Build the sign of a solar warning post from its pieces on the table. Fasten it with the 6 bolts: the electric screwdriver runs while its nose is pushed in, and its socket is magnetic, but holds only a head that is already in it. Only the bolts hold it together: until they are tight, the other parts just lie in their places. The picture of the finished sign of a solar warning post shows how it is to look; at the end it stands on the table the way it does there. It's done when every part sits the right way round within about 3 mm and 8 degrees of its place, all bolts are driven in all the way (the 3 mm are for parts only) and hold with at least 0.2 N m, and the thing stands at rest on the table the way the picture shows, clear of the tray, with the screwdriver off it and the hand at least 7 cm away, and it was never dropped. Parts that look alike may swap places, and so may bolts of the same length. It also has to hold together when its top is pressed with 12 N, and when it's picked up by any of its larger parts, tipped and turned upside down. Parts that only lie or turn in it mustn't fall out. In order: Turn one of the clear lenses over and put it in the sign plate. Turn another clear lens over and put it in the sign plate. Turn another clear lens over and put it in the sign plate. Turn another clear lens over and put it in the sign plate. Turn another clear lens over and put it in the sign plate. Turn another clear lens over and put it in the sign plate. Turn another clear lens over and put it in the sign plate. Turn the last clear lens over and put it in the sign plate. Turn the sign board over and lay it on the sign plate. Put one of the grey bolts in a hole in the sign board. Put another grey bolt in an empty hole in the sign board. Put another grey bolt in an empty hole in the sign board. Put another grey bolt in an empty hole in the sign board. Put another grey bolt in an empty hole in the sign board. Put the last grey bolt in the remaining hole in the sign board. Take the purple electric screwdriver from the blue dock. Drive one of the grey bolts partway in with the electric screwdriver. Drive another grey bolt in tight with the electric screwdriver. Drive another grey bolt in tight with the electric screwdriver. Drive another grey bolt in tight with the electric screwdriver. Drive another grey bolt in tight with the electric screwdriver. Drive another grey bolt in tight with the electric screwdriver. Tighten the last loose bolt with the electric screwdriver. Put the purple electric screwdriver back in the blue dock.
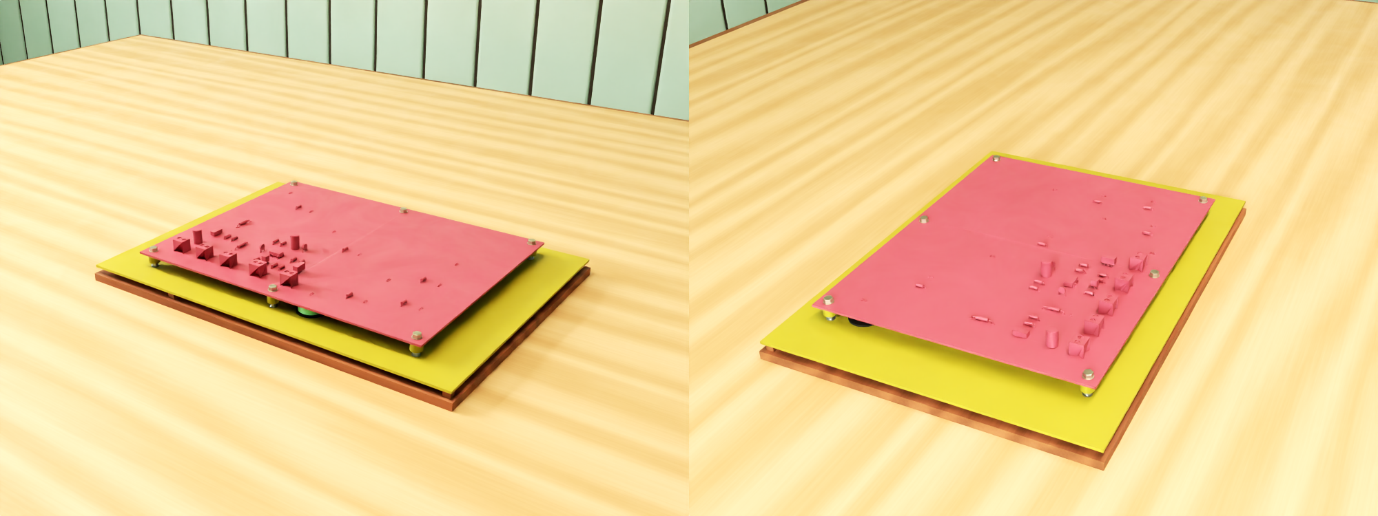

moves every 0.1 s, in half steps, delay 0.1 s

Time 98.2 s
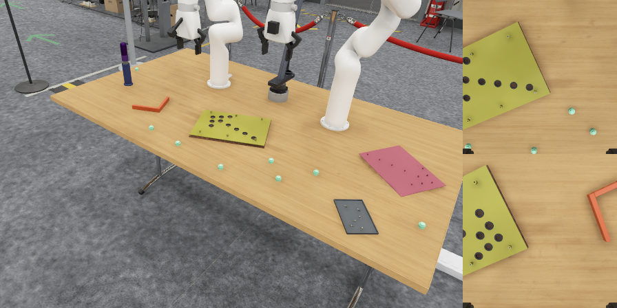C535 R463622601500600500420500560089e473559707 L546608554500600500580500441089e649558579

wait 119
R500502497500502500460
R499508490500506500460
R497518476500512500460
R496528460500520500500
R494540446500526500460
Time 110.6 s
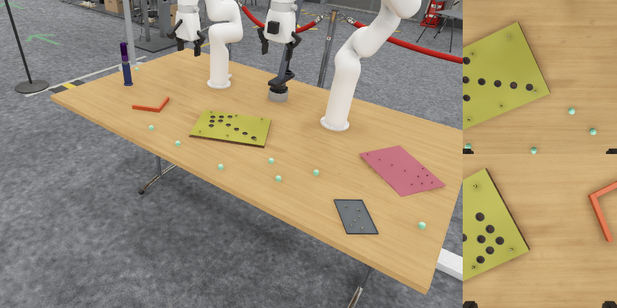C535 R463624598500600500423500563081e474558704 L546608554500600500580500441089e649558579

R493550433500534500460
R492556426500538500468
R492556420497540500500
R491558422497540500500
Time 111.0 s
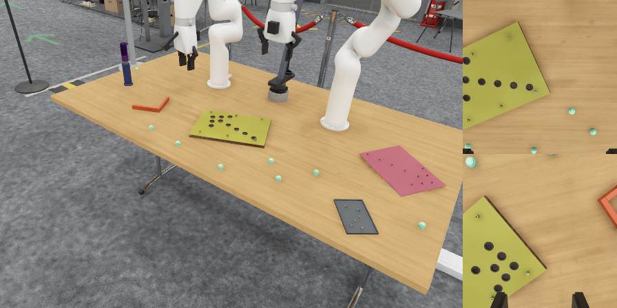C535 R461635583500600501442499581039e484554683 L546608555500600500580500441089e649558579

R489558423499540501500
R491558422499540501500
R490558420497540500500
R490558420497540500500
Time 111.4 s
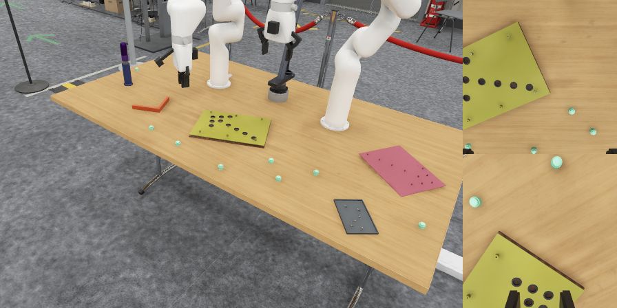C535 R459646567500600501467499594030e495558661 L546608554500600500580500441089e649558579

R490558420499540501500
R491560422499540501500
R490560420497540500500e517562412
R489560426497538500500
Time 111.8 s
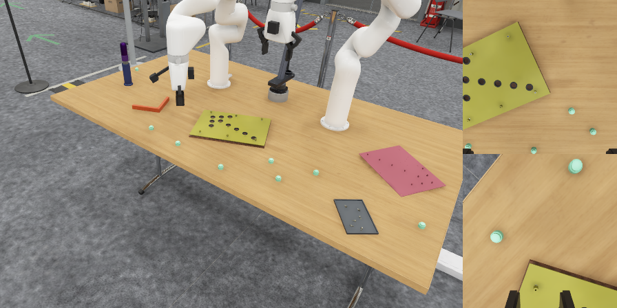C535 R457658551499600501495499600030e500569642 L546608554500600499580500441089e649558579

R491568430499534499500
R494576446499528499500
R496580463497518500500
R500570479497510500500
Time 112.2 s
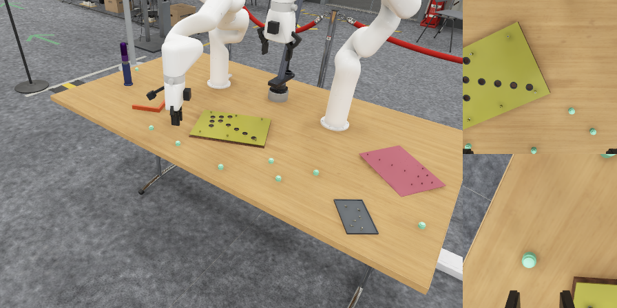C535 R455671539500600501516499599030e500579631 L546608554500600499580500441089e649558579

R500556492
R499534499e508516490
R500514500
hold
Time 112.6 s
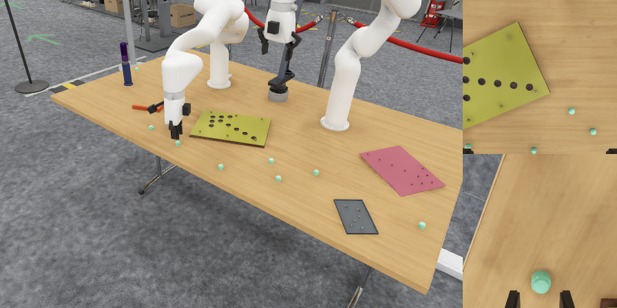C535 R455682536500600500521500598030e500585626 L546608554500600499580500441089e649558579

hold
hold
hold
hold
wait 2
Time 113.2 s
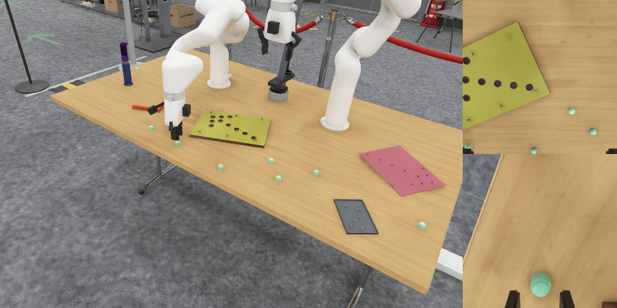C535 R455683536500600500520500598030e500585626 L546608554500600500580500441089e649558579

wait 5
R500506500
R500514500501500501495
R500522503
R501524501
R499520501
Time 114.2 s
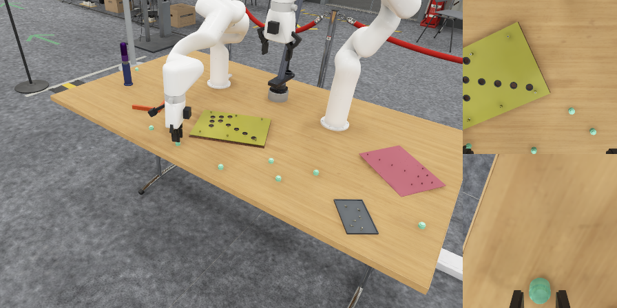C535 R456686537499600500520500598026e500587626 L546608554500600500580500441089e649558579

R500518500
R501510499
R500506500
hold
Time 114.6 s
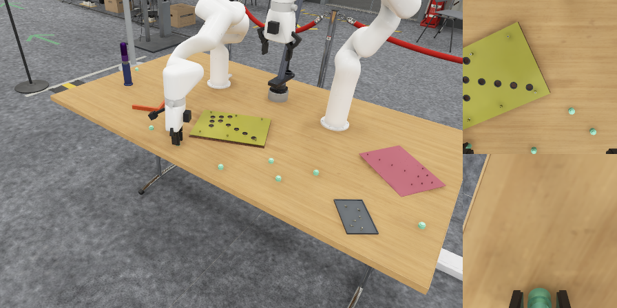C535 R455689537499600500520500598025e500588625 L546608554500600500580500441089e649558579

R500500500500500500475
R500500500
hold
hold
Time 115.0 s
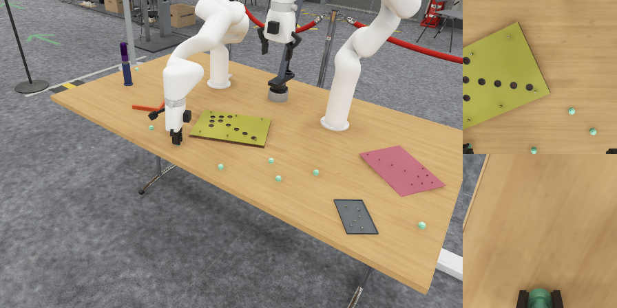C535 R455689537499600500520500598015e500588625 L546608554500600500580500441089e649558579

hold
hold
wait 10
L500500500500500500460
R500492500 L497504500501498499460
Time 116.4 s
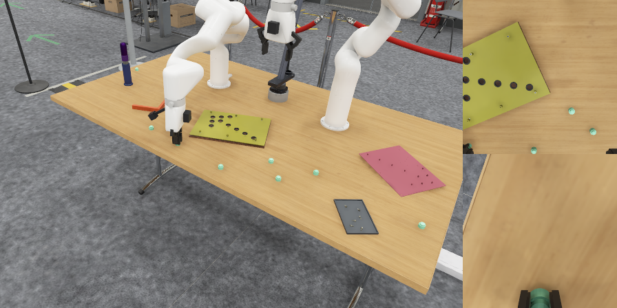C535 R455689537499600500520500598014e500588625 L546608554500600500580500441089e649558579

R500482500 L496508498504494496460
R500462500499500499500 L489518497512486492460
R503448503499502496500 L482526492517480489460
R508442506496504487500 L478538490522476488462
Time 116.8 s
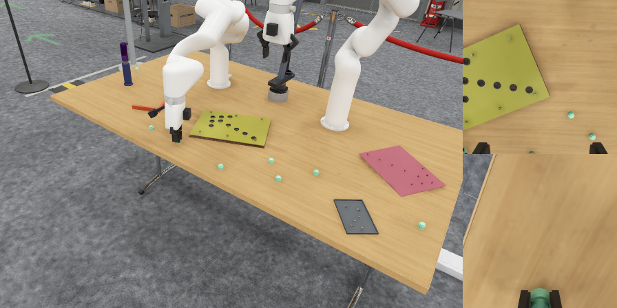C535 R455686537500600500520500598014e500586626 L545610554502600503583500444067e645557579

R516456515495506477500 L476536492525474488500
R520472519496508471500 L473540492526472487500
R522478518494508470500 L472540493526472490500
R525484518491508470500 L473538492527470491500
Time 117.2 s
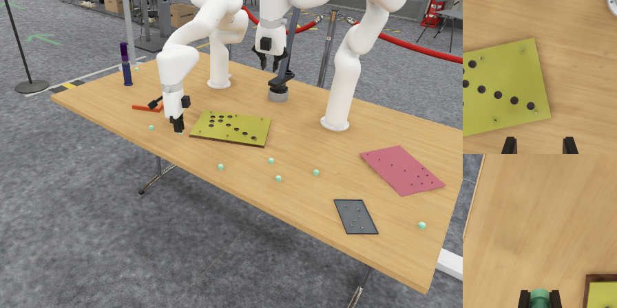C535 R459675540515599496525500597014e495578632 L539619552510597523593499463028e628554581

R522484521490508468500 L473538492529470493500
R520484519490508468500e482480519 L475538493527472494500
R522484518491508470500 L475540490529472496500
R523484519491510470500 L473540492530472497500
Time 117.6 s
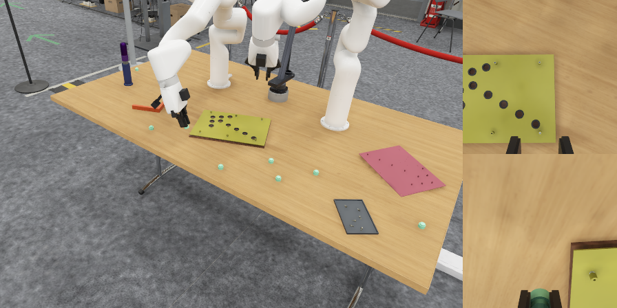C535 R464672544536593488531501595014e491574636 L534627551508590544599500483029e614554581

R520484519491510470500 L473538492528470498500
R522484518489508470500 L473538492528470498500
R523484519489508470500 L472538490528470501500
R520482519487508471500 L472540490530472503500
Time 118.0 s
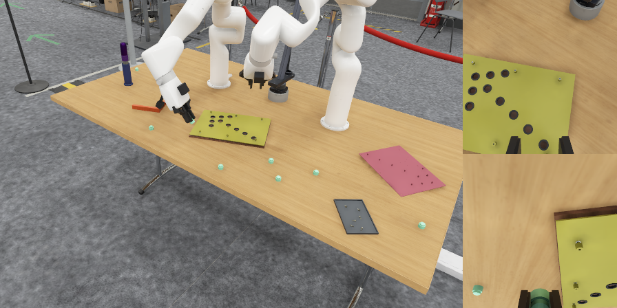C535 R468669547551584480536500593014e488571639 L529634549500580559600499501029e605557580

R519482518487508471500 L472538490529472506500
R520484517487508471500 L472540490528472507500
R522486518487508471500 L471538492528470507500
R520484519487510471500 L471538492529470508500
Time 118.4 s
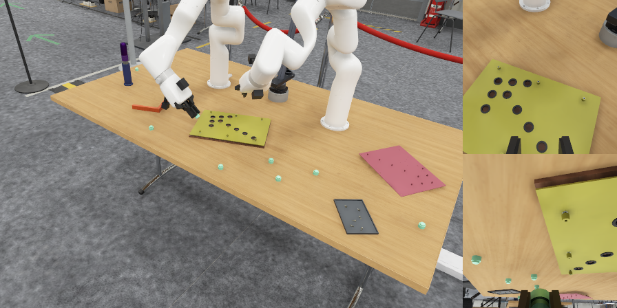C535 R473665551567567468542500591014e484567644 L522643547482565574597500523029e593562576

R520482519487510471500 L471538492528470510500
R522482521486508470500 L469536496528470513500
R520484519484508471500 L467528503526470514500
R518484519484508474500 L466522510526470514500e482512492
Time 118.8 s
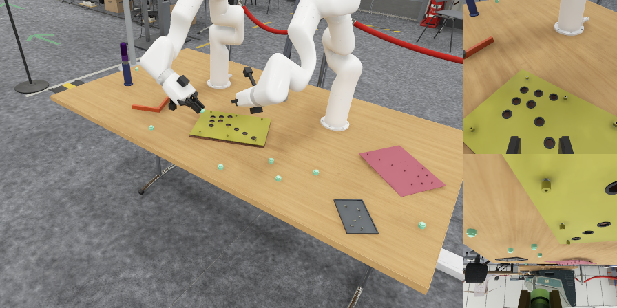C535 R477662555576549458548500588014e481566647 L515650545462547580590500543029e587566571

R519484518484508474500 L462514518525472515500
R520482519483508472500 L461510525523472517500
R520482519483508472500 L460504528525470518500
R519482518483508472500 L460502531523470519500
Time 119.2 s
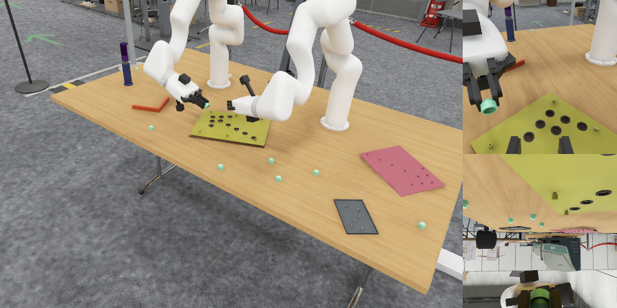C535 R481659559581531450553500585014e480565648 L508653548445531577581500558029e585567571

R520484519483508472500 L460502531522470521500
R518486516486508475500 L462502532520472519500
R513488515487506480500e498506491 L465502527518474519500
R509490510491504487500 L474500521511480515500
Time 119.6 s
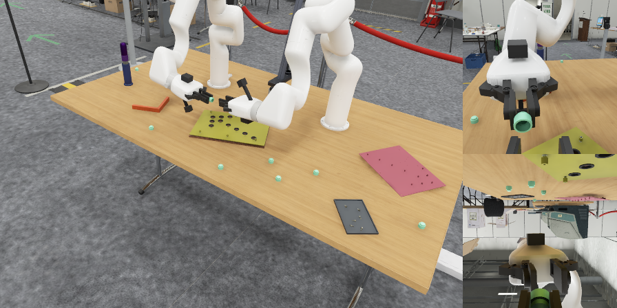C535 R485655562581510442558500581014e477566648 L500654554427511567568500573029e584568571

R508496509493504490500 L482502516508486509500
R506496503495502494500 L491500508
L498500504501498501500
L500500500
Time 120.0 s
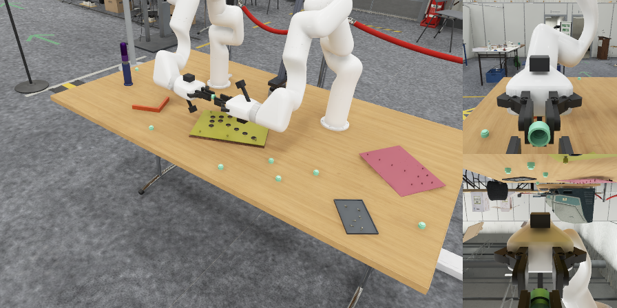C535 R486653564580500440560500580014e477567647 L496654557420501560560500580029e583568572

hold
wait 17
L497498503
L494498505
L488496508501500501500
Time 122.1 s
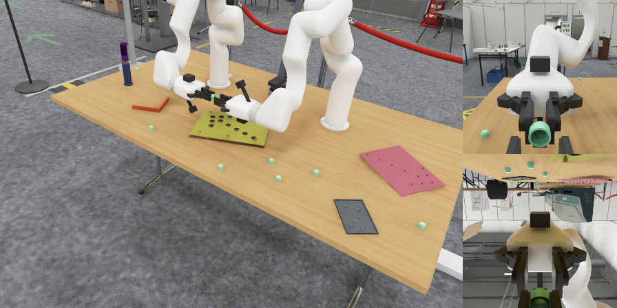C535 R486654564580500440560500580014e477567647 L496654557420501560560500580029e583568572

L484496509
L484498509
L487498509
L493500507
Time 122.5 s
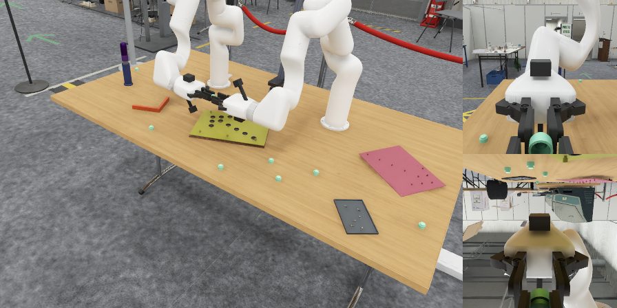C535 R486654564580500440560500580014e477567647 L493653559420500560560500580029e583569573

hold
hold
L500500500500500500471
hold
hold
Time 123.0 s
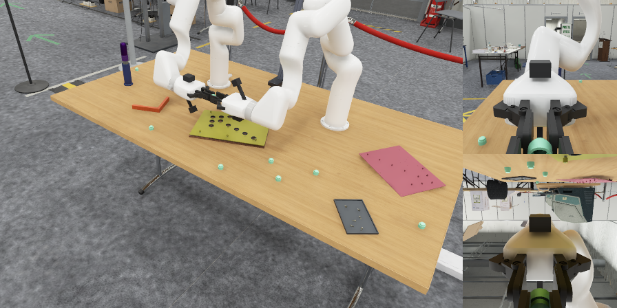C535 R486654564580500440560500580014e477567647 L492653560420500560560500580029e583568573

hold
hold
hold
hold
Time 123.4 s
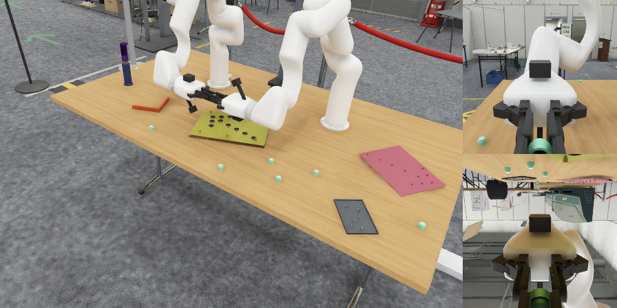C535 R486654564580500440560500580014e477567647 L492653560420500560560500580019e583569573

hold
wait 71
R500500500500500500516
hold
hold
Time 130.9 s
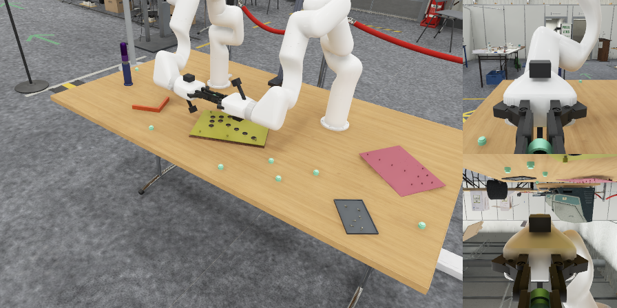C535 R486654564580500440560500580014e477567647 L492653560420500560560500580018e583569573

hold
L500500500
hold
R494500505 L504500496499500499500
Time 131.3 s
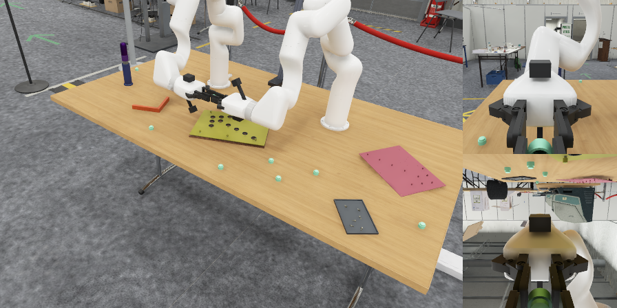C535 R486654564580500440560500580030e477567647 L492653559420500560560500580018e583569573

R484500512 L512502492497500497500
R464502522504500504500 L516504494493500493500
R445504529508500509500 L514512503488500484500
R437506523513500518500 L506514513483500475500
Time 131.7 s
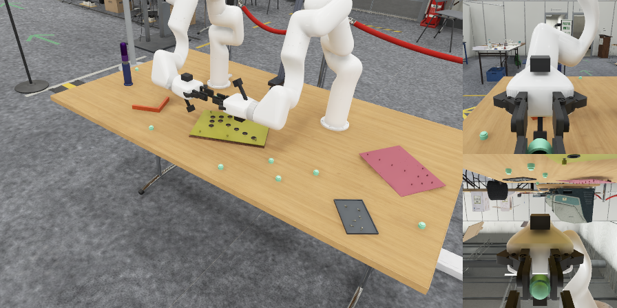C535 R481654567580503440560500580030e475566649 L494654558420505560560500580018e585566574

R440512511519500526500 L503518519479500471500
R452514498523498531500 L499518520477500469500
R454516494525498534500 L499520523476500468500
R451514493525500534500 L500518521476500468500
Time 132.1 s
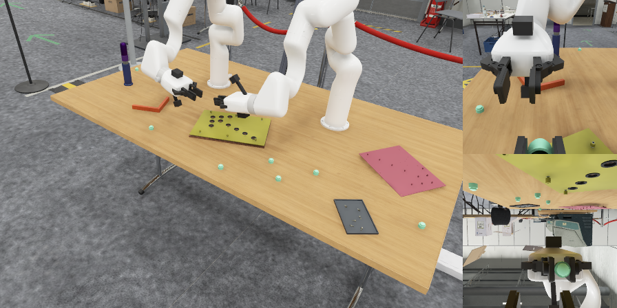C535 R471656569578522441560500580030e476564652 L495657562423526558560499580018e591562578

R454512491524500535500 L500518521476500468500
R454514494525500534500 L500518521476500468500
R456512494524500532500 L499518523476500471500
R452514495524500532500 L500518521476500471500
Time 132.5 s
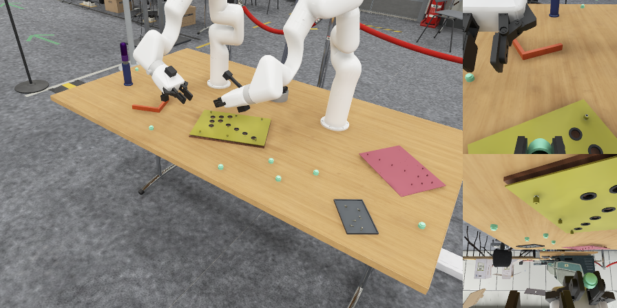C535 R461659568570549448560500580030e479562655 L495661566432552552560499580018e598559583

R451514493525500534500 L500520521476500468500
R454514494525500534500 L499516520477500469500
R454514494524500535500 L500518524476500468500
R452516495523500534500 L502520520476500468500e493502525
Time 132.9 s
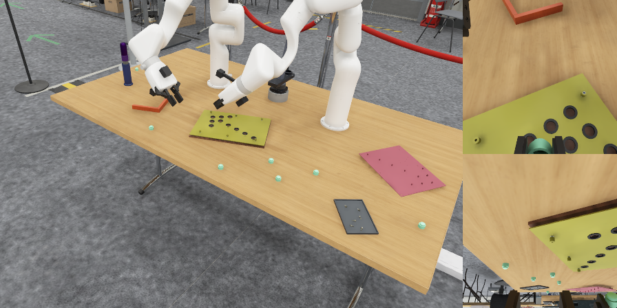C535 R450662567554574460560500580030e482561655 L495665570447575540560499580018e600558587

R452514495525500534500e518508478 L500518521477500469500
R452514495525500534500 L500518521477500469500
R453514496525500534500 L502518520476500471500
R451514496524500532500 L500518521476500471500
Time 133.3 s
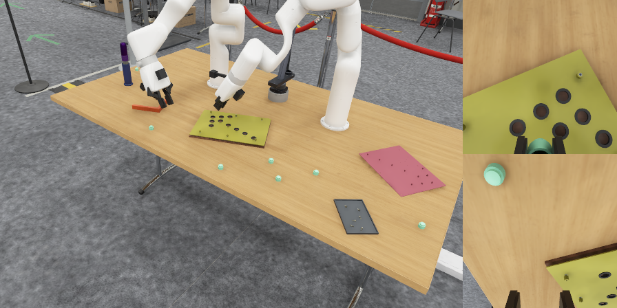C535 R441665566537589472560500580030e484563652 L496668574463589528559500580018e598558591

R455512495524498532500 L502518520477500469500
R452518495524500532500 L502516517477500469500
R452526495525500534500 L502518520477500469500
R460544498523500528500 L502526517479500471500
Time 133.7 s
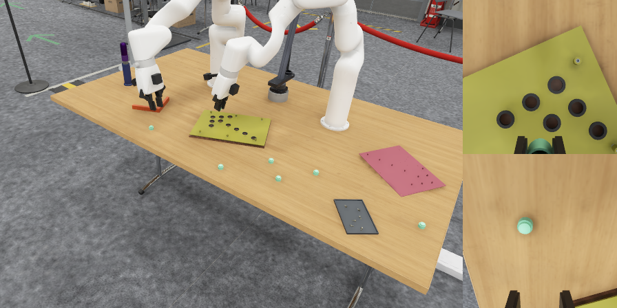C535 R430667565515598488560501580030e487566645 L496672578483598513559500580018e594561596

R473562500515500519500 L502540514484500477500
R484568501508500512500e509534459 L502546509489500485500
R493556501 L501542504
R499532499 L499526501499500499500
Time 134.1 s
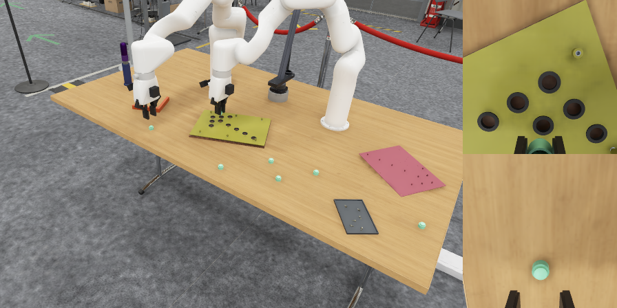C535 R424680565500600500560500580030e489575635 L496680581500600500560500580018e585567603

hold
R501504501 L500504503
hold
hold
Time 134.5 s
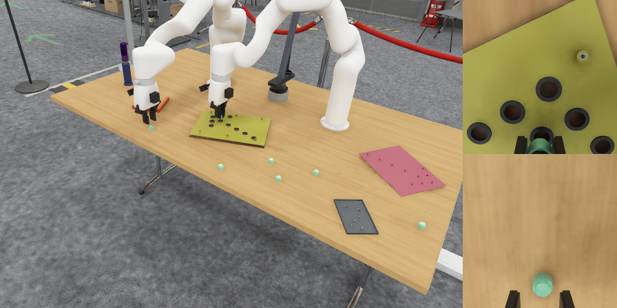C535 R424683565500600500560500580030e489575635 L496683581500600500559500580018e584567604

hold
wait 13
R500506500 L501504499
R501514501500500500495 L504508499
R503522503 L506512500
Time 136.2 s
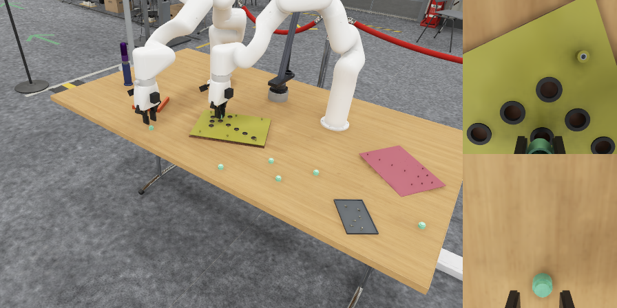C535 R424683565499600500560501580030e489575635 L496683581500600500559500580018e584567604

R503524503 L504514502
R501522501 L503514500e495506510
R500518500 L501512499
R499510499 L500510500
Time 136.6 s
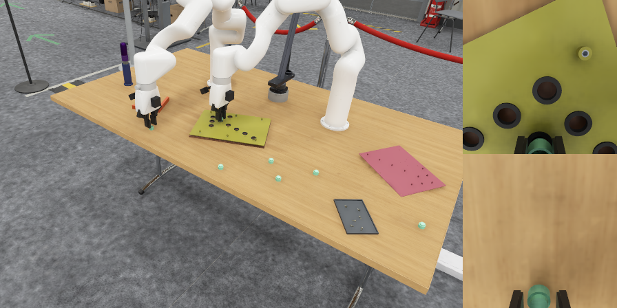C535 R424688565500600500560500580025e488577633 L497686581500600500559500580018e583568604

L500510500
hold
hold
R501500501500500500475
hold
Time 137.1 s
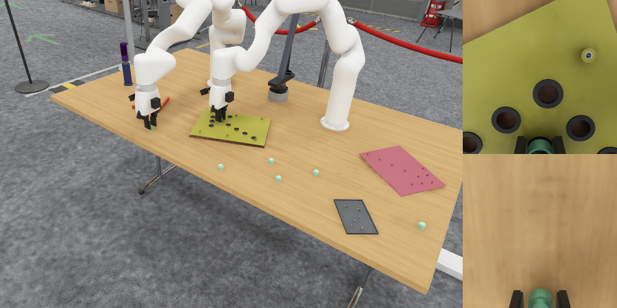C535 R424689565500600500560501580025e488577633 L497687581500600500559500580018e582569605

R500500500
hold
hold
hold
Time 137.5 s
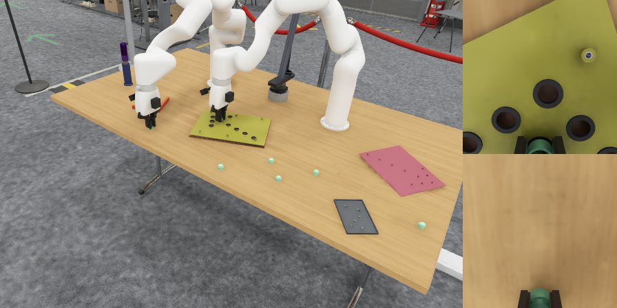C535 R424689565500600500560501580014e488577633 L497687581500600500559500580018e582569605

hold
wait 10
L500502500500500500514
L500502500500500500507
hold
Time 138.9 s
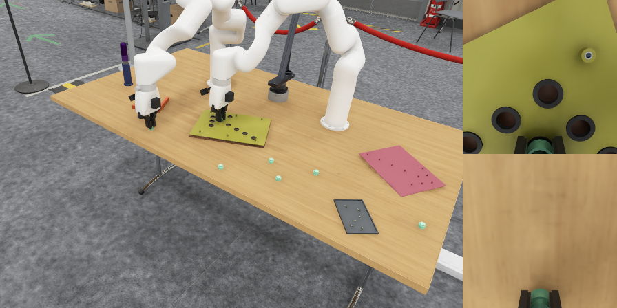C535 R424689565500600500560501580014e488577633 L497687581500600500559500580020e582569605

hold
R500498500 L499496501
R500488500 L500486500
R501472499 L500472500500500500503
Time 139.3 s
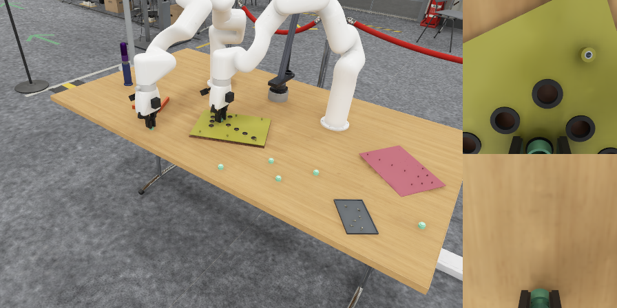C535 R424689565500600500560500580014e488577633 L497687582500600500559500580026e582569605

R509448498496500496500 L499450496504500504500
R519434497493500490500 L497434494508500512500
R531442499488500481500 L496442484513500520500
R547464501483500472500e491470538 L499464484520500525500
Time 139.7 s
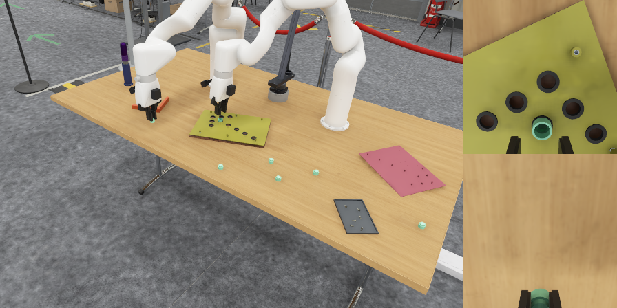C535 R427678564504600496560501580013e488572638 L496676581494600504559501580029e588565602

R552480501479500468500 L502482482523500528500
R554480497476500468500 L497480479523500531500
R554480500476500468500 L498484477523500531500
R557480500476500468500 L498484480523500531500
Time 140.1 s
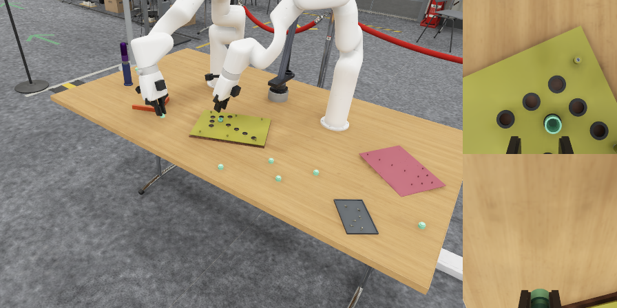C535 R439672564528594479560500580014e485566647 L496671576472594521560500580029e596559593

R554480500476500468500 L500484479523500531500
R552482501476500468500 L500482479524500532500
R552482501477500469500 L501484480523500531500
R554480500477500469500 L498480480523500531500
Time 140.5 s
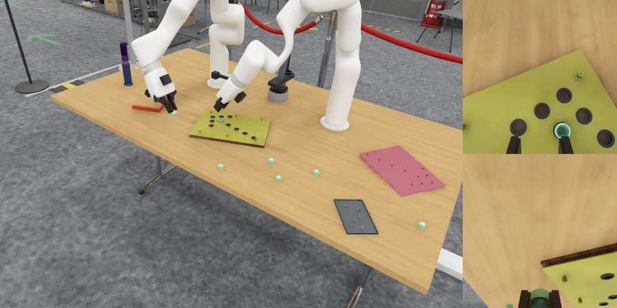C535 R449669564545583466560500580014e483563651 L496669572455583533560500580029e599558589

R552478498476500468500 L497480479523500531500
R551480500477500466500 L500482479524500529500
R551480500477500466500 L500480479525500531500
R551480500476500468500 L498480477524500532500
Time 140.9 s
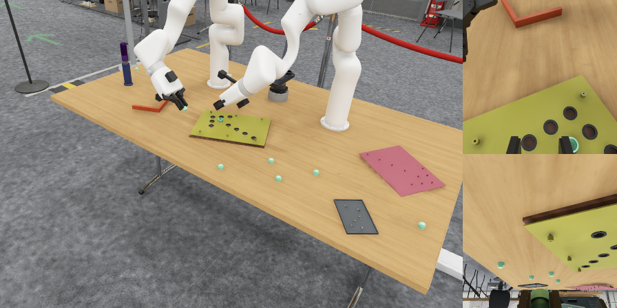C535 R461664564563562453560500580014e480562654 L496664568437562547560500580029e599558584

R550478501477500469500 L498480477523500531500
R552480501476500468500 L500480479523500531500
R551480500476500468500 L502480479523500531500e468516483
R550480501477500469500 L502480479524500532500
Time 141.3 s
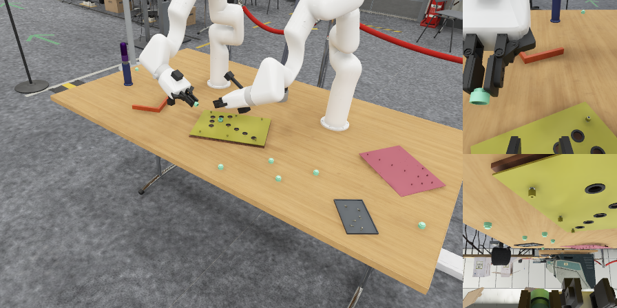C535 R470660564573541445560500580014e479562655 L496660564427542554559500580029e597559581

R551480500477500469500 L501480480525502531500
R548480499477500469500 L501480480524502529500
R547484501480500469500e494516473 L501482480523502528500
R540484502481500474500 L501486483520500525500
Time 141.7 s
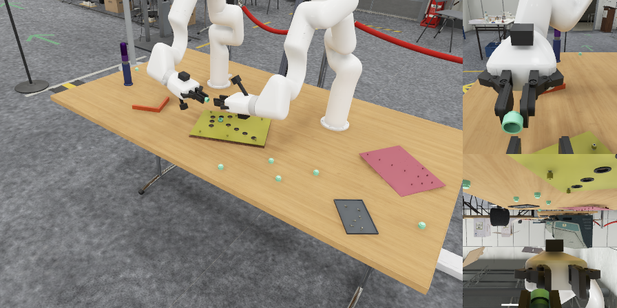C535 R482655564579513440560500580014e477565651 L496655559420513559560500580029e588565575

R528490501485500481500 L502490487515500519500
R517494501491500487500 L502494493509502513500
hold
R503498500
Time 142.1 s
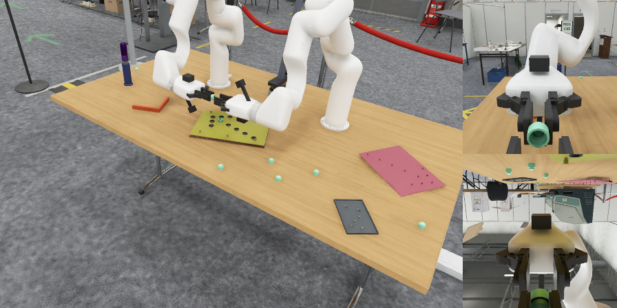C535 R486654564580500440560500580014e476567648 L496654557420501560560501580029e584568571

L500500503503500500500
hold
hold
hold
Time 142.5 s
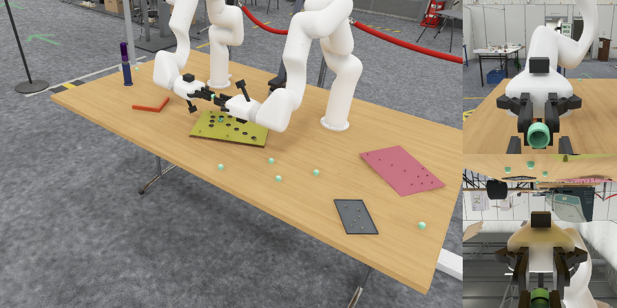C535 R486653564580501440560500580014e476567648 L496654557420500560560500580029e584568571

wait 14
L494498503
L491496505
L487494509
L485496508
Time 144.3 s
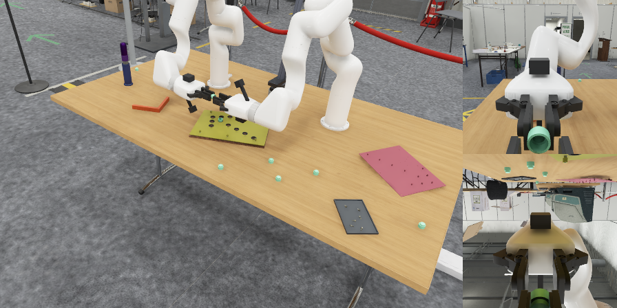C535 R486653564580501440560500580014e476567648 L494653558420501560560499580029e584568572

L485498508
L490500507
L496502504
hold
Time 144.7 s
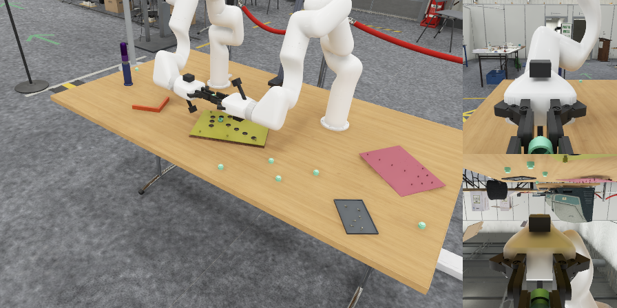C535 R486653564580501440560500580014e476567648 L492653559420500560560500580029e583568572

L500500500500500500471
hold
hold
hold
hold
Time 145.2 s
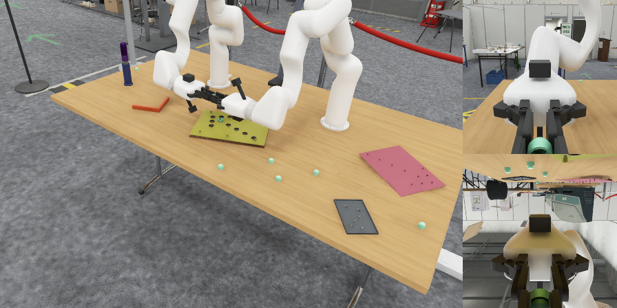C535 R486653564580501440560500580014e476567648 L492653559420500560560500580019e583568572

hold
hold
hold
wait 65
R500500500500500500516
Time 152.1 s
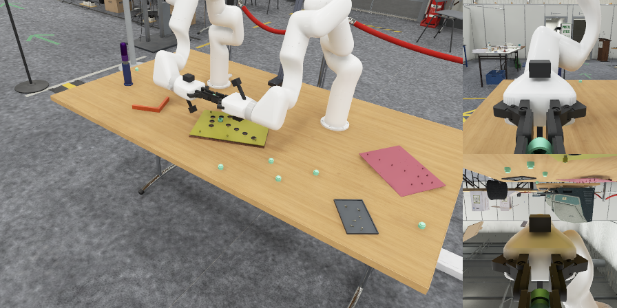C535 R486653564580501440560500580014e476567648 L492653559420500560560500580018e583568572

hold
hold
hold
R499500501
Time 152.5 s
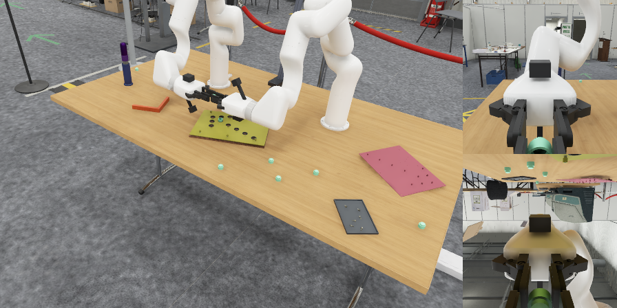C535 R486653564580501440560500580030e476567648 L492653559420500560560500580018e583568572

R490500509 L504500496
R478500520 L510502493499500499500
R456502540503502503500 L515504492495498494500
R441504560505502509500 L511508498489498488500
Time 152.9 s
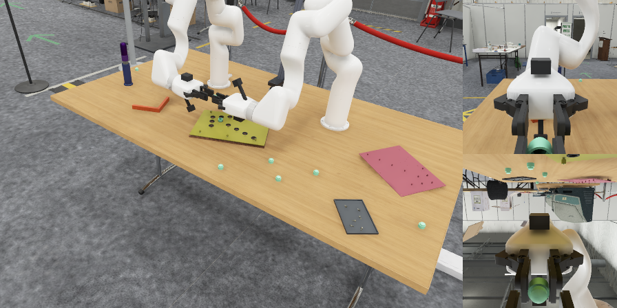C535 R483653567580501440560500580030e475567648 L494653558420502560560500580018e583568572

R433506578511504515500 L503510506487498482500
R438508589516506521500 L497514511484498477500
R439510593520508525500 L495514515483498475500
R437508598521508526500 L495514515483496475500
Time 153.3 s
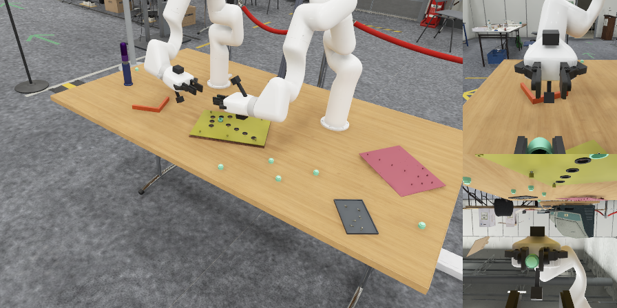C535 R470655583576515437563500577030e474562657 L494656560420517558559500581018e588564575

R439508599523506525500 L495516515483496475500
R436508599523506525500 L494514517483496475500
R434508600523508525500 L494514517481496474500
R437508600523508525500 L494514517481496474500
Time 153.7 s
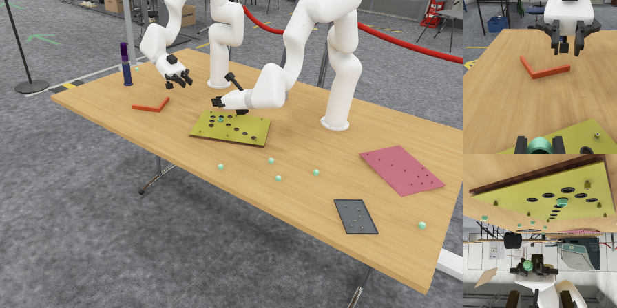C535 R456657606567540437569500573030e479555678 L493659563424540552556499583018e595560581

R440510598524506524500 L492514515483496475500
R436510599524506524500 L492514515483496475500
R436510599524506524500 L495516515483496475500
R436508599524508524500 L495514515483498475500
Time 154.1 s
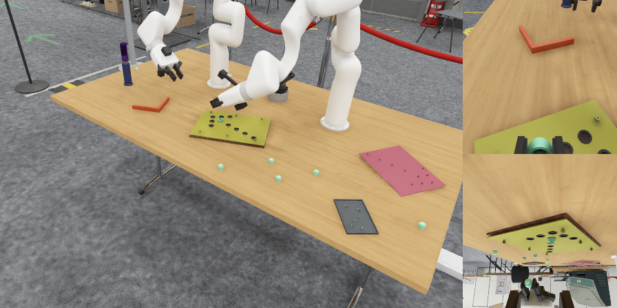C535 R445659624557557441572500569030e484554689 L492662566431556545554500584018e597559584

R437508598526508522500 L498516515484498474500
R436508599526508522500 L494514517484496474500
R436508599526506522500 L495514515483496475500
R434508600527508521500 L495514515484496477500
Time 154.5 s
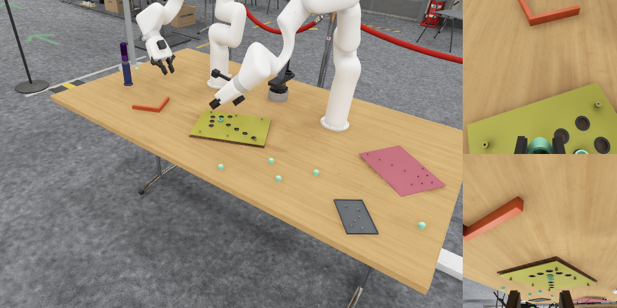C535 R432660644543575449576500565030e490554698 L491665569442573536552500585018e598558587

R436508602527508521500 L497514514486496475500
R434508603527508521500 L495514515484496474500
R433508602526508520500 L495512515484496474500e485506525
R432506600526508520500 L497514514486498475500
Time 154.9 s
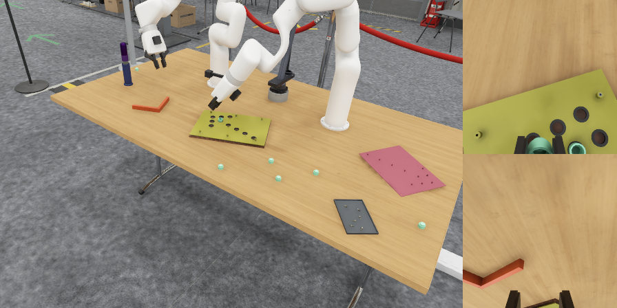C535 R417662668527589463580500559030e493554699 L490668573457587525550500587018e595559591

R433508596525506518500 L495514513486498475500
R430510599525506515500 L497516514486496472500
R432510595523506514500 L496514520487496474500
R429510594522508515500 L497512514486496475500
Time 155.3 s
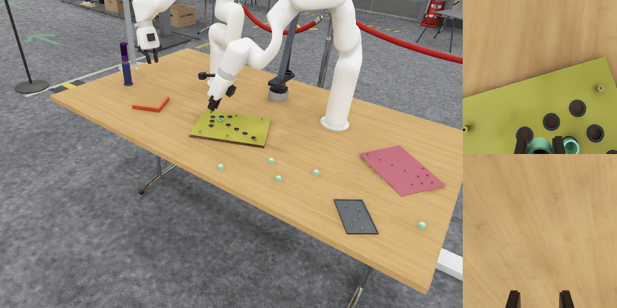C535 R405664686517596476583500556030e489554697 L489670575471594516548500588018e592561595

R431512590519508512500 L497512514486498475500
R426512591518508511500 L495514515486498472500
R425512590518506511500 L497518511487496474500
R422514590516506512500 L498524513487496477500
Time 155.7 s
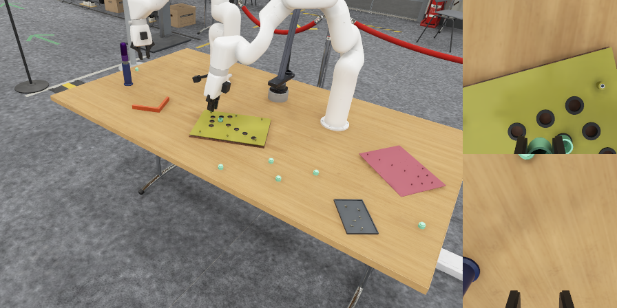C535 R390666705507599488586500551030e478555689 L488673578489599506546500589018e587565600

R427520583514506509500 L500534508489498483500
R434530579514506509500 L498540507495500488500
R449548557511504506500e423538472 L501538501e478522515
R467564538507502505500 L499524501
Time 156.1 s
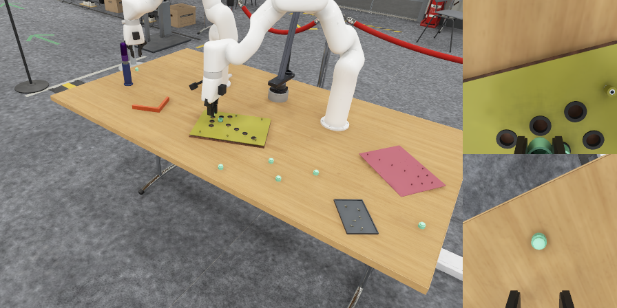C535 R376671722501600498588500548030e461560681 L488680580500600500545500589018e580571605

R484562518 L499512501500500500500
R494546511503502503500
R497526500
hold
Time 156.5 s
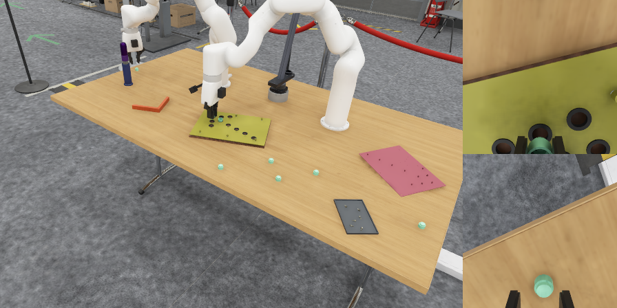C535 R373682726500600500588500547030e450567678 L488683580500600500545500589018e578573606

hold
hold
hold
hold
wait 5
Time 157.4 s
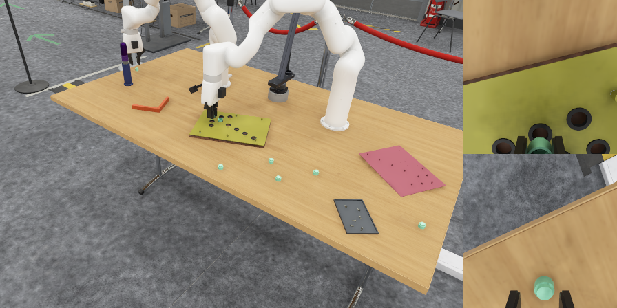C535 R373683725499600500588500547030e450567678 L488683580500600500545500589018e578572606

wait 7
R501504499 L500502500
R504510499 L500508500
R509518498500500500495 L500512500
R507524499 L501514501
R504524499 L501512501
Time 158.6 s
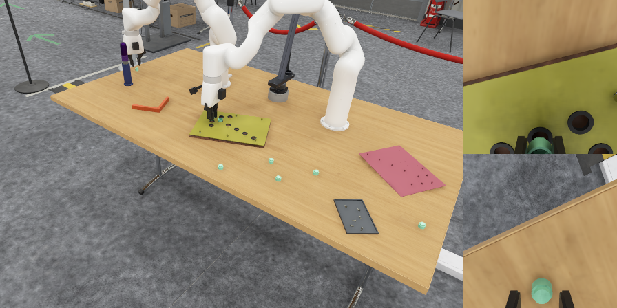C535 R374685725499600500588500547029e450567678 L488684580500600500545500589018e577573606

R504520499 L501512499
R501512501 L499510499
L499508499
hold
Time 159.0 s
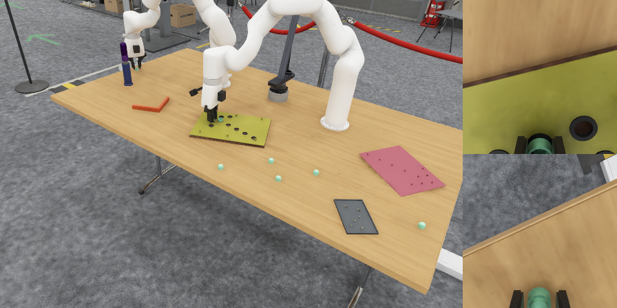C535 R374689725499600500588500547025e448569678 L488687580500600500545500589018e576574606

L500502500
R500500500500500500475
hold
hold
hold
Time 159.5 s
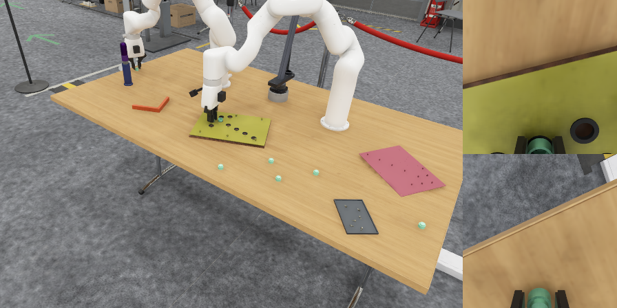C535 R374689725499600500588500547019e448569678 L488687580500600500545500589018e576574606

hold
hold
hold
hold
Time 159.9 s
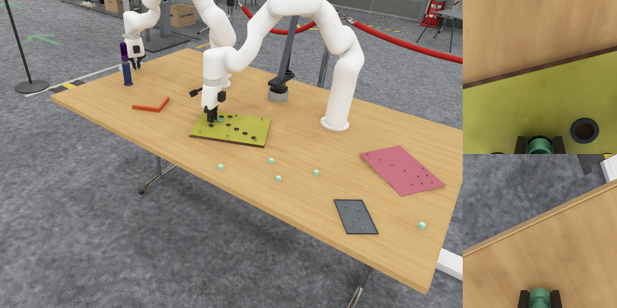C535 R374689725499600500588500547014e448569678 L488687580500600500545500589018e576574606

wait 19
L500500500500500500515
L500500500500500500507
hold
hold
R500492500 L500498500
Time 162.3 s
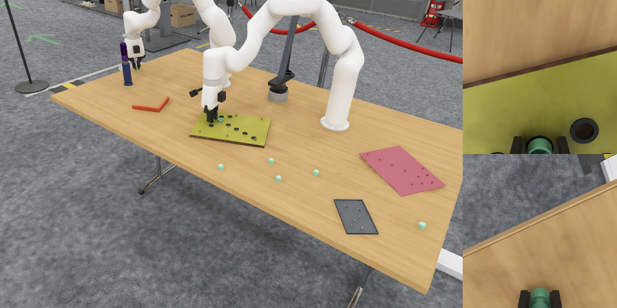C535 R374689725499600500588500547014e448569678 L488687580500600500545500589026e576574606

R500480500 L499490499
R505460493499498499500 L499478499
R518438478494498497500 L499462499500500503500
R537434458489496494500 L501452499503500506503
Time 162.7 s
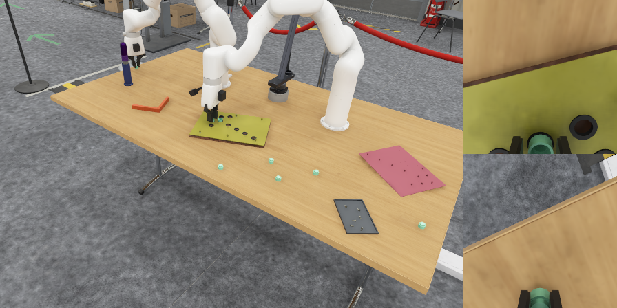C535 R375685725500600500588500548014e450567678 L488685580500600500545500589026e577573606

R558458436482494489500 L503450494505502512500
R575480416478492485500 L505458487509502516500
R575486410478490485500 L503472489512502522500
R576486409478490485500 L503484486513502523500
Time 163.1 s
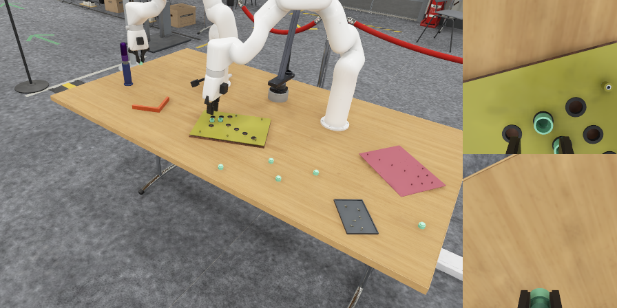C535 R385676712506599489586501551014e464559682 L488675579492600503546500589028e584567603

R578488410477490483500 L502488487514504525500
R579488409477492483500 L502486485514504525500
R576488412477492483500 L505486485513502526500
R578488413477490483500 L505486487513502526500
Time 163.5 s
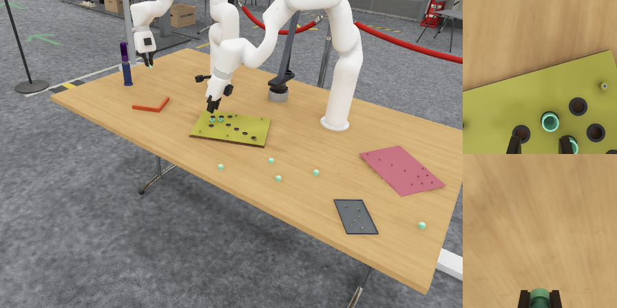C535 R403672692518595473582500557014e479555689 L489672575474595514548500588029e591562595

R576488414477490483500 L506486486513502523500
R578488413478492482500 L505488485513504523500
R575486413480492483500 L503488486514504525500
R576484412480492483500 L503488486514502525500
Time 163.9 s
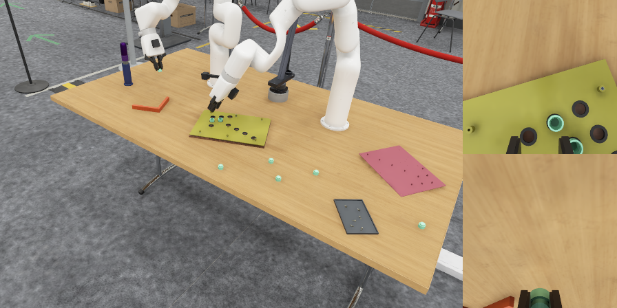C535 R417670676530588462579500561014e485554692 L490669573460589523550500587029e594560591

R578484410478490482500e524502524 L503484486514502525500
R576484412478490482500 L506486489516504523500
R575484413478492482500 L506488486516504523500
R572484410480494481500 L502484485514504525500
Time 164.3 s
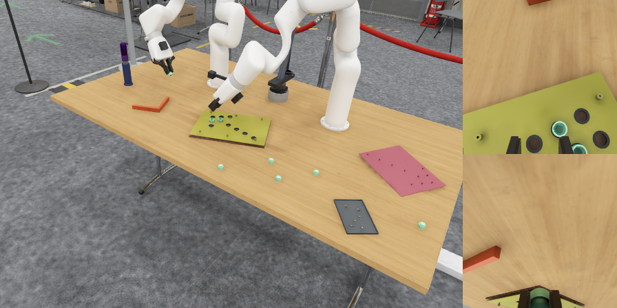C535 R435667655544576452574500567014e491554698 L491667570445576534551500586029e597559587

R571484408480492481500 L505486485514504525500
R567484407480492481500 L505486485516502523500
R565486405480494481500 L505486485516502523500
R561486404480494481500 L503486486516504523500
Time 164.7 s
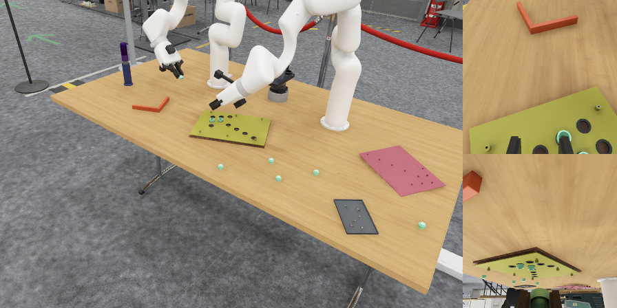C535 R448664639555564446570500571014e490554697 L492664567435564541553500585029e598558585

R560486402480494481500 L506486483516504523500
R556486398480496481500 L506486486516504523500
R554486399481496479500 L506486486516504523500
R553486395481496479500 L506486483516504523500e478510488
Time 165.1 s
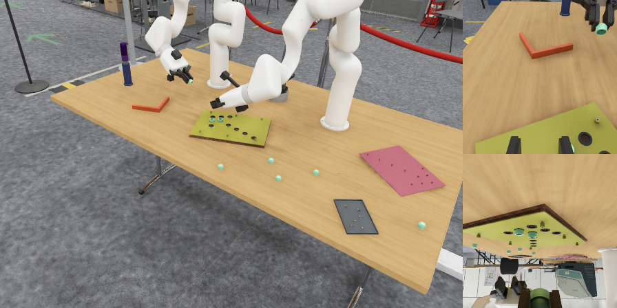C535 R460661619565548441567500574014e485554689 L493661564427547549555500583029e597559581

R547488397481498479500 L506488483516502523500
R547488395481496479500 L505486487516504523500
R547488395481496479500 L508488485517504522500
R546488396481496479500 L506484483516504523500
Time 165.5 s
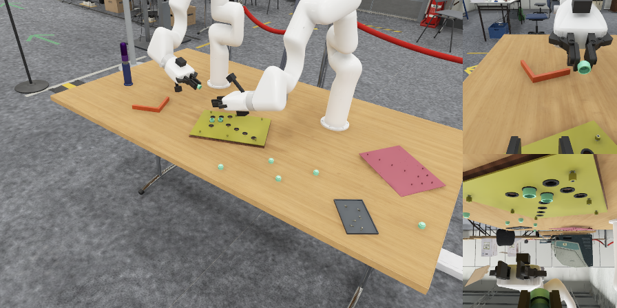C535 R472657594574528439563500577014e478557669 L494658561421527555557500582029e591562577

R547488395483496478500 L508486485516502523500
R544488400484498479500 L505486487516502521500
R540488410485498481500 L505490490515504516500
R535492425488498484500 L505494493511504515500
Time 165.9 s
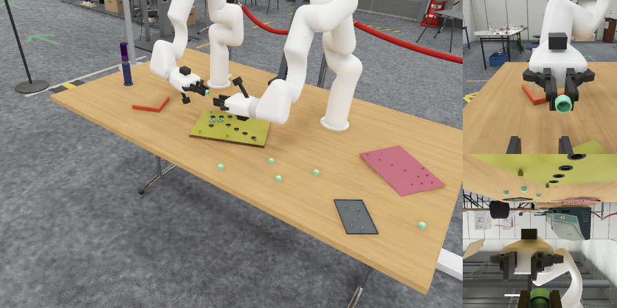C535 R482654574579510440561499579014e475563654 L495655558419509559559500581029e586566572

R522494447491500490500 L503496494507502510500
R511498468495500494500 L501496499505502506500
R503500486 L500496497503500503500
hold
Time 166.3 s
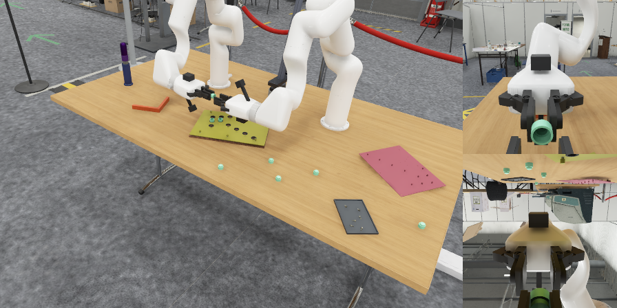C535 R486653564580500440560500580014e474566649 L496654557420501560560500580029e584568570

hold
hold
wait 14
L499500501
L493498504
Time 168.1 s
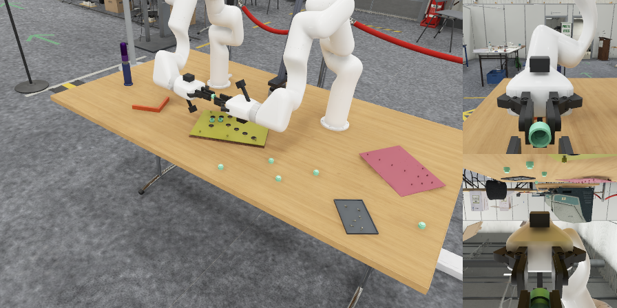C535 R486653564580501440560500580014e474566649 L496654557420501560560500580029e584568570

L488498508
L485496511
L487498512
L488496511
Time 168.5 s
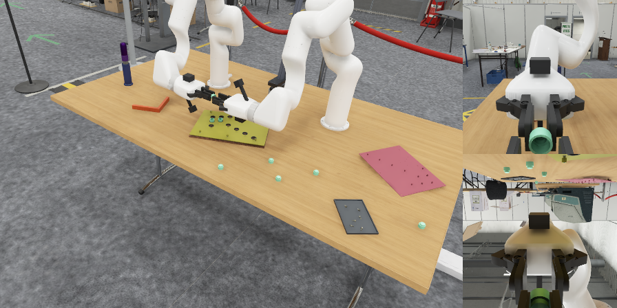C535 R486653564580501440560500580014e474566649 L494653558420501560560500580029e584568571

L491500508
hold
hold
hold
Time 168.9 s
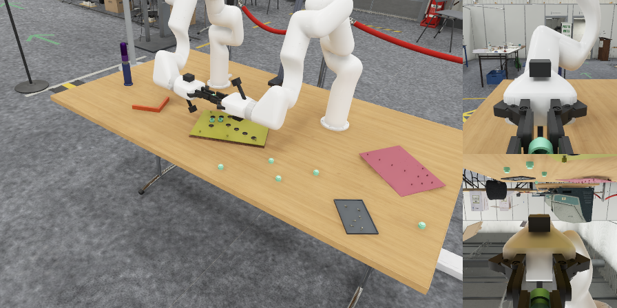C535 R486653564580501440560500580014e474566649 L492653560420501560560500580029e584568572

L500500500500500500471
hold
hold
hold
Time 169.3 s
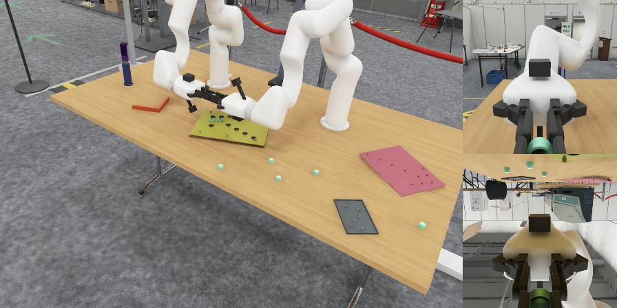C535 R486653564580501440560500580014e474566649 L492653560420501560560500580019e584568572

hold
hold
hold
hold
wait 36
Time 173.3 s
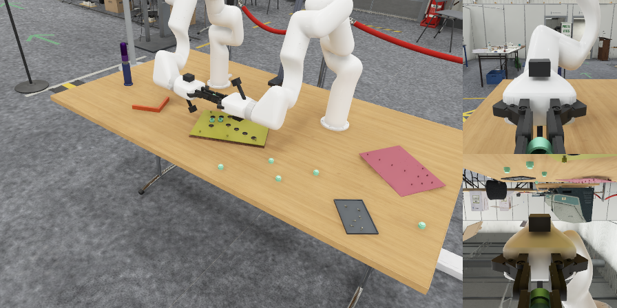C535 R486653564580501440560500580014e474566649 L492653560420501560560500580018e584568571

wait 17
R500500500500500500516
hold
hold
hold
hold
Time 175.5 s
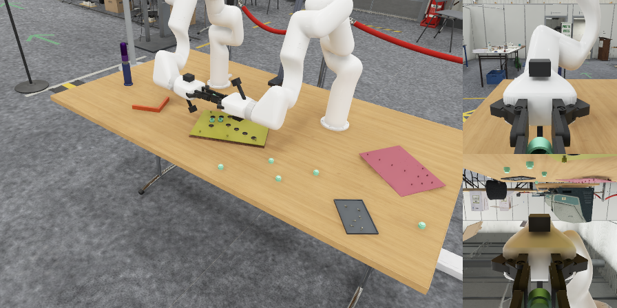C535 R486653564580501440560500580031e474566649 L492653560420501560560500580018e584568571

hold
L501500499
R496500501 L509502495499500499500
R491500505 L517504492497502494500
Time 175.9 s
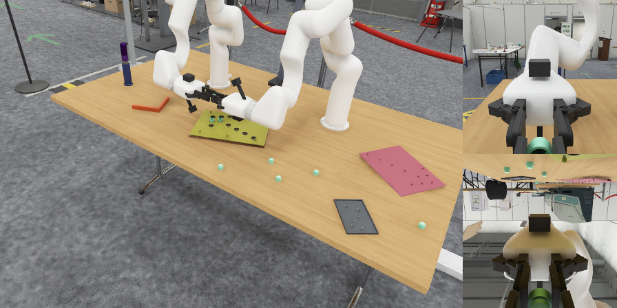C535 R486653564580501440560500580030e474566649 L493653560420501560560500580018e584568571

R480500513 L517508501491504487500
R472500520 L512512513484508479500
R462500527 L506516524479510474500
R456500535 L503518524476510471500
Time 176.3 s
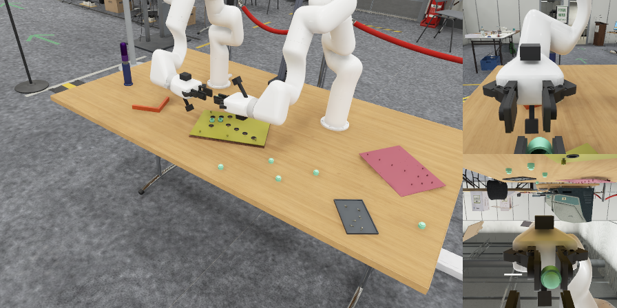C535 R481653568580501440560500580030e472566650 L496656561424517562563500577018e589564574

R449500539 L500518530474512472500
R444500540 L500518530473510470500
R444500540 L502520528473510470500
R444500540 L501518531474510472500
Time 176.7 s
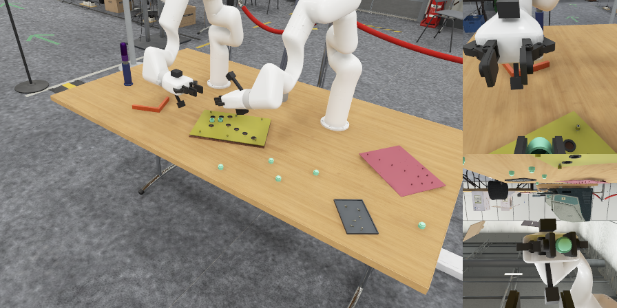C535 R471653575580501440560500580030e469567651 L496659566433539563568500573018e593561579

R443502541 L503518530472512472500
R447502540 L503518527470510473500
R446500539 L502518528471510475500
R444500540e478514496 L503520530471510475500
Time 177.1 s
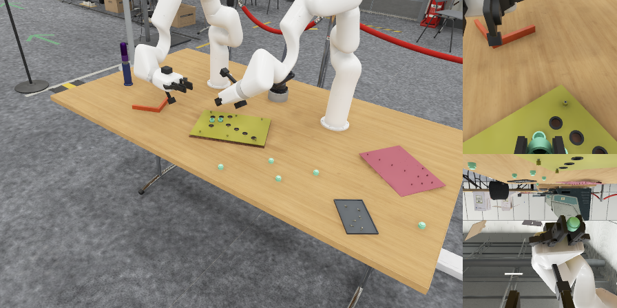C535 R460653584580501440560500580030e464568652 L496663572447563557574500568018e597559583

R444502540 L502518528471510475500
R449500539 L502518528470510476500
R449500539 L502518528470510476500
R450498537 L503518527470510476500e493502528
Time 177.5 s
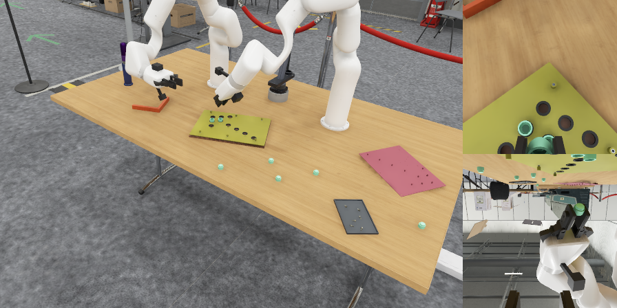C535 R448654592580501440560500580030e459571652 L497667578464581546578500562018e597559587

R460500531 L503518524468510477500
R466498525 L503518527468512477500
R477500516 L502518528468512477500
R487500509 L503518527468510480500
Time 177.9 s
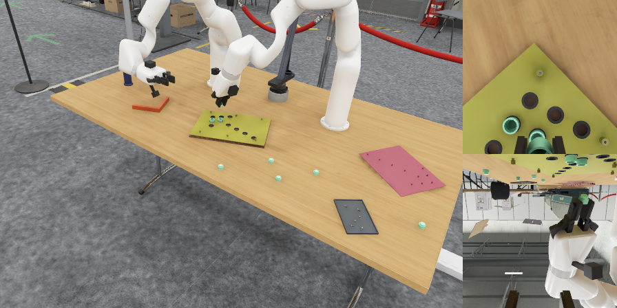C535 R440653598580501440560500580030e454574653 L497670583481594528583500556018e596559592

L504518529468510480500
R499500501 L503518524468510480500
L503532521474508483500
L501546518478506488500
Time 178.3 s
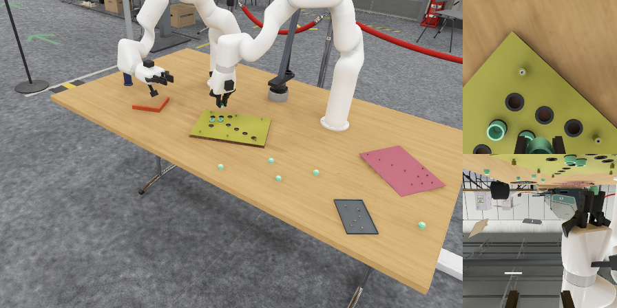C535 R439653599580501440560500580030e453574653 L497675590497600506587500549018e591562600

R500500500 L501548507488504492500
L498534504
L500518497
L501508501
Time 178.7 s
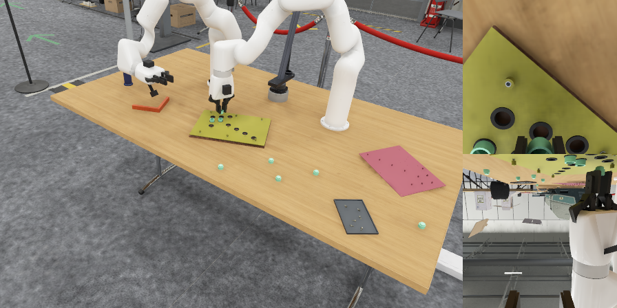C535 R439653599580501440560500580030e453574653 L498683590500600500588500548018e586566603

hold
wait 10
L500504500
L501508499
L503512500
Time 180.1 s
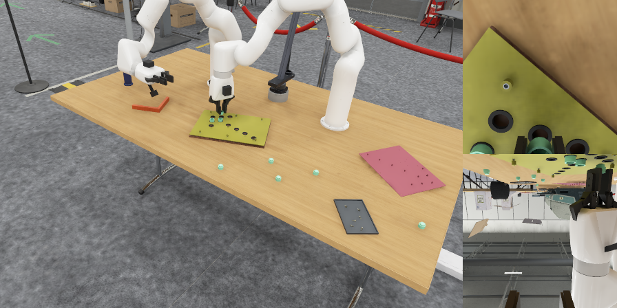C535 R439653599580501440560500580030e453574653 L498683591500600500588500548018e586566603

L501514499
L501514499
L501512499
L500508500
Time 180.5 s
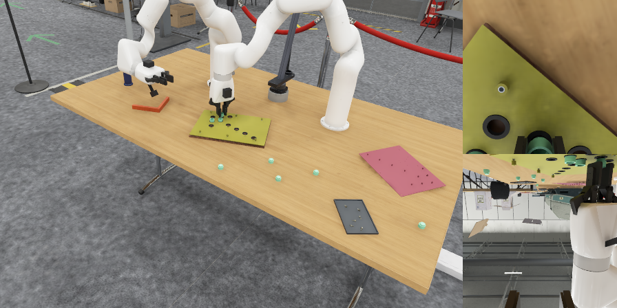C535 R439653599580501440560500580030e453574653 L498686590500600500588500548018e585567603

L500508500
L500506500
hold
hold
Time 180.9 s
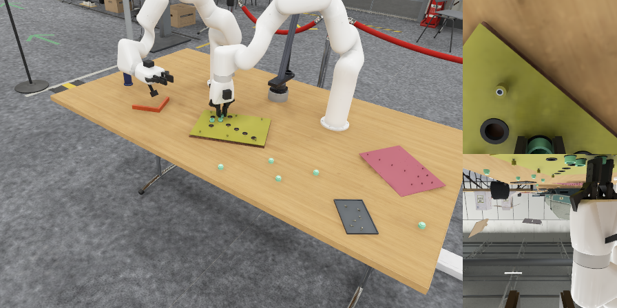C535 R439653599580501440560500580030e453574653 L498687590500600500588500548019e584567603

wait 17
L500502500500500500515
L500502500500500500507
hold
hold
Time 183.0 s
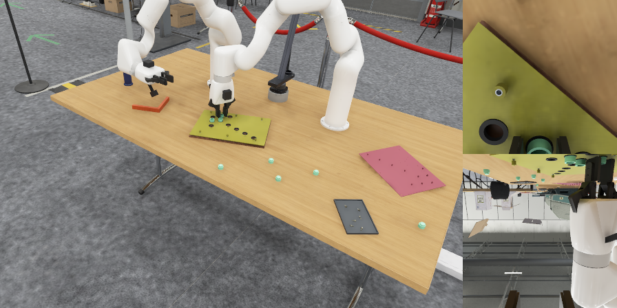C535 R439653599580501440560500580030e453574653 L498687590500600500588500548026e584567603

L500498500
L500486500
L500472497499500501504e514492503
L498452477499496501500
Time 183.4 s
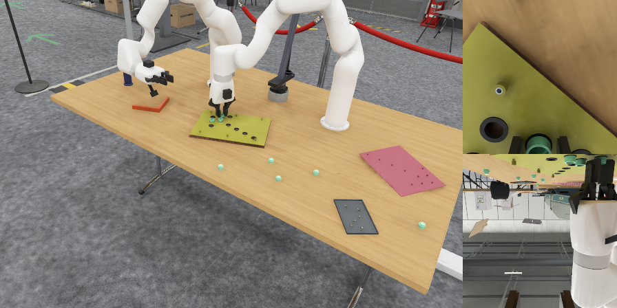C535 R439653599580501440560500580030e453574653 L498685590500600500588500548026e585566603

L501444453500494500500
L501452418500488500500
L502474401501486499500
L504490388500484497500
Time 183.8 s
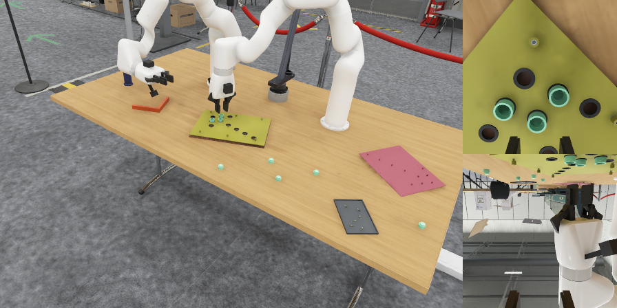C535 R439653599580501440560500580030e453574653 L498676579500600500585500552030e589564600

L500490387500484500500
L501490391500486500500
L502490387500486500500e477514481
L503488384500484500500
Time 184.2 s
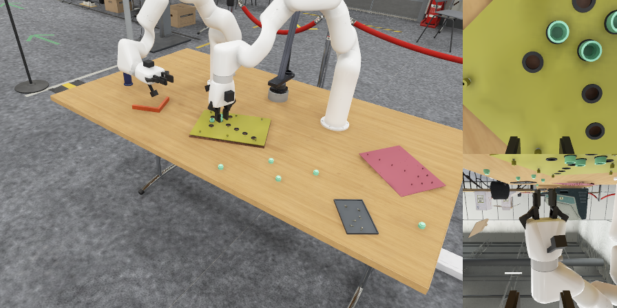C535 R439653599580501440560500580030e453574653 L499674552500600500578500563030e584565593

L501490394500484500500
L501490391500484500500
L502490390500484500500
L500488387500484500500
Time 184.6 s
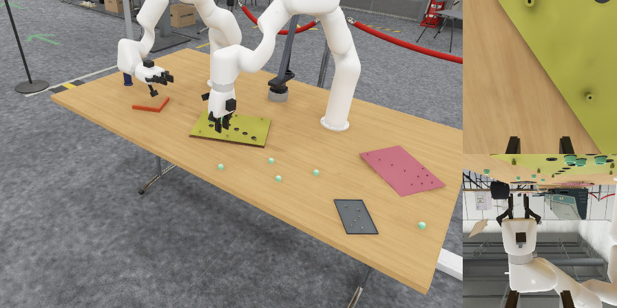C535 R439653599580501440560500580030e453574653 L499672530500600500570500571030e579569587

L499490390500486500500
L502498390500486500500e465536459
L503510397499486501500
L501536424500488500500
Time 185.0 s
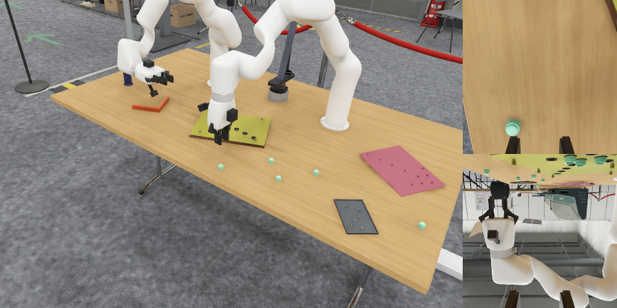C535 R439653599580501440560500580030e453574653 L499671510501600500563499577030e573575580

L501556448
L500560476500496500500
L498542491
L497520497
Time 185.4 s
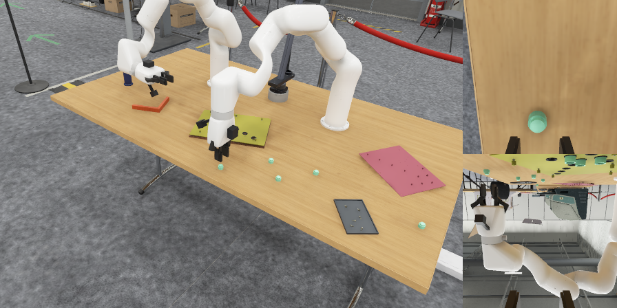C535 R439653599580501440560500580030e453574653 L499681500501600500559499580030e568583573

hold
hold
hold
hold
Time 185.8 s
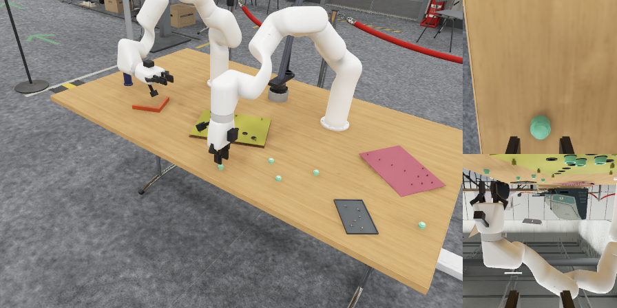C535 R439653599580501440560500580030e453574653 L499683500501600500559500581030e567584573

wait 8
L500504500
L499512501
L499520501500500500495
L500524500
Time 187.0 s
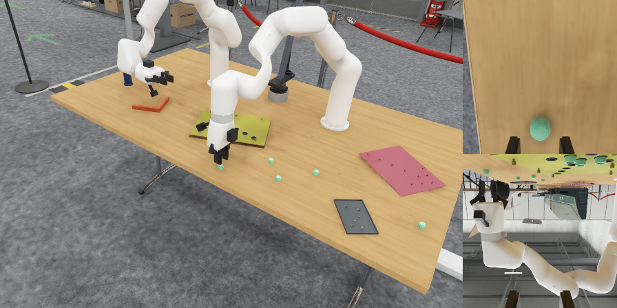C535 R439653599580501440560500580030e453574653 L499683500501600500559500581030e567584573

L501522499
L503520500
L499514501
L500506500
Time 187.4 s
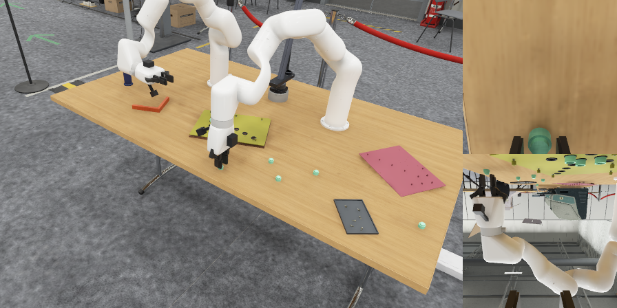C535 R439653599580501440560500580030e453574653 L499688500501600500559500581025e566586572

hold
L500498500500500500475
hold
hold
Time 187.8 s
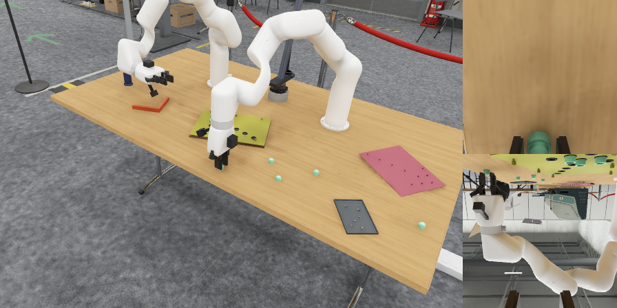C535 R439653599580501440560500580030e453574653 L499689500501600500559500581020e566586572

hold
hold
hold
hold
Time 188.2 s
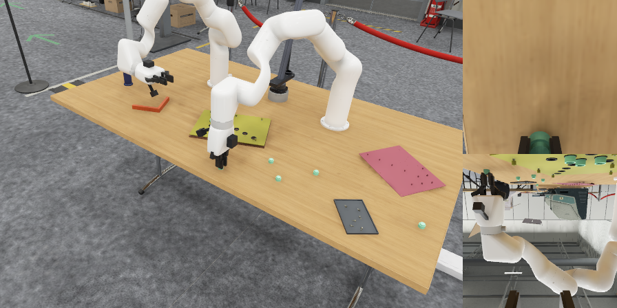C535 R439653599580501440560500580030e453574653 L499689500501600500559500581014e566586572

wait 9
R501500499500500500503 L500498500
R506500497 L500486500
R512500492 L499468501501500501500
R519500485500500500496 L498442507504500507500e519470509
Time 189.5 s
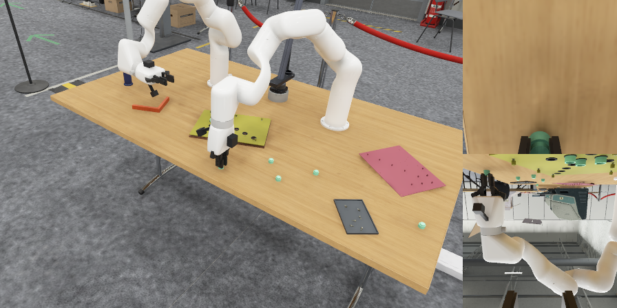C535 R440653598580501440560500580033e454574653 L499687500501600500559500581013e566586572

R525500480 L502434517508500512500
R535500476 L503448527516500521500
R542500469 L508470536521500526500
R548500464 L511484539524500529500
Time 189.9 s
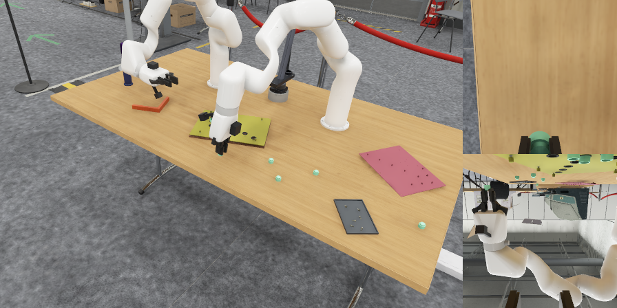C535 R446654594580500440560500580030e456573653 L500676504490599507559500581013e572578573

R551498461 L505480541524500532500
R554500461e531488493 L508480541523500531500
R551500461 L511482542523500531500
R550500463 L509480540524500532500
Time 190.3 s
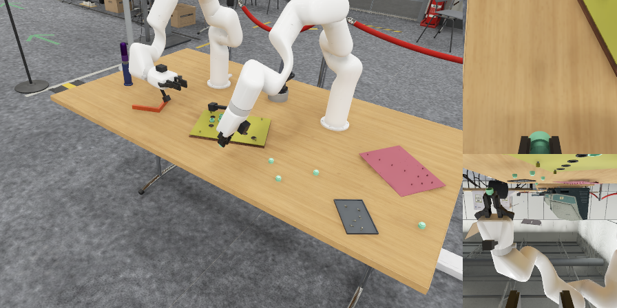C535 R456653586580500441559500580030e461570652 L501672513469592523559500580013e581570571

R551500461 L508480541525500531500
R553500460 L507480540525500531500
R551500461 L507480540523502531500
R551498461 L508482539523500531500
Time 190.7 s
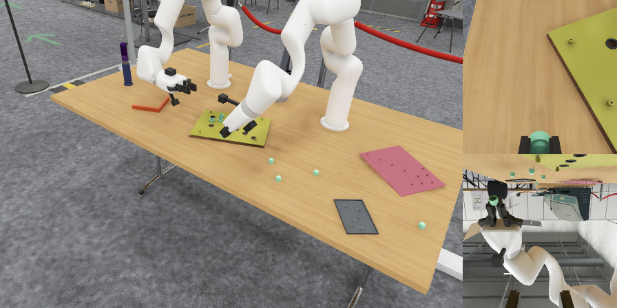C535 R467654578580500441559500580030e466568651 L503668521450578537559500580013e589565570

R553498463 L507478540524500532500
R554500461 L509478540525500531500
R550500463 L510480537523500531500
R551498461 L509480540523500531500
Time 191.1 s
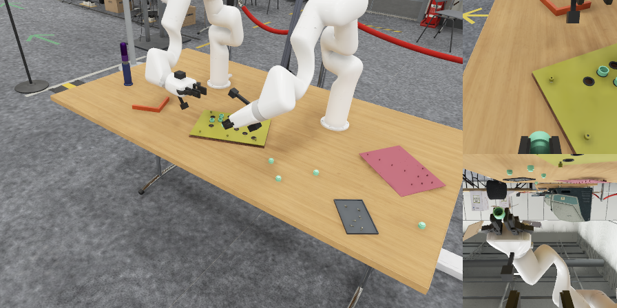C535 R479653569580500441559500580030e472567650 L505663530433555549559500580013e594563568

R551500461 L508480541524500532500
R554500461 L508478539525500531500e496506490
R550502463 L509480540524502529500
R548500464 L511480539523502531500
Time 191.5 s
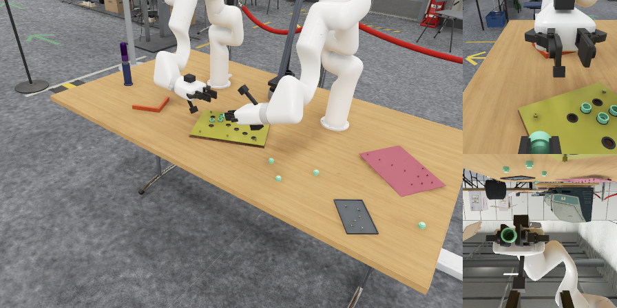C535 R490653561580500441559500580030e475567648 L506658539424531557560500580013e595563566

R544500468 L511480536523500531500
R534500475 L511482536523500528500
R526500481 L510484529520500525500
R518500487 L508490520513502518500
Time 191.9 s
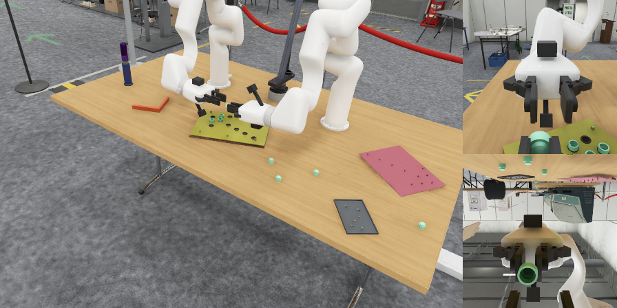C535 R497654556580501441559500580030e477567647 L508655545420509559559500581013e594565563

R513498491 L504496513508502512500
R506502497 L501498504
hold
R500500500
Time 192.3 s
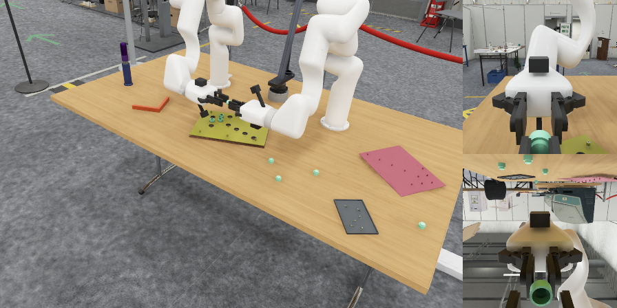C535 R499654554580501440560500580030e478567647 L509654547420500560560500580013e593567561

hold
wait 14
R501500499
R506500497
R510502493
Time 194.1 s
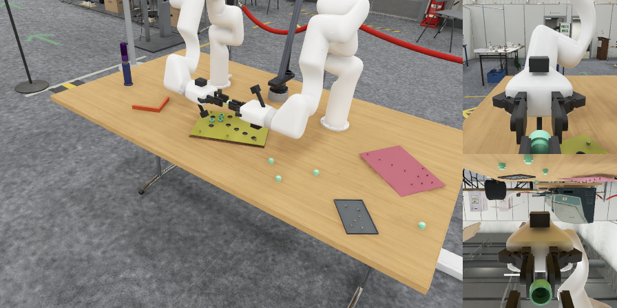C535 R499654554580501440560500580030e478567647 L509654547420501560560500580013e593567561

R515502492
R513502491
R512500492
R507500493
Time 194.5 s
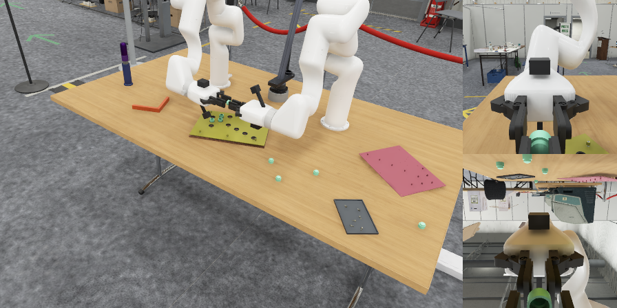C535 R502654553580500440560500580030e479567646 L509654547420501560560500580013e593567561

hold
R501500499
R500500500500500500471
hold
hold
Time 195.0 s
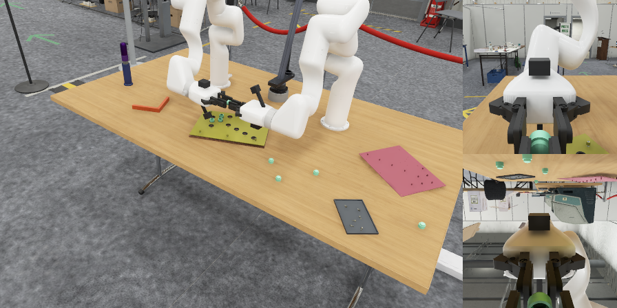C535 R503654552580501440560500580029e479567646 L509654547420501560560500580013e593567561

hold
hold
hold
hold
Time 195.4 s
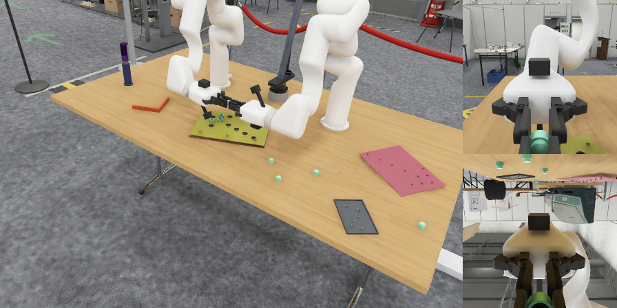C535 R502654552580501440560500580019e479567646 L509654547420501560560500580013e593567561

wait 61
L500500500500500500517
hold
hold
hold
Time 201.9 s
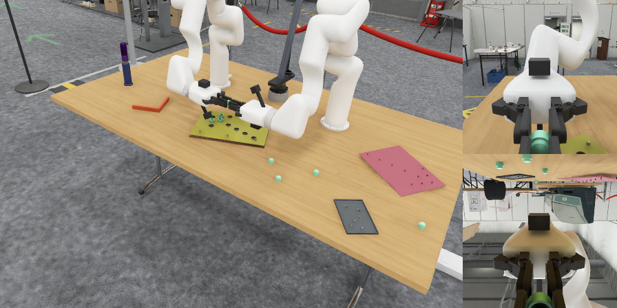C535 R502654552580501440560500580019e479567646 L509654547420501560560500580018e593567561

hold
hold
R499500501 L501500499
R491502508501500501500e507498502 L512500492
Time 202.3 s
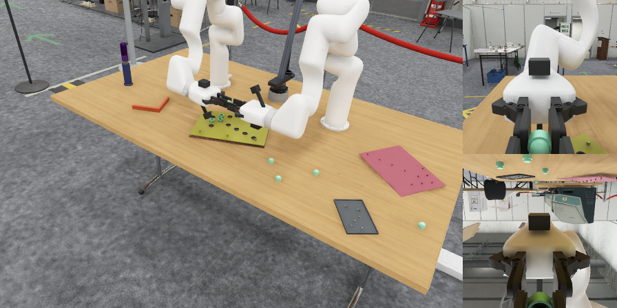C535 R502654552580501440560500580019e479567646 L509654547420501560560500580030e593567561

R485504516504500504500 L524500481
R483508523508496512500 L541504468496498493500
R485512528513490520500 L551508459489500485500
R487514528519488526500 L547510460483500478500
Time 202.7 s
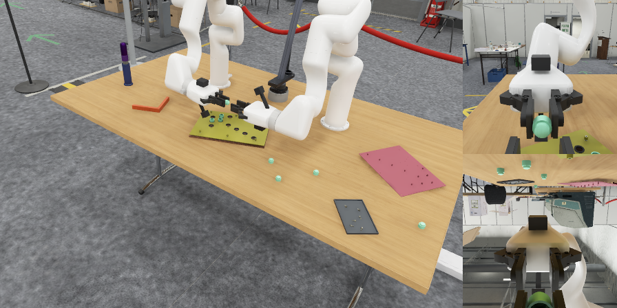C535 R500655556581507442558500581019e480565649 L515654543420504559559500581030e596565560

R490516528521488532500 L535512468479500471500
R494518529521486535500 L525512477476502468500
R492518529520486533500 L524514476476502468500
R492518529520488533500 L524514476475500466500
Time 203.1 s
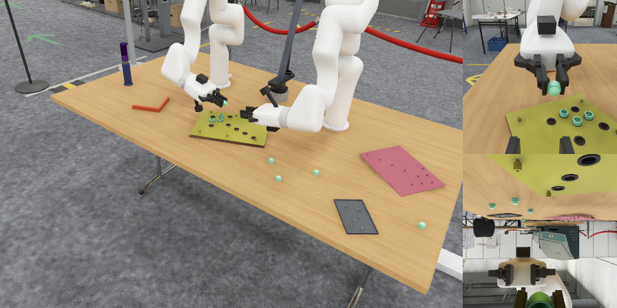C535 R498658561582530450552500586019e483562654 L522657537422525558560500580030e601561565

R494518529520488533500 L525514474475500466500
R494518529518488535500 L522514477475500466500
R490518528515486535500 L522514474475500466500
R492518529515486535500 L525514474475500466500
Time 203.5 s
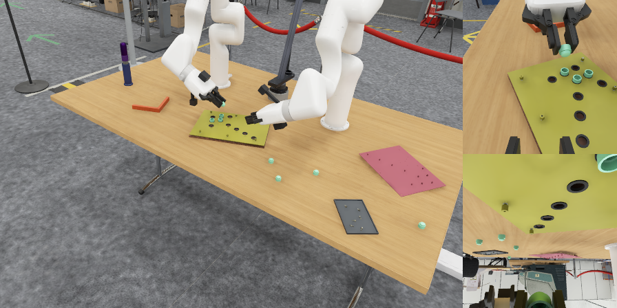C535 R496662567575554463544500590019e486558661 L527660531432552551560500580030e607558571

R492516529515486538500 L527514473475500466500
R492516529514488536500 L527514476476500468500
R492516529514488536500 L525512477476500468500
R492518529514488536500 L525514477476500468500
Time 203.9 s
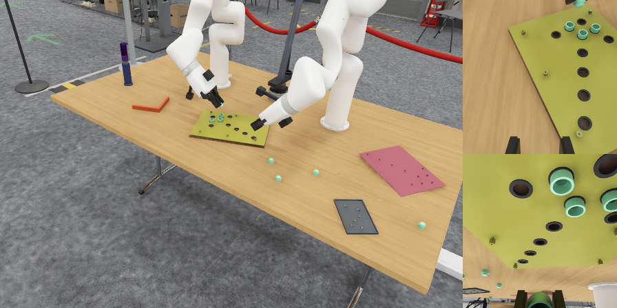C535 R494665573562575476536501593019e488556666 L532662526446574540559500580030e611556575

R493518528512486537500 L524514476476500465500
R492516529511486536500 L524514476475502466500
R490518531510488537500 L524512476475502466500
R490516528510488537500 L525514477476500468500
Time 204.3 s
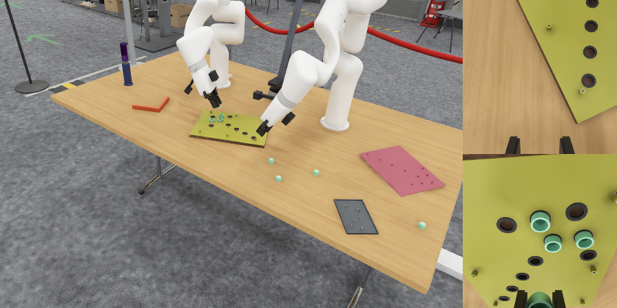C535 R492669580540591489526501597019e490555672 L538665519468592523560501580030e613555578

R492518529510488537500 L525514477476500468500
R492516529507488537500 L528522474476500468500
R492520529507488537500 L525532477479500468500
R493530525507488531500 L519554482483500475500
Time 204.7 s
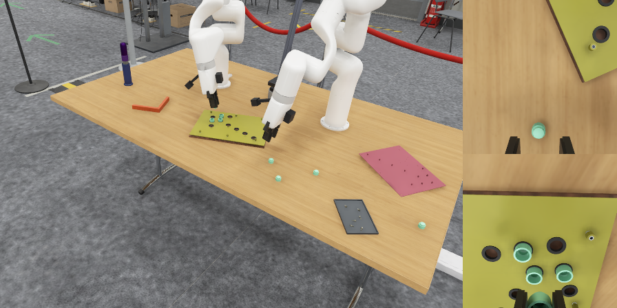C535 R490672585518598496518501598019e491554675 L543668515487599509560501580030e612555578

R493544520506492524500 L512568489488500484500
R495548515502496514500 L509566498493500490500
R500536506 L501544499
R499520501 L500522500
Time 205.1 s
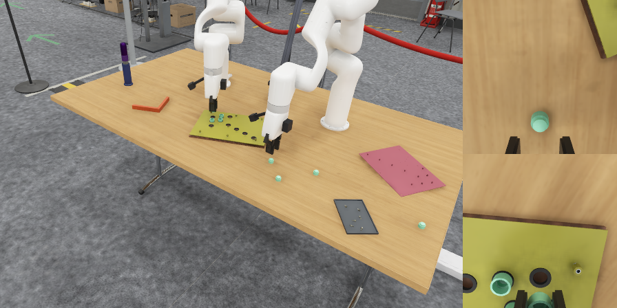C535 R489680589500600500512500599019e492555672 L546680512500600500560500580030e604558575

L501510501
R499500499500500500500
hold
hold
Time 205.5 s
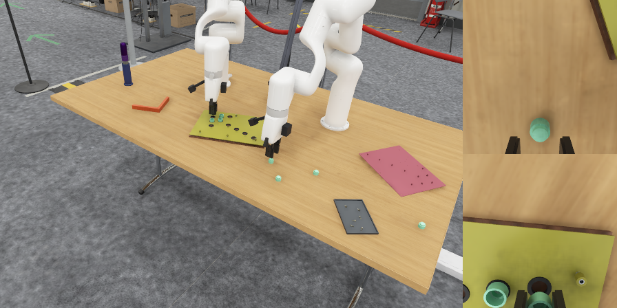C535 R488683589500600500512501599019e492555670 L546683512500600500560500580030e602558574

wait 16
R500502500501500501500 L500504500
R500504500503500503500 L500510500
R500508500504500504500 L501518501500500500495
R500512500506500503500 L501522499
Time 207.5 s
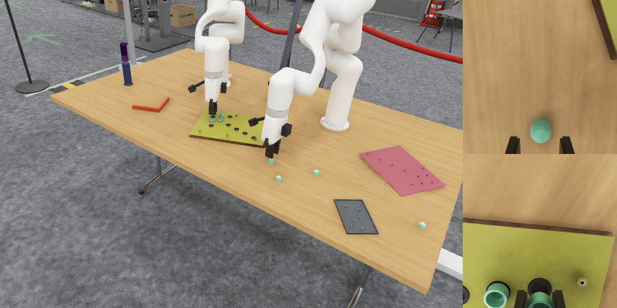C535 R488683589499600500512500599019e492555669 L546684512500600500560500580030e601559574

R500516503506500503500 L501522499e479508498
R500514503 L500518497
R501510499 L499512501
R500510500 L500506500500500500500
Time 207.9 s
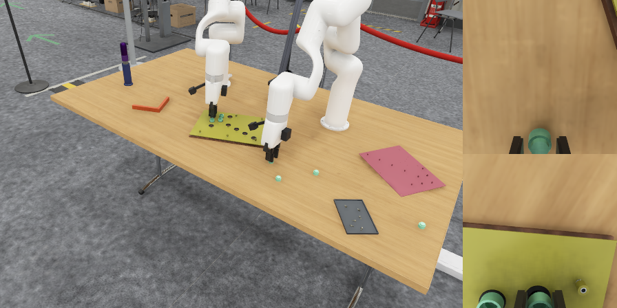C535 R488686590497600503512497599019e493556666 L546688512500600500560500580025e598560573

R500510500
hold
hold
L500500500500500500475
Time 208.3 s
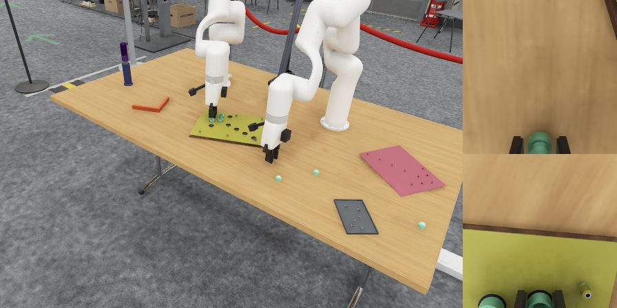C535 R488687589497600503512497599019e493557665 L546689512500600500560500580025e597560573

hold
hold
hold
hold
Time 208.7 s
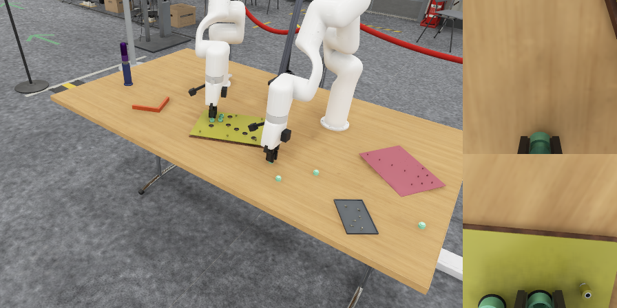C535 R488687589497600503512497599019e493557665 L546689512500600500560500580014e597560573

hold
hold
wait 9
R501502501500500500514
R501502501500500500507
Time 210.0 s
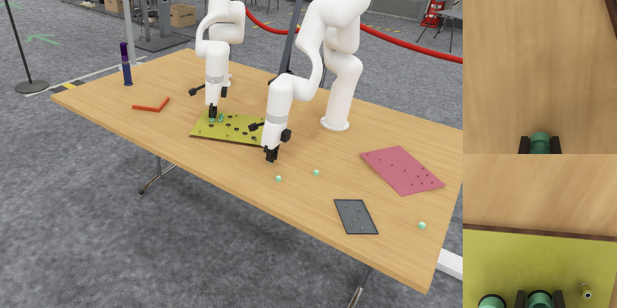C535 R488687589497600503512497599019e493557665 L546689512500600500560500580014e597560573

hold
hold
R499496499 L500498500
R499484499 L500488500
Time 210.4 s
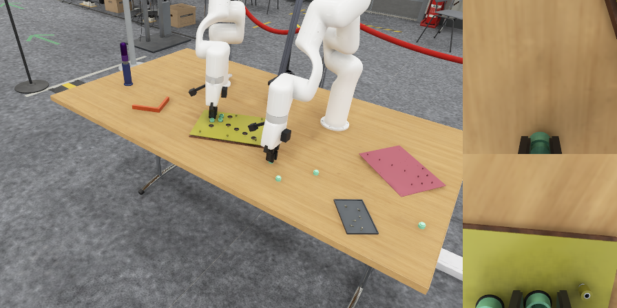C535 R488687590497600503512497599026e493557665 L546689512500600500560500580014e597560573

R500468497499500499503 L500472500
R502448493499502493500 L496450504504500504500
R503436489499504484500 L490436509509500510500
R507444478496508474500 L479444519515500519500
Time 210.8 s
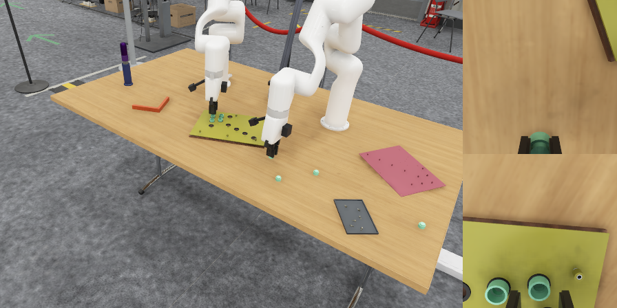C535 R489680589500600503513497599029e492555670 L546682513498600501560500580014e601559574

R510466475495512464500 L472464528520500525500
R511482474495512462500 L469478531524500529500
R508484471492514461500 L466478528524500532500
R511484471490512463500 L467480530524500532500
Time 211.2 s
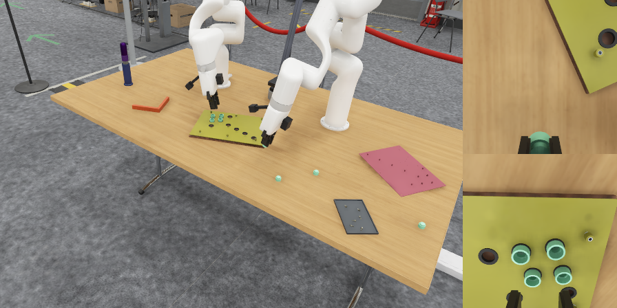C535 R491672583524597498520498598029e491555672 L540674518480597515560500580014e608556576

R508484471490514463500 L467482530523500531500
R508482471488514463500 L469480528523500531500
R508482471488514463500 L467480530523500531500
R507480469488512463500 L469480531524500532500
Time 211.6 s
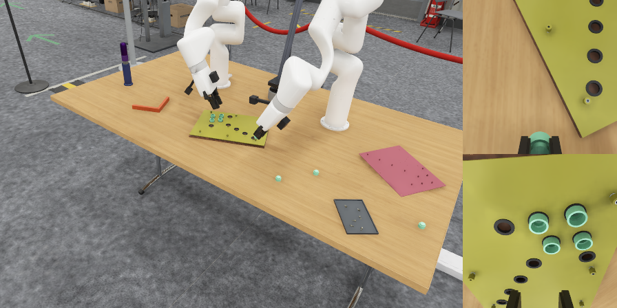C535 R493668577550586485530499595029e489556668 L532669525458585531560500580014e609556575

R508484471488512463500 L467480530524500532500
R508482471486514464500 L467480530524500532500
R508482471486514464500 L469480531525500531500
R508480471483514464500 L469480531525500531500
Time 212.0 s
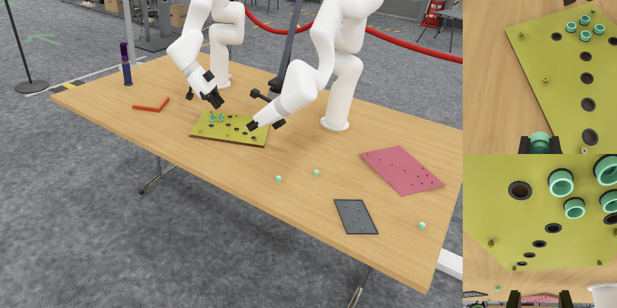C535 R495665571566571474537499593029e487557665 L526666531443570543560500580014e608557573

R507484472483512464500 L469480528523500531500
R508482473482512465500 L469480528523500531500
R507482472482514465500 L470480527523500531500
R510480472482514465500e490514468 L470480530524500532500
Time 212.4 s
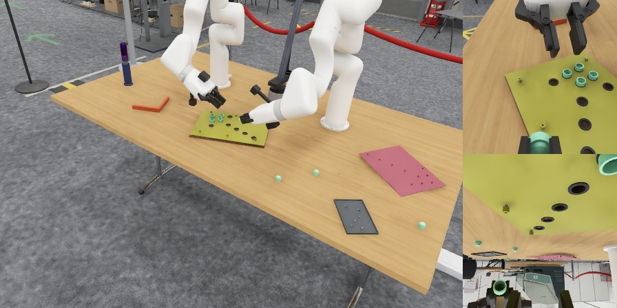C535 R496661565578549461545500589029e485559660 L520661537430548553560500580014e605558570

R510482472482512465500 L470480530524500532500
R508482471480512467500 L472480528525500531500
R505484473480514467500 L470478530523500531500
R508482473479514468500 L473480527521500529500
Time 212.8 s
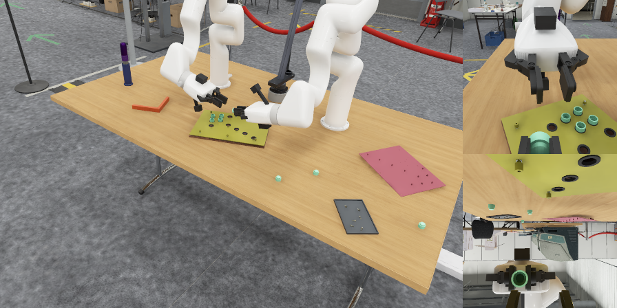C535 R498657559582524448553500585029e482562653 L514657543422522559560500580014e600562565

R507484478480512472500 L476484524520500525500
R504490483485508478500 L485490513515498519500
R502492490491506487500 L491492511509500513500
R502496496496502493500
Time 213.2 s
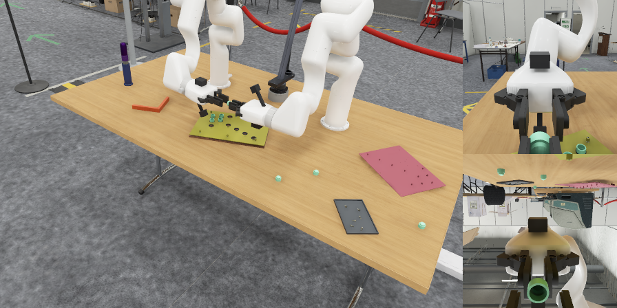C535 R499654554580502440560500580029e479567647 L509654547420502560560500580014e595566559

hold
hold
hold
hold
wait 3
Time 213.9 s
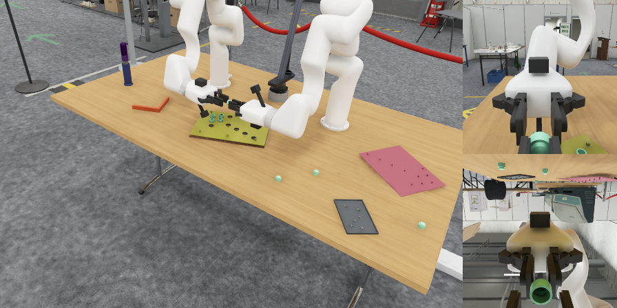C535 R499654554580501440560500580029e478567646 L509654547420501560560500580014e595566559

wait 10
R501500499
R506500497
R512502495
R515502492
R515502492
R513500491
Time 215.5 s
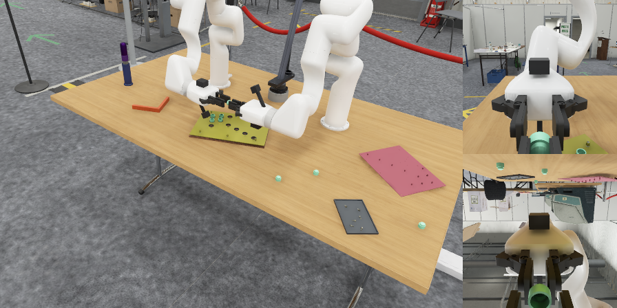C535 R501654553580501440560500580029e479567646 L509654547420501560560500580014e595566559

R510500493
R504500496
hold
R500500500500502500471
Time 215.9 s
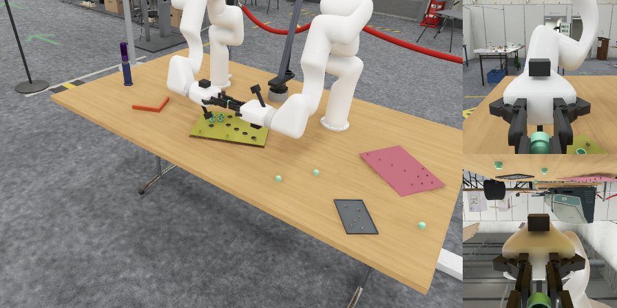C535 R503654552580501440560500580029e479567646 L509654547420501560560500580014e595566559

R500500500
hold
hold
hold
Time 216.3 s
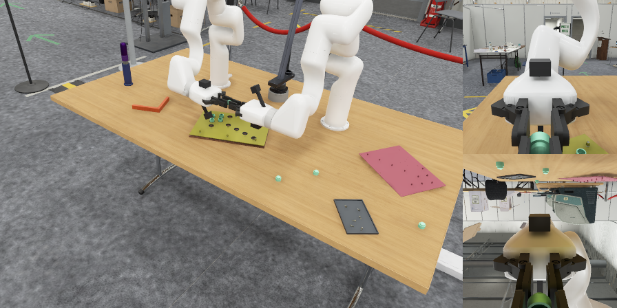C535 R503654552580501440560500580019e479567646 L509654547420501560560500580014e595566559

hold
hold
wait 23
L500500500500500500516
Le494500505
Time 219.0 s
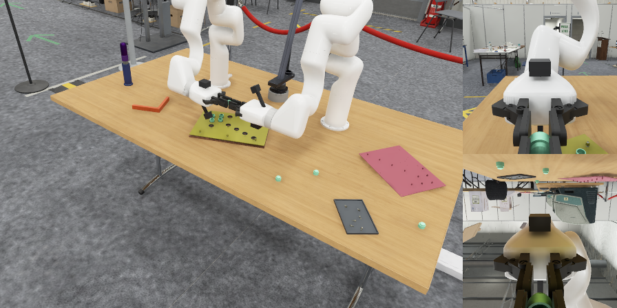C535 R503654552580501440560500580019e480567646 L509654547420501560560500580014e595566559

hold
hold
hold
hold
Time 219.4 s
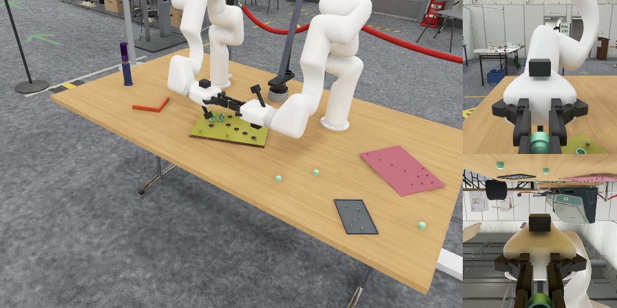C535 R503654552580501440560500580019e480567646 L509654547420501560560500580014e594566560

hold
hold
L499500501
hold
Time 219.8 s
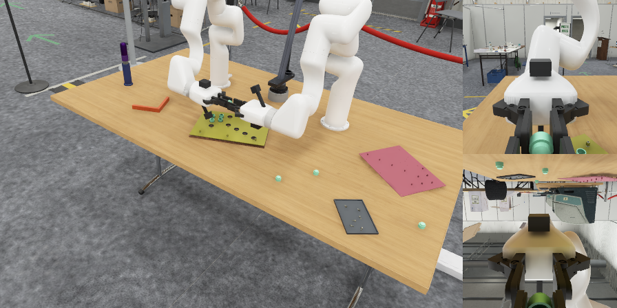C535 R503654552580501440560500580019e480567646 L509654547420501560560500580030e594566560

R496500501 L503500497
R490500507501500501500 L513500491
R482504513504502507500 L528502477499498499500
R482508516511504515500 L547504460495500491500
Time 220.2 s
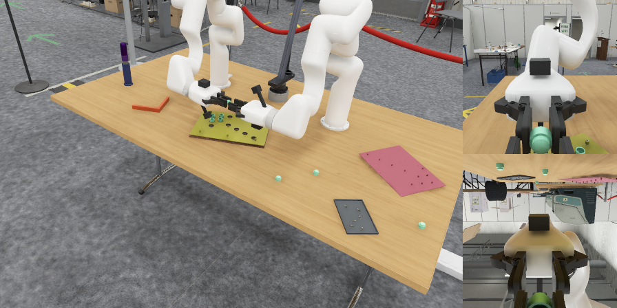C535 R502654553580502440560500580019e479567646 L511654546420501560560500580030e595566559

R485514516516504521500 L555508447489500485500
R488516514521506526500 L547510441483500478500
R487518512524508529500 L532514449479502471500
R491516511525508531500 L526512449475502466500
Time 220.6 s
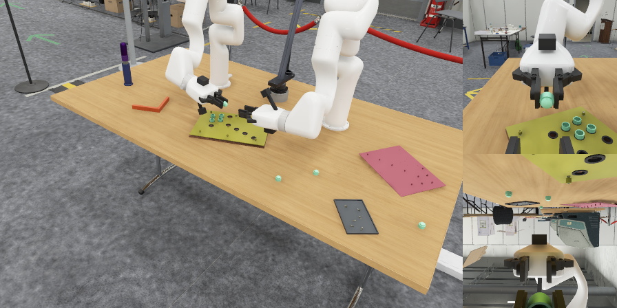C535 R498657556576521438563500577019e482563653 L520656536421515559560500580030e599564559

R490520512525510531500 L528514450475500466500
R490518512525510531500 L529514452475500466500
R491518514527508530500 L528514450475500466500
R491516514528508528500 L528514450475500466500
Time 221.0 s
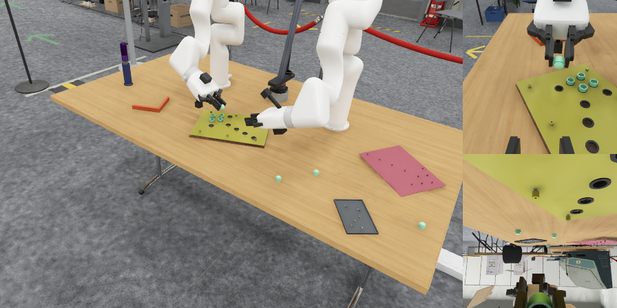C535 R496661559563549440569500573019e487557663 L527659525429546553560500580030e604560565

R491518514528508528500 L531514450475500466500
R492518512527508527500 L528512453475500466500
R491518511527508527500 L526514452475500466500
R490518512528508528500 L529514449475500466500
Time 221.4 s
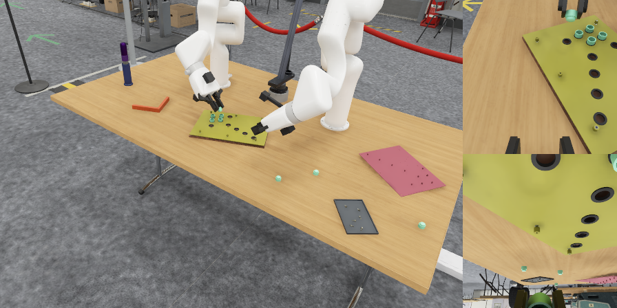C535 R494664562551568448572499569019e489556667 L532661516441567544560500580030e605559567

R491518514528508528500 L531514450475500466500
R491516514527508527500 L529512452476500468500
R491518514529508525500 L529514452475500466500
R490514512529510525500 L529514449475500466500
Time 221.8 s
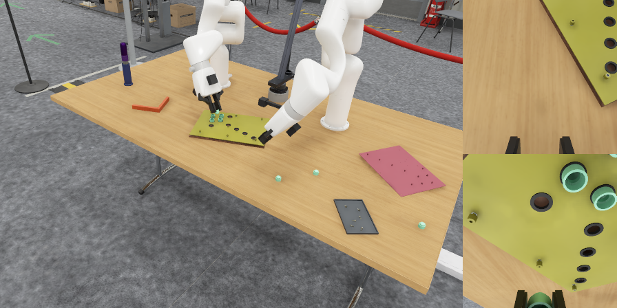C535 R492668565533586461576500565019e491556668 L539664505458585531559500580030e605559569

R491516514530510524500 L529514449476502465500
R491516514529508523500 L529514452477500466500
R489518515532508523500 L532516452475500466500
R487518515532508523500 L532524452475500466500e469510501
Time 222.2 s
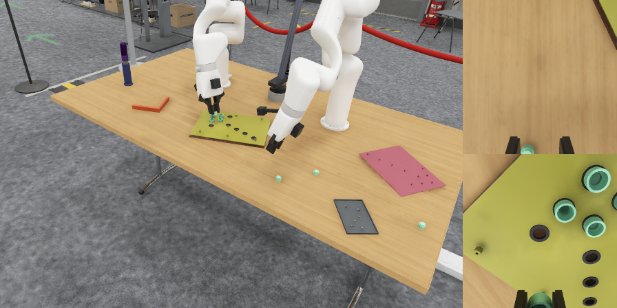C535 R490671567516596478580500560019e492556667 L545667494480597515559500581030e603559569

R488520514530508521500 L526536457479500471500
R490534512525508518500 L518558470484500477500
R492546510521506514500 L514570482488500484500
R497546506 L506564495
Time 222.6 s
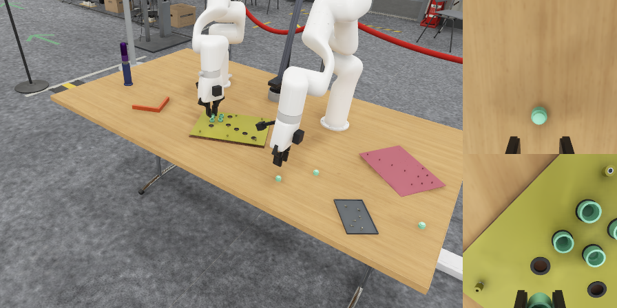C535 R487678570501600499584500555019e494559658 L550677486499600501559500580030e594564567

R500532500 L503544500
R500516500 L501520499
R499506501500500500500
hold
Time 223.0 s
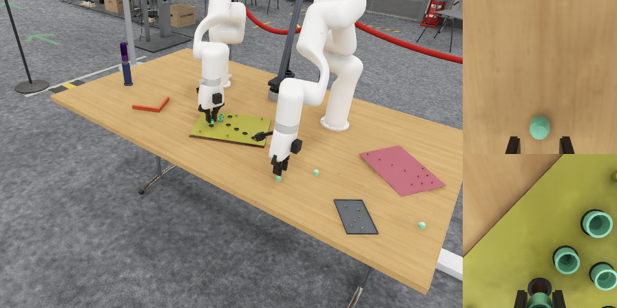C535 R487683570500600500584500555019e495560655 L550682486500600500560500580030e591566565

hold
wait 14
R500502500 L500506500
R500508503 L500514500500500500495
R500514503 L500522500
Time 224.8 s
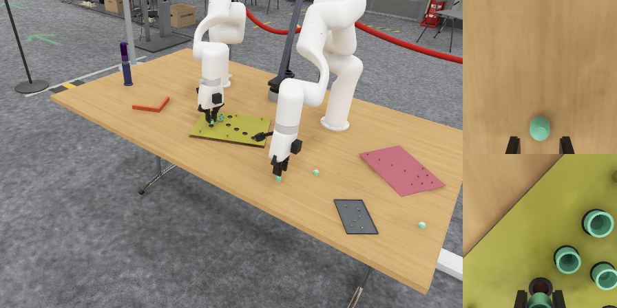C535 R487683570500600500584500555019e495560655 L550683486500600500560500580030e591566565

R500516503 L500522500
R500512500 L500522500500500500505
R500510500 L499518501
R501510499 L500514500
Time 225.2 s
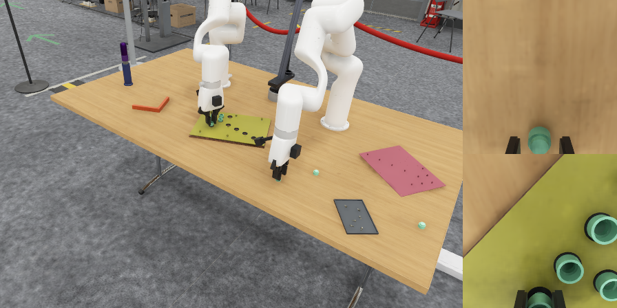C535 R487686571500600500584500555019e495561654 L550688486500600500559500580030e589567564

R501510501
hold
R500502500
L500500500500500500475
hold
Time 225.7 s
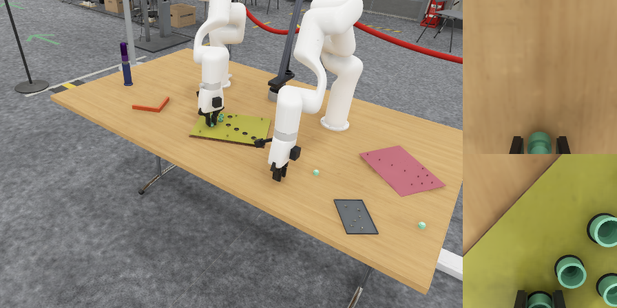C535 R487687571500600500584500555019e495562653 L550689486500600500560500580025e588568563

hold
hold
L500500500
hold
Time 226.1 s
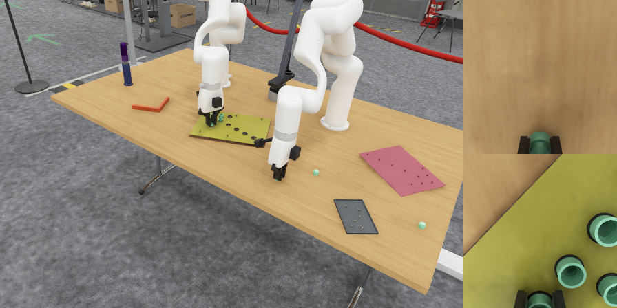C535 R487687571500600500584500555019e495562653 L550689486500600500560500580014e588568563

hold
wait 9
R500502500500500500514
R500502500500500500507
hold
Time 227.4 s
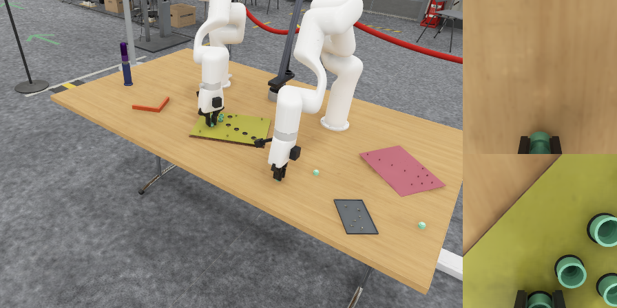C535 R487687571500600500584500555019e495562653 L550689486500600500560500580014e588568563

hold
R500498500
R500488500 L500490500
R500474500500500500503 L499476501
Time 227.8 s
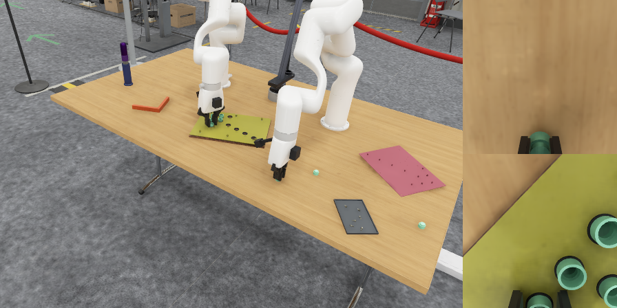C535 R487687571500600500584500555026e495562653 L550689486500600500560500580014e588568563

R502454496496498498500 L494450505503500503500
R503436494489496494500 L489436515507500507500
R506440489482496486500 L479440527513500518500
R509462489477494481500 L470462544520500525500
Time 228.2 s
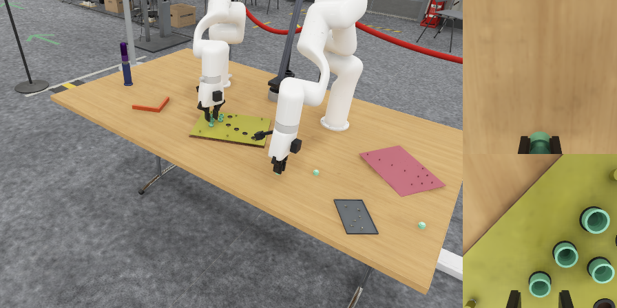C535 R488679570501600496583501556029e494559659 L549680487498600501559500580014e593564566

R513480488471492477500 L465478554524502529500
R509482486468492477500 L463480555523502531500
R508484485468492477500 L466480552524500532500
R508484485470492476500 L463482555524500532500
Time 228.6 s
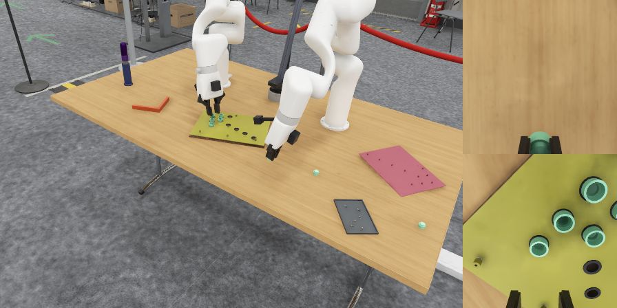C535 R490672567517596478580500560029e492556666 L543674497479597516560500580014e600561567

R509484486471492477500 L464482552524500532500
R511482485470492476500 L462482553524500532500
R512482486471492475500 L465480551524498532500
R511480485471492475500 L465478554524500532500
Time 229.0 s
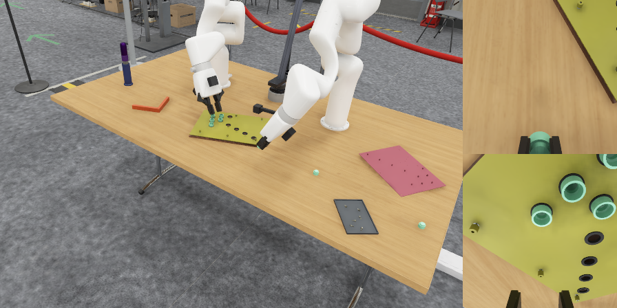C535 R492668564536584458576500565029e490556668 L534669509456584532560500580014e604560567

R511480485471490475500 L465478554524500532500
R509482486471492475500 L466480552524500532500
R508482488473492473500 L466482552525500531500
R510480488473492473500 L466480552524500532500e489506494
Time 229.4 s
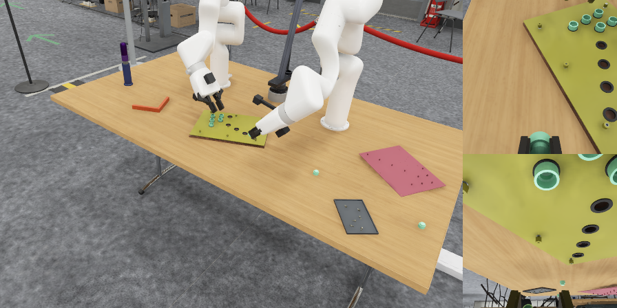C535 R494665561550568447572500569029e489556667 L528665519441568543560500580014e604560567

R508480488473492470500 L465478554524500532500
R510480488473490470500 L468480551524500532500
R508482488474490472500e485514462 L466480552524500532500
R510480488476490471500 L468480554524500532500
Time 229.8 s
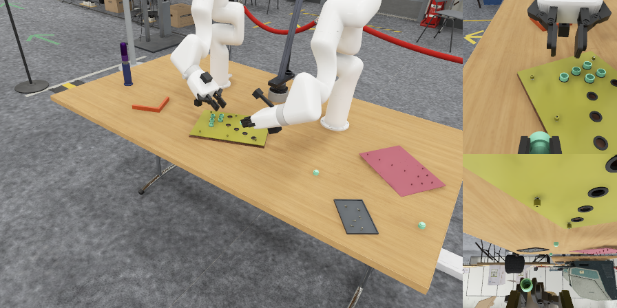C535 R496660558566543439568500574029e485558661 L520661531428543554560500580014e602561564

R508480488475492469500 L466476552524500532500
R506482489475492469500 L468480551525500531500
R508482490476492471500 L469482550523500528500
R508482490480492472500 L474484543520500525500
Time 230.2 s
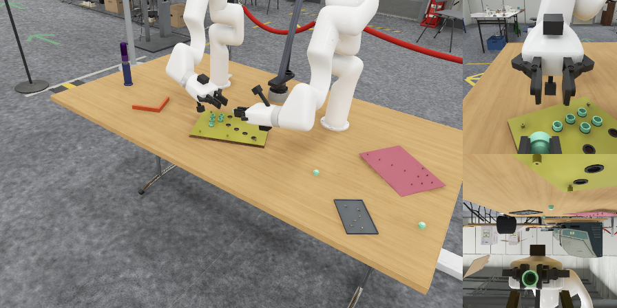C535 R498657556575521438564500577029e482562654 L514656540421520559560500580014e599563562

R505488493485494478500 L480488529515500519500
R503492494489494485500 L488494522511500515500
R503498500495496491500 L494496508
hold
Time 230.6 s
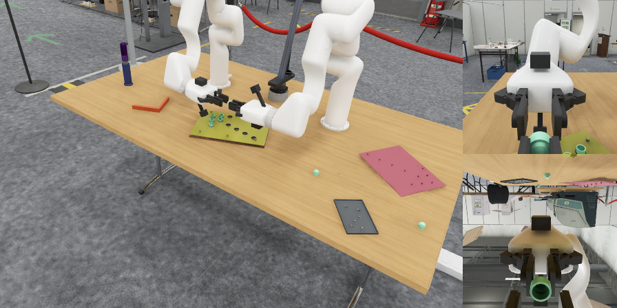C535 R499654554580502440560500580029e478566648 L509654547420502560560500580014e596566559

hold
R501500499500500500500
hold
hold
hold
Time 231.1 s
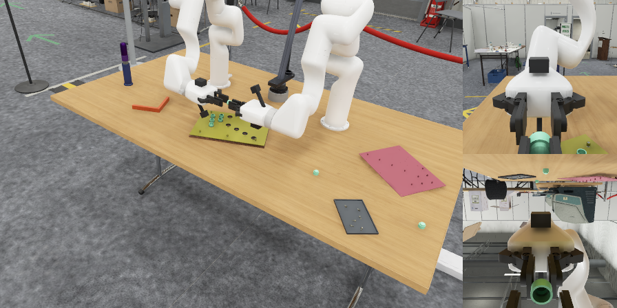C535 R499653554580500440560500580029e477567647 L509654547420501560560500580014e596566559

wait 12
R506500497
R512500495
R517500489
R515500489
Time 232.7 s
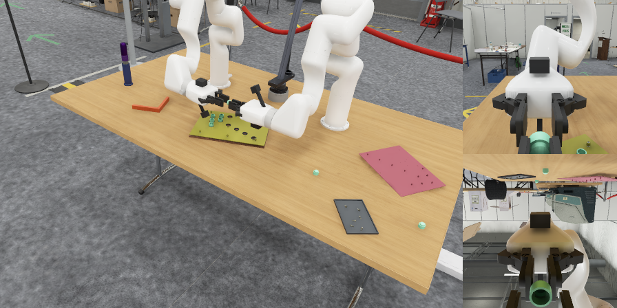C535 R501653554580500440560500580029e478567647 L509654547420501560560500580014e596566559

R513500491
R510500493
R507500496
hold
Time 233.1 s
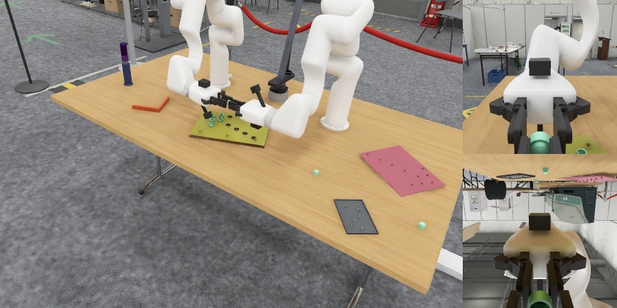C535 R503654552580500440560500580029e478567646 L509654547420501560560500580014e596566559

hold
R500500500500500500471
hold
hold
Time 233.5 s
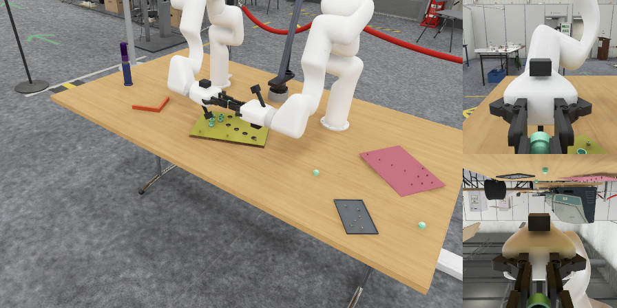C535 R503654552580500440560500580029e478567646 L509654547420501560560500580014e596566559

hold
R500500500
hold
hold
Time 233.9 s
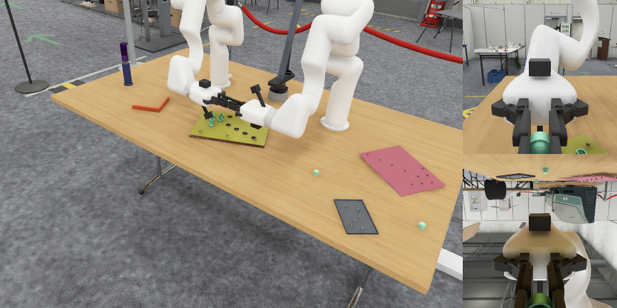C535 R503654552580500440560500580019e478567646 L509654547420501560560500580014e596566559

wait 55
L500500500500500500516
hold
hold
hold
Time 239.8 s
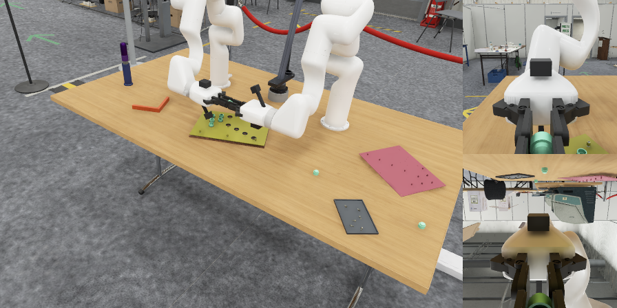C535 R503654552580500440560500580019e478567646 L509654547420501560560500580028e596566559

hold
hold
R497500503 L503500497
R491500508501500501500 L513500491
R485504516505500506500 L529500479499500499500
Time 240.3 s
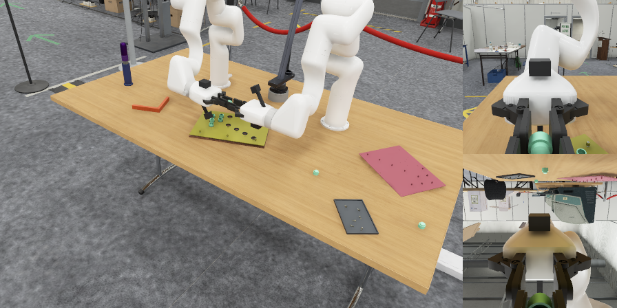C535 R503654552580501440560500580019e478567646 L509654547420501560560500580030e596566558

R488508525511498515500 L551504464496500493500
R497514530515494522500 L563506453489500485500
R504516531520492528500 L569510451483500478500
R507520531523492531500 L563512456477502472500
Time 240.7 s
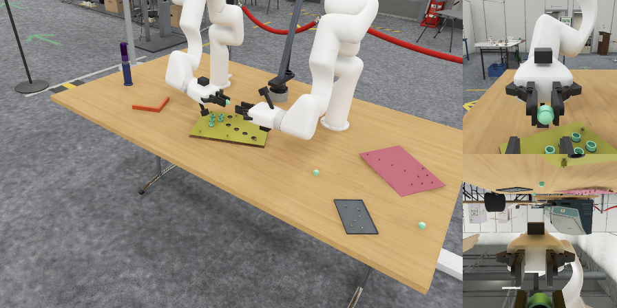C535 R501656557581514443558500582019e481563653 L520655539420509559559500580030e602563560

R507518531521494532500 L560516459476502468500
R509518530521494532500 L560516459475500466500
R509518530520494533500 L560516462476500465500
R507518531521494535500 L561514460475500466500
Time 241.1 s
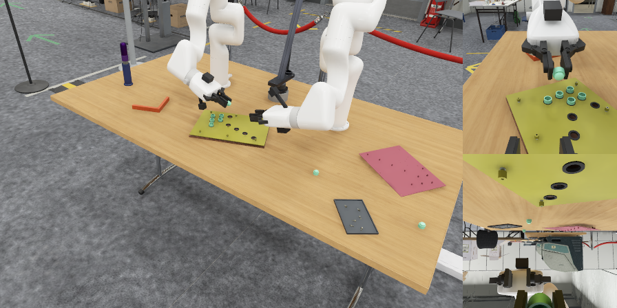C535 R502659563578537449555500584019e485559660 L532657532424533556560500580030e607560564

R507518531521494535500 L560514459473502465500
R506516530520494533500 L560516459475502466500
R507518531520492533500 L557514459475500466500
R507518531520492533500 L561514458475500466500
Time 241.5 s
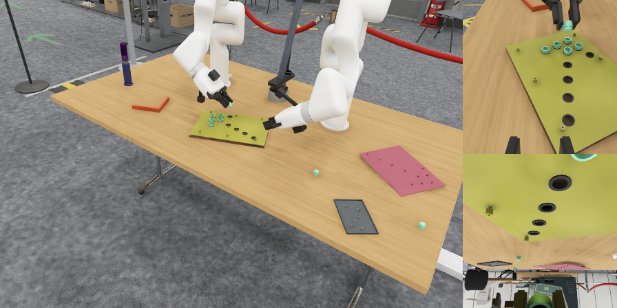C535 R504663569568561459551500586019e489556668 L544660524435559548560500580030e613556571

R507518531520494533500 L558514460475502466500
R507518531518494535500 L563514459476500465500
R507518531518494535500 L563512459476500465500
R507518531518494535500 L564514461475500466500
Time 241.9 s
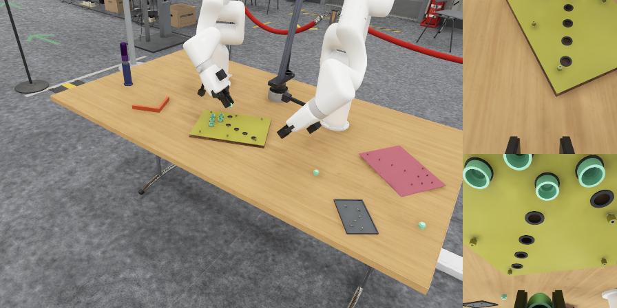C535 R505667577551582473546500589019e491554675 L559664514454582534559500580030e619555576

R507516531518494535500 L563514459475500466500
R506518533517494533500 L563514459475500466500
R504516531515492535500 L563514459475502463500
R506518533517492536500 L561518460476502465500
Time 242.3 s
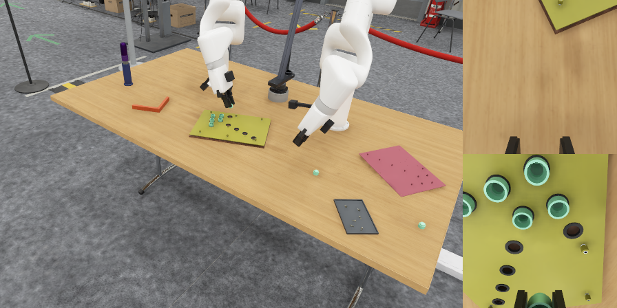C535 R506670583530594486543500590019e493554678 L572666505474595519559500580030e621554579

R506516533517494536500 L558522460475500466500
R503520530514494533500 L554536464477500469500
R502536526511494527500 L538556476484500477500
R502548517508496520500 L522568488491500487500
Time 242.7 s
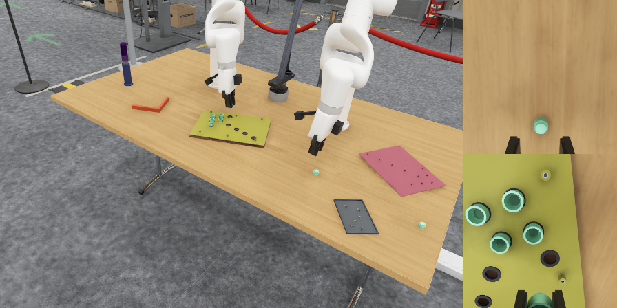C535 R507675590507600497538501592019e494554676 L583672497496600503560500580030e619554576

R501546510505498512500 L510562496496500493500
R503532503 L504544499497500497500
R500516500
R500504500 L501508501
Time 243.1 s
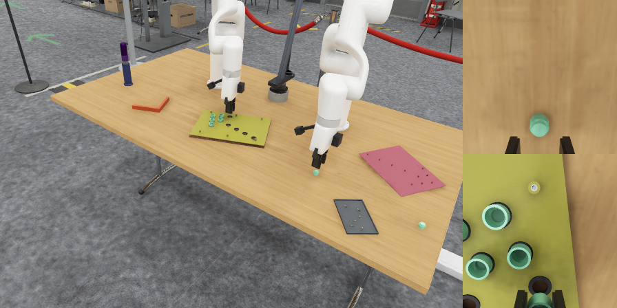C535 R507682591499600500537500593019e494555671 L585682496500600500560500580030e615556572

hold
hold
R500500500
L500500500
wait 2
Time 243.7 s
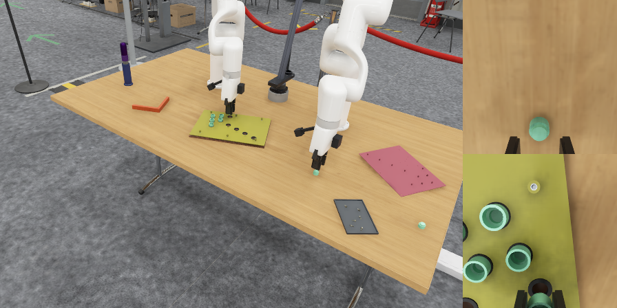C535 R507683591500600500537500593019e494555671 L585683496500600500559500580030e615556571

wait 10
R500504500 L500506500
R499510501 L500514500500500500495
R500514503 L499522501
R500514503 L500524500
R499512501 L500522500500500500506
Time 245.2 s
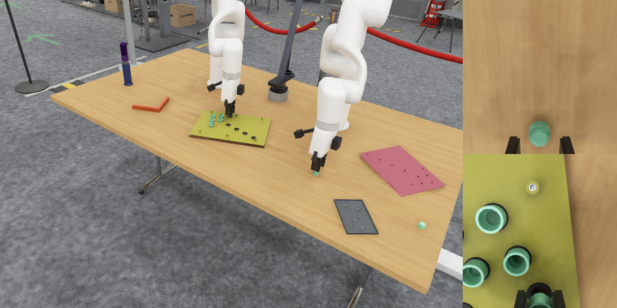C535 R507685592500600500537500593019e494555669 L585685496500600500559500580029e613557570

R500510500 L500516500
R500508500 L499510501
R501510501
hold
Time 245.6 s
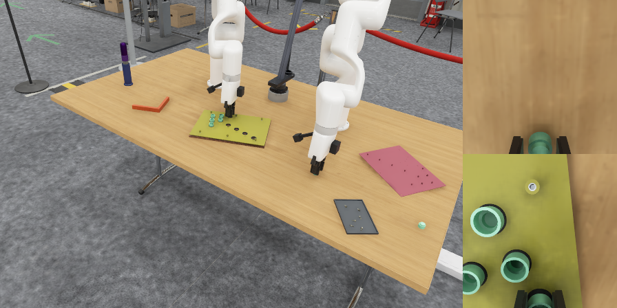C535 R507687591500600500537500593019e494556667 L585689496500600500559500580025e611558568

hold
L500500500500500500475
hold
hold
hold
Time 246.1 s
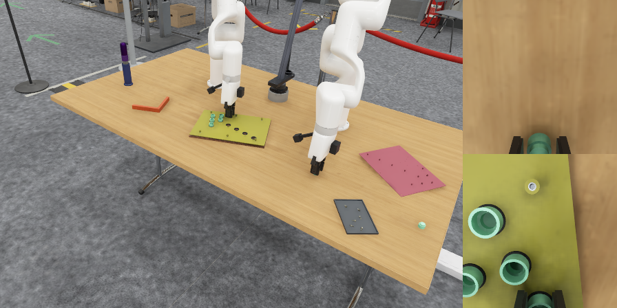C535 R507687591500600500537501593019e494556667 L585689496500600500559500580024e611558568

hold
hold
hold
hold
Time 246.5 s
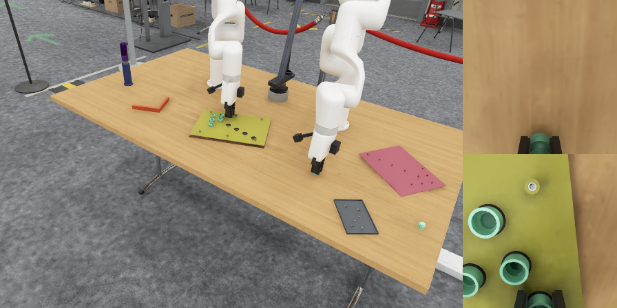C535 R507687591500600500537501593019e494556667 L585689496500600500559500580014e611558568

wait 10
R500502500500500500515
R500502500500500500507
hold
hold
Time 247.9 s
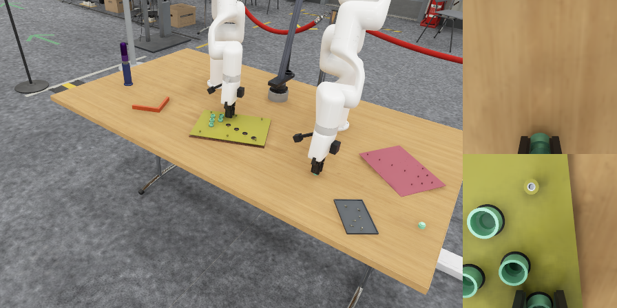C535 R507688592499600500537500593025e494556667 L585689496500600500559500580014e611558568

R499492499 L500494500
R500480500 L500482500
R500462497500502497503 L496462501501500501500
R499442493498502491500 L485440508505500506500
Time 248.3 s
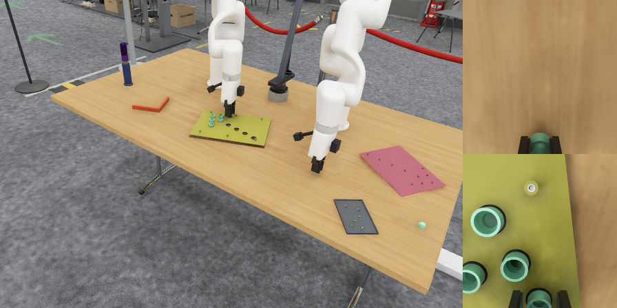C535 R507685592500600500537501593026e494556668 L585687496500600500559500580014e612557569

R496438484494502484500 L471436518509500513500
R497454476490504474500 L452452530517500522500
R496472471489506467500 L439472542523502528500
R493480469485508465500 L434480544523502531500
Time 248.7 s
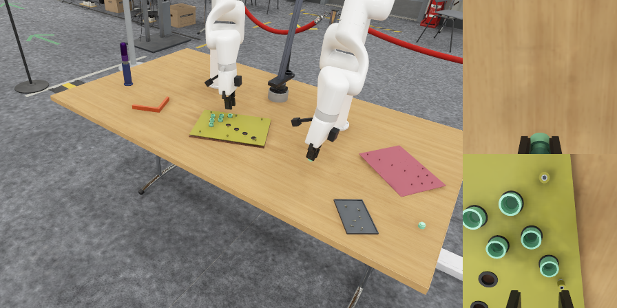C535 R507674588513599494539500592029e494554677 L578676501489599508559500580014e618555575

R493480469485508465500 L433480545524500532500
R493482469485506465500 L433478545525500534500
R494482467483506467500 L433478545524500532500
R492482467482506465500 L431480546524500532500
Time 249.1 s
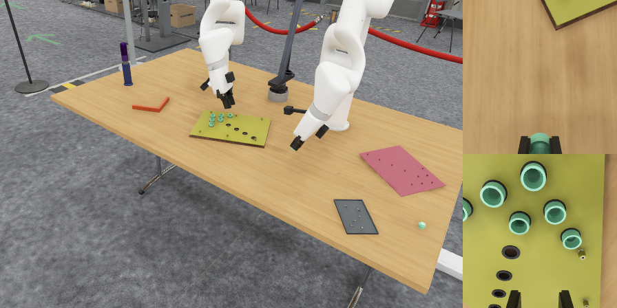C535 R506670582537591483543500590029e493554677 L565671510468592524560500580014e618555576

R493482469482506465500 L434480544524500532500
R494482467482508465500 L434480544525500534500
R496482469482508465500 L433478542525500534500
R494482470483506467500 L433480542524500532500
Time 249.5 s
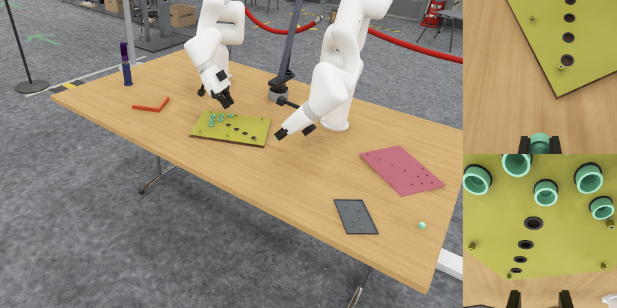C535 R504666574558575468548500587029e490555672 L549667521447575540560500580014e615556573

R491480470482506468500 L434480541524500532500
R493480469480506467500 L434482544524500532500
R493480469480506467500 L434480544524498532500
R491482470480506467500 L434480544524498532500
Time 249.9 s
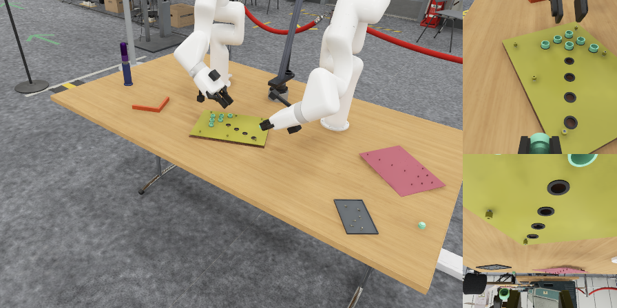C535 R503662568570557457552500586029e488556668 L537663528434557550560500580014e612557570

R490480468480506467500 L436480542524500532500e464516476
R490482468480506467500 L434480541524500532500
R491482470479506468500e484522453 L433482542524500532500
R493480471477506466500 L434480544524498532500
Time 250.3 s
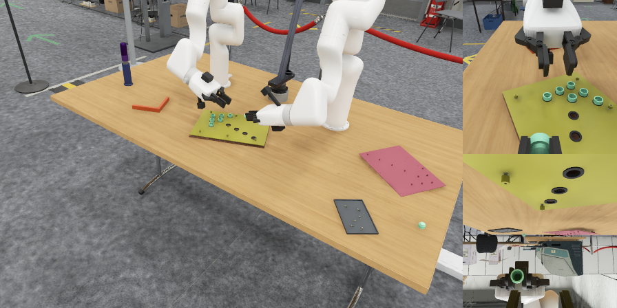C535 R501658561579530447556500583029e483560657 L522658538424529558560500580014e604561564

R491480473479506468500 L440482544523498531500
R493482474480506469500 L449482536520498528500
R495486477483506475500 L459486529517500522500
R498492486488504484500 L471490518512500516500
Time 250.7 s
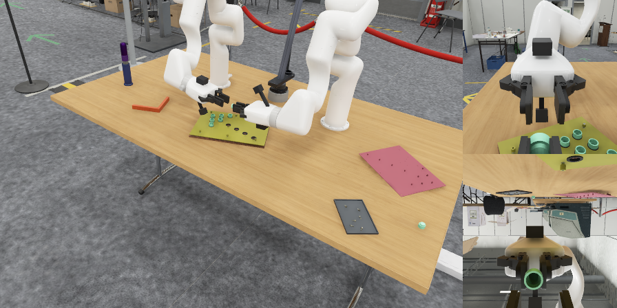C535 R499654556580508441559500581029e480564651 L512655545420508560560500580014e599564560

R499494493493502490500 L485496511
R497498497 L496500504503498503500
L499500501
hold
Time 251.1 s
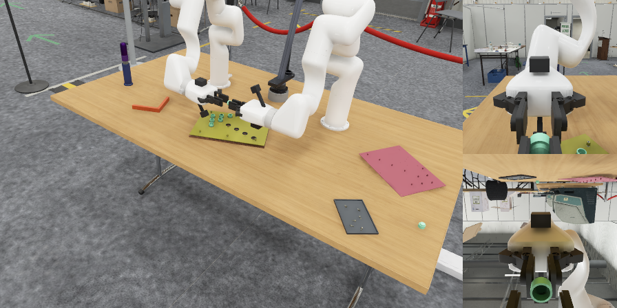C535 R499653554580501440560500580029e478567647 L509654547420501560560500580014e597566558

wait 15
R501500499
R506502497
R512502495
R516504491
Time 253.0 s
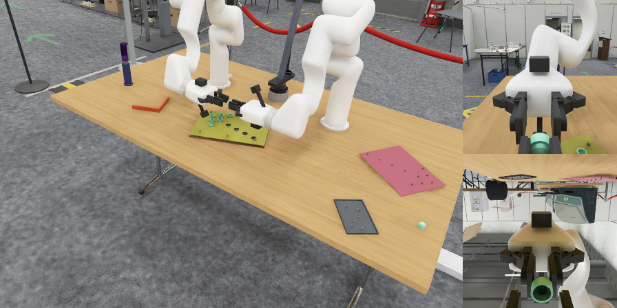C535 R500654554580501440560500580029e478567647 L509654547420501560560500580014e597566558

R517502489
R516502491
R512500492
hold
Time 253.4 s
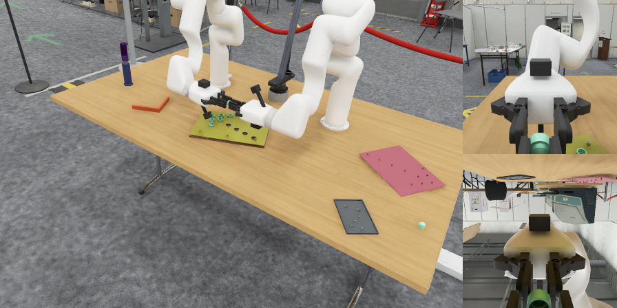C535 R503654552580501440560500580029e479567646 L509654547420501560560500580014e597566558

hold
hold
R500500500500500500471
hold
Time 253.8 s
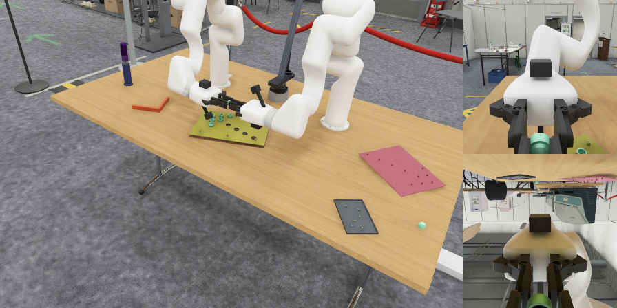C535 R503654552580501440560500580028e479567646 L509654547420501560560500580014e597566558

hold
hold
hold
hold
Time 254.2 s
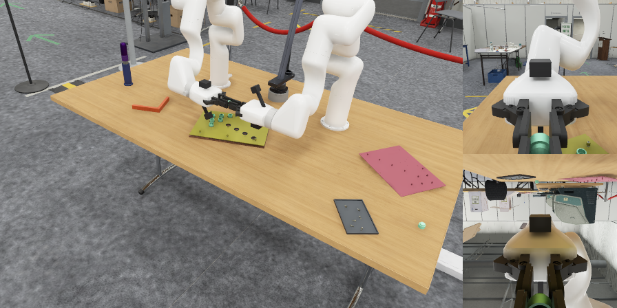C535 R503654552580501440560500580019e479567646 L509654547420501560560500580014e597566558

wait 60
L500500500500500500516
hold
hold
hold
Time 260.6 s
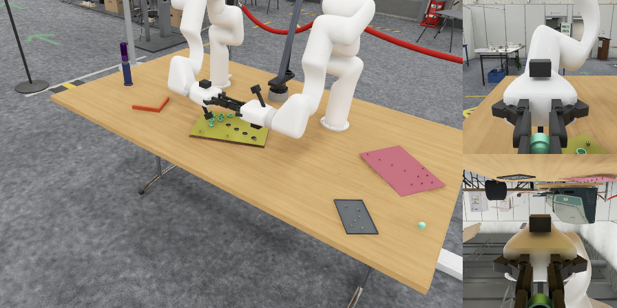C535 R503654552580501440560500580019e479567646 L509654547420501560560500580023e597566558

hold
hold
hold
R496500501 L506500495
R490500507 L518500487
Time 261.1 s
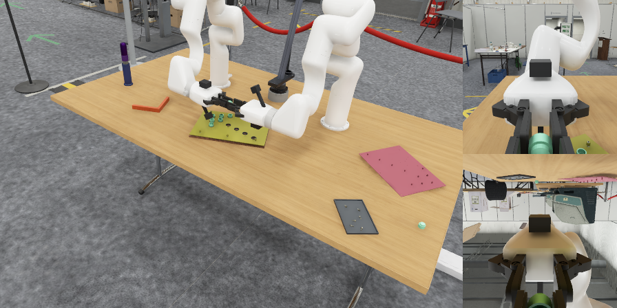C535 R503654552580501440560500580019e479567646 L509654547420501560560500580030e597566558

R487502512504500504500 L540502469499500499500
R488506516507500510500 L562502455496500496500
R494508517511498515500 L579506439492500488500
R499514514515500519500 L587508432487502482500
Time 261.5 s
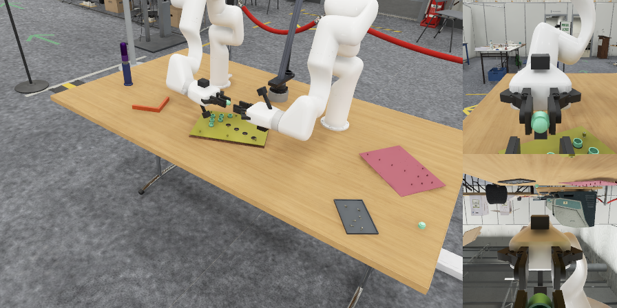C535 R501655554580506440560500580019e480565649 L519654540419504559559500581030e601565556

R502512511517500525500 L591510428484502477500
R506514513519500526500 L593510426481502474500
R502514511517500525500 L590512429481502474500
R505514512519500524500 L591512425480500475500
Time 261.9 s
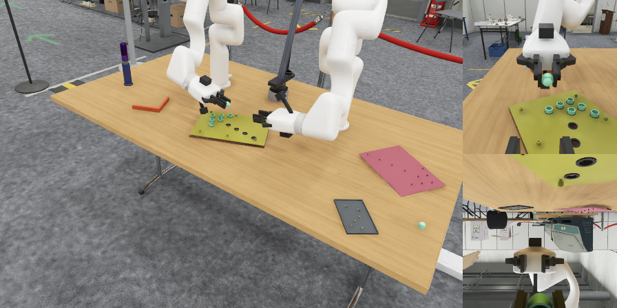C535 R501657557578523441560500580019e483562654 L535656528422521559560499580030e606563557

R505516512519500524500 L590512426481500476500
R505514512517500525500 L590508426481502476500
R505514512517500525500 L590508426483502475500
R505512512519500526500 L591510425481500474500
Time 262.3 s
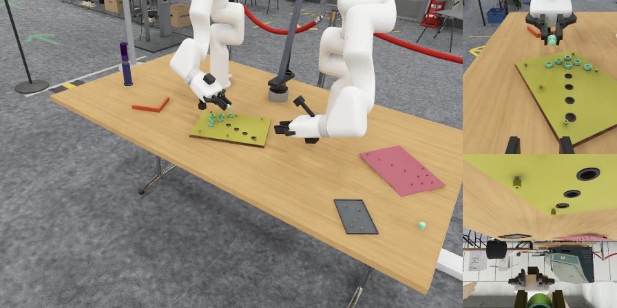C535 R502661559571545446560500580019e487558661 L556659511428543554560500580030e611562557

R505514514520500525500 L591512428481500474500
R504514513519500524500 L590510426480502475500e499506487
R502514511517500525500 L591510428483502475500
R504514510517500525500 L591512428483500475500
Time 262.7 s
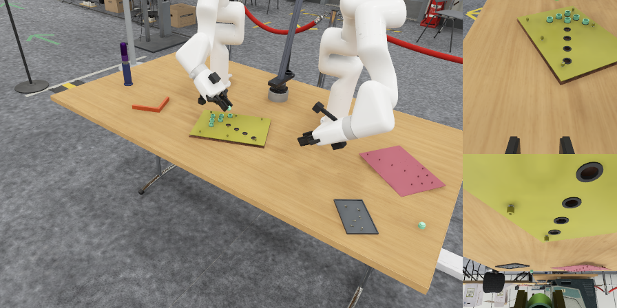C535 R503663562563561453560500580019e489557665 L573660498435560548559500580030e612562555

R505512512517500525500 L590510426483500475500
R504514513519500524500 L588512428483502475500
R505514512519500524500 L588510428481502476500
R502512511516500523500 L592510429480500475500
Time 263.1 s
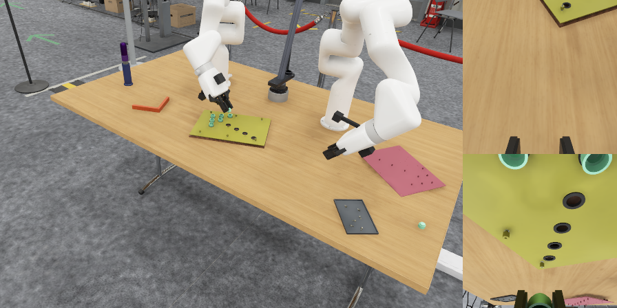C535 R504667565550579463560500580019e492556667 L594663480449577538560500580030e613566549

R504512513516500523500 L590508429481500474500
R504512513517500525500 L593510426481500474500e494520473
R504514513517500525500 L593512426483500475500
R501512513517500525500 L590512429481500476500
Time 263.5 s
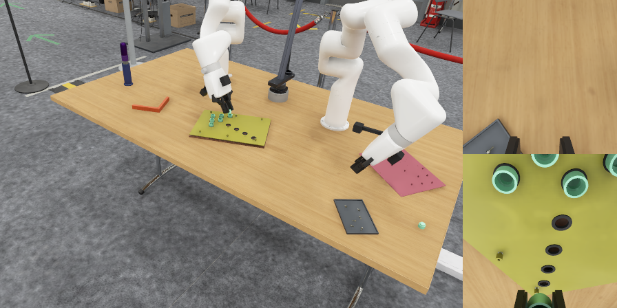C535 R504669567535590473560500580019e493556668 L614665465464589527560499580030e612570543

R502512514519500524500 L588510428481500476500
R504512513519500524500 L595510427480500475500
R502512514519500524500 L591510428481500476500
R502512514517500522500 L591510428483500475500e502534466
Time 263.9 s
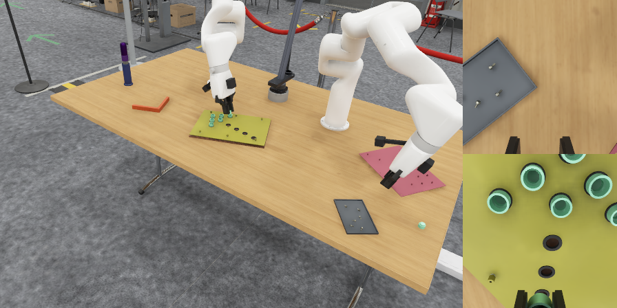C535 R505671569521596484560500580019e494556667 L630667452478596517560500580030e614574539

R502516511517500522500 L587516429483500475500
R502522511517500522500 L578524431483500478500
R502530511513500518500 L566540448485498481500
R500538506508500512500 L543562467489500488500
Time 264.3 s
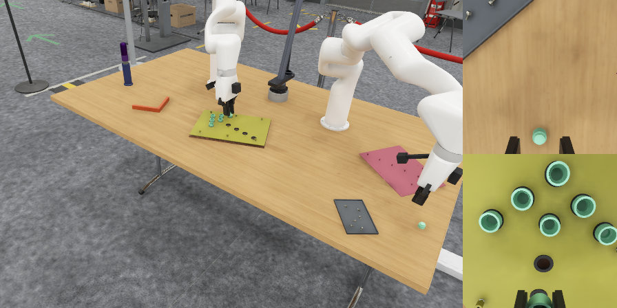C535 R505676572504600497560500580019e496558662 L651670436496600504560499580030e616584529

R498540504504500507500 L519566482493500493500
R501528501 L510554496
R500516500 L499528496e492512494
hold
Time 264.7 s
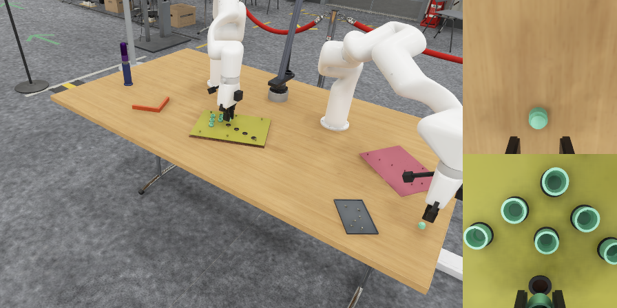C535 R505682573499600500560501580019e497559658 L655681433501600500559499580030e616588527

R500502500
hold
L499500501
L499502501
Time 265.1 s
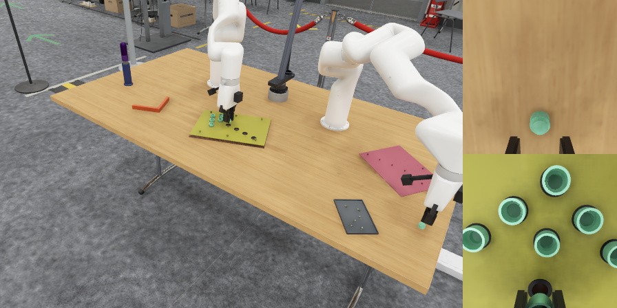C535 R505683573499600500560501580019e498560657 L655682433501600500559499580030e615589526

hold
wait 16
R500502500 L499504501
R500506500 L497512503500500500495
R500512503 L496520504
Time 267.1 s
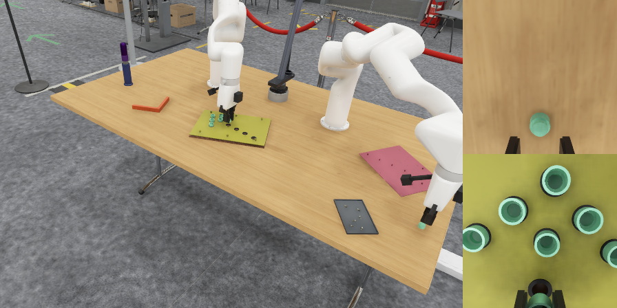C535 R505683573499600500560501580019e498560657 L655683433501600500559499581030e615589526

R500514503 L496524504
R499514501 L497520503500500500506
R500512500 L499518501
R500510500 L500512500
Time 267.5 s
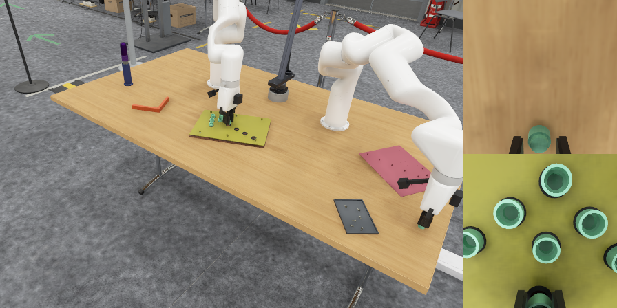C535 R505686573499600500560501580019e498561656 L654687434501600500559499580025e615590525

R500508500
R500506500
hold
hold
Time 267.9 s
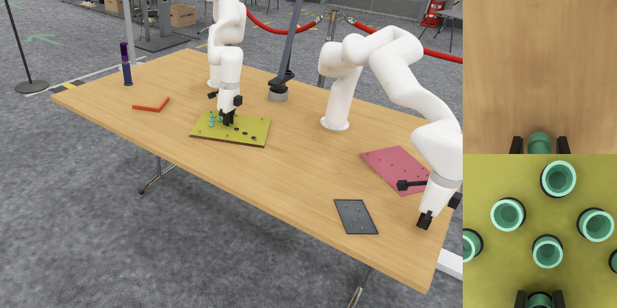C535 R505687573499600500560501580019e498561655 L654689434501600500559499580025e615590525

L500500500500500500475
hold
hold
hold
hold
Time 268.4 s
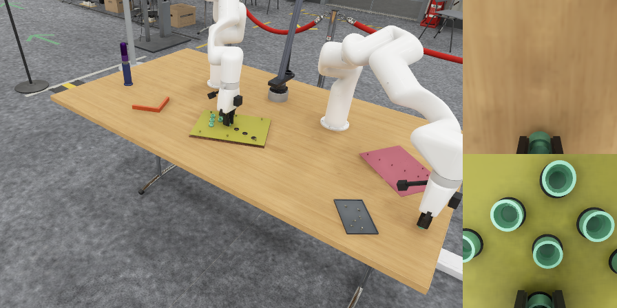C535 R505687573499600500560501580019e498561655 L654689434501600500559499580014e615590525

hold
hold
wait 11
R500500500500500500515
R500500500500500500507
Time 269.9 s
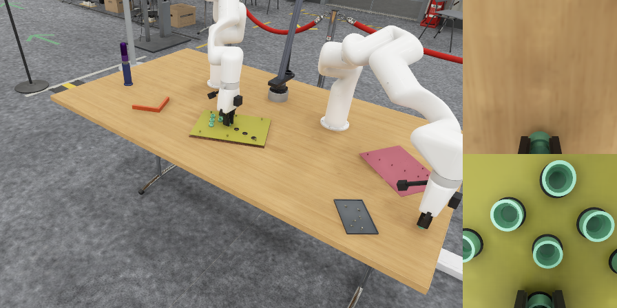C535 R505687573499600500560501580019e498561655 L654689434501600500559499580014e615590525

hold
hold
L500498500
R500492500 L500486500
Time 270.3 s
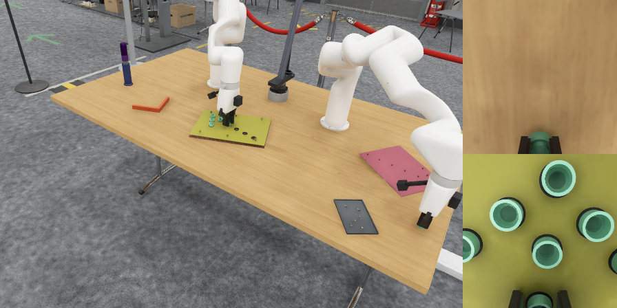C535 R505687573499600500560501580026e498561655 L654689434501600500559499580014e615590525

R500482500 L497470503
R500466497499500499500 L484446512501500504500
R499454499499500496503 L465436527507500510500
R497448494493500490500 L441446545511502515500e489458532
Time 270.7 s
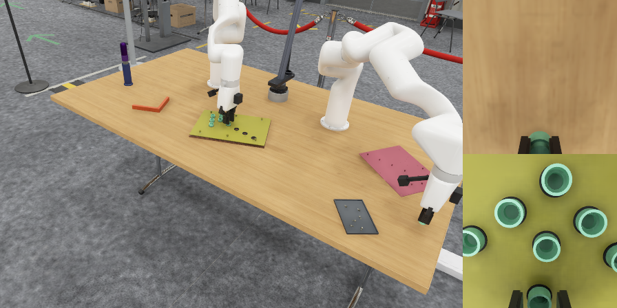C535 R505684573500600499560501580026e497560657 L653683435500600501559500581014e615587527

R499454490489500485500 L422472563518502519500
R499468490487500480500 L409490572519500524500
R499478487484500477500 L412486572517500522500
R495488488483500475500 L409484572519500524500
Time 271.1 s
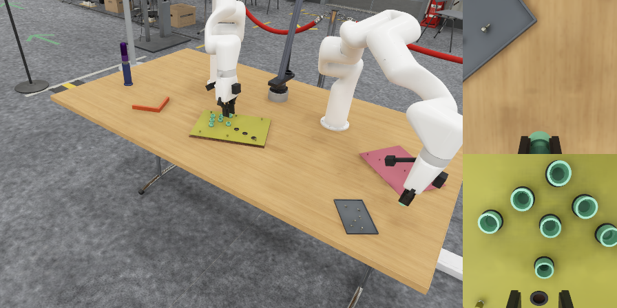C535 R505674572510599492560500580029e495557664 L638675446487599510560500580014e612578535

R496488487481500476500 L402484573519500524500e491472532
R495486486481500476500 L406484572519500524500
R496488487481500476500 L408484571517500525500
R496488487481500476500 L410488571519500524500
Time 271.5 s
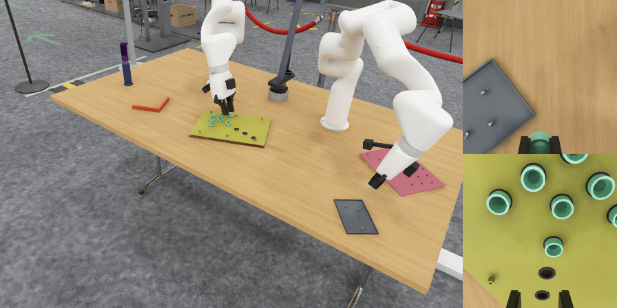C535 R504671569528594479560500580029e493556667 L617672463470593523560500580014e611570544

R496486487483500475500 L406488572519500524500
R495486488484500477500 L409486569519500524500
R498486489484500477500 L413484568516500523500e496484525
R499484487483500475500 L409486569516500523500
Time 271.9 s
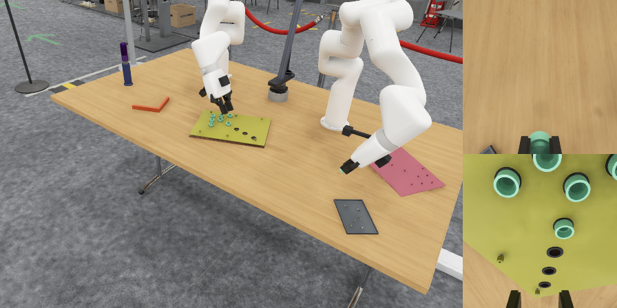C535 R503669566542585469560500580029e492556667 L600669476457584532560499580014e612567548

R494486487483502475500 L408486571516500523500
R496484487481500476500 L408484571519500524500
R495486488481500476500 L408484571519500524500
R494484487483500475500 L408484571517500525500
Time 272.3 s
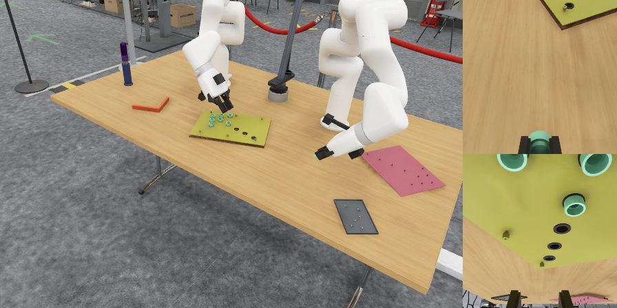C535 R503665563556571457560500580029e490556666 L579666492443570543560499580013e611563554

R495486488483500475500 L413486571516500523500
R496484487481500476500 L413484571516500523500
R495486488483500475500 L413484571517500522500
R495486488483500475500 L412484572519500524500
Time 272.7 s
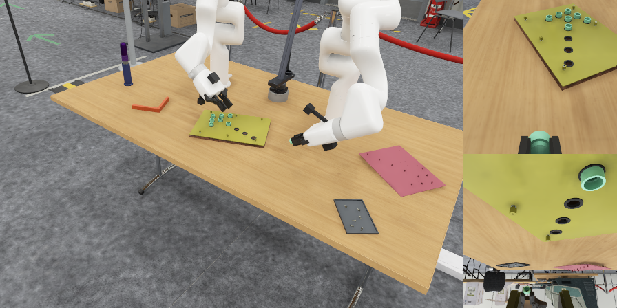C535 R502662561567554449560500580029e487558663 L560663507433554551560500580013e610562557

R492484488483500475500 L410484574517500525500
R498484489483498475500 L412484570516498523500
R494484487481500476500e487514468 L409484572517498522500
R495486488481500476500 L409482572519498524500
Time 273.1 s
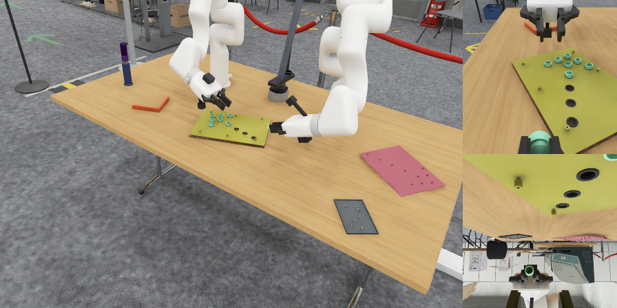C535 R501659559574538445560500580029e484559659 L544660520426538556560500580013e609562559

R495486488483500475500 L410486571517500525500e470508500
R493486490483500475500 L410486571517500525500
R496484490483500475500 L412484570516498523500
R496486490484500479500 L422486560515498519500
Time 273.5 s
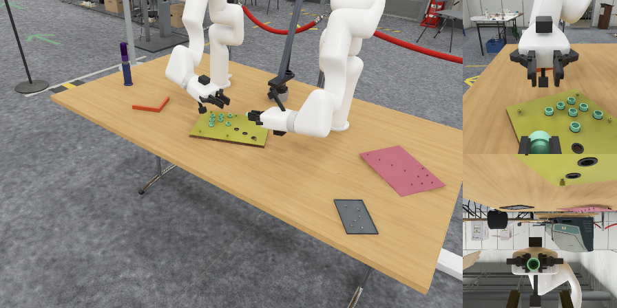C535 R500656556579516441560500580029e480564651 L523656537421516560561500580013e602564559

R498488491488500484500 L434488552512498516500
R499492496491500487500 L452492536509498513500
R500494497493500490500 L468494524507498510500
L485498511504500504500
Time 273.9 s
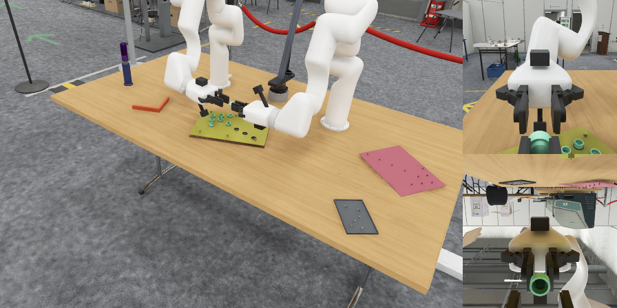C535 R499654554580503440560500580029e478566648 L511654546420503560560500580013e598565558

R499500499
hold
hold
hold
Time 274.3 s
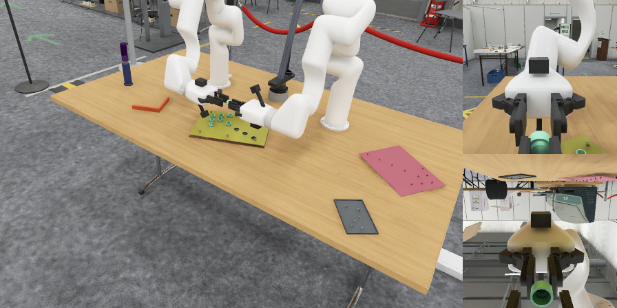C535 R499654554580500440560499580029e477567647 L509654547420501560560500580013e597566558

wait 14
R506500497
R510500496
R515500492
R513502491
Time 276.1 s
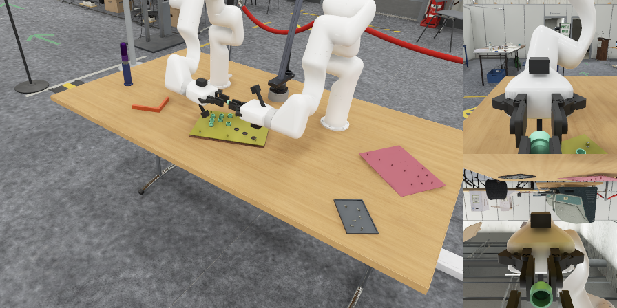C535 R500654554580500440560499580029e477567647 L509654547420501560560500580013e597566558

R515500492
R512500495
R504498496
hold
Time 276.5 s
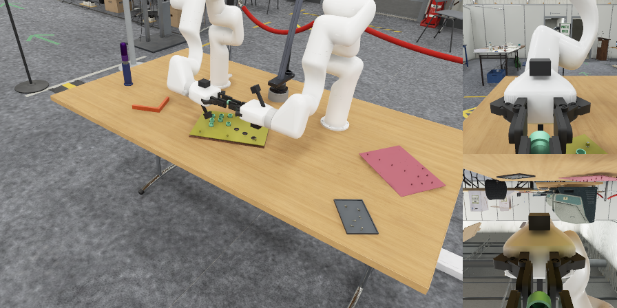C535 R503654552580500440560499580029e478567646 L509654547420501560560500580013e597566558

hold
R500500500500500500471
hold
hold
hold
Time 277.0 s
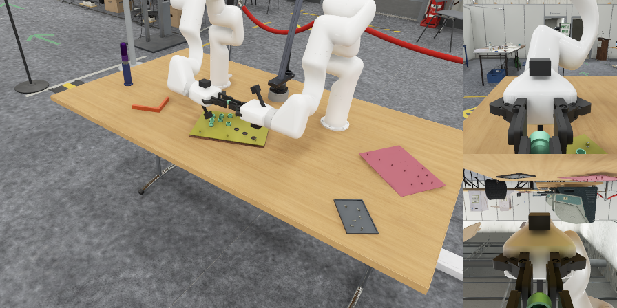C535 R503654552580500440560499580024e478567646 L509654547420501560560500580013e597566558

hold
hold
hold
hold
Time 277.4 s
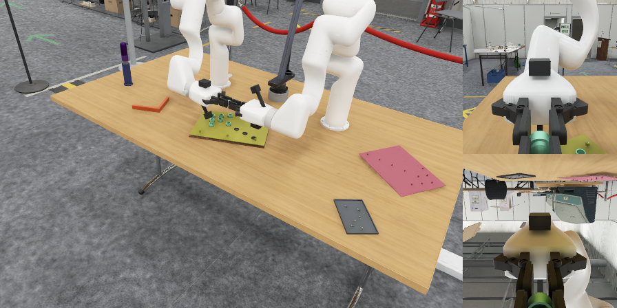C535 R503654552580500440560499580019e478567646 L509654548420501560560500580013e597566558

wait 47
L499500499500500500516
hold
hold
L500500500
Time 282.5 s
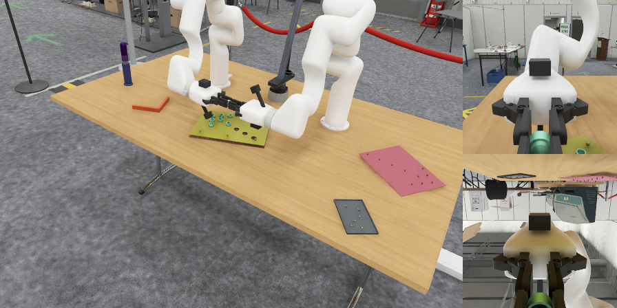C535 R503654552580500440560499580019e478567646 L509654547420501560560500580023e597566557

R499500499
hold
hold
R494500505 L509500495
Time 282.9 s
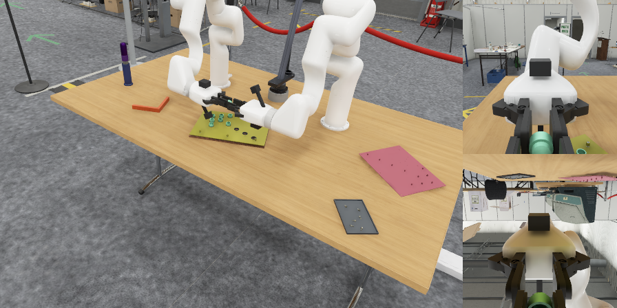C535 R503654552580500440560499580019e478567646 L509654547420501560560500580030e597566557

R488502511500500503500 L522500485500500500484
R485504513505500509500 L545502470497496497500
R492508512511500515500 L567504461495494494500
R504512510516500521500 L588506457489490485500
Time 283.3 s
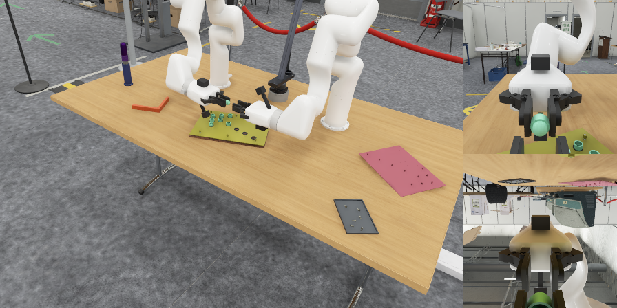C535 R501654554580505440560500580019e478566648 L515654543419503559559500581019e599566557

R509516510520500525500 L601508465485486478500
R512516508520498528500 L603508468484484474500
R511516506520500528500 L608510470484482471500
R513516505520500528500 L609508465484482468500
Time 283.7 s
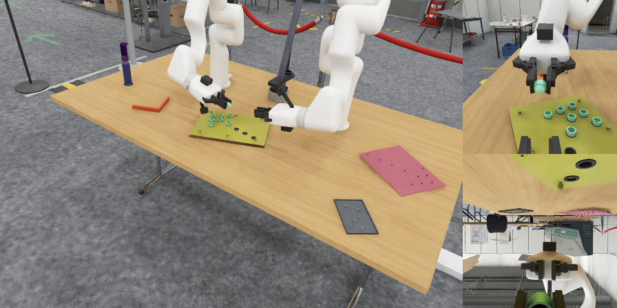C535 R502658556577526442560500580019e482562654 L536656536415520549550500587014e610559564

R514516506520500528500 L606508468486482467500
R512516508520500528500 L606510468486482467500
R512516508520500528500 L609510468486482467500
R512516508521500529500 L613508467487482465500
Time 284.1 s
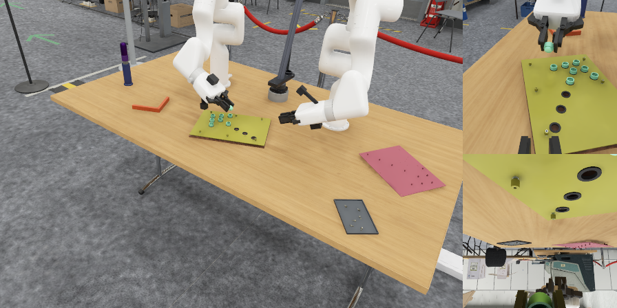C535 R505661558569551448560500580019e488558661 L562658528417546532535499594014e626554583

R510516508520500528500 L610508470490482466500
R512512508520500528500 L613508467490480466500
R512516508521500526500 L609508468493482466500
R514514506520500528500 L608506467495482464500
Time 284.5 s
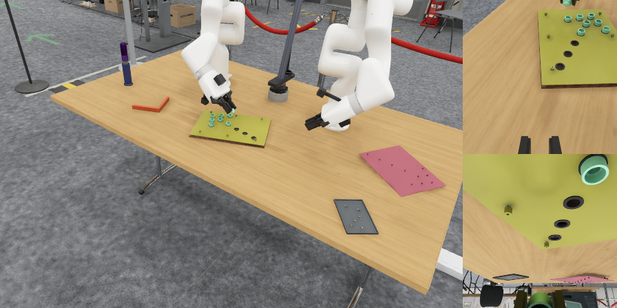C535 R507665559558570457560500580019e491557664 L585659522427566517522499598014e634554596

R510516508520500528500 L609506468496482463500
R511514506519500526500 L612506466496482463500
R510514508519500526500 L609508465496482463500
R512516508520500528500 L612508466499480463500
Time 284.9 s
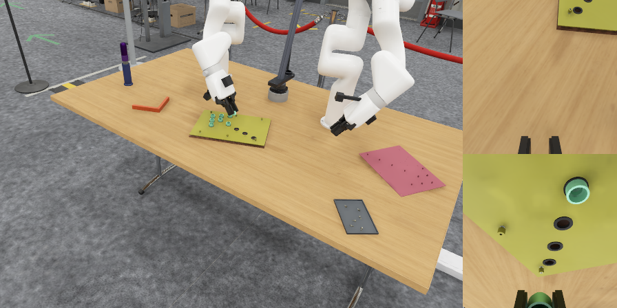C535 R509667560545583467560500580019e493557664 L605661516442581508510498599014e634555602

R511516509520500528500 L609508468500480465500
R511516509520500528500 L612508466502480463500
R508514509519500526500 L612508468505482463500
R508514509520500525500 L612508468505482463500
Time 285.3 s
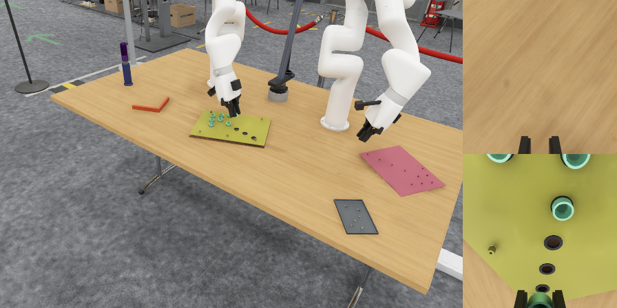C535 R511670562527594479560500580019e495558663 L627662510462593501495497600014e632555602

R511514509521500526500 L613508467505480463500
R510516508520500528500 L610506470506480465500
R510520508519500526500 L608504470507482466500
R505532509516502521500 L598504473507484469500
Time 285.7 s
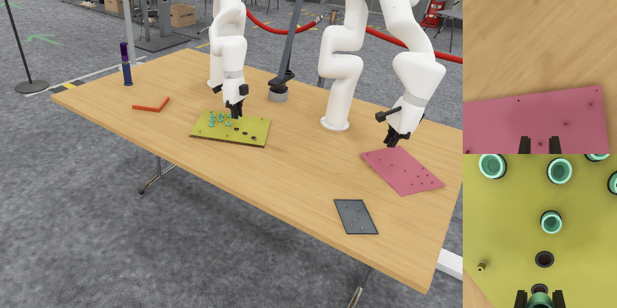C535 R513674564509599493560500580019e498559659 L651664504485599501480496598014e630554594

R505542506511500515500 L577504478507486475500
R503542503505500509500 L557502483507490480500
R503530500 L539502486503492486500
R500514497500500500500 L520502492503496492500
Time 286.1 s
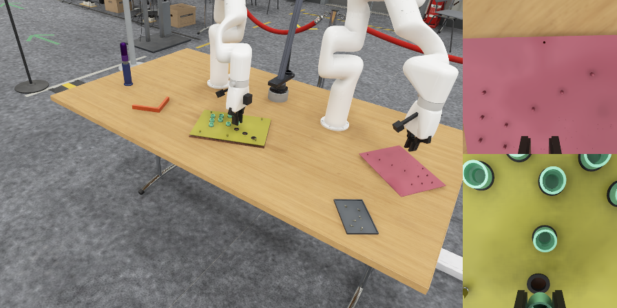C535 R514681565500600500560500580019e502562653 L665664501500600505471495595014e630554585

R499508501 L509502498
hold
hold
hold
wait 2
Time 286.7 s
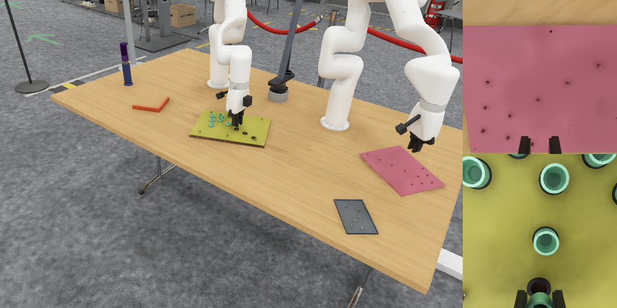C535 R514683565500600500560500580019e502563651 L667665500503600506469495595014e630554583

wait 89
R500502500 L500506500
R500506500 L500520500
R499512501 L501544501
R499514501 L501568501499500501500
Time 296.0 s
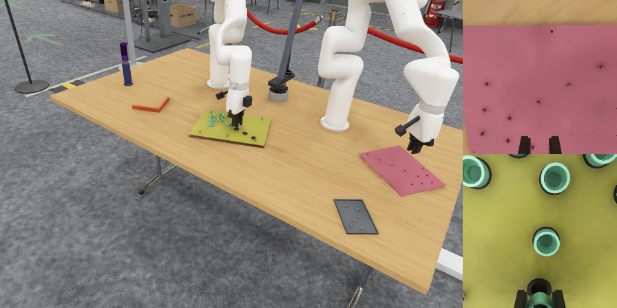C535 R514684565500600500560500580019e502563651 L668669500503600506469495595014e630554580

R499514501e510504496 L500578503
R501512501 L500570503
R501510501 L500554500500500500500
R499508499 L500540500
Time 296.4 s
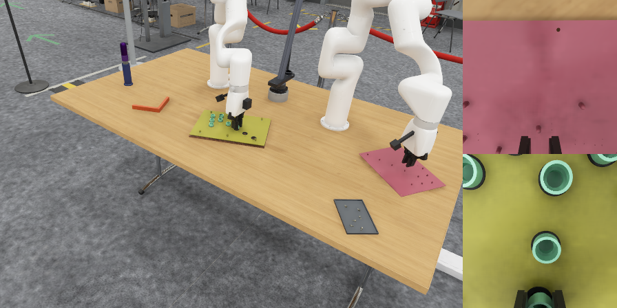C535 R514686565500600500560500580019e503564650 L668683500502600506469495595014e630556570

R500508500 L501530501
L500522503
L500514500
hold
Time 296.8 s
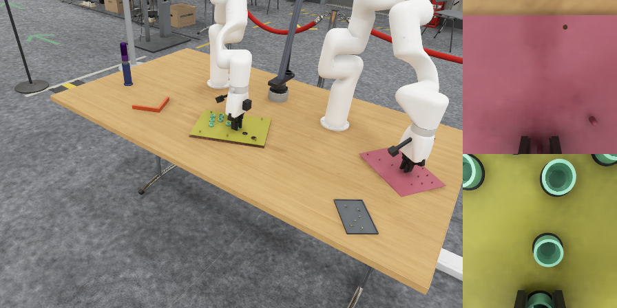C535 R514687565500600500560500580019e504565649 L667688500502600506469495595014e631557566

hold
hold
L501500501500500500486
hold
hold
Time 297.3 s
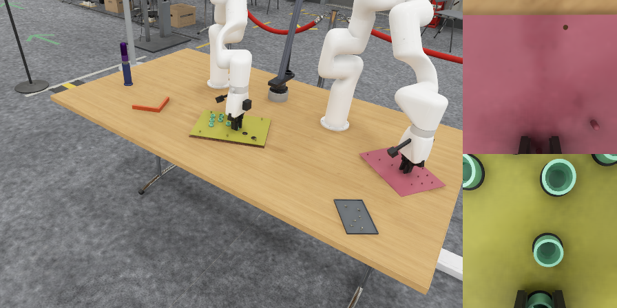C535 R514687565500600500560500580019e504565649 L668688500502600506469495595014e631557565

hold
hold
hold
hold
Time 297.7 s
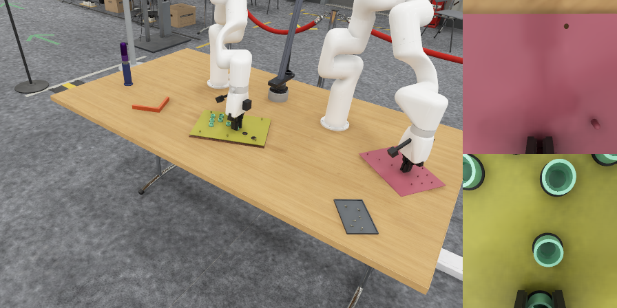C535 R514687565500600500560500580019e504565649 L668688501502600506469495595004e631557565

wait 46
R500500500500500500515
R500500500500500500507
hold
hold
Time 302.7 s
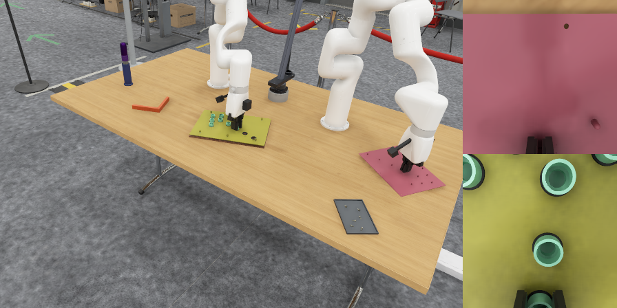C535 R514687565500600500560500580027e504565649 L668688501502600506469495595004e631557565

L499498499
R500494500 L499492499
R500488500 L499486499
R500476500 L500478500
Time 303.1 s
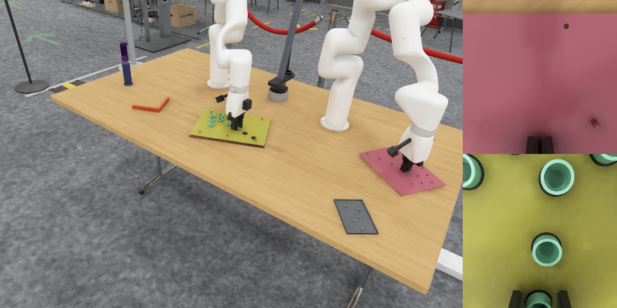C535 R514686565500600500560500580026e503564650 L668687500502600506469495595004e631557566

R499468499 L501474501
R500462497 L501474499
R500466500 L500482500
R500474500 L499492499
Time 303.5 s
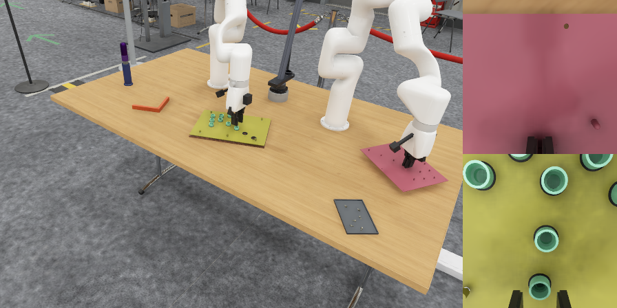C535 R514680565500600500560500580026e502563653 L668683500502600506469495595004e631556570

R501486501
L500500500
R500498500
hold
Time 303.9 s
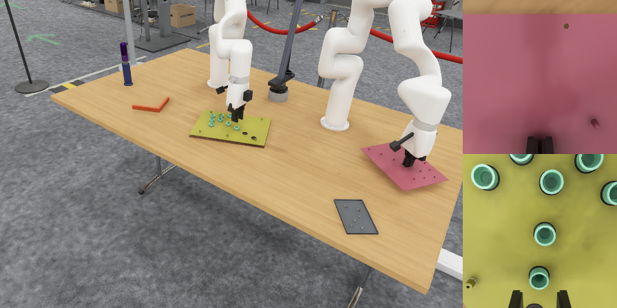C535 R514677565500600500560500580026e502561655 L668682500502600506469495595004e630556570

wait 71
R500500500500500500490
R501498499499500499500 L496496498
R500496497496500496500 L487494495501498501500
R500490494492500491500 L472488490506496503500
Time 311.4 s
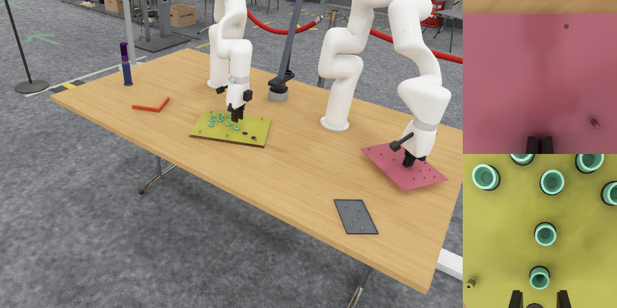C535 R514677565500600500560500580024e502561655 L667682500502600506469495595004e630556571

R500484492488500484500 L458482487510494505500
R505478487485500478500 L440472482514492506500
R505478487483500475500 L427466480518490508500
R506476486480500472500 L413462479521490511500
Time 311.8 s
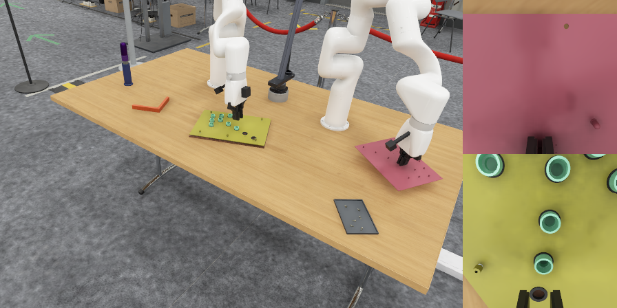C535 R515674563510599492560500580016e499560658 L659678498499599512465488593004e629556571

R502474485480500472500 L409464483524488511500
R502472485479500474500 L403464486525488512500
R505474485479500474500 L400464491526488514500
R504474483480500472500 L404468498528486515500
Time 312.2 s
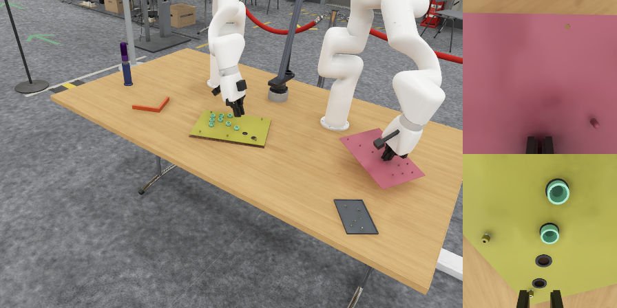C535 R516669560529593478560500580016e496558662 L640671494490596526459472587004e627557567

R502474485480500472500 L399470502526486517500
R503472486480500472500 L398472507527486518500
R506472486480500472500 L399472511529486520500
R502472485480502472500 L400476515529486520500
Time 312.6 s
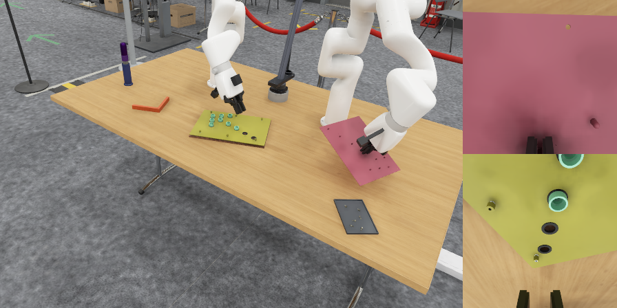C535 R517663557546582466560500580016e494557664 L620664494477588541455453576004e624558562

R505472485480500472500 L401478519530486521500
R505472485480500472500 L403480524530486521500
R501472483480500472500 L402482529529486523500
R502472485480500472500 L401484536530486524500
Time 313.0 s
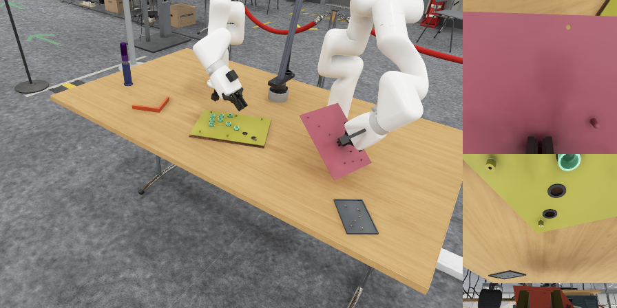C535 R517657553562564454560500580016e492557664 L598659499460572556457431558004e621561555

R502472485480500472500 L405486541530486524500
R503472486480500472500 L409490542529486525500
R502472487480500472500 L407490544527484527500
R502470487479500471500 L407490547527484527500
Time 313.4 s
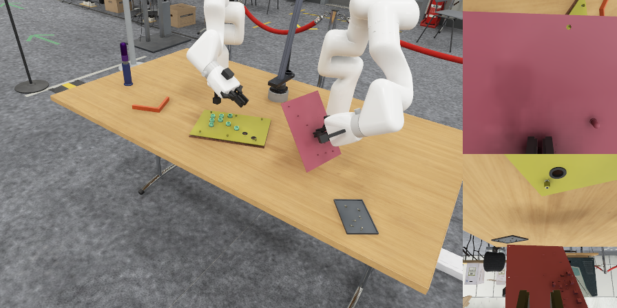C535 R518651550572543446560500580016e489558662 L578656507443552564466414538004e620563553

R503472486480500472500 L410488544527484527500
R501472486479500474500 L407488544527486527500
R502470485479500474500 L406490542526486528500
R501474489481500474500 L412490540523486528500
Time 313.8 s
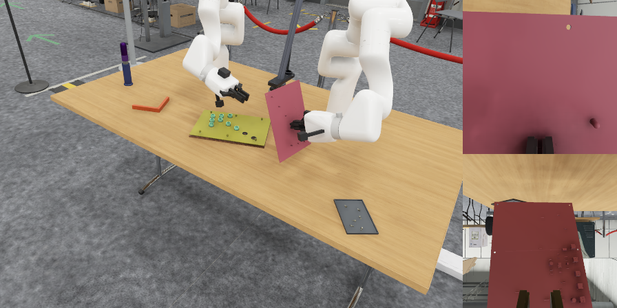C535 R519645548578524441560500580016e488559659 L561654515431531566477405521004e618564551

R502478490484500477500 L419490539521486526500
R500484494487500482500 L435492530517488522500
R502490496491498487500 L446496524515490516500
R499494496 L462498518511492512500
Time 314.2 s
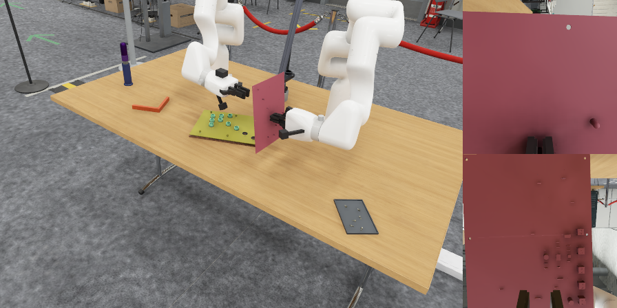C535 R519640546580503440560500580016e485562654 L543652523422506562495400504004e615567547

L475498512507496507500
L490500507
R501500501 L494500503500498503500
hold
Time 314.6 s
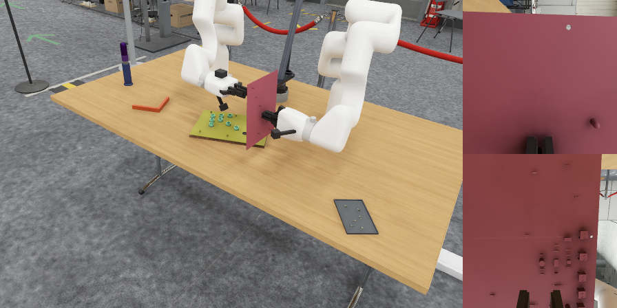C535 R519640545580501440560500580016e485562653 L539652525420500560500400500004e614567547

hold
hold
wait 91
R501500499
R506500495499500499500
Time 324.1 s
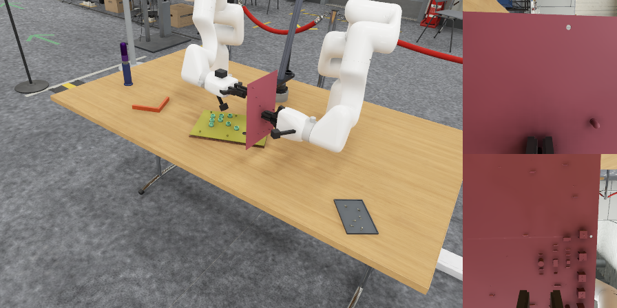C535 R519640545580501440560500580016e485562653 L538652525420500559500400500004e614567547

R515502489497500497500
R526504484496500496500
R534506478495500494500
R539506475496500493500
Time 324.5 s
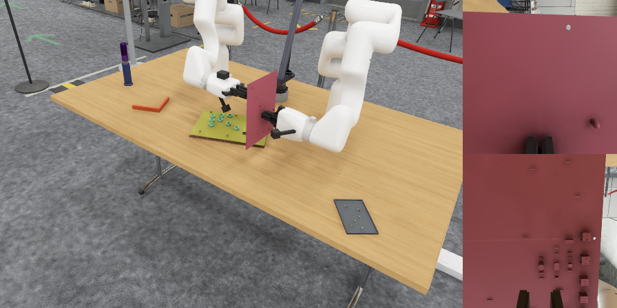C535 R522640543580498440560500580016e485563651 L538652525420500560500400500004e614567547

R538504473
R536500478
R526500481499502499500
R519498485
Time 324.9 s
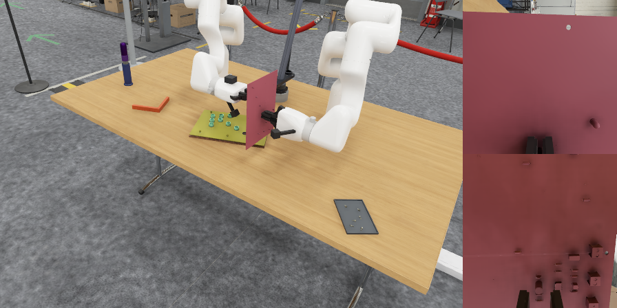C535 R530641538580494441559499580016e486566646 L538652525420500560500400500004e614567547

R516498488
R513496491
R509502495
hold
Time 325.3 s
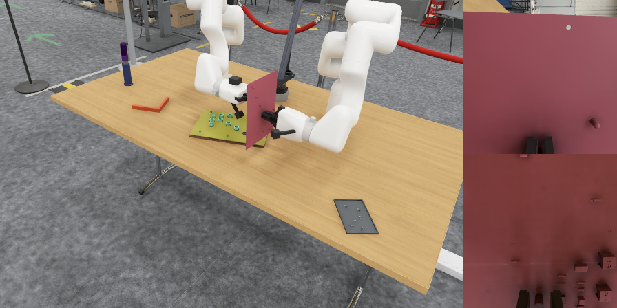C535 R533641535580494440560499580016e487567644 L538652525420500559500400500004e614567547

hold
R499500499
R499500499500500500484
hold
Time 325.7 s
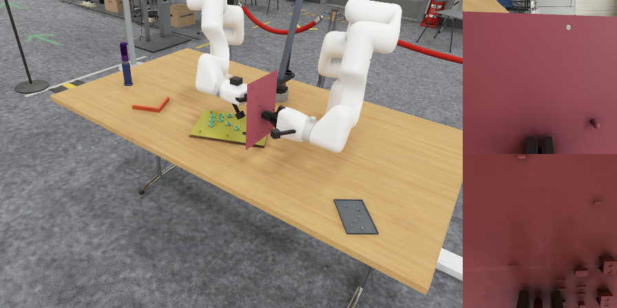C535 R534641535580494440560500580016e487567644 L538652525420500560500400500004e614567547

hold
hold
hold
hold
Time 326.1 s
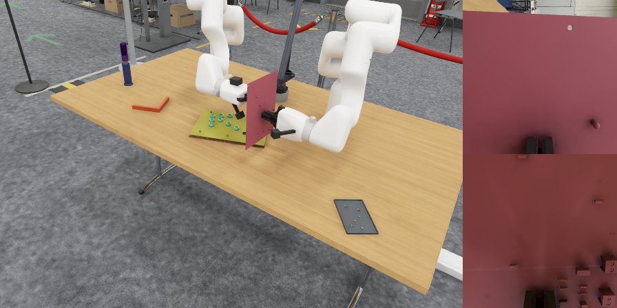C535 R534641535580494440560499580007e487567644 L538652525420500560500400500004e614567547

hold
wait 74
L500500500500500500514
L500500500500500500508
hold
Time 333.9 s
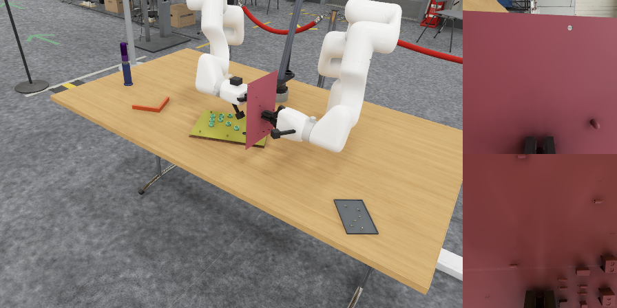C535 R534641535580494440560499580006e487567644 L538652525420500560500400500010e614567547

hold
R499498501 L504498499
R493498507 L513498491
R482500513500500503500 L528500480499502499540
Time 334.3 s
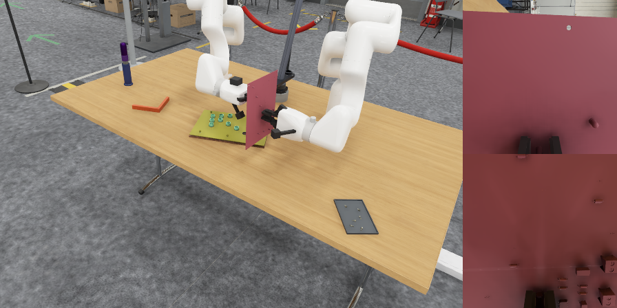C535 R533641536580494440560499580006e487567645 L539652525420500560500400500014e614567547

R472502523504498507500 L544502471494506497540
R470502530508496512500 L549502471489510497540
R479504533515494519500 L535502485479516495540
R486506532519492526500 L514504503473522495540
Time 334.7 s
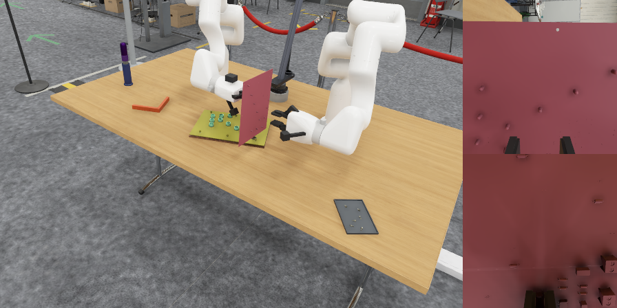C535 R528642541581504442558500581006e487563650 L548652520424507564498400508039e616568545

R489504529520492531500 L504502513469526493540
R490506531521492532500 L504504513469524493540
R490506531522492534500 L501498513468524497500
R489506529520492533500 L502502514469522499500
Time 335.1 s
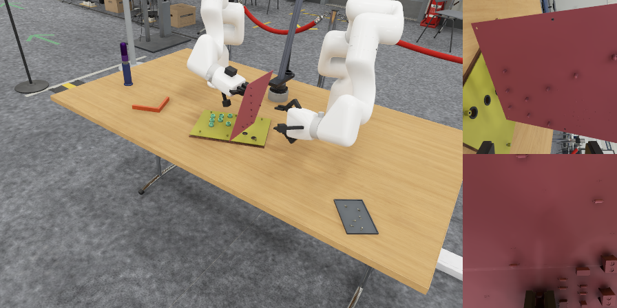C535 R526643548581530449554499584006e489559660 L549653522436525573497405530075e615565550

R487506531520492533500 L504500513467522500500
R487506531520492533500 L504502513467520500500
R489506532520492533500 L504502513467520503500
R490506534518492535500 L504500513466520504500
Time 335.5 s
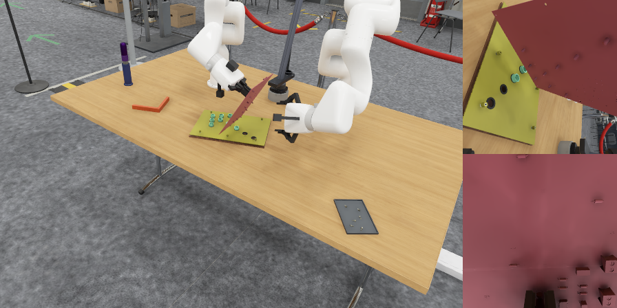C535 R523644553574552458550500587006e491556666 L550653525445539574503413549088e614563554

R489510532518492535500 L505502514466520507500
R490514531518490535500 L504500516466518510500
R492518529518490535500 L504502513468516510500
R492522529517490536500 L502500514468518513500
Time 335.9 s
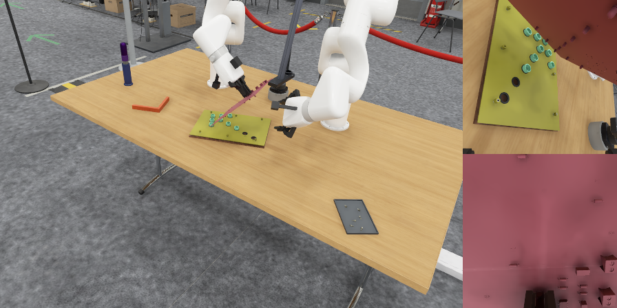C535 R521647560561573470544500590006e492555671 L551653527452554570516427567088e615559562

R492526529515490538500 L505500514468518516500
R494534529515490535500 L505500512469514517500
R496538528515490535500 L504500513469514520500
R495544527514488536500 L502502517471514521500
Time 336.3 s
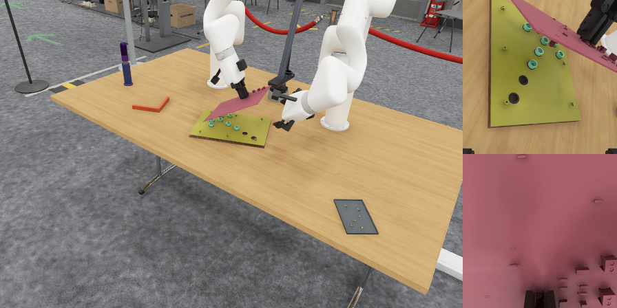C535 R519654566539591484538500593006e493555672 L551653531453564561534450579088e618555574

R499546525513488535500 L505502514475512523500
R497550527513488535500 L504500516476512527500
R496550525511488536500 L502498514479510530500
R499548523510490534500 L502498517482508530500
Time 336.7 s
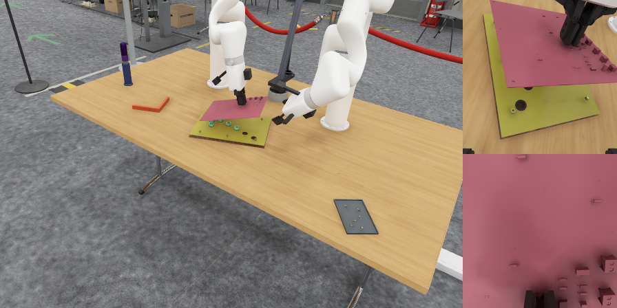C535 R518663571519598494530500595006e494555669 L552653533447565555547469582088e620554580

R499548517507492526500 L504498516484508533500
R501548513506494519500 L504498516487508533500
R500548508502496511500 L504498516493506534500
R501546504501498507500 L501498516496504531500
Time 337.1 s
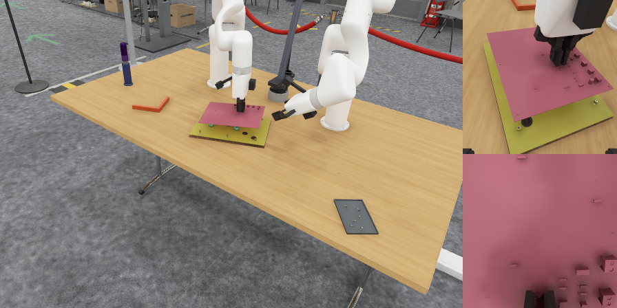C535 R518673574502600500525500597006e496557664 L552653537436557552557490581088e622553584

R497538503 L502498511499502523500
R499524501 L501498507499502514500
R500510500
hold
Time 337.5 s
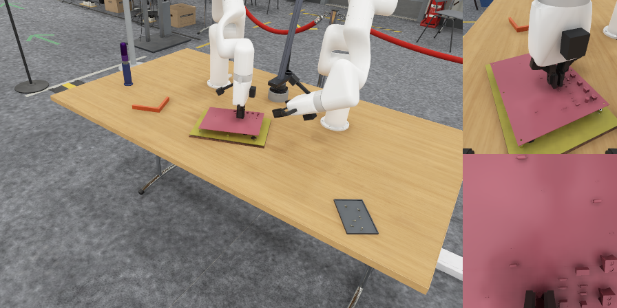C535 R518679575500600500525500597006e497559659 L553653539429547552559500580088e623554583

R500500500
L499498501
hold
hold
hold
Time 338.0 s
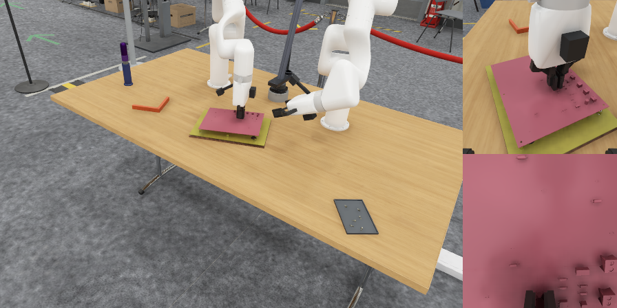C535 R518680575500600500525500597006e497559659 L553652539429547552559500580088e623554583

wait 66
R500502500499500501500
R500506500500502503500
R499510501501502504500
R497512500500502503500
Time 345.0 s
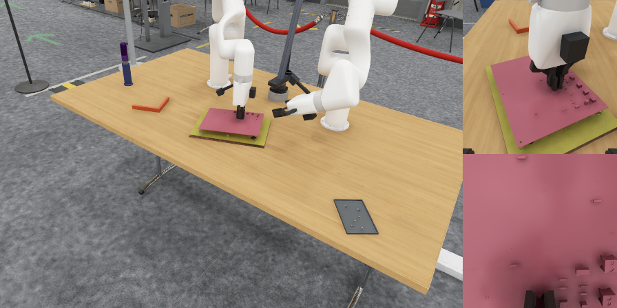C535 R518681575499600500525500597006e497559658 L553652539429547552559500580088e623554583

R500512500e510502496
R501512501
R501506499499500501500
hold
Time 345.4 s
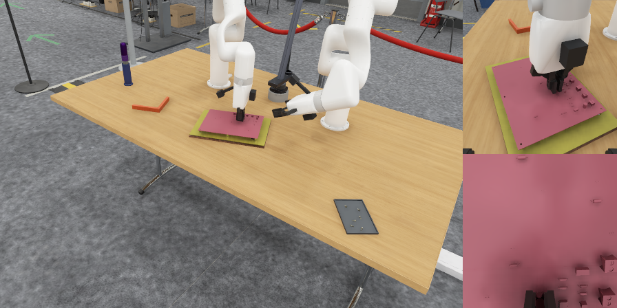C535 R518683575498600500526501597006e498560657 L553652539429547552559500580088e623554583

hold
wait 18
R501500501
R501502501
R500504500
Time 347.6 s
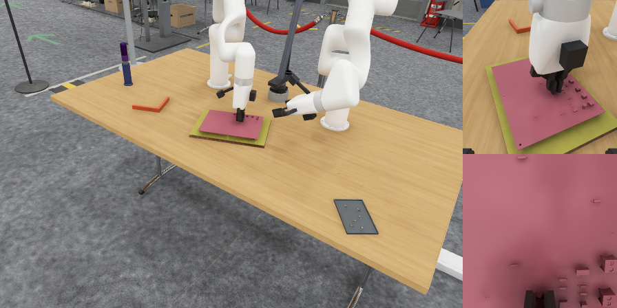C535 R518683575497600499526501597006e498560657 L553652539429547552559500580088e623554583

hold
hold
hold
hold
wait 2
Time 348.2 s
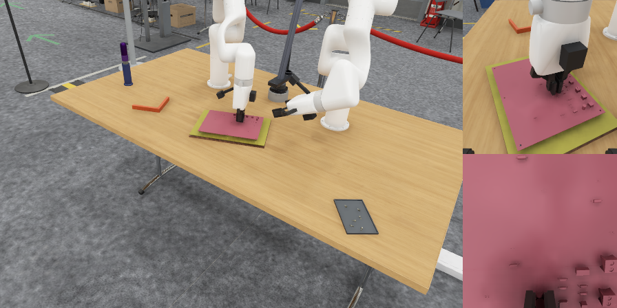C535 R518684575497600499526501597006e498560657 L553652539429547552559500580088e623554583

hold
hold
R500500500
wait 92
R500500500500500500514
R500500500500500500505
hold
hold
hold
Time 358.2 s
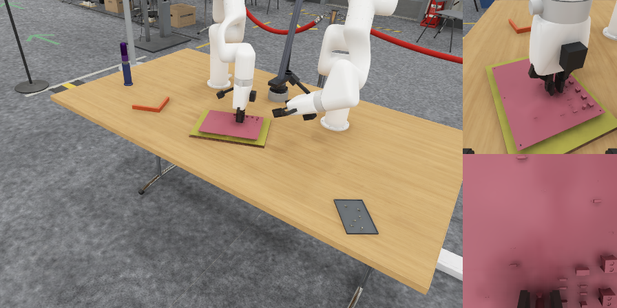C535 R518684575497600499526501597012e498560657 L553652539429547552559500580088e623554583

hold
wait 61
L501500499500500500460
R500490500 L505502493499500499460
R500476500 L509504483496498496460
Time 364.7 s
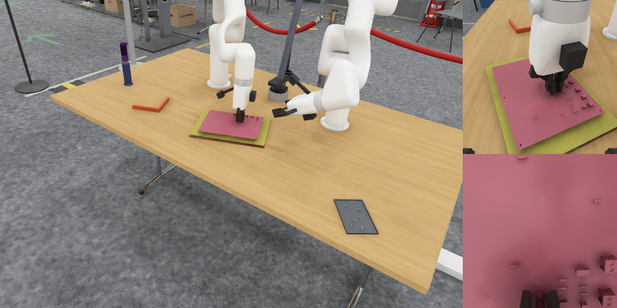C535 R518683575497600500526501597012e498560657 L553653539429548552559500580081e623554583

R499454496500506500500 L519508467495494491460
R497438494501514501500 L529510449491490487460
R495444488501524501500 L541514430488486481460
R494470487501532501500 L549516415485484478460
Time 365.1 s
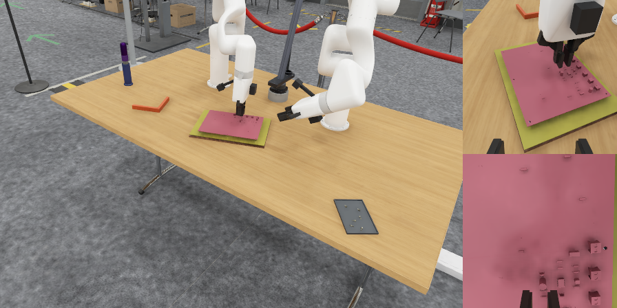C535 R518674574497600499532502595012e498558661 L558654531430555546555500583048e623554582

R489492488504538502500 L554520408484482474465
R489494485501540501500 L555520403484480471500
R488492484501540501500 L555518403487480471500
R489496485501540501500 L555520403487482471500
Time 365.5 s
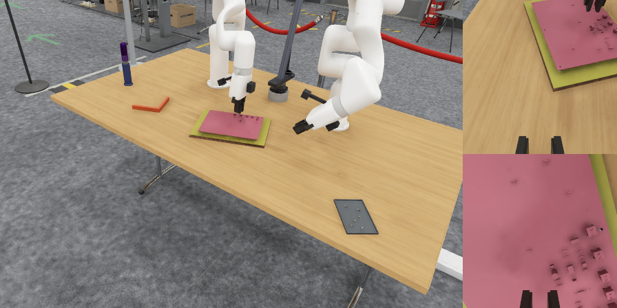C535 R515671571496600501557501582012e497558661 L569658512437571531544500590012e623554580

R491494484501540501500 L557520405487482471500
R491494484501540501500 L557518402487480471500
R489494485501540501500 L558518404489480470500
R488492484501540501500 L557520408490482468500
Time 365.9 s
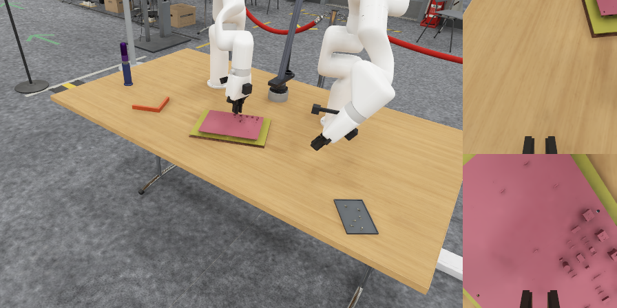C535 R513670568496600504578501563012e498559659 L581662492449585517531500595008e622555573

R488494484501540501500 L558520404492480467500
R489494485501540501500 L557518405493480469500
R491492484501540501500 L554518405493482469500
R491492484503540500500 L557520405493482469500
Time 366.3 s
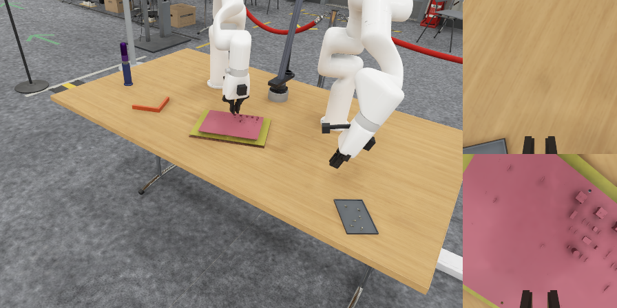C535 R511668564497600506594501534012e498560656 L594666469470595505516499599008e620559560

R489494485503540500500 L557520408496482469500
R491494484501540499500 L557518408496482469500
R492492483500540500500 L552516417498484472500
R489494485501540501500 L541514430500486476500
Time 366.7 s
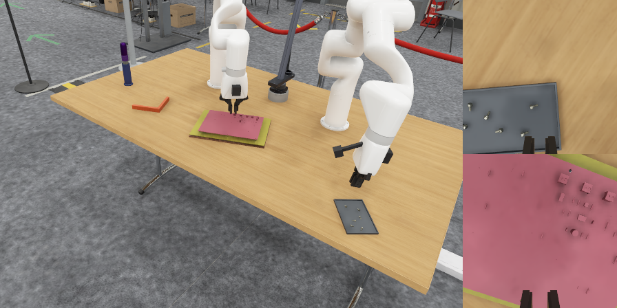C535 R509666561499600508600501505012e498562653 L606670451491600501503500600008e616566548

R489494485503538500500 L531510448499490482500
R491492484501540499500 L520506466499492487500
R491494484501540499500 L511502482
R491494484503540500500
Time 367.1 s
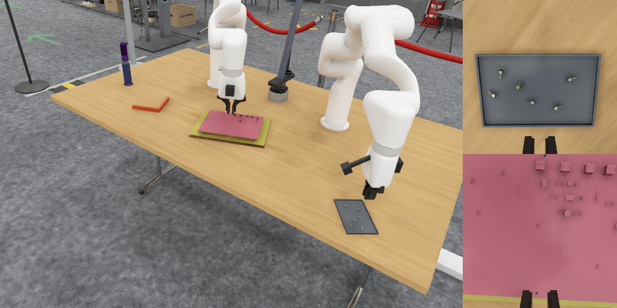C535 R507665558501600509598501480012e498563651 L611671443500600501497499600008e614571542

R491494484503540500500 L501500499
R489492483500540500500
R491494484501540499500
R489494485501540499500
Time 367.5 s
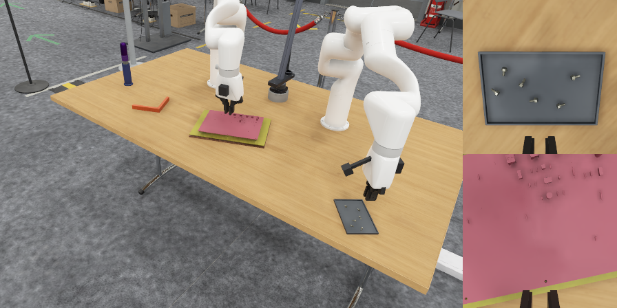C535 R505664555504599510588501453012e498564649 L611671442500600500497500600008e614571541

R489492483501540499500
R489492483501540499500
R492494485501540499500
R489494485501540499500
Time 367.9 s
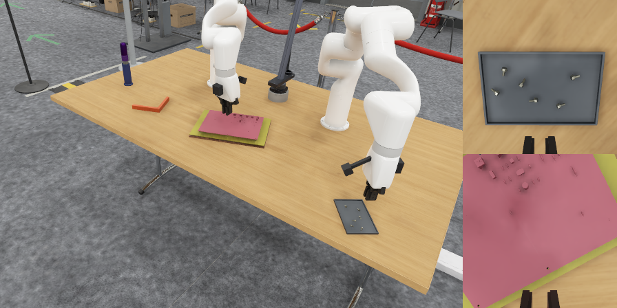C535 R503663552508599509571501430012e498565647 L611671442500600500497500600008e614571541

R489492483500540500500
R489494483501540499500
R491494484500540497500
R489494485500540497500
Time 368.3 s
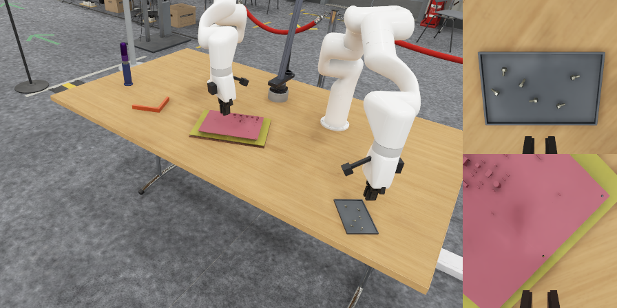C535 R501661548511599507548501412012e498566646 L611671442500600500497500600008e614571541

R491494484499540499500e507504496
R489492483500540500500
R491494484501538499500
R487492482500540497500
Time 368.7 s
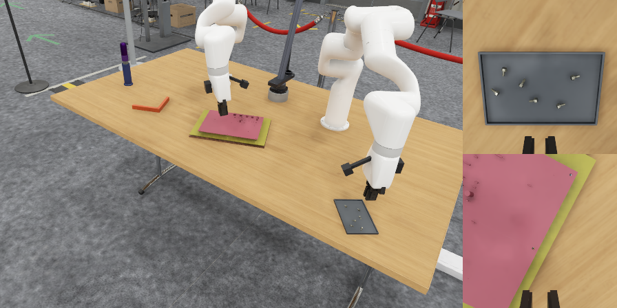C535 R499660545514599504521501402012e499567645 L611671442500600500497500600008e614571541

R491494481500540497500
R489494483499540499500
R491494484499540499500
R491492484499540499500
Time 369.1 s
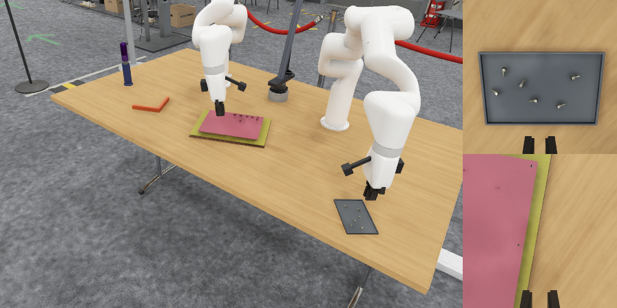C535 R497658541516599499489500401012e499568644 L611671442500600500497500600008e614571541

R489492483499540499500
R491494484500540497500
R492494485500536497500
R491494487500532500500
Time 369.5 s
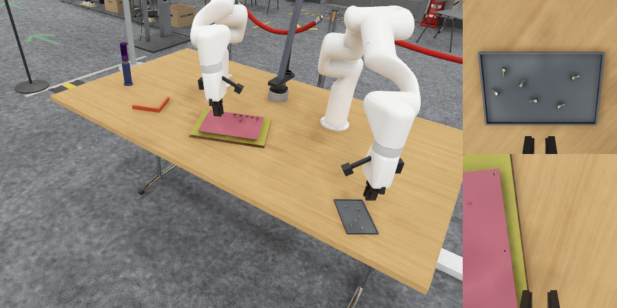C535 R495657538516598495464501407012e499568643 L611671442500600500497500600008e614571541

R492496488500526500500
R496498493500520500500
R496498496499512499500
hold
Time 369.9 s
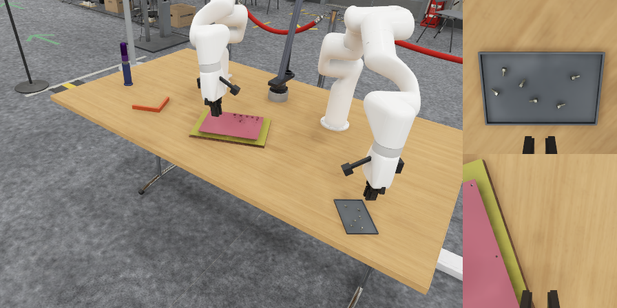C535 R494656536515598492448501414012e499568643 L611671442500600500497500600008e614571541

hold
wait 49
L500502500500502500500
L499502499499508499500
L500506497499516499500
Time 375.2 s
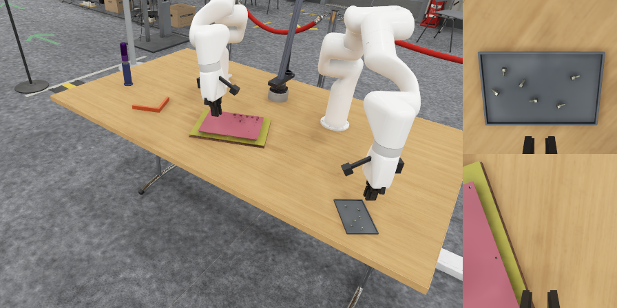C535 R493656536516598491448501415012e499568643 L611672442500600500498500600008e614571541

L499508496500524500500
L502510496500530500500
L499510496500536500500
L497512494499538499500
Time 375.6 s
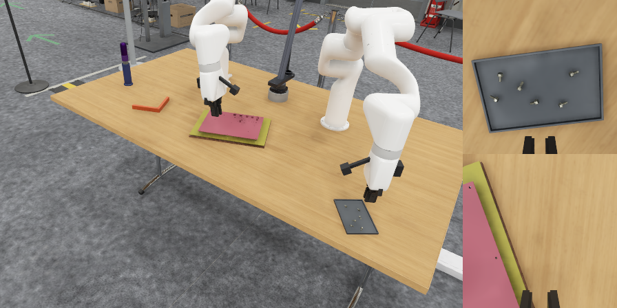C535 R493656536516598491448501415012e499568643 L611673442501600500513500599008e615572541

L499514493500536497500
L497514494500536500500
L499512496500536500500
L500512494499538499500
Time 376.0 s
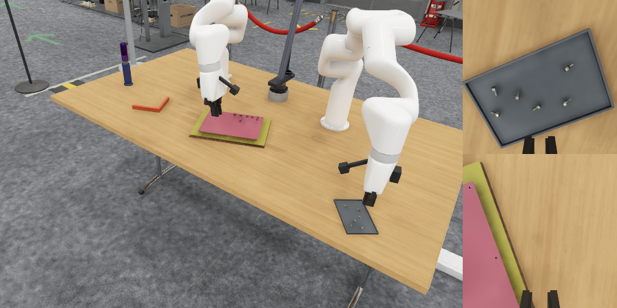C535 R493656536516598491448501415012e499568643 L610676440501600500539500592008e615573539

L496512493499538499500
L500512494499536499500
L500512494500536500500
L495512494500538500500
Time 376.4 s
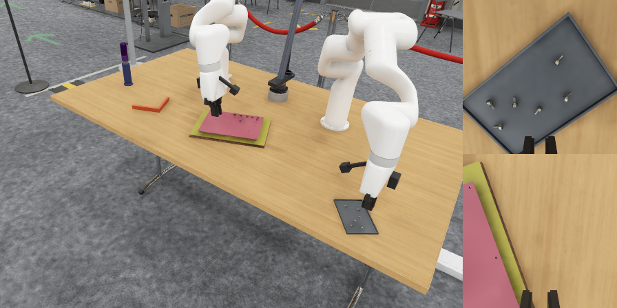C535 R493656536516598491448501415012e499568643 L611678439502600498562500578008e617574537

L500512494499538499500
L500510494499538499500
L497512494500536500500
L497518494500534500500
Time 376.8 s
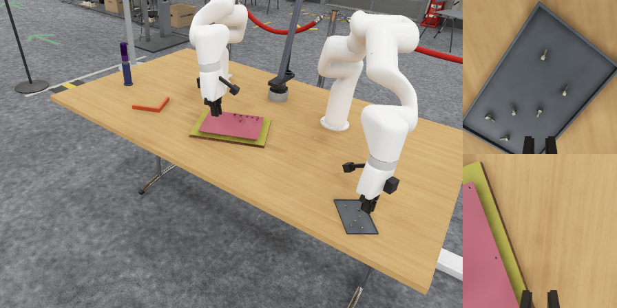C535 R493656536516598491448501415012e499568643 L610680438503600497581499558008e618576536

L500520494497532500500
L499524499499524501500
L500526500500514500500
L500520500
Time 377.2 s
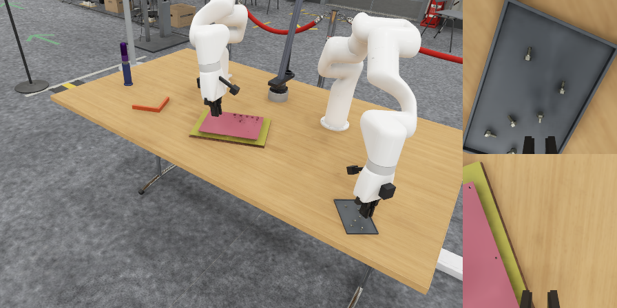C535 R493656536516598491448501415012e499568643 L610684437502600496592500539008e619577534

hold
hold
L500500500
hold
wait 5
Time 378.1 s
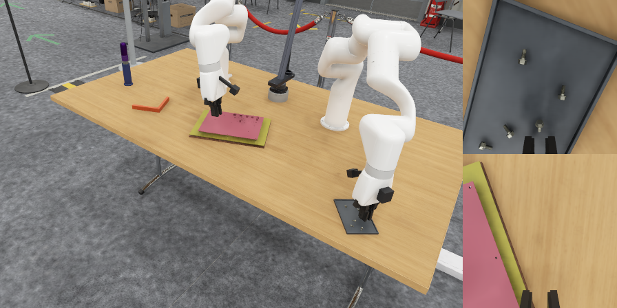C535 R493656536516598491448501415012e499568643 L610687437502600496593500537008e619578533

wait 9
L500502500500502500500
L500504500500504500500
L499508499500508500500
L499510499500510500500
L500510500500508500500
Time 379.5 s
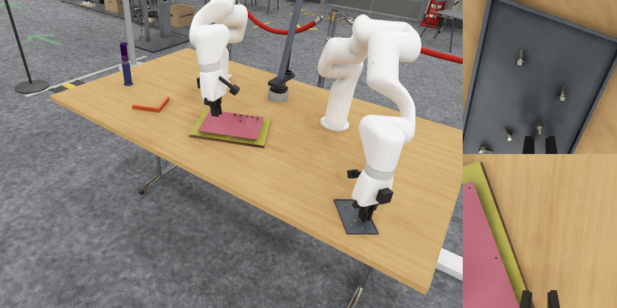C535 R493656536516598491448501415012e499568643 L610688437502600496594500533008e620579533

L501510499500504500500
L500510500
L500510500
hold
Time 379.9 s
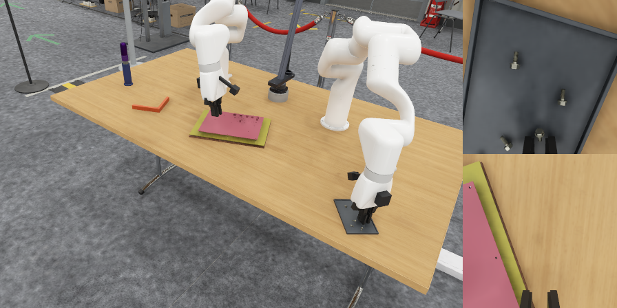C535 R493656536516598491448501415012e499568643 L610690437502600496595500530008e620580532

hold
L500502500500500500495
L500502500500500500492
L500496500
L500500500
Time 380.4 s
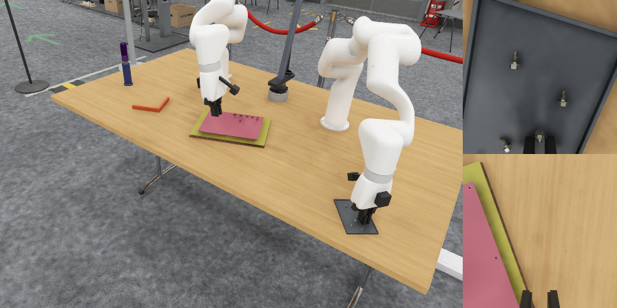C535 R493656536516598491448501415012e499568643 L610691437502600496595500530004e620580532

hold
hold
hold
hold
hold
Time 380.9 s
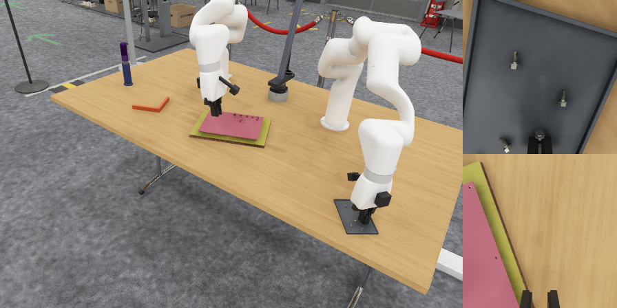C535 R493656536516598491448501415012e499568643 L610691437502600496595500530002e620580532

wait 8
L500492500
R501502499 L499480501
R503502497 L491458508500498500500
R506504497 L476440522504492502500
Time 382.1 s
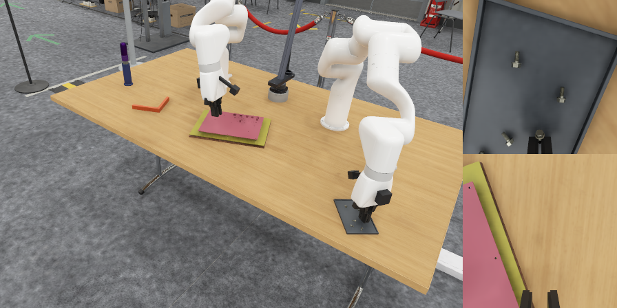C535 R494656536516598491448501415012e499568643 L609688437502600496595500530002e620579532

R509504495499500499500 L454442542508486503500
R510508493497500497500 L432462562511478503500
R513510491497502497500 L417484578513474505500
R512510489497502497500 L413490579513474505500
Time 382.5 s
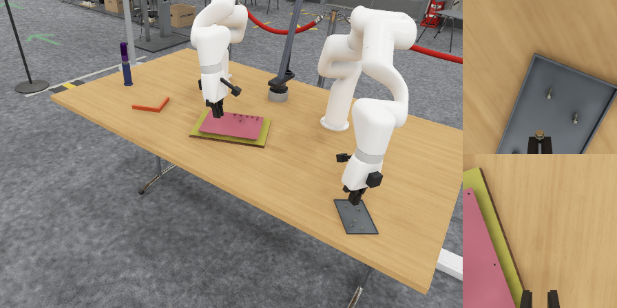C535 R495658534517598490447500415012e500569642 L596678449499600503590500544002e617571541

R519510488497500494500 L419486574511474506500
R519510485497500494500 L416492577512474508500
R521514484497500494500 L417494575512474508500
R525516483495500494500 L414492575515474511500
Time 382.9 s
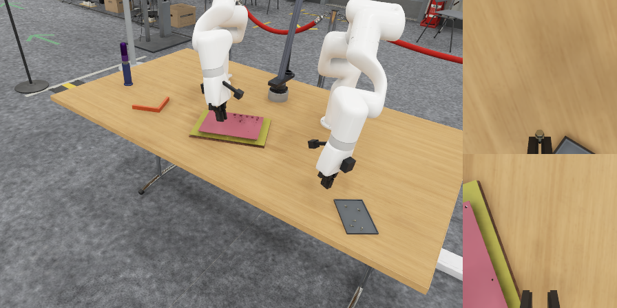C535 R499660532520597488447501415012e500570641 L582676463494599509582500558002e615567547

R525518483493500493500 L411494578515476513500
R525518483495500491500 L413498577516478515500
R523516484496500493500 L414502575519482518500
R521514484496500496500 L413504577520484522500
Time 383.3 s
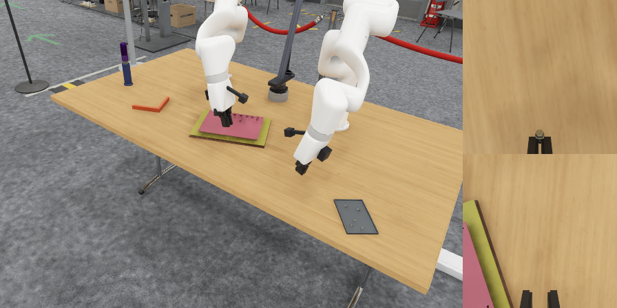C535 R504664528526595485447501415012e500573638 L561675481481596519570500572002e612564552

R522514485496500496500 L414508578523484525500
R518518487496500496500 L414512578524486529500
R512518489 L416514577525488531500
R515514492497500497500 L417516575524488532500
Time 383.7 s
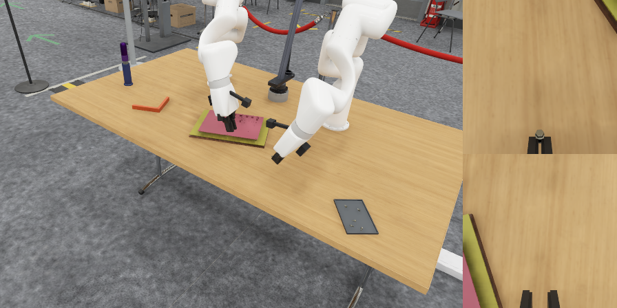C535 R508667525528594483447500415012e501574636 L546677494464588530563500578002e612564553

R513514494 L416514577524488532500
R509518495 L417512573521488532500
R506518495 L425510566518490529500e489512485
R507516496 L438510557516490526500
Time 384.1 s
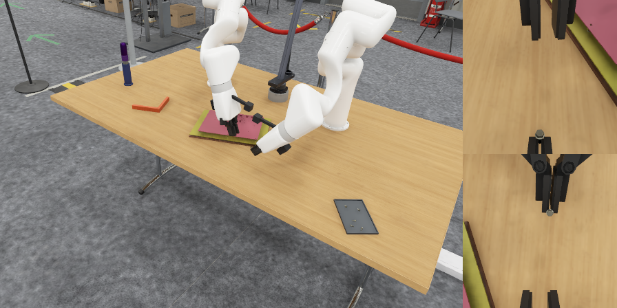C535 R510670524529594482447500415012e501576634 L528680510443572540557499582002e611566550

R506516497499500499500 L454508539512492519500
R506514497 L472506526508496512500
R503510497 L482502513504498507500
R501506499
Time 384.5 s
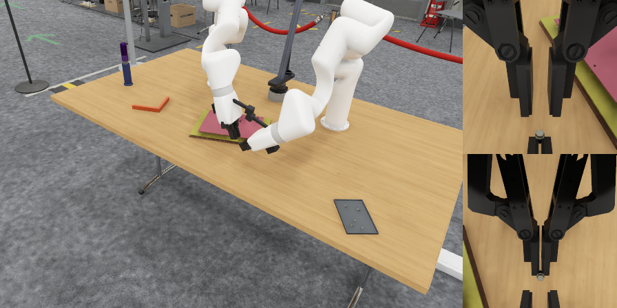C535 R511673523530594482447500415012e502578633 L519681518433562542553500585002e609568547

hold
hold
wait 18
R501504499
R504510496
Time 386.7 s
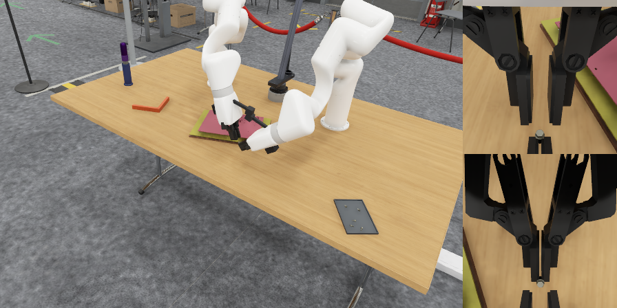C535 R511674523530594482447500415012e502578633 L519681518433561542553500585002e609568547

R506514497
R506514497
R504510496500500500500
R503508497
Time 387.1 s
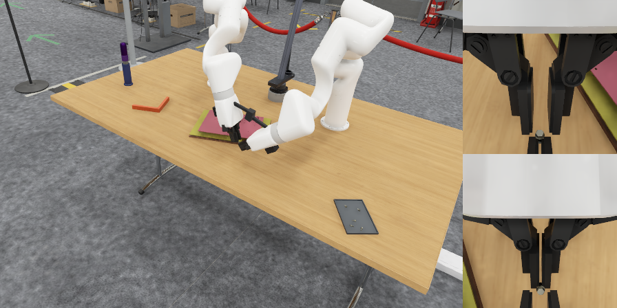C535 R512676523530594482447500415012e502580631 L519681518433561542553500585002e609568547

hold
R500502500
R500502500500500500494
hold
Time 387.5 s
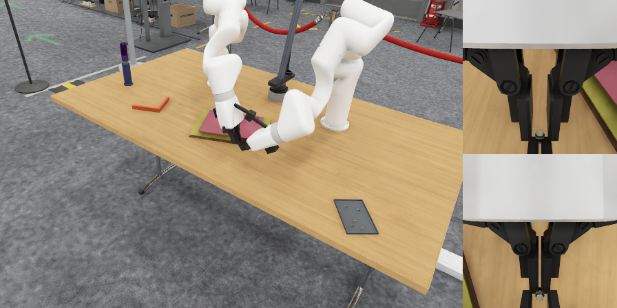C535 R513677522530594482447500415012e502580631 L519681518433561542553500585002e609568547

hold
hold
hold
hold
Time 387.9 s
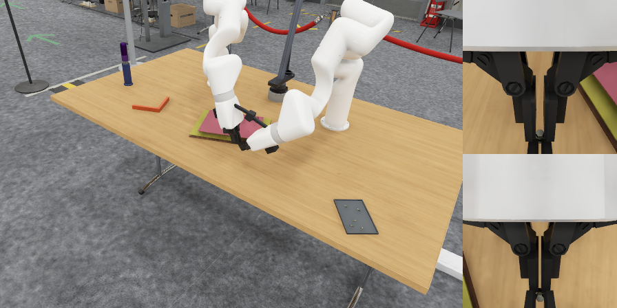C535 R513677522530594482447500415006e502580631 L519681518433561542553500585002e609568547

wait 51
L500500500500500500514
L500500500500500500503
R500498500
R497486503 L507496496
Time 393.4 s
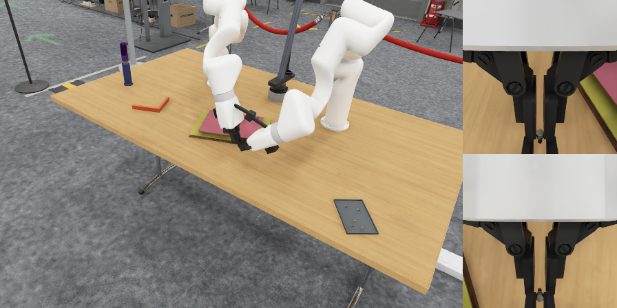C535 R513677522530594482447500415006e502580631 L519681518433561542553500585014e609568547

R491474505500498500500 L516494491500498500500
R488468511500488500500 L526494481497490497500
R491476517501476501500 L529496479497484494500
R493486520503468503500 L532496473496478493500
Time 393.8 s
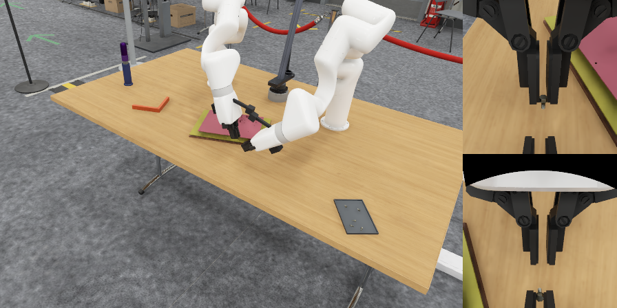C535 R511672524530594484452500412006e501578633 L523680516432562538549500587008e610567548

R496488520503462503500 L538498468493472490500
R493492522503460503500 L538498471495470488500
R496494522501460501500 L537498472496470487500
R495492521500460503500 L542500469496470487500
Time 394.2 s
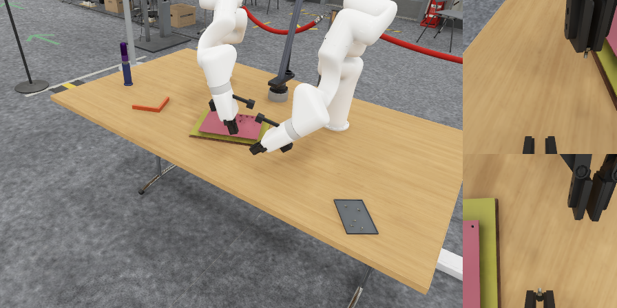C535 R510670529532595494481501402006e498577633 L532680509431569521528500596008e613562556

R493492520500460503500 L540500469496470487500
R493496522500460503500 L540500469498470489500
R496494522500460503500 L540500469499468487500
R495492521500460503500e501502499 L541500468499470487500
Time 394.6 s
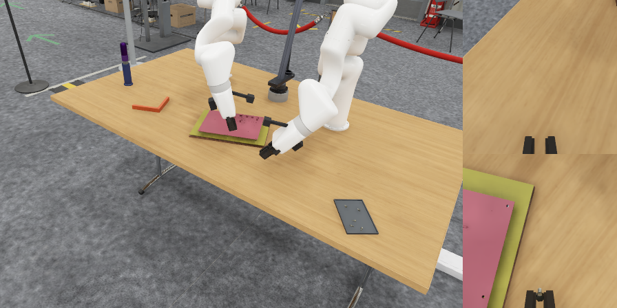C535 R509669534530595503510500401006e497577633 L540680502434575505506499600008e614560561

R493492520500460503500 L540498469499470487500
R495494521501460504500 L540498469501470486500
R496494522501462504500 L538498471501470486500
R493492520500460503500 L540498469501470486500
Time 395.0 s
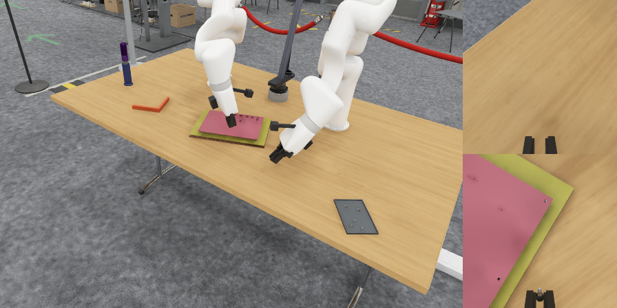C535 R508667538525596511538500407006e497576634 L548679496442581492485500599008e614558564

R493494520499460501500 L541500471502468487500
R495494521500460503500 L540498469502468487500
R496490520500460503500 L538498471503470489500
R496492520500460503500 L538500471505470487500
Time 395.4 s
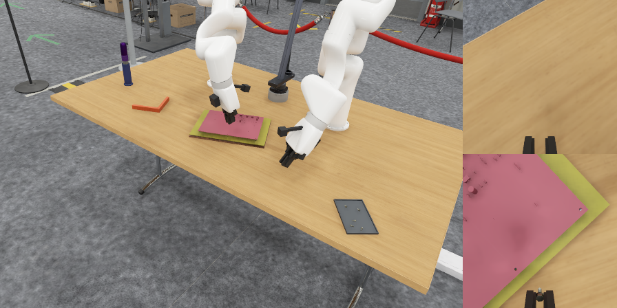C535 R506666542520597517563500422006e497575634 L557679490452586481463500593008e615558566

R495494521499460501500 L541500471505470487500
R496496522499460501500 L540500472505470487500
R496496522497460503500 L542500472506468489500
R499496520497462503500 L541498471508470490500
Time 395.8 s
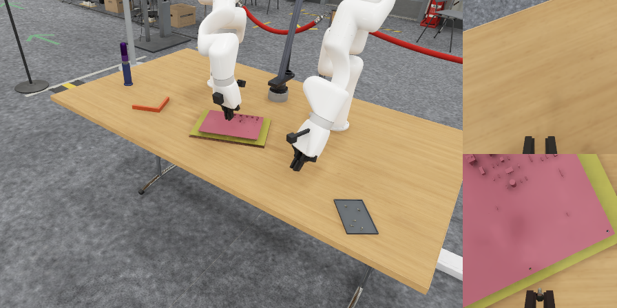C535 R505665546514597520580500440006e496574636 L564679484463590476446500584008e614558566

R500498521499460501500 L541498468508468490500
R502500520499460501500 L541496468508468490500
R500502521499460501500 L541500474510470491500
R502502523499460501500 L545498470509470492500
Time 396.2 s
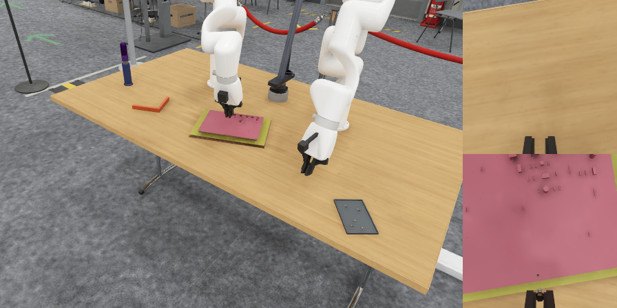C535 R505665550507598521594500465006e497571639 L572678478475593475429500571008e614558566

R503502521496460501500 L542498469509468492500
R503504521496460501500 L541498471510468493500
R503504521497460500500 L541498471512470492500
R505502520497460500500 L542498469512470492500
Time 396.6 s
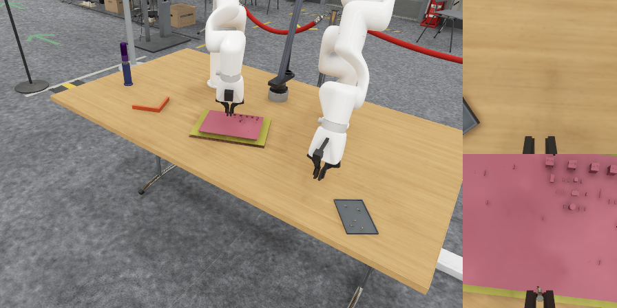C535 R506665555500598520600500497006e497568643 L583678471487597478414500551008e613559564

R505502520497460500500 L538496471512470495500
R505504520497460500500 L542498472512468495500
R503504521497460500500 L541498474512470495500
R503504521497460500500 L537498475513470496500
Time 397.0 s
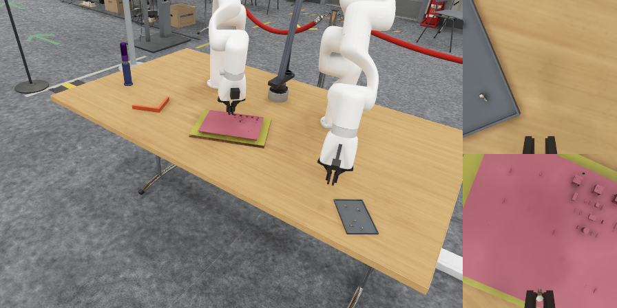C535 R507666559496598517597500523006e497566646 L590678466494598483406500533008e612560561

R506502522497460500500 L541496471511468498500
R505504520497460500500 L540498472511470498500
R505504520499462499500 L540500472513472499500
R503504521499460499500 L541496471513470499500
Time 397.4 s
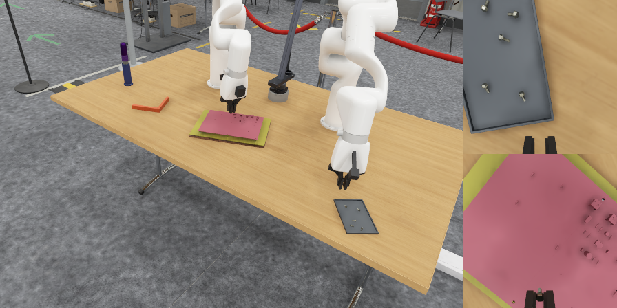C535 R508667563491599513587501550006e497563651 L598678461499600491401500512008e610562556

R502502520497460497500 L544498471513468499500
R505502520497460497500 L535504473513470499500
R505504520497462497500 L535512476511472501500
R503504521497460497500 L528530480508480500500
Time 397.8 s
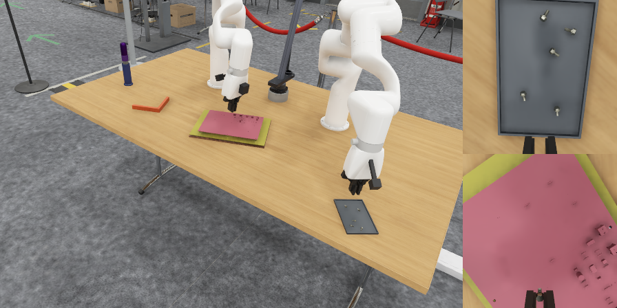C535 R509667568490599509567500575006e496560657 L607678454500600501401500487008e609568548

R506504522499460499500 L516546488506488500500
R505502520499460499500 L504546496
R505502520499460499500 L504530496
R502502520497460497500 L500512497499500501500
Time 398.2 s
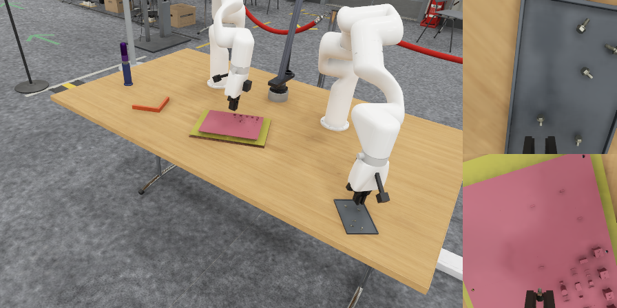C535 R510668572489599505543501591006e495558661 L609686452500600503402500482008e608572542

R505504523499460496500
R506504522500460497500
R505504520500460497500
R506504522500460497500
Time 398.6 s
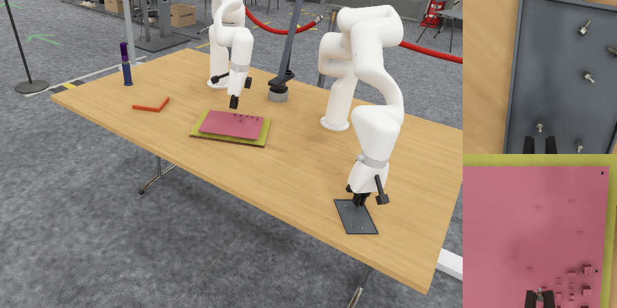C535 R511669576491600501515500599006e495556666 L609687452499600503402500482008e608572542

R503502521499460496500
R506504522500460497500
R505504520500462497500
R508504520500460497500
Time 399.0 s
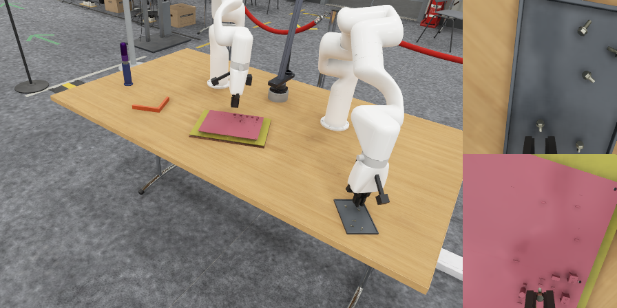C535 R512669580493600499489500599006e495555670 L609687452499600503402500482008e608572542

R505502520500460497500
R506504522502460496500
R503504521502462496500
R503504521501462499500
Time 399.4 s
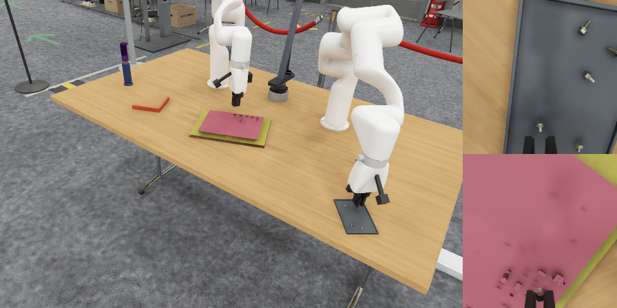C535 R513670584496600497461501592006e495555673 L609687453499600503402500482008e608572542

R505504520501460499500
R508504520503460497500
R506504522503460497500
R506502522502460496500
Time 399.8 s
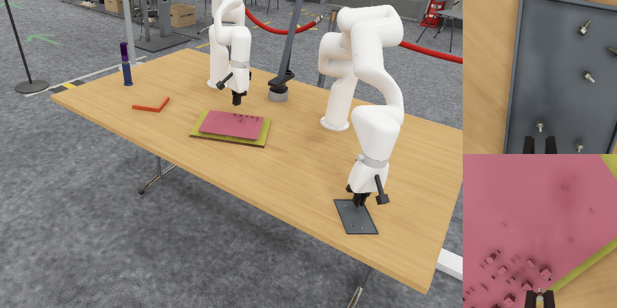C535 R514671589498600498437500577006e495554677 L609687453499600503402500482008e608572542

R505502520501460499500
R503506521501464499500
R503508519501468499500
R501518513501478499500
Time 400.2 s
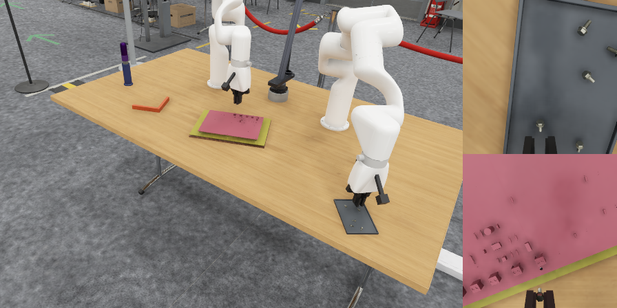C535 R515672593500600499418501557006e495554680 L609687453499600503402500482008e608572542

R500526506501490499500
R500520503
R500506500500500500500
hold
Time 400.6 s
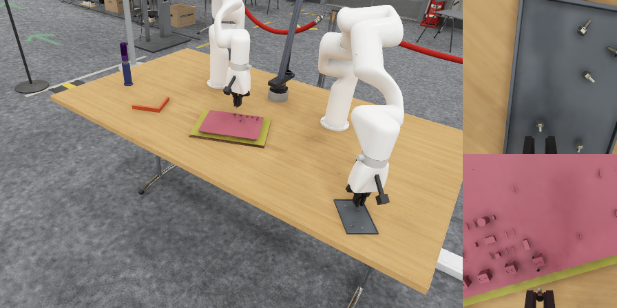C535 R515675594500600499414501551006e495554678 L609687453499600503402500482008e608572542

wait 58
R500504500 L500502500
R499510499 L499508501
R500518500 L499514501
R500524497 L499516501
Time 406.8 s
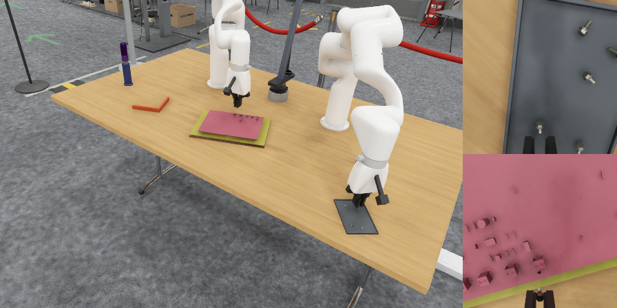C535 R515677594500600499414501551006e495554677 L609688453499600503402500482008e608572542

R501528499 L500512500
R500524500 L500510500
R500516500 L500508500
R500512500 L500506500
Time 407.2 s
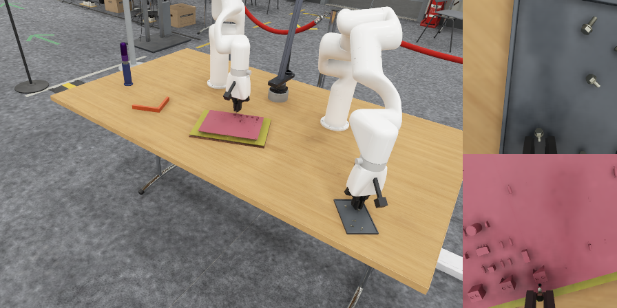C535 R515682594500600500414500551006e495555672 L609690453499600503402500482008e608574541

R500508500
R500506500
hold
R501502501
hold
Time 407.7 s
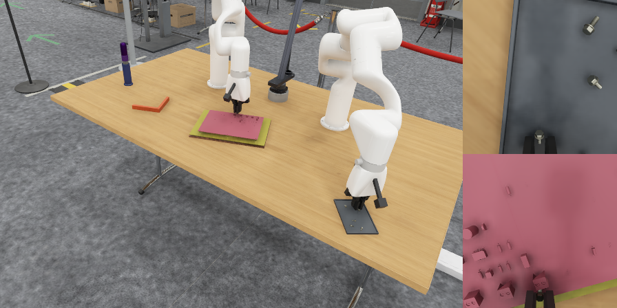C535 R515683594500600499414501551006e496555671 L609691453499600503402500482008e608574540

R501502504
hold
hold
R501502501
R500502500
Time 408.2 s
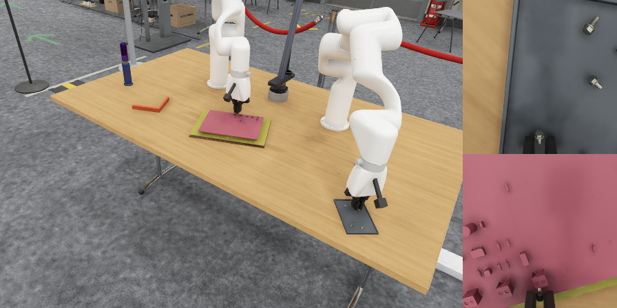C535 R515683594500600499414501551006e496555671 L609691453499600503402500482008e608574540

hold
R500502500
R501502499 L500502500500500500495
hold
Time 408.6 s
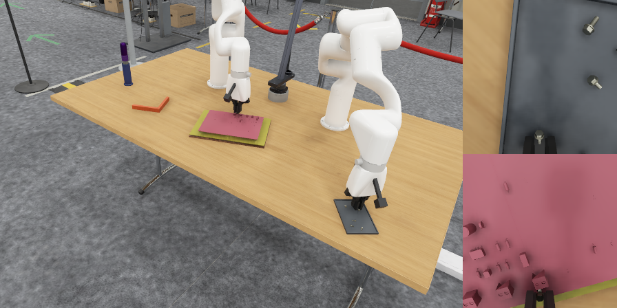C535 R515684594500600499414501551006e496555671 L609691453499600503402500482008e608574540

hold
hold
hold
hold
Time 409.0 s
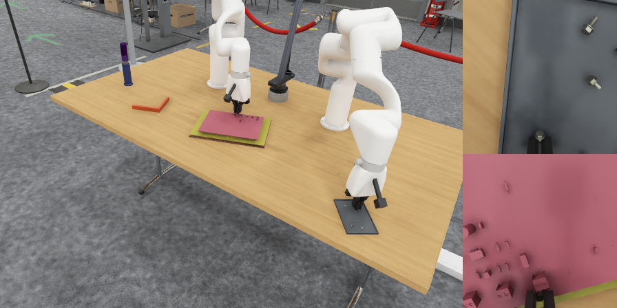C535 R516684594500600499414500551006e496555671 L609691453499600503402500482002e608574540

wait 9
R497500500
hold
hold
hold
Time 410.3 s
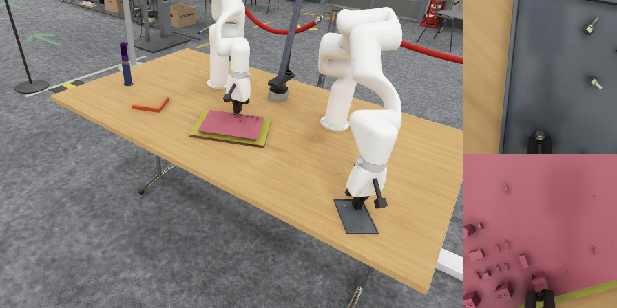C535 R515684594500600499414501551006e496555671 L609691453499600503402500482002e608574540

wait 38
R500500500500500500505
hold
hold
hold
hold
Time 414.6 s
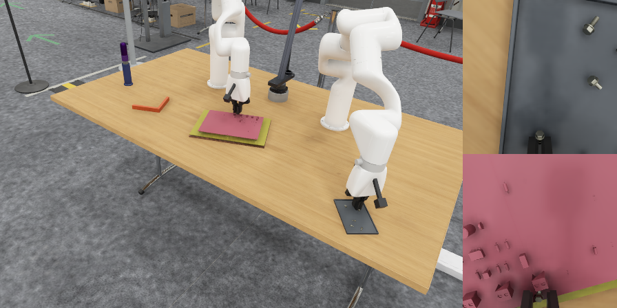C535 R515684594500600499414501551011e496555671 L609691453499600503402500482002e608574540

R500490500
R499476501
R500458497500504500500
R499448493500510500500
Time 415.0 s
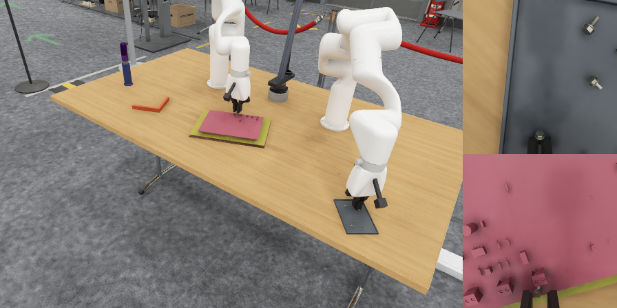C535 R515682594500600499414501551011e495555673 L609691453499600503402500482002e608574540

R499456487499520501500
R496478484499532501500
R498494483500538503500
R498496477499540501500
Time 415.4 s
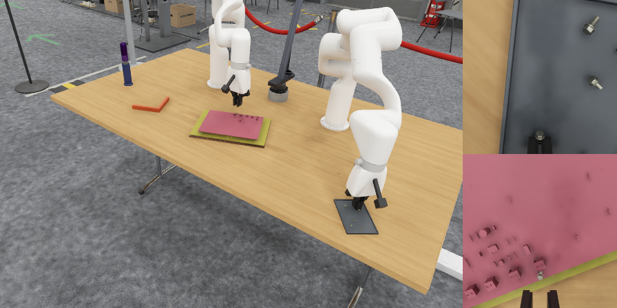C535 R515674592499600498424501565011e495554677 L609691453499600503402500482002e608574540

R500500479499538501500 L500494500
R497498479497540503500 L499484501
R498498480498540504500 L499464501500502500500
R498498480498540504500 L496446501500506500500
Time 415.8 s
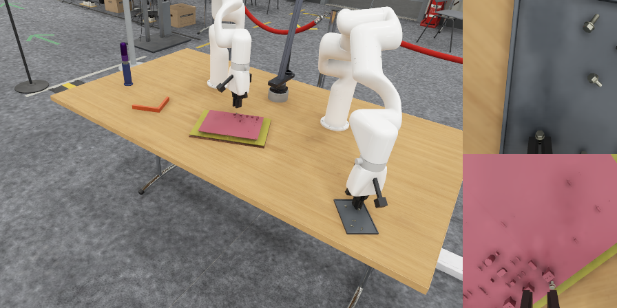C535 R514673588497600498446500584011e495555674 L609689453499600503402500482002e608572542

R497498479499540501500 L488448508497514500500
R498498480499540501500 L477462516497524500500
R497498479500538503500 L469480523497530500500
R500498479500538503500 L468488521496532498500
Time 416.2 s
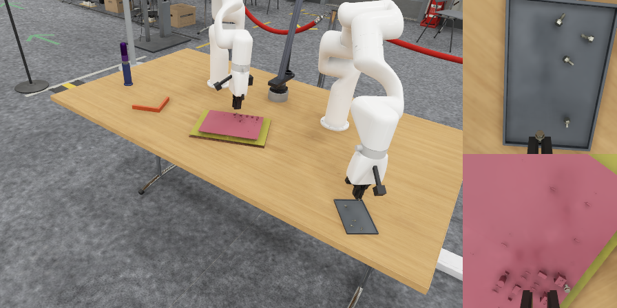C535 R514673583495600498472501596011e495555670 L606680455500600502400500494002e609567548

R497498479498540504500 L471494521494532500500
R498496480498540504500 L466498523496532501500
R499498482500538503500 L468496521496532501500
R498496480500538503500 L468494521496532501500
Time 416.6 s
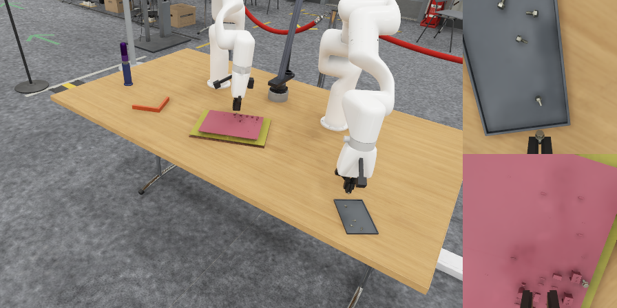C535 R513673579492600500500501600011e495556666 L599678460499600498402500517002e610564552

R498498480500540503500 L469498523496534501500
R498498480500540503500 L472498523496532501500
R497498481501540501500e509508481 L471496521496532501500
R499498482501538501500 L468496524496532501500
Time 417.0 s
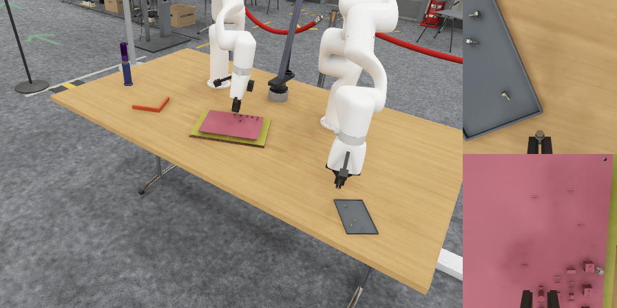C535 R513672575490600502525501597011e496557663 L594678464498600496407500537002e611563555

R497498481503540503500 L469496523496532504500
R498498480501540504500 L468496521496532504500
R498496480501538504500 L471496521497532503500
R499498482501538501500 L466494523497532503500
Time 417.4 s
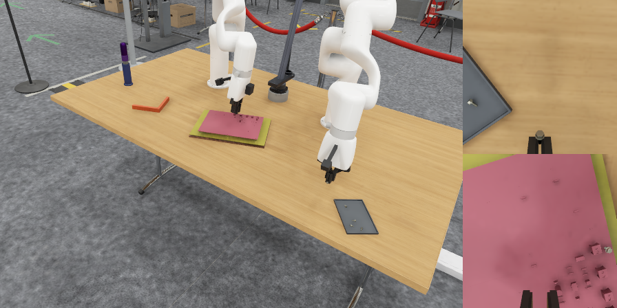C535 R512672571490599506552500586011e497559658 L587677468495600493418500558002e612561559

R498498480501540501500 L469496523497532503500
R498498480503540503500 L468496521496532504500
R500498479503538503500 L469498523497532506500
R499498482501538501500 L469498523498532504500
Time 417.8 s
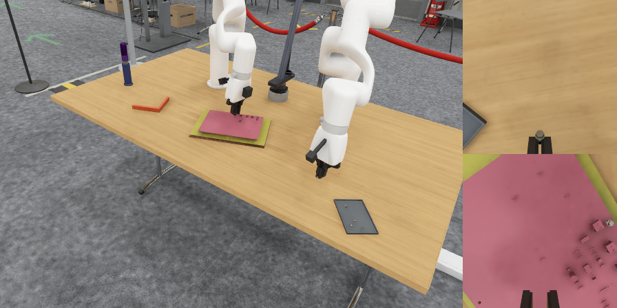C535 R512671567490599510574501568011e498561654 L581676473491599492434500575002e613559562

R497498481501540501500 L471496521498532504500
R499498482503540500500 L469494523498532504500
R499498482504538502500 L469498525497530506500
R497496479503540500500 L465496524497532506500
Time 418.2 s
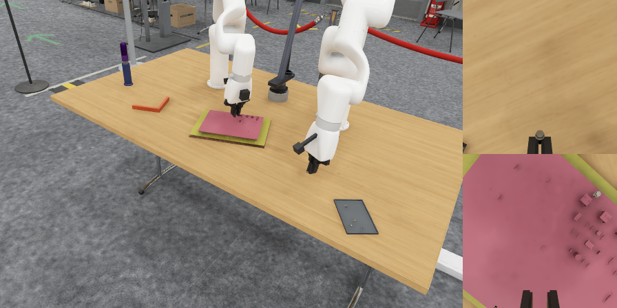C535 R512671564492599514590500544011e499564650 L574675478487599493453500589002e613558564

R498498480503538500500 L465500527498532507500
R497500481503540500500 L462498527498530510500
R497498479503540500500 L460502531498530513500
R500496479503538500500 L458502531497528514500
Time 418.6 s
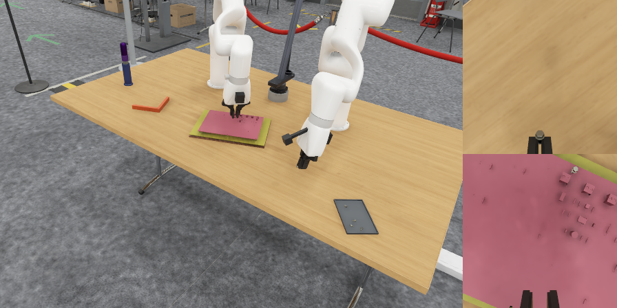C535 R511670559497598518599500517011e499567645 L567675483480598495475500597002e614558566

R497498479503538500500 L455504533498528515500
R499500482503540500500 L452504533498528518500
R498498480503540500500 L450506534499526520500
R500498479503538500500 L450508534500524521500
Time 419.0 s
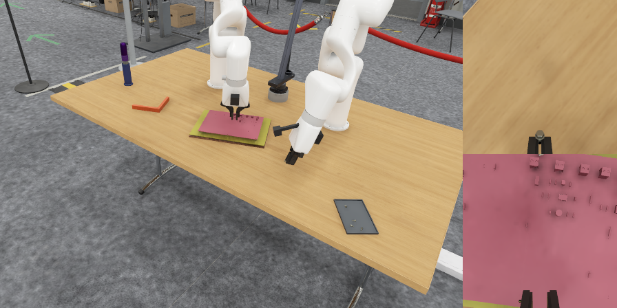C535 R511670555502598520599501488011e499569641 L557675490469595499495500600002e613558567

R500498479503540500500 L447508537502524523500
R498498480503540497500 L447508540503524524500
R498498480503540497500 L447508540503524524500
R497498479501540499500 L447508537503522524500
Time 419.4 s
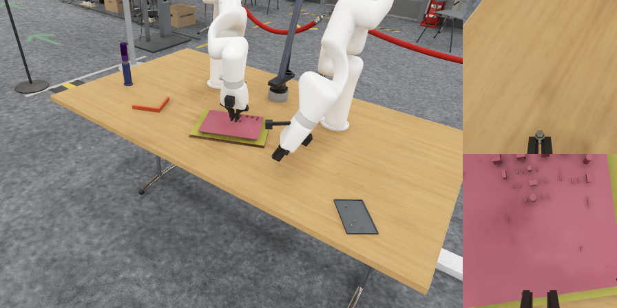C535 R511669550509597521591500458011e499572638 L546677499453588507515500599002e612559564

R501498480501540499500 L447508540506522524500
R500496479501538499500 L449506539507522523500
R498496477503540497500 L447506537507524523500
R498500480503540497500 L449508539507524523500
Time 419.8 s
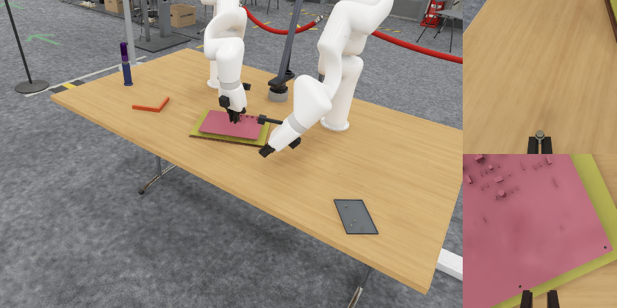C535 R511669547515597519577501437011e498574636 L536678505443580517528500596002e611560561

R498498480500540497500 L451508539509522522500
R500498479500538497500 L453508537509520522500
R500498479503540497500 L454508536510520520500
R500498479503540497500 L463506528509516516500
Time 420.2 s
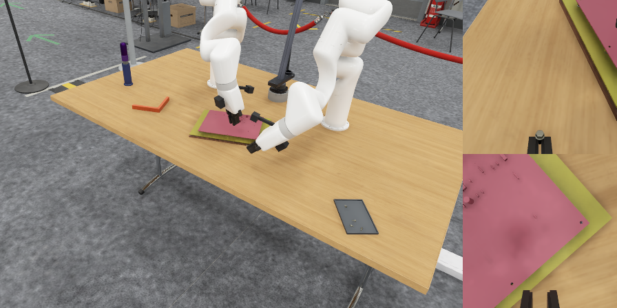C535 R510668542522596515556500417011e498575635 L525680513435569531544500590002e609564554

R500496479500540497500 L474502519507512510500
R498498480500540497500 L484502515504508507500
R498498480500540497500 L491502505
R500498479500538497500 L497502500501502501500
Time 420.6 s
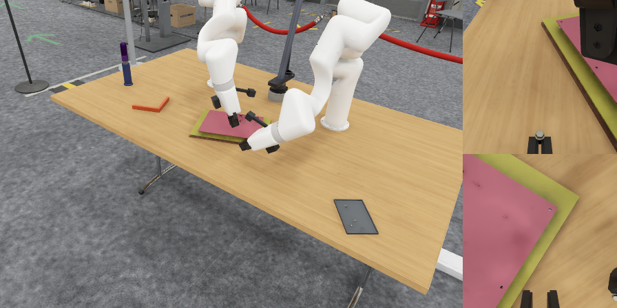C535 R510668537527596508526501404011e497576634 L519681518432561541552500585002e607568549

R500498479500538497500
R500498479500538497500
R500498479499540496500
R500498479497540497500e513496505
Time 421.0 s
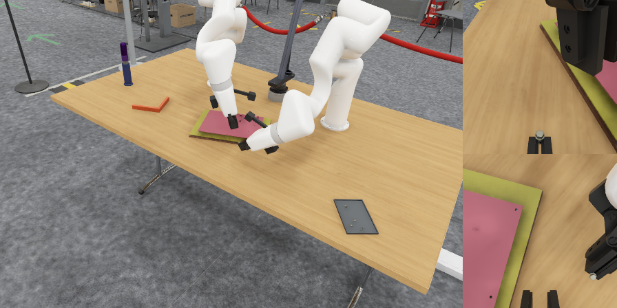C535 R510668533531595501499501400011e498576634 L519681518433561542553500585002e607568548

R497498479499540499500
R498496477499540499500
R497498479500540497500
R500498479499538496500
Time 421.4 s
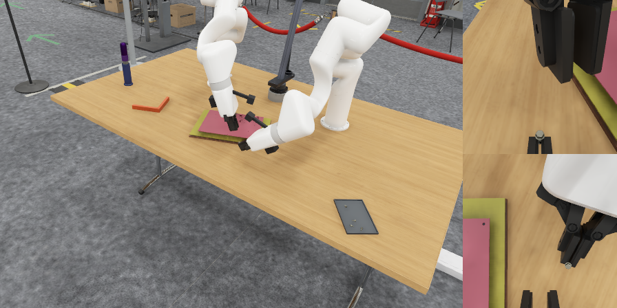C535 R509667528531595491470501405011e500575635 L519681518433561542553500585002e607568548

R502508479497534497500
R504524480499530499500
R511534485500518500500
R512534489
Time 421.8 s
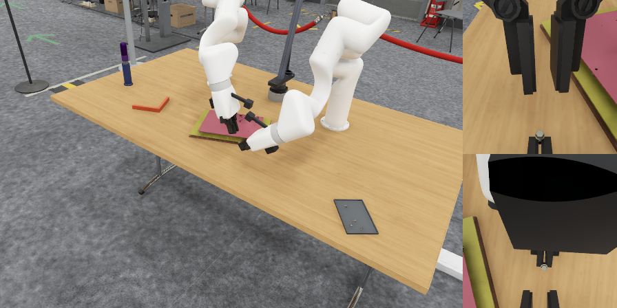C535 R510669525530594484450501413011e501576634 L519681518433561542553500585002e607568548

R506520492497502500500
hold
R500502500
hold
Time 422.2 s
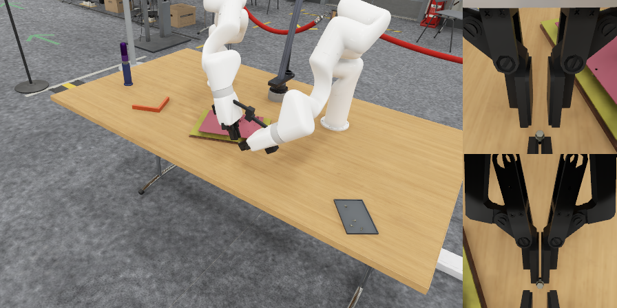C535 R512674523530594482447501415011e502578632 L519681518433561542553500585002e607568548

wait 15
R500502500
R501506499
R504512499
R506514497
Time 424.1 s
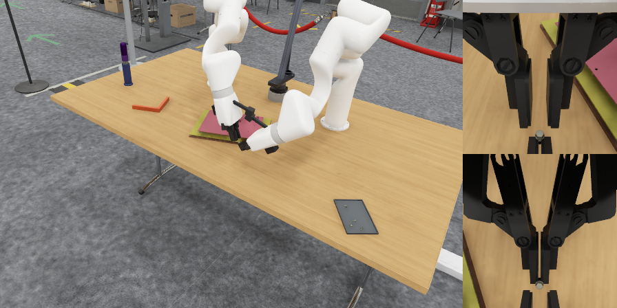C535 R512675523530594482447500415011e503579632 L519681518433561542553500585002e607568548

R506512497
R504510496
R503508497
hold
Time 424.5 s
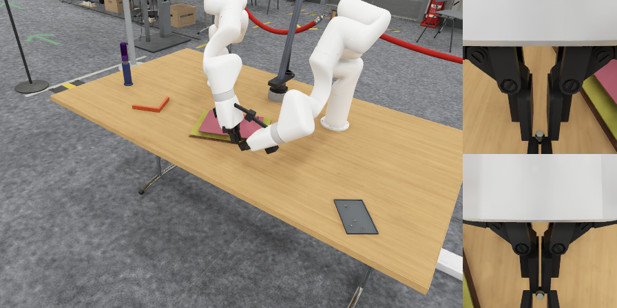C535 R513677522530594482448500415011e503580631 L519681518433561542553500585002e607568548

hold
R500502500500500500495
hold
hold
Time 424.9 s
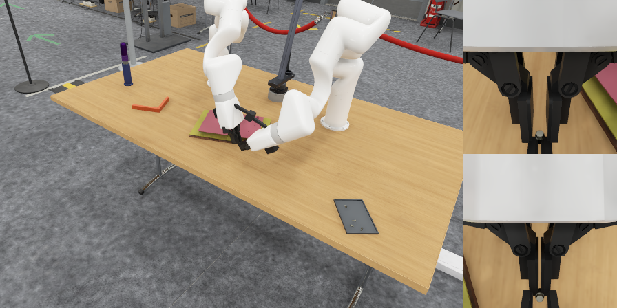C535 R513677522530594482448500415008e503580631 L519681518433561542553500585002e607568548

hold
hold
R500500500500500500497
hold
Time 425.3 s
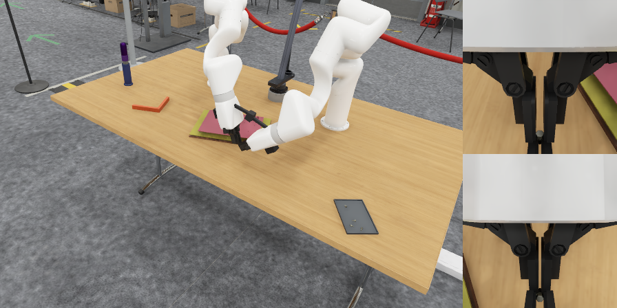C535 R513677522530594482448500415006e503580631 L519681518433561542553500585002e607568548

hold
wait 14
L500500500500500500514
L500500500500500500503
hold
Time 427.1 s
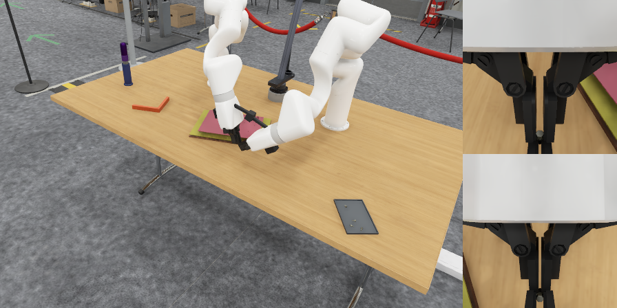C535 R513677522530594482448500415005e503580631 L519681518433561542553500585002e607568548

R499496501 L509494495
R497492503 L519490485499496499500
R496484504 L530488467495488491500
R493480507501500501500 L530492459492480485500
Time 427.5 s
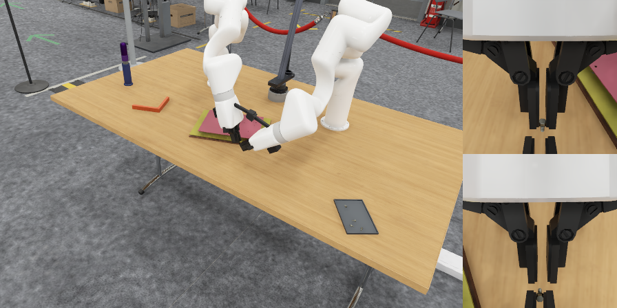C535 R512676523530594482448500415005e503580631 L522680516432562540551500586008e608567549

R490478512503500503500 L531488450491474481500
R488482519504500504500 L532488446491472478500
R489490529505500509500 L535488444490470474500
R488494535506500513500 L535488444490468474500
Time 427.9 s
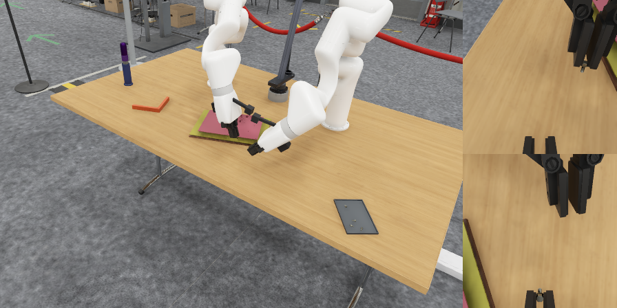C535 R510672527526595484447500415005e503576635 L530677504437575521531500595008e610562557

R488498543509500513500 L534488445493468474500
R482500549511502515500 L537488442496468474500
R482498552511500517500 L532488446496470474500
R486500556512500519500 L534486442497468473500
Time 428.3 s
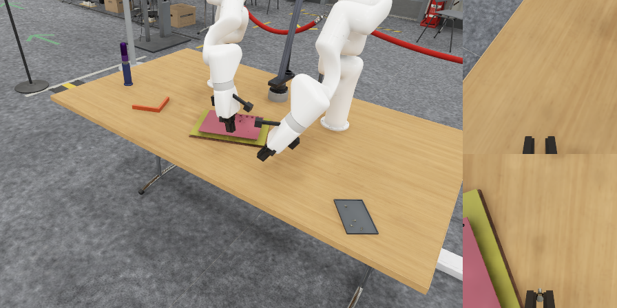C535 R507672535518598489447500415005e504573638 L536675494447584507512499599008e610561560

R485500555511500517500 L535488441498468472500
R485500549511500515500 L537488442500470473500
R490500542509500513500 L536490448501470475500
R488502535508500512500 L538490447504468475500
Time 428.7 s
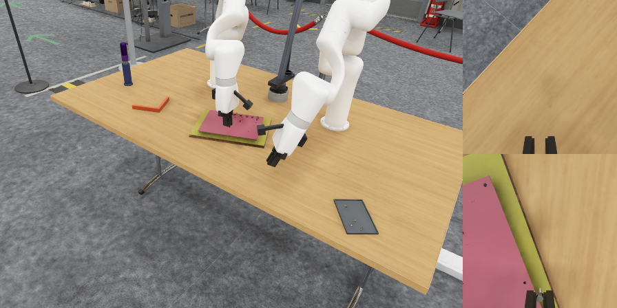C535 R504672547505600497447500415005e506568645 L544672481466594495487500599008e608561561

R490510525505500509500 L536492451505466476500
R494518517504500507500 L536490451505464479500
R498520510 L535494458505464482500
R500512503501500501500 L534494461506462483500
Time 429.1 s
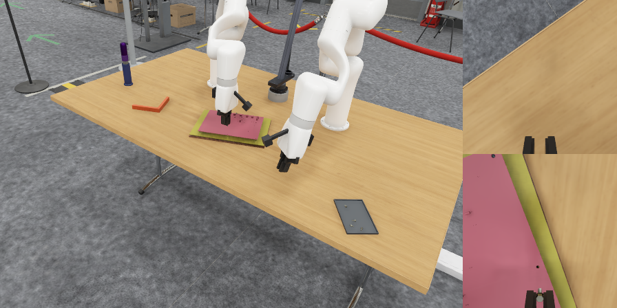C535 R503674550501600500447500415005e507567646 L551671472480598493466500594008e606562559

R500506500 L534496466506462486500
L534498469505462490500
L532502473505460493500
L529504479506460495500
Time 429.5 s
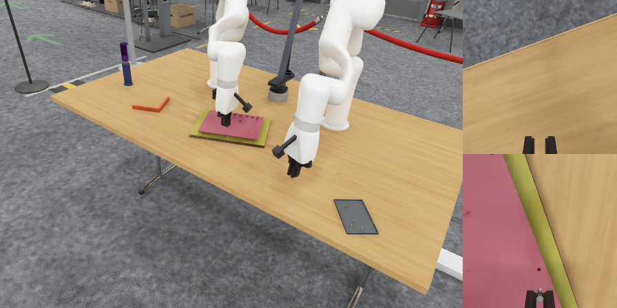C535 R503675551500600500447500415005e507568646 L558670464491599493438500579008e603565556

L531504480504460496500
L531504480504460496500
L529506482503460497500
L528504483503462497500
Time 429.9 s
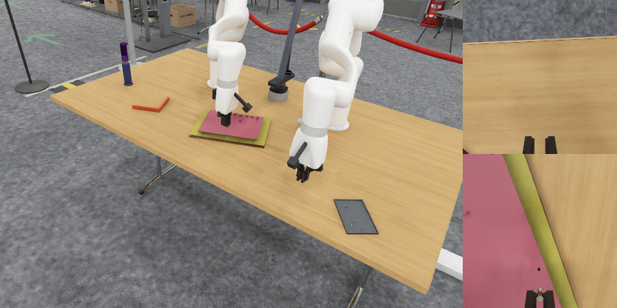C535 R503675551500600500447500415005e507568646 L564671461495600494420500560008e602566554

L532506482503460497500
L531506480504460496500
L531502480504460499500
L529504482504460499500
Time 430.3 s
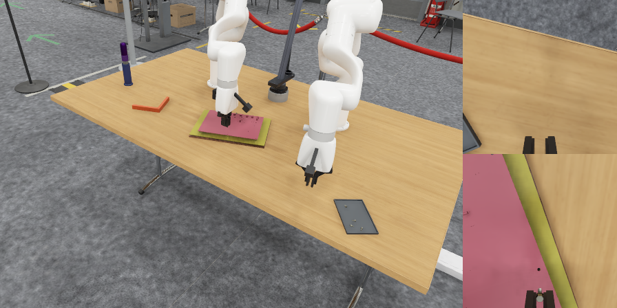C535 R503675551500600500447500415005e507568646 L570672457499600496407500536008e601568552

L532504482504460499500
L528504483504460499500
L529504482504460499500
L529506482506460500500
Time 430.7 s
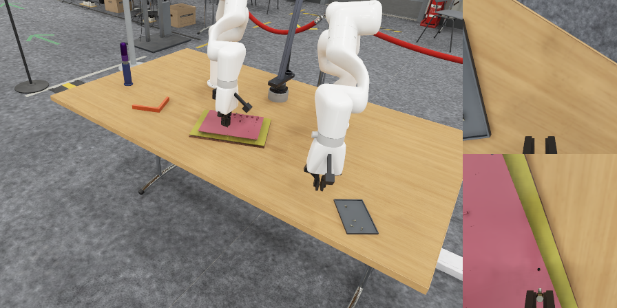C535 R503675551500600500447500415005e507568646 L576673453500600499400500507008e600570549

L529504482506460500500
L531504483506460500500
L529504482504460502500
L531506483504460502500
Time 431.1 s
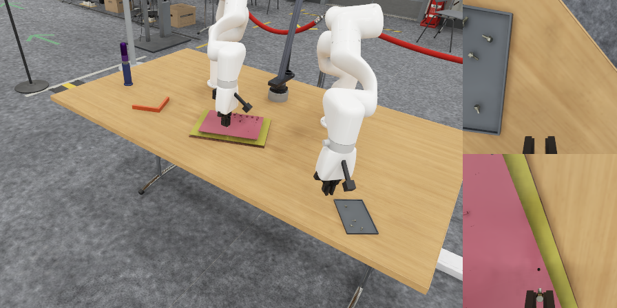C535 R503675551500600500447500415005e507568646 L582674449499600503402500478008e599572546

L531504480504460502500
L526506484504462502500
L531506483504460502500e496516484
L531504480503460503500
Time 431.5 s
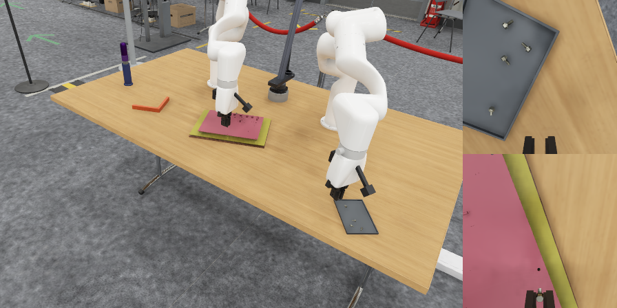C535 R503675551500600500447500415005e507568646 L589675446497600505413500451008e600575542

L526504481503460503500
L531506483506460503500
L529504482504460504500
L529506482503460503500
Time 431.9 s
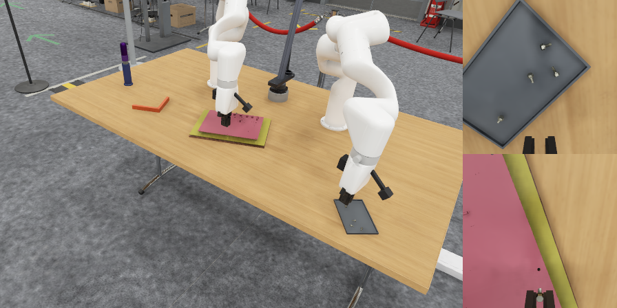C535 R503675551500600500447500415005e507568646 L595676442493600507431500428008e600578539

L525526486503466503500
L517548489500476503500
L512554495501486501500
L503542497
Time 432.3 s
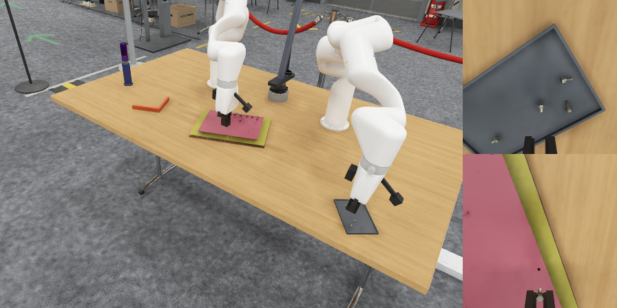C535 R503675551500600500447500415005e507568646 L600683439490599506448500415008e601582535

L500522497
hold
hold
hold
hold
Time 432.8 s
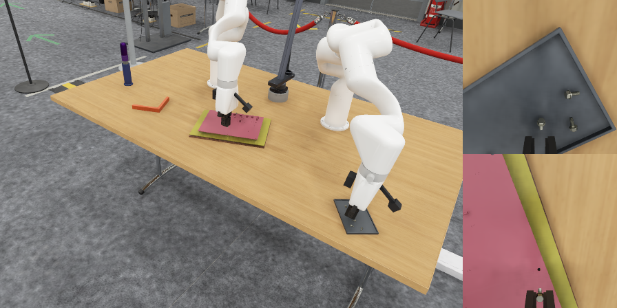C535 R503675551500600500447500415005e507568646 L600687439490599506449500414008e601584533

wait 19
R500506500 L500502500
R500514500 L499506499500502500500
R500524500 L500512500500504500500
R500528500 L500516500500506500500
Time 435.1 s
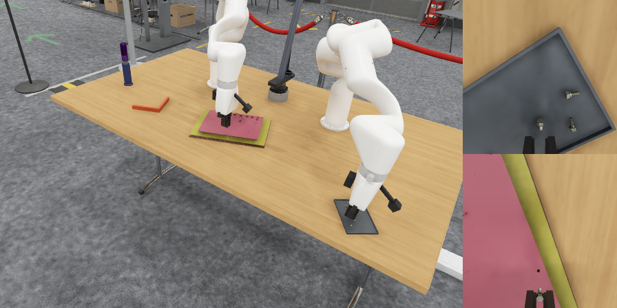C535 R503677550500600500447500415005e508568645 L600687439490599506449500414008e601585533

R500526500 L500514500
R501520501 L499514501
R501512499
R500510500 L500504500
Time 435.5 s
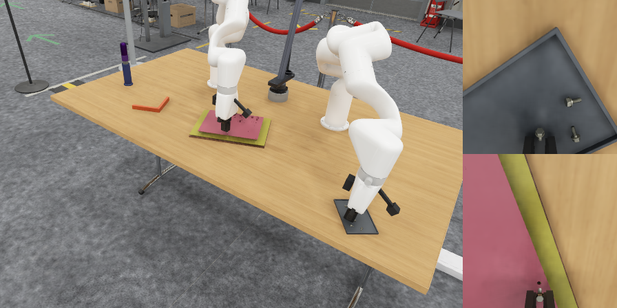C535 R503682551500600500447501415005e508570643 L600690439490599506446500416008e601586532

R500508500
R499506501
R501502501
R501500501
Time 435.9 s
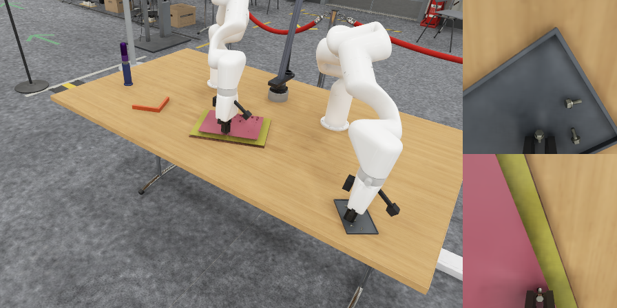C535 R503683551500600500447500415005e509570642 L600690439490599506446500416008e600586532

hold
R499500501
R499500501
R501500501
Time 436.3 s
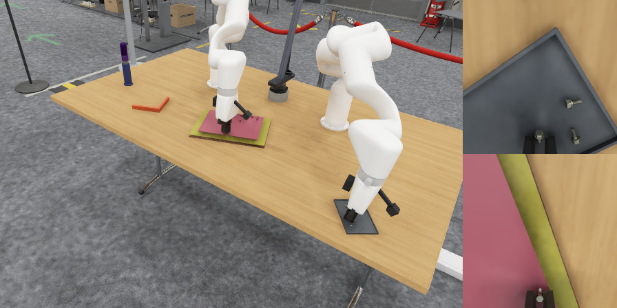C535 R503683551500600500447500415005e509570643 L600690439490599506446500416008e600586532

R501502499
hold
R499504499
hold
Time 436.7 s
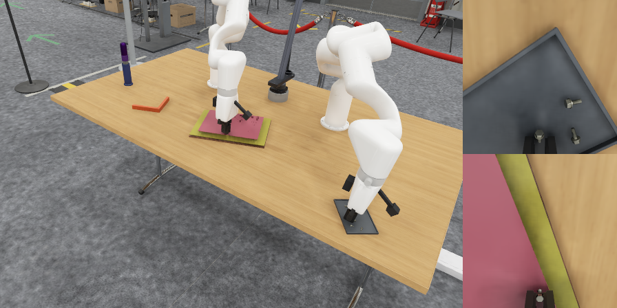C535 R503684551500600500447500415005e509570642 L600690439490599506446500416008e600586532

R500502500 L500502500500500500495
hold
hold
L500502500500500500495
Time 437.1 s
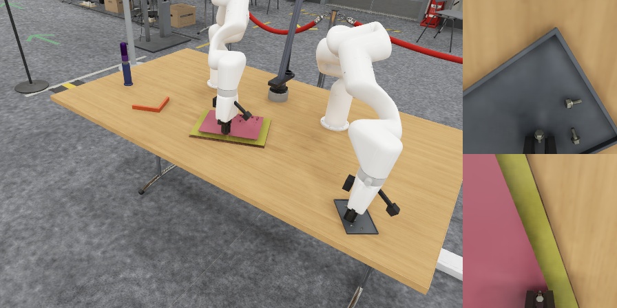C535 R503684551500600500447500415005e509571642 L600690439490599506446500416004e600586532

hold
hold
hold
hold
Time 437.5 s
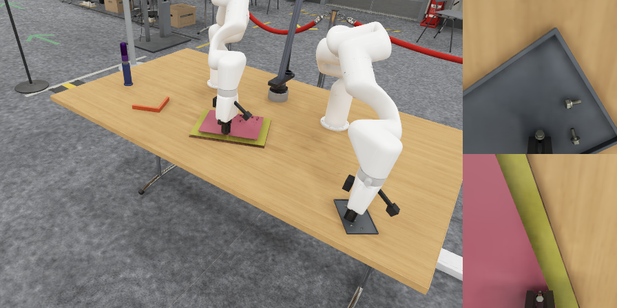C535 R503684551500600500447500415005e509571642 L600690439490599506446500416002e600586532

hold
hold
hold
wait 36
R499500499500500500505
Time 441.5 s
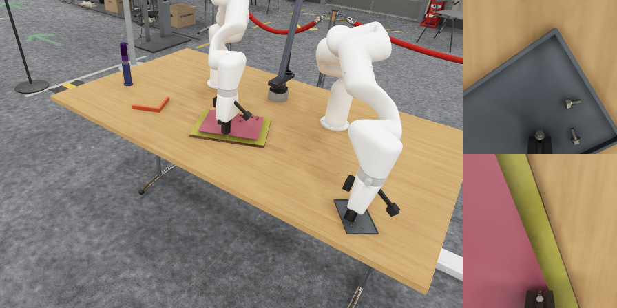C535 R503684551500600500447500415005e509571642 L600690439490599506446500416002e600586532

hold
hold
hold
L500494500
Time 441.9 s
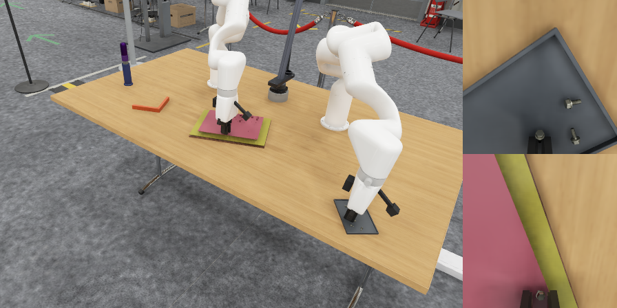C535 R503684551500600500447500415011e509571642 L600690439490599506446500416002e600586532

L500482500
R501498501 L497462503499504501500
R501496501 L491440505497512500500
R500492500 L485442513499522499500
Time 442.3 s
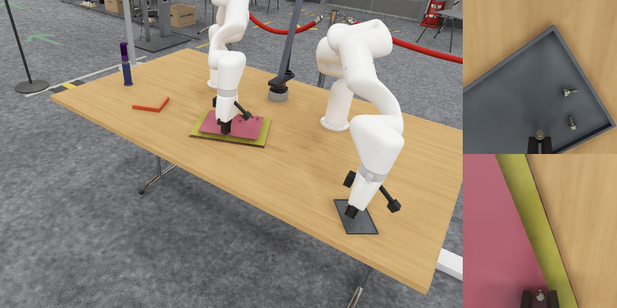C535 R503684551500600500447500415011e509570642 L599684440490599506443499418002e601582535

R499492499 L479462519499532496500
R500490500 L479488525499538496500
R501490501 L473496524497540497500
R500486500 L475494523497538497500
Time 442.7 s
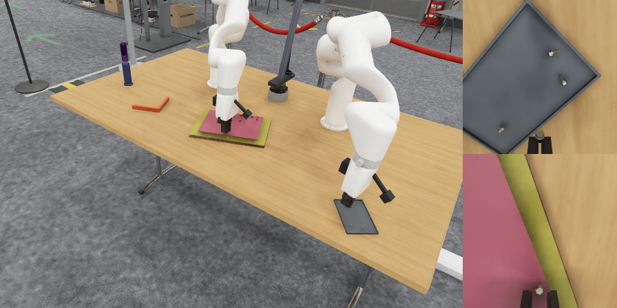C535 R503682551500600500447500415011e508570643 L595679443493600506427500432002e601579538

R499484499 L475496523497538497500
R500482497 L476498527497540497500
R501484499 L479494525496540498500
R501484499 L476496524496540498500
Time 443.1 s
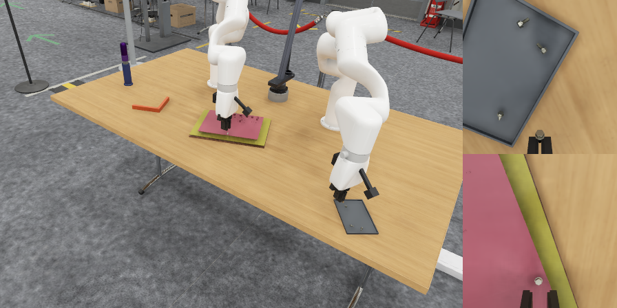C535 R503679550500600500447500415011e508569644 L590678448497600505411500455002e600575542

R500484497499500499500 L473500524496538498500
R500486494 L475498523496538498500
R502486493500500497500 L478496523496538498500
R502486490499500496500 L475496526497538500500
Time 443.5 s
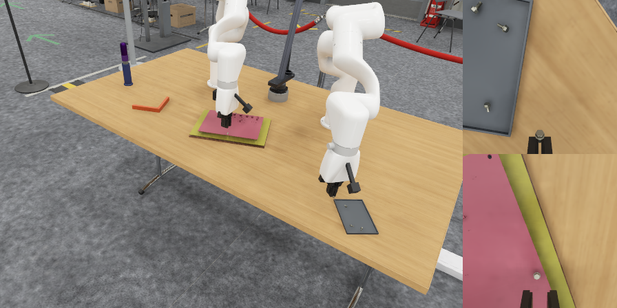C535 R503675549502600500447500415011e507568645 L585677454499600502401500485002e600571547

R501488489 L475496526497540500500
R503490486496500496500 L478494523494540500500
R506492486496500496500 L475496523496538501500
R504492483497500494500 L473498524496538501500
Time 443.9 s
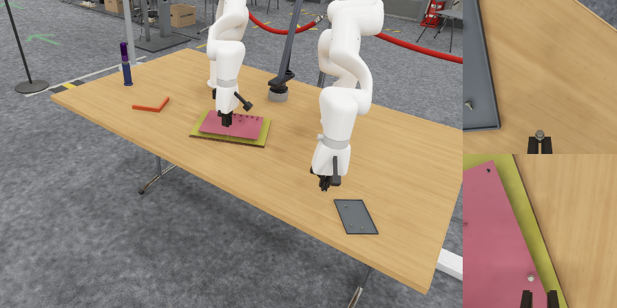C535 R504673547504600498447500415011e507568645 L580676458500600500400500510002e601568551

R504492480496500493500 L476496524496540501500
R505494479496500493500 L476496524496540501500
R505496479496500493500 L476496524496538501500
R510494478496500493500 L476496524496538501500
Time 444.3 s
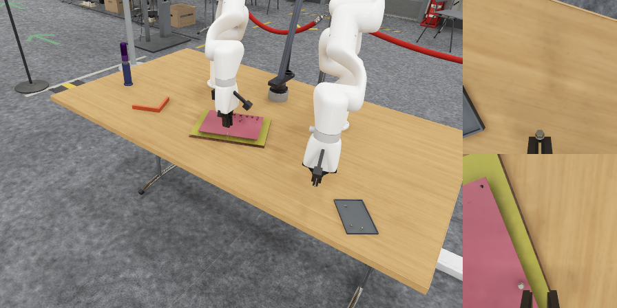C535 R504672543509600495447501415011e506569644 L575676463499600497407500537002e603566554

R504494478493500493500 L475496526496540501500
R504492475493500493500 L475496526497540503500
R505492476495500491500 L476498524497538503500
R508492476495500491500 L476498524497538503500
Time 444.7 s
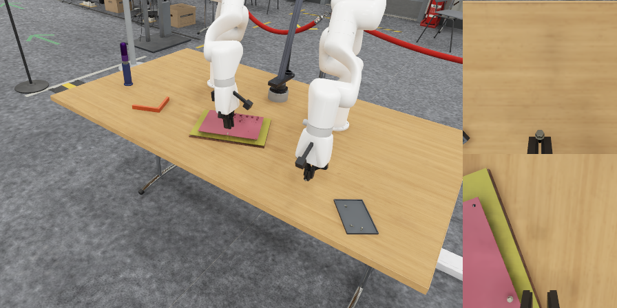C535 R506670538515598491447500415011e505570641 L569675469496600495424500565002e605563558

R504494478495500491500 L473496524498538504500
R507494478496498493500 L472496526497538506500
R504494478496500493500 L473498527495538507500
R505492476495500491500 L469500531495540507500
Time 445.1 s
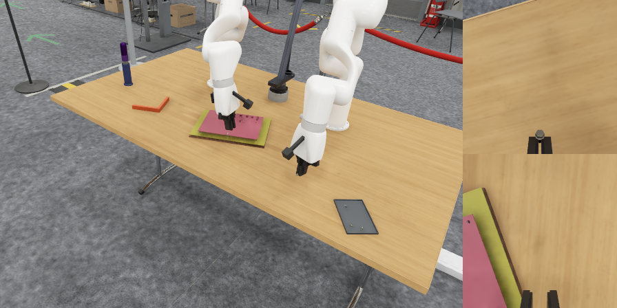C535 R507669533519597489447501415011e504571640 L564674474492599494442500581002e606562560

R504496480496500493500 L469500531495538510500
R502494482495500494500 L463500534495536513500
R506494483495500494500 L461506538495534515500
R504496483496500496500 L456506540494534517500
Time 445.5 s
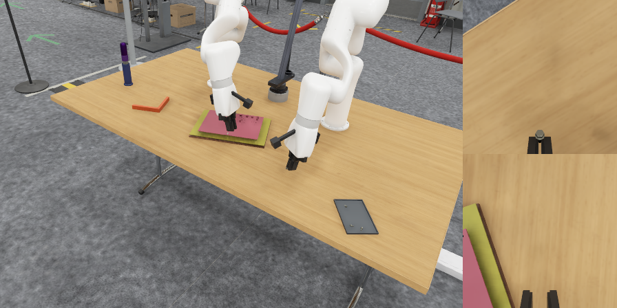C535 R508668529525596485447500415011e502573638 L556674482481598494469500595002e608560564

R502500485497500494500 L457508542495534521500
R505502485 L453508546496532522500
R506504486499500496500 L454506545497532524500
R506504489497500497500 L454508545497532524500
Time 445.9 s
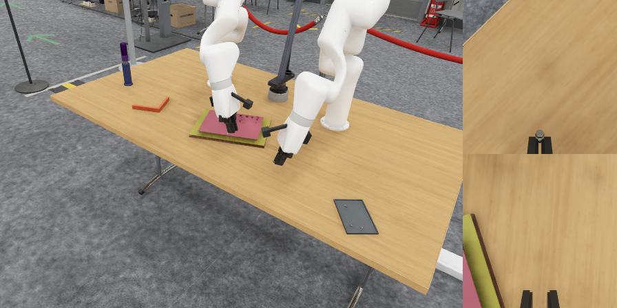C535 R509668526527595484447501415011e502575636 L548676490468595497489500599002e609559565

R505508490497500497500 L454508547500532524500
R506512492 L455510549503530524500
R506514495499500499500 L451508547503532524500
R503512494 L453510546503530524500
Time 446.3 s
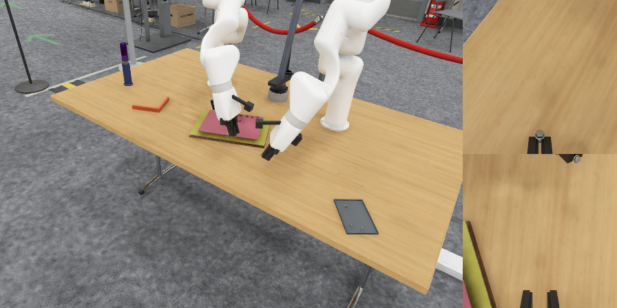C535 R510670524529594483448501415011e501576634 L538678499452588506511500599002e610559564

R503512497 L451510547506532524500e488510481
R504512499 L454508547506532524500
R504508496 L453504546507532523500
R504508496e509506495 L455506546509530522500
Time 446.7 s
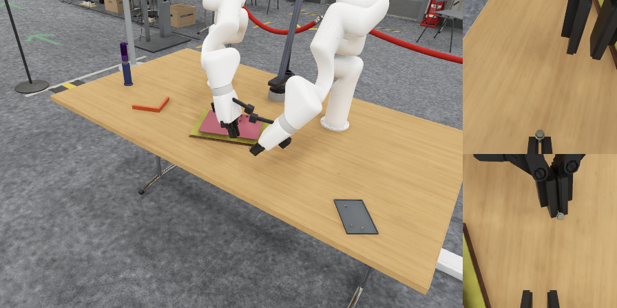C535 R511672524529594482447500415011e502577633 L528679509441578521534500594002e608561560

R501508499 L460508539510526520500
R501504499 L467506532509522516500
L478504523507516510500
L485502513504510507500
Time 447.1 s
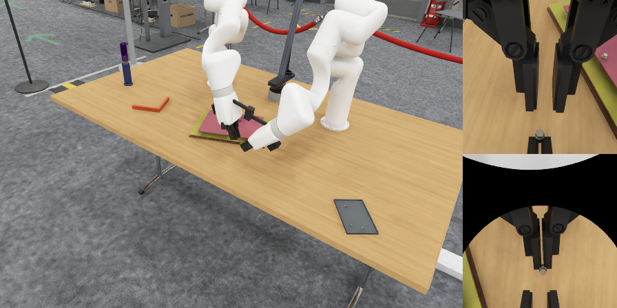C535 R511673523529594482447500415011e503578632 L520681517437568537551500586002e605566553

R500502500
hold
hold
hold
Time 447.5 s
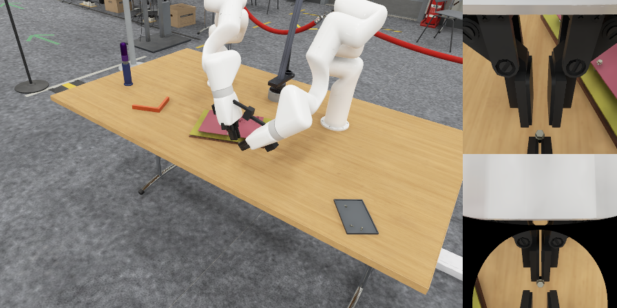C535 R511674523529594482447500415011e503578632 L519681518437567539552500585002e605566552

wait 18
R501504499
R504508496
R507512496
R506512497
R504510499
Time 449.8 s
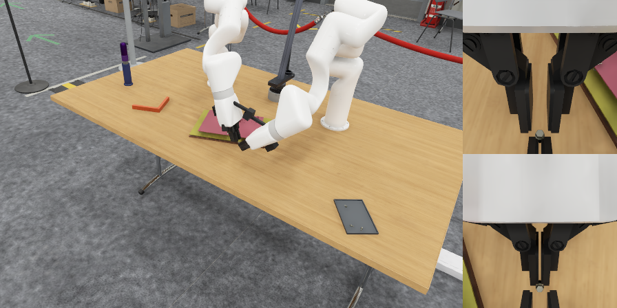C535 R512675522529594482447500415011e503580631 L519681518437567539552500585002e605566552

R504510499
hold
hold
hold
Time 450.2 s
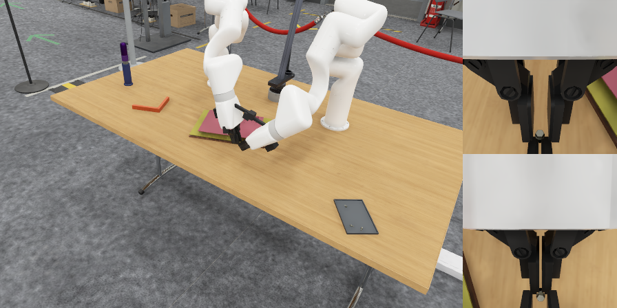C535 R513677522529594482448500415011e503580631 L519681518437567539552500585002e605566552

R499500499500500500495
hold
hold
hold
hold
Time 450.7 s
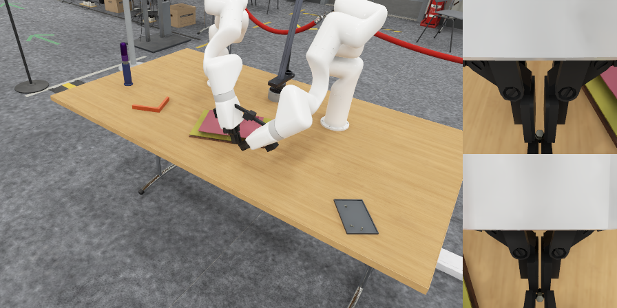C535 R513677522529594482448500415006e503580631 L519681518437567539552500585002e605566552

hold
R499500501500500500497
hold
hold
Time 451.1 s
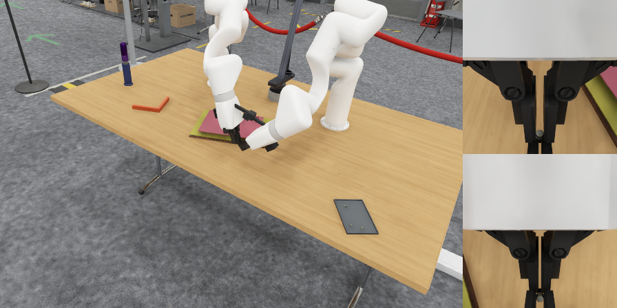C535 R513677522529594482448500415006e503580631 L519681518437567539552500585002e605566552

R500500500
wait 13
L500500500500500500514
L500500500500500500503
L501498499
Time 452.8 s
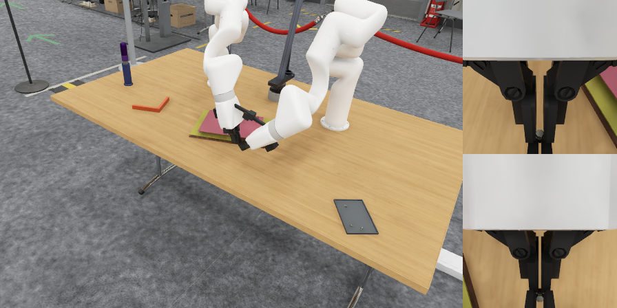C535 R513677522529594482448500415005e503580631 L519681518437567539552500585004e605566552

R497488503 L507496496
R494476505500498500500 L515492492499498499500
R495470510500490500500 L523492484497492497500
R502478520501480501500 L528494480497484494500
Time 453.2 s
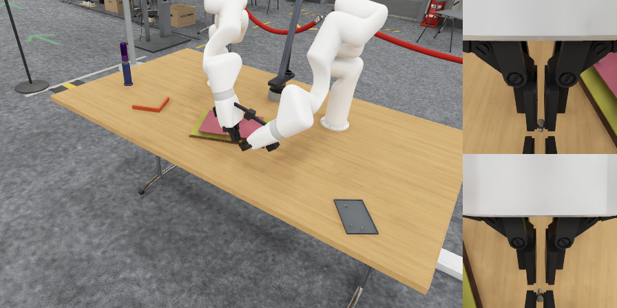C535 R512675523529594482448500415005e503579632 L521680517437567539552500585008e606566553

R509490524503470503500 L531498475496476490500
R513494526503464503500 L532498473495472488500
R513498526503462503500 L531498472495472488500
R516498526501462504500 L535500471495470486500
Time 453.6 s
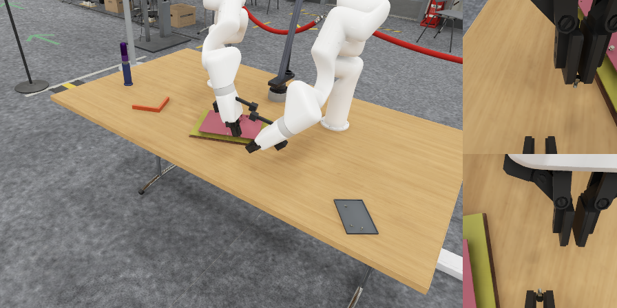C535 R513672527530595489465501406005e502577633 L527679512436572527539500592008e608562557

R519500526501460504500 L534500472495468486500
R514502528501460504500 L535498471496468487500
R513500526500462503500 L537500469496468487500
R514500528500462503500 L534498469498470486500
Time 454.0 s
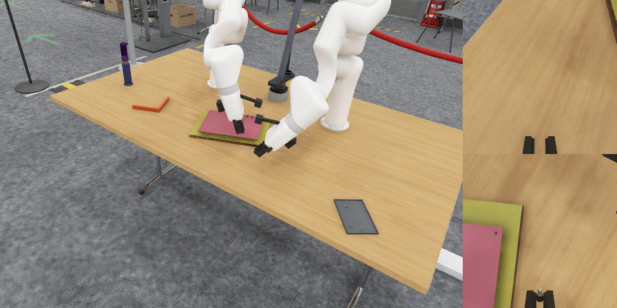C535 R516672533529596499496500400005e501576634 L535679505439579509514500599008e610559563

R514500528501462504500 L534500472499470487500
R513500526500460506500 L538500471501468486500
R516498526498460504500 L535498471501468486500
R514500528498460504500 L535498471501470486500
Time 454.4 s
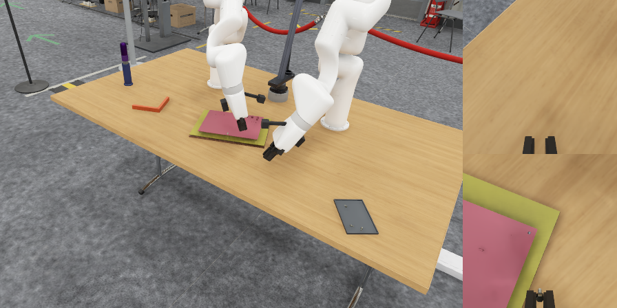C535 R519672538526596506520500402005e502575635 L542679500445584498495499600008e611558565

R511500527500462506500 L537500472501470486500
R514498528500462503500 L535498471502470487500
R517500528500462503500 L534498472503470486500
R510502526498462504500 L537500472503468486500
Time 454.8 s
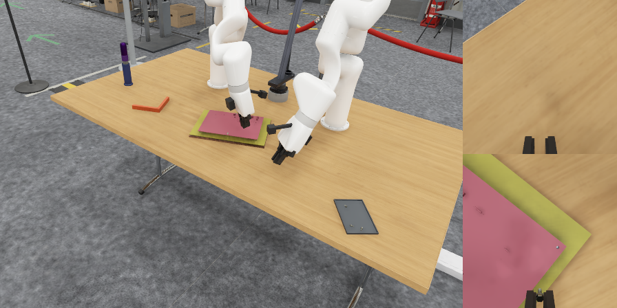C535 R523672545520597512550500413005e502573637 L550678493456589487471500596008e611558567

R514500528498462504500 L537500472505468487500
R516498526497462503500 L538500473506468489500
R514500528497460503500 L538498471506468489500
R511502527497462503500 L534498475508470488500
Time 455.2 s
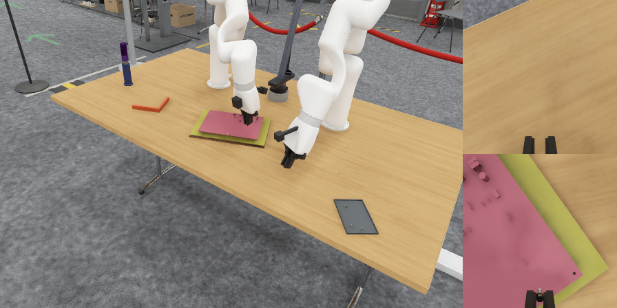C535 R525672550515598515569500428005e503572639 L557678488467593482452500588008e611558568

R516500526497462503500 L535498473508470488500
R514500525496462504500 L538498473509468489500
R513500526497462503500 L538498473509470492500
R513498526497460503500 L537496472509470492500
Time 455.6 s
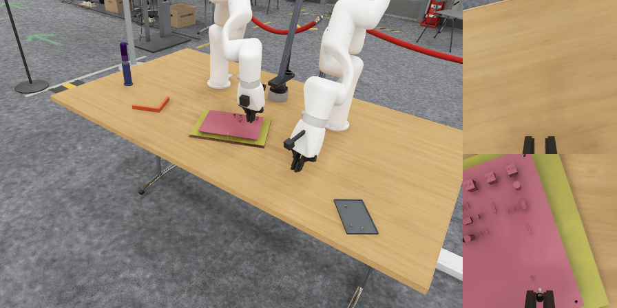C535 R528672555508598516586500450005e504569642 L564678483479596482434500575008e610558567

R516498526496460501500 L538500473510468491500
R516500526496462501500 L537498472510468491500
R512500525496462501500 L538498471510468491500
R514500525496460501500 L535498473512470492500
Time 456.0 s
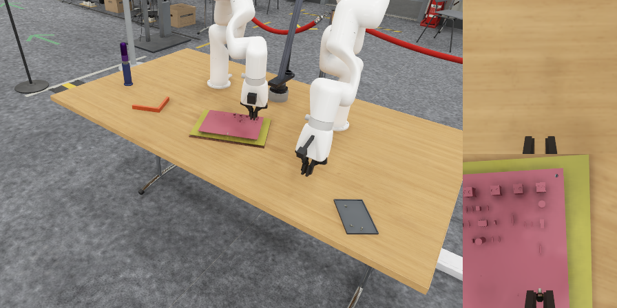C535 R531672561503599514598501479005e504566647 L573678476490598485417500556008e609559564

R513502526496462501500 L534498475513470494500
R514500528496462501500 L537500475513470494500
R516500526496462498500 L535498473512470495500
R514500525496462498500 L534498475513470496500
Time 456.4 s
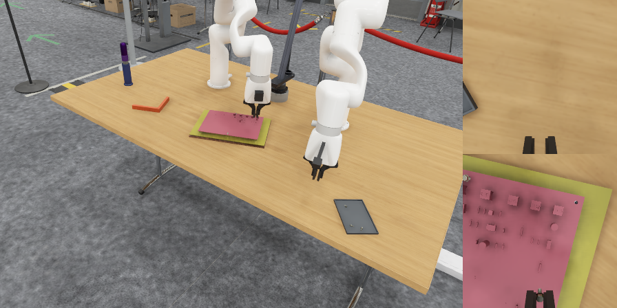C535 R533672566499599511600501504005e504564650 L580678471496600492408500539008e607561561

R513502526497462500500 L538498473513468496500
R516498526496460498500 L538498473513468496500
R514498525496462498500 L534498475514470498500
R513500526496462498500 L534498472514470498500
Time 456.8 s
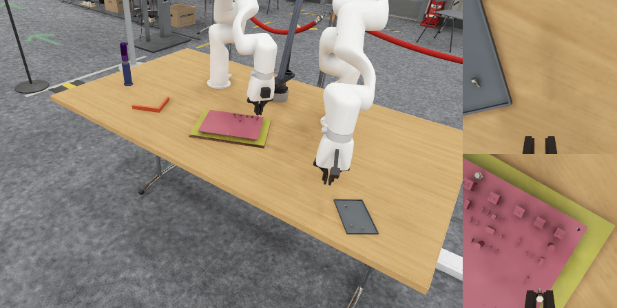C535 R536672571497600508595500531005e503562654 L587677466500600500402500518008e605564556

R516500526496462498500 L534498472513470499500
R514500525496460498500 L532498473514470501500
R513500526497462497500 L535502473513470502500
R514502528497462497500 L535508473513470502500
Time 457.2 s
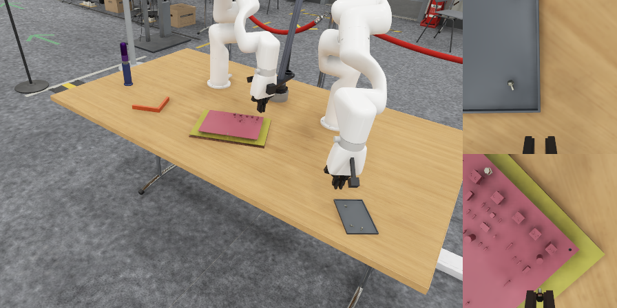C535 R540672577496600504580501560005e502559660 L595677460499599511400500493008e604569547

R514500525497462497500 L524528481510478502500
R514500525497462497500 L515546489506486500500
R512502522497466497500 L506548497503494500500
R515504522497468497500 L503532497
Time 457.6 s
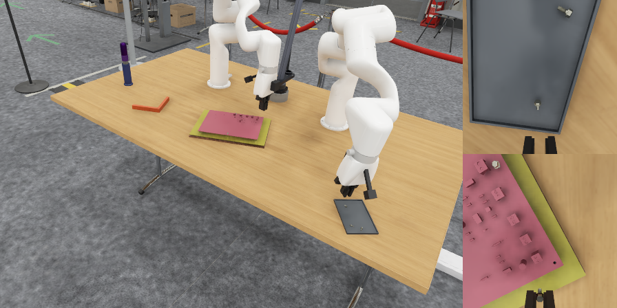C535 R542672582498600501564500577005e501558663 L599682456496599517402500479008e604574542

R508514515499478499500 L503514497
R505522509499488499500
R500520503
hold
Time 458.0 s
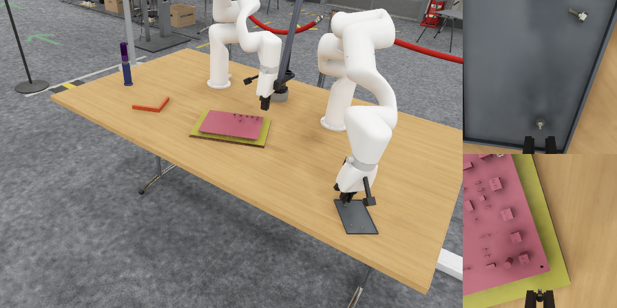C535 R544674585499600499550501587005e501558664 L600687456496598517402500479008e604576540

hold
hold
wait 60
R500502500 L500502500
R500510500 L500506500500502500500
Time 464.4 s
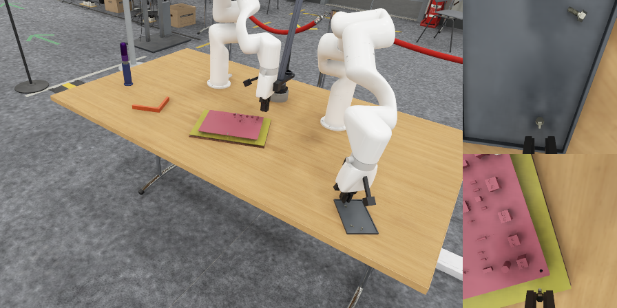C535 R544675585499600499550501587005e502558663 L600687456496599517402500479008e604576540

R500518503 L500510500500504500500
R498526504 L500514500500504500500
R501526501e512506489 L500514500500504500500
R500522500 L501514501
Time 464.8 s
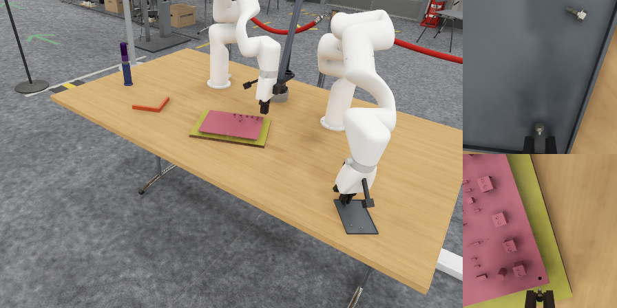C535 R544679585499600499550501587005e502558662 L600689456497599517402500481008e603576539

R501516501 L500510500
R499510499500500500500
R501510501
R500506500
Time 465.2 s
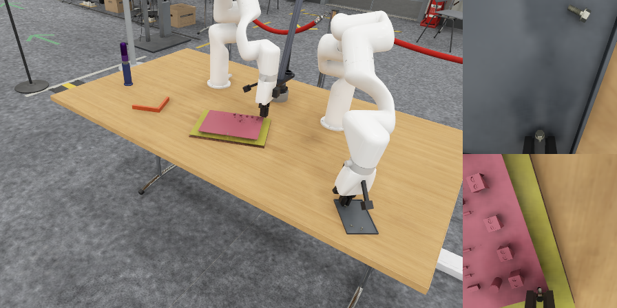C535 R544683585499600500550500587005e504559660 L600690456497599517402500482008e603577539

hold
R499502499
hold
R500502500
R501502501
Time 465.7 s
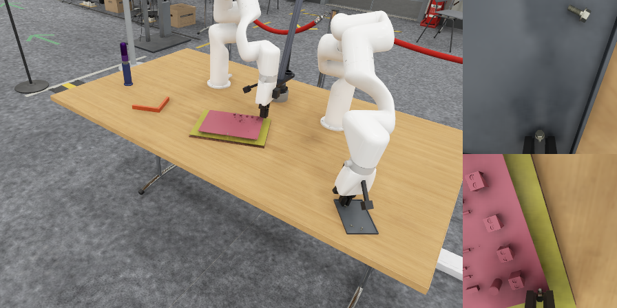C535 R544683585499600500550500587005e504560659 L600690456497599517402500482008e603577539

hold
R501500499
R501500499
R501502499
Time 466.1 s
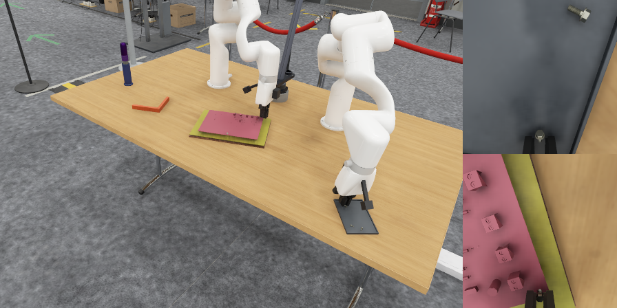C535 R544684585499600500550500587005e504560659 L600690456497599517402500482008e603577539

hold
R500502500
L500502500500500500495
hold
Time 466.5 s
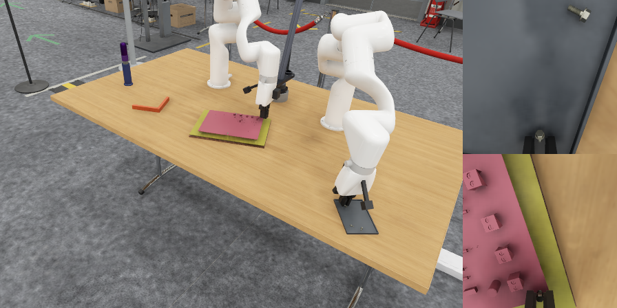C535 R544684585499600500550500587005e504560659 L600690456497599517402500482008e603577539

hold
hold
hold
hold
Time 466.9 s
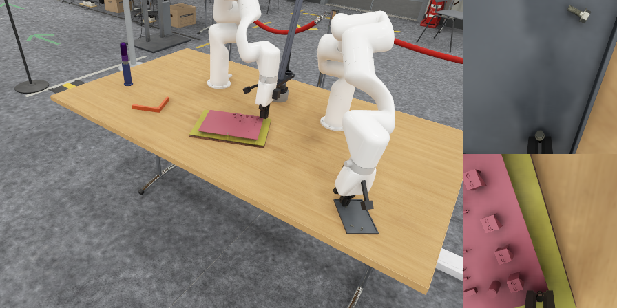C535 R544684585499600500550500587005e504560659 L600690456497599517402500482002e603577539

hold
hold
hold
hold
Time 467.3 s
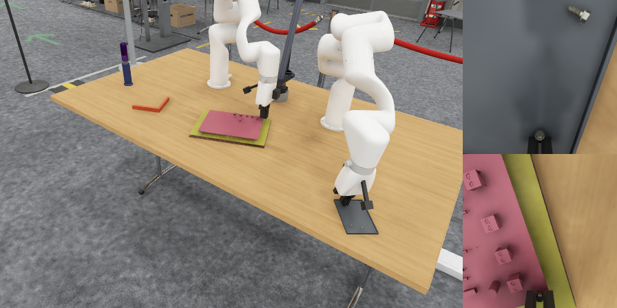C535 R544684585499600500550500587005e504560659 L600690456497599517402500482002e603577539

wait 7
R500500500500500500505
hold
hold
hold
hold
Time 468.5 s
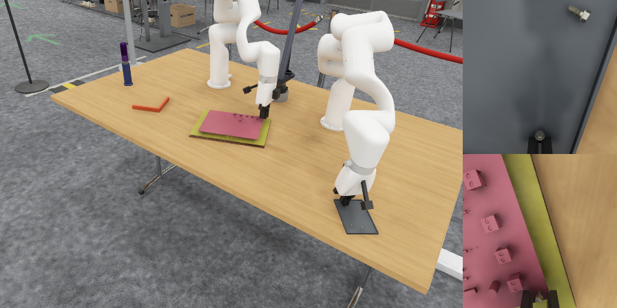C535 R544684585499600500550500587011e504560659 L600690456497599517402500482002e603577539

R500488500 L499492501
R500472500 L499482501
R500454494500506500500 L496460501499504501500
R495450491501512501500 L493446504497508500500
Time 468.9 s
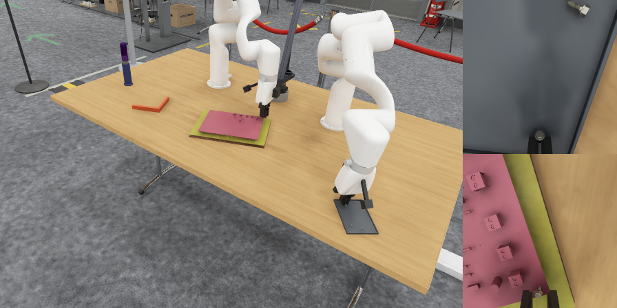C535 R544681585500600499550501587011e503559660 L600689457497599517402500482002e603576539

R489460483501524501500 L482452513493516498500
R484480479503534503500 L472472523490524498500
R481496476504540504500 L469490528489528499500
R484496474504540504500 L465494524487530501500
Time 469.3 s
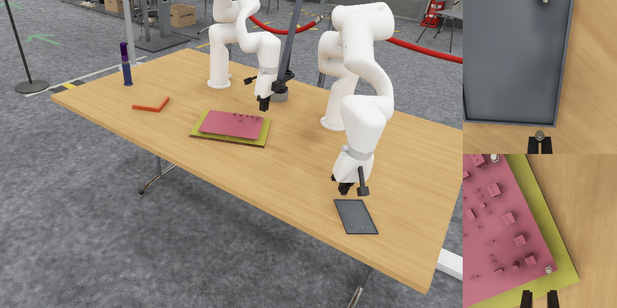C535 R542674582498600501566500575011e502558662 L596680460499599512400500495002e604569548

R486496472503540503500 L465500527486530499500
R486498475504538502500 L462502529487530501500
R486498475504538502500 L463500528487530501500
R481496474506540503500 L466500525486530502500
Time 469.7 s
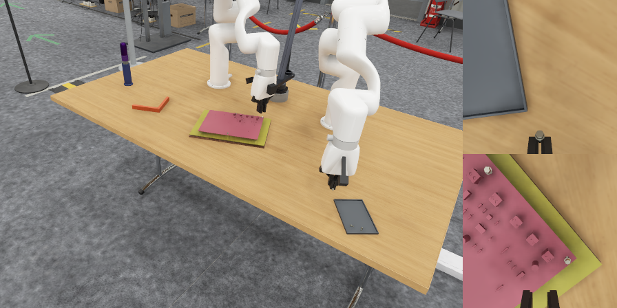C535 R539673576497600504584500554011e503560658 L588679465500600502401500517002e605565555

R486496475504540502500 L463502525487530504500
R487496474504540502500 L466502525487528504500
R484498474504540502500 L463500528488530505500
R484498474504540502500 L463502528488530505500
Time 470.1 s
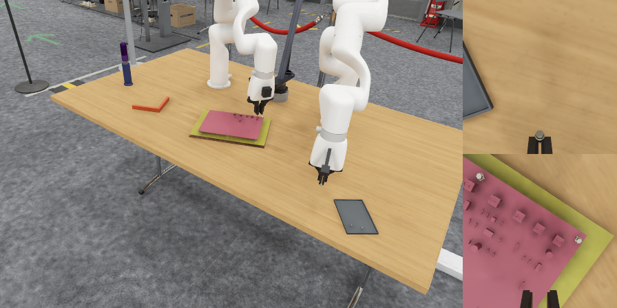C535 R536672571497600509596500527011e504562654 L581680471497600493407500537002e607561560

R484496474504540502500 L463500525487530506500
R484496474503538500500 L463502528488530508500
R483498475504538499500 L463502525488530508500
R484496474504540499500 L462502527488530508500
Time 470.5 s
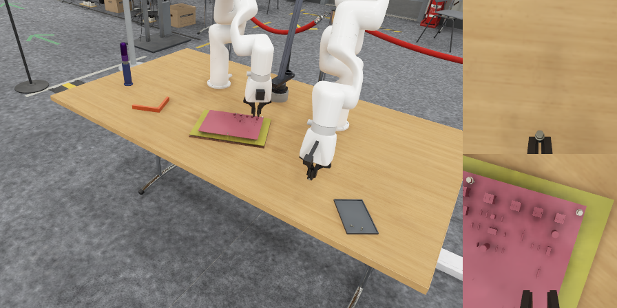C535 R533672566499599511600501503011e504564651 L574680476491599487416500555002e608560563

R484496474506540500500 L462502527491530508500
R484496471504540499500 L460500528490530509500
R484498474504540499500 L462502527491530511500
R486498475504540499500 L465504529492530510500
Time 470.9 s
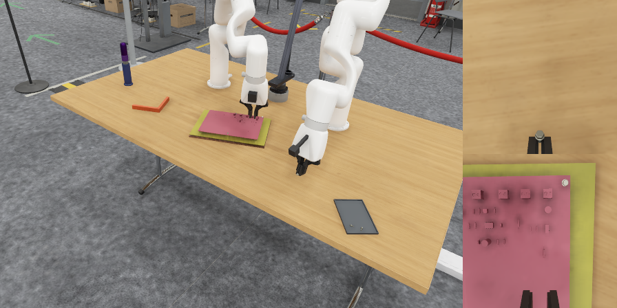C535 R529671560504599515595500470011e504567646 L565680482481596482432500574002e610559566

R484496474504538499500 L466502528492528510500
R484496474503540497500 L460500531492530512500
R484496474503540497500 L462500527492530512500
R484496474503540497500 L462500527494530511500
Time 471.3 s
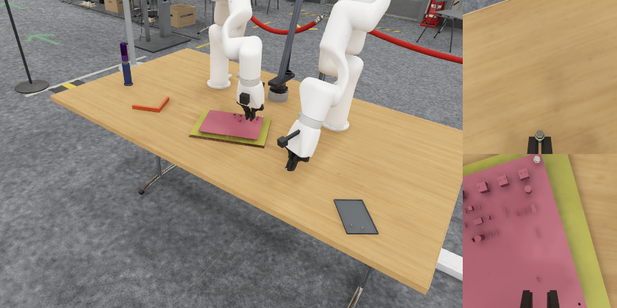C535 R526670555510598515583500444011e503569643 L557680488469594482449500586002e611558566

R484500474503540497500 L459500529495530513500
R484498474503540497500 L462500529495530513500
R487496474502538496500 L463500528495530513500
R483496472502538496500 L463500528495530513500
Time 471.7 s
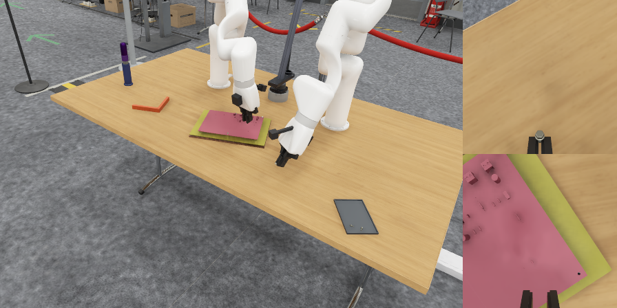C535 R524670550515598514566501425011e503571640 L550680493459590486466500594002e611558565

R486496472502538496500 L465502529498530513500
R489496473502540496500e503508492 L463500528499530514500
R484498474502542496500 L462500529499532514500
R483498472502540496500 L462502529499532514500
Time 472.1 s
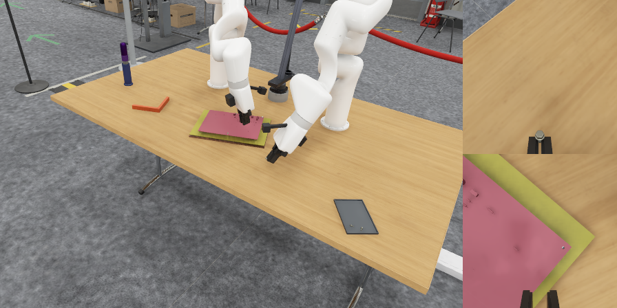C535 R520669544521597511543500410011e502572638 L543681499449586493487500599002e611559564

R484496471502540496500 L462502532501532513500
R483496472502540496500 L465500529501530513500
R486496472500540494500 L465500529502530514500
R486498472499538496500 L465500529504530513500
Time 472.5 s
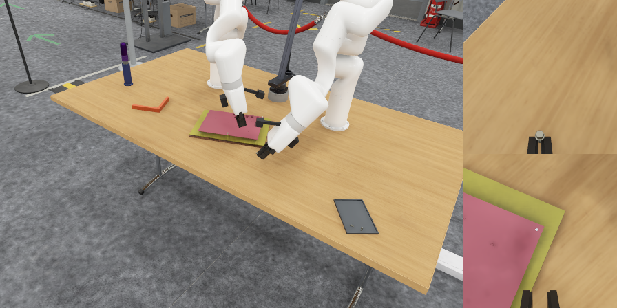C535 R517668539526596505515501401011e501574637 L535681505441581506510500600002e611560561

R483498472499540496500 L463502531504530513500e488510481
R484496474499540496500 L462498529504530513500
R483496472499540496500 L466502531506530513500
R486498472499540496500 L466500528506530513500
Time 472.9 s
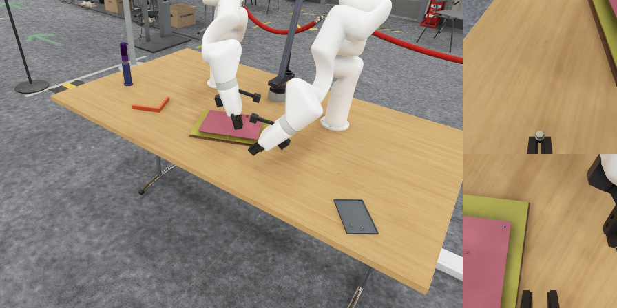C535 R513667532530595495483501401011e501575636 L527681512437574523533500594002e609563556

R486498472499540496500 L469502525505526512500
R486498472499538496500 L475500520502520509500
R490510474497534497500 L484500515503514506500
R497524476497528497500 L487500512504512504500
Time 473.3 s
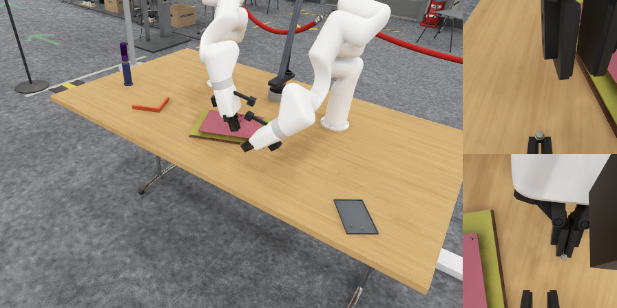C535 R511667527530594488459501409011e501575635 L521681517436569534548500588002e608565552

R506534483499516499500 L493500507
R506532489
R507518493
L500500500
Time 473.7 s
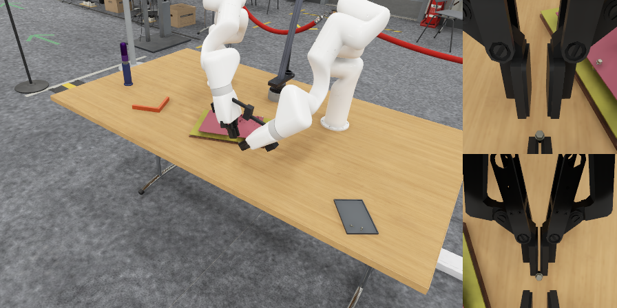C535 R511673523530594483448501415011e502578632 L519681518437567539552499585002e607566551

hold
hold
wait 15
R500504500
R503508500
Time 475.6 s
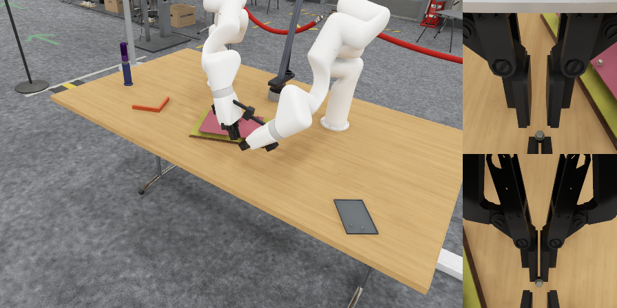C535 R511674523529594483448500415011e502578632 L519681518437567539552499585002e607566551

R506512500
R509514498
R507512496
R506510497
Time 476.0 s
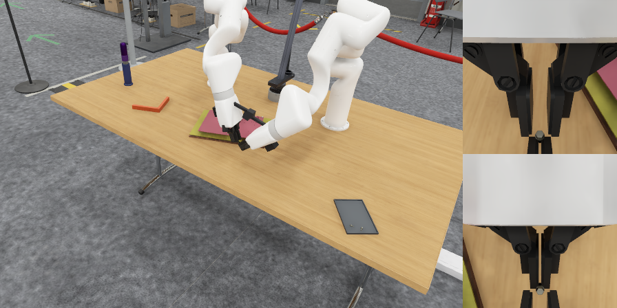C535 R512676523529594483448501415011e503579631 L519681518437567539552499585002e607566551

R501506499
hold
hold
R500500500500502500495
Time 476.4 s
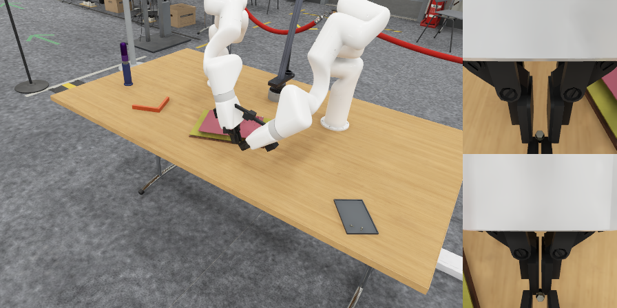C535 R513677522529594483448500415011e503580631 L519681518437567539552499585002e607566551

R500500500
hold
hold
hold
hold
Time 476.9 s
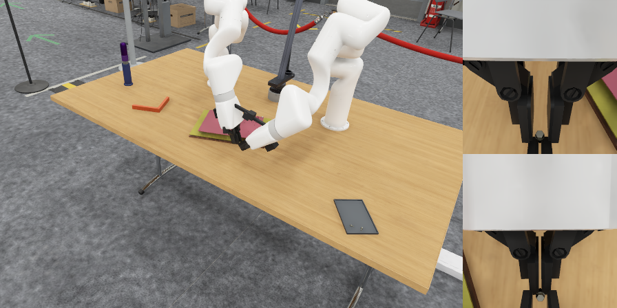C535 R513677523529594482447500415009e503580631 L519681518437567539552499585002e607566551

hold
hold
hold
R500500500500500500497
hold
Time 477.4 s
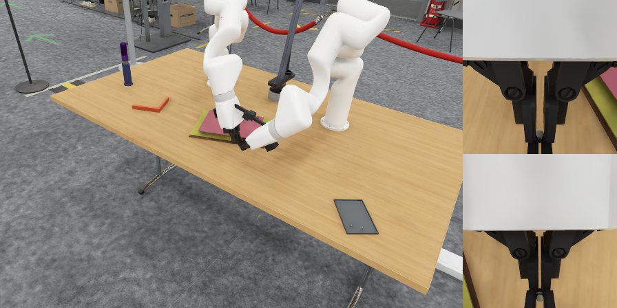C535 R513677522529594482447500415006e503580631 L519681518437567539552499585002e607566551

hold
hold
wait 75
L500500500499502501503
hold
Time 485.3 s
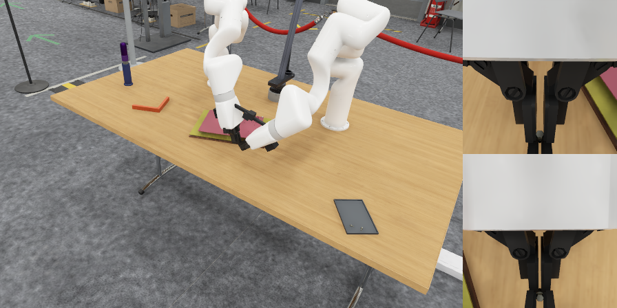C535 R513677522529594482447500415005e503580631 L519681518437567539552499585002e607566551

L501500499500500500505
R499496501 L510496493
R497490503 L521490484499496499500
R491480505 L533490468497488494500
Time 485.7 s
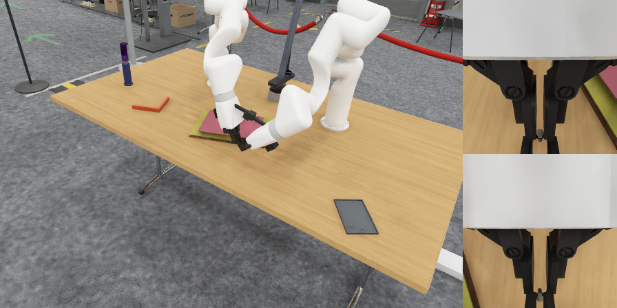C535 R513677523529594482447501415005e503580631 L520681518437567539553500585011e607566551

R485474508 L537494461496478490500
R477478516503500503500 L548498448495470488500
R471488524505500506500 L552498444494466487500
R463496534505500509500 L557498440494464484500
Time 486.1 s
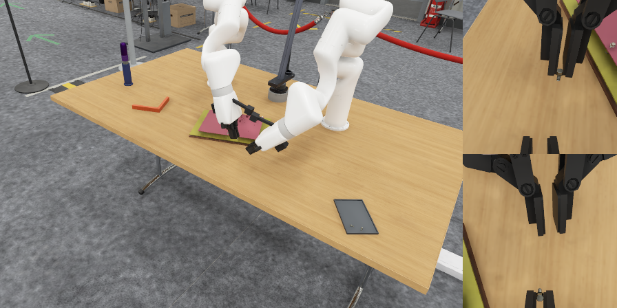C535 R509673525528595483447501415005e502576634 L529680508436572526538500593011e610563555

R456496540507500510500 L557496440495464483500
R448498544508500512500 L558498439496464484500
R448500547508500512500 L557496440496464484500
R448498547508500512500 L557494440498464483500
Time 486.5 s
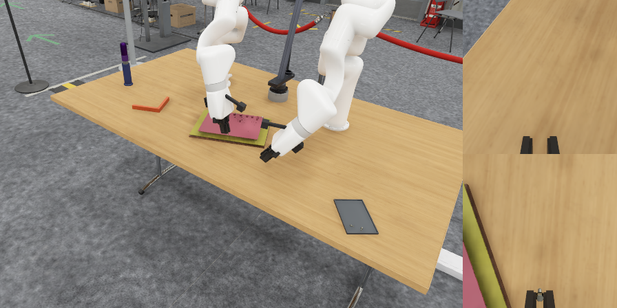C535 R501672532522597487447501415005e501573638 L540679498440579510516499599011e612561559

R445498547508500512500 L554496443501466483500
R445500550509500513500 L558498442501464483500
R447500548509500513500 L558494439501464483500
R448500547508500512500 L556496443501464483500
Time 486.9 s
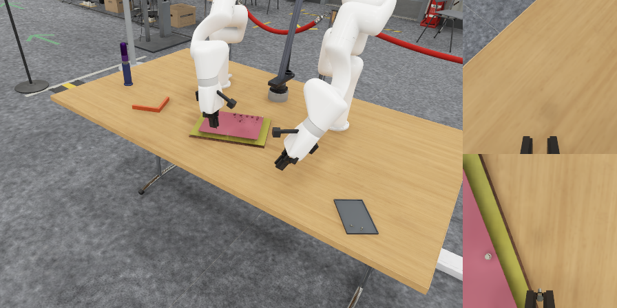C535 R490672542514599492447500415005e500569643 L552678485449586495490499599011e613560560

R450500549508500512500e503486521 L558496442504464483500
R451498544508500512500 L556496443505464485500
R461500538507500510500 L558496442505464485500
R467508530505500509500 L558498445508464485500
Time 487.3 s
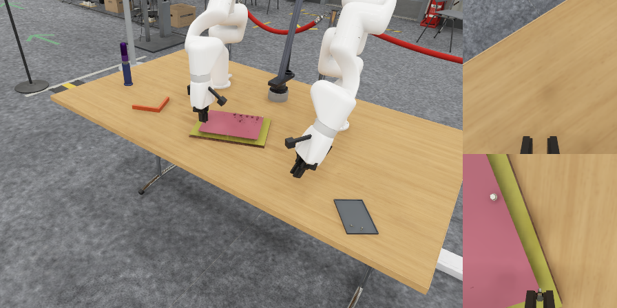C535 R479672552506600497447501415005e500565647 L564677473461591486464500593011e613560559

R478516520504500507500 L559498443508464485500
R491520511 L561494439508462485500
R496516504 L555496445509464486500
L559496443510464488500
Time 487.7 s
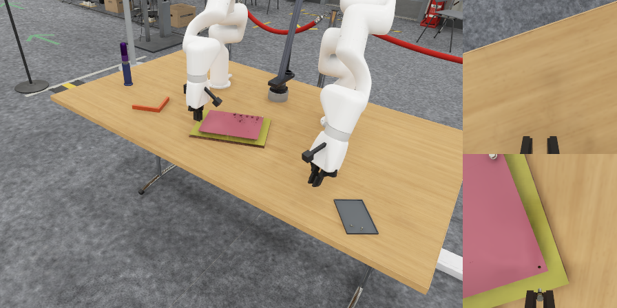C535 R474675557500600500447500415005e500565648 L577676460477596483439500579011e610563555

L559496443510464488500
L558496442512464489500
L555496442512464489500
L559494443513464491500
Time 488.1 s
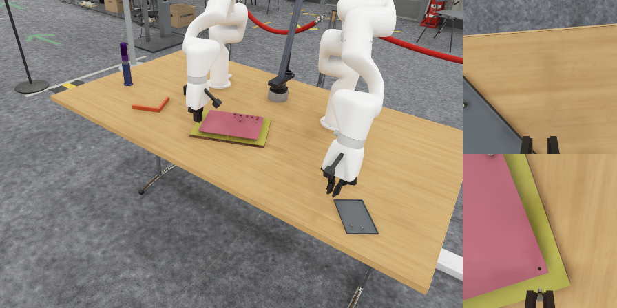C535 R474675557500600500447500415005e500565647 L589675448489598486420500560011e608568548

L556494443515466492500
L558494445515466492500
L553502449515466492500
L542522459512472495500
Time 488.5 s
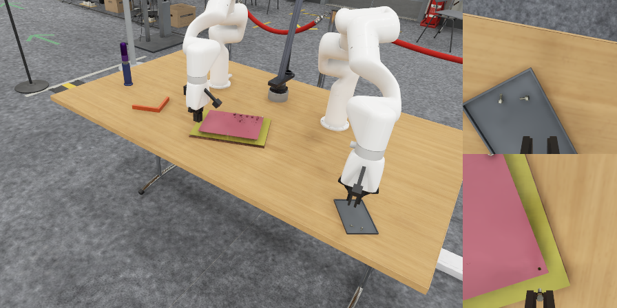C535 R474675557500600500447500415005e500565648 L600675438497600494409500541011e607574540

L533544470509480498500
L518550487504490499500
L505536493
L499518496
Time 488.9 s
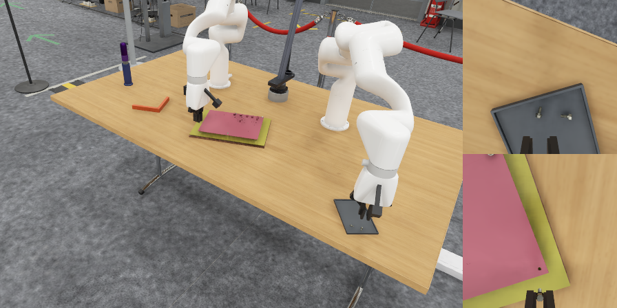C535 R474675557500600500447500415005e500565648 L607682432500600500404500527011e607584532

hold
hold
hold
hold
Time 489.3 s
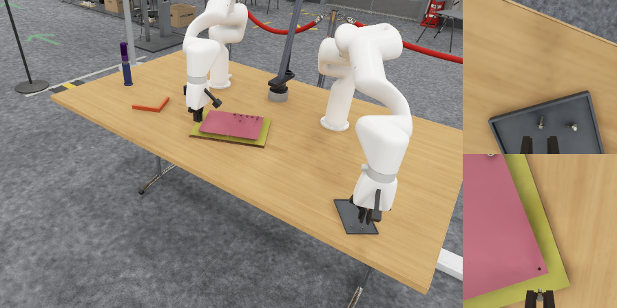C535 R474675557500600500447500415005e500565647 L607684431500600500404500527011e607585531

hold
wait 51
R500502500
R500506500 L500504500
R501514499 L500510500
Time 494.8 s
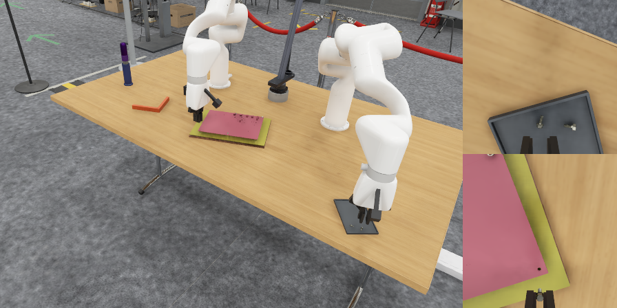C535 R474675557500600500447500415005e500565647 L607684431500600500404500527011e606585531

R501522499 L499520501
R501528499 L500526503
R499524499 L501524501
R500520500 L501520499
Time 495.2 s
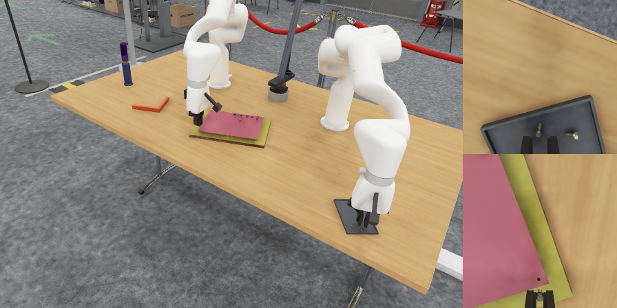C535 R475680556500600500447500415005e500567645 L607688431500600500404500527011e606586530

R500514500 L499512499
R500510500 L497508500
R500508500 L501506501
hold
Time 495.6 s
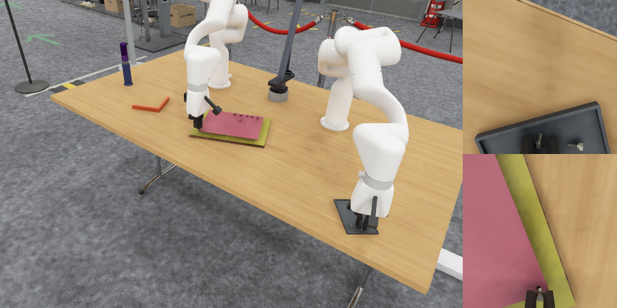C535 R474683557500600500447500415005e500568644 L607691431500600500404500527011e606587529

R501504501
R501502501
hold
R503502503
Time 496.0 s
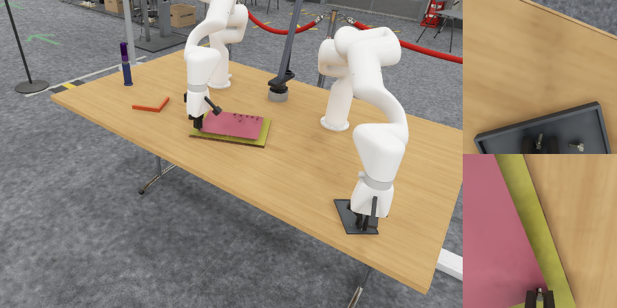C535 R475683557500600500447500415005e500568644 L607691431500600500404500527011e606587529

hold
hold
R501500499
R499502499
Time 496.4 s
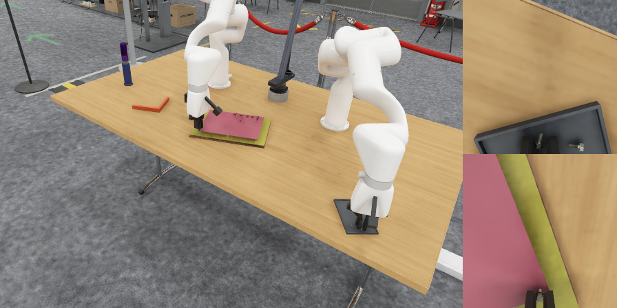C535 R475683557500600500447500415005e501568644 L607691431500600500404500527011e606587529

R499504499
hold
hold
L500502500500500500494
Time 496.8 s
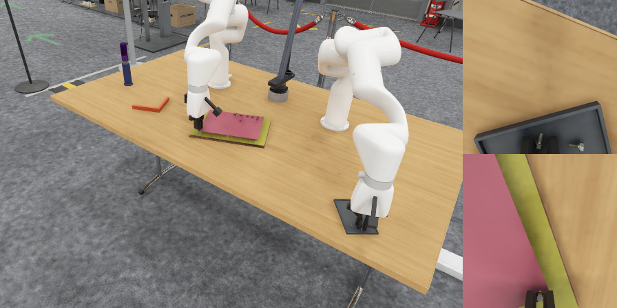C535 R475684557500600500447500415005e501568643 L607691431500600500404500527011e606587529

L500502500500500500494
L500502500500500500494
L500502500500500500491
hold
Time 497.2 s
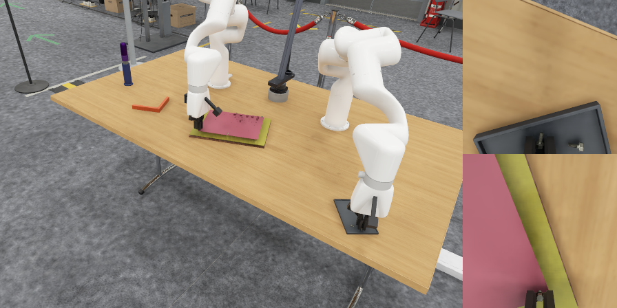C535 R475684557500600500447500415005e501568643 L607691431500600500404500527006e606587529

hold
hold
hold
hold
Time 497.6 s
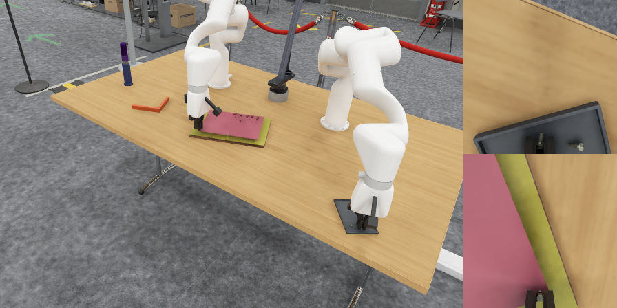C535 R475684557500600500447500415005e501568643 L607691431500600500404500527006e606587529

hold
hold
hold
hold
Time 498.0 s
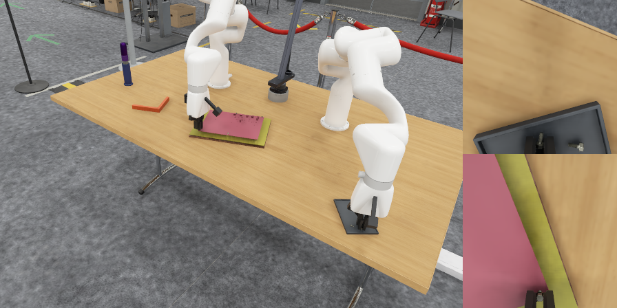C535 R475684557500600500447500415005e501568643 L607691431500600500404500527006e606587529

hold
hold
hold
L501500499
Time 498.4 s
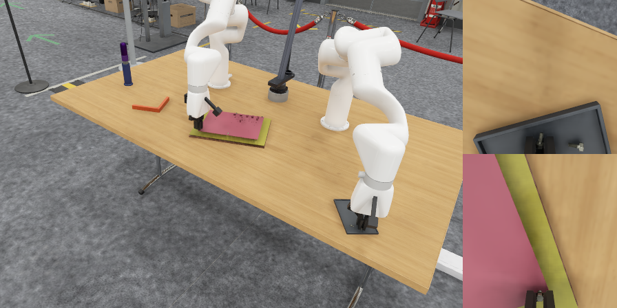C535 R475684557500600500447500415005e501568643 L607691431500600500404500527006e606587529

L500490500
L500478500500496500500
L497474500500486500500
L496484504500474500500
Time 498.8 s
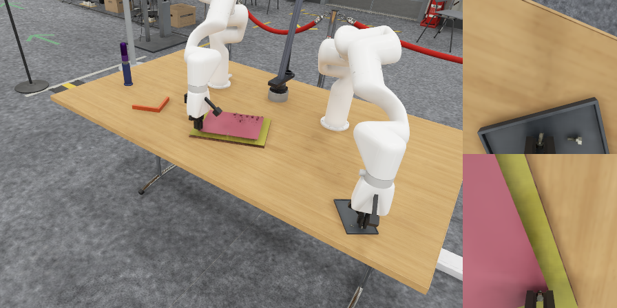C535 R475684557500600500447500415005e501568643 L607688431500600500403500525006e606586530

L495498510501466499500
L497500508500462500500
L498498507500460500500
L497500508500460500500
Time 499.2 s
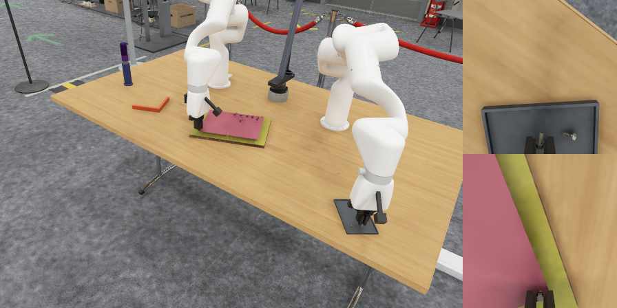C535 R475684557500600500447500415005e501568643 L606687433500600500400500496006e604585531

L492500510500460500500
L495500507500460500500
L497500508500460500500
L497502508500462500500
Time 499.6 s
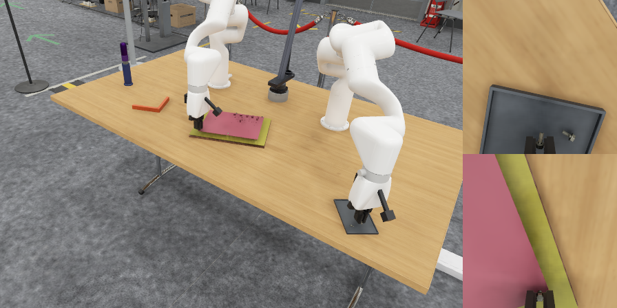C535 R475684557500600500447500415005e501568643 L605687435500600500405500468006e602584533

L495500510500460500500e481498509
L498500510500460500500
L495500510500462500500
L495498507500464500500
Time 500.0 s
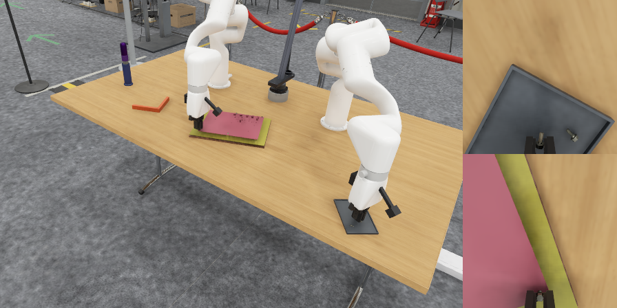C535 R475684557500600500447500415005e501568643 L604687437500600499418499443006e599584535

L495502507500470500500
L500512506501480499500
L500518503501490499500
L499518499500496500514
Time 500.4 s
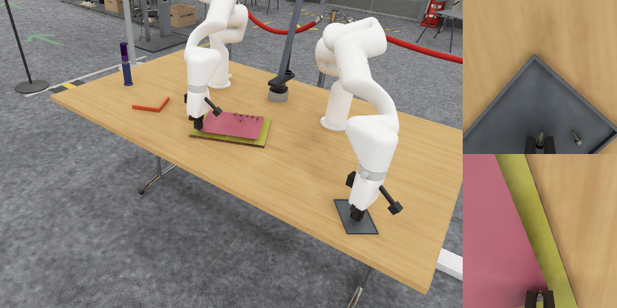C535 R475684557500600500447500415005e501568643 L604688438500600500428500431006e598584535

L499512499499498501504
hold
L500500500
hold
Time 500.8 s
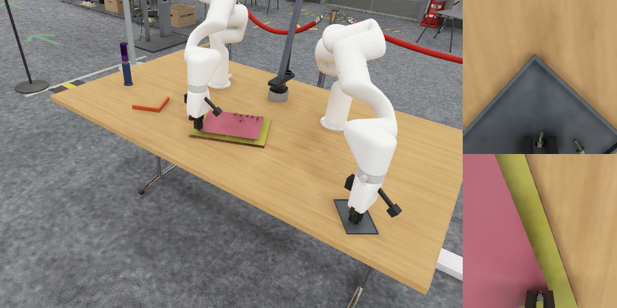C535 R475684557500600500447500415005e501568643 L604691438500600500429499430010e597585534

hold
hold
hold
hold
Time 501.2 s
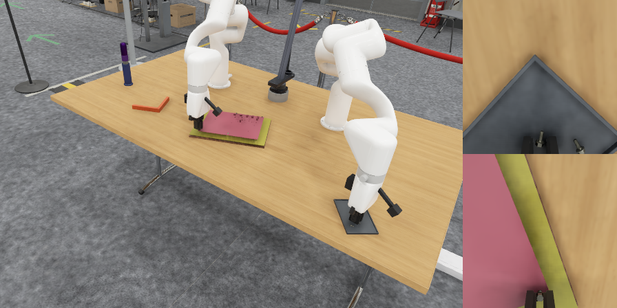C535 R475684557500600500447500415005e501568643 L604690437500600499429499430010e597585534

hold
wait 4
L500496500500500500503
L500484500
L500476500500506500500
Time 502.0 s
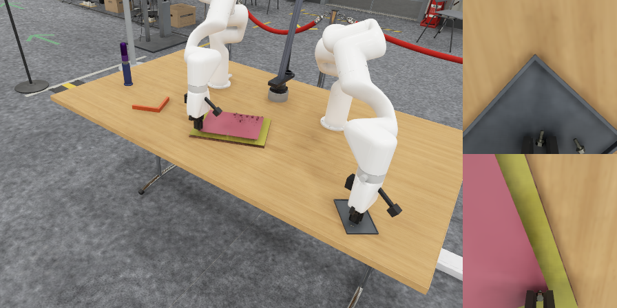C535 R475684557500600500447500415005e501568643 L604689438500600500429499430013e598585535

L501480499500518500495
L501492499501528499500
L501498499500536500500
L499498499500540500500
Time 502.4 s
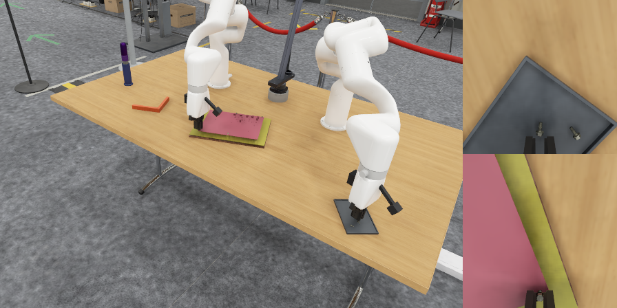C535 R475684557500600500447500415005e501568643 L604686437500600499417500444007e599583535

L503500500501540501500
L501500499501540501500
L503498497500540500500
L500500497500540500500
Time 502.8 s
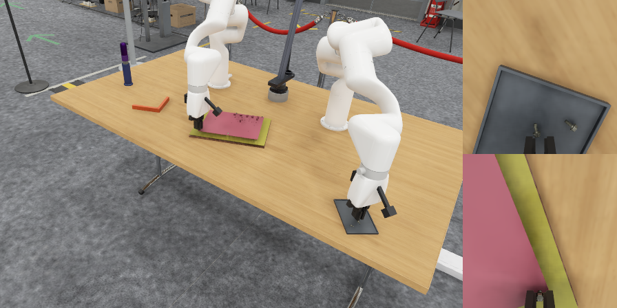C535 R475684557500600500447500415005e501568643 L604686437499600500406500467007e601583534

L503498497500538500500
L503498497500540500500
L501498499500540500500
L501500499500540500500
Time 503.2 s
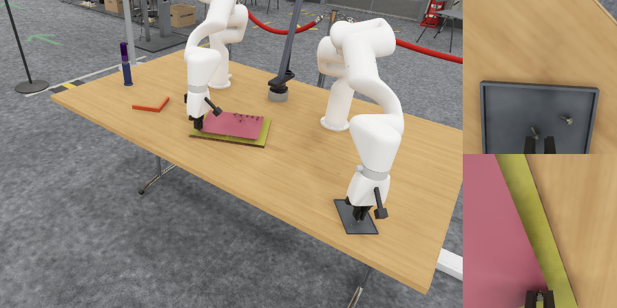C535 R475684557500600500447500415005e501568643 L605686437500600501400500498007e603582534

L503500497500540500500
L503500497500538500500
L500500497500538500500
L500498497500540500500
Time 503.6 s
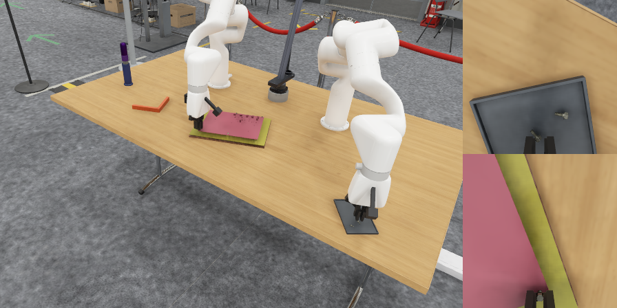C535 R475684557500600500447500415005e501568643 L605686436500600501404500527007e605582533

L503498497501540499500
L503498497501540499500
L500502500501540501500
L503502500501538501500
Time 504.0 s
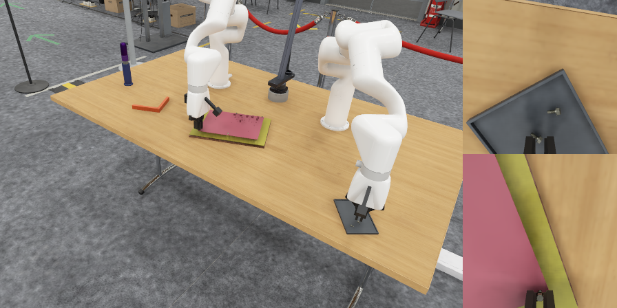C535 R475684557500600500447500415005e501568643 L605686436501600501414500550007e607582533

L503500497500538500500
L500498497500540500500
L501500499500540500500
L501498499500538500500
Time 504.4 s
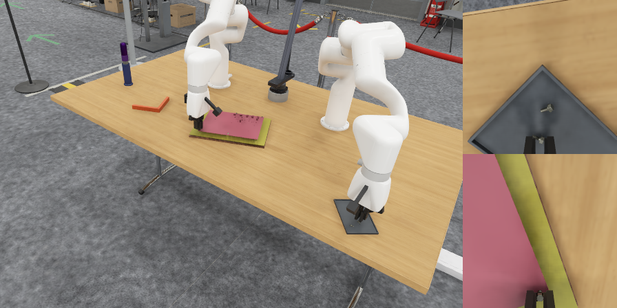C535 R475684557500600500447500415005e501568643 L606686435501600501434500575007e609582532

L503498497500540500500
L500500497500540500500
L502500496500540500500
L500498497500538500500
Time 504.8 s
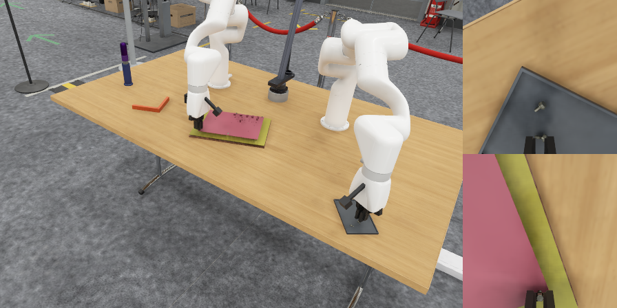C535 R475684557500600500447500415005e501568643 L606686435502600501455500589007e611582532

L501498499501538499500
L503498497501540499500e500500500
L503500497500540500500
L501502499500540500500
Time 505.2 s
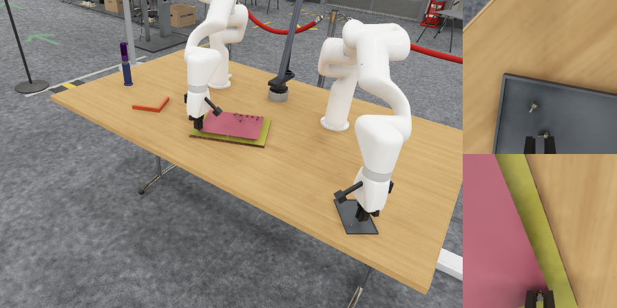C535 R475684557500600500447500415005e501568643 L606685434503600501482500598007e612582531

L503500500500538500500
L500498497500540500500
L503498497499540499500
L503500497499538499500
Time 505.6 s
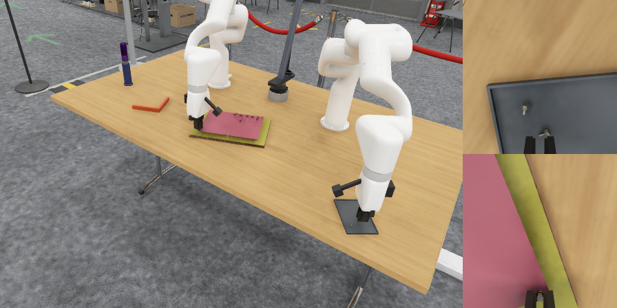C535 R475684557500600500447500415005e501568643 L607685434503600500514500599007e614582531

L499500499500538500500
L503498497500540500500
L503498497500540500500
L501500499500540500500
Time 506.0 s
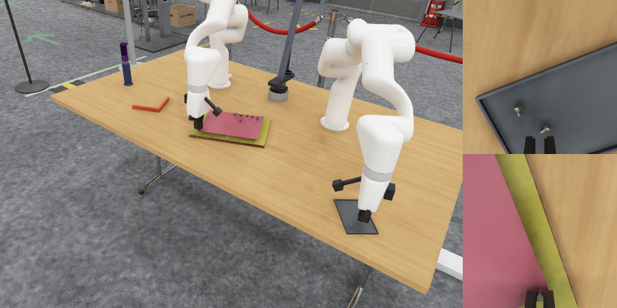C535 R475684557500600500447500415005e501568643 L607685433503600499538500592007e615582531

L501500499500540500500
L503500497500538500500
L500498497500538500500
L500498497500538500500
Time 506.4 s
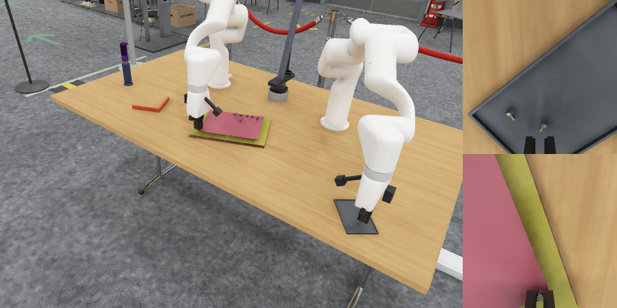C535 R475684557500600500447500415005e501568643 L607685433503600498565500576007e618582531

L503500497500536500500
L501504499500532500500
L501510499500524500500
L499512501500514500500
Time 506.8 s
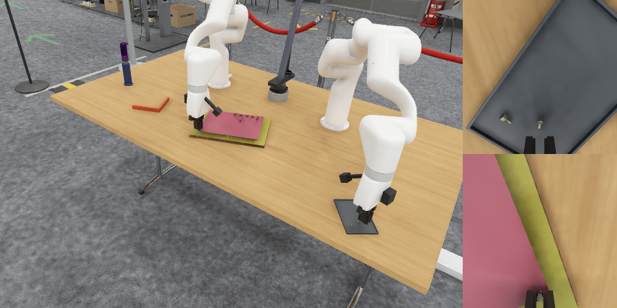C535 R475684557500600500447500415005e501568643 L608686433503600497580499560007e619582531

hold
hold
L500500500
hold
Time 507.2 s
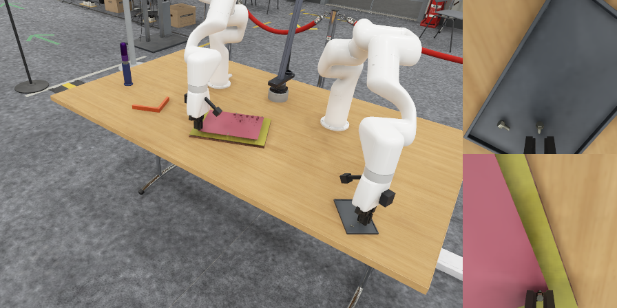C535 R475684557500600500447500415005e501568643 L608687433503600497582500557007e620582530

hold
hold
hold
hold
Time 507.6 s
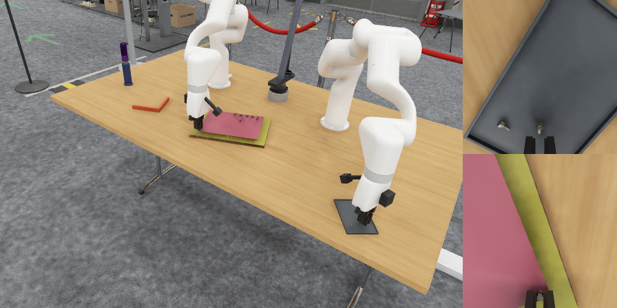C535 R475684557500600500447500415005e501568643 L608687433503600497582499557007e620582530

hold
hold
hold
hold
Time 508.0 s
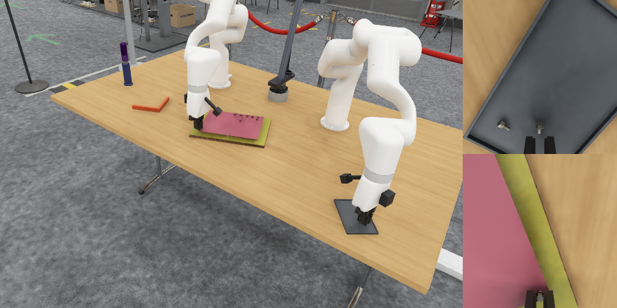C535 R475684557500600500447500415005e501568643 L608687433503600497582499557007e620582530

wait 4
L501502499500504500500
L500506497500506500500
L500508497500510500500
L499510499500512500500
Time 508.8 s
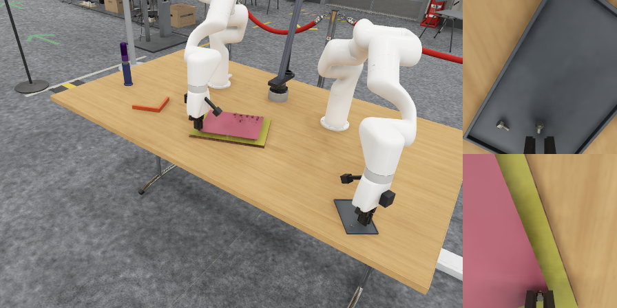C535 R475684557500600500447500415005e501568643 L608688432503600497584499555007e620583530

L500510497500510500500
L500512497500506500500
L499510499
L501508499
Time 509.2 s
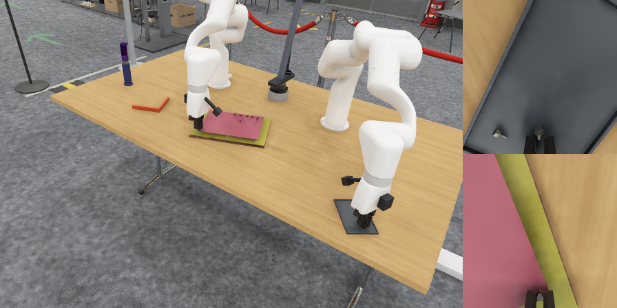C535 R475684557500600500447500415005e501568643 L608690432502600497587499550007e620584529

hold
hold
L500502500500502500493
hold
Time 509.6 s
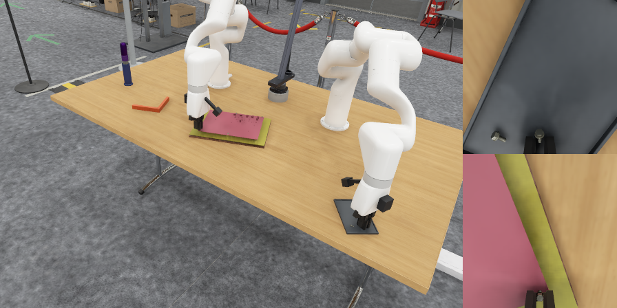C535 R475684557500600500447500415005e501568643 L608691432502600497587499549007e620584529

L500502500500500500500
hold
hold
hold
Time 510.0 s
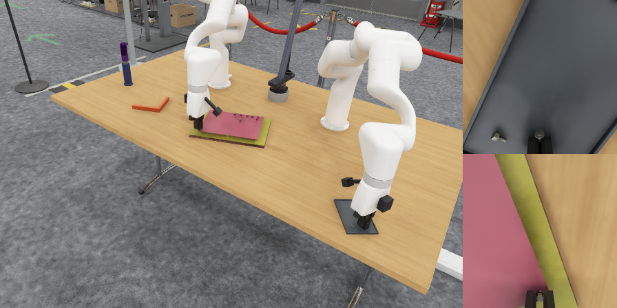C535 R475684557500600500447500415005e501568643 L608691432502600497587500549002e620584528

hold
hold
hold
hold
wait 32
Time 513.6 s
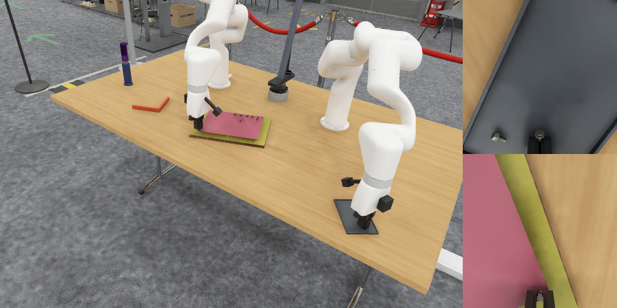C535 R475684557500600500447500415005e501568643 L608691432502600497587500549002e620584528

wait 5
R500500500500500500505
hold
hold
hold
L500500500
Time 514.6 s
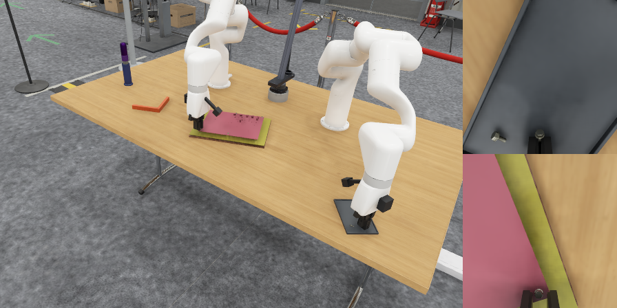C535 R475684557500600500447500415011e501568643 L608691432502600497587500549002e620584528

R500496500 L499488501
R500492500 L497472503
R501480499 L484448512501496501500
R501472499 L469434528503492503500
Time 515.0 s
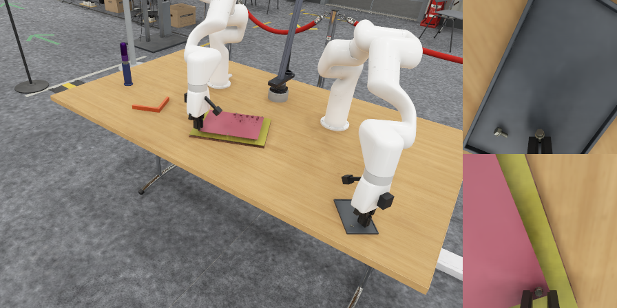C535 R475683557500600500447500415011e500568644 L607687432502600497587500549002e620583529

R506464495 L445448553507488505500
R507464493500500497500 L430472572511484506500
R518466484499500496500 L421490583512482508500
R524474476496500493500 L423490579511482506500
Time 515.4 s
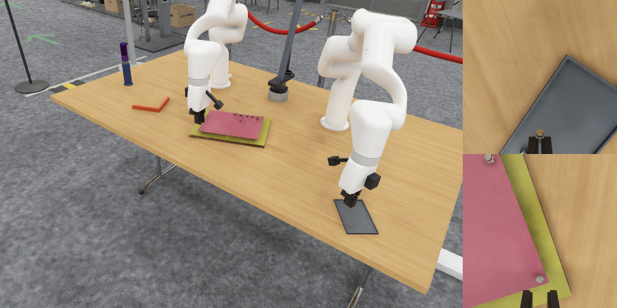C535 R476675555502600499447500415011e500566647 L594678446498600503581500559002e618573539

R537484469495500491500 L419488577510482508500
R540488461493500490500 L415490582511482509500
R544490457492500488500 L418490580512482510500
R546490455494500487500 L418492580514482512500
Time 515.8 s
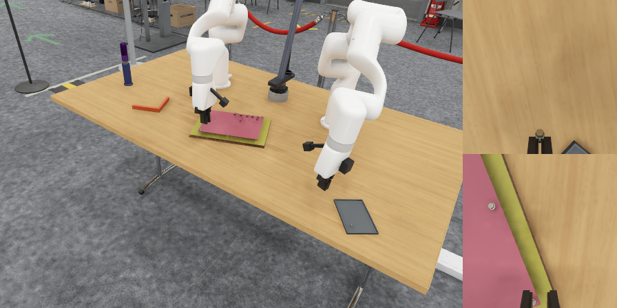C535 R485672547509599495447500415011e500567645 L577676463491599509572500569002e615567546

R549490456494500487500 L414498584516484515500
R547490457492500488500 L418500580516486518500
R546490458492500488500 L419502577516488521500
R546490455492500488500 L418506580519488524500
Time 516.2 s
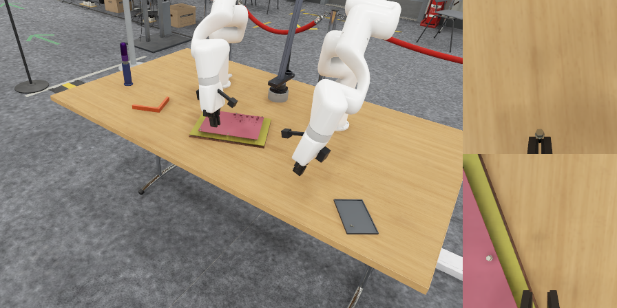C535 R493670539516598490447501415011e501569642 L562675477480596518565500576002e614565550

R549490453492498488500 L417510581521490526500
R547492454492500488500 L420510578521490529500
R543492458492500488500 L417512581523492531500
R541496465493500490500 L418512580523492531500
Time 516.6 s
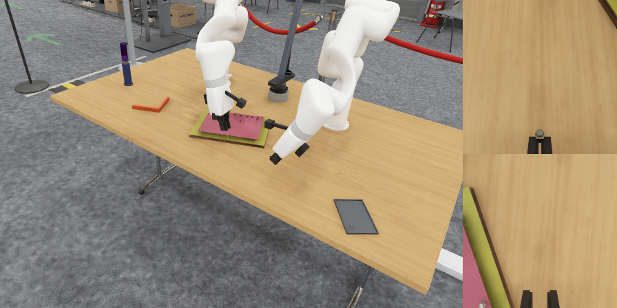C535 R503668530524596485447501415011e501572638 L544677495461587529560500580002e614564551

R533504470495500491500 L419512577523492534500e494510487
R526514479 L422512574521492532500
R515522484497500497500 L432512568517492528500
R515526489 L441510557514492525500
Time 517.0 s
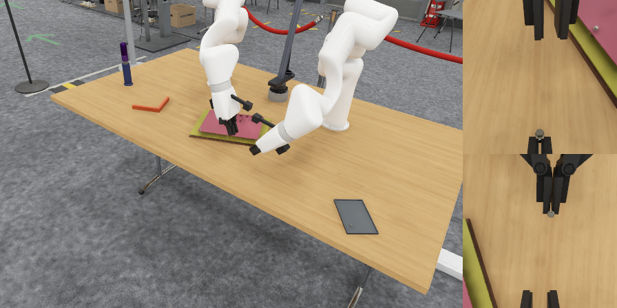C535 R509670524529594483447501415011e502576634 L527680511442571539555499583002e612566549

R509522495 L459506538511494517500
R506514497 L476504522507498510500
L487502509503498506500
L494502505
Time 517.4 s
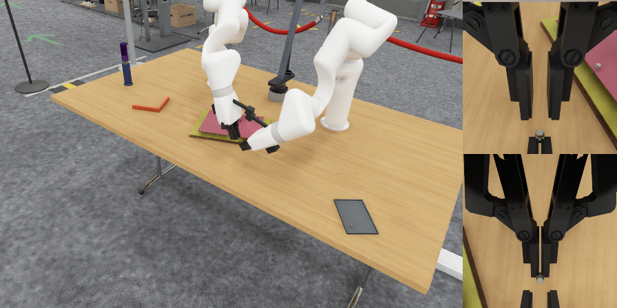C535 R511673523530594482447501415011e502578632 L519681518433561542553500585002e612569545

hold
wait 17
R500502500
R501504499
R503508497
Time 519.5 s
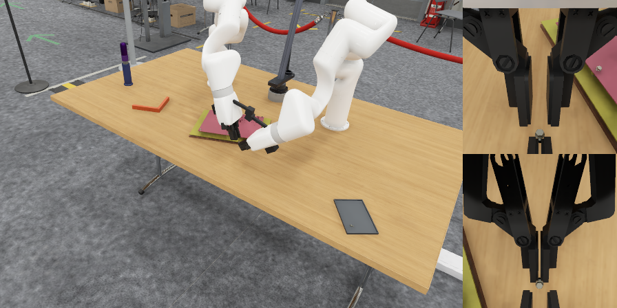C535 R511674523530594482447500415011e502578632 L519681518433561541552500585002e612569545

R506510497
R506512497
R504512499
R504510499
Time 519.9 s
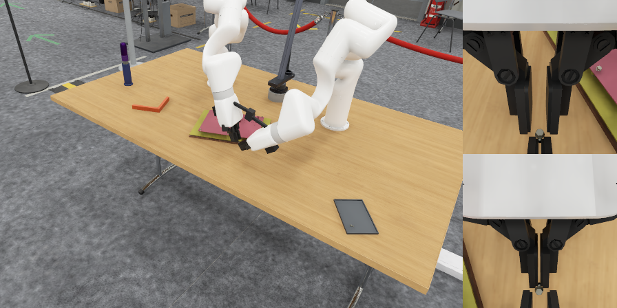C535 R512676523530594482447501415011e503580631 L519681518433561541552500585002e612569545

hold
hold
R500500500500500500495
hold
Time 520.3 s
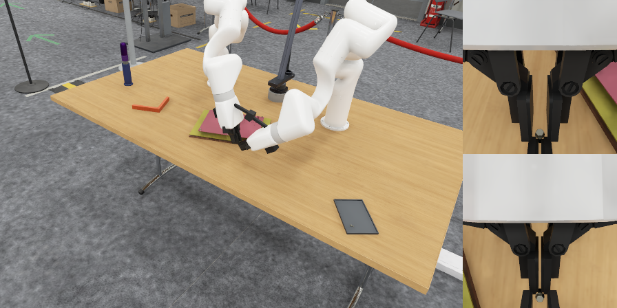C535 R513677522530594482447501415011e503580631 L519681518433561541552500585002e612569545

hold
hold
hold
hold
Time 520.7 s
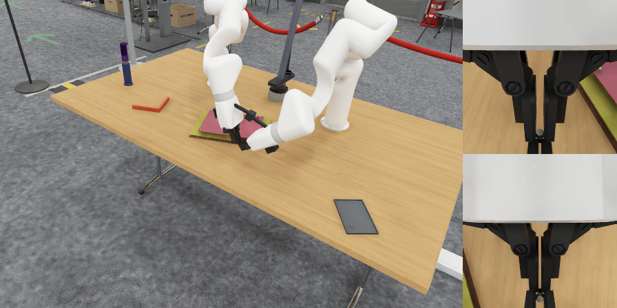C535 R513677522530594482447501415006e503580631 L519681518433561541552500585002e612569545

R500500500500500500497
hold
hold
hold
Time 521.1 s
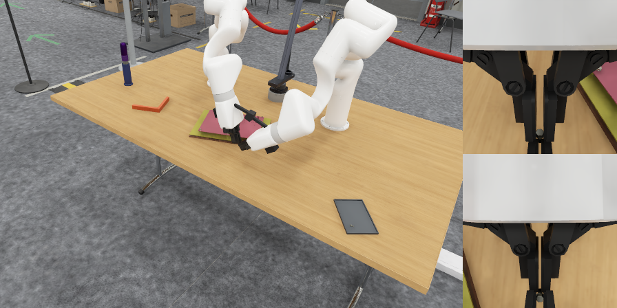C535 R513677522530594482447501415005e503580631 L519681518433561541552500585002e612569545

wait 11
L500500500500500500514
L500500500500500500503
R500498500 L504498496
R499494501 L515494489
R497488503 L529492476497498497500
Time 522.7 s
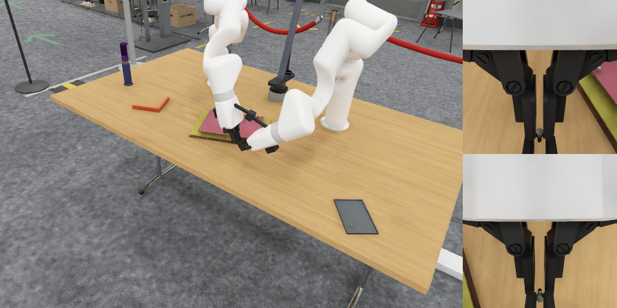C535 R513677522530594482447501415005e503580631 L520681518433561541552500585008e612569545

R494482505 L543494461495496491500
R497478508501500501500 L553496446492494485500
R504478513503500506500 L567496425490492480500
R513486520504500507500 L573498420488492478500
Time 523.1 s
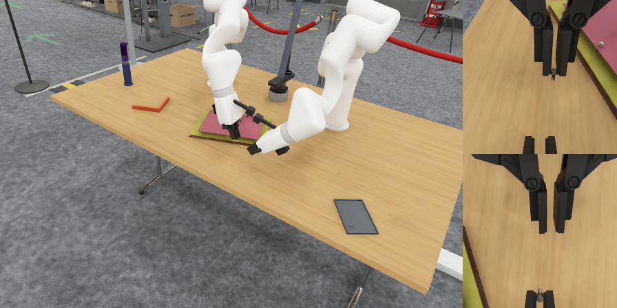C535 R512672524528594483447500415005e503577633 L531680507437569535549500587008e614566548

R523496528507500510500 L578498416487490477500
R527498530508500512500 L576498417488490475500
R538500536511500515500 L579498414488490475500
R538498539511500517500 L577498419490492477500
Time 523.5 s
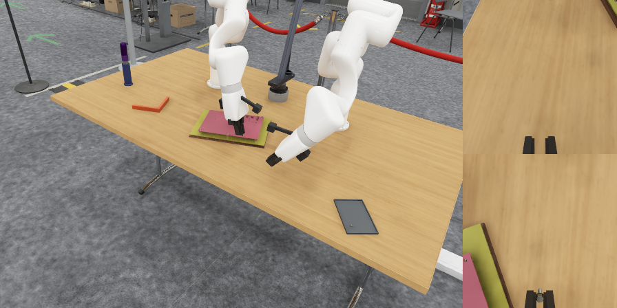C535 R517672530522597487447501415005e506575636 L545679491446580525543500590008e616565550

R539500543511500517500 L579500420488490475500
R538500541511498517500e534494520 L578496416488490475500
R537500537511500517500 L576498417490490474500
R535502533509500516500 L578498416490490474500
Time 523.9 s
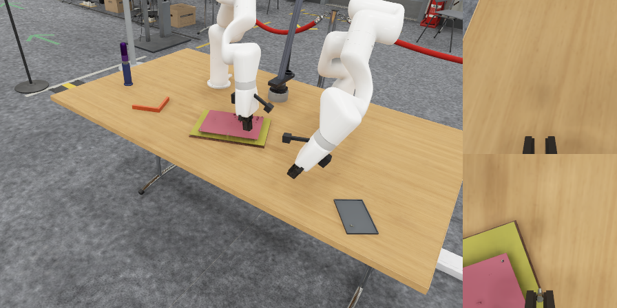C535 R525671538510599494448500415005e512573640 L562679474459590516537500593008e616566548

R530504530509500513500 L577498419490490474500
R522508524507500510500 L577496419493490474500
R513514515504500507500 L577496419493490474500
R511520512 L579496414493490474500
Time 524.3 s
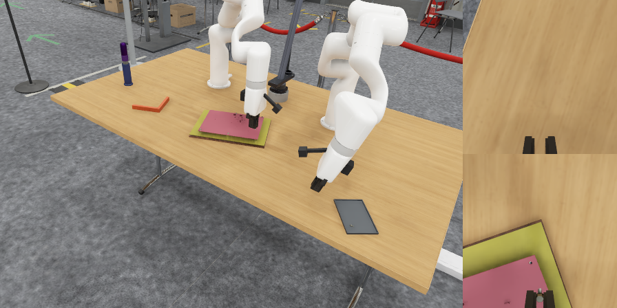C535 R530673544501600499447500415005e517573643 L580678455478597507529500596008e616570542

R505516506 L577496419493490474500
R500508500 L576498420493490474500
L573498420493490474500
L565512432495492477500
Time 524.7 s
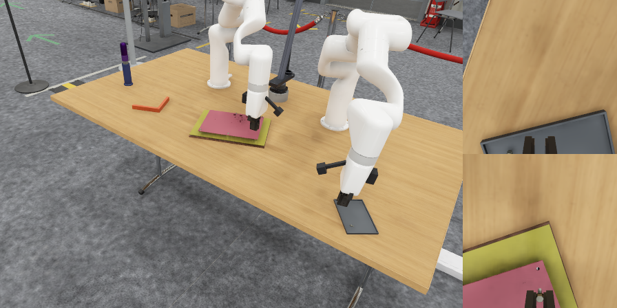C535 R531675544501600500447500415005e518574642 L594677440493600502522500597008e615575537

L546534450496494484500
L528548469496496490500
R500500500 L515546484
L503528494499500499500
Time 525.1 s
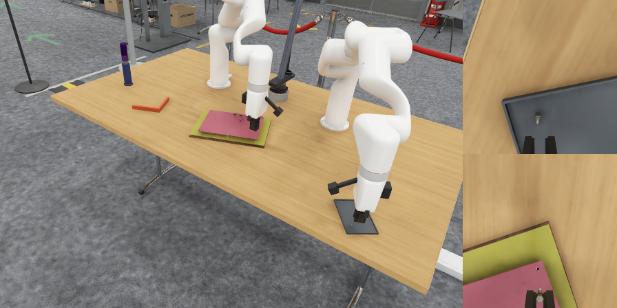C535 R531675544501600500447500415005e518574642 L603685431504600500518500598008e613584530

L499512499
hold
hold
hold
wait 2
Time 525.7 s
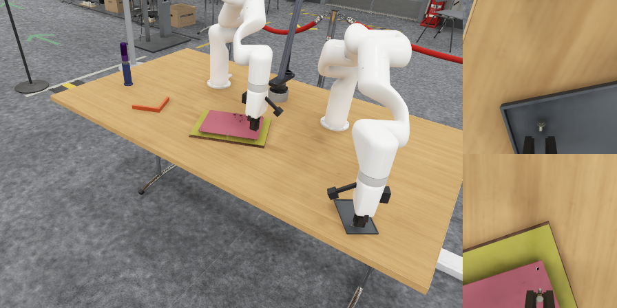C535 R531675544501600500447500415005e518574642 L603687430504600499519500598008e613586529

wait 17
R503506500 L500502500
R503514500 L500504500500504500500
R504524502 L500506500500508500500
R504528502 L500510500500512500500
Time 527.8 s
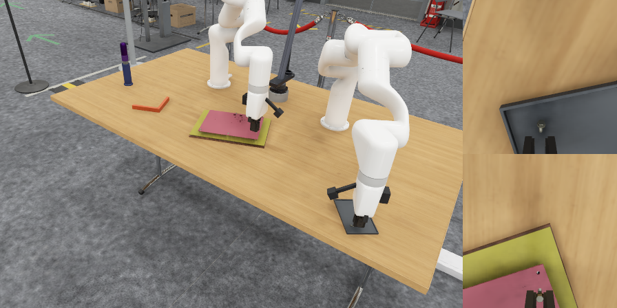C535 R531678544501600500448500415005e518575641 L603688430504600499521500598008e613586528

R503526503 L500512500500510500500
R503518500 L500514500500508500500
R499510499 L500510500
R500512500 L501510499
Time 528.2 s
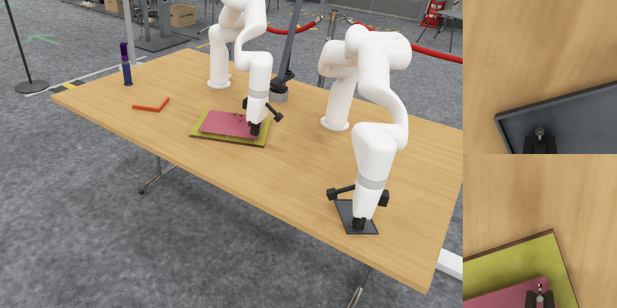C535 R532682544501600500447500415005e519576640 L603690430504600499527500596008e614586528

R501510501
R501506501
R499502501
hold
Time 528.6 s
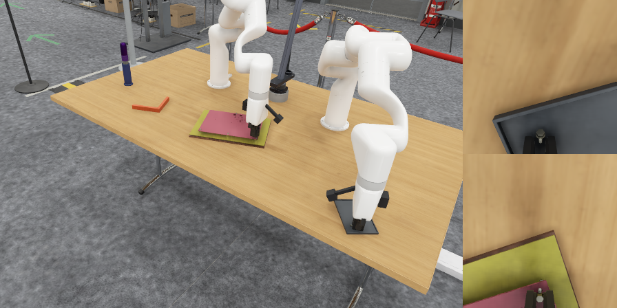C535 R532683545501600500448500415005e519577640 L603691430503600499527500596008e614587527

hold
R497502500
hold
hold
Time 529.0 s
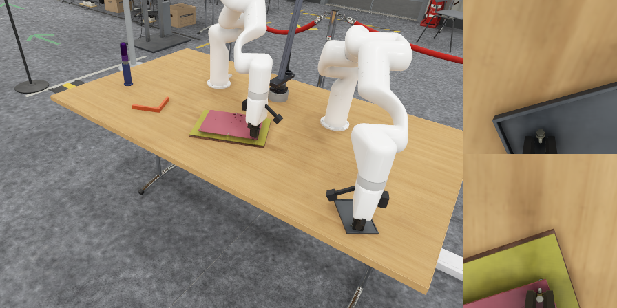C535 R531684545501600500447500415005e519577640 L603691430503600499527500596008e614587527

R500500500
R499500499
R499502499
L500502500500500500495
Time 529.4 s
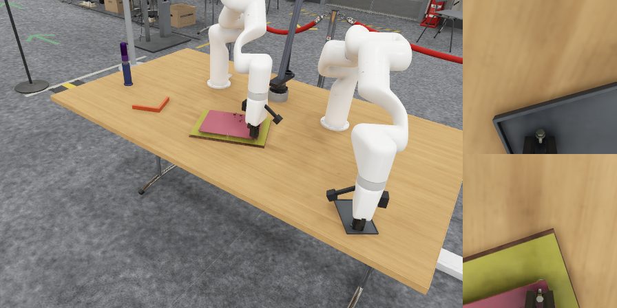C535 R531684545501600500448500415005e519577640 L603691430503600499527500596008e614587527

R500502500
hold
hold
hold
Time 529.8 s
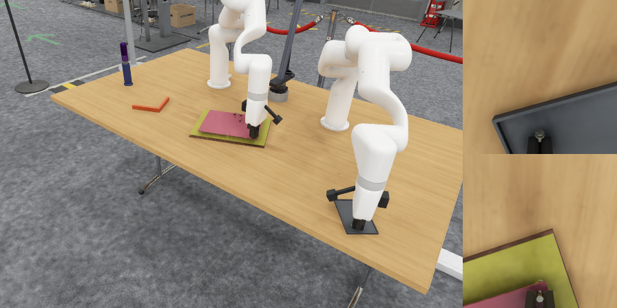C535 R531684545501600500447500415005e519577640 L603691430503600499527500596002e614587527

hold
hold
hold
hold
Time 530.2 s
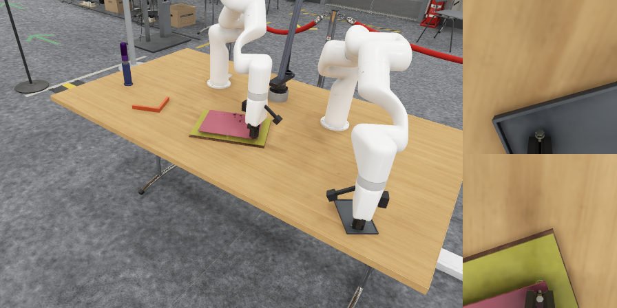C535 R531684545501600500447500415005e519577640 L603691430503600499527500596002e614587527

hold
hold
hold
hold
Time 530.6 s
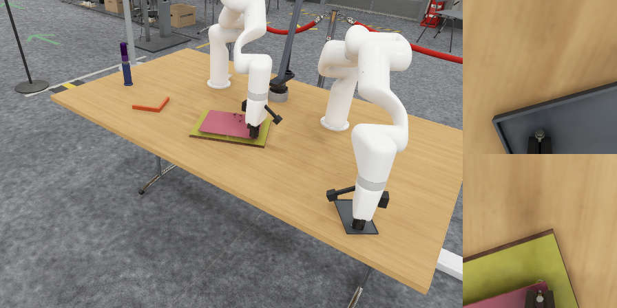C535 R531684545501600500447500415005e519577640 L603691430503600499527500596002e614587527

hold
hold
hold
hold
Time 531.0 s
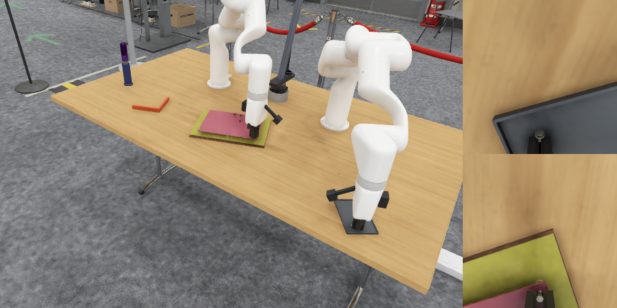C535 R531684545501600500447500415005e519577640 L603691430503600499527500596002e614587527

hold
hold
hold
hold
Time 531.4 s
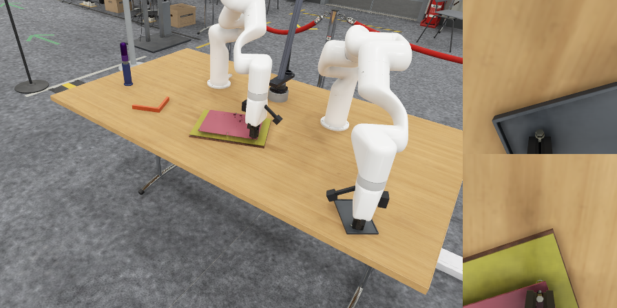C535 R531684545501600500447500415005e519577640 L603691430503600499527500596002e614587527

hold
hold
hold
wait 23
R500500500500500500505
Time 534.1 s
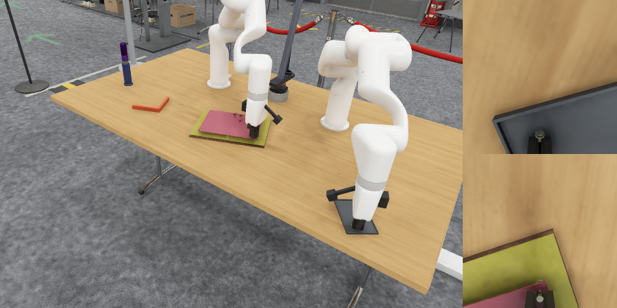C535 R531684545501600500447500415005e519577640 L603691430503600499527500596002e614587527

hold
hold
hold
L499500501
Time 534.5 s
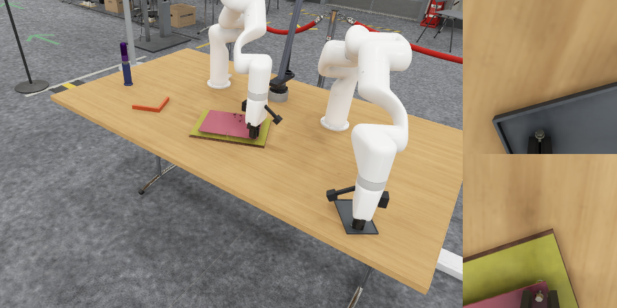C535 R531684545501600500447500415011e519577640 L603691430503600499527500596002e614587527

R500498500 L499488501
R500494500 L497472503
R501486499 L485446513500502503500
R500478497 L467436532501504504500
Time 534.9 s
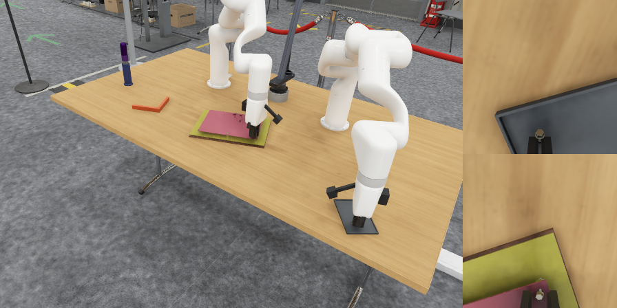C535 R531683545501600500447500415011e519577640 L603687431503600499527500596002e614586528

R499472499 L444448554504508507500
R496468498 L430472569504510510500
R493468495500500497500 L427490580505510512500
R491468490499500496500 L423486581505510512500
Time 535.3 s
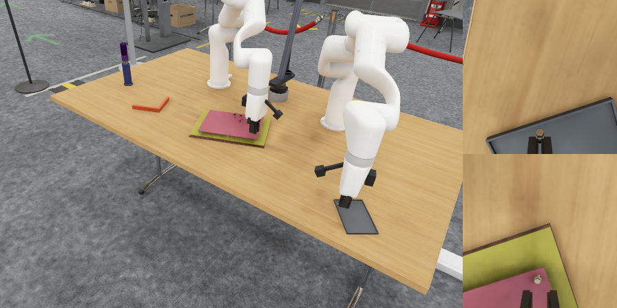C535 R531678544501600500448500415011e518575641 L591678443497600501532500595002e613576536

R481476485497500494500 L421488583505510512500
R480482481495500491500 L425494584506510513500
R470484473492500488500 L427494583506510516500
R466488472491500487500 L421492583508510517500
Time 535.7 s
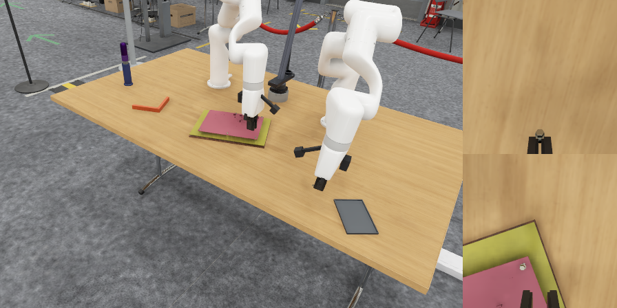C535 R526672540507600496448500415011e514573641 L573676462487599505540500592002e613567548

R465490470492500485500 L421498583509508519500
R462488467492500485500 L420500584512508522500
R461486466491500484500 L423504581513508523500
R463488466491500484500 L423506581514506528500
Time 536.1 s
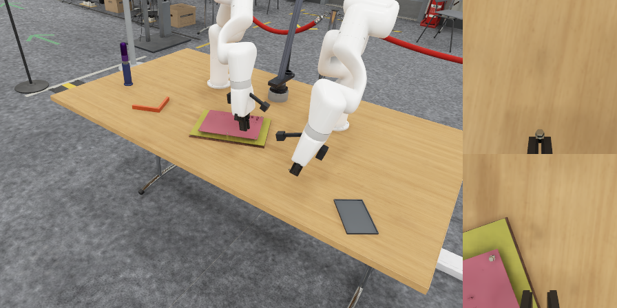C535 R519670534515598491448500415011e510573640 L559675477476596513545500589002e613564552

R465490467491500487500 L421508583516506529500
R470490470492500488500 L424510580517504531500
R473494473492500488500 L420510581518504535500
R474500475493502490500 L421516586521504535500e494508487
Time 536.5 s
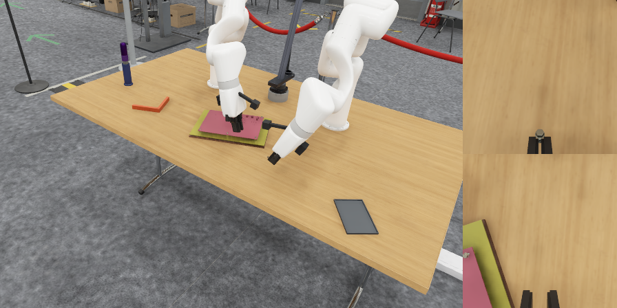C535 R513668528525596485448500415011e505574637 L542677494457587524549500587002e613563553

R485512481496500493500 L421514583521504535500
R501520486497500494500 L423512581520506533500
R502524490 L436512569516504529500
R502522493 L448508556513502523500
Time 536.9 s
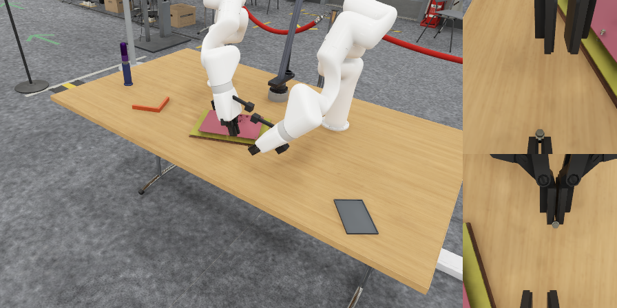C535 R510671524529594482447501415011e502577633 L525680512438569538552500585002e612566549

R506518497 L463508539511500517500
R506512497 L476504524508500512500
L490502509503500506500
hold
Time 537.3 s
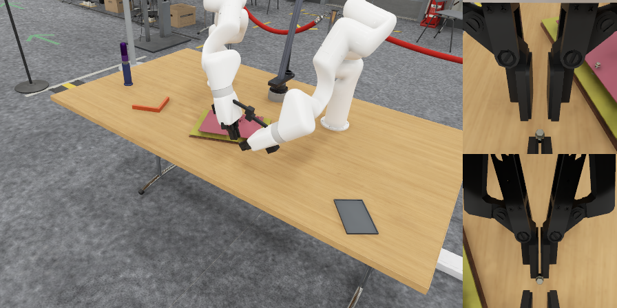C535 R511674523529594482447501415011e502578632 L519681518433561542552500585002e611569546

hold
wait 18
R501504499
R504508499
R506512497
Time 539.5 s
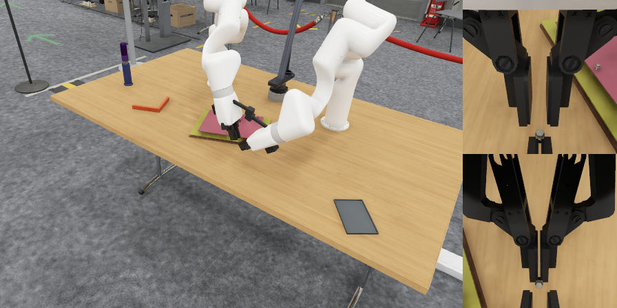C535 R511674523529594482447501415011e503579632 L519681518433561541552500585002e611569546

R506512497
R504510499
R501508499
R501506499
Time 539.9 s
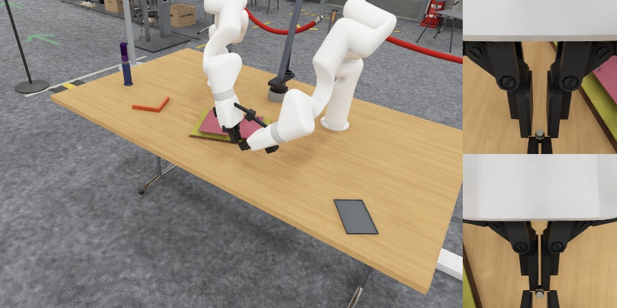C535 R512676523529594482447501415011e503580631 L519681518433561541552500585002e611569546

hold
hold
R500498500500500500495
hold
hold
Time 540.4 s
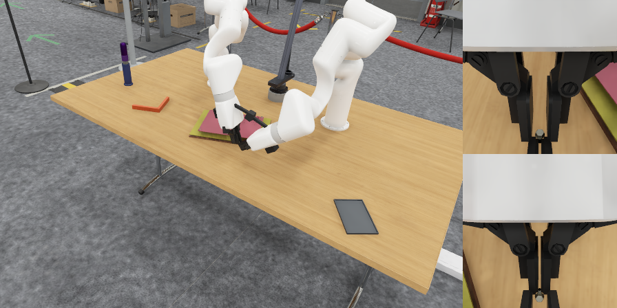C535 R513677522529594482447501415011e503580631 L519681518433561541552500585002e611569546

hold
hold
hold
R500500500500500500497
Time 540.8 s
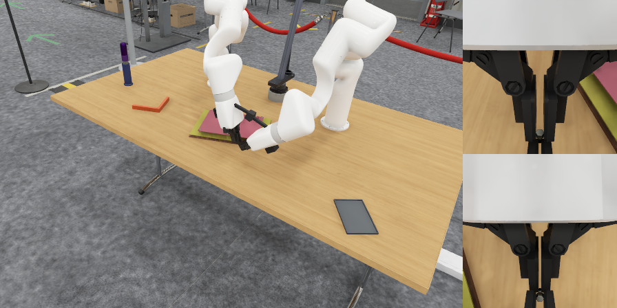C535 R513677522530594482447501415006e503580631 L519681518433561541552500585002e611569546

hold
hold
hold
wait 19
L500500500500500500503
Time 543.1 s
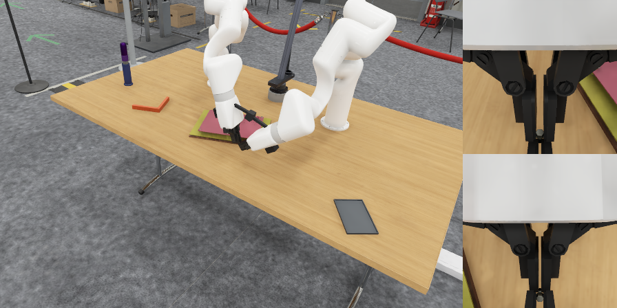C535 R513677522530594482447501415005e503580631 L519681518433561541552500585002e611569546

hold
R499496501 L504498499
R493484504 L513492494
R484472512 L526482484
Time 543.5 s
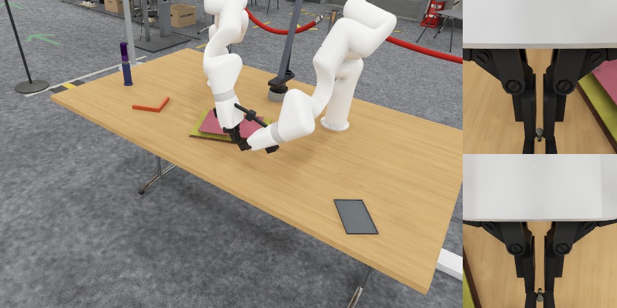C535 R512676523530594483447501415005e503579631 L520681518433561542553500585008e612568546

R472466526500500503500 L539466475499500499500
R460468545503500506500 L554452473496500493540
R447472564507500507500 L565444476489500483540
R438474578507500510500 L576442482484502474540
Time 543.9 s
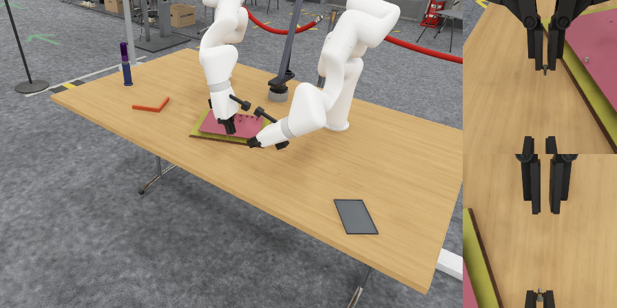C535 R506670530527595483447500415005e502574636 L529673514435565540552500585012e614564551

R435480586508500512500 L579442485483502469534
R446484592508498512500 L581444485482500468500
R452490598509500513500 L583442487480500467500
R460498604509500513500 L583440487480500467500
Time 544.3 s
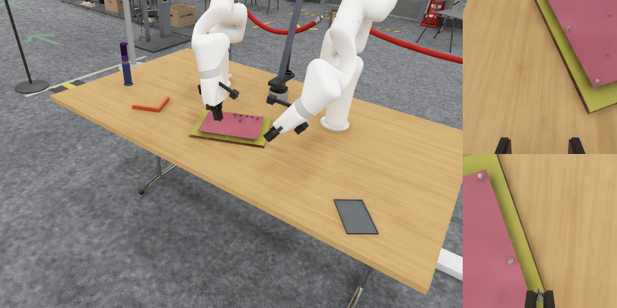C535 R493666548519597488447500415005e499564649 L545661510450581530552500585048e617556569

R471506608509498510500 L583440487480502467500
R475510606508500512500 L581442488482502465500
R481512610508500512500 L583438487482500465500
R489516610508498512500 L581440485480500467500
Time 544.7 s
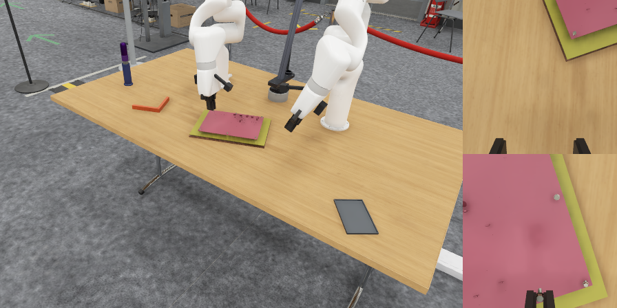C535 R487667573510599494447500415005e493556668 L564647508473595516552500585050e620553590

R489518610508500512500 L579440482480502467500
R491520606508500512500 L574444484482502468500
R490520593507500510500 L563452486486500472500
R491522573507500507500 L547466492490500480500
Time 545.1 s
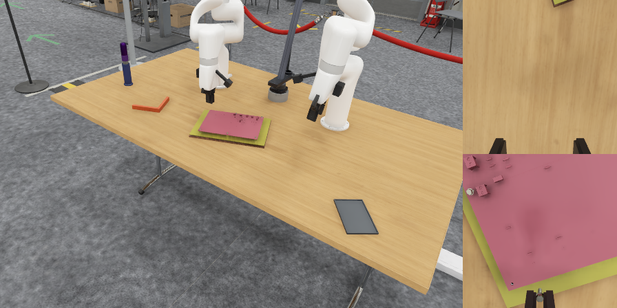C535 R485671594503600498448500415005e488553684 L579636505493600504552500585050e620554600

R494526544 L533476494492500485500
R499522517 L519486497495500491500
R500514503501500501500 L507494499
hold
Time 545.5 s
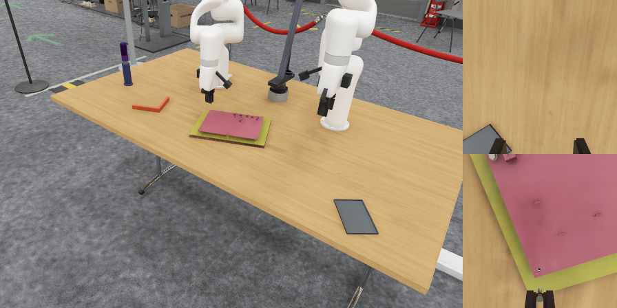C535 R484675600501600500447500415005e487553686 L584633504500600500552500585050e620555603

hold
hold
R500500500
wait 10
R500504500
R499510501
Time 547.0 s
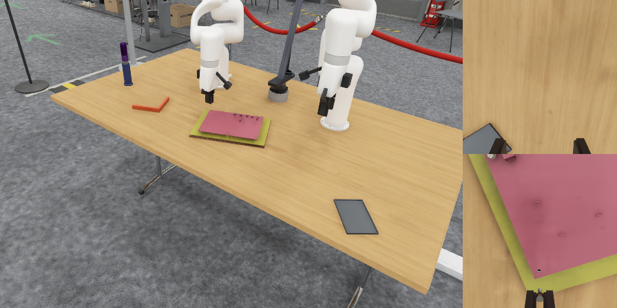C535 R484675600501600500447500415005e487553685 L584633504500600500552500585050e620555603

R500520503
R500526503
R500526503
R500520500
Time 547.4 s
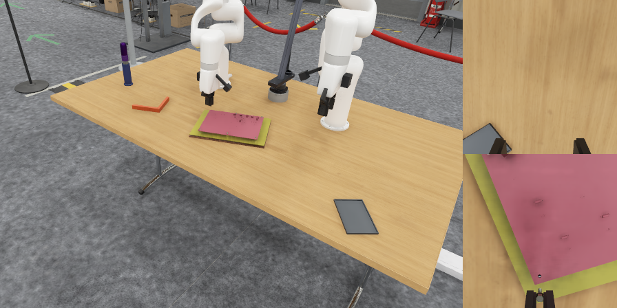C535 R484680600501600500447501415005e489554681 L584633504500600500552500585050e620555603

R500516500
R501512501
R500508503
R500506500
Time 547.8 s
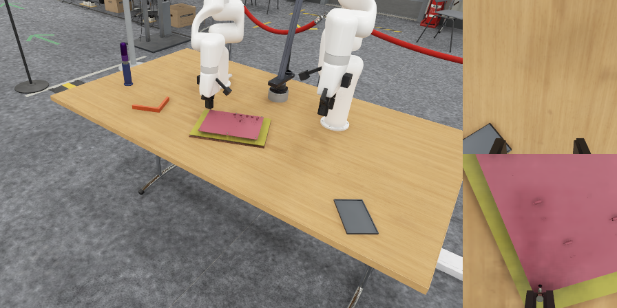C535 R484683600501600500447500415005e489554679 L584633504500600500552500585050e620555603

hold
hold
R500502500
hold
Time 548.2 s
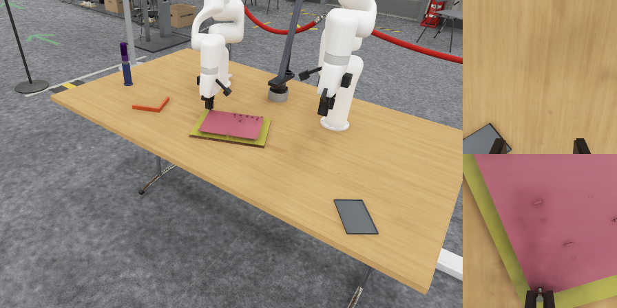C535 R484683600501600500447500415005e490554678 L584633504500600500552500585050e620555603

R503502500
R501500499
hold
R500502497
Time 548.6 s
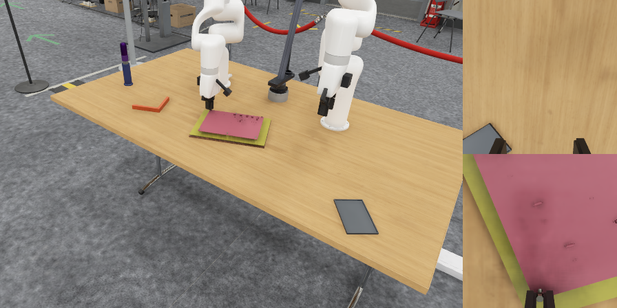C535 R484683600501600500447500415005e490554678 L584633504500600500552500585050e620555603

hold
R501504499
hold
hold
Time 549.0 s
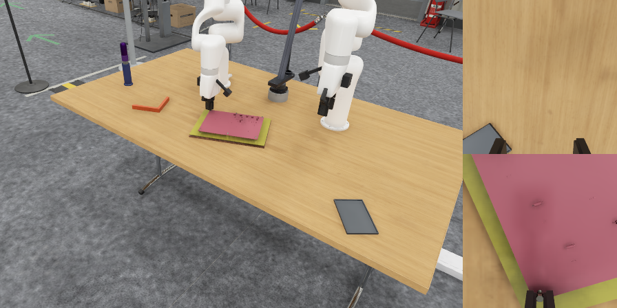C535 R484684600500600500447500415005e490554677 L584633504500600500552500585050e620555603

hold
hold
hold
hold
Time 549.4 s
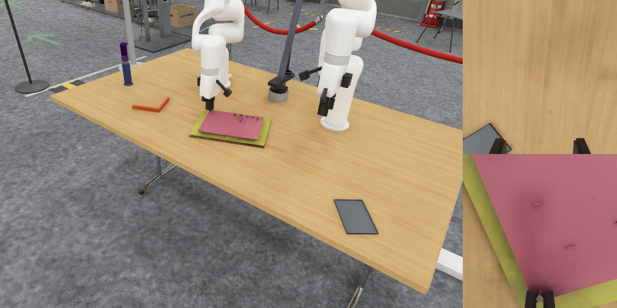C535 R484684600500600500447500415005e490554677 L584633504500600500552500585050e620555603

hold
hold
hold
hold
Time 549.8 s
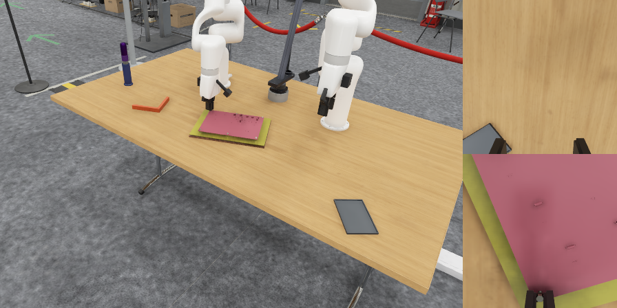C535 R484684600501600500447500415005e490554677 L584633504500600500552500585050e620555603

hold
hold
hold
hold
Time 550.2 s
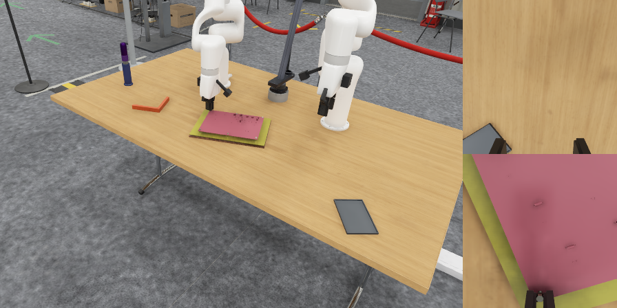C535 R484684600501600500447500415005e490554677 L584633504500600500552500585050e620555603

hold
hold
hold
hold
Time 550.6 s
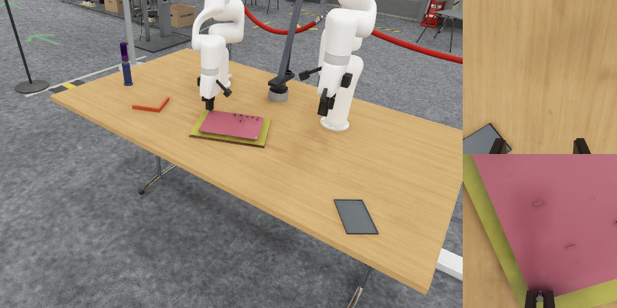C535 R484684600501600500447500415005e490554677 L584633504500600500552500585050e620555603

hold
hold
hold
hold
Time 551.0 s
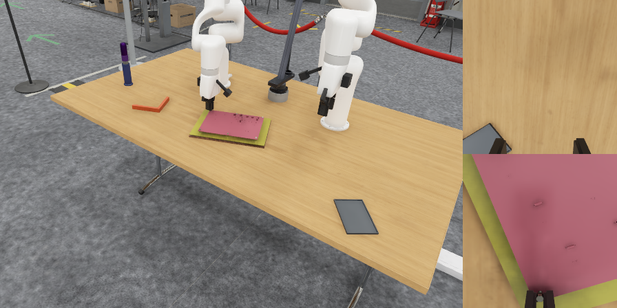C535 R484684600501600500447500415005e490554677 L584633504500600500552500585050e620555603

hold
hold
hold
hold
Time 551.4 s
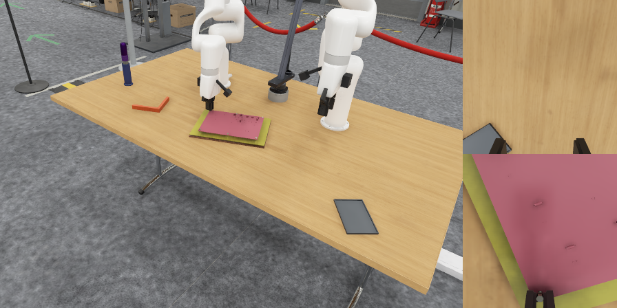C535 R484684600501600500447500415005e490554677 L584633504500600500552500585050e620555603

hold
hold
hold
hold
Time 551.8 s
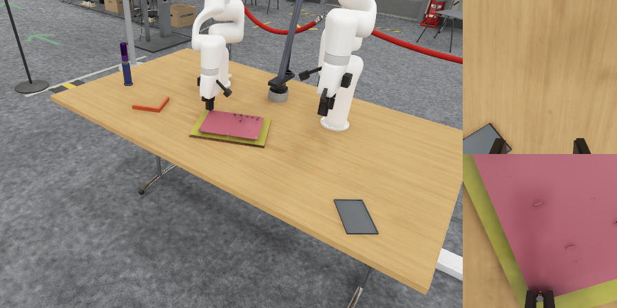C535 R484684600501600500447500415005e490554677 L584633504500600500552500585050e620555603

hold
hold
hold
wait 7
R500500500500500500505
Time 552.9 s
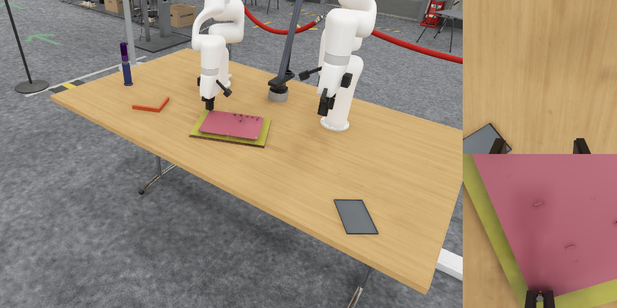C535 R484684600501600500447500415005e490554677 L584633504500600500552500585050e620555603

hold
hold
hold
hold
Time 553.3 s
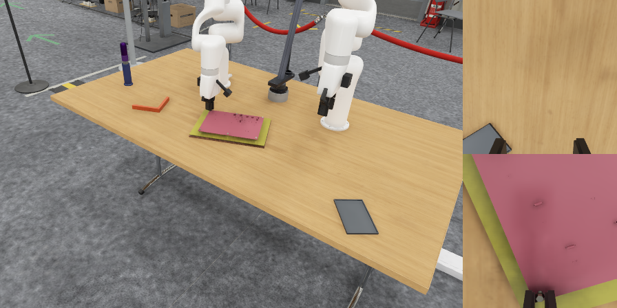C535 R484684600501600500447500415011e490554677 L584633504500600500552500585050e620555603

R499490501
R499476501
R494458500
R492442500e475498553
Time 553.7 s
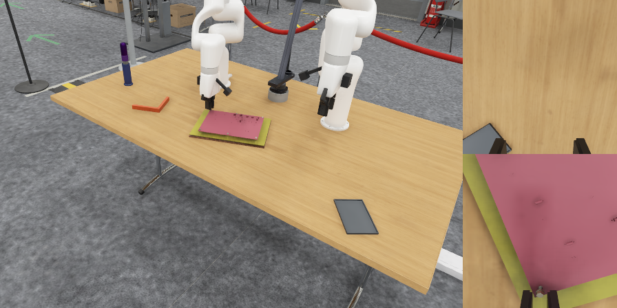C535 R484682600501600500447500415011e489554679 L584633504500600500552500585050e620555603

R466434501
R436438507
R410444514
R400448515
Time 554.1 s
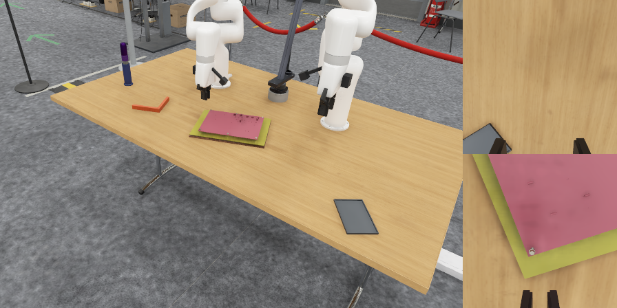C535 R475668601500600499447500415011e483554693 L584633504500600500552500585050e620555603

R395450515
R395450515
R396450514e491502511
R396450514
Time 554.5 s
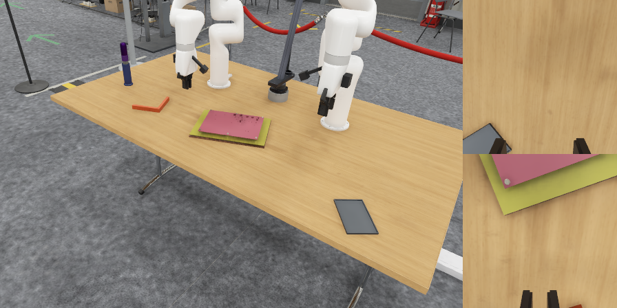C535 R456659604501600500448500415011e483555697 L584633504500600500552500585050e620555603

R397450515
R399448517
R401448522
R401450531501500501539
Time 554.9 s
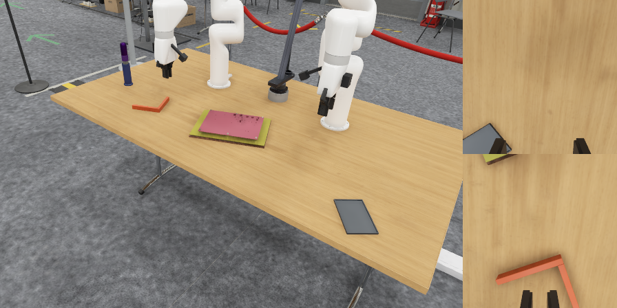C535 R433647607501600500448500415011e482555697 L584633504500600500552500585050e620555603

R407450541e494500497
R413448550
R422448563
R436452575
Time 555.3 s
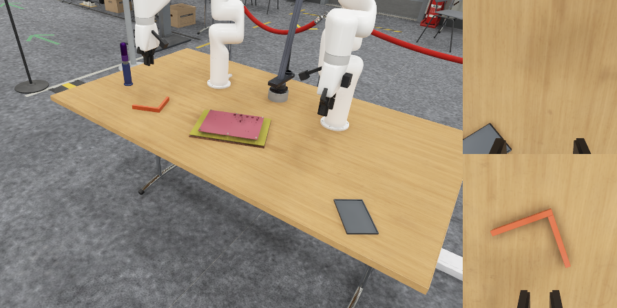C535 R414637617500600500447500415024e481555698 L584633504500600500552500585050e620555603

R446454590e498510548
R460460599
R470464603
R474468605501500499500
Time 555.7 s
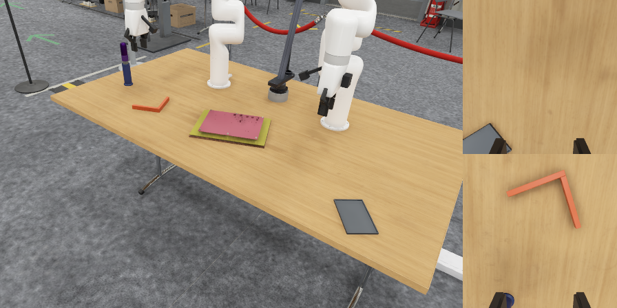C535 R403627636500600500447500415050e482558710 L584633504500600500552500585050e620555603

R468470605e511516547
R456474603
R440480595e495504510
R427486586
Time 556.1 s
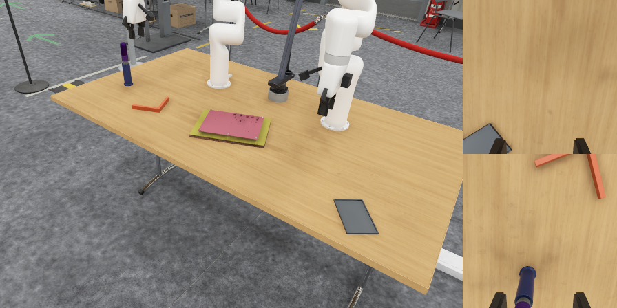C535 R396622657501600500448500415050e483560717 L584633504500600500552500585050e620555603

R417494578e473494473
R415502567
R422520557
R443544538e467502484
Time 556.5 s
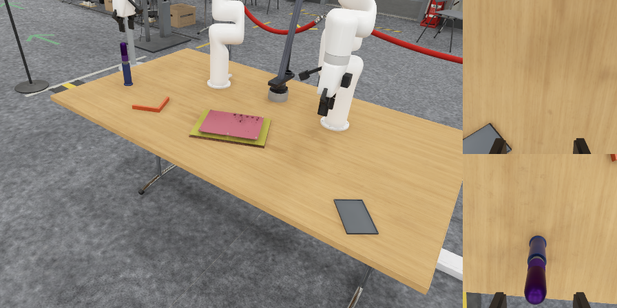C535 R379621673501600500447501415050e477559710 L584633504500600500552500585050e620555603

R468554518
R485550508
R494532497
hold
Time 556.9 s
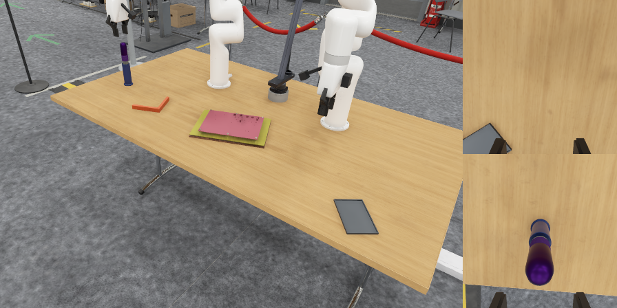C535 R373631677501600500448501415050e473560710 L584633504500600500552500585050e620555603

hold
hold
hold
hold
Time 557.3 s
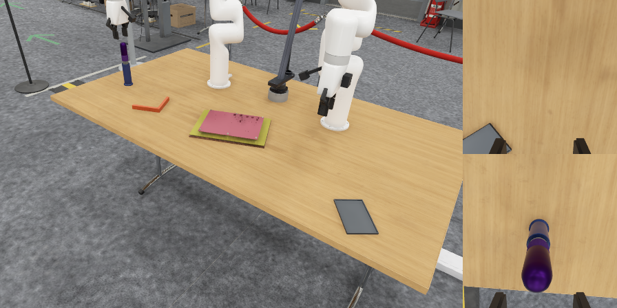C535 R372631677501600500448501415050e473560710 L584633504500600500552500585050e620555603

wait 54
R500500500500500500496
R503508500
R506522500
R508542500
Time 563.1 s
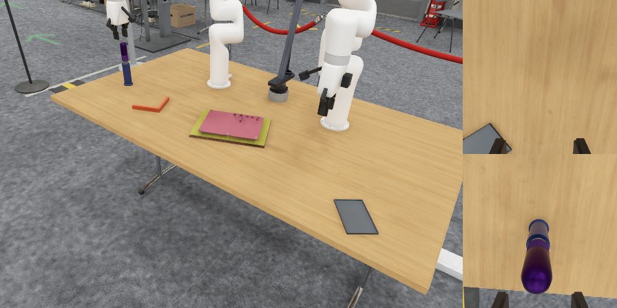C535 R373633677501600500448501415046e473560710 L584633504500600500552500585050e620555603

R507554499
R507566499
R503564500
R501556501
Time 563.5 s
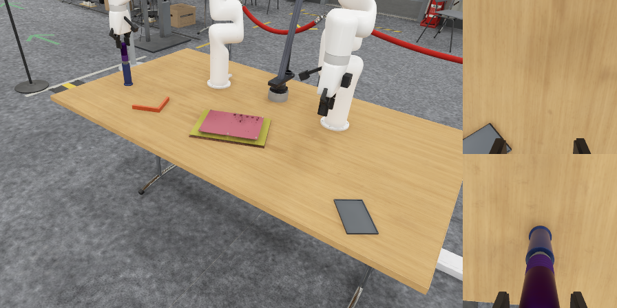C535 R374644676501600500448501415046e473560711 L584633504500600500552500585050e620555603

R500546500
R499530499
hold
hold
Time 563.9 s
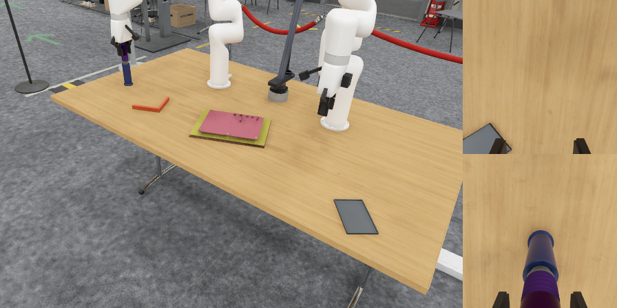C535 R374652677501600500448501415046e470561712 L584633504500600500552500585050e620555603

R500498500500500500460
R500500500500500500460
R500500500500500500460
R501500499500500500462
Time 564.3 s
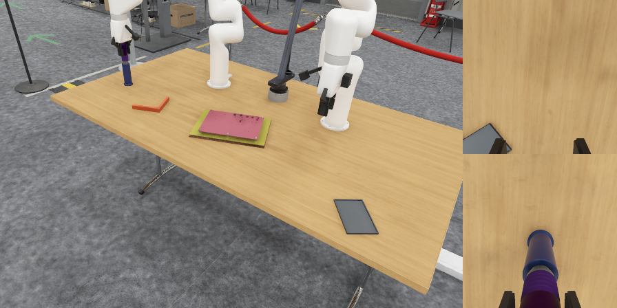C535 R374652677501600500448501415032e470561712 L584633504500600500552500585050e620555603

hold
hold
hold
hold
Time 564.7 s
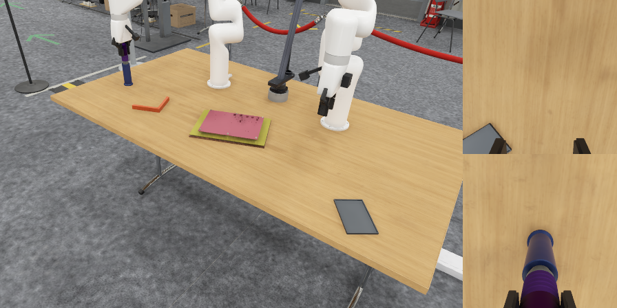C535 R374652677501600500448501415032e470561712 L584633504500600500552500585050e620555603

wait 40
R500490500
R501474499
R500456500
R497440500e514494498
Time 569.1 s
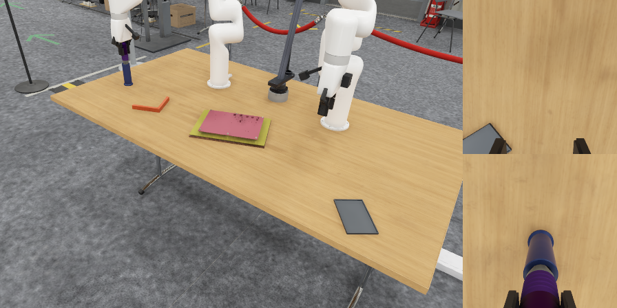C535 R375650676501600500448501415032e471561712 L584633504500600500552500585050e620555603

R497424503
R497410500
R496396501
R500392500e508494490
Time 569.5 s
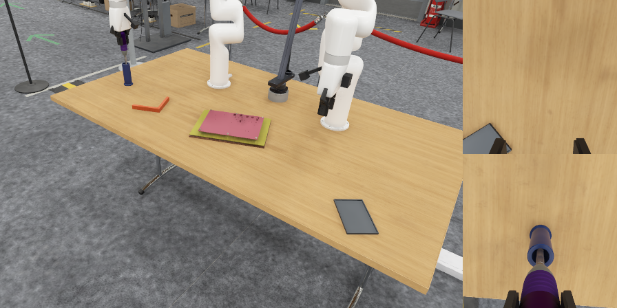C535 R374633676501600500448500415032e475559710 L584633504500600500552500585050e620555603

R513396491
R529406476
R544442465
R550478466e523504522
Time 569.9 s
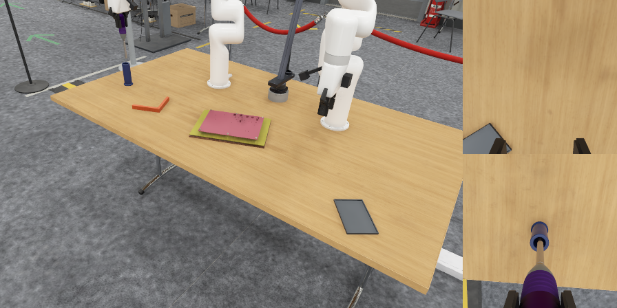C535 R378614673500600500448500415032e479558709 L584633504500600500552500585050e620555603

R563508459
R575512448
R585518439e529512541
R586520440
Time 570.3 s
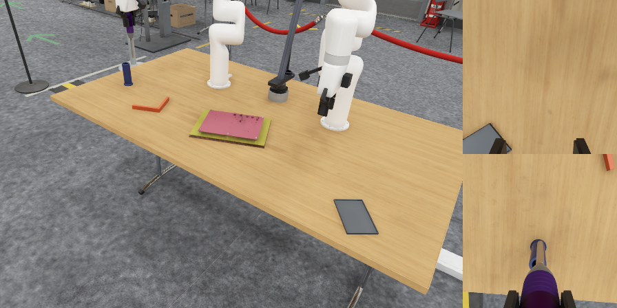C535 R392615664500600501448501415032e485560717 L584633504500600500552500585050e620555603

R588522439
R586522437e519512526
R589524440
R591524439
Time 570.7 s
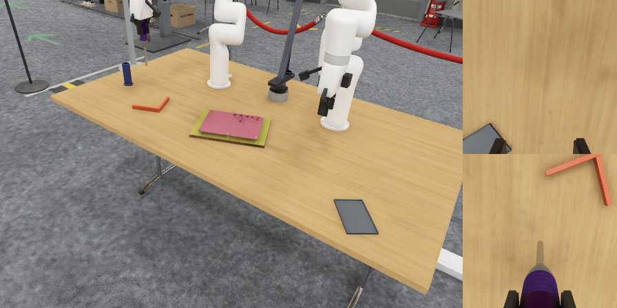C535 R408619653501600501447501415032e488562721 L584633504500600500552500585050e620555603

R592524438e509508516
R591524439
R589522438
R588524439e496500501
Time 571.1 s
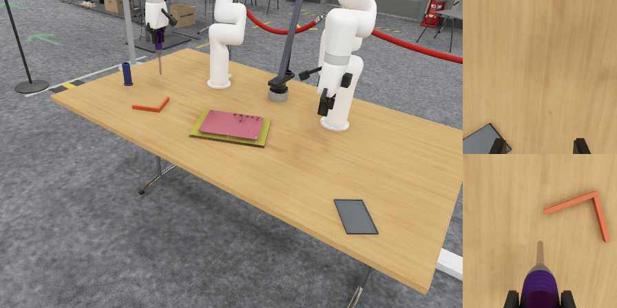C535 R429625638501600501447501415032e491563724 L584633504500600500552500585050e620555603

R589526438
R591526436
R591524436
R591524439e488490478
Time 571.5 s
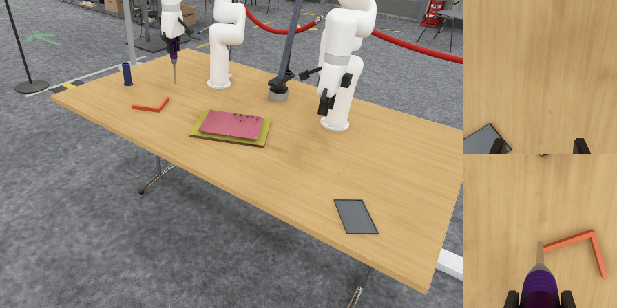C535 R447631625501600501447501415032e490562722 L584633504500600500552500585050e620555603

R592522438
R589524438
R588522436
R589524435
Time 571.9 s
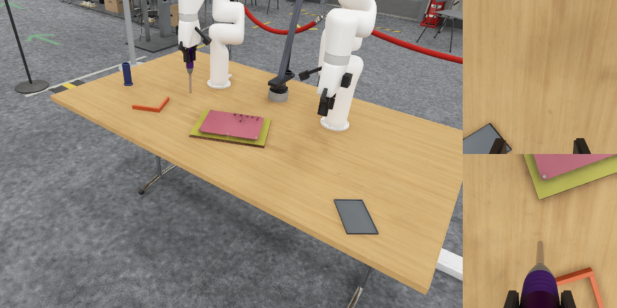C535 R466636613501600501447501415032e488559714 L584633504500600500552500585050e620555603

R586520437e494482446
R578520443
R559514457
R541508471
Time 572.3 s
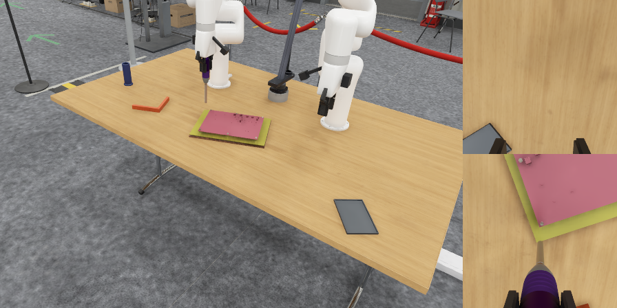C535 R483641600501600501447501415032e488555703 L584633504500600500552500585050e620555603

R518502484
hold
R499498499
hold
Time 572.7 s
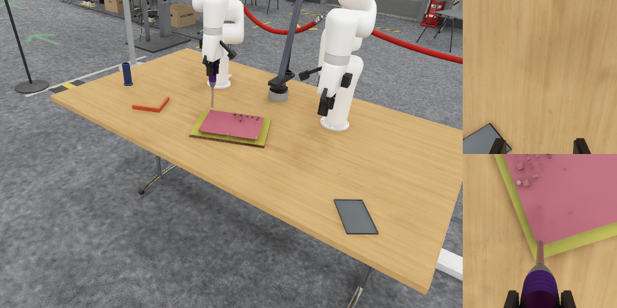C535 R487642598501600500448501415032e488555701 L584633504500600500552500585050e620555603

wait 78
R500500500
R497504503
R494510505
R493512507
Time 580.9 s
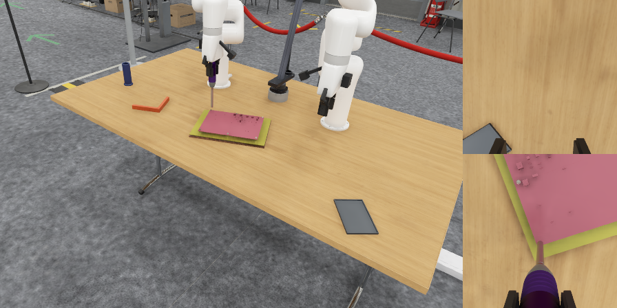C535 R487643598501600501448501415032e488555701 L584633504500600500552500585050e620555603

R494512505
R497508503
R499508501
R500506500
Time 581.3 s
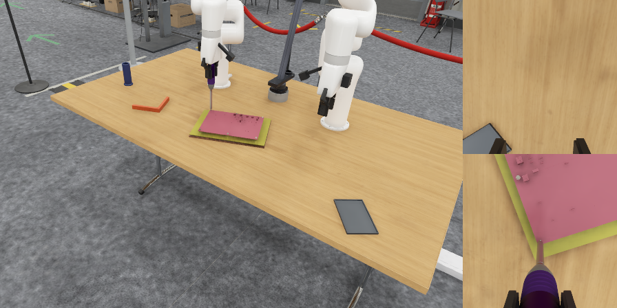C535 R486645599501600500448501415032e488555702 L584633504500600500552500585050e620555603

R500506500
R500502503
hold
hold
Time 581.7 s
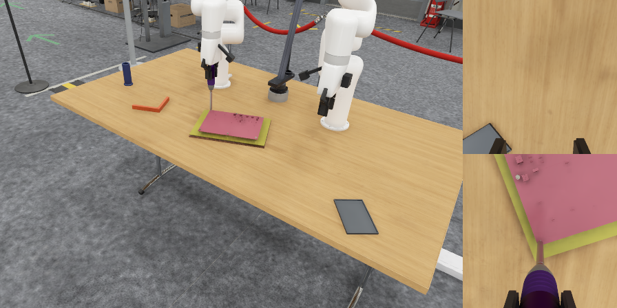C535 R486646599501600500448500415032e488555702 L584633504500600500552500585050e620555603

R497502500
R499502499
R500504497
R506504497
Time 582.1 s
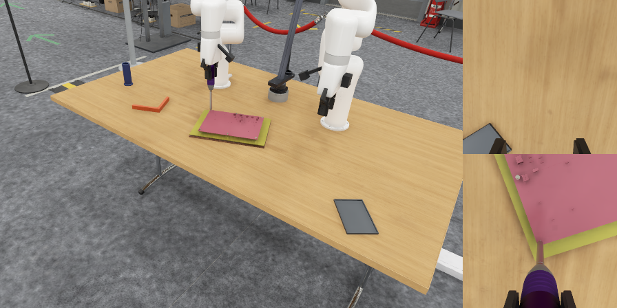C535 R485646599501600500447501415032e488555701 L584633504500600500552500585050e620555603

hold
R506504503
R504506504
R500508506
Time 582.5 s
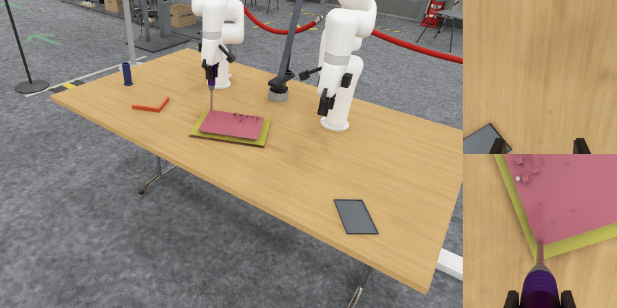C535 R486646599501600500447500415032e488555702 L584633504500600500552500585050e620555603

R500508503
R500510503
R500512503
hold
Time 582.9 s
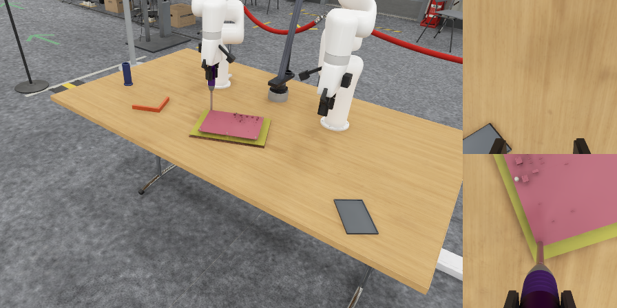C535 R486647599501600500447500415032e489555701 L584633504500600500552500585050e620555603

hold
hold
hold
hold
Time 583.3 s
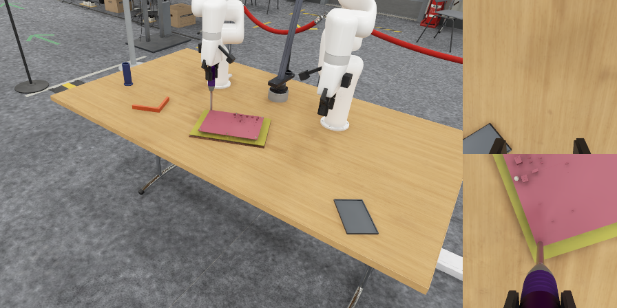C535 R486647599501600500447500415032e489555701 L584633504500600500552500585050e620555603

hold
hold
hold
hold
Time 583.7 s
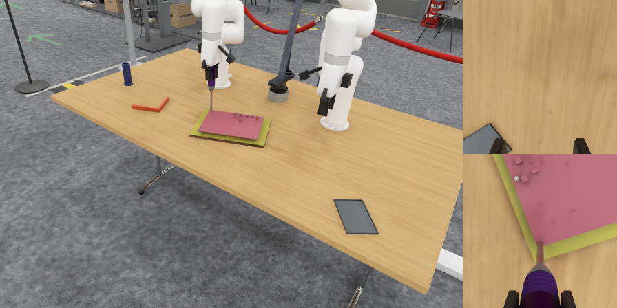C535 R486647599501600500447500415032e489555701 L584633504500600500552500585050e620555603

hold
hold
hold
R500510503
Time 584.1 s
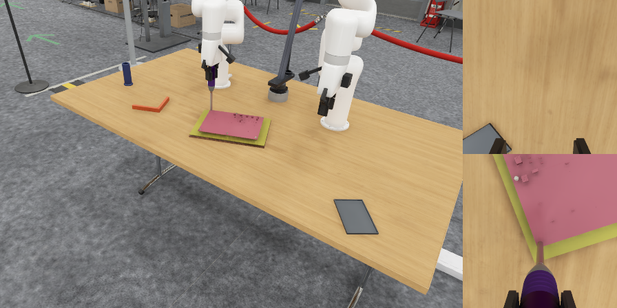C535 R486647599501600500447500415032e489555701 L584633504500600500552500585050e620555603

hold
hold
hold
Re509500498
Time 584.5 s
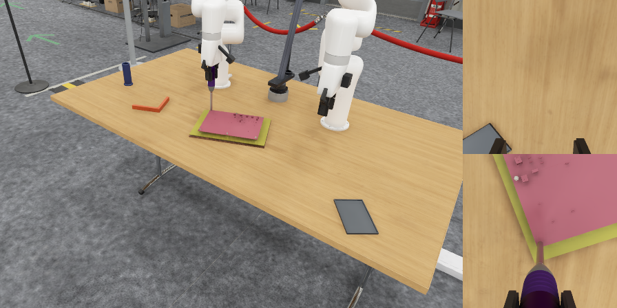C535 R486647599501600500448500415032e489555701 L584633504500600500552500585050e620555603

hold
R503508503
hold
R501502501
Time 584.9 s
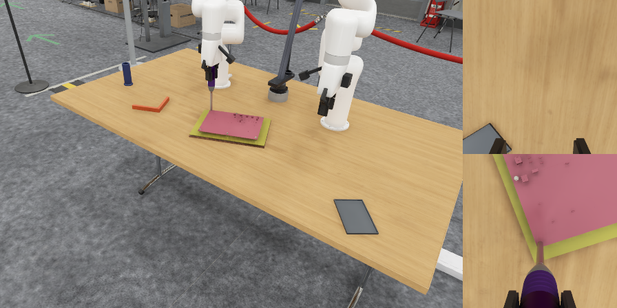C535 R486647599501600500448500415032e490555701 L584633504500600500552500585050e620555603

R500490503
R503474500
R510460491
R526454469
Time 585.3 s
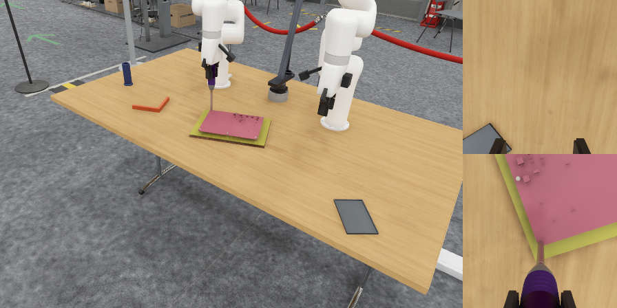C535 R486645599501600500447501415032e490555702 L584633504500600500552500585050e620555603

R546474444
R564492425
R569502418
R572500413
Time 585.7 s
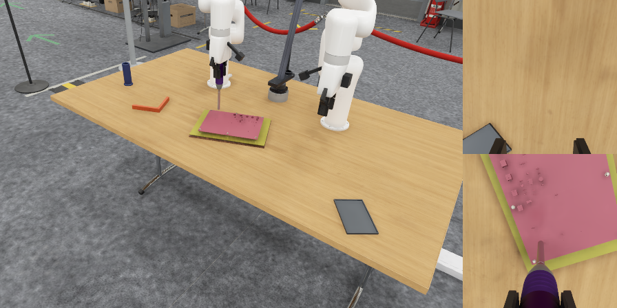C535 R498641585501600501447501415032e492553688 L584633504500600500552500585050e620555603

R575500413
R576500414
R573500414
R573502414
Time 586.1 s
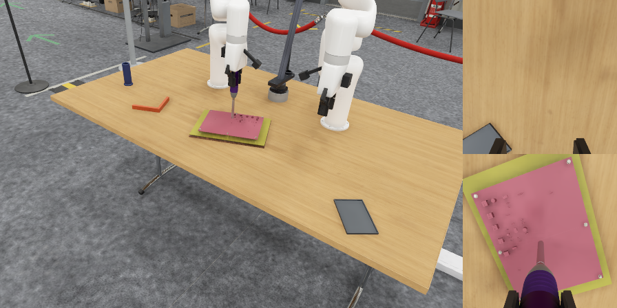C535 R512641569501600501447501415032e494555674 L584633504500600500552500585050e620555603

R575502413
R570502417
R567498420
R557500432
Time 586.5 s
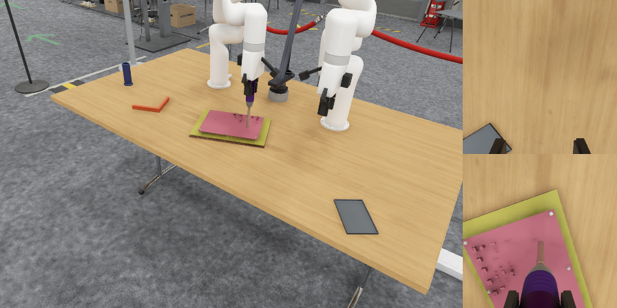C535 R527642552501600501448501415032e499561655 L584633504500600500552500585050e620555603

R541500450
R524498470500500500500
R511496485
hold
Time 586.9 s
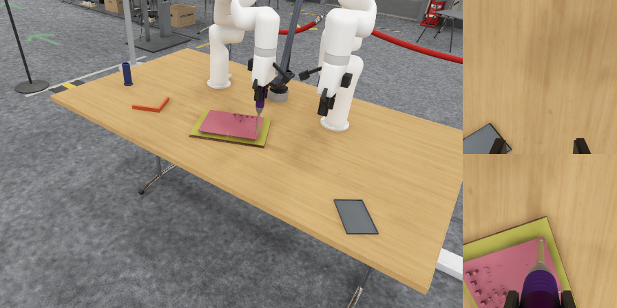C535 R534642542501600501447501415032e503568644 L584633504500600500552500585050e620555603

hold
hold
R500496500
hold
hold
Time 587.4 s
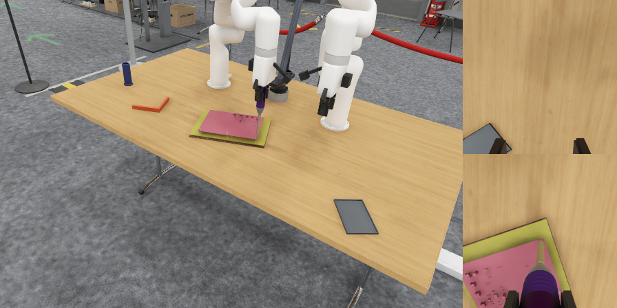C535 R535642542501600501447501415032e503568643 L584633504500600500552500585050e620555603

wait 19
R499502501
R496508504
R493512504
R494510503
R496508501
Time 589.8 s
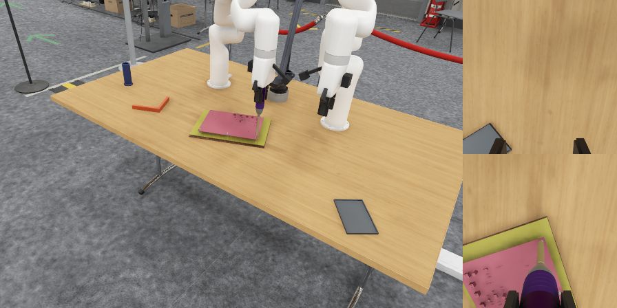C535 R534644543501600501448501415032e503568644 L584633504500600500552500585050e620555603

R499508501
R500506500
R501506499
R499504499
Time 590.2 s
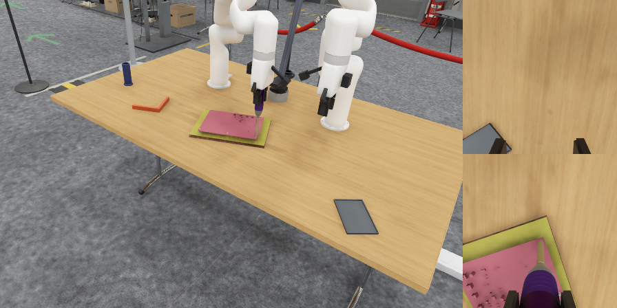C535 R533646543501600501447501415032e503568644 L584633504500600500552500585050e620555603

hold
R499500499
R501500499
R504500502
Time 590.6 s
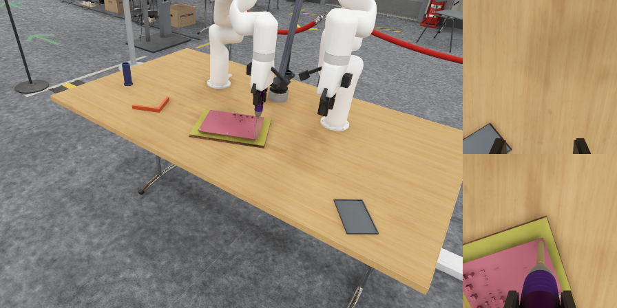C535 R533646543501600501447501415032e503568644 L584633504500600500552500585050e620555603

R504502504
R503502506
R498502504
R497502503
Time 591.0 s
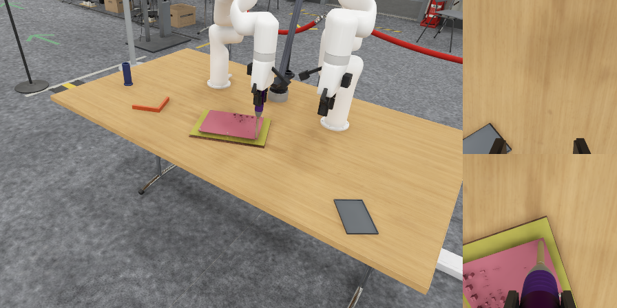C535 R534646543500600500447500415032e503568644 L584633504500600500552500585050e620555603

R496504501
R497506500
R500508500
R500510500
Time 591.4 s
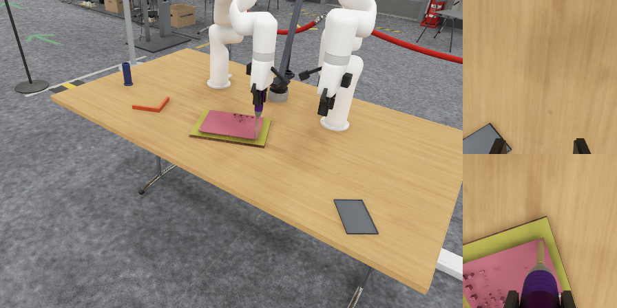C535 R533646543501600501448501415032e503568644 L584633504500600500552500585050e620555603

R500512503
hold
hold
hold
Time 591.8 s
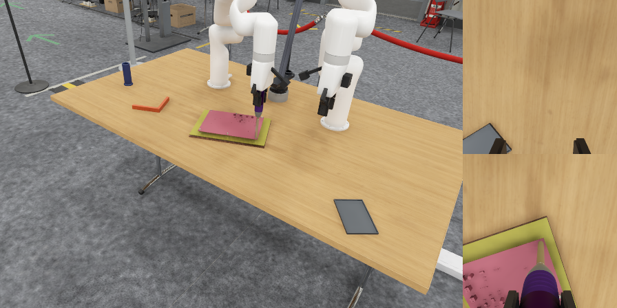C535 R533647543501600500448501415032e503568644 L584633504500600500552500585050e620555603

hold
hold
hold
hold
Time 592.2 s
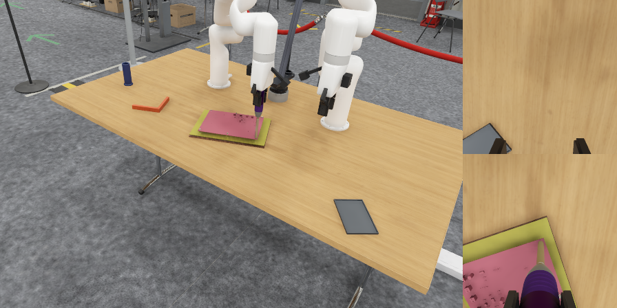C535 R533647543501600500448501415032e503568644 L584633504500600500552500585050e620555603

hold
hold
R499512501
hold
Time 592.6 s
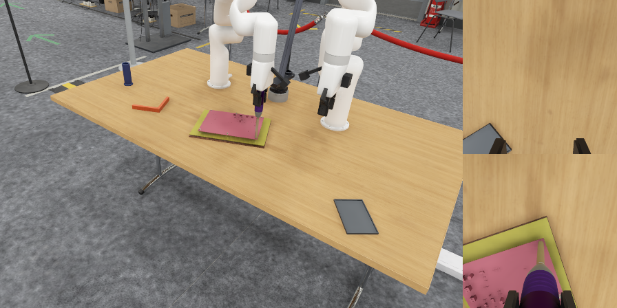C535 R533647543501600500448501415032e503568644 L584633504500600500552500585050e620555603

hold
R500512503
hold
hold
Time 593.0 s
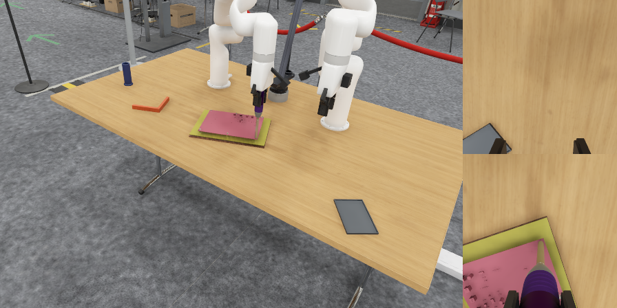C535 R533647543501600500448501415032e503568644 L584633504500600500552500585050e620555603

R499512501
hold
R499514501
hold
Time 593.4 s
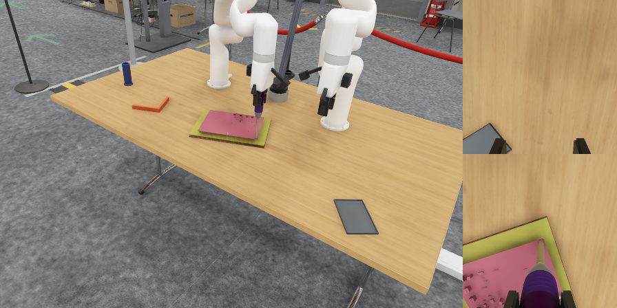C535 R533647543501600501448501415032e503568644 L584633504500600500552500585050e620555603

hold
hold
hold
R500514503
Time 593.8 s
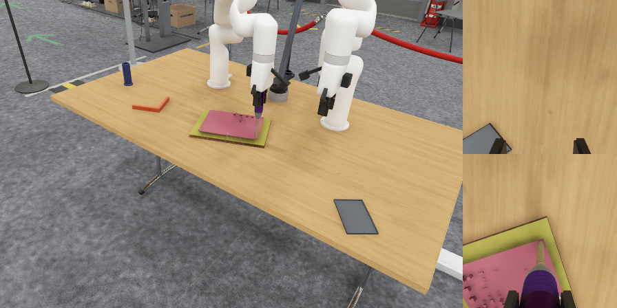C535 R533648543501600501448501415032e503568644 L584633504500600500552500585050e620555603

hold
hold
hold
hold
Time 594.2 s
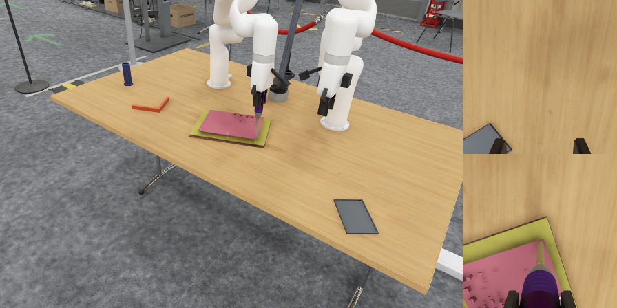C535 R533648543501600501448501415032e503568644 L584633504500600500552500585050e620555603

hold
hold
hold
hold
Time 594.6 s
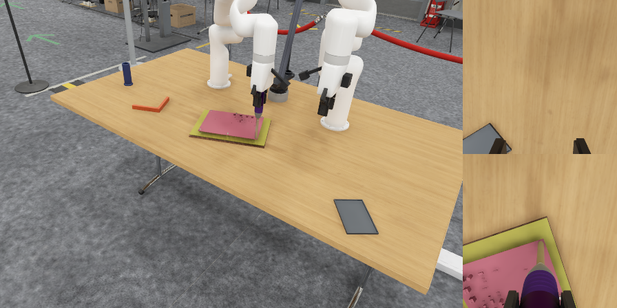C535 R533648543501600500448501415032e503568644 L584633504500600500552500585050e620555603

hold
hold
hold
hold
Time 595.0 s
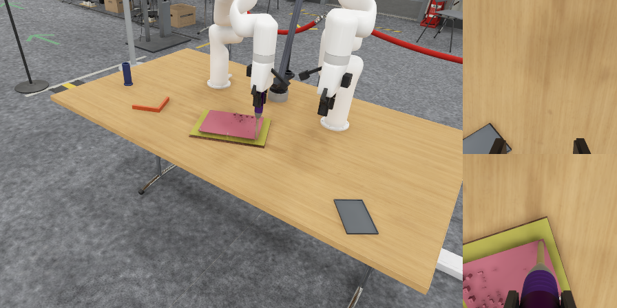C535 R533648543501600500448501414032e503568644 L584633504500600500552500585050e620555603

hold
hold
hold
hold
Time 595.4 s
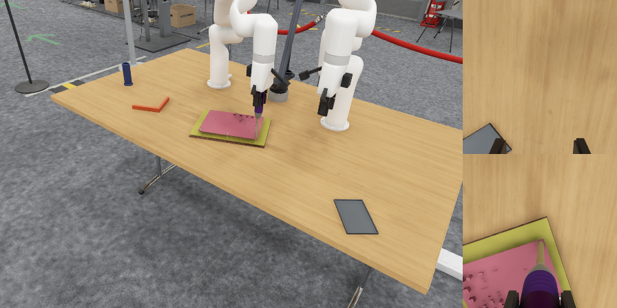C535 R533648543501600500448501415032e503568644 L584633504500600500552500585050e620555603

hold
hold
Re507500502
hold
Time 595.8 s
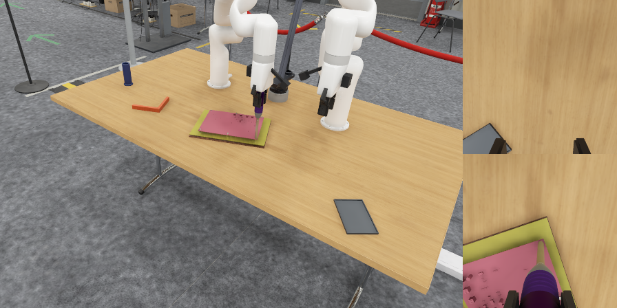C535 R533648543501600500448501415032e503568644 L584633504500600500552500585050e620555603

R500512503
hold
hold
hold
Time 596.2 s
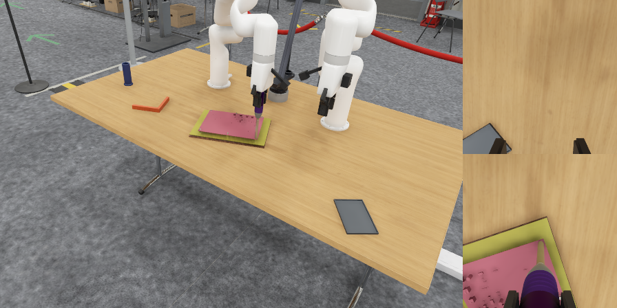C535 R533648543501600500448501415032e504568644 L584633504500600500552500585050e620555603

hold
hold
hold
hold
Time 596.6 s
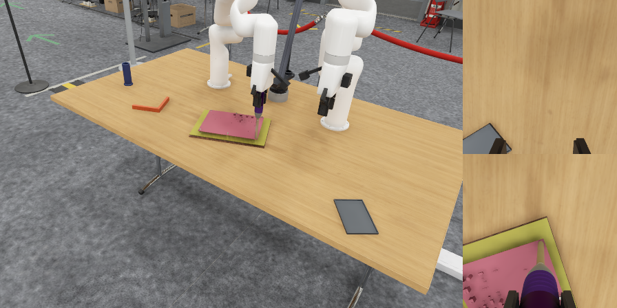C535 R533648543501600500448501415032e504568644 L584633504500600500552500585050e620555603

hold
hold
hold
hold
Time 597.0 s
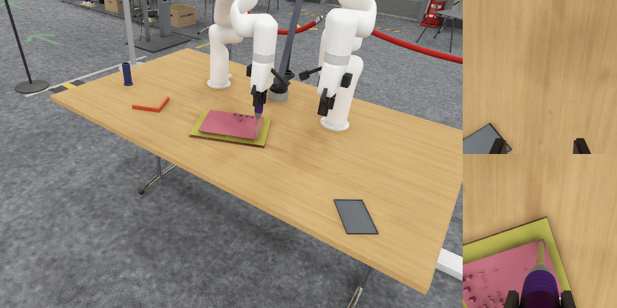C535 R533648543501600500448501415032e504568644 L584633504500600500552500585050e620555603

hold
hold
hold
hold
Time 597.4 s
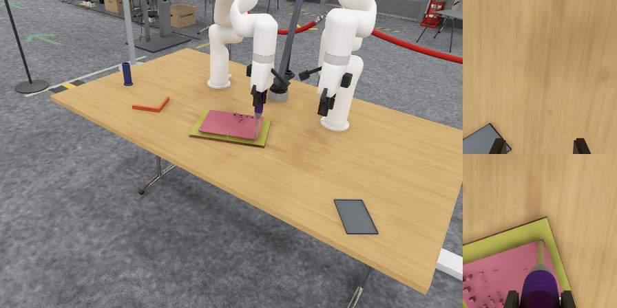C535 R533648543501600500448501415032e504568644 L584633504500600500552500585050e620555603

hold
hold
hold
hold
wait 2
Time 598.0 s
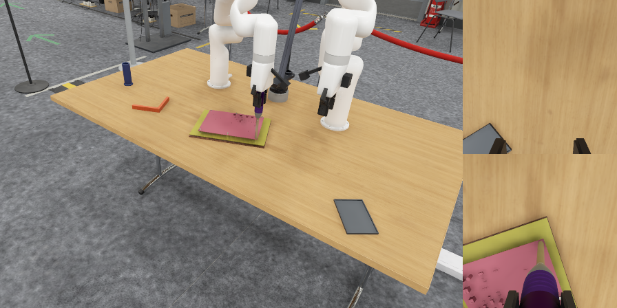C535 R533648543501600500448501415032e504568644 L584633504500600500552500585050e620555603

hold
hold
hold
hold
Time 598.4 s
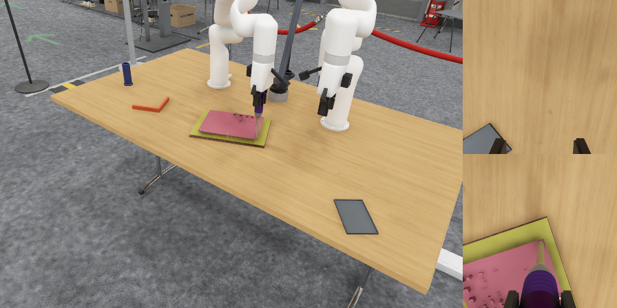C535 R533648543501600500448501415032e504568644 L584633504500600500552500585050e620555603

hold
hold
hold
hold
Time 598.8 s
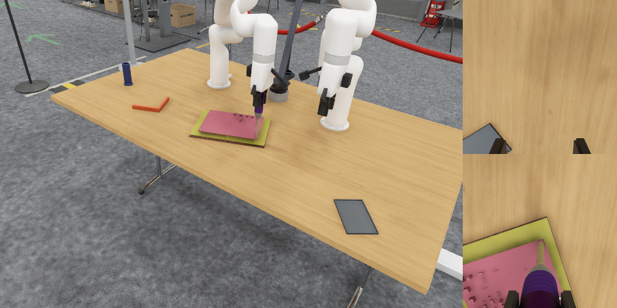C535 R533648543501600500448501415032e504568644 L584633504500600500552500585050e620555603

hold
hold
hold
hold
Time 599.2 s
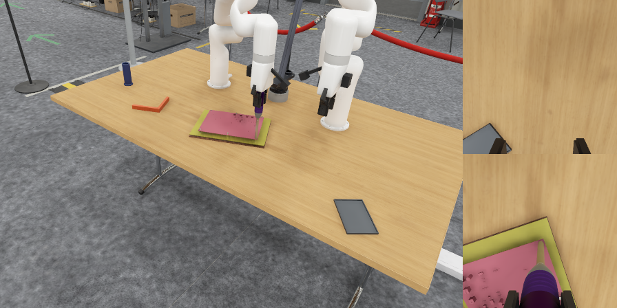C535 R533648543501600500448501415032e504568644 L584633504500600500552500585050e620555603

R500510503
R500500503
R500488503
R500470506
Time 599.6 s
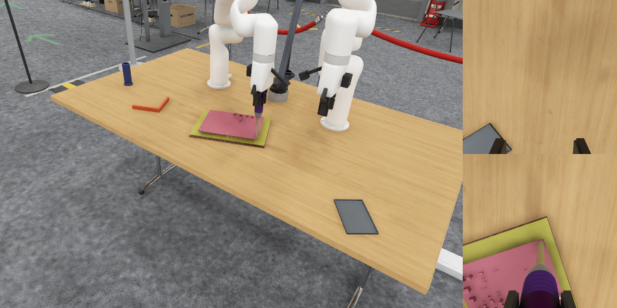C535 R533647543501600500448501415032e504568645 L584633504500600500552500585050e620555603

R504456516
R512460540
R520482566
R524498589
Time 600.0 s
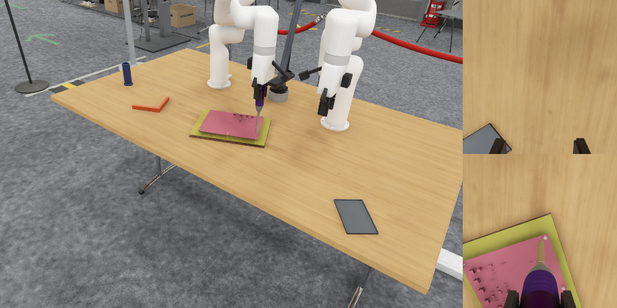C535 R534641547501600501447501415032e503565648 L584633504500600500552500585050e620555603

R525498596
R525500599
R528504602
R524502592
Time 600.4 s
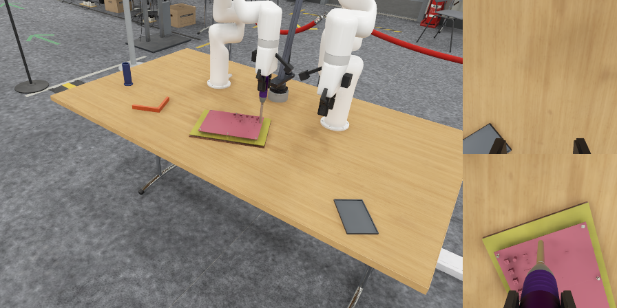C535 R539642567501600501447501415032e501558664 L584633504500600500552500585050e620555603

R520500579501500499500
R514502557
R507500534
R504498516
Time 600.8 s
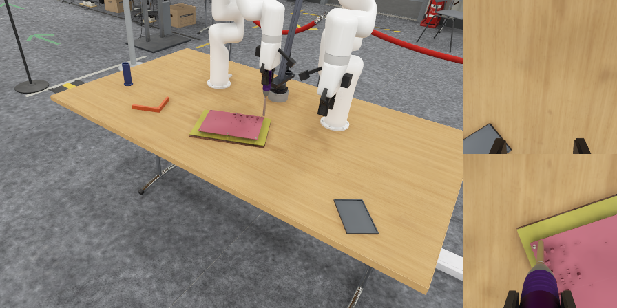C535 R544642584501600501447501415032e498554677 L584633504500600500552500585050e620555603

hold
hold
hold
hold
hold
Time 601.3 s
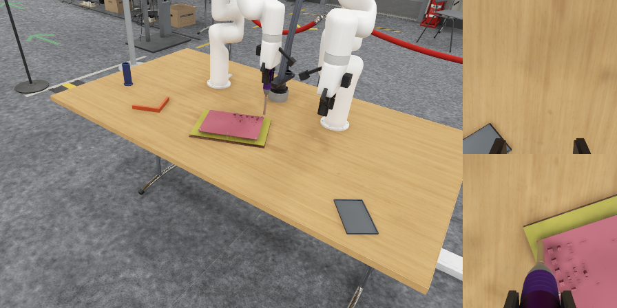C535 R544642585501600501447502415032e498554677 L584633504500600500552500585050e620555603

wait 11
R497502503
R493504504
R491508505
R493506504
R496510504
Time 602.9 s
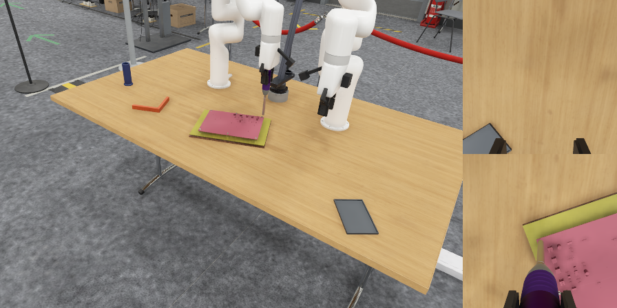C535 R543643586501600501448502415032e497554678 L584633504500600500552500585050e620555603

R497508503
R499506501
R500504500
R500502500
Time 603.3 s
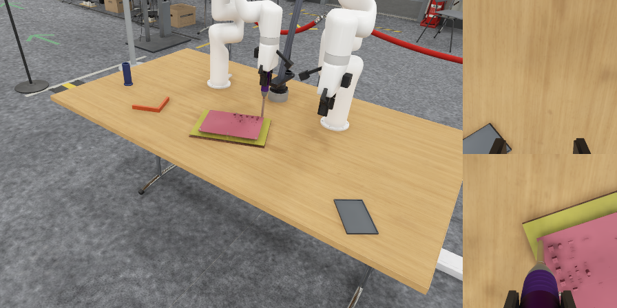C535 R542646586501600501447502415032e497554678 L584633504500600500552500585050e620555603

hold
R499502501
R497500500
R496500501
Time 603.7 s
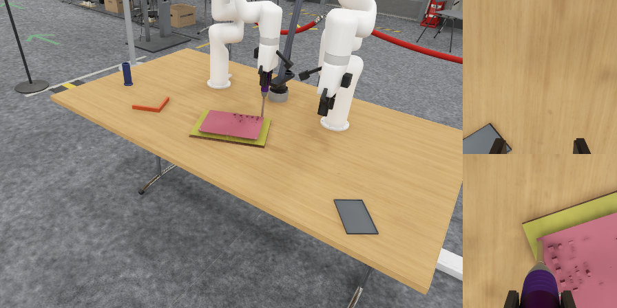C535 R542646586501600501448502415032e497554678 L584633504500600500552500585050e620555603

hold
hold
R501500499
R503502497
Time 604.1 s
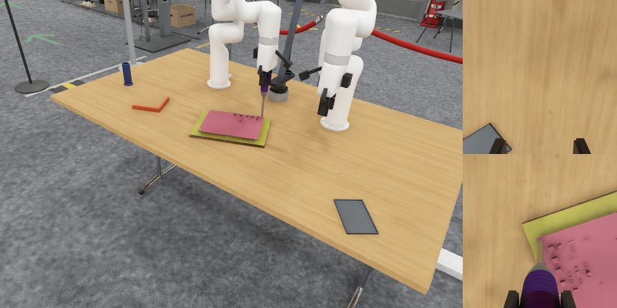C535 R542646587502600501447502415032e497554678 L584633504500600500552500585050e620555603

R504502496
R501504499
R501506501
R500508503
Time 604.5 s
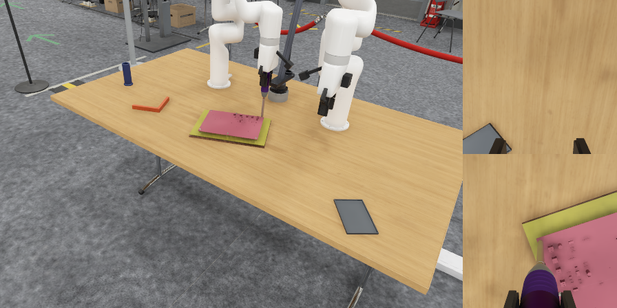C535 R542646586501600502447502415032e497554677 L584633504500600500552500585050e620555603

R498508504
R498510504
R498512504
hold
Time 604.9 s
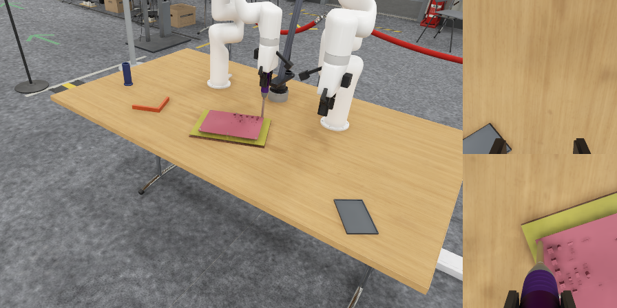C535 R542647586501600500447501415032e497554678 L584633504500600500552500585050e620555603

hold
hold
hold
hold
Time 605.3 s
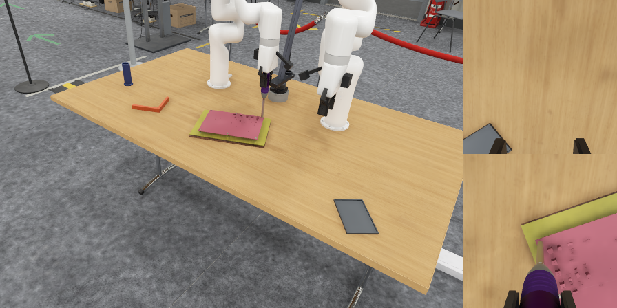C535 R542647586501600501447501415032e497554678 L584633504500600500552500585050e620555603

hold
hold
hold
hold
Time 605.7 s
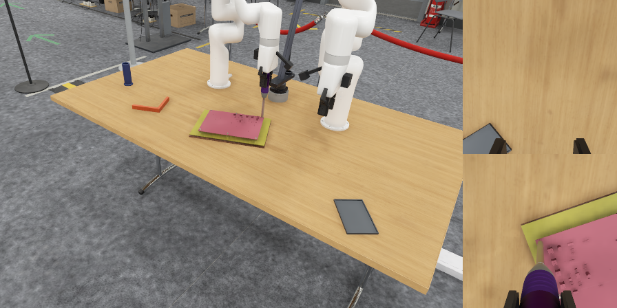C535 R542647586501600500447501415032e497554678 L584633504500600500552500585050e620555603

R497510503
hold
R498512504
hold
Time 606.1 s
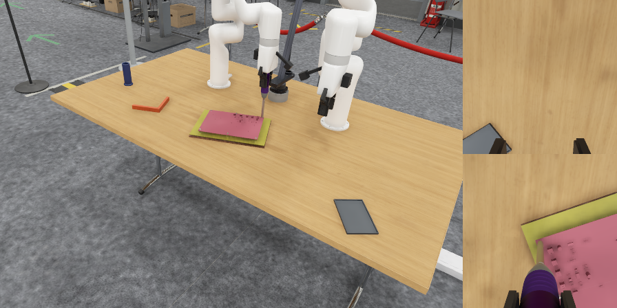C535 R542647586502600501448501415032e497554678 L584633504500600500552500585050e620555603

hold
hold
hold
R499512501
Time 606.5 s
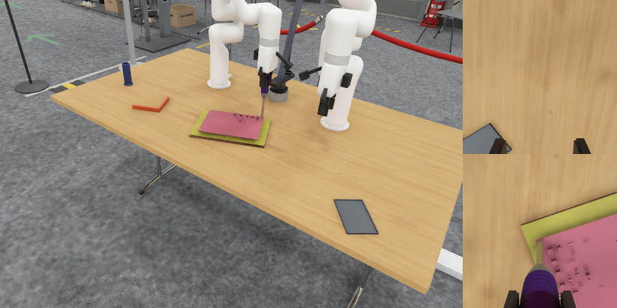C535 R542647586502600500448501415032e497554678 L584633504500600500552500585050e620555603

hold
hold
R498510504
hold
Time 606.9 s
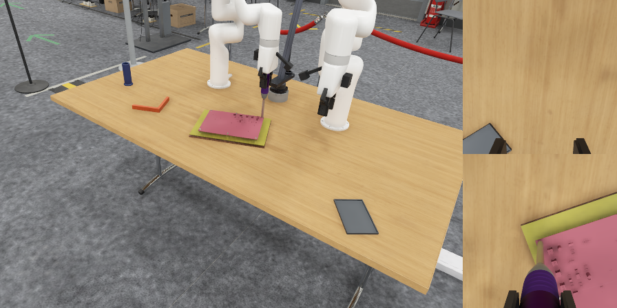C535 R542648586501600501448501415032e497554677 L584633504500600500552500585050e620555603

hold
hold
R498512504
hold
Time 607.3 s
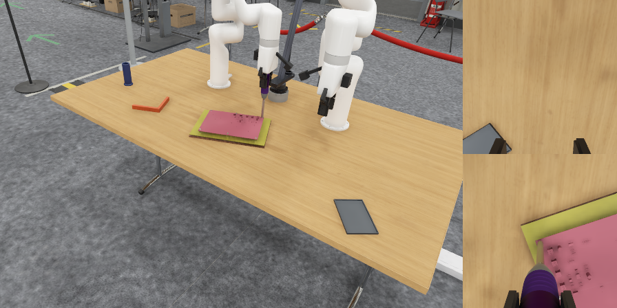C535 R542648586501600501448501415032e497554678 L584633504500600500552500585050e620555603

hold
hold
hold
hold
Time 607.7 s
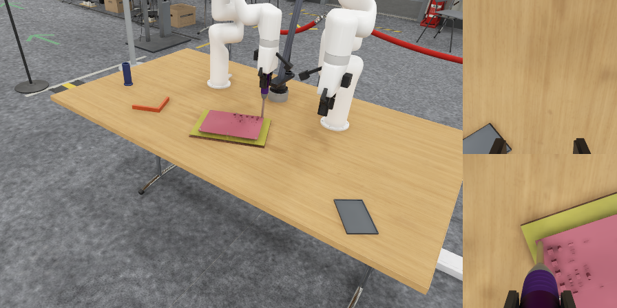C535 R542648586501600500448501415032e497554678 L584633504500600500552500585050e620555603

hold
hold
hold
hold
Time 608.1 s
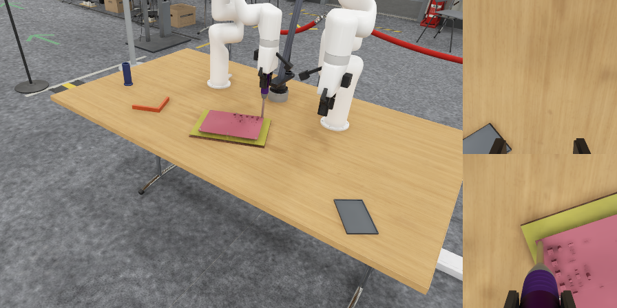C535 R542648586501600500448501415032e497554678 L584633504500600500552500585050e620555603

hold
hold
hold
R497512503
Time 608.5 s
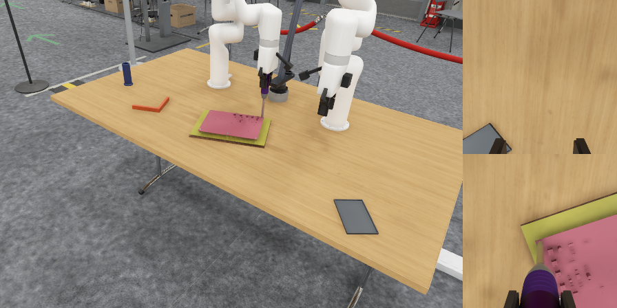C535 R542648586501600500448501415032e497554678 L584633504500600500552500585050e620555603

hold
hold
hold
hold
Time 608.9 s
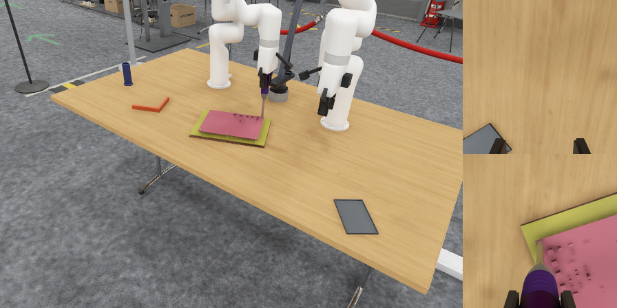C535 R542648586502600501448501415032e497554677 L584633504500600500552500585050e620555603

hold
hold
hold
hold
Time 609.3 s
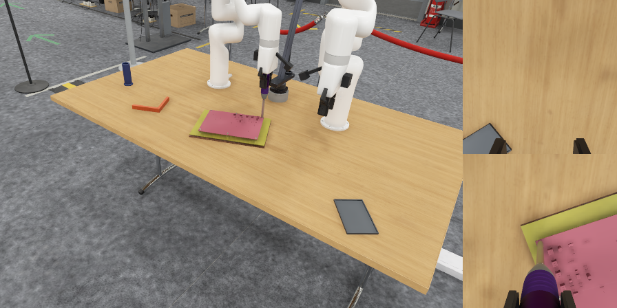C535 R542648586502600501448501415032e497554677 L584633504500600500552500585050e620555603

R498502504
R498490504
R493474504
R486456505
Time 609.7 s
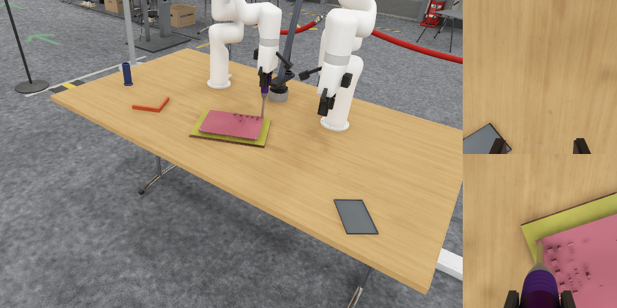C535 R542647587502600501448501415032e497554678 L584633504500600500552500585050e620555603

R459454505
R427478509
R403502515
R400504515
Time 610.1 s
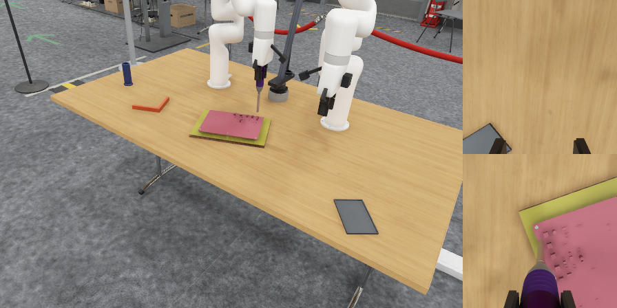C535 R534641588501600501448502415032e495553683 L584633504500600500552500585050e620555603

R417502513
R441504510501500501500
R471500507
R489498502
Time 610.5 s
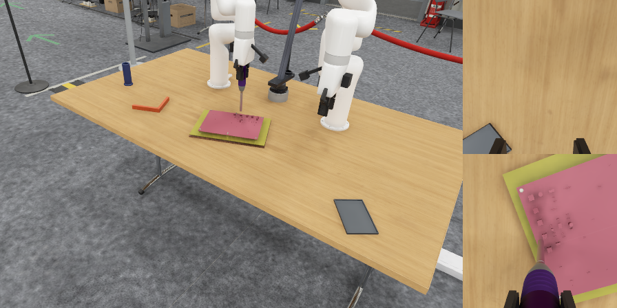C535 R516642591501600502448502415032e492553691 L584633504500600500552500585050e620555603

hold
hold
hold
hold
hold
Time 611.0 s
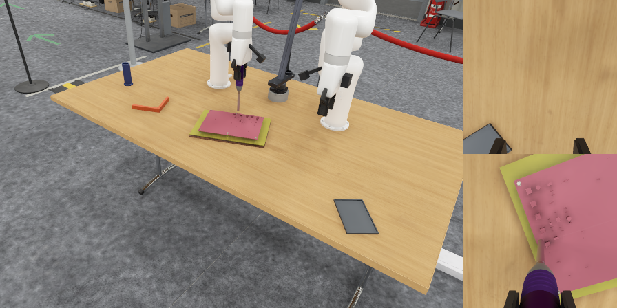C535 R516642591501600502448502415032e492553691 L584633504500600500552500585050e620555603

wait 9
R497502503
R491504505
R490508507
R491508505
R494510505
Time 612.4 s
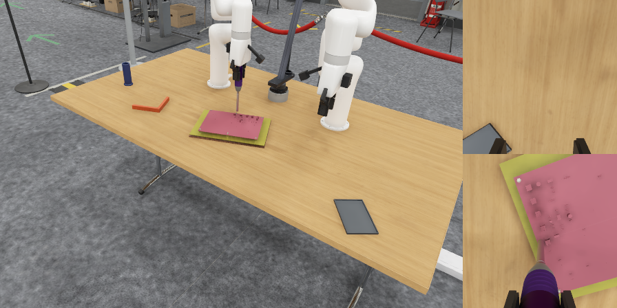C535 R514644592501600502448502415032e491553692 L584633504500600500552500585050e620555603

R496510504
R499508501
R500504500
R501502501
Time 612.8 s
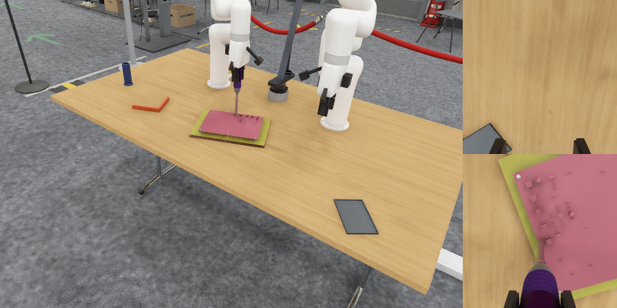C535 R514646593501600502448502415032e491553692 L584633504500600500552500585050e620555603

R501502504
hold
R496500501
R496500498
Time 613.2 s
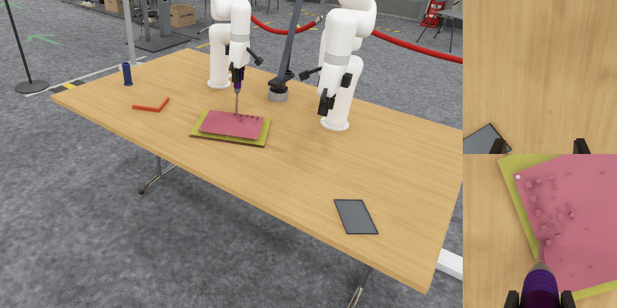C535 R514646593501600501448501415032e491553693 L584633504500600500552500585050e620555603

R499500496
R503500497
R504500499
R504502502
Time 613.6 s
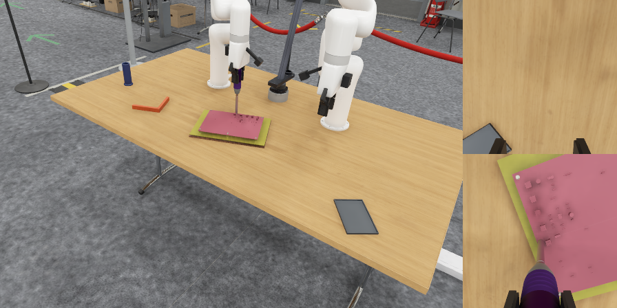C535 R514646593501600502447502415032e491553692 L584633504500600500552500585050e620555603

R504502504
R501504504
R498508504
R499510501
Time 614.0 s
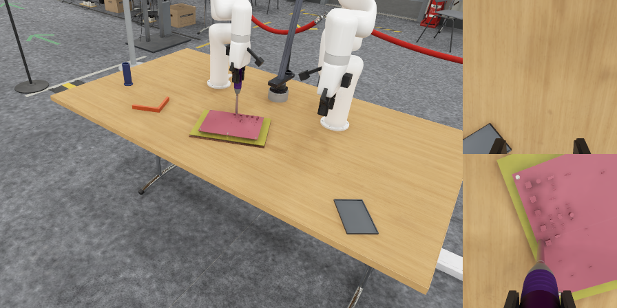C535 R514646593500600501448501415032e491553692 L584633504500600500552500585050e620555603

R499512501
hold
hold
hold
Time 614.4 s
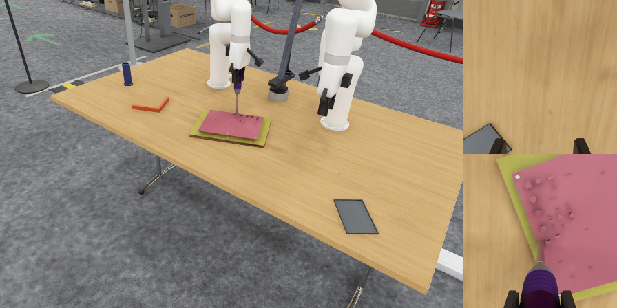C535 R514647593501600501448501415032e492553691 L584633504500600500552500585050e620555603

hold
hold
hold
hold
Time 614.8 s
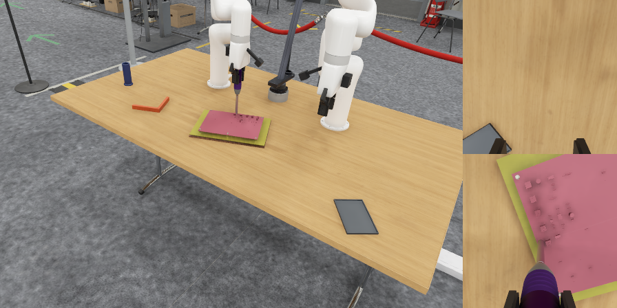C535 R514647593501600501448501415032e492553691 L584633504500600500552500585050e620555603

hold
hold
R500510503
hold
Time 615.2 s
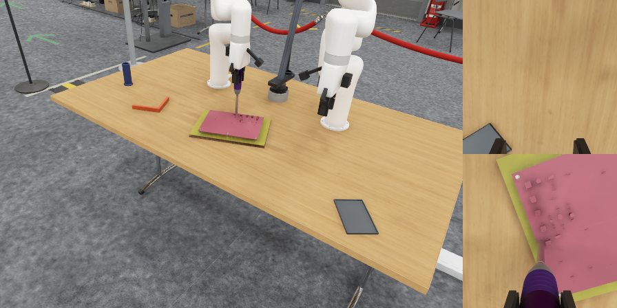C535 R514647593501600501448501415032e492553691 L584633504500600500552500585050e620555603

R500510503
R500510503
hold
R500510503
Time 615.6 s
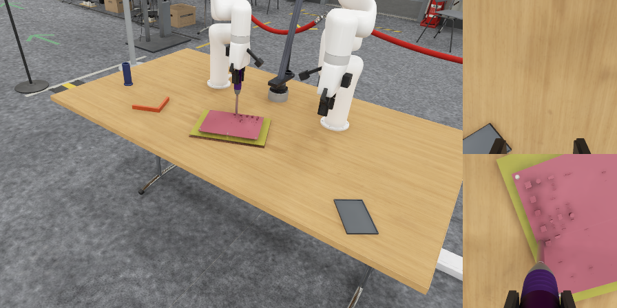C535 R514647593501600501448501415032e492553691 L584633504500600500552500585050e620555603

hold
R500510503
R500512503
hold
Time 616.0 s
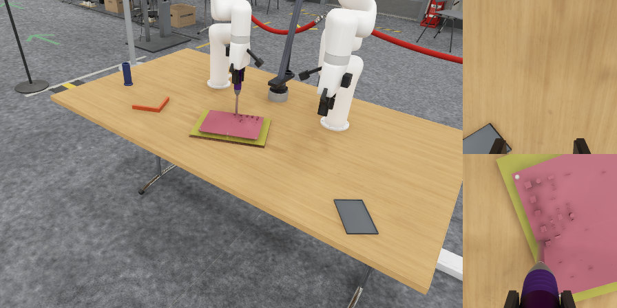C535 R514647593501600501448501415032e492553691 L584633504500600500552500585050e620555603

hold
hold
hold
hold
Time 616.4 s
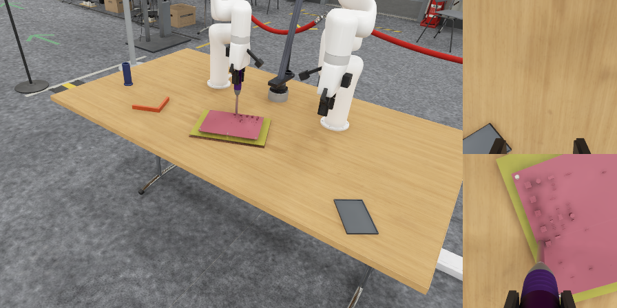C535 R514648593500600501448501415032e492553691 L584633504500600500552500585050e620555603

hold
hold
hold
R500510503
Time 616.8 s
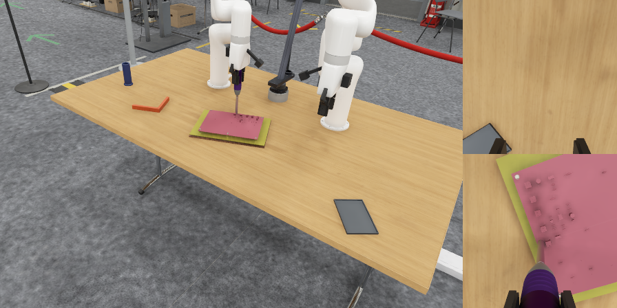C535 R514648593500600501448501415032e492553691 L584633504500600500552500585050e620555603

hold
hold
Re521500502
hold
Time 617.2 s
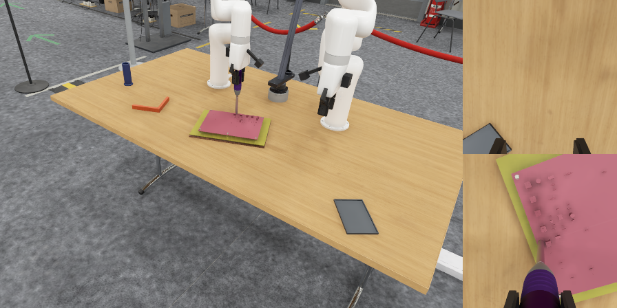C535 R514648593500600501448501415032e492553691 L584633504500600500552500585050e620555603

hold
hold
hold
R498510504
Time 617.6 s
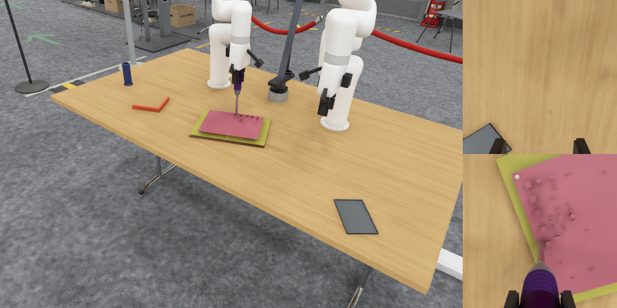C535 R514648593500600501448501415032e494553692 L584633504500600500552500585050e620555603

hold
hold
R500510503
hold
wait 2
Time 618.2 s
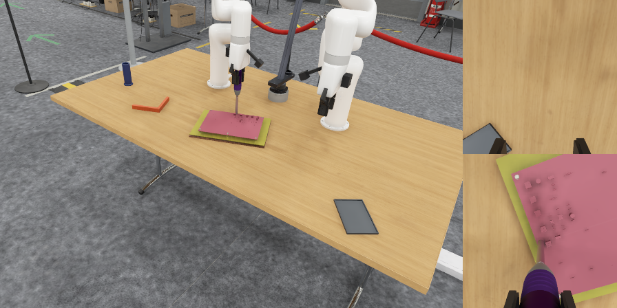C535 R514648593501600501448501415032e494553692 L584633504500600500552500585050e620555603

hold
hold
hold
hold
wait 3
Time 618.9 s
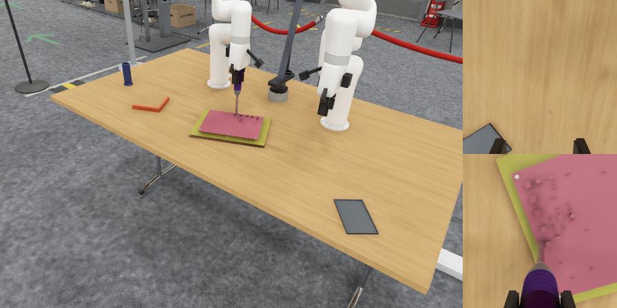C535 R514648593501600501448501415032e494553692 L584633504500600500552500585050e620555603

hold
hold
hold
hold
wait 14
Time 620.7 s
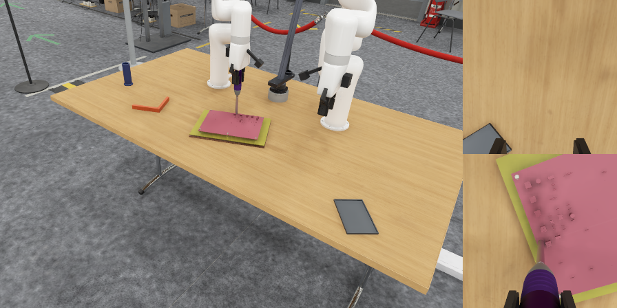C535 R514648593501600501448501415032e494553692 L584633504500600500552500585050e620555603

hold
hold
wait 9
R500508503
R500496503
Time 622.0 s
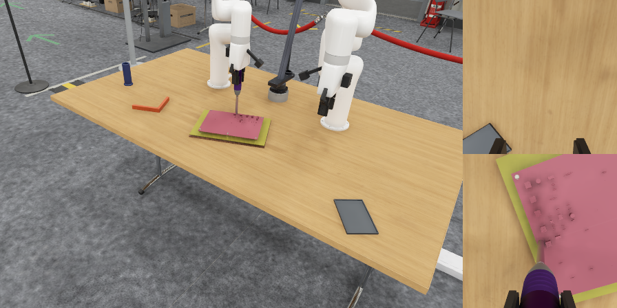C535 R514648593501600501448501415032e494553692 L584633504500600500552500585050e620555603

R500482503
R499468499
R496452484
R492464450
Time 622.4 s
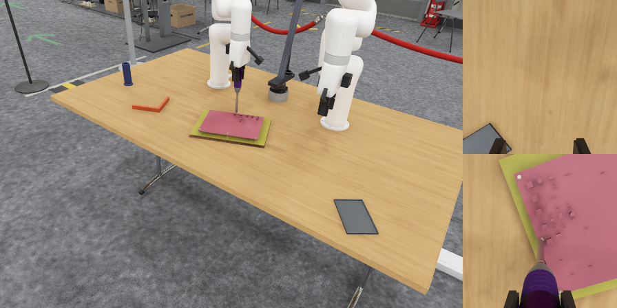C535 R514642592501600501448501415032e494554693 L584633504500600500552500585050e620555603

R487488423
R482502403501500501500
R481500396
R482502392
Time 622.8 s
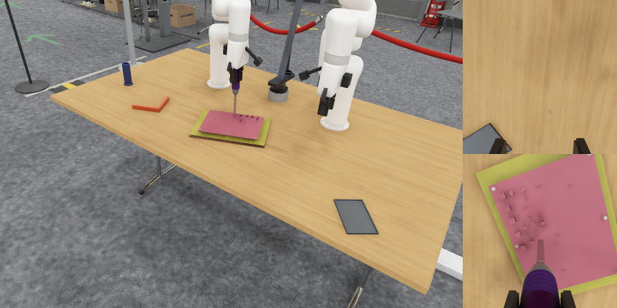C535 R511641574500600502448502415032e494554675 L584633504500600500552500585050e620555603

R481502396
R482502400
R483502413499500501500
R492500437
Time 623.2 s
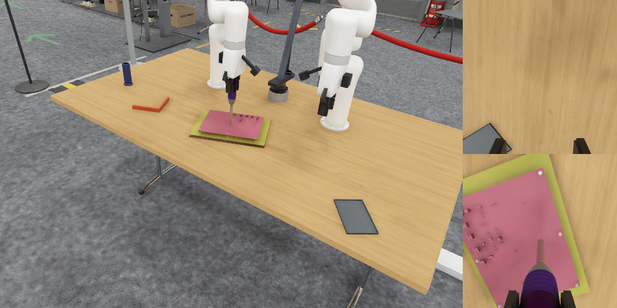C535 R507642554500600503448502415032e494560656 L584633504500600500552500585050e620555603

R496498460
R499496482
hold
hold
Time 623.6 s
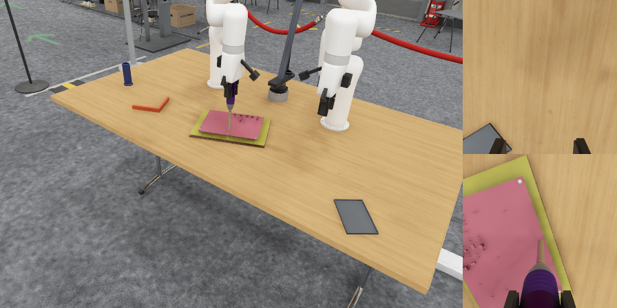C535 R506642549500600502448502415032e494562652 L584633504500600500552500585050e620555603

hold
hold
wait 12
R497502503
R494506503
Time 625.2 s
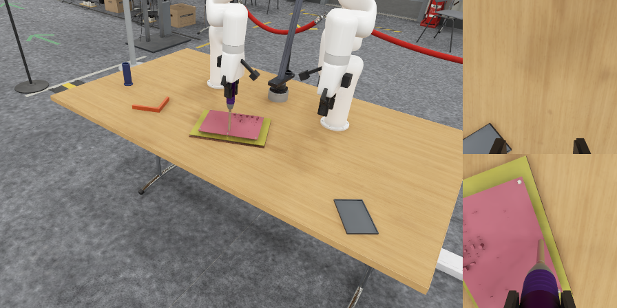C535 R506642549500600502448502415032e494562652 L584633504500600500552500585050e620555603

R493510504
R494510503
R497510503
R499506501
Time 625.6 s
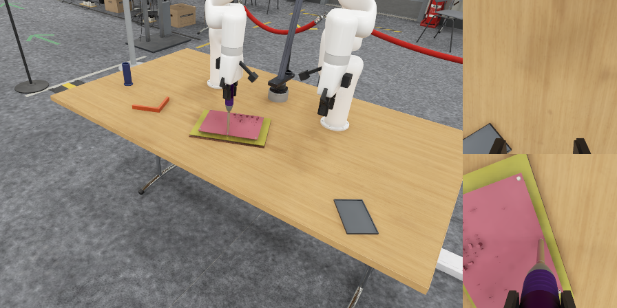C535 R505644549500600502448502415032e493562652 L584633504500600500552500585050e620555603

R500504500
R500504500
R501502499
R501502499
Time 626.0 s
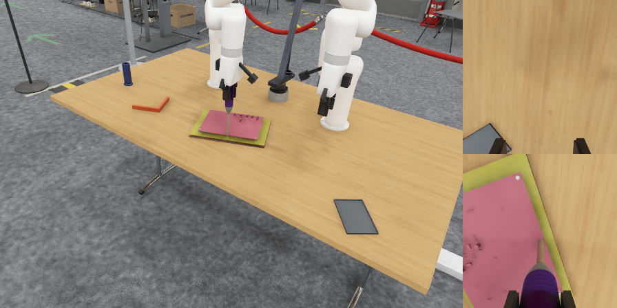C535 R505646549500600502448502415032e493562652 L584633504500600500552500585050e620555603

hold
R503502500
R503502503
R501502504
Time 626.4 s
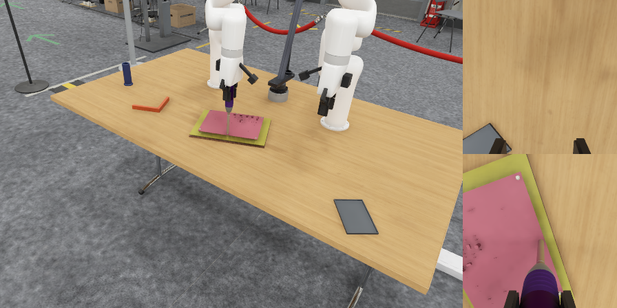C535 R505646549499600502448501415032e494562652 L584633504500600500552500585050e620555603

R497504506
R496504504
R494506503
R496502498
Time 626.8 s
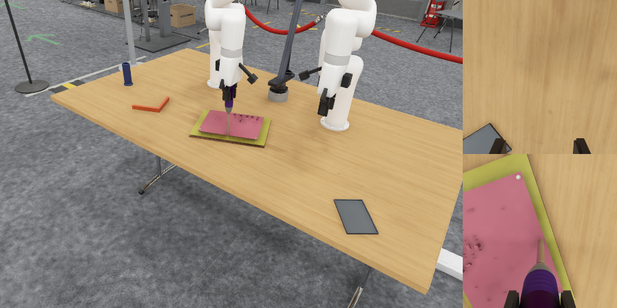C535 R505646550500600501448501415032e493562653 L584633504500600500552500585050e620555603

R497506497
R500506500
R500510503
R501510504
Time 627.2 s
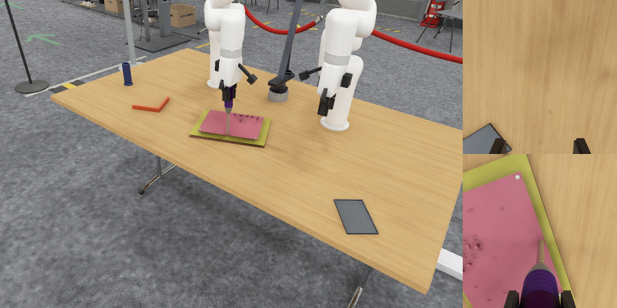C535 R505646550500600502448501415032e493562652 L584633504500600500552500585050e620555603

R500510503
hold
hold
hold
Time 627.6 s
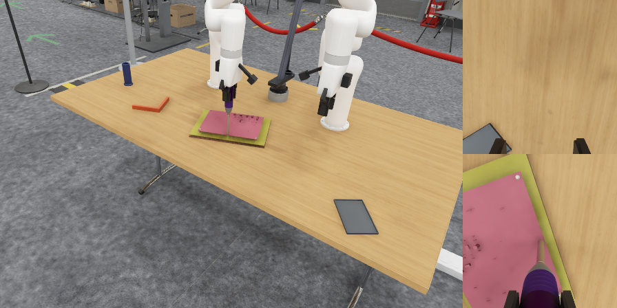C535 R505647550500600501448501415032e493562652 L584633504500600500552500585050e620555603

hold
hold
hold
hold
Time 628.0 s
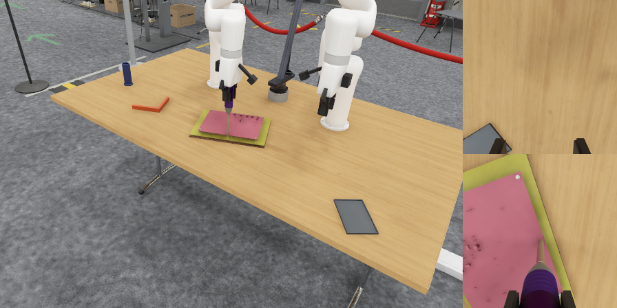C535 R505647550500600501448501415032e493562652 L584633504500600500552500585050e620555603

hold
R500510503
hold
R500510503
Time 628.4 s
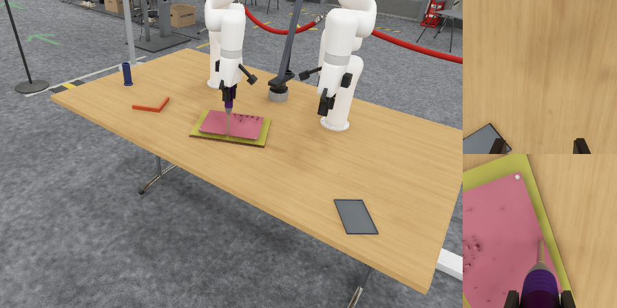C535 R505647550500600501448501415032e493562652 L584633504500600500552500585050e620555603

R500510503
hold
R500512503
hold
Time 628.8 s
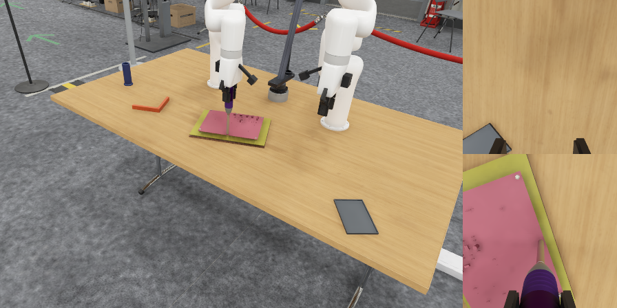C535 R505647550500600501448501415032e493562652 L584633504500600500552500585050e620555603

hold
hold
R500512503
hold
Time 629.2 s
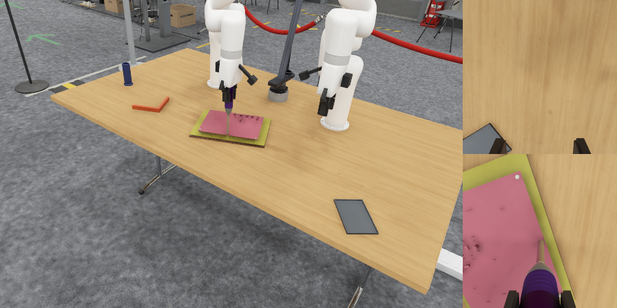C535 R505647550500600501448501415032e493562652 L584633504500600500552500585050e620555603

hold
hold
R498512504
hold
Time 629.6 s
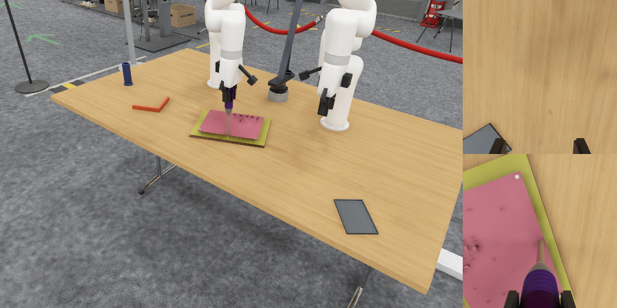C535 R505648550500600501448501415032e493562652 L584633504500600500552500585050e620555603

hold
hold
hold
hold
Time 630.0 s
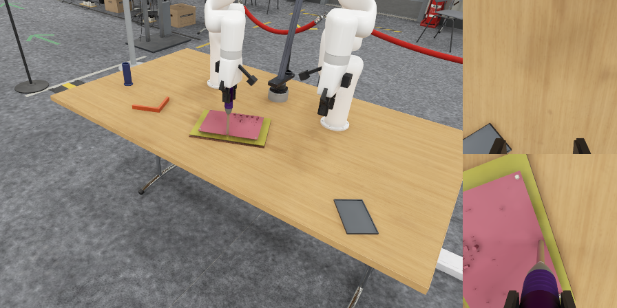C535 R505648550500600501448501415032e493562652 L584633504500600500552500585050e620555603

hold
hold
hold
hold
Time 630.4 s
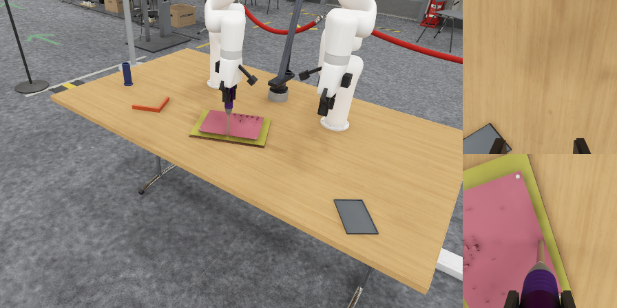C535 R505648550500600501448501415032e493562652 L584633504500600500552500585050e620555603

hold
R500512503
hold
hold
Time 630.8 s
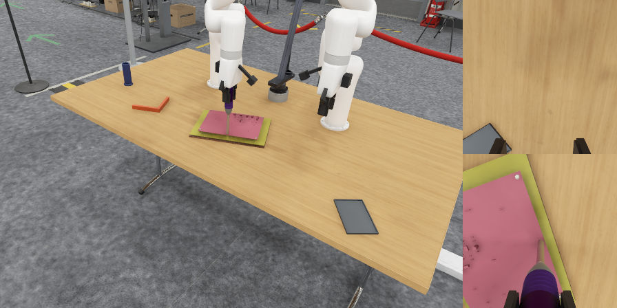C535 R505648550500600501448501415032e493562652 L584633504500600500552500585050e620555603

hold
hold
hold
hold
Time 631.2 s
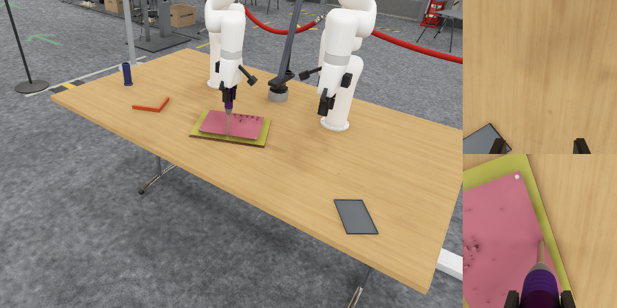C535 R505648550500600501448501415032e493562652 L584633504500600500552500585050e620555603

hold
hold
hold
hold
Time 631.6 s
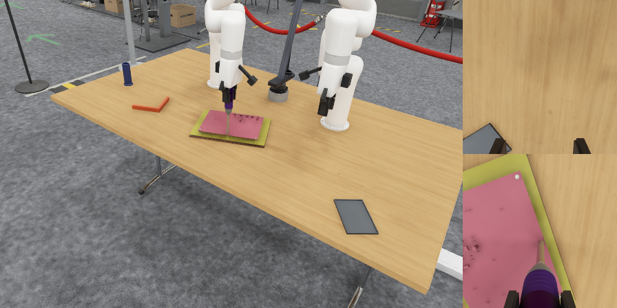C535 R505648550500600501448501415032e493562652 L584633504500600500552500585050e620555603

hold
R500506503
R500494503
R496478504
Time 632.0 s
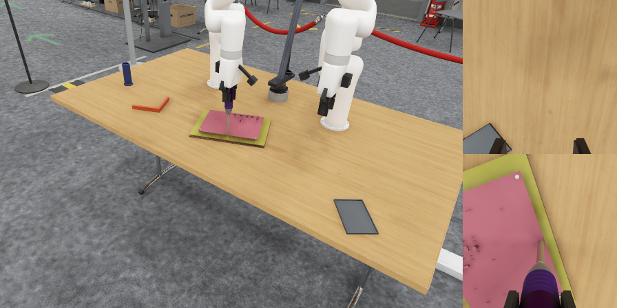C535 R505647550500600501448501415032e493562653 L584633504500600500552500585050e620555603

R487462504
R467452506
R434470508
R406496515
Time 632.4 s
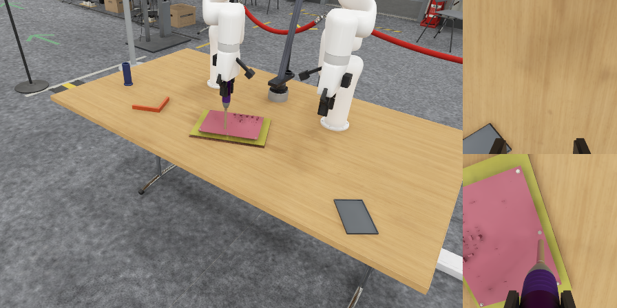C535 R499641551499600502448501415032e492561655 L584633504500600500552500585050e620555603

R394506518
R413502514
R436500510
R459502505
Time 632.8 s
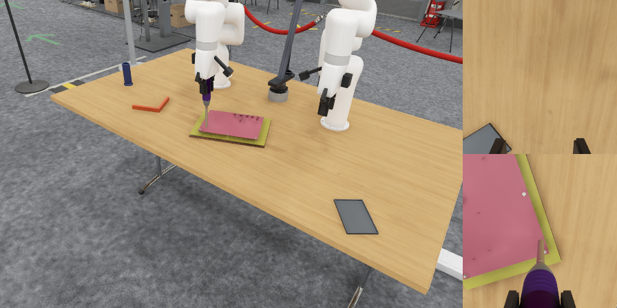C535 R481642554500600502448502415032e489560657 L584633504500600500552500585050e620555603

R483500502
hold
R499498501
hold
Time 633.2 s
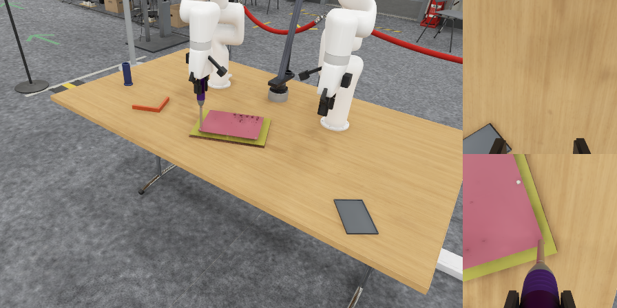C535 R478642555500600502448502415032e488559658 L584633504500600500552500585050e620555603

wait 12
R499502501
R496506504
R493510507
R494510505
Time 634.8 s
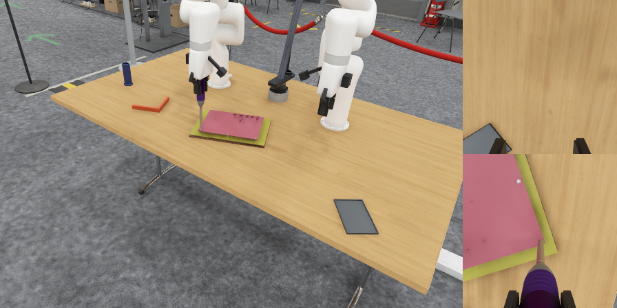C535 R477643555500600502448502415032e488559658 L584633504500600500552500585050e620555603

R497508503
R500506500
R500506500
R500504500
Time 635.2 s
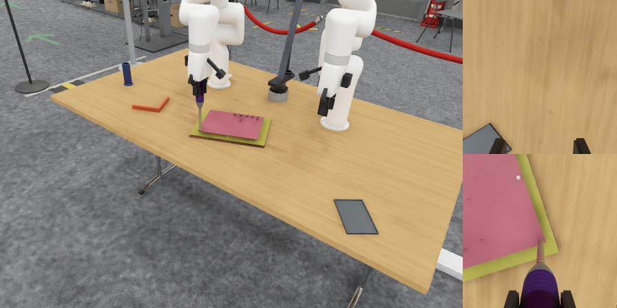C535 R477645556500600502448502415032e488559658 L584633504500600500552500585050e620555603

R500504503
R500502506
R498502504
R496502501
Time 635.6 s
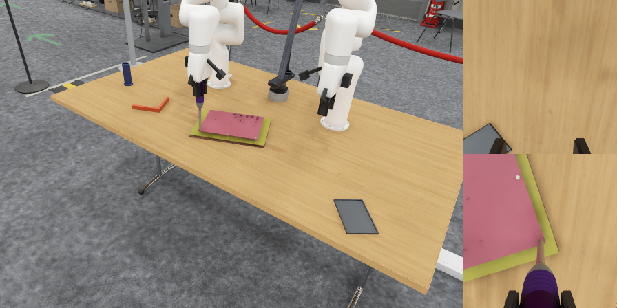C535 R477646556499600501448501415032e488559658 L584633504500600500552500585050e620555603

R497502497
R500504497
R503504497
R506504500
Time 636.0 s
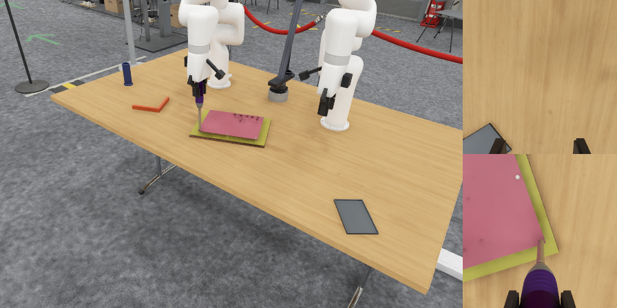C535 R476646556500600502448502415032e488559658 L584633504500600500552500585050e620555603

R504502502
R503504506
R500506506
R498508504
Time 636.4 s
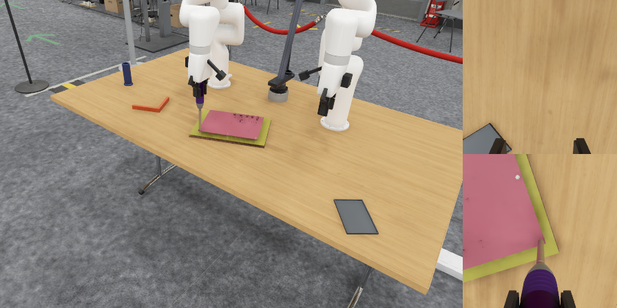C535 R477646556499600502448501415032e488559658 L584633504500600500552500585050e620555603

R500510503
R500512503
hold
hold
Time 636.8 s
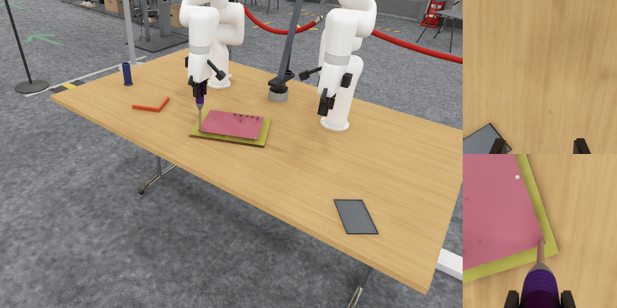C535 R477647556499600501448501415032e488559659 L584633504500600500552500585050e620555603

hold
hold
hold
hold
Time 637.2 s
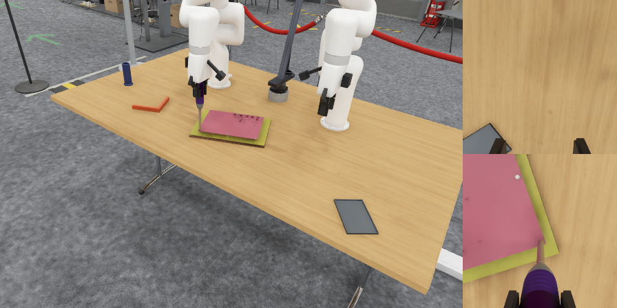C535 R477647556499600501448501415032e488559658 L584633504500600500552500585050e620555603

hold
hold
hold
R500510503
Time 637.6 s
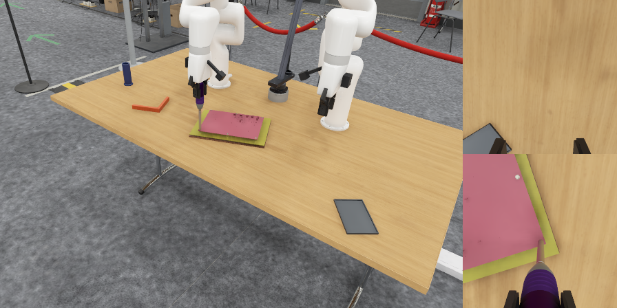C535 R477647556499600501448501415032e488559658 L584633504500600500552500585050e620555603

hold
R500512503
hold
hold
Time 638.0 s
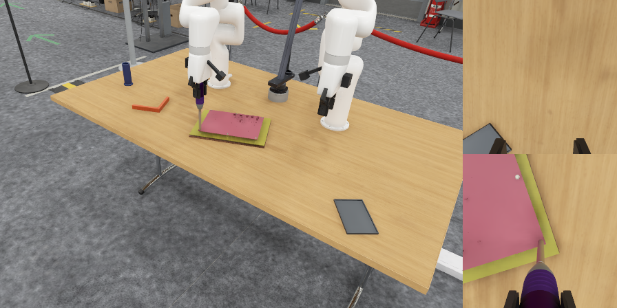C535 R477647556499600501448501415032e488559658 L584633504500600500552500585050e620555603

hold
R500512503
hold
hold
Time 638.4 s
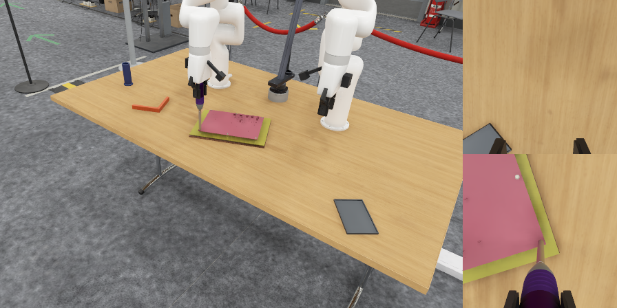C535 R477647556499600501448501415032e488559658 L584633504500600500552500585050e620555603

hold
hold
hold
R501512504
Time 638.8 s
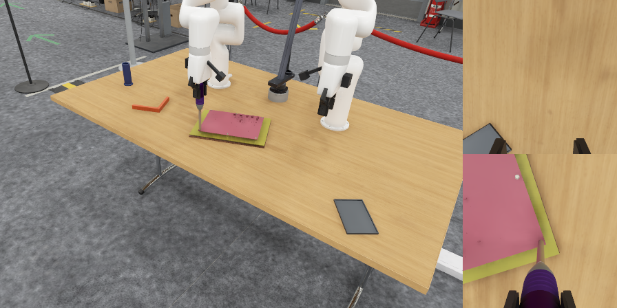C535 R477648556500600501448501415032e488559658 L584633504500600500552500585050e620555603

hold
hold
hold
hold
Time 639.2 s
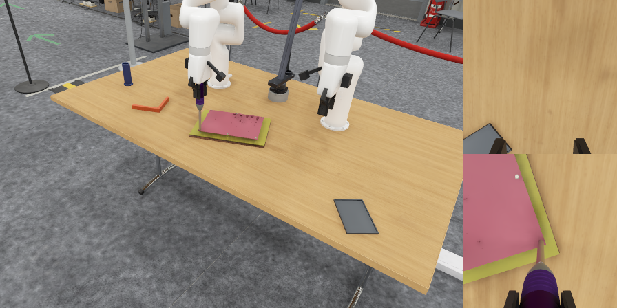C535 R477648556499600501448501415032e488559658 L584633504500600500552500585050e620555603

hold
hold
hold
R500510503
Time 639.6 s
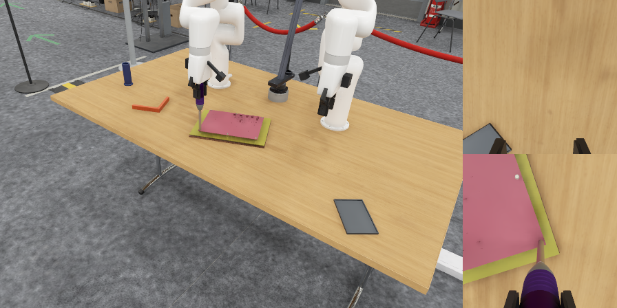C535 R477648556499600501448501415032e488559658 L584633504500600500552500585050e620555603

hold
hold
hold
R500512503
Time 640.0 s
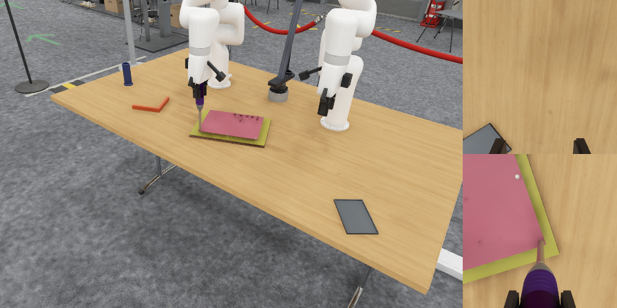C535 R477648556499600501448501415032e488559658 L584633504500600500552500585050e620555603

hold
hold
hold
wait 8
R501502504
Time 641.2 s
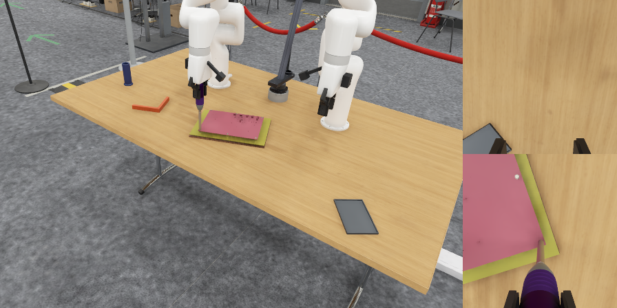C535 R477648556499600501448501415032e488559658 L584633504500600500552500585050e620555603

R501488504
R501472507
R504456513
R510458534
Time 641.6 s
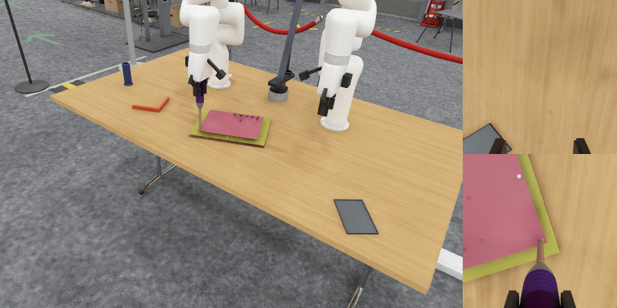C535 R477643558500600502448501415032e489558660 L584633504500600500552500585050e620555603

R516478562
R523498585
R526498590
R527500598
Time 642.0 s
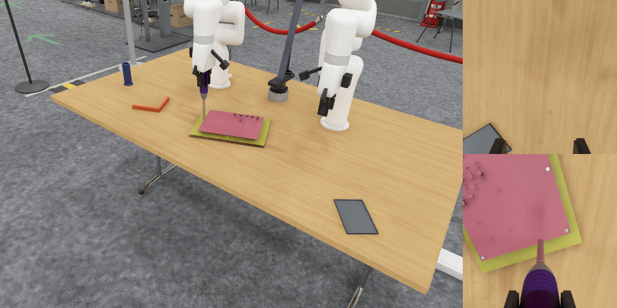C535 R481641573500600502448501415032e491554676 L584633504500600500552500585050e620555603

R525502599
R524502595
R523502585
R515502564
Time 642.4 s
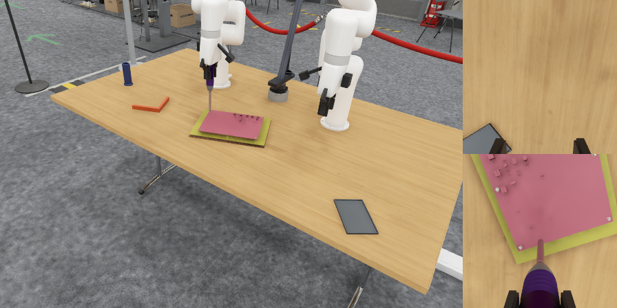C535 R485642590499600501448501415032e494553690 L584633504500600500552500585050e620555603

R511502542
R505498517
R503498506
hold
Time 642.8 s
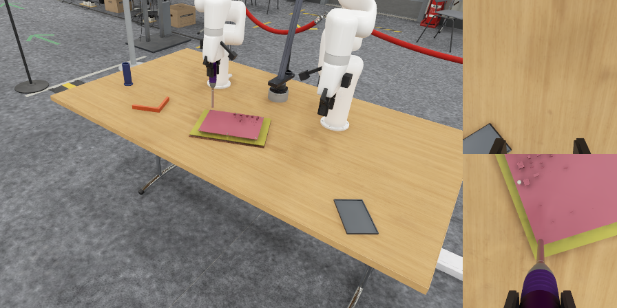C535 R488642598500600502448501415032e495554700 L584633504500600500552500585050e620555603

hold
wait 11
R497502503
R493508504
R491512505
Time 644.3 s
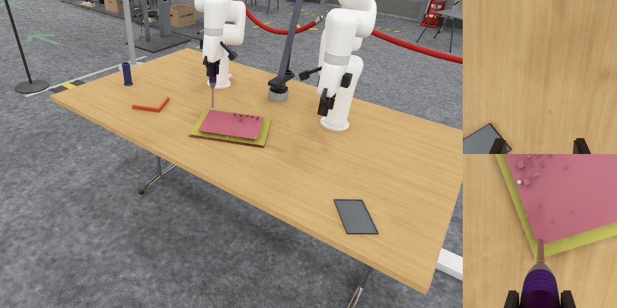C535 R487643598500600502448501415032e495554700 L584633504500600500552500585050e620555603

R494512505
R497512503
R499508501
R500506500
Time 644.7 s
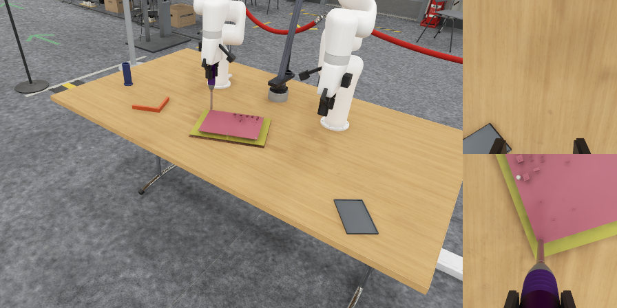C535 R486646599500600502448502415032e495554700 L584633504500600500552500585050e620555603

R500504500
R499502501
R497502503
R499502501
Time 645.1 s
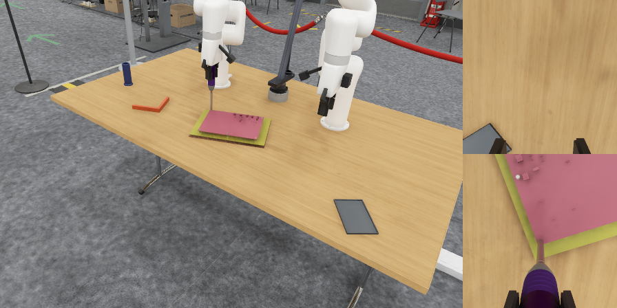C535 R486646599500600502448501415032e495554700 L584633504500600500552500585050e620555603

R499502499
R503502497
R503504500
R506504503
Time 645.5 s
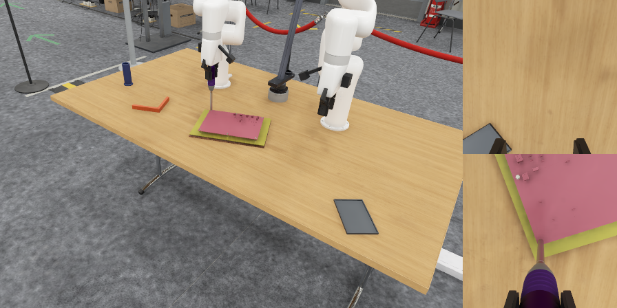C535 R486646599500600502448502415032e495554699 L584633504500600500552500585050e620555603

R503506506
R501506507
R497508506501500499500
R497510503
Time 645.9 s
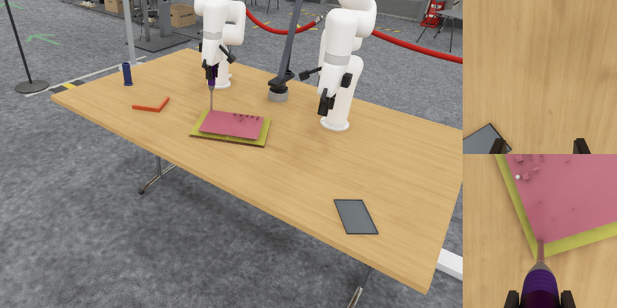C535 R486646599499600501448500415032e496555701 L584633504500600500552500585050e620555603

R499512501
R500512503
R500512503
R500510503
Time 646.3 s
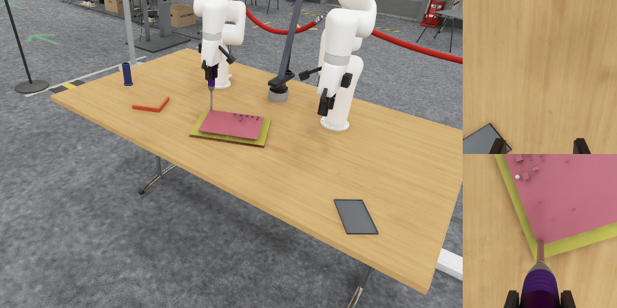C535 R486647599500600501448501415032e495554700 L584633504500600500552500585050e620555603

hold
hold
R501508504
hold
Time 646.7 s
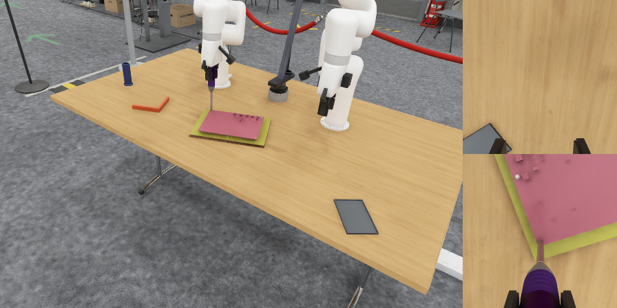C535 R486647599500600502448501415032e495554700 L584633504500600500552500585050e620555603

hold
hold
hold
R500508503
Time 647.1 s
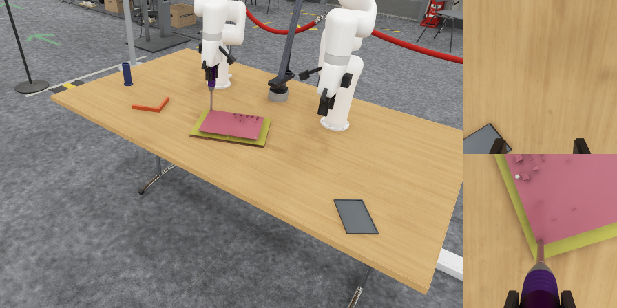C535 R486647599500600501448501415032e495554700 L584633504500600500552500585050e620555603

R500510503
hold
hold
hold
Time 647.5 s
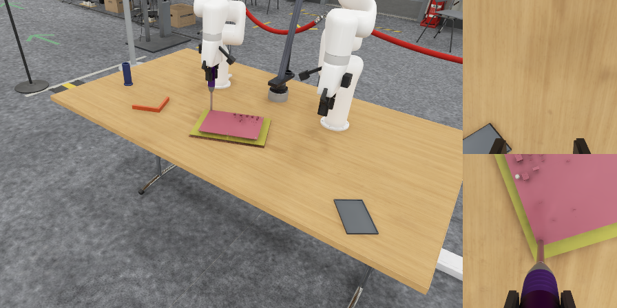C535 R486648599500600502448501415032e495554700 L584633504500600500552500585050e620555603

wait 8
R500504503
R500500503
R500496500
R500496500
hold
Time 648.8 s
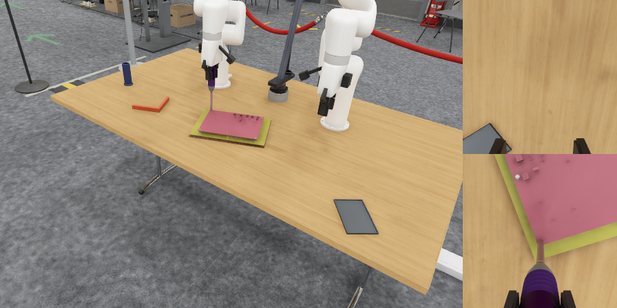C535 R486647599500600502448501415032e495554700 L584633504500600500552500585050e620555603

R500500500
R500502500
R500506503
R500508503
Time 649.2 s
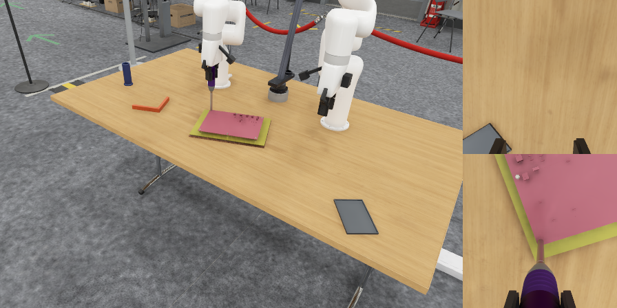C535 R486647599500600502448502415032e495554699 L584633504500600500552500585050e620555603

R500512503
R500512503
R500512506
hold
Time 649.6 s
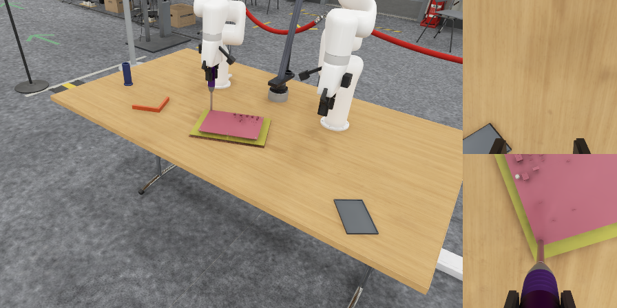C535 R486648599500600502448501414032e495554699 L584633504500600500552500585050e620555603

hold
hold
hold
hold
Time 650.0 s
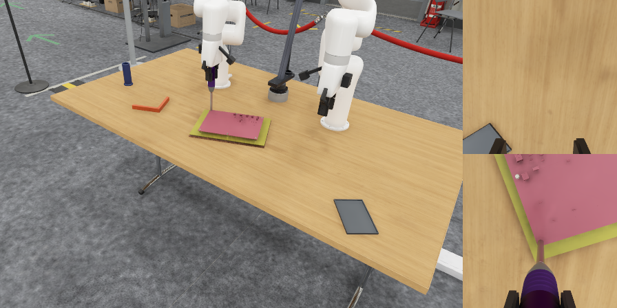C535 R486648599500600501448501415032e495554700 L584633504500600500552500585050e620555603

hold
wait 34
R500502503
R500488503
R504472499
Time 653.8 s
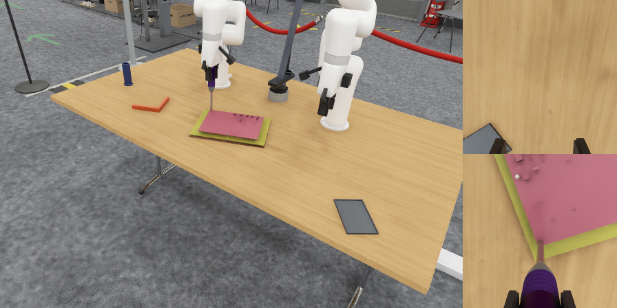C535 R486647599500600502448501415032e496554700 L584633504500600500552500585050e620555603

R509456489
R529458463
R550482439
R569500421
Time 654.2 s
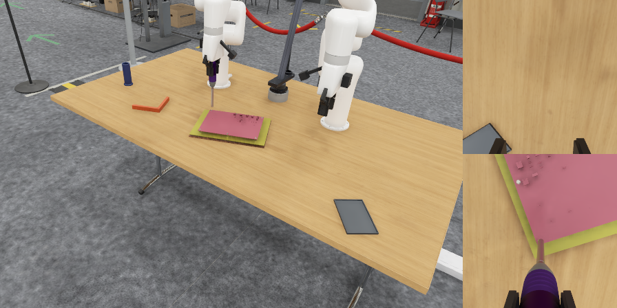C535 R490641595500600502447502415032e495554695 L584633504500600500552500585050e620555603

R573502414
R576502412
R575500413
R575500413
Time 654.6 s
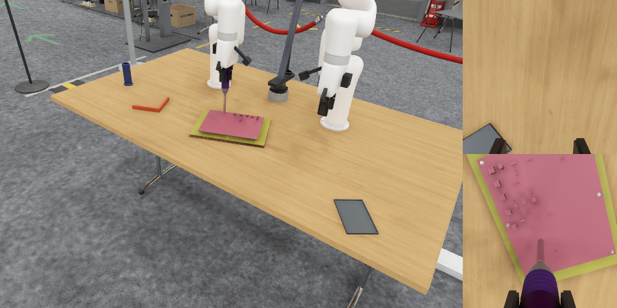C535 R505642577499600503448502415032e494554676 L584633504500600500552500585050e620555603

R576500414
R575502413
R573500414
R572502416
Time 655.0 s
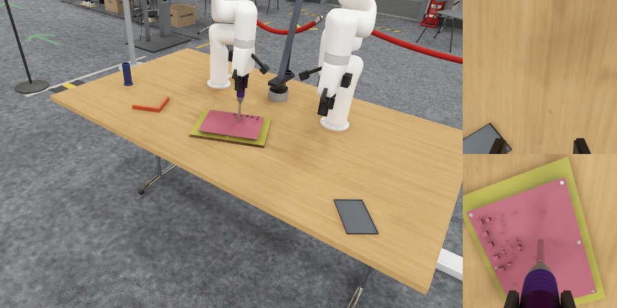C535 R518642562499600503448502415032e495558662 L584633504500600500552500585050e620555603

R567500422
R555500436
R539498457
R520496474
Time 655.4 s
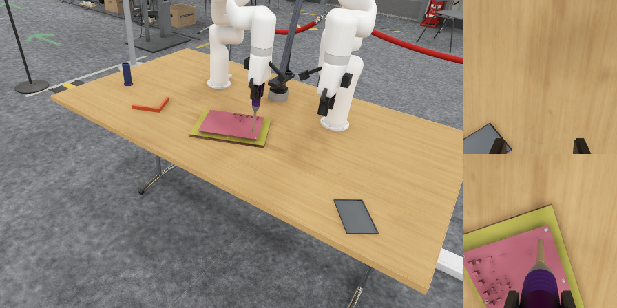C535 R532643546499600503448502415032e498567644 L584633504500600500552500585050e620555603

R506496489
hold
hold
hold
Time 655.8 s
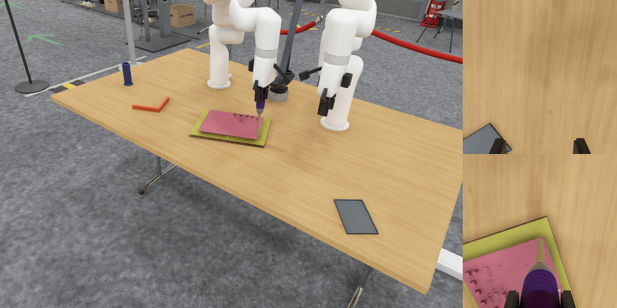C535 R535643542499600502448502415032e499570641 L584633504500600500552500585050e620555603

hold
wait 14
R499500501
R496504501
R494508503
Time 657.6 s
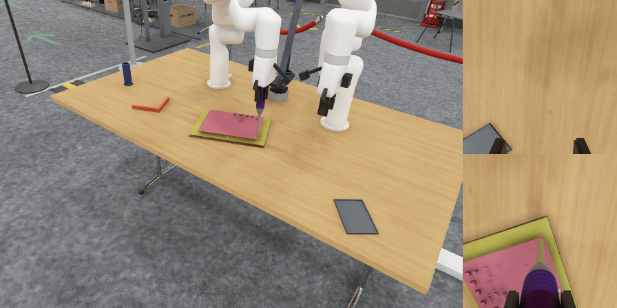C535 R534643543499600502448502415032e499569641 L584633504500600500552500585050e620555603

R493512504
R494512503
R496510501
R497506500
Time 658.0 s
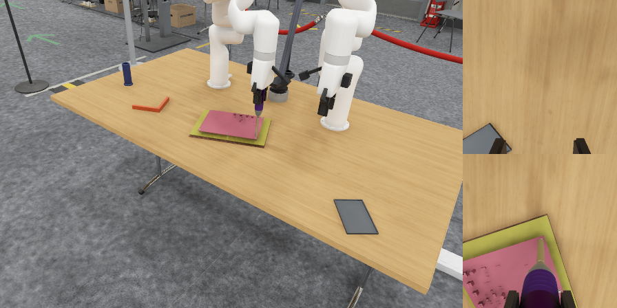C535 R533645543500600502448502415032e499569642 L584633504500600500552500585050e620555603

R500506500
R500504500
R499502501
R496500501
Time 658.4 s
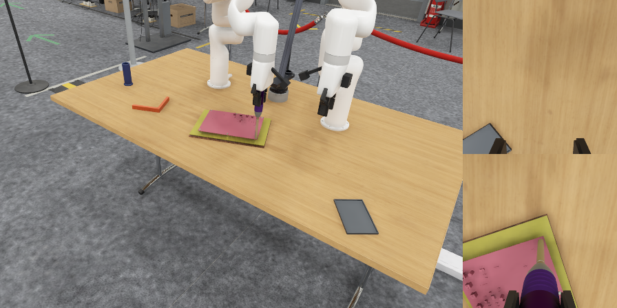C535 R533647543500600502448502415032e499569642 L584633504500600500552500585050e620555603

R497500500
R499502499
R503502497
R503502500
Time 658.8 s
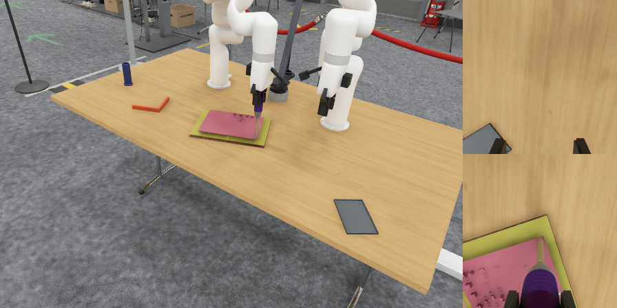C535 R533647543500600503448502415032e498569642 L584633504500600500552500585050e620555603

R503502503
R501504504
R500506506
R498506504
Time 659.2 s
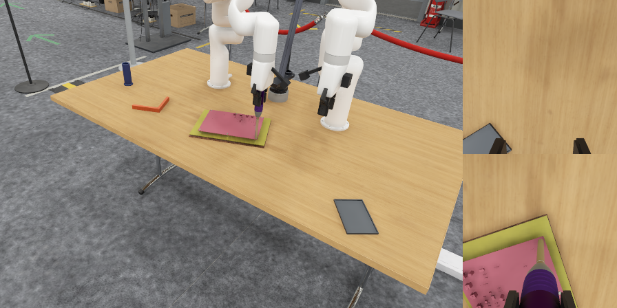C535 R533647543499600502448501415032e499569642 L584633504500600500552500585050e620555603

R497508503
R497512500
R499514501
hold
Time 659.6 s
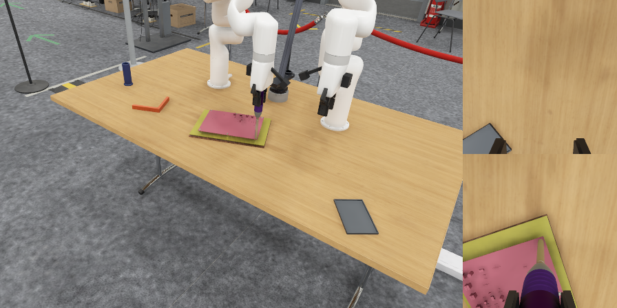C535 R533647543500600502448502415032e498569642 L584633504500600500552500585050e620555603

R500512503
hold
hold
hold
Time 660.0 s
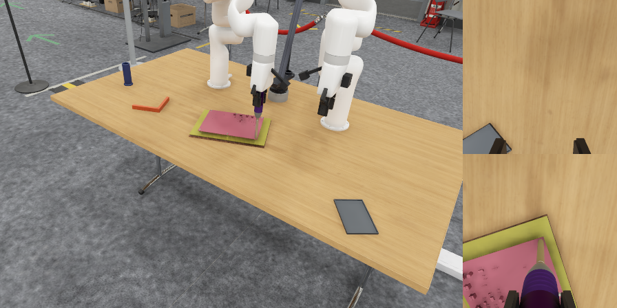C535 R533647543500600502448501415032e499569642 L584633504500600500552500585050e620555603

hold
hold
hold
hold
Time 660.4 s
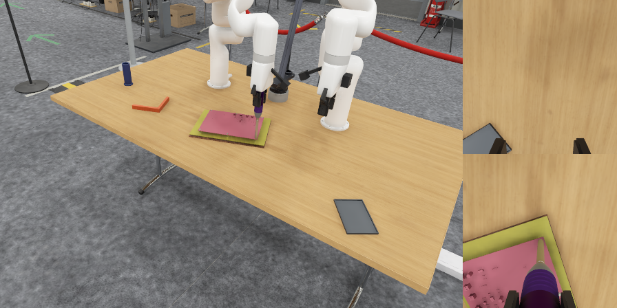C535 R533647543500600502448501415032e499569642 L584633504500600500552500585050e620555603

hold
hold
R500512503
hold
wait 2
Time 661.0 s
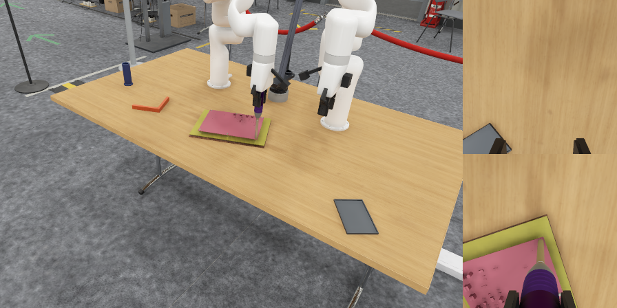C535 R533648543500600502448501415032e499569642 L584633504500600500552500585050e620555603

hold
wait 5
R497504503
R497494503
R500478506
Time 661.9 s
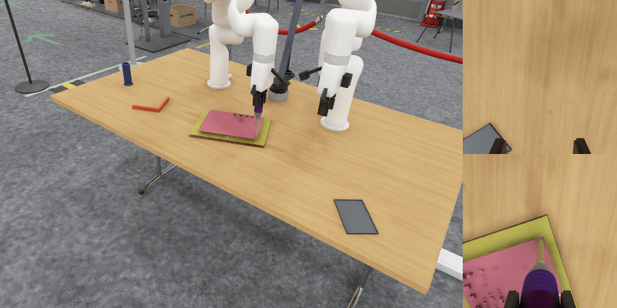C535 R533647543500600502448501415032e498569642 L584633504500600500552500585050e620555603

R502460511
R510454532
R517470557
R524496583
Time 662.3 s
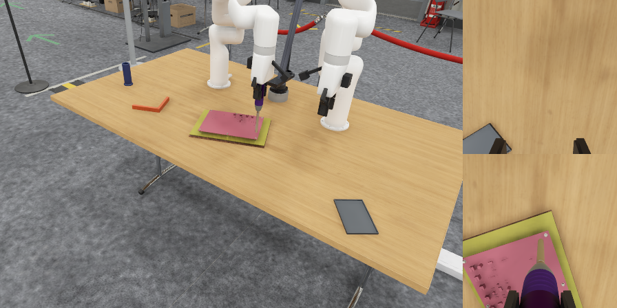C535 R534641548500600502447501415032e498567645 L584633504500600500552500585050e620555603

R525500593
R525498593
R525504599
R525504596
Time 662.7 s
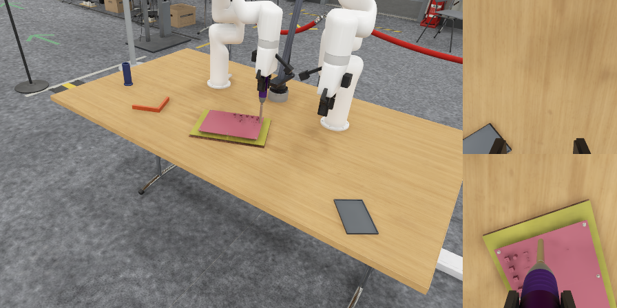C535 R540642570500600502448502415032e498557664 L584633504500600500552500585050e620555603

R523500587
R515500567
R513500547
R506498524
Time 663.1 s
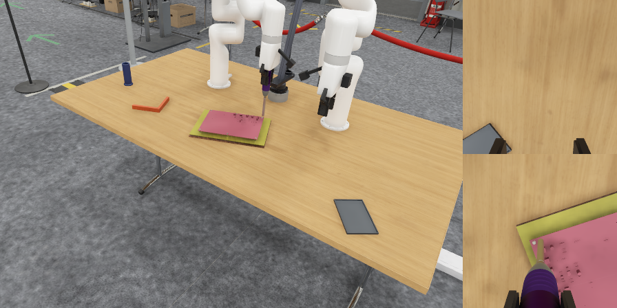C535 R543643584499600502448501415032e498554676 L584633504500600500552500585050e620555603

hold
hold
hold
hold
hold
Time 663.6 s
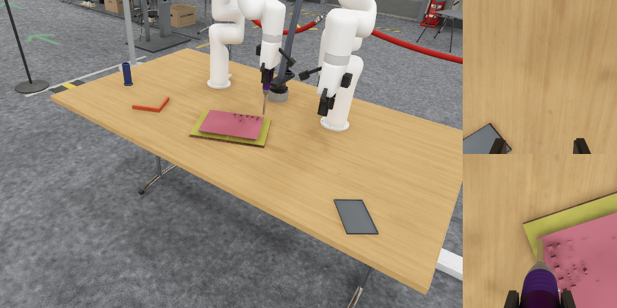C535 R544643586500600502448502415032e498554677 L584633504500600500552500585050e620555603

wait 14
R499502501
R496508504
R494512505
R494510503
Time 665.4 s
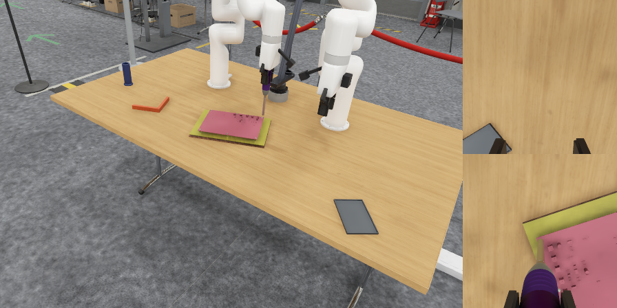C535 R543644586499600502448502415032e498554677 L584633504500600500552500585050e620555603

R496508501
R499508501
R500506500
R500504500
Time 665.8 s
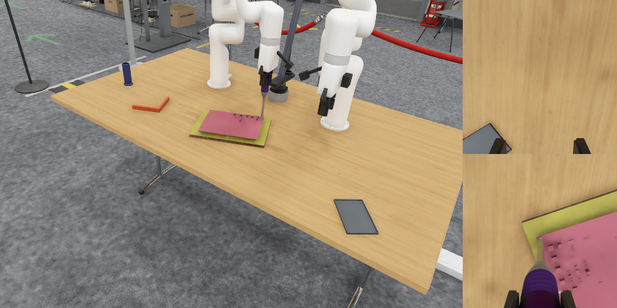C535 R543646586500600502448502415032e498554677 L584633504500600500552500585050e620555603

R499502501
R497502503
R497502500
R499502499
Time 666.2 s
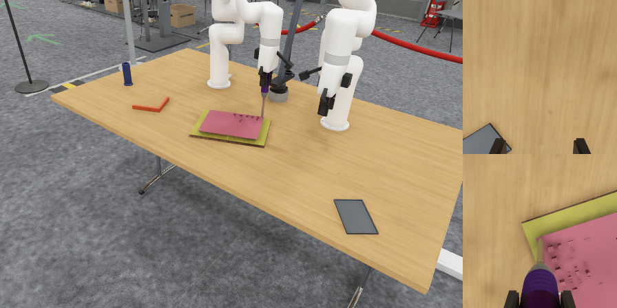C535 R542646586500600502448502415032e498554677 L584633504500600500552500585050e620555603

R501502499
R503502500
R504504502
R504504504
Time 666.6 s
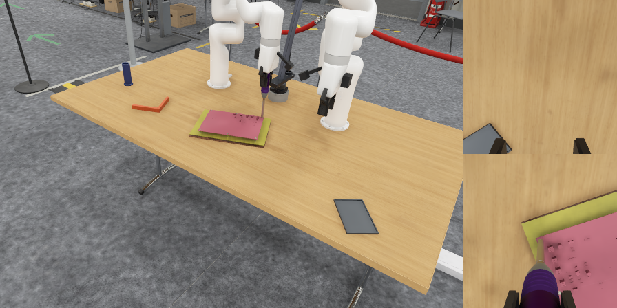C535 R543646586499600502448502415032e498554677 L584633504500600500552500585050e620555603

R500506506
R497506506
R497508503
R497510500
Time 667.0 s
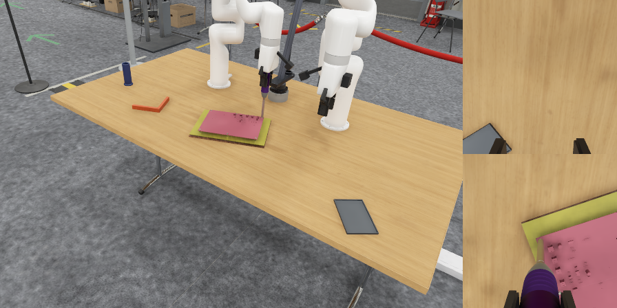C535 R543647587500600502448501415032e498554678 L584633504500600500552500585050e620555603

R499512501
R500512503
R500512503
hold
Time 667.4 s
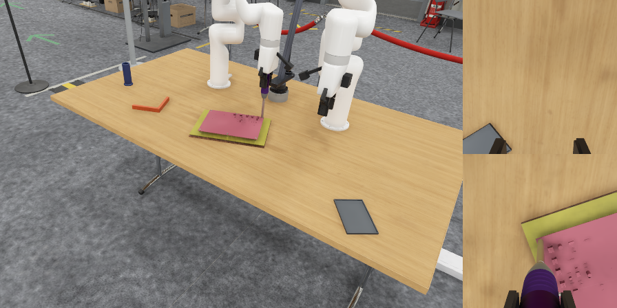C535 R543647586499600502448501415032e498554677 L584633504500600500552500585050e620555603

hold
hold
hold
hold
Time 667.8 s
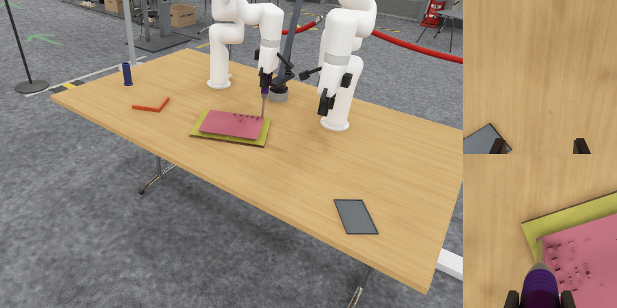C535 R543648586499600502448501415032e498554677 L584633504500600500552500585050e620555603

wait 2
R498500504
R498488504
R493474504
R483458505
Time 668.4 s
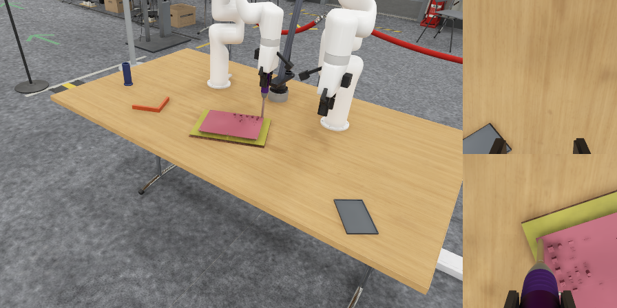C535 R542647587500600501448501415032e498554678 L584633504500600500552500585050e620555603

R459458505
R427480512
R409500516
R402506517
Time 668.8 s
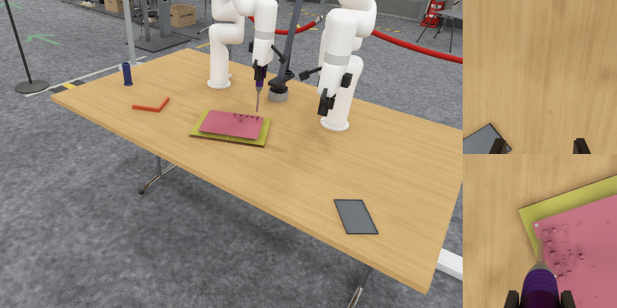C535 R534641588499600502448502415032e497553684 L584633504500600500552500585050e620555603

R417502513
R443502511
R469502507
R486500502
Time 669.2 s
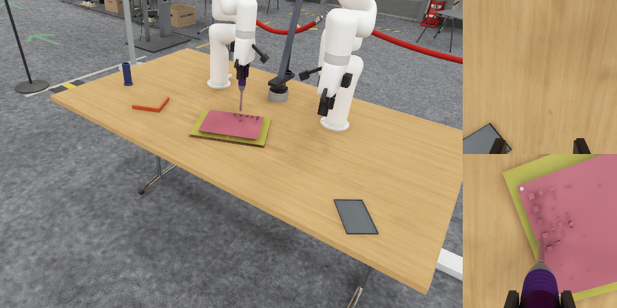C535 R517642592500600502448502415032e496553692 L584633504500600500552500585050e620555603

hold
hold
hold
hold
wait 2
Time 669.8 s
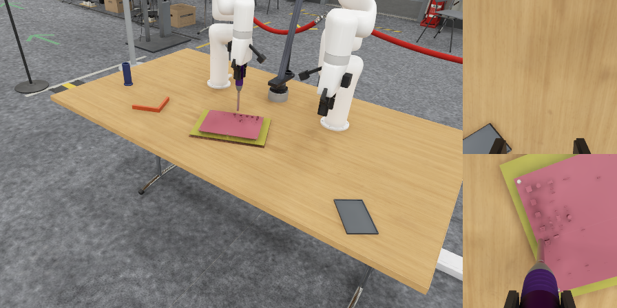C535 R516642592500600502448502415032e496553692 L584633504500600500552500585050e620555603

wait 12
R497504503
R494508505
R493514507
R494512505
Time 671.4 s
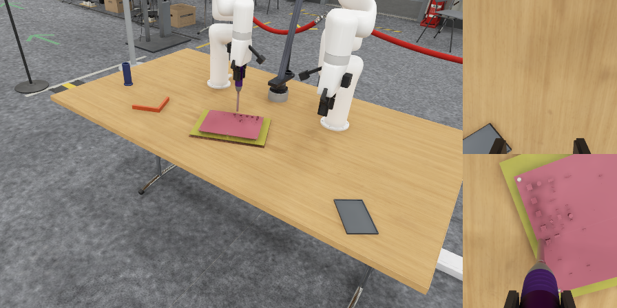C535 R515644592500600502448502415032e495553692 L584633504500600500552500585050e620555603

R496512504
R499510501
R500508500
R500504500
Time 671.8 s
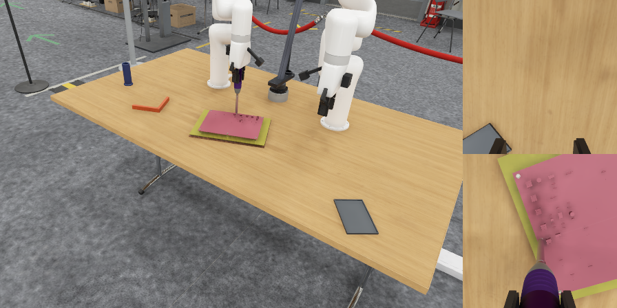C535 R514646593500600502448502415032e495554692 L584633504500600500552500585050e620555603

R499504501
R497504503
R497504500
hold
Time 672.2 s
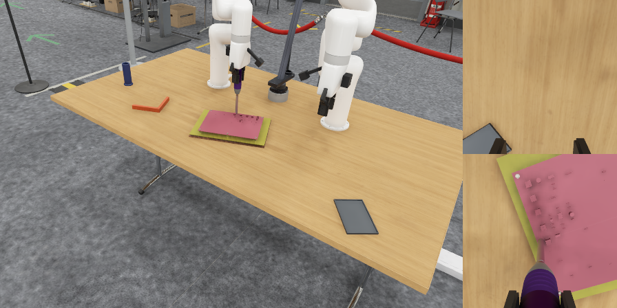C535 R514647593500600502448502415032e495554692 L584633504500600500552500585050e620555603

R501504499
R503504500
R504504502
R504506504
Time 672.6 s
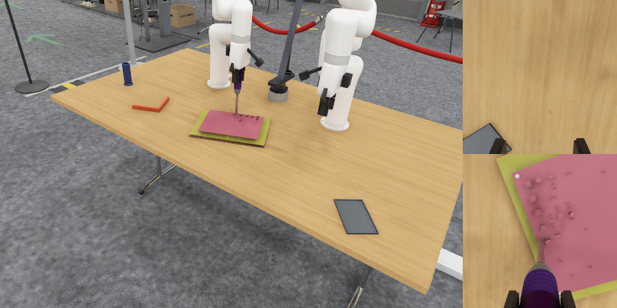C535 R514647593499600502447502415032e496553692 L584633504500600500552500585050e620555603

R501506507
R498506507
R496508504
R497512503
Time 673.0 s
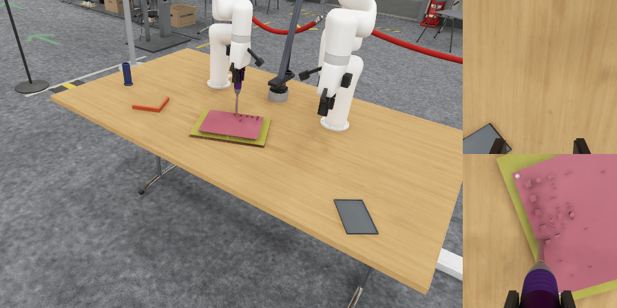C535 R514647593500600501448501415032e496554693 L584633504500600500552500585050e620555603

R499512501
R500514503
hold
hold
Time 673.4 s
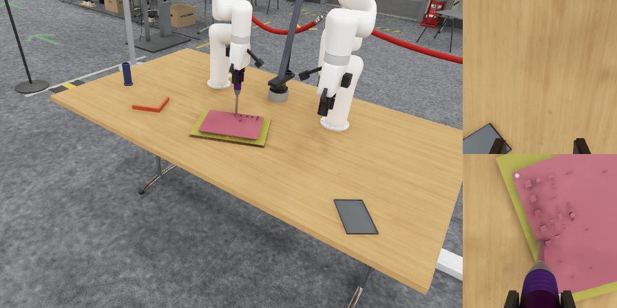C535 R514648593500600502448501414032e496553692 L584633504500600500552500585050e620555603

hold
hold
hold
hold
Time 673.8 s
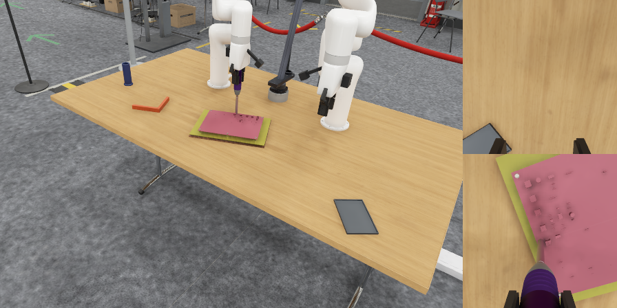C535 R514648593500600502448501415032e496553692 L584633504500600500552500585050e620555603

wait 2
R498504504
R500494503
R499480501
R499464493
R496456474
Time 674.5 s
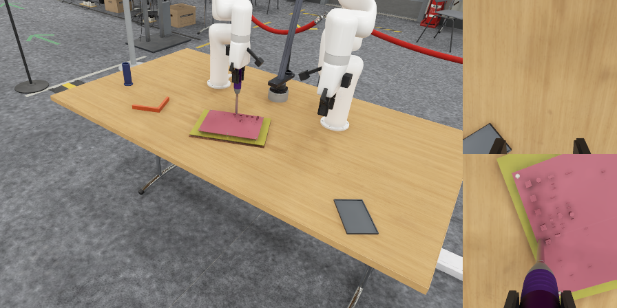C535 R514644593500600502448501415032e496554693 L584633504500600500552500585050e620555603

R490472441
R484494417
R482500403
R483500399
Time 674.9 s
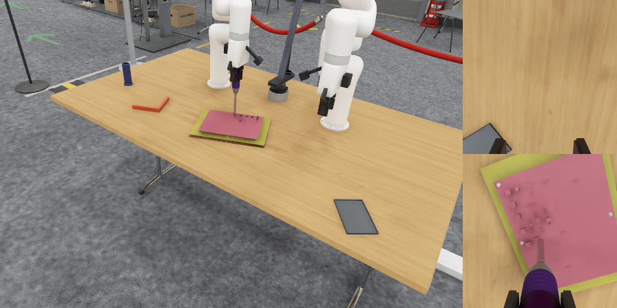C535 R511641578500600503448502415032e495554678 L584633504500600500552500585050e620555603

R483502399
R483504399
R485502403499500501500
R485502419
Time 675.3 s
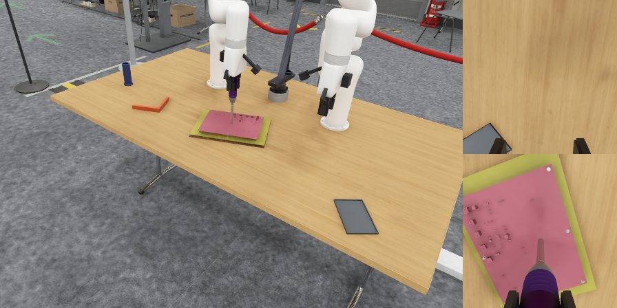C535 R508642559500600503448502415032e493557664 L584633504500600500552500585050e620555603

R491500443
R496500469
R499498484
R499498496500500500500
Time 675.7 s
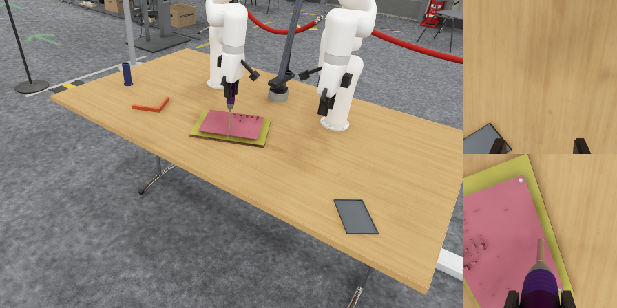C535 R506643549499600503448502415032e493562652 L584633504500600500552500585050e620555603

hold
hold
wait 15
R499500501
R496504501
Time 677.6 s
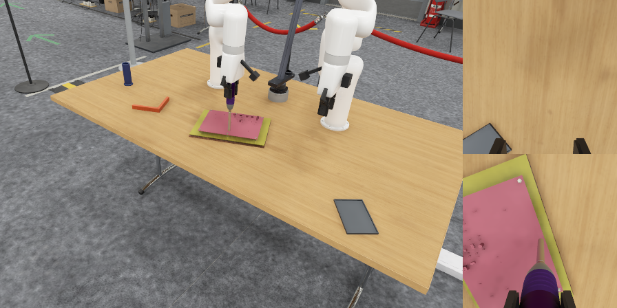C535 R506643549499600503448502415032e492562651 L584633504500600500552500585050e620555603

R493510504
R491512502
R494512503
R499508501
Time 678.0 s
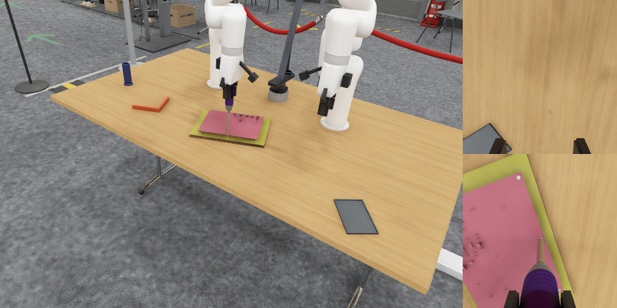C535 R505645549499600503448502415032e492562652 L584633504500600500552500585050e620555603

R500508500
R500506500
hold
R497502503
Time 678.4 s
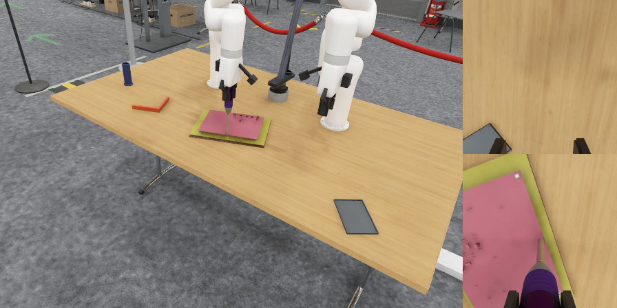C535 R505646549499600503448502415032e492562651 L584633504500600500552500585050e620555603

hold
R499502499
R501502499
R504502499
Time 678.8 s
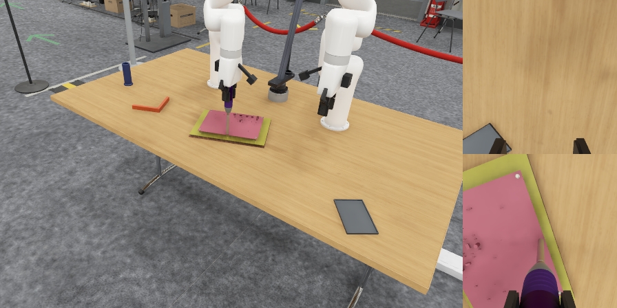C535 R505646549500600503448502415032e492562651 L584633504500600500552500585050e620555603

R504504502
R503504503
R501506504
R498506504
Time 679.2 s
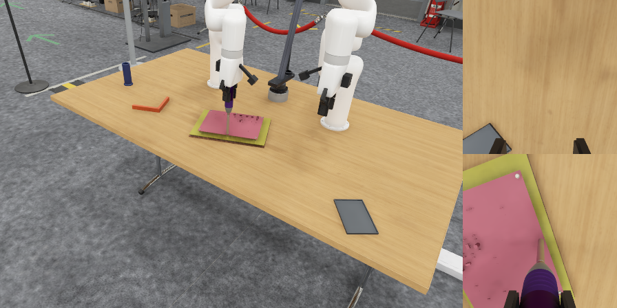C535 R505646550499600503448502415032e492562652 L584633504500600500552500585050e620555603

R498508504
R497508503
R499512501
R499512501
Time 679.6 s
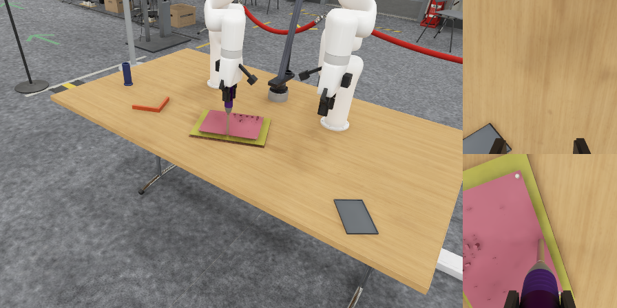C535 R505647550499600502448501415032e492562652 L584633504500600500552500585050e620555603

R500514503
hold
hold
hold
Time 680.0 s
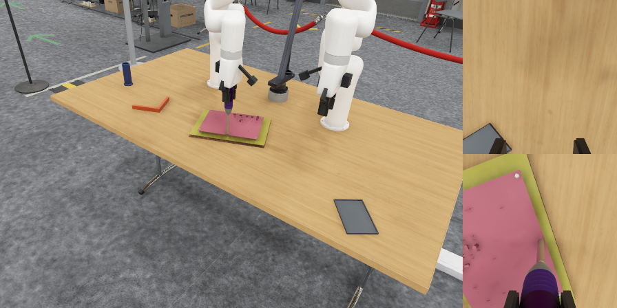C535 R505648550499600502448501414032e492562652 L584633504500600500552500585050e620555603

hold
hold
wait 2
R500506503
R500496503
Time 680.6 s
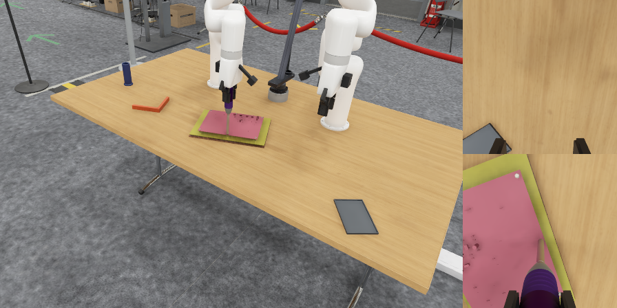C535 R505647550499600502448502415032e492562652 L584633504500600500552500585050e620555603

R497482503
R487468504
R473454506
R443468509
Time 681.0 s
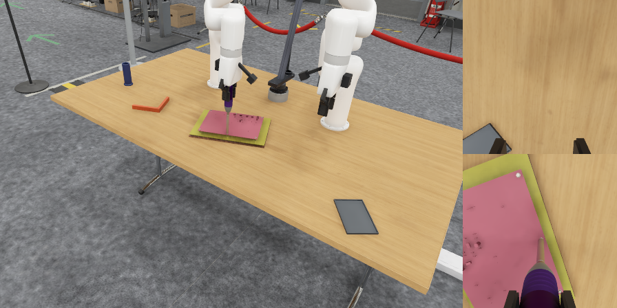C535 R504645551499600503448502415032e492562653 L584633504500600500552500585050e620555603

R414492516
R394504518
R406504515
R433502512
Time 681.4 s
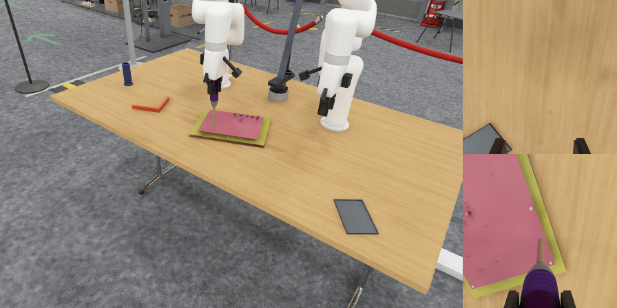C535 R488642553499600503447502415032e489560656 L584633504500600500552500585050e620555603

R456502508
R480498502
hold
hold
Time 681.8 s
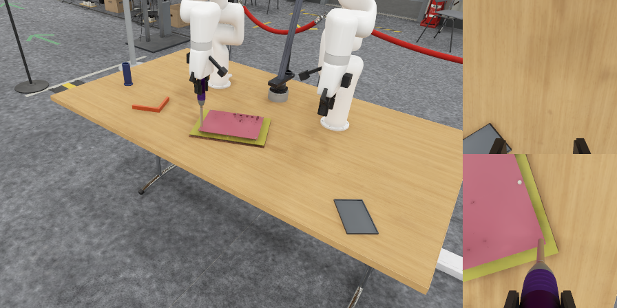C535 R478642555499600503448502415032e488560658 L584633504500600500552500585050e620555603

R500498500
hold
hold
hold
R500498500
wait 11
R500500500
R497504503
R494510505
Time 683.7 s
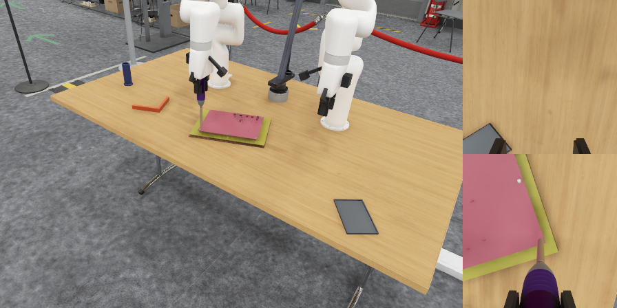C535 R478643555499600503448502415032e488560658 L584633504500600500552500585050e620555603

R491512505
R494512503
R497510500
R499510501
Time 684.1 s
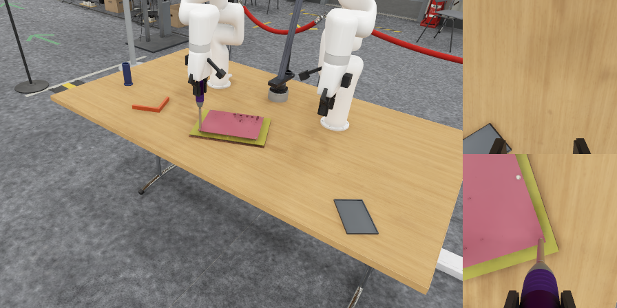C535 R477645556499600503448502415032e487559658 L584633504500600500552500585050e620555603

R499504501
R499502501
R499500501
R497500503
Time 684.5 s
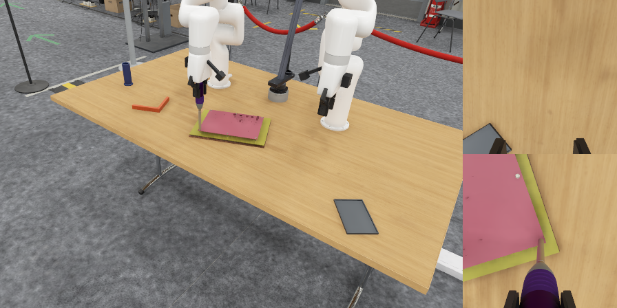C535 R476647556499600503448502415032e487560658 L584633504500600500552500585050e620555603

R497500500
R499502499
R503502497
hold
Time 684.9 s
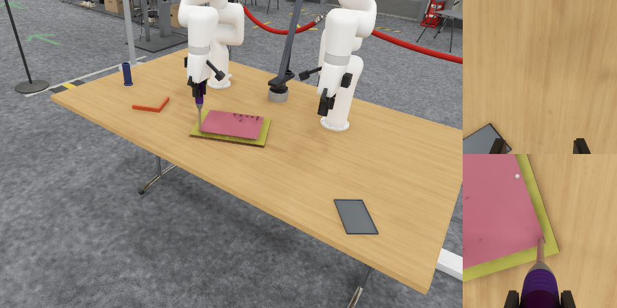C535 R476647556500600503448502415032e487560657 L584633504500600500552500585050e620555603

R504502502
R503504506
R500504506
R498506504
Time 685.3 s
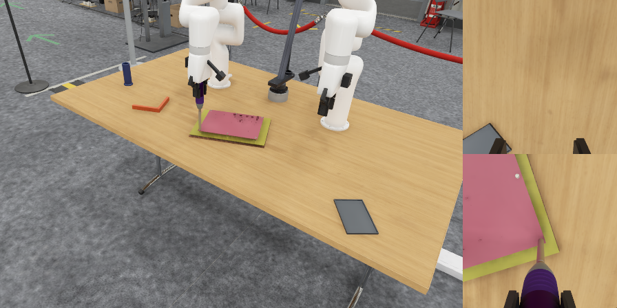C535 R477647556499600502448501415032e487559658 L584633504500600500552500585050e620555603

R497508503
R499512501
R499512501
R500512503
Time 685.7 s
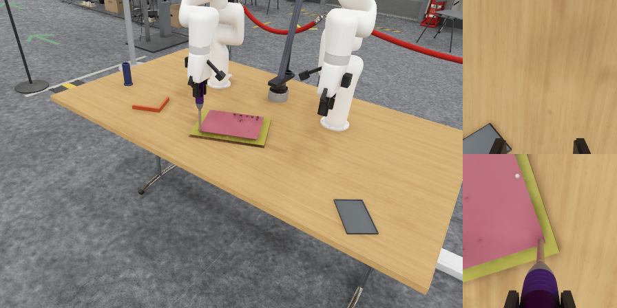C535 R476647556499600502448501415032e487559658 L584633504500600500552500585050e620555603

R500510503
hold
hold
hold
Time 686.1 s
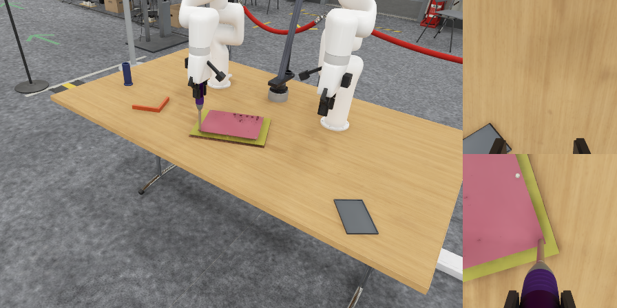C535 R476647556499600502449501414032e487559658 L584633504500600500552500585050e620555603

hold
hold
hold
hold
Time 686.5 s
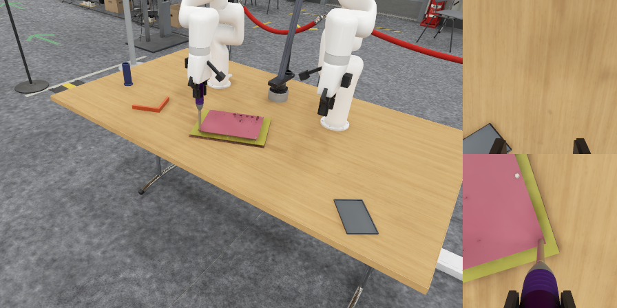C535 R476647556499600502448501415032e487559658 L584633504500600500552500585050e620555603

hold
hold
hold
hold
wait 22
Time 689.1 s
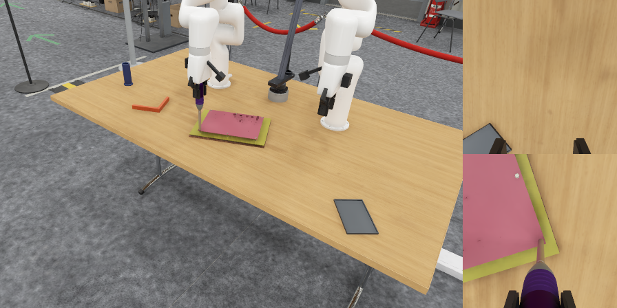C535 R476647556499600502448501415032e487559658 L584633504500600500552500585050e620555603

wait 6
R500504503
R500492503
R498474504
R494452508
R481436520
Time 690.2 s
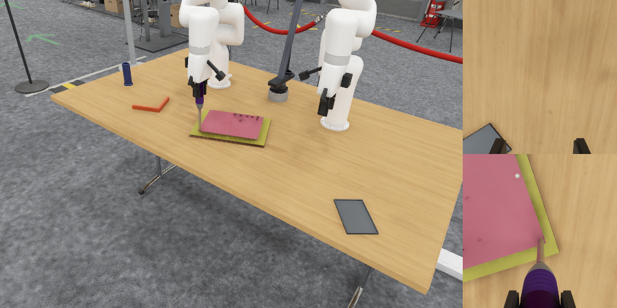C535 R476646557499600502448501415032e487559659 L584633504500600500552500585050e620555603

R460446542
R442466567
R433474580
R433474580
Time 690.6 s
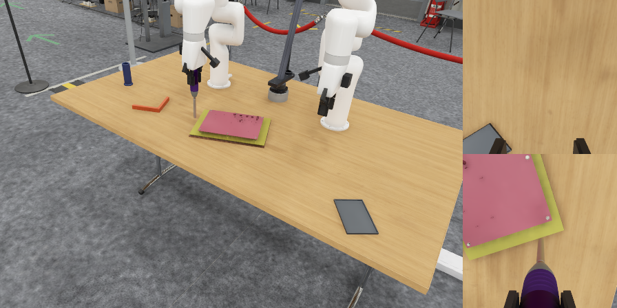C535 R469637565499600503448502415032e488556667 L584633504500600500552500585050e620555603

R430478583
R430480583
R428480584
R427482586
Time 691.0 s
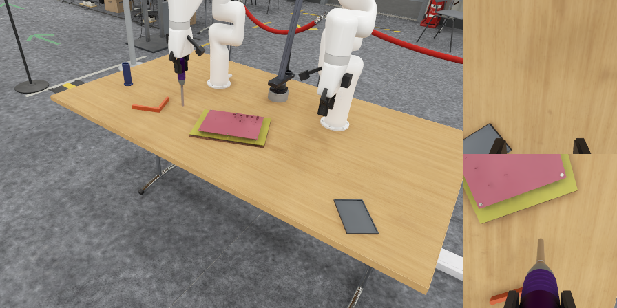C535 R455632582499600503448502415032e490554680 L584633504500600500552500585050e620555603

R427480586
R428478584e505500547
R428478584
R428482584
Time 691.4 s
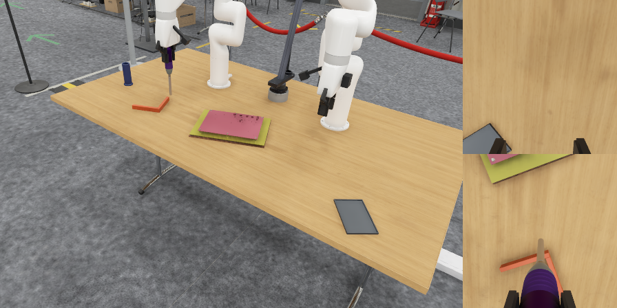C535 R438628602499600502448502415032e492554693 L584633504500600500552500585050e620555603

R428480584
R425480584
R430482583
R428482582
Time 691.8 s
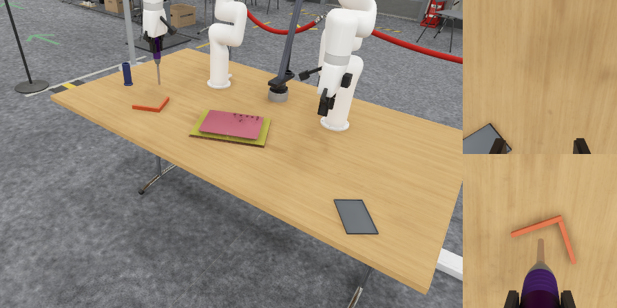C535 R425625617499600503448502415032e494554697 L584633504500600500552500585050e620555603

R427480583
R430480580
R425480584
R427480583
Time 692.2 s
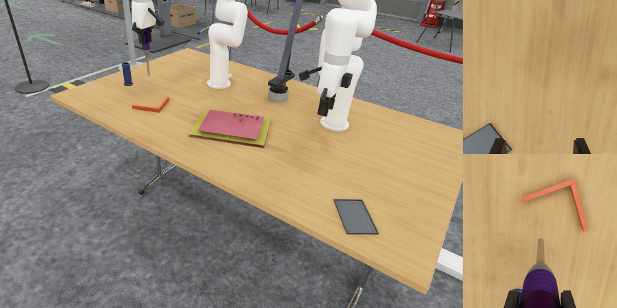C535 R408621637499600503448502415032e494554699 L584633504500600500552500585050e620555603

R428480584
R429482586
R428482584
R427486586
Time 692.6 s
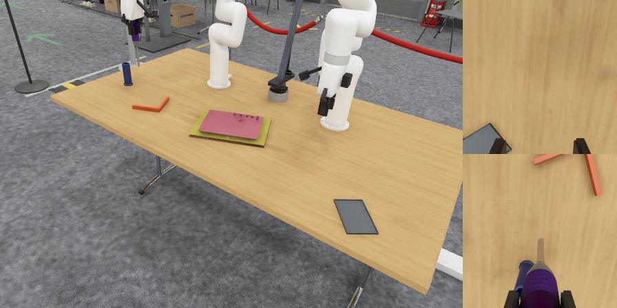C535 R395617652499600503448502415032e492554697 L584633504500600500552500585050e620555603

R430488583
R433494580
R440504571
R454516553
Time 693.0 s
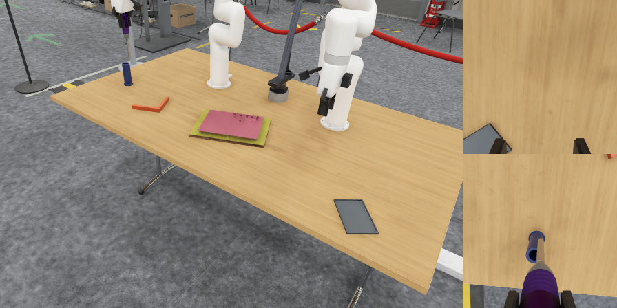C535 R381615669499600503448502415032e485554691 L584633504500600500552500585050e620555603

R475522529
R490522509
R500514500
hold
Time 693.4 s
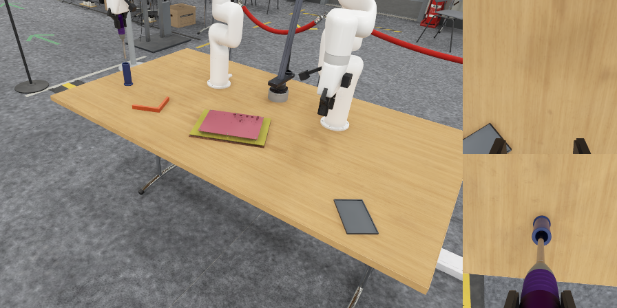C535 R374619677499600503448502415032e481554687 L584633504500600500552500585050e620555603

hold
hold
hold
hold
hold
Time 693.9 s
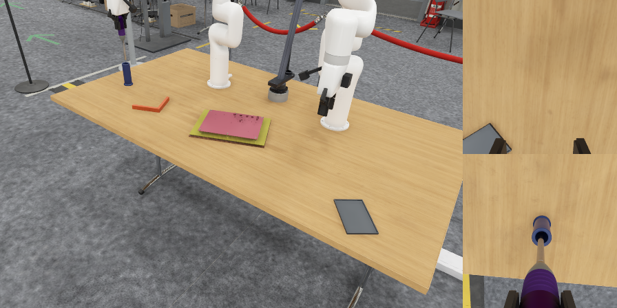C535 R374620677499600503448502415032e481554687 L584633504500600500552500585050e620555603

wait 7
R500508500
R500520500
R500538500
R499550499
R500564500
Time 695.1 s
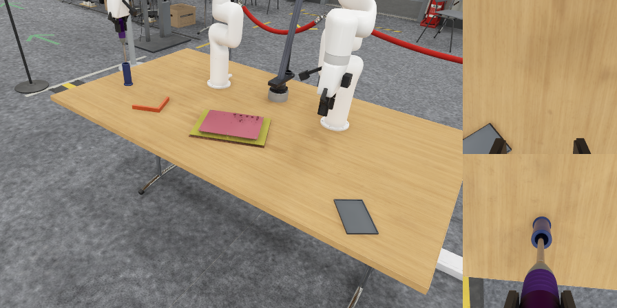C535 R374626676499600503448502415032e480554687 L584633504500600500552500585050e620555603

R500574500
R501574501
R503572500
R501556501
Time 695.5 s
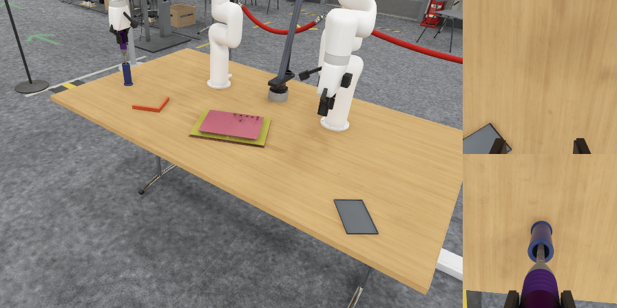C535 R374641676500600503448502415032e478555685 L584633504500600500552500585050e620555603

R500542500
R497524500
R500522500
R500520500
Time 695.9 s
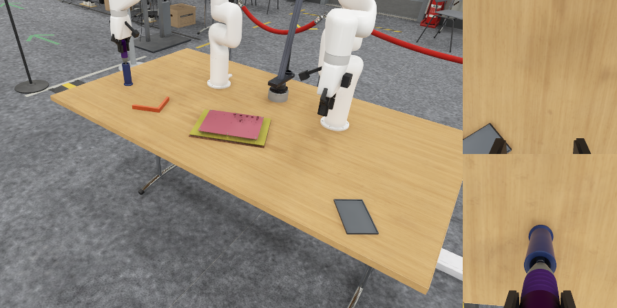C535 R374648676499600503448502415032e476555683 L584633504500600500552500585050e620555603

R497514500
R500510500
hold
hold
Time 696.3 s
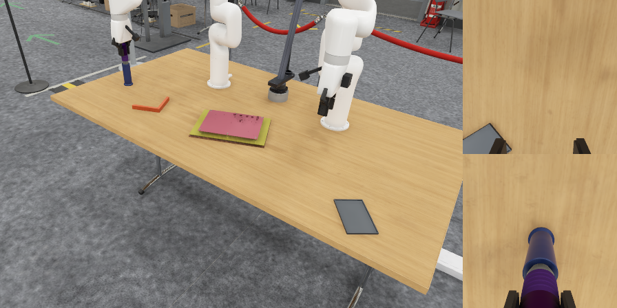C535 R374652677499600503448502415032e475555682 L584633504500600500552500585050e620555603

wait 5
R500502500500500500518
hold
hold
hold
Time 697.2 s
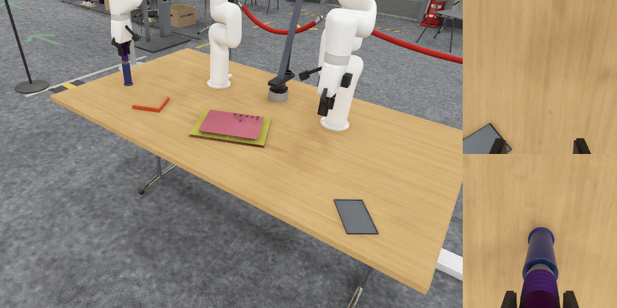C535 R374652677499600503448502415045e475555682 L584633504500600500552500585050e620555603

hold
hold
R500496500
R500484500
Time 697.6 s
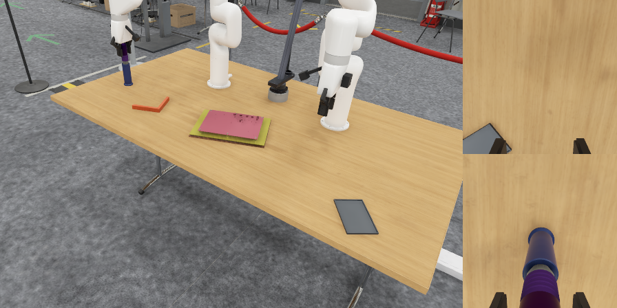C535 R374652677499600503448502415050e475555682 L584633504500600500552500585050e620555603

R500464500
R499438499
R497416500
R499400499
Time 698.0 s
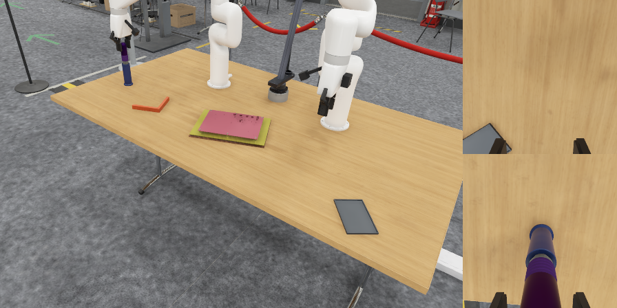C535 R374643676499600503448502415050e477555684 L584633504500600500552500585050e620555603

R501398501
R501402499
R500420500
R500446500
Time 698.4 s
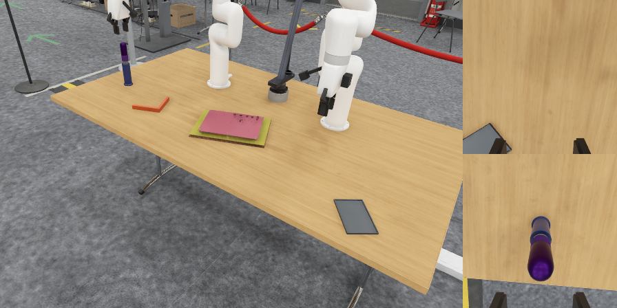C535 R374621676498600503448501415050e481554688 L584633504500600500552500585050e620555603

R500470500
hold
hold
hold
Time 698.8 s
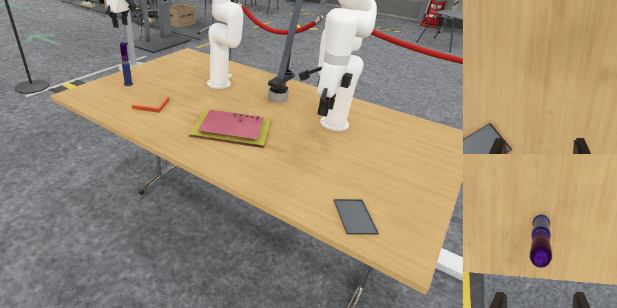C535 R374618676499600503448502415050e481554687 L584633504500600500552500585050e620555603

hold
hold
hold
hold
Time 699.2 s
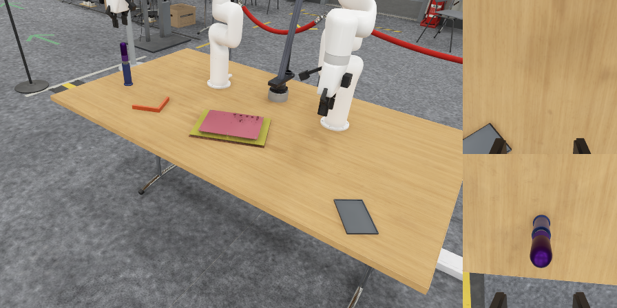C535 R374618676499600503448502415050e481554687 L584633504500600500552500585050e620555603

hold
hold
hold
hold
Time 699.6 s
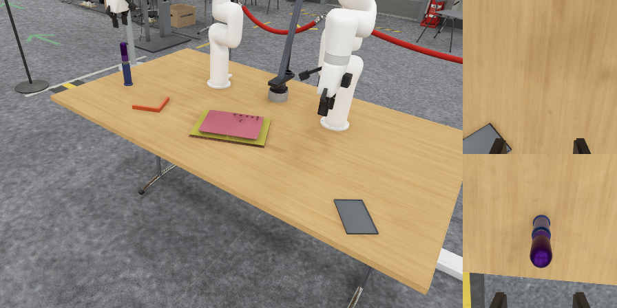C535 R374618676499600503448502415050e481554687 L584633504500600500552500585050e620555603

done
